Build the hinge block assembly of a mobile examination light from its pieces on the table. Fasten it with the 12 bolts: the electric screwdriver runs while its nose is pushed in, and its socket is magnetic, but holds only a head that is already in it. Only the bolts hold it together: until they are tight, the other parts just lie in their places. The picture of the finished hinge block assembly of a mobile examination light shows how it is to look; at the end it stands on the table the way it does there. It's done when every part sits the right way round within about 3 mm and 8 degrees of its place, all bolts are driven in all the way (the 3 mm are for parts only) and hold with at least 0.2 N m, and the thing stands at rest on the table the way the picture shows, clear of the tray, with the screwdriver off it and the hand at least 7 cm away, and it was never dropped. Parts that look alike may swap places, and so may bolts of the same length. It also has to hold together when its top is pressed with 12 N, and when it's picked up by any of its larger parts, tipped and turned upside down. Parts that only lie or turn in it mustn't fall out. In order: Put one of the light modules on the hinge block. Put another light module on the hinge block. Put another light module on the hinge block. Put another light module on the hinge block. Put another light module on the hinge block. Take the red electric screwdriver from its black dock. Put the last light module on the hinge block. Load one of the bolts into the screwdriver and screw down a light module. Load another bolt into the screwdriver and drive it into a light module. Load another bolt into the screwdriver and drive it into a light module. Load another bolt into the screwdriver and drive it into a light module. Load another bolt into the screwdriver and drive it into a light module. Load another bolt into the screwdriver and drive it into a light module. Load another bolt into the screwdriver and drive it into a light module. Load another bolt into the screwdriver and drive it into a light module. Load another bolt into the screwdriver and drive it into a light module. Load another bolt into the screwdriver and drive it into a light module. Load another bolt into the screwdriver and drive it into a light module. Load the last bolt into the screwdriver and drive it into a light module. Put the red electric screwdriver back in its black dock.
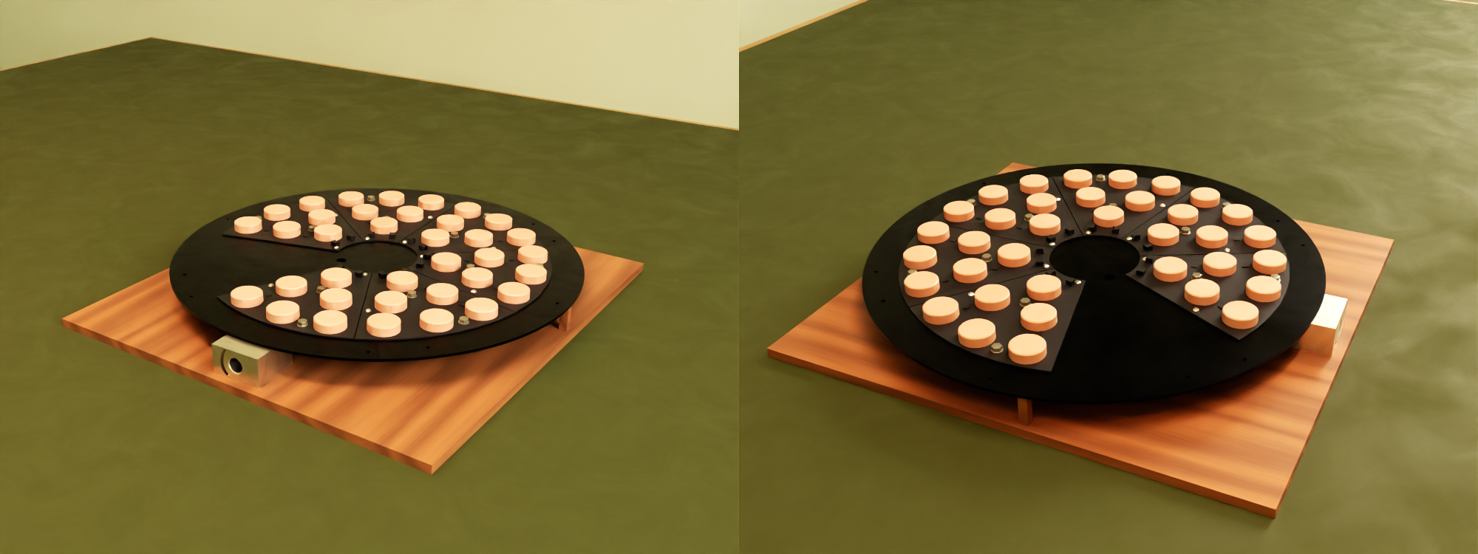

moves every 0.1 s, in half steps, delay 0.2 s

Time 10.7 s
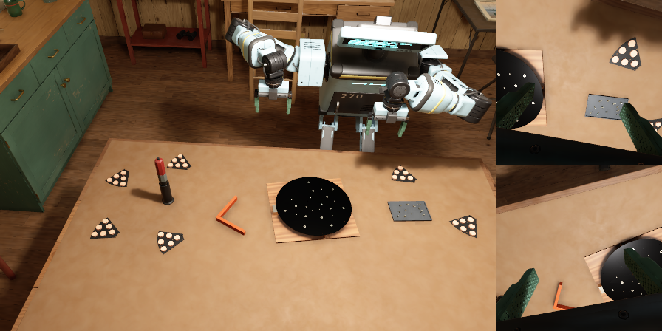C545 R519738568500600500600500491110e487690637 L622744540500600500600500491110e695714542

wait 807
R500500498498500500500
R498502494496498500500
R498506490492496498500
R498508484488496498500e494512506
R497508478484494498500
R497508472480492497500e492520510
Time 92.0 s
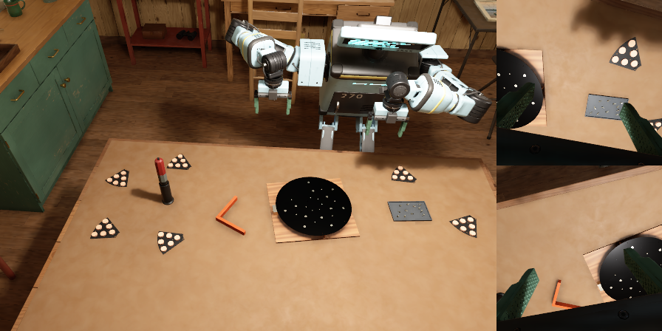C545 R519739565501600495600498493110e486692638 L622744540500600500600500491110e695714542

R497510466476490497500e492524512
R495508460472488497500e490528512
R493508454468486499500e488532510
R491504448464484503500
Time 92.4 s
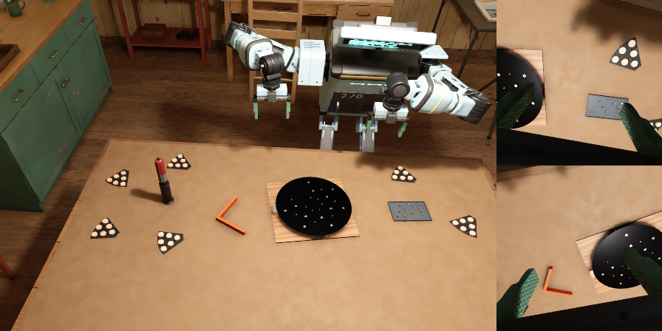C545 R518741559504598480600496500110e484697640 L623744540500600500600500491110e695714542

R491500444462484505500e488538508
R490494440460484507500e490532508
R490488440458484511500
R492482438456484513500e490538502
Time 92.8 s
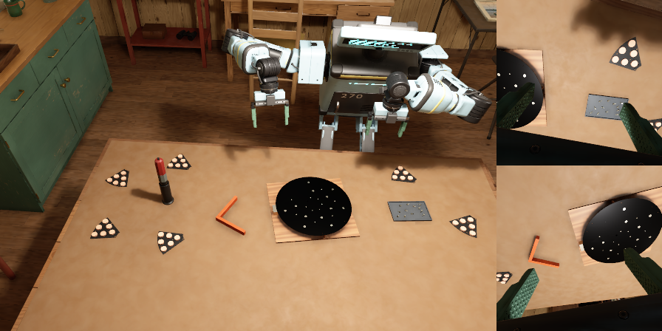C545 R516741547506589455599500513110e481705642 L622744540500600500600500491110e695714542

R496476438456482517500
R504468440454478519500
R511464442449476521500e494542496
R521454445447474523500
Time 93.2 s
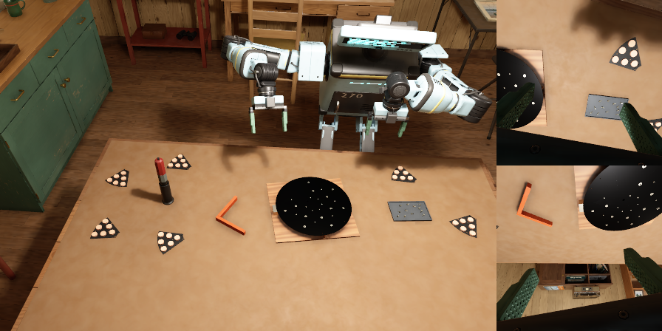C545 R515736532506567426595519525110e479713641 L623744540500600500600500491110e696714542

R531444449445470525500e494538486
R539432455443468529500
R549422461439468532500e497532480
R555418473435468534500
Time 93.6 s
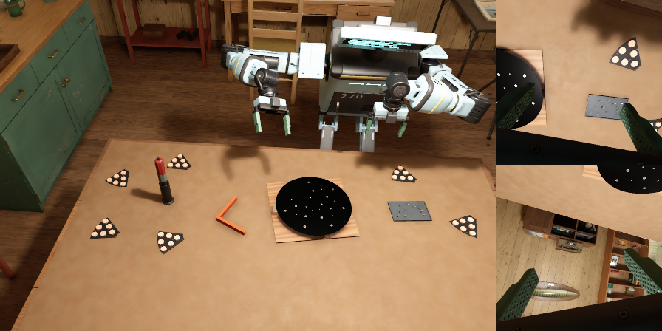C545 R521725522514538409584544531110e478721639 L622744540500600500600500491110e696714542

R558408485433466536500
R562406500433466540500e501524474
R566412512431468544500
R571426524431468546500
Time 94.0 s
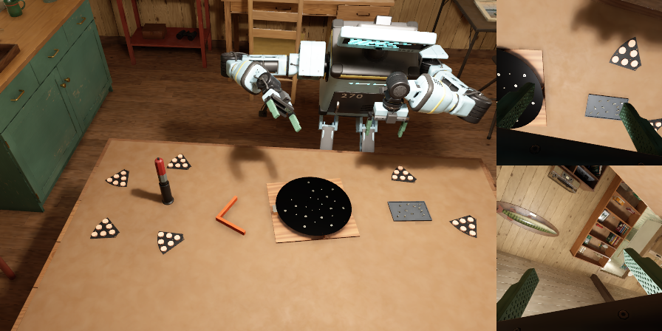C545 R533707518533498406560577519110e477728633 L622744540500600500600500491110e696714542

R579442536433466548500
R583458546435466550500e503506468
R587478556437466554500
R587504558439464556500
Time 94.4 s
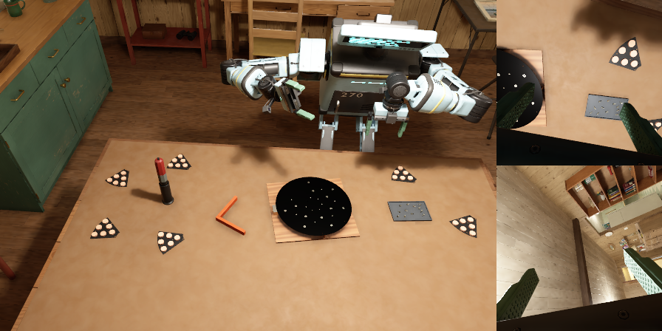C545 R552690526564469430524595479110e478731627 L622744540500600500600500491110e696714542

R578522560440464558500
R571544558442466559500e505500466
R563558554446466561500
R551572549450464563500
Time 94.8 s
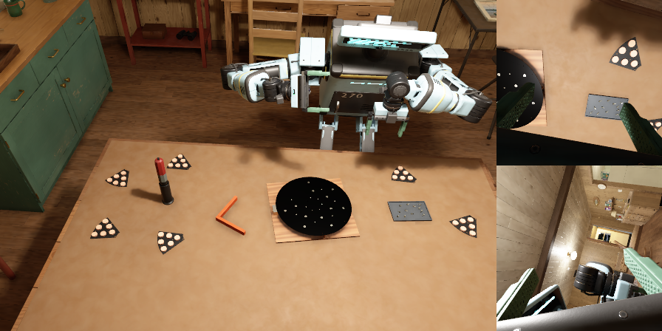C545 R567694537588476460497583445110e479732619 L622744540500600500600500491110e695714542

R535582541454466563500e509488466
R521592535456466563500
R505594526460466561500e509482470
R490596516466468561500
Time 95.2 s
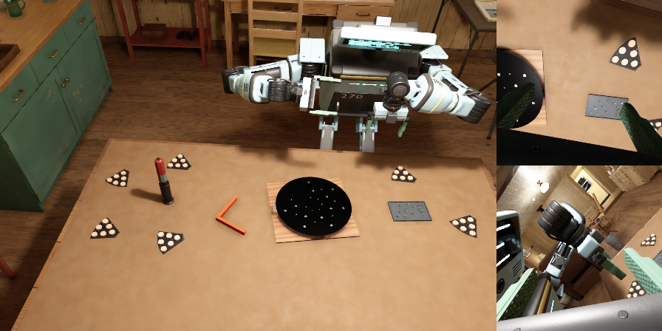C545 R577710547599511488484551416110e481730612 L622744540500600500600500491110e695714542

R476588507470470561500e509480470
R464582501474474561500
R456570497476476559500
R448560493481478556500e511476478
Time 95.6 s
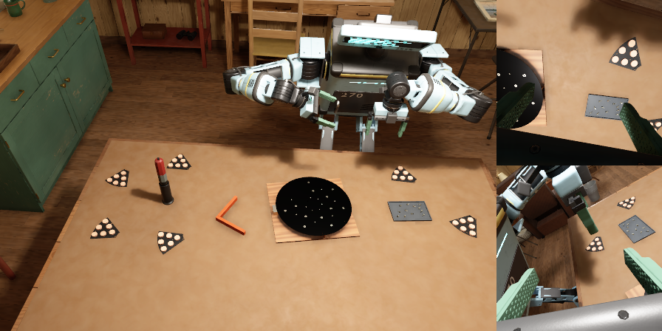C545 R574731550585553502489521403110e483727606 L623744540500600500600500491110e695714542

R442552489485480554500 Le500502500
R438542486487482552500
R438536486491484550500
R440522486491488546500e508478484
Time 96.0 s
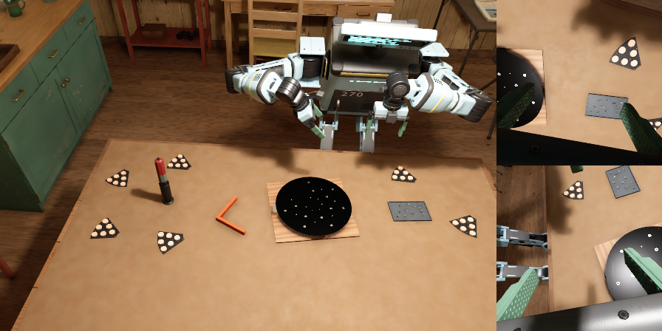C545 R562743548556583504501504400110e485722601 L622744540500600500600500491110e695714542

R444514489493490542500
R448506491495492536500
R452504491497494532500
R458500491497494528500e506482492
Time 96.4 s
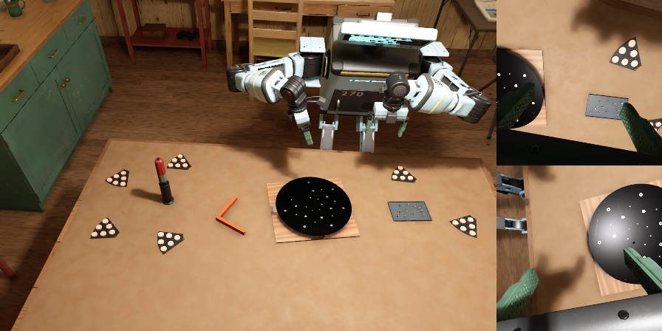C545 R549748545525597502509499400110e487719599 L622744540500600500600500491110e695714542

R466496493497496524500
R472496495499498520500
R480500497500498514500
R486496498498498508500
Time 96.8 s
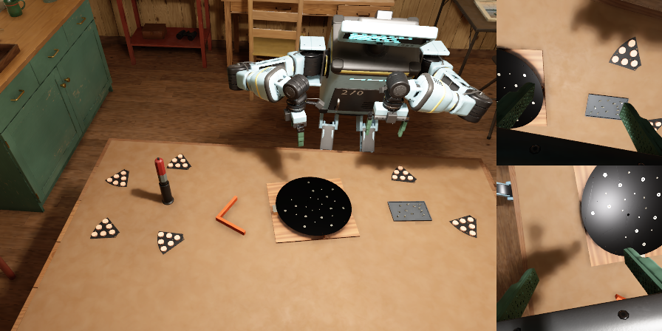C545 R541748544506600500513500401110e488716597 L623744540500600500600500491110e696713543

R494498500500500504500
hold
hold
hold
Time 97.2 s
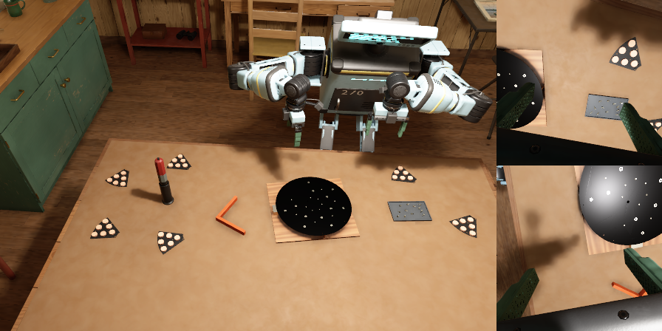C545 R538747543500600500514500401110e488716597 L622744540500600500600500491110e696713543

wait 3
B501498499
B502496497
B503493495
B504491494
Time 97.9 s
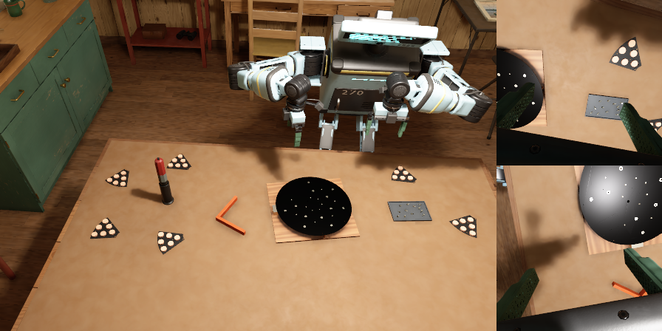C545 R537747543500600500513500401110e487716597 L621744540500600500600500491110e694713542

R498500500 B505488492
B506486491
B507484489
B508482488
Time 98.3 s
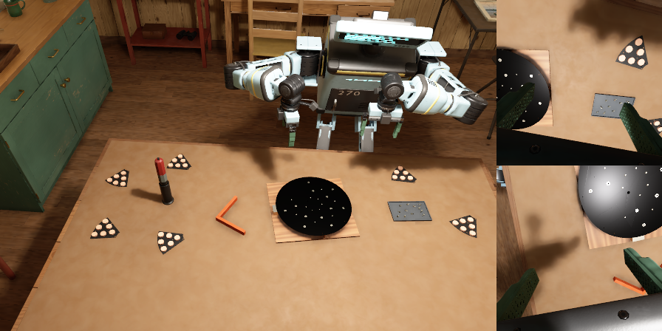C545 R531747544500600500511500401110e481716598 L615744539500600500599500489110e687713539

B509479486
B510477485
B511475483
B512474482
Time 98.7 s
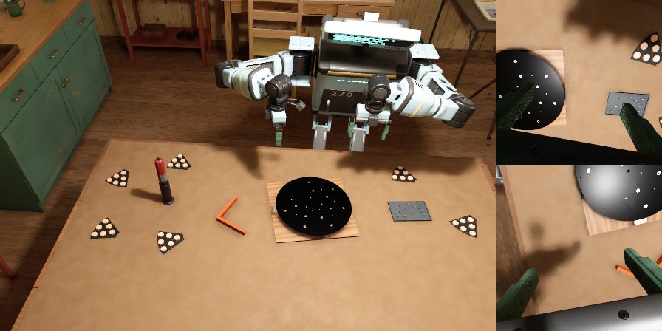C545 R518747545500600500507500400110e469716602 L602744536500600500599500485110e673713533

B513472481
B513470480
B514468479
B514467477
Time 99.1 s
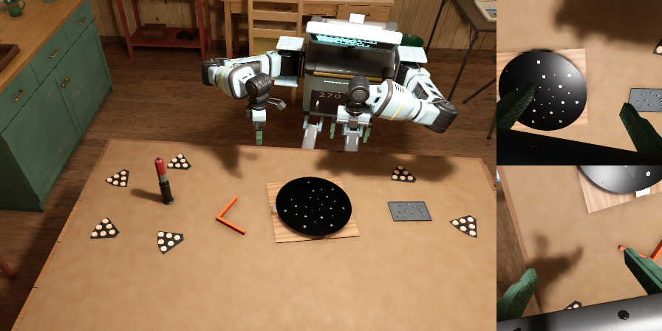C545 R500747547500600500502500400110e454716606 L584744534500600500598500479110e654713527

B515465476
B515464476
B516463476
B516462475
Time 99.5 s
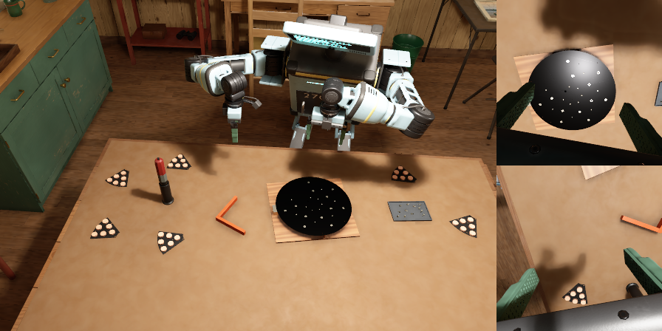C545 R475747551500600500494500400110e436716614 L557744532500600500596500472110e629713520

B517461474
B517461473
B517461473
B517460473
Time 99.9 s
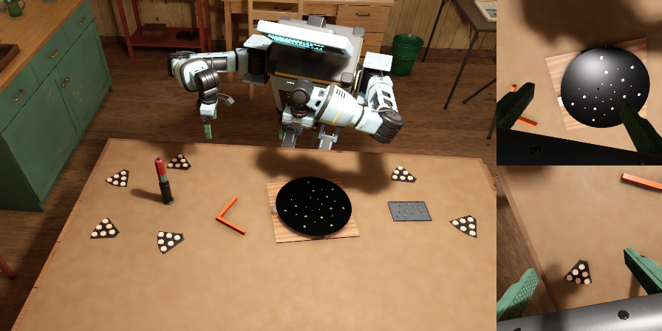C545 R453747557500600500487500401110e416716624 L534744532500600500594500465110e601713515

B517460473
B517459473
B518459473
B518460473
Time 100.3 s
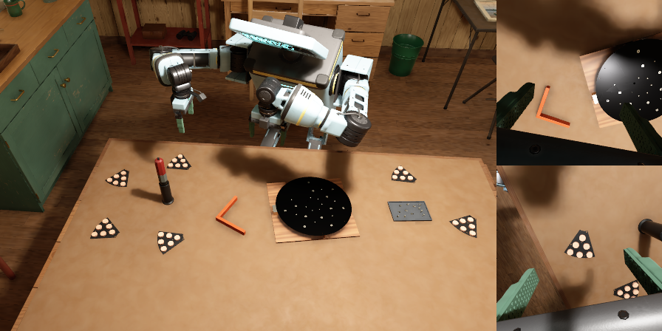C545 R425747567500600500478500402110e397716635 L503744535500600500590500456110e572713511

B517461474
B516461474
B516462474
B516463475
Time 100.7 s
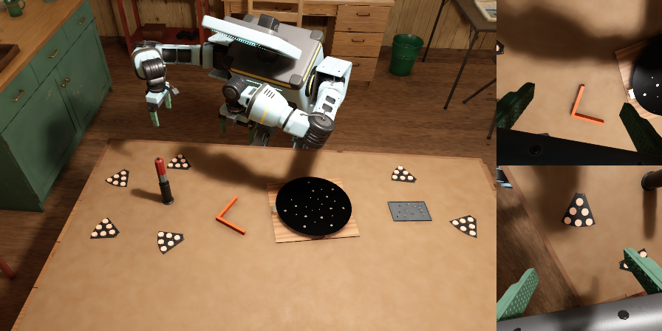C545 R403747577500600500471500404110e378716648 L479744539500600500587500450110e543713511

B516464476
B515465477
B515466477
B514467478
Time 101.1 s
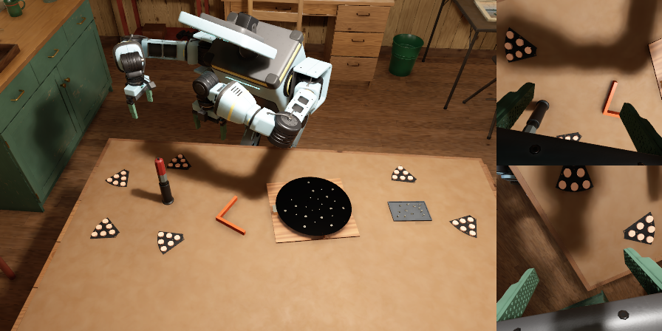C545 R379747590501600500463500407110e362716662 L451744546500600500582500443110e516713512

B513469479
B513471480
B512473482
B511474483
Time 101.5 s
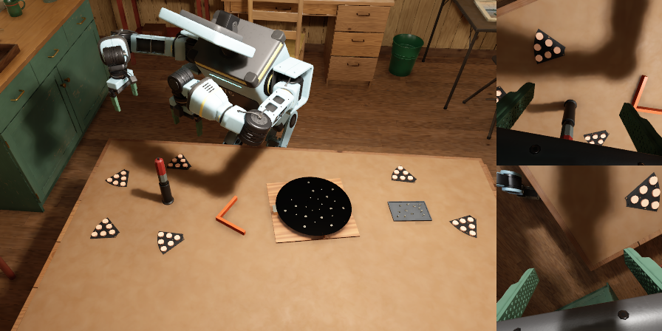C545 R364747601501600500458500409110e349716674 L433744552500600500579500438110e493713515

B510476484
B510479485
B509481487
B508483489
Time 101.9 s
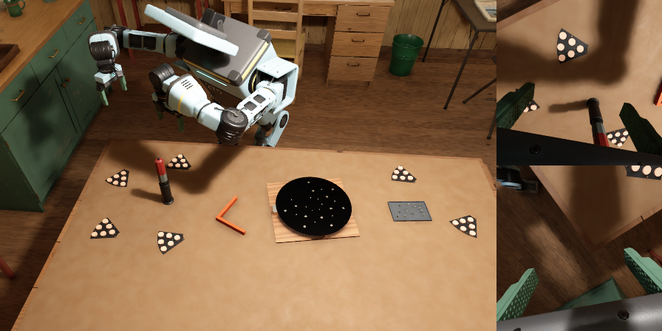C545 R350747611501600500453500412110e340716684 L417744559500600500575500434110e476713518

B507485490
B505487491
B504490493
B504492495
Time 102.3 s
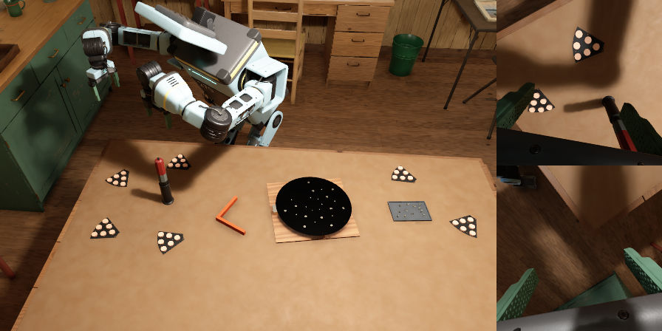C545 R341747618501600500450500414110e334716691 L405744564500600500573500432110e465713520

B503495496
B501497498
hold
hold
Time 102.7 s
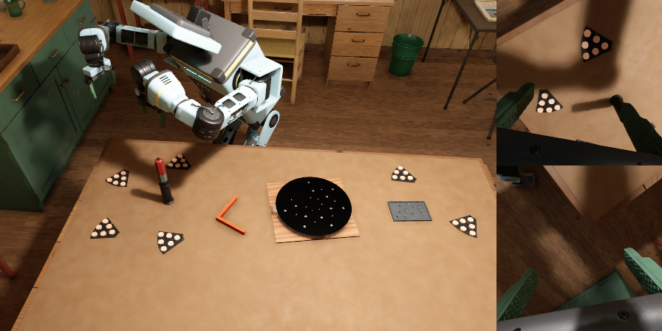C545 R338747620501600500449500414110e332716694 L402744565500600500572500431110e460713521

hold
hold
hold
hold
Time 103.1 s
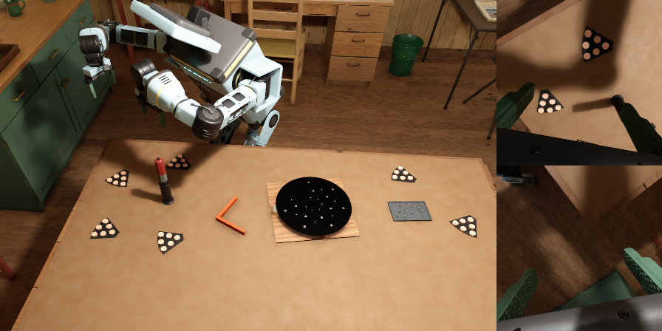C545 R338747620500600500449500414110e332716694 L402744565500600500572500431110e461713522

hold
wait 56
L502504490500496500500e510492494
L503510476500490500500e522482489
L507518456500480500500e538476483
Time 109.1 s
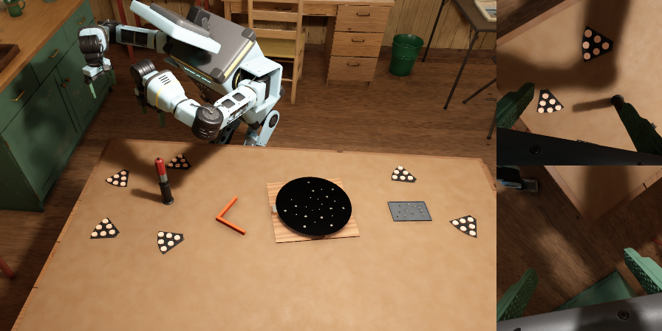C545 R338748620501600500449500414110e332716693 L402745564500600500574500432110e461713521

L510526436500472500500e549482477
L512534420500464500500
L514536410500458500500
L514532406500456500500
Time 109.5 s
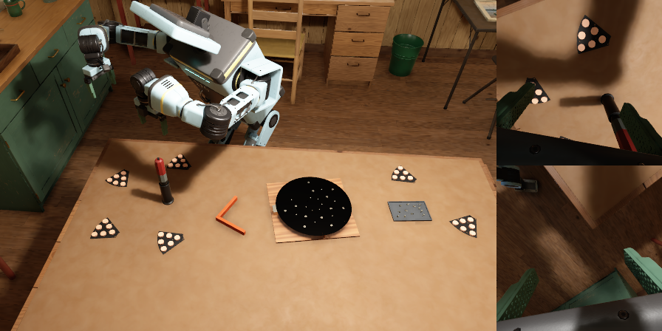C545 R338747620501600500449500414110e332716693 L404751549500600500587500451110e471710517

L512528406500456500500
L512526404500456500500
L512526404500456500500
L512528402500454500500e534508489
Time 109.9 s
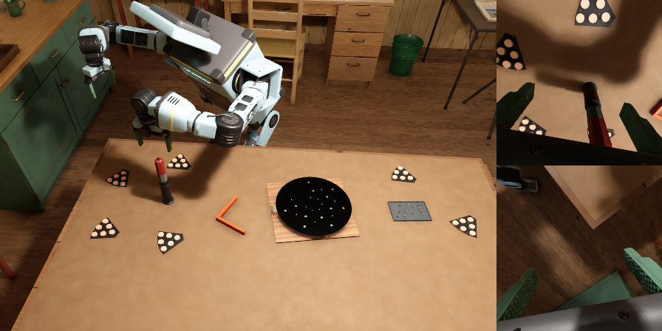C545 R338747620500600500449500414110e332716693 L407756531500600501598500479110e480715512

Re500496502 L514530402498456500500
L514530402498456500500e524512495
L514528402498456502500
L516536404500456500500
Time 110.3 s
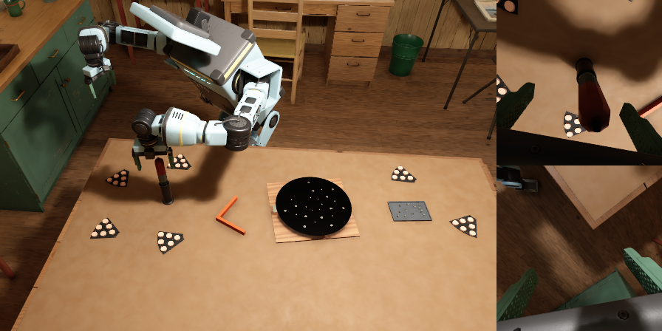C545 R338747620500600500449500414110e332715694 L411763507500600501598500517110e487716510

L512528404498456500495
L510534410498458500500
L508544416500462500488
L508558426500468500500
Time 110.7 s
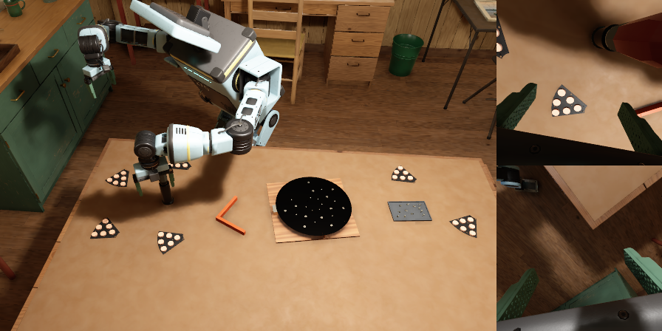C545 R338747620500600500449500414110e332715694 L413770489500600500589500545105e487720510

L508570434498472500487
L510582440498476500500
L507588446498478500496
L505580460498482502500
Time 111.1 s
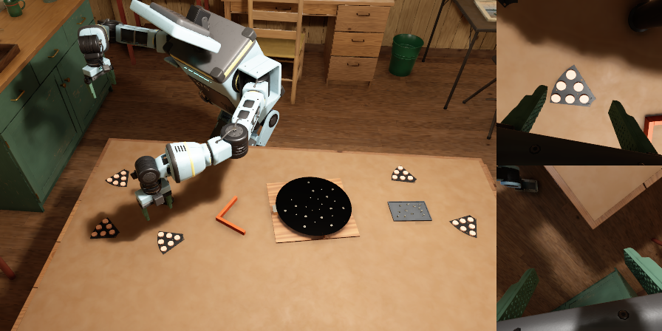C545 R338747620500600500449500414110e332715694 L416787472500600501576499565076e482727511

L503568476498488502500
L500546490500494500500
L498528498500498500500
L498514500
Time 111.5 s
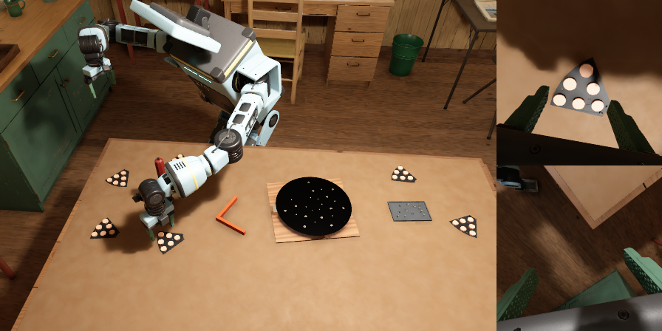C545 R338747620500600500449500414110e332715694 L417800467500600501570499572076e477734514

hold
hold
hold
hold
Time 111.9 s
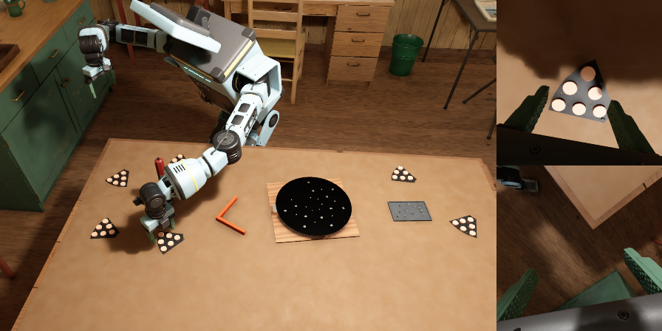C545 R338747620500600500449500414110e332715694 L417801467500600500570500572076e477735514

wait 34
L500506500
L502514502500500500496
L504524502
L506532500
L504530500498500498500
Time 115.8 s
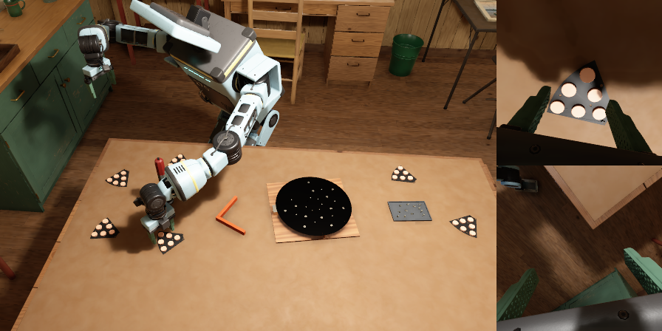C545 R338747620501600500449500414110e332715694 L417804468500600500570500572072e477736514

L502524502
L500512502
L502506500
hold
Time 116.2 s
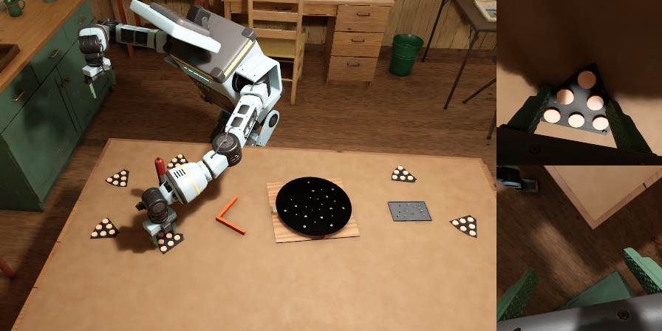C545 R338747620501600500449500414110e332715694 L418809468501600499570500572072e477739515

L500502498500500500478
hold
hold
hold
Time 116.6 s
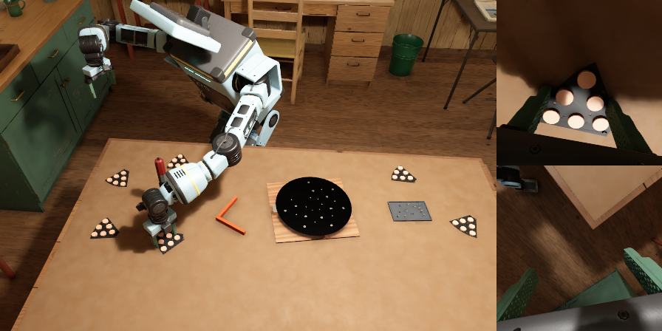C545 R338747620500600500449500414110e332715694 L418809468501600499570500572059e477739515

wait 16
L502498500
L502490500
L502472500
L500450502
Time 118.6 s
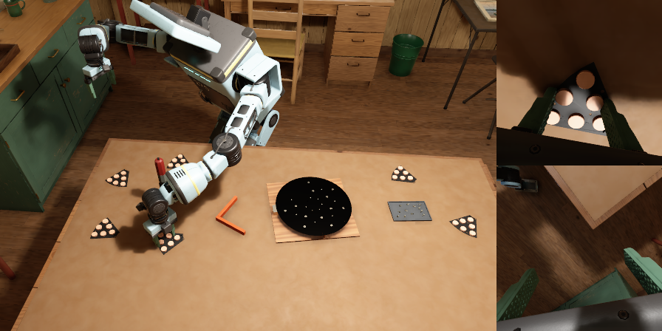C545 R338747620501600500449500414110e332715694 L418809468501600499570500571058e477739514

L498434502
L498428502
L496436502
L498456500
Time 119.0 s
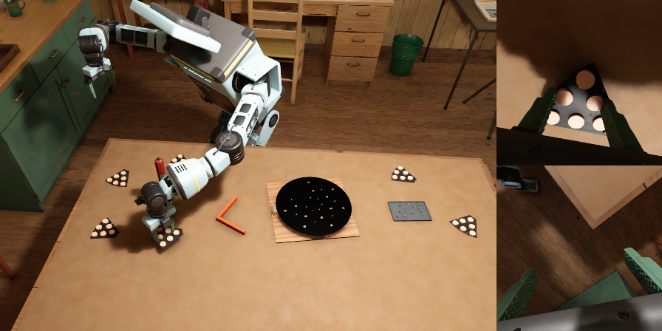C545 R338747620501600500449500414110e332715694 L418797468501600499570500571058e480732512

L500474500
hold
hold
hold
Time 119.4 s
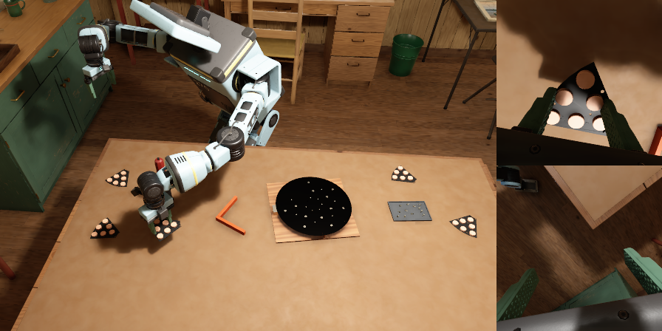C545 R338747620501600500449500414110e332715694 L418789468501600499570500572058e481729512

hold
B500500502
B502502511
B505505526
B507509543
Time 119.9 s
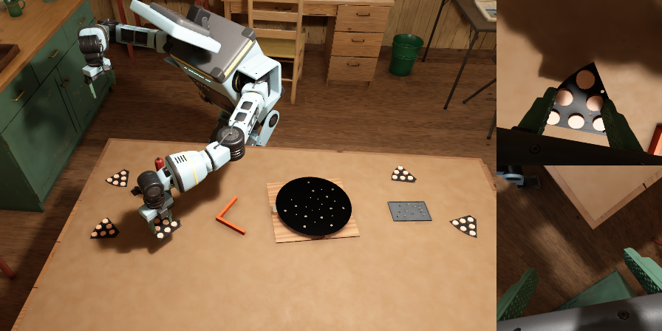C545 R338747620501600500449500414110e332715692 L418789468501600499570500572058e482729512

B509511556
B510513563
B510513565
B510512561
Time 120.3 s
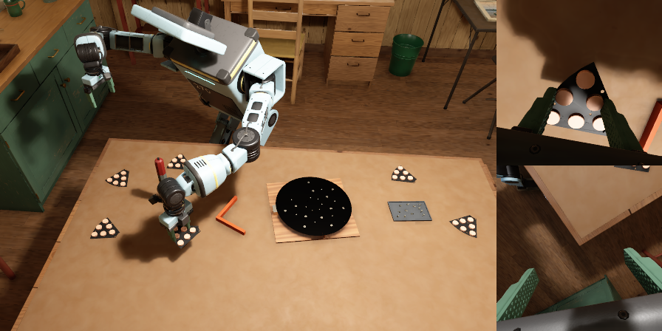C545 R345747592501600500464500407110e327715663 L450789455501600499557500582058e505729509

B509510552
B506508539
L498498502500500500500 B503505523
B502502511
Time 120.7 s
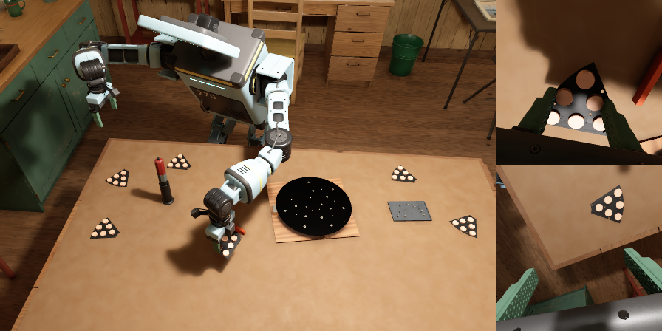C545 R356747568500600501478501402110e328715634 L479789449501600500544500590058e527729511

B503501515
B507503530
B511506548
B513509559
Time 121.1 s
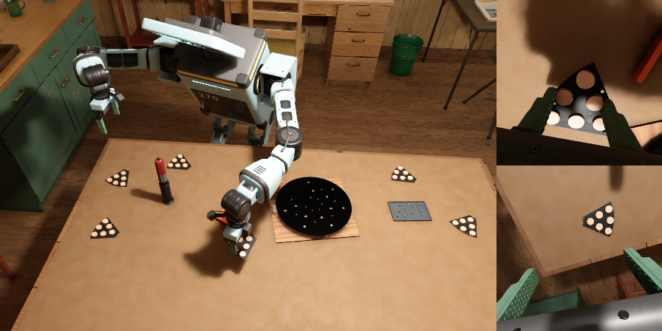C545 R360747561501600500484500401110e328715623 L490788448501600499539500592058e535729512

B514510564
B514509563
B513508556
B510506544
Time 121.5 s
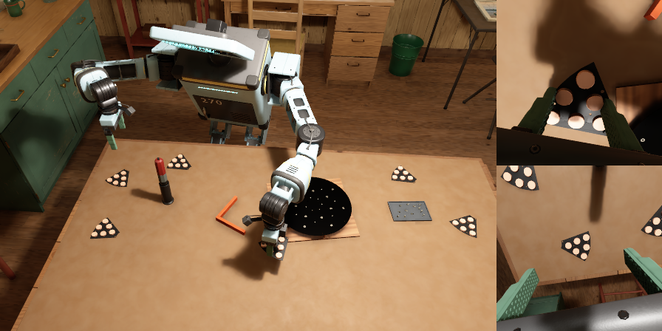C545 R377747534500600500502500400110e335715589 L525789447501600500522500598058e559729518

B506504528
hold
hold
hold
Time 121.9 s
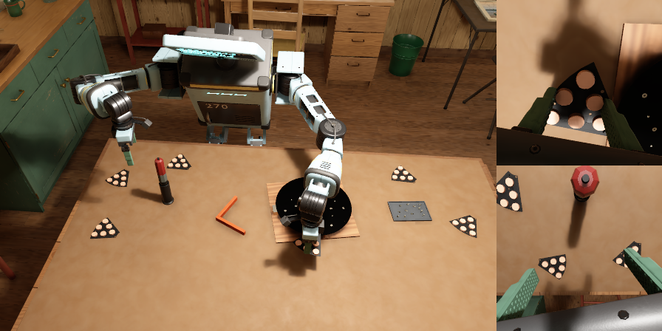C545 R391747519500600501513501401110e340715573 L548789449500600500510500599058e570729523

hold
hold
hold
hold
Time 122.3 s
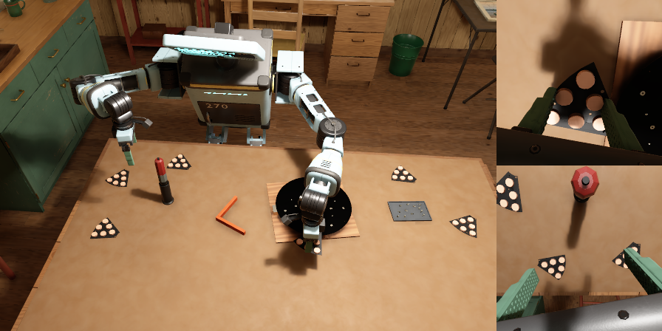C545 R390747520500600500513500401110e340715574 L547789449501600500510500599058e569729523

hold
hold
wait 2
L502500504500496500500
L510502514500488500500
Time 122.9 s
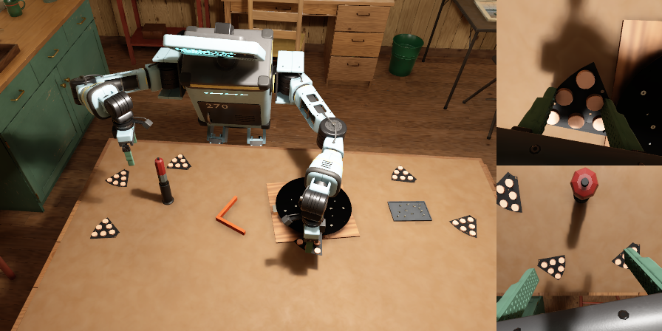C545 R390747520500600500513500401110e340715574 L547789450501600500510500599058e569729523

L519506533500476500500
L533508553500458502500
L544508569500442502500
L552510581502432502500
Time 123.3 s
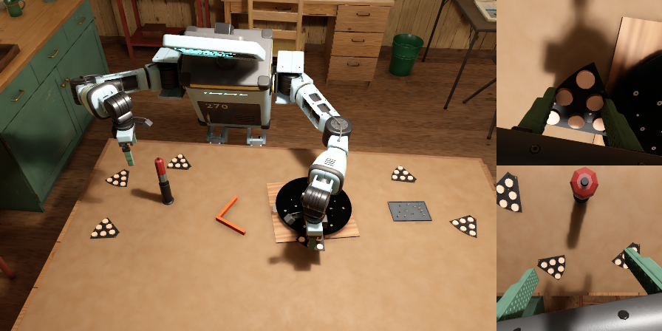C545 R390747519500600500513500401110e340715574 L551790456501600499491501600058e579730528

L552512585502430502500
L548516579502432500500
L540520567502442500500
L529526549502458500500
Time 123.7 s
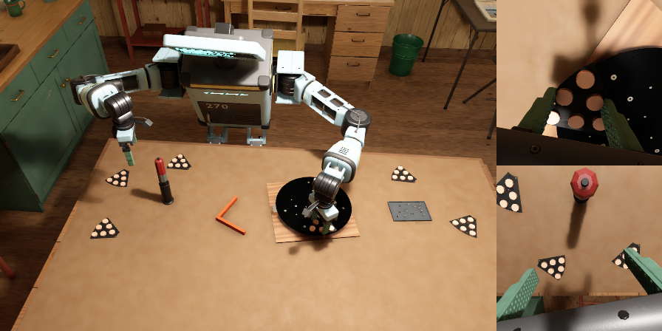C545 R390747520500600500513500401110e340715574 L561792474500600500444500583058e598731542

L517528530502474500500
L508522512
L502516502500498500500
L500508500
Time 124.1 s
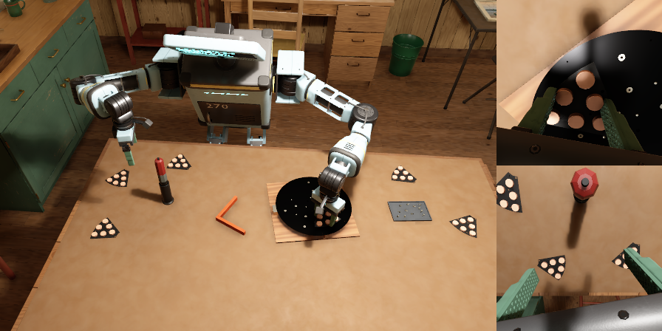C545 R390747520500600500513500401110e340715574 L566798481500600501427500569058e603732548

hold
hold
hold
hold
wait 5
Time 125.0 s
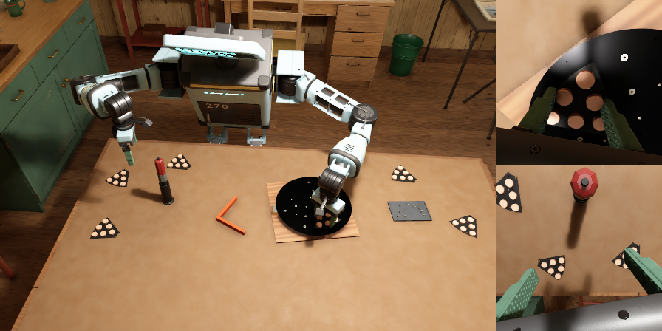C545 R390747520500600500513500401110e340715574 L566799481500600500427500569058e603733548

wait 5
L500502500
L500506500
L498510500
L498512500
L498512500
L500510500
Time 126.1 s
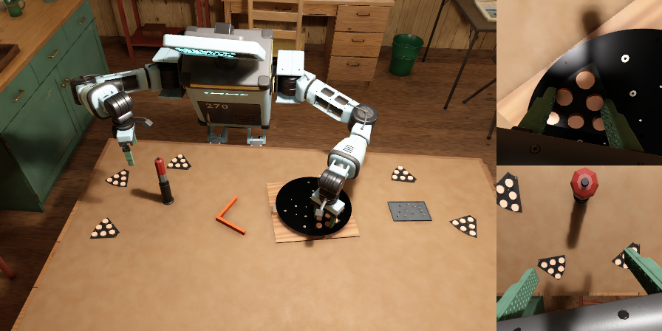C545 R390747520500600500513500401110e340715574 L565801481500600501427500569058e602733548

hold
L500502500
L500502500
hold
L498502500
hold
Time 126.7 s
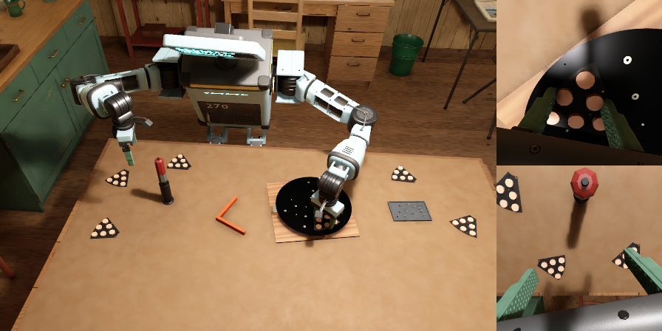C545 R390747520500600500513500401110e340715574 L565802481500600501427500569058e602734547

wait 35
L498500500500500500514
L498500500500500500507
hold
hold
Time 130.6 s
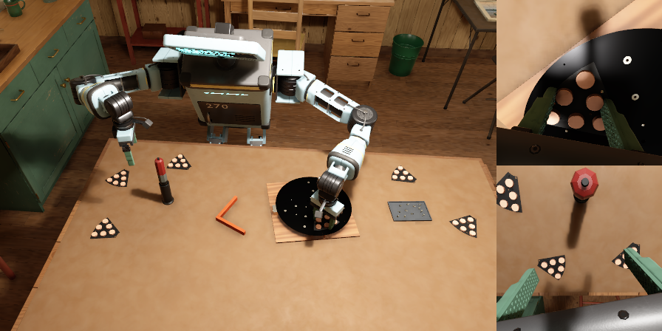C545 R390747520500600500513500401110e340715574 L565802481500600500427500569071e602734547

L502500500
R496506496500506500500 L502496500
R490514488500514500494 L500488500
R479530475500528500500 L502474500500502500500
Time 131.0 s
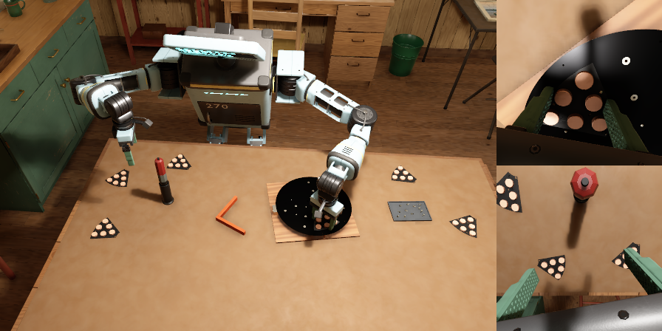C545 R390747519500600500513500401110e340715574 L565802481500600501427500569065e602734547

R469548465500542500490 L508458504500506500500
R461562457500554500500 L520448515500516500500
R455566449500562500494 L533440525500526500500e529470533
R453568447500566500500e504520490 L549440535500536502500
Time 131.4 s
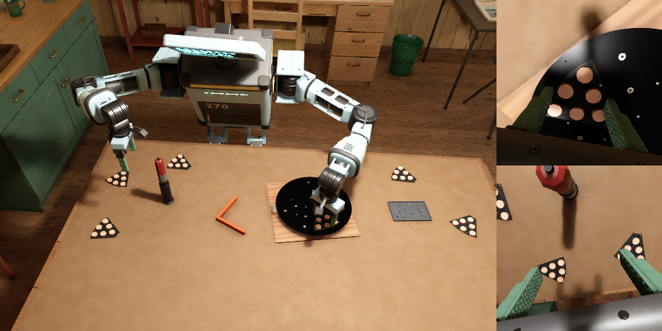C545 R383757512501600501481501402099e340719573 L567794483500600500432500573065e604731550

R451570447498566502495 L563442544500544500500
R451568445498566502500 L569442546500550500500
R453568445500566500495 L569446544502550500500
R455568443498566500500 L567444544502550500500
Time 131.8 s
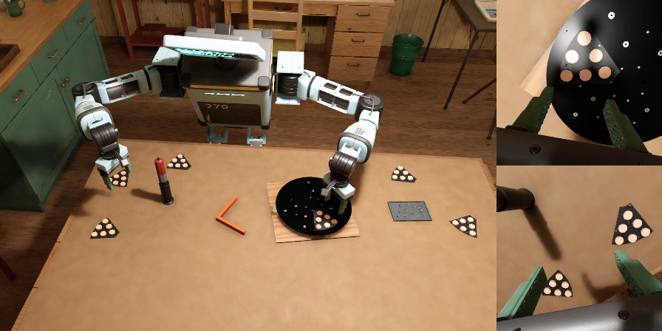C545 R373772500500600501436501423088e341724570 L580781492500600500458500591065e613725562

R453570445498566502494 L565442546502550500500
R453568447498562502500 L569442546500552500500
R455564449498558500500 L573446546500552500500
R463560459498548500500 L569448542502548500500
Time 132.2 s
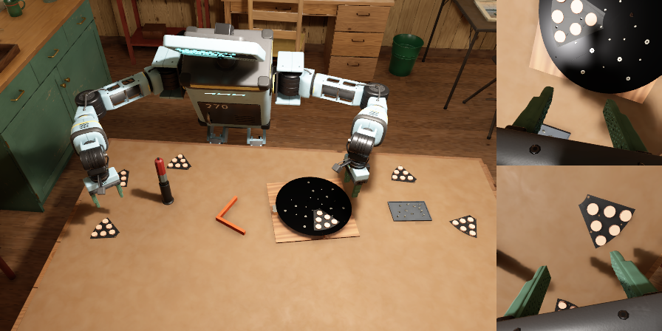C545 R364786490500600501410501457077e346730563 L592769500500600500490500600065e618723574

R475556469498534502500 L561452536502542500500
R486542482500520502500 L547462527500532500500
R494526494500508500503 L534474519500522500500
R498512500498502500500 L516488510500512498500
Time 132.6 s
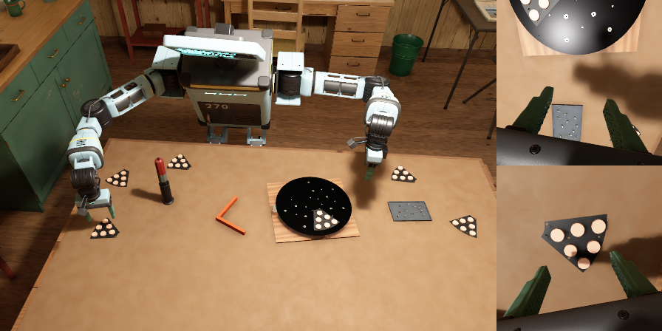C545 R357799481500600501401500489077e352735557 L608758510499600500526500596065e620721583

R498506500498500500496 L506496504
hold
hold
R502498500
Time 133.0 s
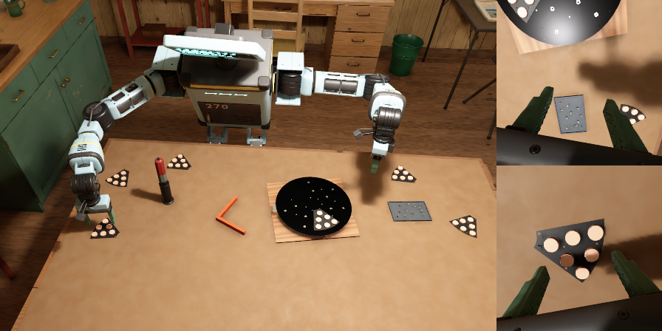C545 R356801481500600500401500490076e352735558 L610756511500600500532500595065e621721585

hold
hold
hold
hold
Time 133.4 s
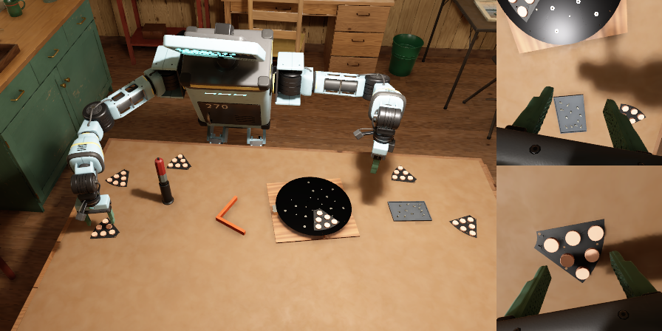C545 R357801481500600500401500490076e351735558 L610756511500600500531500595065e621721585

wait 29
R500502500500500500503
R500510502
R502518502500500500493
R502526502e504504498
R502532502
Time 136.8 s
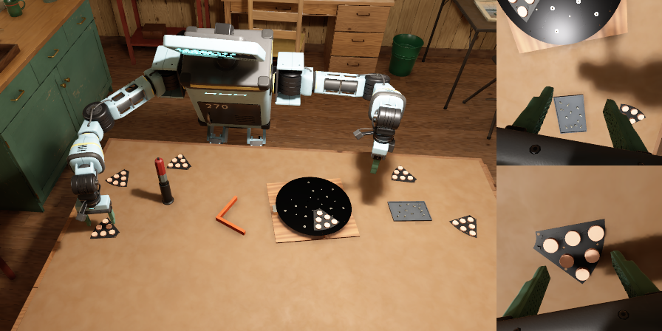C545 R357804482500600500401500490072e352736558 L610756511500600500532500595065e621721585

R502530502
R502526500
R500512498
R498506500
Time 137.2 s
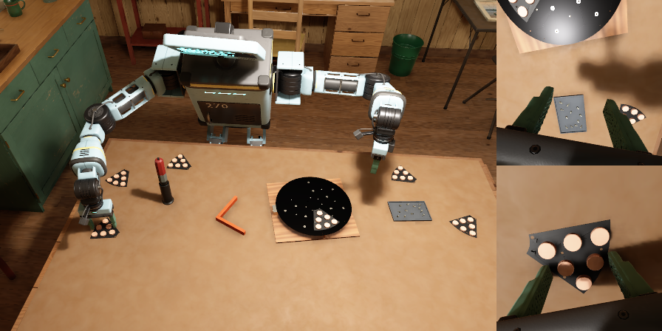C545 R357809482500600500401500490072e353738557 L610756511500600500532500595065e621721585

R498504502500500500478
hold
L498500500
hold
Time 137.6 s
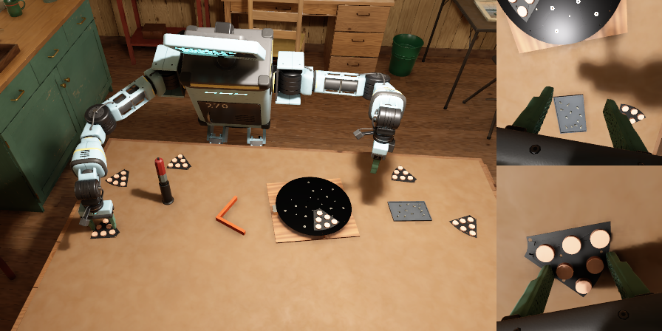C545 R357809482500600500401500490058e353738557 L610756511500600500531500595065e621721585

hold
R500504500500500500492
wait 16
R500496500
R500486498
R500462498
R500442502500496500500
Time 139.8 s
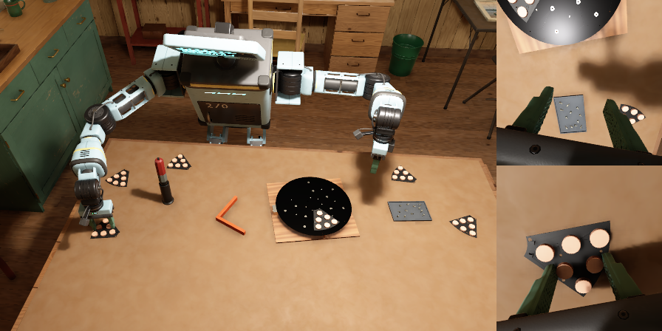C545 R357808482500600500401500490058e352738557 L610756511500600500532500595065e621721585

R508428510500484500500
R515424520502470500500
R525428533502452500500
R533434543500436498500
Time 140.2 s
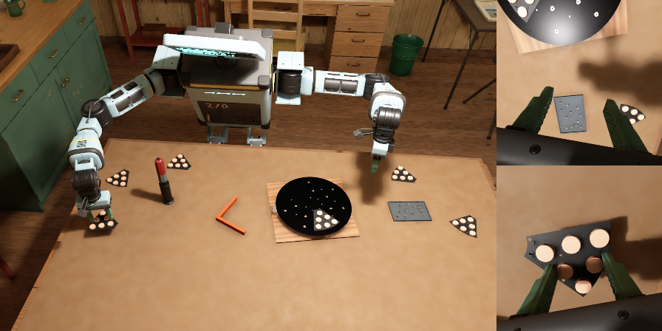C545 R358794484500600500402500478058e349732560 L610756511500600500532500595065e621721585

R537440551500428498500
R537446555502424500500
R535448553502424500500
R533450551502424500500e481476530
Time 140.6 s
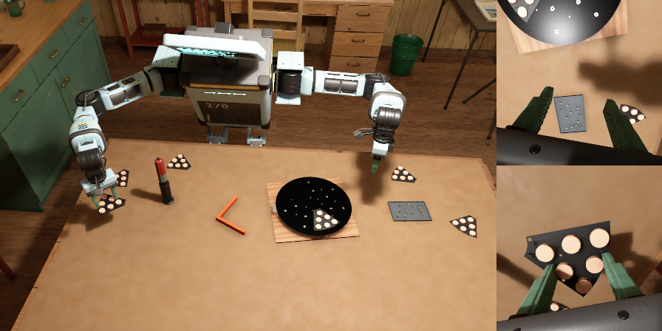C545 R366780495500600499427500432058e343727568 L610756511500600500532500595065e621721585

R535448549502424500500
R537444549502422498500
R539440547500422498500
R537442549500424500500
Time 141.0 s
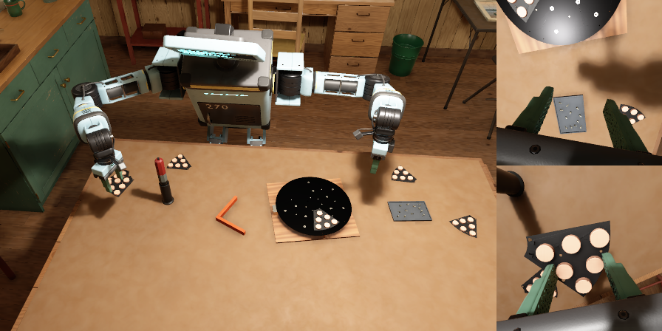C545 R373769506500600500476500403058e339722574 L610756511500600500531500595065e621722585

R537446549502424500500
R537448549502424500500
R539448549502424500500e498480510
R539446549502424500500 Le500496500
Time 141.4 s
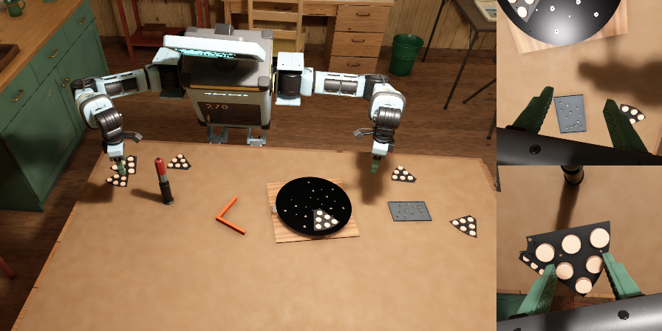C545 R382755518500600500540500409058e338719578 L610756511500600500531500595065e621722584

R537450547502428498500e500480504
R533460545502436500500 Le500508496
R523462531500452500500e500480502
R513484520502468500500 Le500508496
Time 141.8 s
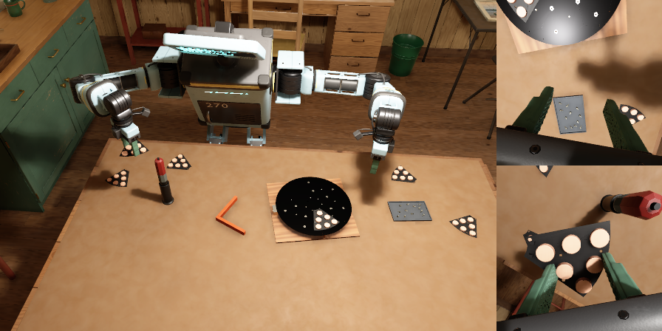C545 R389745527500600499577500437058e337715578 L610756511500600500531500595065e621720585

R508486508500484498500e500490502
hold
R500498500500500500500
hold
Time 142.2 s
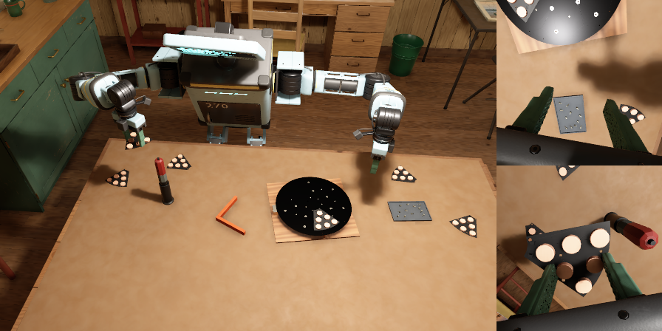C545 R391742530500600500586500449058e338714579 L610756511500600500532500595065e621720585

hold
B500501500
B499504500
B498509500
B498514500
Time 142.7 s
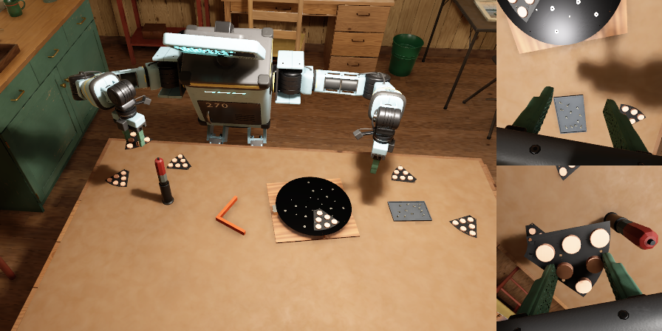C545 R391743530500600500586500449058e338714579 L610756511500600500532500595065e621720585

B497518500
B496521500
B495525500
B495528499
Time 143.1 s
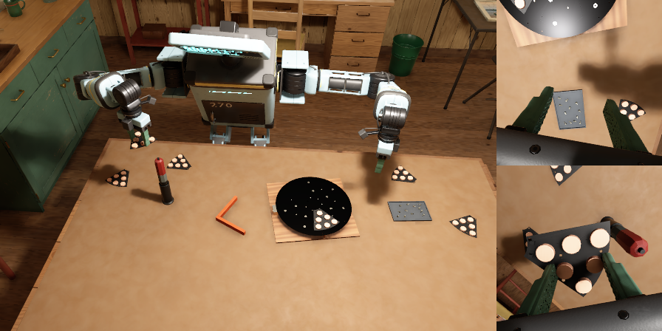C545 R399743530500600500586500449058e346714579 L618756512500600500532500595065e629720586

B494531499
B494533500
B494535500
B494536500
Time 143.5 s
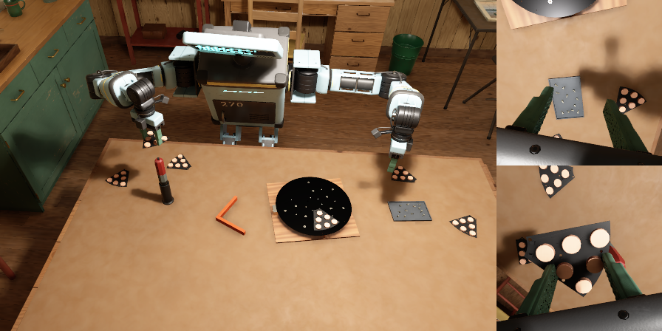C545 R412743532500600500586500449058e359714581 L631756513500600500532500595065e642720587

B493537500
B493537500
B493537499
B493537499
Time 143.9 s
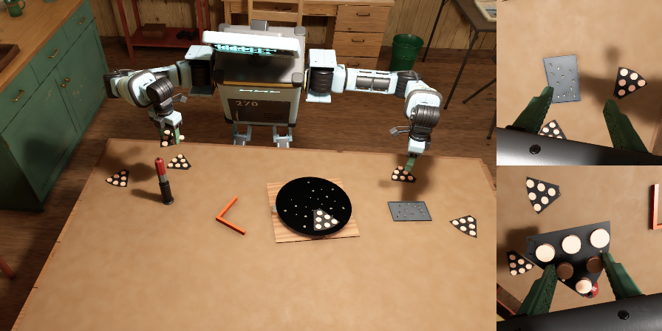C545 R429743533500600500586500449058e375714582 L648756514500600500532500595065e659720588

B494536500
B494534500
B494531500
B495528500
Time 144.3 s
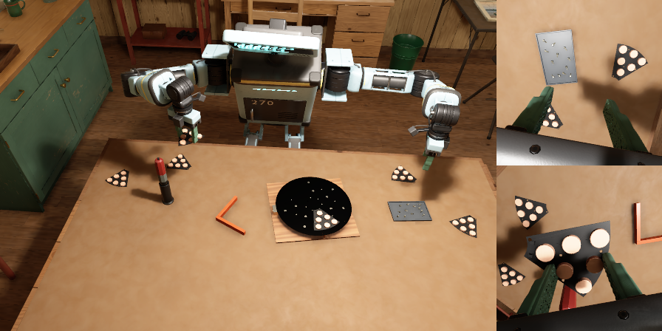C545 R445743534500600500586500449058e391714583 L664756515500600500532500595065e675720589

B496525500
B496522499
B496519499
B497515500
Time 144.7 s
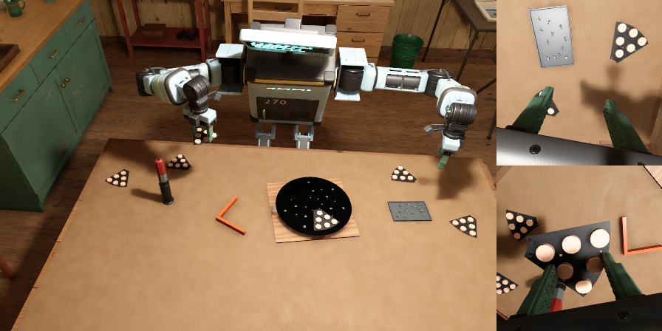C545 R455743535500600500586500449058e403714585 L674756516500600500532500595065e686720590

B498510500
B499505500
hold
hold
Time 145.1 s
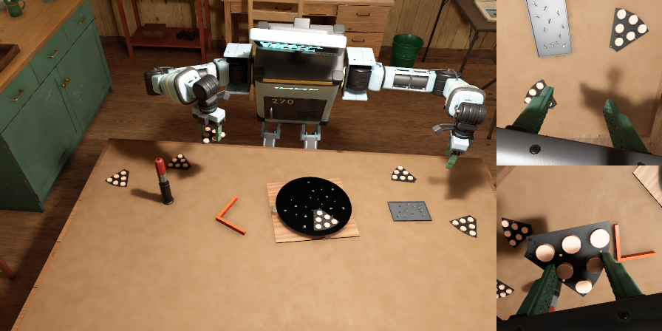C545 R461742536500600500586500449058e408714585 L680756516500600500532500595065e691720590

hold
hold
hold
hold
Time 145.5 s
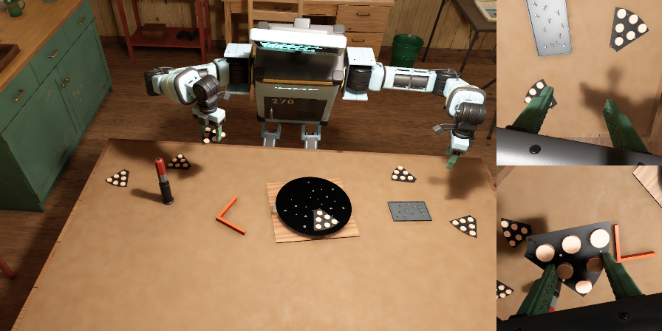C545 R461743536500600500586500449058e408714585 L680756516500600500532500595065e691720590

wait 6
R506504496500502500500
R516510490500506500500
R533520479500514500500
R549530467500520500500
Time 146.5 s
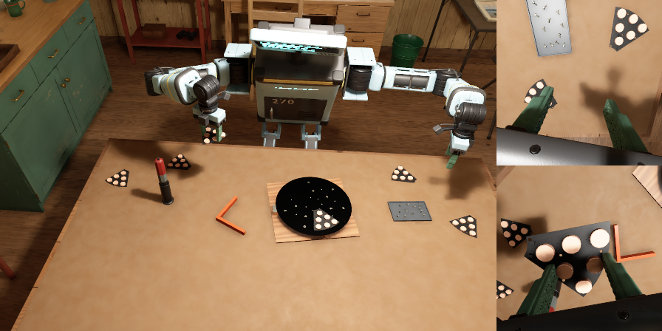C545 R462744535500600500585500447058e408714584 L680756516500600500532500595065e691720590

R561538460500522500500
R567542456498526500500
R573544454498528500500
R577546452500528498500e552508435
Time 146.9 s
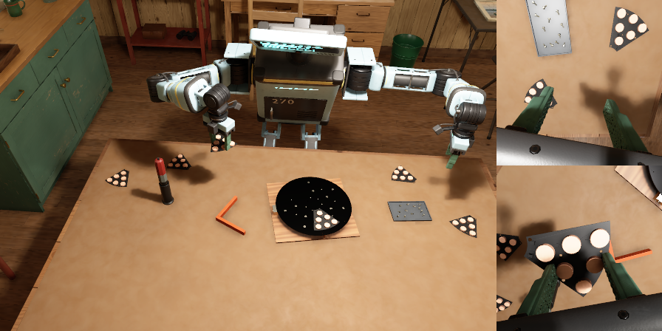C545 R473750528500600501576501435058e415716571 L680756516500600500532500595065e691720590

R579548452500528498500 Le500500500
R577548454498528500500e558514439
R575548456498528500500
R573536452496528500500
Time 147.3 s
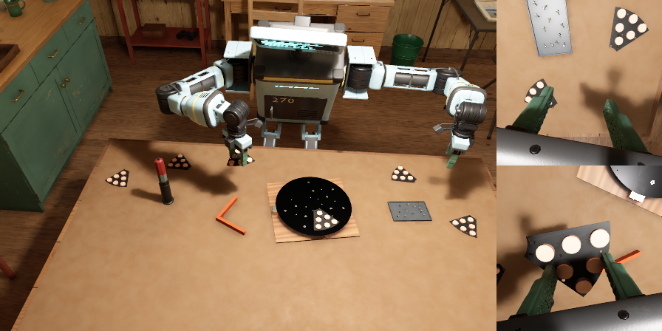C545 R492762517500600501558501419058e428719557 L680756516500600500532500595065e691720590

R573544454500528498500
R575544454500528498500
R577544454498526500500
R577544452498526500500
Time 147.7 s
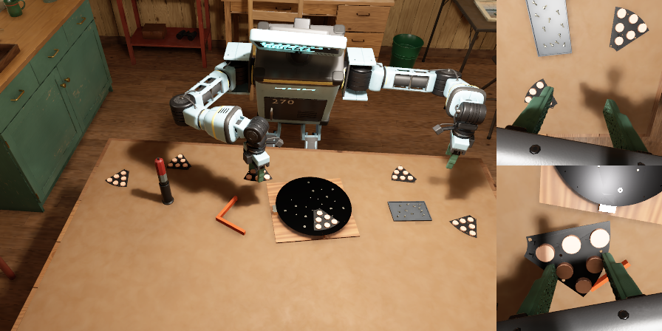C545 R506770508500600501542501409058e443723546 L680756516500600500532500595065e691720590

R575548450498528500500
R573550450498528500500
R573550452498528498500
R573548456498528498500
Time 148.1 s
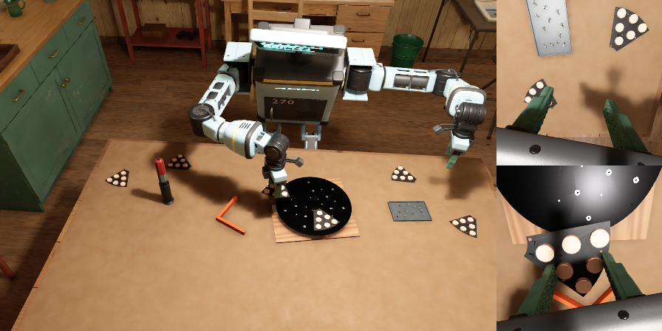C545 R525782496500600500519500402058e461728539 L680756516500600500532500595065e691720590

R569546458498526500500
R561546462498522500500
R547542469498518500500
R531538479500512500500
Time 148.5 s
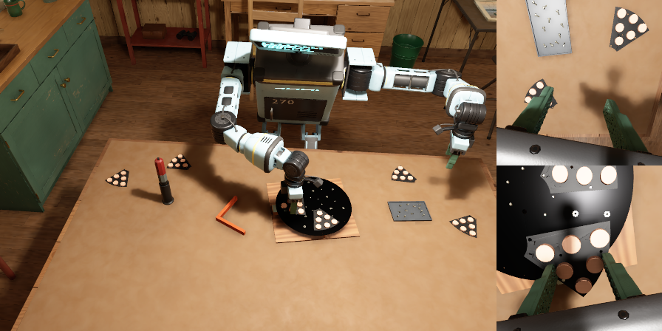C545 R539791488500600500502500400058e481733536 L680756516500600500532500595065e691720590

R514530488
R504520496
R500510500
hold
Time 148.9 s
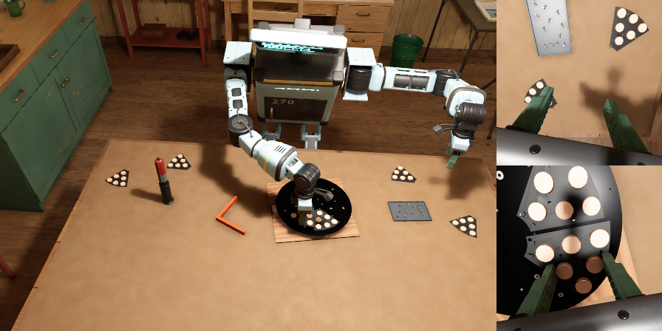C545 R545799484500600500494500400058e489736537 L680756516500600500532500595065e691720590

hold
hold
hold
hold
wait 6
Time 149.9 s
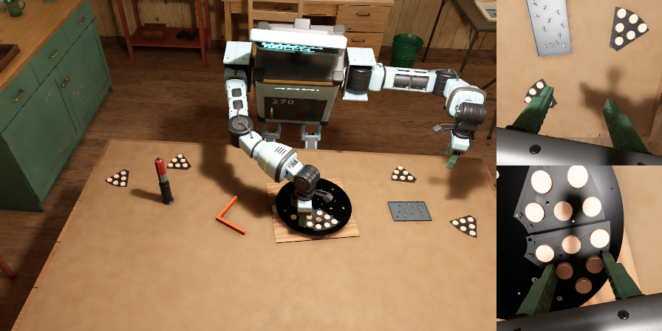C545 R545799484500600500495500400058e489736537 L680756516500600500532500595065e691720590

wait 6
R500502500
R502508502
R502512504
R502514502
R500512500
R500510500
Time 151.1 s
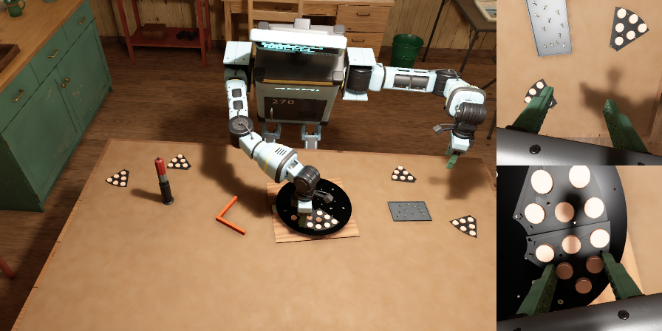C545 R545801485500600500495500400058e489737537 L680756516500600500532500595065e691720590

R500506500
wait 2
R500502500
R498504500
hold
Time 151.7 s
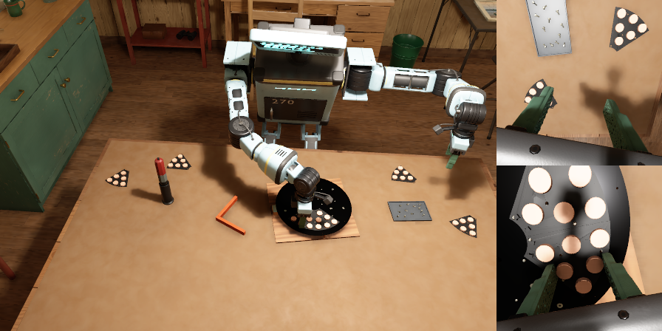C545 R545802485500600500495500400058e489738537 L680756516500600500532500595065e691720590

R498504498
hold
R500502498498502500500
hold
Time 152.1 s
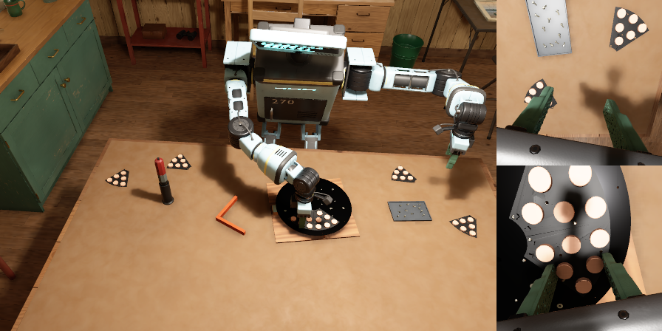C545 R545803485500600500495500400058e489738537 L680756516500600500532500595065e691720590

hold
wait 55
R500502498500500500514
R500502498500500500507
hold
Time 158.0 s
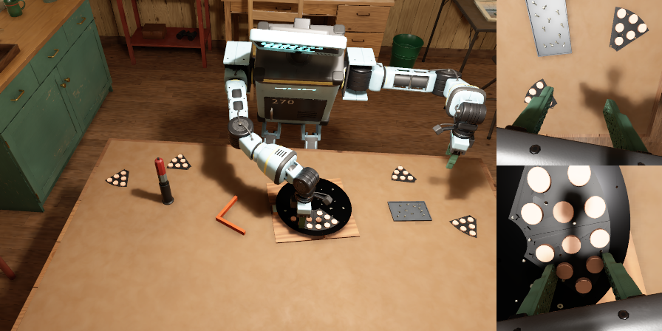C545 R545803485501600500494500400063e489738537 L680756516500600500532500595065e691720590

hold
hold
R502496500 L496508506500496500500
R500490500 L492518514500490500505
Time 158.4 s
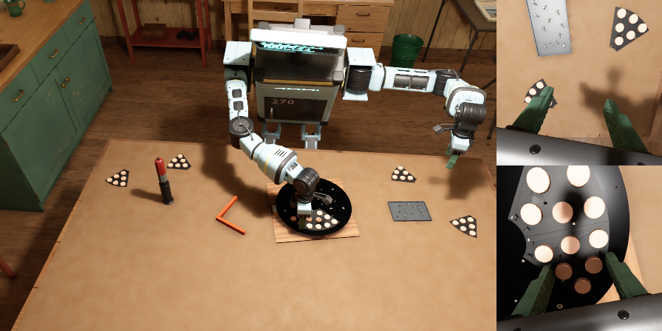C545 R545803485501600500494500400065e489738537 L680756516500600500532500595065e691720590

R496474504498498500500 L485532526500482500500
R490460508498496500500 L475546539500474500500
R475450519500490500500 L467556549500468500500
R461446531502484500500 L463560553500464500500
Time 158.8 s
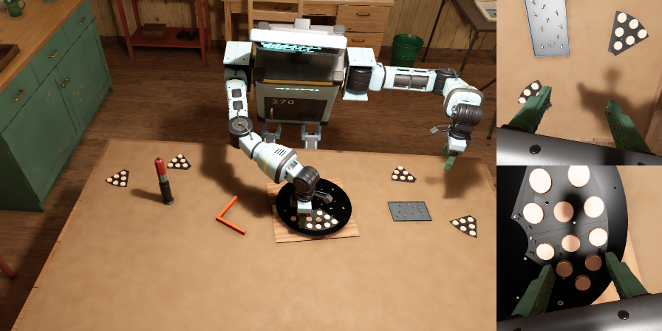C545 R544797485500600499495499400065e486736536 L676763522501600500519500598070e692721596

R443450537502478500500 L461564555500460502500
R429456540500474500500 L463564555500460502503
R423462546500472500500 L463562555500462500500
R423464550502470500500e407476524 L461564557500462500500
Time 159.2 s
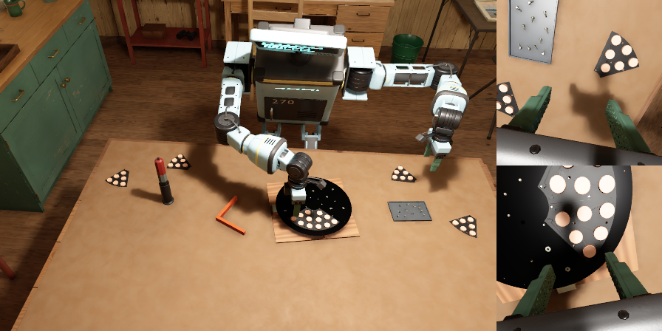C545 R534788492501600499508499400065e468731537 L669775532500600500494500600071e692720607

R421466550502470502500 L465566553500462502500e499500532
R421464548502472502500 L469566547500466502500
R421466548502472500500 L477560535500474500500
R417466546502470500500 L485552526500482500506
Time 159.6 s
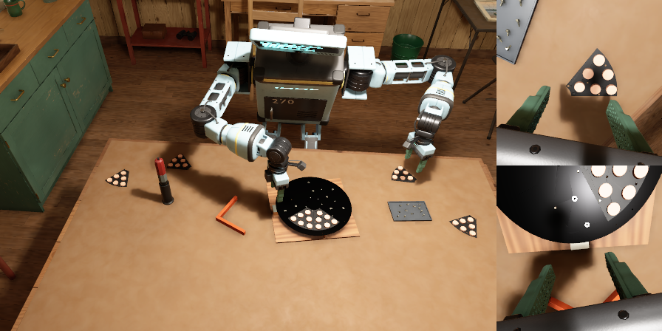C545 R517780502500600499530499405065e449726543 L661789544500600500466500594073e692720613

R417468544502470500500 L492536514
R419468546502470500500 L498524504500498500497
R419470548502470502500
R421468546502472502500
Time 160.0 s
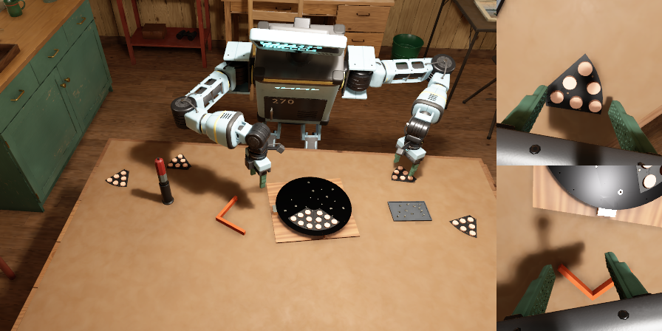C545 R497771514501600499553499415065e431723554 L658800549500600500455500590078e692720613

R419468548502472500500 L500500500
R417470550502470500500
R417468550502470500500e444484577
R421464548502472500500
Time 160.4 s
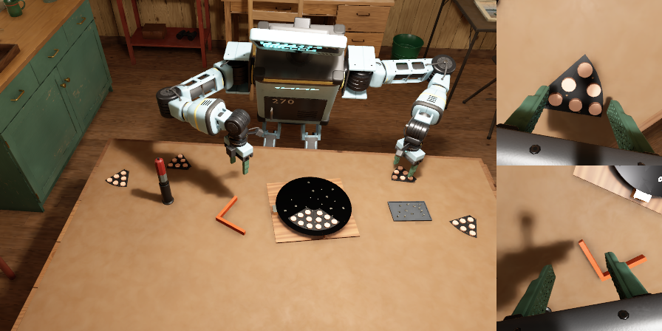C545 R482765523501600500568500427065e417721569 L658800549500600500456500590075e692720613

R429466546500474500500
R439474540500476502500
R457482527502482502500
R474488515502490500500
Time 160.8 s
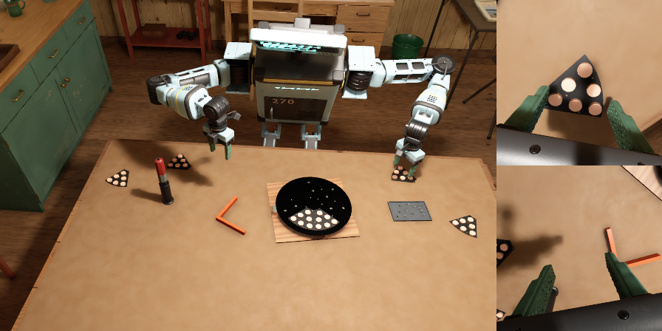C545 R464758534500600500583500444065e408718585 L658800549500600500456500590075e692720613

R486494506
hold
hold
R500500500
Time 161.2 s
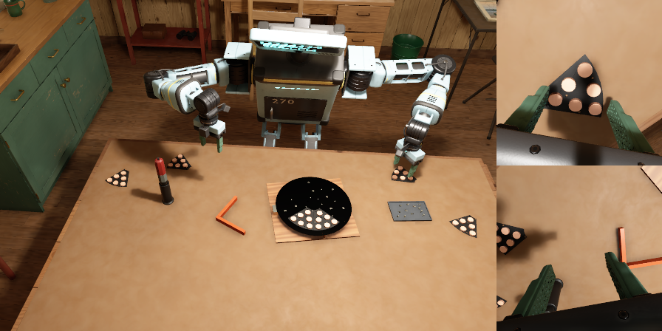C545 R460756536500600501586500448065e406718588 L658800549500600500456500590075e692720613

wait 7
R500500500500498500500
hold
hold
hold
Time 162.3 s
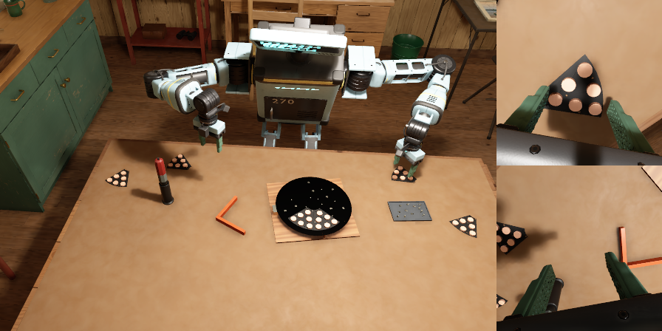C545 R460756536500600501586500449065e406718588 L658800549500600500456500590075e692720613

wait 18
L500502500
L500508500
L498518500500500500497
L496528500500500500507
L496534500
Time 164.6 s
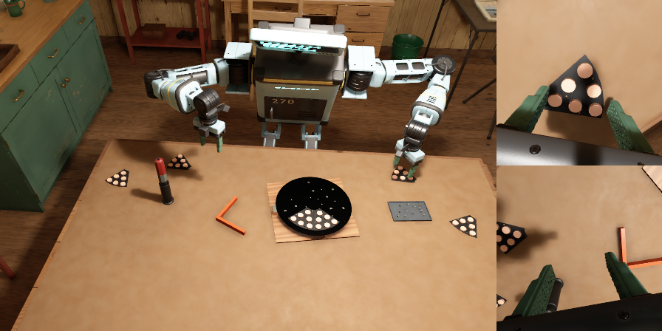C545 R460756536500600501586500449065e406718588 L658802549500600500456500590073e692720612

L496530500
L496524502
L498514502
L500506500
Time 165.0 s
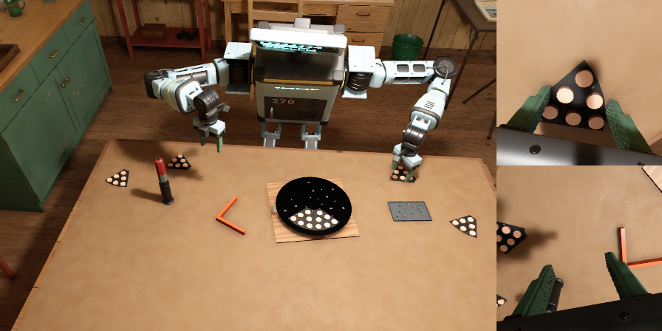C545 R460756536500600501586500449065e406718588 L657809549500600500456500590072e692721608

L502504500
hold
hold
L502502500500500500478
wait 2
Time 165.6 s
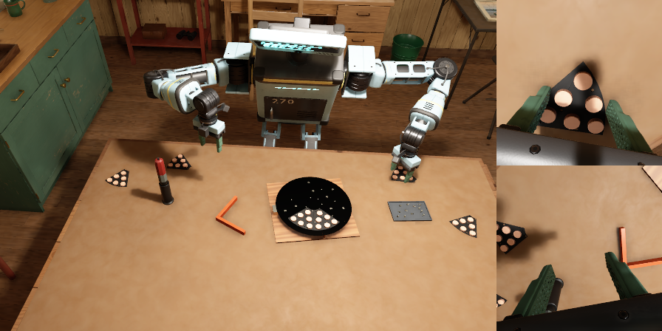C545 R460756536500600501586500449065e406718588 L657809549500600500456500590066e692720608

hold
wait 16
L500500500
L500492498
L500476498
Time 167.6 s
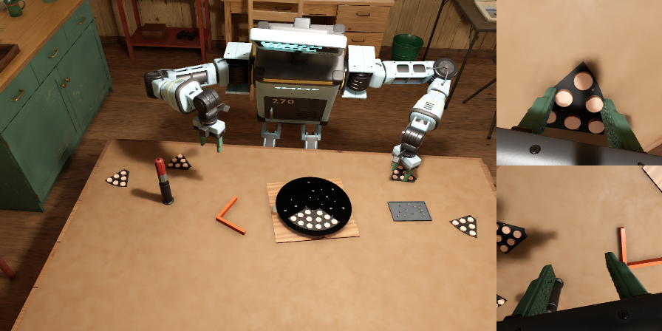C545 R460756536500600501586500449065e406718588 L657809549500600500456500590058e692720608

L498454500500502500500e499500522
L488440500500508500500
L472442493500520500500
L450456483500536500500
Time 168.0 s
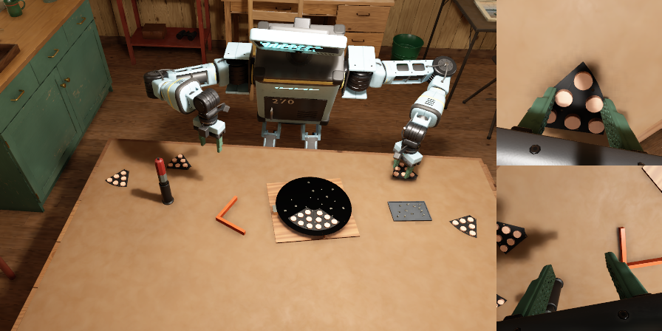C545 R460756536500600501586500449065e406718588 L655799548500600499460501592058e692720612

L429474470502550500500
L413490464502560500500
L405496466500566500500
L405498468500566500500
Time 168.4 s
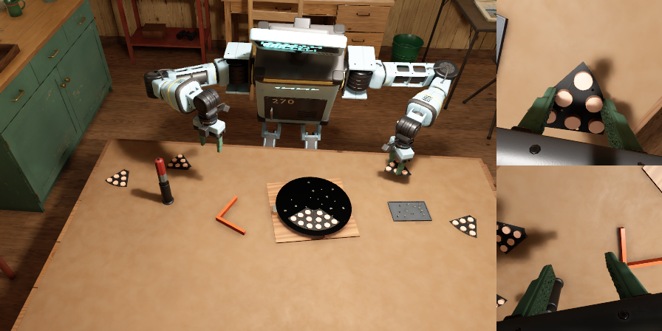C545 R460756536500600501586500449065e406718588 L639794542500600500499500600058e692722598

L407500466500566500500
L409502464500568500500e461516391
L407502462500568502500
L403504462500566502500
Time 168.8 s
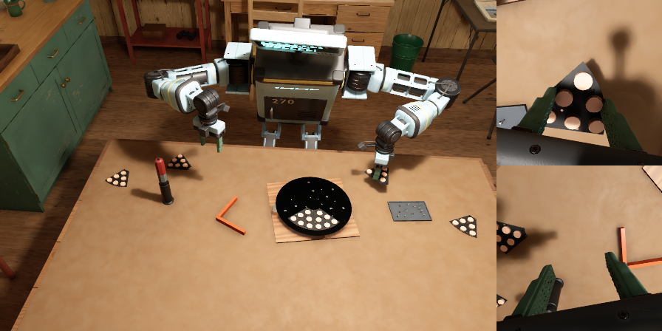C545 R460756536500600501586500449065e406718588 L621794535500600500543500590058e686727574

L401504463500566500500e433512396
L401502465498568500500
L403500470500566500500
L405502472500564502500
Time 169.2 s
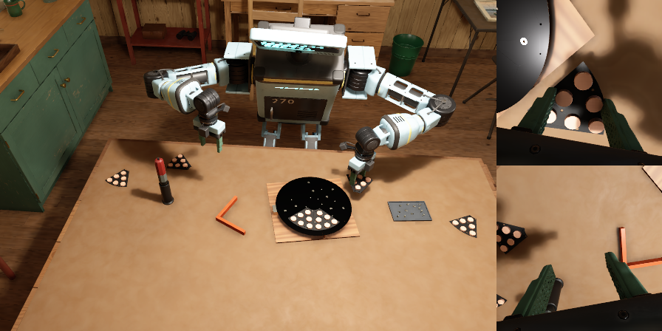C545 R460756536500600501586500449065e406718588 L599794527501600500582499557058e672730552

L411504470500560502500
L427510474500550500500e431502450
L448518481500536500500
L472520489498520502500
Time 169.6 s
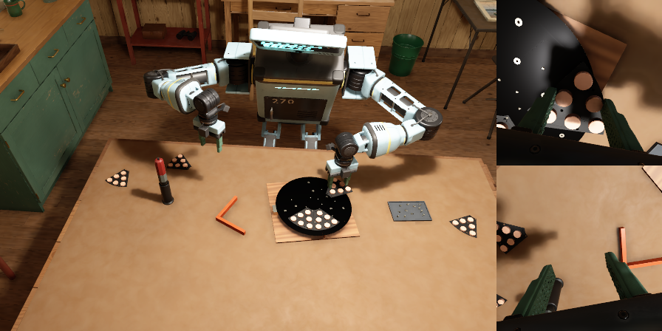C545 R460756536500600501586500449065e406718588 L579796520501600501599499513058e655731537

L492518498498508502500
L500512500500502500500
hold
R500500500
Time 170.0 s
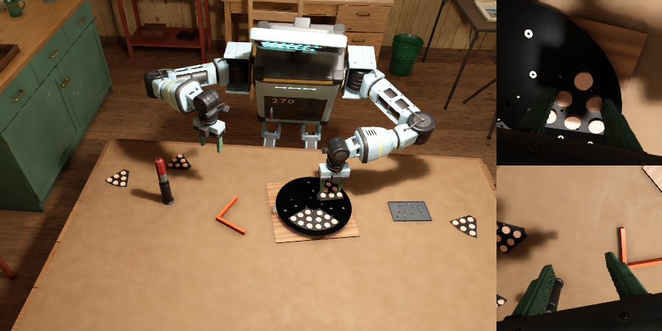C545 R460756536500600501586500449065e406718588 L577799519500600500600500507058e652733536

hold
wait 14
L500502500
L502506500
L502510500
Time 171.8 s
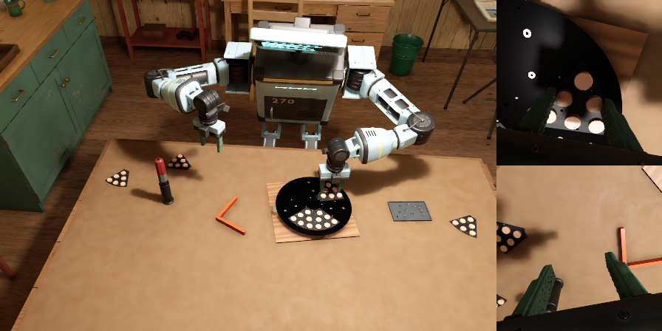C545 R460756536500600501586500449065e406718588 L577799519500600500600500507058e651733536

L502512498
L502510498
L500508500
hold
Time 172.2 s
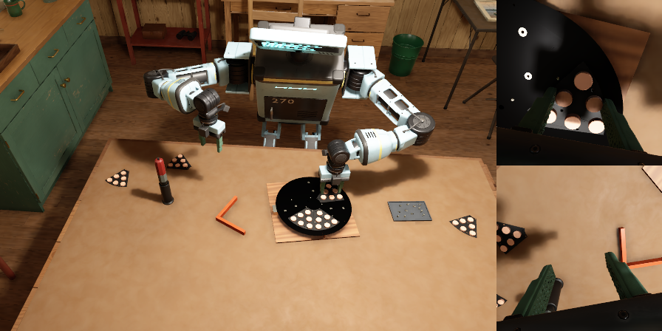C545 R460756536500600501586500449065e406718588 L578802519500600500600500507058e652734536

L502504502
L502506502
hold
hold
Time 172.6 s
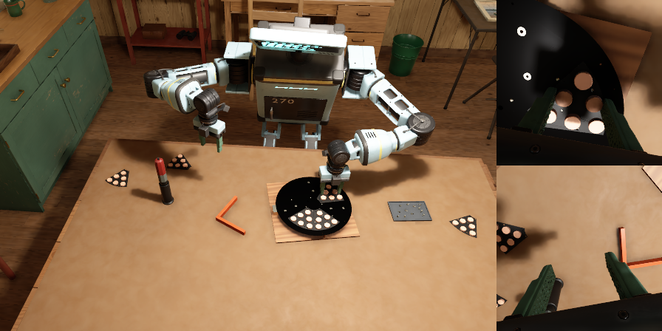C545 R460756536500600501586500449065e406718588 L578802519500600500600501507058e652734536

hold
hold
L500506502
hold
hold
hold
hold
hold
hold
hold
hold
hold
L502506502
hold
L502506504
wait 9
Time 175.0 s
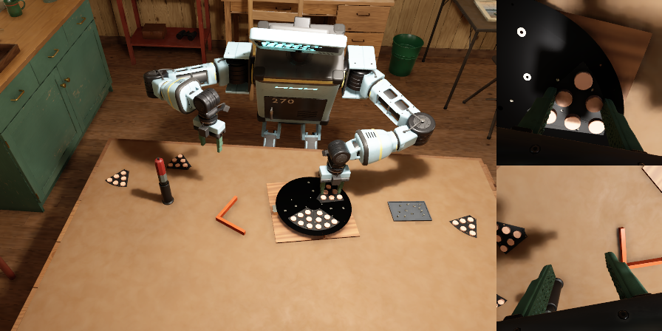C545 R460756536500600501586500449065e406718588 L578802519499600500600501507058e652735536

hold
hold
L502504502
hold
L504504502
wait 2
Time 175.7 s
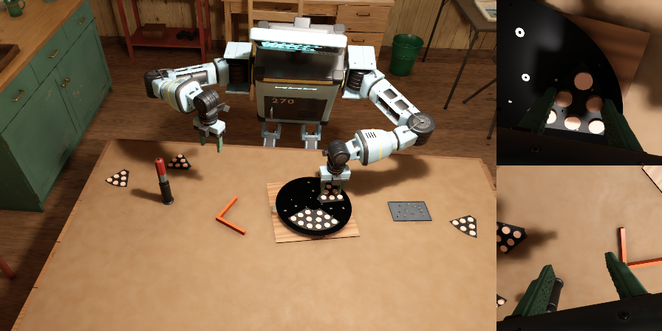C545 R460756536500600501586500449065e406718588 L578802519500600500600500507058e652734536

L504504502
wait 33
L504504502500500498514
L504504502500500498507
hold
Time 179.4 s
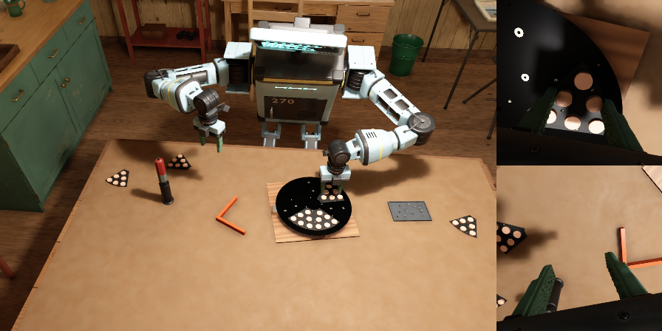C545 R460756536500600501586500449065e406718588 L578802519500600500600500507065e652734536

hold
R496502502500504500500 L500500500
R486506506500508500500 L500494502
R470514511500516500500 L502482502502498500500
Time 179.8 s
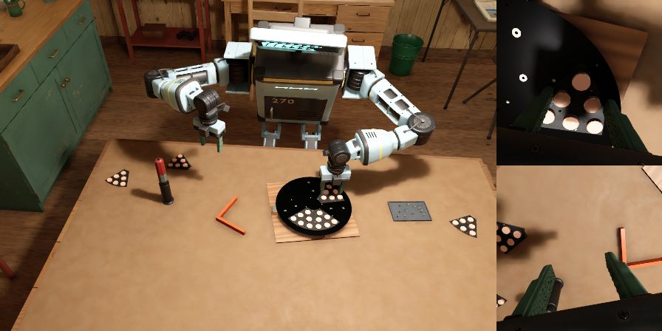C545 R460756536500600501586500449065e406718589 L578802520500600500600500507065e652734536

R449522521500528500500 L508464500500496500500
R431530528500538500500 L522450497500492500500
R419534532500544500500 L544446497500486500500
R413534536500546500500 L566448498500480500500
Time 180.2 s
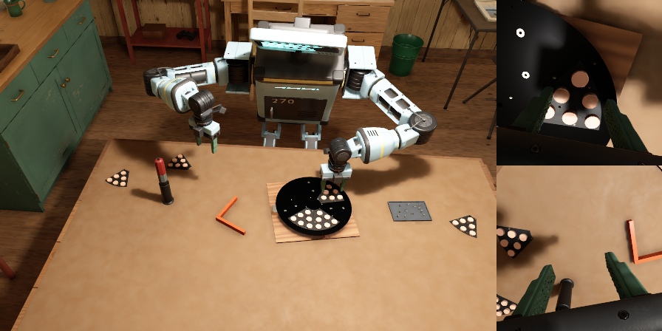C545 R451760539501600501576500435065e402720600 L580797520500600500600500509065e655731538

R413532538500548500500 L584454494500474500500
R417530538500548502500 L590458492500472500500
R419530536500546502500 L594456494502472500500e564472564
R419532530500546500500 L594454494502470500500
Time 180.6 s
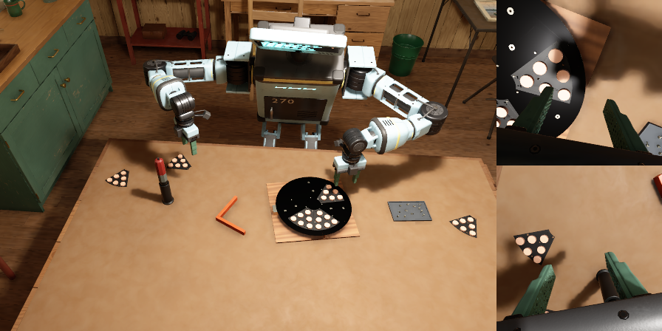C545 R433767547501600500549500413065e400721619 L595786519500600500597500525065e669726548

R413532526500546500500 L592456494500470498500
R408532516500548500505 L590458494500470498500
R404534504500548500500e502506514 L590460494500472500500
R404536492500548502500 L592458492500472500500e532488561
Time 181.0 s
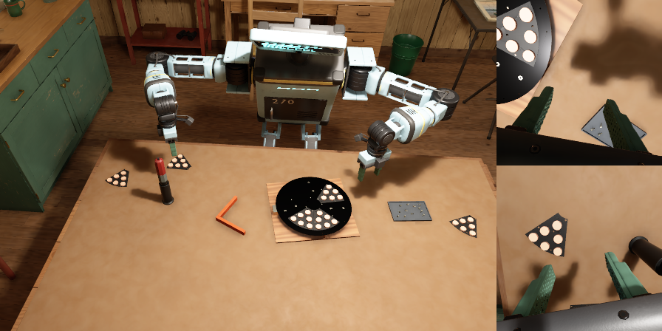C545 R411775554501600500510500401070e401720630 L618775518500600500587500549065e680722563

R408534484500546502500e498506482 L592456494500470500500
R410534480500546502500 L590456494500470498500e523490551
R411536478500546500500 L590462496502470498500
R409532476500548500503 L586458494500472500500
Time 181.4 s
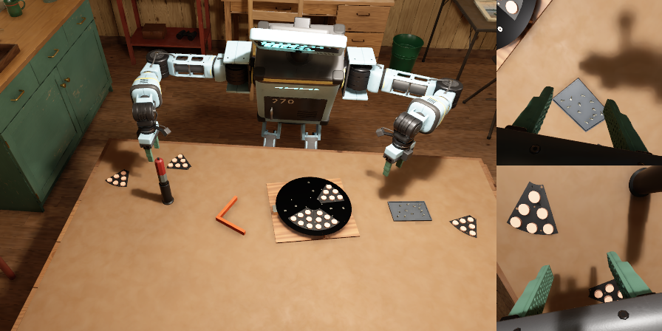C545 R391783551501600501474501403070e400722627 L638766517500600500574500567065e687720576

R409536478500548502500 L580466494500474500500
R413536478500546502500 L566470494500480498500
R414536480500542502500 L548480497500486498500
R426538482498538502503e505512442 L528488499500492500500
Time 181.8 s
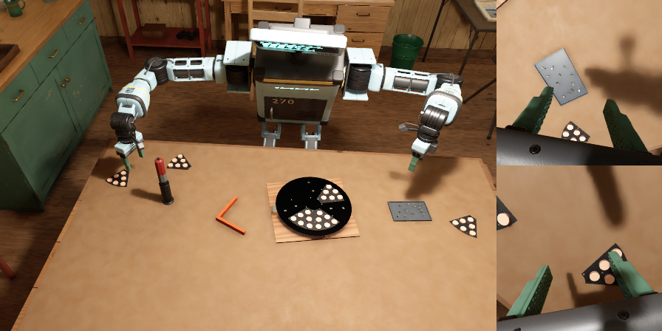C545 R371790546501600501441501419073e400724616 L655757515500600500560500580065e689719583

R446540485498528502500 L512496500500496500500e500498502
R468538489500516502500e505512460
R488530492500506500500 L500502500
R496512494
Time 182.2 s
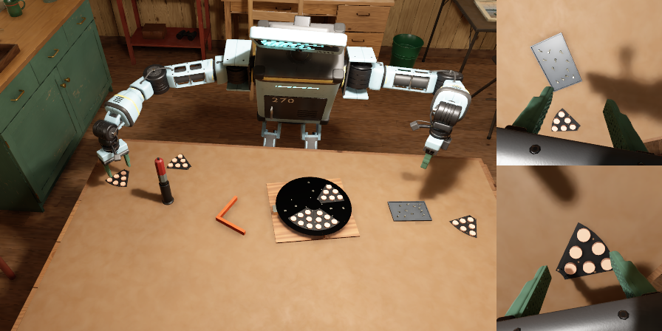C545 R358799544501600501425501434076e401728605 L659756516500600500557500582065e689719584

hold
R500502498500500502500
hold
R502500500500500500500
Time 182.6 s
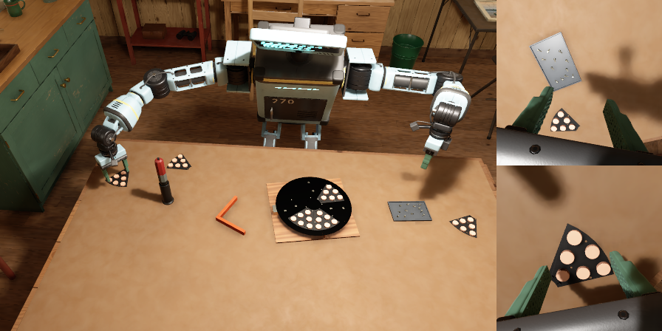C545 R358801543501600500425500434076e402728604 L659756515500600500557500582065e689719584

hold
R500500500
hold
hold
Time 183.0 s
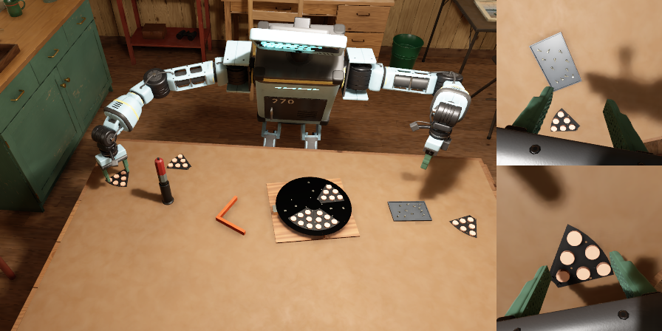C545 R358801543500600500425500434076e402728604 L659756515500600500557500582065e689719584

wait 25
R500502500500500500503
R498508500
R498514502500500500495
R500524502
R500532502
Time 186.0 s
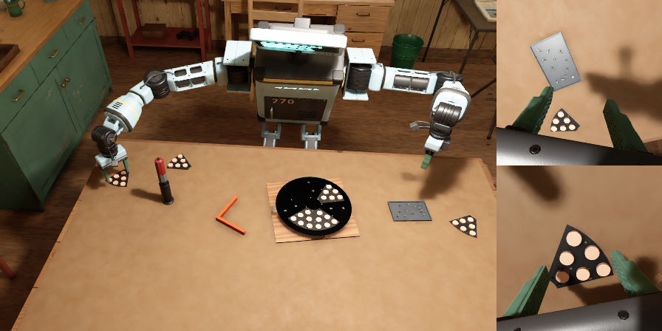C545 R358802543500600500425500434079e402728603 L659756515500600500557500582065e689719584

R500530500
R500524500
R502514500
R500508500
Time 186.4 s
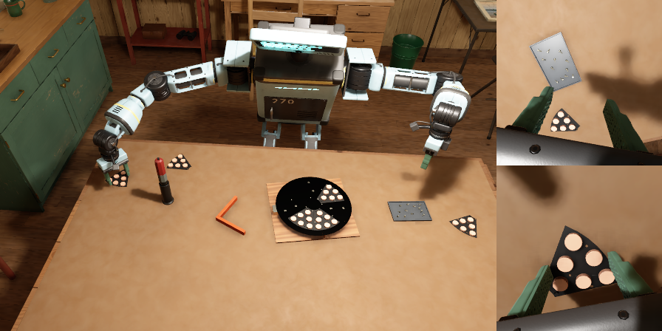C545 R358808543500600500425500434072e402731602 L659756515500600500557500582065e689719584

hold
hold
hold
R500502500500500502478
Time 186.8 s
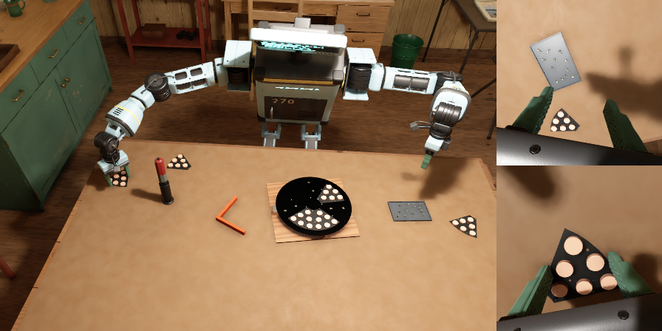C545 R358809543500600500425500434072e402731601 L659756515500600500557500582065e689719584

hold
R498502500500500500500
hold
hold
hold
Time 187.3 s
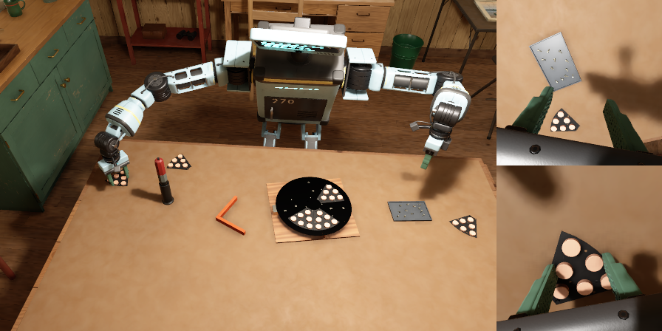C545 R358809543500600500425500434058e402731602 L659756515500600500557500582065e689719584

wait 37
R498498500
R498490500
R500470500
R504448502
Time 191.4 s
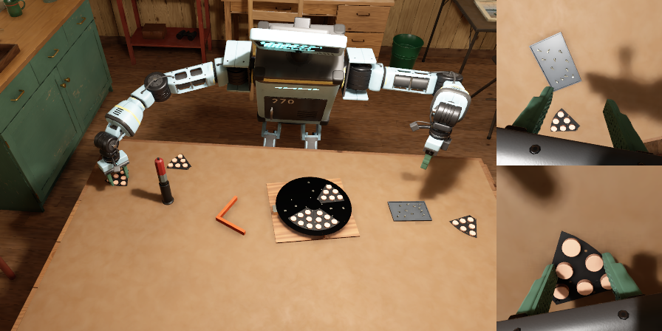C545 R358809543500600500425500434058e402730602 L659756515500600500557500582065e689719584

R514440508500502500500
R532444515500506500500
R553458521500508500500
R575478528500512498500
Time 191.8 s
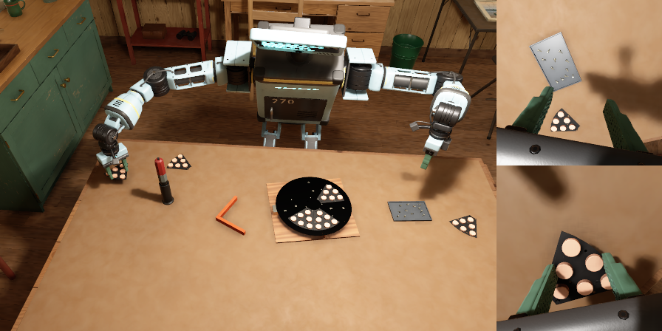C545 R361797545500600500423499436058e401726610 L659756515500600500557500582065e689719584

R589492532500514498500
R595496540500514498500
R595496542500516498500e504492564
R595498540502516498500 Le500500500
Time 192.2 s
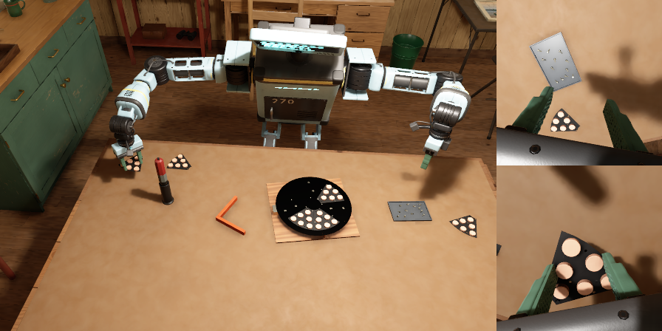C545 R382793553499600499417499445058e400722625 L659756515500600500557500582065e689719584

R597500538502514498500e507494548
R597502540500514498500
R599506537500516498500
R597504526500516498500
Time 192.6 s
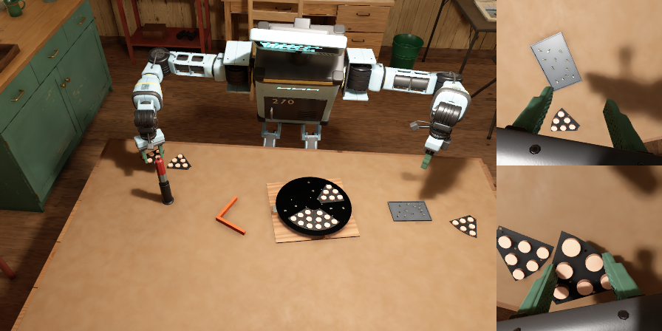C545 R400793561499600500412499453058e402721636 L659756515500600500557500582065e689720584

R596504508500516498500
R592502486500518498500
R591502468500518498500
R589502454500518500500
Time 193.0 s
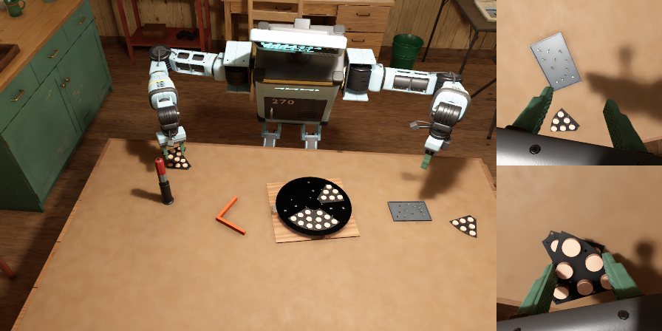C545 R423794563500600500406500467058e402720636 L659756515500600500557500582065e689720584

R591502450500518500500
R589502448500518498500
R589500448500518498500e503516398
R589498446500518500500
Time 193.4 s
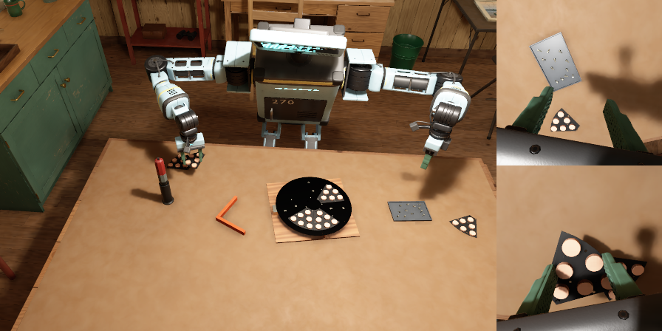C545 R441794553500600500402500478058e400725617 L659756515500600500557500582065e689720584

R587498444500518500500
R587504448500518500500
R585502446498518500500
R585500446498518498500e543510399
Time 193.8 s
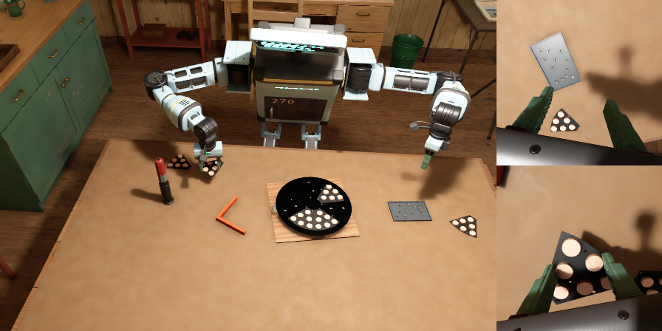C545 R463794540500600500400500493058e404729593 L659756515500600500557500582065e689719584

R589500446500518498500
R589496446500518500500
R591496448500518500500
R591496448498518500500
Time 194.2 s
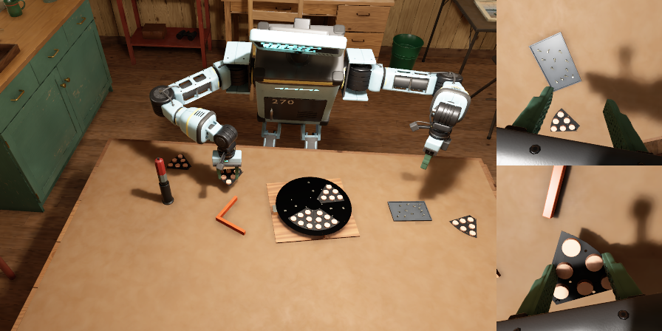C545 R480794530500600500400500506058e415731572 L659756515500600500557500582065e689720584

R587498450498518500500
R585498450498518498500e572502434
R585500450500516498500
R587500448500516500500
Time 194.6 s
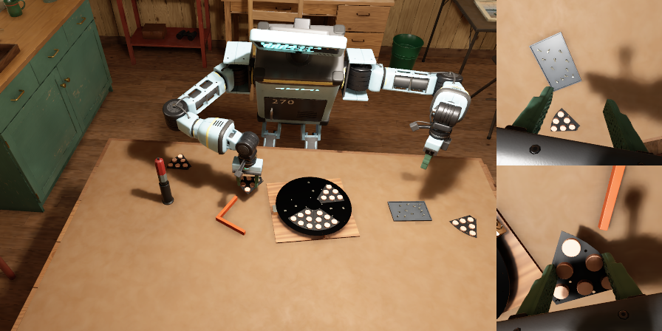C545 R499794519500600499402500520058e431733555 L659756515500600500557500582065e689720584

R591502448498518500500
R589502448498518500500
R587502452498518500500
R581502456498516498500
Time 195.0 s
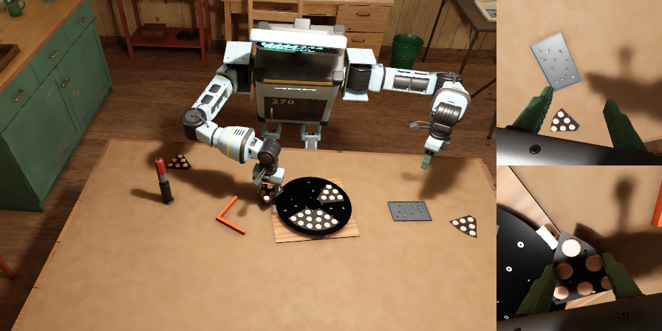C545 R521794506500600500406500534058e451735543 L659756515500600500557500582065e689720584

R567508464498514498500
R547520471500510500500
R526524483
R510520492498502500500
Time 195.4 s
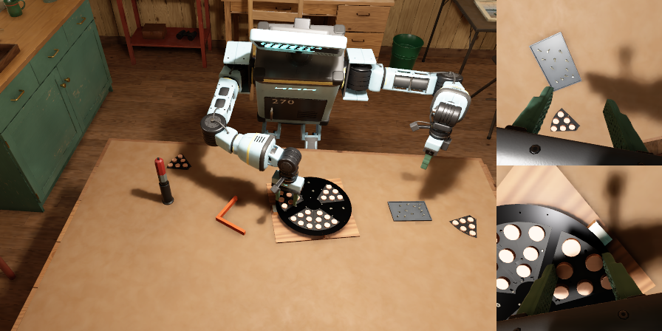C545 R534796500500600500409500542058e467737538 L659756515500600500557500582065e689720584

R502512498
hold
hold
hold
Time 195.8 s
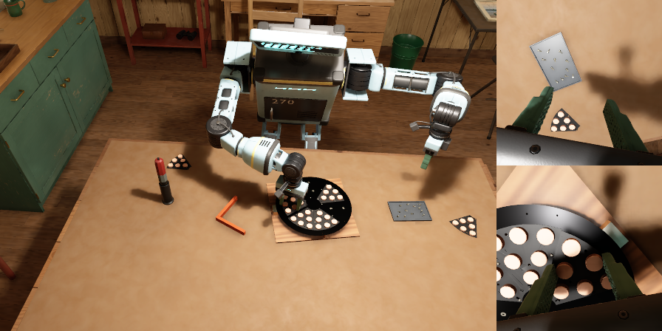C545 R535799499500600499410501543058e469738538 L659756515500600500557500582065e689720584

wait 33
R500502500
R500506500
R502508500
R502512502
R502512502
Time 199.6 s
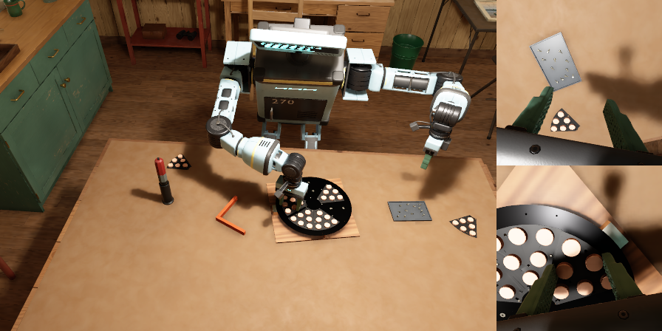C545 R535800499500600499410501543058e469739538 L659756515500600500557500582065e689720584

R502510500
hold
hold
R500500500
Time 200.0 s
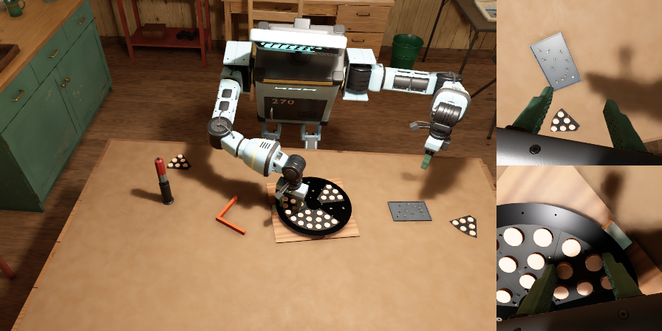C545 R536802499500600499410500543058e469740538 L659756515500600500557500582065e689720584

R500502500
hold
hold
R500502498
hold
R500502498
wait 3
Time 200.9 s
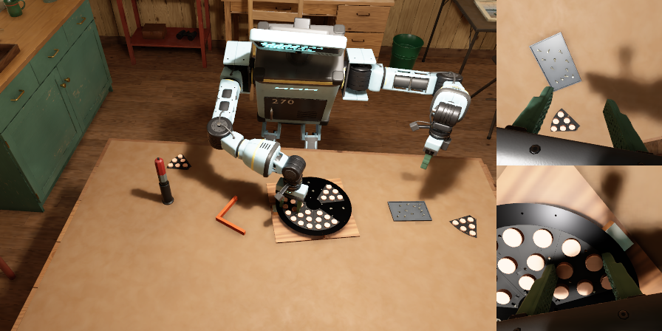C545 R535802499500600499410501543058e469740539 L659756515500600500557500582065e689720584

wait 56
R500502498500500500514
R500502498500500500507
hold
R504494500
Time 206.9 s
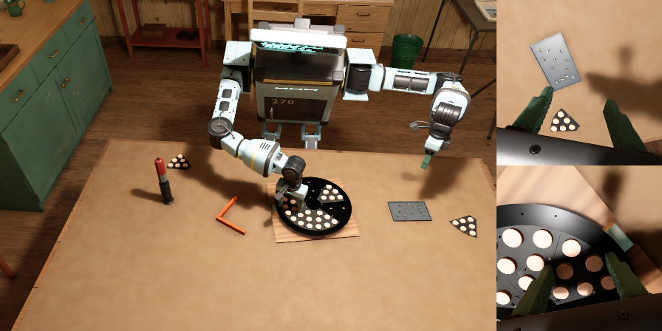C545 R535802499500600499409501542071e469740539 L659756515500600500557500582065e689720584

R502488500
R496474502500498500500
R486460508500492500500
R467458519500480500500
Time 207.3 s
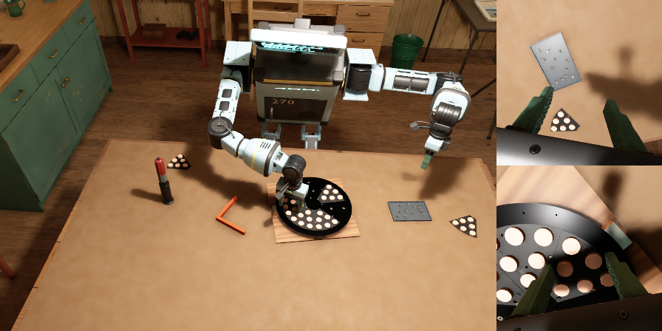C545 R535798499500600499409501541065e469738538 L659756515500600500557500582065e689720584

R447468535500468500504
R429482544500458502500e419480522
R417496550502450502500
R411502554502446502500
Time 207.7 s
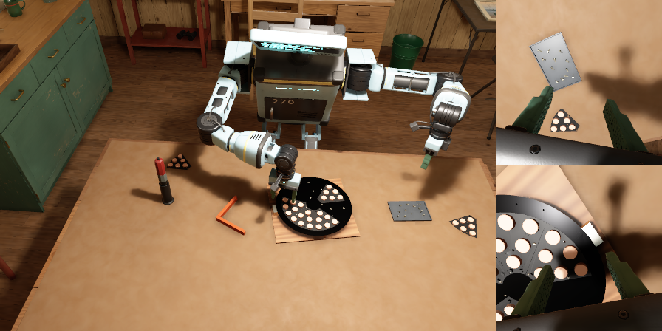C545 R525792505500600498402500521069e456734541 L659756515500600500557500582065e689720584

R409504554502446500500
R409504554502446500500
R409504554502446502500
R411502556502446502500
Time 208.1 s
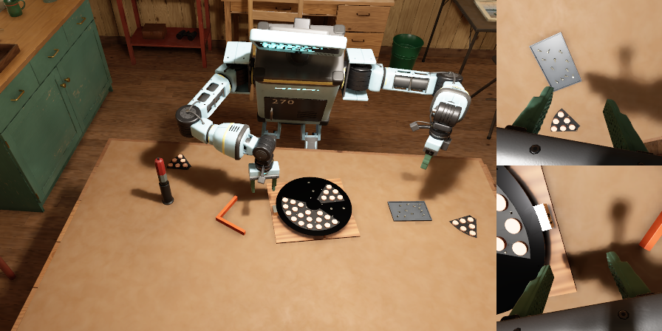C545 R502793518500600499403500475069e435733551 L659756515500600500557500582065e689720584

R411502556502446502504e424484574
R411502556502448500500
R413502556502446500500
R411504556502446502500
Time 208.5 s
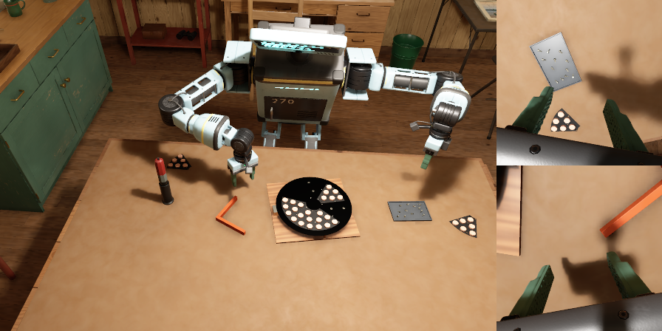C545 R485793529500600499418499443069e419730568 L659756515500600500557501582065e689718584

R409502552500446502503
R409504550500446500500
R409506550502446500500
R411504550502446502500
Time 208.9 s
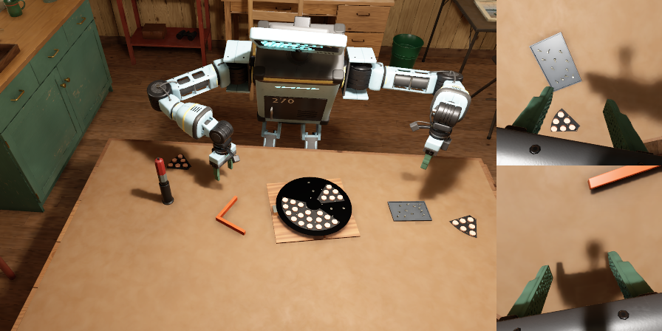C545 R465794540500600499448499415072e406728589 L659756515500600500557500582065e689719584

R415502548500446500500
R415502548500446500500
R415502552502446502506
R415502550502446502500e500490596
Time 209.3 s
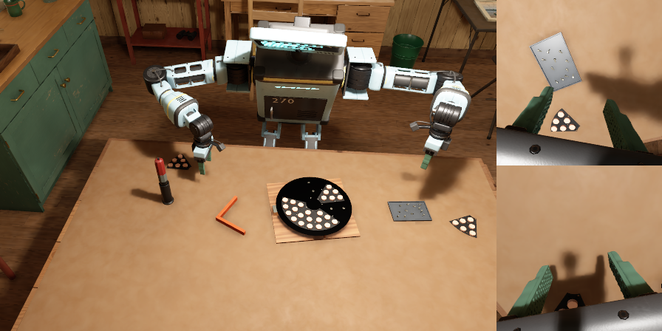C545 R446795551500600499486499401072e400725612 L659756515500600500557500582065e689719584

R411502548500446500500
R413502550500446500500
R417504552500450500500e514490580
R433514544502460500500
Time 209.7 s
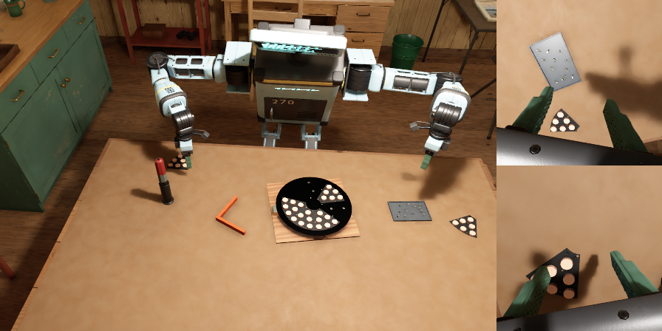C545 R427795562500600499526499404078e401721633 L659756515500600500557500582065e689720584

R451520531500470500503
R472524517502482502500
R488520506500494502494
R498514500
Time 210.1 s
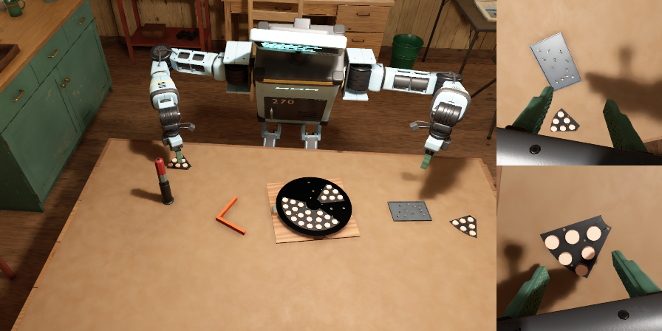C545 R415800569500600500548500412081e403721642 L659756515500600500557500582065e689720584

R500506500500500500500
hold
hold
hold
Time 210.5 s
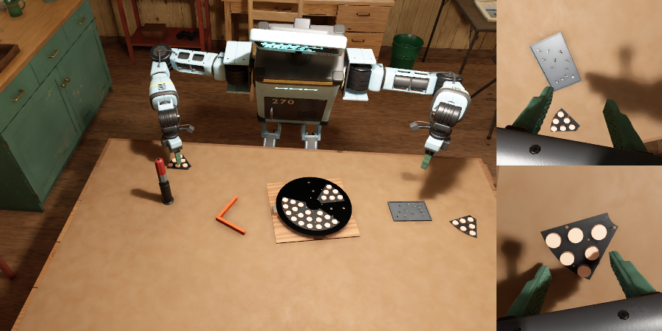C545 R415801569500600500548500412075e403720641 L659756515500600500557500582065e689720584

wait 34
R500506500
R500514500500500500497
R500524500500500500507
R500532498
R502532498
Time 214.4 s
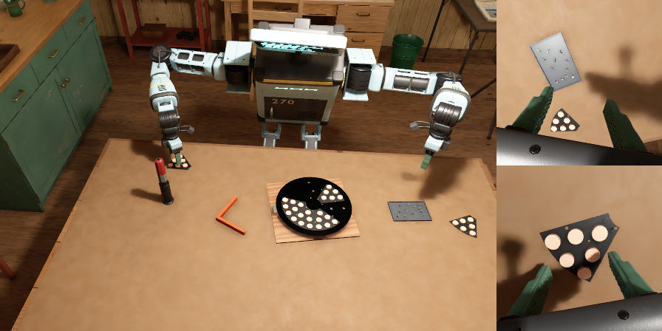C545 R415804569500600500548500412072e403721640 L659756515500600500557500582065e689720584

R500526500
R500514500
R500506502
hold
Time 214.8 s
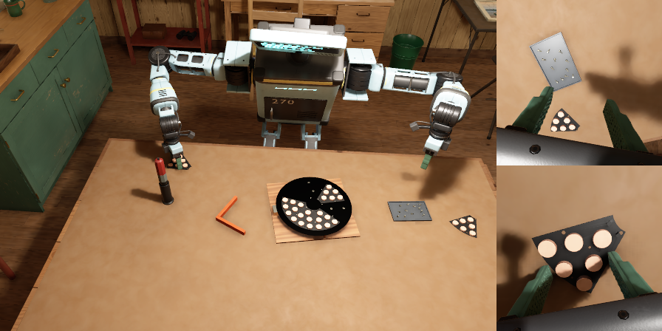C545 R415809569500600500548500412072e402721638 L659756515500600500557500582065e689720584

R500500500
R500500500500500500478
hold
hold
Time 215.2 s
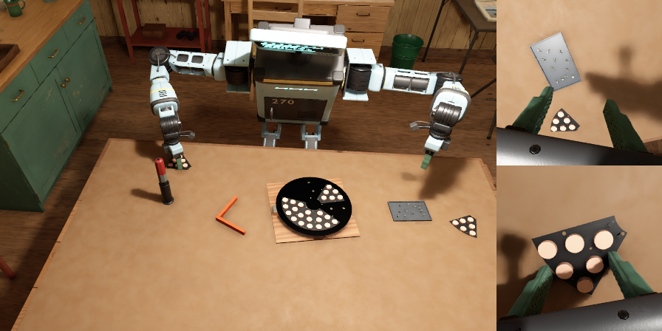C545 R415809569500600500548500412063e402721638 L659756515500600500557500582065e689720584

hold
hold
R500500500500500500492
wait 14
R500496500
R500488500
R500472498
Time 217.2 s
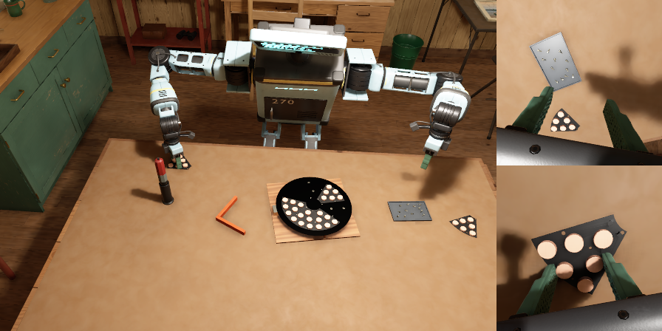C545 R415809569500600500548500412058e402721638 L659756515500600500557500582065e689720584

R502452498
R514442496500502500500e504502516
R534444491500506500500
R556458485500512500500
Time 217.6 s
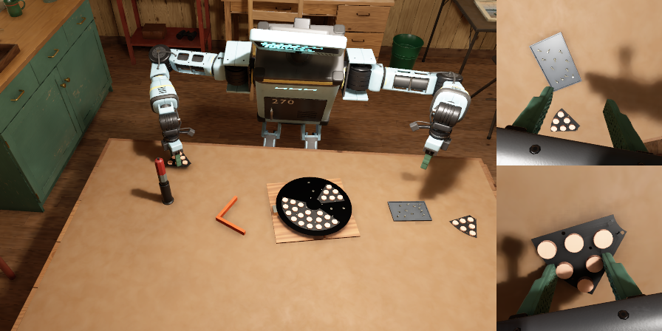C545 R415802569500600500548500412058e403721641 L659756515500600500557500582065e689719584

R576478482500518500500
R589492478500520500500
R593498476500520500500
R595500474500520498500
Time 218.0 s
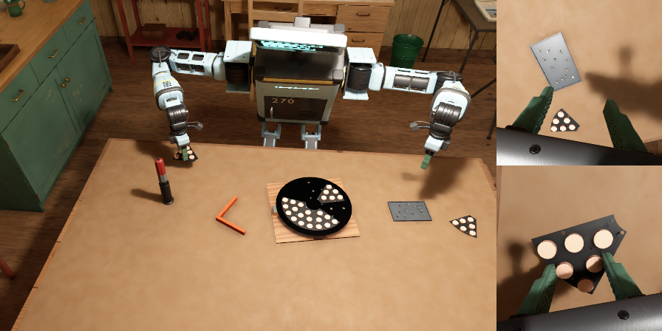C545 R429794566499600499539500408058e401721634 L659756515500600500557500582065e689719584

R595500470500522498500
R595500468500522500500
R597498470500522500500
R599496473500522498500
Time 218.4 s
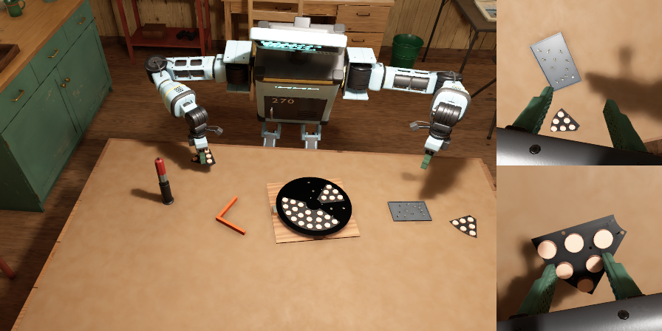C545 R450794560499600500524500403058e400725614 L659756515500600500557500582065e689719584

R599496473500522498500e527514383
R597498474500522500500
R597500472500522500500
R599504471500522498500
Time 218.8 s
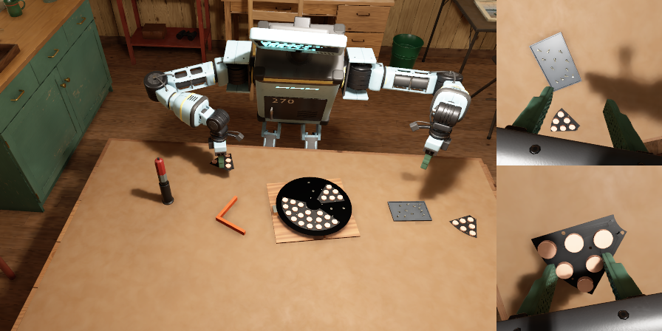C545 R471793554499600500507500400058e406728588 L659756515500600500557500582065e689719584

R601508469500522498500e569516392
R599506469498522500500
R595500470498520500500
R591498472500520498500
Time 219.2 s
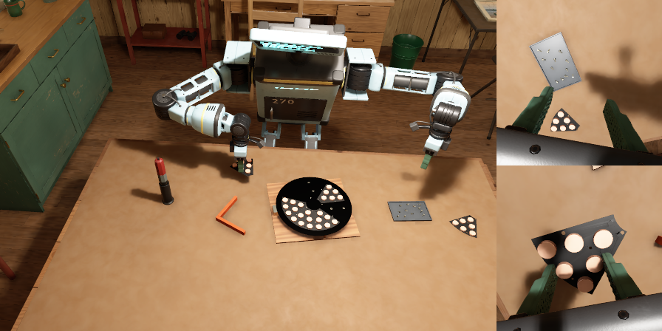C545 R493794547499600500491500400058e422732564 L659756515500600500557500582065e689719584

R591496470500522498500
R593496468500522500500e588506438
R597498468500522500500
R599500469498520500500
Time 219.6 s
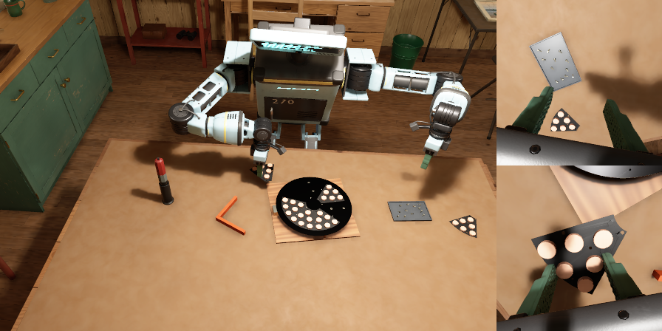C545 R516794540499600500473500404058e440735549 L659756515500600500557500582065e689719584

R599502471498520498500
R597500472498522498500
R593498474500522500500
R589498474500520500500
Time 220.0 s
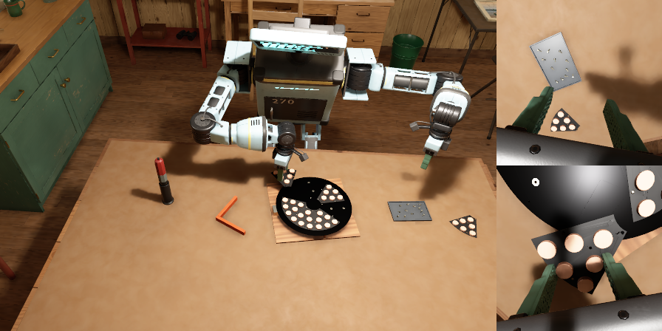C545 R535794535499600500459500409058e461737540 L659756515500600500557500582065e689719584

R583502478498518498500
R568508484498516498500
R546518489500510500500
R524524493500506500500
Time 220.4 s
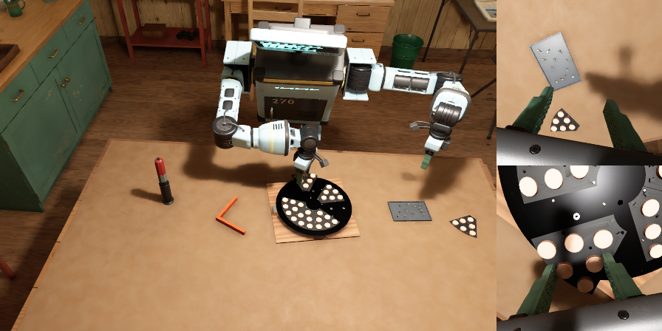C545 R554794530500600500446500416058e480739537 L659756515500600500557500582065e689719584

R508522494
R502514496
R500506500
hold
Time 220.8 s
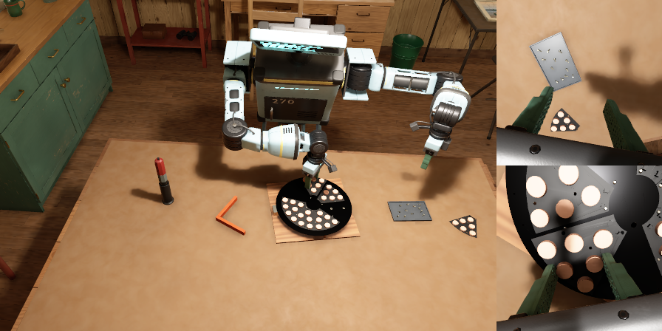C545 R559798528499600500442500418058e483741538 L659756515500600500557500582065e689719584

hold
hold
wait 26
R500504500
R500510500
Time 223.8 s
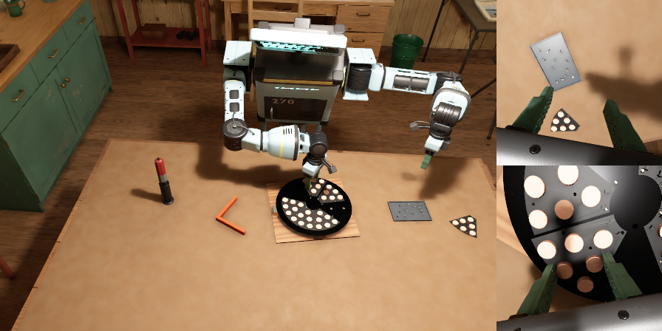C545 R559799528499600500443500418058e483741538 L659756515500600500557500582065e689719584

R502514500
R502514498
R500510498
R500506500
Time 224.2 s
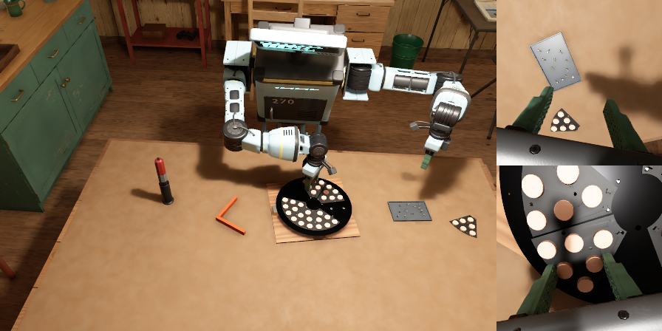C545 R559801528499600500443500418058e483742538 L659756515500600500557500582065e689719584

R500502500
hold
R500502498
hold
R500502500
hold
R500504500
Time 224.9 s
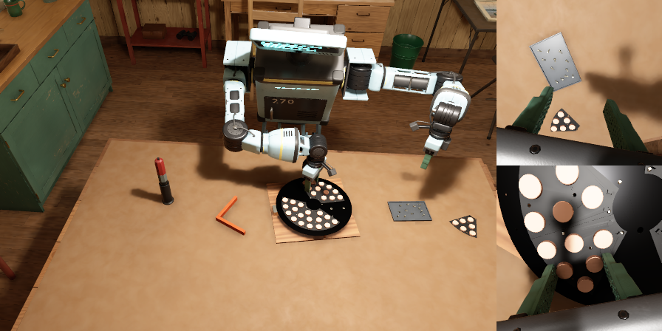C545 R559802528500600500443500418058e483743538 L659756515500600500557500582065e689719584

hold
hold
hold
hold
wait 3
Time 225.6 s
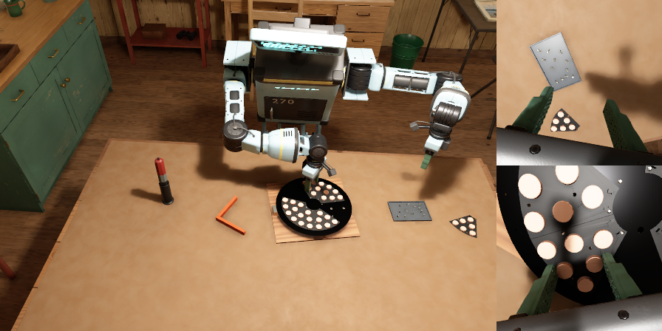C545 R559802528500600500443500418058e483743538 L659756515500600500557500582065e689719584

hold
hold
hold
R502502500
hold
hold
hold
Re502492498
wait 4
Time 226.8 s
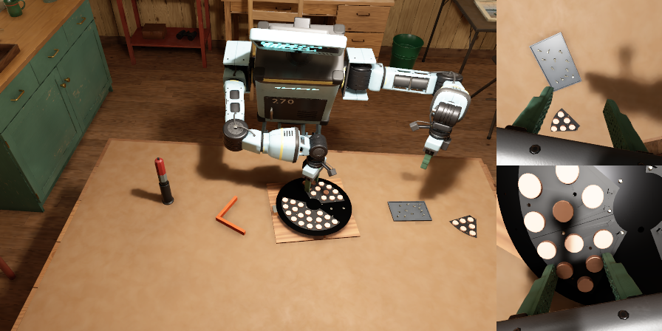C545 R559802528499600500443500418058e484742538 L659756515500600500557500582065e689719584

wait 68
R502500500
hold
hold
hold
hold
hold
hold
hold
hold
hold
hold
hold
hold
hold
hold
hold
hold
hold
hold
hold
hold
R502500500500500498514
R502500500500500498507
hold
hold
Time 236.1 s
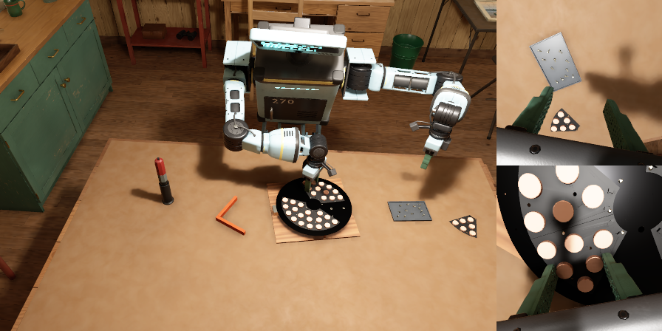C545 R560802528500600500442500418071e484742538 L659756515500600500557500582065e689719584

hold
R500496498
R500490500
R494474500498498500500
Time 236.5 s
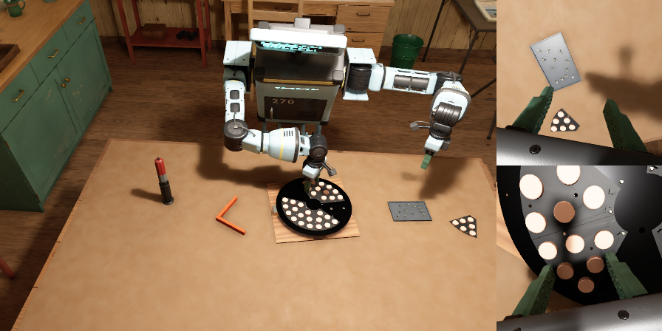C545 R560802528500600500442500418065e484742538 L659756515500600500557500582065e689719584

R486458500
R470448499500494500500
R452448499502490502500
R434452496502488502500
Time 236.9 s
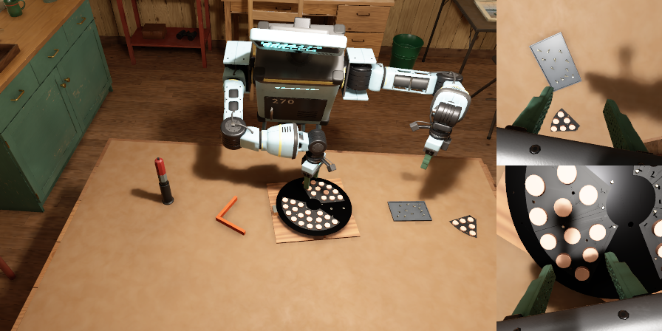C545 R555792528500600499446500416065e480737537 L659756515500600500557500582065e689719584

R418460494500484500500
R408464492500482500500
R406464492500482500503
R410464494502482500500
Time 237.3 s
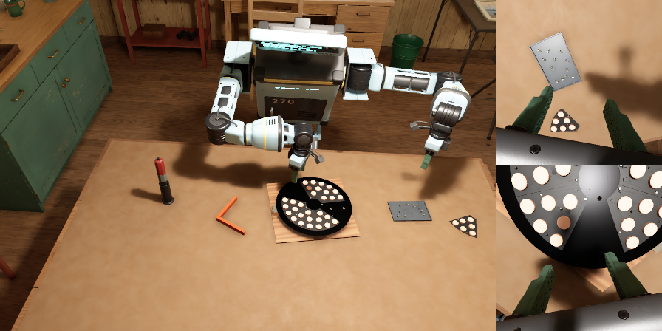C545 R539785527500600499455499411065e463732539 L659756515500600500557500582065e689719584

R410464494502482500495
R410464494502482502500
R408460494500482502500
R410460492500482500500
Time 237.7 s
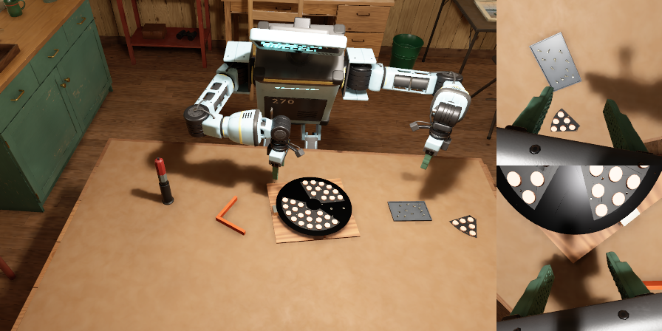C545 R517775525500600500469500405063e445727545 L659756515500600500557500582065e689719584

R410460490500482500500
R410464492500484500500
R408462494502484502500
R408462494502482502503e445478553
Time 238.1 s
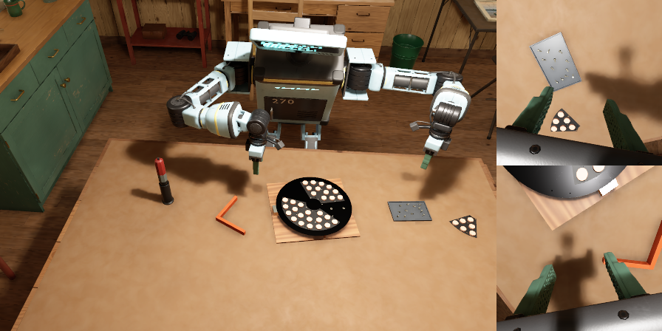C545 R497767523500600500482500402063e430723555 L659756515500600500557500582065e689719584

R404460492500482500500
R402460491500482500495
R402462491500482500500
R404462492500482502500
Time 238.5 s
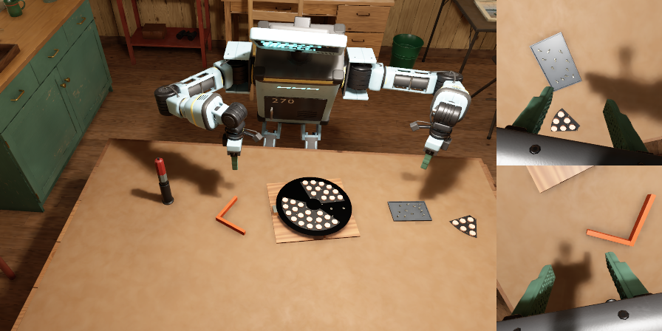C545 R476758521501600500496500400061e418720567 L659756515500600500557500582065e689719584

R408464494500482502500
R408464496500482500500
R404466498500482500500
R400472497500482502500
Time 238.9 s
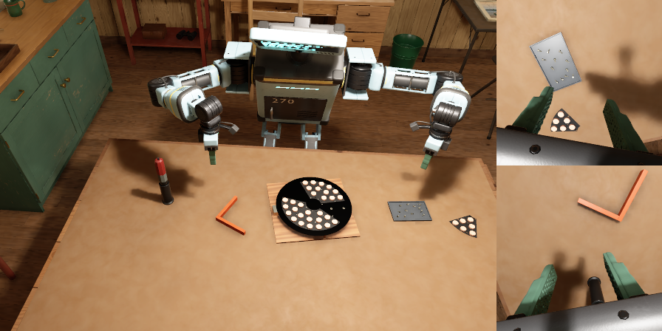C545 R455750520501600500510500400061e411718578 L659756515500600500557500582065e689719584

R400480495500482502503
R400486493500482500500e485492532
R400490493500480500496
R406492494500482502500
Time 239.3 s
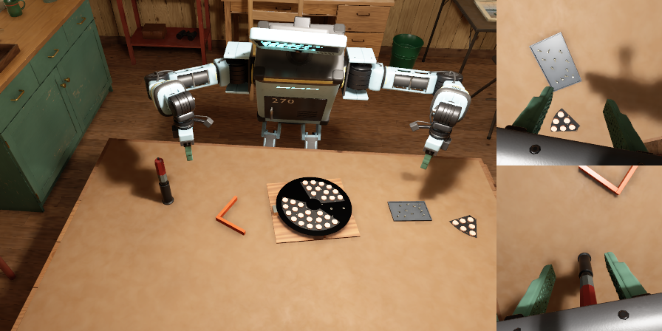C545 R433746518501600500523500403064e407717586 L659756515500600500557500582065e689719584

R418494494500484502500
R436498496500486502500
R456502497500490502500
R478502497
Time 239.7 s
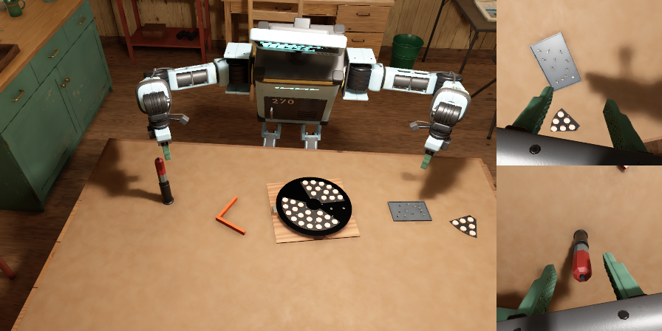C545 R417745517500600500535500406060e406717589 L659756515500600500557500582065e689719584

R492500498
R500500498500500500500
hold
R500500500
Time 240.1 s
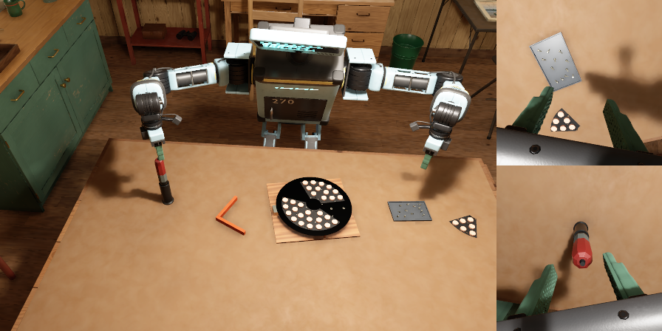C545 R415745517500600500536500407060e406717589 L659756515500600500557500582065e689719584

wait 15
R498504500500502500503
R494512498500510500500
R492528496500516500493
R490546494500518500500
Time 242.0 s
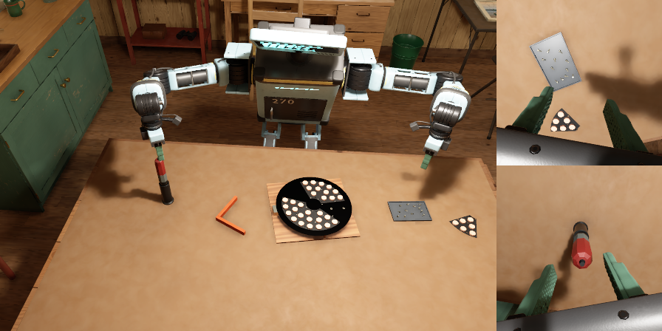C545 R414747517500600500531500405063e406717589 L659756515500600500557500582065e689719584

R492562496500514500490
R496570498500508500500
R500568500
R502558500
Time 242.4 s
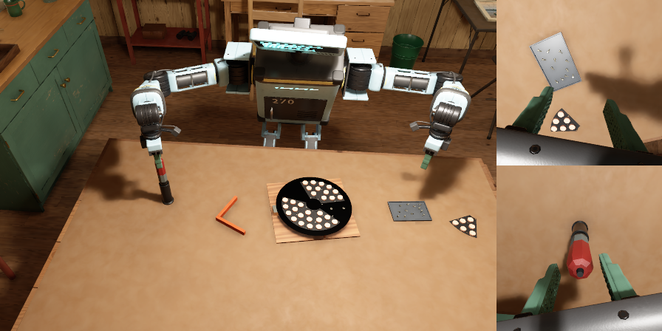C545 R413761516500600501522500403051e405721590 L659756515500600500557500582065e689719584

R500544500
R500528500
R500514500
R502506500
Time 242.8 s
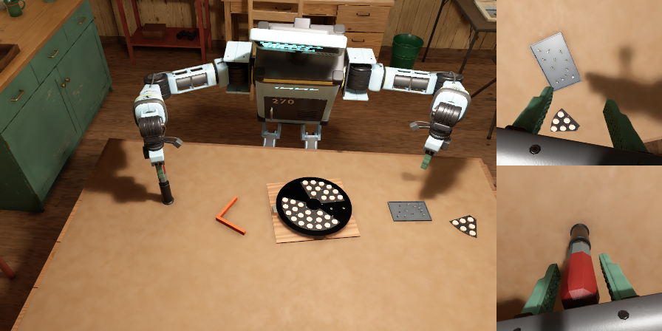C545 R413769516500600500522500403051e405724592 L659756515500600500557500582065e689719584

hold
hold
R500498500500500500460
R500498500500500500460
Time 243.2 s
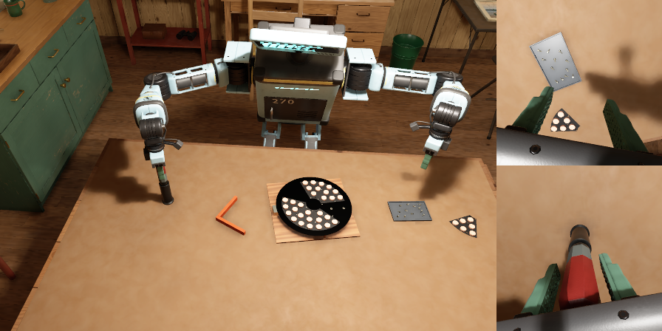C545 R413770516500600500523500403051e405724592 L659756515500600500557500582065e689719584

R500500498500500500460
R500500500500500500468
hold
hold
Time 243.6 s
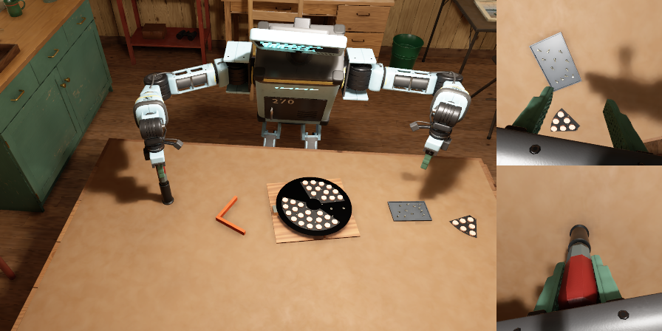C545 R413769516500600500523500403032e405724592 L659756515500600500557500582065e689719584

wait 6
R498498500
R498492500e500490498
R498476500
R500460500
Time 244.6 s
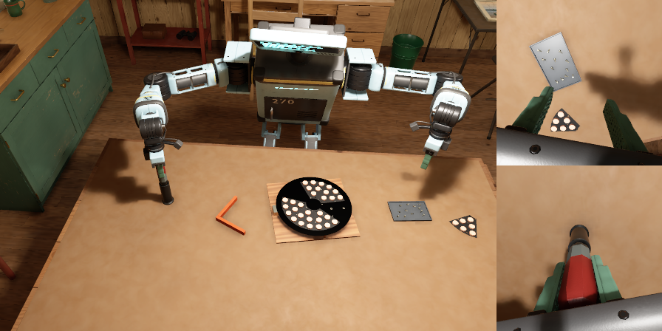C545 R413768516501600500523500403032e405723592 L659756515500600500557500582065e689719584

R502440498
R502426496
R502414496
R502410498
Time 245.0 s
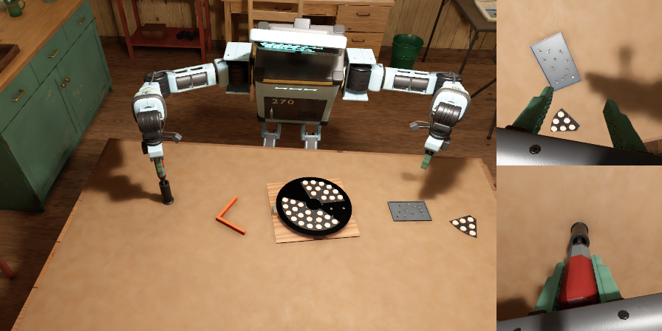C545 R413757515500600500523500403032e405720590 L659756515500600500557500582065e689720584

R502416500
R500430504e506468490
R500450504
R500468500
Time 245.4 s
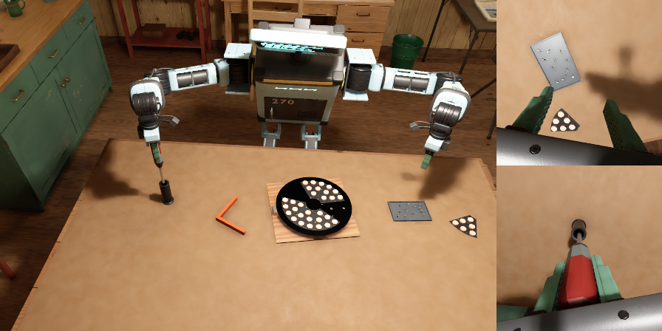C545 R413740516500600500523500403032e407714587 L659756515500600500557500582065e689719584

R500488500e502490498
Le500508498
Re500496502
Le500508498
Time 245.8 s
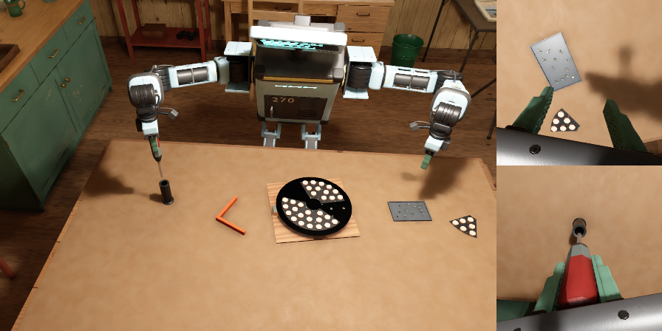C545 R413736516500600500523500403032e408712586 L659756515500600500557500582065e689718584

Re500492504
hold
hold
hold
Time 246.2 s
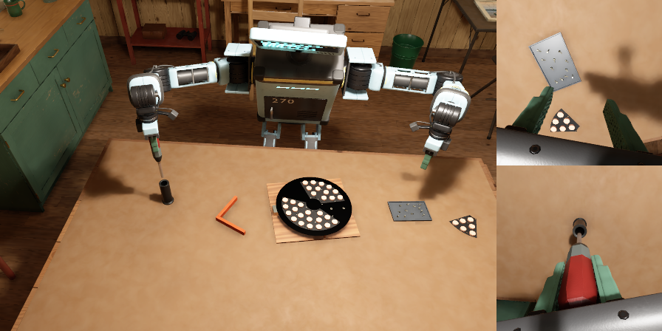C545 R413736516500600500523500403032e407711586 L659756515500600500557500582065e689718584

hold
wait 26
B500502500
B501506500
B501511501
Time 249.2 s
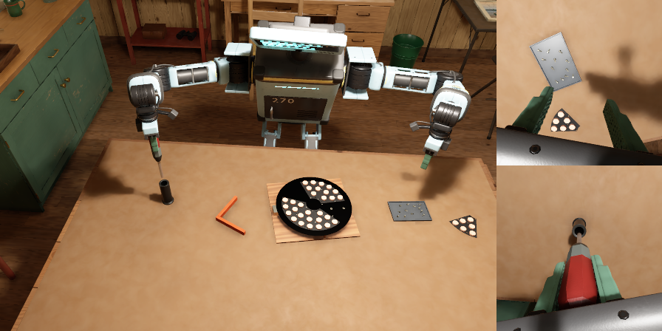C545 R413736516500600500523500403032e408711586 L659756515500600500557500582065e690718584

B502517501
B502523501
B503527501
B503530501
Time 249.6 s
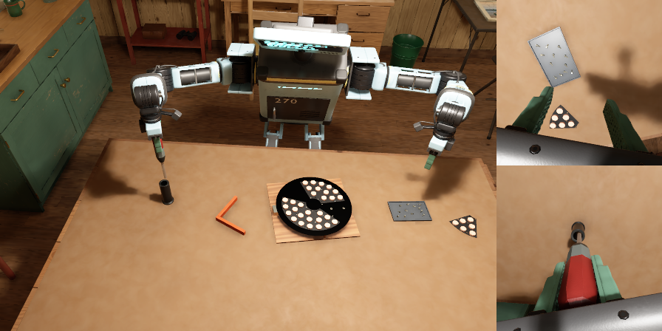C545 R420736514501600500523500403032e415711584 L666756514500600500557500582065e697718583

B503533501
B503535502
B503535502
B504535502
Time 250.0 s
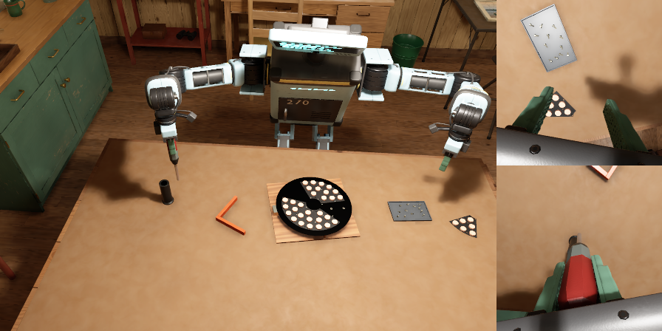C545 R433736511500600500523500403032e429711581 L679756512500600500556500583065e711718581

B504534501
B503532501
B502529501
B502524502
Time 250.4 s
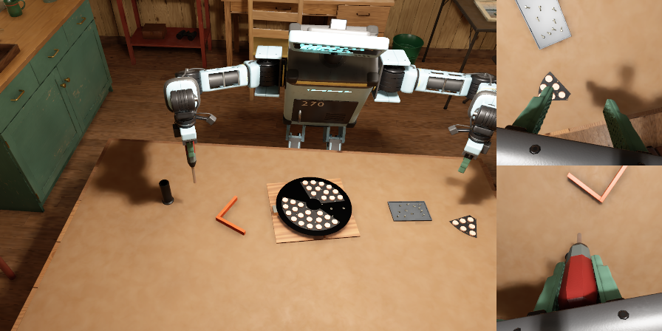C545 R451736507500600500524500403032e444711578 L696756509500600500556500583065e726718579

B502520501
B502515501
B501509500
hold
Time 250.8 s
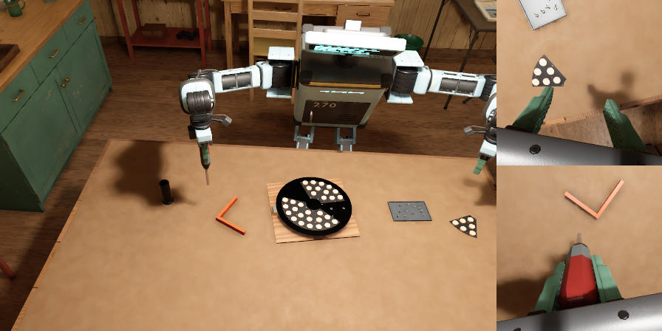C545 R459736505500600500524500403032e453711575 L705756508500600500556500583065e735718578

hold
hold
hold
hold
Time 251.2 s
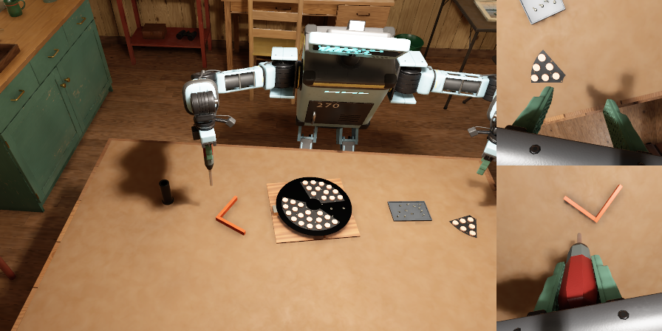C545 R460736505500600500524500403032e454711575 L706756508500600500556500583065e736718577

hold
hold
hold
hold
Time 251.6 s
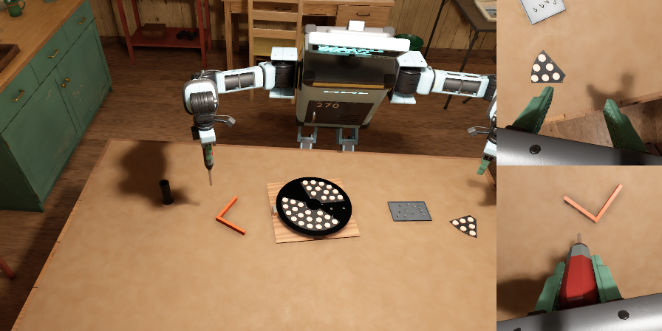C545 R461736505500600500524500403032e454711575 L706756508500600500556500583065e736718577

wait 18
L500504496
L498514490500496500500
L495530480500492500503
L487548468500490500500
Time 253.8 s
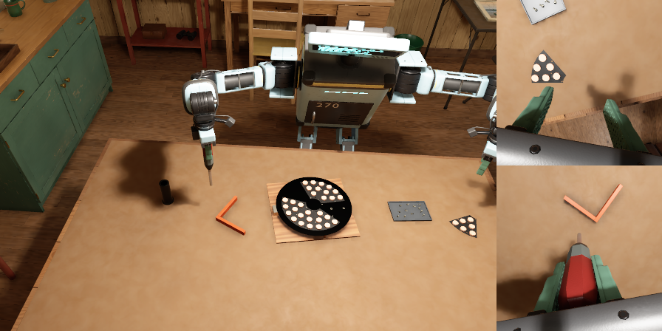C545 R461736505500600500524500403032e454711575 L706757507500600500555500584065e736719577

L483566458500488500500
L483576452500484500500
L485580452500484500505
L489580450498484500500
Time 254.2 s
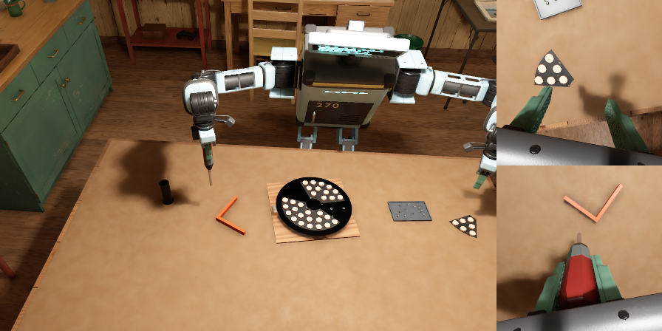C545 R461736505500600500524500403032e454711575 L703771498500600501546500589068e733721569

L491580448498484500500
L491582448500484500500
L491576454500486500503e475518455
L495564466498490500500
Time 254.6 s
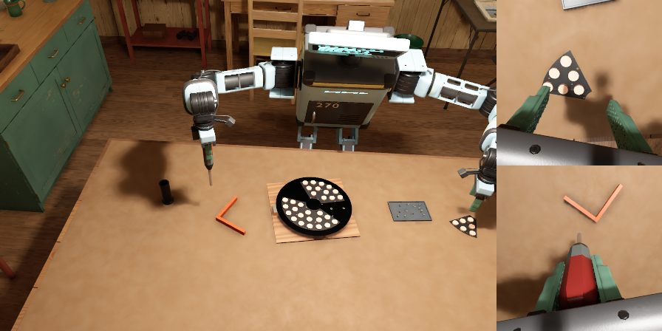C545 R461736505500600500524500403032e454711575 L701788487500600501535499594073e728726558

L497546480498494500500
L498530492
L500518500
hold
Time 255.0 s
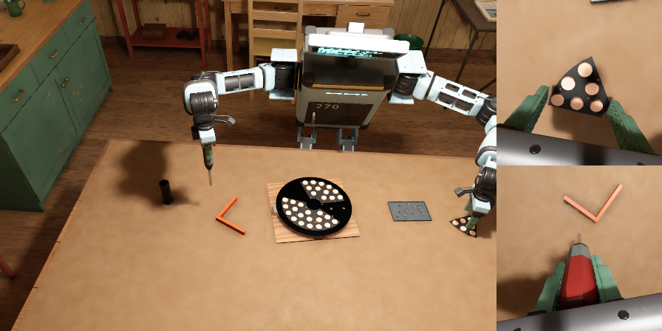C545 R461736505500600500524500403032e454712575 L700799482500600501530500595076e725729553

L500502500
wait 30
L500502500500500500503
L500508500
L500518502500500500495
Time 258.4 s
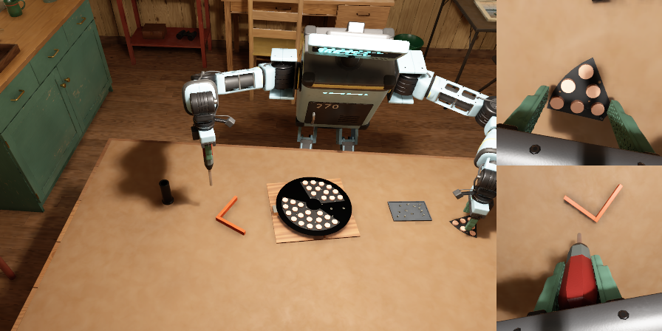C545 R461736505500600500524500403032e454712575 L700800482500600500530500595076e725729553

L502528504
L502532502498500498500
L502530502
L502522502500500500500
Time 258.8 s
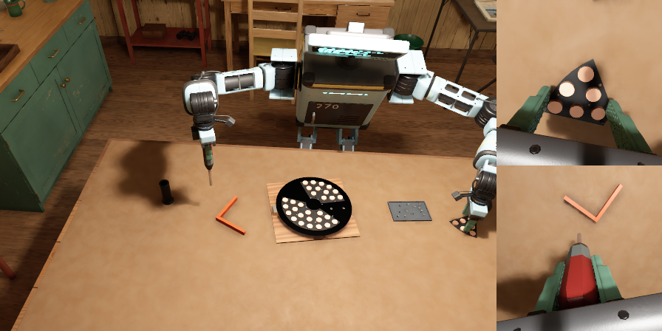C545 R461736505500600500524500403032e454712575 L700805482500600500530500595072e724731553

L502512500
L502506500
hold
L502502500500500500478
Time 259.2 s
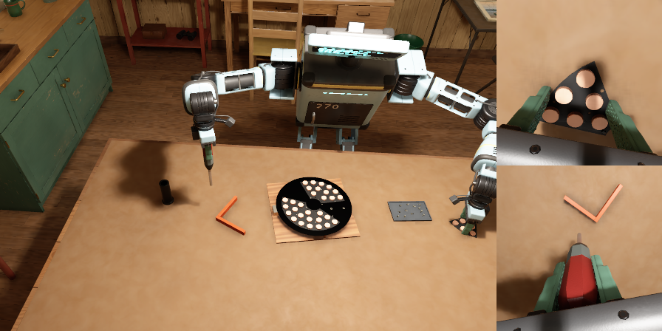C545 R461736505500600500524500403032e454712575 L700809483500600500530500595072e724732552

hold
hold
hold
hold
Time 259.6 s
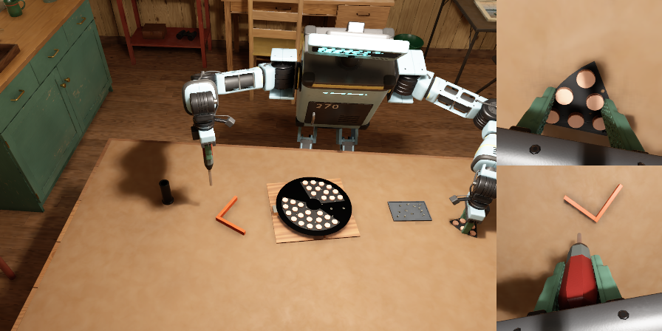C545 R461736505500600500524500403032e454712575 L700809483500600500531500595058e724732552

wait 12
L500498502
L500490502
L500474500
L498454500500498500500
L488442500500494500500
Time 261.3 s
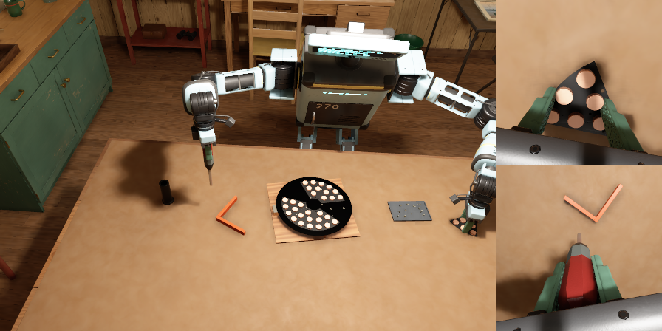C545 R461736505500600500524500403032e454712575 L700805483500600500530500595058e725731553

L468440503500486500500
L446452505500474500500
L424476504500464500500
L406494506500456500500e477498467
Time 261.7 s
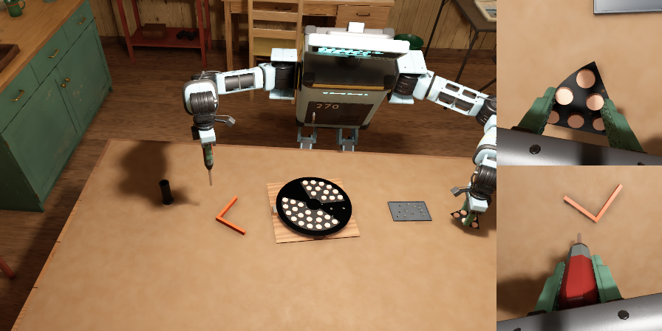C545 R461736505500600500524500403032e454712575 L694795483501600500519500598058e725728553

L398502509500452500500
L398500513500450502500
L398498517500450502500
L400494515500450502500e463500459
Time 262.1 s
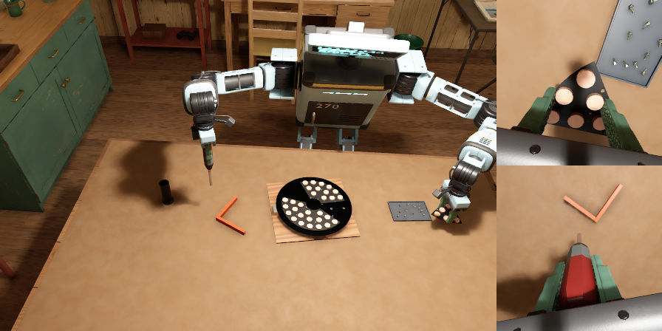C545 R461736505500600500524500403032e454712575 L672794485501600500484500599058e719728545

L400496511500450502500
L400496511500450500500
L398498513500450500500
L398500515500448500500
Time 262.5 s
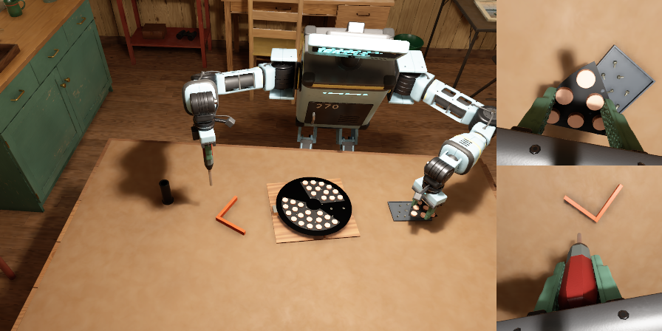C545 R461736505500600500524500403032e454712575 L647793488500600500445500583058e710729536

L400502515500448502500
L400502511500450502500e431504458
L402500507500450500500
L402498503498450500500
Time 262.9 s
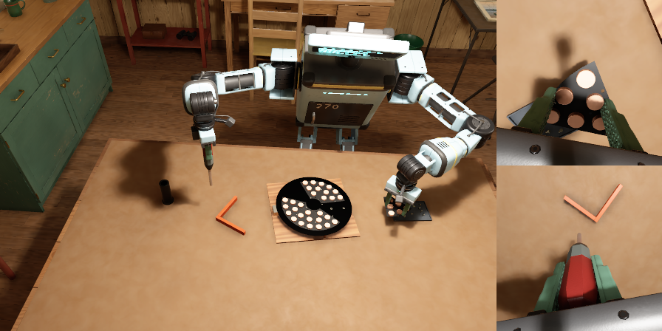C545 R461736505500600500524500403032e454712575 L628793491500600500420500560058e696731526

L404500506500450502500
L402500507500450502500
L400498511500450500500
L402498515498452500500
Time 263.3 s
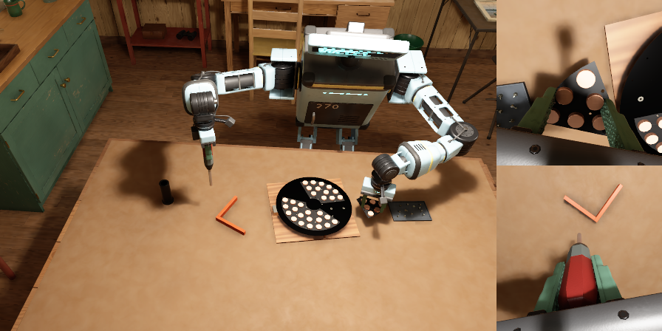C545 R461736505500600500524500403032e454712575 L603793492500600500402500522058e678733519

L408504516498454500500
L420512514500460502500
L442520511500472502500
L464522505500484500500
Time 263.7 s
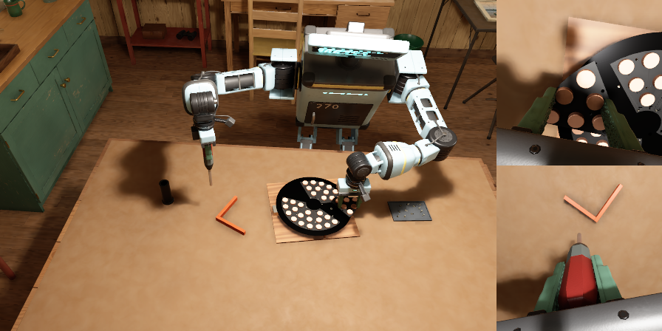C545 R460736505500600500524500403032e454712575 L586794494500600500400500492058e660736516

L486520502500492500500
L498516502
hold
hold
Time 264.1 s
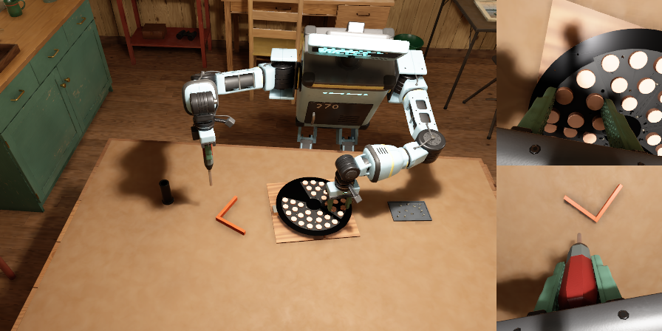C545 R461736505500600500524500403032e454712575 L581799495500600500401500484058e655738517

L500500500
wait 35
L502504500
L502508500
L502512500
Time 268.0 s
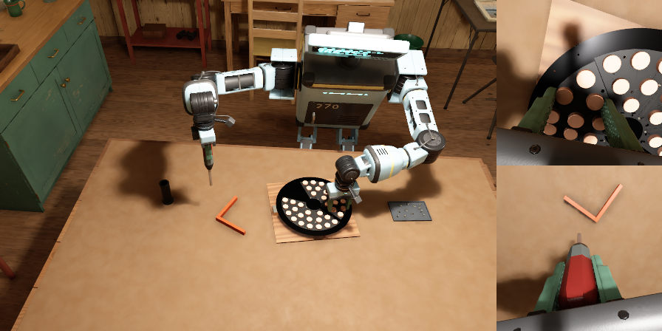C545 R461736505500600500524500403032e454712575 L581799495500600500401500484058e655739517

L500512500
L500508498
L498506498
hold
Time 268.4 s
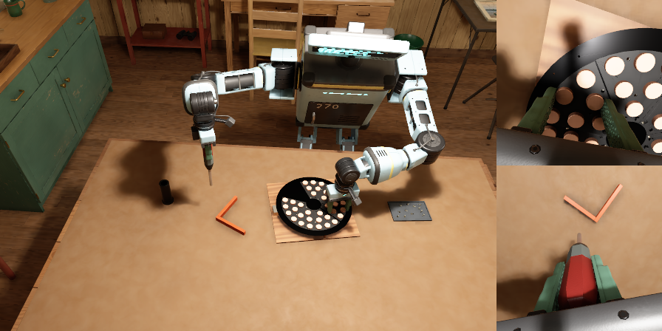C545 R461736505500600500524500403032e454712575 L581802495500600500401500484058e655740517

hold
L500502500
L500502502
L498502500
hold
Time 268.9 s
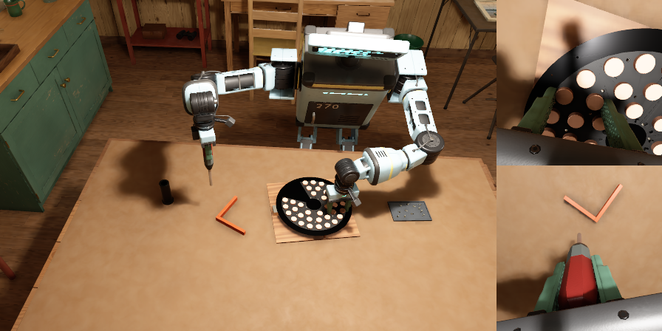C545 R461736505500600500524500403032e454712575 L581802495500600500401500484058e655740517

L500500500
hold
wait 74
L500502500500500500515
L500502500500500500507
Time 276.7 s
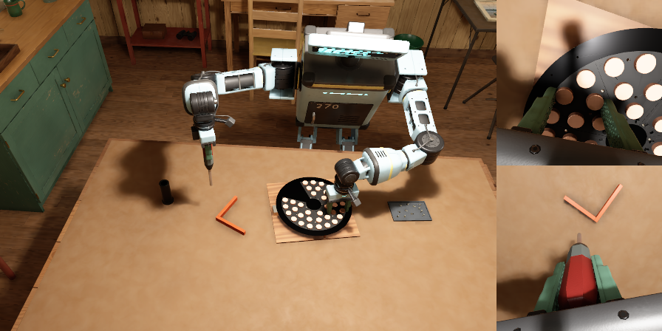C545 R461736505500600500524500403032e454712575 L581802495500600500401500484058e655740517

hold
L502498500
L502492500
L502478500500502500500
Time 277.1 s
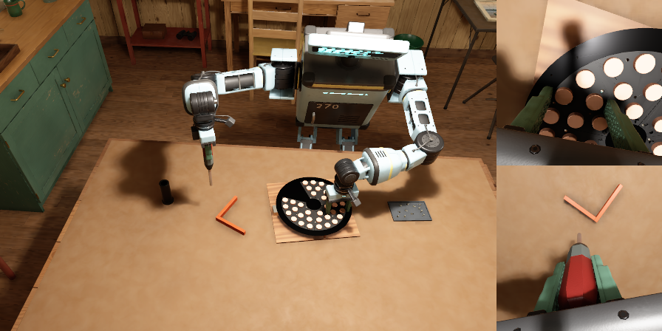C545 R461736505500600500524500403032e454712575 L581802495500600500401500484065e655740517

L506464500500508500503e510474494
L518458500500520500500
L530460503500534500504
L540468503500550500500
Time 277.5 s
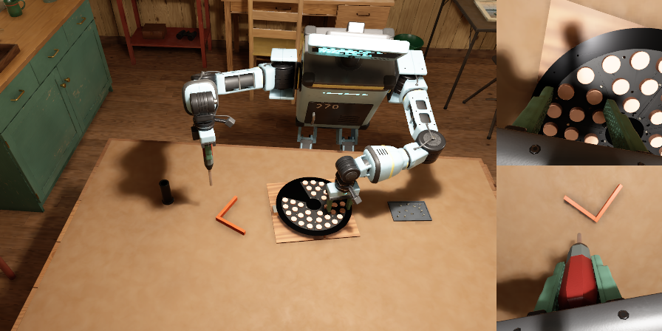C545 R460736505500600500524500403032e454712575 L582797495500600500401500489068e657736516

L550482505500564500504
L556490505500570500500
L556492505500572500504
L556492507500574498500
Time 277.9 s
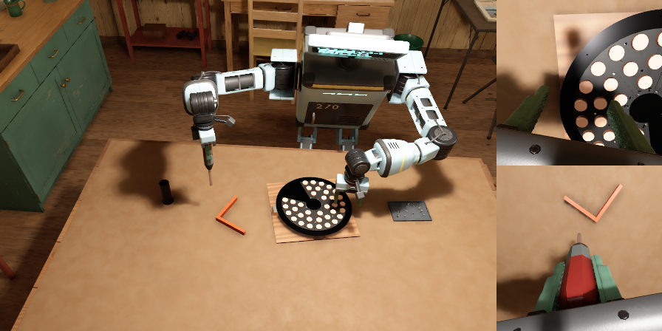C545 R461736505500600500524500403032e454712575 L593791496500600499407500536076e668732516

L554492507500574498504
L556492505500572500500
L558492505502572500503
L558492505502572500500e552484517
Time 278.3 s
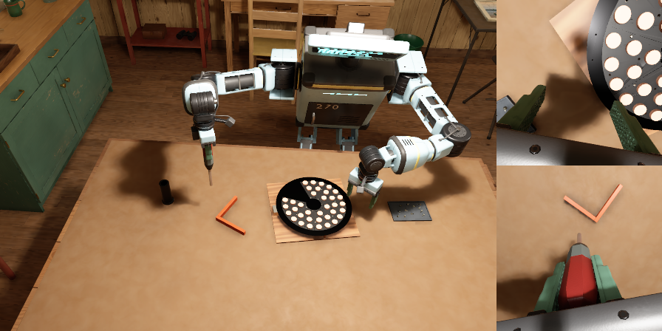C545 R460736505500600500524500403032e454712575 L605789498500600499440500580084e680731519

L556494505500574500504
L554496505500574500500
L556498505500572498504
L556494505500572498500
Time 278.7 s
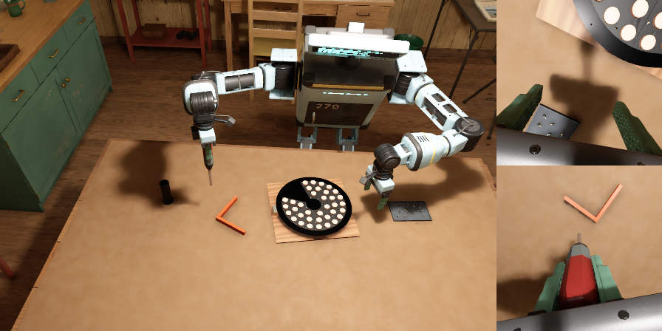C545 R461736505500600500524500403032e454712575 L616788499499600500484500599091e691728523

L556492505500574500504
L556490503500574500500
L556492501500574500504
L554492503500574500500e541486529
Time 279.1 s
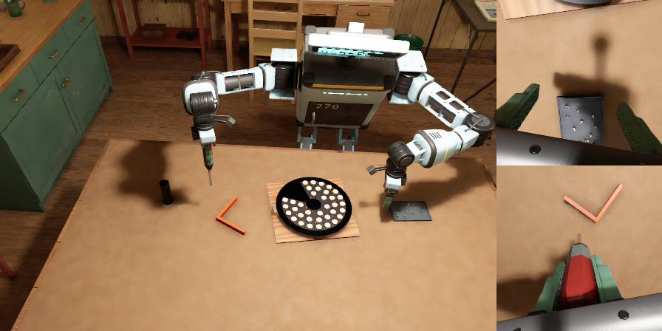C545 R461736505500600500524500403032e454712575 L628786500500600500539501592099e701727529

L554490505500572498503
L554492507502572498500
L556494507502574500504
L554496505500568500500
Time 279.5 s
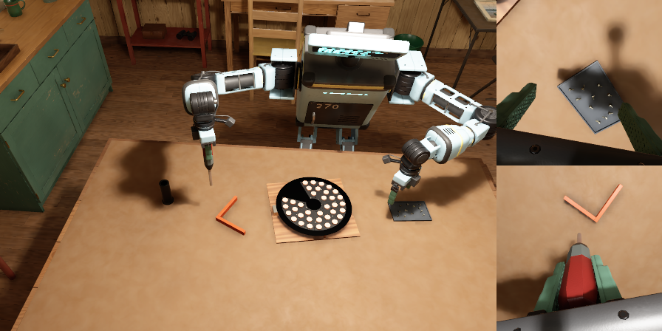C545 R461736505500600500524500403032e454712575 L642784501500600500585500552106e710725536

L550496505500562500500
L538496505500548500500
L524496505500532500500
L514498502500518498500
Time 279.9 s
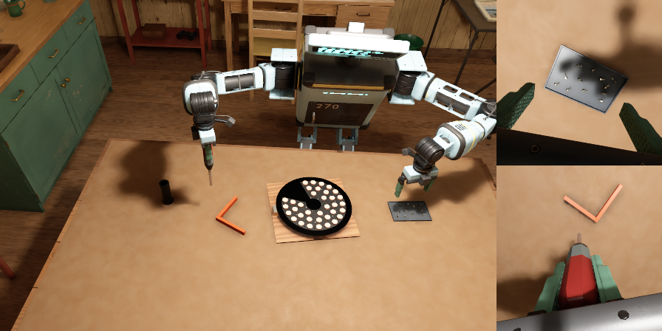C545 R461736505500600500524500403032e454712575 L652783502499600500600501509110e718724543

hold
hold
L500500500500500500500
hold
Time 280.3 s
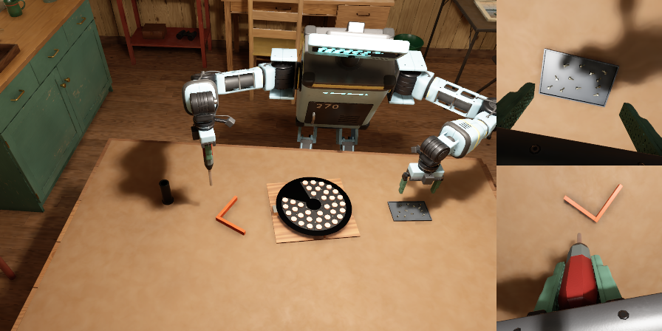C545 R461736505500600500524500403032e454712575 L654783503500600500600500501110e719724544

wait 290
L500502500500494500500
L500504498500484500482e498494498
L502510496500466498500
L502514494500450498476
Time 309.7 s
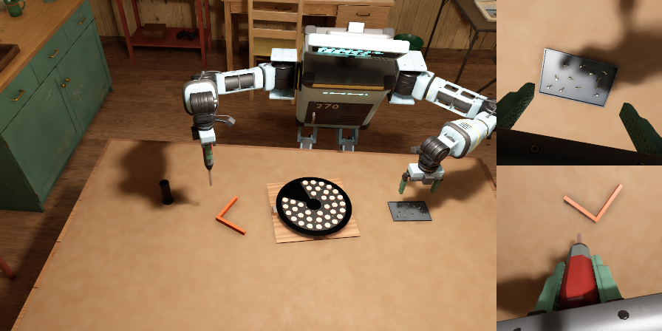C545 R461736505500600500524500403032e454712575 L654784503500600500600500506100e718724544

L504520494500438498500
L506520492498430496481
L508520492498426496500
L506520490498424496481e496504494
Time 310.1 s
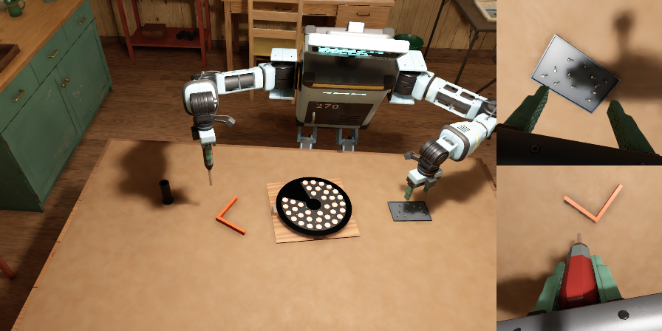C545 R461736505500600500524500403032e454712575 L655787501502600501587498549062e717726543

L506520490498424496500
L506518490496424496481
L506518490496424496500
L506520492496424496481
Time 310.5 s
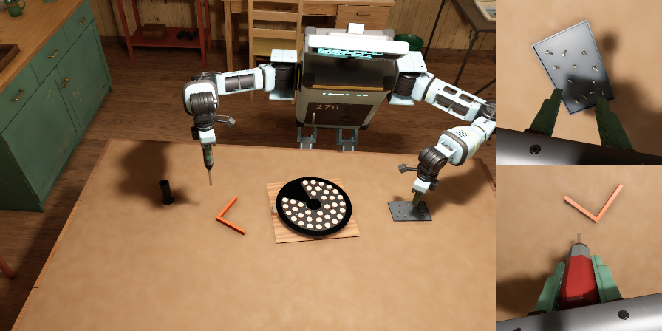C545 R461736505500600500524500403032e454713575 L656792499505600501539497592026e716727542

L506524492496430496500
L506528492496438496500e494506496
L506532496496454498500
L504534498496470498500
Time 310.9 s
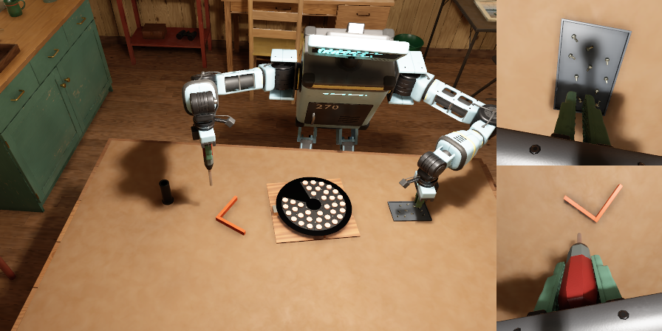C545 R461736505500600500524500403032e454712575 L657797497508600502494499600010e715730541

L502530500498484498500
L500520500
L500512500
hold
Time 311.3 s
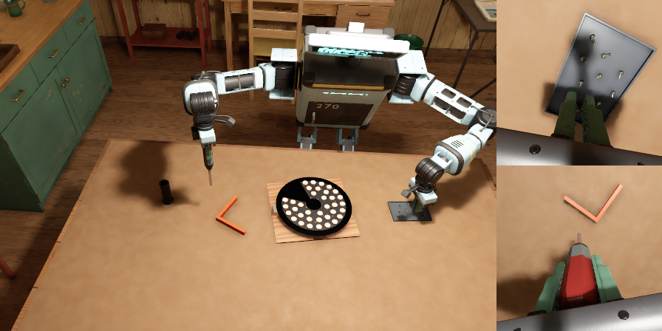C545 R461736505500600500524500403032e454712575 L658803497509600502480500598010e714732540

hold
L500500500
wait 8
L500502500
L500508500
L500514500
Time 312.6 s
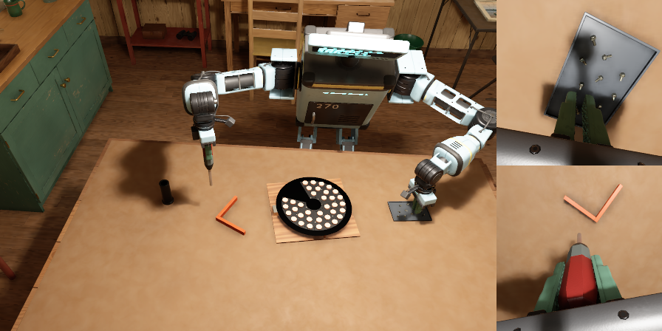C545 R461736505500600500524500403032e454712575 L658804497508600501480500598010e714732540

L498518502
L500518502
L502514500
L500508498
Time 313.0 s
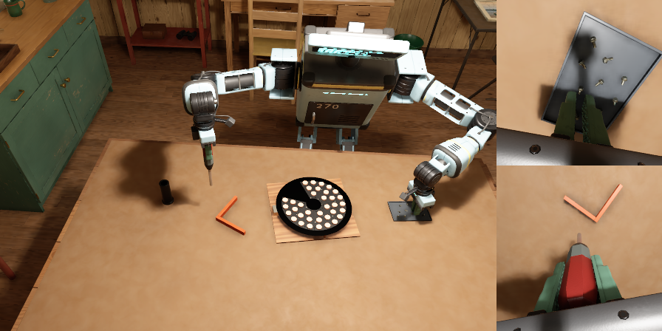C545 R461736505500600500524500403032e454712575 L658808497509600502480500598010e713734540

hold
hold
L500500500500500500490
hold
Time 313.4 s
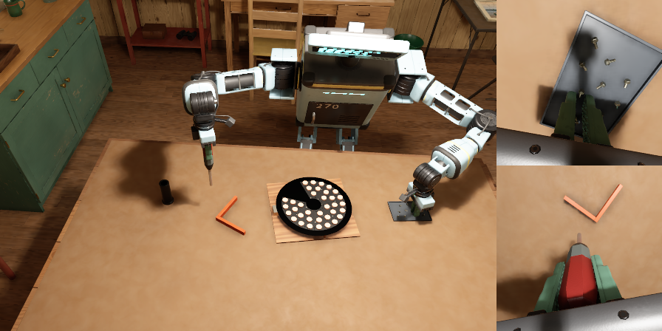C545 R461736505500600500524500403032e454712575 L658808497509600501480500598008e713734540

hold
hold
hold
hold
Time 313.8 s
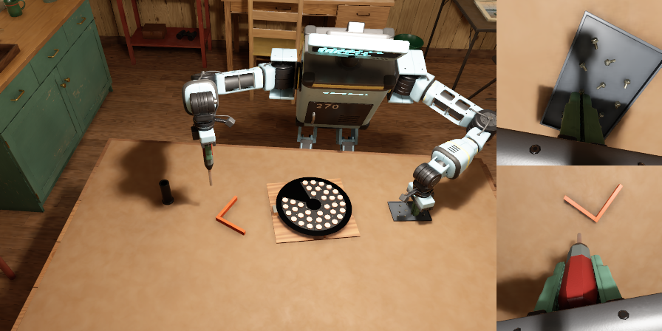C545 R461736505500600500524500403032e454712575 L658808497509600501480500598002e713734540

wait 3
R504498500 L500500500
R514498498500498500500 L500494500
R532500497500494500500e502490500 L498484500
R556502493500490500500 L496468502502502504500
R578502492500486500500e508484486 L488456502504504508500
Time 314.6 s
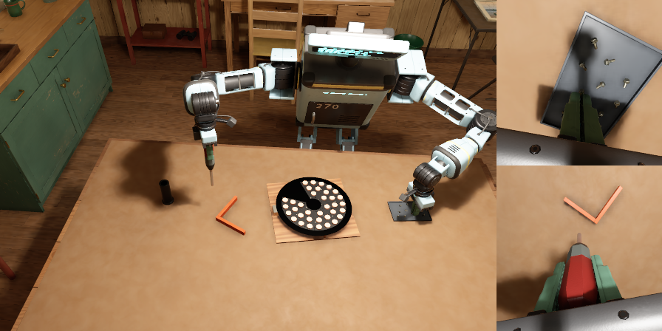C545 R464736504500600500526500403032e454711575 L657807497509600501480500598002e713733540

R592502492500484500500 L474458499510510516500e502490496
R598498495500484500500e515484476 L458464491513516526500
R602504499502482500500 L444480493519520536500e490514490
R602494499498482498500e521482471 L434482486517524544500
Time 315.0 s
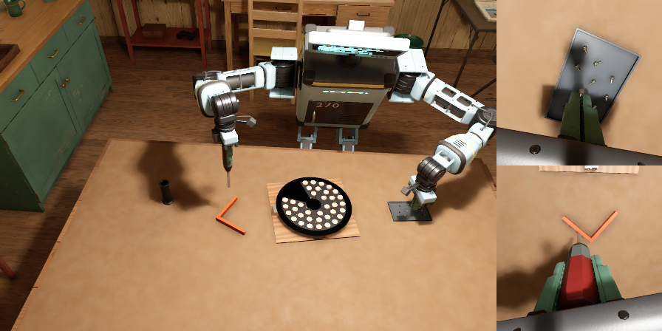C545 R483738503500600501537501407032e457710570 L652799497497600508488491599002e713730539

R602508497502482500500 L434502496519526546500
R604490489498482500500 L428488488515524550500
R604500487500484500500 L426492494515522550500
R602502487500484498500e543488449 L426488494511522550500
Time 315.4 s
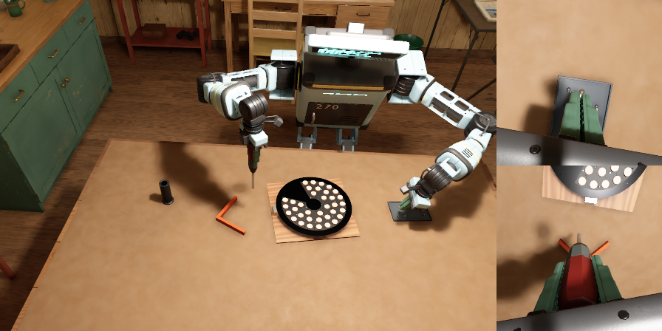C545 R508738502500600500550500414032e463707561 L635795494462589526515478597002e709736536

R600502489500482498500 L428486492509522552500
R600502493500482500500 L432486492507520554500
R600504493500482500500 L432488494507516554500
R598504495500482500500e557490453 L436486494505514552500
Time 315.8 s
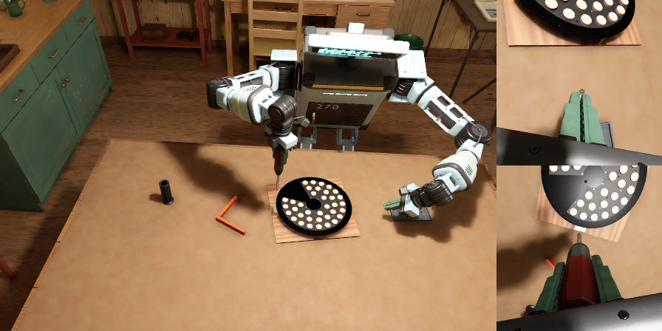C545 R528739500500600501560500420032e473705550 L621792492439570538536482592002e701745533

R600502495500482500500 L440484492503512550500
R604500495500482500500 L450486493501510544500
R606504491500484498500 L462494497501506532500
R608502489498484498500e581490462 L476496497501502520500
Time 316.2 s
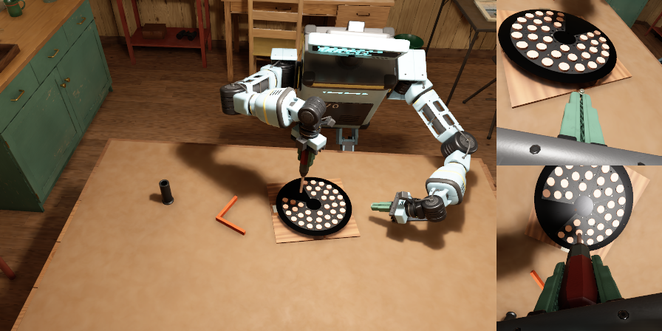C545 R553740498500600501572501430032e488703539 L607789490421540546549497587002e691754531

R606502491498482500500 L488498500e492506496
R602498493500482500500 L498500500500500502500
R602498495500482498500
R600506495500482500500
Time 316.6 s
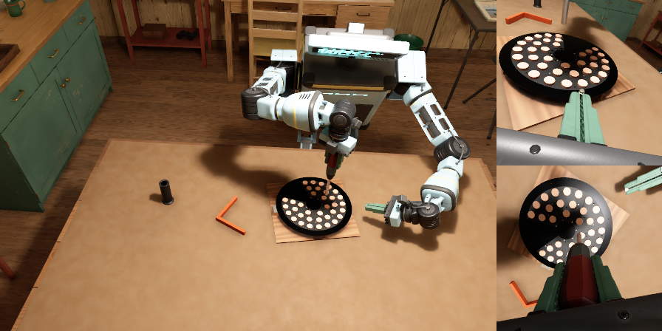C545 R574740496500600501579500439032e507701532 L605789490419535547550500587002e688757530

R594506492498484500500
R584510488498488500500
R566510484500492500500
R550508483
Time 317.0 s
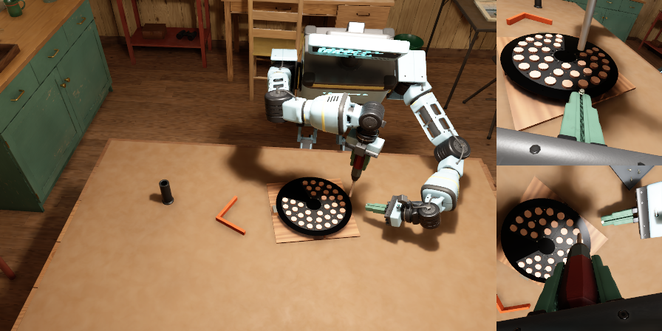C545 R596743494500600501586501449032e526702528 L605789490419535547550500587002e688757530

R532504487
R518500490
hold
hold
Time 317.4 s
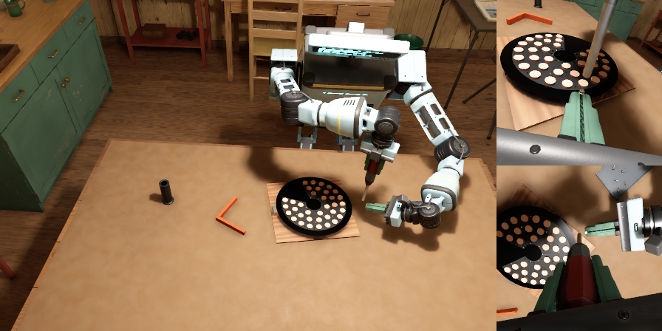C545 R602744492500600501587501450032e536703528 L605789490419535547550500587002e688757530

hold
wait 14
R502498500
R504500498
R508502494
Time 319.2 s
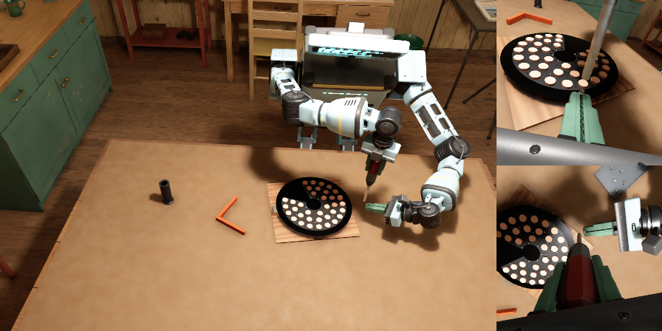C545 R602744492500600501587500450032e536703528 L605789490419535547550500587002e688757530

R512506492
R512508490
R508506494
R502504498 L500498502
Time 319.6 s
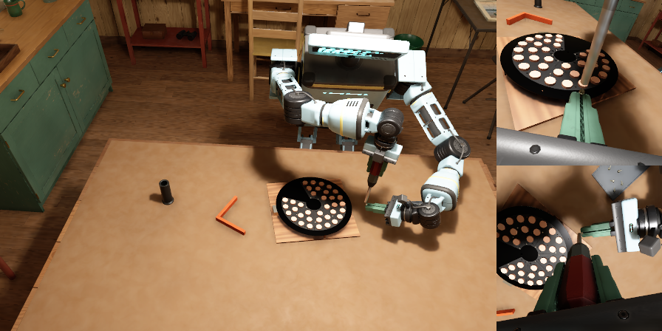C545 R605745490500600501587500450032e540703528 L605789490419535547550500587002e688757530

R500504500
R498502500498504500500
R498502500498520500500
R498500500500538500500
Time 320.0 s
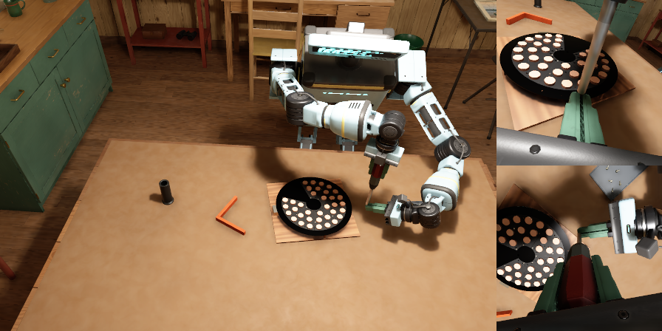C545 R605746490500600501586500450032e540704528 L605789490419535547550500587002e688757530

R500500498500558500500
R500500498500570500500
R502500500498572500500
R500500500498572500500
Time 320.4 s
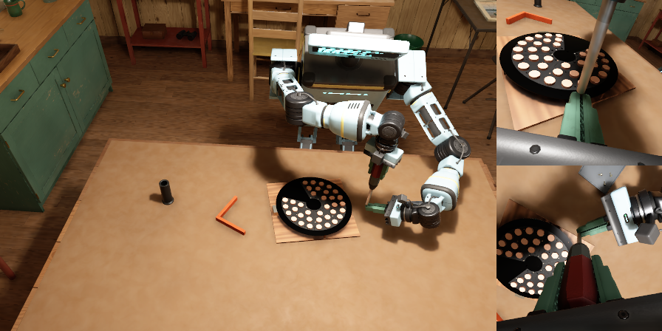C545 R605746489500600501565500424032e540704528 L605789490419535547550500587002e688757530

R500500498500572500500
R500502498500574500500
R502502500498574500500
R502502500498572500500
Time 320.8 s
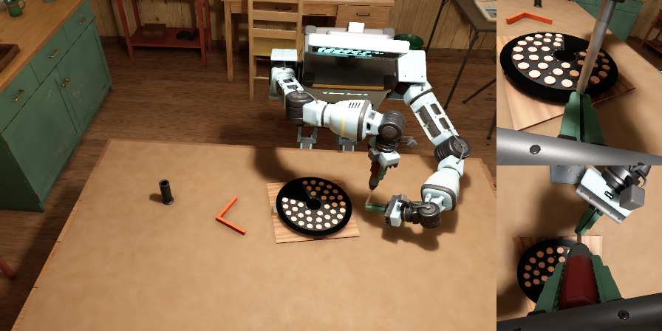C545 R605746489500600501507501400032e540703529 L605789490419535547550500587002e688757530

R500500500500574500500e500488502
R500500500500574500500 Le498500500
R500502502500572500500
R500506502500570500500
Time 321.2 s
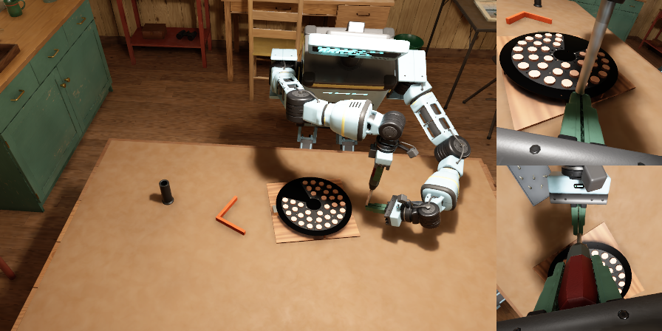C545 R605746489500600500454500411032e540701529 L605788490419535547550500587002e688756530

R500496500498564500500e502486504 L500492496500500502500
R500500500500554500500 Le498500498
R500500500500540500500
R500496500500524500500
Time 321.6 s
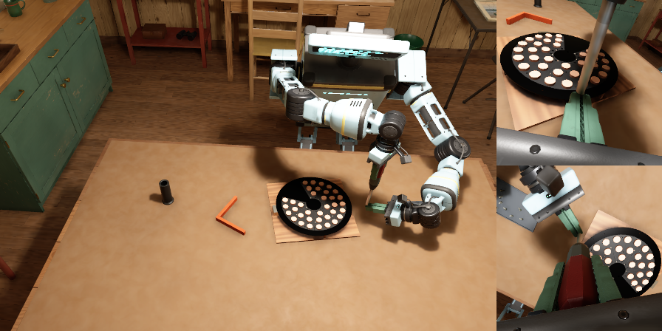C545 R605747489500600500418500443032e540699530 L605789490419535547550499587002e688758530

R500506502500502500500
R500502500500488500500
R500502500500488500500
R500502500500494500500
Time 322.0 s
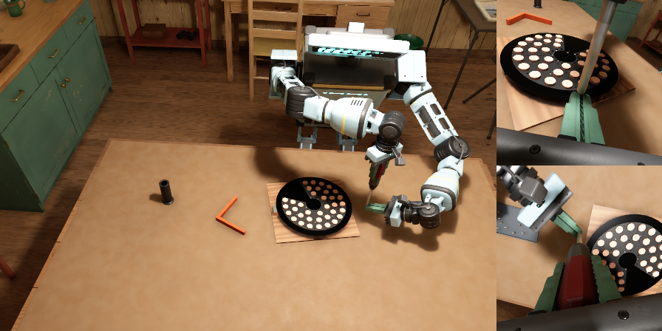C545 R605746489500600499414499449032e540699530 L605789490419535547550500587002e688757530

hold
hold
hold
hold
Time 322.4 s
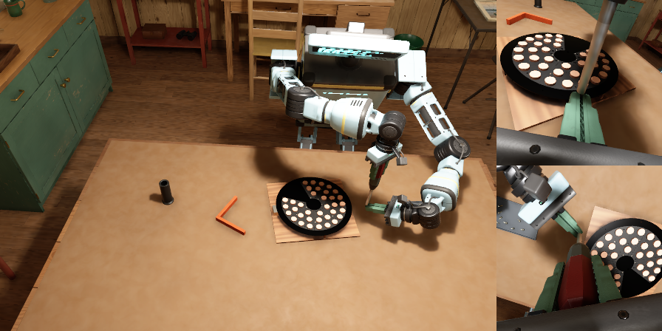C545 R605746489500600500416500446032e540699530 L605789490419535547550500587002e688757530

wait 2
R498498500
R496492502
R492486504
R490484506
R490488506
R492492506 L500504502
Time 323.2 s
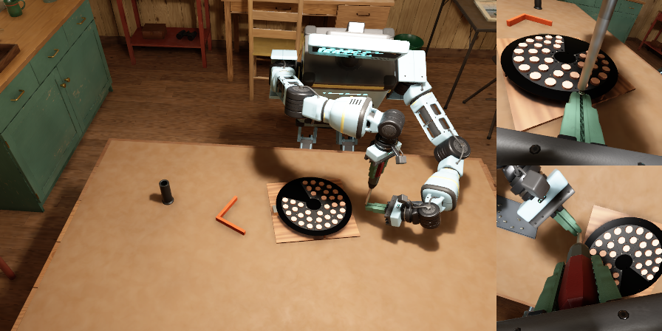C545 R604745490500600500416500446032e538698530 L605788490419534547550500587002e688757530

hold
hold
hold
hold
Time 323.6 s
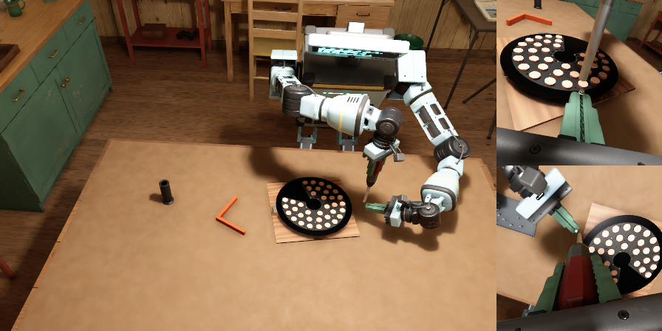C545 R603744491500600500416500446032e537697530 L605789490419534547550500587002e688757530

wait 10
R502500500
R506502498
R510506498
R512508498
R510508498
R506506498 L500498500
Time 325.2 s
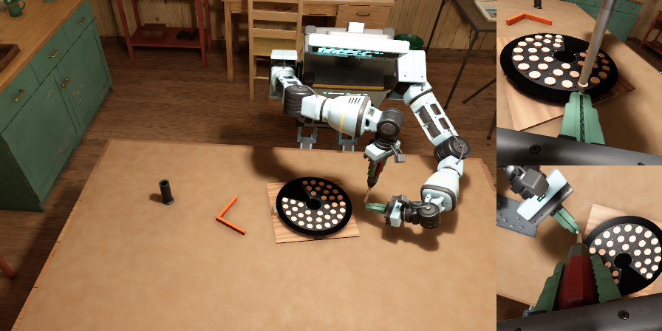C545 R604745490500600500416500446032e539698530 L605789490419534547550500587002e688757530

R502504498
R500502500500498500500
R500502500500486500500
R500502500500468500500
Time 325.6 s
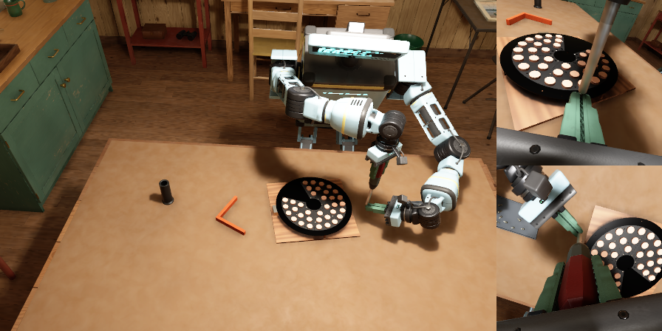C545 R605747490499600500416499445032e540699530 L605789490419535547550500587002e688757530

R500502500500450500500
R500502500500436500500
R500502500500428500500
R500500500500426500500
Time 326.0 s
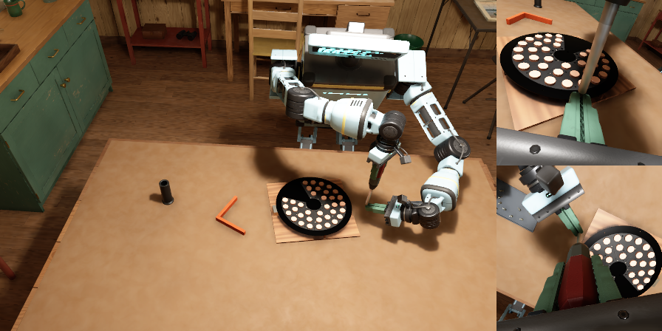C545 R605747490499600500440500420032e540700529 L605789490419535547550500587002e688757530

R500500502500426500500
R500500502500426500500
R500500502500426500500
R500500500500428500500
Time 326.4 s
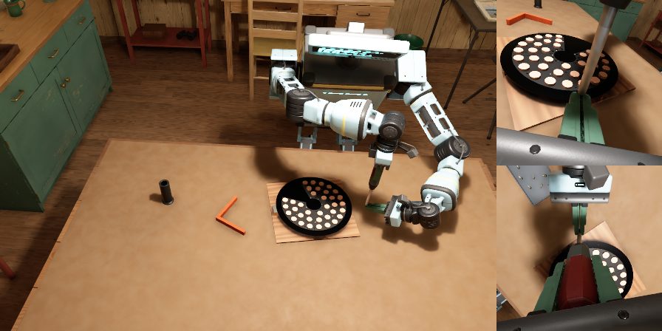C545 R605747490500600500493500400032e540702529 L605789490419535547550500587001e688757530

R498500500500428500500
R498498500500426500500
R500498502500426500500
R500500502500428500500
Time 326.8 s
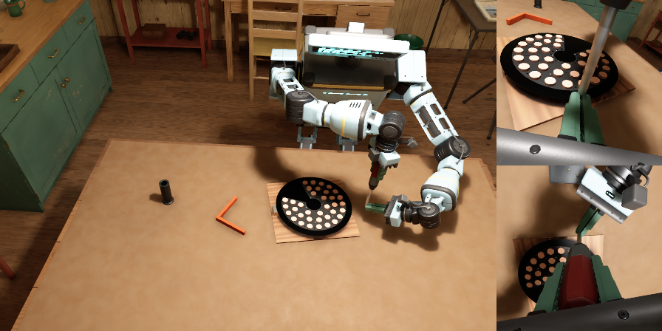C545 R605747490500600500546500411032e539703528 L605789490419535547550500587001e688757530

R500500502500432500500
R500500500500440500500
R502498500500456500500
R502498500500470500500
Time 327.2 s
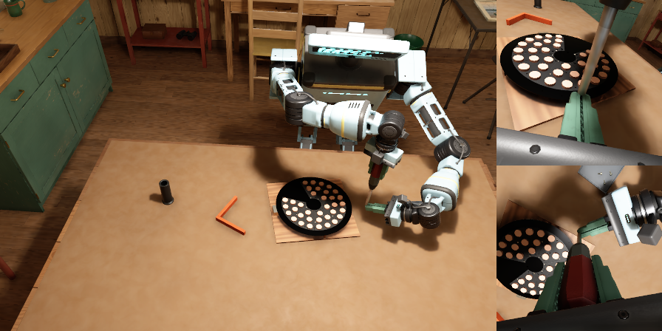C545 R605747490500600500584500445032e539704528 L605789490419535547550500587002e688757530

R502498500500490500500
R500500500500508500500
R500500500500512500500
R500500500500508500500
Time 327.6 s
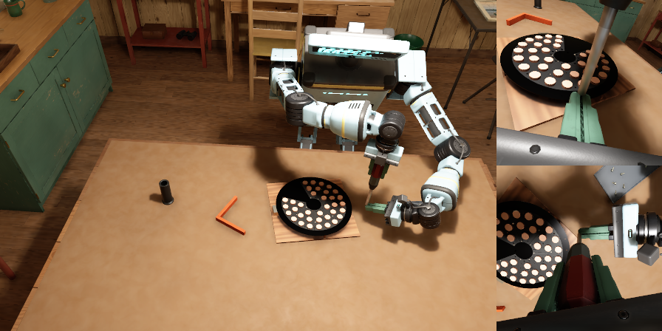C545 R605747490499600500589501454032e540704528 L605789490419534547550500587001e688757530

R500500500500504500500
hold
hold
hold
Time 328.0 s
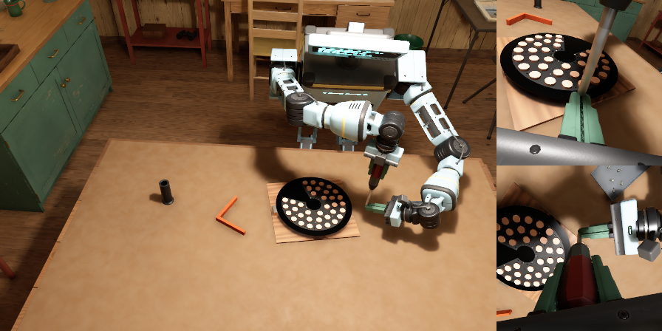C545 R605747490499600500587501450032e540704528 L605789490419534547550500587002e688757530

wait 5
L500500500500500500514
L500500500500500500509
hold
hold
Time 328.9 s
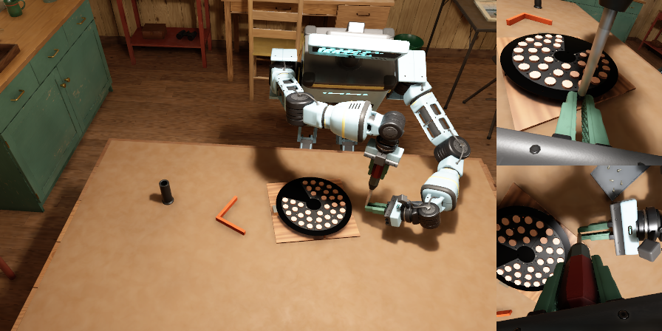C545 R605748490499600500587501450032e540704528 L605789490419535547550500587011e688757530

hold
R498494500 L506498498
R496490502 L514498496500500498500
R484486504 L524498493502498490500
R470488507 L532500493507494480500
R450492511 L538502497511488466500
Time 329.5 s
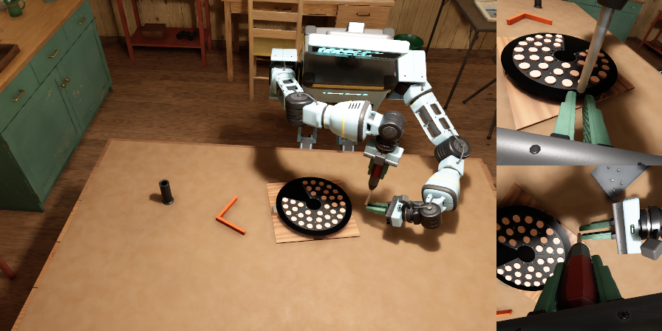C545 R604746490499600500587501450032e538704528 L608789489419537547549497587011e689756530

R434498512 L544508503517484452500
R418506514 L548512507519476442500
R410512518 L548516509518470438500
R407512520 L548516509516466438500
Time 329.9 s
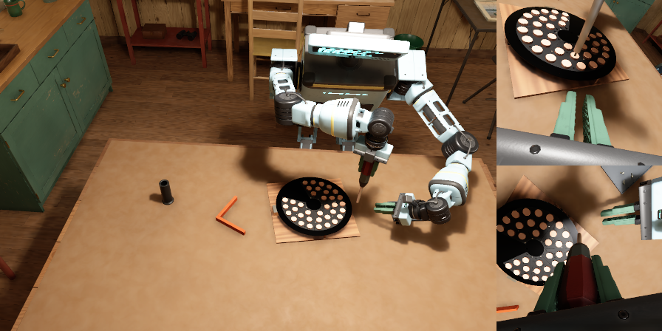C545 R592746492500600500587500450032e523704528 L616790489428553544537477590011e697748531

R407512520e405506522 L550514509514462438500
R408514518 L550512509510460440500
R406516518 L550510507506456440500
R406520518502500500500 L554516509503452442500
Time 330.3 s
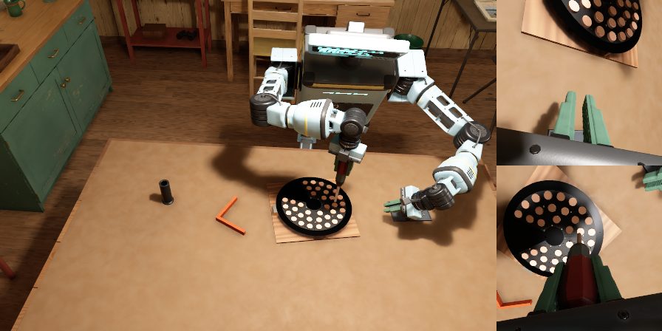C545 R572749496500600500587500450032e502706532 L627793491448578534496458591011e703736533

R412510514 L552508507499452446500
R420512514 L554508509495450446500
R434518512 L550508509491448450503
R454522509 L546512507489452456500
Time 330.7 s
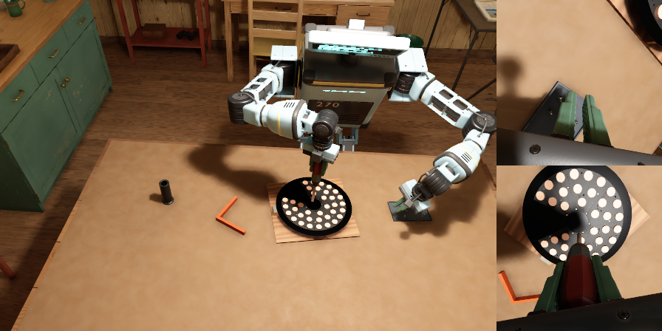C545 R552753500500600500587500450032e485710540 L638796493476595521449469580011e707729534

R474524505 L540520505489460464496
R488518504 L528528503491472476500
R494510502 L514530502494484486500
R498504502 L506524504498492494500
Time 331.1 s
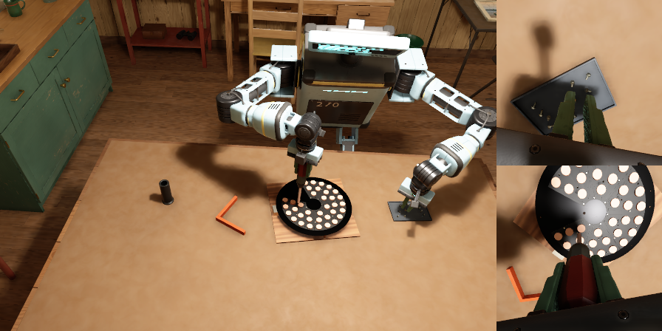C545 R543758501500600500587500450032e479714543 L647799494501600509419495559010e707727534

L502516502
R502498500
L500502502
hold
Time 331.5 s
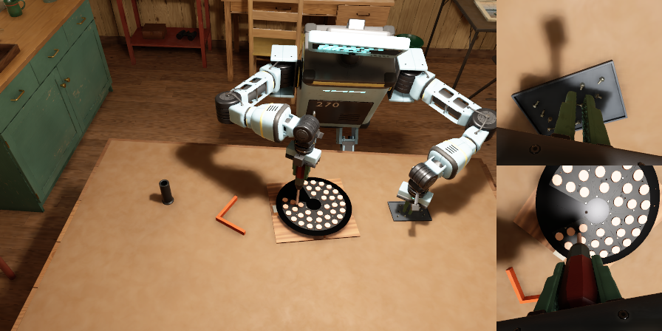C545 R542759502500600500587500450032e479714544 L649804495504600508416499555010e707729534

L500500500
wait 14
R498500502 L500502500
R498504502 L500506500
R498506502 L500512502
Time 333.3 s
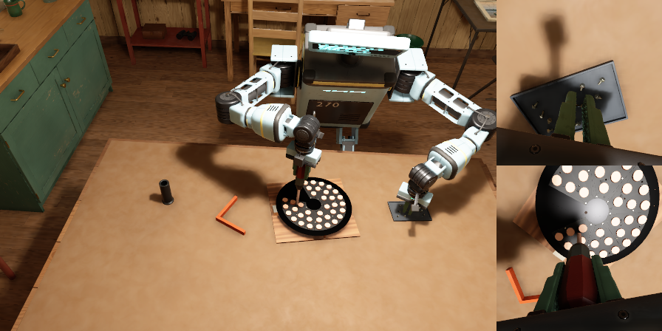C545 R543759502500600500587500450032e479714544 L649804495504600508416499555010e707729534

R498508500 L500516502
R498506500 L500516500
R500502500 L500514500
L498510500
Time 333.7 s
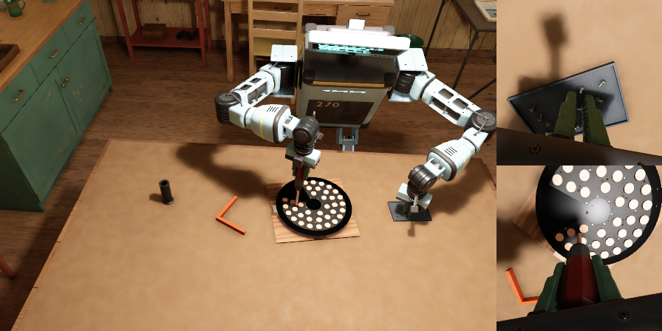C545 R542762502500600500587500450032e478715544 L648807495504600508416499555010e706730534

L498506500500500500490
hold
R500498502
R498498502
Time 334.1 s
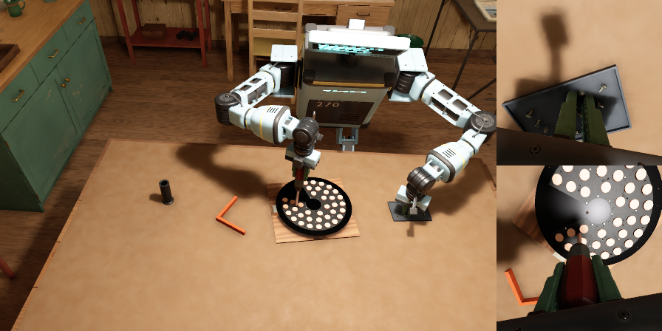C545 R542762502500600500587500450032e478715544 L648808495504600508416499555002e706731534

R498498498
hold
hold
hold
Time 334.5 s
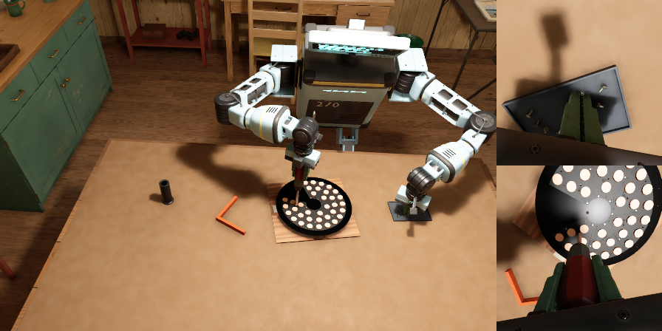C545 R542762502500600501587500450032e478715544 L648808495504600508416499555002e706731533

R500500500
R500500502
hold
hold
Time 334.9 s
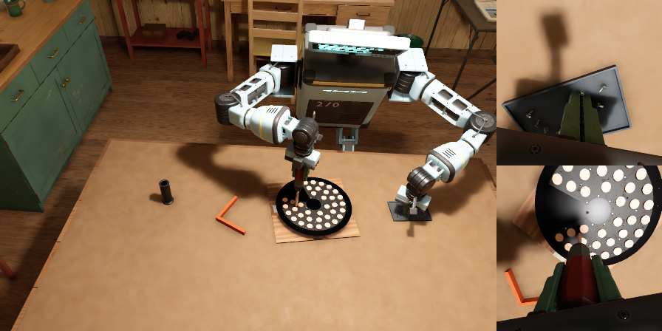C545 R542762502500600500587500450032e478715544 L648808495504600508416499555002e706731533

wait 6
R500500500 L500496502
R500502500 L500490502
R502506502 L498474498
R502508502 L498458498500504502500
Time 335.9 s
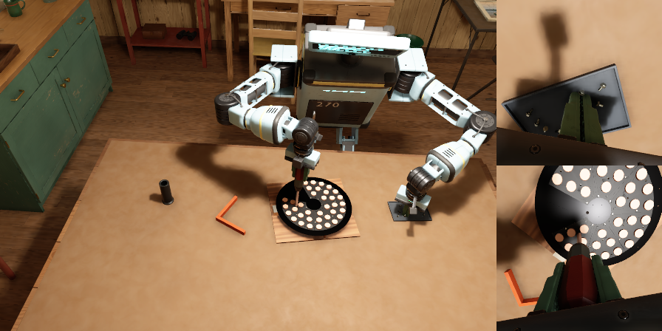C545 R542763502500600500587500450032e478716544 L648807495504600508416499555002e706730534

R500510502 L492454500504510508500
R500512500 L482458498508518514500
R500512500 L472470497509526522500
R500512500 L464484497509532530500
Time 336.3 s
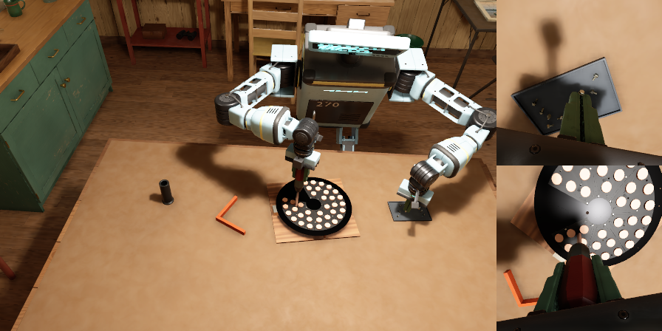C545 R542763502500600500587500450032e478716544 L646798495499599510421493561002e707727534

L460494497509536534500
R500510500 L456494495507538536500
L456494495505538538500
L458494495503536538500
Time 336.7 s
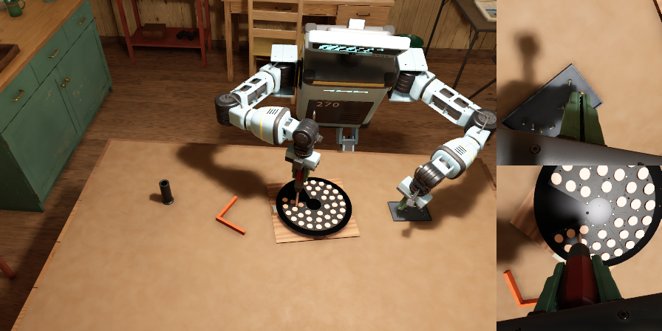C545 R542764502499600500587500450032e478716544 L636795494476595521448469580002e706730534

R500510500 L458496495501536540500
L458496495499534542500
L460496495497532542500e486524496
R498512500 L460494493495532542500
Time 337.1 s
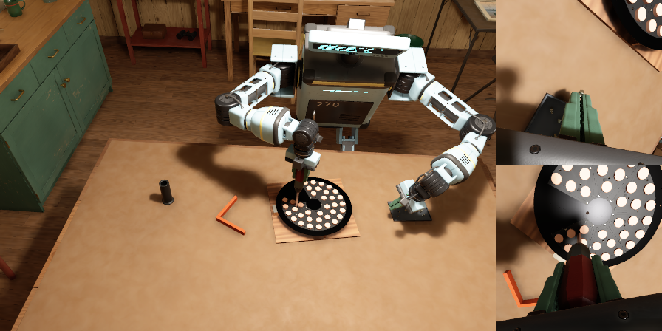C545 R542764502500600500587500450032e478716544 L628794493458586529478459588002e704736533

L460494493493530544500
R500512498 L460492497491528544500
L458490495489528544500
L460490493489526546500
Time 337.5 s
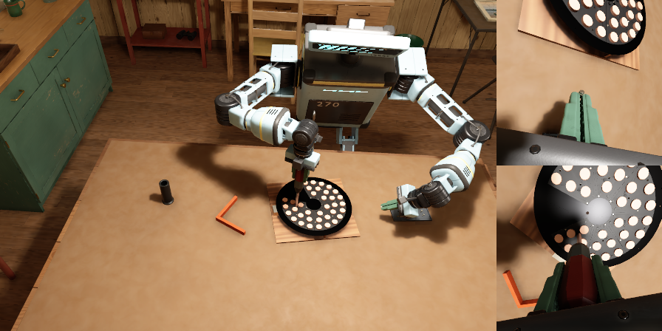C545 R542764502500600501587501450032e478716544 L619792492438569538516464592002e700742532

R500510500 L460490495489524548500
R500510502 L460490495485520548500
L464490493485518544500
L468492493487514540500
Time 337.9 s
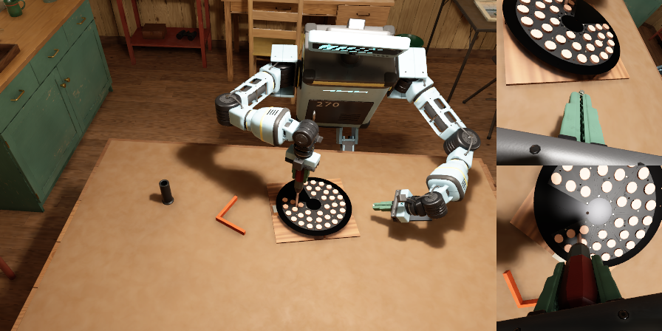C545 R542764502499600500587501450032e478716544 L610790491424548544542484590002e693751531

L474494495489510530500
L484498498491506520500
L492498498496502510500
hold
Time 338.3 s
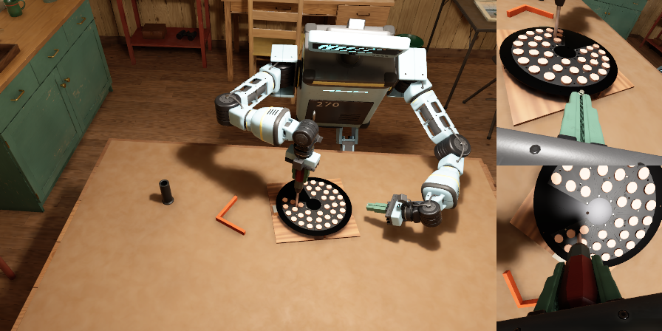C545 R542764502500600500587500450032e478716544 L606789490419536546549499587002e687756531

L500500498500500500500
hold
hold
hold
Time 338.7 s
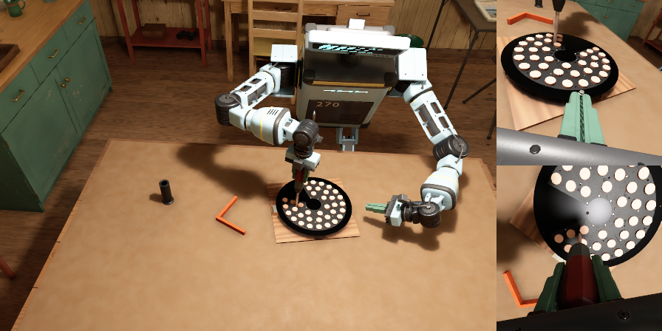C545 R542764502499600500587500450032e478716544 L605789490419535546549500587002e687756531

hold
hold
hold
L500500500
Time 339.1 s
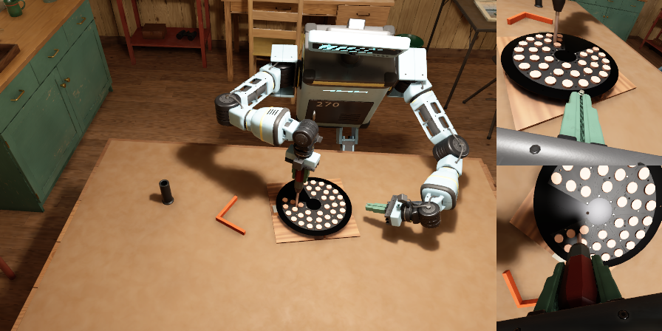C545 R542764502500600500587500451032e478717544 L605789490419535546549500587002e687756531

hold
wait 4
R500506500
R500500500
R500496500
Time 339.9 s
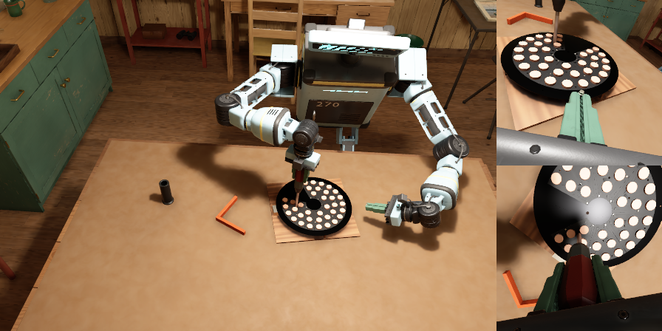C545 R542764502500600500587500450032e478716544 L605789490419535546549500587002e687756531

R500496500500494498500
R500496502500490500500
R502494502500490500500
hold
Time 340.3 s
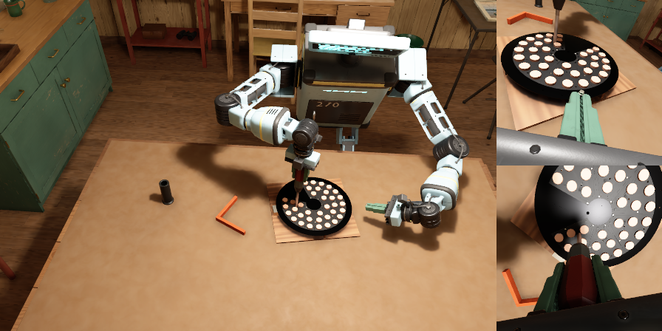C545 R542763502500600500589500454032e478716544 L605789490419535546549500587002e687756531

R500490500
R500490500
hold
hold
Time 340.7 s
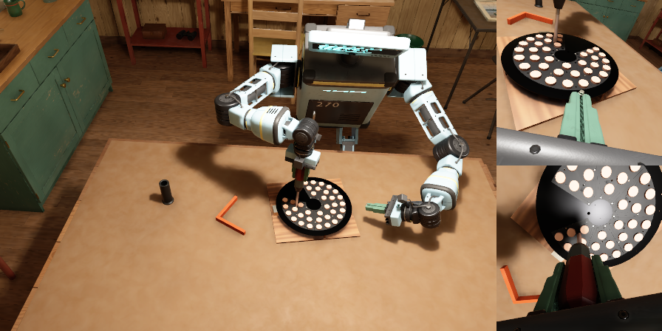C545 R542762502500600500590500456032e478716544 L605789490419536546549500587002e687756531

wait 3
R500492500
R500482500
R510472498
R524466495
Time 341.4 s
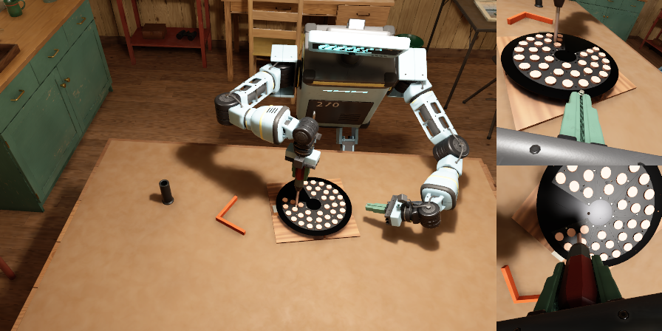C545 R542760502500600500590500456032e478715544 L605789490419535546549500587002e687756531

R548462493
R572464494500502500500
R588468492500504500500
R594472492500504498500e575476464
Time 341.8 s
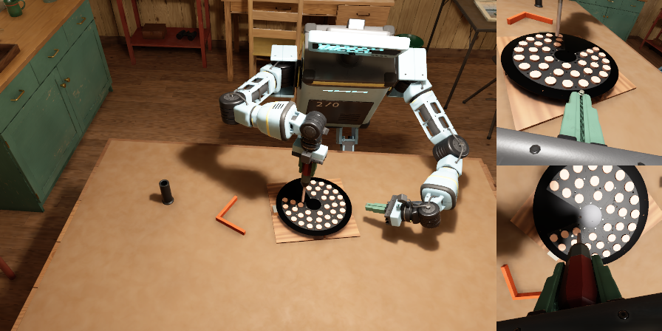C545 R552754501500600500589500455032e486711539 L605789490419536546549500587002e687756531

R594474490500504498500
R592472486
R594474484500504500500
R596470484
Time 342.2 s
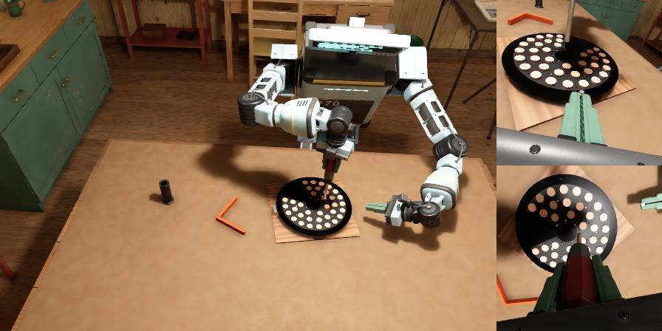C545 R572748499500600501588500453032e504707531 L605789490419535546549500587002e686756531

R592474484498504500500
R588482482
R574492482
R556502481
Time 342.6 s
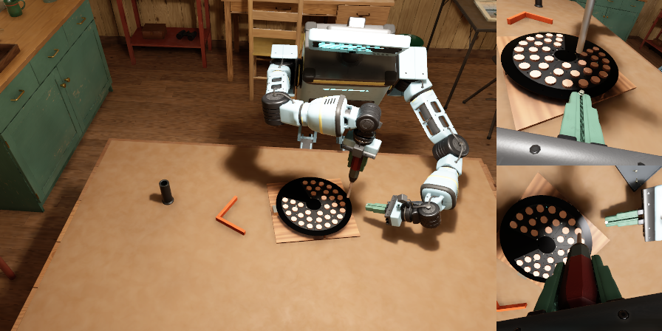C545 R593743495500600501587500450032e525703528 L605789490419535546549500587002e686755531

R536504483500502498500
R520504489
R508502494
hold
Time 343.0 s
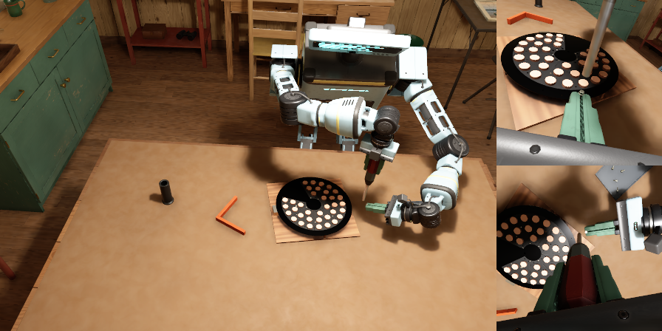C545 R602744492501600501586500450032e535703528 L605789490419535546549500587002e686755531

hold
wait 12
R502498500
R504498498
R506502494
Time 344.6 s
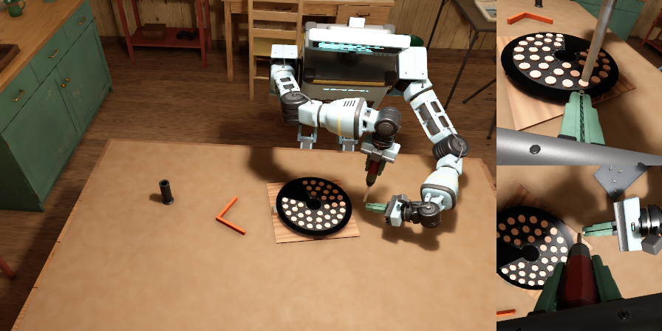C545 R602744491501600501586500450032e536703528 L605789490419535546549500587002e686755531

R510506492
R510508494
R506508496
R502508498 L500498500
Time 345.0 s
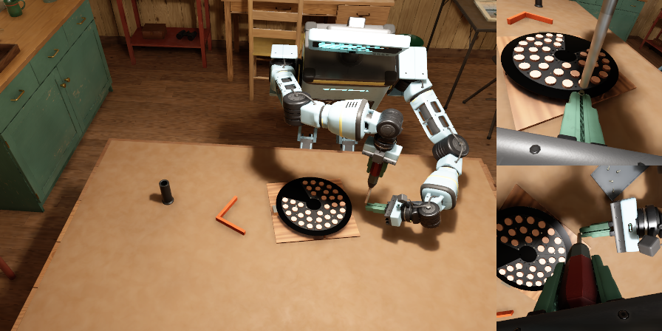C545 R604746490501600501586500450032e538704528 L605789490419535546549500587002e686755531

hold
R500500500500504502500
R500500500500520502500
R500500500500540500500
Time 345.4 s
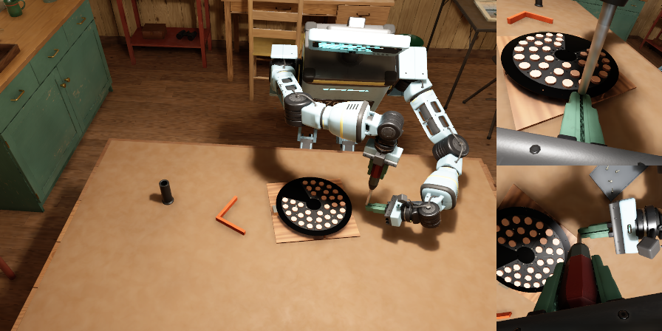C545 R605747490501600501585500447032e539705528 L605789490419536546549500587002e686755531

R500500500500558500500
R502500500500568500500
R502500500500572500500
R500500500500574500500
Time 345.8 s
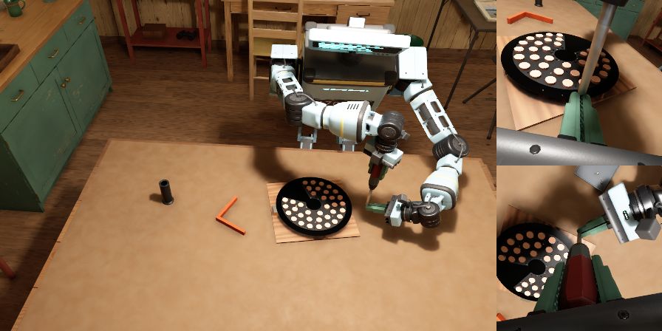C545 R605747490501600501553500415032e539704528 L605789490419536546549500587002e686755531

R500500498500574498500 L500498500502500502500
R500500498500572500500
R500500500500572500500
R500498500500574500500
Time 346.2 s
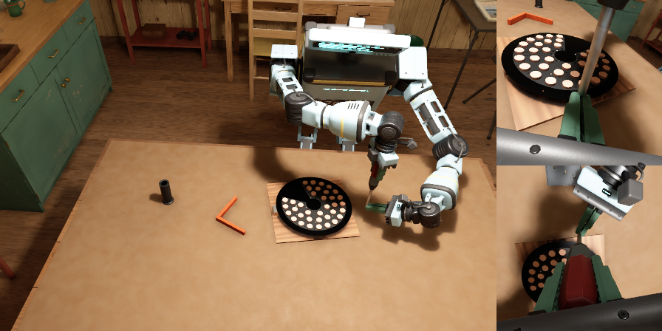C545 R605747490501600501501501400032e539704528 L605789490419535546549500587002e686756531

R500498500500574500500
R500498500500574500500
R500498500500574500500
R500498500500570500500
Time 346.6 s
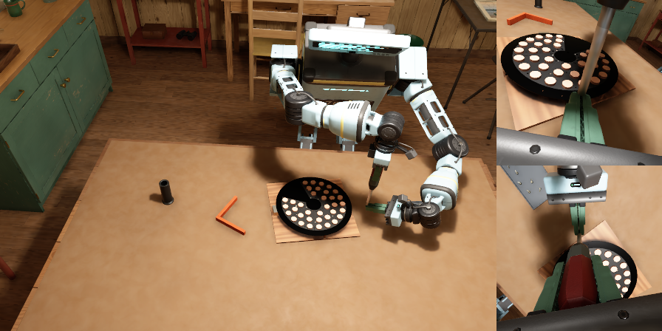C545 R605747490501600500453501412032e539703528 L605789490419535546550500587002e686756531

R500498500500564500500
R500498500500554500500
R500496500500538500500
R500496500500522500500
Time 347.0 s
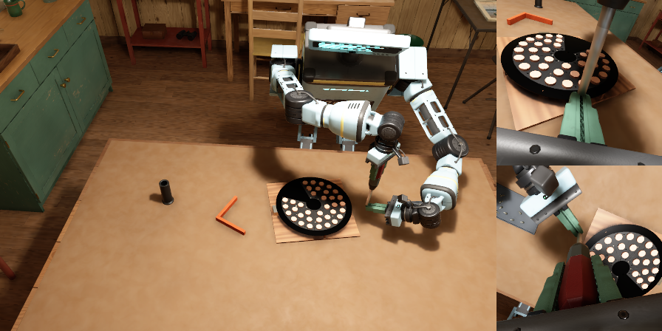C545 R605747489501600500418501443032e539702528 L605789490419535546549500587002e686756531

R500498500498502498500
R500500500498490498500
R500500500500490500500
R500500500500494500500
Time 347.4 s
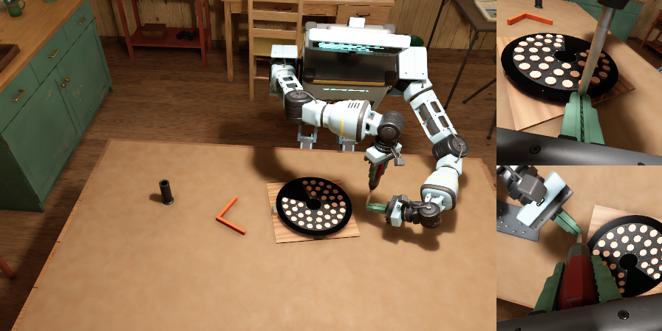C545 R605747489501600500415501447032e538702528 L605789490419535546549500587001e686756531

hold
hold
hold
hold
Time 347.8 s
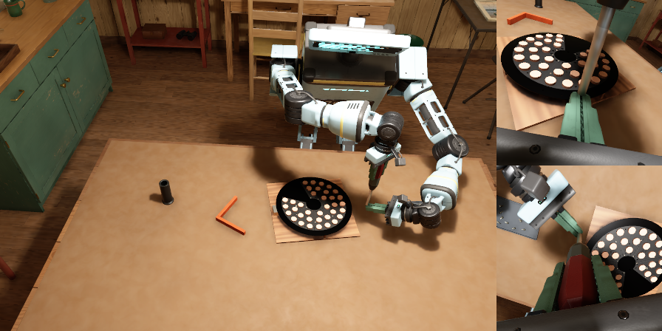C545 R605747489501600500416501446032e538703528 L605789490419535546549500587001e686756531

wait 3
L498500500498500500515
L498500500498500500510
R502498500
L502500502
hold
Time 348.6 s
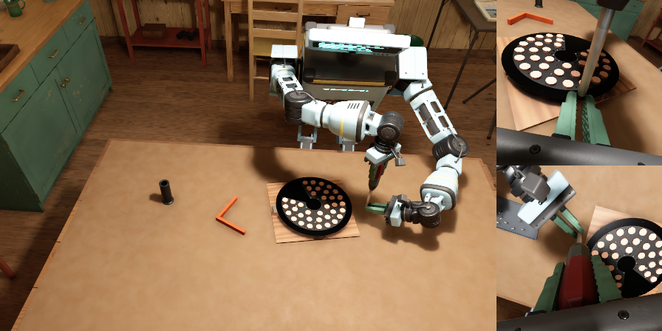C545 R605747489501600500416501446032e538703528 L605789490419535546549500587011e686756531

R498494500 L504500498
R496490500 L508498494
R488488502 L518498492498500494500
R476488505 L532502495494500486500
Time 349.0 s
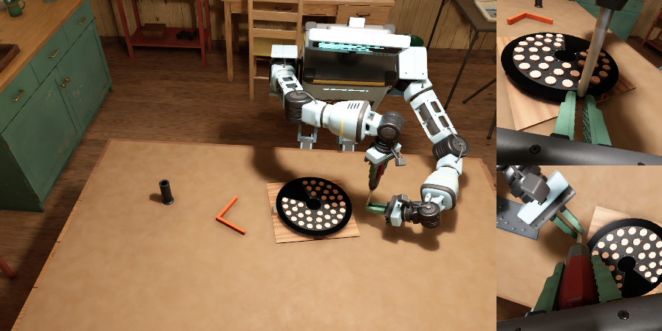C545 R605747489501600500416501446032e538702528 L606789490419535546549500587011e686755531

R456492507 L548508501491498474500
R436500506 L562516510485496460503
R420506508 L570522516477496447500
R412508510 L573526522474496439496
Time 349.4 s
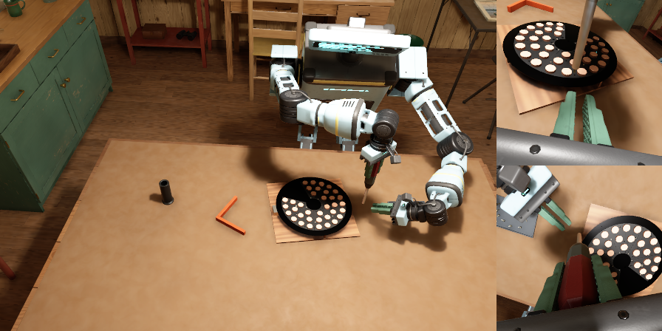C545 R598745490501600500416501446032e528702528 L614790489424550543548498588011e695750533

R408506510 L579522522474494437500
R408506510 L586516520472492437500
R406508510500500502500e417502522 L586516520470490437500
R404510510 L581516522470490437500
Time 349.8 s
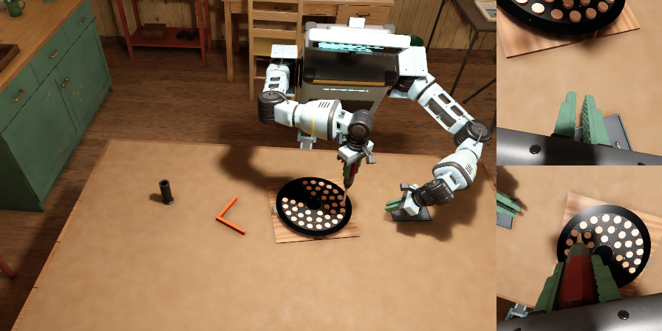C545 R578747492502600500416501446032e509704530 L631795494454584527542494590010e708739537

R406512510 L574516520473492443500
R408516510 L562516516477494453500
R406514508 L546522511483496466500e504490502
R406512506 L528526505489496480500
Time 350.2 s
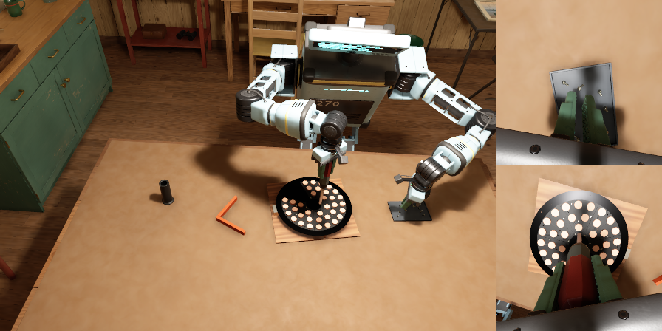C545 R557751494501600499416501446032e491706537 L648798498494600505534497594010e713733541

R412514506 L514524502494498490500
R428516506 L504520504
R448516505
R468520501 L500504500
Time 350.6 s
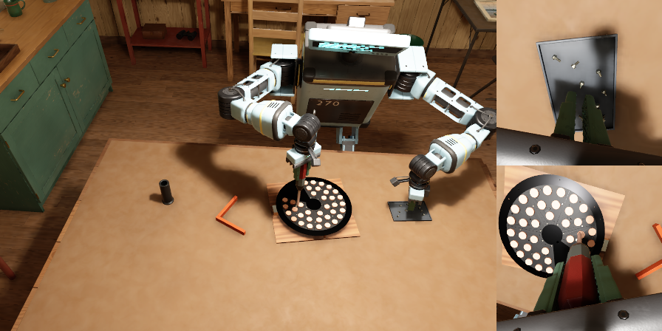C545 R538754495501600499416501446032e477709545 L653803500508600498532500595010e713734541

R484518500
R494512500
R500504500
hold
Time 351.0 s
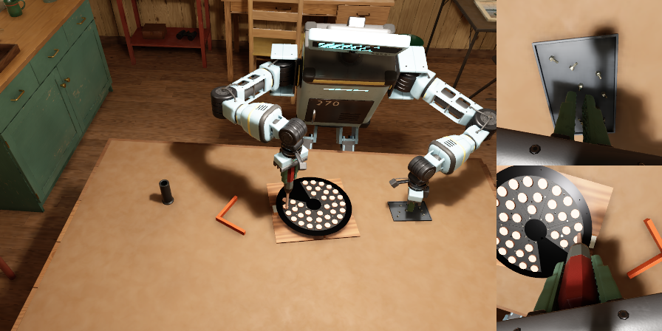C545 R531759495501600500416501446032e474712548 L653805500508600498532500595010e713734541

R500498500
hold
hold
hold
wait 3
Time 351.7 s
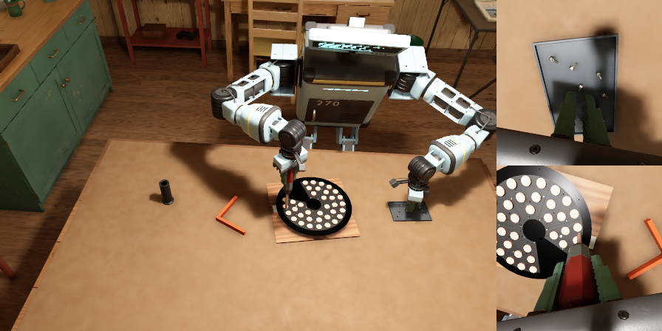C545 R531759495501600500416500446032e474712548 L653804500508600498532500595010e713734541

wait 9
R500500502 L500502500
R500504502 L500504498
R498506502 L500510498
R498508502 L500514500
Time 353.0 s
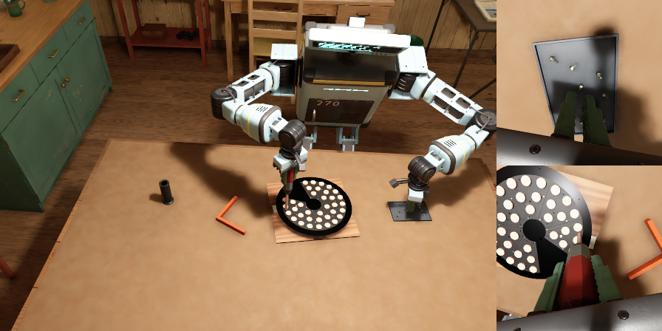C545 R531760496501600500416500446032e474712548 L653805499508600498532500595010e713734541

R500506502 L500516500
R500504500 L500514500
R500502500 L500508500
R502500502 L500504500500500500490
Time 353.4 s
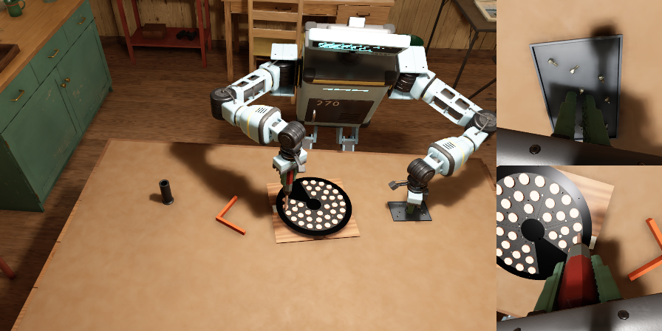C545 R531762496501600500416500446032e474713548 L653808499508600498532500595010e712735540

hold
R500498502
R498498500
hold
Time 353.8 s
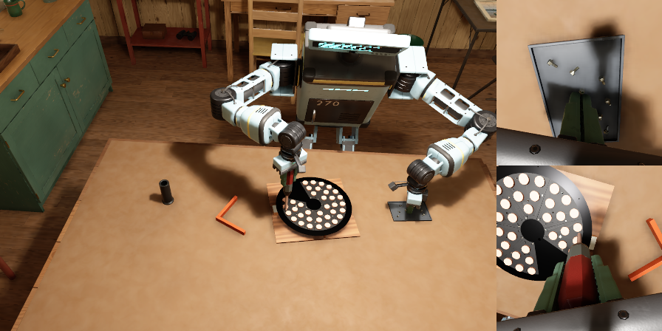C545 R531762496501600499416500446032e474713548 L653808499508600498532500595001e712736540

R500496498
R502496498
hold
R502498500
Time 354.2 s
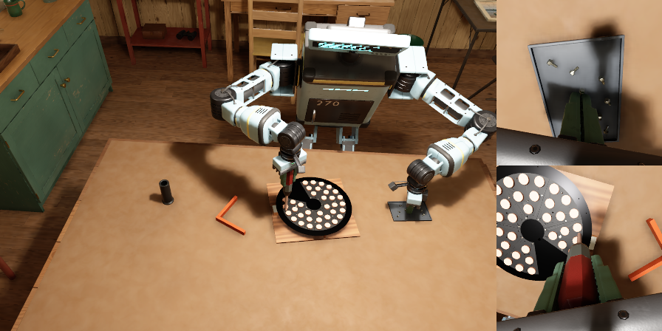C545 R531762496501600500416501446032e474713548 L653808499508600498532500595002e712736540

L500500500
R500498502
R500498502e500492502
hold
hold
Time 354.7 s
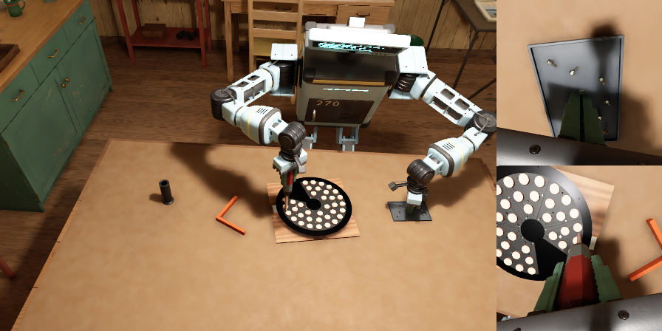C545 R531762496501600499416500446032e474713548 L653808499508600498532499595002e712735540

hold
hold
hold
hold
R500500500 L500496500
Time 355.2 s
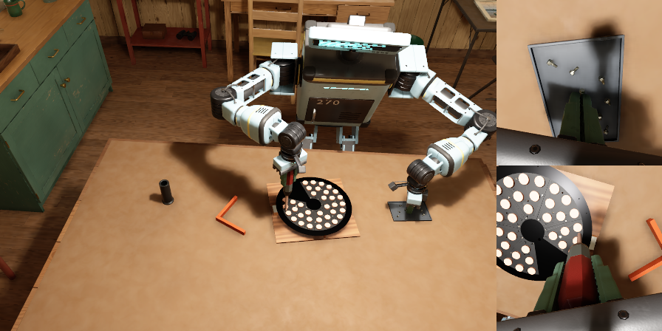C545 R531762496501600499416500446032e474712548 L653808499508600498532500595002e712735540

R502502500 L500488500
R502506500 L498474500500500502500
R502508500 L494460498502500504500
R502510500 L482456498508502512500
R500514500 L468460495511504520500
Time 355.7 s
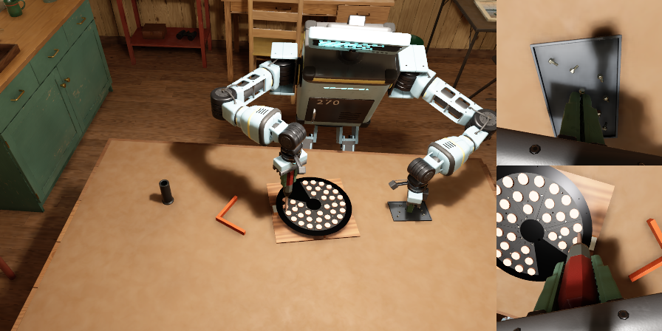C545 R531763496500600500416500446032e474713548 L652804499507600498532500595002e712733541

R500512500 L452470491517506530500
R500512500 L440484490521506539500
L434492488523506545500
L432492486523506547500
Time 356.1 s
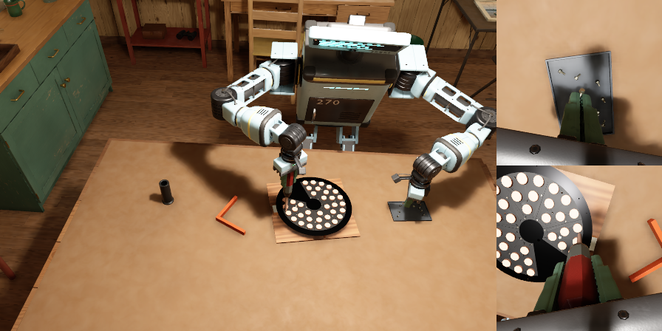C545 R531764496500600499416500446032e474713548 L644797498489599508536496593002e711733539

L434490486523506547500
L434488484523506547500
L432486486521506547500
L432486488521506547500
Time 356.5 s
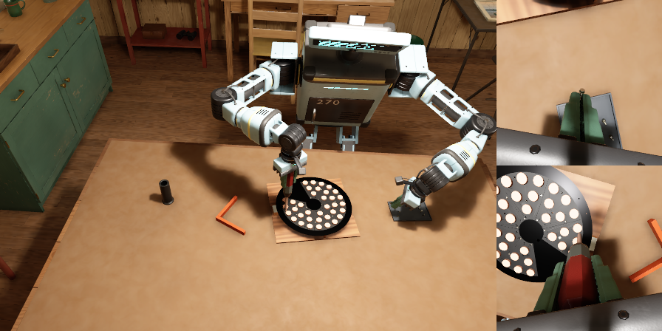C545 R531764496500600499416500446032e474713548 L628794495453584528543493590002e705739536

R500510500 L434484488521504549500
L436484486519504546500
L444488487517504542500
R500510500 L452490489515502538500
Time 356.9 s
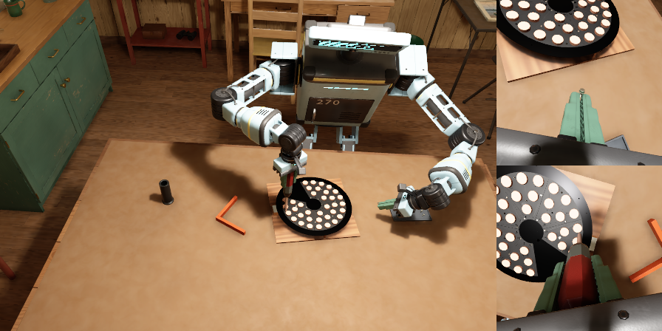C545 R531764496500600500416500446032e474713548 L615791492431561540548496588002e694749533

L466492493511500528500
R498510500 L478494495508500518500
L488496496
hold
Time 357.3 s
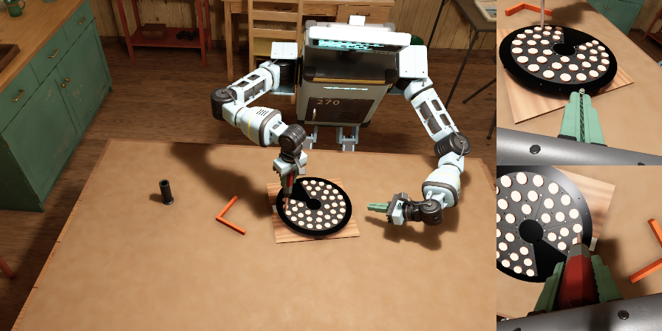C545 R531764496500600500416500446032e474713548 L606789490419537546550500587002e686755531

R500510498 L500502500500500500500
L500502500
hold
hold
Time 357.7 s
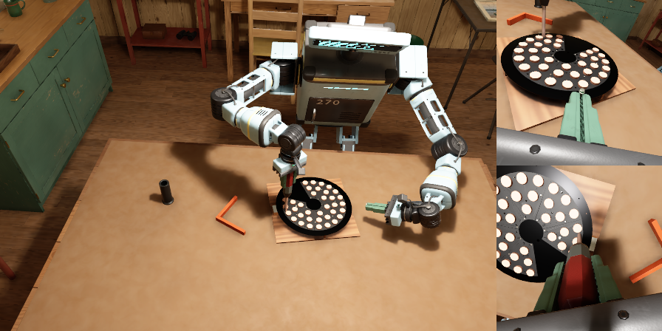C545 R531764496501600500416500446032e474713548 L605789490419535546550500587002e685755531

hold
hold
hold
hold
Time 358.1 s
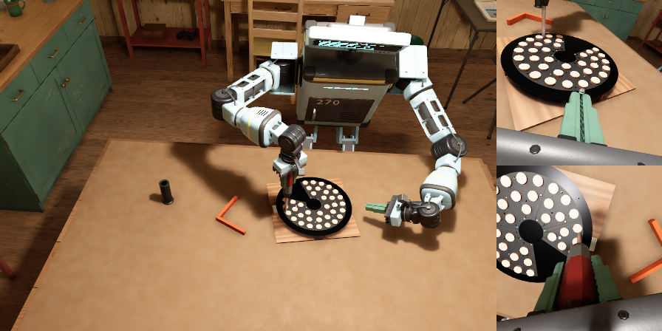C545 R531764496501600500416500446032e474713548 L605789490419535546550500587002e685755531

hold
hold
hold
hold
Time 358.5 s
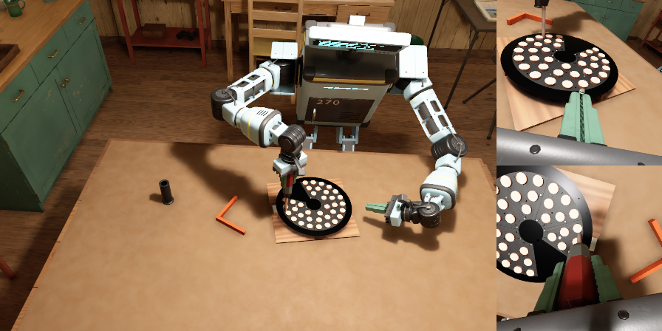C545 R531764496500600500416500445032e474713548 L605789490419535546550500587002e685755531

R498508500500500500500
hold
hold
hold
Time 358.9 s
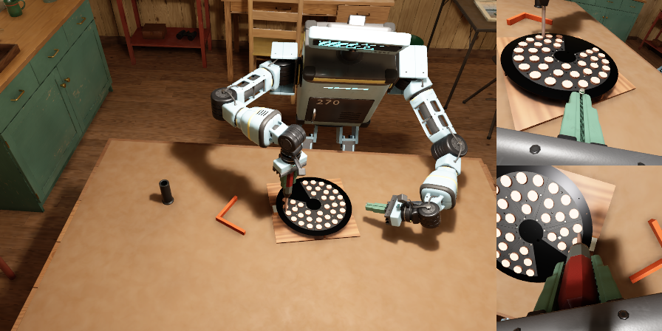C545 R531764496501600500416501445032e474713548 L605789490419535546550500587002e685755531

hold
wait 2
R498506500
R498500500
R498496500500498500500
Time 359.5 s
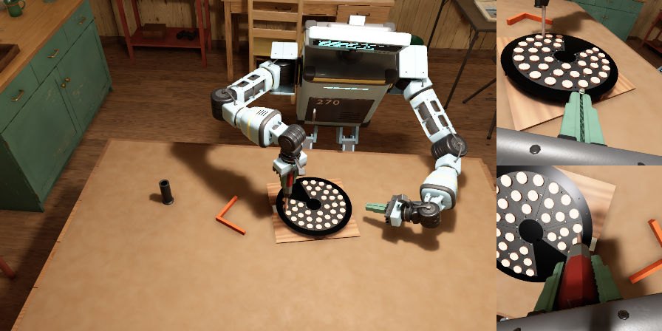C545 R531764496501600500416501445032e474713548 L605789490419535546550500587002e685755531

R500496500500492500500
R500496500500490500500
R500494500500492500500
R500492500498496502500
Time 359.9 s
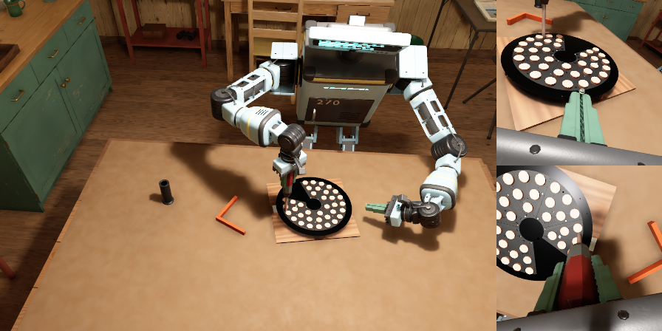C545 R531763496501600500419501442032e474713548 L605789490419535546550500587002e685755531

R502490502
hold
R500496500
hold
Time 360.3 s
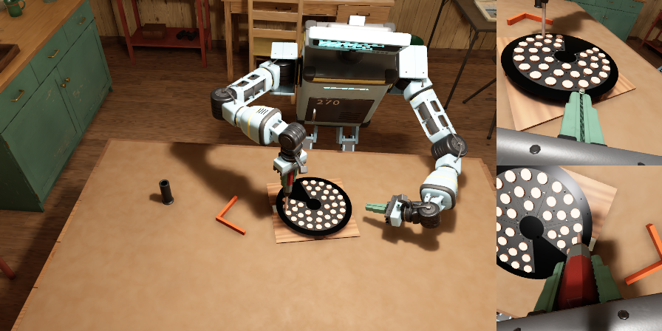C545 R531762496500600499420500440032e474713548 L605789490419535546550500587002e685755531

hold
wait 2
R502490502
R504482502
R514470498
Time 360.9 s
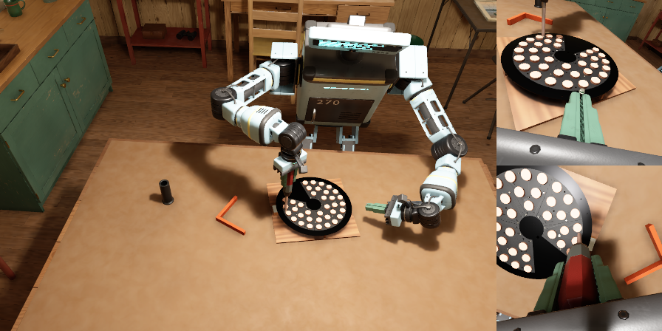C545 R531761496500600499420500440032e474712548 L605789490419535546550500587002e685755531

R528464497
R552464495500502500500
R572470494500504500500
R586474494500504500500
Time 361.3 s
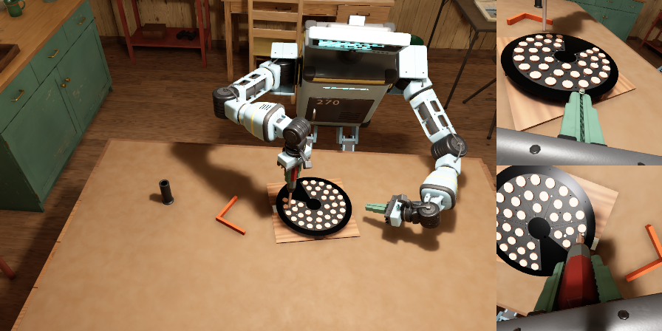C545 R537755495500600499420500441032e478709545 L605789490419535547550500587002e685755531

R592476496500504500500e567478460
R596478496500506500500 Le502492496
R598480499500506500500
R600476499500504500500
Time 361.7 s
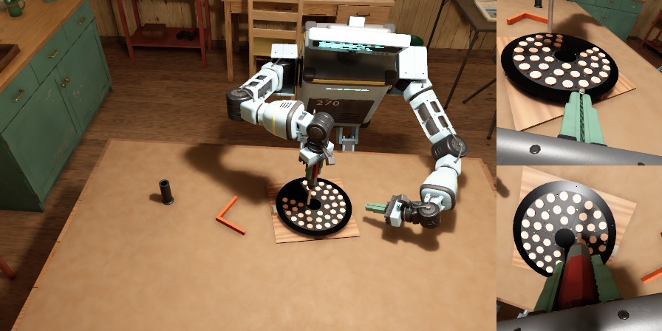C545 R560750494500600500417500444032e493705536 L605788490419535547550500587002e686755531

R600482499500504500500
R598476495498506500500
R596478496500506500500
R592482496
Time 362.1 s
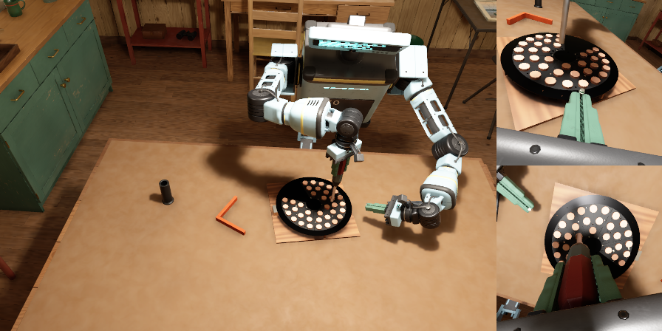C545 R579746494499600500415499447032e512701530 L605789490419535547550500587002e685754531

R586486492500502498500
R570492490498504498500
R548500487498502500500
R530502489
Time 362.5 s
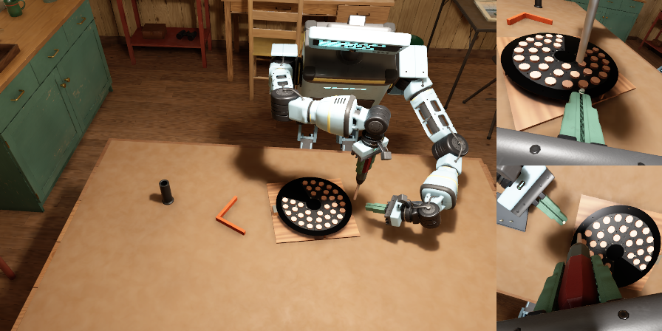C545 R599743492500600500414500450032e530700528 L605789490419535547550500587002e685754531

R518502492
R508500496
hold
hold
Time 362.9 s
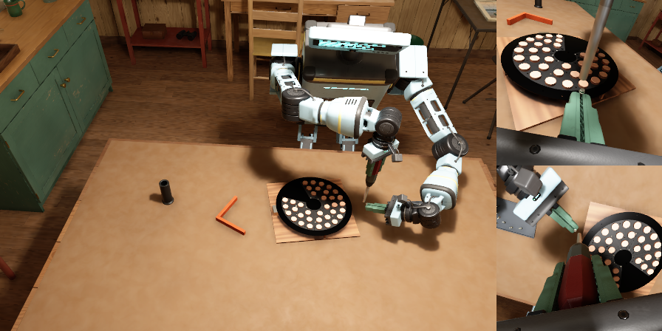C545 R602744491500600500414500449032e536700529 L605789490419535546550500587002e685754531

hold
hold
hold
hold
hold
hold
hold
hold
hold
hold
hold
R500498500
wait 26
R504498500
R508500498
R510502496
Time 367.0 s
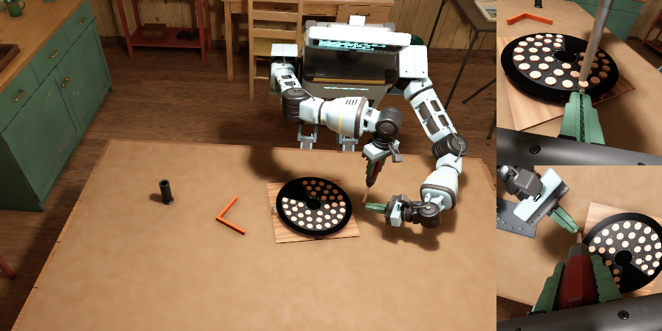C545 R603744491500600500414500449032e537700529 L605789490419535546550500587002e685754531

R512504496
R510506496
R506506498 L500498500
hold
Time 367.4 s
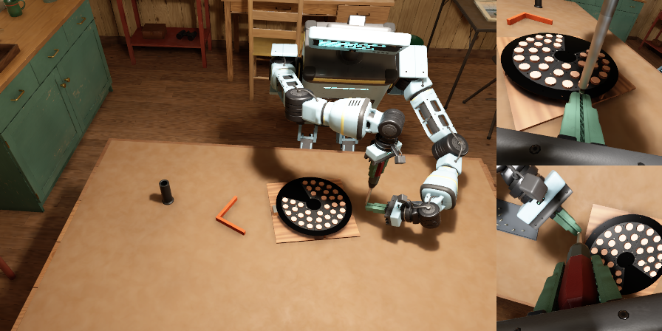C545 R605746490500600500414500449032e539701529 L605789490419535547550500587002e685754531

R500500500
R500500500500486500500
R500498500500468500500
R500498500500450500500
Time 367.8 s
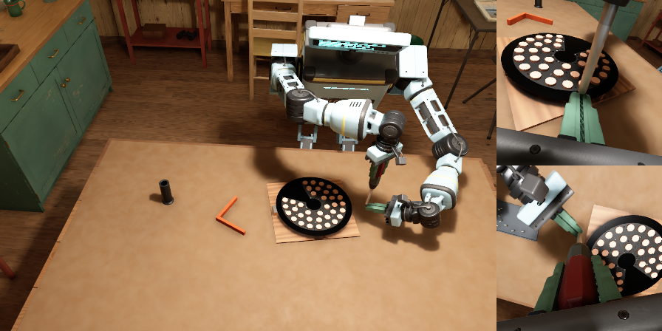C545 R605746490500600500416500446032e540701529 L605789490419535546550500587002e685754531

R500498500500436500500
R500498500500428500500
R500498500500426500500
R500498502500426500500
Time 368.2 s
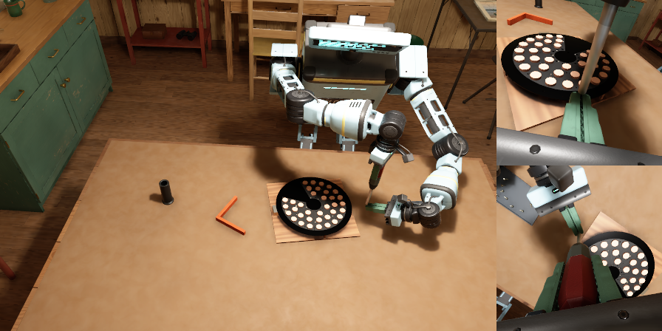C545 R605746490500600500448500414032e540702529 L605788490419535546549500587002e685754531

R500498502500428500500
R502498502500428500500
R502498500500426500500
R500498500500426500500
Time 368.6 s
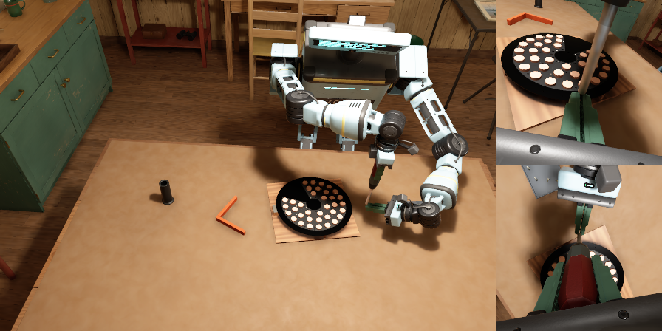C545 R605746490500600500501500400032e540703529 L605789490419535546550500587001e686754531

R500498500500428500500
R500498502500426500500
R500498502500426500500
R498498500500434500500
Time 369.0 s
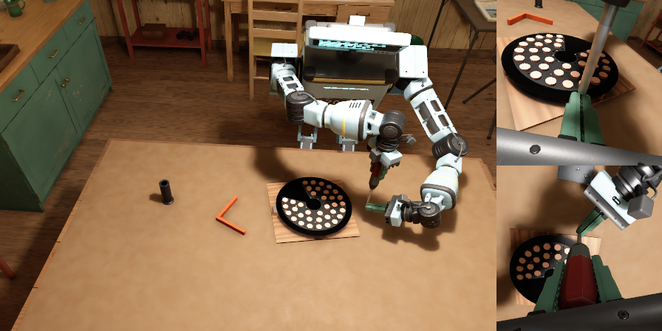C545 R605746490499600500560500420032e540703528 L605789490419535546550500587002e686754531

R498498500500442500500
R500498500500454500500
R500498502500470500500
R502498502500490500500
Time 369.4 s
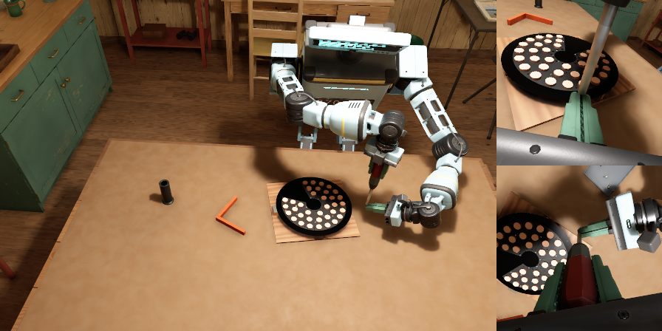C545 R605746490500600500585500447032e540704528 L605788490419535546550500587002e685754531

R500498500500508500500
R500500500500512500500
R500500500500508500500
R500498500500504500500
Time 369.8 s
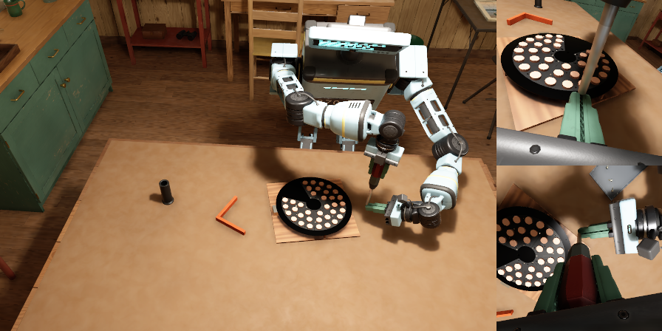C545 R605746490500600500585500447032e540704528 L605789490419535547550500587002e685754531

hold
hold
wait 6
L500500500500500500514
L500500500500500500509
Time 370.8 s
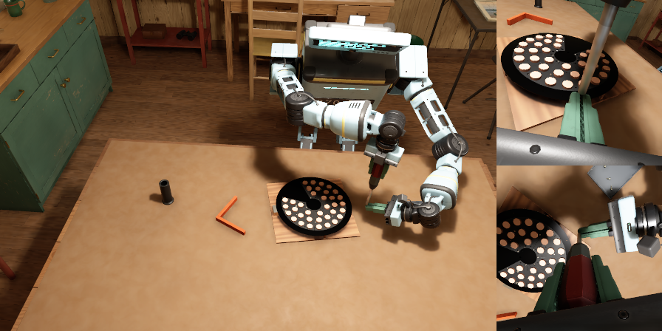C545 R605746490500600500584500446032e540704528 L605789490419535546550500587002e685754531

hold
hold
L502500500
R498492502 L508500498
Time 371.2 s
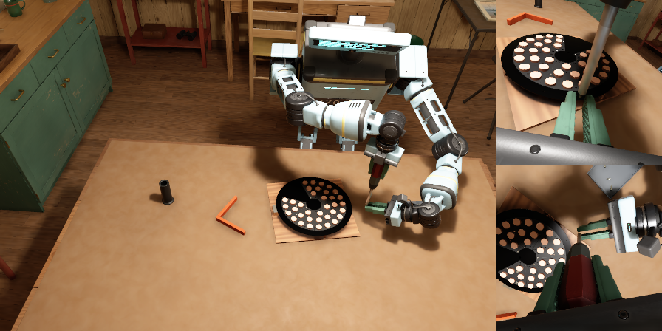C545 R605746490500600500584500446032e540704528 L605789490419535547550500587011e685754531

R492490502 L516500494502500496500
R480488501 L522500493508496490500
R460492501 L526502495517490478500
R438498498 L528504499525484465500
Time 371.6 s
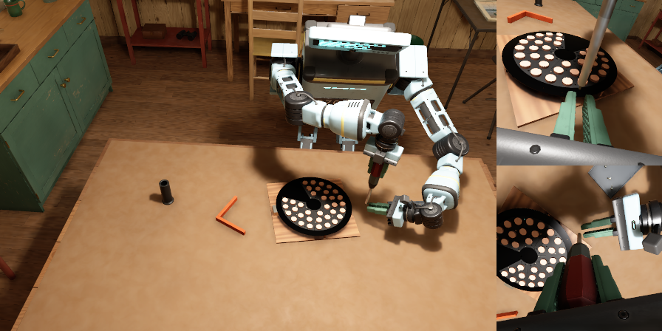C545 R602745490500600500584500446032e537703528 L609789488420537546547493588011e686753531

R420508498 L528506505531476455500
R410516498 L528510511533470449500
R408520498 L530512513535466447500
R410518500 L530508515535462447500
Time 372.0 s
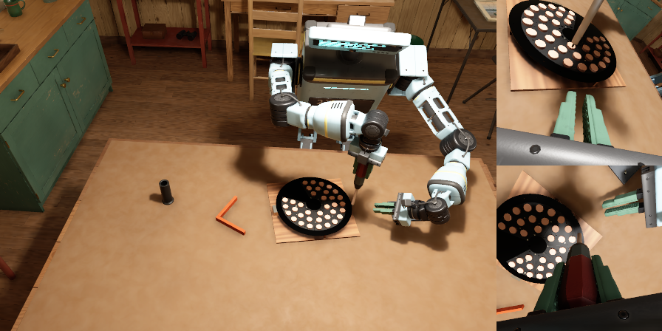C545 R587747490500600500584500446032e521705528 L614790489426552543526464589011e693747531

R408516500 L528508515533458447500
R404516500 L528508513531454447500
R406518500 L528508511529452449500
R418518500 L528508511525450451500
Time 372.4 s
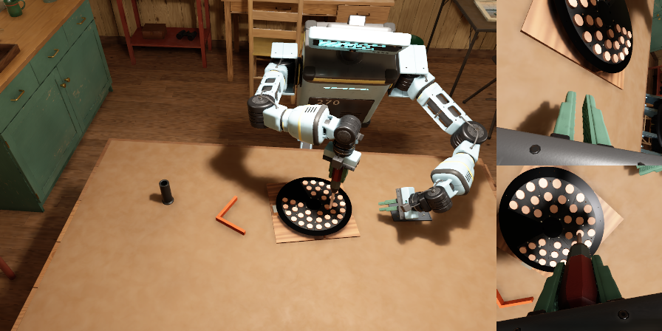C545 R566751489500600500584500446032e503709531 L621792493438569537479440577011e700740533

R436520498 L528508511523448453500
R456522499 L530508511521446453500e516460502
R474522499 L532508513519444454500
R490516500 L532506511515440456500
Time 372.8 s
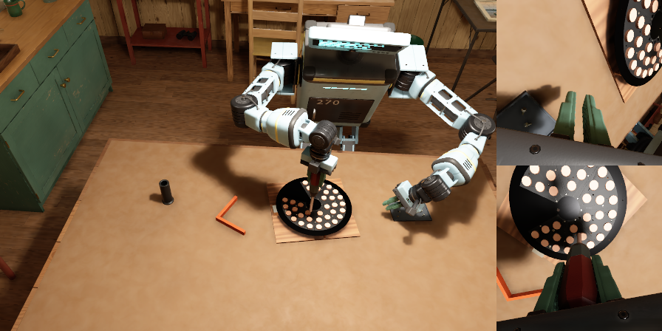C545 R552756489500600500584500446032e492712536 L627794495453583529432445549011e705732534

R498508500 L530506513513438458500
L530506515509436458500
L530506515507436460500
L530506513503434462500e504472500
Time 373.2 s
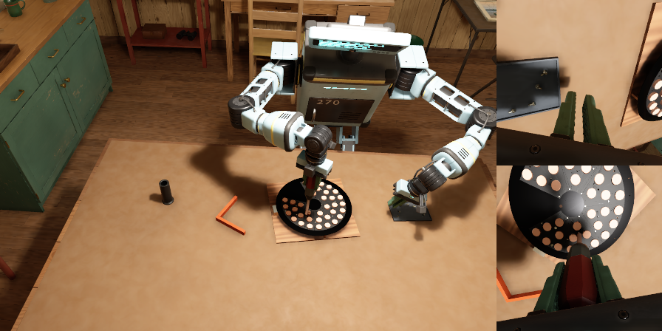C545 R550759489500600500584500446032e490714536 L634796498473594518404472499011e707725535

L528510513501436466503
L526512511497442470500
L520518507497452476496
L514524504496466484500
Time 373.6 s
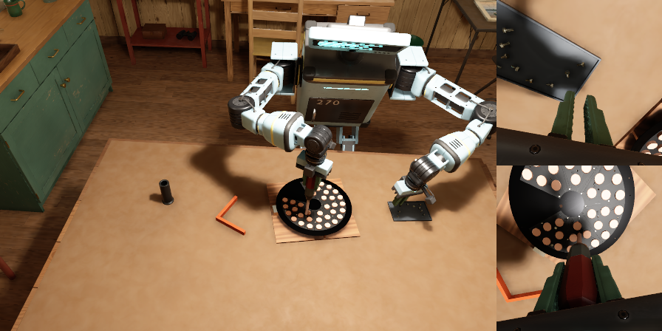C545 R550759489500600500584500446032e490714536 L640798501490599509410495456014e708721535

L506528504498482492500
L502524502500492496500
L500516500
hold
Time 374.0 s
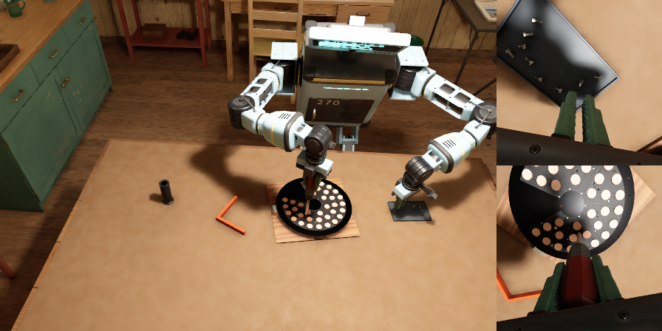C545 R550759489500600500584500446032e490714536 L641803501495600507417500445010e707722534

hold
hold
hold
hold
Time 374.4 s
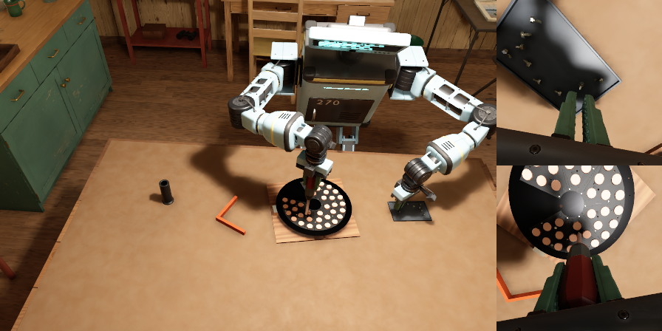C545 R550759489500600500584500446032e490714536 L641804501495600507417500445010e707723534

hold
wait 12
R500500502 L500502500
R502502502 L500506500
R502506502 L500512500
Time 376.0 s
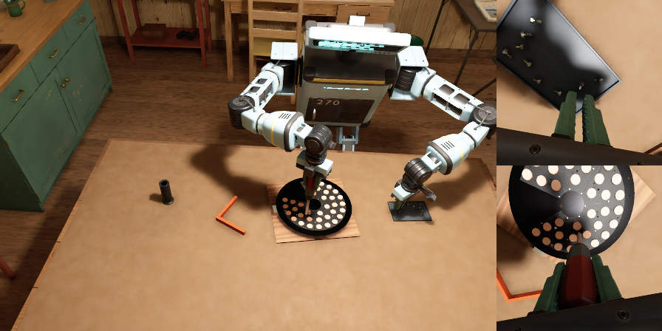C545 R550759489500600500584500446032e490714536 L641804501495600507417500445010e707723534

R502506502 L500516500
R500506502e498496502 L500516500
R500504500 L500514502
L500512502
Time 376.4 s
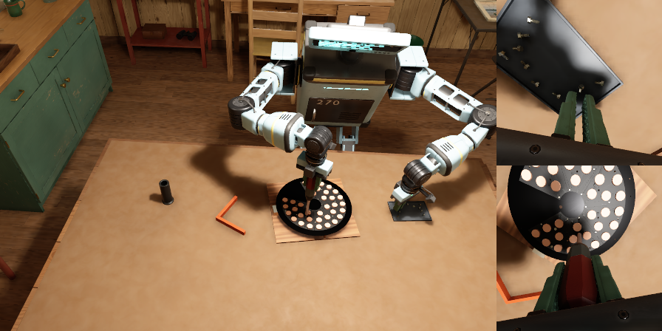C545 R550761489500600500584500446032e490714537 L641807501495600507417500445010e706724534

R500502500 L500508500
L500502498500500500490
R500498502
hold
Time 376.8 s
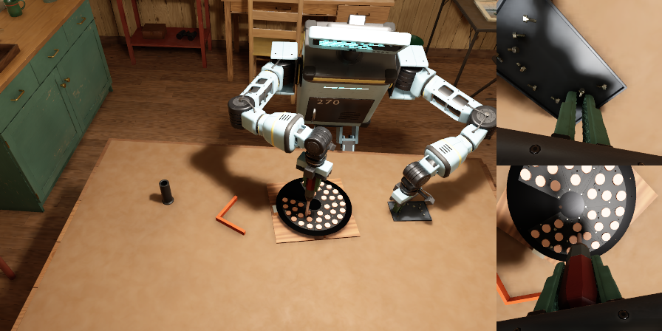C545 R550762489500600500584500446032e490714537 L641808501495600507417500445009e706725533

R498498500
R498498498
hold
hold
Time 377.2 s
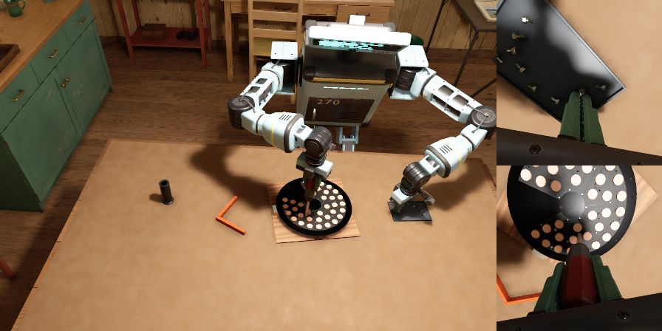C545 R550762489500600500584500446032e490714537 L641808501495600507417500445002e706725533

R502500500
hold
hold
hold
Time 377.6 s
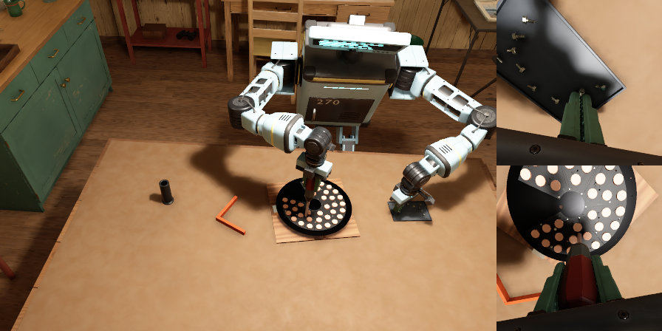C545 R550762489500600500584500446032e490714537 L641808501495600507417500445002e706725533

hold
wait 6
R500500502 L500498500
R500502502 L500490500
R500506500 L498472500500504502500
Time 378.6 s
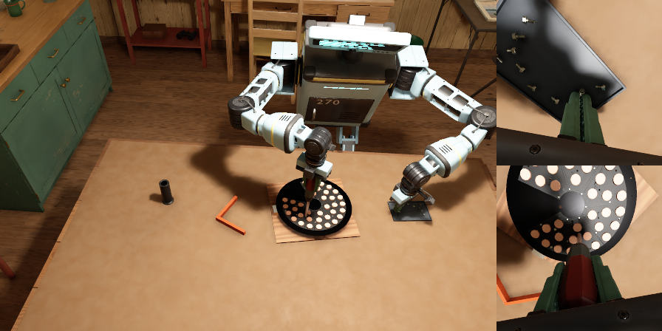C545 R550762489500600500584500446032e490714537 L641808501495600507417500445002e706725533

R502508500 L498456498500506502500
R502510500 L494452496502514506500
R500512500 L488458496504526512500e504480502
R498512500 L480472493504536518500
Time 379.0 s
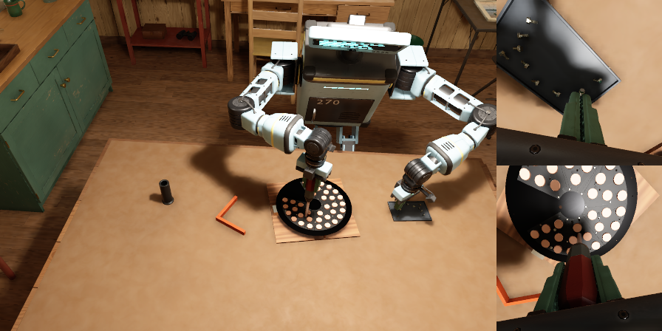C545 R550763489499600500584501446032e490715537 L641802501494600507415499448002e707722534

L476488493503544522500
R500510500 L476498493503548524500
R500510500 L474498491501548526500
L474498493497548528500
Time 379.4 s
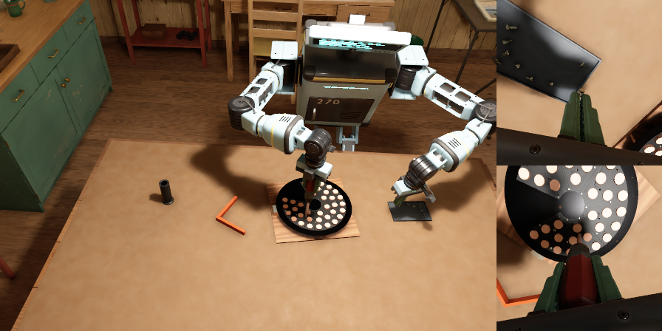C545 R550764489500600500584500446032e490715537 L636797500483598514404487475002e707722534

L476496493495548530500
L478496491495546530500
L476496491493546530500
L476496493491544530500
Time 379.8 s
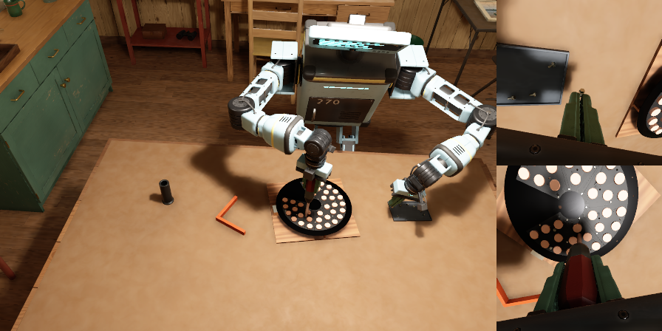C545 R550764489500600500584500446032e490715537 L631796498469593521407466510002e706726534

R498510500 L476494493489544532500
L476494493489544534500
R500510500 L476494491487542534500
L476494491485540534500
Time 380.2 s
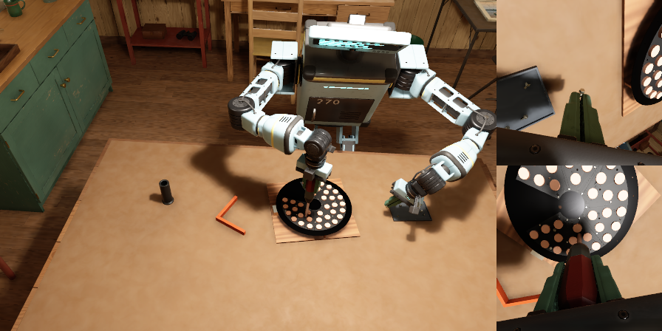C545 R550764489500600500584500446032e490715537 L625794496454584528429446546002e704731534

R500510500 L476494491483540536500
R500510500 L476494491483538536500e484520494
L476496491481538536500
L476496491479536537500
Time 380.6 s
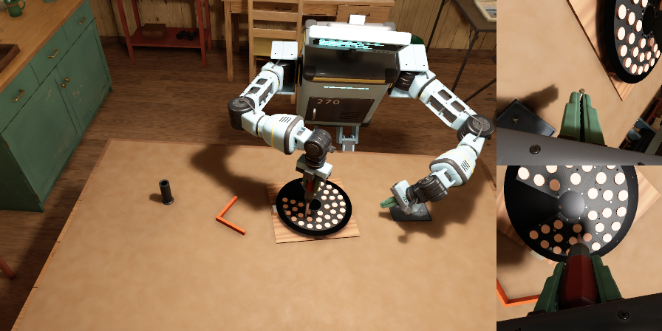C545 R550764489500600500584500446032e490715537 L621793495444576534458439567002e701737533

L476494491479534537500
L476494493477532537500
L474496493475530539500
L474496491475530541500
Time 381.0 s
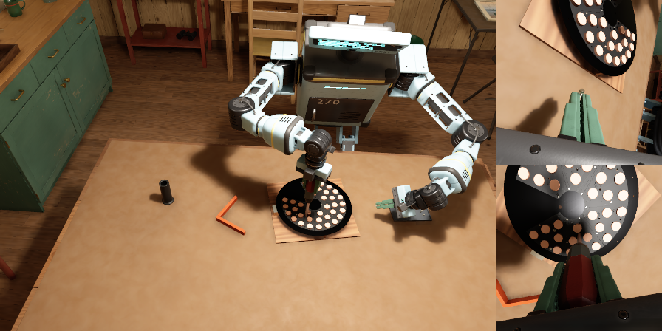C545 R550764489499600500584501446032e490716537 L616792493434564539495444583002e697743532

L476496493475528539500
L476496493473526539500
L476494491473524541500
L478494491473520539500
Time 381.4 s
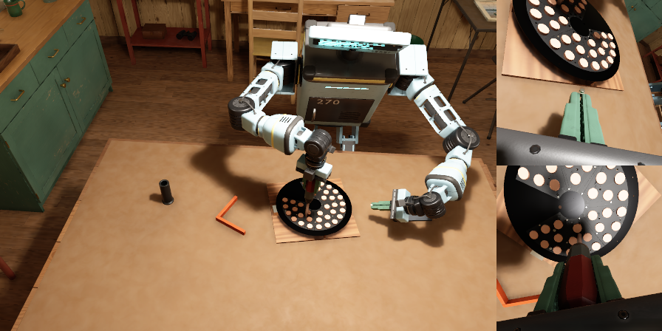C545 R550764489499600500584501446032e490716537 L610791491425549544532469590002e691749532

L482496492475518535500
L486496494481512528500
L490496496488508518500
L496498498494504508500
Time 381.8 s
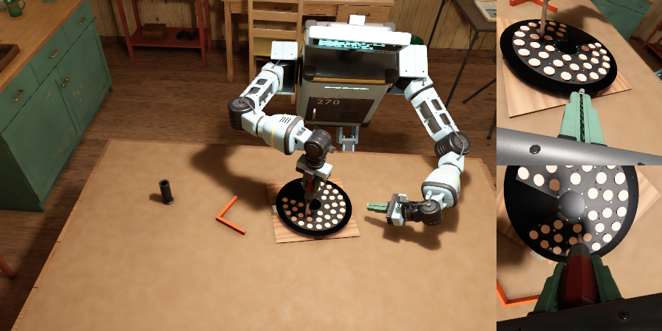C545 R550764489499600500584501446032e490716537 L606789490419537546548496587002e685754531

hold
L500500500500500500500
hold
hold
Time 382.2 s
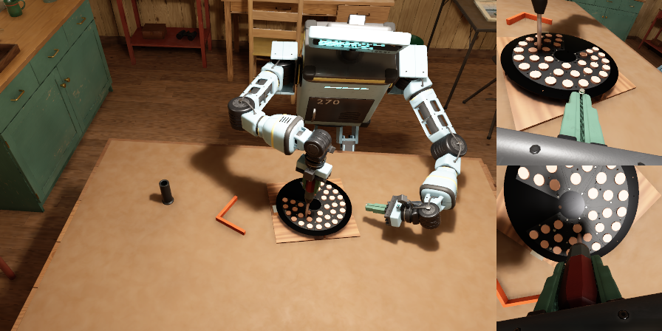C545 R550764489499600500584501446032e490716537 L605789490419535547550500587002e685755531

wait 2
R500506500
R500500500
R500496500500498498500
R500496500500492500500
R500496502500490500500
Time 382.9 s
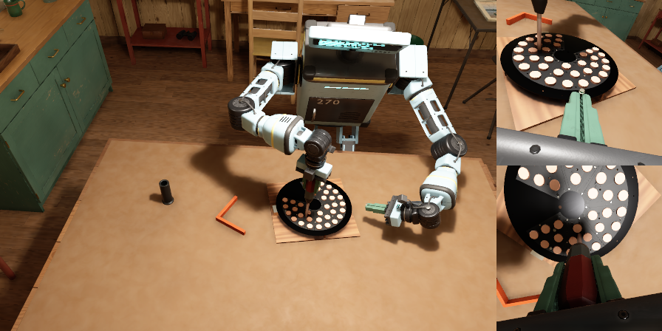C545 R550764489500600500584500446032e490715537 L605789490419535547550500587002e685755531

R500494502500492500500
R500492502 L500500500
R500490502502498500500
R502490502
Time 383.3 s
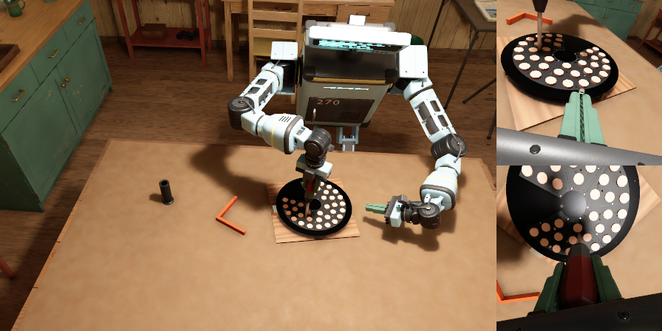C545 R550763489500600500587500451032e490715537 L605789490419535547550500587002e685755531

R502494500
hold
hold
hold
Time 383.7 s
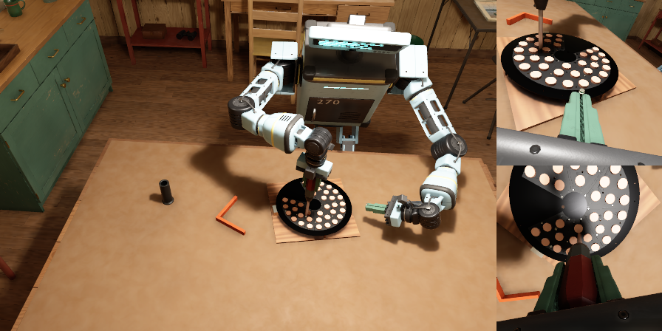C545 R550762490500600501588501452032e490715537 L605789489419535547550500587002e685755531

hold
R500494500
R500486500
R510472502
R526462505
R548458505
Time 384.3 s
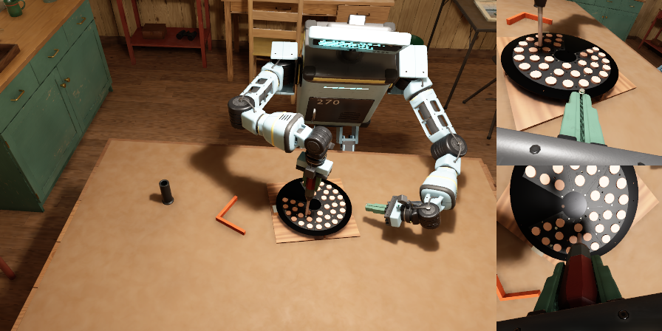C545 R552758490500600501588501452032e491713536 L605789490419535547550500587002e684755531

R570458506
R586462510
R596464514500502500500
R600466517
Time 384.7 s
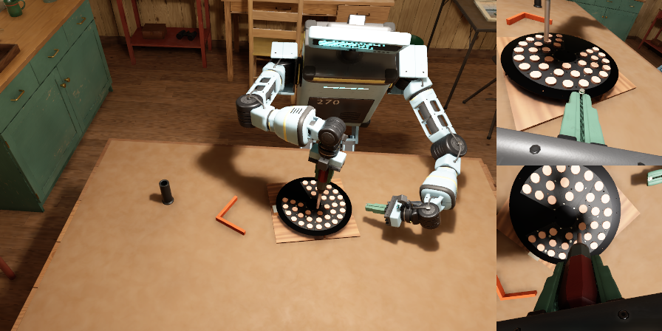C545 R568750492499600501587501452032e502709532 L605789489419535547550500587002e684755531

R600466517500502498500
R596470510
R592478502
R580488496
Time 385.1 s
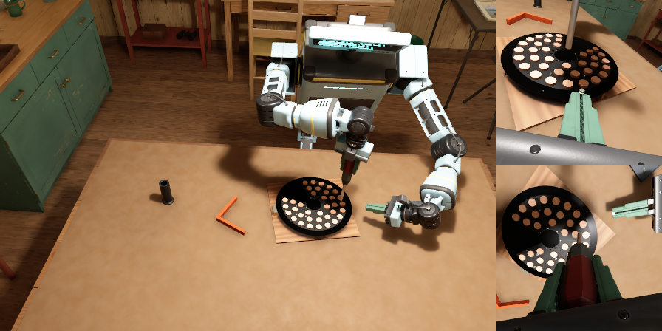C545 R587744494500600501587501451032e519704528 L605789490419535547550500587002e684755531

R564498490
R542504485
R524504487
R512502492
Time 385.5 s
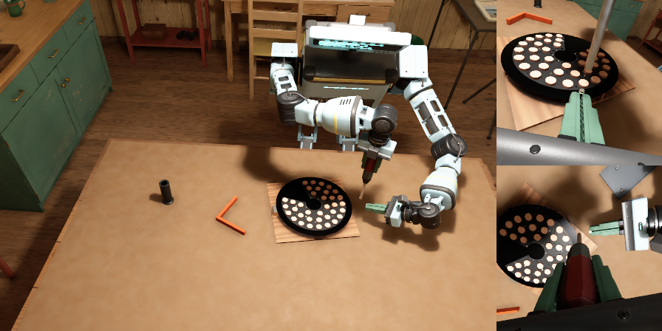C545 R601743493500600501587501450032e535703528 L605789490419535547550500587002e684755531

hold
hold
hold
hold
hold
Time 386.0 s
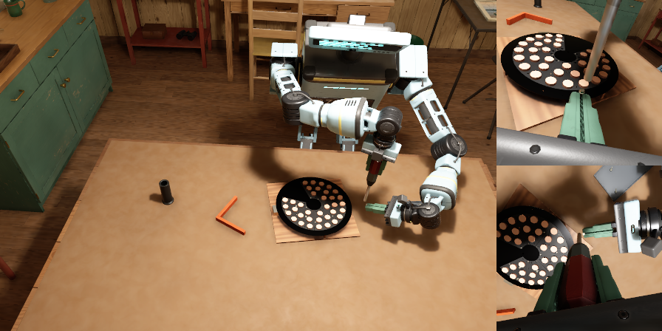C545 R603744492500600501587500450032e537703528 L605789490419535547550500587002e684755531

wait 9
R502498498
R504502496
R508504494
R510506490
R508508492
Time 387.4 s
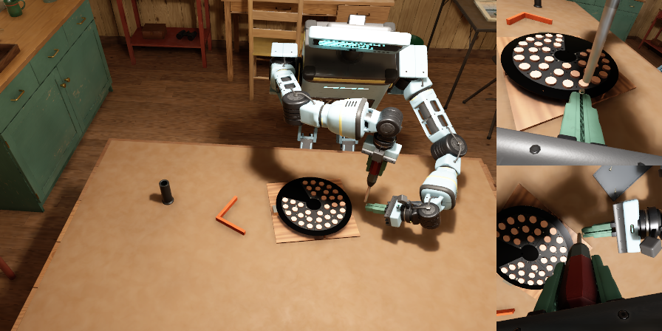C545 R604745490500600501587500450032e538704528 L605789490419535547550500587002e684755531

R506508496
R502504496
R500502498498502500500 L500498500
R500500500498514500500
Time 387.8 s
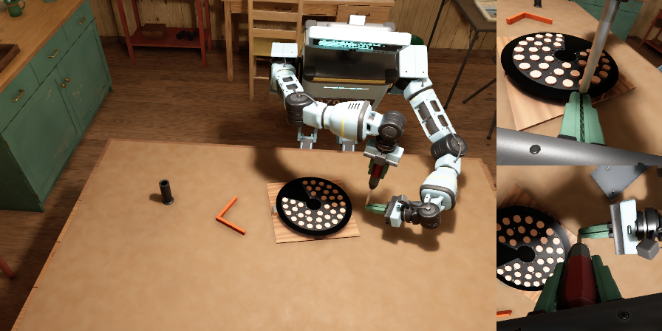C545 R605746489500600501587500450032e540704528 L605789490419535547550500587002e684755531

R500500500500530500500
R500500500500548500500
R500500500500564500500
R500500500500570500500
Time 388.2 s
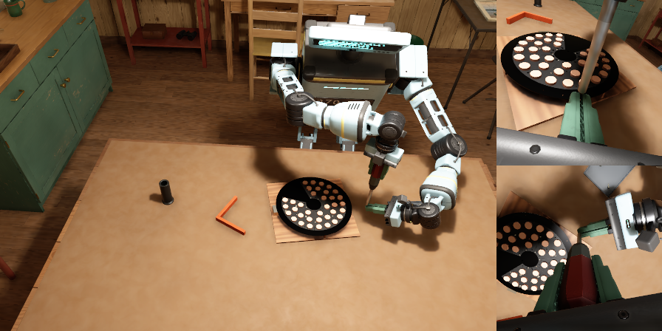C545 R605746489500600501574500433032e540704528 L605789490419536547550500587002e685755531

R500500500500572500500
R502500500500574500500
R502500500500574500500
R502500500498574500500e498490502
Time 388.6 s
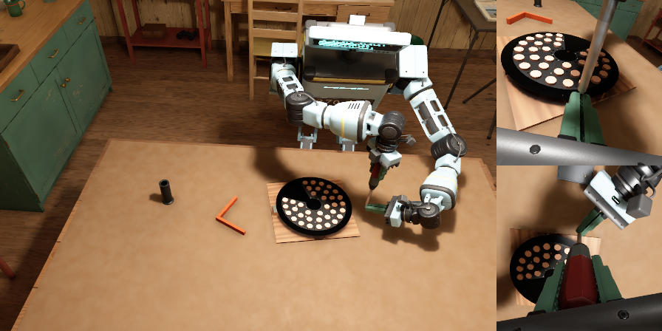C545 R605746489500600501528501404032e540704528 L605789489419535547550500587002e685755531

R500500500498572500500 Le502498498
R500500500500572500500 L500498500500500502500
R500504500500574500500
R500496500498574500500
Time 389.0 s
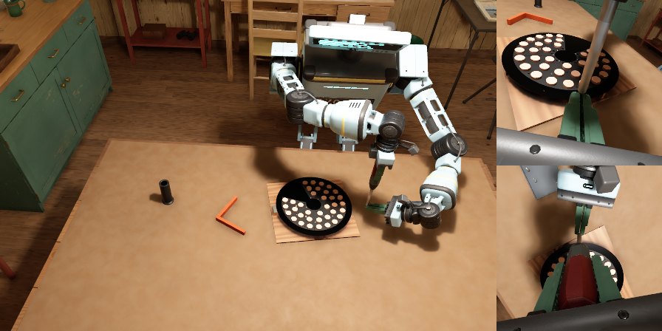C545 R605746489500600501466501406032e540703528 L605789490419535547550500587002e685755531

R500500500500572498500
R498502500500568498500
R498502500500560500500e498492502
R500500500500546500500 Le500500500
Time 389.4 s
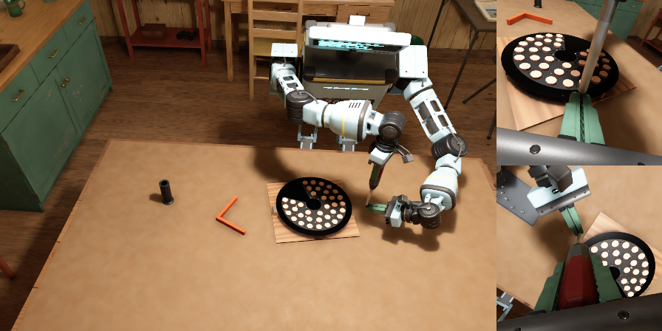C545 R605746489501600500427501432032e539702529 L605789489419535547550500587002e685754531

R500500500500532500500e500494500
R500508502502512500500
R500492498498494500500
R500502500500488500500
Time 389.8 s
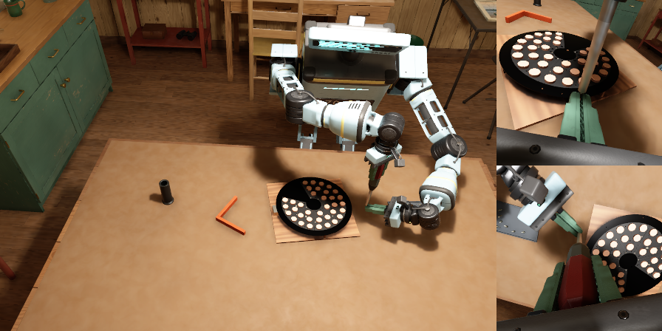C545 R605746489500600500413500451032e539701529 L605789489419535547550500587002e685755531

R498504500500490500500
R500502500
hold
hold
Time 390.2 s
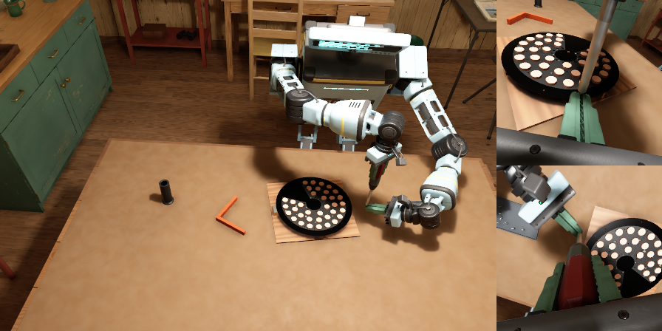C545 R605746489501600500416501446032e539701529 L605789489419535547550500587002e685755531

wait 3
R500498500
R498494502
R494490504
R490486508
R490486508
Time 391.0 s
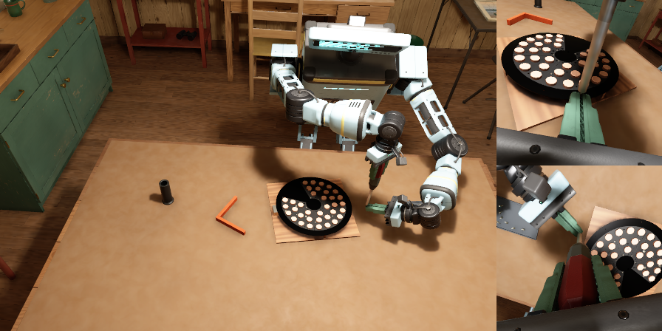C545 R604746489501600500416500446032e539701529 L605789489419535547550501587002e685755531

R492492506 L500502502
R494496502
hold
hold
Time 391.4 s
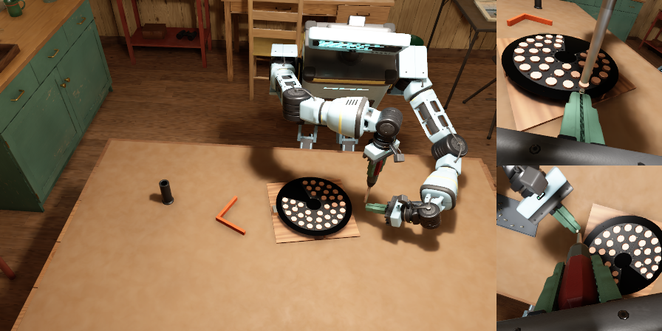C545 R603744491501600500416500446032e536700529 L605789490419535547550500587002e685755531

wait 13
R502498500
R504500498
R508504496
R510506494
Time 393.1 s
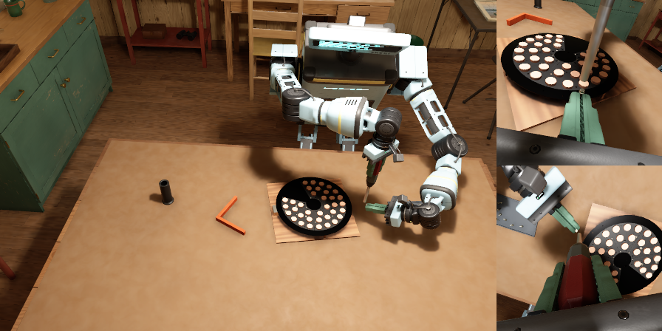C545 R603744490501600500416500446032e537700529 L605789490419535547550500587002e685755531

R508506496
R506504500
R502502500
R500502500
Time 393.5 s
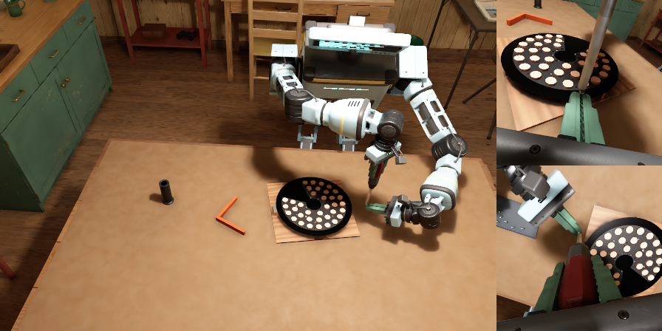C545 R605746490500600500416500446032e539701529 L605789490419535547550500587002e685755531

R500500500500490500500
R500500500500474500500
R500500500500456500500
R500500500500438500500
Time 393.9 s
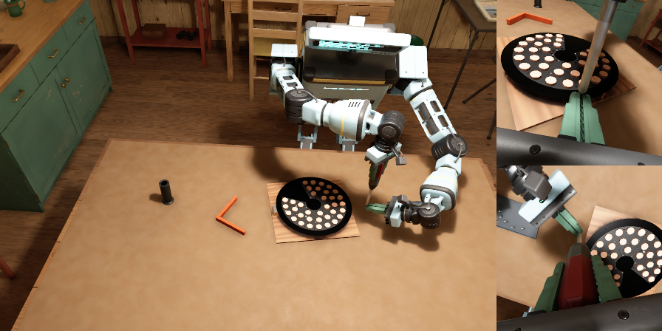C545 R605746489501600500419500441032e539702529 L605789490419535547550500587002e685755531

R500500500500428500500
R500498502500428500500
R500498502498428500500
R500500502500426500500
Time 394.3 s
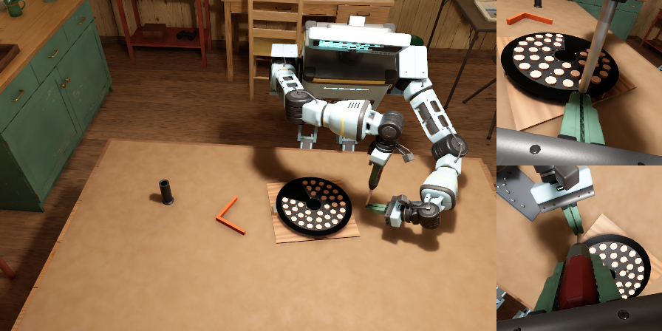C545 R605746489501600500455501411032e539702528 L605789490419535547550500587002e685755531

R500498500500428500500
R500496502500428500500
R500496502500426500500
R500498500500426500500
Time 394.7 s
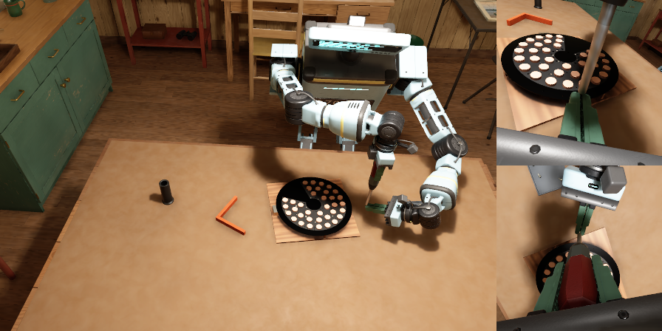C545 R605747490501600500509500400032e539703528 L605789489419535547550500587002e685755531

R500498500500426500500
R502498500500426500500
R500498502500432500500
R500498502500438500500
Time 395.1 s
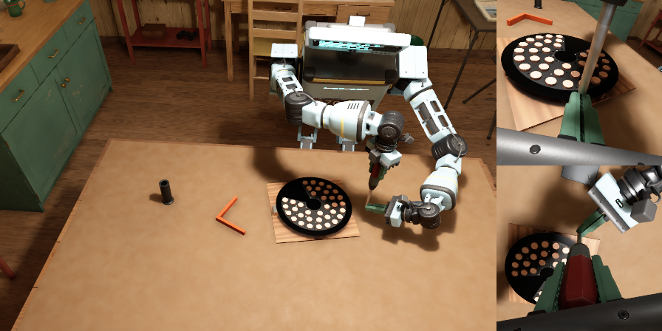C545 R605747490501600501561500420032e539704528 L605789489419535547550500587001e685755531

R500496500500450500500
R500496500500466500500
R500498500
R500500500500504498500
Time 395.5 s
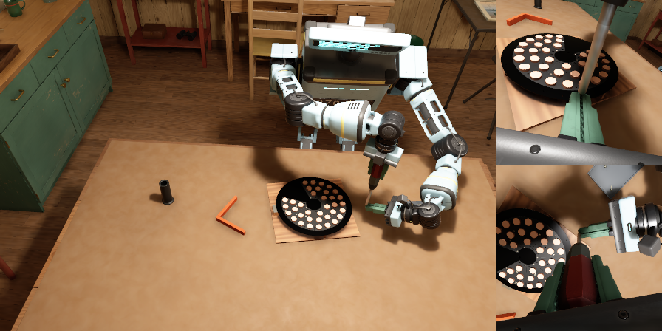C545 R605747490500600500589500454032e539704528 L605789490419535547550500587001e685755531

R500500500500512500500 L500500500
R500500500500508500500
R500500500500504500500
hold
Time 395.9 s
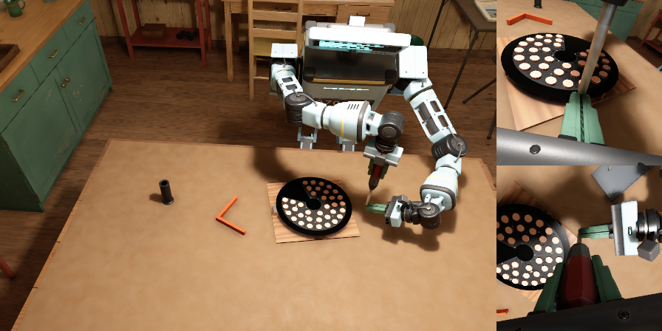C545 R605747490500600500587500451032e539704528 L605789489419535547550500587001e685755531

hold
hold
hold
hold
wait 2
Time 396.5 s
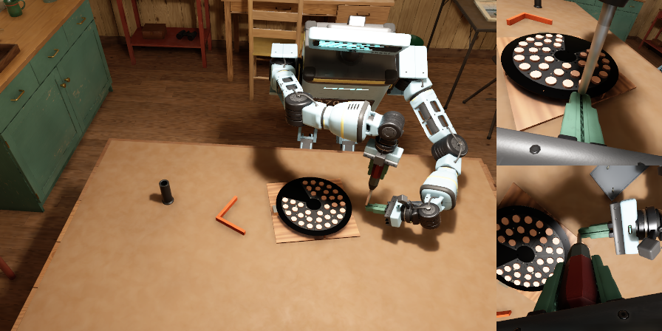C545 R605747490500600501587500450032e539705528 L605789489419535547550500587001e685755531

L500498500500500500514
L500500500500500500510
hold
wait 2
R500494500 L504500500
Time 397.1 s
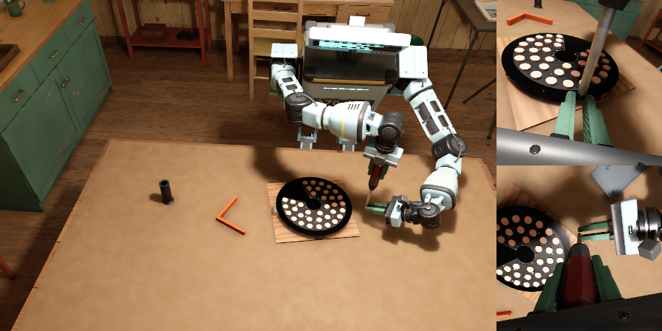C545 R605747490500600501587500450032e539705528 L605789489419535547550500587011e685755531

R498490500 L510498496
R490488500 L518498494502498492500
R474488497 L528498495504496482500
R452496491 L536504497509490468500
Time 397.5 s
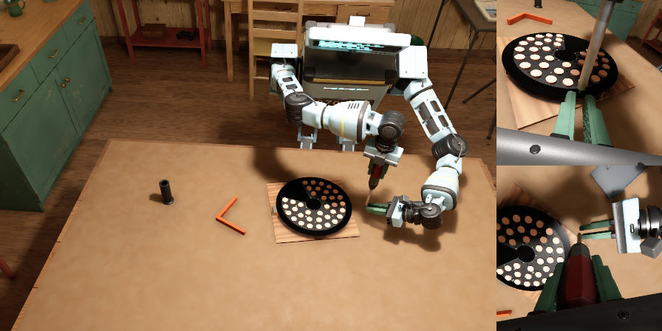C545 R604746490500600501587500450032e538704528 L607789489419536547549499587011e686754531

R432506484 L540510503511484452500
R414514482 L544512507514478440500
R406518482 L546514509514472434500
R404520480 L548514509510466432500
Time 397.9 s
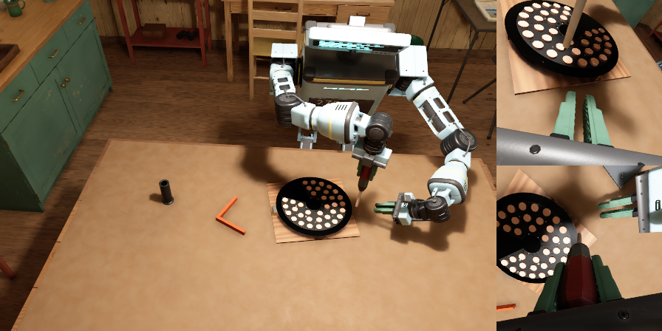C545 R587748486500600500587500450032e526705528 L617791489433562541531473591011e694746531

R403518478 L550514509506462434503e532442503
R401514477 L550514509504458436500
R399510477 L550512509500456438496
R404512480 L548510509496454440500
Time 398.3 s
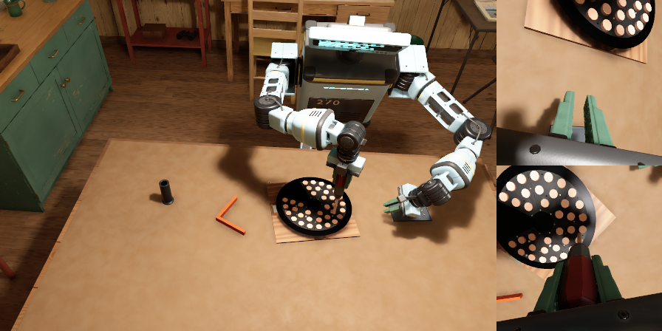C545 R566752481500600500587500450032e509708530 L628794492460587528486465593014e701735532

R414512482 L550506509491450442500
R438518488 L548510509487452446500
R462522493 L546516509485456454500
R482520496 L534524507487466466500
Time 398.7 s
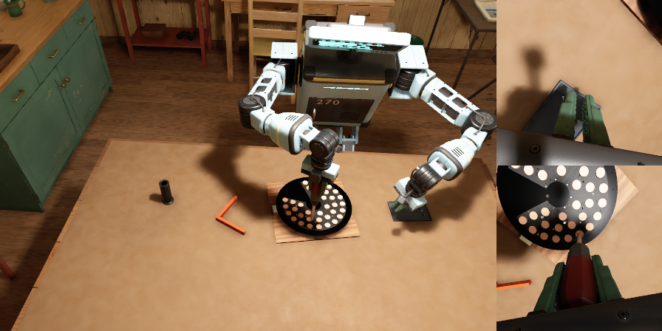C545 R550755478501600501587500450032e498711533 L637796493489598514448483584010e703727532

R492514498 L524528507491478478500
R498506500 L510528506496488488500
L502522504
L498514502
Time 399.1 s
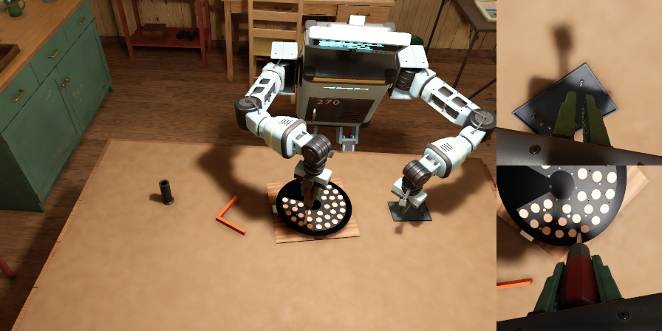C545 R548759477500600501587500450032e496713534 L643802495506600506431500573010e702727531

hold
hold
hold
hold
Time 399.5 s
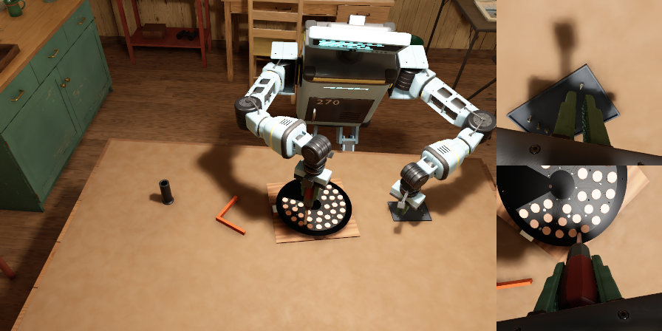C545 R548759477500600501587500450032e496713534 L642803495506600506431500573010e702728531

hold
hold
hold
hold
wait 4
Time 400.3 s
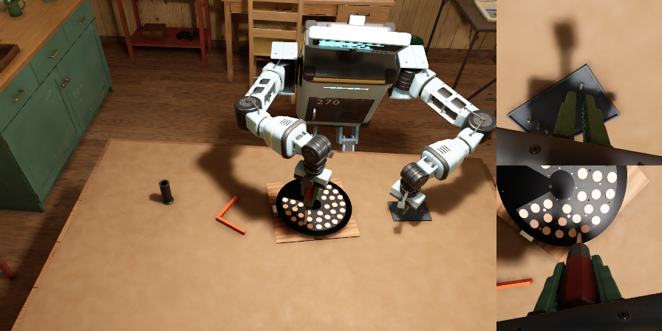C545 R548759477500600501587500450032e496713534 L642803495506600507431499573010e702728531

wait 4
R500500502
R500502502 L500504500
R500506502 L500510500
R502510502 L500518500
R502510500 L500520500
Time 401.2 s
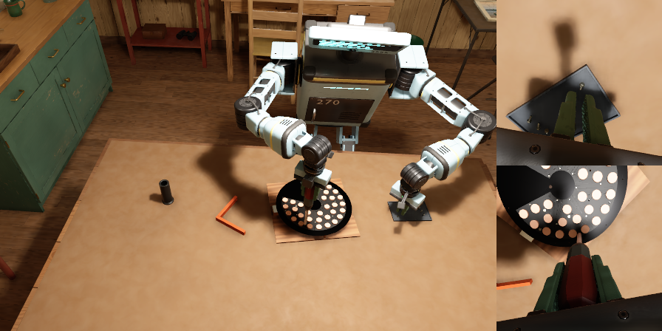C545 R548760477500600501587500450032e496713534 L642805495506600507431499573010e702729531

L500516500
R502500500 L500512502e496498498
L500508502
L500504500500500500490
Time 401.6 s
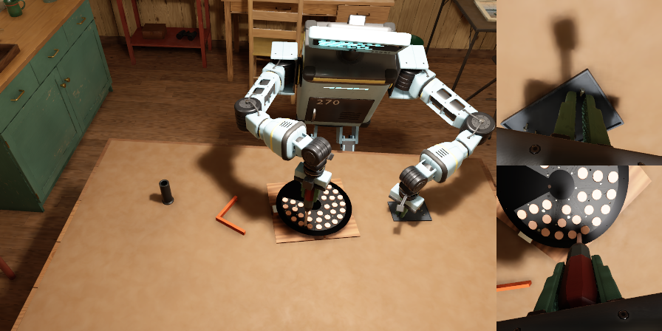C545 R548761477500600501587500450032e496714534 L642808495506600507431500573010e701730531

R500498502 L500502500
R498498502
hold
R498498498
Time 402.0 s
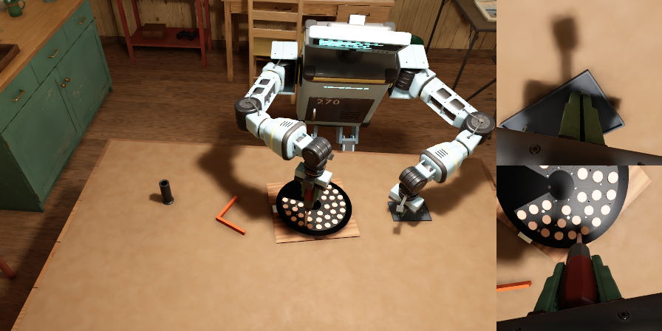C545 R548761477500600500587500450032e496714534 L643808495506600506431500573002e701730531

R500498498
R502498498
hold
R500500500
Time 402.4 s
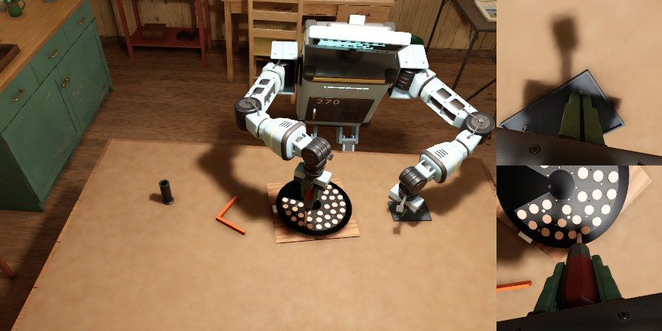C545 R548762477500600501587500450032e496714534 L642808495506600506431500573002e701730531

hold
hold
hold
hold
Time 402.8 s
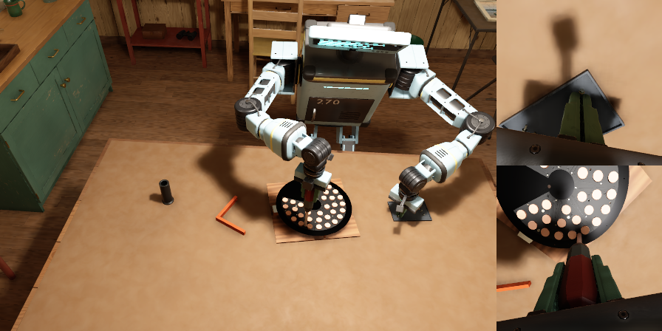C545 R548762477500600501587500450032e496714534 L642808495506600506431500573002e701730531

R498498500
hold
R500498500
hold
L500500500
R500500500 L500494500
R500502500 L500484500
R500506500 L498468500500502502500
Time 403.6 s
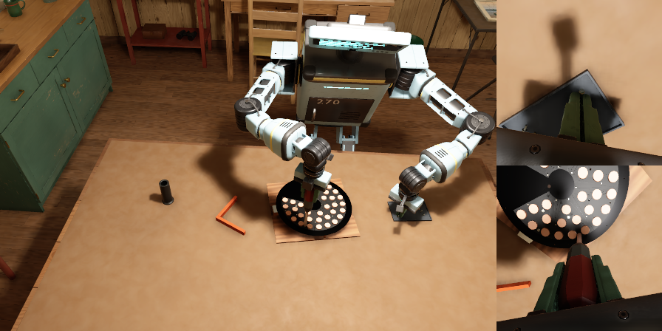C545 R548762477500600501587500450032e496714534 L642808495506600507431499573002e701730531

R500508500 L494458500502504506500
R502512500 L486458500506512512500
R502514500 L478464499509520520500
L468476497511528528500
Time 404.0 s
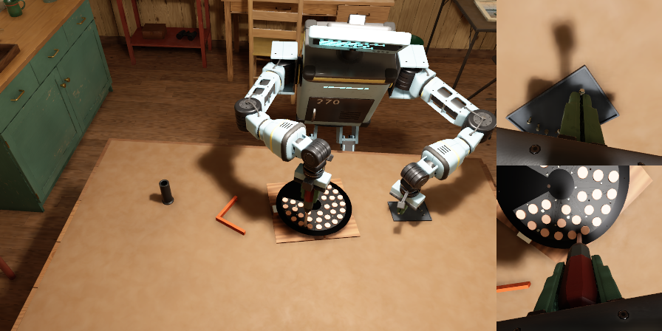C545 R548763477500600501587500450032e496715534 L641801495503600507433496575002e703727531

R500510500 L462488495511532534500
R500510498 L460494495511534538500
L460494495509534540500
R500510498498500500500 L462494495507534542500
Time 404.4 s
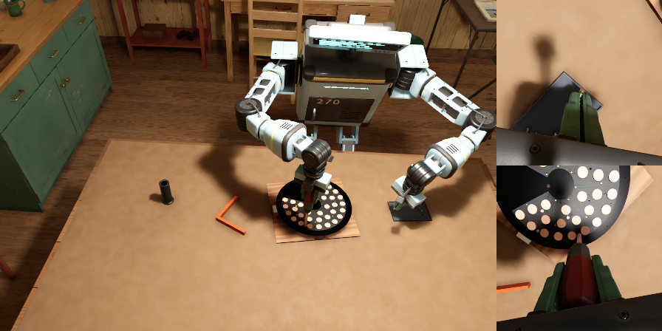C545 R548764477500600501587500450032e496715534 L634796494484597517454477586002e703729532

R500510500 L462494493505534544500
L462494493501532544500
L460494493499532544500
R498510498 L462492493497530546500
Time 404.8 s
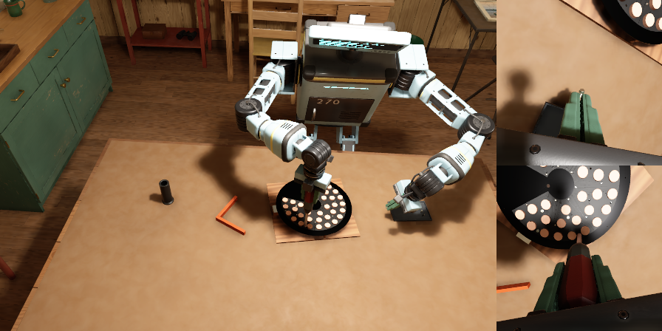C545 R548764477500600500587500450032e496715534 L626795493459587529487464592002e701735532

L462490493497528548500
R500510498 L464490493495526548500
L464490493493524548500
R500510498 L464490493491522548500
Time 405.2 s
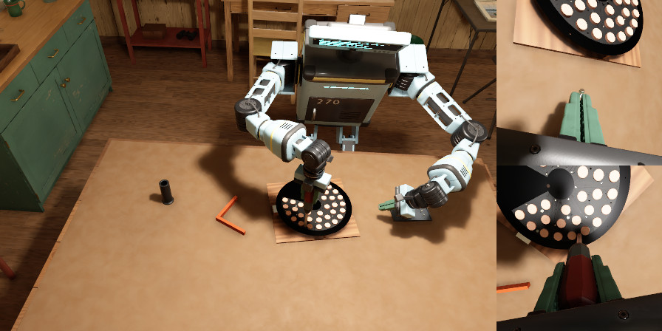C545 R548764477500600500587500450032e496715534 L617792492437567539524469592002e696743532

L464490493489518548500
L466490493489516546500e470530495
R500512500 L472490493491512540500
L478492493493508528500
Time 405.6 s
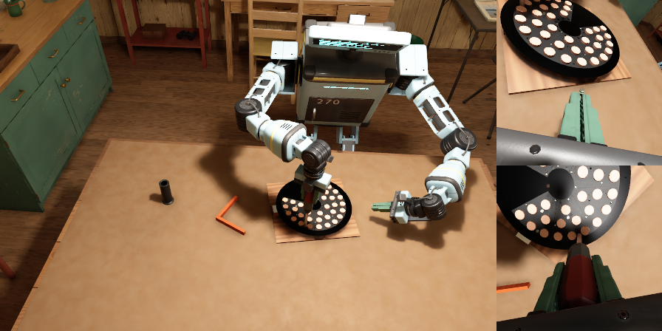C545 R548764477500600500587500450032e496716534 L610790490424548544543486589002e689751531

L486494498496504518500
L492500500498502508500
hold
L500500498
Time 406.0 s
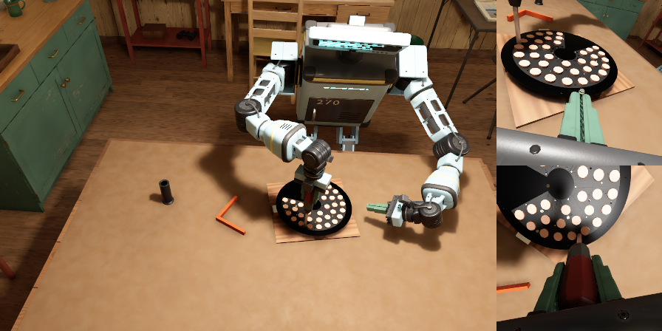C545 R548764477500600500587500450032e496716534 L606789490419535546549500587002e686754531

hold
hold
hold
hold
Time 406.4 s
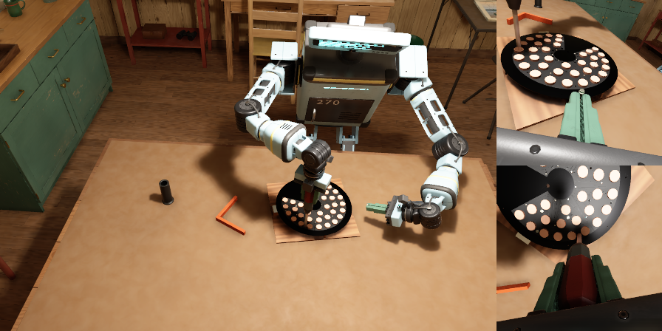C545 R548764477500600500587500450032e496716534 L606789490419535547550500587002e686754531

hold
hold
hold
hold
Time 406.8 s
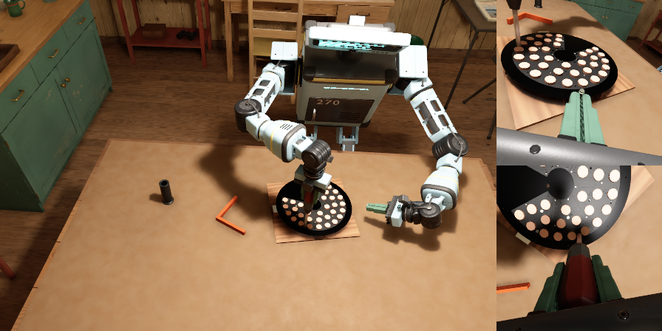C545 R548764477500600500587500451032e496716534 L606789490419535547550500587002e686754531

hold
hold
hold
hold
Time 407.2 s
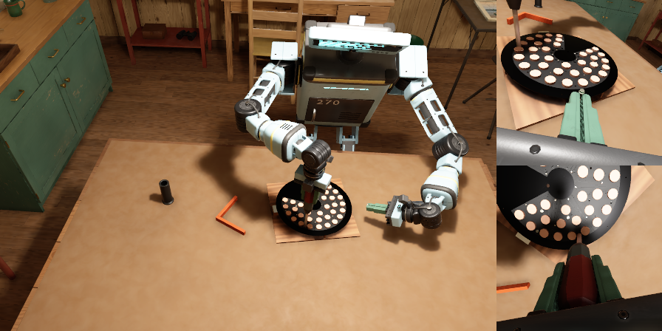C545 R548764477500600500587500450032e496716534 L606789490419535547550500587002e686754531

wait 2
R498504498
R498500498
R500496500500496500500
R502496500500492500500
R500496500500490500500
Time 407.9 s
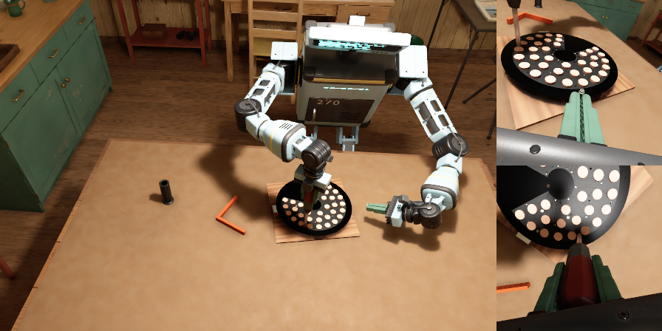C545 R548763477500600500588500452032e496715534 L606789490419535547550500587002e686754531

R500494500500492500500
R500492500
R500490500
R500490500
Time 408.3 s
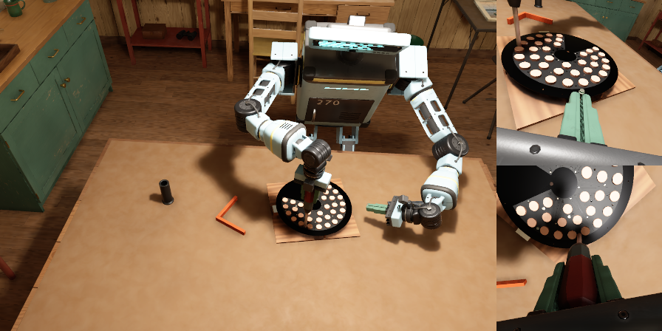C545 R548763477500600501590500456032e496715534 L606789489419535547550500587002e686754531

hold
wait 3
R502496500
R502490500e500488500
R504480500
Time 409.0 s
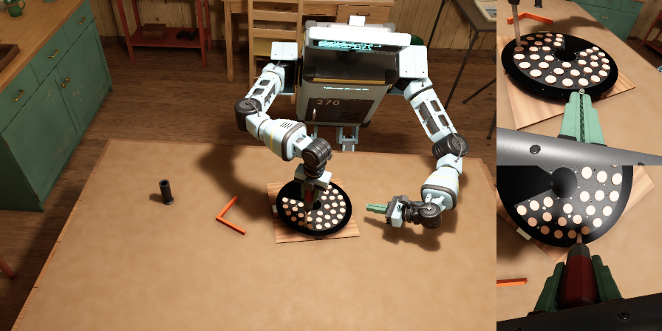C545 R548762477500600500590500456032e496715534 L606789489419535547550500587002e686754531

R514470504
R530462509
R550464517498502500500
R565466522
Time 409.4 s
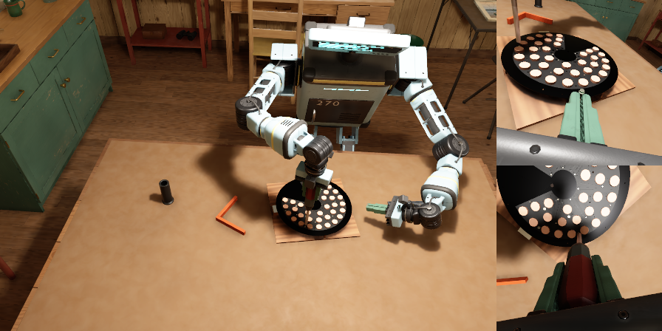C545 R550758478500600501590500456032e498711533 L606789489419535547550500587002e686755531

R579472526500504500500
R587474530
R589476534500504500500
R589474536500504500500
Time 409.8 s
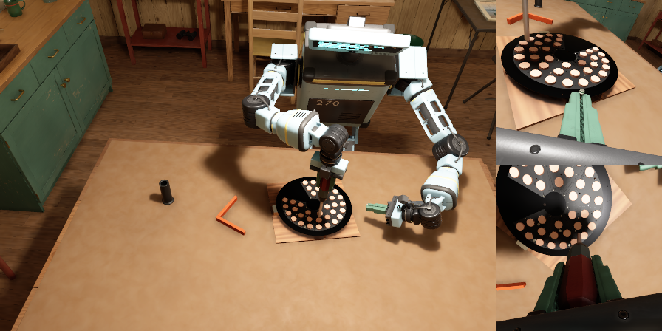C545 R565751483500600500589500454032e507708530 L606789489419535547550500587002e686755531

R589472536
R589470532500504498500
R583478522
R572488512500502500500
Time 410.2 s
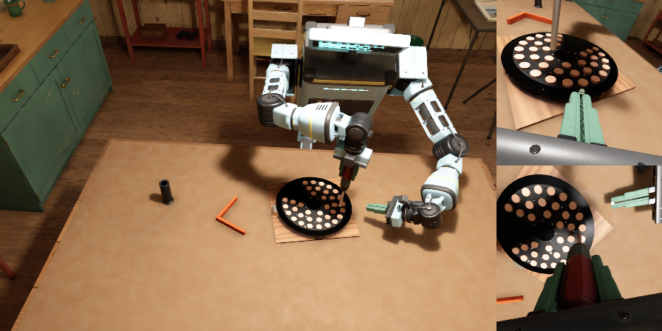C545 R585746491500600500588500452032e521704528 L606789489419535547550500587002e686755531

R558496501
R546500495
R528502493
R514500492
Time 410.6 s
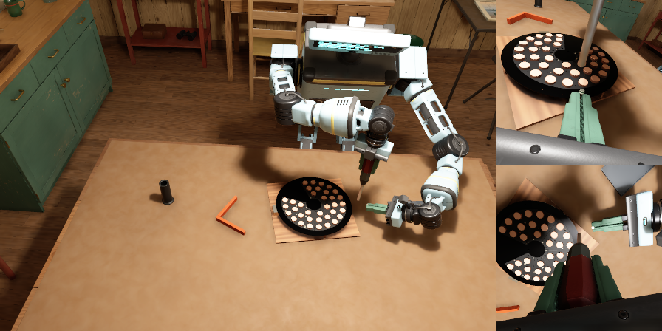C545 R601744492500600500587500450032e534703528 L606789489419535547550500587002e686755531

hold
hold
R500498500500502500500
hold
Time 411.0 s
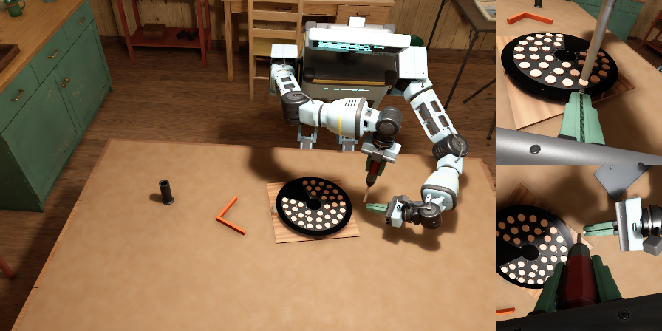C545 R603744491500600500587500450032e536703528 L606789489419535547550500587002e686755531

hold
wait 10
R502498500
R504498498
R510500496
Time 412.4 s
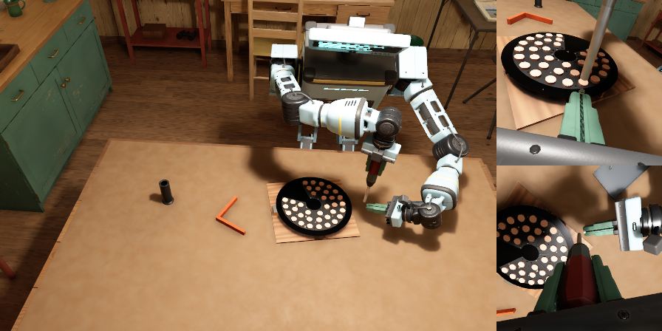C545 R603744491500600500586500450032e536703528 L606789489419535547550500587002e686755531

R514504492
R514506492
R508506496
R502504498 L500498500
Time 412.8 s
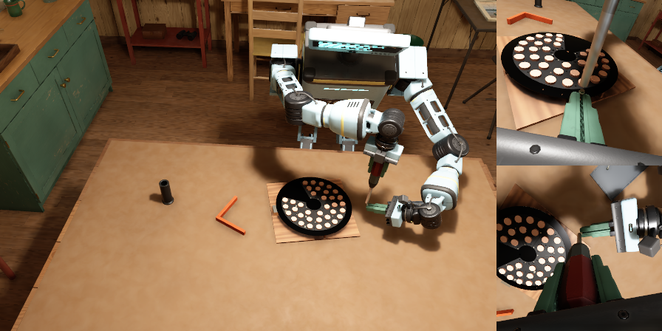C545 R605745490500600500586500450032e540704528 L606789489419535547550500587002e686755531

R500502500
R500500500500508500500
R500502502500524500500
R500502502500542500500
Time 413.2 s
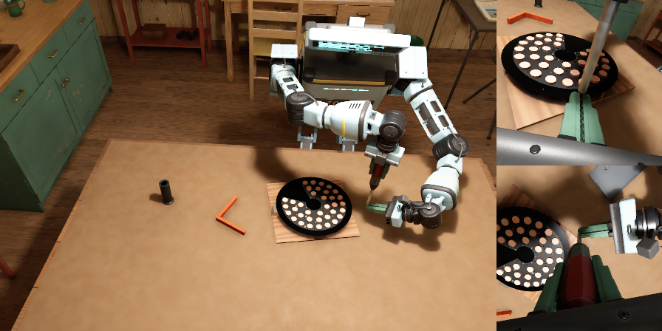C545 R606746490500600500584500446032e540704528 L606789489419535547550500587002e686755531

R500500500500560500500
R500500500500570500500
R500500500500572500500
R500498500500572498500
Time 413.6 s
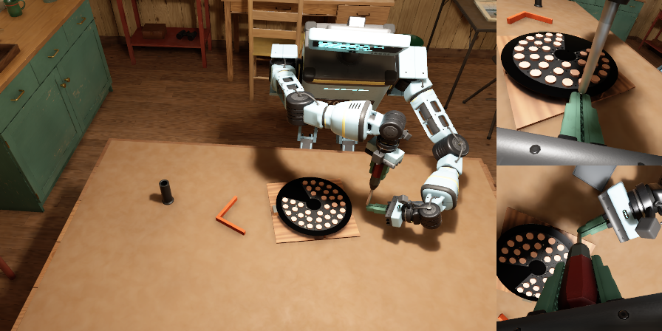C545 R606747490500600500557500418032e540704528 L606789489419535547550500587001e686755531

R500498500500574498500
R502498500500574500500
R502498500500574500500
R500498500500574500500
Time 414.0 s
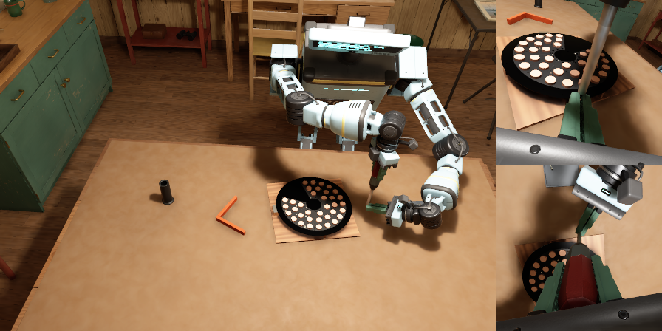C545 R606747490500600500498500400032e540703528 L606789489419535547550500587001e686755531

R498498500500574498500
R498498500500572498500
R500498500500572500500
R500498502500570500500
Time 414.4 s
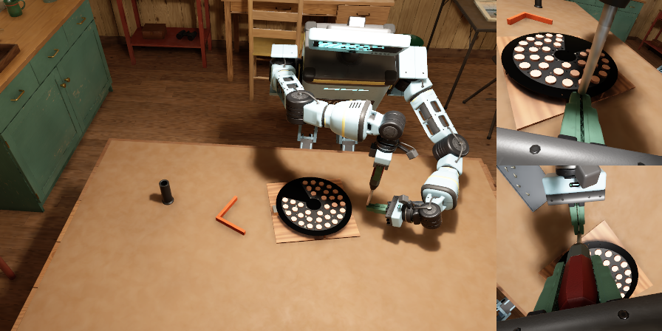C545 R606747490501600500451500413032e540703528 L606789489419535547550500587001e686755531

R500496502500564500500
R498496502500552500500
R498496500500536500500
R498498500500518500500
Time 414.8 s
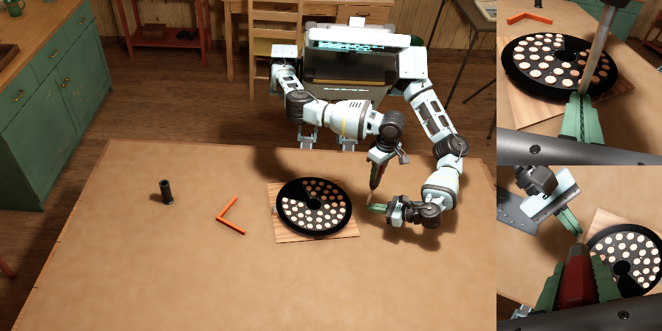C545 R606747490500600499415500447032e539702529 L606789489419535547550500587002e686755531

R500498500500498500500
R500498500500488502500
R500498500500490502500
R500498500
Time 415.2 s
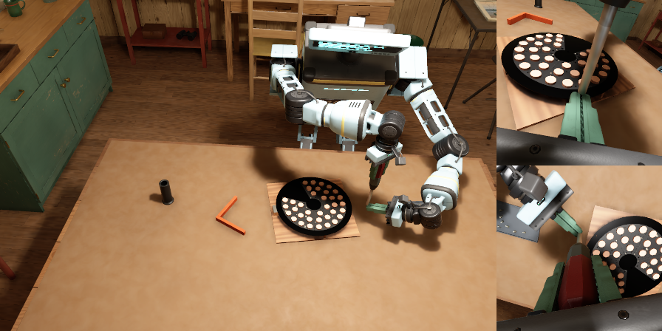C545 R606747490500600499415500447032e539702529 L606789489419535547550500587002e686755531

R500498500500498500500
hold
hold
hold
hold
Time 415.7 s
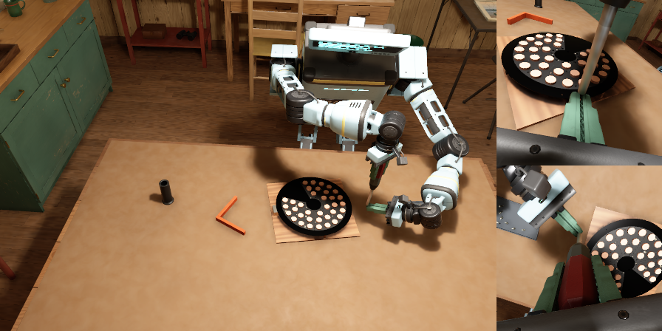C545 R606747490500600499416500445032e540702529 L606789489419535547550500587002e686755531

hold
hold
L500500500500500500514
L500500500500500500509
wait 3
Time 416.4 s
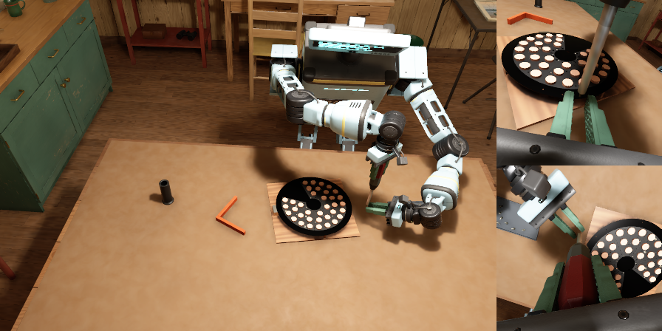C545 R606747490500600499416500446032e540702529 L606789489419535547550500587016e686755531

hold
hold
hold
hold
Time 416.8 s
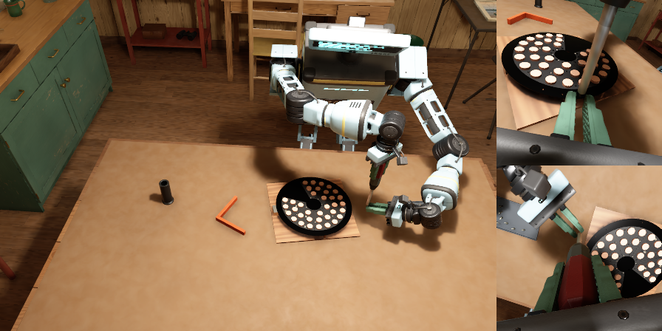C545 R606747490500600499416500445032e540702529 L606789489419535547550500587011e686755531

R498494500 L504500498
R494492500 L512498496500500496500
R482490500 L528498497498498488500
R468492501e466490499 L542502503499496476500
R450500499 L554508511497492458500
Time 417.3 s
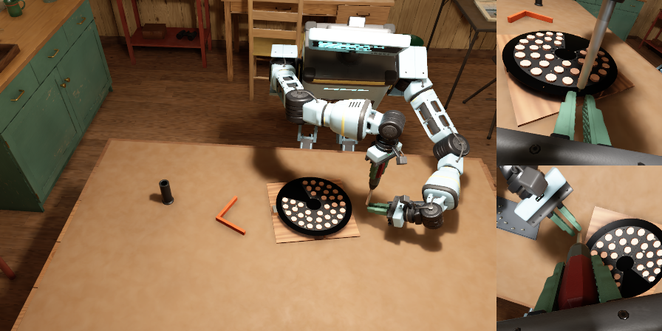C545 R604746489500600499416500446032e538702529 L609789489420538546549498587011e688753531

R432508496 L561512522495486442500
R418516494 L567518532494482434500
R412516494 L569516536490478432503
R408522496 L573518538488474432500
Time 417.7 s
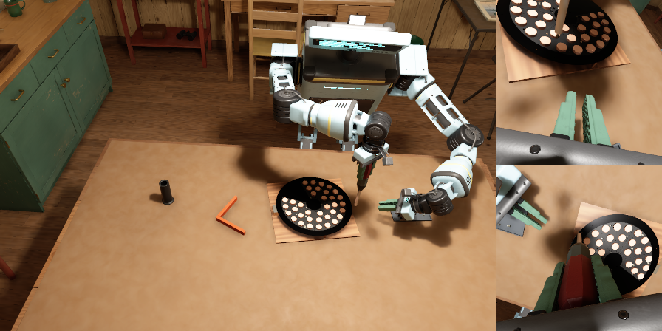C545 R590748489500600499416500445032e524702528 L622791493437568538536483592011e701742534

R412522498 L573516536486472434495
R424522498 L573514534484470434500
R438524496 L571514534480470437500
R460524497 L565518530479472445500
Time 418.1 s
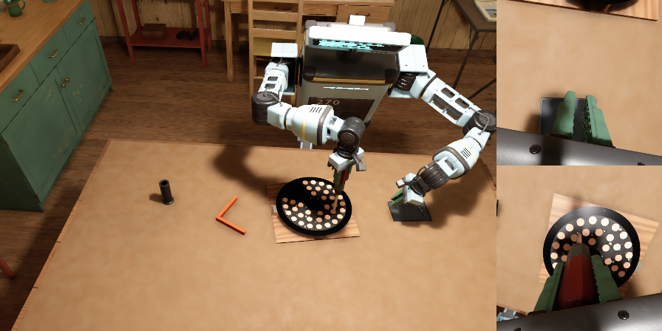C545 R569754488500600499416500446032e507706531 L640795502479596516503484599007e711732539

R476522499 L553524523481476456500
R490516502 L534528513485484470500e496498496
R496510502 L518530508490490482500
R500504502 L506524504
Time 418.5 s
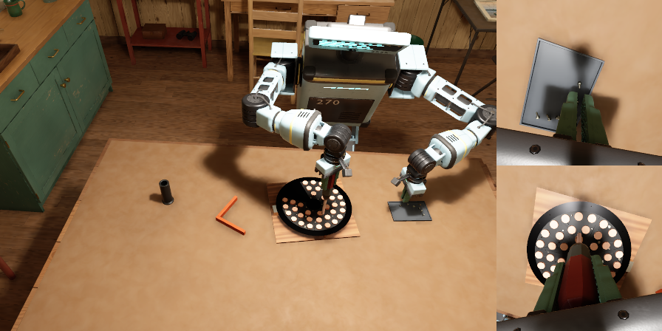C545 R565758487500600499416500446032e502709532 L649800507505600503486498599007e713729541

L500516500
L500508500
hold
L500500500
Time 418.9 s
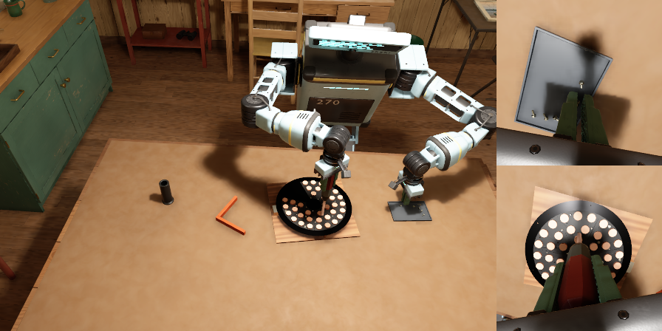C545 R565759487500600499416500446032e502709532 L650804507508600502484500599007e712731540

hold
hold
hold
hold
hold
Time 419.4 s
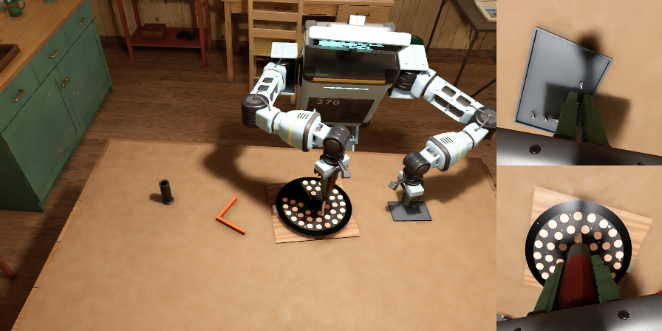C545 R565759487500600499416500446032e502709532 L650804507508600502484500599007e712731540

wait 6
R502502502 L500504500
R504506502 L498510500
R504508502 L498516500
R504508500 L498518500
R502506500 L500516500
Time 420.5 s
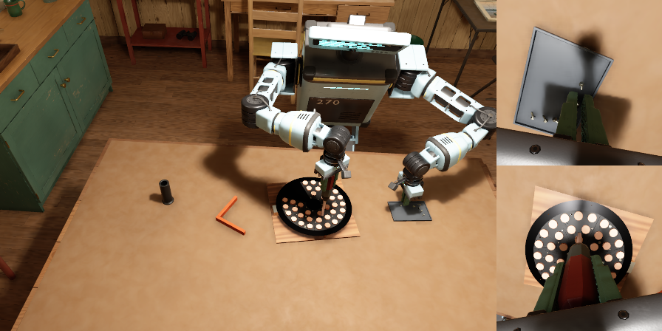C545 R565760488500600499416500445032e502710532 L649805507508600502484500599007e712732540

R500502500 L500514500
R500500500 L500508498
R502498500 L500504498500500500493
R502498500
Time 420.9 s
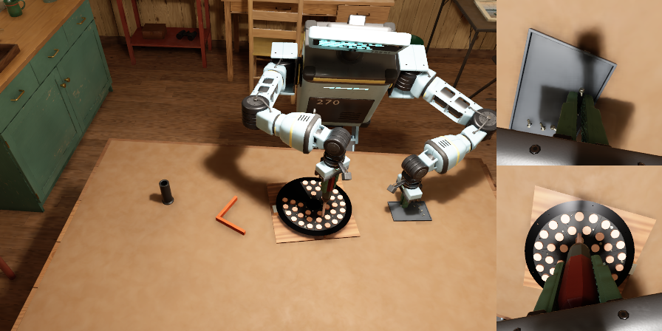C545 R566761488500600499416500445032e502710532 L649808507508600502484500599007e711733540

hold
R498498500
hold
R500500498
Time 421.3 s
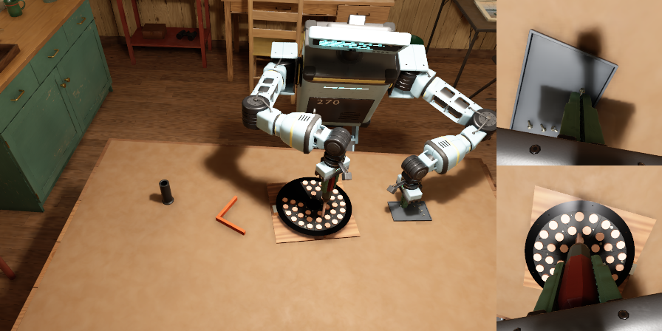C545 R566762488500600499416499446032e502710532 L649808506508600501484500599002e711733540

hold
hold
R500498500
R500500500
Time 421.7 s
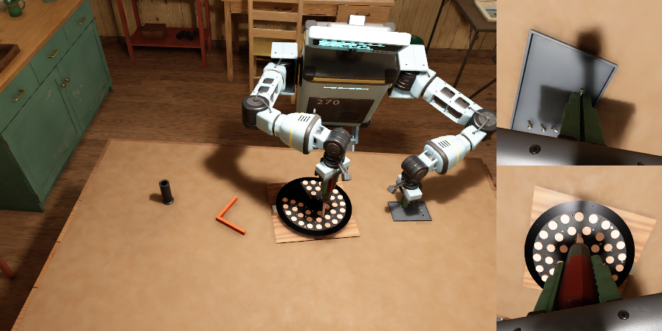C545 R566762488500600499416500446032e502711532 L649808506508600501484500599002e711733540

hold
hold
hold
hold
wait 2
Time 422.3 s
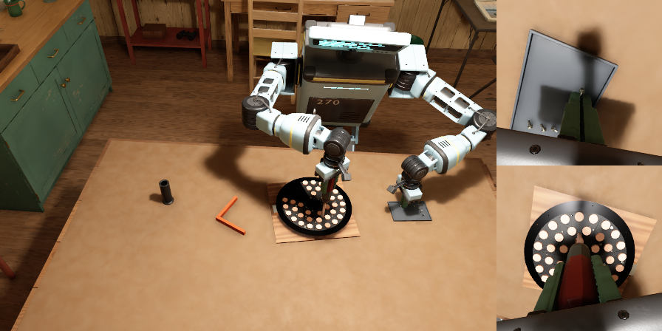C545 R565762488500600499416500446032e502711532 L649808506508600501484500599002e711733540

hold
R500498500 L500498502
R500502500 L500490500
R500504502 L498472498
R500508502 L494458498502502504500
R500510500 L480454493508508514500
R500514500 L468460487513514522500
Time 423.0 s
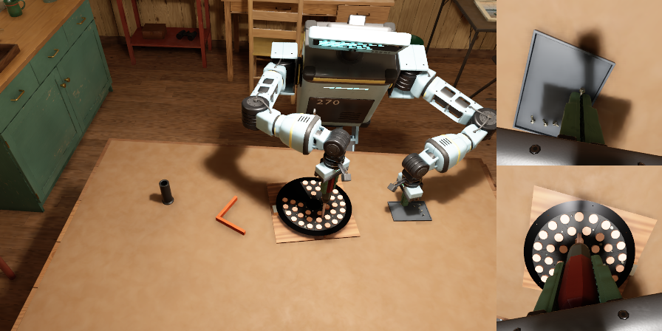C545 R565763488500600499416499446032e502711532 L649803506507600502484499599002e712731540

R500514500 L454472481517518532500
L442486481519522542500
L438492480517524546500
R500510500 L440488480515524548500e484518490
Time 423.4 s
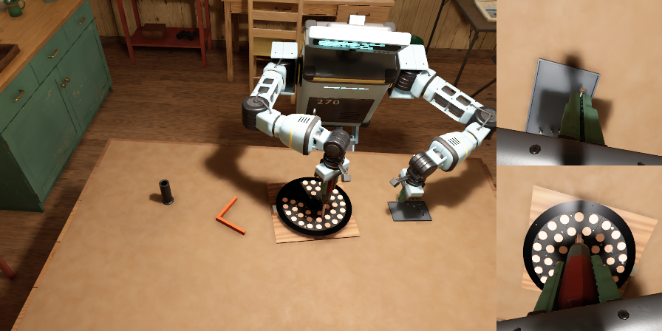C545 R565764488500600499416499446032e502711532 L638796502480597516503484599002e710731538

L440488480515522550500
R500510500 L443488479513520550500
L443488479511520550500
R500512500 L445486479509520552500
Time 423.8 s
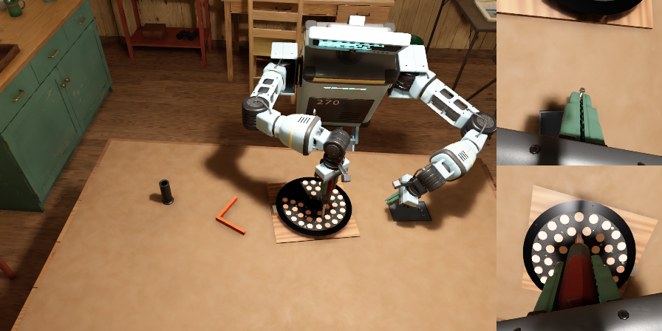C545 R565764488500600499416499446032e502712532 L625794498451581532526479594002e706737536

L445486479507516554500
L445486477505514554500
L449488477505512550500
L453488479503510544500
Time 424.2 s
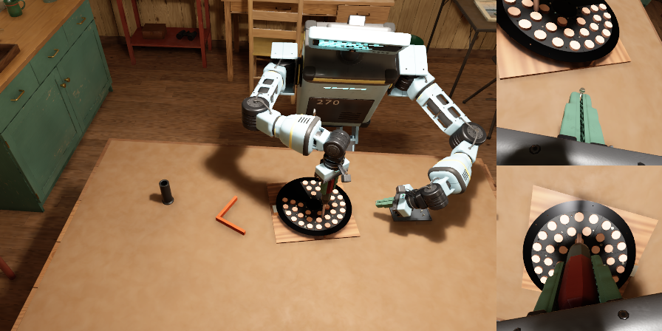C545 R566764488500600499416499446032e502712532 L613790493427554542544490589002e696747533

L462492483501508534500
L474496487501504524500
L488498494
L496500498500500504500
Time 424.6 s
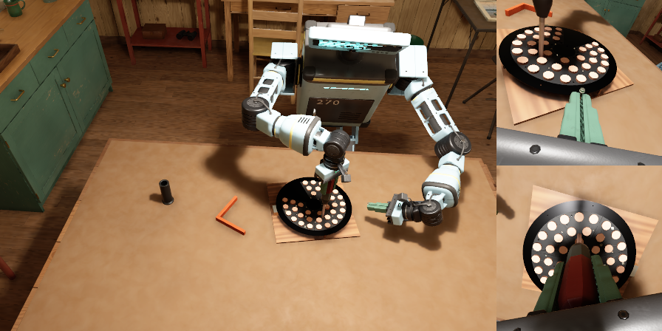C545 R565764488500600499416499446032e502712532 L606789490419535547550499587002e686754531

hold
hold
R500510500
hold
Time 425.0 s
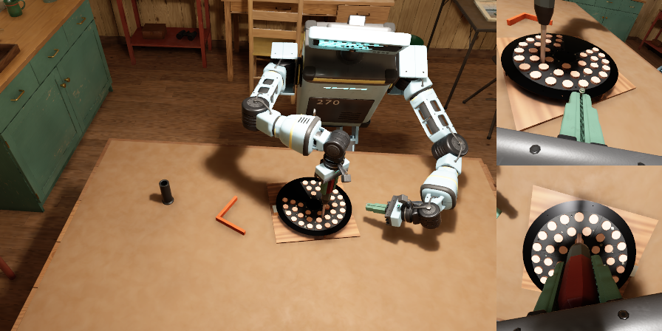C545 R566764488500600499416499446032e502712532 L605789490419535547550500587002e685754531

hold
R500510500
hold
hold
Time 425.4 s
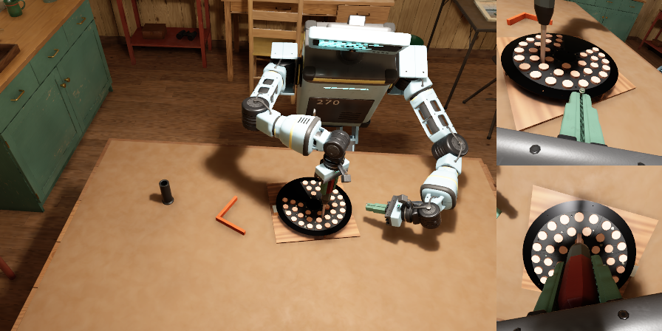C545 R565764488500600499416499446032e502712532 L605789490419535547550500587002e685754531

hold
hold
hold
hold
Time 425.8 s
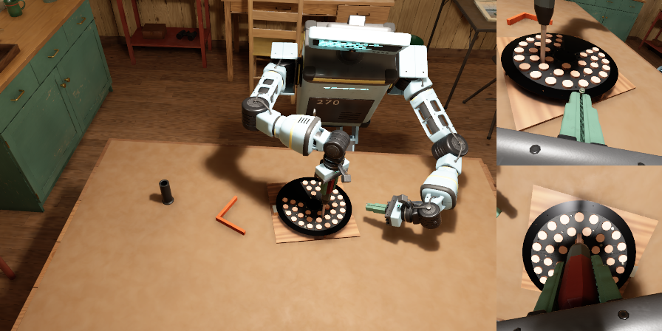C545 R565764488500600499416499445032e502712531 L605789490419535547550500587002e685754531

hold
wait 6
R500506500
R500500500
R500498500500496498500
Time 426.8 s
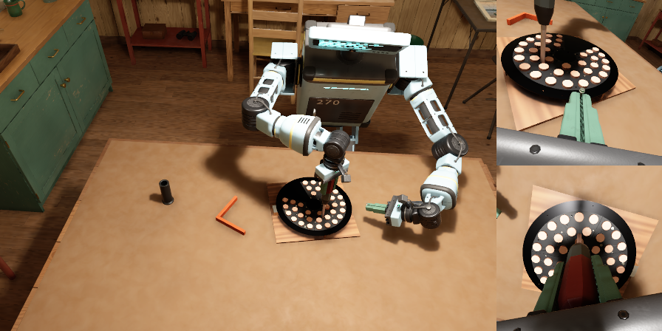C545 R565764488500600499416499445032e502712532 L605789490419535547550500587002e685754531

R500498500500492498500
R500498500500490500500e498492502
R500496500500492500500
R500494500
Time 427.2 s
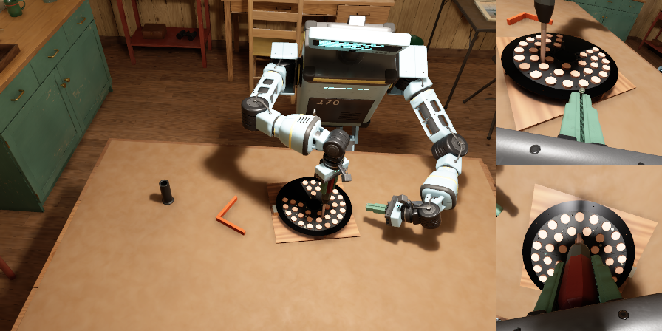C545 R565763488500600499419500441032e502711532 L605789489419535547550500587002e685754531

R500492502
R500490502
hold
hold
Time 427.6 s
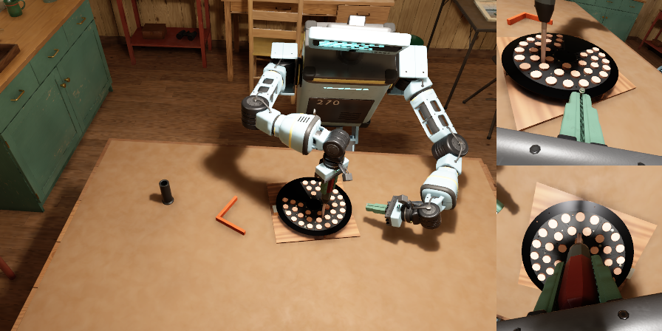C545 R565762488500600499420500440032e502710532 L605789489419535547550500587002e685754531

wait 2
R500498500
R500492500
R502482502
R512468504
R526458507500502500500
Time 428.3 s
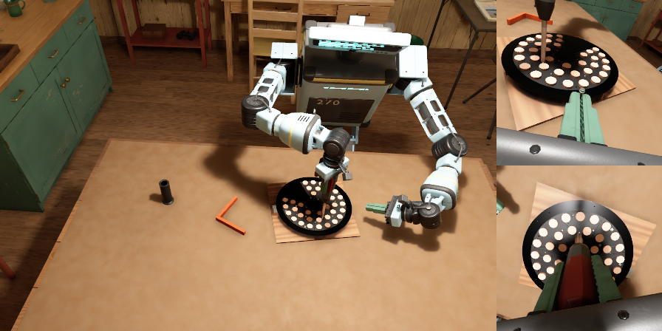C545 R565762488500600499420500440032e502709532 L605789489419535547550500587002e685754531

R550452509500506500500
R568454514500508500500
R580456516500508500500
R588458518500510500500
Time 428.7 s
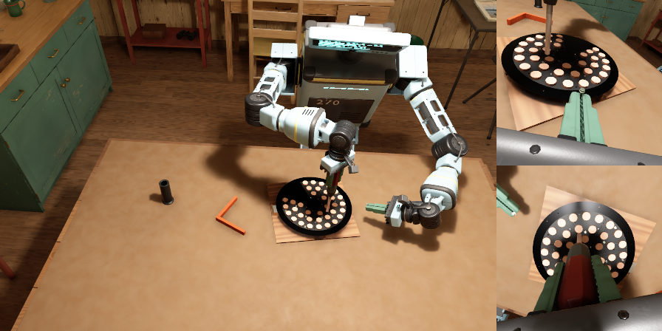C545 R573753490500600499418500443032e509705530 L605789489419535547550500587002e685754531

R588462514500510500500
R580468506500508500500
R566482496
R550496487500502498500
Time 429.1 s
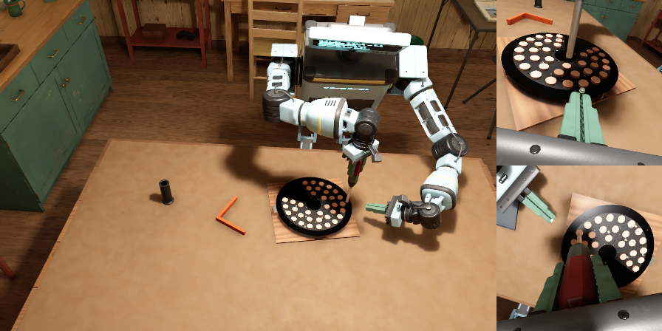C545 R592745493500600500414500448032e526700529 L605789489419535547550500587002e685754531

R534502487
R520502491
R508500494
hold
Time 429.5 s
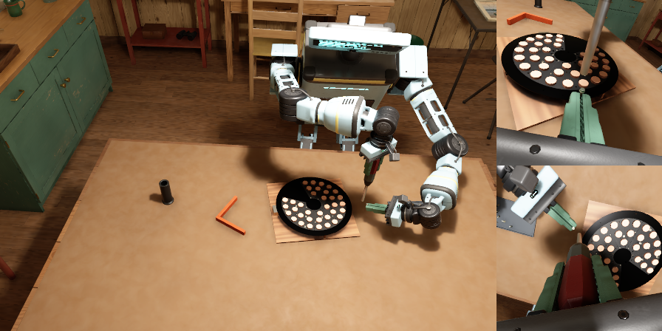C545 R602744491501600500414501450032e536700529 L605789489419535547550500587002e685754531

hold
hold
hold
hold
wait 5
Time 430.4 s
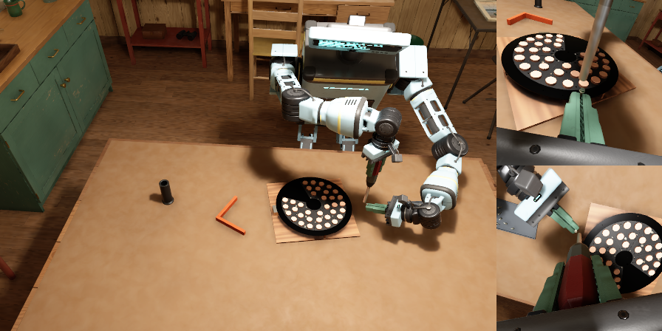C545 R602744490501600500414501450032e536700529 L605789489419535547550500587002e685754531

hold
R502498500
R506500500
R510502498
R512504494
R510506494
R506506498 L500498500
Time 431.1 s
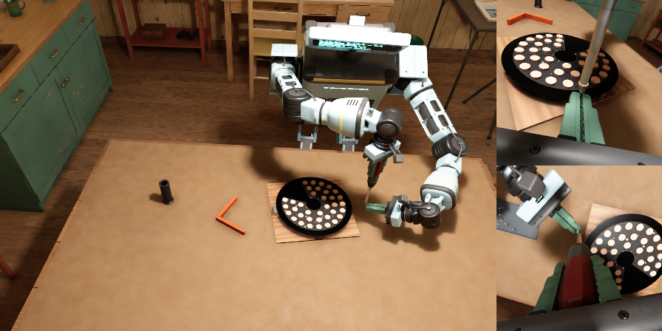C545 R604745490501600500414501450032e538701529 L605789489419535547550500587002e685754531

R502506500
hold
R498502502500492500500
R498502502500476500500
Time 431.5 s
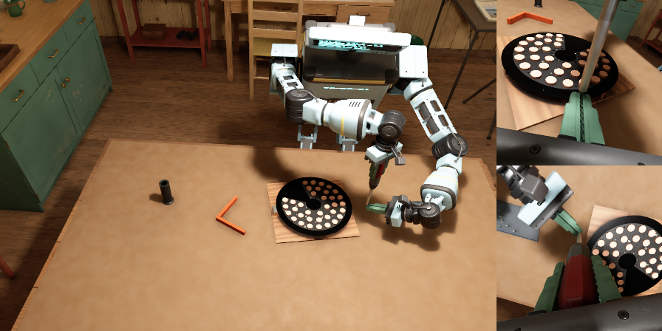C545 R605746489501600500414501449032e539701529 L605789489419535547550500587002e685754531

R500502500500458500500
R502502500500440502500
R502500500498430502500
R500500500498428500500
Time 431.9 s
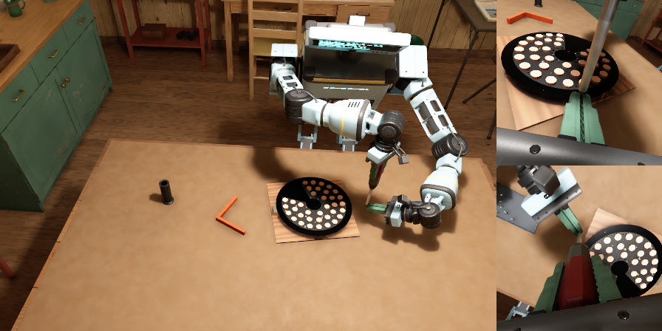C545 R605746489500600500433500426032e539702529 L605789489419536547550500587002e685754531

R500498500500428500500
R500500500500426500500
R500500502498426500500
R500500502500428500500
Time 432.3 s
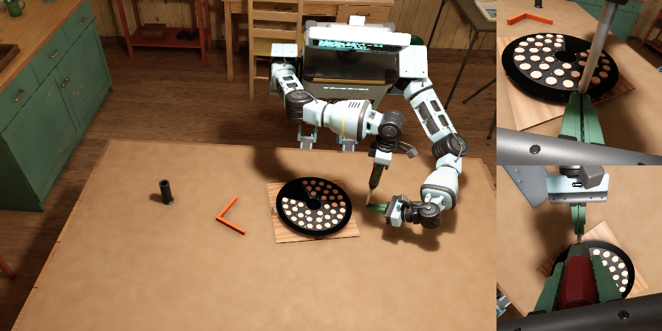C545 R605746489501600500482500402032e539703529 L605789489419535547550500587002e685754531

R500498500500428500500
R502498500500426500500
R500498500498426500500
R500498500498426500500
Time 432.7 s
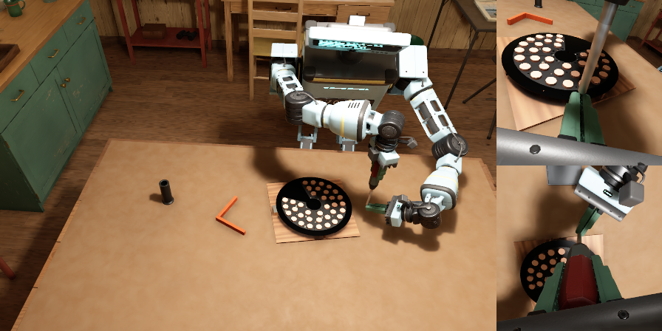C545 R605746490501600500543500410032e539703528 L605789489419535547550500587001e685754531

R498498500500430500500
R500498500500438500500
R500498502500450500500
R500498502498464500500
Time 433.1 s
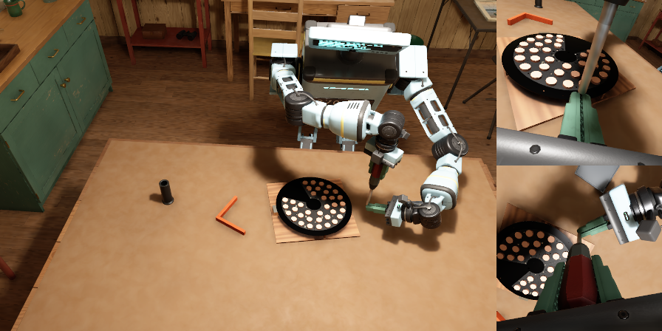C545 R605746490501600500578500437032e539704528 L605788489419535547550500587001e685754531

R500498502500482500500
R500498500500502500500
R500498500500510500500
R498498500500510500500
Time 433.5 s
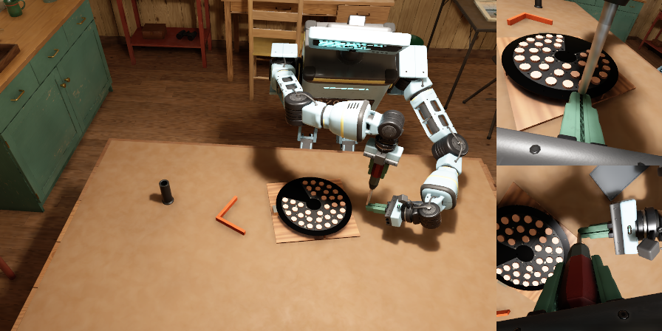C545 R605746490501600500586499450032e539704528 L605789489419535547550500587002e685754531

hold
hold
R500498500
hold
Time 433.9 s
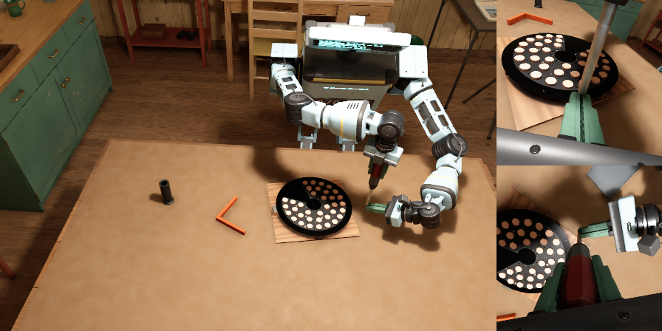C545 R605746490501600500584499446032e539704528 L605789489419535547550500587002e685754531

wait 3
L500502500500500500514
L500502500500500500509
hold
hold
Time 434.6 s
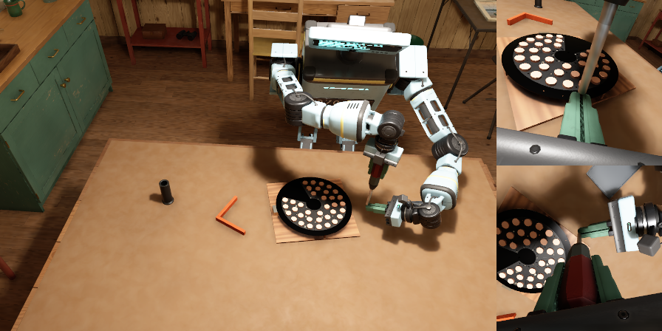C545 R605746490501600500584499446032e539704528 L605789489419535547550500587011e685754531

hold
R500494500 L506498498
R498490502 L512498494
R488492498 L520498493506496494500
R474496493 L524498493512492484500
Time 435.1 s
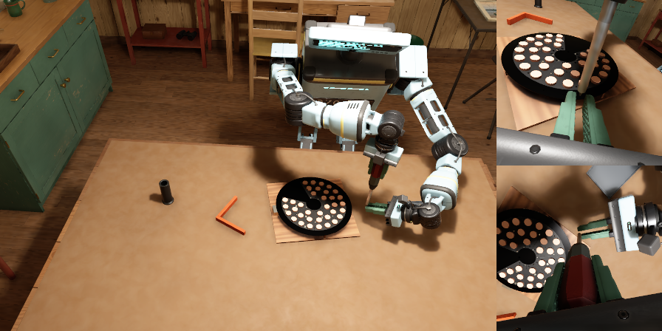C545 R605746490501600500584499446032e539704528 L606789489419535547550500587011e685754531

R454504485 L528500493523486475500
R437514478 L532504497533478465500
R423522474 L534508501541472457500
R417524474 L532506503543468453500e536466503
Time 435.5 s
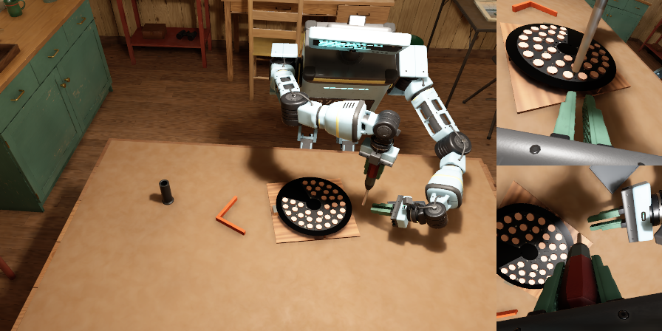C545 R597746487501600500584499446032e531705528 L612789487420540545541481589011e690750531

R419526476 L532506505543462453500
R429528478 L534506507543460455500
R448528481500500502500 L534506505543458455500
R468530485 L534508503541456455500
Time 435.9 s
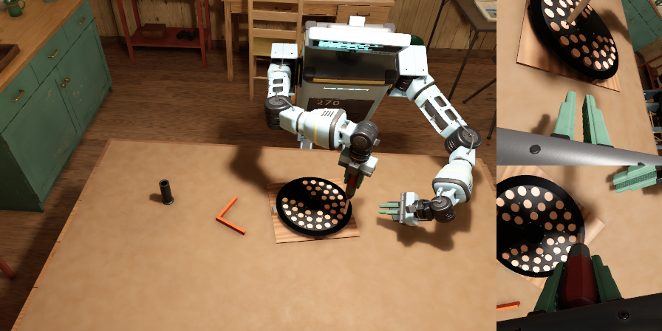C545 R580752482501600500584499446032e517709528 L619790488426553540504444583011e698744532

R484526492 L534508503539454457500
R494516498 L532506503537452459500
L532504503537450459500
R500500500 L534506505535446461500
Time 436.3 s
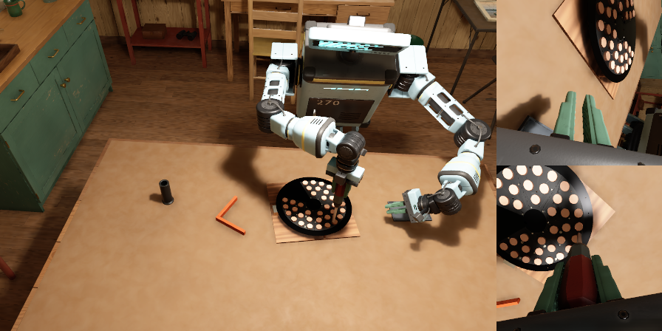C545 R574759479500600500584500446032e515712528 L626792489432565534459428556011e704737534

R500498500 L536508505533444463500e526464513
L536508505533444463503
L534504503531442465500
L536506505529440467496
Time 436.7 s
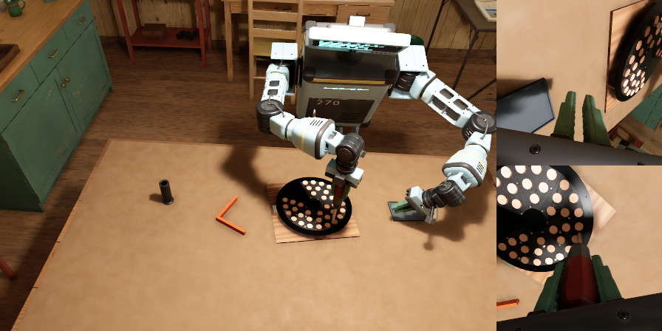C545 R574759479500600500584500446032e515712528 L635793490442577526421438507014e709730537

L536504505527438469500
L534504503525438471500
L532504503523436471500
L530504503523434473500
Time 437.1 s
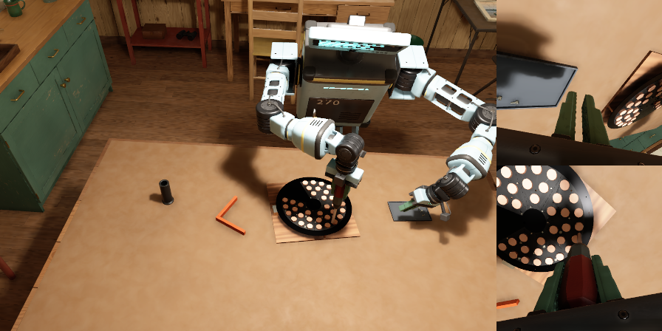C545 R573759479500600500584500446032e515712528 L641795491450584519417459463009e714725540

L534504503521432475500
L536504503517432474500e514474512
L536504503515430476500
L534502503515430480500
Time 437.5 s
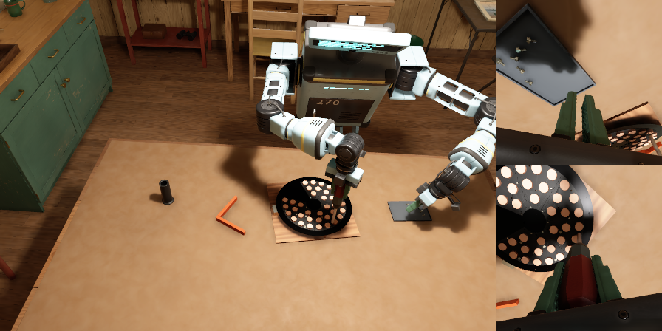C545 R574759479500600500584500446032e515712528 L650796492462592509445486417009e717720543

L534502503512430482500
L534504505508428482500
L532508505506434484500e510486512
L530514503504440488500
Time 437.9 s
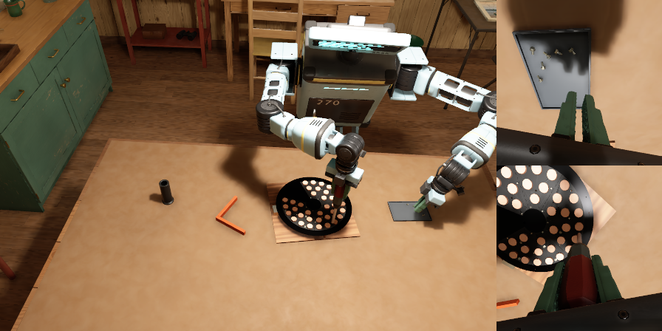C545 R574759479500600500584500446032e515712528 L656796492472596501488497401009e720717547

L520520501502454492500
L514526502502472494500
L508526500502486496500
L502522500
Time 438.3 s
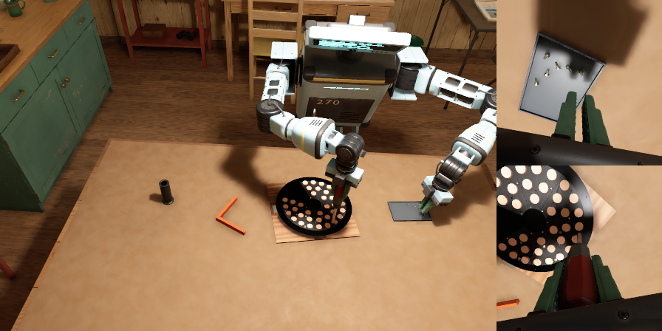C545 R573759479500600500584500446032e515712528 L662800493481598494527500404009e721716548

L500512500
hold
hold
hold
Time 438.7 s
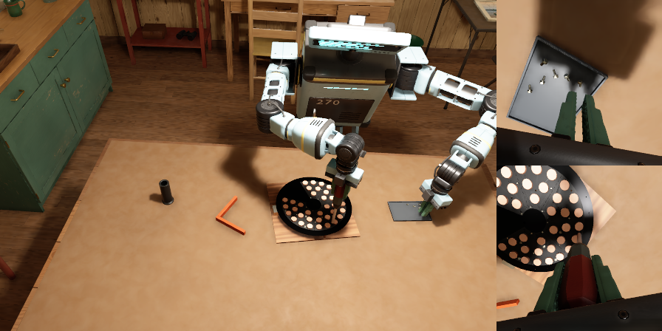C545 R573759479500600500584500446032e515712528 L663804493482598494531500405009e720718547

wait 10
R500500500 L498504500
R500504500 L498508500
R500508500 L500512502
R500508500 L500516502
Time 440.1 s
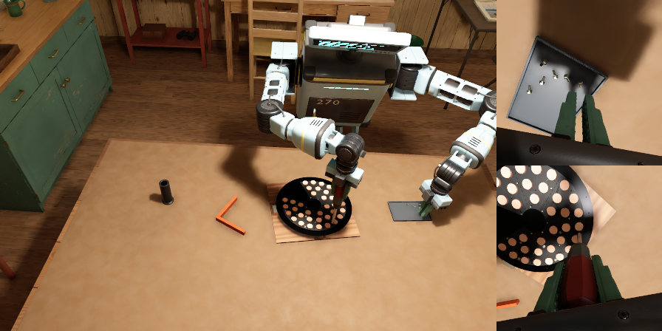C545 R574760479500600500584500446032e515712528 L662804493482598494531500405009e720718547

R500504500 L500516500
R500500500 L502514500
L502508500
L500506500500500500491
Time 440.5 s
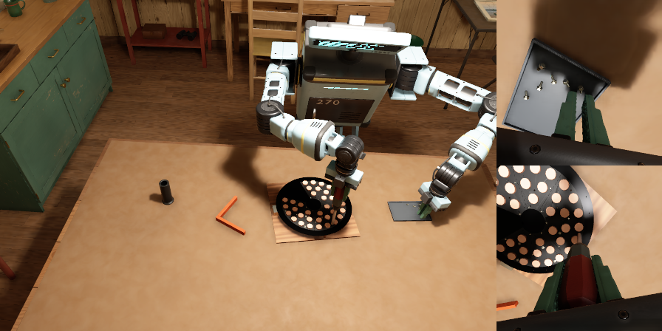C545 R573762479500600500584500446032e515713528 L663808493482598494531500405009e720719546

hold
R500498502
R500498500
R498498498
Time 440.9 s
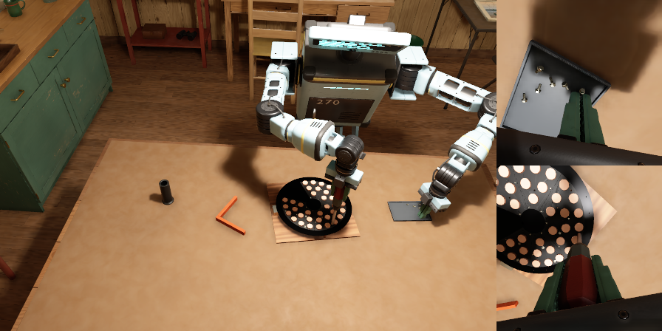C545 R573762479500600500584500446032e514713528 L663808493482598494531500405002e720720546

R500498498
R502498498
R504498500
hold
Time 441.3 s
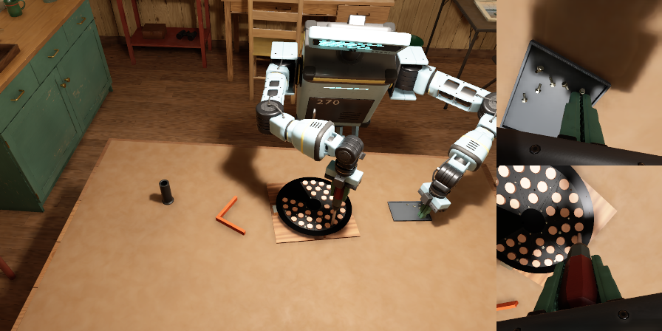C545 R573762479500600500584500446032e515713528 L663808493482598494531500405002e720720546

R500500502
hold
hold
R500498500
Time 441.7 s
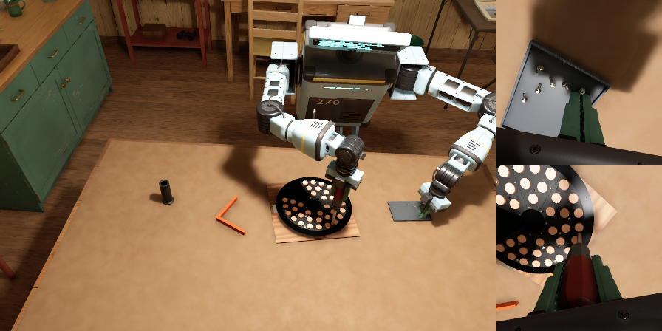C545 R574762479500600500584500446032e515713528 L663808493482598494531500405002e720720546

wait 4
L500500500
R500500500 L498494500
R500502500 L498484500
R500506500 L498468500500504502500
R502508500 L494456500500510502500e506478506
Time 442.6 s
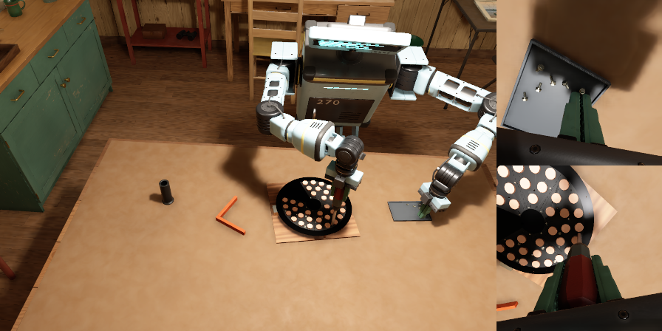C545 R574762479500600500584500446032e514714528 L662807493482598494531500405002e720719547

R502512500 L488456502498522504500
R502514500 L482464502498534504500
R500512500 L478480499498544506500
L472492497498550510500
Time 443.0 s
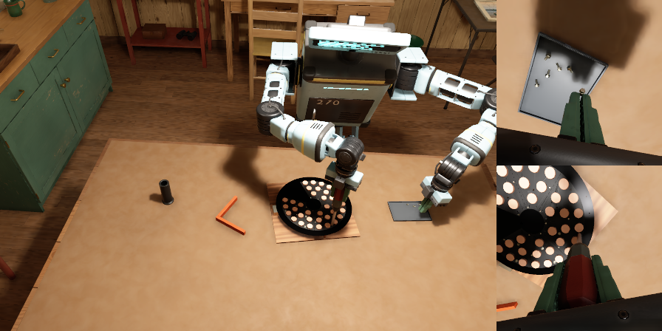C545 R574763479499600500584500446032e515714528 L659797493478598497511499401002e721716548

L470498497496554512500
L472500495494554512500
L474498495492552512500
L474496497490552514500e488504488
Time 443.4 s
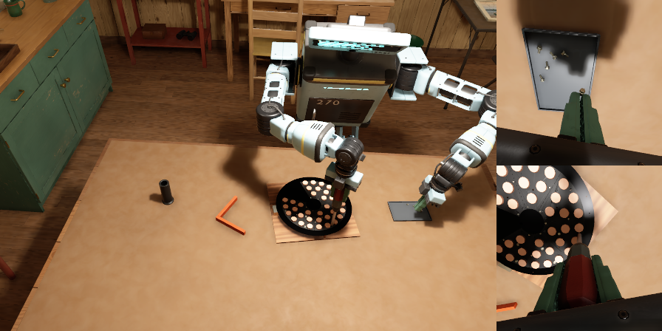C545 R574764479499600500584500446032e515714528 L653797492470595504471495404002e718718545

L474496499490552514500
R500510500 L474498499490552514500
R500512500 L474498499488552516500
L472494497488552518500
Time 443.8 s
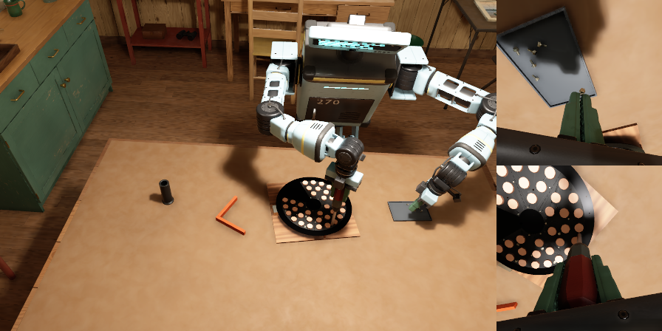C545 R574764479500600500584500446032e515714528 L648796492464593509441485421002e716719542

L472496497486552518500
R500510500 L472498497485550520500
R500512500 L472498497483548520500
L472496497483548520500
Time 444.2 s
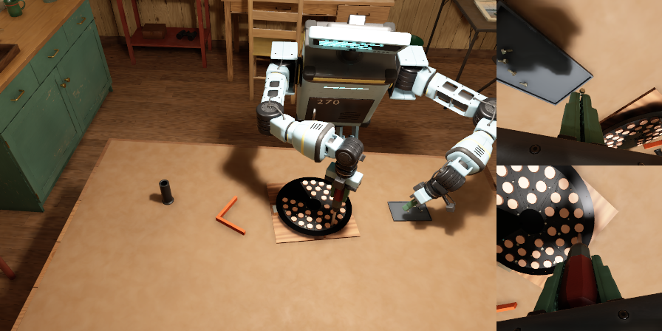C545 R574764479500600500584500446032e515714528 L642795492456588515419468451002e713723540

R500510500 L472496497481548522500
L472498497481548522500
L474498497479548521500
L474496497479546523500e486512490
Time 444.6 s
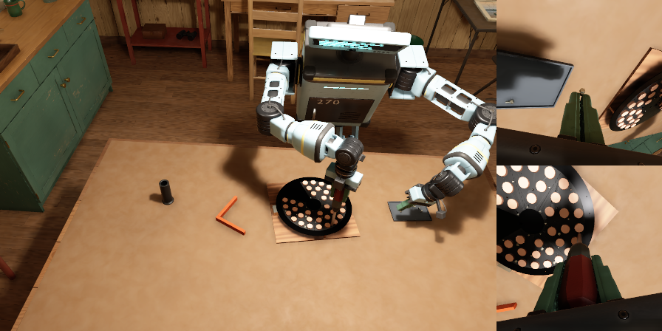C545 R573764479500600500584500446032e515714528 L635794491448583522414449493002e710727537

L472496497479544525500
L472496497477544525500
L472496497475544525500
L472496497475542525500
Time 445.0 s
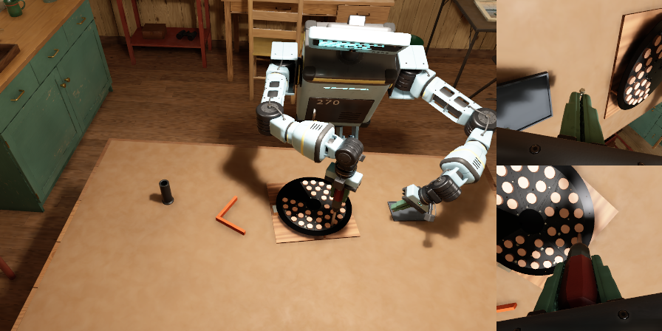C545 R574764479500600500584500446032e515715528 L630793491442577527427437525002e707731535

L472498497475542527500
L472498497475542527500
L474498497473540529500
L474496497473538529500
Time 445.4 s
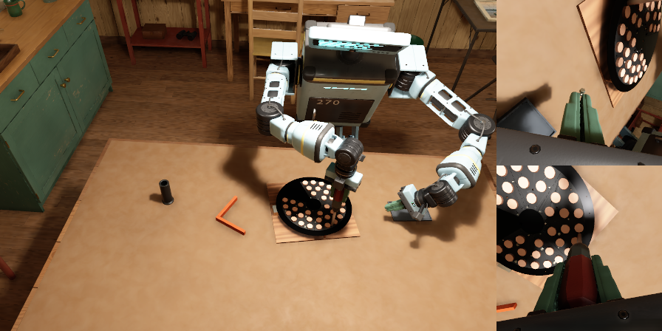C545 R573764479500600500584500446032e514715528 L624792491437571532454433558002e703736533

L474498497471536529500
L472498497471536529500
L474496497471536531500
R500508500500504498500 L474494499469534533500
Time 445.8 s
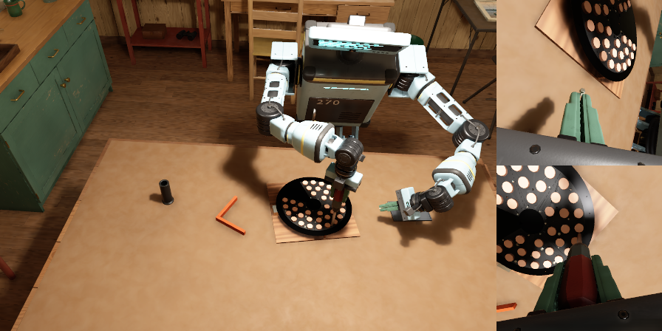C545 R574764479500600500585500447032e515715528 L618792490432563536488441580002e698741532

L474496499469532533500
L474496499469532531500
L474496497467530533500
L474496497467530533500
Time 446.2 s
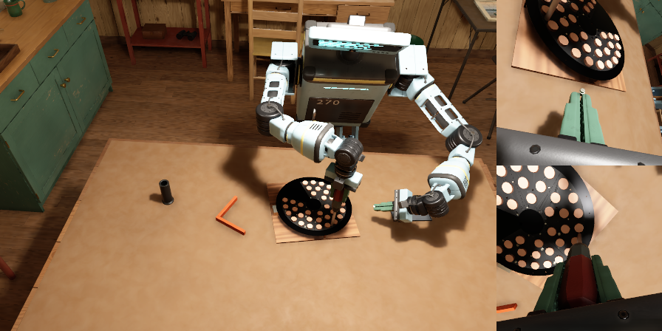C545 R573764479500600500584500446032e514715528 L612790490427555540522463590002e694746531

L476494497471526531500
L478494497473522527500e480510495
L484498500479516521500
L490498500488510514500
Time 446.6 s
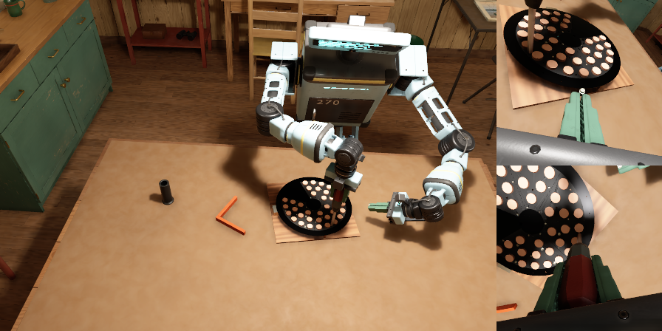C545 R573764479500600500584500446032e514715528 L607789490423547544546492589002e689750530

hold
hold
hold
hold
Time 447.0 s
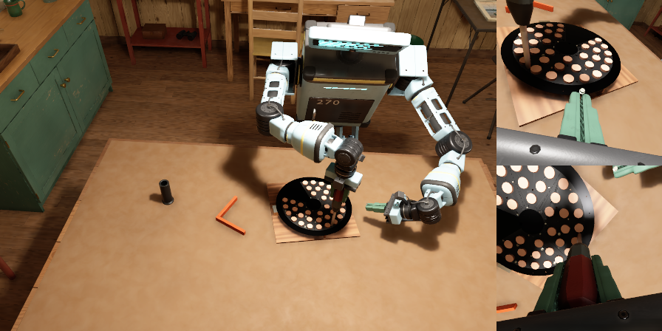C545 R573764479500600500584500446032e514715528 L606789490423545545550500587002e687751530

hold
R502504500
R500498500
R500496500500496500500
R500496498500490500500
R500494500500490500500
R500494500500494500500
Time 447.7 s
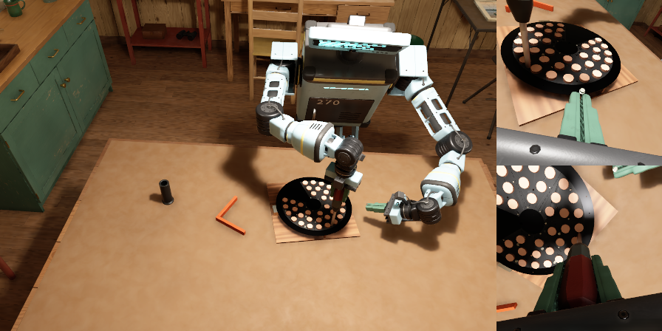C545 R573763479500600500585500448032e515714528 L606789490423545545550499587002e687751530

R502492502500496500500
R500490502
hold
hold
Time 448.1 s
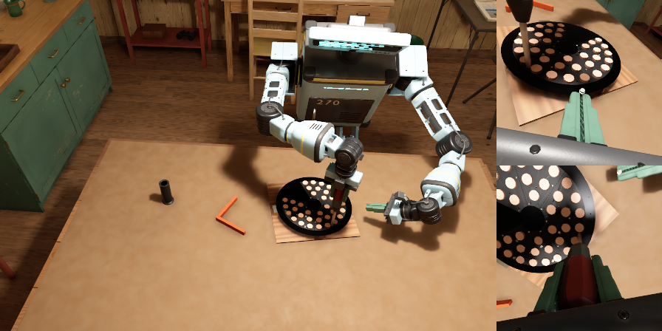C545 R573763479500600500587500451032e515714528 L606789489423545545550500587002e687751530

R500498500
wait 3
R500490500
R502480502
R510468508
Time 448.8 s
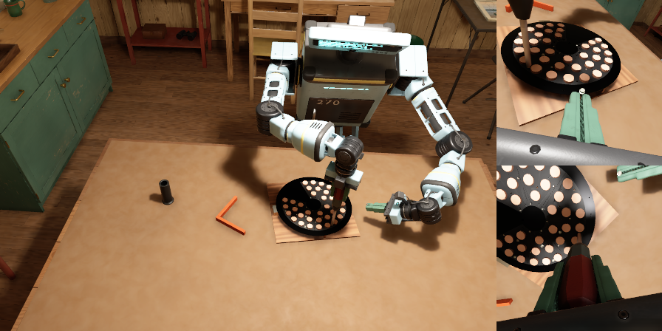C545 R573762479500600500587500451032e515713528 L606789489423545545550499587002e687751530

R520460515
R539454527
R557452539500502500500e528468499
R567452546 Le502498500
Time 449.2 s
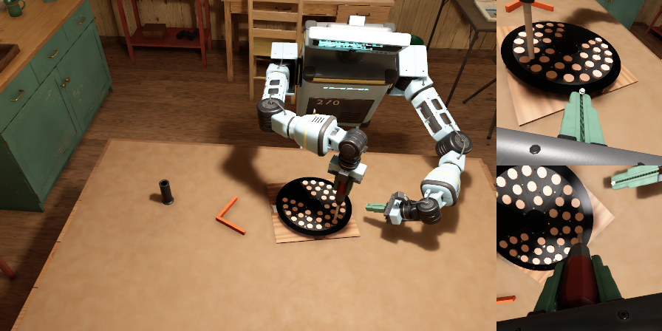C545 R578754482500600500587500451032e517709528 L606789489423545545550499587002e687751530

R569454546500502500500
R569460538500502498500
R563480526
R554488507 L500500500
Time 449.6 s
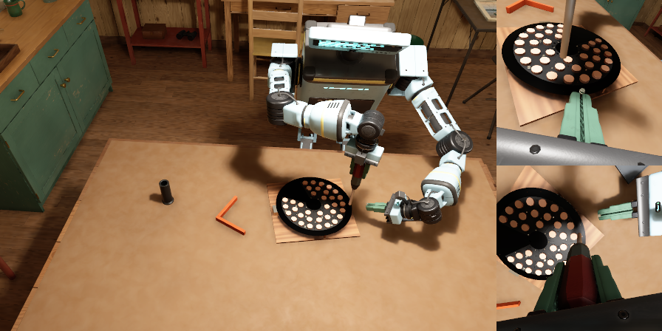C545 R593745492500600500587500450032e526703528 L606789490423545545550499587002e687750530

R542498495
R526502491
R514500490500500500500
hold
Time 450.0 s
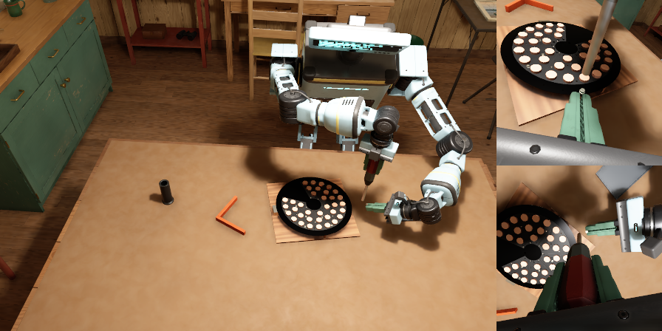C545 R602744491500600501587500450032e535702528 L606789490423545545550499587002e688751530

hold
hold
hold
hold
hold
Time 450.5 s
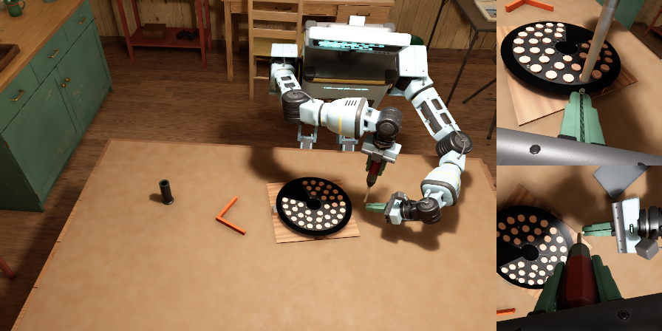C545 R603744491500600501587500450032e536702528 L606789490423545545550499587002e688751530

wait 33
R504500500
R506500498
R508502496
R510504494
R510506496
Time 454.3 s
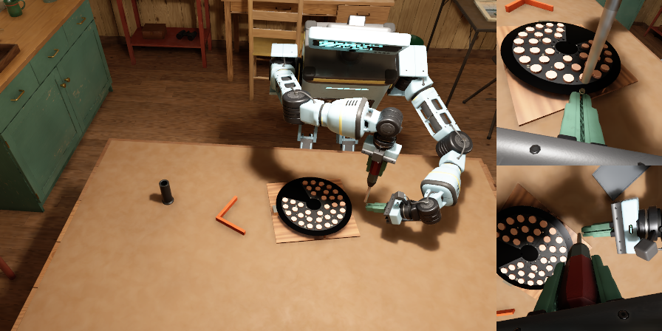C545 R604745491500600501586500450032e538702528 L606789490423545545550499587002e688751530

R506506498 L500498500
hold
R498500500500502500500
R500500500500516500500
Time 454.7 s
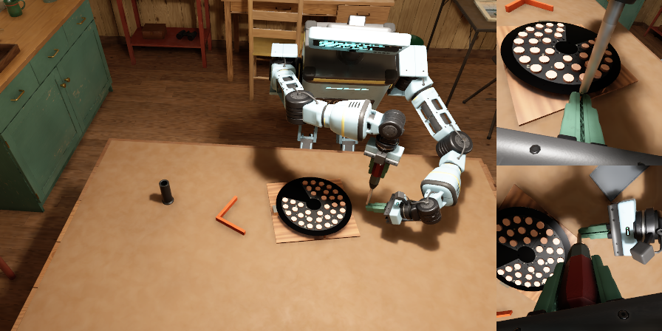C545 R605746490500600501587500450032e540703528 L606789490423545545550499587002e688750530

R500500500500534500500
R500500500500552500500
R500500500500566500500
R500500500500572500500
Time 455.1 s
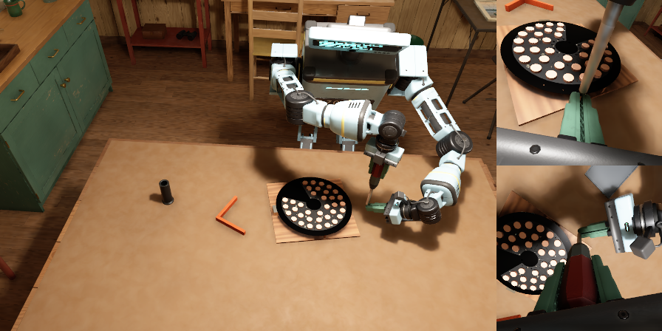C545 R605746490500600501576500435032e539703528 L606789490423545545550499587002e688750530

R500500500500572500500
R500502500500572500500
R500502500500574500500
R500500500500574500500
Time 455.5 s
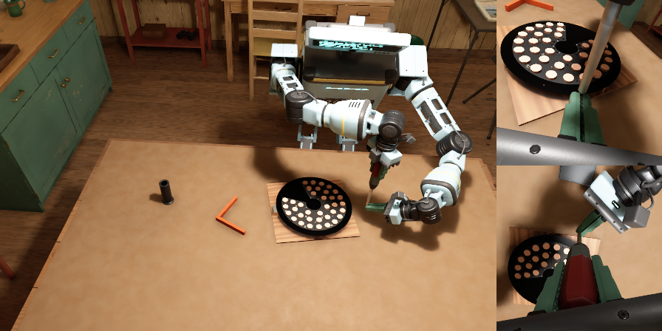C545 R605746490500600501525500403032e539702529 L606789490423545545550500587002e688750530

R500498500500572498500
R500498500500572498500
R500498498500574500500
R500498498500574500500
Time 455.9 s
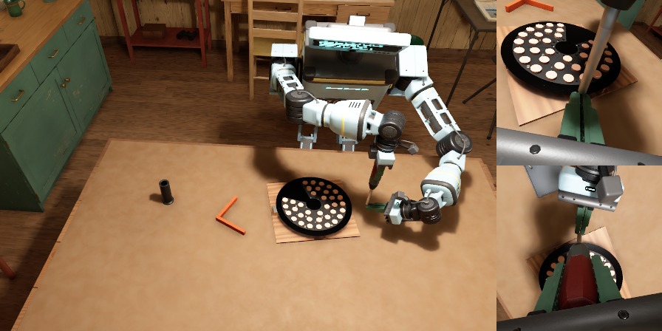C545 R605746490501600500477500403032e539702529 L606789490423545545550500587002e688750530

R500498500498572500500
R500498500498566500500
R500498500500558500500
R500498500500544500500
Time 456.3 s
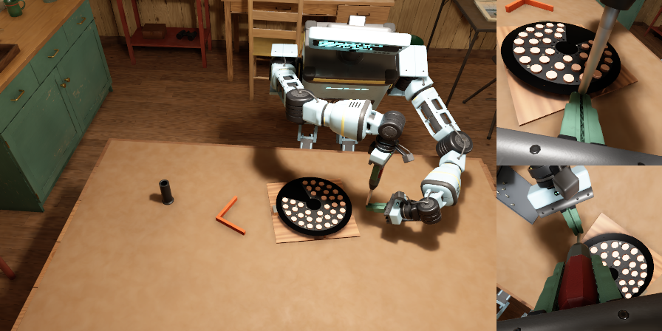C545 R605746490500600500425500433032e539701529 L606789489423545545550500587001e688750530

R500498500498528500500
R500498500498508500500
R500498500500492500500
R500498500500488500500
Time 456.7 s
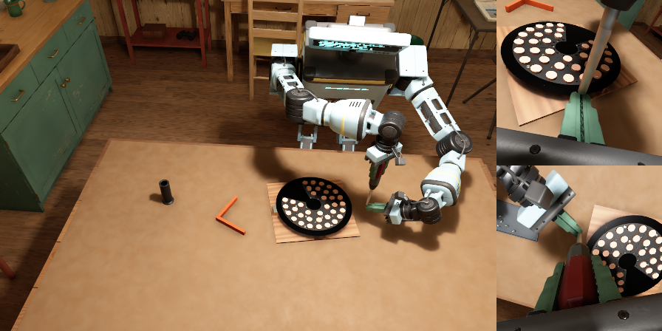C545 R605746490500600500412500452032e539701529 L606789490423545545550500587001e688750530

R500498500500492500500
hold
R500498502
hold
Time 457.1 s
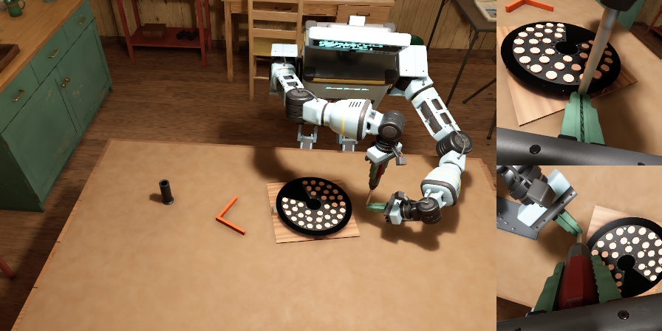C545 R605747490501600500416500446032e539701529 L606789490423545545550499587001e688750530

hold
hold
hold
hold
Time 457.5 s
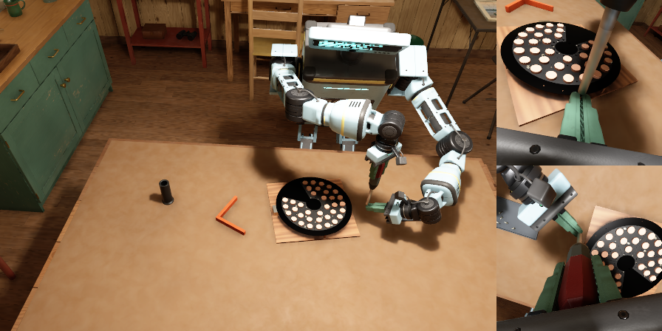C545 R605747490500600500416500446032e539701529 L606789490423545545550499587002e688750530

hold
hold
hold
hold
hold
hold
R500498500
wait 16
L500502500500500500514
L500502500500500500509
hold
hold
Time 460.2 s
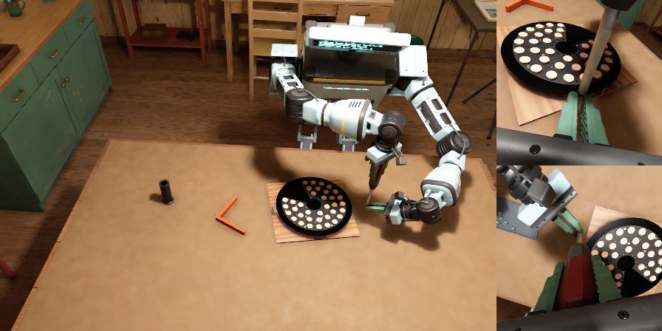C545 R605747490500600500416500446032e539701529 L606789489423545545550499587011e687751530

hold
R500494500 L504498498
R498492502 L510496494
R490492506 L522496493496500496500
R476494509 L536500495490502490504
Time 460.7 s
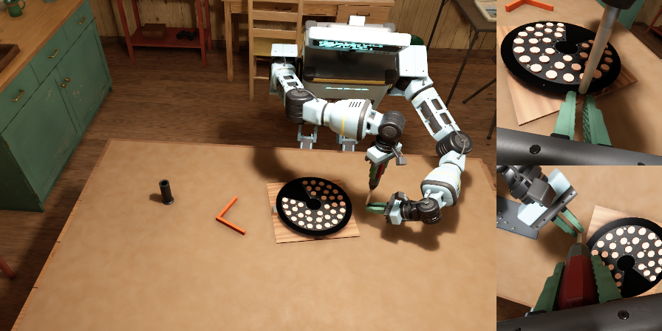C545 R605746490500600500416500446032e539701529 L606789489423545545550499587011e688750530

R458500513 L554502499482504482500
R440508518 L572506506475504471500
R425518524 L588510512469506463500
R417526528 L598512518467508457500
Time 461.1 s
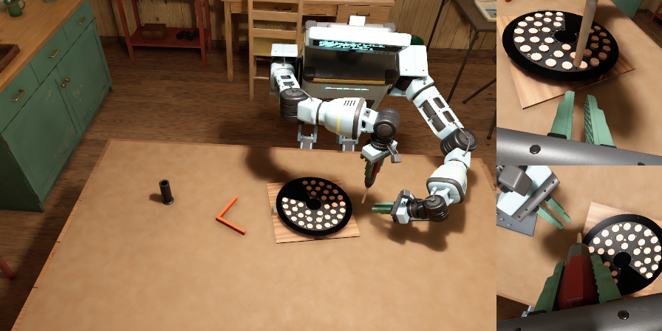C545 R598746492500600500416500446032e528701528 L616789488429557541551503586015e696745532

R421530526500498500500 L598512518467510455500
R433532520 L596512516465512455500
R454530513 L598514516467512453500e549458533
R472528507 L600514517469512453500
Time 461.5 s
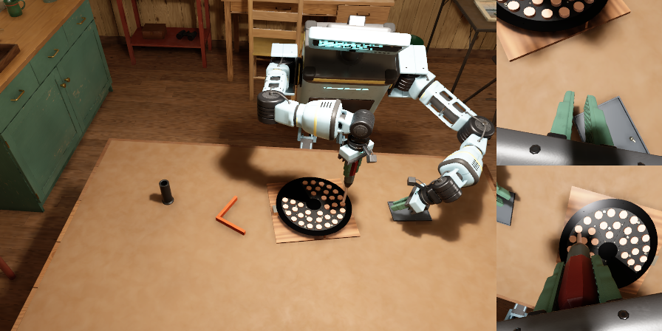C545 R580753498501600499416500445032e509705530 L639792493458587524559507580015e710736539

R486520504 L592516514471512457500
R494514502 L584522514475510461500
L564524512483506470500
R500500500 L544524509489504480500
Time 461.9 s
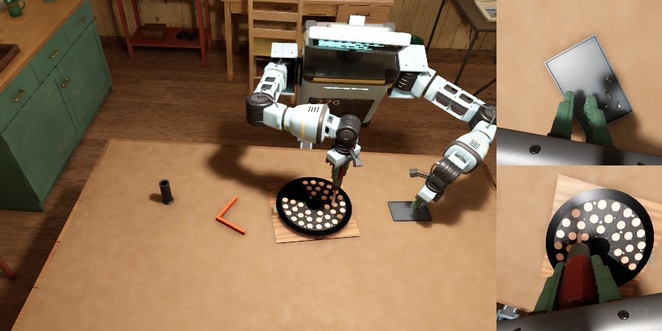C545 R576758499501600499416500445032e505707531 L659796496490599505567503574015e719730547

L524524505494504490500
L510520502498502496500
L502512500
hold
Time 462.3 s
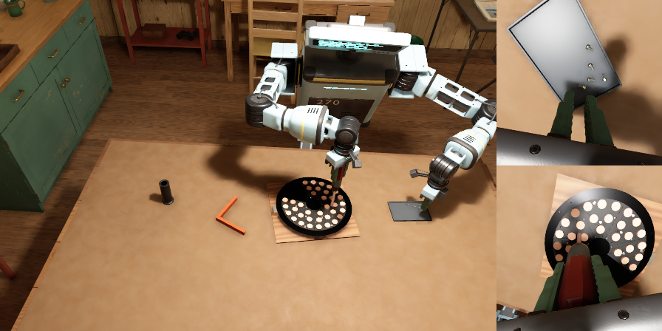C545 R576759499501600499416500445032e505707531 L666801498500600500569500572015e721731549

hold
hold
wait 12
R500502500 L500504500500498500500
R500506500 L500510502500496500500
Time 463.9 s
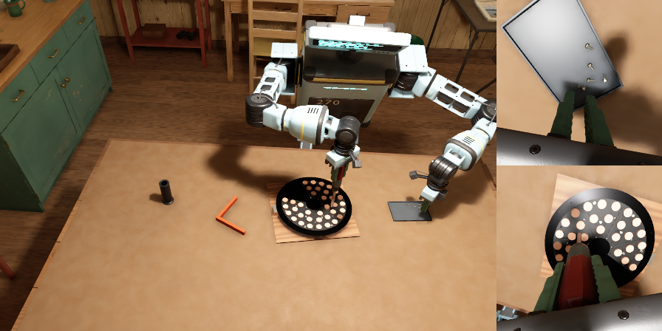C545 R576759499501600499416500445032e505707531 L666801497500600500569500572015e721731549

R500508502 L500520502500494500500
R500508502 L502526500
R500506500 L502526500500498500500
R502502500 L500522502500498500500
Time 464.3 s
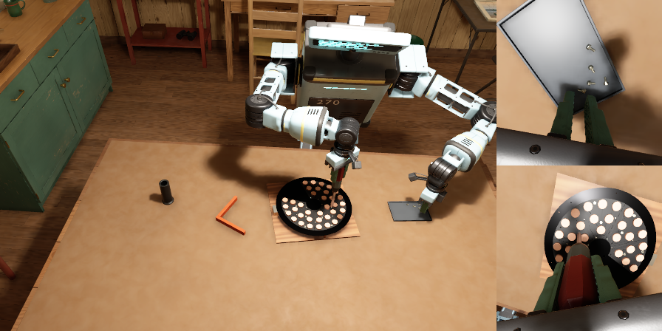C545 R575761499501600499416500445032e505709531 L666806498500600500567500574015e720733549

L500514502
R502498500 L502506500500500500485
R502498500 L502502500
hold
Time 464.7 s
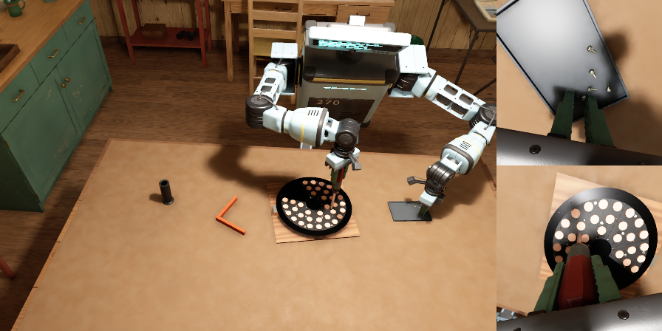C545 R576761499501600499416500445032e505709531 L666809498500600500566500575011e720734549

R498498500
hold
R500500498
R502500496
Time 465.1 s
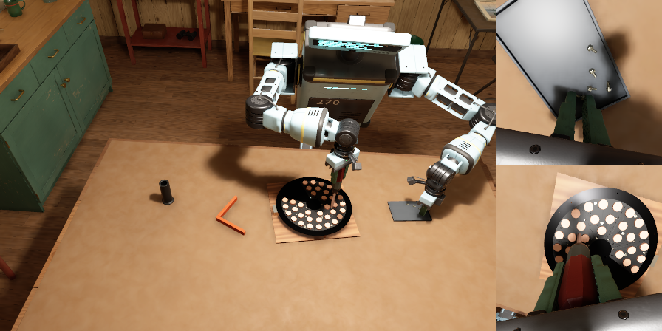C545 R576762499501600499416500445032e505709531 L666809498500600500567500575010e720734549

R502500498
hold
R500500502
hold
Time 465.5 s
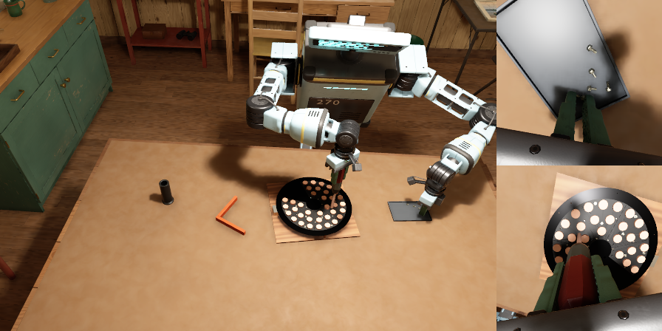C545 R576762498500600500416500445032e506709531 L666809498500600500567500575010e720734549

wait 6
L500500500
R500500500 L500498500
R500504500 L500494500500496500500
R502508500 L502488500500492500500
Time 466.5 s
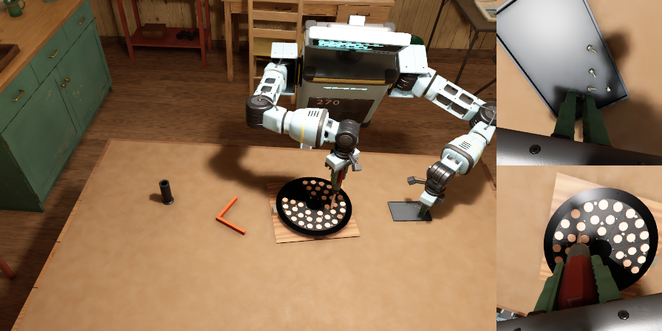C545 R576763498501600499416500445032e505709531 L666808498500600500566500575010e720734549

R502510500 L502488500500480500500e502488500
R502516500 L502492498500458500500
R500516500 L502498496500446500500
L504504498500446500500
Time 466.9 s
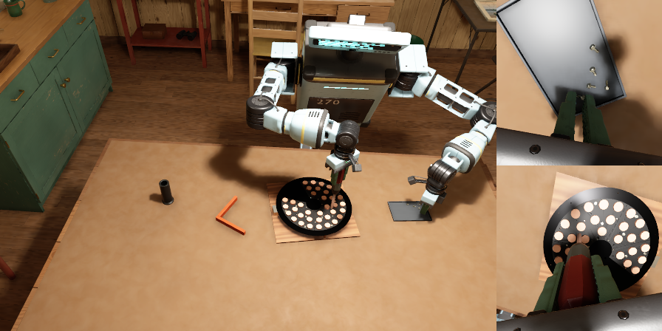C545 R576764499500600499416500445032e506710531 L666806498500600500547500588010e720732549

L504508498500458500500
L502510498500478500500
L500510498
L498506498500498500500
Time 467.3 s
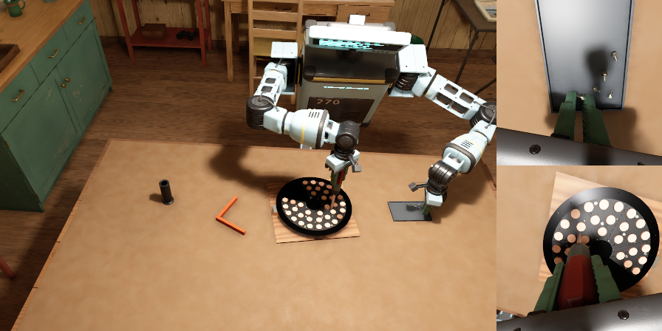C545 R576764499500600499416500445032e506710531 L667808498500600500524500597010e720733550

R500512500 L498504498500500500514
L500502500500500500505
hold
R500512500
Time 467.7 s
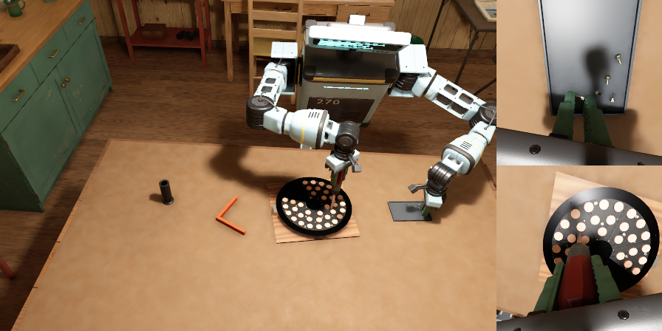C545 R576764499500600499416500445032e506710531 L667809497500600500523500597017e720734549

hold
hold
hold
R500510500
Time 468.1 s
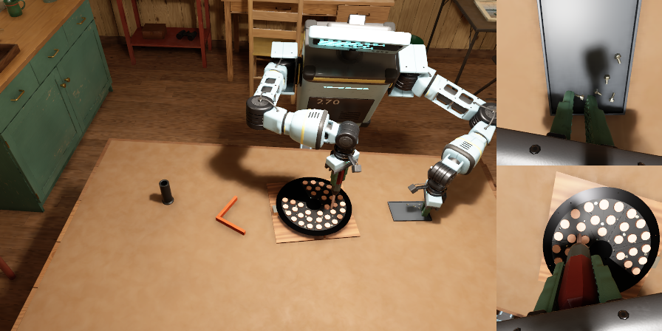C545 R576764499500600499416500445032e506710531 L667809498500600500523500597015e720734550

hold
hold
R500510500
hold
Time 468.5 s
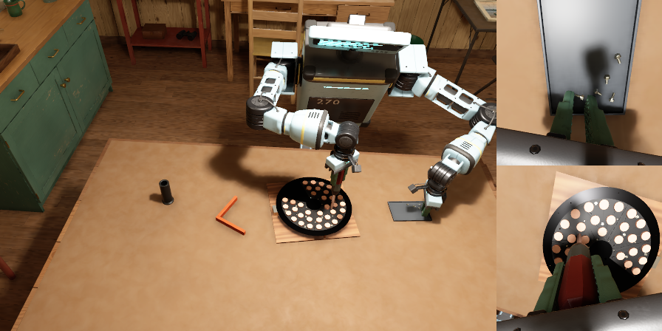C545 R576764499500600499416500445032e506710531 L667809498500600500523500597015e720734550

hold
hold
hold
hold
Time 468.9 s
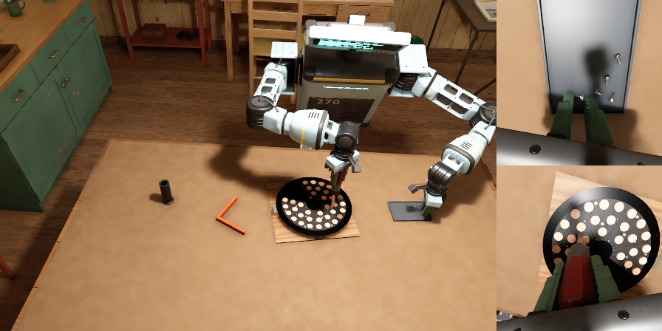C545 R576764499500600499416500445032e506710531 L667809498500600500523500597015e720734550

hold
hold
hold
hold
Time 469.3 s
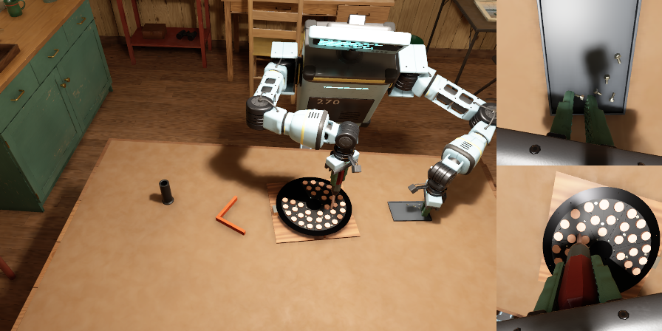C545 R576764499500600499416500445032e506710531 L667809498500600500523500597015e720734550

hold
hold
hold
hold
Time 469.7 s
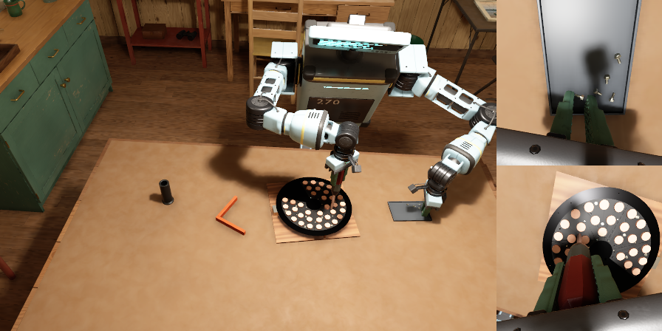C545 R576764499500600499416500445032e506710531 L667809497500600500523500597015e720734550

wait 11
R500506500 L500498498
R500500500 L500492500
R500496500500498500500 L500488500500508500500
R500496500500492500500 L500486500498520500503
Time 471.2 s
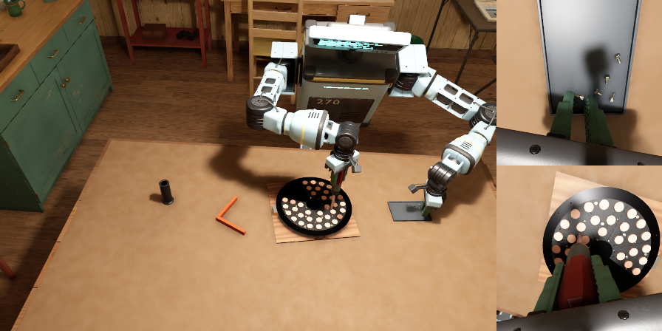C545 R576764499500600499416500445032e506710531 L667808497500600500523500597015e720734550

R502498500500490500500 L498486498498536500500
R502496498500492500500 L498488498498554500494
R502494498 L496494496496566500500
R500490500 L496498496496574500495
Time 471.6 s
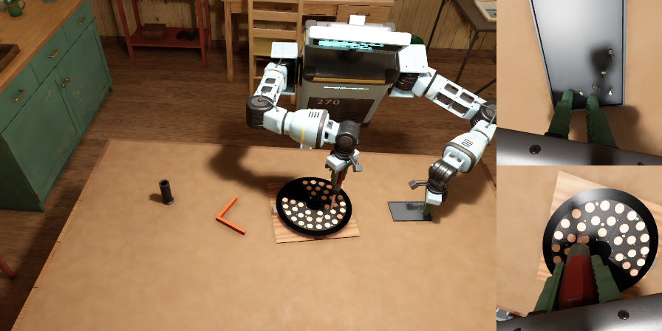C545 R576763499500600499419500441032e506710530 L667805497500600499543501590018e721732550

L496498498496576500500e502490498
L496498498496576498500
L496498498494576498500
L496498496494576498500
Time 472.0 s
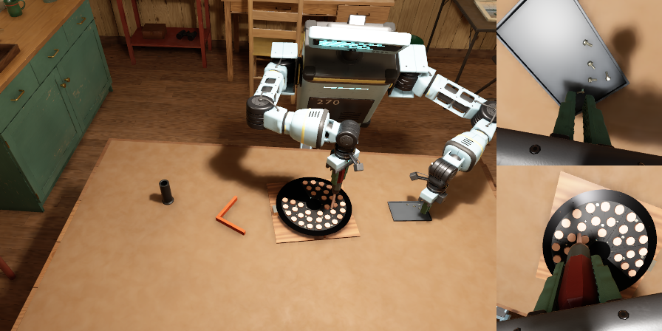C545 R576763498500600499420500440032e506710530 L666805496499600496584503554011e721731550

R500498500 L498498496494574496500
L496498496496568496503
L496498498496554496500
L498500498498536498495
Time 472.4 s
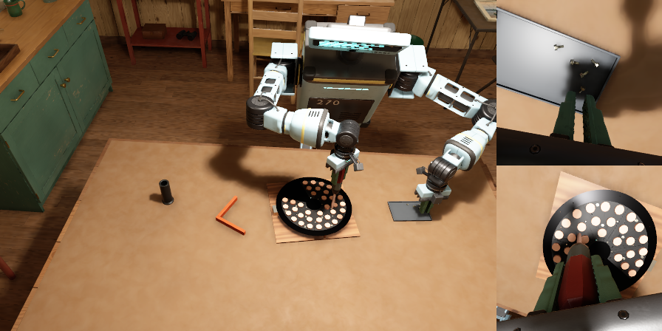C545 R576762498500600499420500440032e506710530 L665804495498600493600502494014e721730550

L500500500498520498500
hold
L500500500500500500500
L500500500
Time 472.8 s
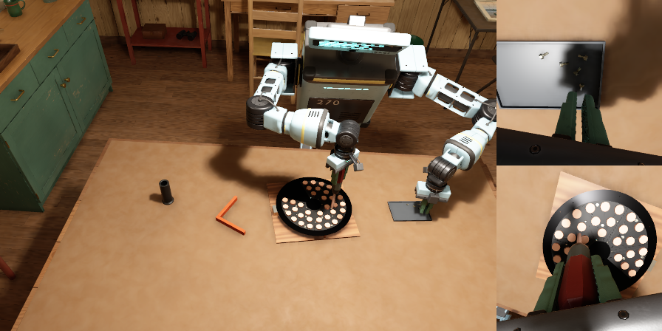C545 R576762498500600499420500440032e506710530 L665804495498600491597500476008e721730550

hold
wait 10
L500502500
L500506498
L500512498
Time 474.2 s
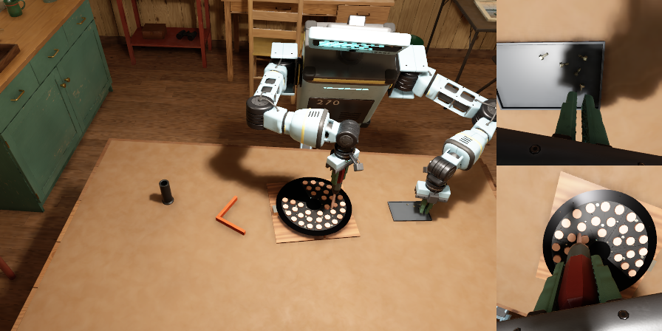C545 R576762498500600499420500440032e506710530 L665804495498600492597500477008e721730550

L500518500
L500518500
L502514498
L500510500e498496496
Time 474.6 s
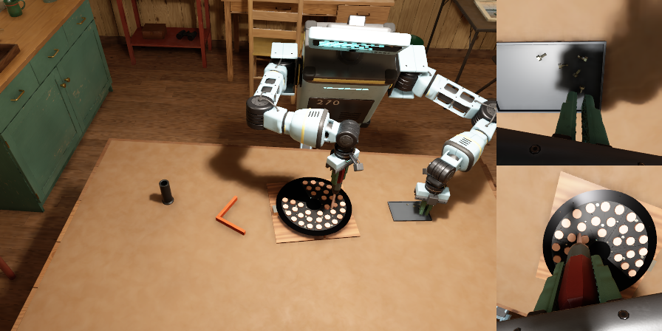C545 R576762498500600499420500440032e506710530 L665807495498600492597500477008e721732550

L498506500
hold
hold
L500504500500500500492
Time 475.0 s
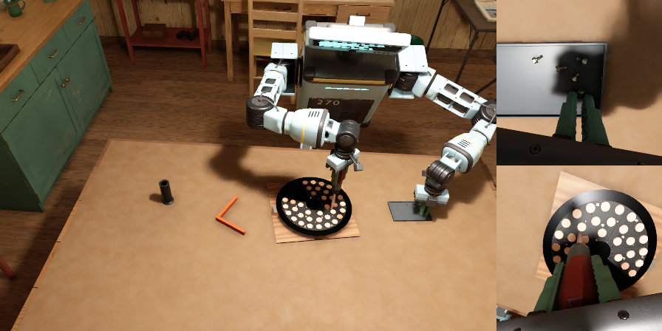C545 R576762498500600499420500440032e506710530 L665808495498600492597500477008e720731549

hold
hold
hold
hold
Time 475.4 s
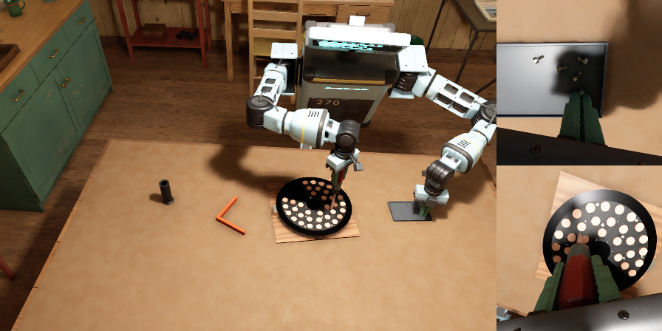C545 R576762498500600499420500440032e506710530 L665808495498600492597500477002e720731549

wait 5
L500502500
R500490500 L500498500
R502480500 L500490500
R512464498 L498472500500498502500
R528450495500504500500 L494458500502496504500
R552442491500508500500 L482454500508490510500
R570442490500512500500 L466460499514482516500
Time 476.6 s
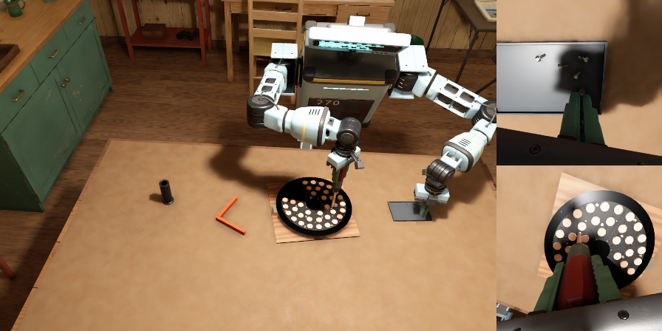C545 R578757498500600500419500441032e509706530 L664804495497600492597501478002e721730549

R574450484500512500500 L452472497519474523500
R569462480500510500500 L442484495523468527500
R559478477500508500500 L438492494527464529500
R549488479 L438494496529464529500
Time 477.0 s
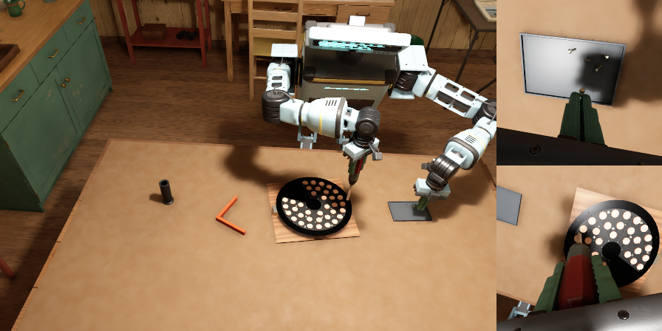C545 R592746495500600500415500448032e526701528 L656797494484599502599516494002e718730546

R532496483498502500500 L438496496531466527500
R520500489 L438494494533466525500
R508502494 L438492494537468525500
L438490494539468523500e467516475
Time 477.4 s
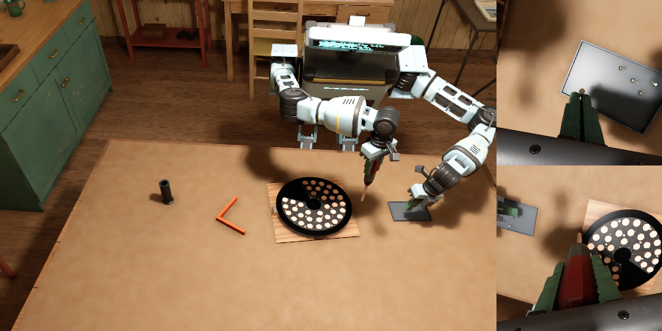C545 R602744491500600500413500450032e536700529 L642796493462591517591533526002e712734541

L438490496539470521500
R500498500 L438490496540472519500
L438492496544474519500
L440490494546476517500
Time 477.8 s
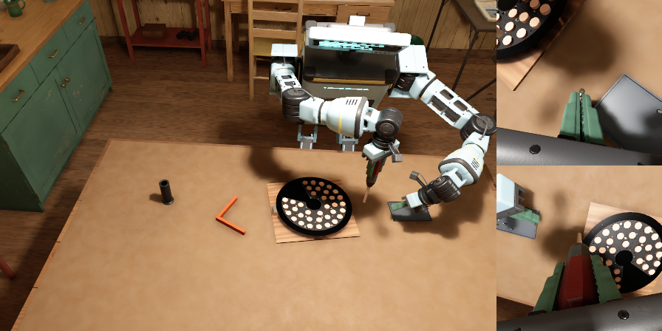C545 R602744491500600500413500450032e536700529 L629793492442576530575535556002e705739536

L440488492546478517500
L442488493546480515500
L444490493546482513500
L450490493540486511500
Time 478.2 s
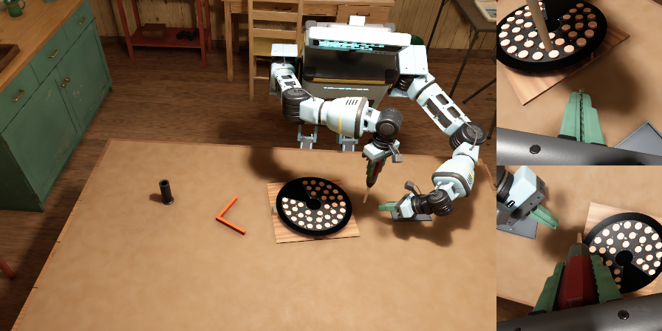C545 R603744491500600500413500450032e536700529 L616791490427554541559520578002e694745531

L464494497530490509500
L478496499520494507500
L490498500
hold
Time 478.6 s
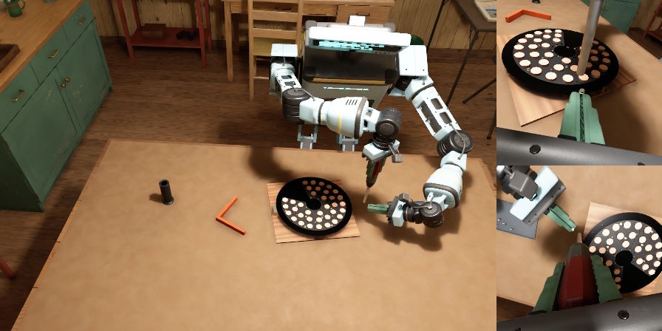C545 R602744491500600500413500450032e536700529 L606789489419535547550501587002e686750529

hold
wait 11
R502498500
R506500498
R510502494
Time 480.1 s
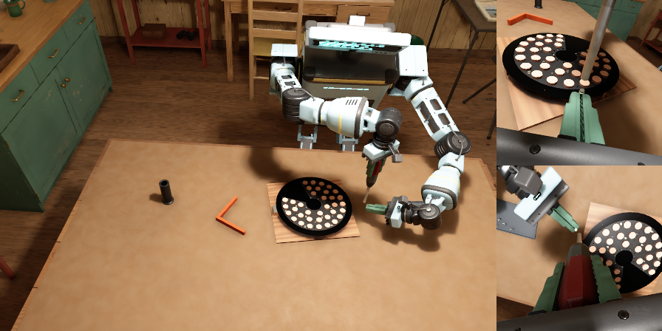C545 R603744490500600500413500450032e536700529 L605789489419535547550500587002e685750529

R514506492
R512508494
R508506498
R502504500
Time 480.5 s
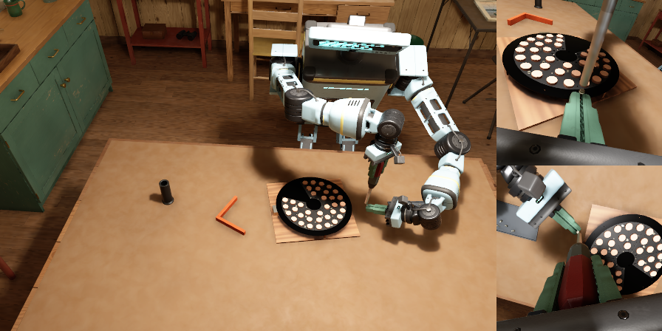C545 R605746489500600500413500450032e540701529 L605789489419535547550500587002e685750529

L500498500
R500500500500490500500 L500498500
R500498500502474500500
R500498502502456500500
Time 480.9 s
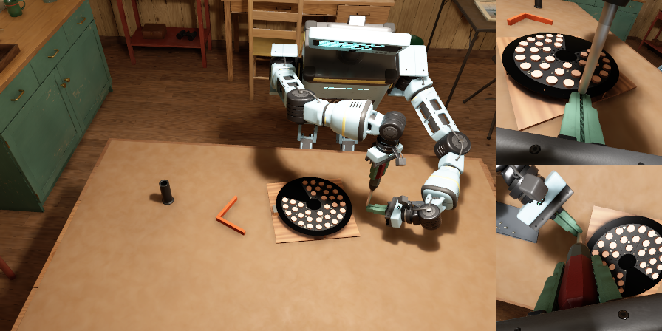C545 R605747489500600499414499449032e540701529 L605789489419535547550500587002e685750529

R500498502500438500500
R500498502502430500500
R498498500502428500500
R500498500502426500500
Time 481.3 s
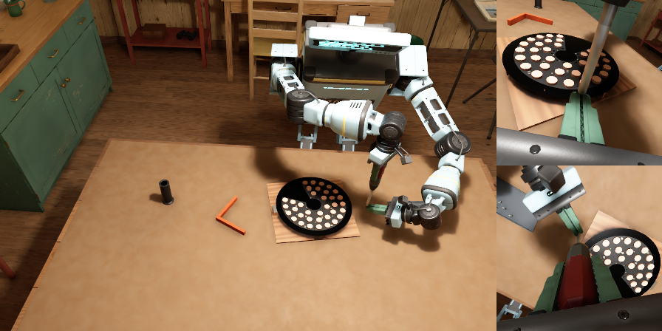C545 R605747489500600500444500417032e540702529 L605789489419535547550500587002e685750529

R500496502502426500500
R500496502500428500500
R500496502500428500500
R500498502502426500500
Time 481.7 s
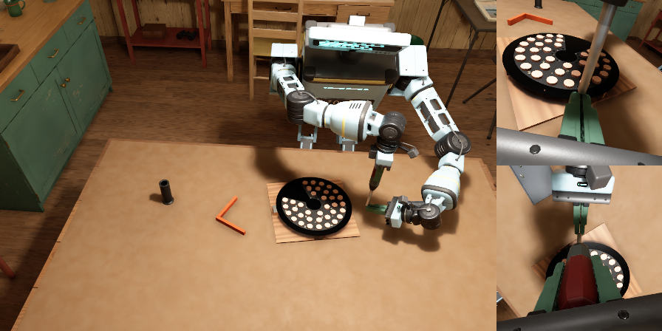C545 R605747489500600500490500401032e540703529 L605789489419535547550500587002e685750529

R500498502502426500500
R500498502502426500500
R500498500502428500500
R500498500502432500500
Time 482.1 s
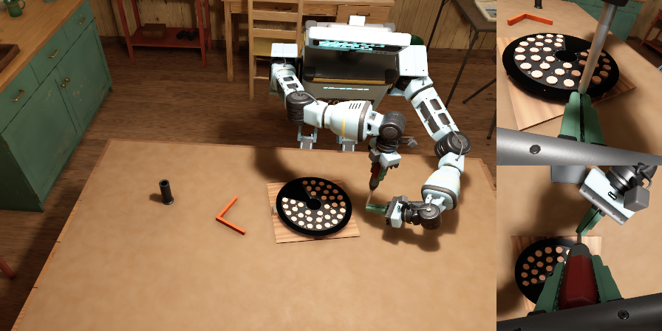C545 R605747489500600500550500414032e540704528 L605789489419535547550500587001e685750529

R500498502500438500500
R500498502500450500500
R500498500500464500500
hold
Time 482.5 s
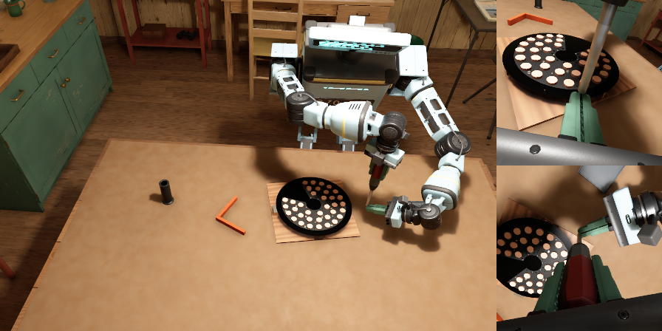C545 R605747489500600500583500445032e540704528 L606789489419535547550500587002e685750529

R500498500500504500500
R500500500500512500500
R500500500500510500500
hold
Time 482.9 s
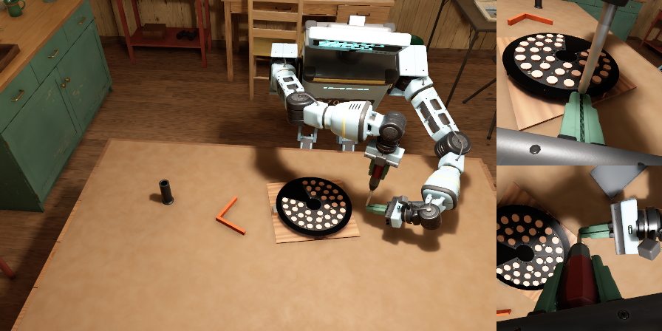C545 R605747489500600500585501447032e540704528 L606789489419535547550500587002e685750529

R500498502498502500500
hold
hold
hold
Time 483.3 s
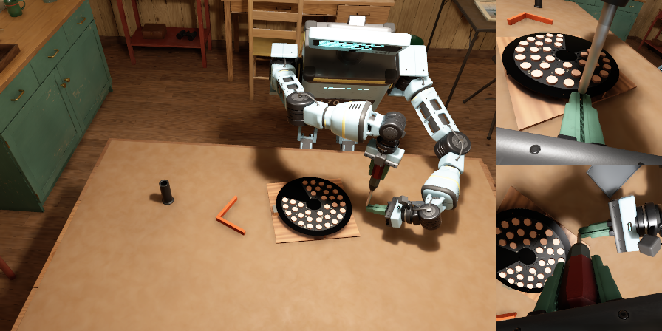C545 R605747489499600500584500445032e540704528 L606789489419535547550500587002e685750529

hold
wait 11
L500500500500500500514
L500500500500500500509
hold
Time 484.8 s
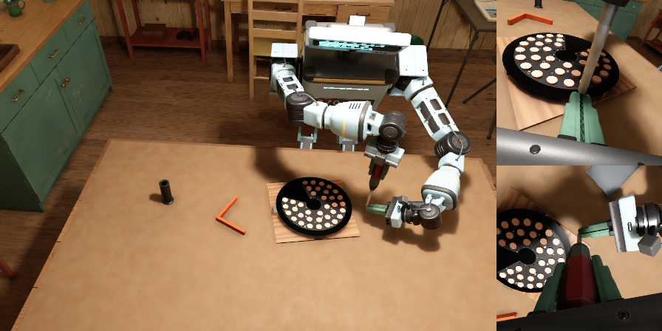C545 R605747489500600500584500445032e540704528 L605789489419535547550500587014e685750529

R500498500
hold
R498494500 L504500500
R498490500 L512498496502500498500
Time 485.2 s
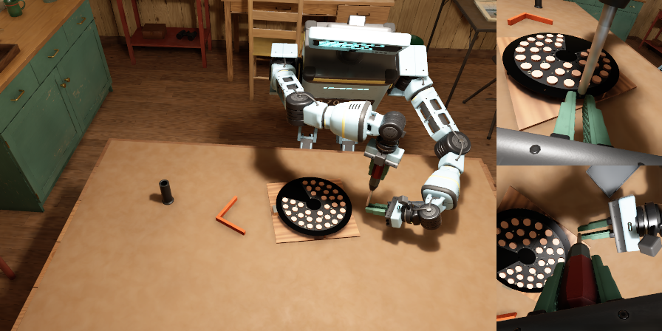C545 R605747489500600500584500445032e540704528 L605789489419535547550500587011e685750529

R490490506 L524498495506498490500
R480496513 L534500495513496480504
R459508523 L548502505521492465500
R445522531e424510496 L560506518529488449500e542452501
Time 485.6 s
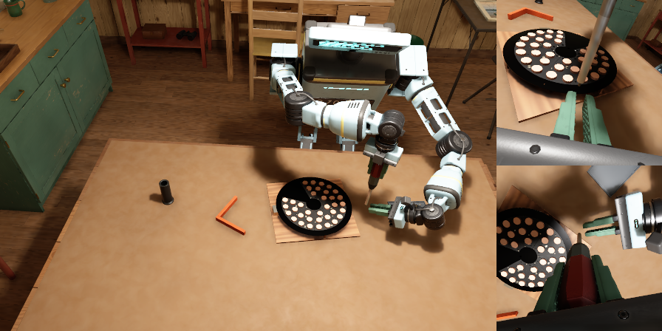C545 R603746490500600499584500445032e537704528 L610789488421538547548492587011e687748529

R441534533 L563508524534482437500
R447542531502500500500 L565510524534478431500
R461540523 L569512524532474427500
R478534513 L571512524530470427500
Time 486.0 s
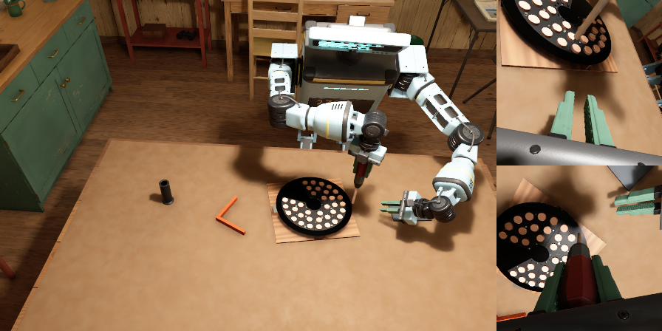C545 R590755498500600500584500445032e521708528 L626791493439562550519450584015e696737529

R490522506 L571510526526468427503
R496514502 L571510526524466427500
L571506526520462426500
L571504526514462426497e510454502
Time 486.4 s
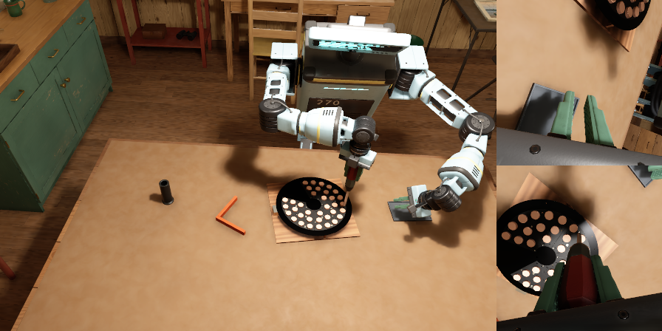C545 R588759499500600500584500445032e517711528 L639793498462577552473437573018e701728530

L569504526510460426500
L567506528506460426500
L567510528500460428500
L563508524496462434500
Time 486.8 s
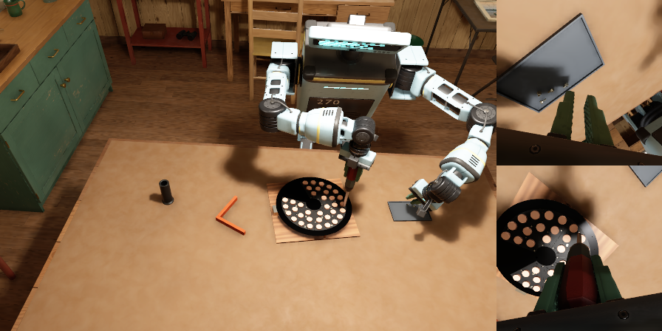C545 R588760499500600500584500445032e517711528 L656795505496586552420467550015e704719531

L550514519495470448500
L532522513497480464500
L516522506499490480500e490500492
L506518502
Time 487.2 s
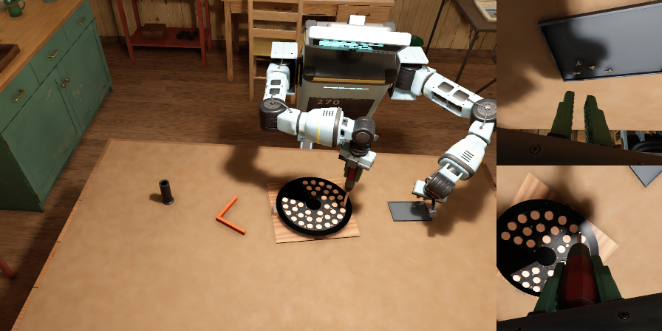C545 R588759499500600500584500445032e517711528 L666799508516585550405499532015e704717532

L502508502
L500502500
hold
R500500500
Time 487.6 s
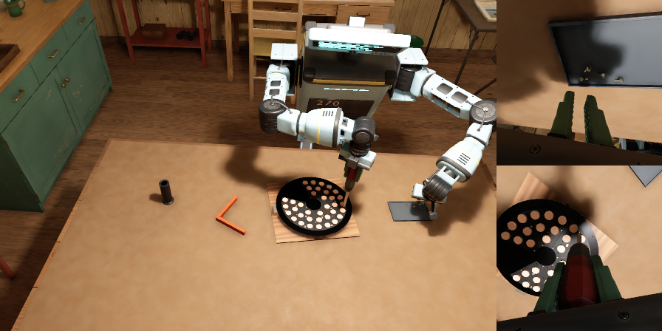C545 R588759499500600500584500445032e517711528 L666800509517585550405500532015e703717531

hold
hold
hold
hold
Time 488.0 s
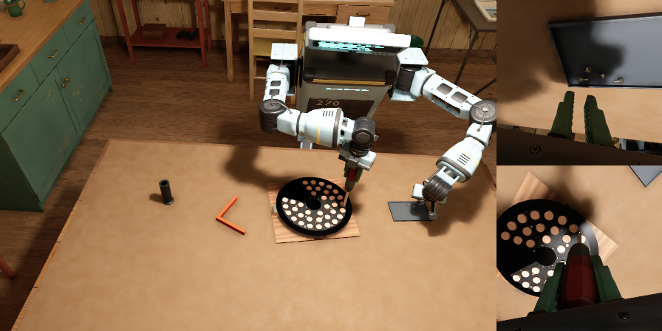C545 R588760499500600500584500445032e517711528 L666801509517585550405500532015e703717531

hold
hold
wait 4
L500502502
R502502502 L500506502
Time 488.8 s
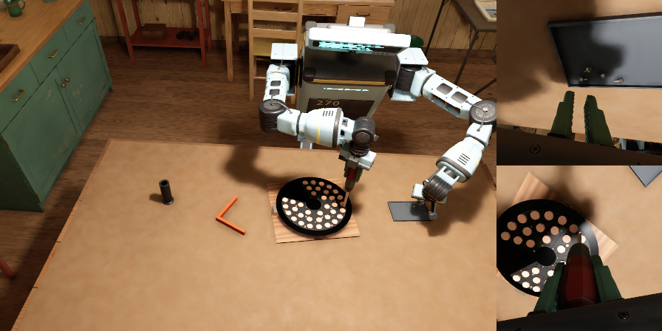C545 R588760499500600500584500445032e517711528 L666801509517585550405500532015e703717531

R504504502 L502514502500502500500
R502504502 L502524502500504500500
R500504500 L502528500
L500524500500502500500
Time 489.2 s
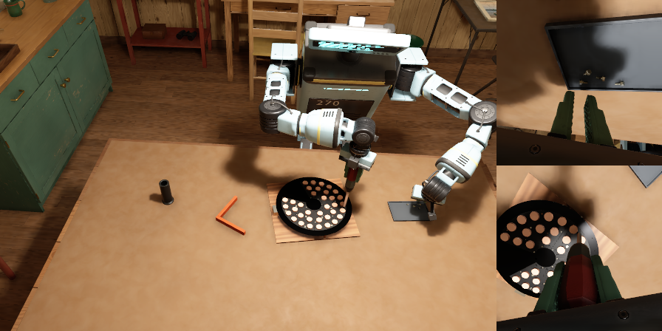C545 R588761499500600500584500445032e517712528 L666804509518585550406500533015e702719530

R500500500 L498516502
R502498502 L498510502
L500506502500500500485
L500504500
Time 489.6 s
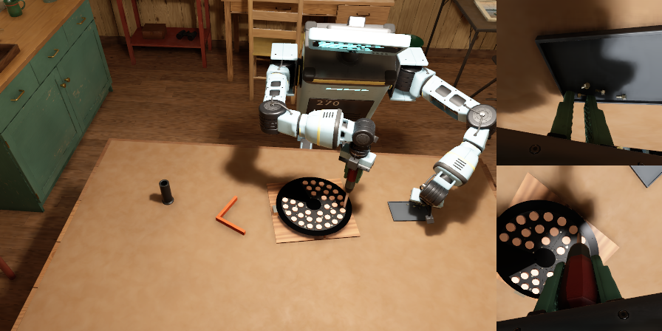C545 R588761499500600500584500445032e517712528 L666807509518585550406500534015e701721530

R498500500
hold
R500498498
hold
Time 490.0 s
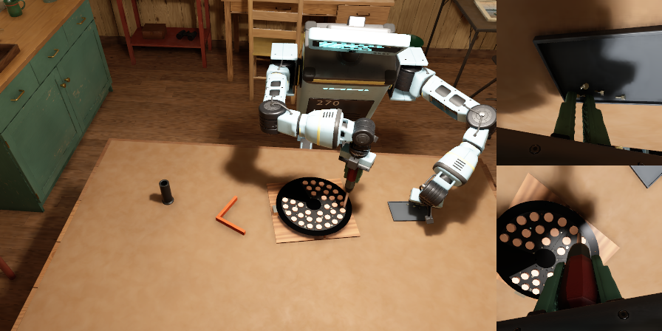C545 R588761499500600500584500445032e517712528 L666807509518584550406500534010e701721530

R502498498
R502498500
hold
hold
R500500500
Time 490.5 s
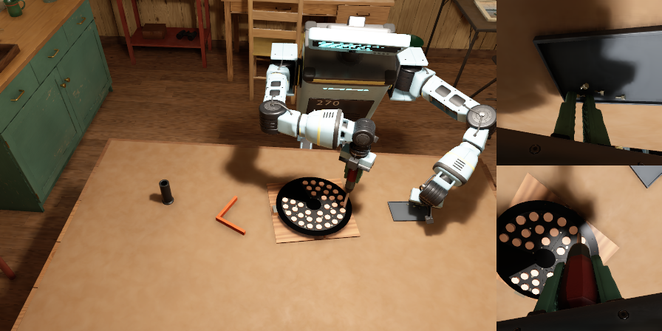C545 R588761499500600500584500445032e517712528 L666807509518584550406500534010e701721530

hold
R500498500
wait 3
L502502500
R500500500 L500500500
R500504500 L500496498
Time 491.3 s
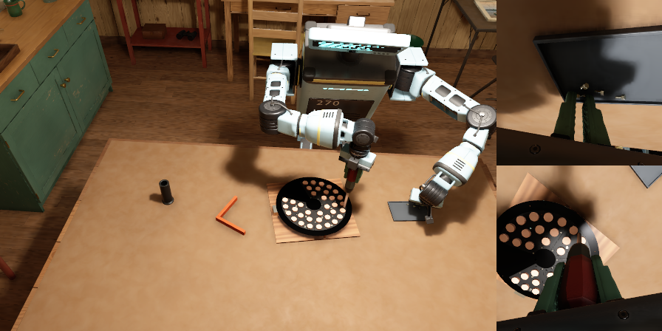C545 R588762499500600500584500445032e517713528 L666807509518584550406500534010e701721530

R500508500 L498490498
R500508500 L496486494
R500510500 L492488486
R500512500 L487494476500498500500
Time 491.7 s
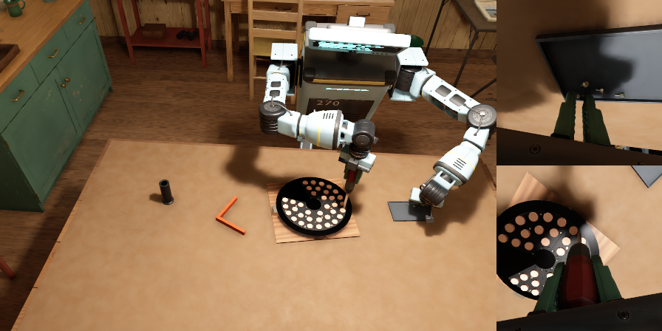C545 R588763499500600500584500445032e517713528 L666806508518585550406500534010e701720530

R502510498 L483500470500496500500
R502510498 L481502469
R502510500500500498500 L483506474
L488508482498498500500
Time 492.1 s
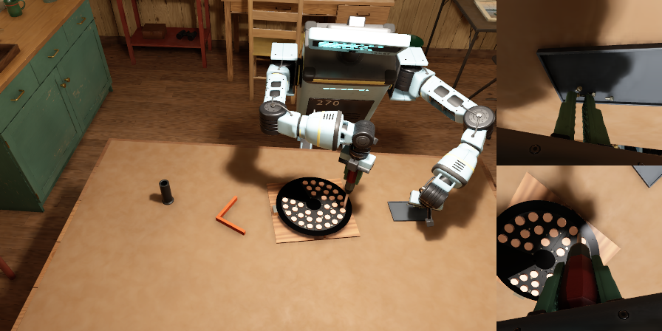C545 R588763499499600500584501445032e518714527 L662805503517585550405500532010e696721527

R500508500 L494510490
R500508500 L498510496
L500508498
L500504498500500500514
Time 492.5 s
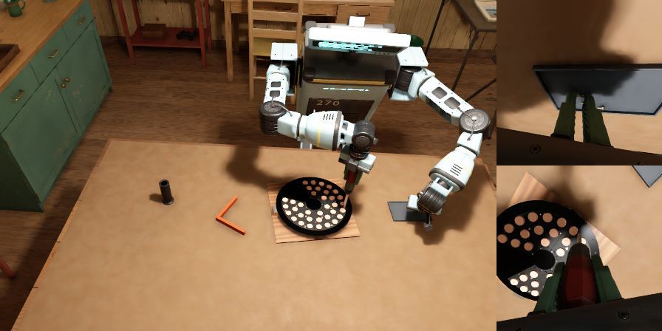C545 R588764499499600500584501445032e517714527 L661807500517585550405500532010e693723525

L500502498502500500505
hold
hold
hold
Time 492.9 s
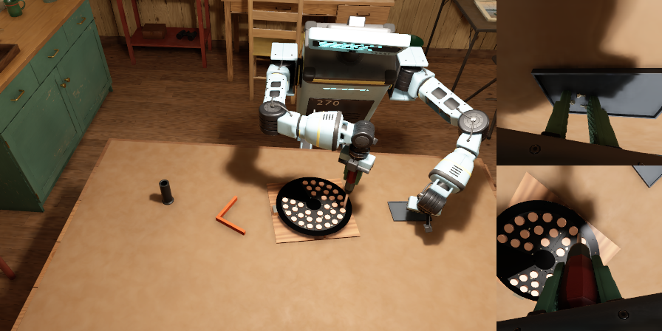C545 R588764499500600500584500445032e517714528 L661807500517585551405500531016e693723525

hold
R500510500
hold
hold
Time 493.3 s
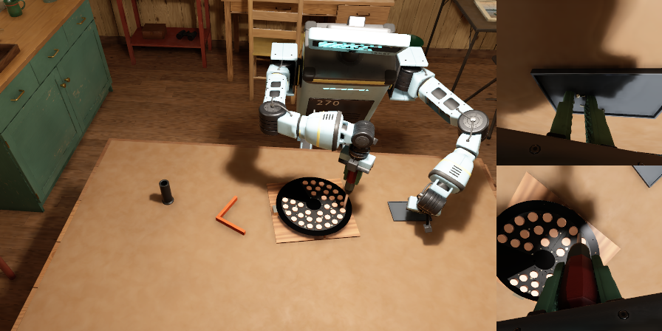C545 R588764499500600500584500445032e517714528 L661807500517585551405500531016e693723525

hold
hold
hold
R502508500
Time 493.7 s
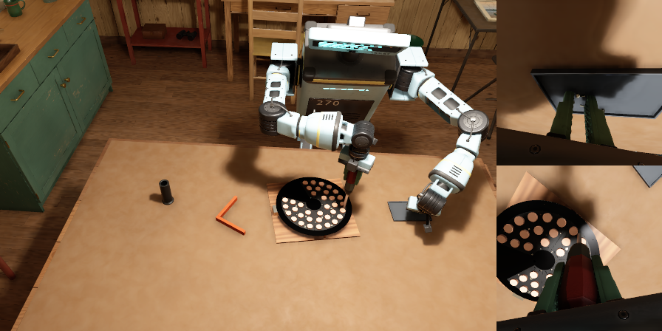C545 R588764499500600500584500445032e517714528 L661807500517585551405500532016e693723525

hold
hold
hold
hold
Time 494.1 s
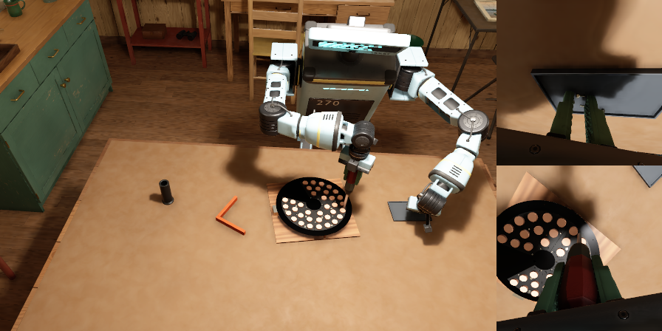C545 R588764499500600500584501445032e517714528 L661807500517585551405500531016e693723525

hold
hold
hold
hold
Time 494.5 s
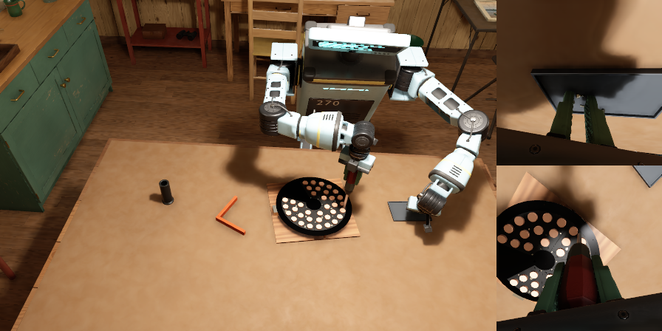C545 R588764499500600500584500445032e517714528 L661807500517585551405500531015e693723525

hold
hold
hold
hold
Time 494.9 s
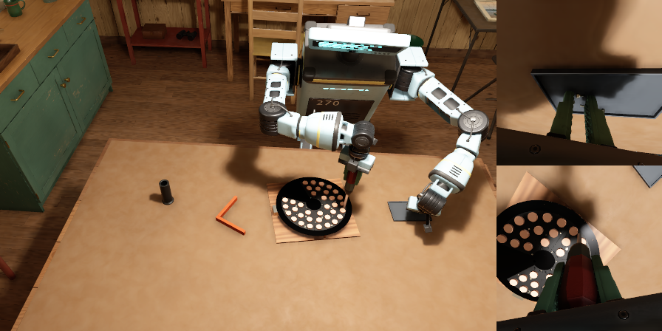C545 R588764499500600500584500445032e517714528 L661807500517585551405500531016e693723525

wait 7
R502502500 L502498500
R502498498 L502492502498498500500
R502496500500494500500 L500488502494492498500
R500494500500490498500 L498488500490484494503e510480506
R500494500500490498500 L498490500484472490500
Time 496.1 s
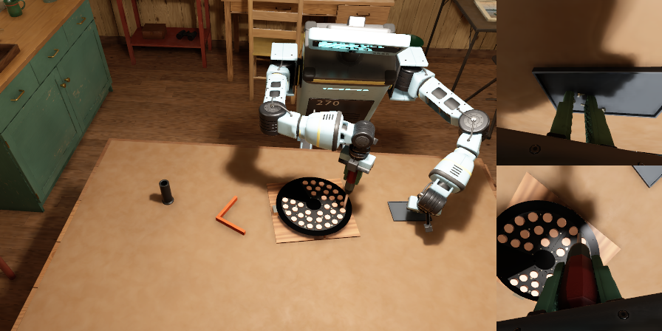C545 R588763499499600501585501447032e517714527 L661806500516585549404501529015e695722526

R500492500500494498500 L496492500478458487495
R502492500498496500500 L496498502474446485500
R502490500 L496500500472440485500
R500494502500500500500 L496500500474438487500
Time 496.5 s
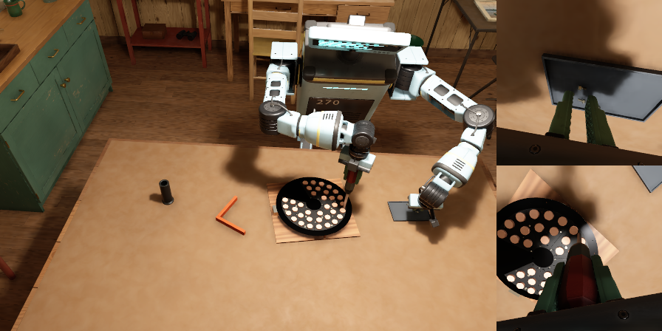C545 R588763499500600501587500451032e517713528 L660804500512590542401511504013e699717529

L496500500474436489500
L494502498474434493500e529482521
Re500498500 L494502498476434495497
R500498500 L496500500480432497507
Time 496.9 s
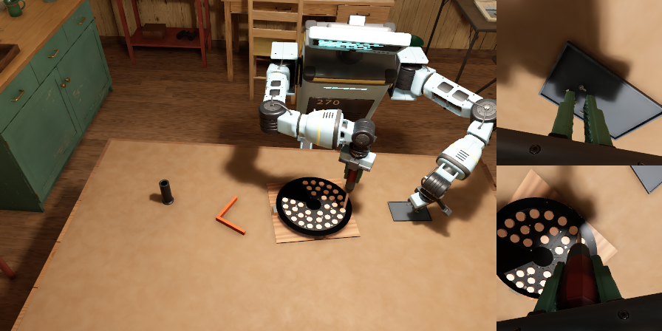C545 R588762499500600500587500451032e517713528 L659805500503597524415515450013e706714533

L496498498480434501500e533504529
L496504500484440502500
L496498498486446504500
L498498498490462504500
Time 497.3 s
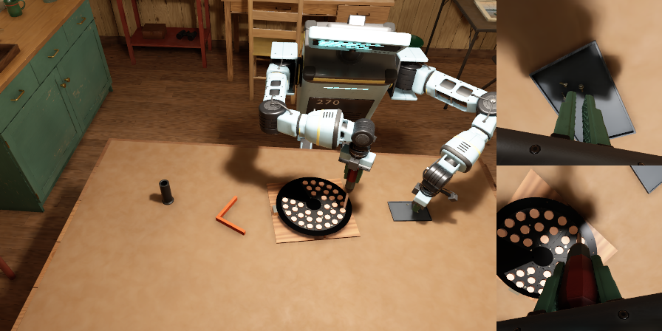C545 R588762499500600500587500451032e517712528 L658805500496599511445507417010e712713539

L498500500494476504500
L498500500498488502500
hold
hold
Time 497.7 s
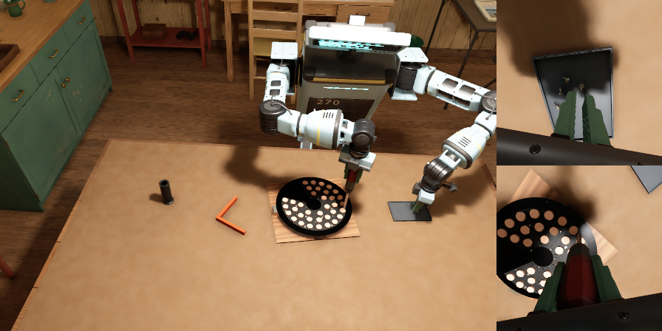C545 R588762499500600500587500451032e517712528 L658804499491600503468500405010e715714541

hold
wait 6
L500502500
L500506500
L500510500
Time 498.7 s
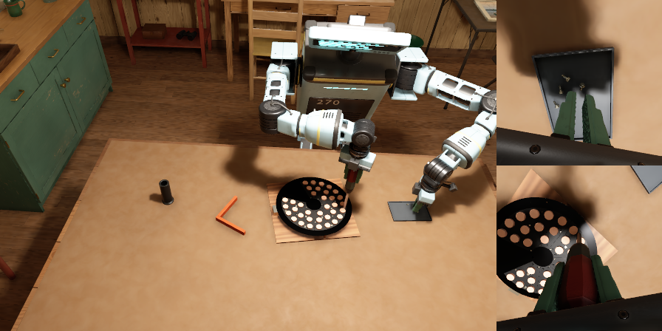C545 R588762499500600500587500451032e517712528 L658805499492600503468500405010e715714541

L500514500
L500516500
L500514502
L502510502
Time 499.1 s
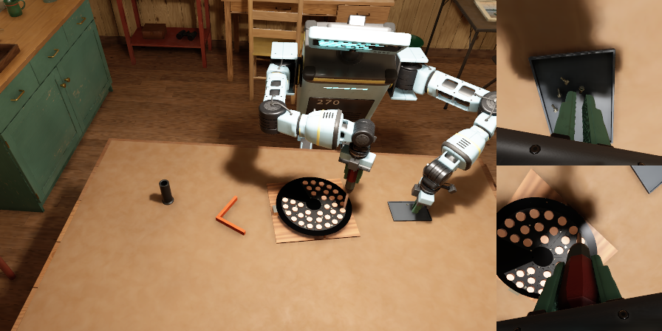C545 R588762499500600500587500451032e517712528 L658808499492600503468500405010e714715541

L502506500
L500504500
hold
L500504500500500500490
hold
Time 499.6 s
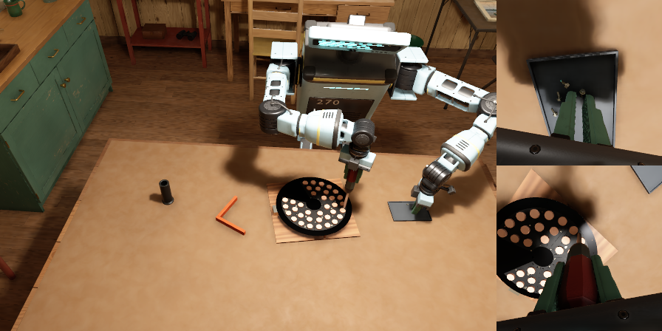C545 R588762499500600500587500451032e517712528 L658808499492600503468500405010e714716540

hold
hold
hold
hold
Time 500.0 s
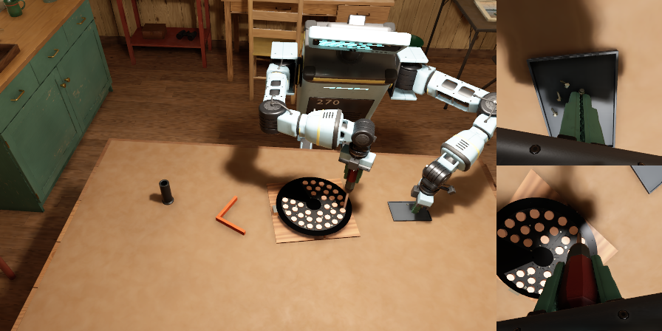C545 R588762499500600500587500451032e517712528 L658808499492600503468500405002e714716540

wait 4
R500496500
R500490500 L502498500
R500482498 L502488498
R506468496 L498468498500502502500
R512452496 L492454500500508502500
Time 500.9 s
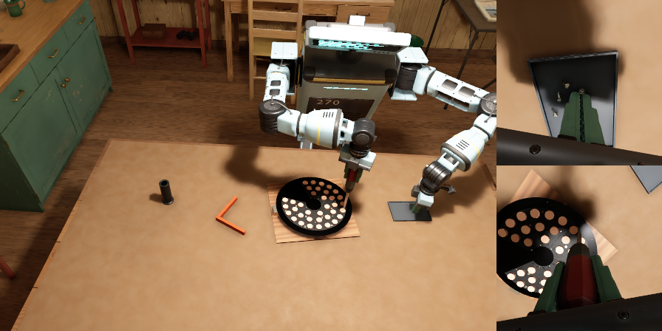C545 R588760499500600500587500451032e517711528 L658808499492600503468500405002e715715541

R520440491 L488454500502520506500
R524436483500502500500 L484464496502530510500
R535446479 L478480495502540514500
R541460477500502498500 L472490495502548518500
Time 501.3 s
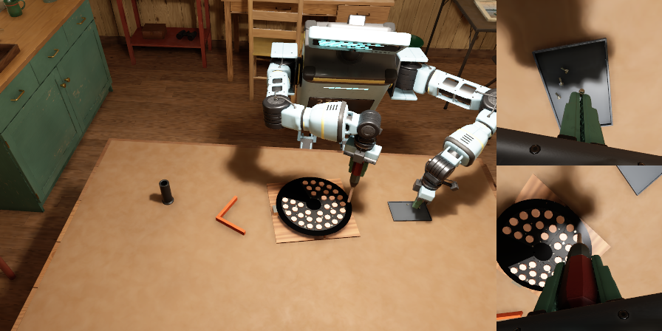C545 R592749497500600501587500451032e523705528 L656798499488599505455499410002e716713542

R539480479 L472496497500550518500e490506490
R533492481 L472498495497550520500
R522498489 L470498493497550522500
R514500494 L470498493495550522500
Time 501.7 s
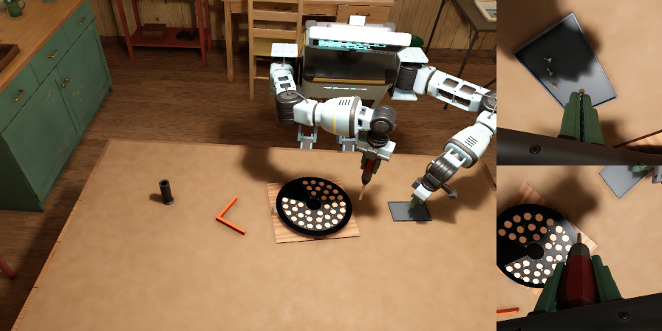C545 R600744492501600501587500450032e533702528 L650797498477597511426490433002e714714540

R506500496 L468496495493548524500
L470494497491548524500
L470494497489548524500
L470494497489548526500
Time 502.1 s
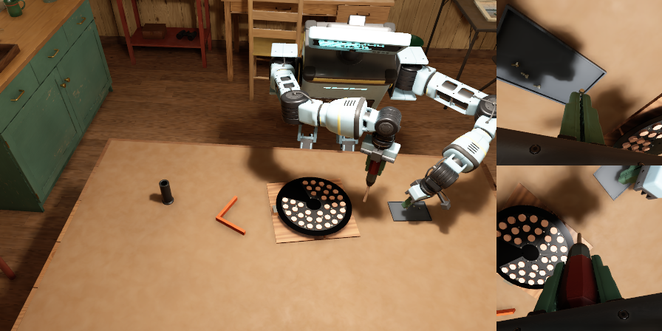C545 R602744491501600501587500450032e536702528 L642796496465592518409471469002e712718538

L470496495489546526500
L470496495487544528500
L470494495485544528500e488516490
L472494495483544528500
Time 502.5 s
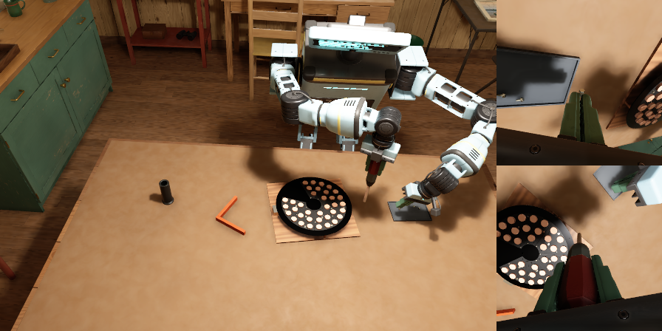C545 R602744491501600501587500450032e536702528 L635795495454585525412452504002e710723537

L472494495483544530500
L472494495483542532500
L472498495481540532500
L474498495479540531500
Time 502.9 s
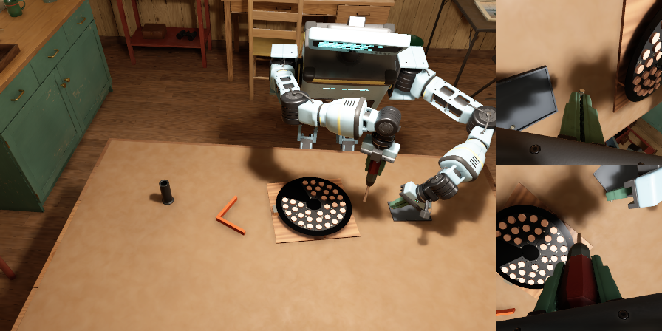C545 R602744491501600501587500450032e536703528 L629793494445578531432437538002e707728535

L472496497477538531500
L472496499477538531500
L472496495477536533500
L472496493475534535500
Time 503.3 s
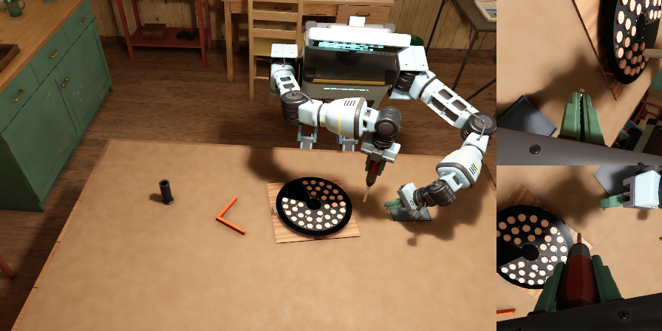C545 R602744491501600501587500450032e536703528 L624793494438570535459433562002e704734533

L472496493475534535500
L472494495473532535500
L472494495473530535500e476520493
L474494495471530535500
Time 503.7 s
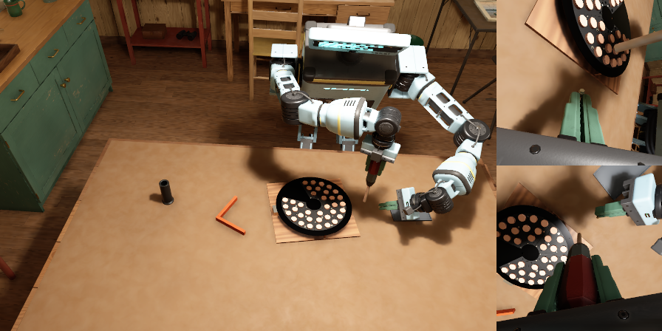C545 R602744491501600501587500450032e536703528 L618792492430559539495441580002e699741532

L474494493469528537500
L474498495471526537500
L474496495471524537500
L474496495469524537500
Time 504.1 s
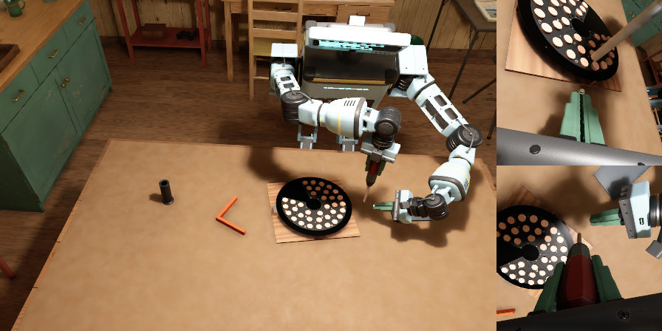C545 R602744491501600501587500450032e536703528 L611791491423547544530466589002e693746531

L474494495471520535500
L478494497475516529500
L484496498481512522500
L488496498488506514500
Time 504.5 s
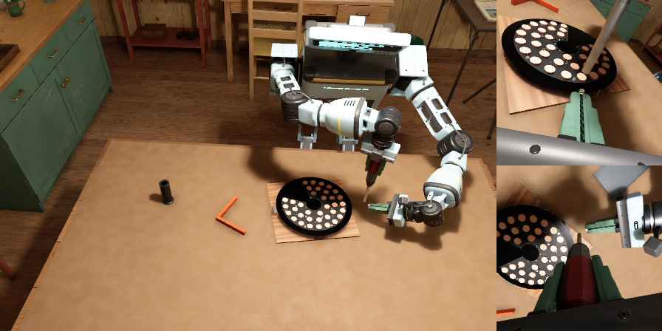C545 R602744491501600501587500450032e536703528 L606789490419537546548494588002e687751530

L494498500494502506500
hold
hold
hold
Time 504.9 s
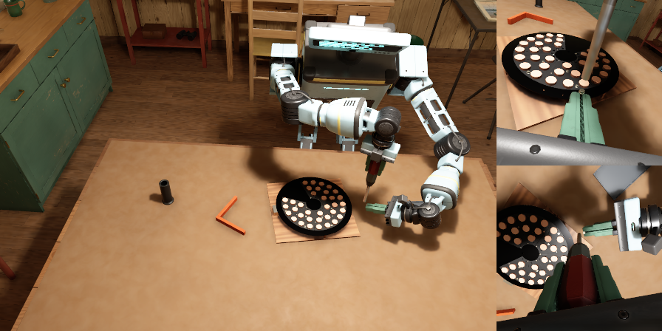C545 R602744491501600501587500450032e536703528 L605789489419535546549500587002e686752530

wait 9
R502498500
R504500498
R508502496
R510504494
R512504492
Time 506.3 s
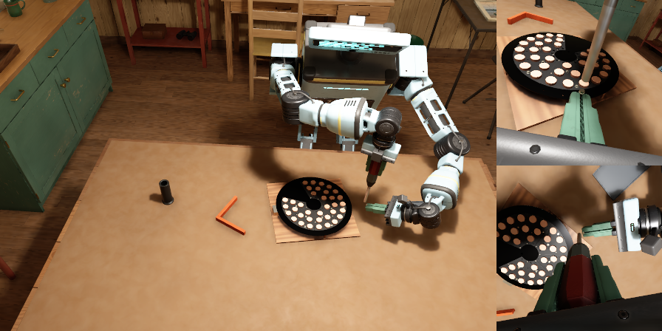C545 R603744491501600501587500450032e537703528 L605789489419535546549500587002e686752530

R508504496
R504504500 L500498500
R500502500
R498500500500504500500
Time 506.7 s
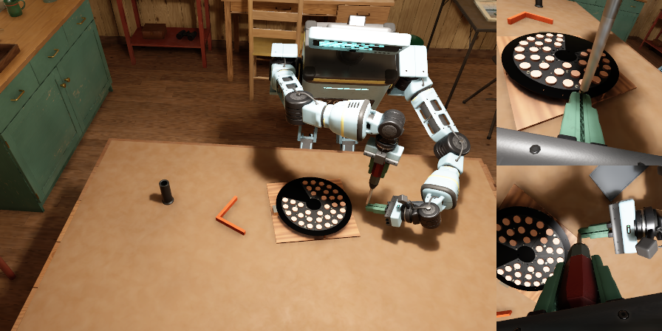C545 R605746490501600501587500450032e539703528 L605789489419535546549500587002e686752530

R500500500500518500500
R500500500500536500500
R502500500500556500500
R500500500502568500500
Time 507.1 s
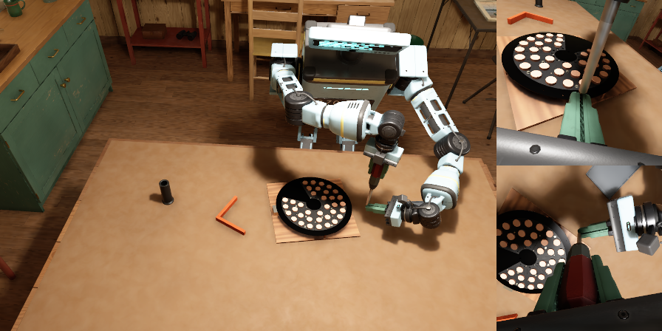C545 R605746490501600500579500438032e539704528 L605789489419535546549500587002e686752530

R500500500502572500500
R500498498500574500500 L500498500500500502500
R500498500500574500500
R500500500500574500500
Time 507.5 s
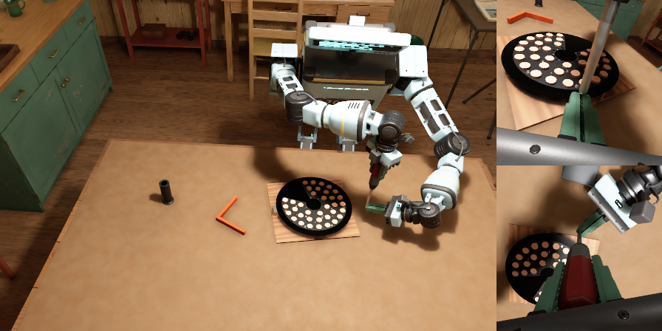C545 R605746489501600501536500407032e539703528 L605789489419535546549500587002e686752530

R500500500500572500500
R500500500500572500500
R500500500500574500500
R498500500500574498500
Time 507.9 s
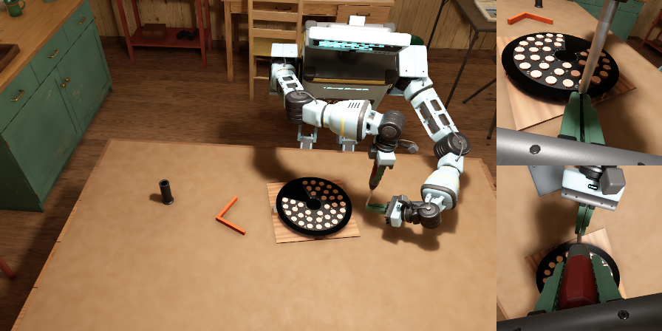C545 R605746489501600500475500403032e539702529 L605789489419535546549500587002e686752530

R498500500500574498500
R500500500500570500500e500490502
R502500502500564500500
R502500502500554500500
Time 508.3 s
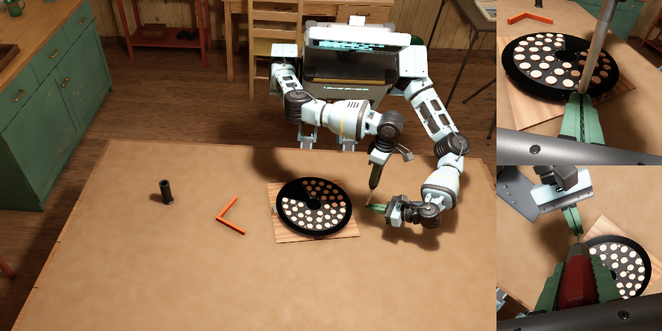C545 R605746489501600499428500430032e538701529 L605789489419535546549500587002e686752530

R500502500502540500500
R500500498502524500500
R500500500500504500500
R500502500500490500500
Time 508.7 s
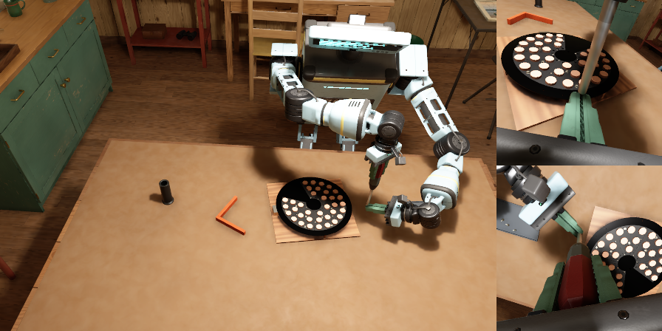C545 R605746489501600500413501451032e539701529 L605789490419535546550500587002e686752530

R498502500500490500500
R498502500500494500500
hold
R500502502
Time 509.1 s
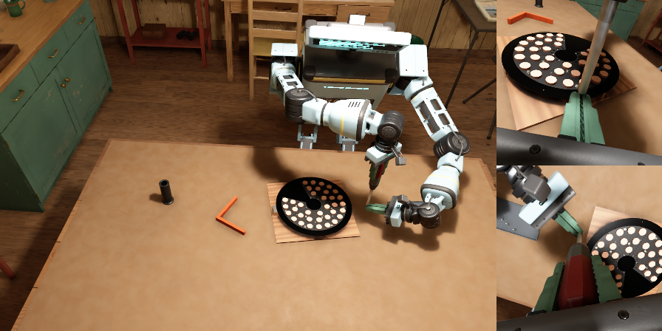C545 R605746489501600500416501446032e539701529 L605789489419535546549500587002e686752530

hold
hold
R500502500
R500500500
R500496502
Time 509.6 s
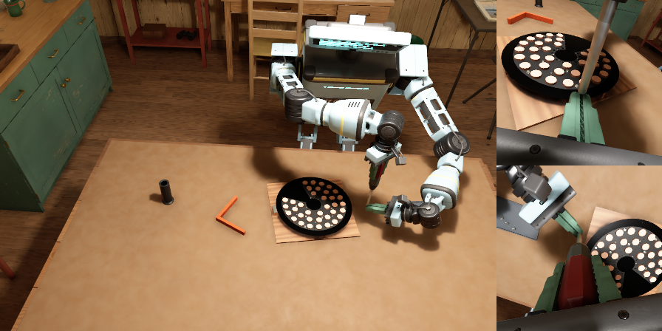C545 R605746489501600500416501446032e539701529 L605789490419535546549500587002e686752530

R500492504
R494488506
R490486508
R490488506
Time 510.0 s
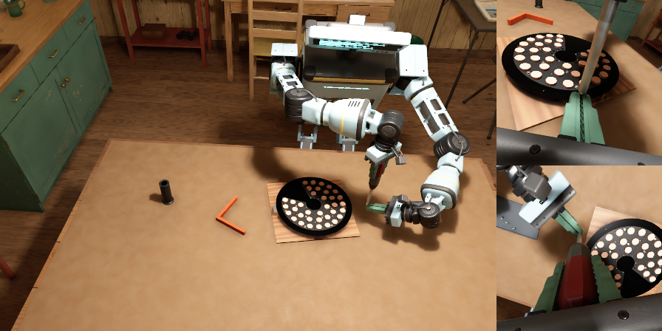C545 R605746490501600500416501446032e538700529 L605789489418535546549500587002e686752530

R492492504 L500504502
hold
hold
hold
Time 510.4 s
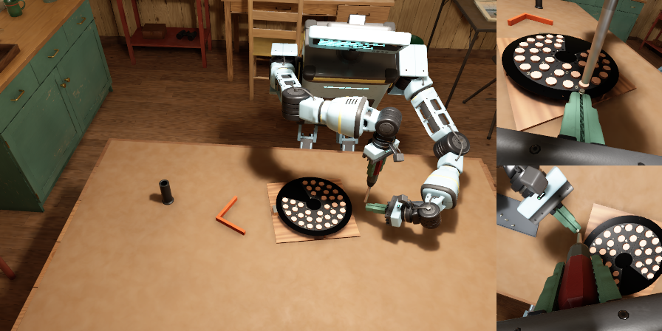C545 R603744491501600500416501446032e536699529 L605789490418535546549500587002e686752530

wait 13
R502498500
R504498498
R506502496
R508508494
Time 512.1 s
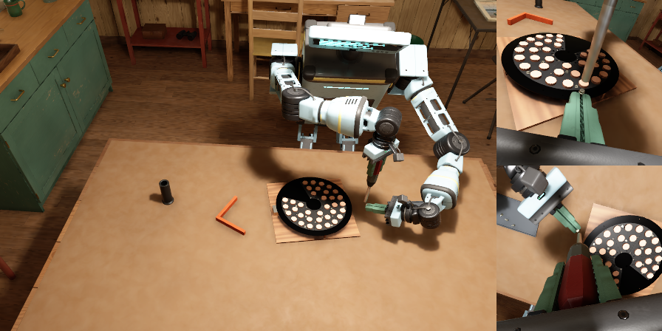C545 R603744490501600500416501446032e536699529 L605789490419535546549500587002e686752530

R508510494
R506506496 L500498500
R504504500
R502502502
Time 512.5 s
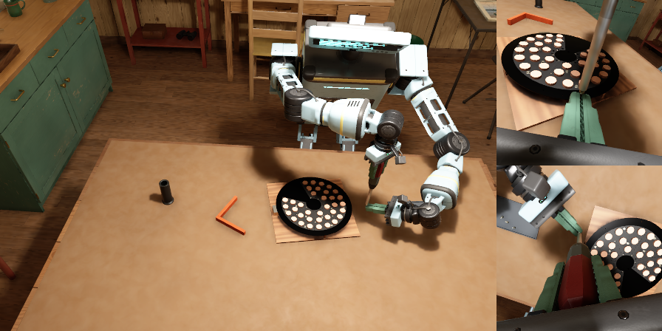C545 R605746489501600500416501446032e538701529 L605789490419535546549500587002e686752530

R500502502500492500500 L500498500
R500502502500474500500
R498500502500456500500
R500500502500440500500
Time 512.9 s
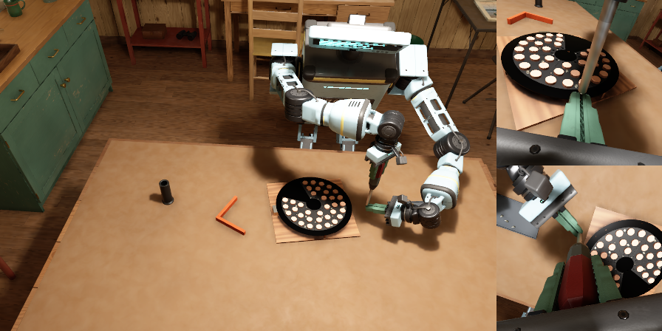C545 R605746490501600499421501438032e538701529 L605789490419535546549500587002e686752530

R500500500500430500500
R500500500500428500500
R500500500500428498500
R500498502500426500500
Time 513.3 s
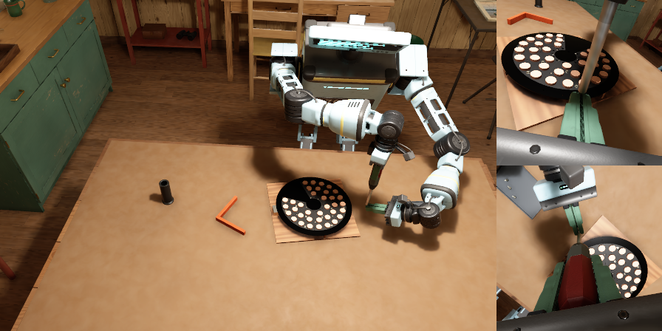C545 R605747490501600500467500406032e538702529 L605789490419535546549500587002e686752530

R500498502500426500500
R500498502500428500500
R500498500500428500500
R500498500500426500500
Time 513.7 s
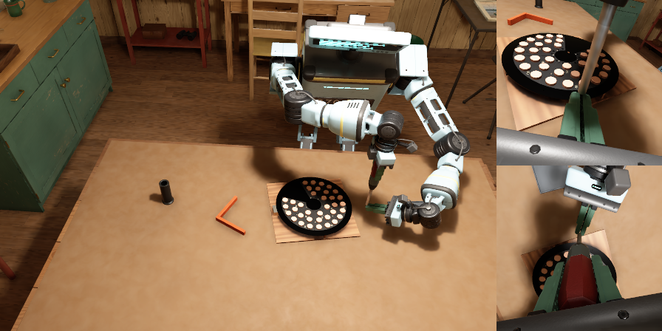C545 R605747490501600500521500402032e538703528 L605789490418535546549500587001e686752530

R500498500500426500500
R500498500500428500500
R500498500500430500500
R500496500500438500500
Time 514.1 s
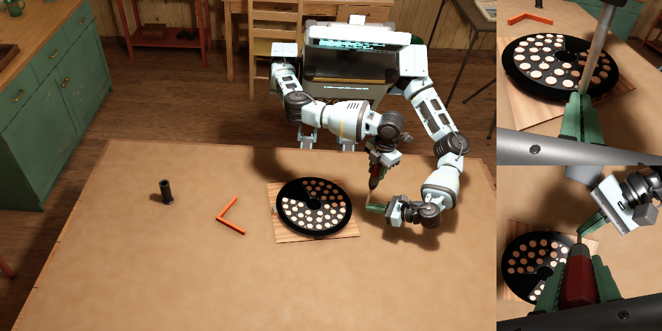C545 R605747490501600501570500428032e538704528 L605789490418535546549500587002e686752530

R500496502500450500500
R500496502500464500500
R500498502500482500500
R500498502500502500500
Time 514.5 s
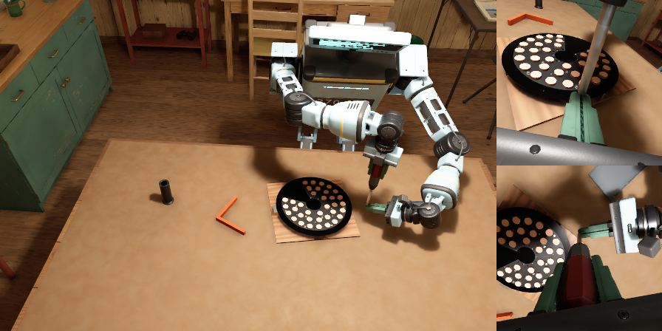C545 R605747490501600501589499455032e539704528 L605789490418535546549500587002e686752530

R500498502500510500500
R498498500502510498500
hold
hold
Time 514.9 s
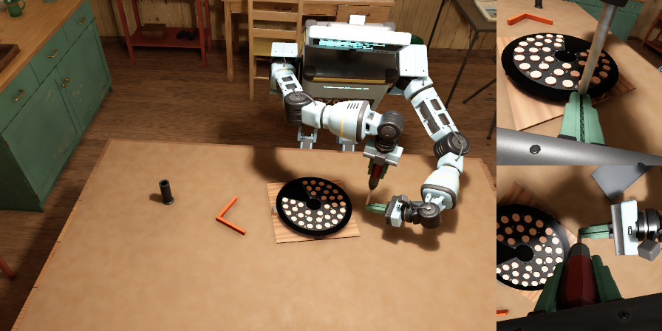C545 R605747490501600501587499451032e538704528 L605789490419535546550500587002e686752530

hold
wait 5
L500500500500500500514
L500500500500500500509
hold
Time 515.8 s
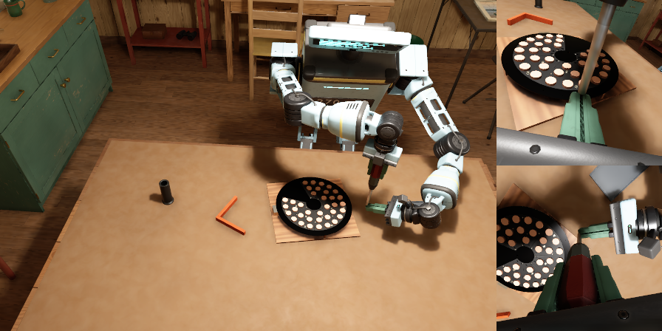C545 R605747490502600501587499450032e538704528 L605789490419535546550500587002e686752530

R500498500
L502500500
R500494502 L508502496
R496492504 L518502492502500496500
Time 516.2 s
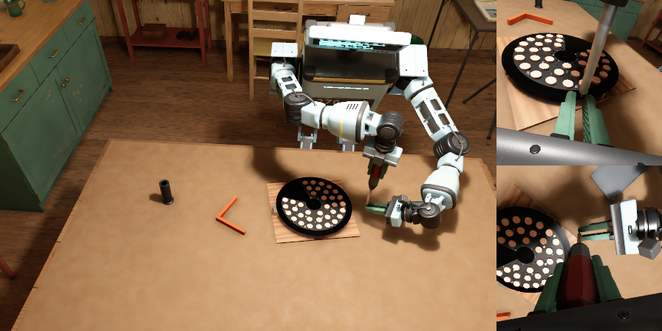C545 R605747490502600501587499450032e538704528 L605789490419535546550500587011e686752530

R488490512 L534500495504496486500
R473492521 L550502501507492472500
R459498531498500502500 L564508510511486454500
R447506539 L572512518515478442503
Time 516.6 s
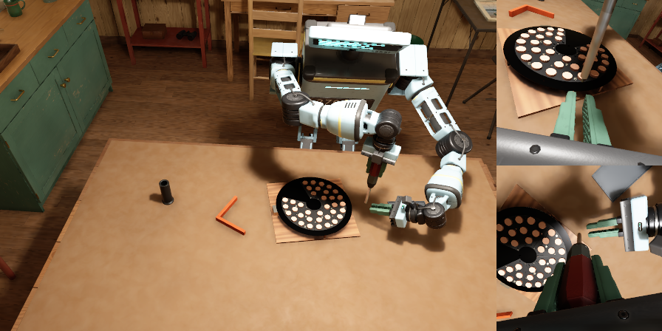C545 R601745493502600501587499450032e534704528 L614790489423545545545489589011e690749531

R437514546 L577514524516472434500
R431520552 L579516528514466432496
R431524556 L579516528510462434500e559440526
R435526554e424512516 L581516528506458436500
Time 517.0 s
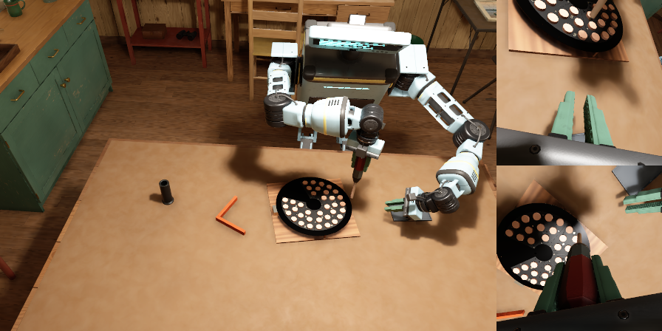C545 R587749504501600500587499450032e516706528 L631793494443574536511464593009e705738536

R441524547 L585514528504454436500
R451522533502500502500 L587514526500452438500
R469526521 L585516524495450442500
R486520512 L581514522489450446503
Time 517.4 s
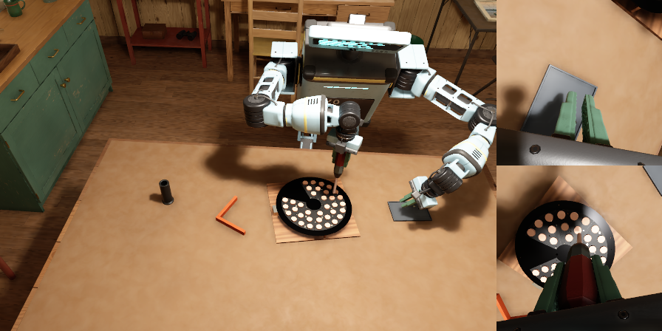C545 R575755512500600500587500450032e502709532 L650796501473594521463469588009e715727542

R496514506 L574516520487454450503
R500508502 L558520515487460460496
L538524511491472474500
L522526507494486486500
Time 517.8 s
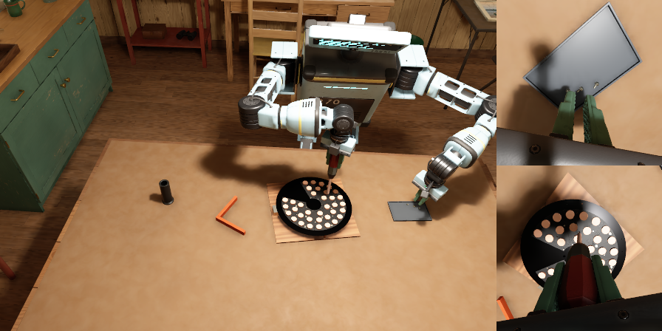C545 R574758514500600501587500450032e499711533 L663800504499600509432493573007e720723547

L508522502498494492500
L500516500
L498508500500500500500
R500498502
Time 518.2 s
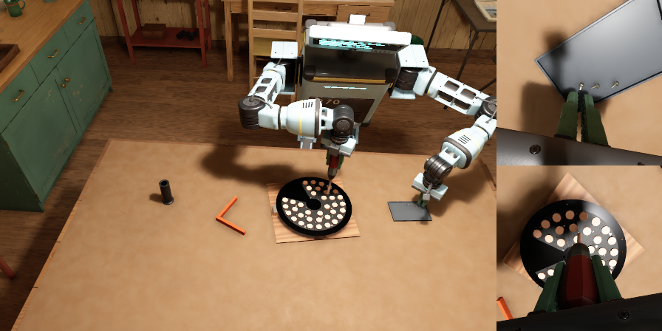C545 R574758513500600501587500450032e500711533 L666804505506600507427500568007e719725547

hold
hold
hold
hold
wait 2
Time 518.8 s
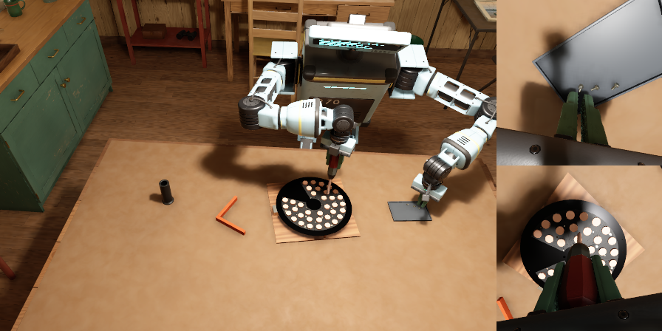C545 R574759514500600501587500450032e499711533 L665805505506600507427499568007e719725547

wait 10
R500500500 L500502500
R502504500 L502504500
R502508500 L502510500
R502508500 L502516500
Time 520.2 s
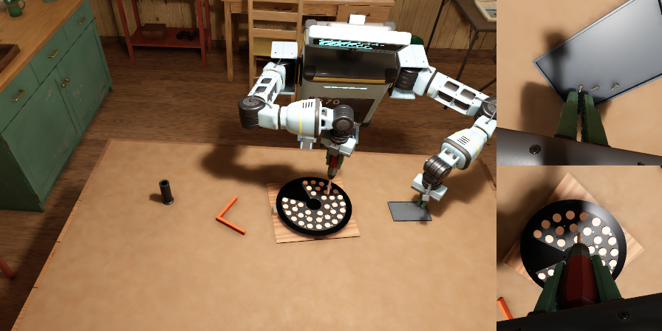C545 R574759514500600501587500450032e500712533 L665805505506600507427499568007e719725547

R500508502 L500516500
R500504502 L500512500
R500502500 L500508500
R502500500 L500504500500500500493
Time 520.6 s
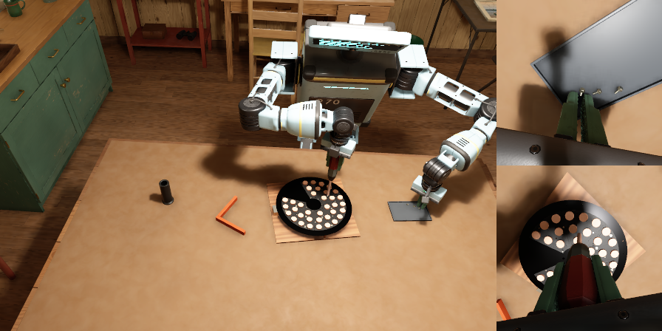C545 R574761514500600501587500450032e500713532 L666808505506600507427499568007e719726546

hold
R500498500
hold
R498498498
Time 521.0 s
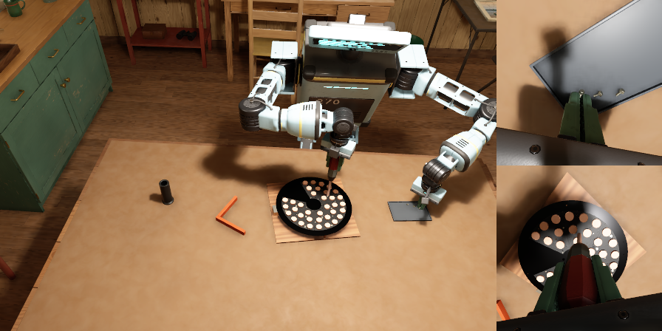C545 R574761514500600501587500450032e500713532 L666808505506600507427500568002e719726546

hold
R500498498
R502500498
R502500500
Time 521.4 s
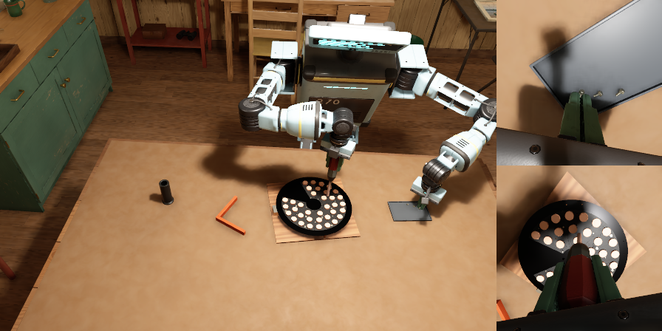C545 R574761514500600501587500450032e500713532 L666808505506600507427500568002e719726546

R502500502498500500500
hold
hold
hold
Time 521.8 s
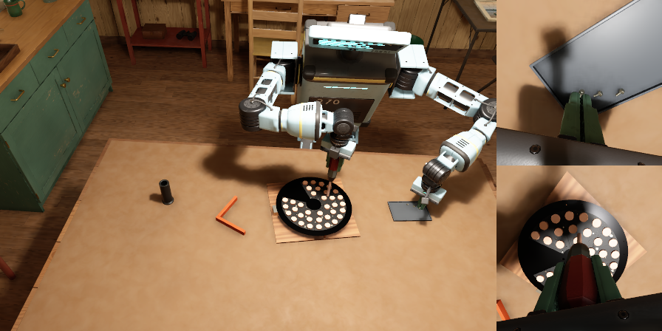C545 R574762514500600500587500450032e500713532 L666808505506600507427500568002e719726546

R500498500500500498500
hold
hold
hold
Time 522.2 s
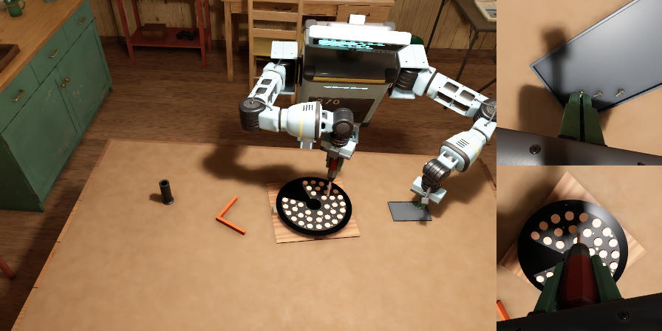C545 R574762514500600500587500450032e500713532 L666808505506600507427500568002e719726546

hold
L500500500
R500500500 L500492502
R500504500 L498478502500502502500
R500508500 L494462500502504502500
R502510500 L484456498504508508500
R502514500 L472456493508516516500
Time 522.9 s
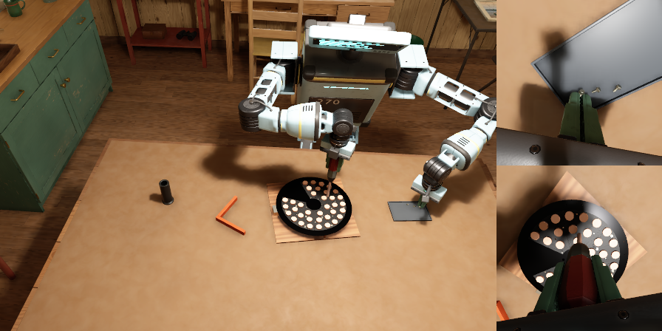C545 R574763514500600500587500450032e500714532 L665803505504600507428498570002e720725547

R500512500 L460468491509524524500
R500510500 L446482491511532532500e488498484
R500510500e498502500 L440492490511536536500
L438494486509536540500
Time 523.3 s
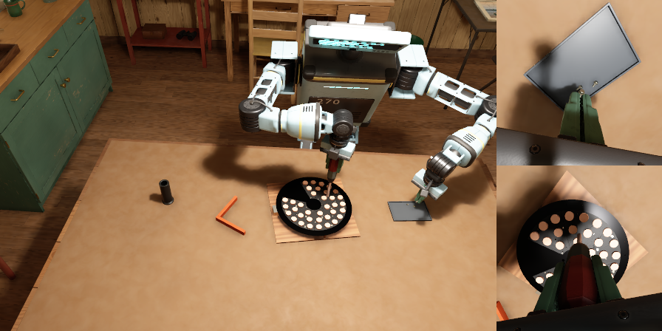C545 R574764514500600500587500450032e500714532 L657797503489598514443482580002e718723545

L436494482507536542500
L436496480505536542500
R500510500 L436492480503534544500
L438490482501532544500
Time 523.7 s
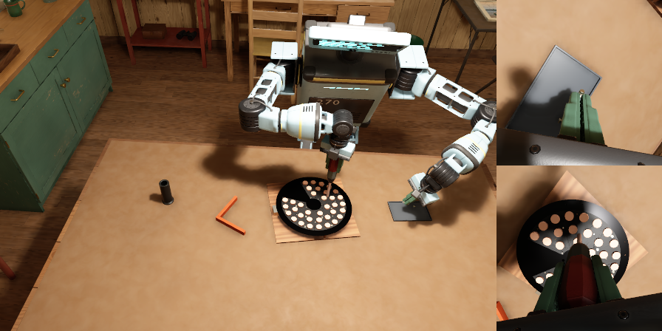C545 R574764514500600500587500450032e500714532 L641795499463589527480463591002e713728540

R502510498 L438490482497532546500
L434490484495530548500
L434492486493528548500
R500510500 L434490486491526548500
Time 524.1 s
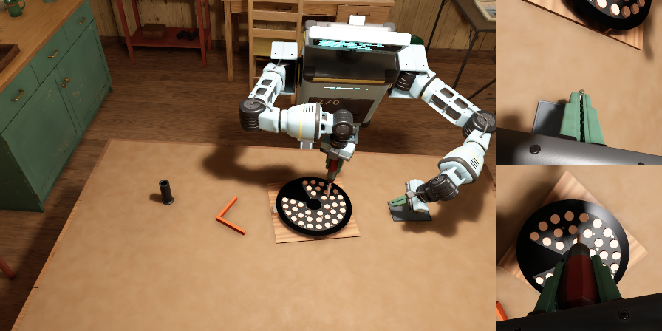C545 R574764514499600500587501450032e500714532 L629793496444575536510463592002e706735536

L436490486491524548500
L436490484489522550500
L440490482489518548500
L446490485489514544500
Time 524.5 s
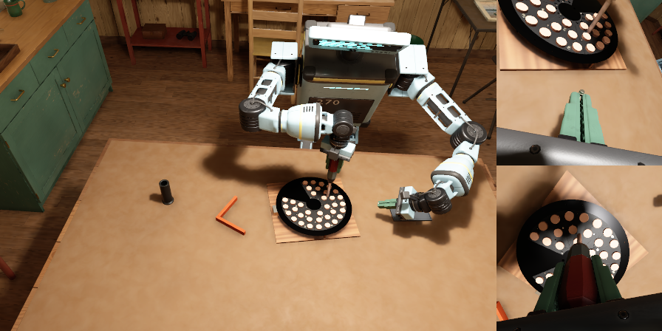C545 R574764514500600500587500450032e500714532 L615791493428554543539480590002e696745532

L458492487489510536500
L472494489493508524500
L486496494496504514500
hold
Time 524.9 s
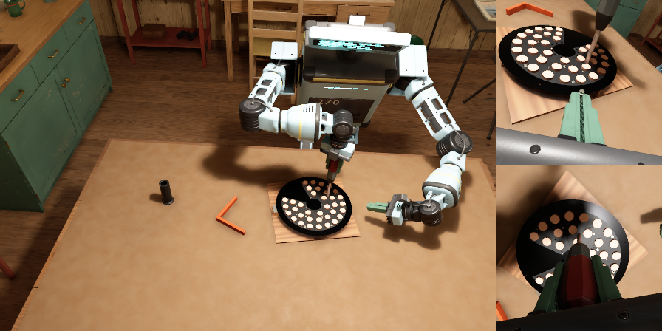C545 R574764514500600500587500450032e500714532 L606789490419536547550498587002e686752530

hold
hold
L500500498
hold
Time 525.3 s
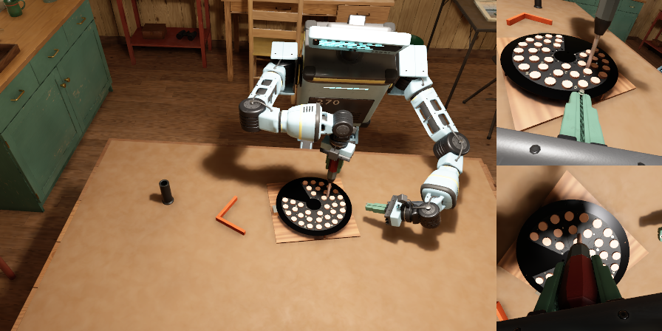C545 R574764514500600500587500450032e500714532 L605789490419535547550500587002e686752530

hold
hold
hold
hold
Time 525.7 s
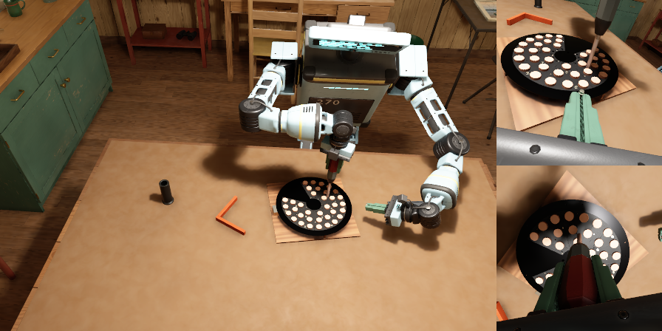C545 R574764514500600500587500450032e500714532 L605789490419535547550500587002e686752530

hold
hold
hold
hold
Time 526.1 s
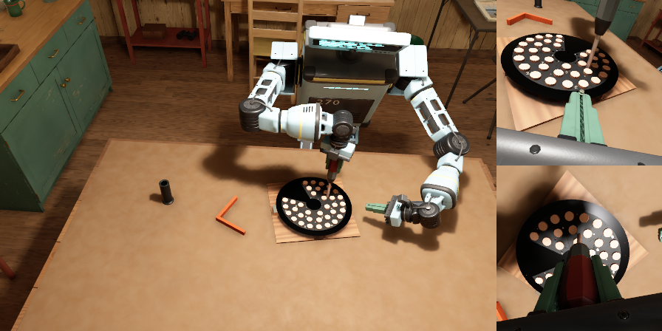C545 R574764514500600500587500450032e500714532 L605789490419535547550500587002e686752530

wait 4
R500502500
R500496500
R500494500500494498500
R500496500500490498500
R500494500500492498500
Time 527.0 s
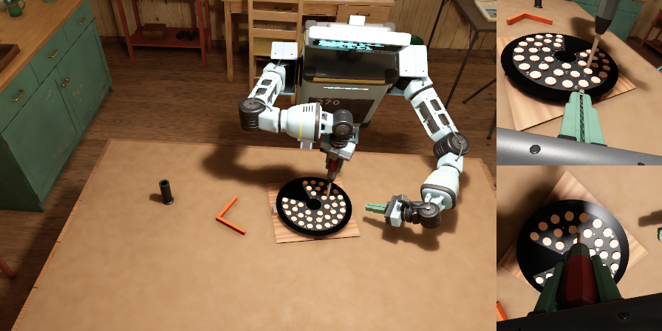C545 R574763514500600500588500452032e499714532 L605789490419535547550500587002e686752530

R500494500500494498500
R500490500
R502490500
hold
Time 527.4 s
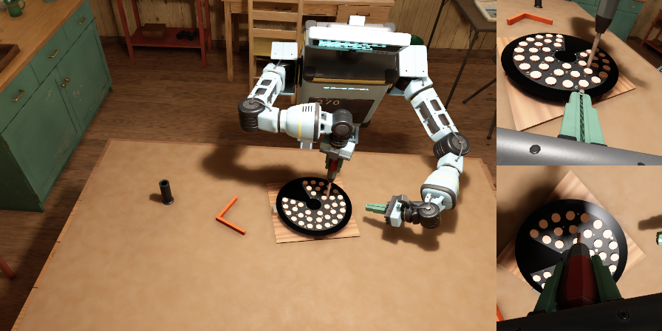C545 R574763514501600501590500456032e499714533 L605789490419535547550500587002e686752530

R500498500
R500498500500500502500
hold
R500498500
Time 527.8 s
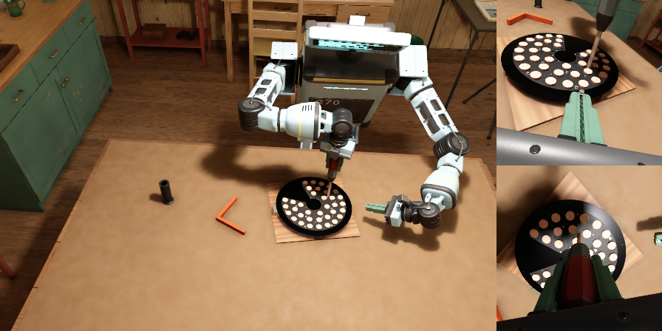C545 R574762514501600501590500456032e499713532 L605789490419535547550500587002e686752530

hold
R500494500
R502486500
R506476496
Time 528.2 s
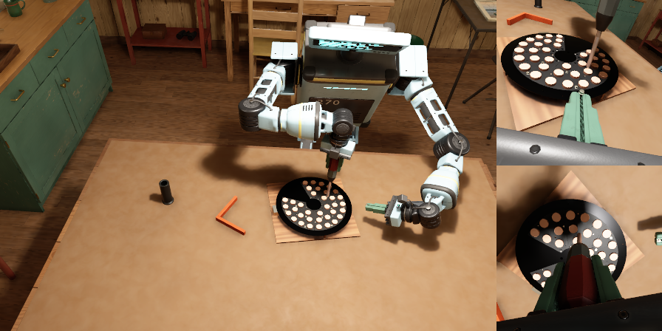C545 R574762514500600501590500456032e499713532 L605789490419535547550500587002e686752530

R512468488
R523460479500502500500
R539454467500504500500
R553452455498506500500
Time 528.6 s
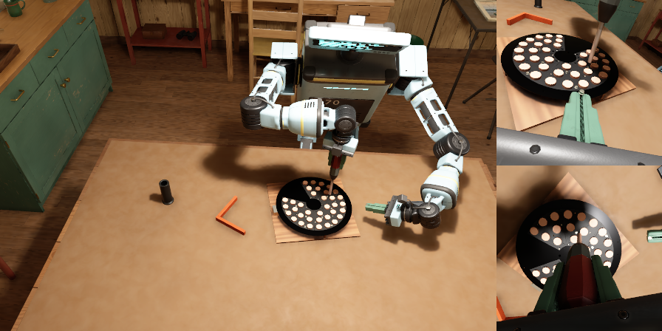C545 R577756511500600501590500456032e503710531 L605789490419535547550500587002e686752530

R561456448498506500500
R565460446500506500500
R565466450500506500500
R559474457
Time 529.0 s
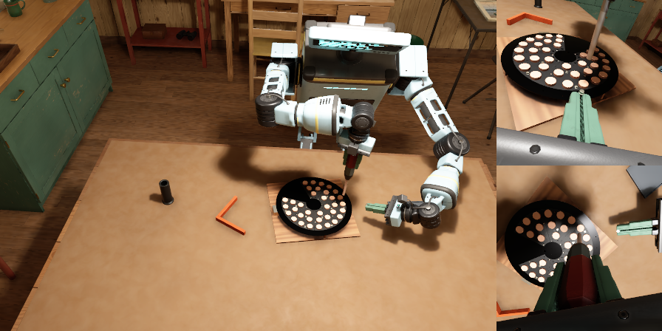C545 R591745499500600501587501451032e519704528 L605789490419535547550500587002e686752530

R547488467
R535498477
R524502485
R514500492
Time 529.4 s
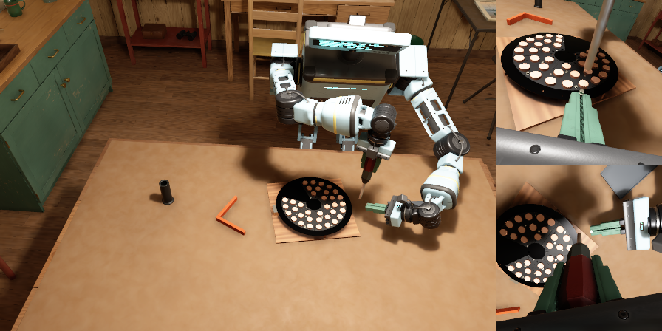C545 R601743492500600501587500450032e533702528 L605789490419535547550500587002e686752530

hold
R500498500
R500498500500502500500
hold
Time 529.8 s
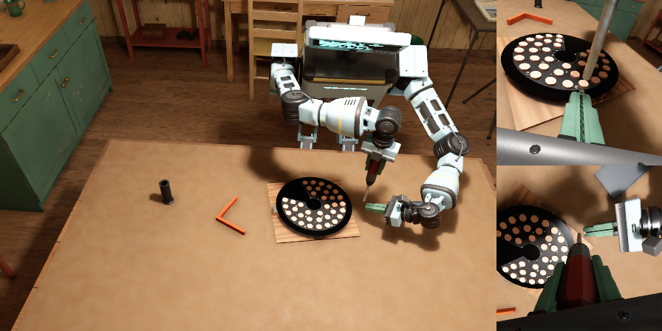C545 R602744492500600500587500450032e536702528 L605789490419535547550500587002e686752530

hold
hold
hold
hold
hold
hold
hold
hold
hold
hold
hold
hold
hold
hold
R500498500
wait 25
R502498500
R504500498
R508502494
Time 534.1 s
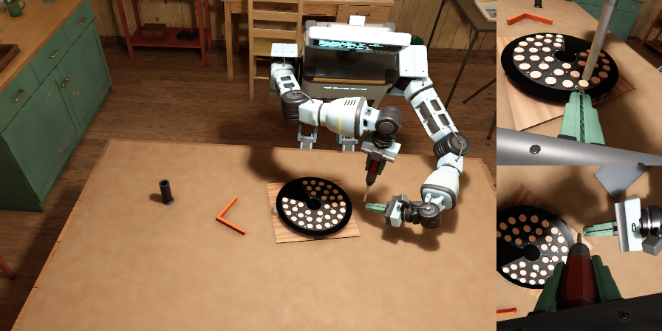C545 R602744492500600500586500450032e536702528 L605789490419535547550500587002e686752530

R510504492
R510506492
R506506494
R502506498 L500498500
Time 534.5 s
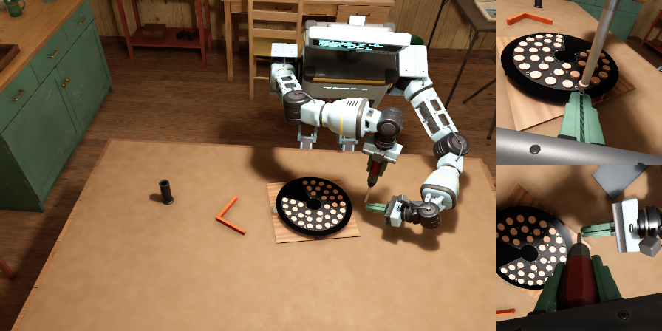C545 R604745490500600501586500450032e539703528 L605789490419535547550500587002e686752530

R502504500
R500502500500508500500
R500500500500524500500
R500498500500542500500
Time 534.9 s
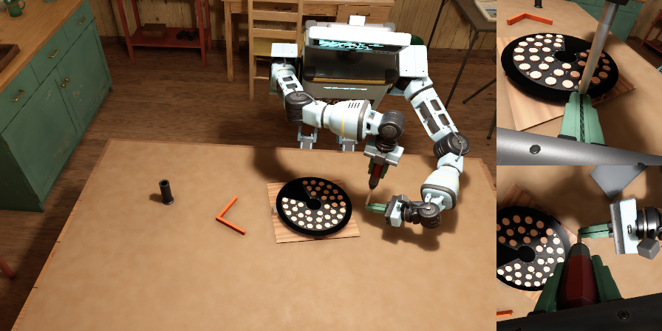C545 R605746490500600500586500449032e539704528 L605789490419535547550500587002e686752530

R500498500500560500500
R500500500500570500500
R500500500500572500500
R500500498500572500500
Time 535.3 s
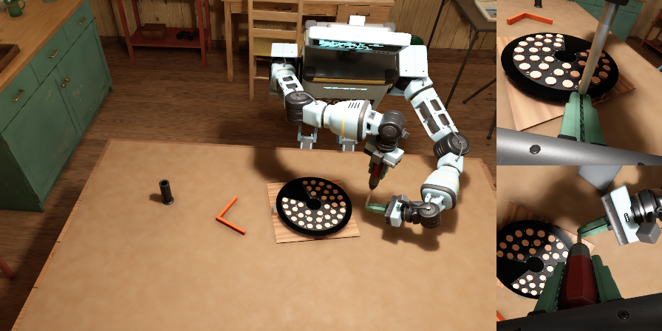C545 R605746490500600500562500422032e539703528 L605789490419535547550500587002e686752530

R500500498498574500500
R500500500498574500500
R500500500498574500500
R500498498500572498500
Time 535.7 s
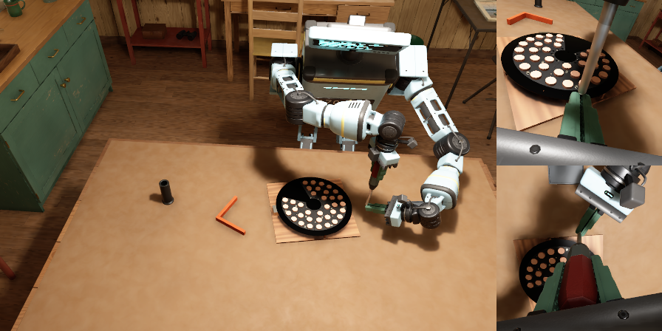C545 R605746490500600500511500401032e539703528 L605789489419535547550500587002e686752530

R500498498500574500500
R500498498498574500500e500488502
R500498500498572500500
R500498500498568500500
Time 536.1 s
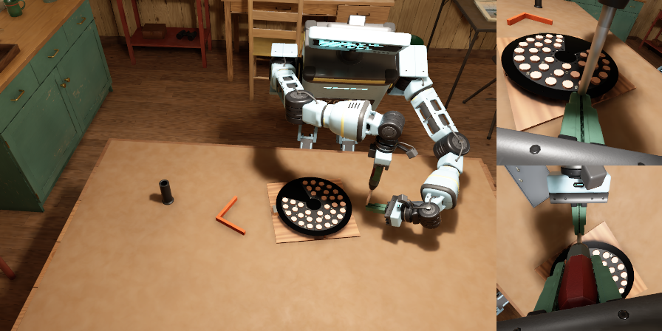C545 R605747489500600500457500410032e539702529 L605789489419535547550500587002e686752530

R500502500498562500500
R500498500498552500500
R500498500498536500500
R500498500500518500500
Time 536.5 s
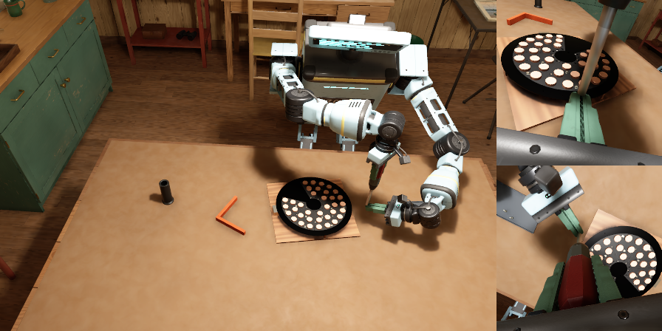C545 R605747489500600499417500445032e539701529 L605789490419535547550500587001e685752530

R500498500500498500500
R500500500498488500500
R498500500498490500500
R498498500
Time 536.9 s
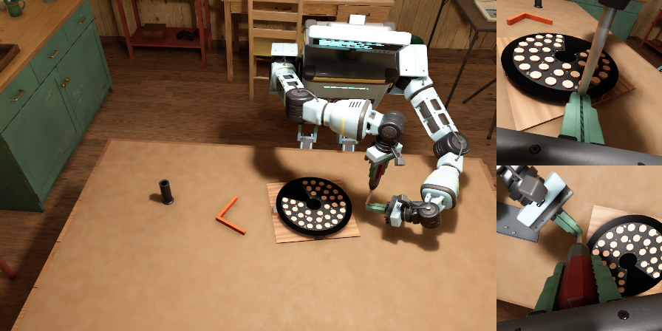C545 R605747489500600499414500449032e539701529 L605789490419535547550500587001e685752530

R498498500500498502500
hold
hold
hold
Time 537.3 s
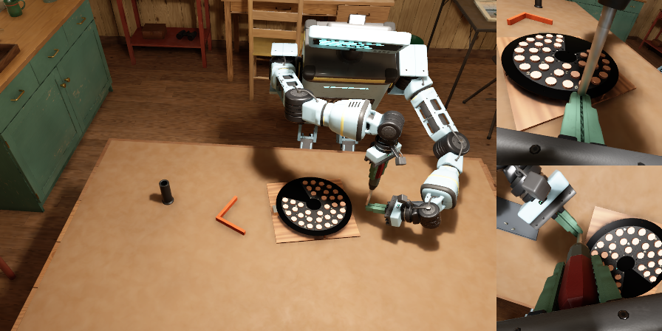C545 R605747489501600499416500446032e539701529 L605789490419535547550500587001e685752530

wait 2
L502500500500500500514
L500500502500500500510
hold
L500500500
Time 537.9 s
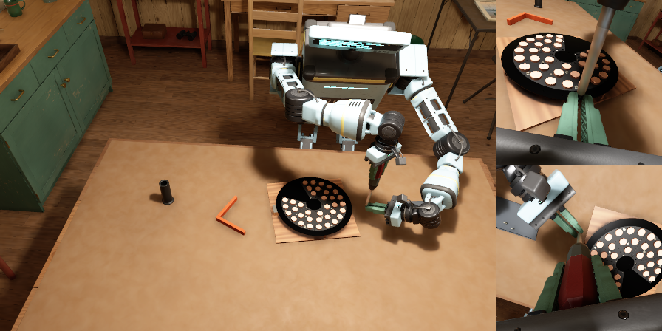C545 R605747489500600499416499446032e539701529 L605789490419535547550500587011e686752530

hold
R500494500 L504500496
R500490502 L512498494500500498500
R492488512 L530500497498500490500
R481492524 L548504499499498480500
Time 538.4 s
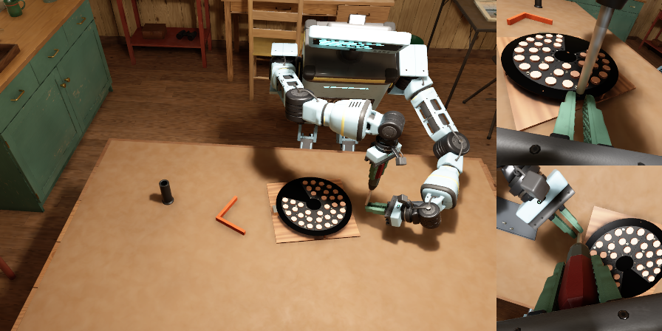C545 R605746489500600499416499446032e539700529 L606789489419535547550500587011e686751530

R471498539 L564508508497492462500e564458510
R463506553e434498500 L574514518493488448503
R456512569 L585516528492484438500e579438526
R452514579e424500506 L589516530488482432496
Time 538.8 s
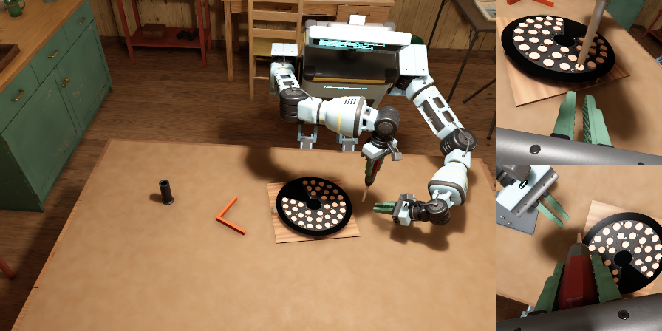C545 R599747497500600499416499446032e528700528 L619791491429557541544489589014e698743532

R446526581502500500500 L593524534488478432500
R444520575 L595510526482476434500
R450530569 L597520532482474434500
R464524559 L595514528478472435500
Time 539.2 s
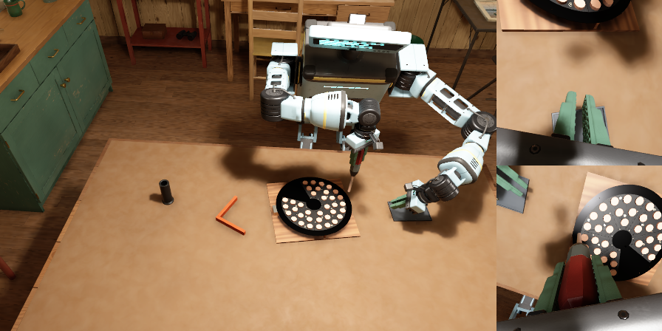C545 R587751514501600498416500446032e512701530 L640795498462589525520482596010e712730540

R477526541 L587516528477474443500
R485526522 L573520524479478453500
R494520508 L552524515485484468500
R498510500 L532526509490492482500
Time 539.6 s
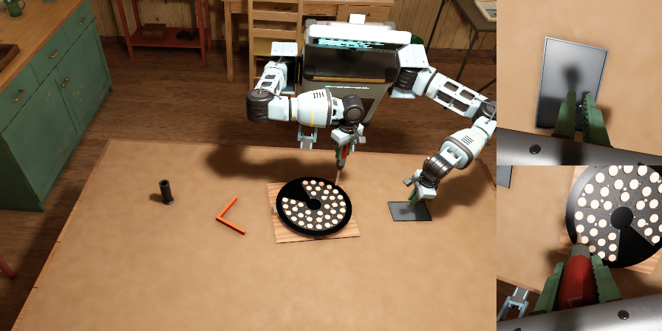C545 R581757524500600499416500446032e505705532 L658798504500600505496495600010e719725546

R500504498 L516524504496496490500
L504518502
L498510500
hold
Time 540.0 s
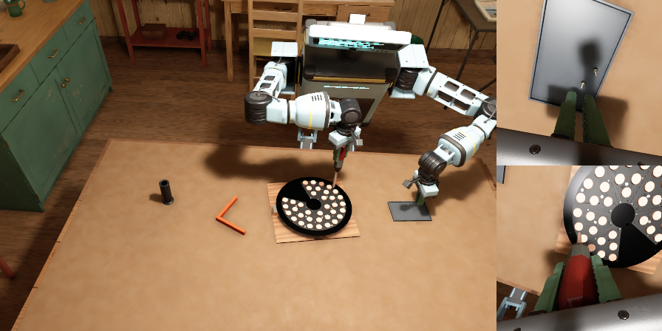C545 R581759523500600499416500446032e504705531 L663803505509600501491500600010e719726546

L500500500
hold
hold
hold
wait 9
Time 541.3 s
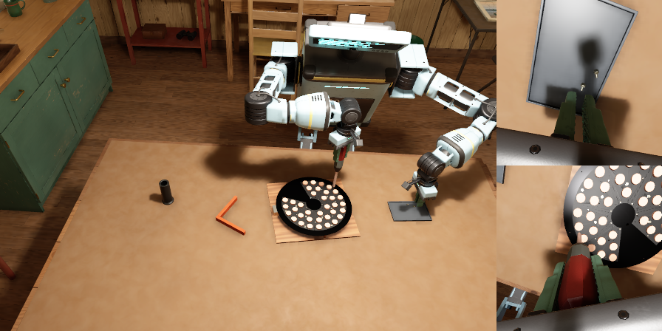C545 R581759523500600499416500446032e504705531 L662804505509600501491500600010e719726546

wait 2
R500502500 L500504502
R500506500 L500508504
R500508500 L500514504
R502508500 L502518502
R502506500 L502518502
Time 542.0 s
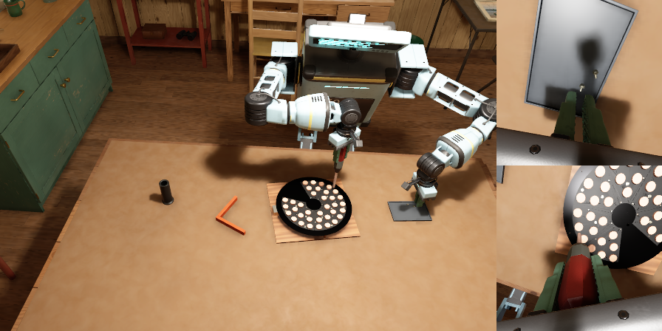C545 R581760523500600499416500446032e504706531 L662805506509600501491500600010e719727546

R500502498 L500512500
L500506500
R500498500 L500502500500500500490
R500498502
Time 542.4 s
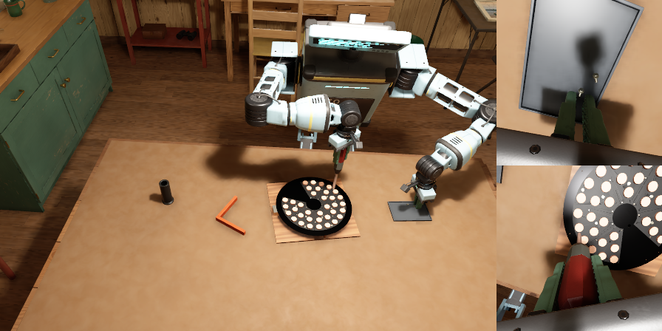C545 R581761523500600499416500446032e505707531 L663808506509600501491500600010e718728546

R498498502
R498498500
R498498498
R502498496
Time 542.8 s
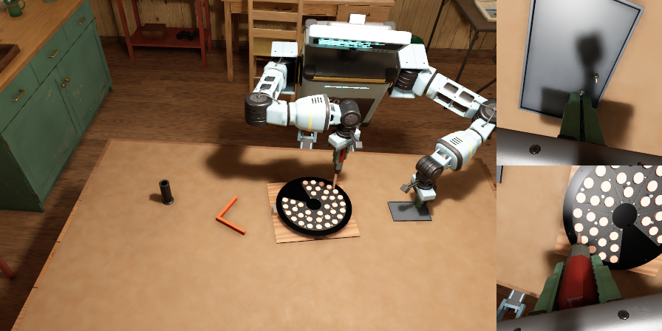C545 R581761523500600499416500446032e504707531 L663808506509600501491500600002e718728546

hold
R502500498
R500500500
R500502500
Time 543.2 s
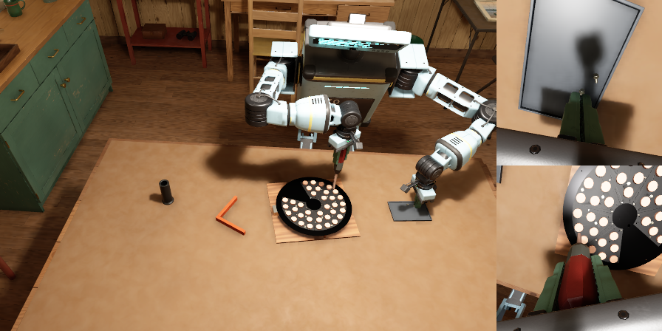C545 R581762523500600500416500446032e505707531 L663808506509600501491500600002e718728546

hold
R500500500
hold
hold
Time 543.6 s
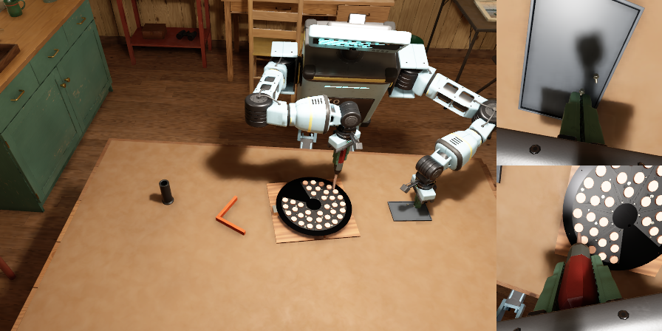C545 R581762523500600500416500446032e505707531 L663808506509600501491500600002e718728546

R500496500
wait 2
R500500500 L500496500
R500502500 L500490500
R500506500 L498478498500502502500
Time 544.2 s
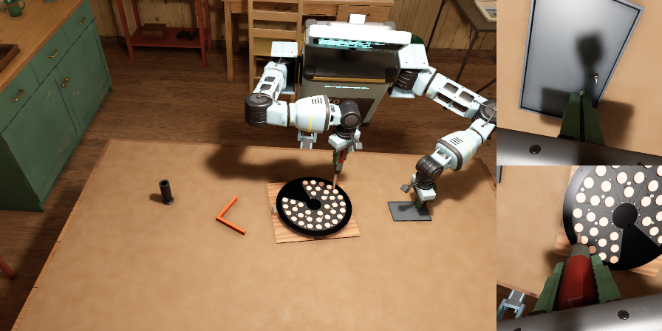C545 R581762523500600499416500446032e505707531 L663808506509600501491500600002e718728546

R500508500 L494464498502502504500
R500512500 L480456495506504510500
R500514500 L464458491511510520500
R500512500 L448468487515516530500
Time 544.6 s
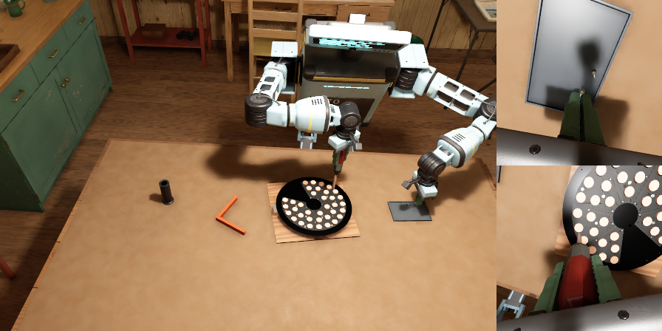C545 R581763523500600499416500446032e505708531 L661801505505600502493498600002e719726547

L432480480519518538500
R500510498 L425490478519520544500
L421494478519522548500
L423494478517520548500e467526473
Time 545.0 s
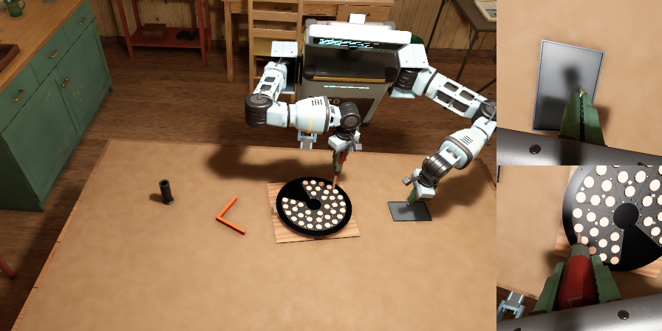C545 R581764523500600500416500446032e505708531 L645796501475595519512484598002e715727543

L421490478515520550500
L423488478511518550500
L426488480511516550500
R502508500 L426486480511516552500
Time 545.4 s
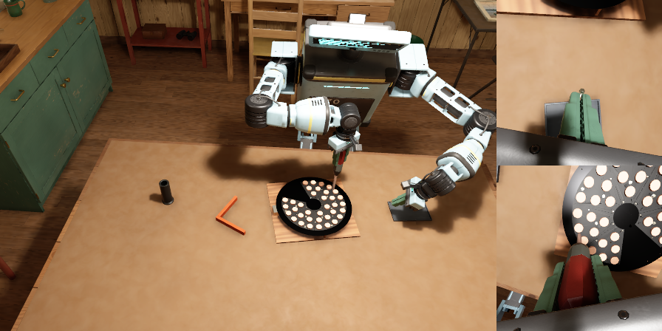C545 R581764523500600500416500446032e505709531 L630794497449580532530482593002e707735537

L425482478509514554500
R500510500 L427482478507512552500
L433486478505510546500
L446490483503506538500
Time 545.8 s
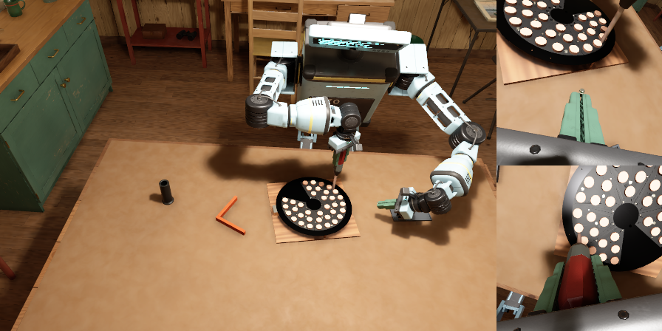C545 R581764523500600499416499446032e505708531 L614790492427552544546491588002e694745532

L466492489501502526500
L484496494502502514500
R500510500 L494500498
hold
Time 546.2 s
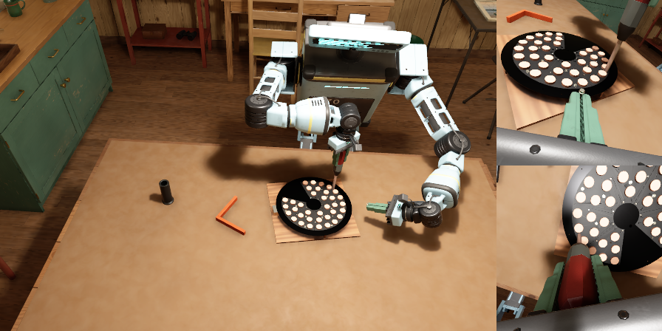C545 R581764523500600499416499446032e505709531 L605788489419534547550500586002e685751530

hold
hold
hold
hold
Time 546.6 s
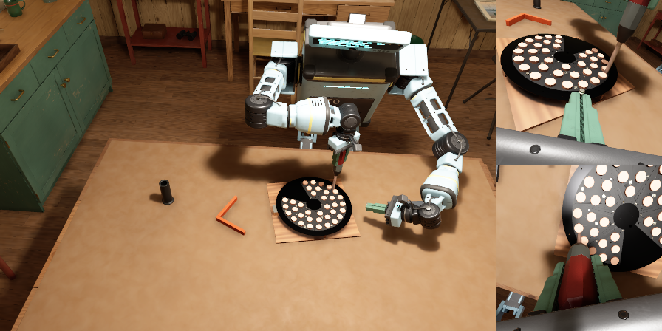C545 R581764523500600499416499446032e505709531 L605788489419535547550500586002e684751530

hold
hold
hold
hold
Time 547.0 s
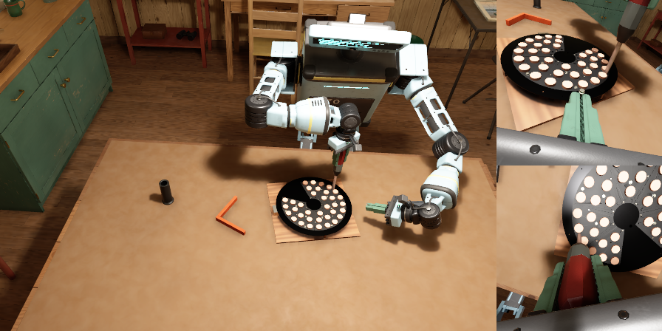C545 R581764523500600499416500446032e505709531 L605788489419535547550500586002e685751530

hold
hold
hold
hold
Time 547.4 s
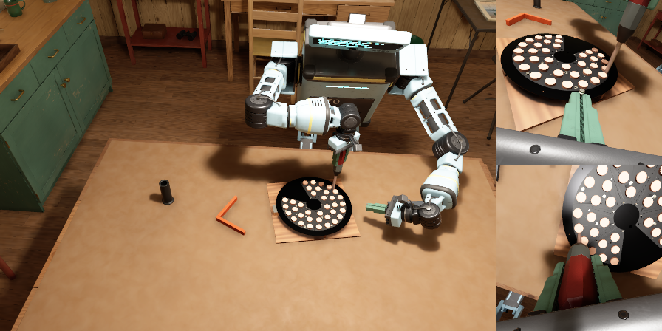C545 R581764523500600499416500445032e505709531 L605788489419535547550500586002e685751530

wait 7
R500502500
R500496500498498500500
R500496500498494500500
R502498498500490500500
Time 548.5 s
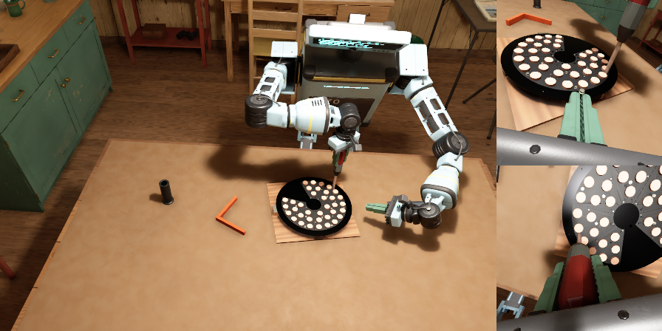C545 R581763524500600499416499445032e505708531 L605788489419535547550500586002e685751530

R502496498500490500500
R502494500
R500490500498498498500
R500488500
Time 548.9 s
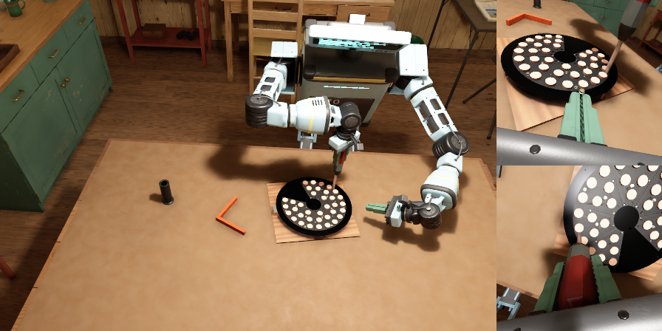C545 R581763523500600499420499440032e505708531 L605788489419535547550500586002e685751530

hold
hold
L500500500
hold
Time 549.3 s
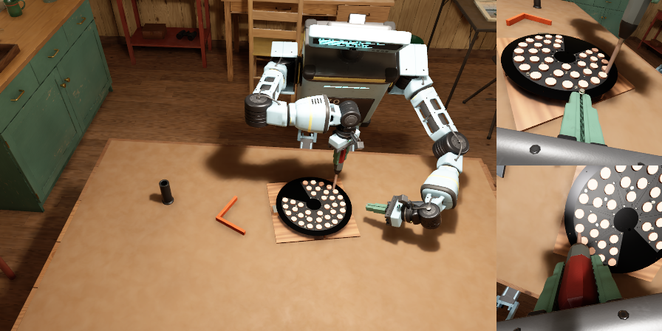C545 R581762523501600499420500440032e504708531 L605788489419535547550500586002e685751530

hold
R500494500
R500486500
R504474492
R509462478500502500500
R519454460502504500500
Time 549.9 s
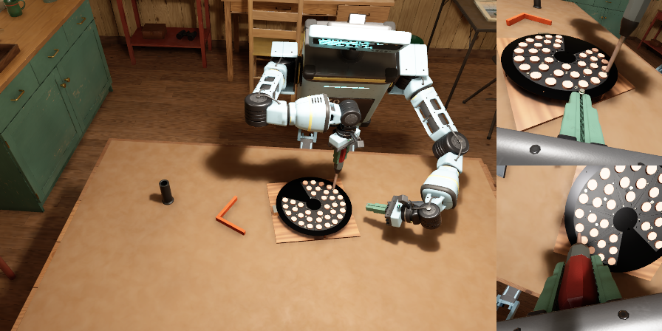C545 R582758522500600499420500440032e505706531 L605788489419535547550500586002e685751530

R527454443502508500500
R536456427500508500500
R538456421498510500500
R540460421498510500500
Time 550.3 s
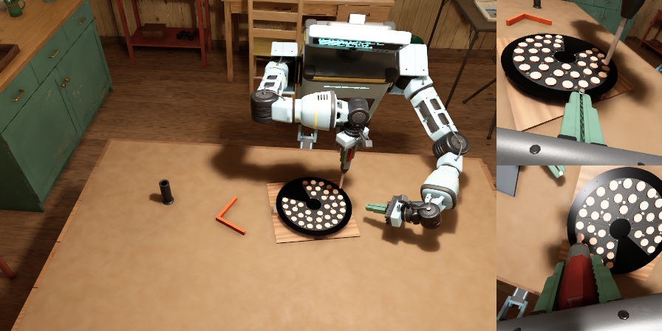C545 R587750511500600500417500444032e513702530 L605788489419535547550500586002e685751530

R542466425500508500500
R542478439
R539492455498502500500
R531500473498502500500
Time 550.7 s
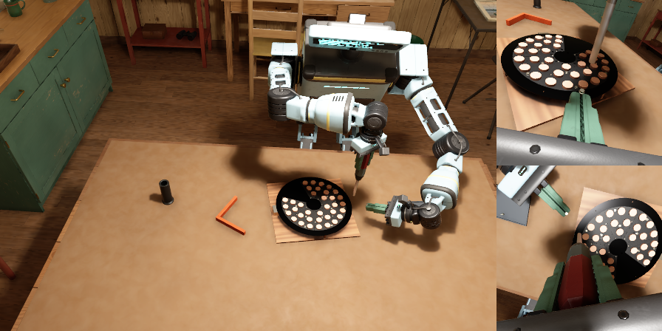C545 R596743495500600501414501449032e528699529 L605788489419535547550500586002e685751530

R522504485
R512504492
R506500496
hold
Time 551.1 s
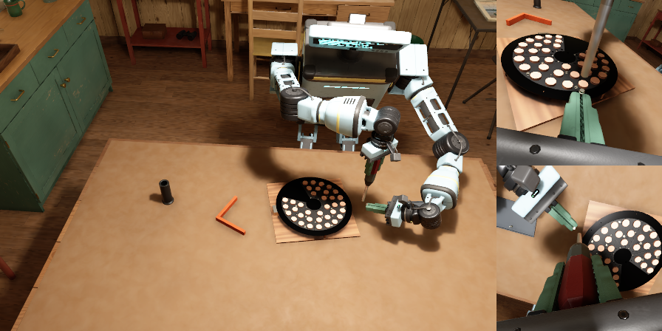C545 R602744491500600500414500450032e535700529 L605788489419535547550500586002e685751530

hold
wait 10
R504498498
R508500496
R512502494
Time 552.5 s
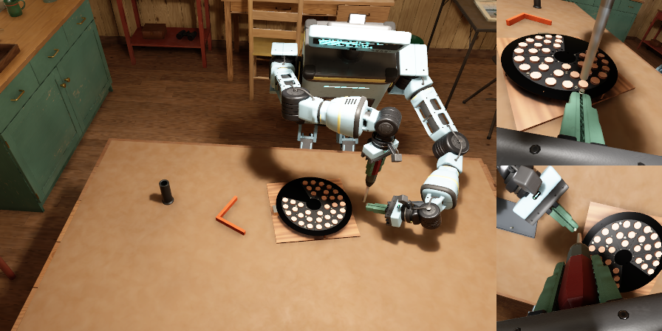C545 R602744491500600500414500450032e536700529 L605788489419535547550500586002e685751530

R514504492
R512506494
R506506496
R500504498 L500498500
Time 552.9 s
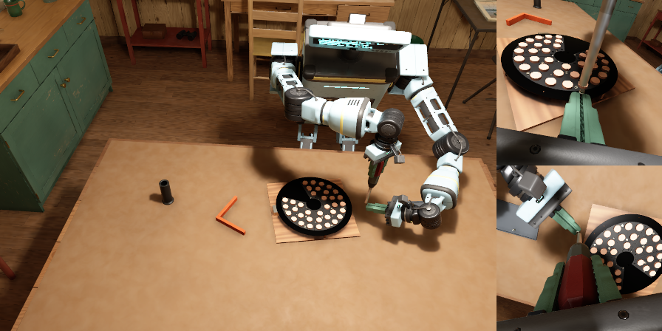C545 R605745489500600500414500450032e540700529 L605788489419535547550500586002e685751530

R500502500500498500500
R500500500498484500500
R500500502498468500500 L500498500500500502500
R500500500500448500500
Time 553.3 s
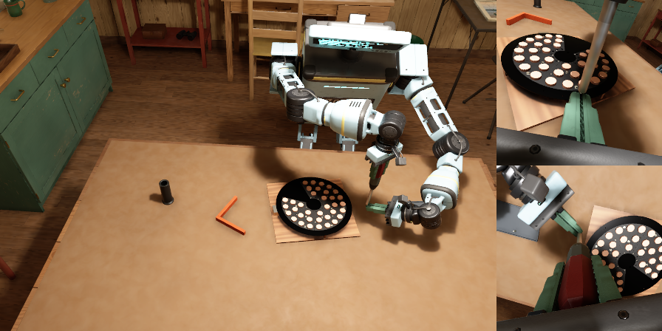C545 R605746489500600500416500445032e540701529 L605788489419535547550500586002e685751530

R500502498500434500500
R502500500500428500500
R500500500498426500500
R500500500498426500500
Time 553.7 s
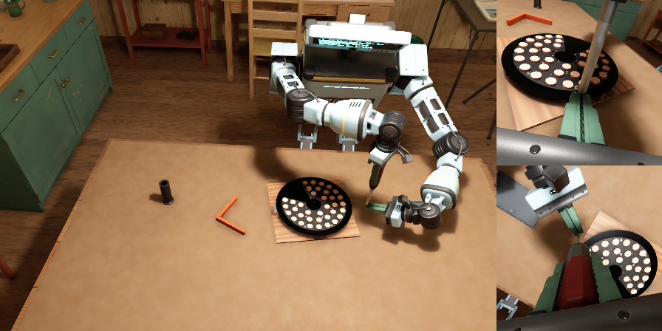C545 R605746489500600501443501418032e540701529 L605789489419535547550500586002e685751530

R500500500500426500500
R500500500500428500500
R500500502500428500500
R500498502498426500500
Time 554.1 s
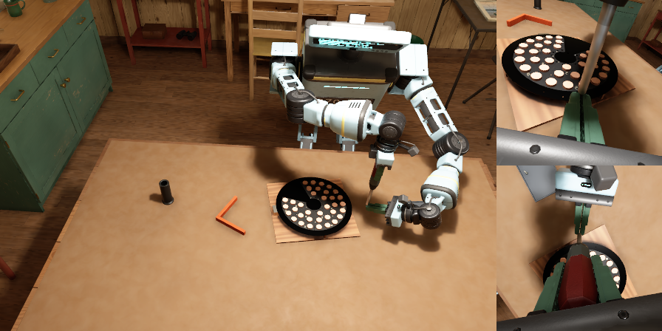C545 R605746489500600501503501400032e540702529 L605788489419534547550500586001e685751530

R500498500500426498500
R500498500500428498500
R500498500500428500500
R500498500500434500500
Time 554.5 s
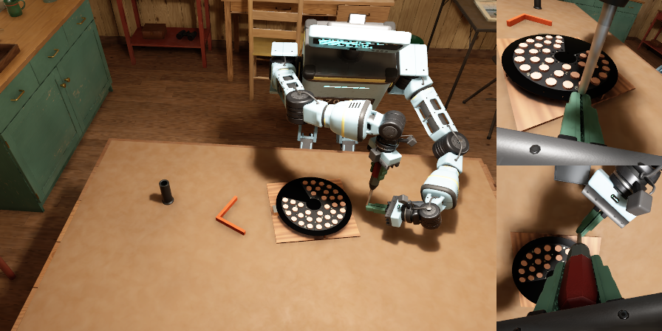C545 R605746489501600501555500417032e540703529 L605788489419534547550500586002e685751530

R502498502500442500500
R502498502498456500500
R500498502500472500500
R500498500500492498500
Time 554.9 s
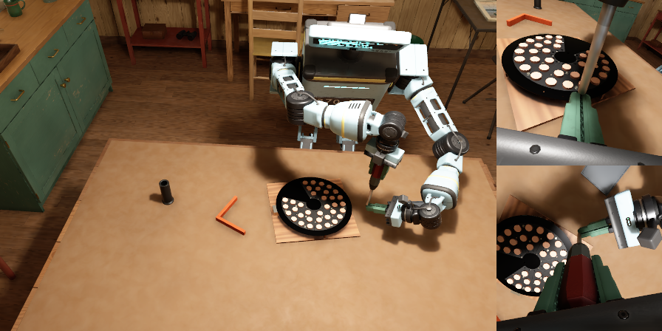C545 R605746489500600501583501445032e540703529 L605788489419534547550500586002e685751530

R500500500500508500500
R500500500500512500500
R500498500500508500500
R500498500500504498500
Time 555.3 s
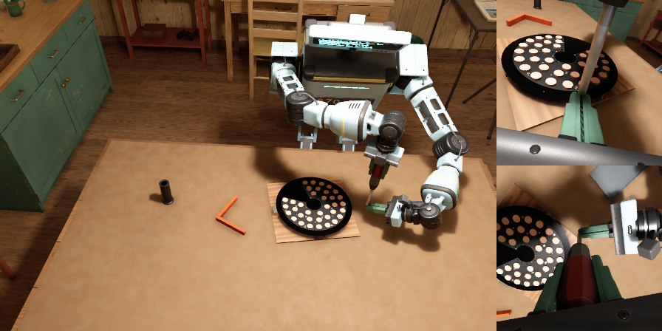C545 R605746489500600501585501447032e540703529 L605788489419534547550500586002e685751530

hold
hold
R502498500500500500500
hold
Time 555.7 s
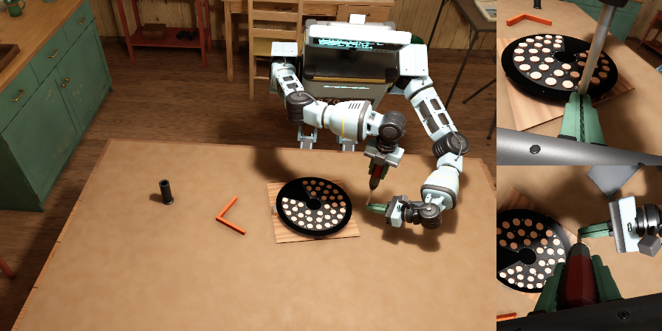C545 R605746489500600501584500446032e540704528 L605788489419534547550500586002e685751530

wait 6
L500500502500500500515
L500500502500500500509
hold
hold
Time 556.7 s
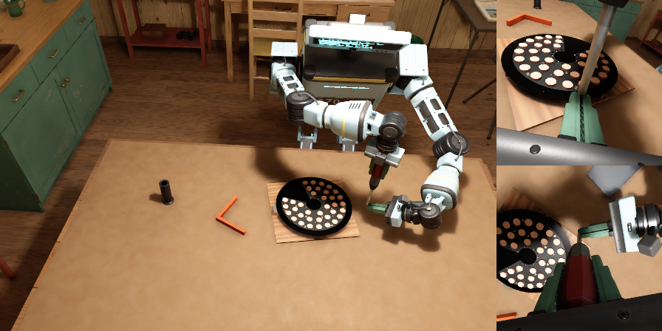C545 R605746489500600501584501446032e540703529 L605788489419535547550500586002e685751530

hold
hold
L502500498
R498494502 L508500494
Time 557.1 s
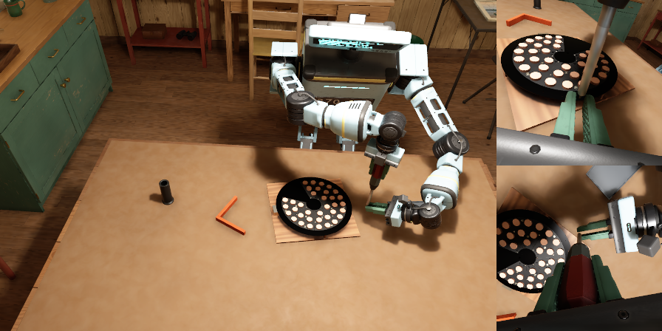C545 R605746489500600501584500446032e540704528 L605788489419534547550500586011e685751530

R494490506 L518500494496500498500
R484488514 L534502499488502492500
R471492523 L550506507476506481505e550468509
R453498535 L566510520463510471500
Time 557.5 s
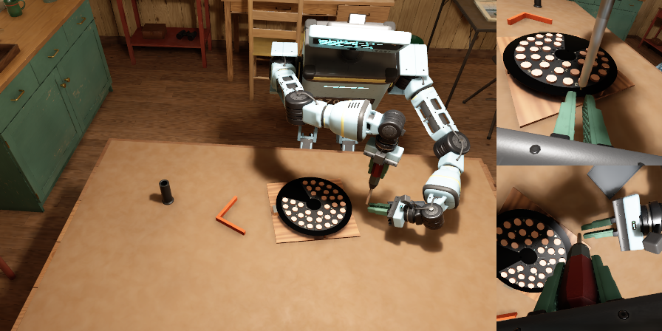C545 R604745490500600501584500446032e538703528 L610789488420539546551502586011e687750530

R439504546 L577514530453514461500
R429512552 L585518538447520455500
R425516552500500500500e408508510 L587520540447524453500
R423518554 L587518542449526449500e561448536
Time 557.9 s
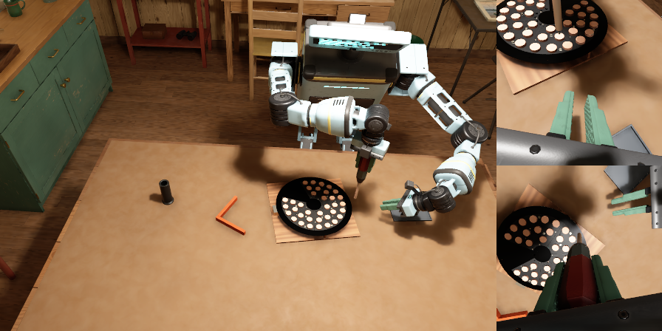C545 R589747501501600500584500446032e521705528 L628792496444576532564515575016e704739536

R423518556 L585516540453528447500
R423514554 L583514534457528449500
R425518550 L575522530465526453500
R437518548 L560522520475520463500
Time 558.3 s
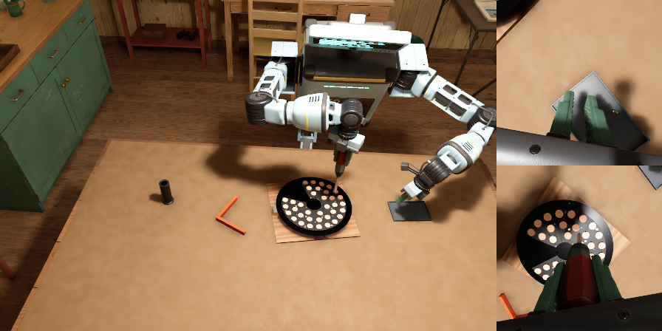C545 R574751511501600500584499446032e501707533 L645796503479597512581511558016e716730544

R449524543 L542524513485514474500
R463526531 L522522507
R478522517 L508518500
R490518508 L502510498500500498500
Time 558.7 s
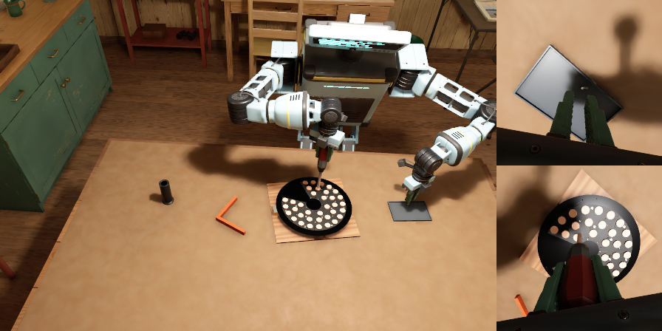C545 R563756520501600500584500446032e488710538 L654801507499600500588501547016e718729547

R496512502 L500502500
L500500500500500500500
R500500500
hold
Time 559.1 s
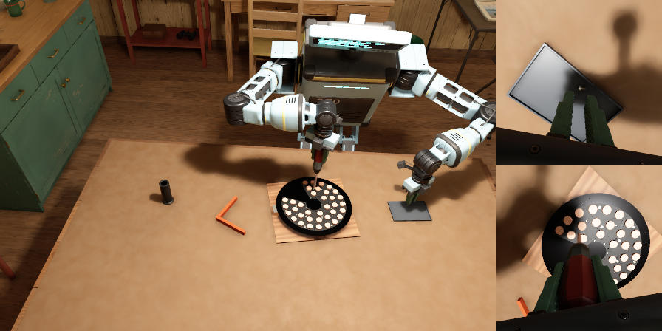C545 R561759521500600501584500446032e486712539 L654802506500600500588500547016e718730546

hold
hold
hold
hold
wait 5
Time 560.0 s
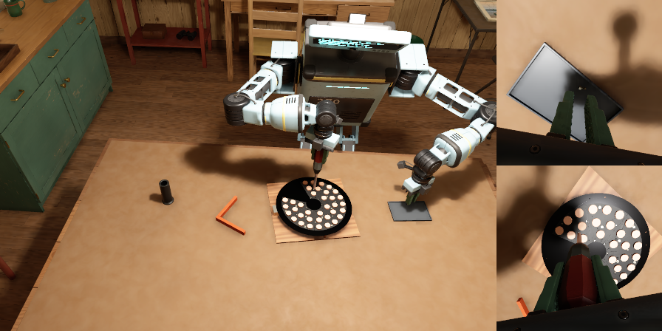C545 R561759521500600501584500446032e486712539 L654802506500600500588500547016e718730546

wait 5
R500502502 L500504500
R500506502 L502512500500502500500
R498508500 L502522502500504500500
R498508500 L502526502500504500500
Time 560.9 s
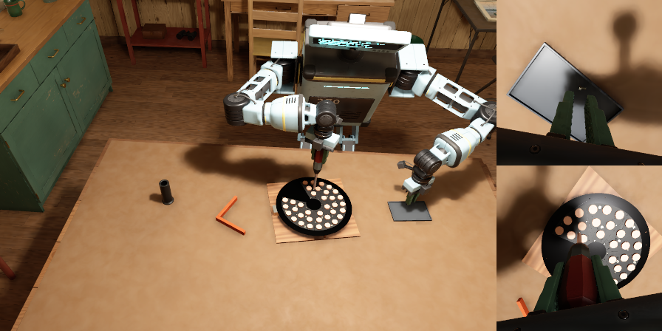C545 R561760522500600501584500446032e486713539 L654802506500600500588500547016e718730546

R500504500 L500524502
R502500500 L500520502
L500512502
L498506500500500500484
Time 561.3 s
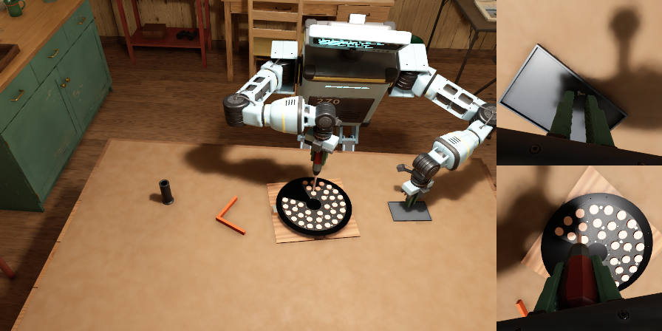C545 R561761521500600501584500446032e486714539 L655808507500600500589500545016e717733546

R500498502 L498502500
R498498502
R498498500
R498500498
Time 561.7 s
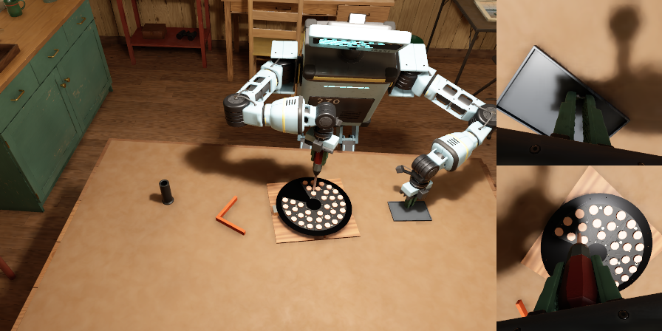C545 R561761522500600501584500446032e486714539 L654809507500600500589500545010e717733546

hold
R500500498
hold
R502500500
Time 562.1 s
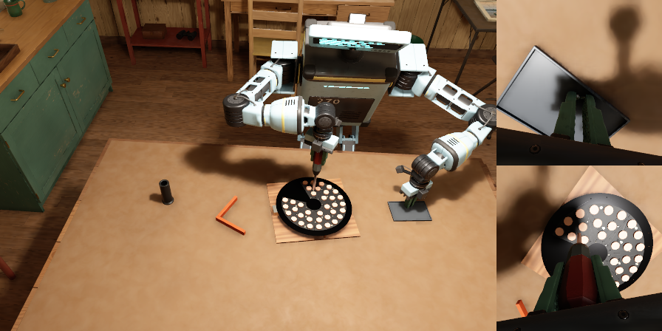C545 R561761522501600501584500446032e486714539 L654809507500600500589500545010e717733546

R502500500498500500500
hold
R500500498
hold
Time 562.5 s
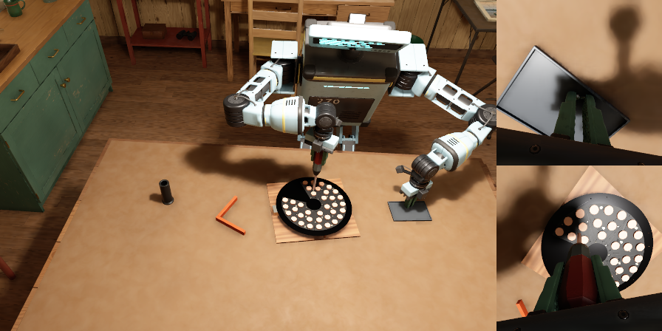C545 R561761522500600501584500446032e486714539 L654809507500600500589500545010e717733546

hold
R500498500
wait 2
L500500498
R500502500 L500498498
R500506500 L502496492
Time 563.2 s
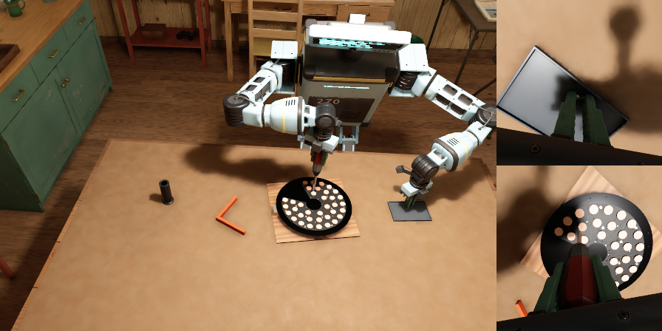C545 R561762521500600500584500446032e486714539 L654809507500600500589500545010e717733546

R502510500 L502496486500498500500
R502510500 L503498480500496500500
R502514500 L503502480
R500514500 L502502486500498500500e494494492
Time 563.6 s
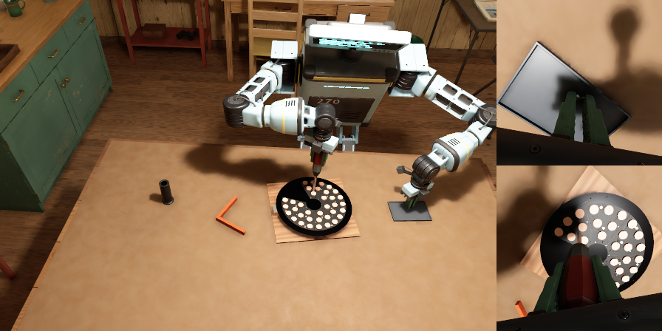C545 R561763522500600500584500446032e486715539 L655808504500600500588500547010e717733545

L500504492500498500514
L500502496500500500505
hold
hold
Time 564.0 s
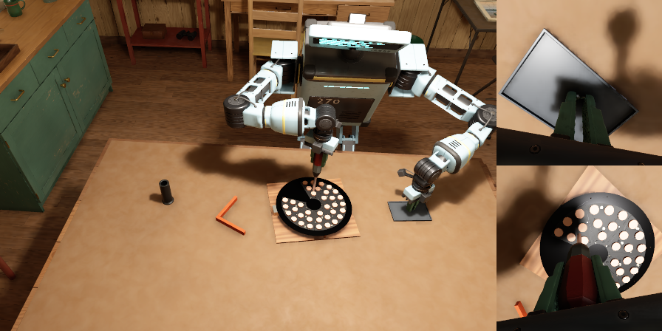C545 R561764522500600500584500446032e486715539 L655809502500600501588500548020e716732544

hold
R500510498
hold
R498510498
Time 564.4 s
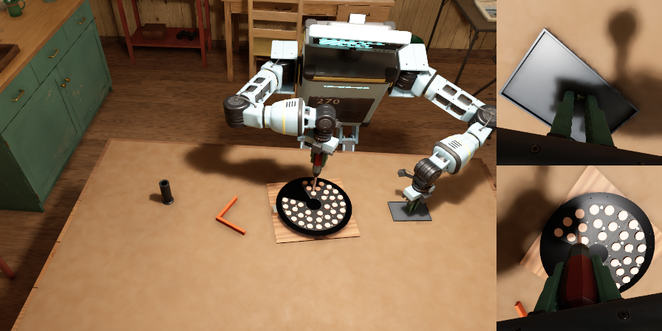C545 R561764522500600500584500446032e486715539 L655809502500600501588500547015e716732544

hold
R500510498
hold
hold
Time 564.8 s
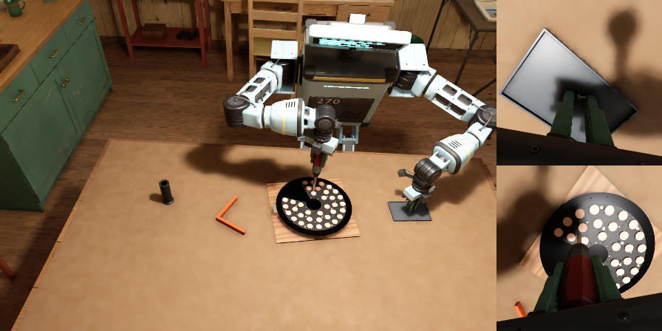C545 R561764521501600501584500446032e486715539 L655809502500600500588500547015e716732544

R500510500
hold
R500512500
hold
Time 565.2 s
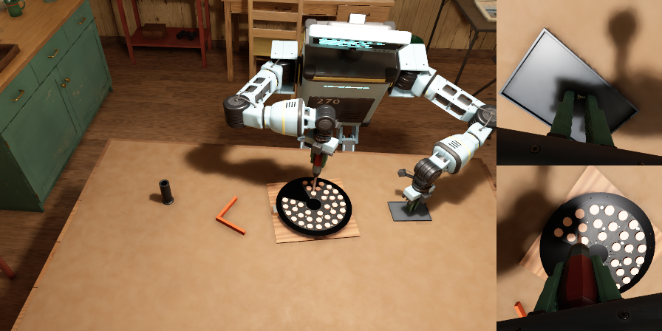C545 R561764521500600501584500446032e486715539 L655808502500600500588500547015e716732544

L500502500
hold
hold
hold
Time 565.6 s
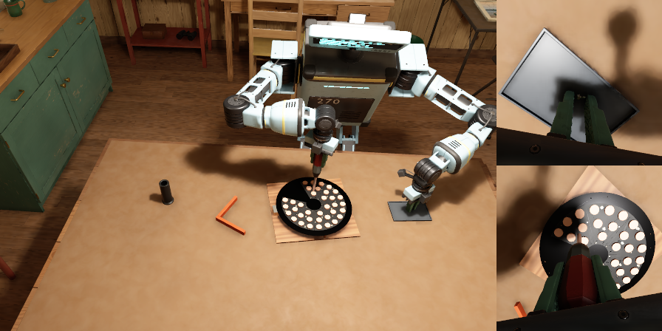C545 R561764522500600501584500446032e486715539 L655809502500600500588500547015e716732544

hold
hold
hold
hold
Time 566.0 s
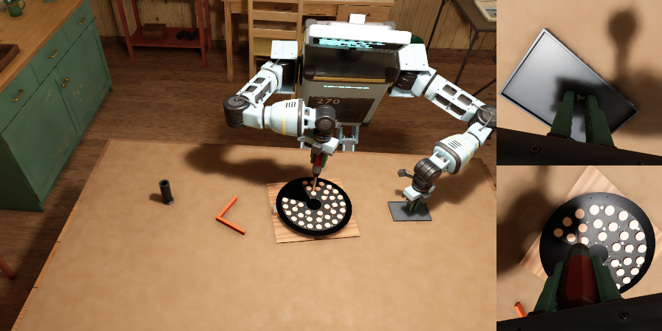C545 R561764522500600501584500446032e486715539 L655809502500600500588500547015e716732544

R500508500
hold
hold
hold
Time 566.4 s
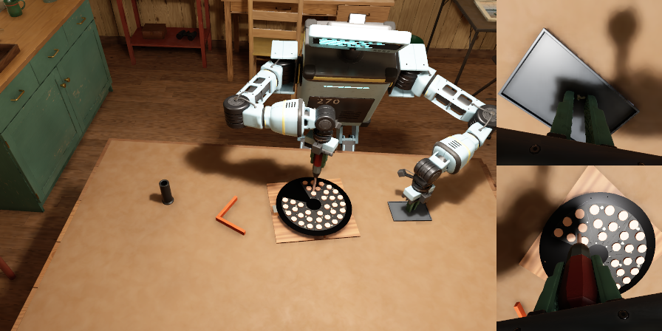C545 R561764522500600500584500446032e486715539 L655809502500600500588500547015e716732544

hold
hold
hold
hold
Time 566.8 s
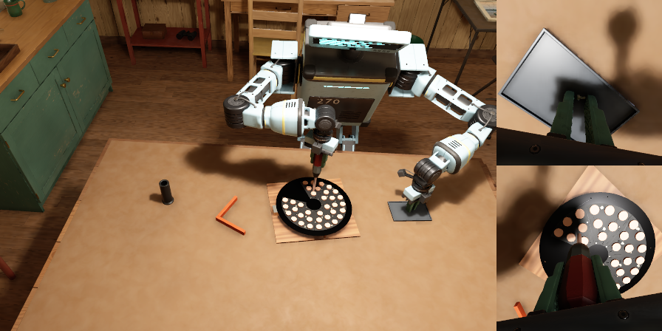C545 R561764522500600500584500446032e486715539 L655809502500600500588500547015e716732544

hold
hold
hold
R500506500 L500498498
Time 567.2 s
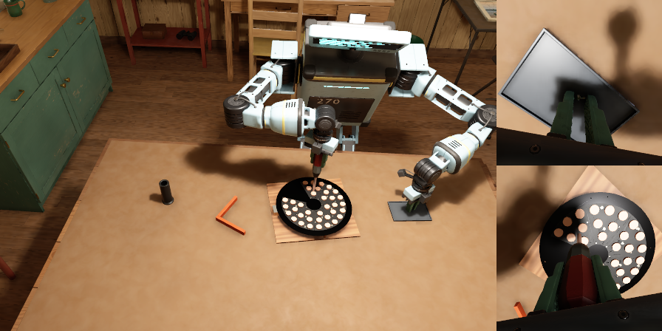C545 R561764522500600500584500446032e486715539 L655809502500600500588500547015e716732544

R500500500 L500494498
R500496500500498500500 L500488498500492500500
R500496500500492500500 L500484500500482498500
R500496498500490500500 L500486502500466498503
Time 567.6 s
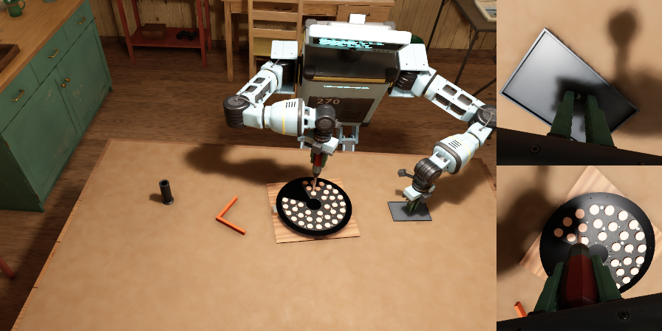C545 R561763522500600501584500446032e486715539 L655807502500600501587500549015e716732544

R500494498500492500500 L500490502500448498500
R500492500498496500500 L502494504502434496495
R500490500498498500500 L502496504500428496500
L504498504500424496494
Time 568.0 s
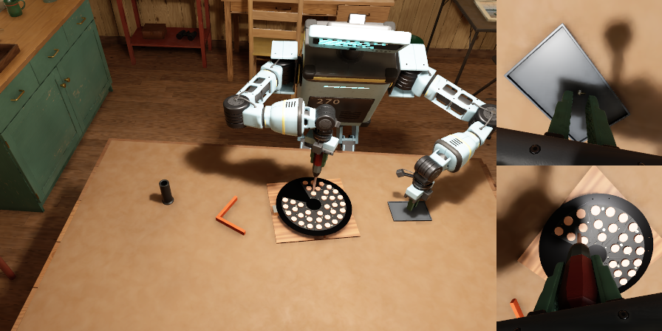C545 R561763521500600501587500451032e486715539 L655805502501600501569498573018e716732544

L504498506500422494500e498500498
R502498500 L502498506498422494500
L502498504498424494500
L504500504498426494500
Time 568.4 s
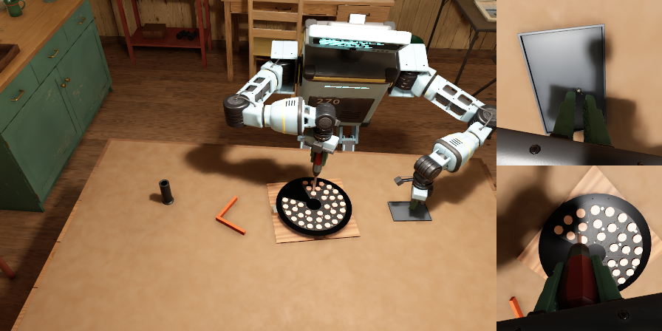C545 R561762521500600500588500452032e486714539 L656804503505600502510497599012e716732544

L504498504498432494500
L504498504498446496503
L502500504498462498500
L502502502498478498495
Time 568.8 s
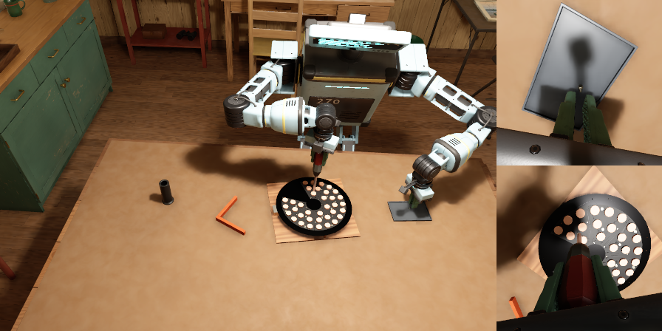C545 R561762521500600500588500452032e486714539 L656804504507600504465499594014e715734544

hold
hold
hold
hold
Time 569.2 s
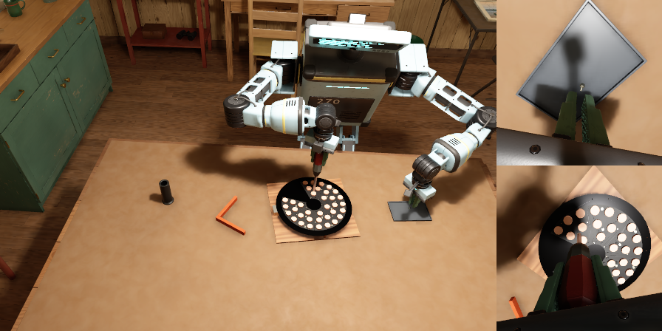C545 R561762521500600500588500452032e486714539 L657804504507600504453500588009e715734545

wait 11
L500502502
L500504502
L502510502
L502516502
L502516502e498500498
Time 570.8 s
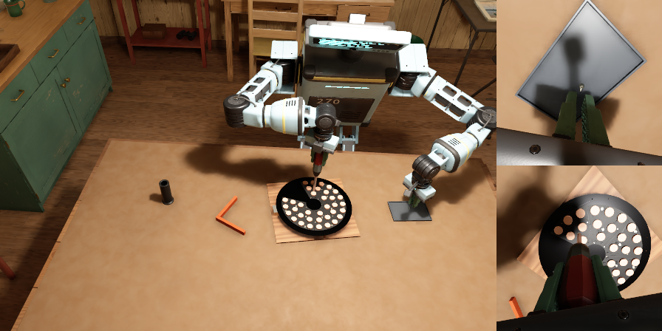C545 R561762521500600500588500452032e486714539 L657805504507600504453500588009e715735545

L502514500
L500510500
L500506500
L500502500
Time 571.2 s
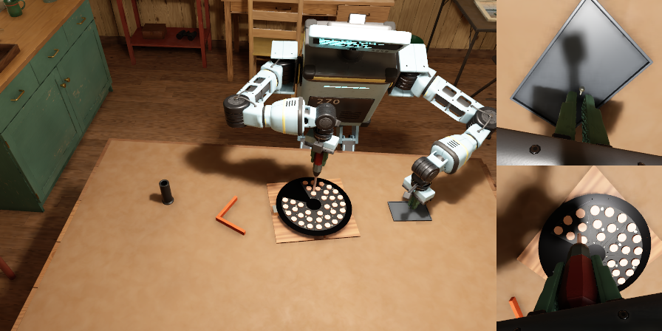C545 R561762521500600500588500452032e486715539 L657808505507600504453500588009e715735545

hold
L500500500500500500491
hold
hold
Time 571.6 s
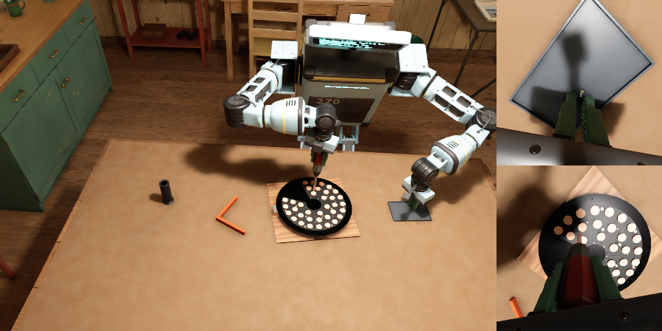C545 R561762521500600500588500452032e486714539 L657808505507600504453500588005e715735545

hold
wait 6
R500494500
R498488500 L500492500
R502476498 L498482500
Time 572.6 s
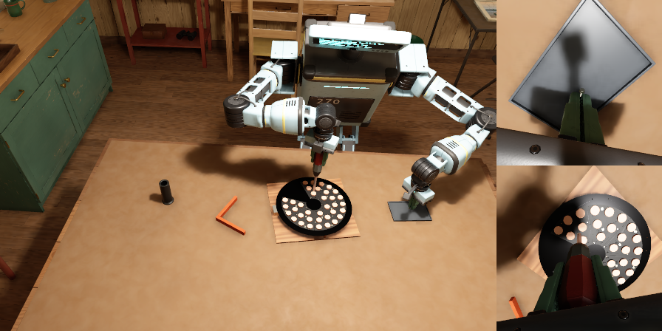C545 R561762521500600500588500452032e486714539 L657808505507600504453500588002e715735545

R514464490 L494466498502502502500
R531458479e532470483 L488458498504506506500
R547460465 L476456493508512516500
R561464452 L462464489511518524500
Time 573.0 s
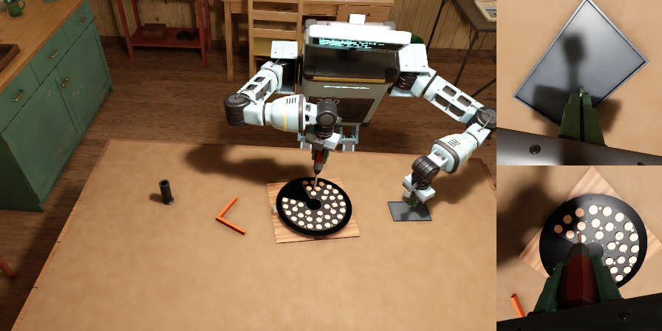C545 R564756519500600500587500452032e490710537 L656802504505600505454498589002e716733544

R570466442500502500500 L450478483513526532500
R576466436 L440490482515530538500
R578466436 L438494484515530542500
R578468440 L438494484511530544500
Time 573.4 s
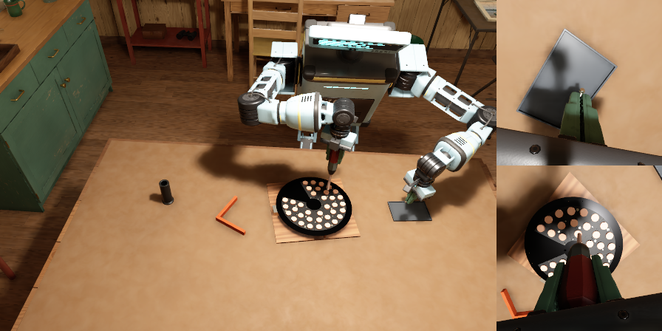C545 R577749509500600501587501451032e507706531 L647797502488598514470483594002e713734542

R573474446 L438492484507530546500
R567480454498502500500 L440490484507530548500e472522485
R555490463 L440492486505528548500
R543498473 L438490486501526548500
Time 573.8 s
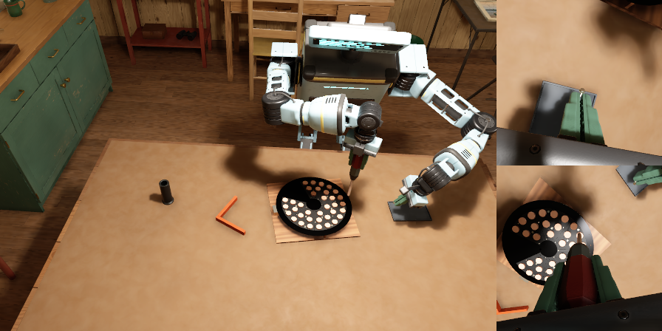C545 R593743496500600501587501451032e527702528 L634795498461588527501471596002e707739538

R528504483 L438490488501524550500
R516504490 L440486484499522550500
L440486482497520552500
L442486481495518552500
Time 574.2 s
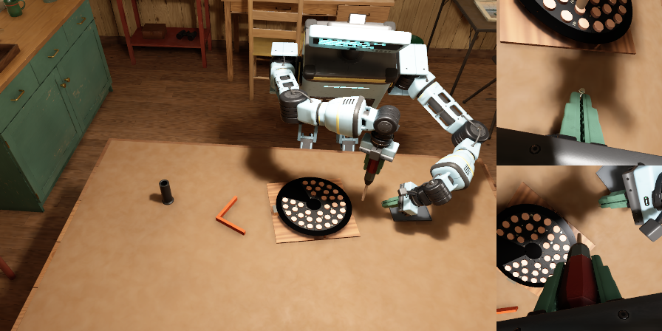C545 R602743491500600501587500450032e536702528 L621793495438568539530475592002e698747535

L448488483495514546500
R500498500 L456488485495510540500
L470494491497506528500
L482498496498504518500
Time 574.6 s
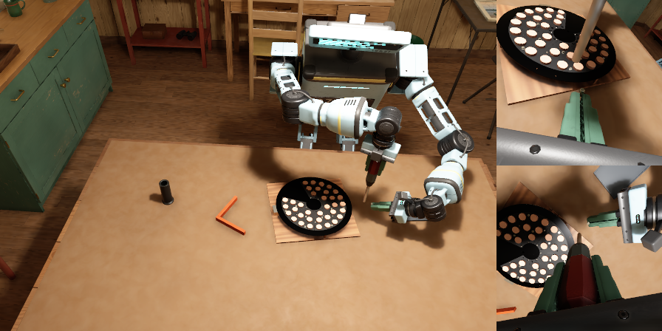C545 R602743491500600500587500450032e536702528 L609790491422543546547493588002e687754532

hold
L498500500
hold
hold
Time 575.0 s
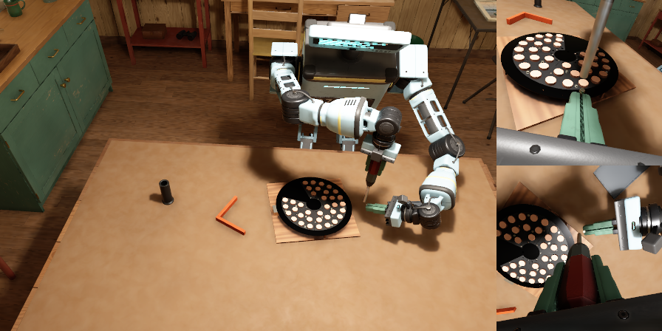C545 R602744491500600501587500450032e536702528 L605789489419535547550500587002e683756532

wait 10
R502498500
R506500498
R510502496
R512506494
R512506494
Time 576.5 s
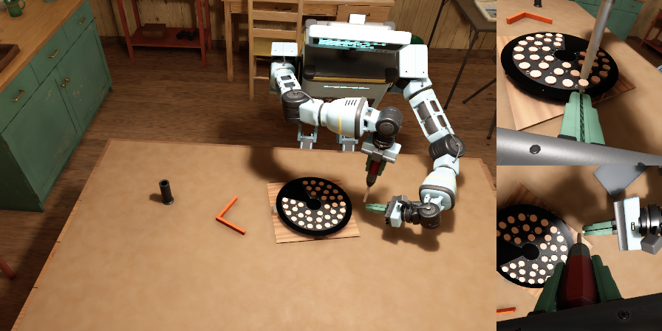C545 R603744490500600501587500450032e538702528 L605789489419535547550500587002e683756532

R508506496
R504504498 L500498500
R502504500
R500502502500508500500
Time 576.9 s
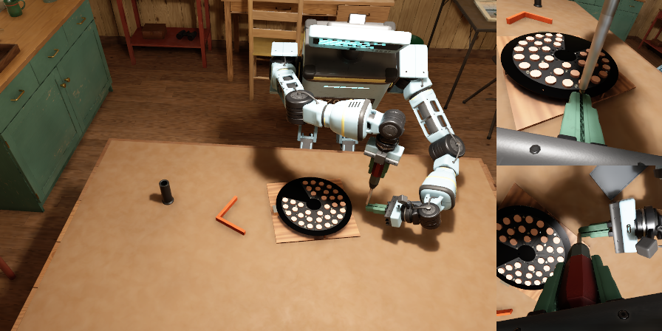C545 R605746489500600501587500450032e540703529 L605789489419535547550500587002e683756532

R500500502500524500500
R500500502500542500500
R500500502500560500500
R502500500500570498500
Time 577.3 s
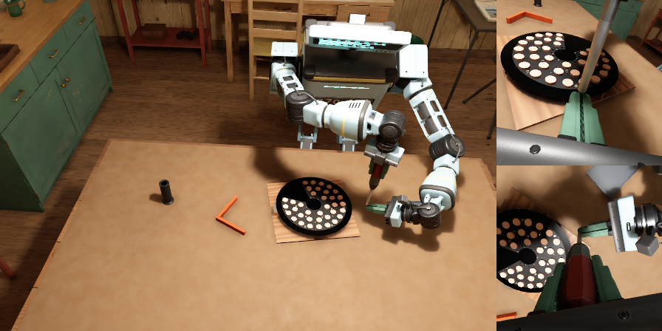C545 R605746490500600500576500435032e540703529 L605789489419536547550500587002e683756532

R500500500500572498500
R502500500500572500500
R502500500500574500500 L498498500500500502500
R502500500498574498500
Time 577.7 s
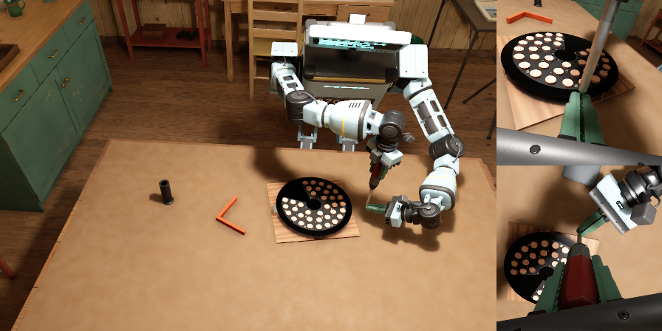C545 R605746490500600500532500405032e540703529 L605789489419536547550500587002e683756532

R500500500498572498500
R500498498500574498500
R500498498500574498500
R500498500498572498500
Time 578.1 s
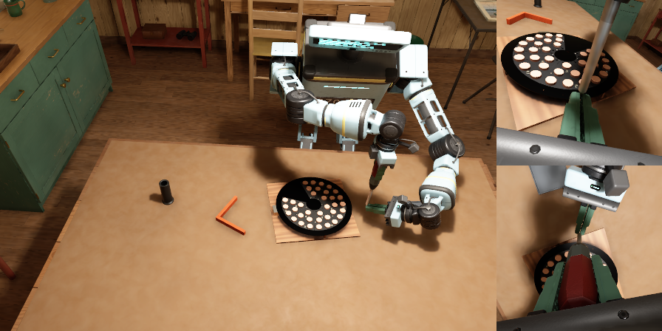C545 R605746490500600500484499401032e540702529 L605789489419535547550500587002e683756532

R500498500498572498500
R500498498500570498500 L500500502
R500498498500564500500
R500500500498552500500
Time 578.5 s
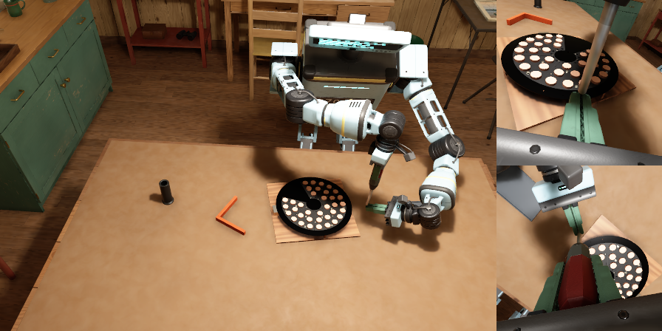C545 R605746489500600499434500424032e540702529 L605789489419535547550500587002e683756532

R500498500498536500500
R500498500498518500500
R500500500498498500500
R500500498500488500500
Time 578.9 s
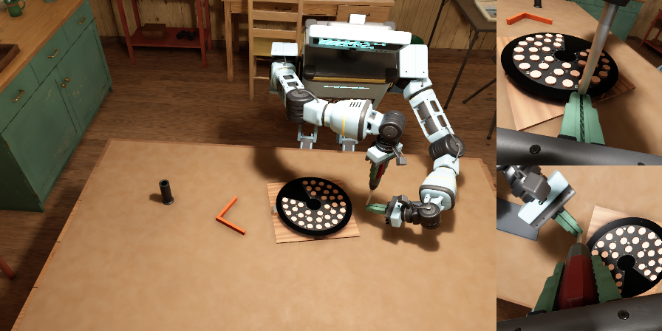C545 R605746489500600500413500451032e540701529 L605789489419535547550500587002e683756532

R500500498500490500500
R500500500498494500500
hold
hold
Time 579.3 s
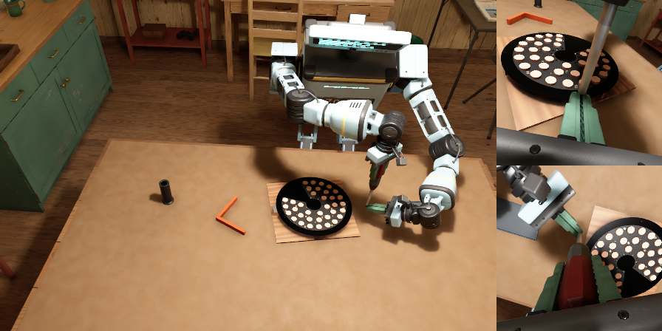C545 R605747489500600500416500446032e540701529 L605789489419535547550500587002e683756532

hold
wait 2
L500498500500500500514
L500500500500500500509
hold
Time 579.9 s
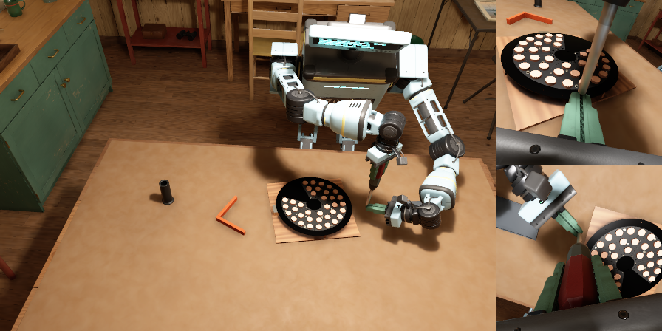C545 R605747489500600499416500445032e540702529 L605789489419535547550500587003e683756532

hold
R500496500
R500494500 L502500498
R498490502 L508500496
R492488508 L520492497496502498500
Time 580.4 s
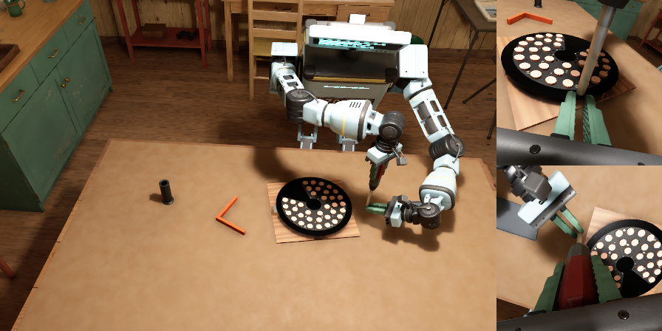C545 R605747489500600499416499445032e540701529 L605789489419535547550500587011e683756532

R484488518e472486499 L534484499490502494500
R469492531 L546474507478504485500
R455498545 L559466522469508479500
R445502557 L569460530461514475500e581442524
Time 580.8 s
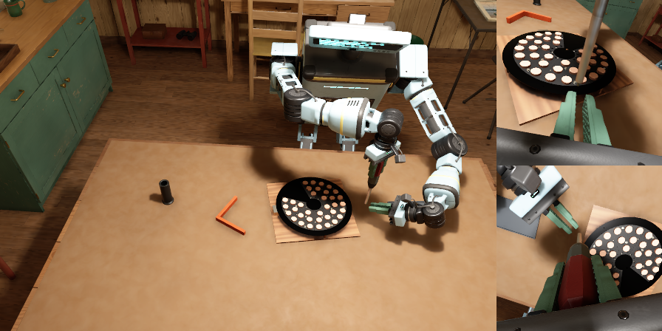C545 R603745492500600499416499445032e533700529 L611787489421540546551503586011e690753533

R436510564 L573464534457518471500
R430514566 L575460536457520467500
R428518564 L577460536457522465500
R428514562 L579454534459524465500
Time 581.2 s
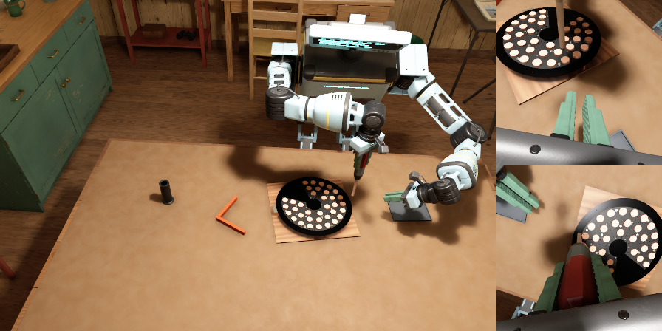C545 R590747504500600498416499445032e515700530 L626779496437568537562516577011e707740539

R428512562 L579454534461526463500
R428512562 L577452536465526461500
R430516564 L577450536467528461500
R434518562 L573450532471528463500
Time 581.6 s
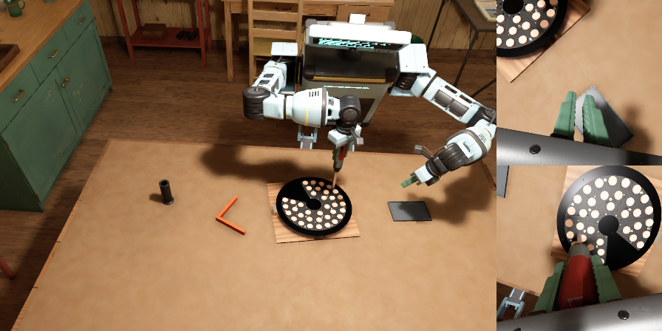C545 R574750518500600498416499445032e497702535 L643769504464591520579518558011e718729546

R443520557 L567454530475526463500
R457522541 L553464523481520469500
R473522525 L536474515489512480500
R488518512 L522484507496506490500
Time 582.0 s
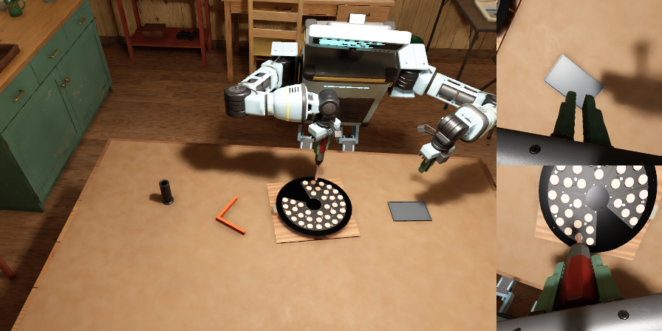C545 R560755531500600499416499445032e483705542 L658759511493600503592505539011e724722552

R496514504 L508494502500504496500
hold
hold
R500498500
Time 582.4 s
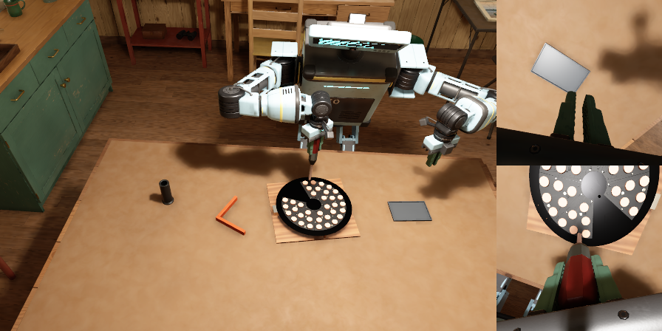C545 R558759533500600499416499445032e481707543 L662756512500600500594500534011e724721553

hold
hold
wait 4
R500500500
R500504500
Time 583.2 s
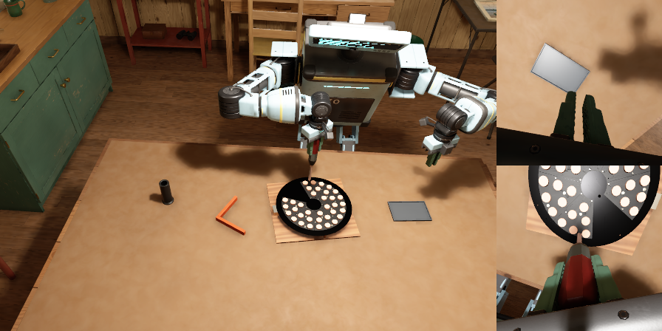C545 R558759533500600499416499445032e481707543 L662756512500600500594500534011e724721553

R500508502
R500508502
R500506502
R500504502
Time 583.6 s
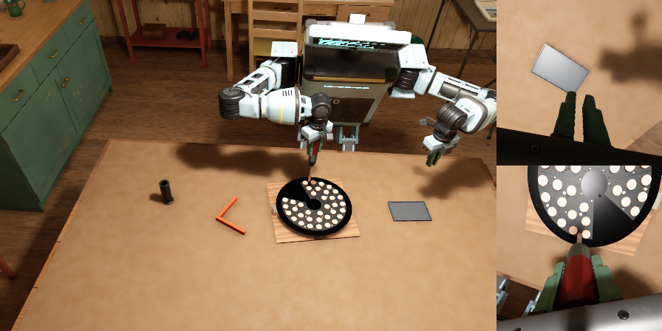C545 R558761533500600499416499445032e481709543 L662756512500600500594500534011e724721553

R502502502
hold
R502498502
hold
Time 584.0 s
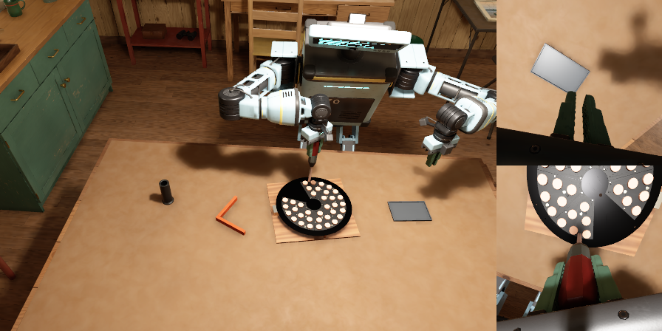C545 R558762533500600499416499445032e482709542 L662756512500600500594500534011e724721553

R500496502
hold
R500498500
R502500498
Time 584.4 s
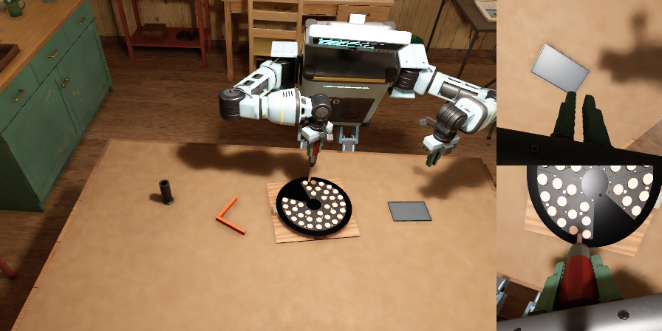C545 R558761534500600499416499445032e482709542 L662756512500600500594500534011e724721553

hold
hold
hold
R500498500500500498500
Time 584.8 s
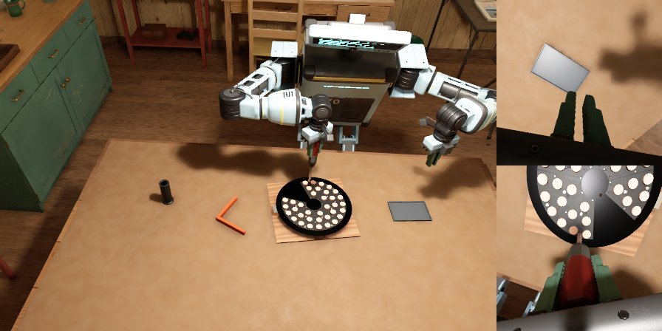C545 R558762533499600499416499445032e482709542 L662756512500600500594500534011e724721553

hold
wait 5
R500500500
R500504500
R500506500
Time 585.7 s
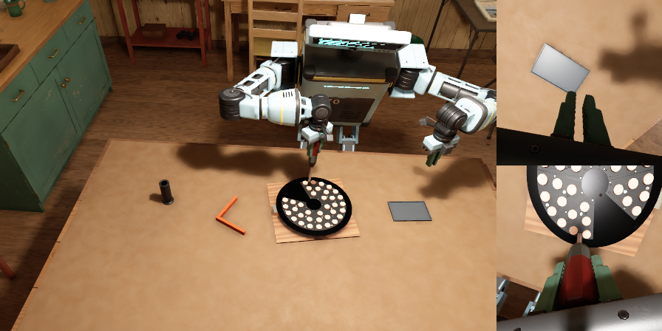C545 R558762533500600499416499445032e482709542 L662756512500600500594500534011e724721553

R502508500
R502510500e500500500
R500512500
R500510500
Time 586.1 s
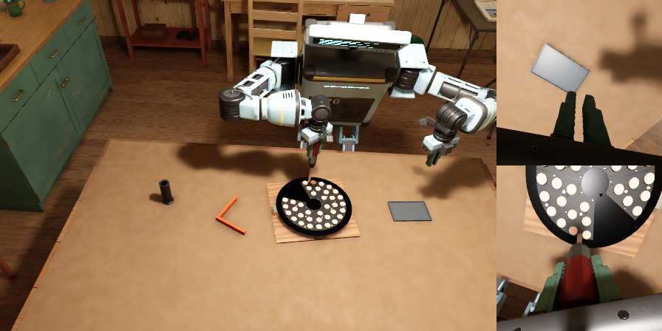C545 R558763533500600499416499445032e482709542 L662756512500600500594500534011e724721553

hold
R502508500
hold
hold
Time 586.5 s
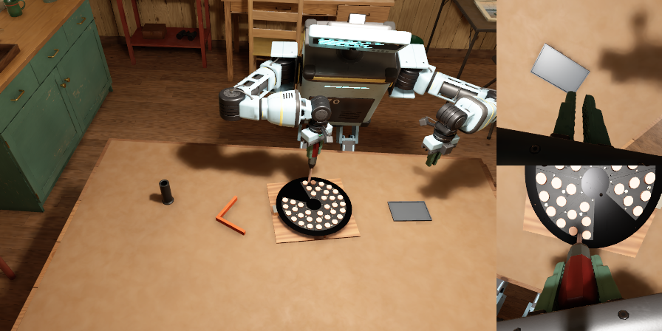C545 R558764533499600499416499445032e482709542 L662756512500600500594500534011e724721553

hold
R500508500
hold
hold
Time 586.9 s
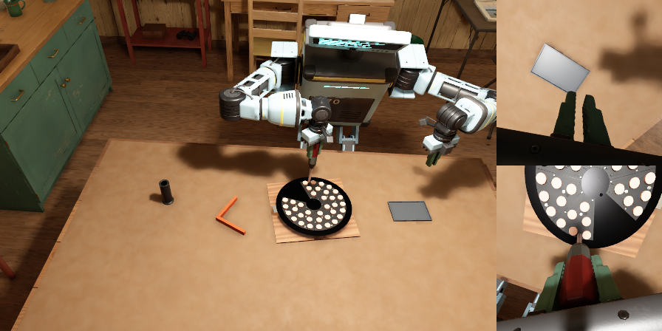C545 R558764533500600499416499445032e482710542 L662756512500600500594500534011e724721553

R502508498
R500510500
hold
hold
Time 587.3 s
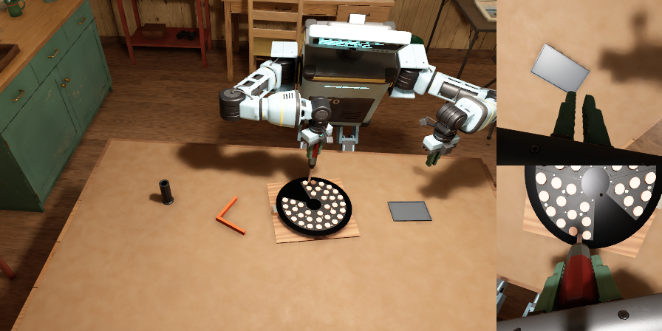C545 R558764533499600499416499445032e482710542 L662756512500600500594500534011e724721553

R500510498
hold
R500510500
hold
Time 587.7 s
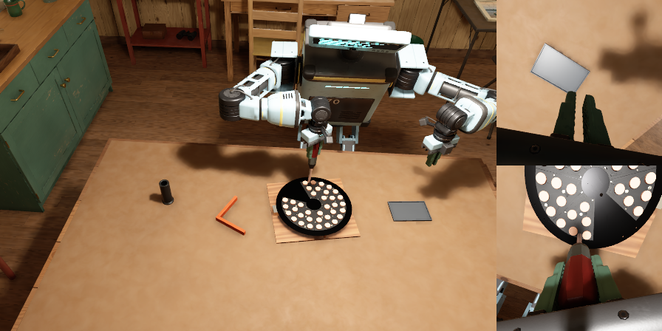C545 R558764533500600499416499445032e482710542 L662756512500600500594500534011e724721553

hold
hold
hold
hold
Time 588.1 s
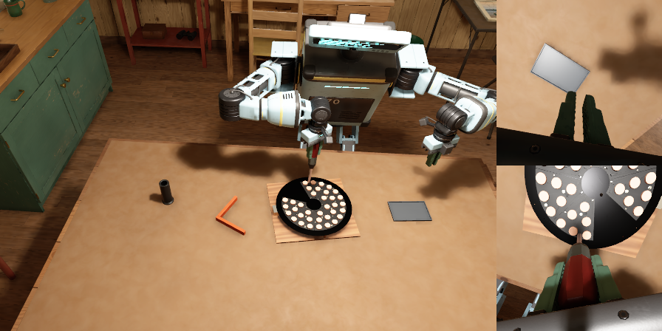C545 R558764533500600499416499445032e481710542 L662756512500600500594500534011e724721553

hold
hold
hold
hold
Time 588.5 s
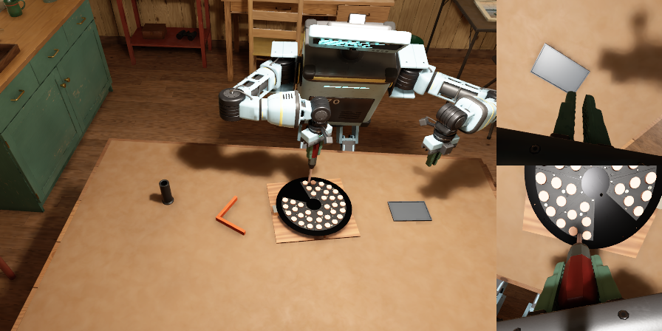C545 R558764533500600499416499445032e481710542 L662756512500600500594500534011e724721553

hold
hold
hold
hold
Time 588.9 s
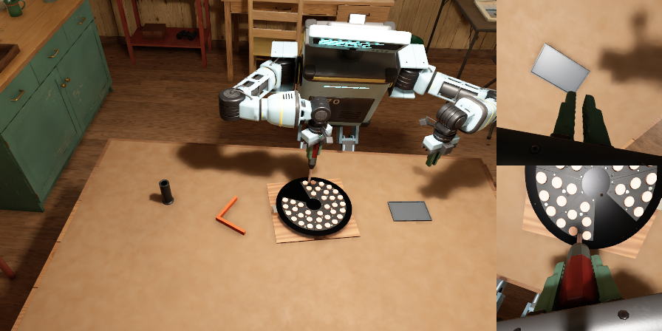C545 R558764533500600499416499445032e481710542 L662756512500600500594500534011e724721553

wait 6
R502504500
R500500500
R500496500500498498500
R500496500500492498500
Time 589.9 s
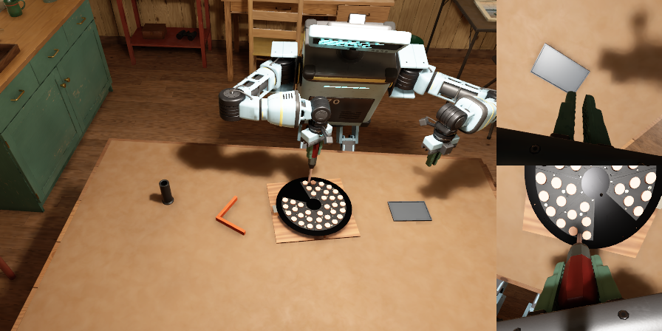C545 R558764533500600499416499445032e482710542 L662756512500600500594500534011e724721553

R502498502500490498500
R502496502500492500500
R502494502
R500492500500498498500
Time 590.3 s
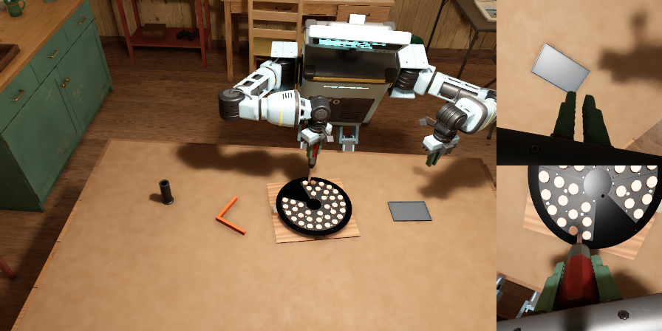C545 R558763533500600499420499440032e481710542 L662756512500600500594500534011e724721553

R500492500
hold
hold
hold
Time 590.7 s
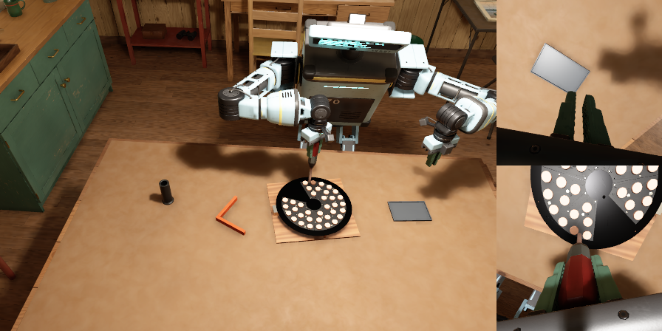C545 R558763533501600499420500440032e481709543 L662756512500600500594500534011e724721553

hold
R500498502500500502500
hold
hold
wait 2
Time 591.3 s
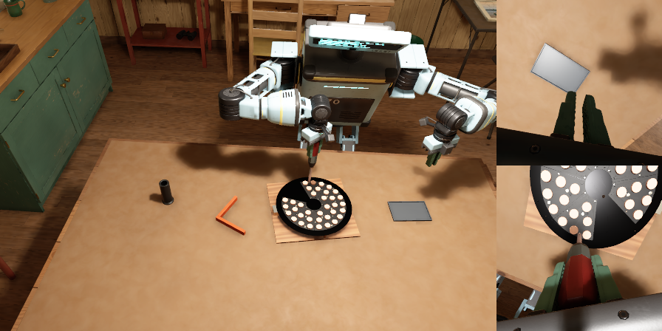C545 R558763534500600499420499440032e481709542 L662756512500600500594500534011e724721553

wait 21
R500490500
R500482498
R490474498500498500500
R474468497500496500500
R448466497500494500500
R424468494500490500500
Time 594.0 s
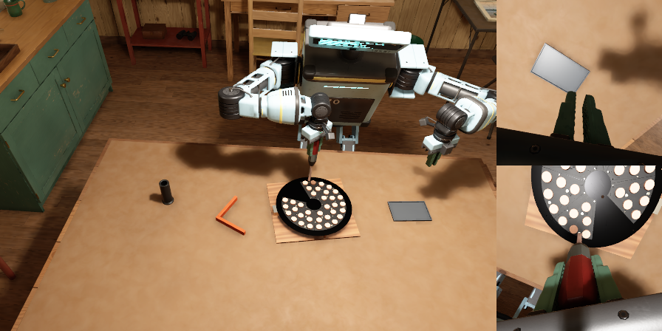C545 R556759533500600499421499439032e479707544 L662756512500600500594500534011e724721553

R408474490500488500500e432496568
R402480488500486500500
R400484487500486500500
R402486489502486502500
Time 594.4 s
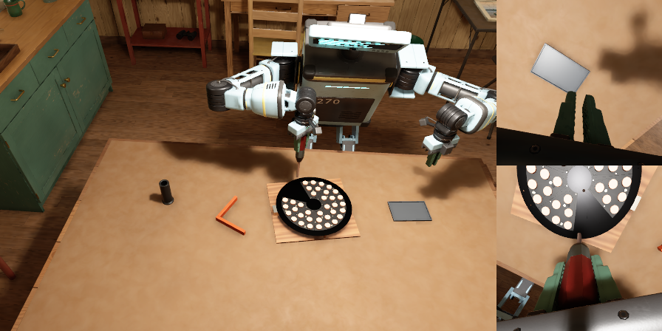C545 R537752531501600499427500432032e465707558 L662756512500600500594500534011e724720553

R406484488500486502500
R406482486500486500500
R404480488500486500500
R402482491500486500500
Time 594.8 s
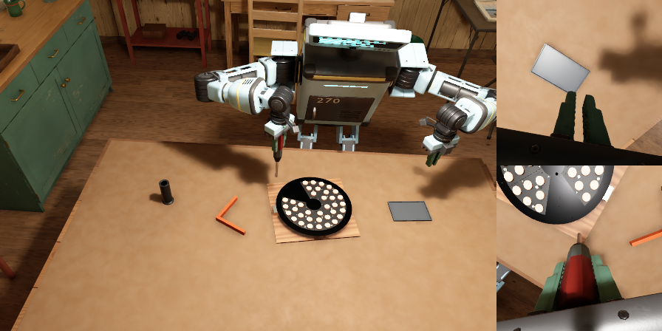C545 R518750528500600499434500425032e455709574 L662756512500600500594500534011e724720553

R402482493500486502500
R404484492500486502500
R402486489500486500500
R398488487500486500500
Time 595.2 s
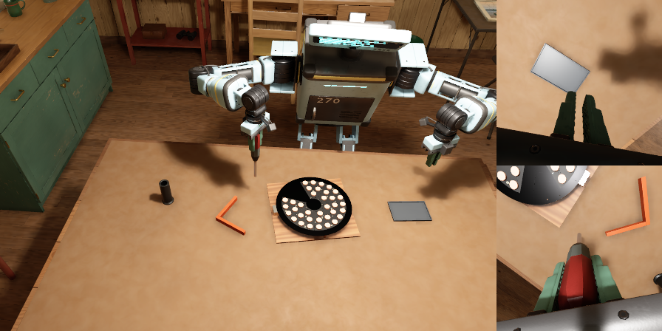C545 R497746526501600500442500419032e450711586 L662756512500600500594500534011e724720553

R398486487500486502500
R402484486500486502500
R404480486500486500500
R406480484500486500500
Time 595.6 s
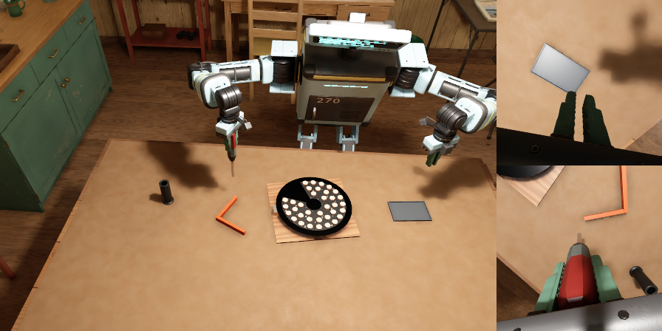C545 R472743523501600500452500412032e448712593 L662756512500600500594500534011e724720553

R402480488500486502500e500490500
R400480489500486502500
R400482489500486502500
R400486487500486502500
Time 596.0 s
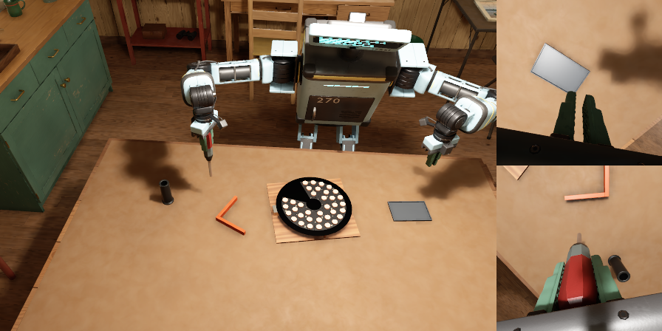C545 R450739520501600500461501408032e448710593 L662756512500600500594500534011e724720553

R402486486498486500500
R404490486498486500500
R408494484500486502500
R416496484500488502500
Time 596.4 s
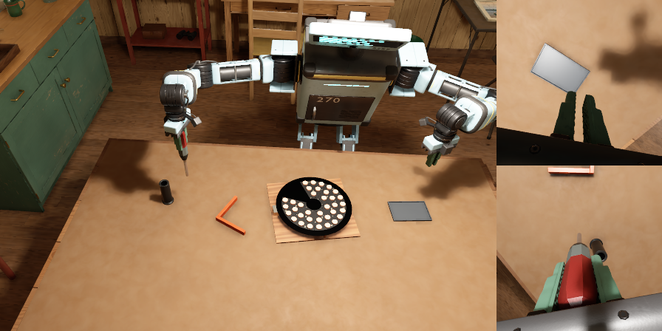C545 R428737518502600500471501404032e450709587 L662756512500600500594500534011e724720553

R438496488500490502500
R462496493
R482494494
R494496496500498502500
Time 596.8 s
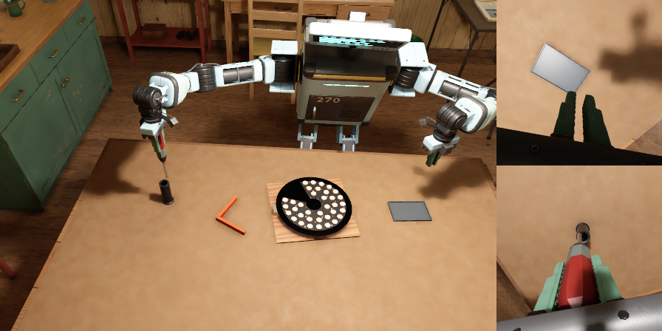C545 R415737516502600500478501402032e454706577 L662756512500600500594499534011e724720553

hold
hold
hold
hold
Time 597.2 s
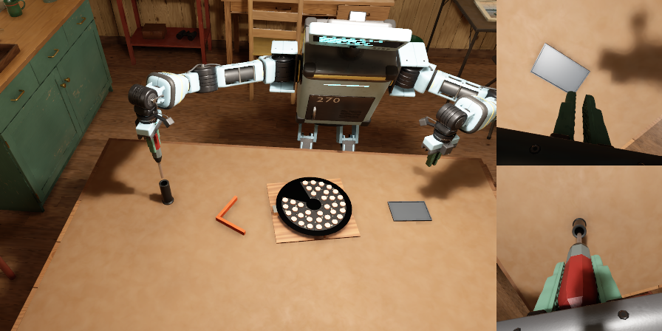C545 R413737515501600500479501402032e454705576 L662756512500600500594500534011e724720553

hold
R502498500
R502506500
R502516500
R500536500
R498556500
R498570502
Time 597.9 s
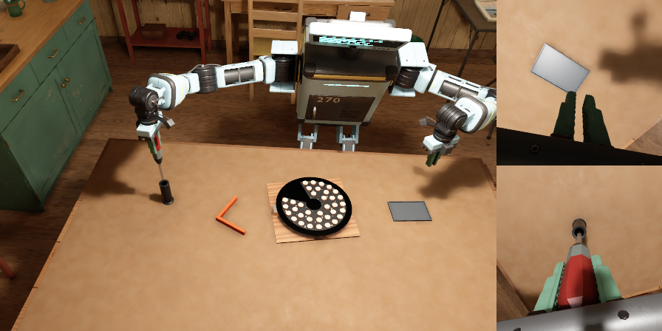C545 R413740515501600500479500402032e453707577 L662756512500600500594500534011e724720553

R500574500
R502572500
R504566498
R502552500
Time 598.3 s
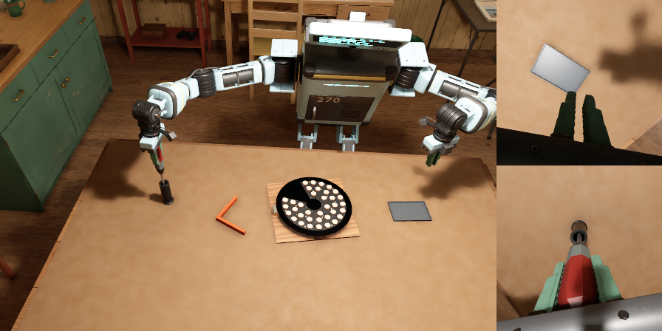C545 R413758515501600500479501402032e452714581 L662756512500600500594500534011e724720553

R498538500
R500526502
R502518502
R500510502
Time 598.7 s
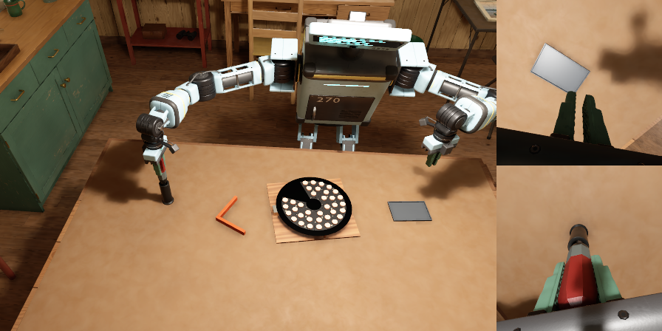C545 R413767515501600500479500402032e451717582 L662756512500600500594500534011e724720553

R500504500
hold
hold
hold
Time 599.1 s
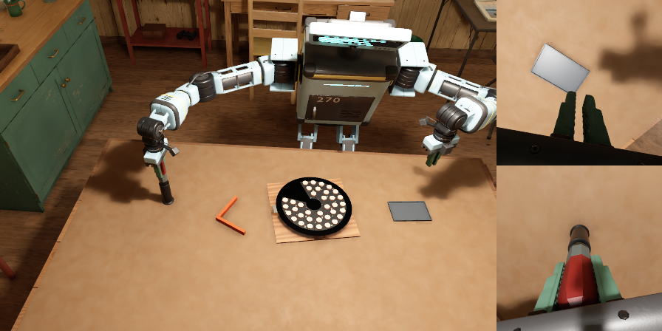C545 R413769516501600501479501402032e451718582 L662756512500600500594500534011e724720553

hold
R500502498498500500528
hold
R500502500
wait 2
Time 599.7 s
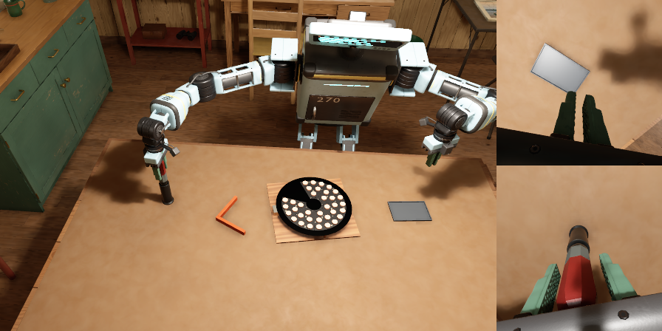C545 R413769515501600500479500402060e451718582 L662756512500600500594500534011e724720553

R500494502
R500484502
R502466500
R504448498
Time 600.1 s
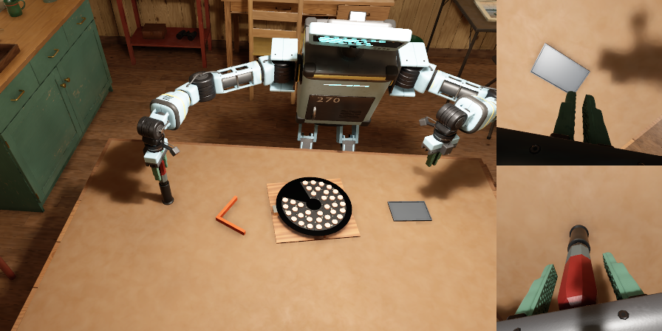C545 R413767516501600500479500402060e451717583 L662756512500600500594500534011e724720553

R502428498
R502416498
R502412500
R500416502
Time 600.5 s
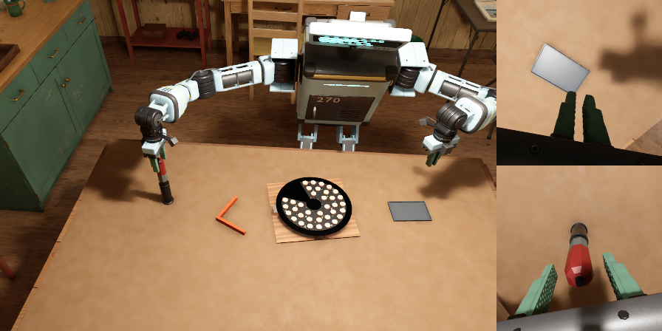C545 R414753515501600500479500402060e452713581 L662756512500600500594500534011e724720553

R500436502
R500460500
R500482500
R500494500
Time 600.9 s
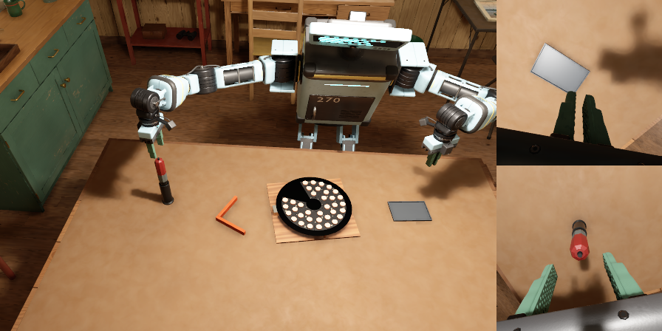C545 R414738515501600500479500402060e453707578 L662756512500600500594500534011e724720553

hold
hold
hold
hold
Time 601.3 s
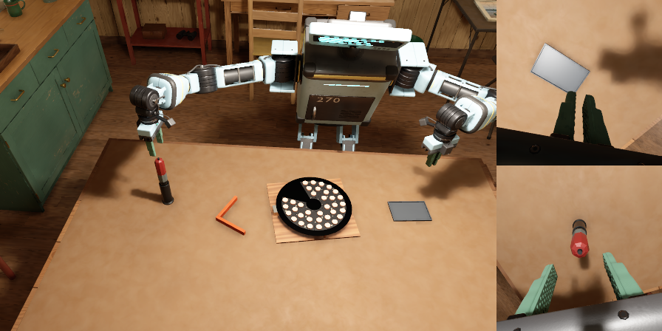C545 R414738516501600500479500402060e453707577 L662756512500600500594500534011e724720553

hold
hold
hold
hold
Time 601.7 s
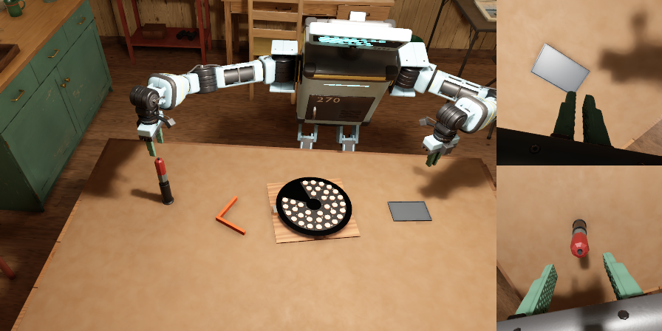C545 R414738516501600500479500402060e454707577 L662756512500600500594500534011e724720553

hold
hold
hold
hold
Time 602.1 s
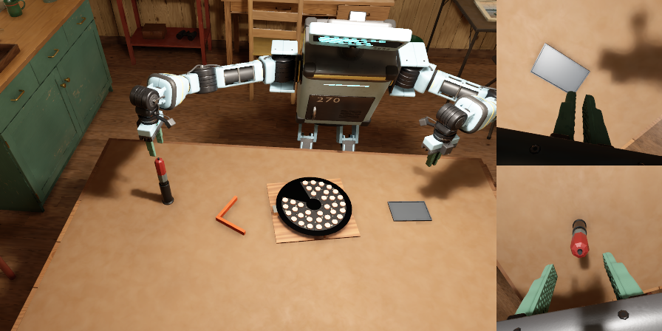C545 R414738516501600500479500402060e454707577 L662756512500600500594500534011e724720553

done
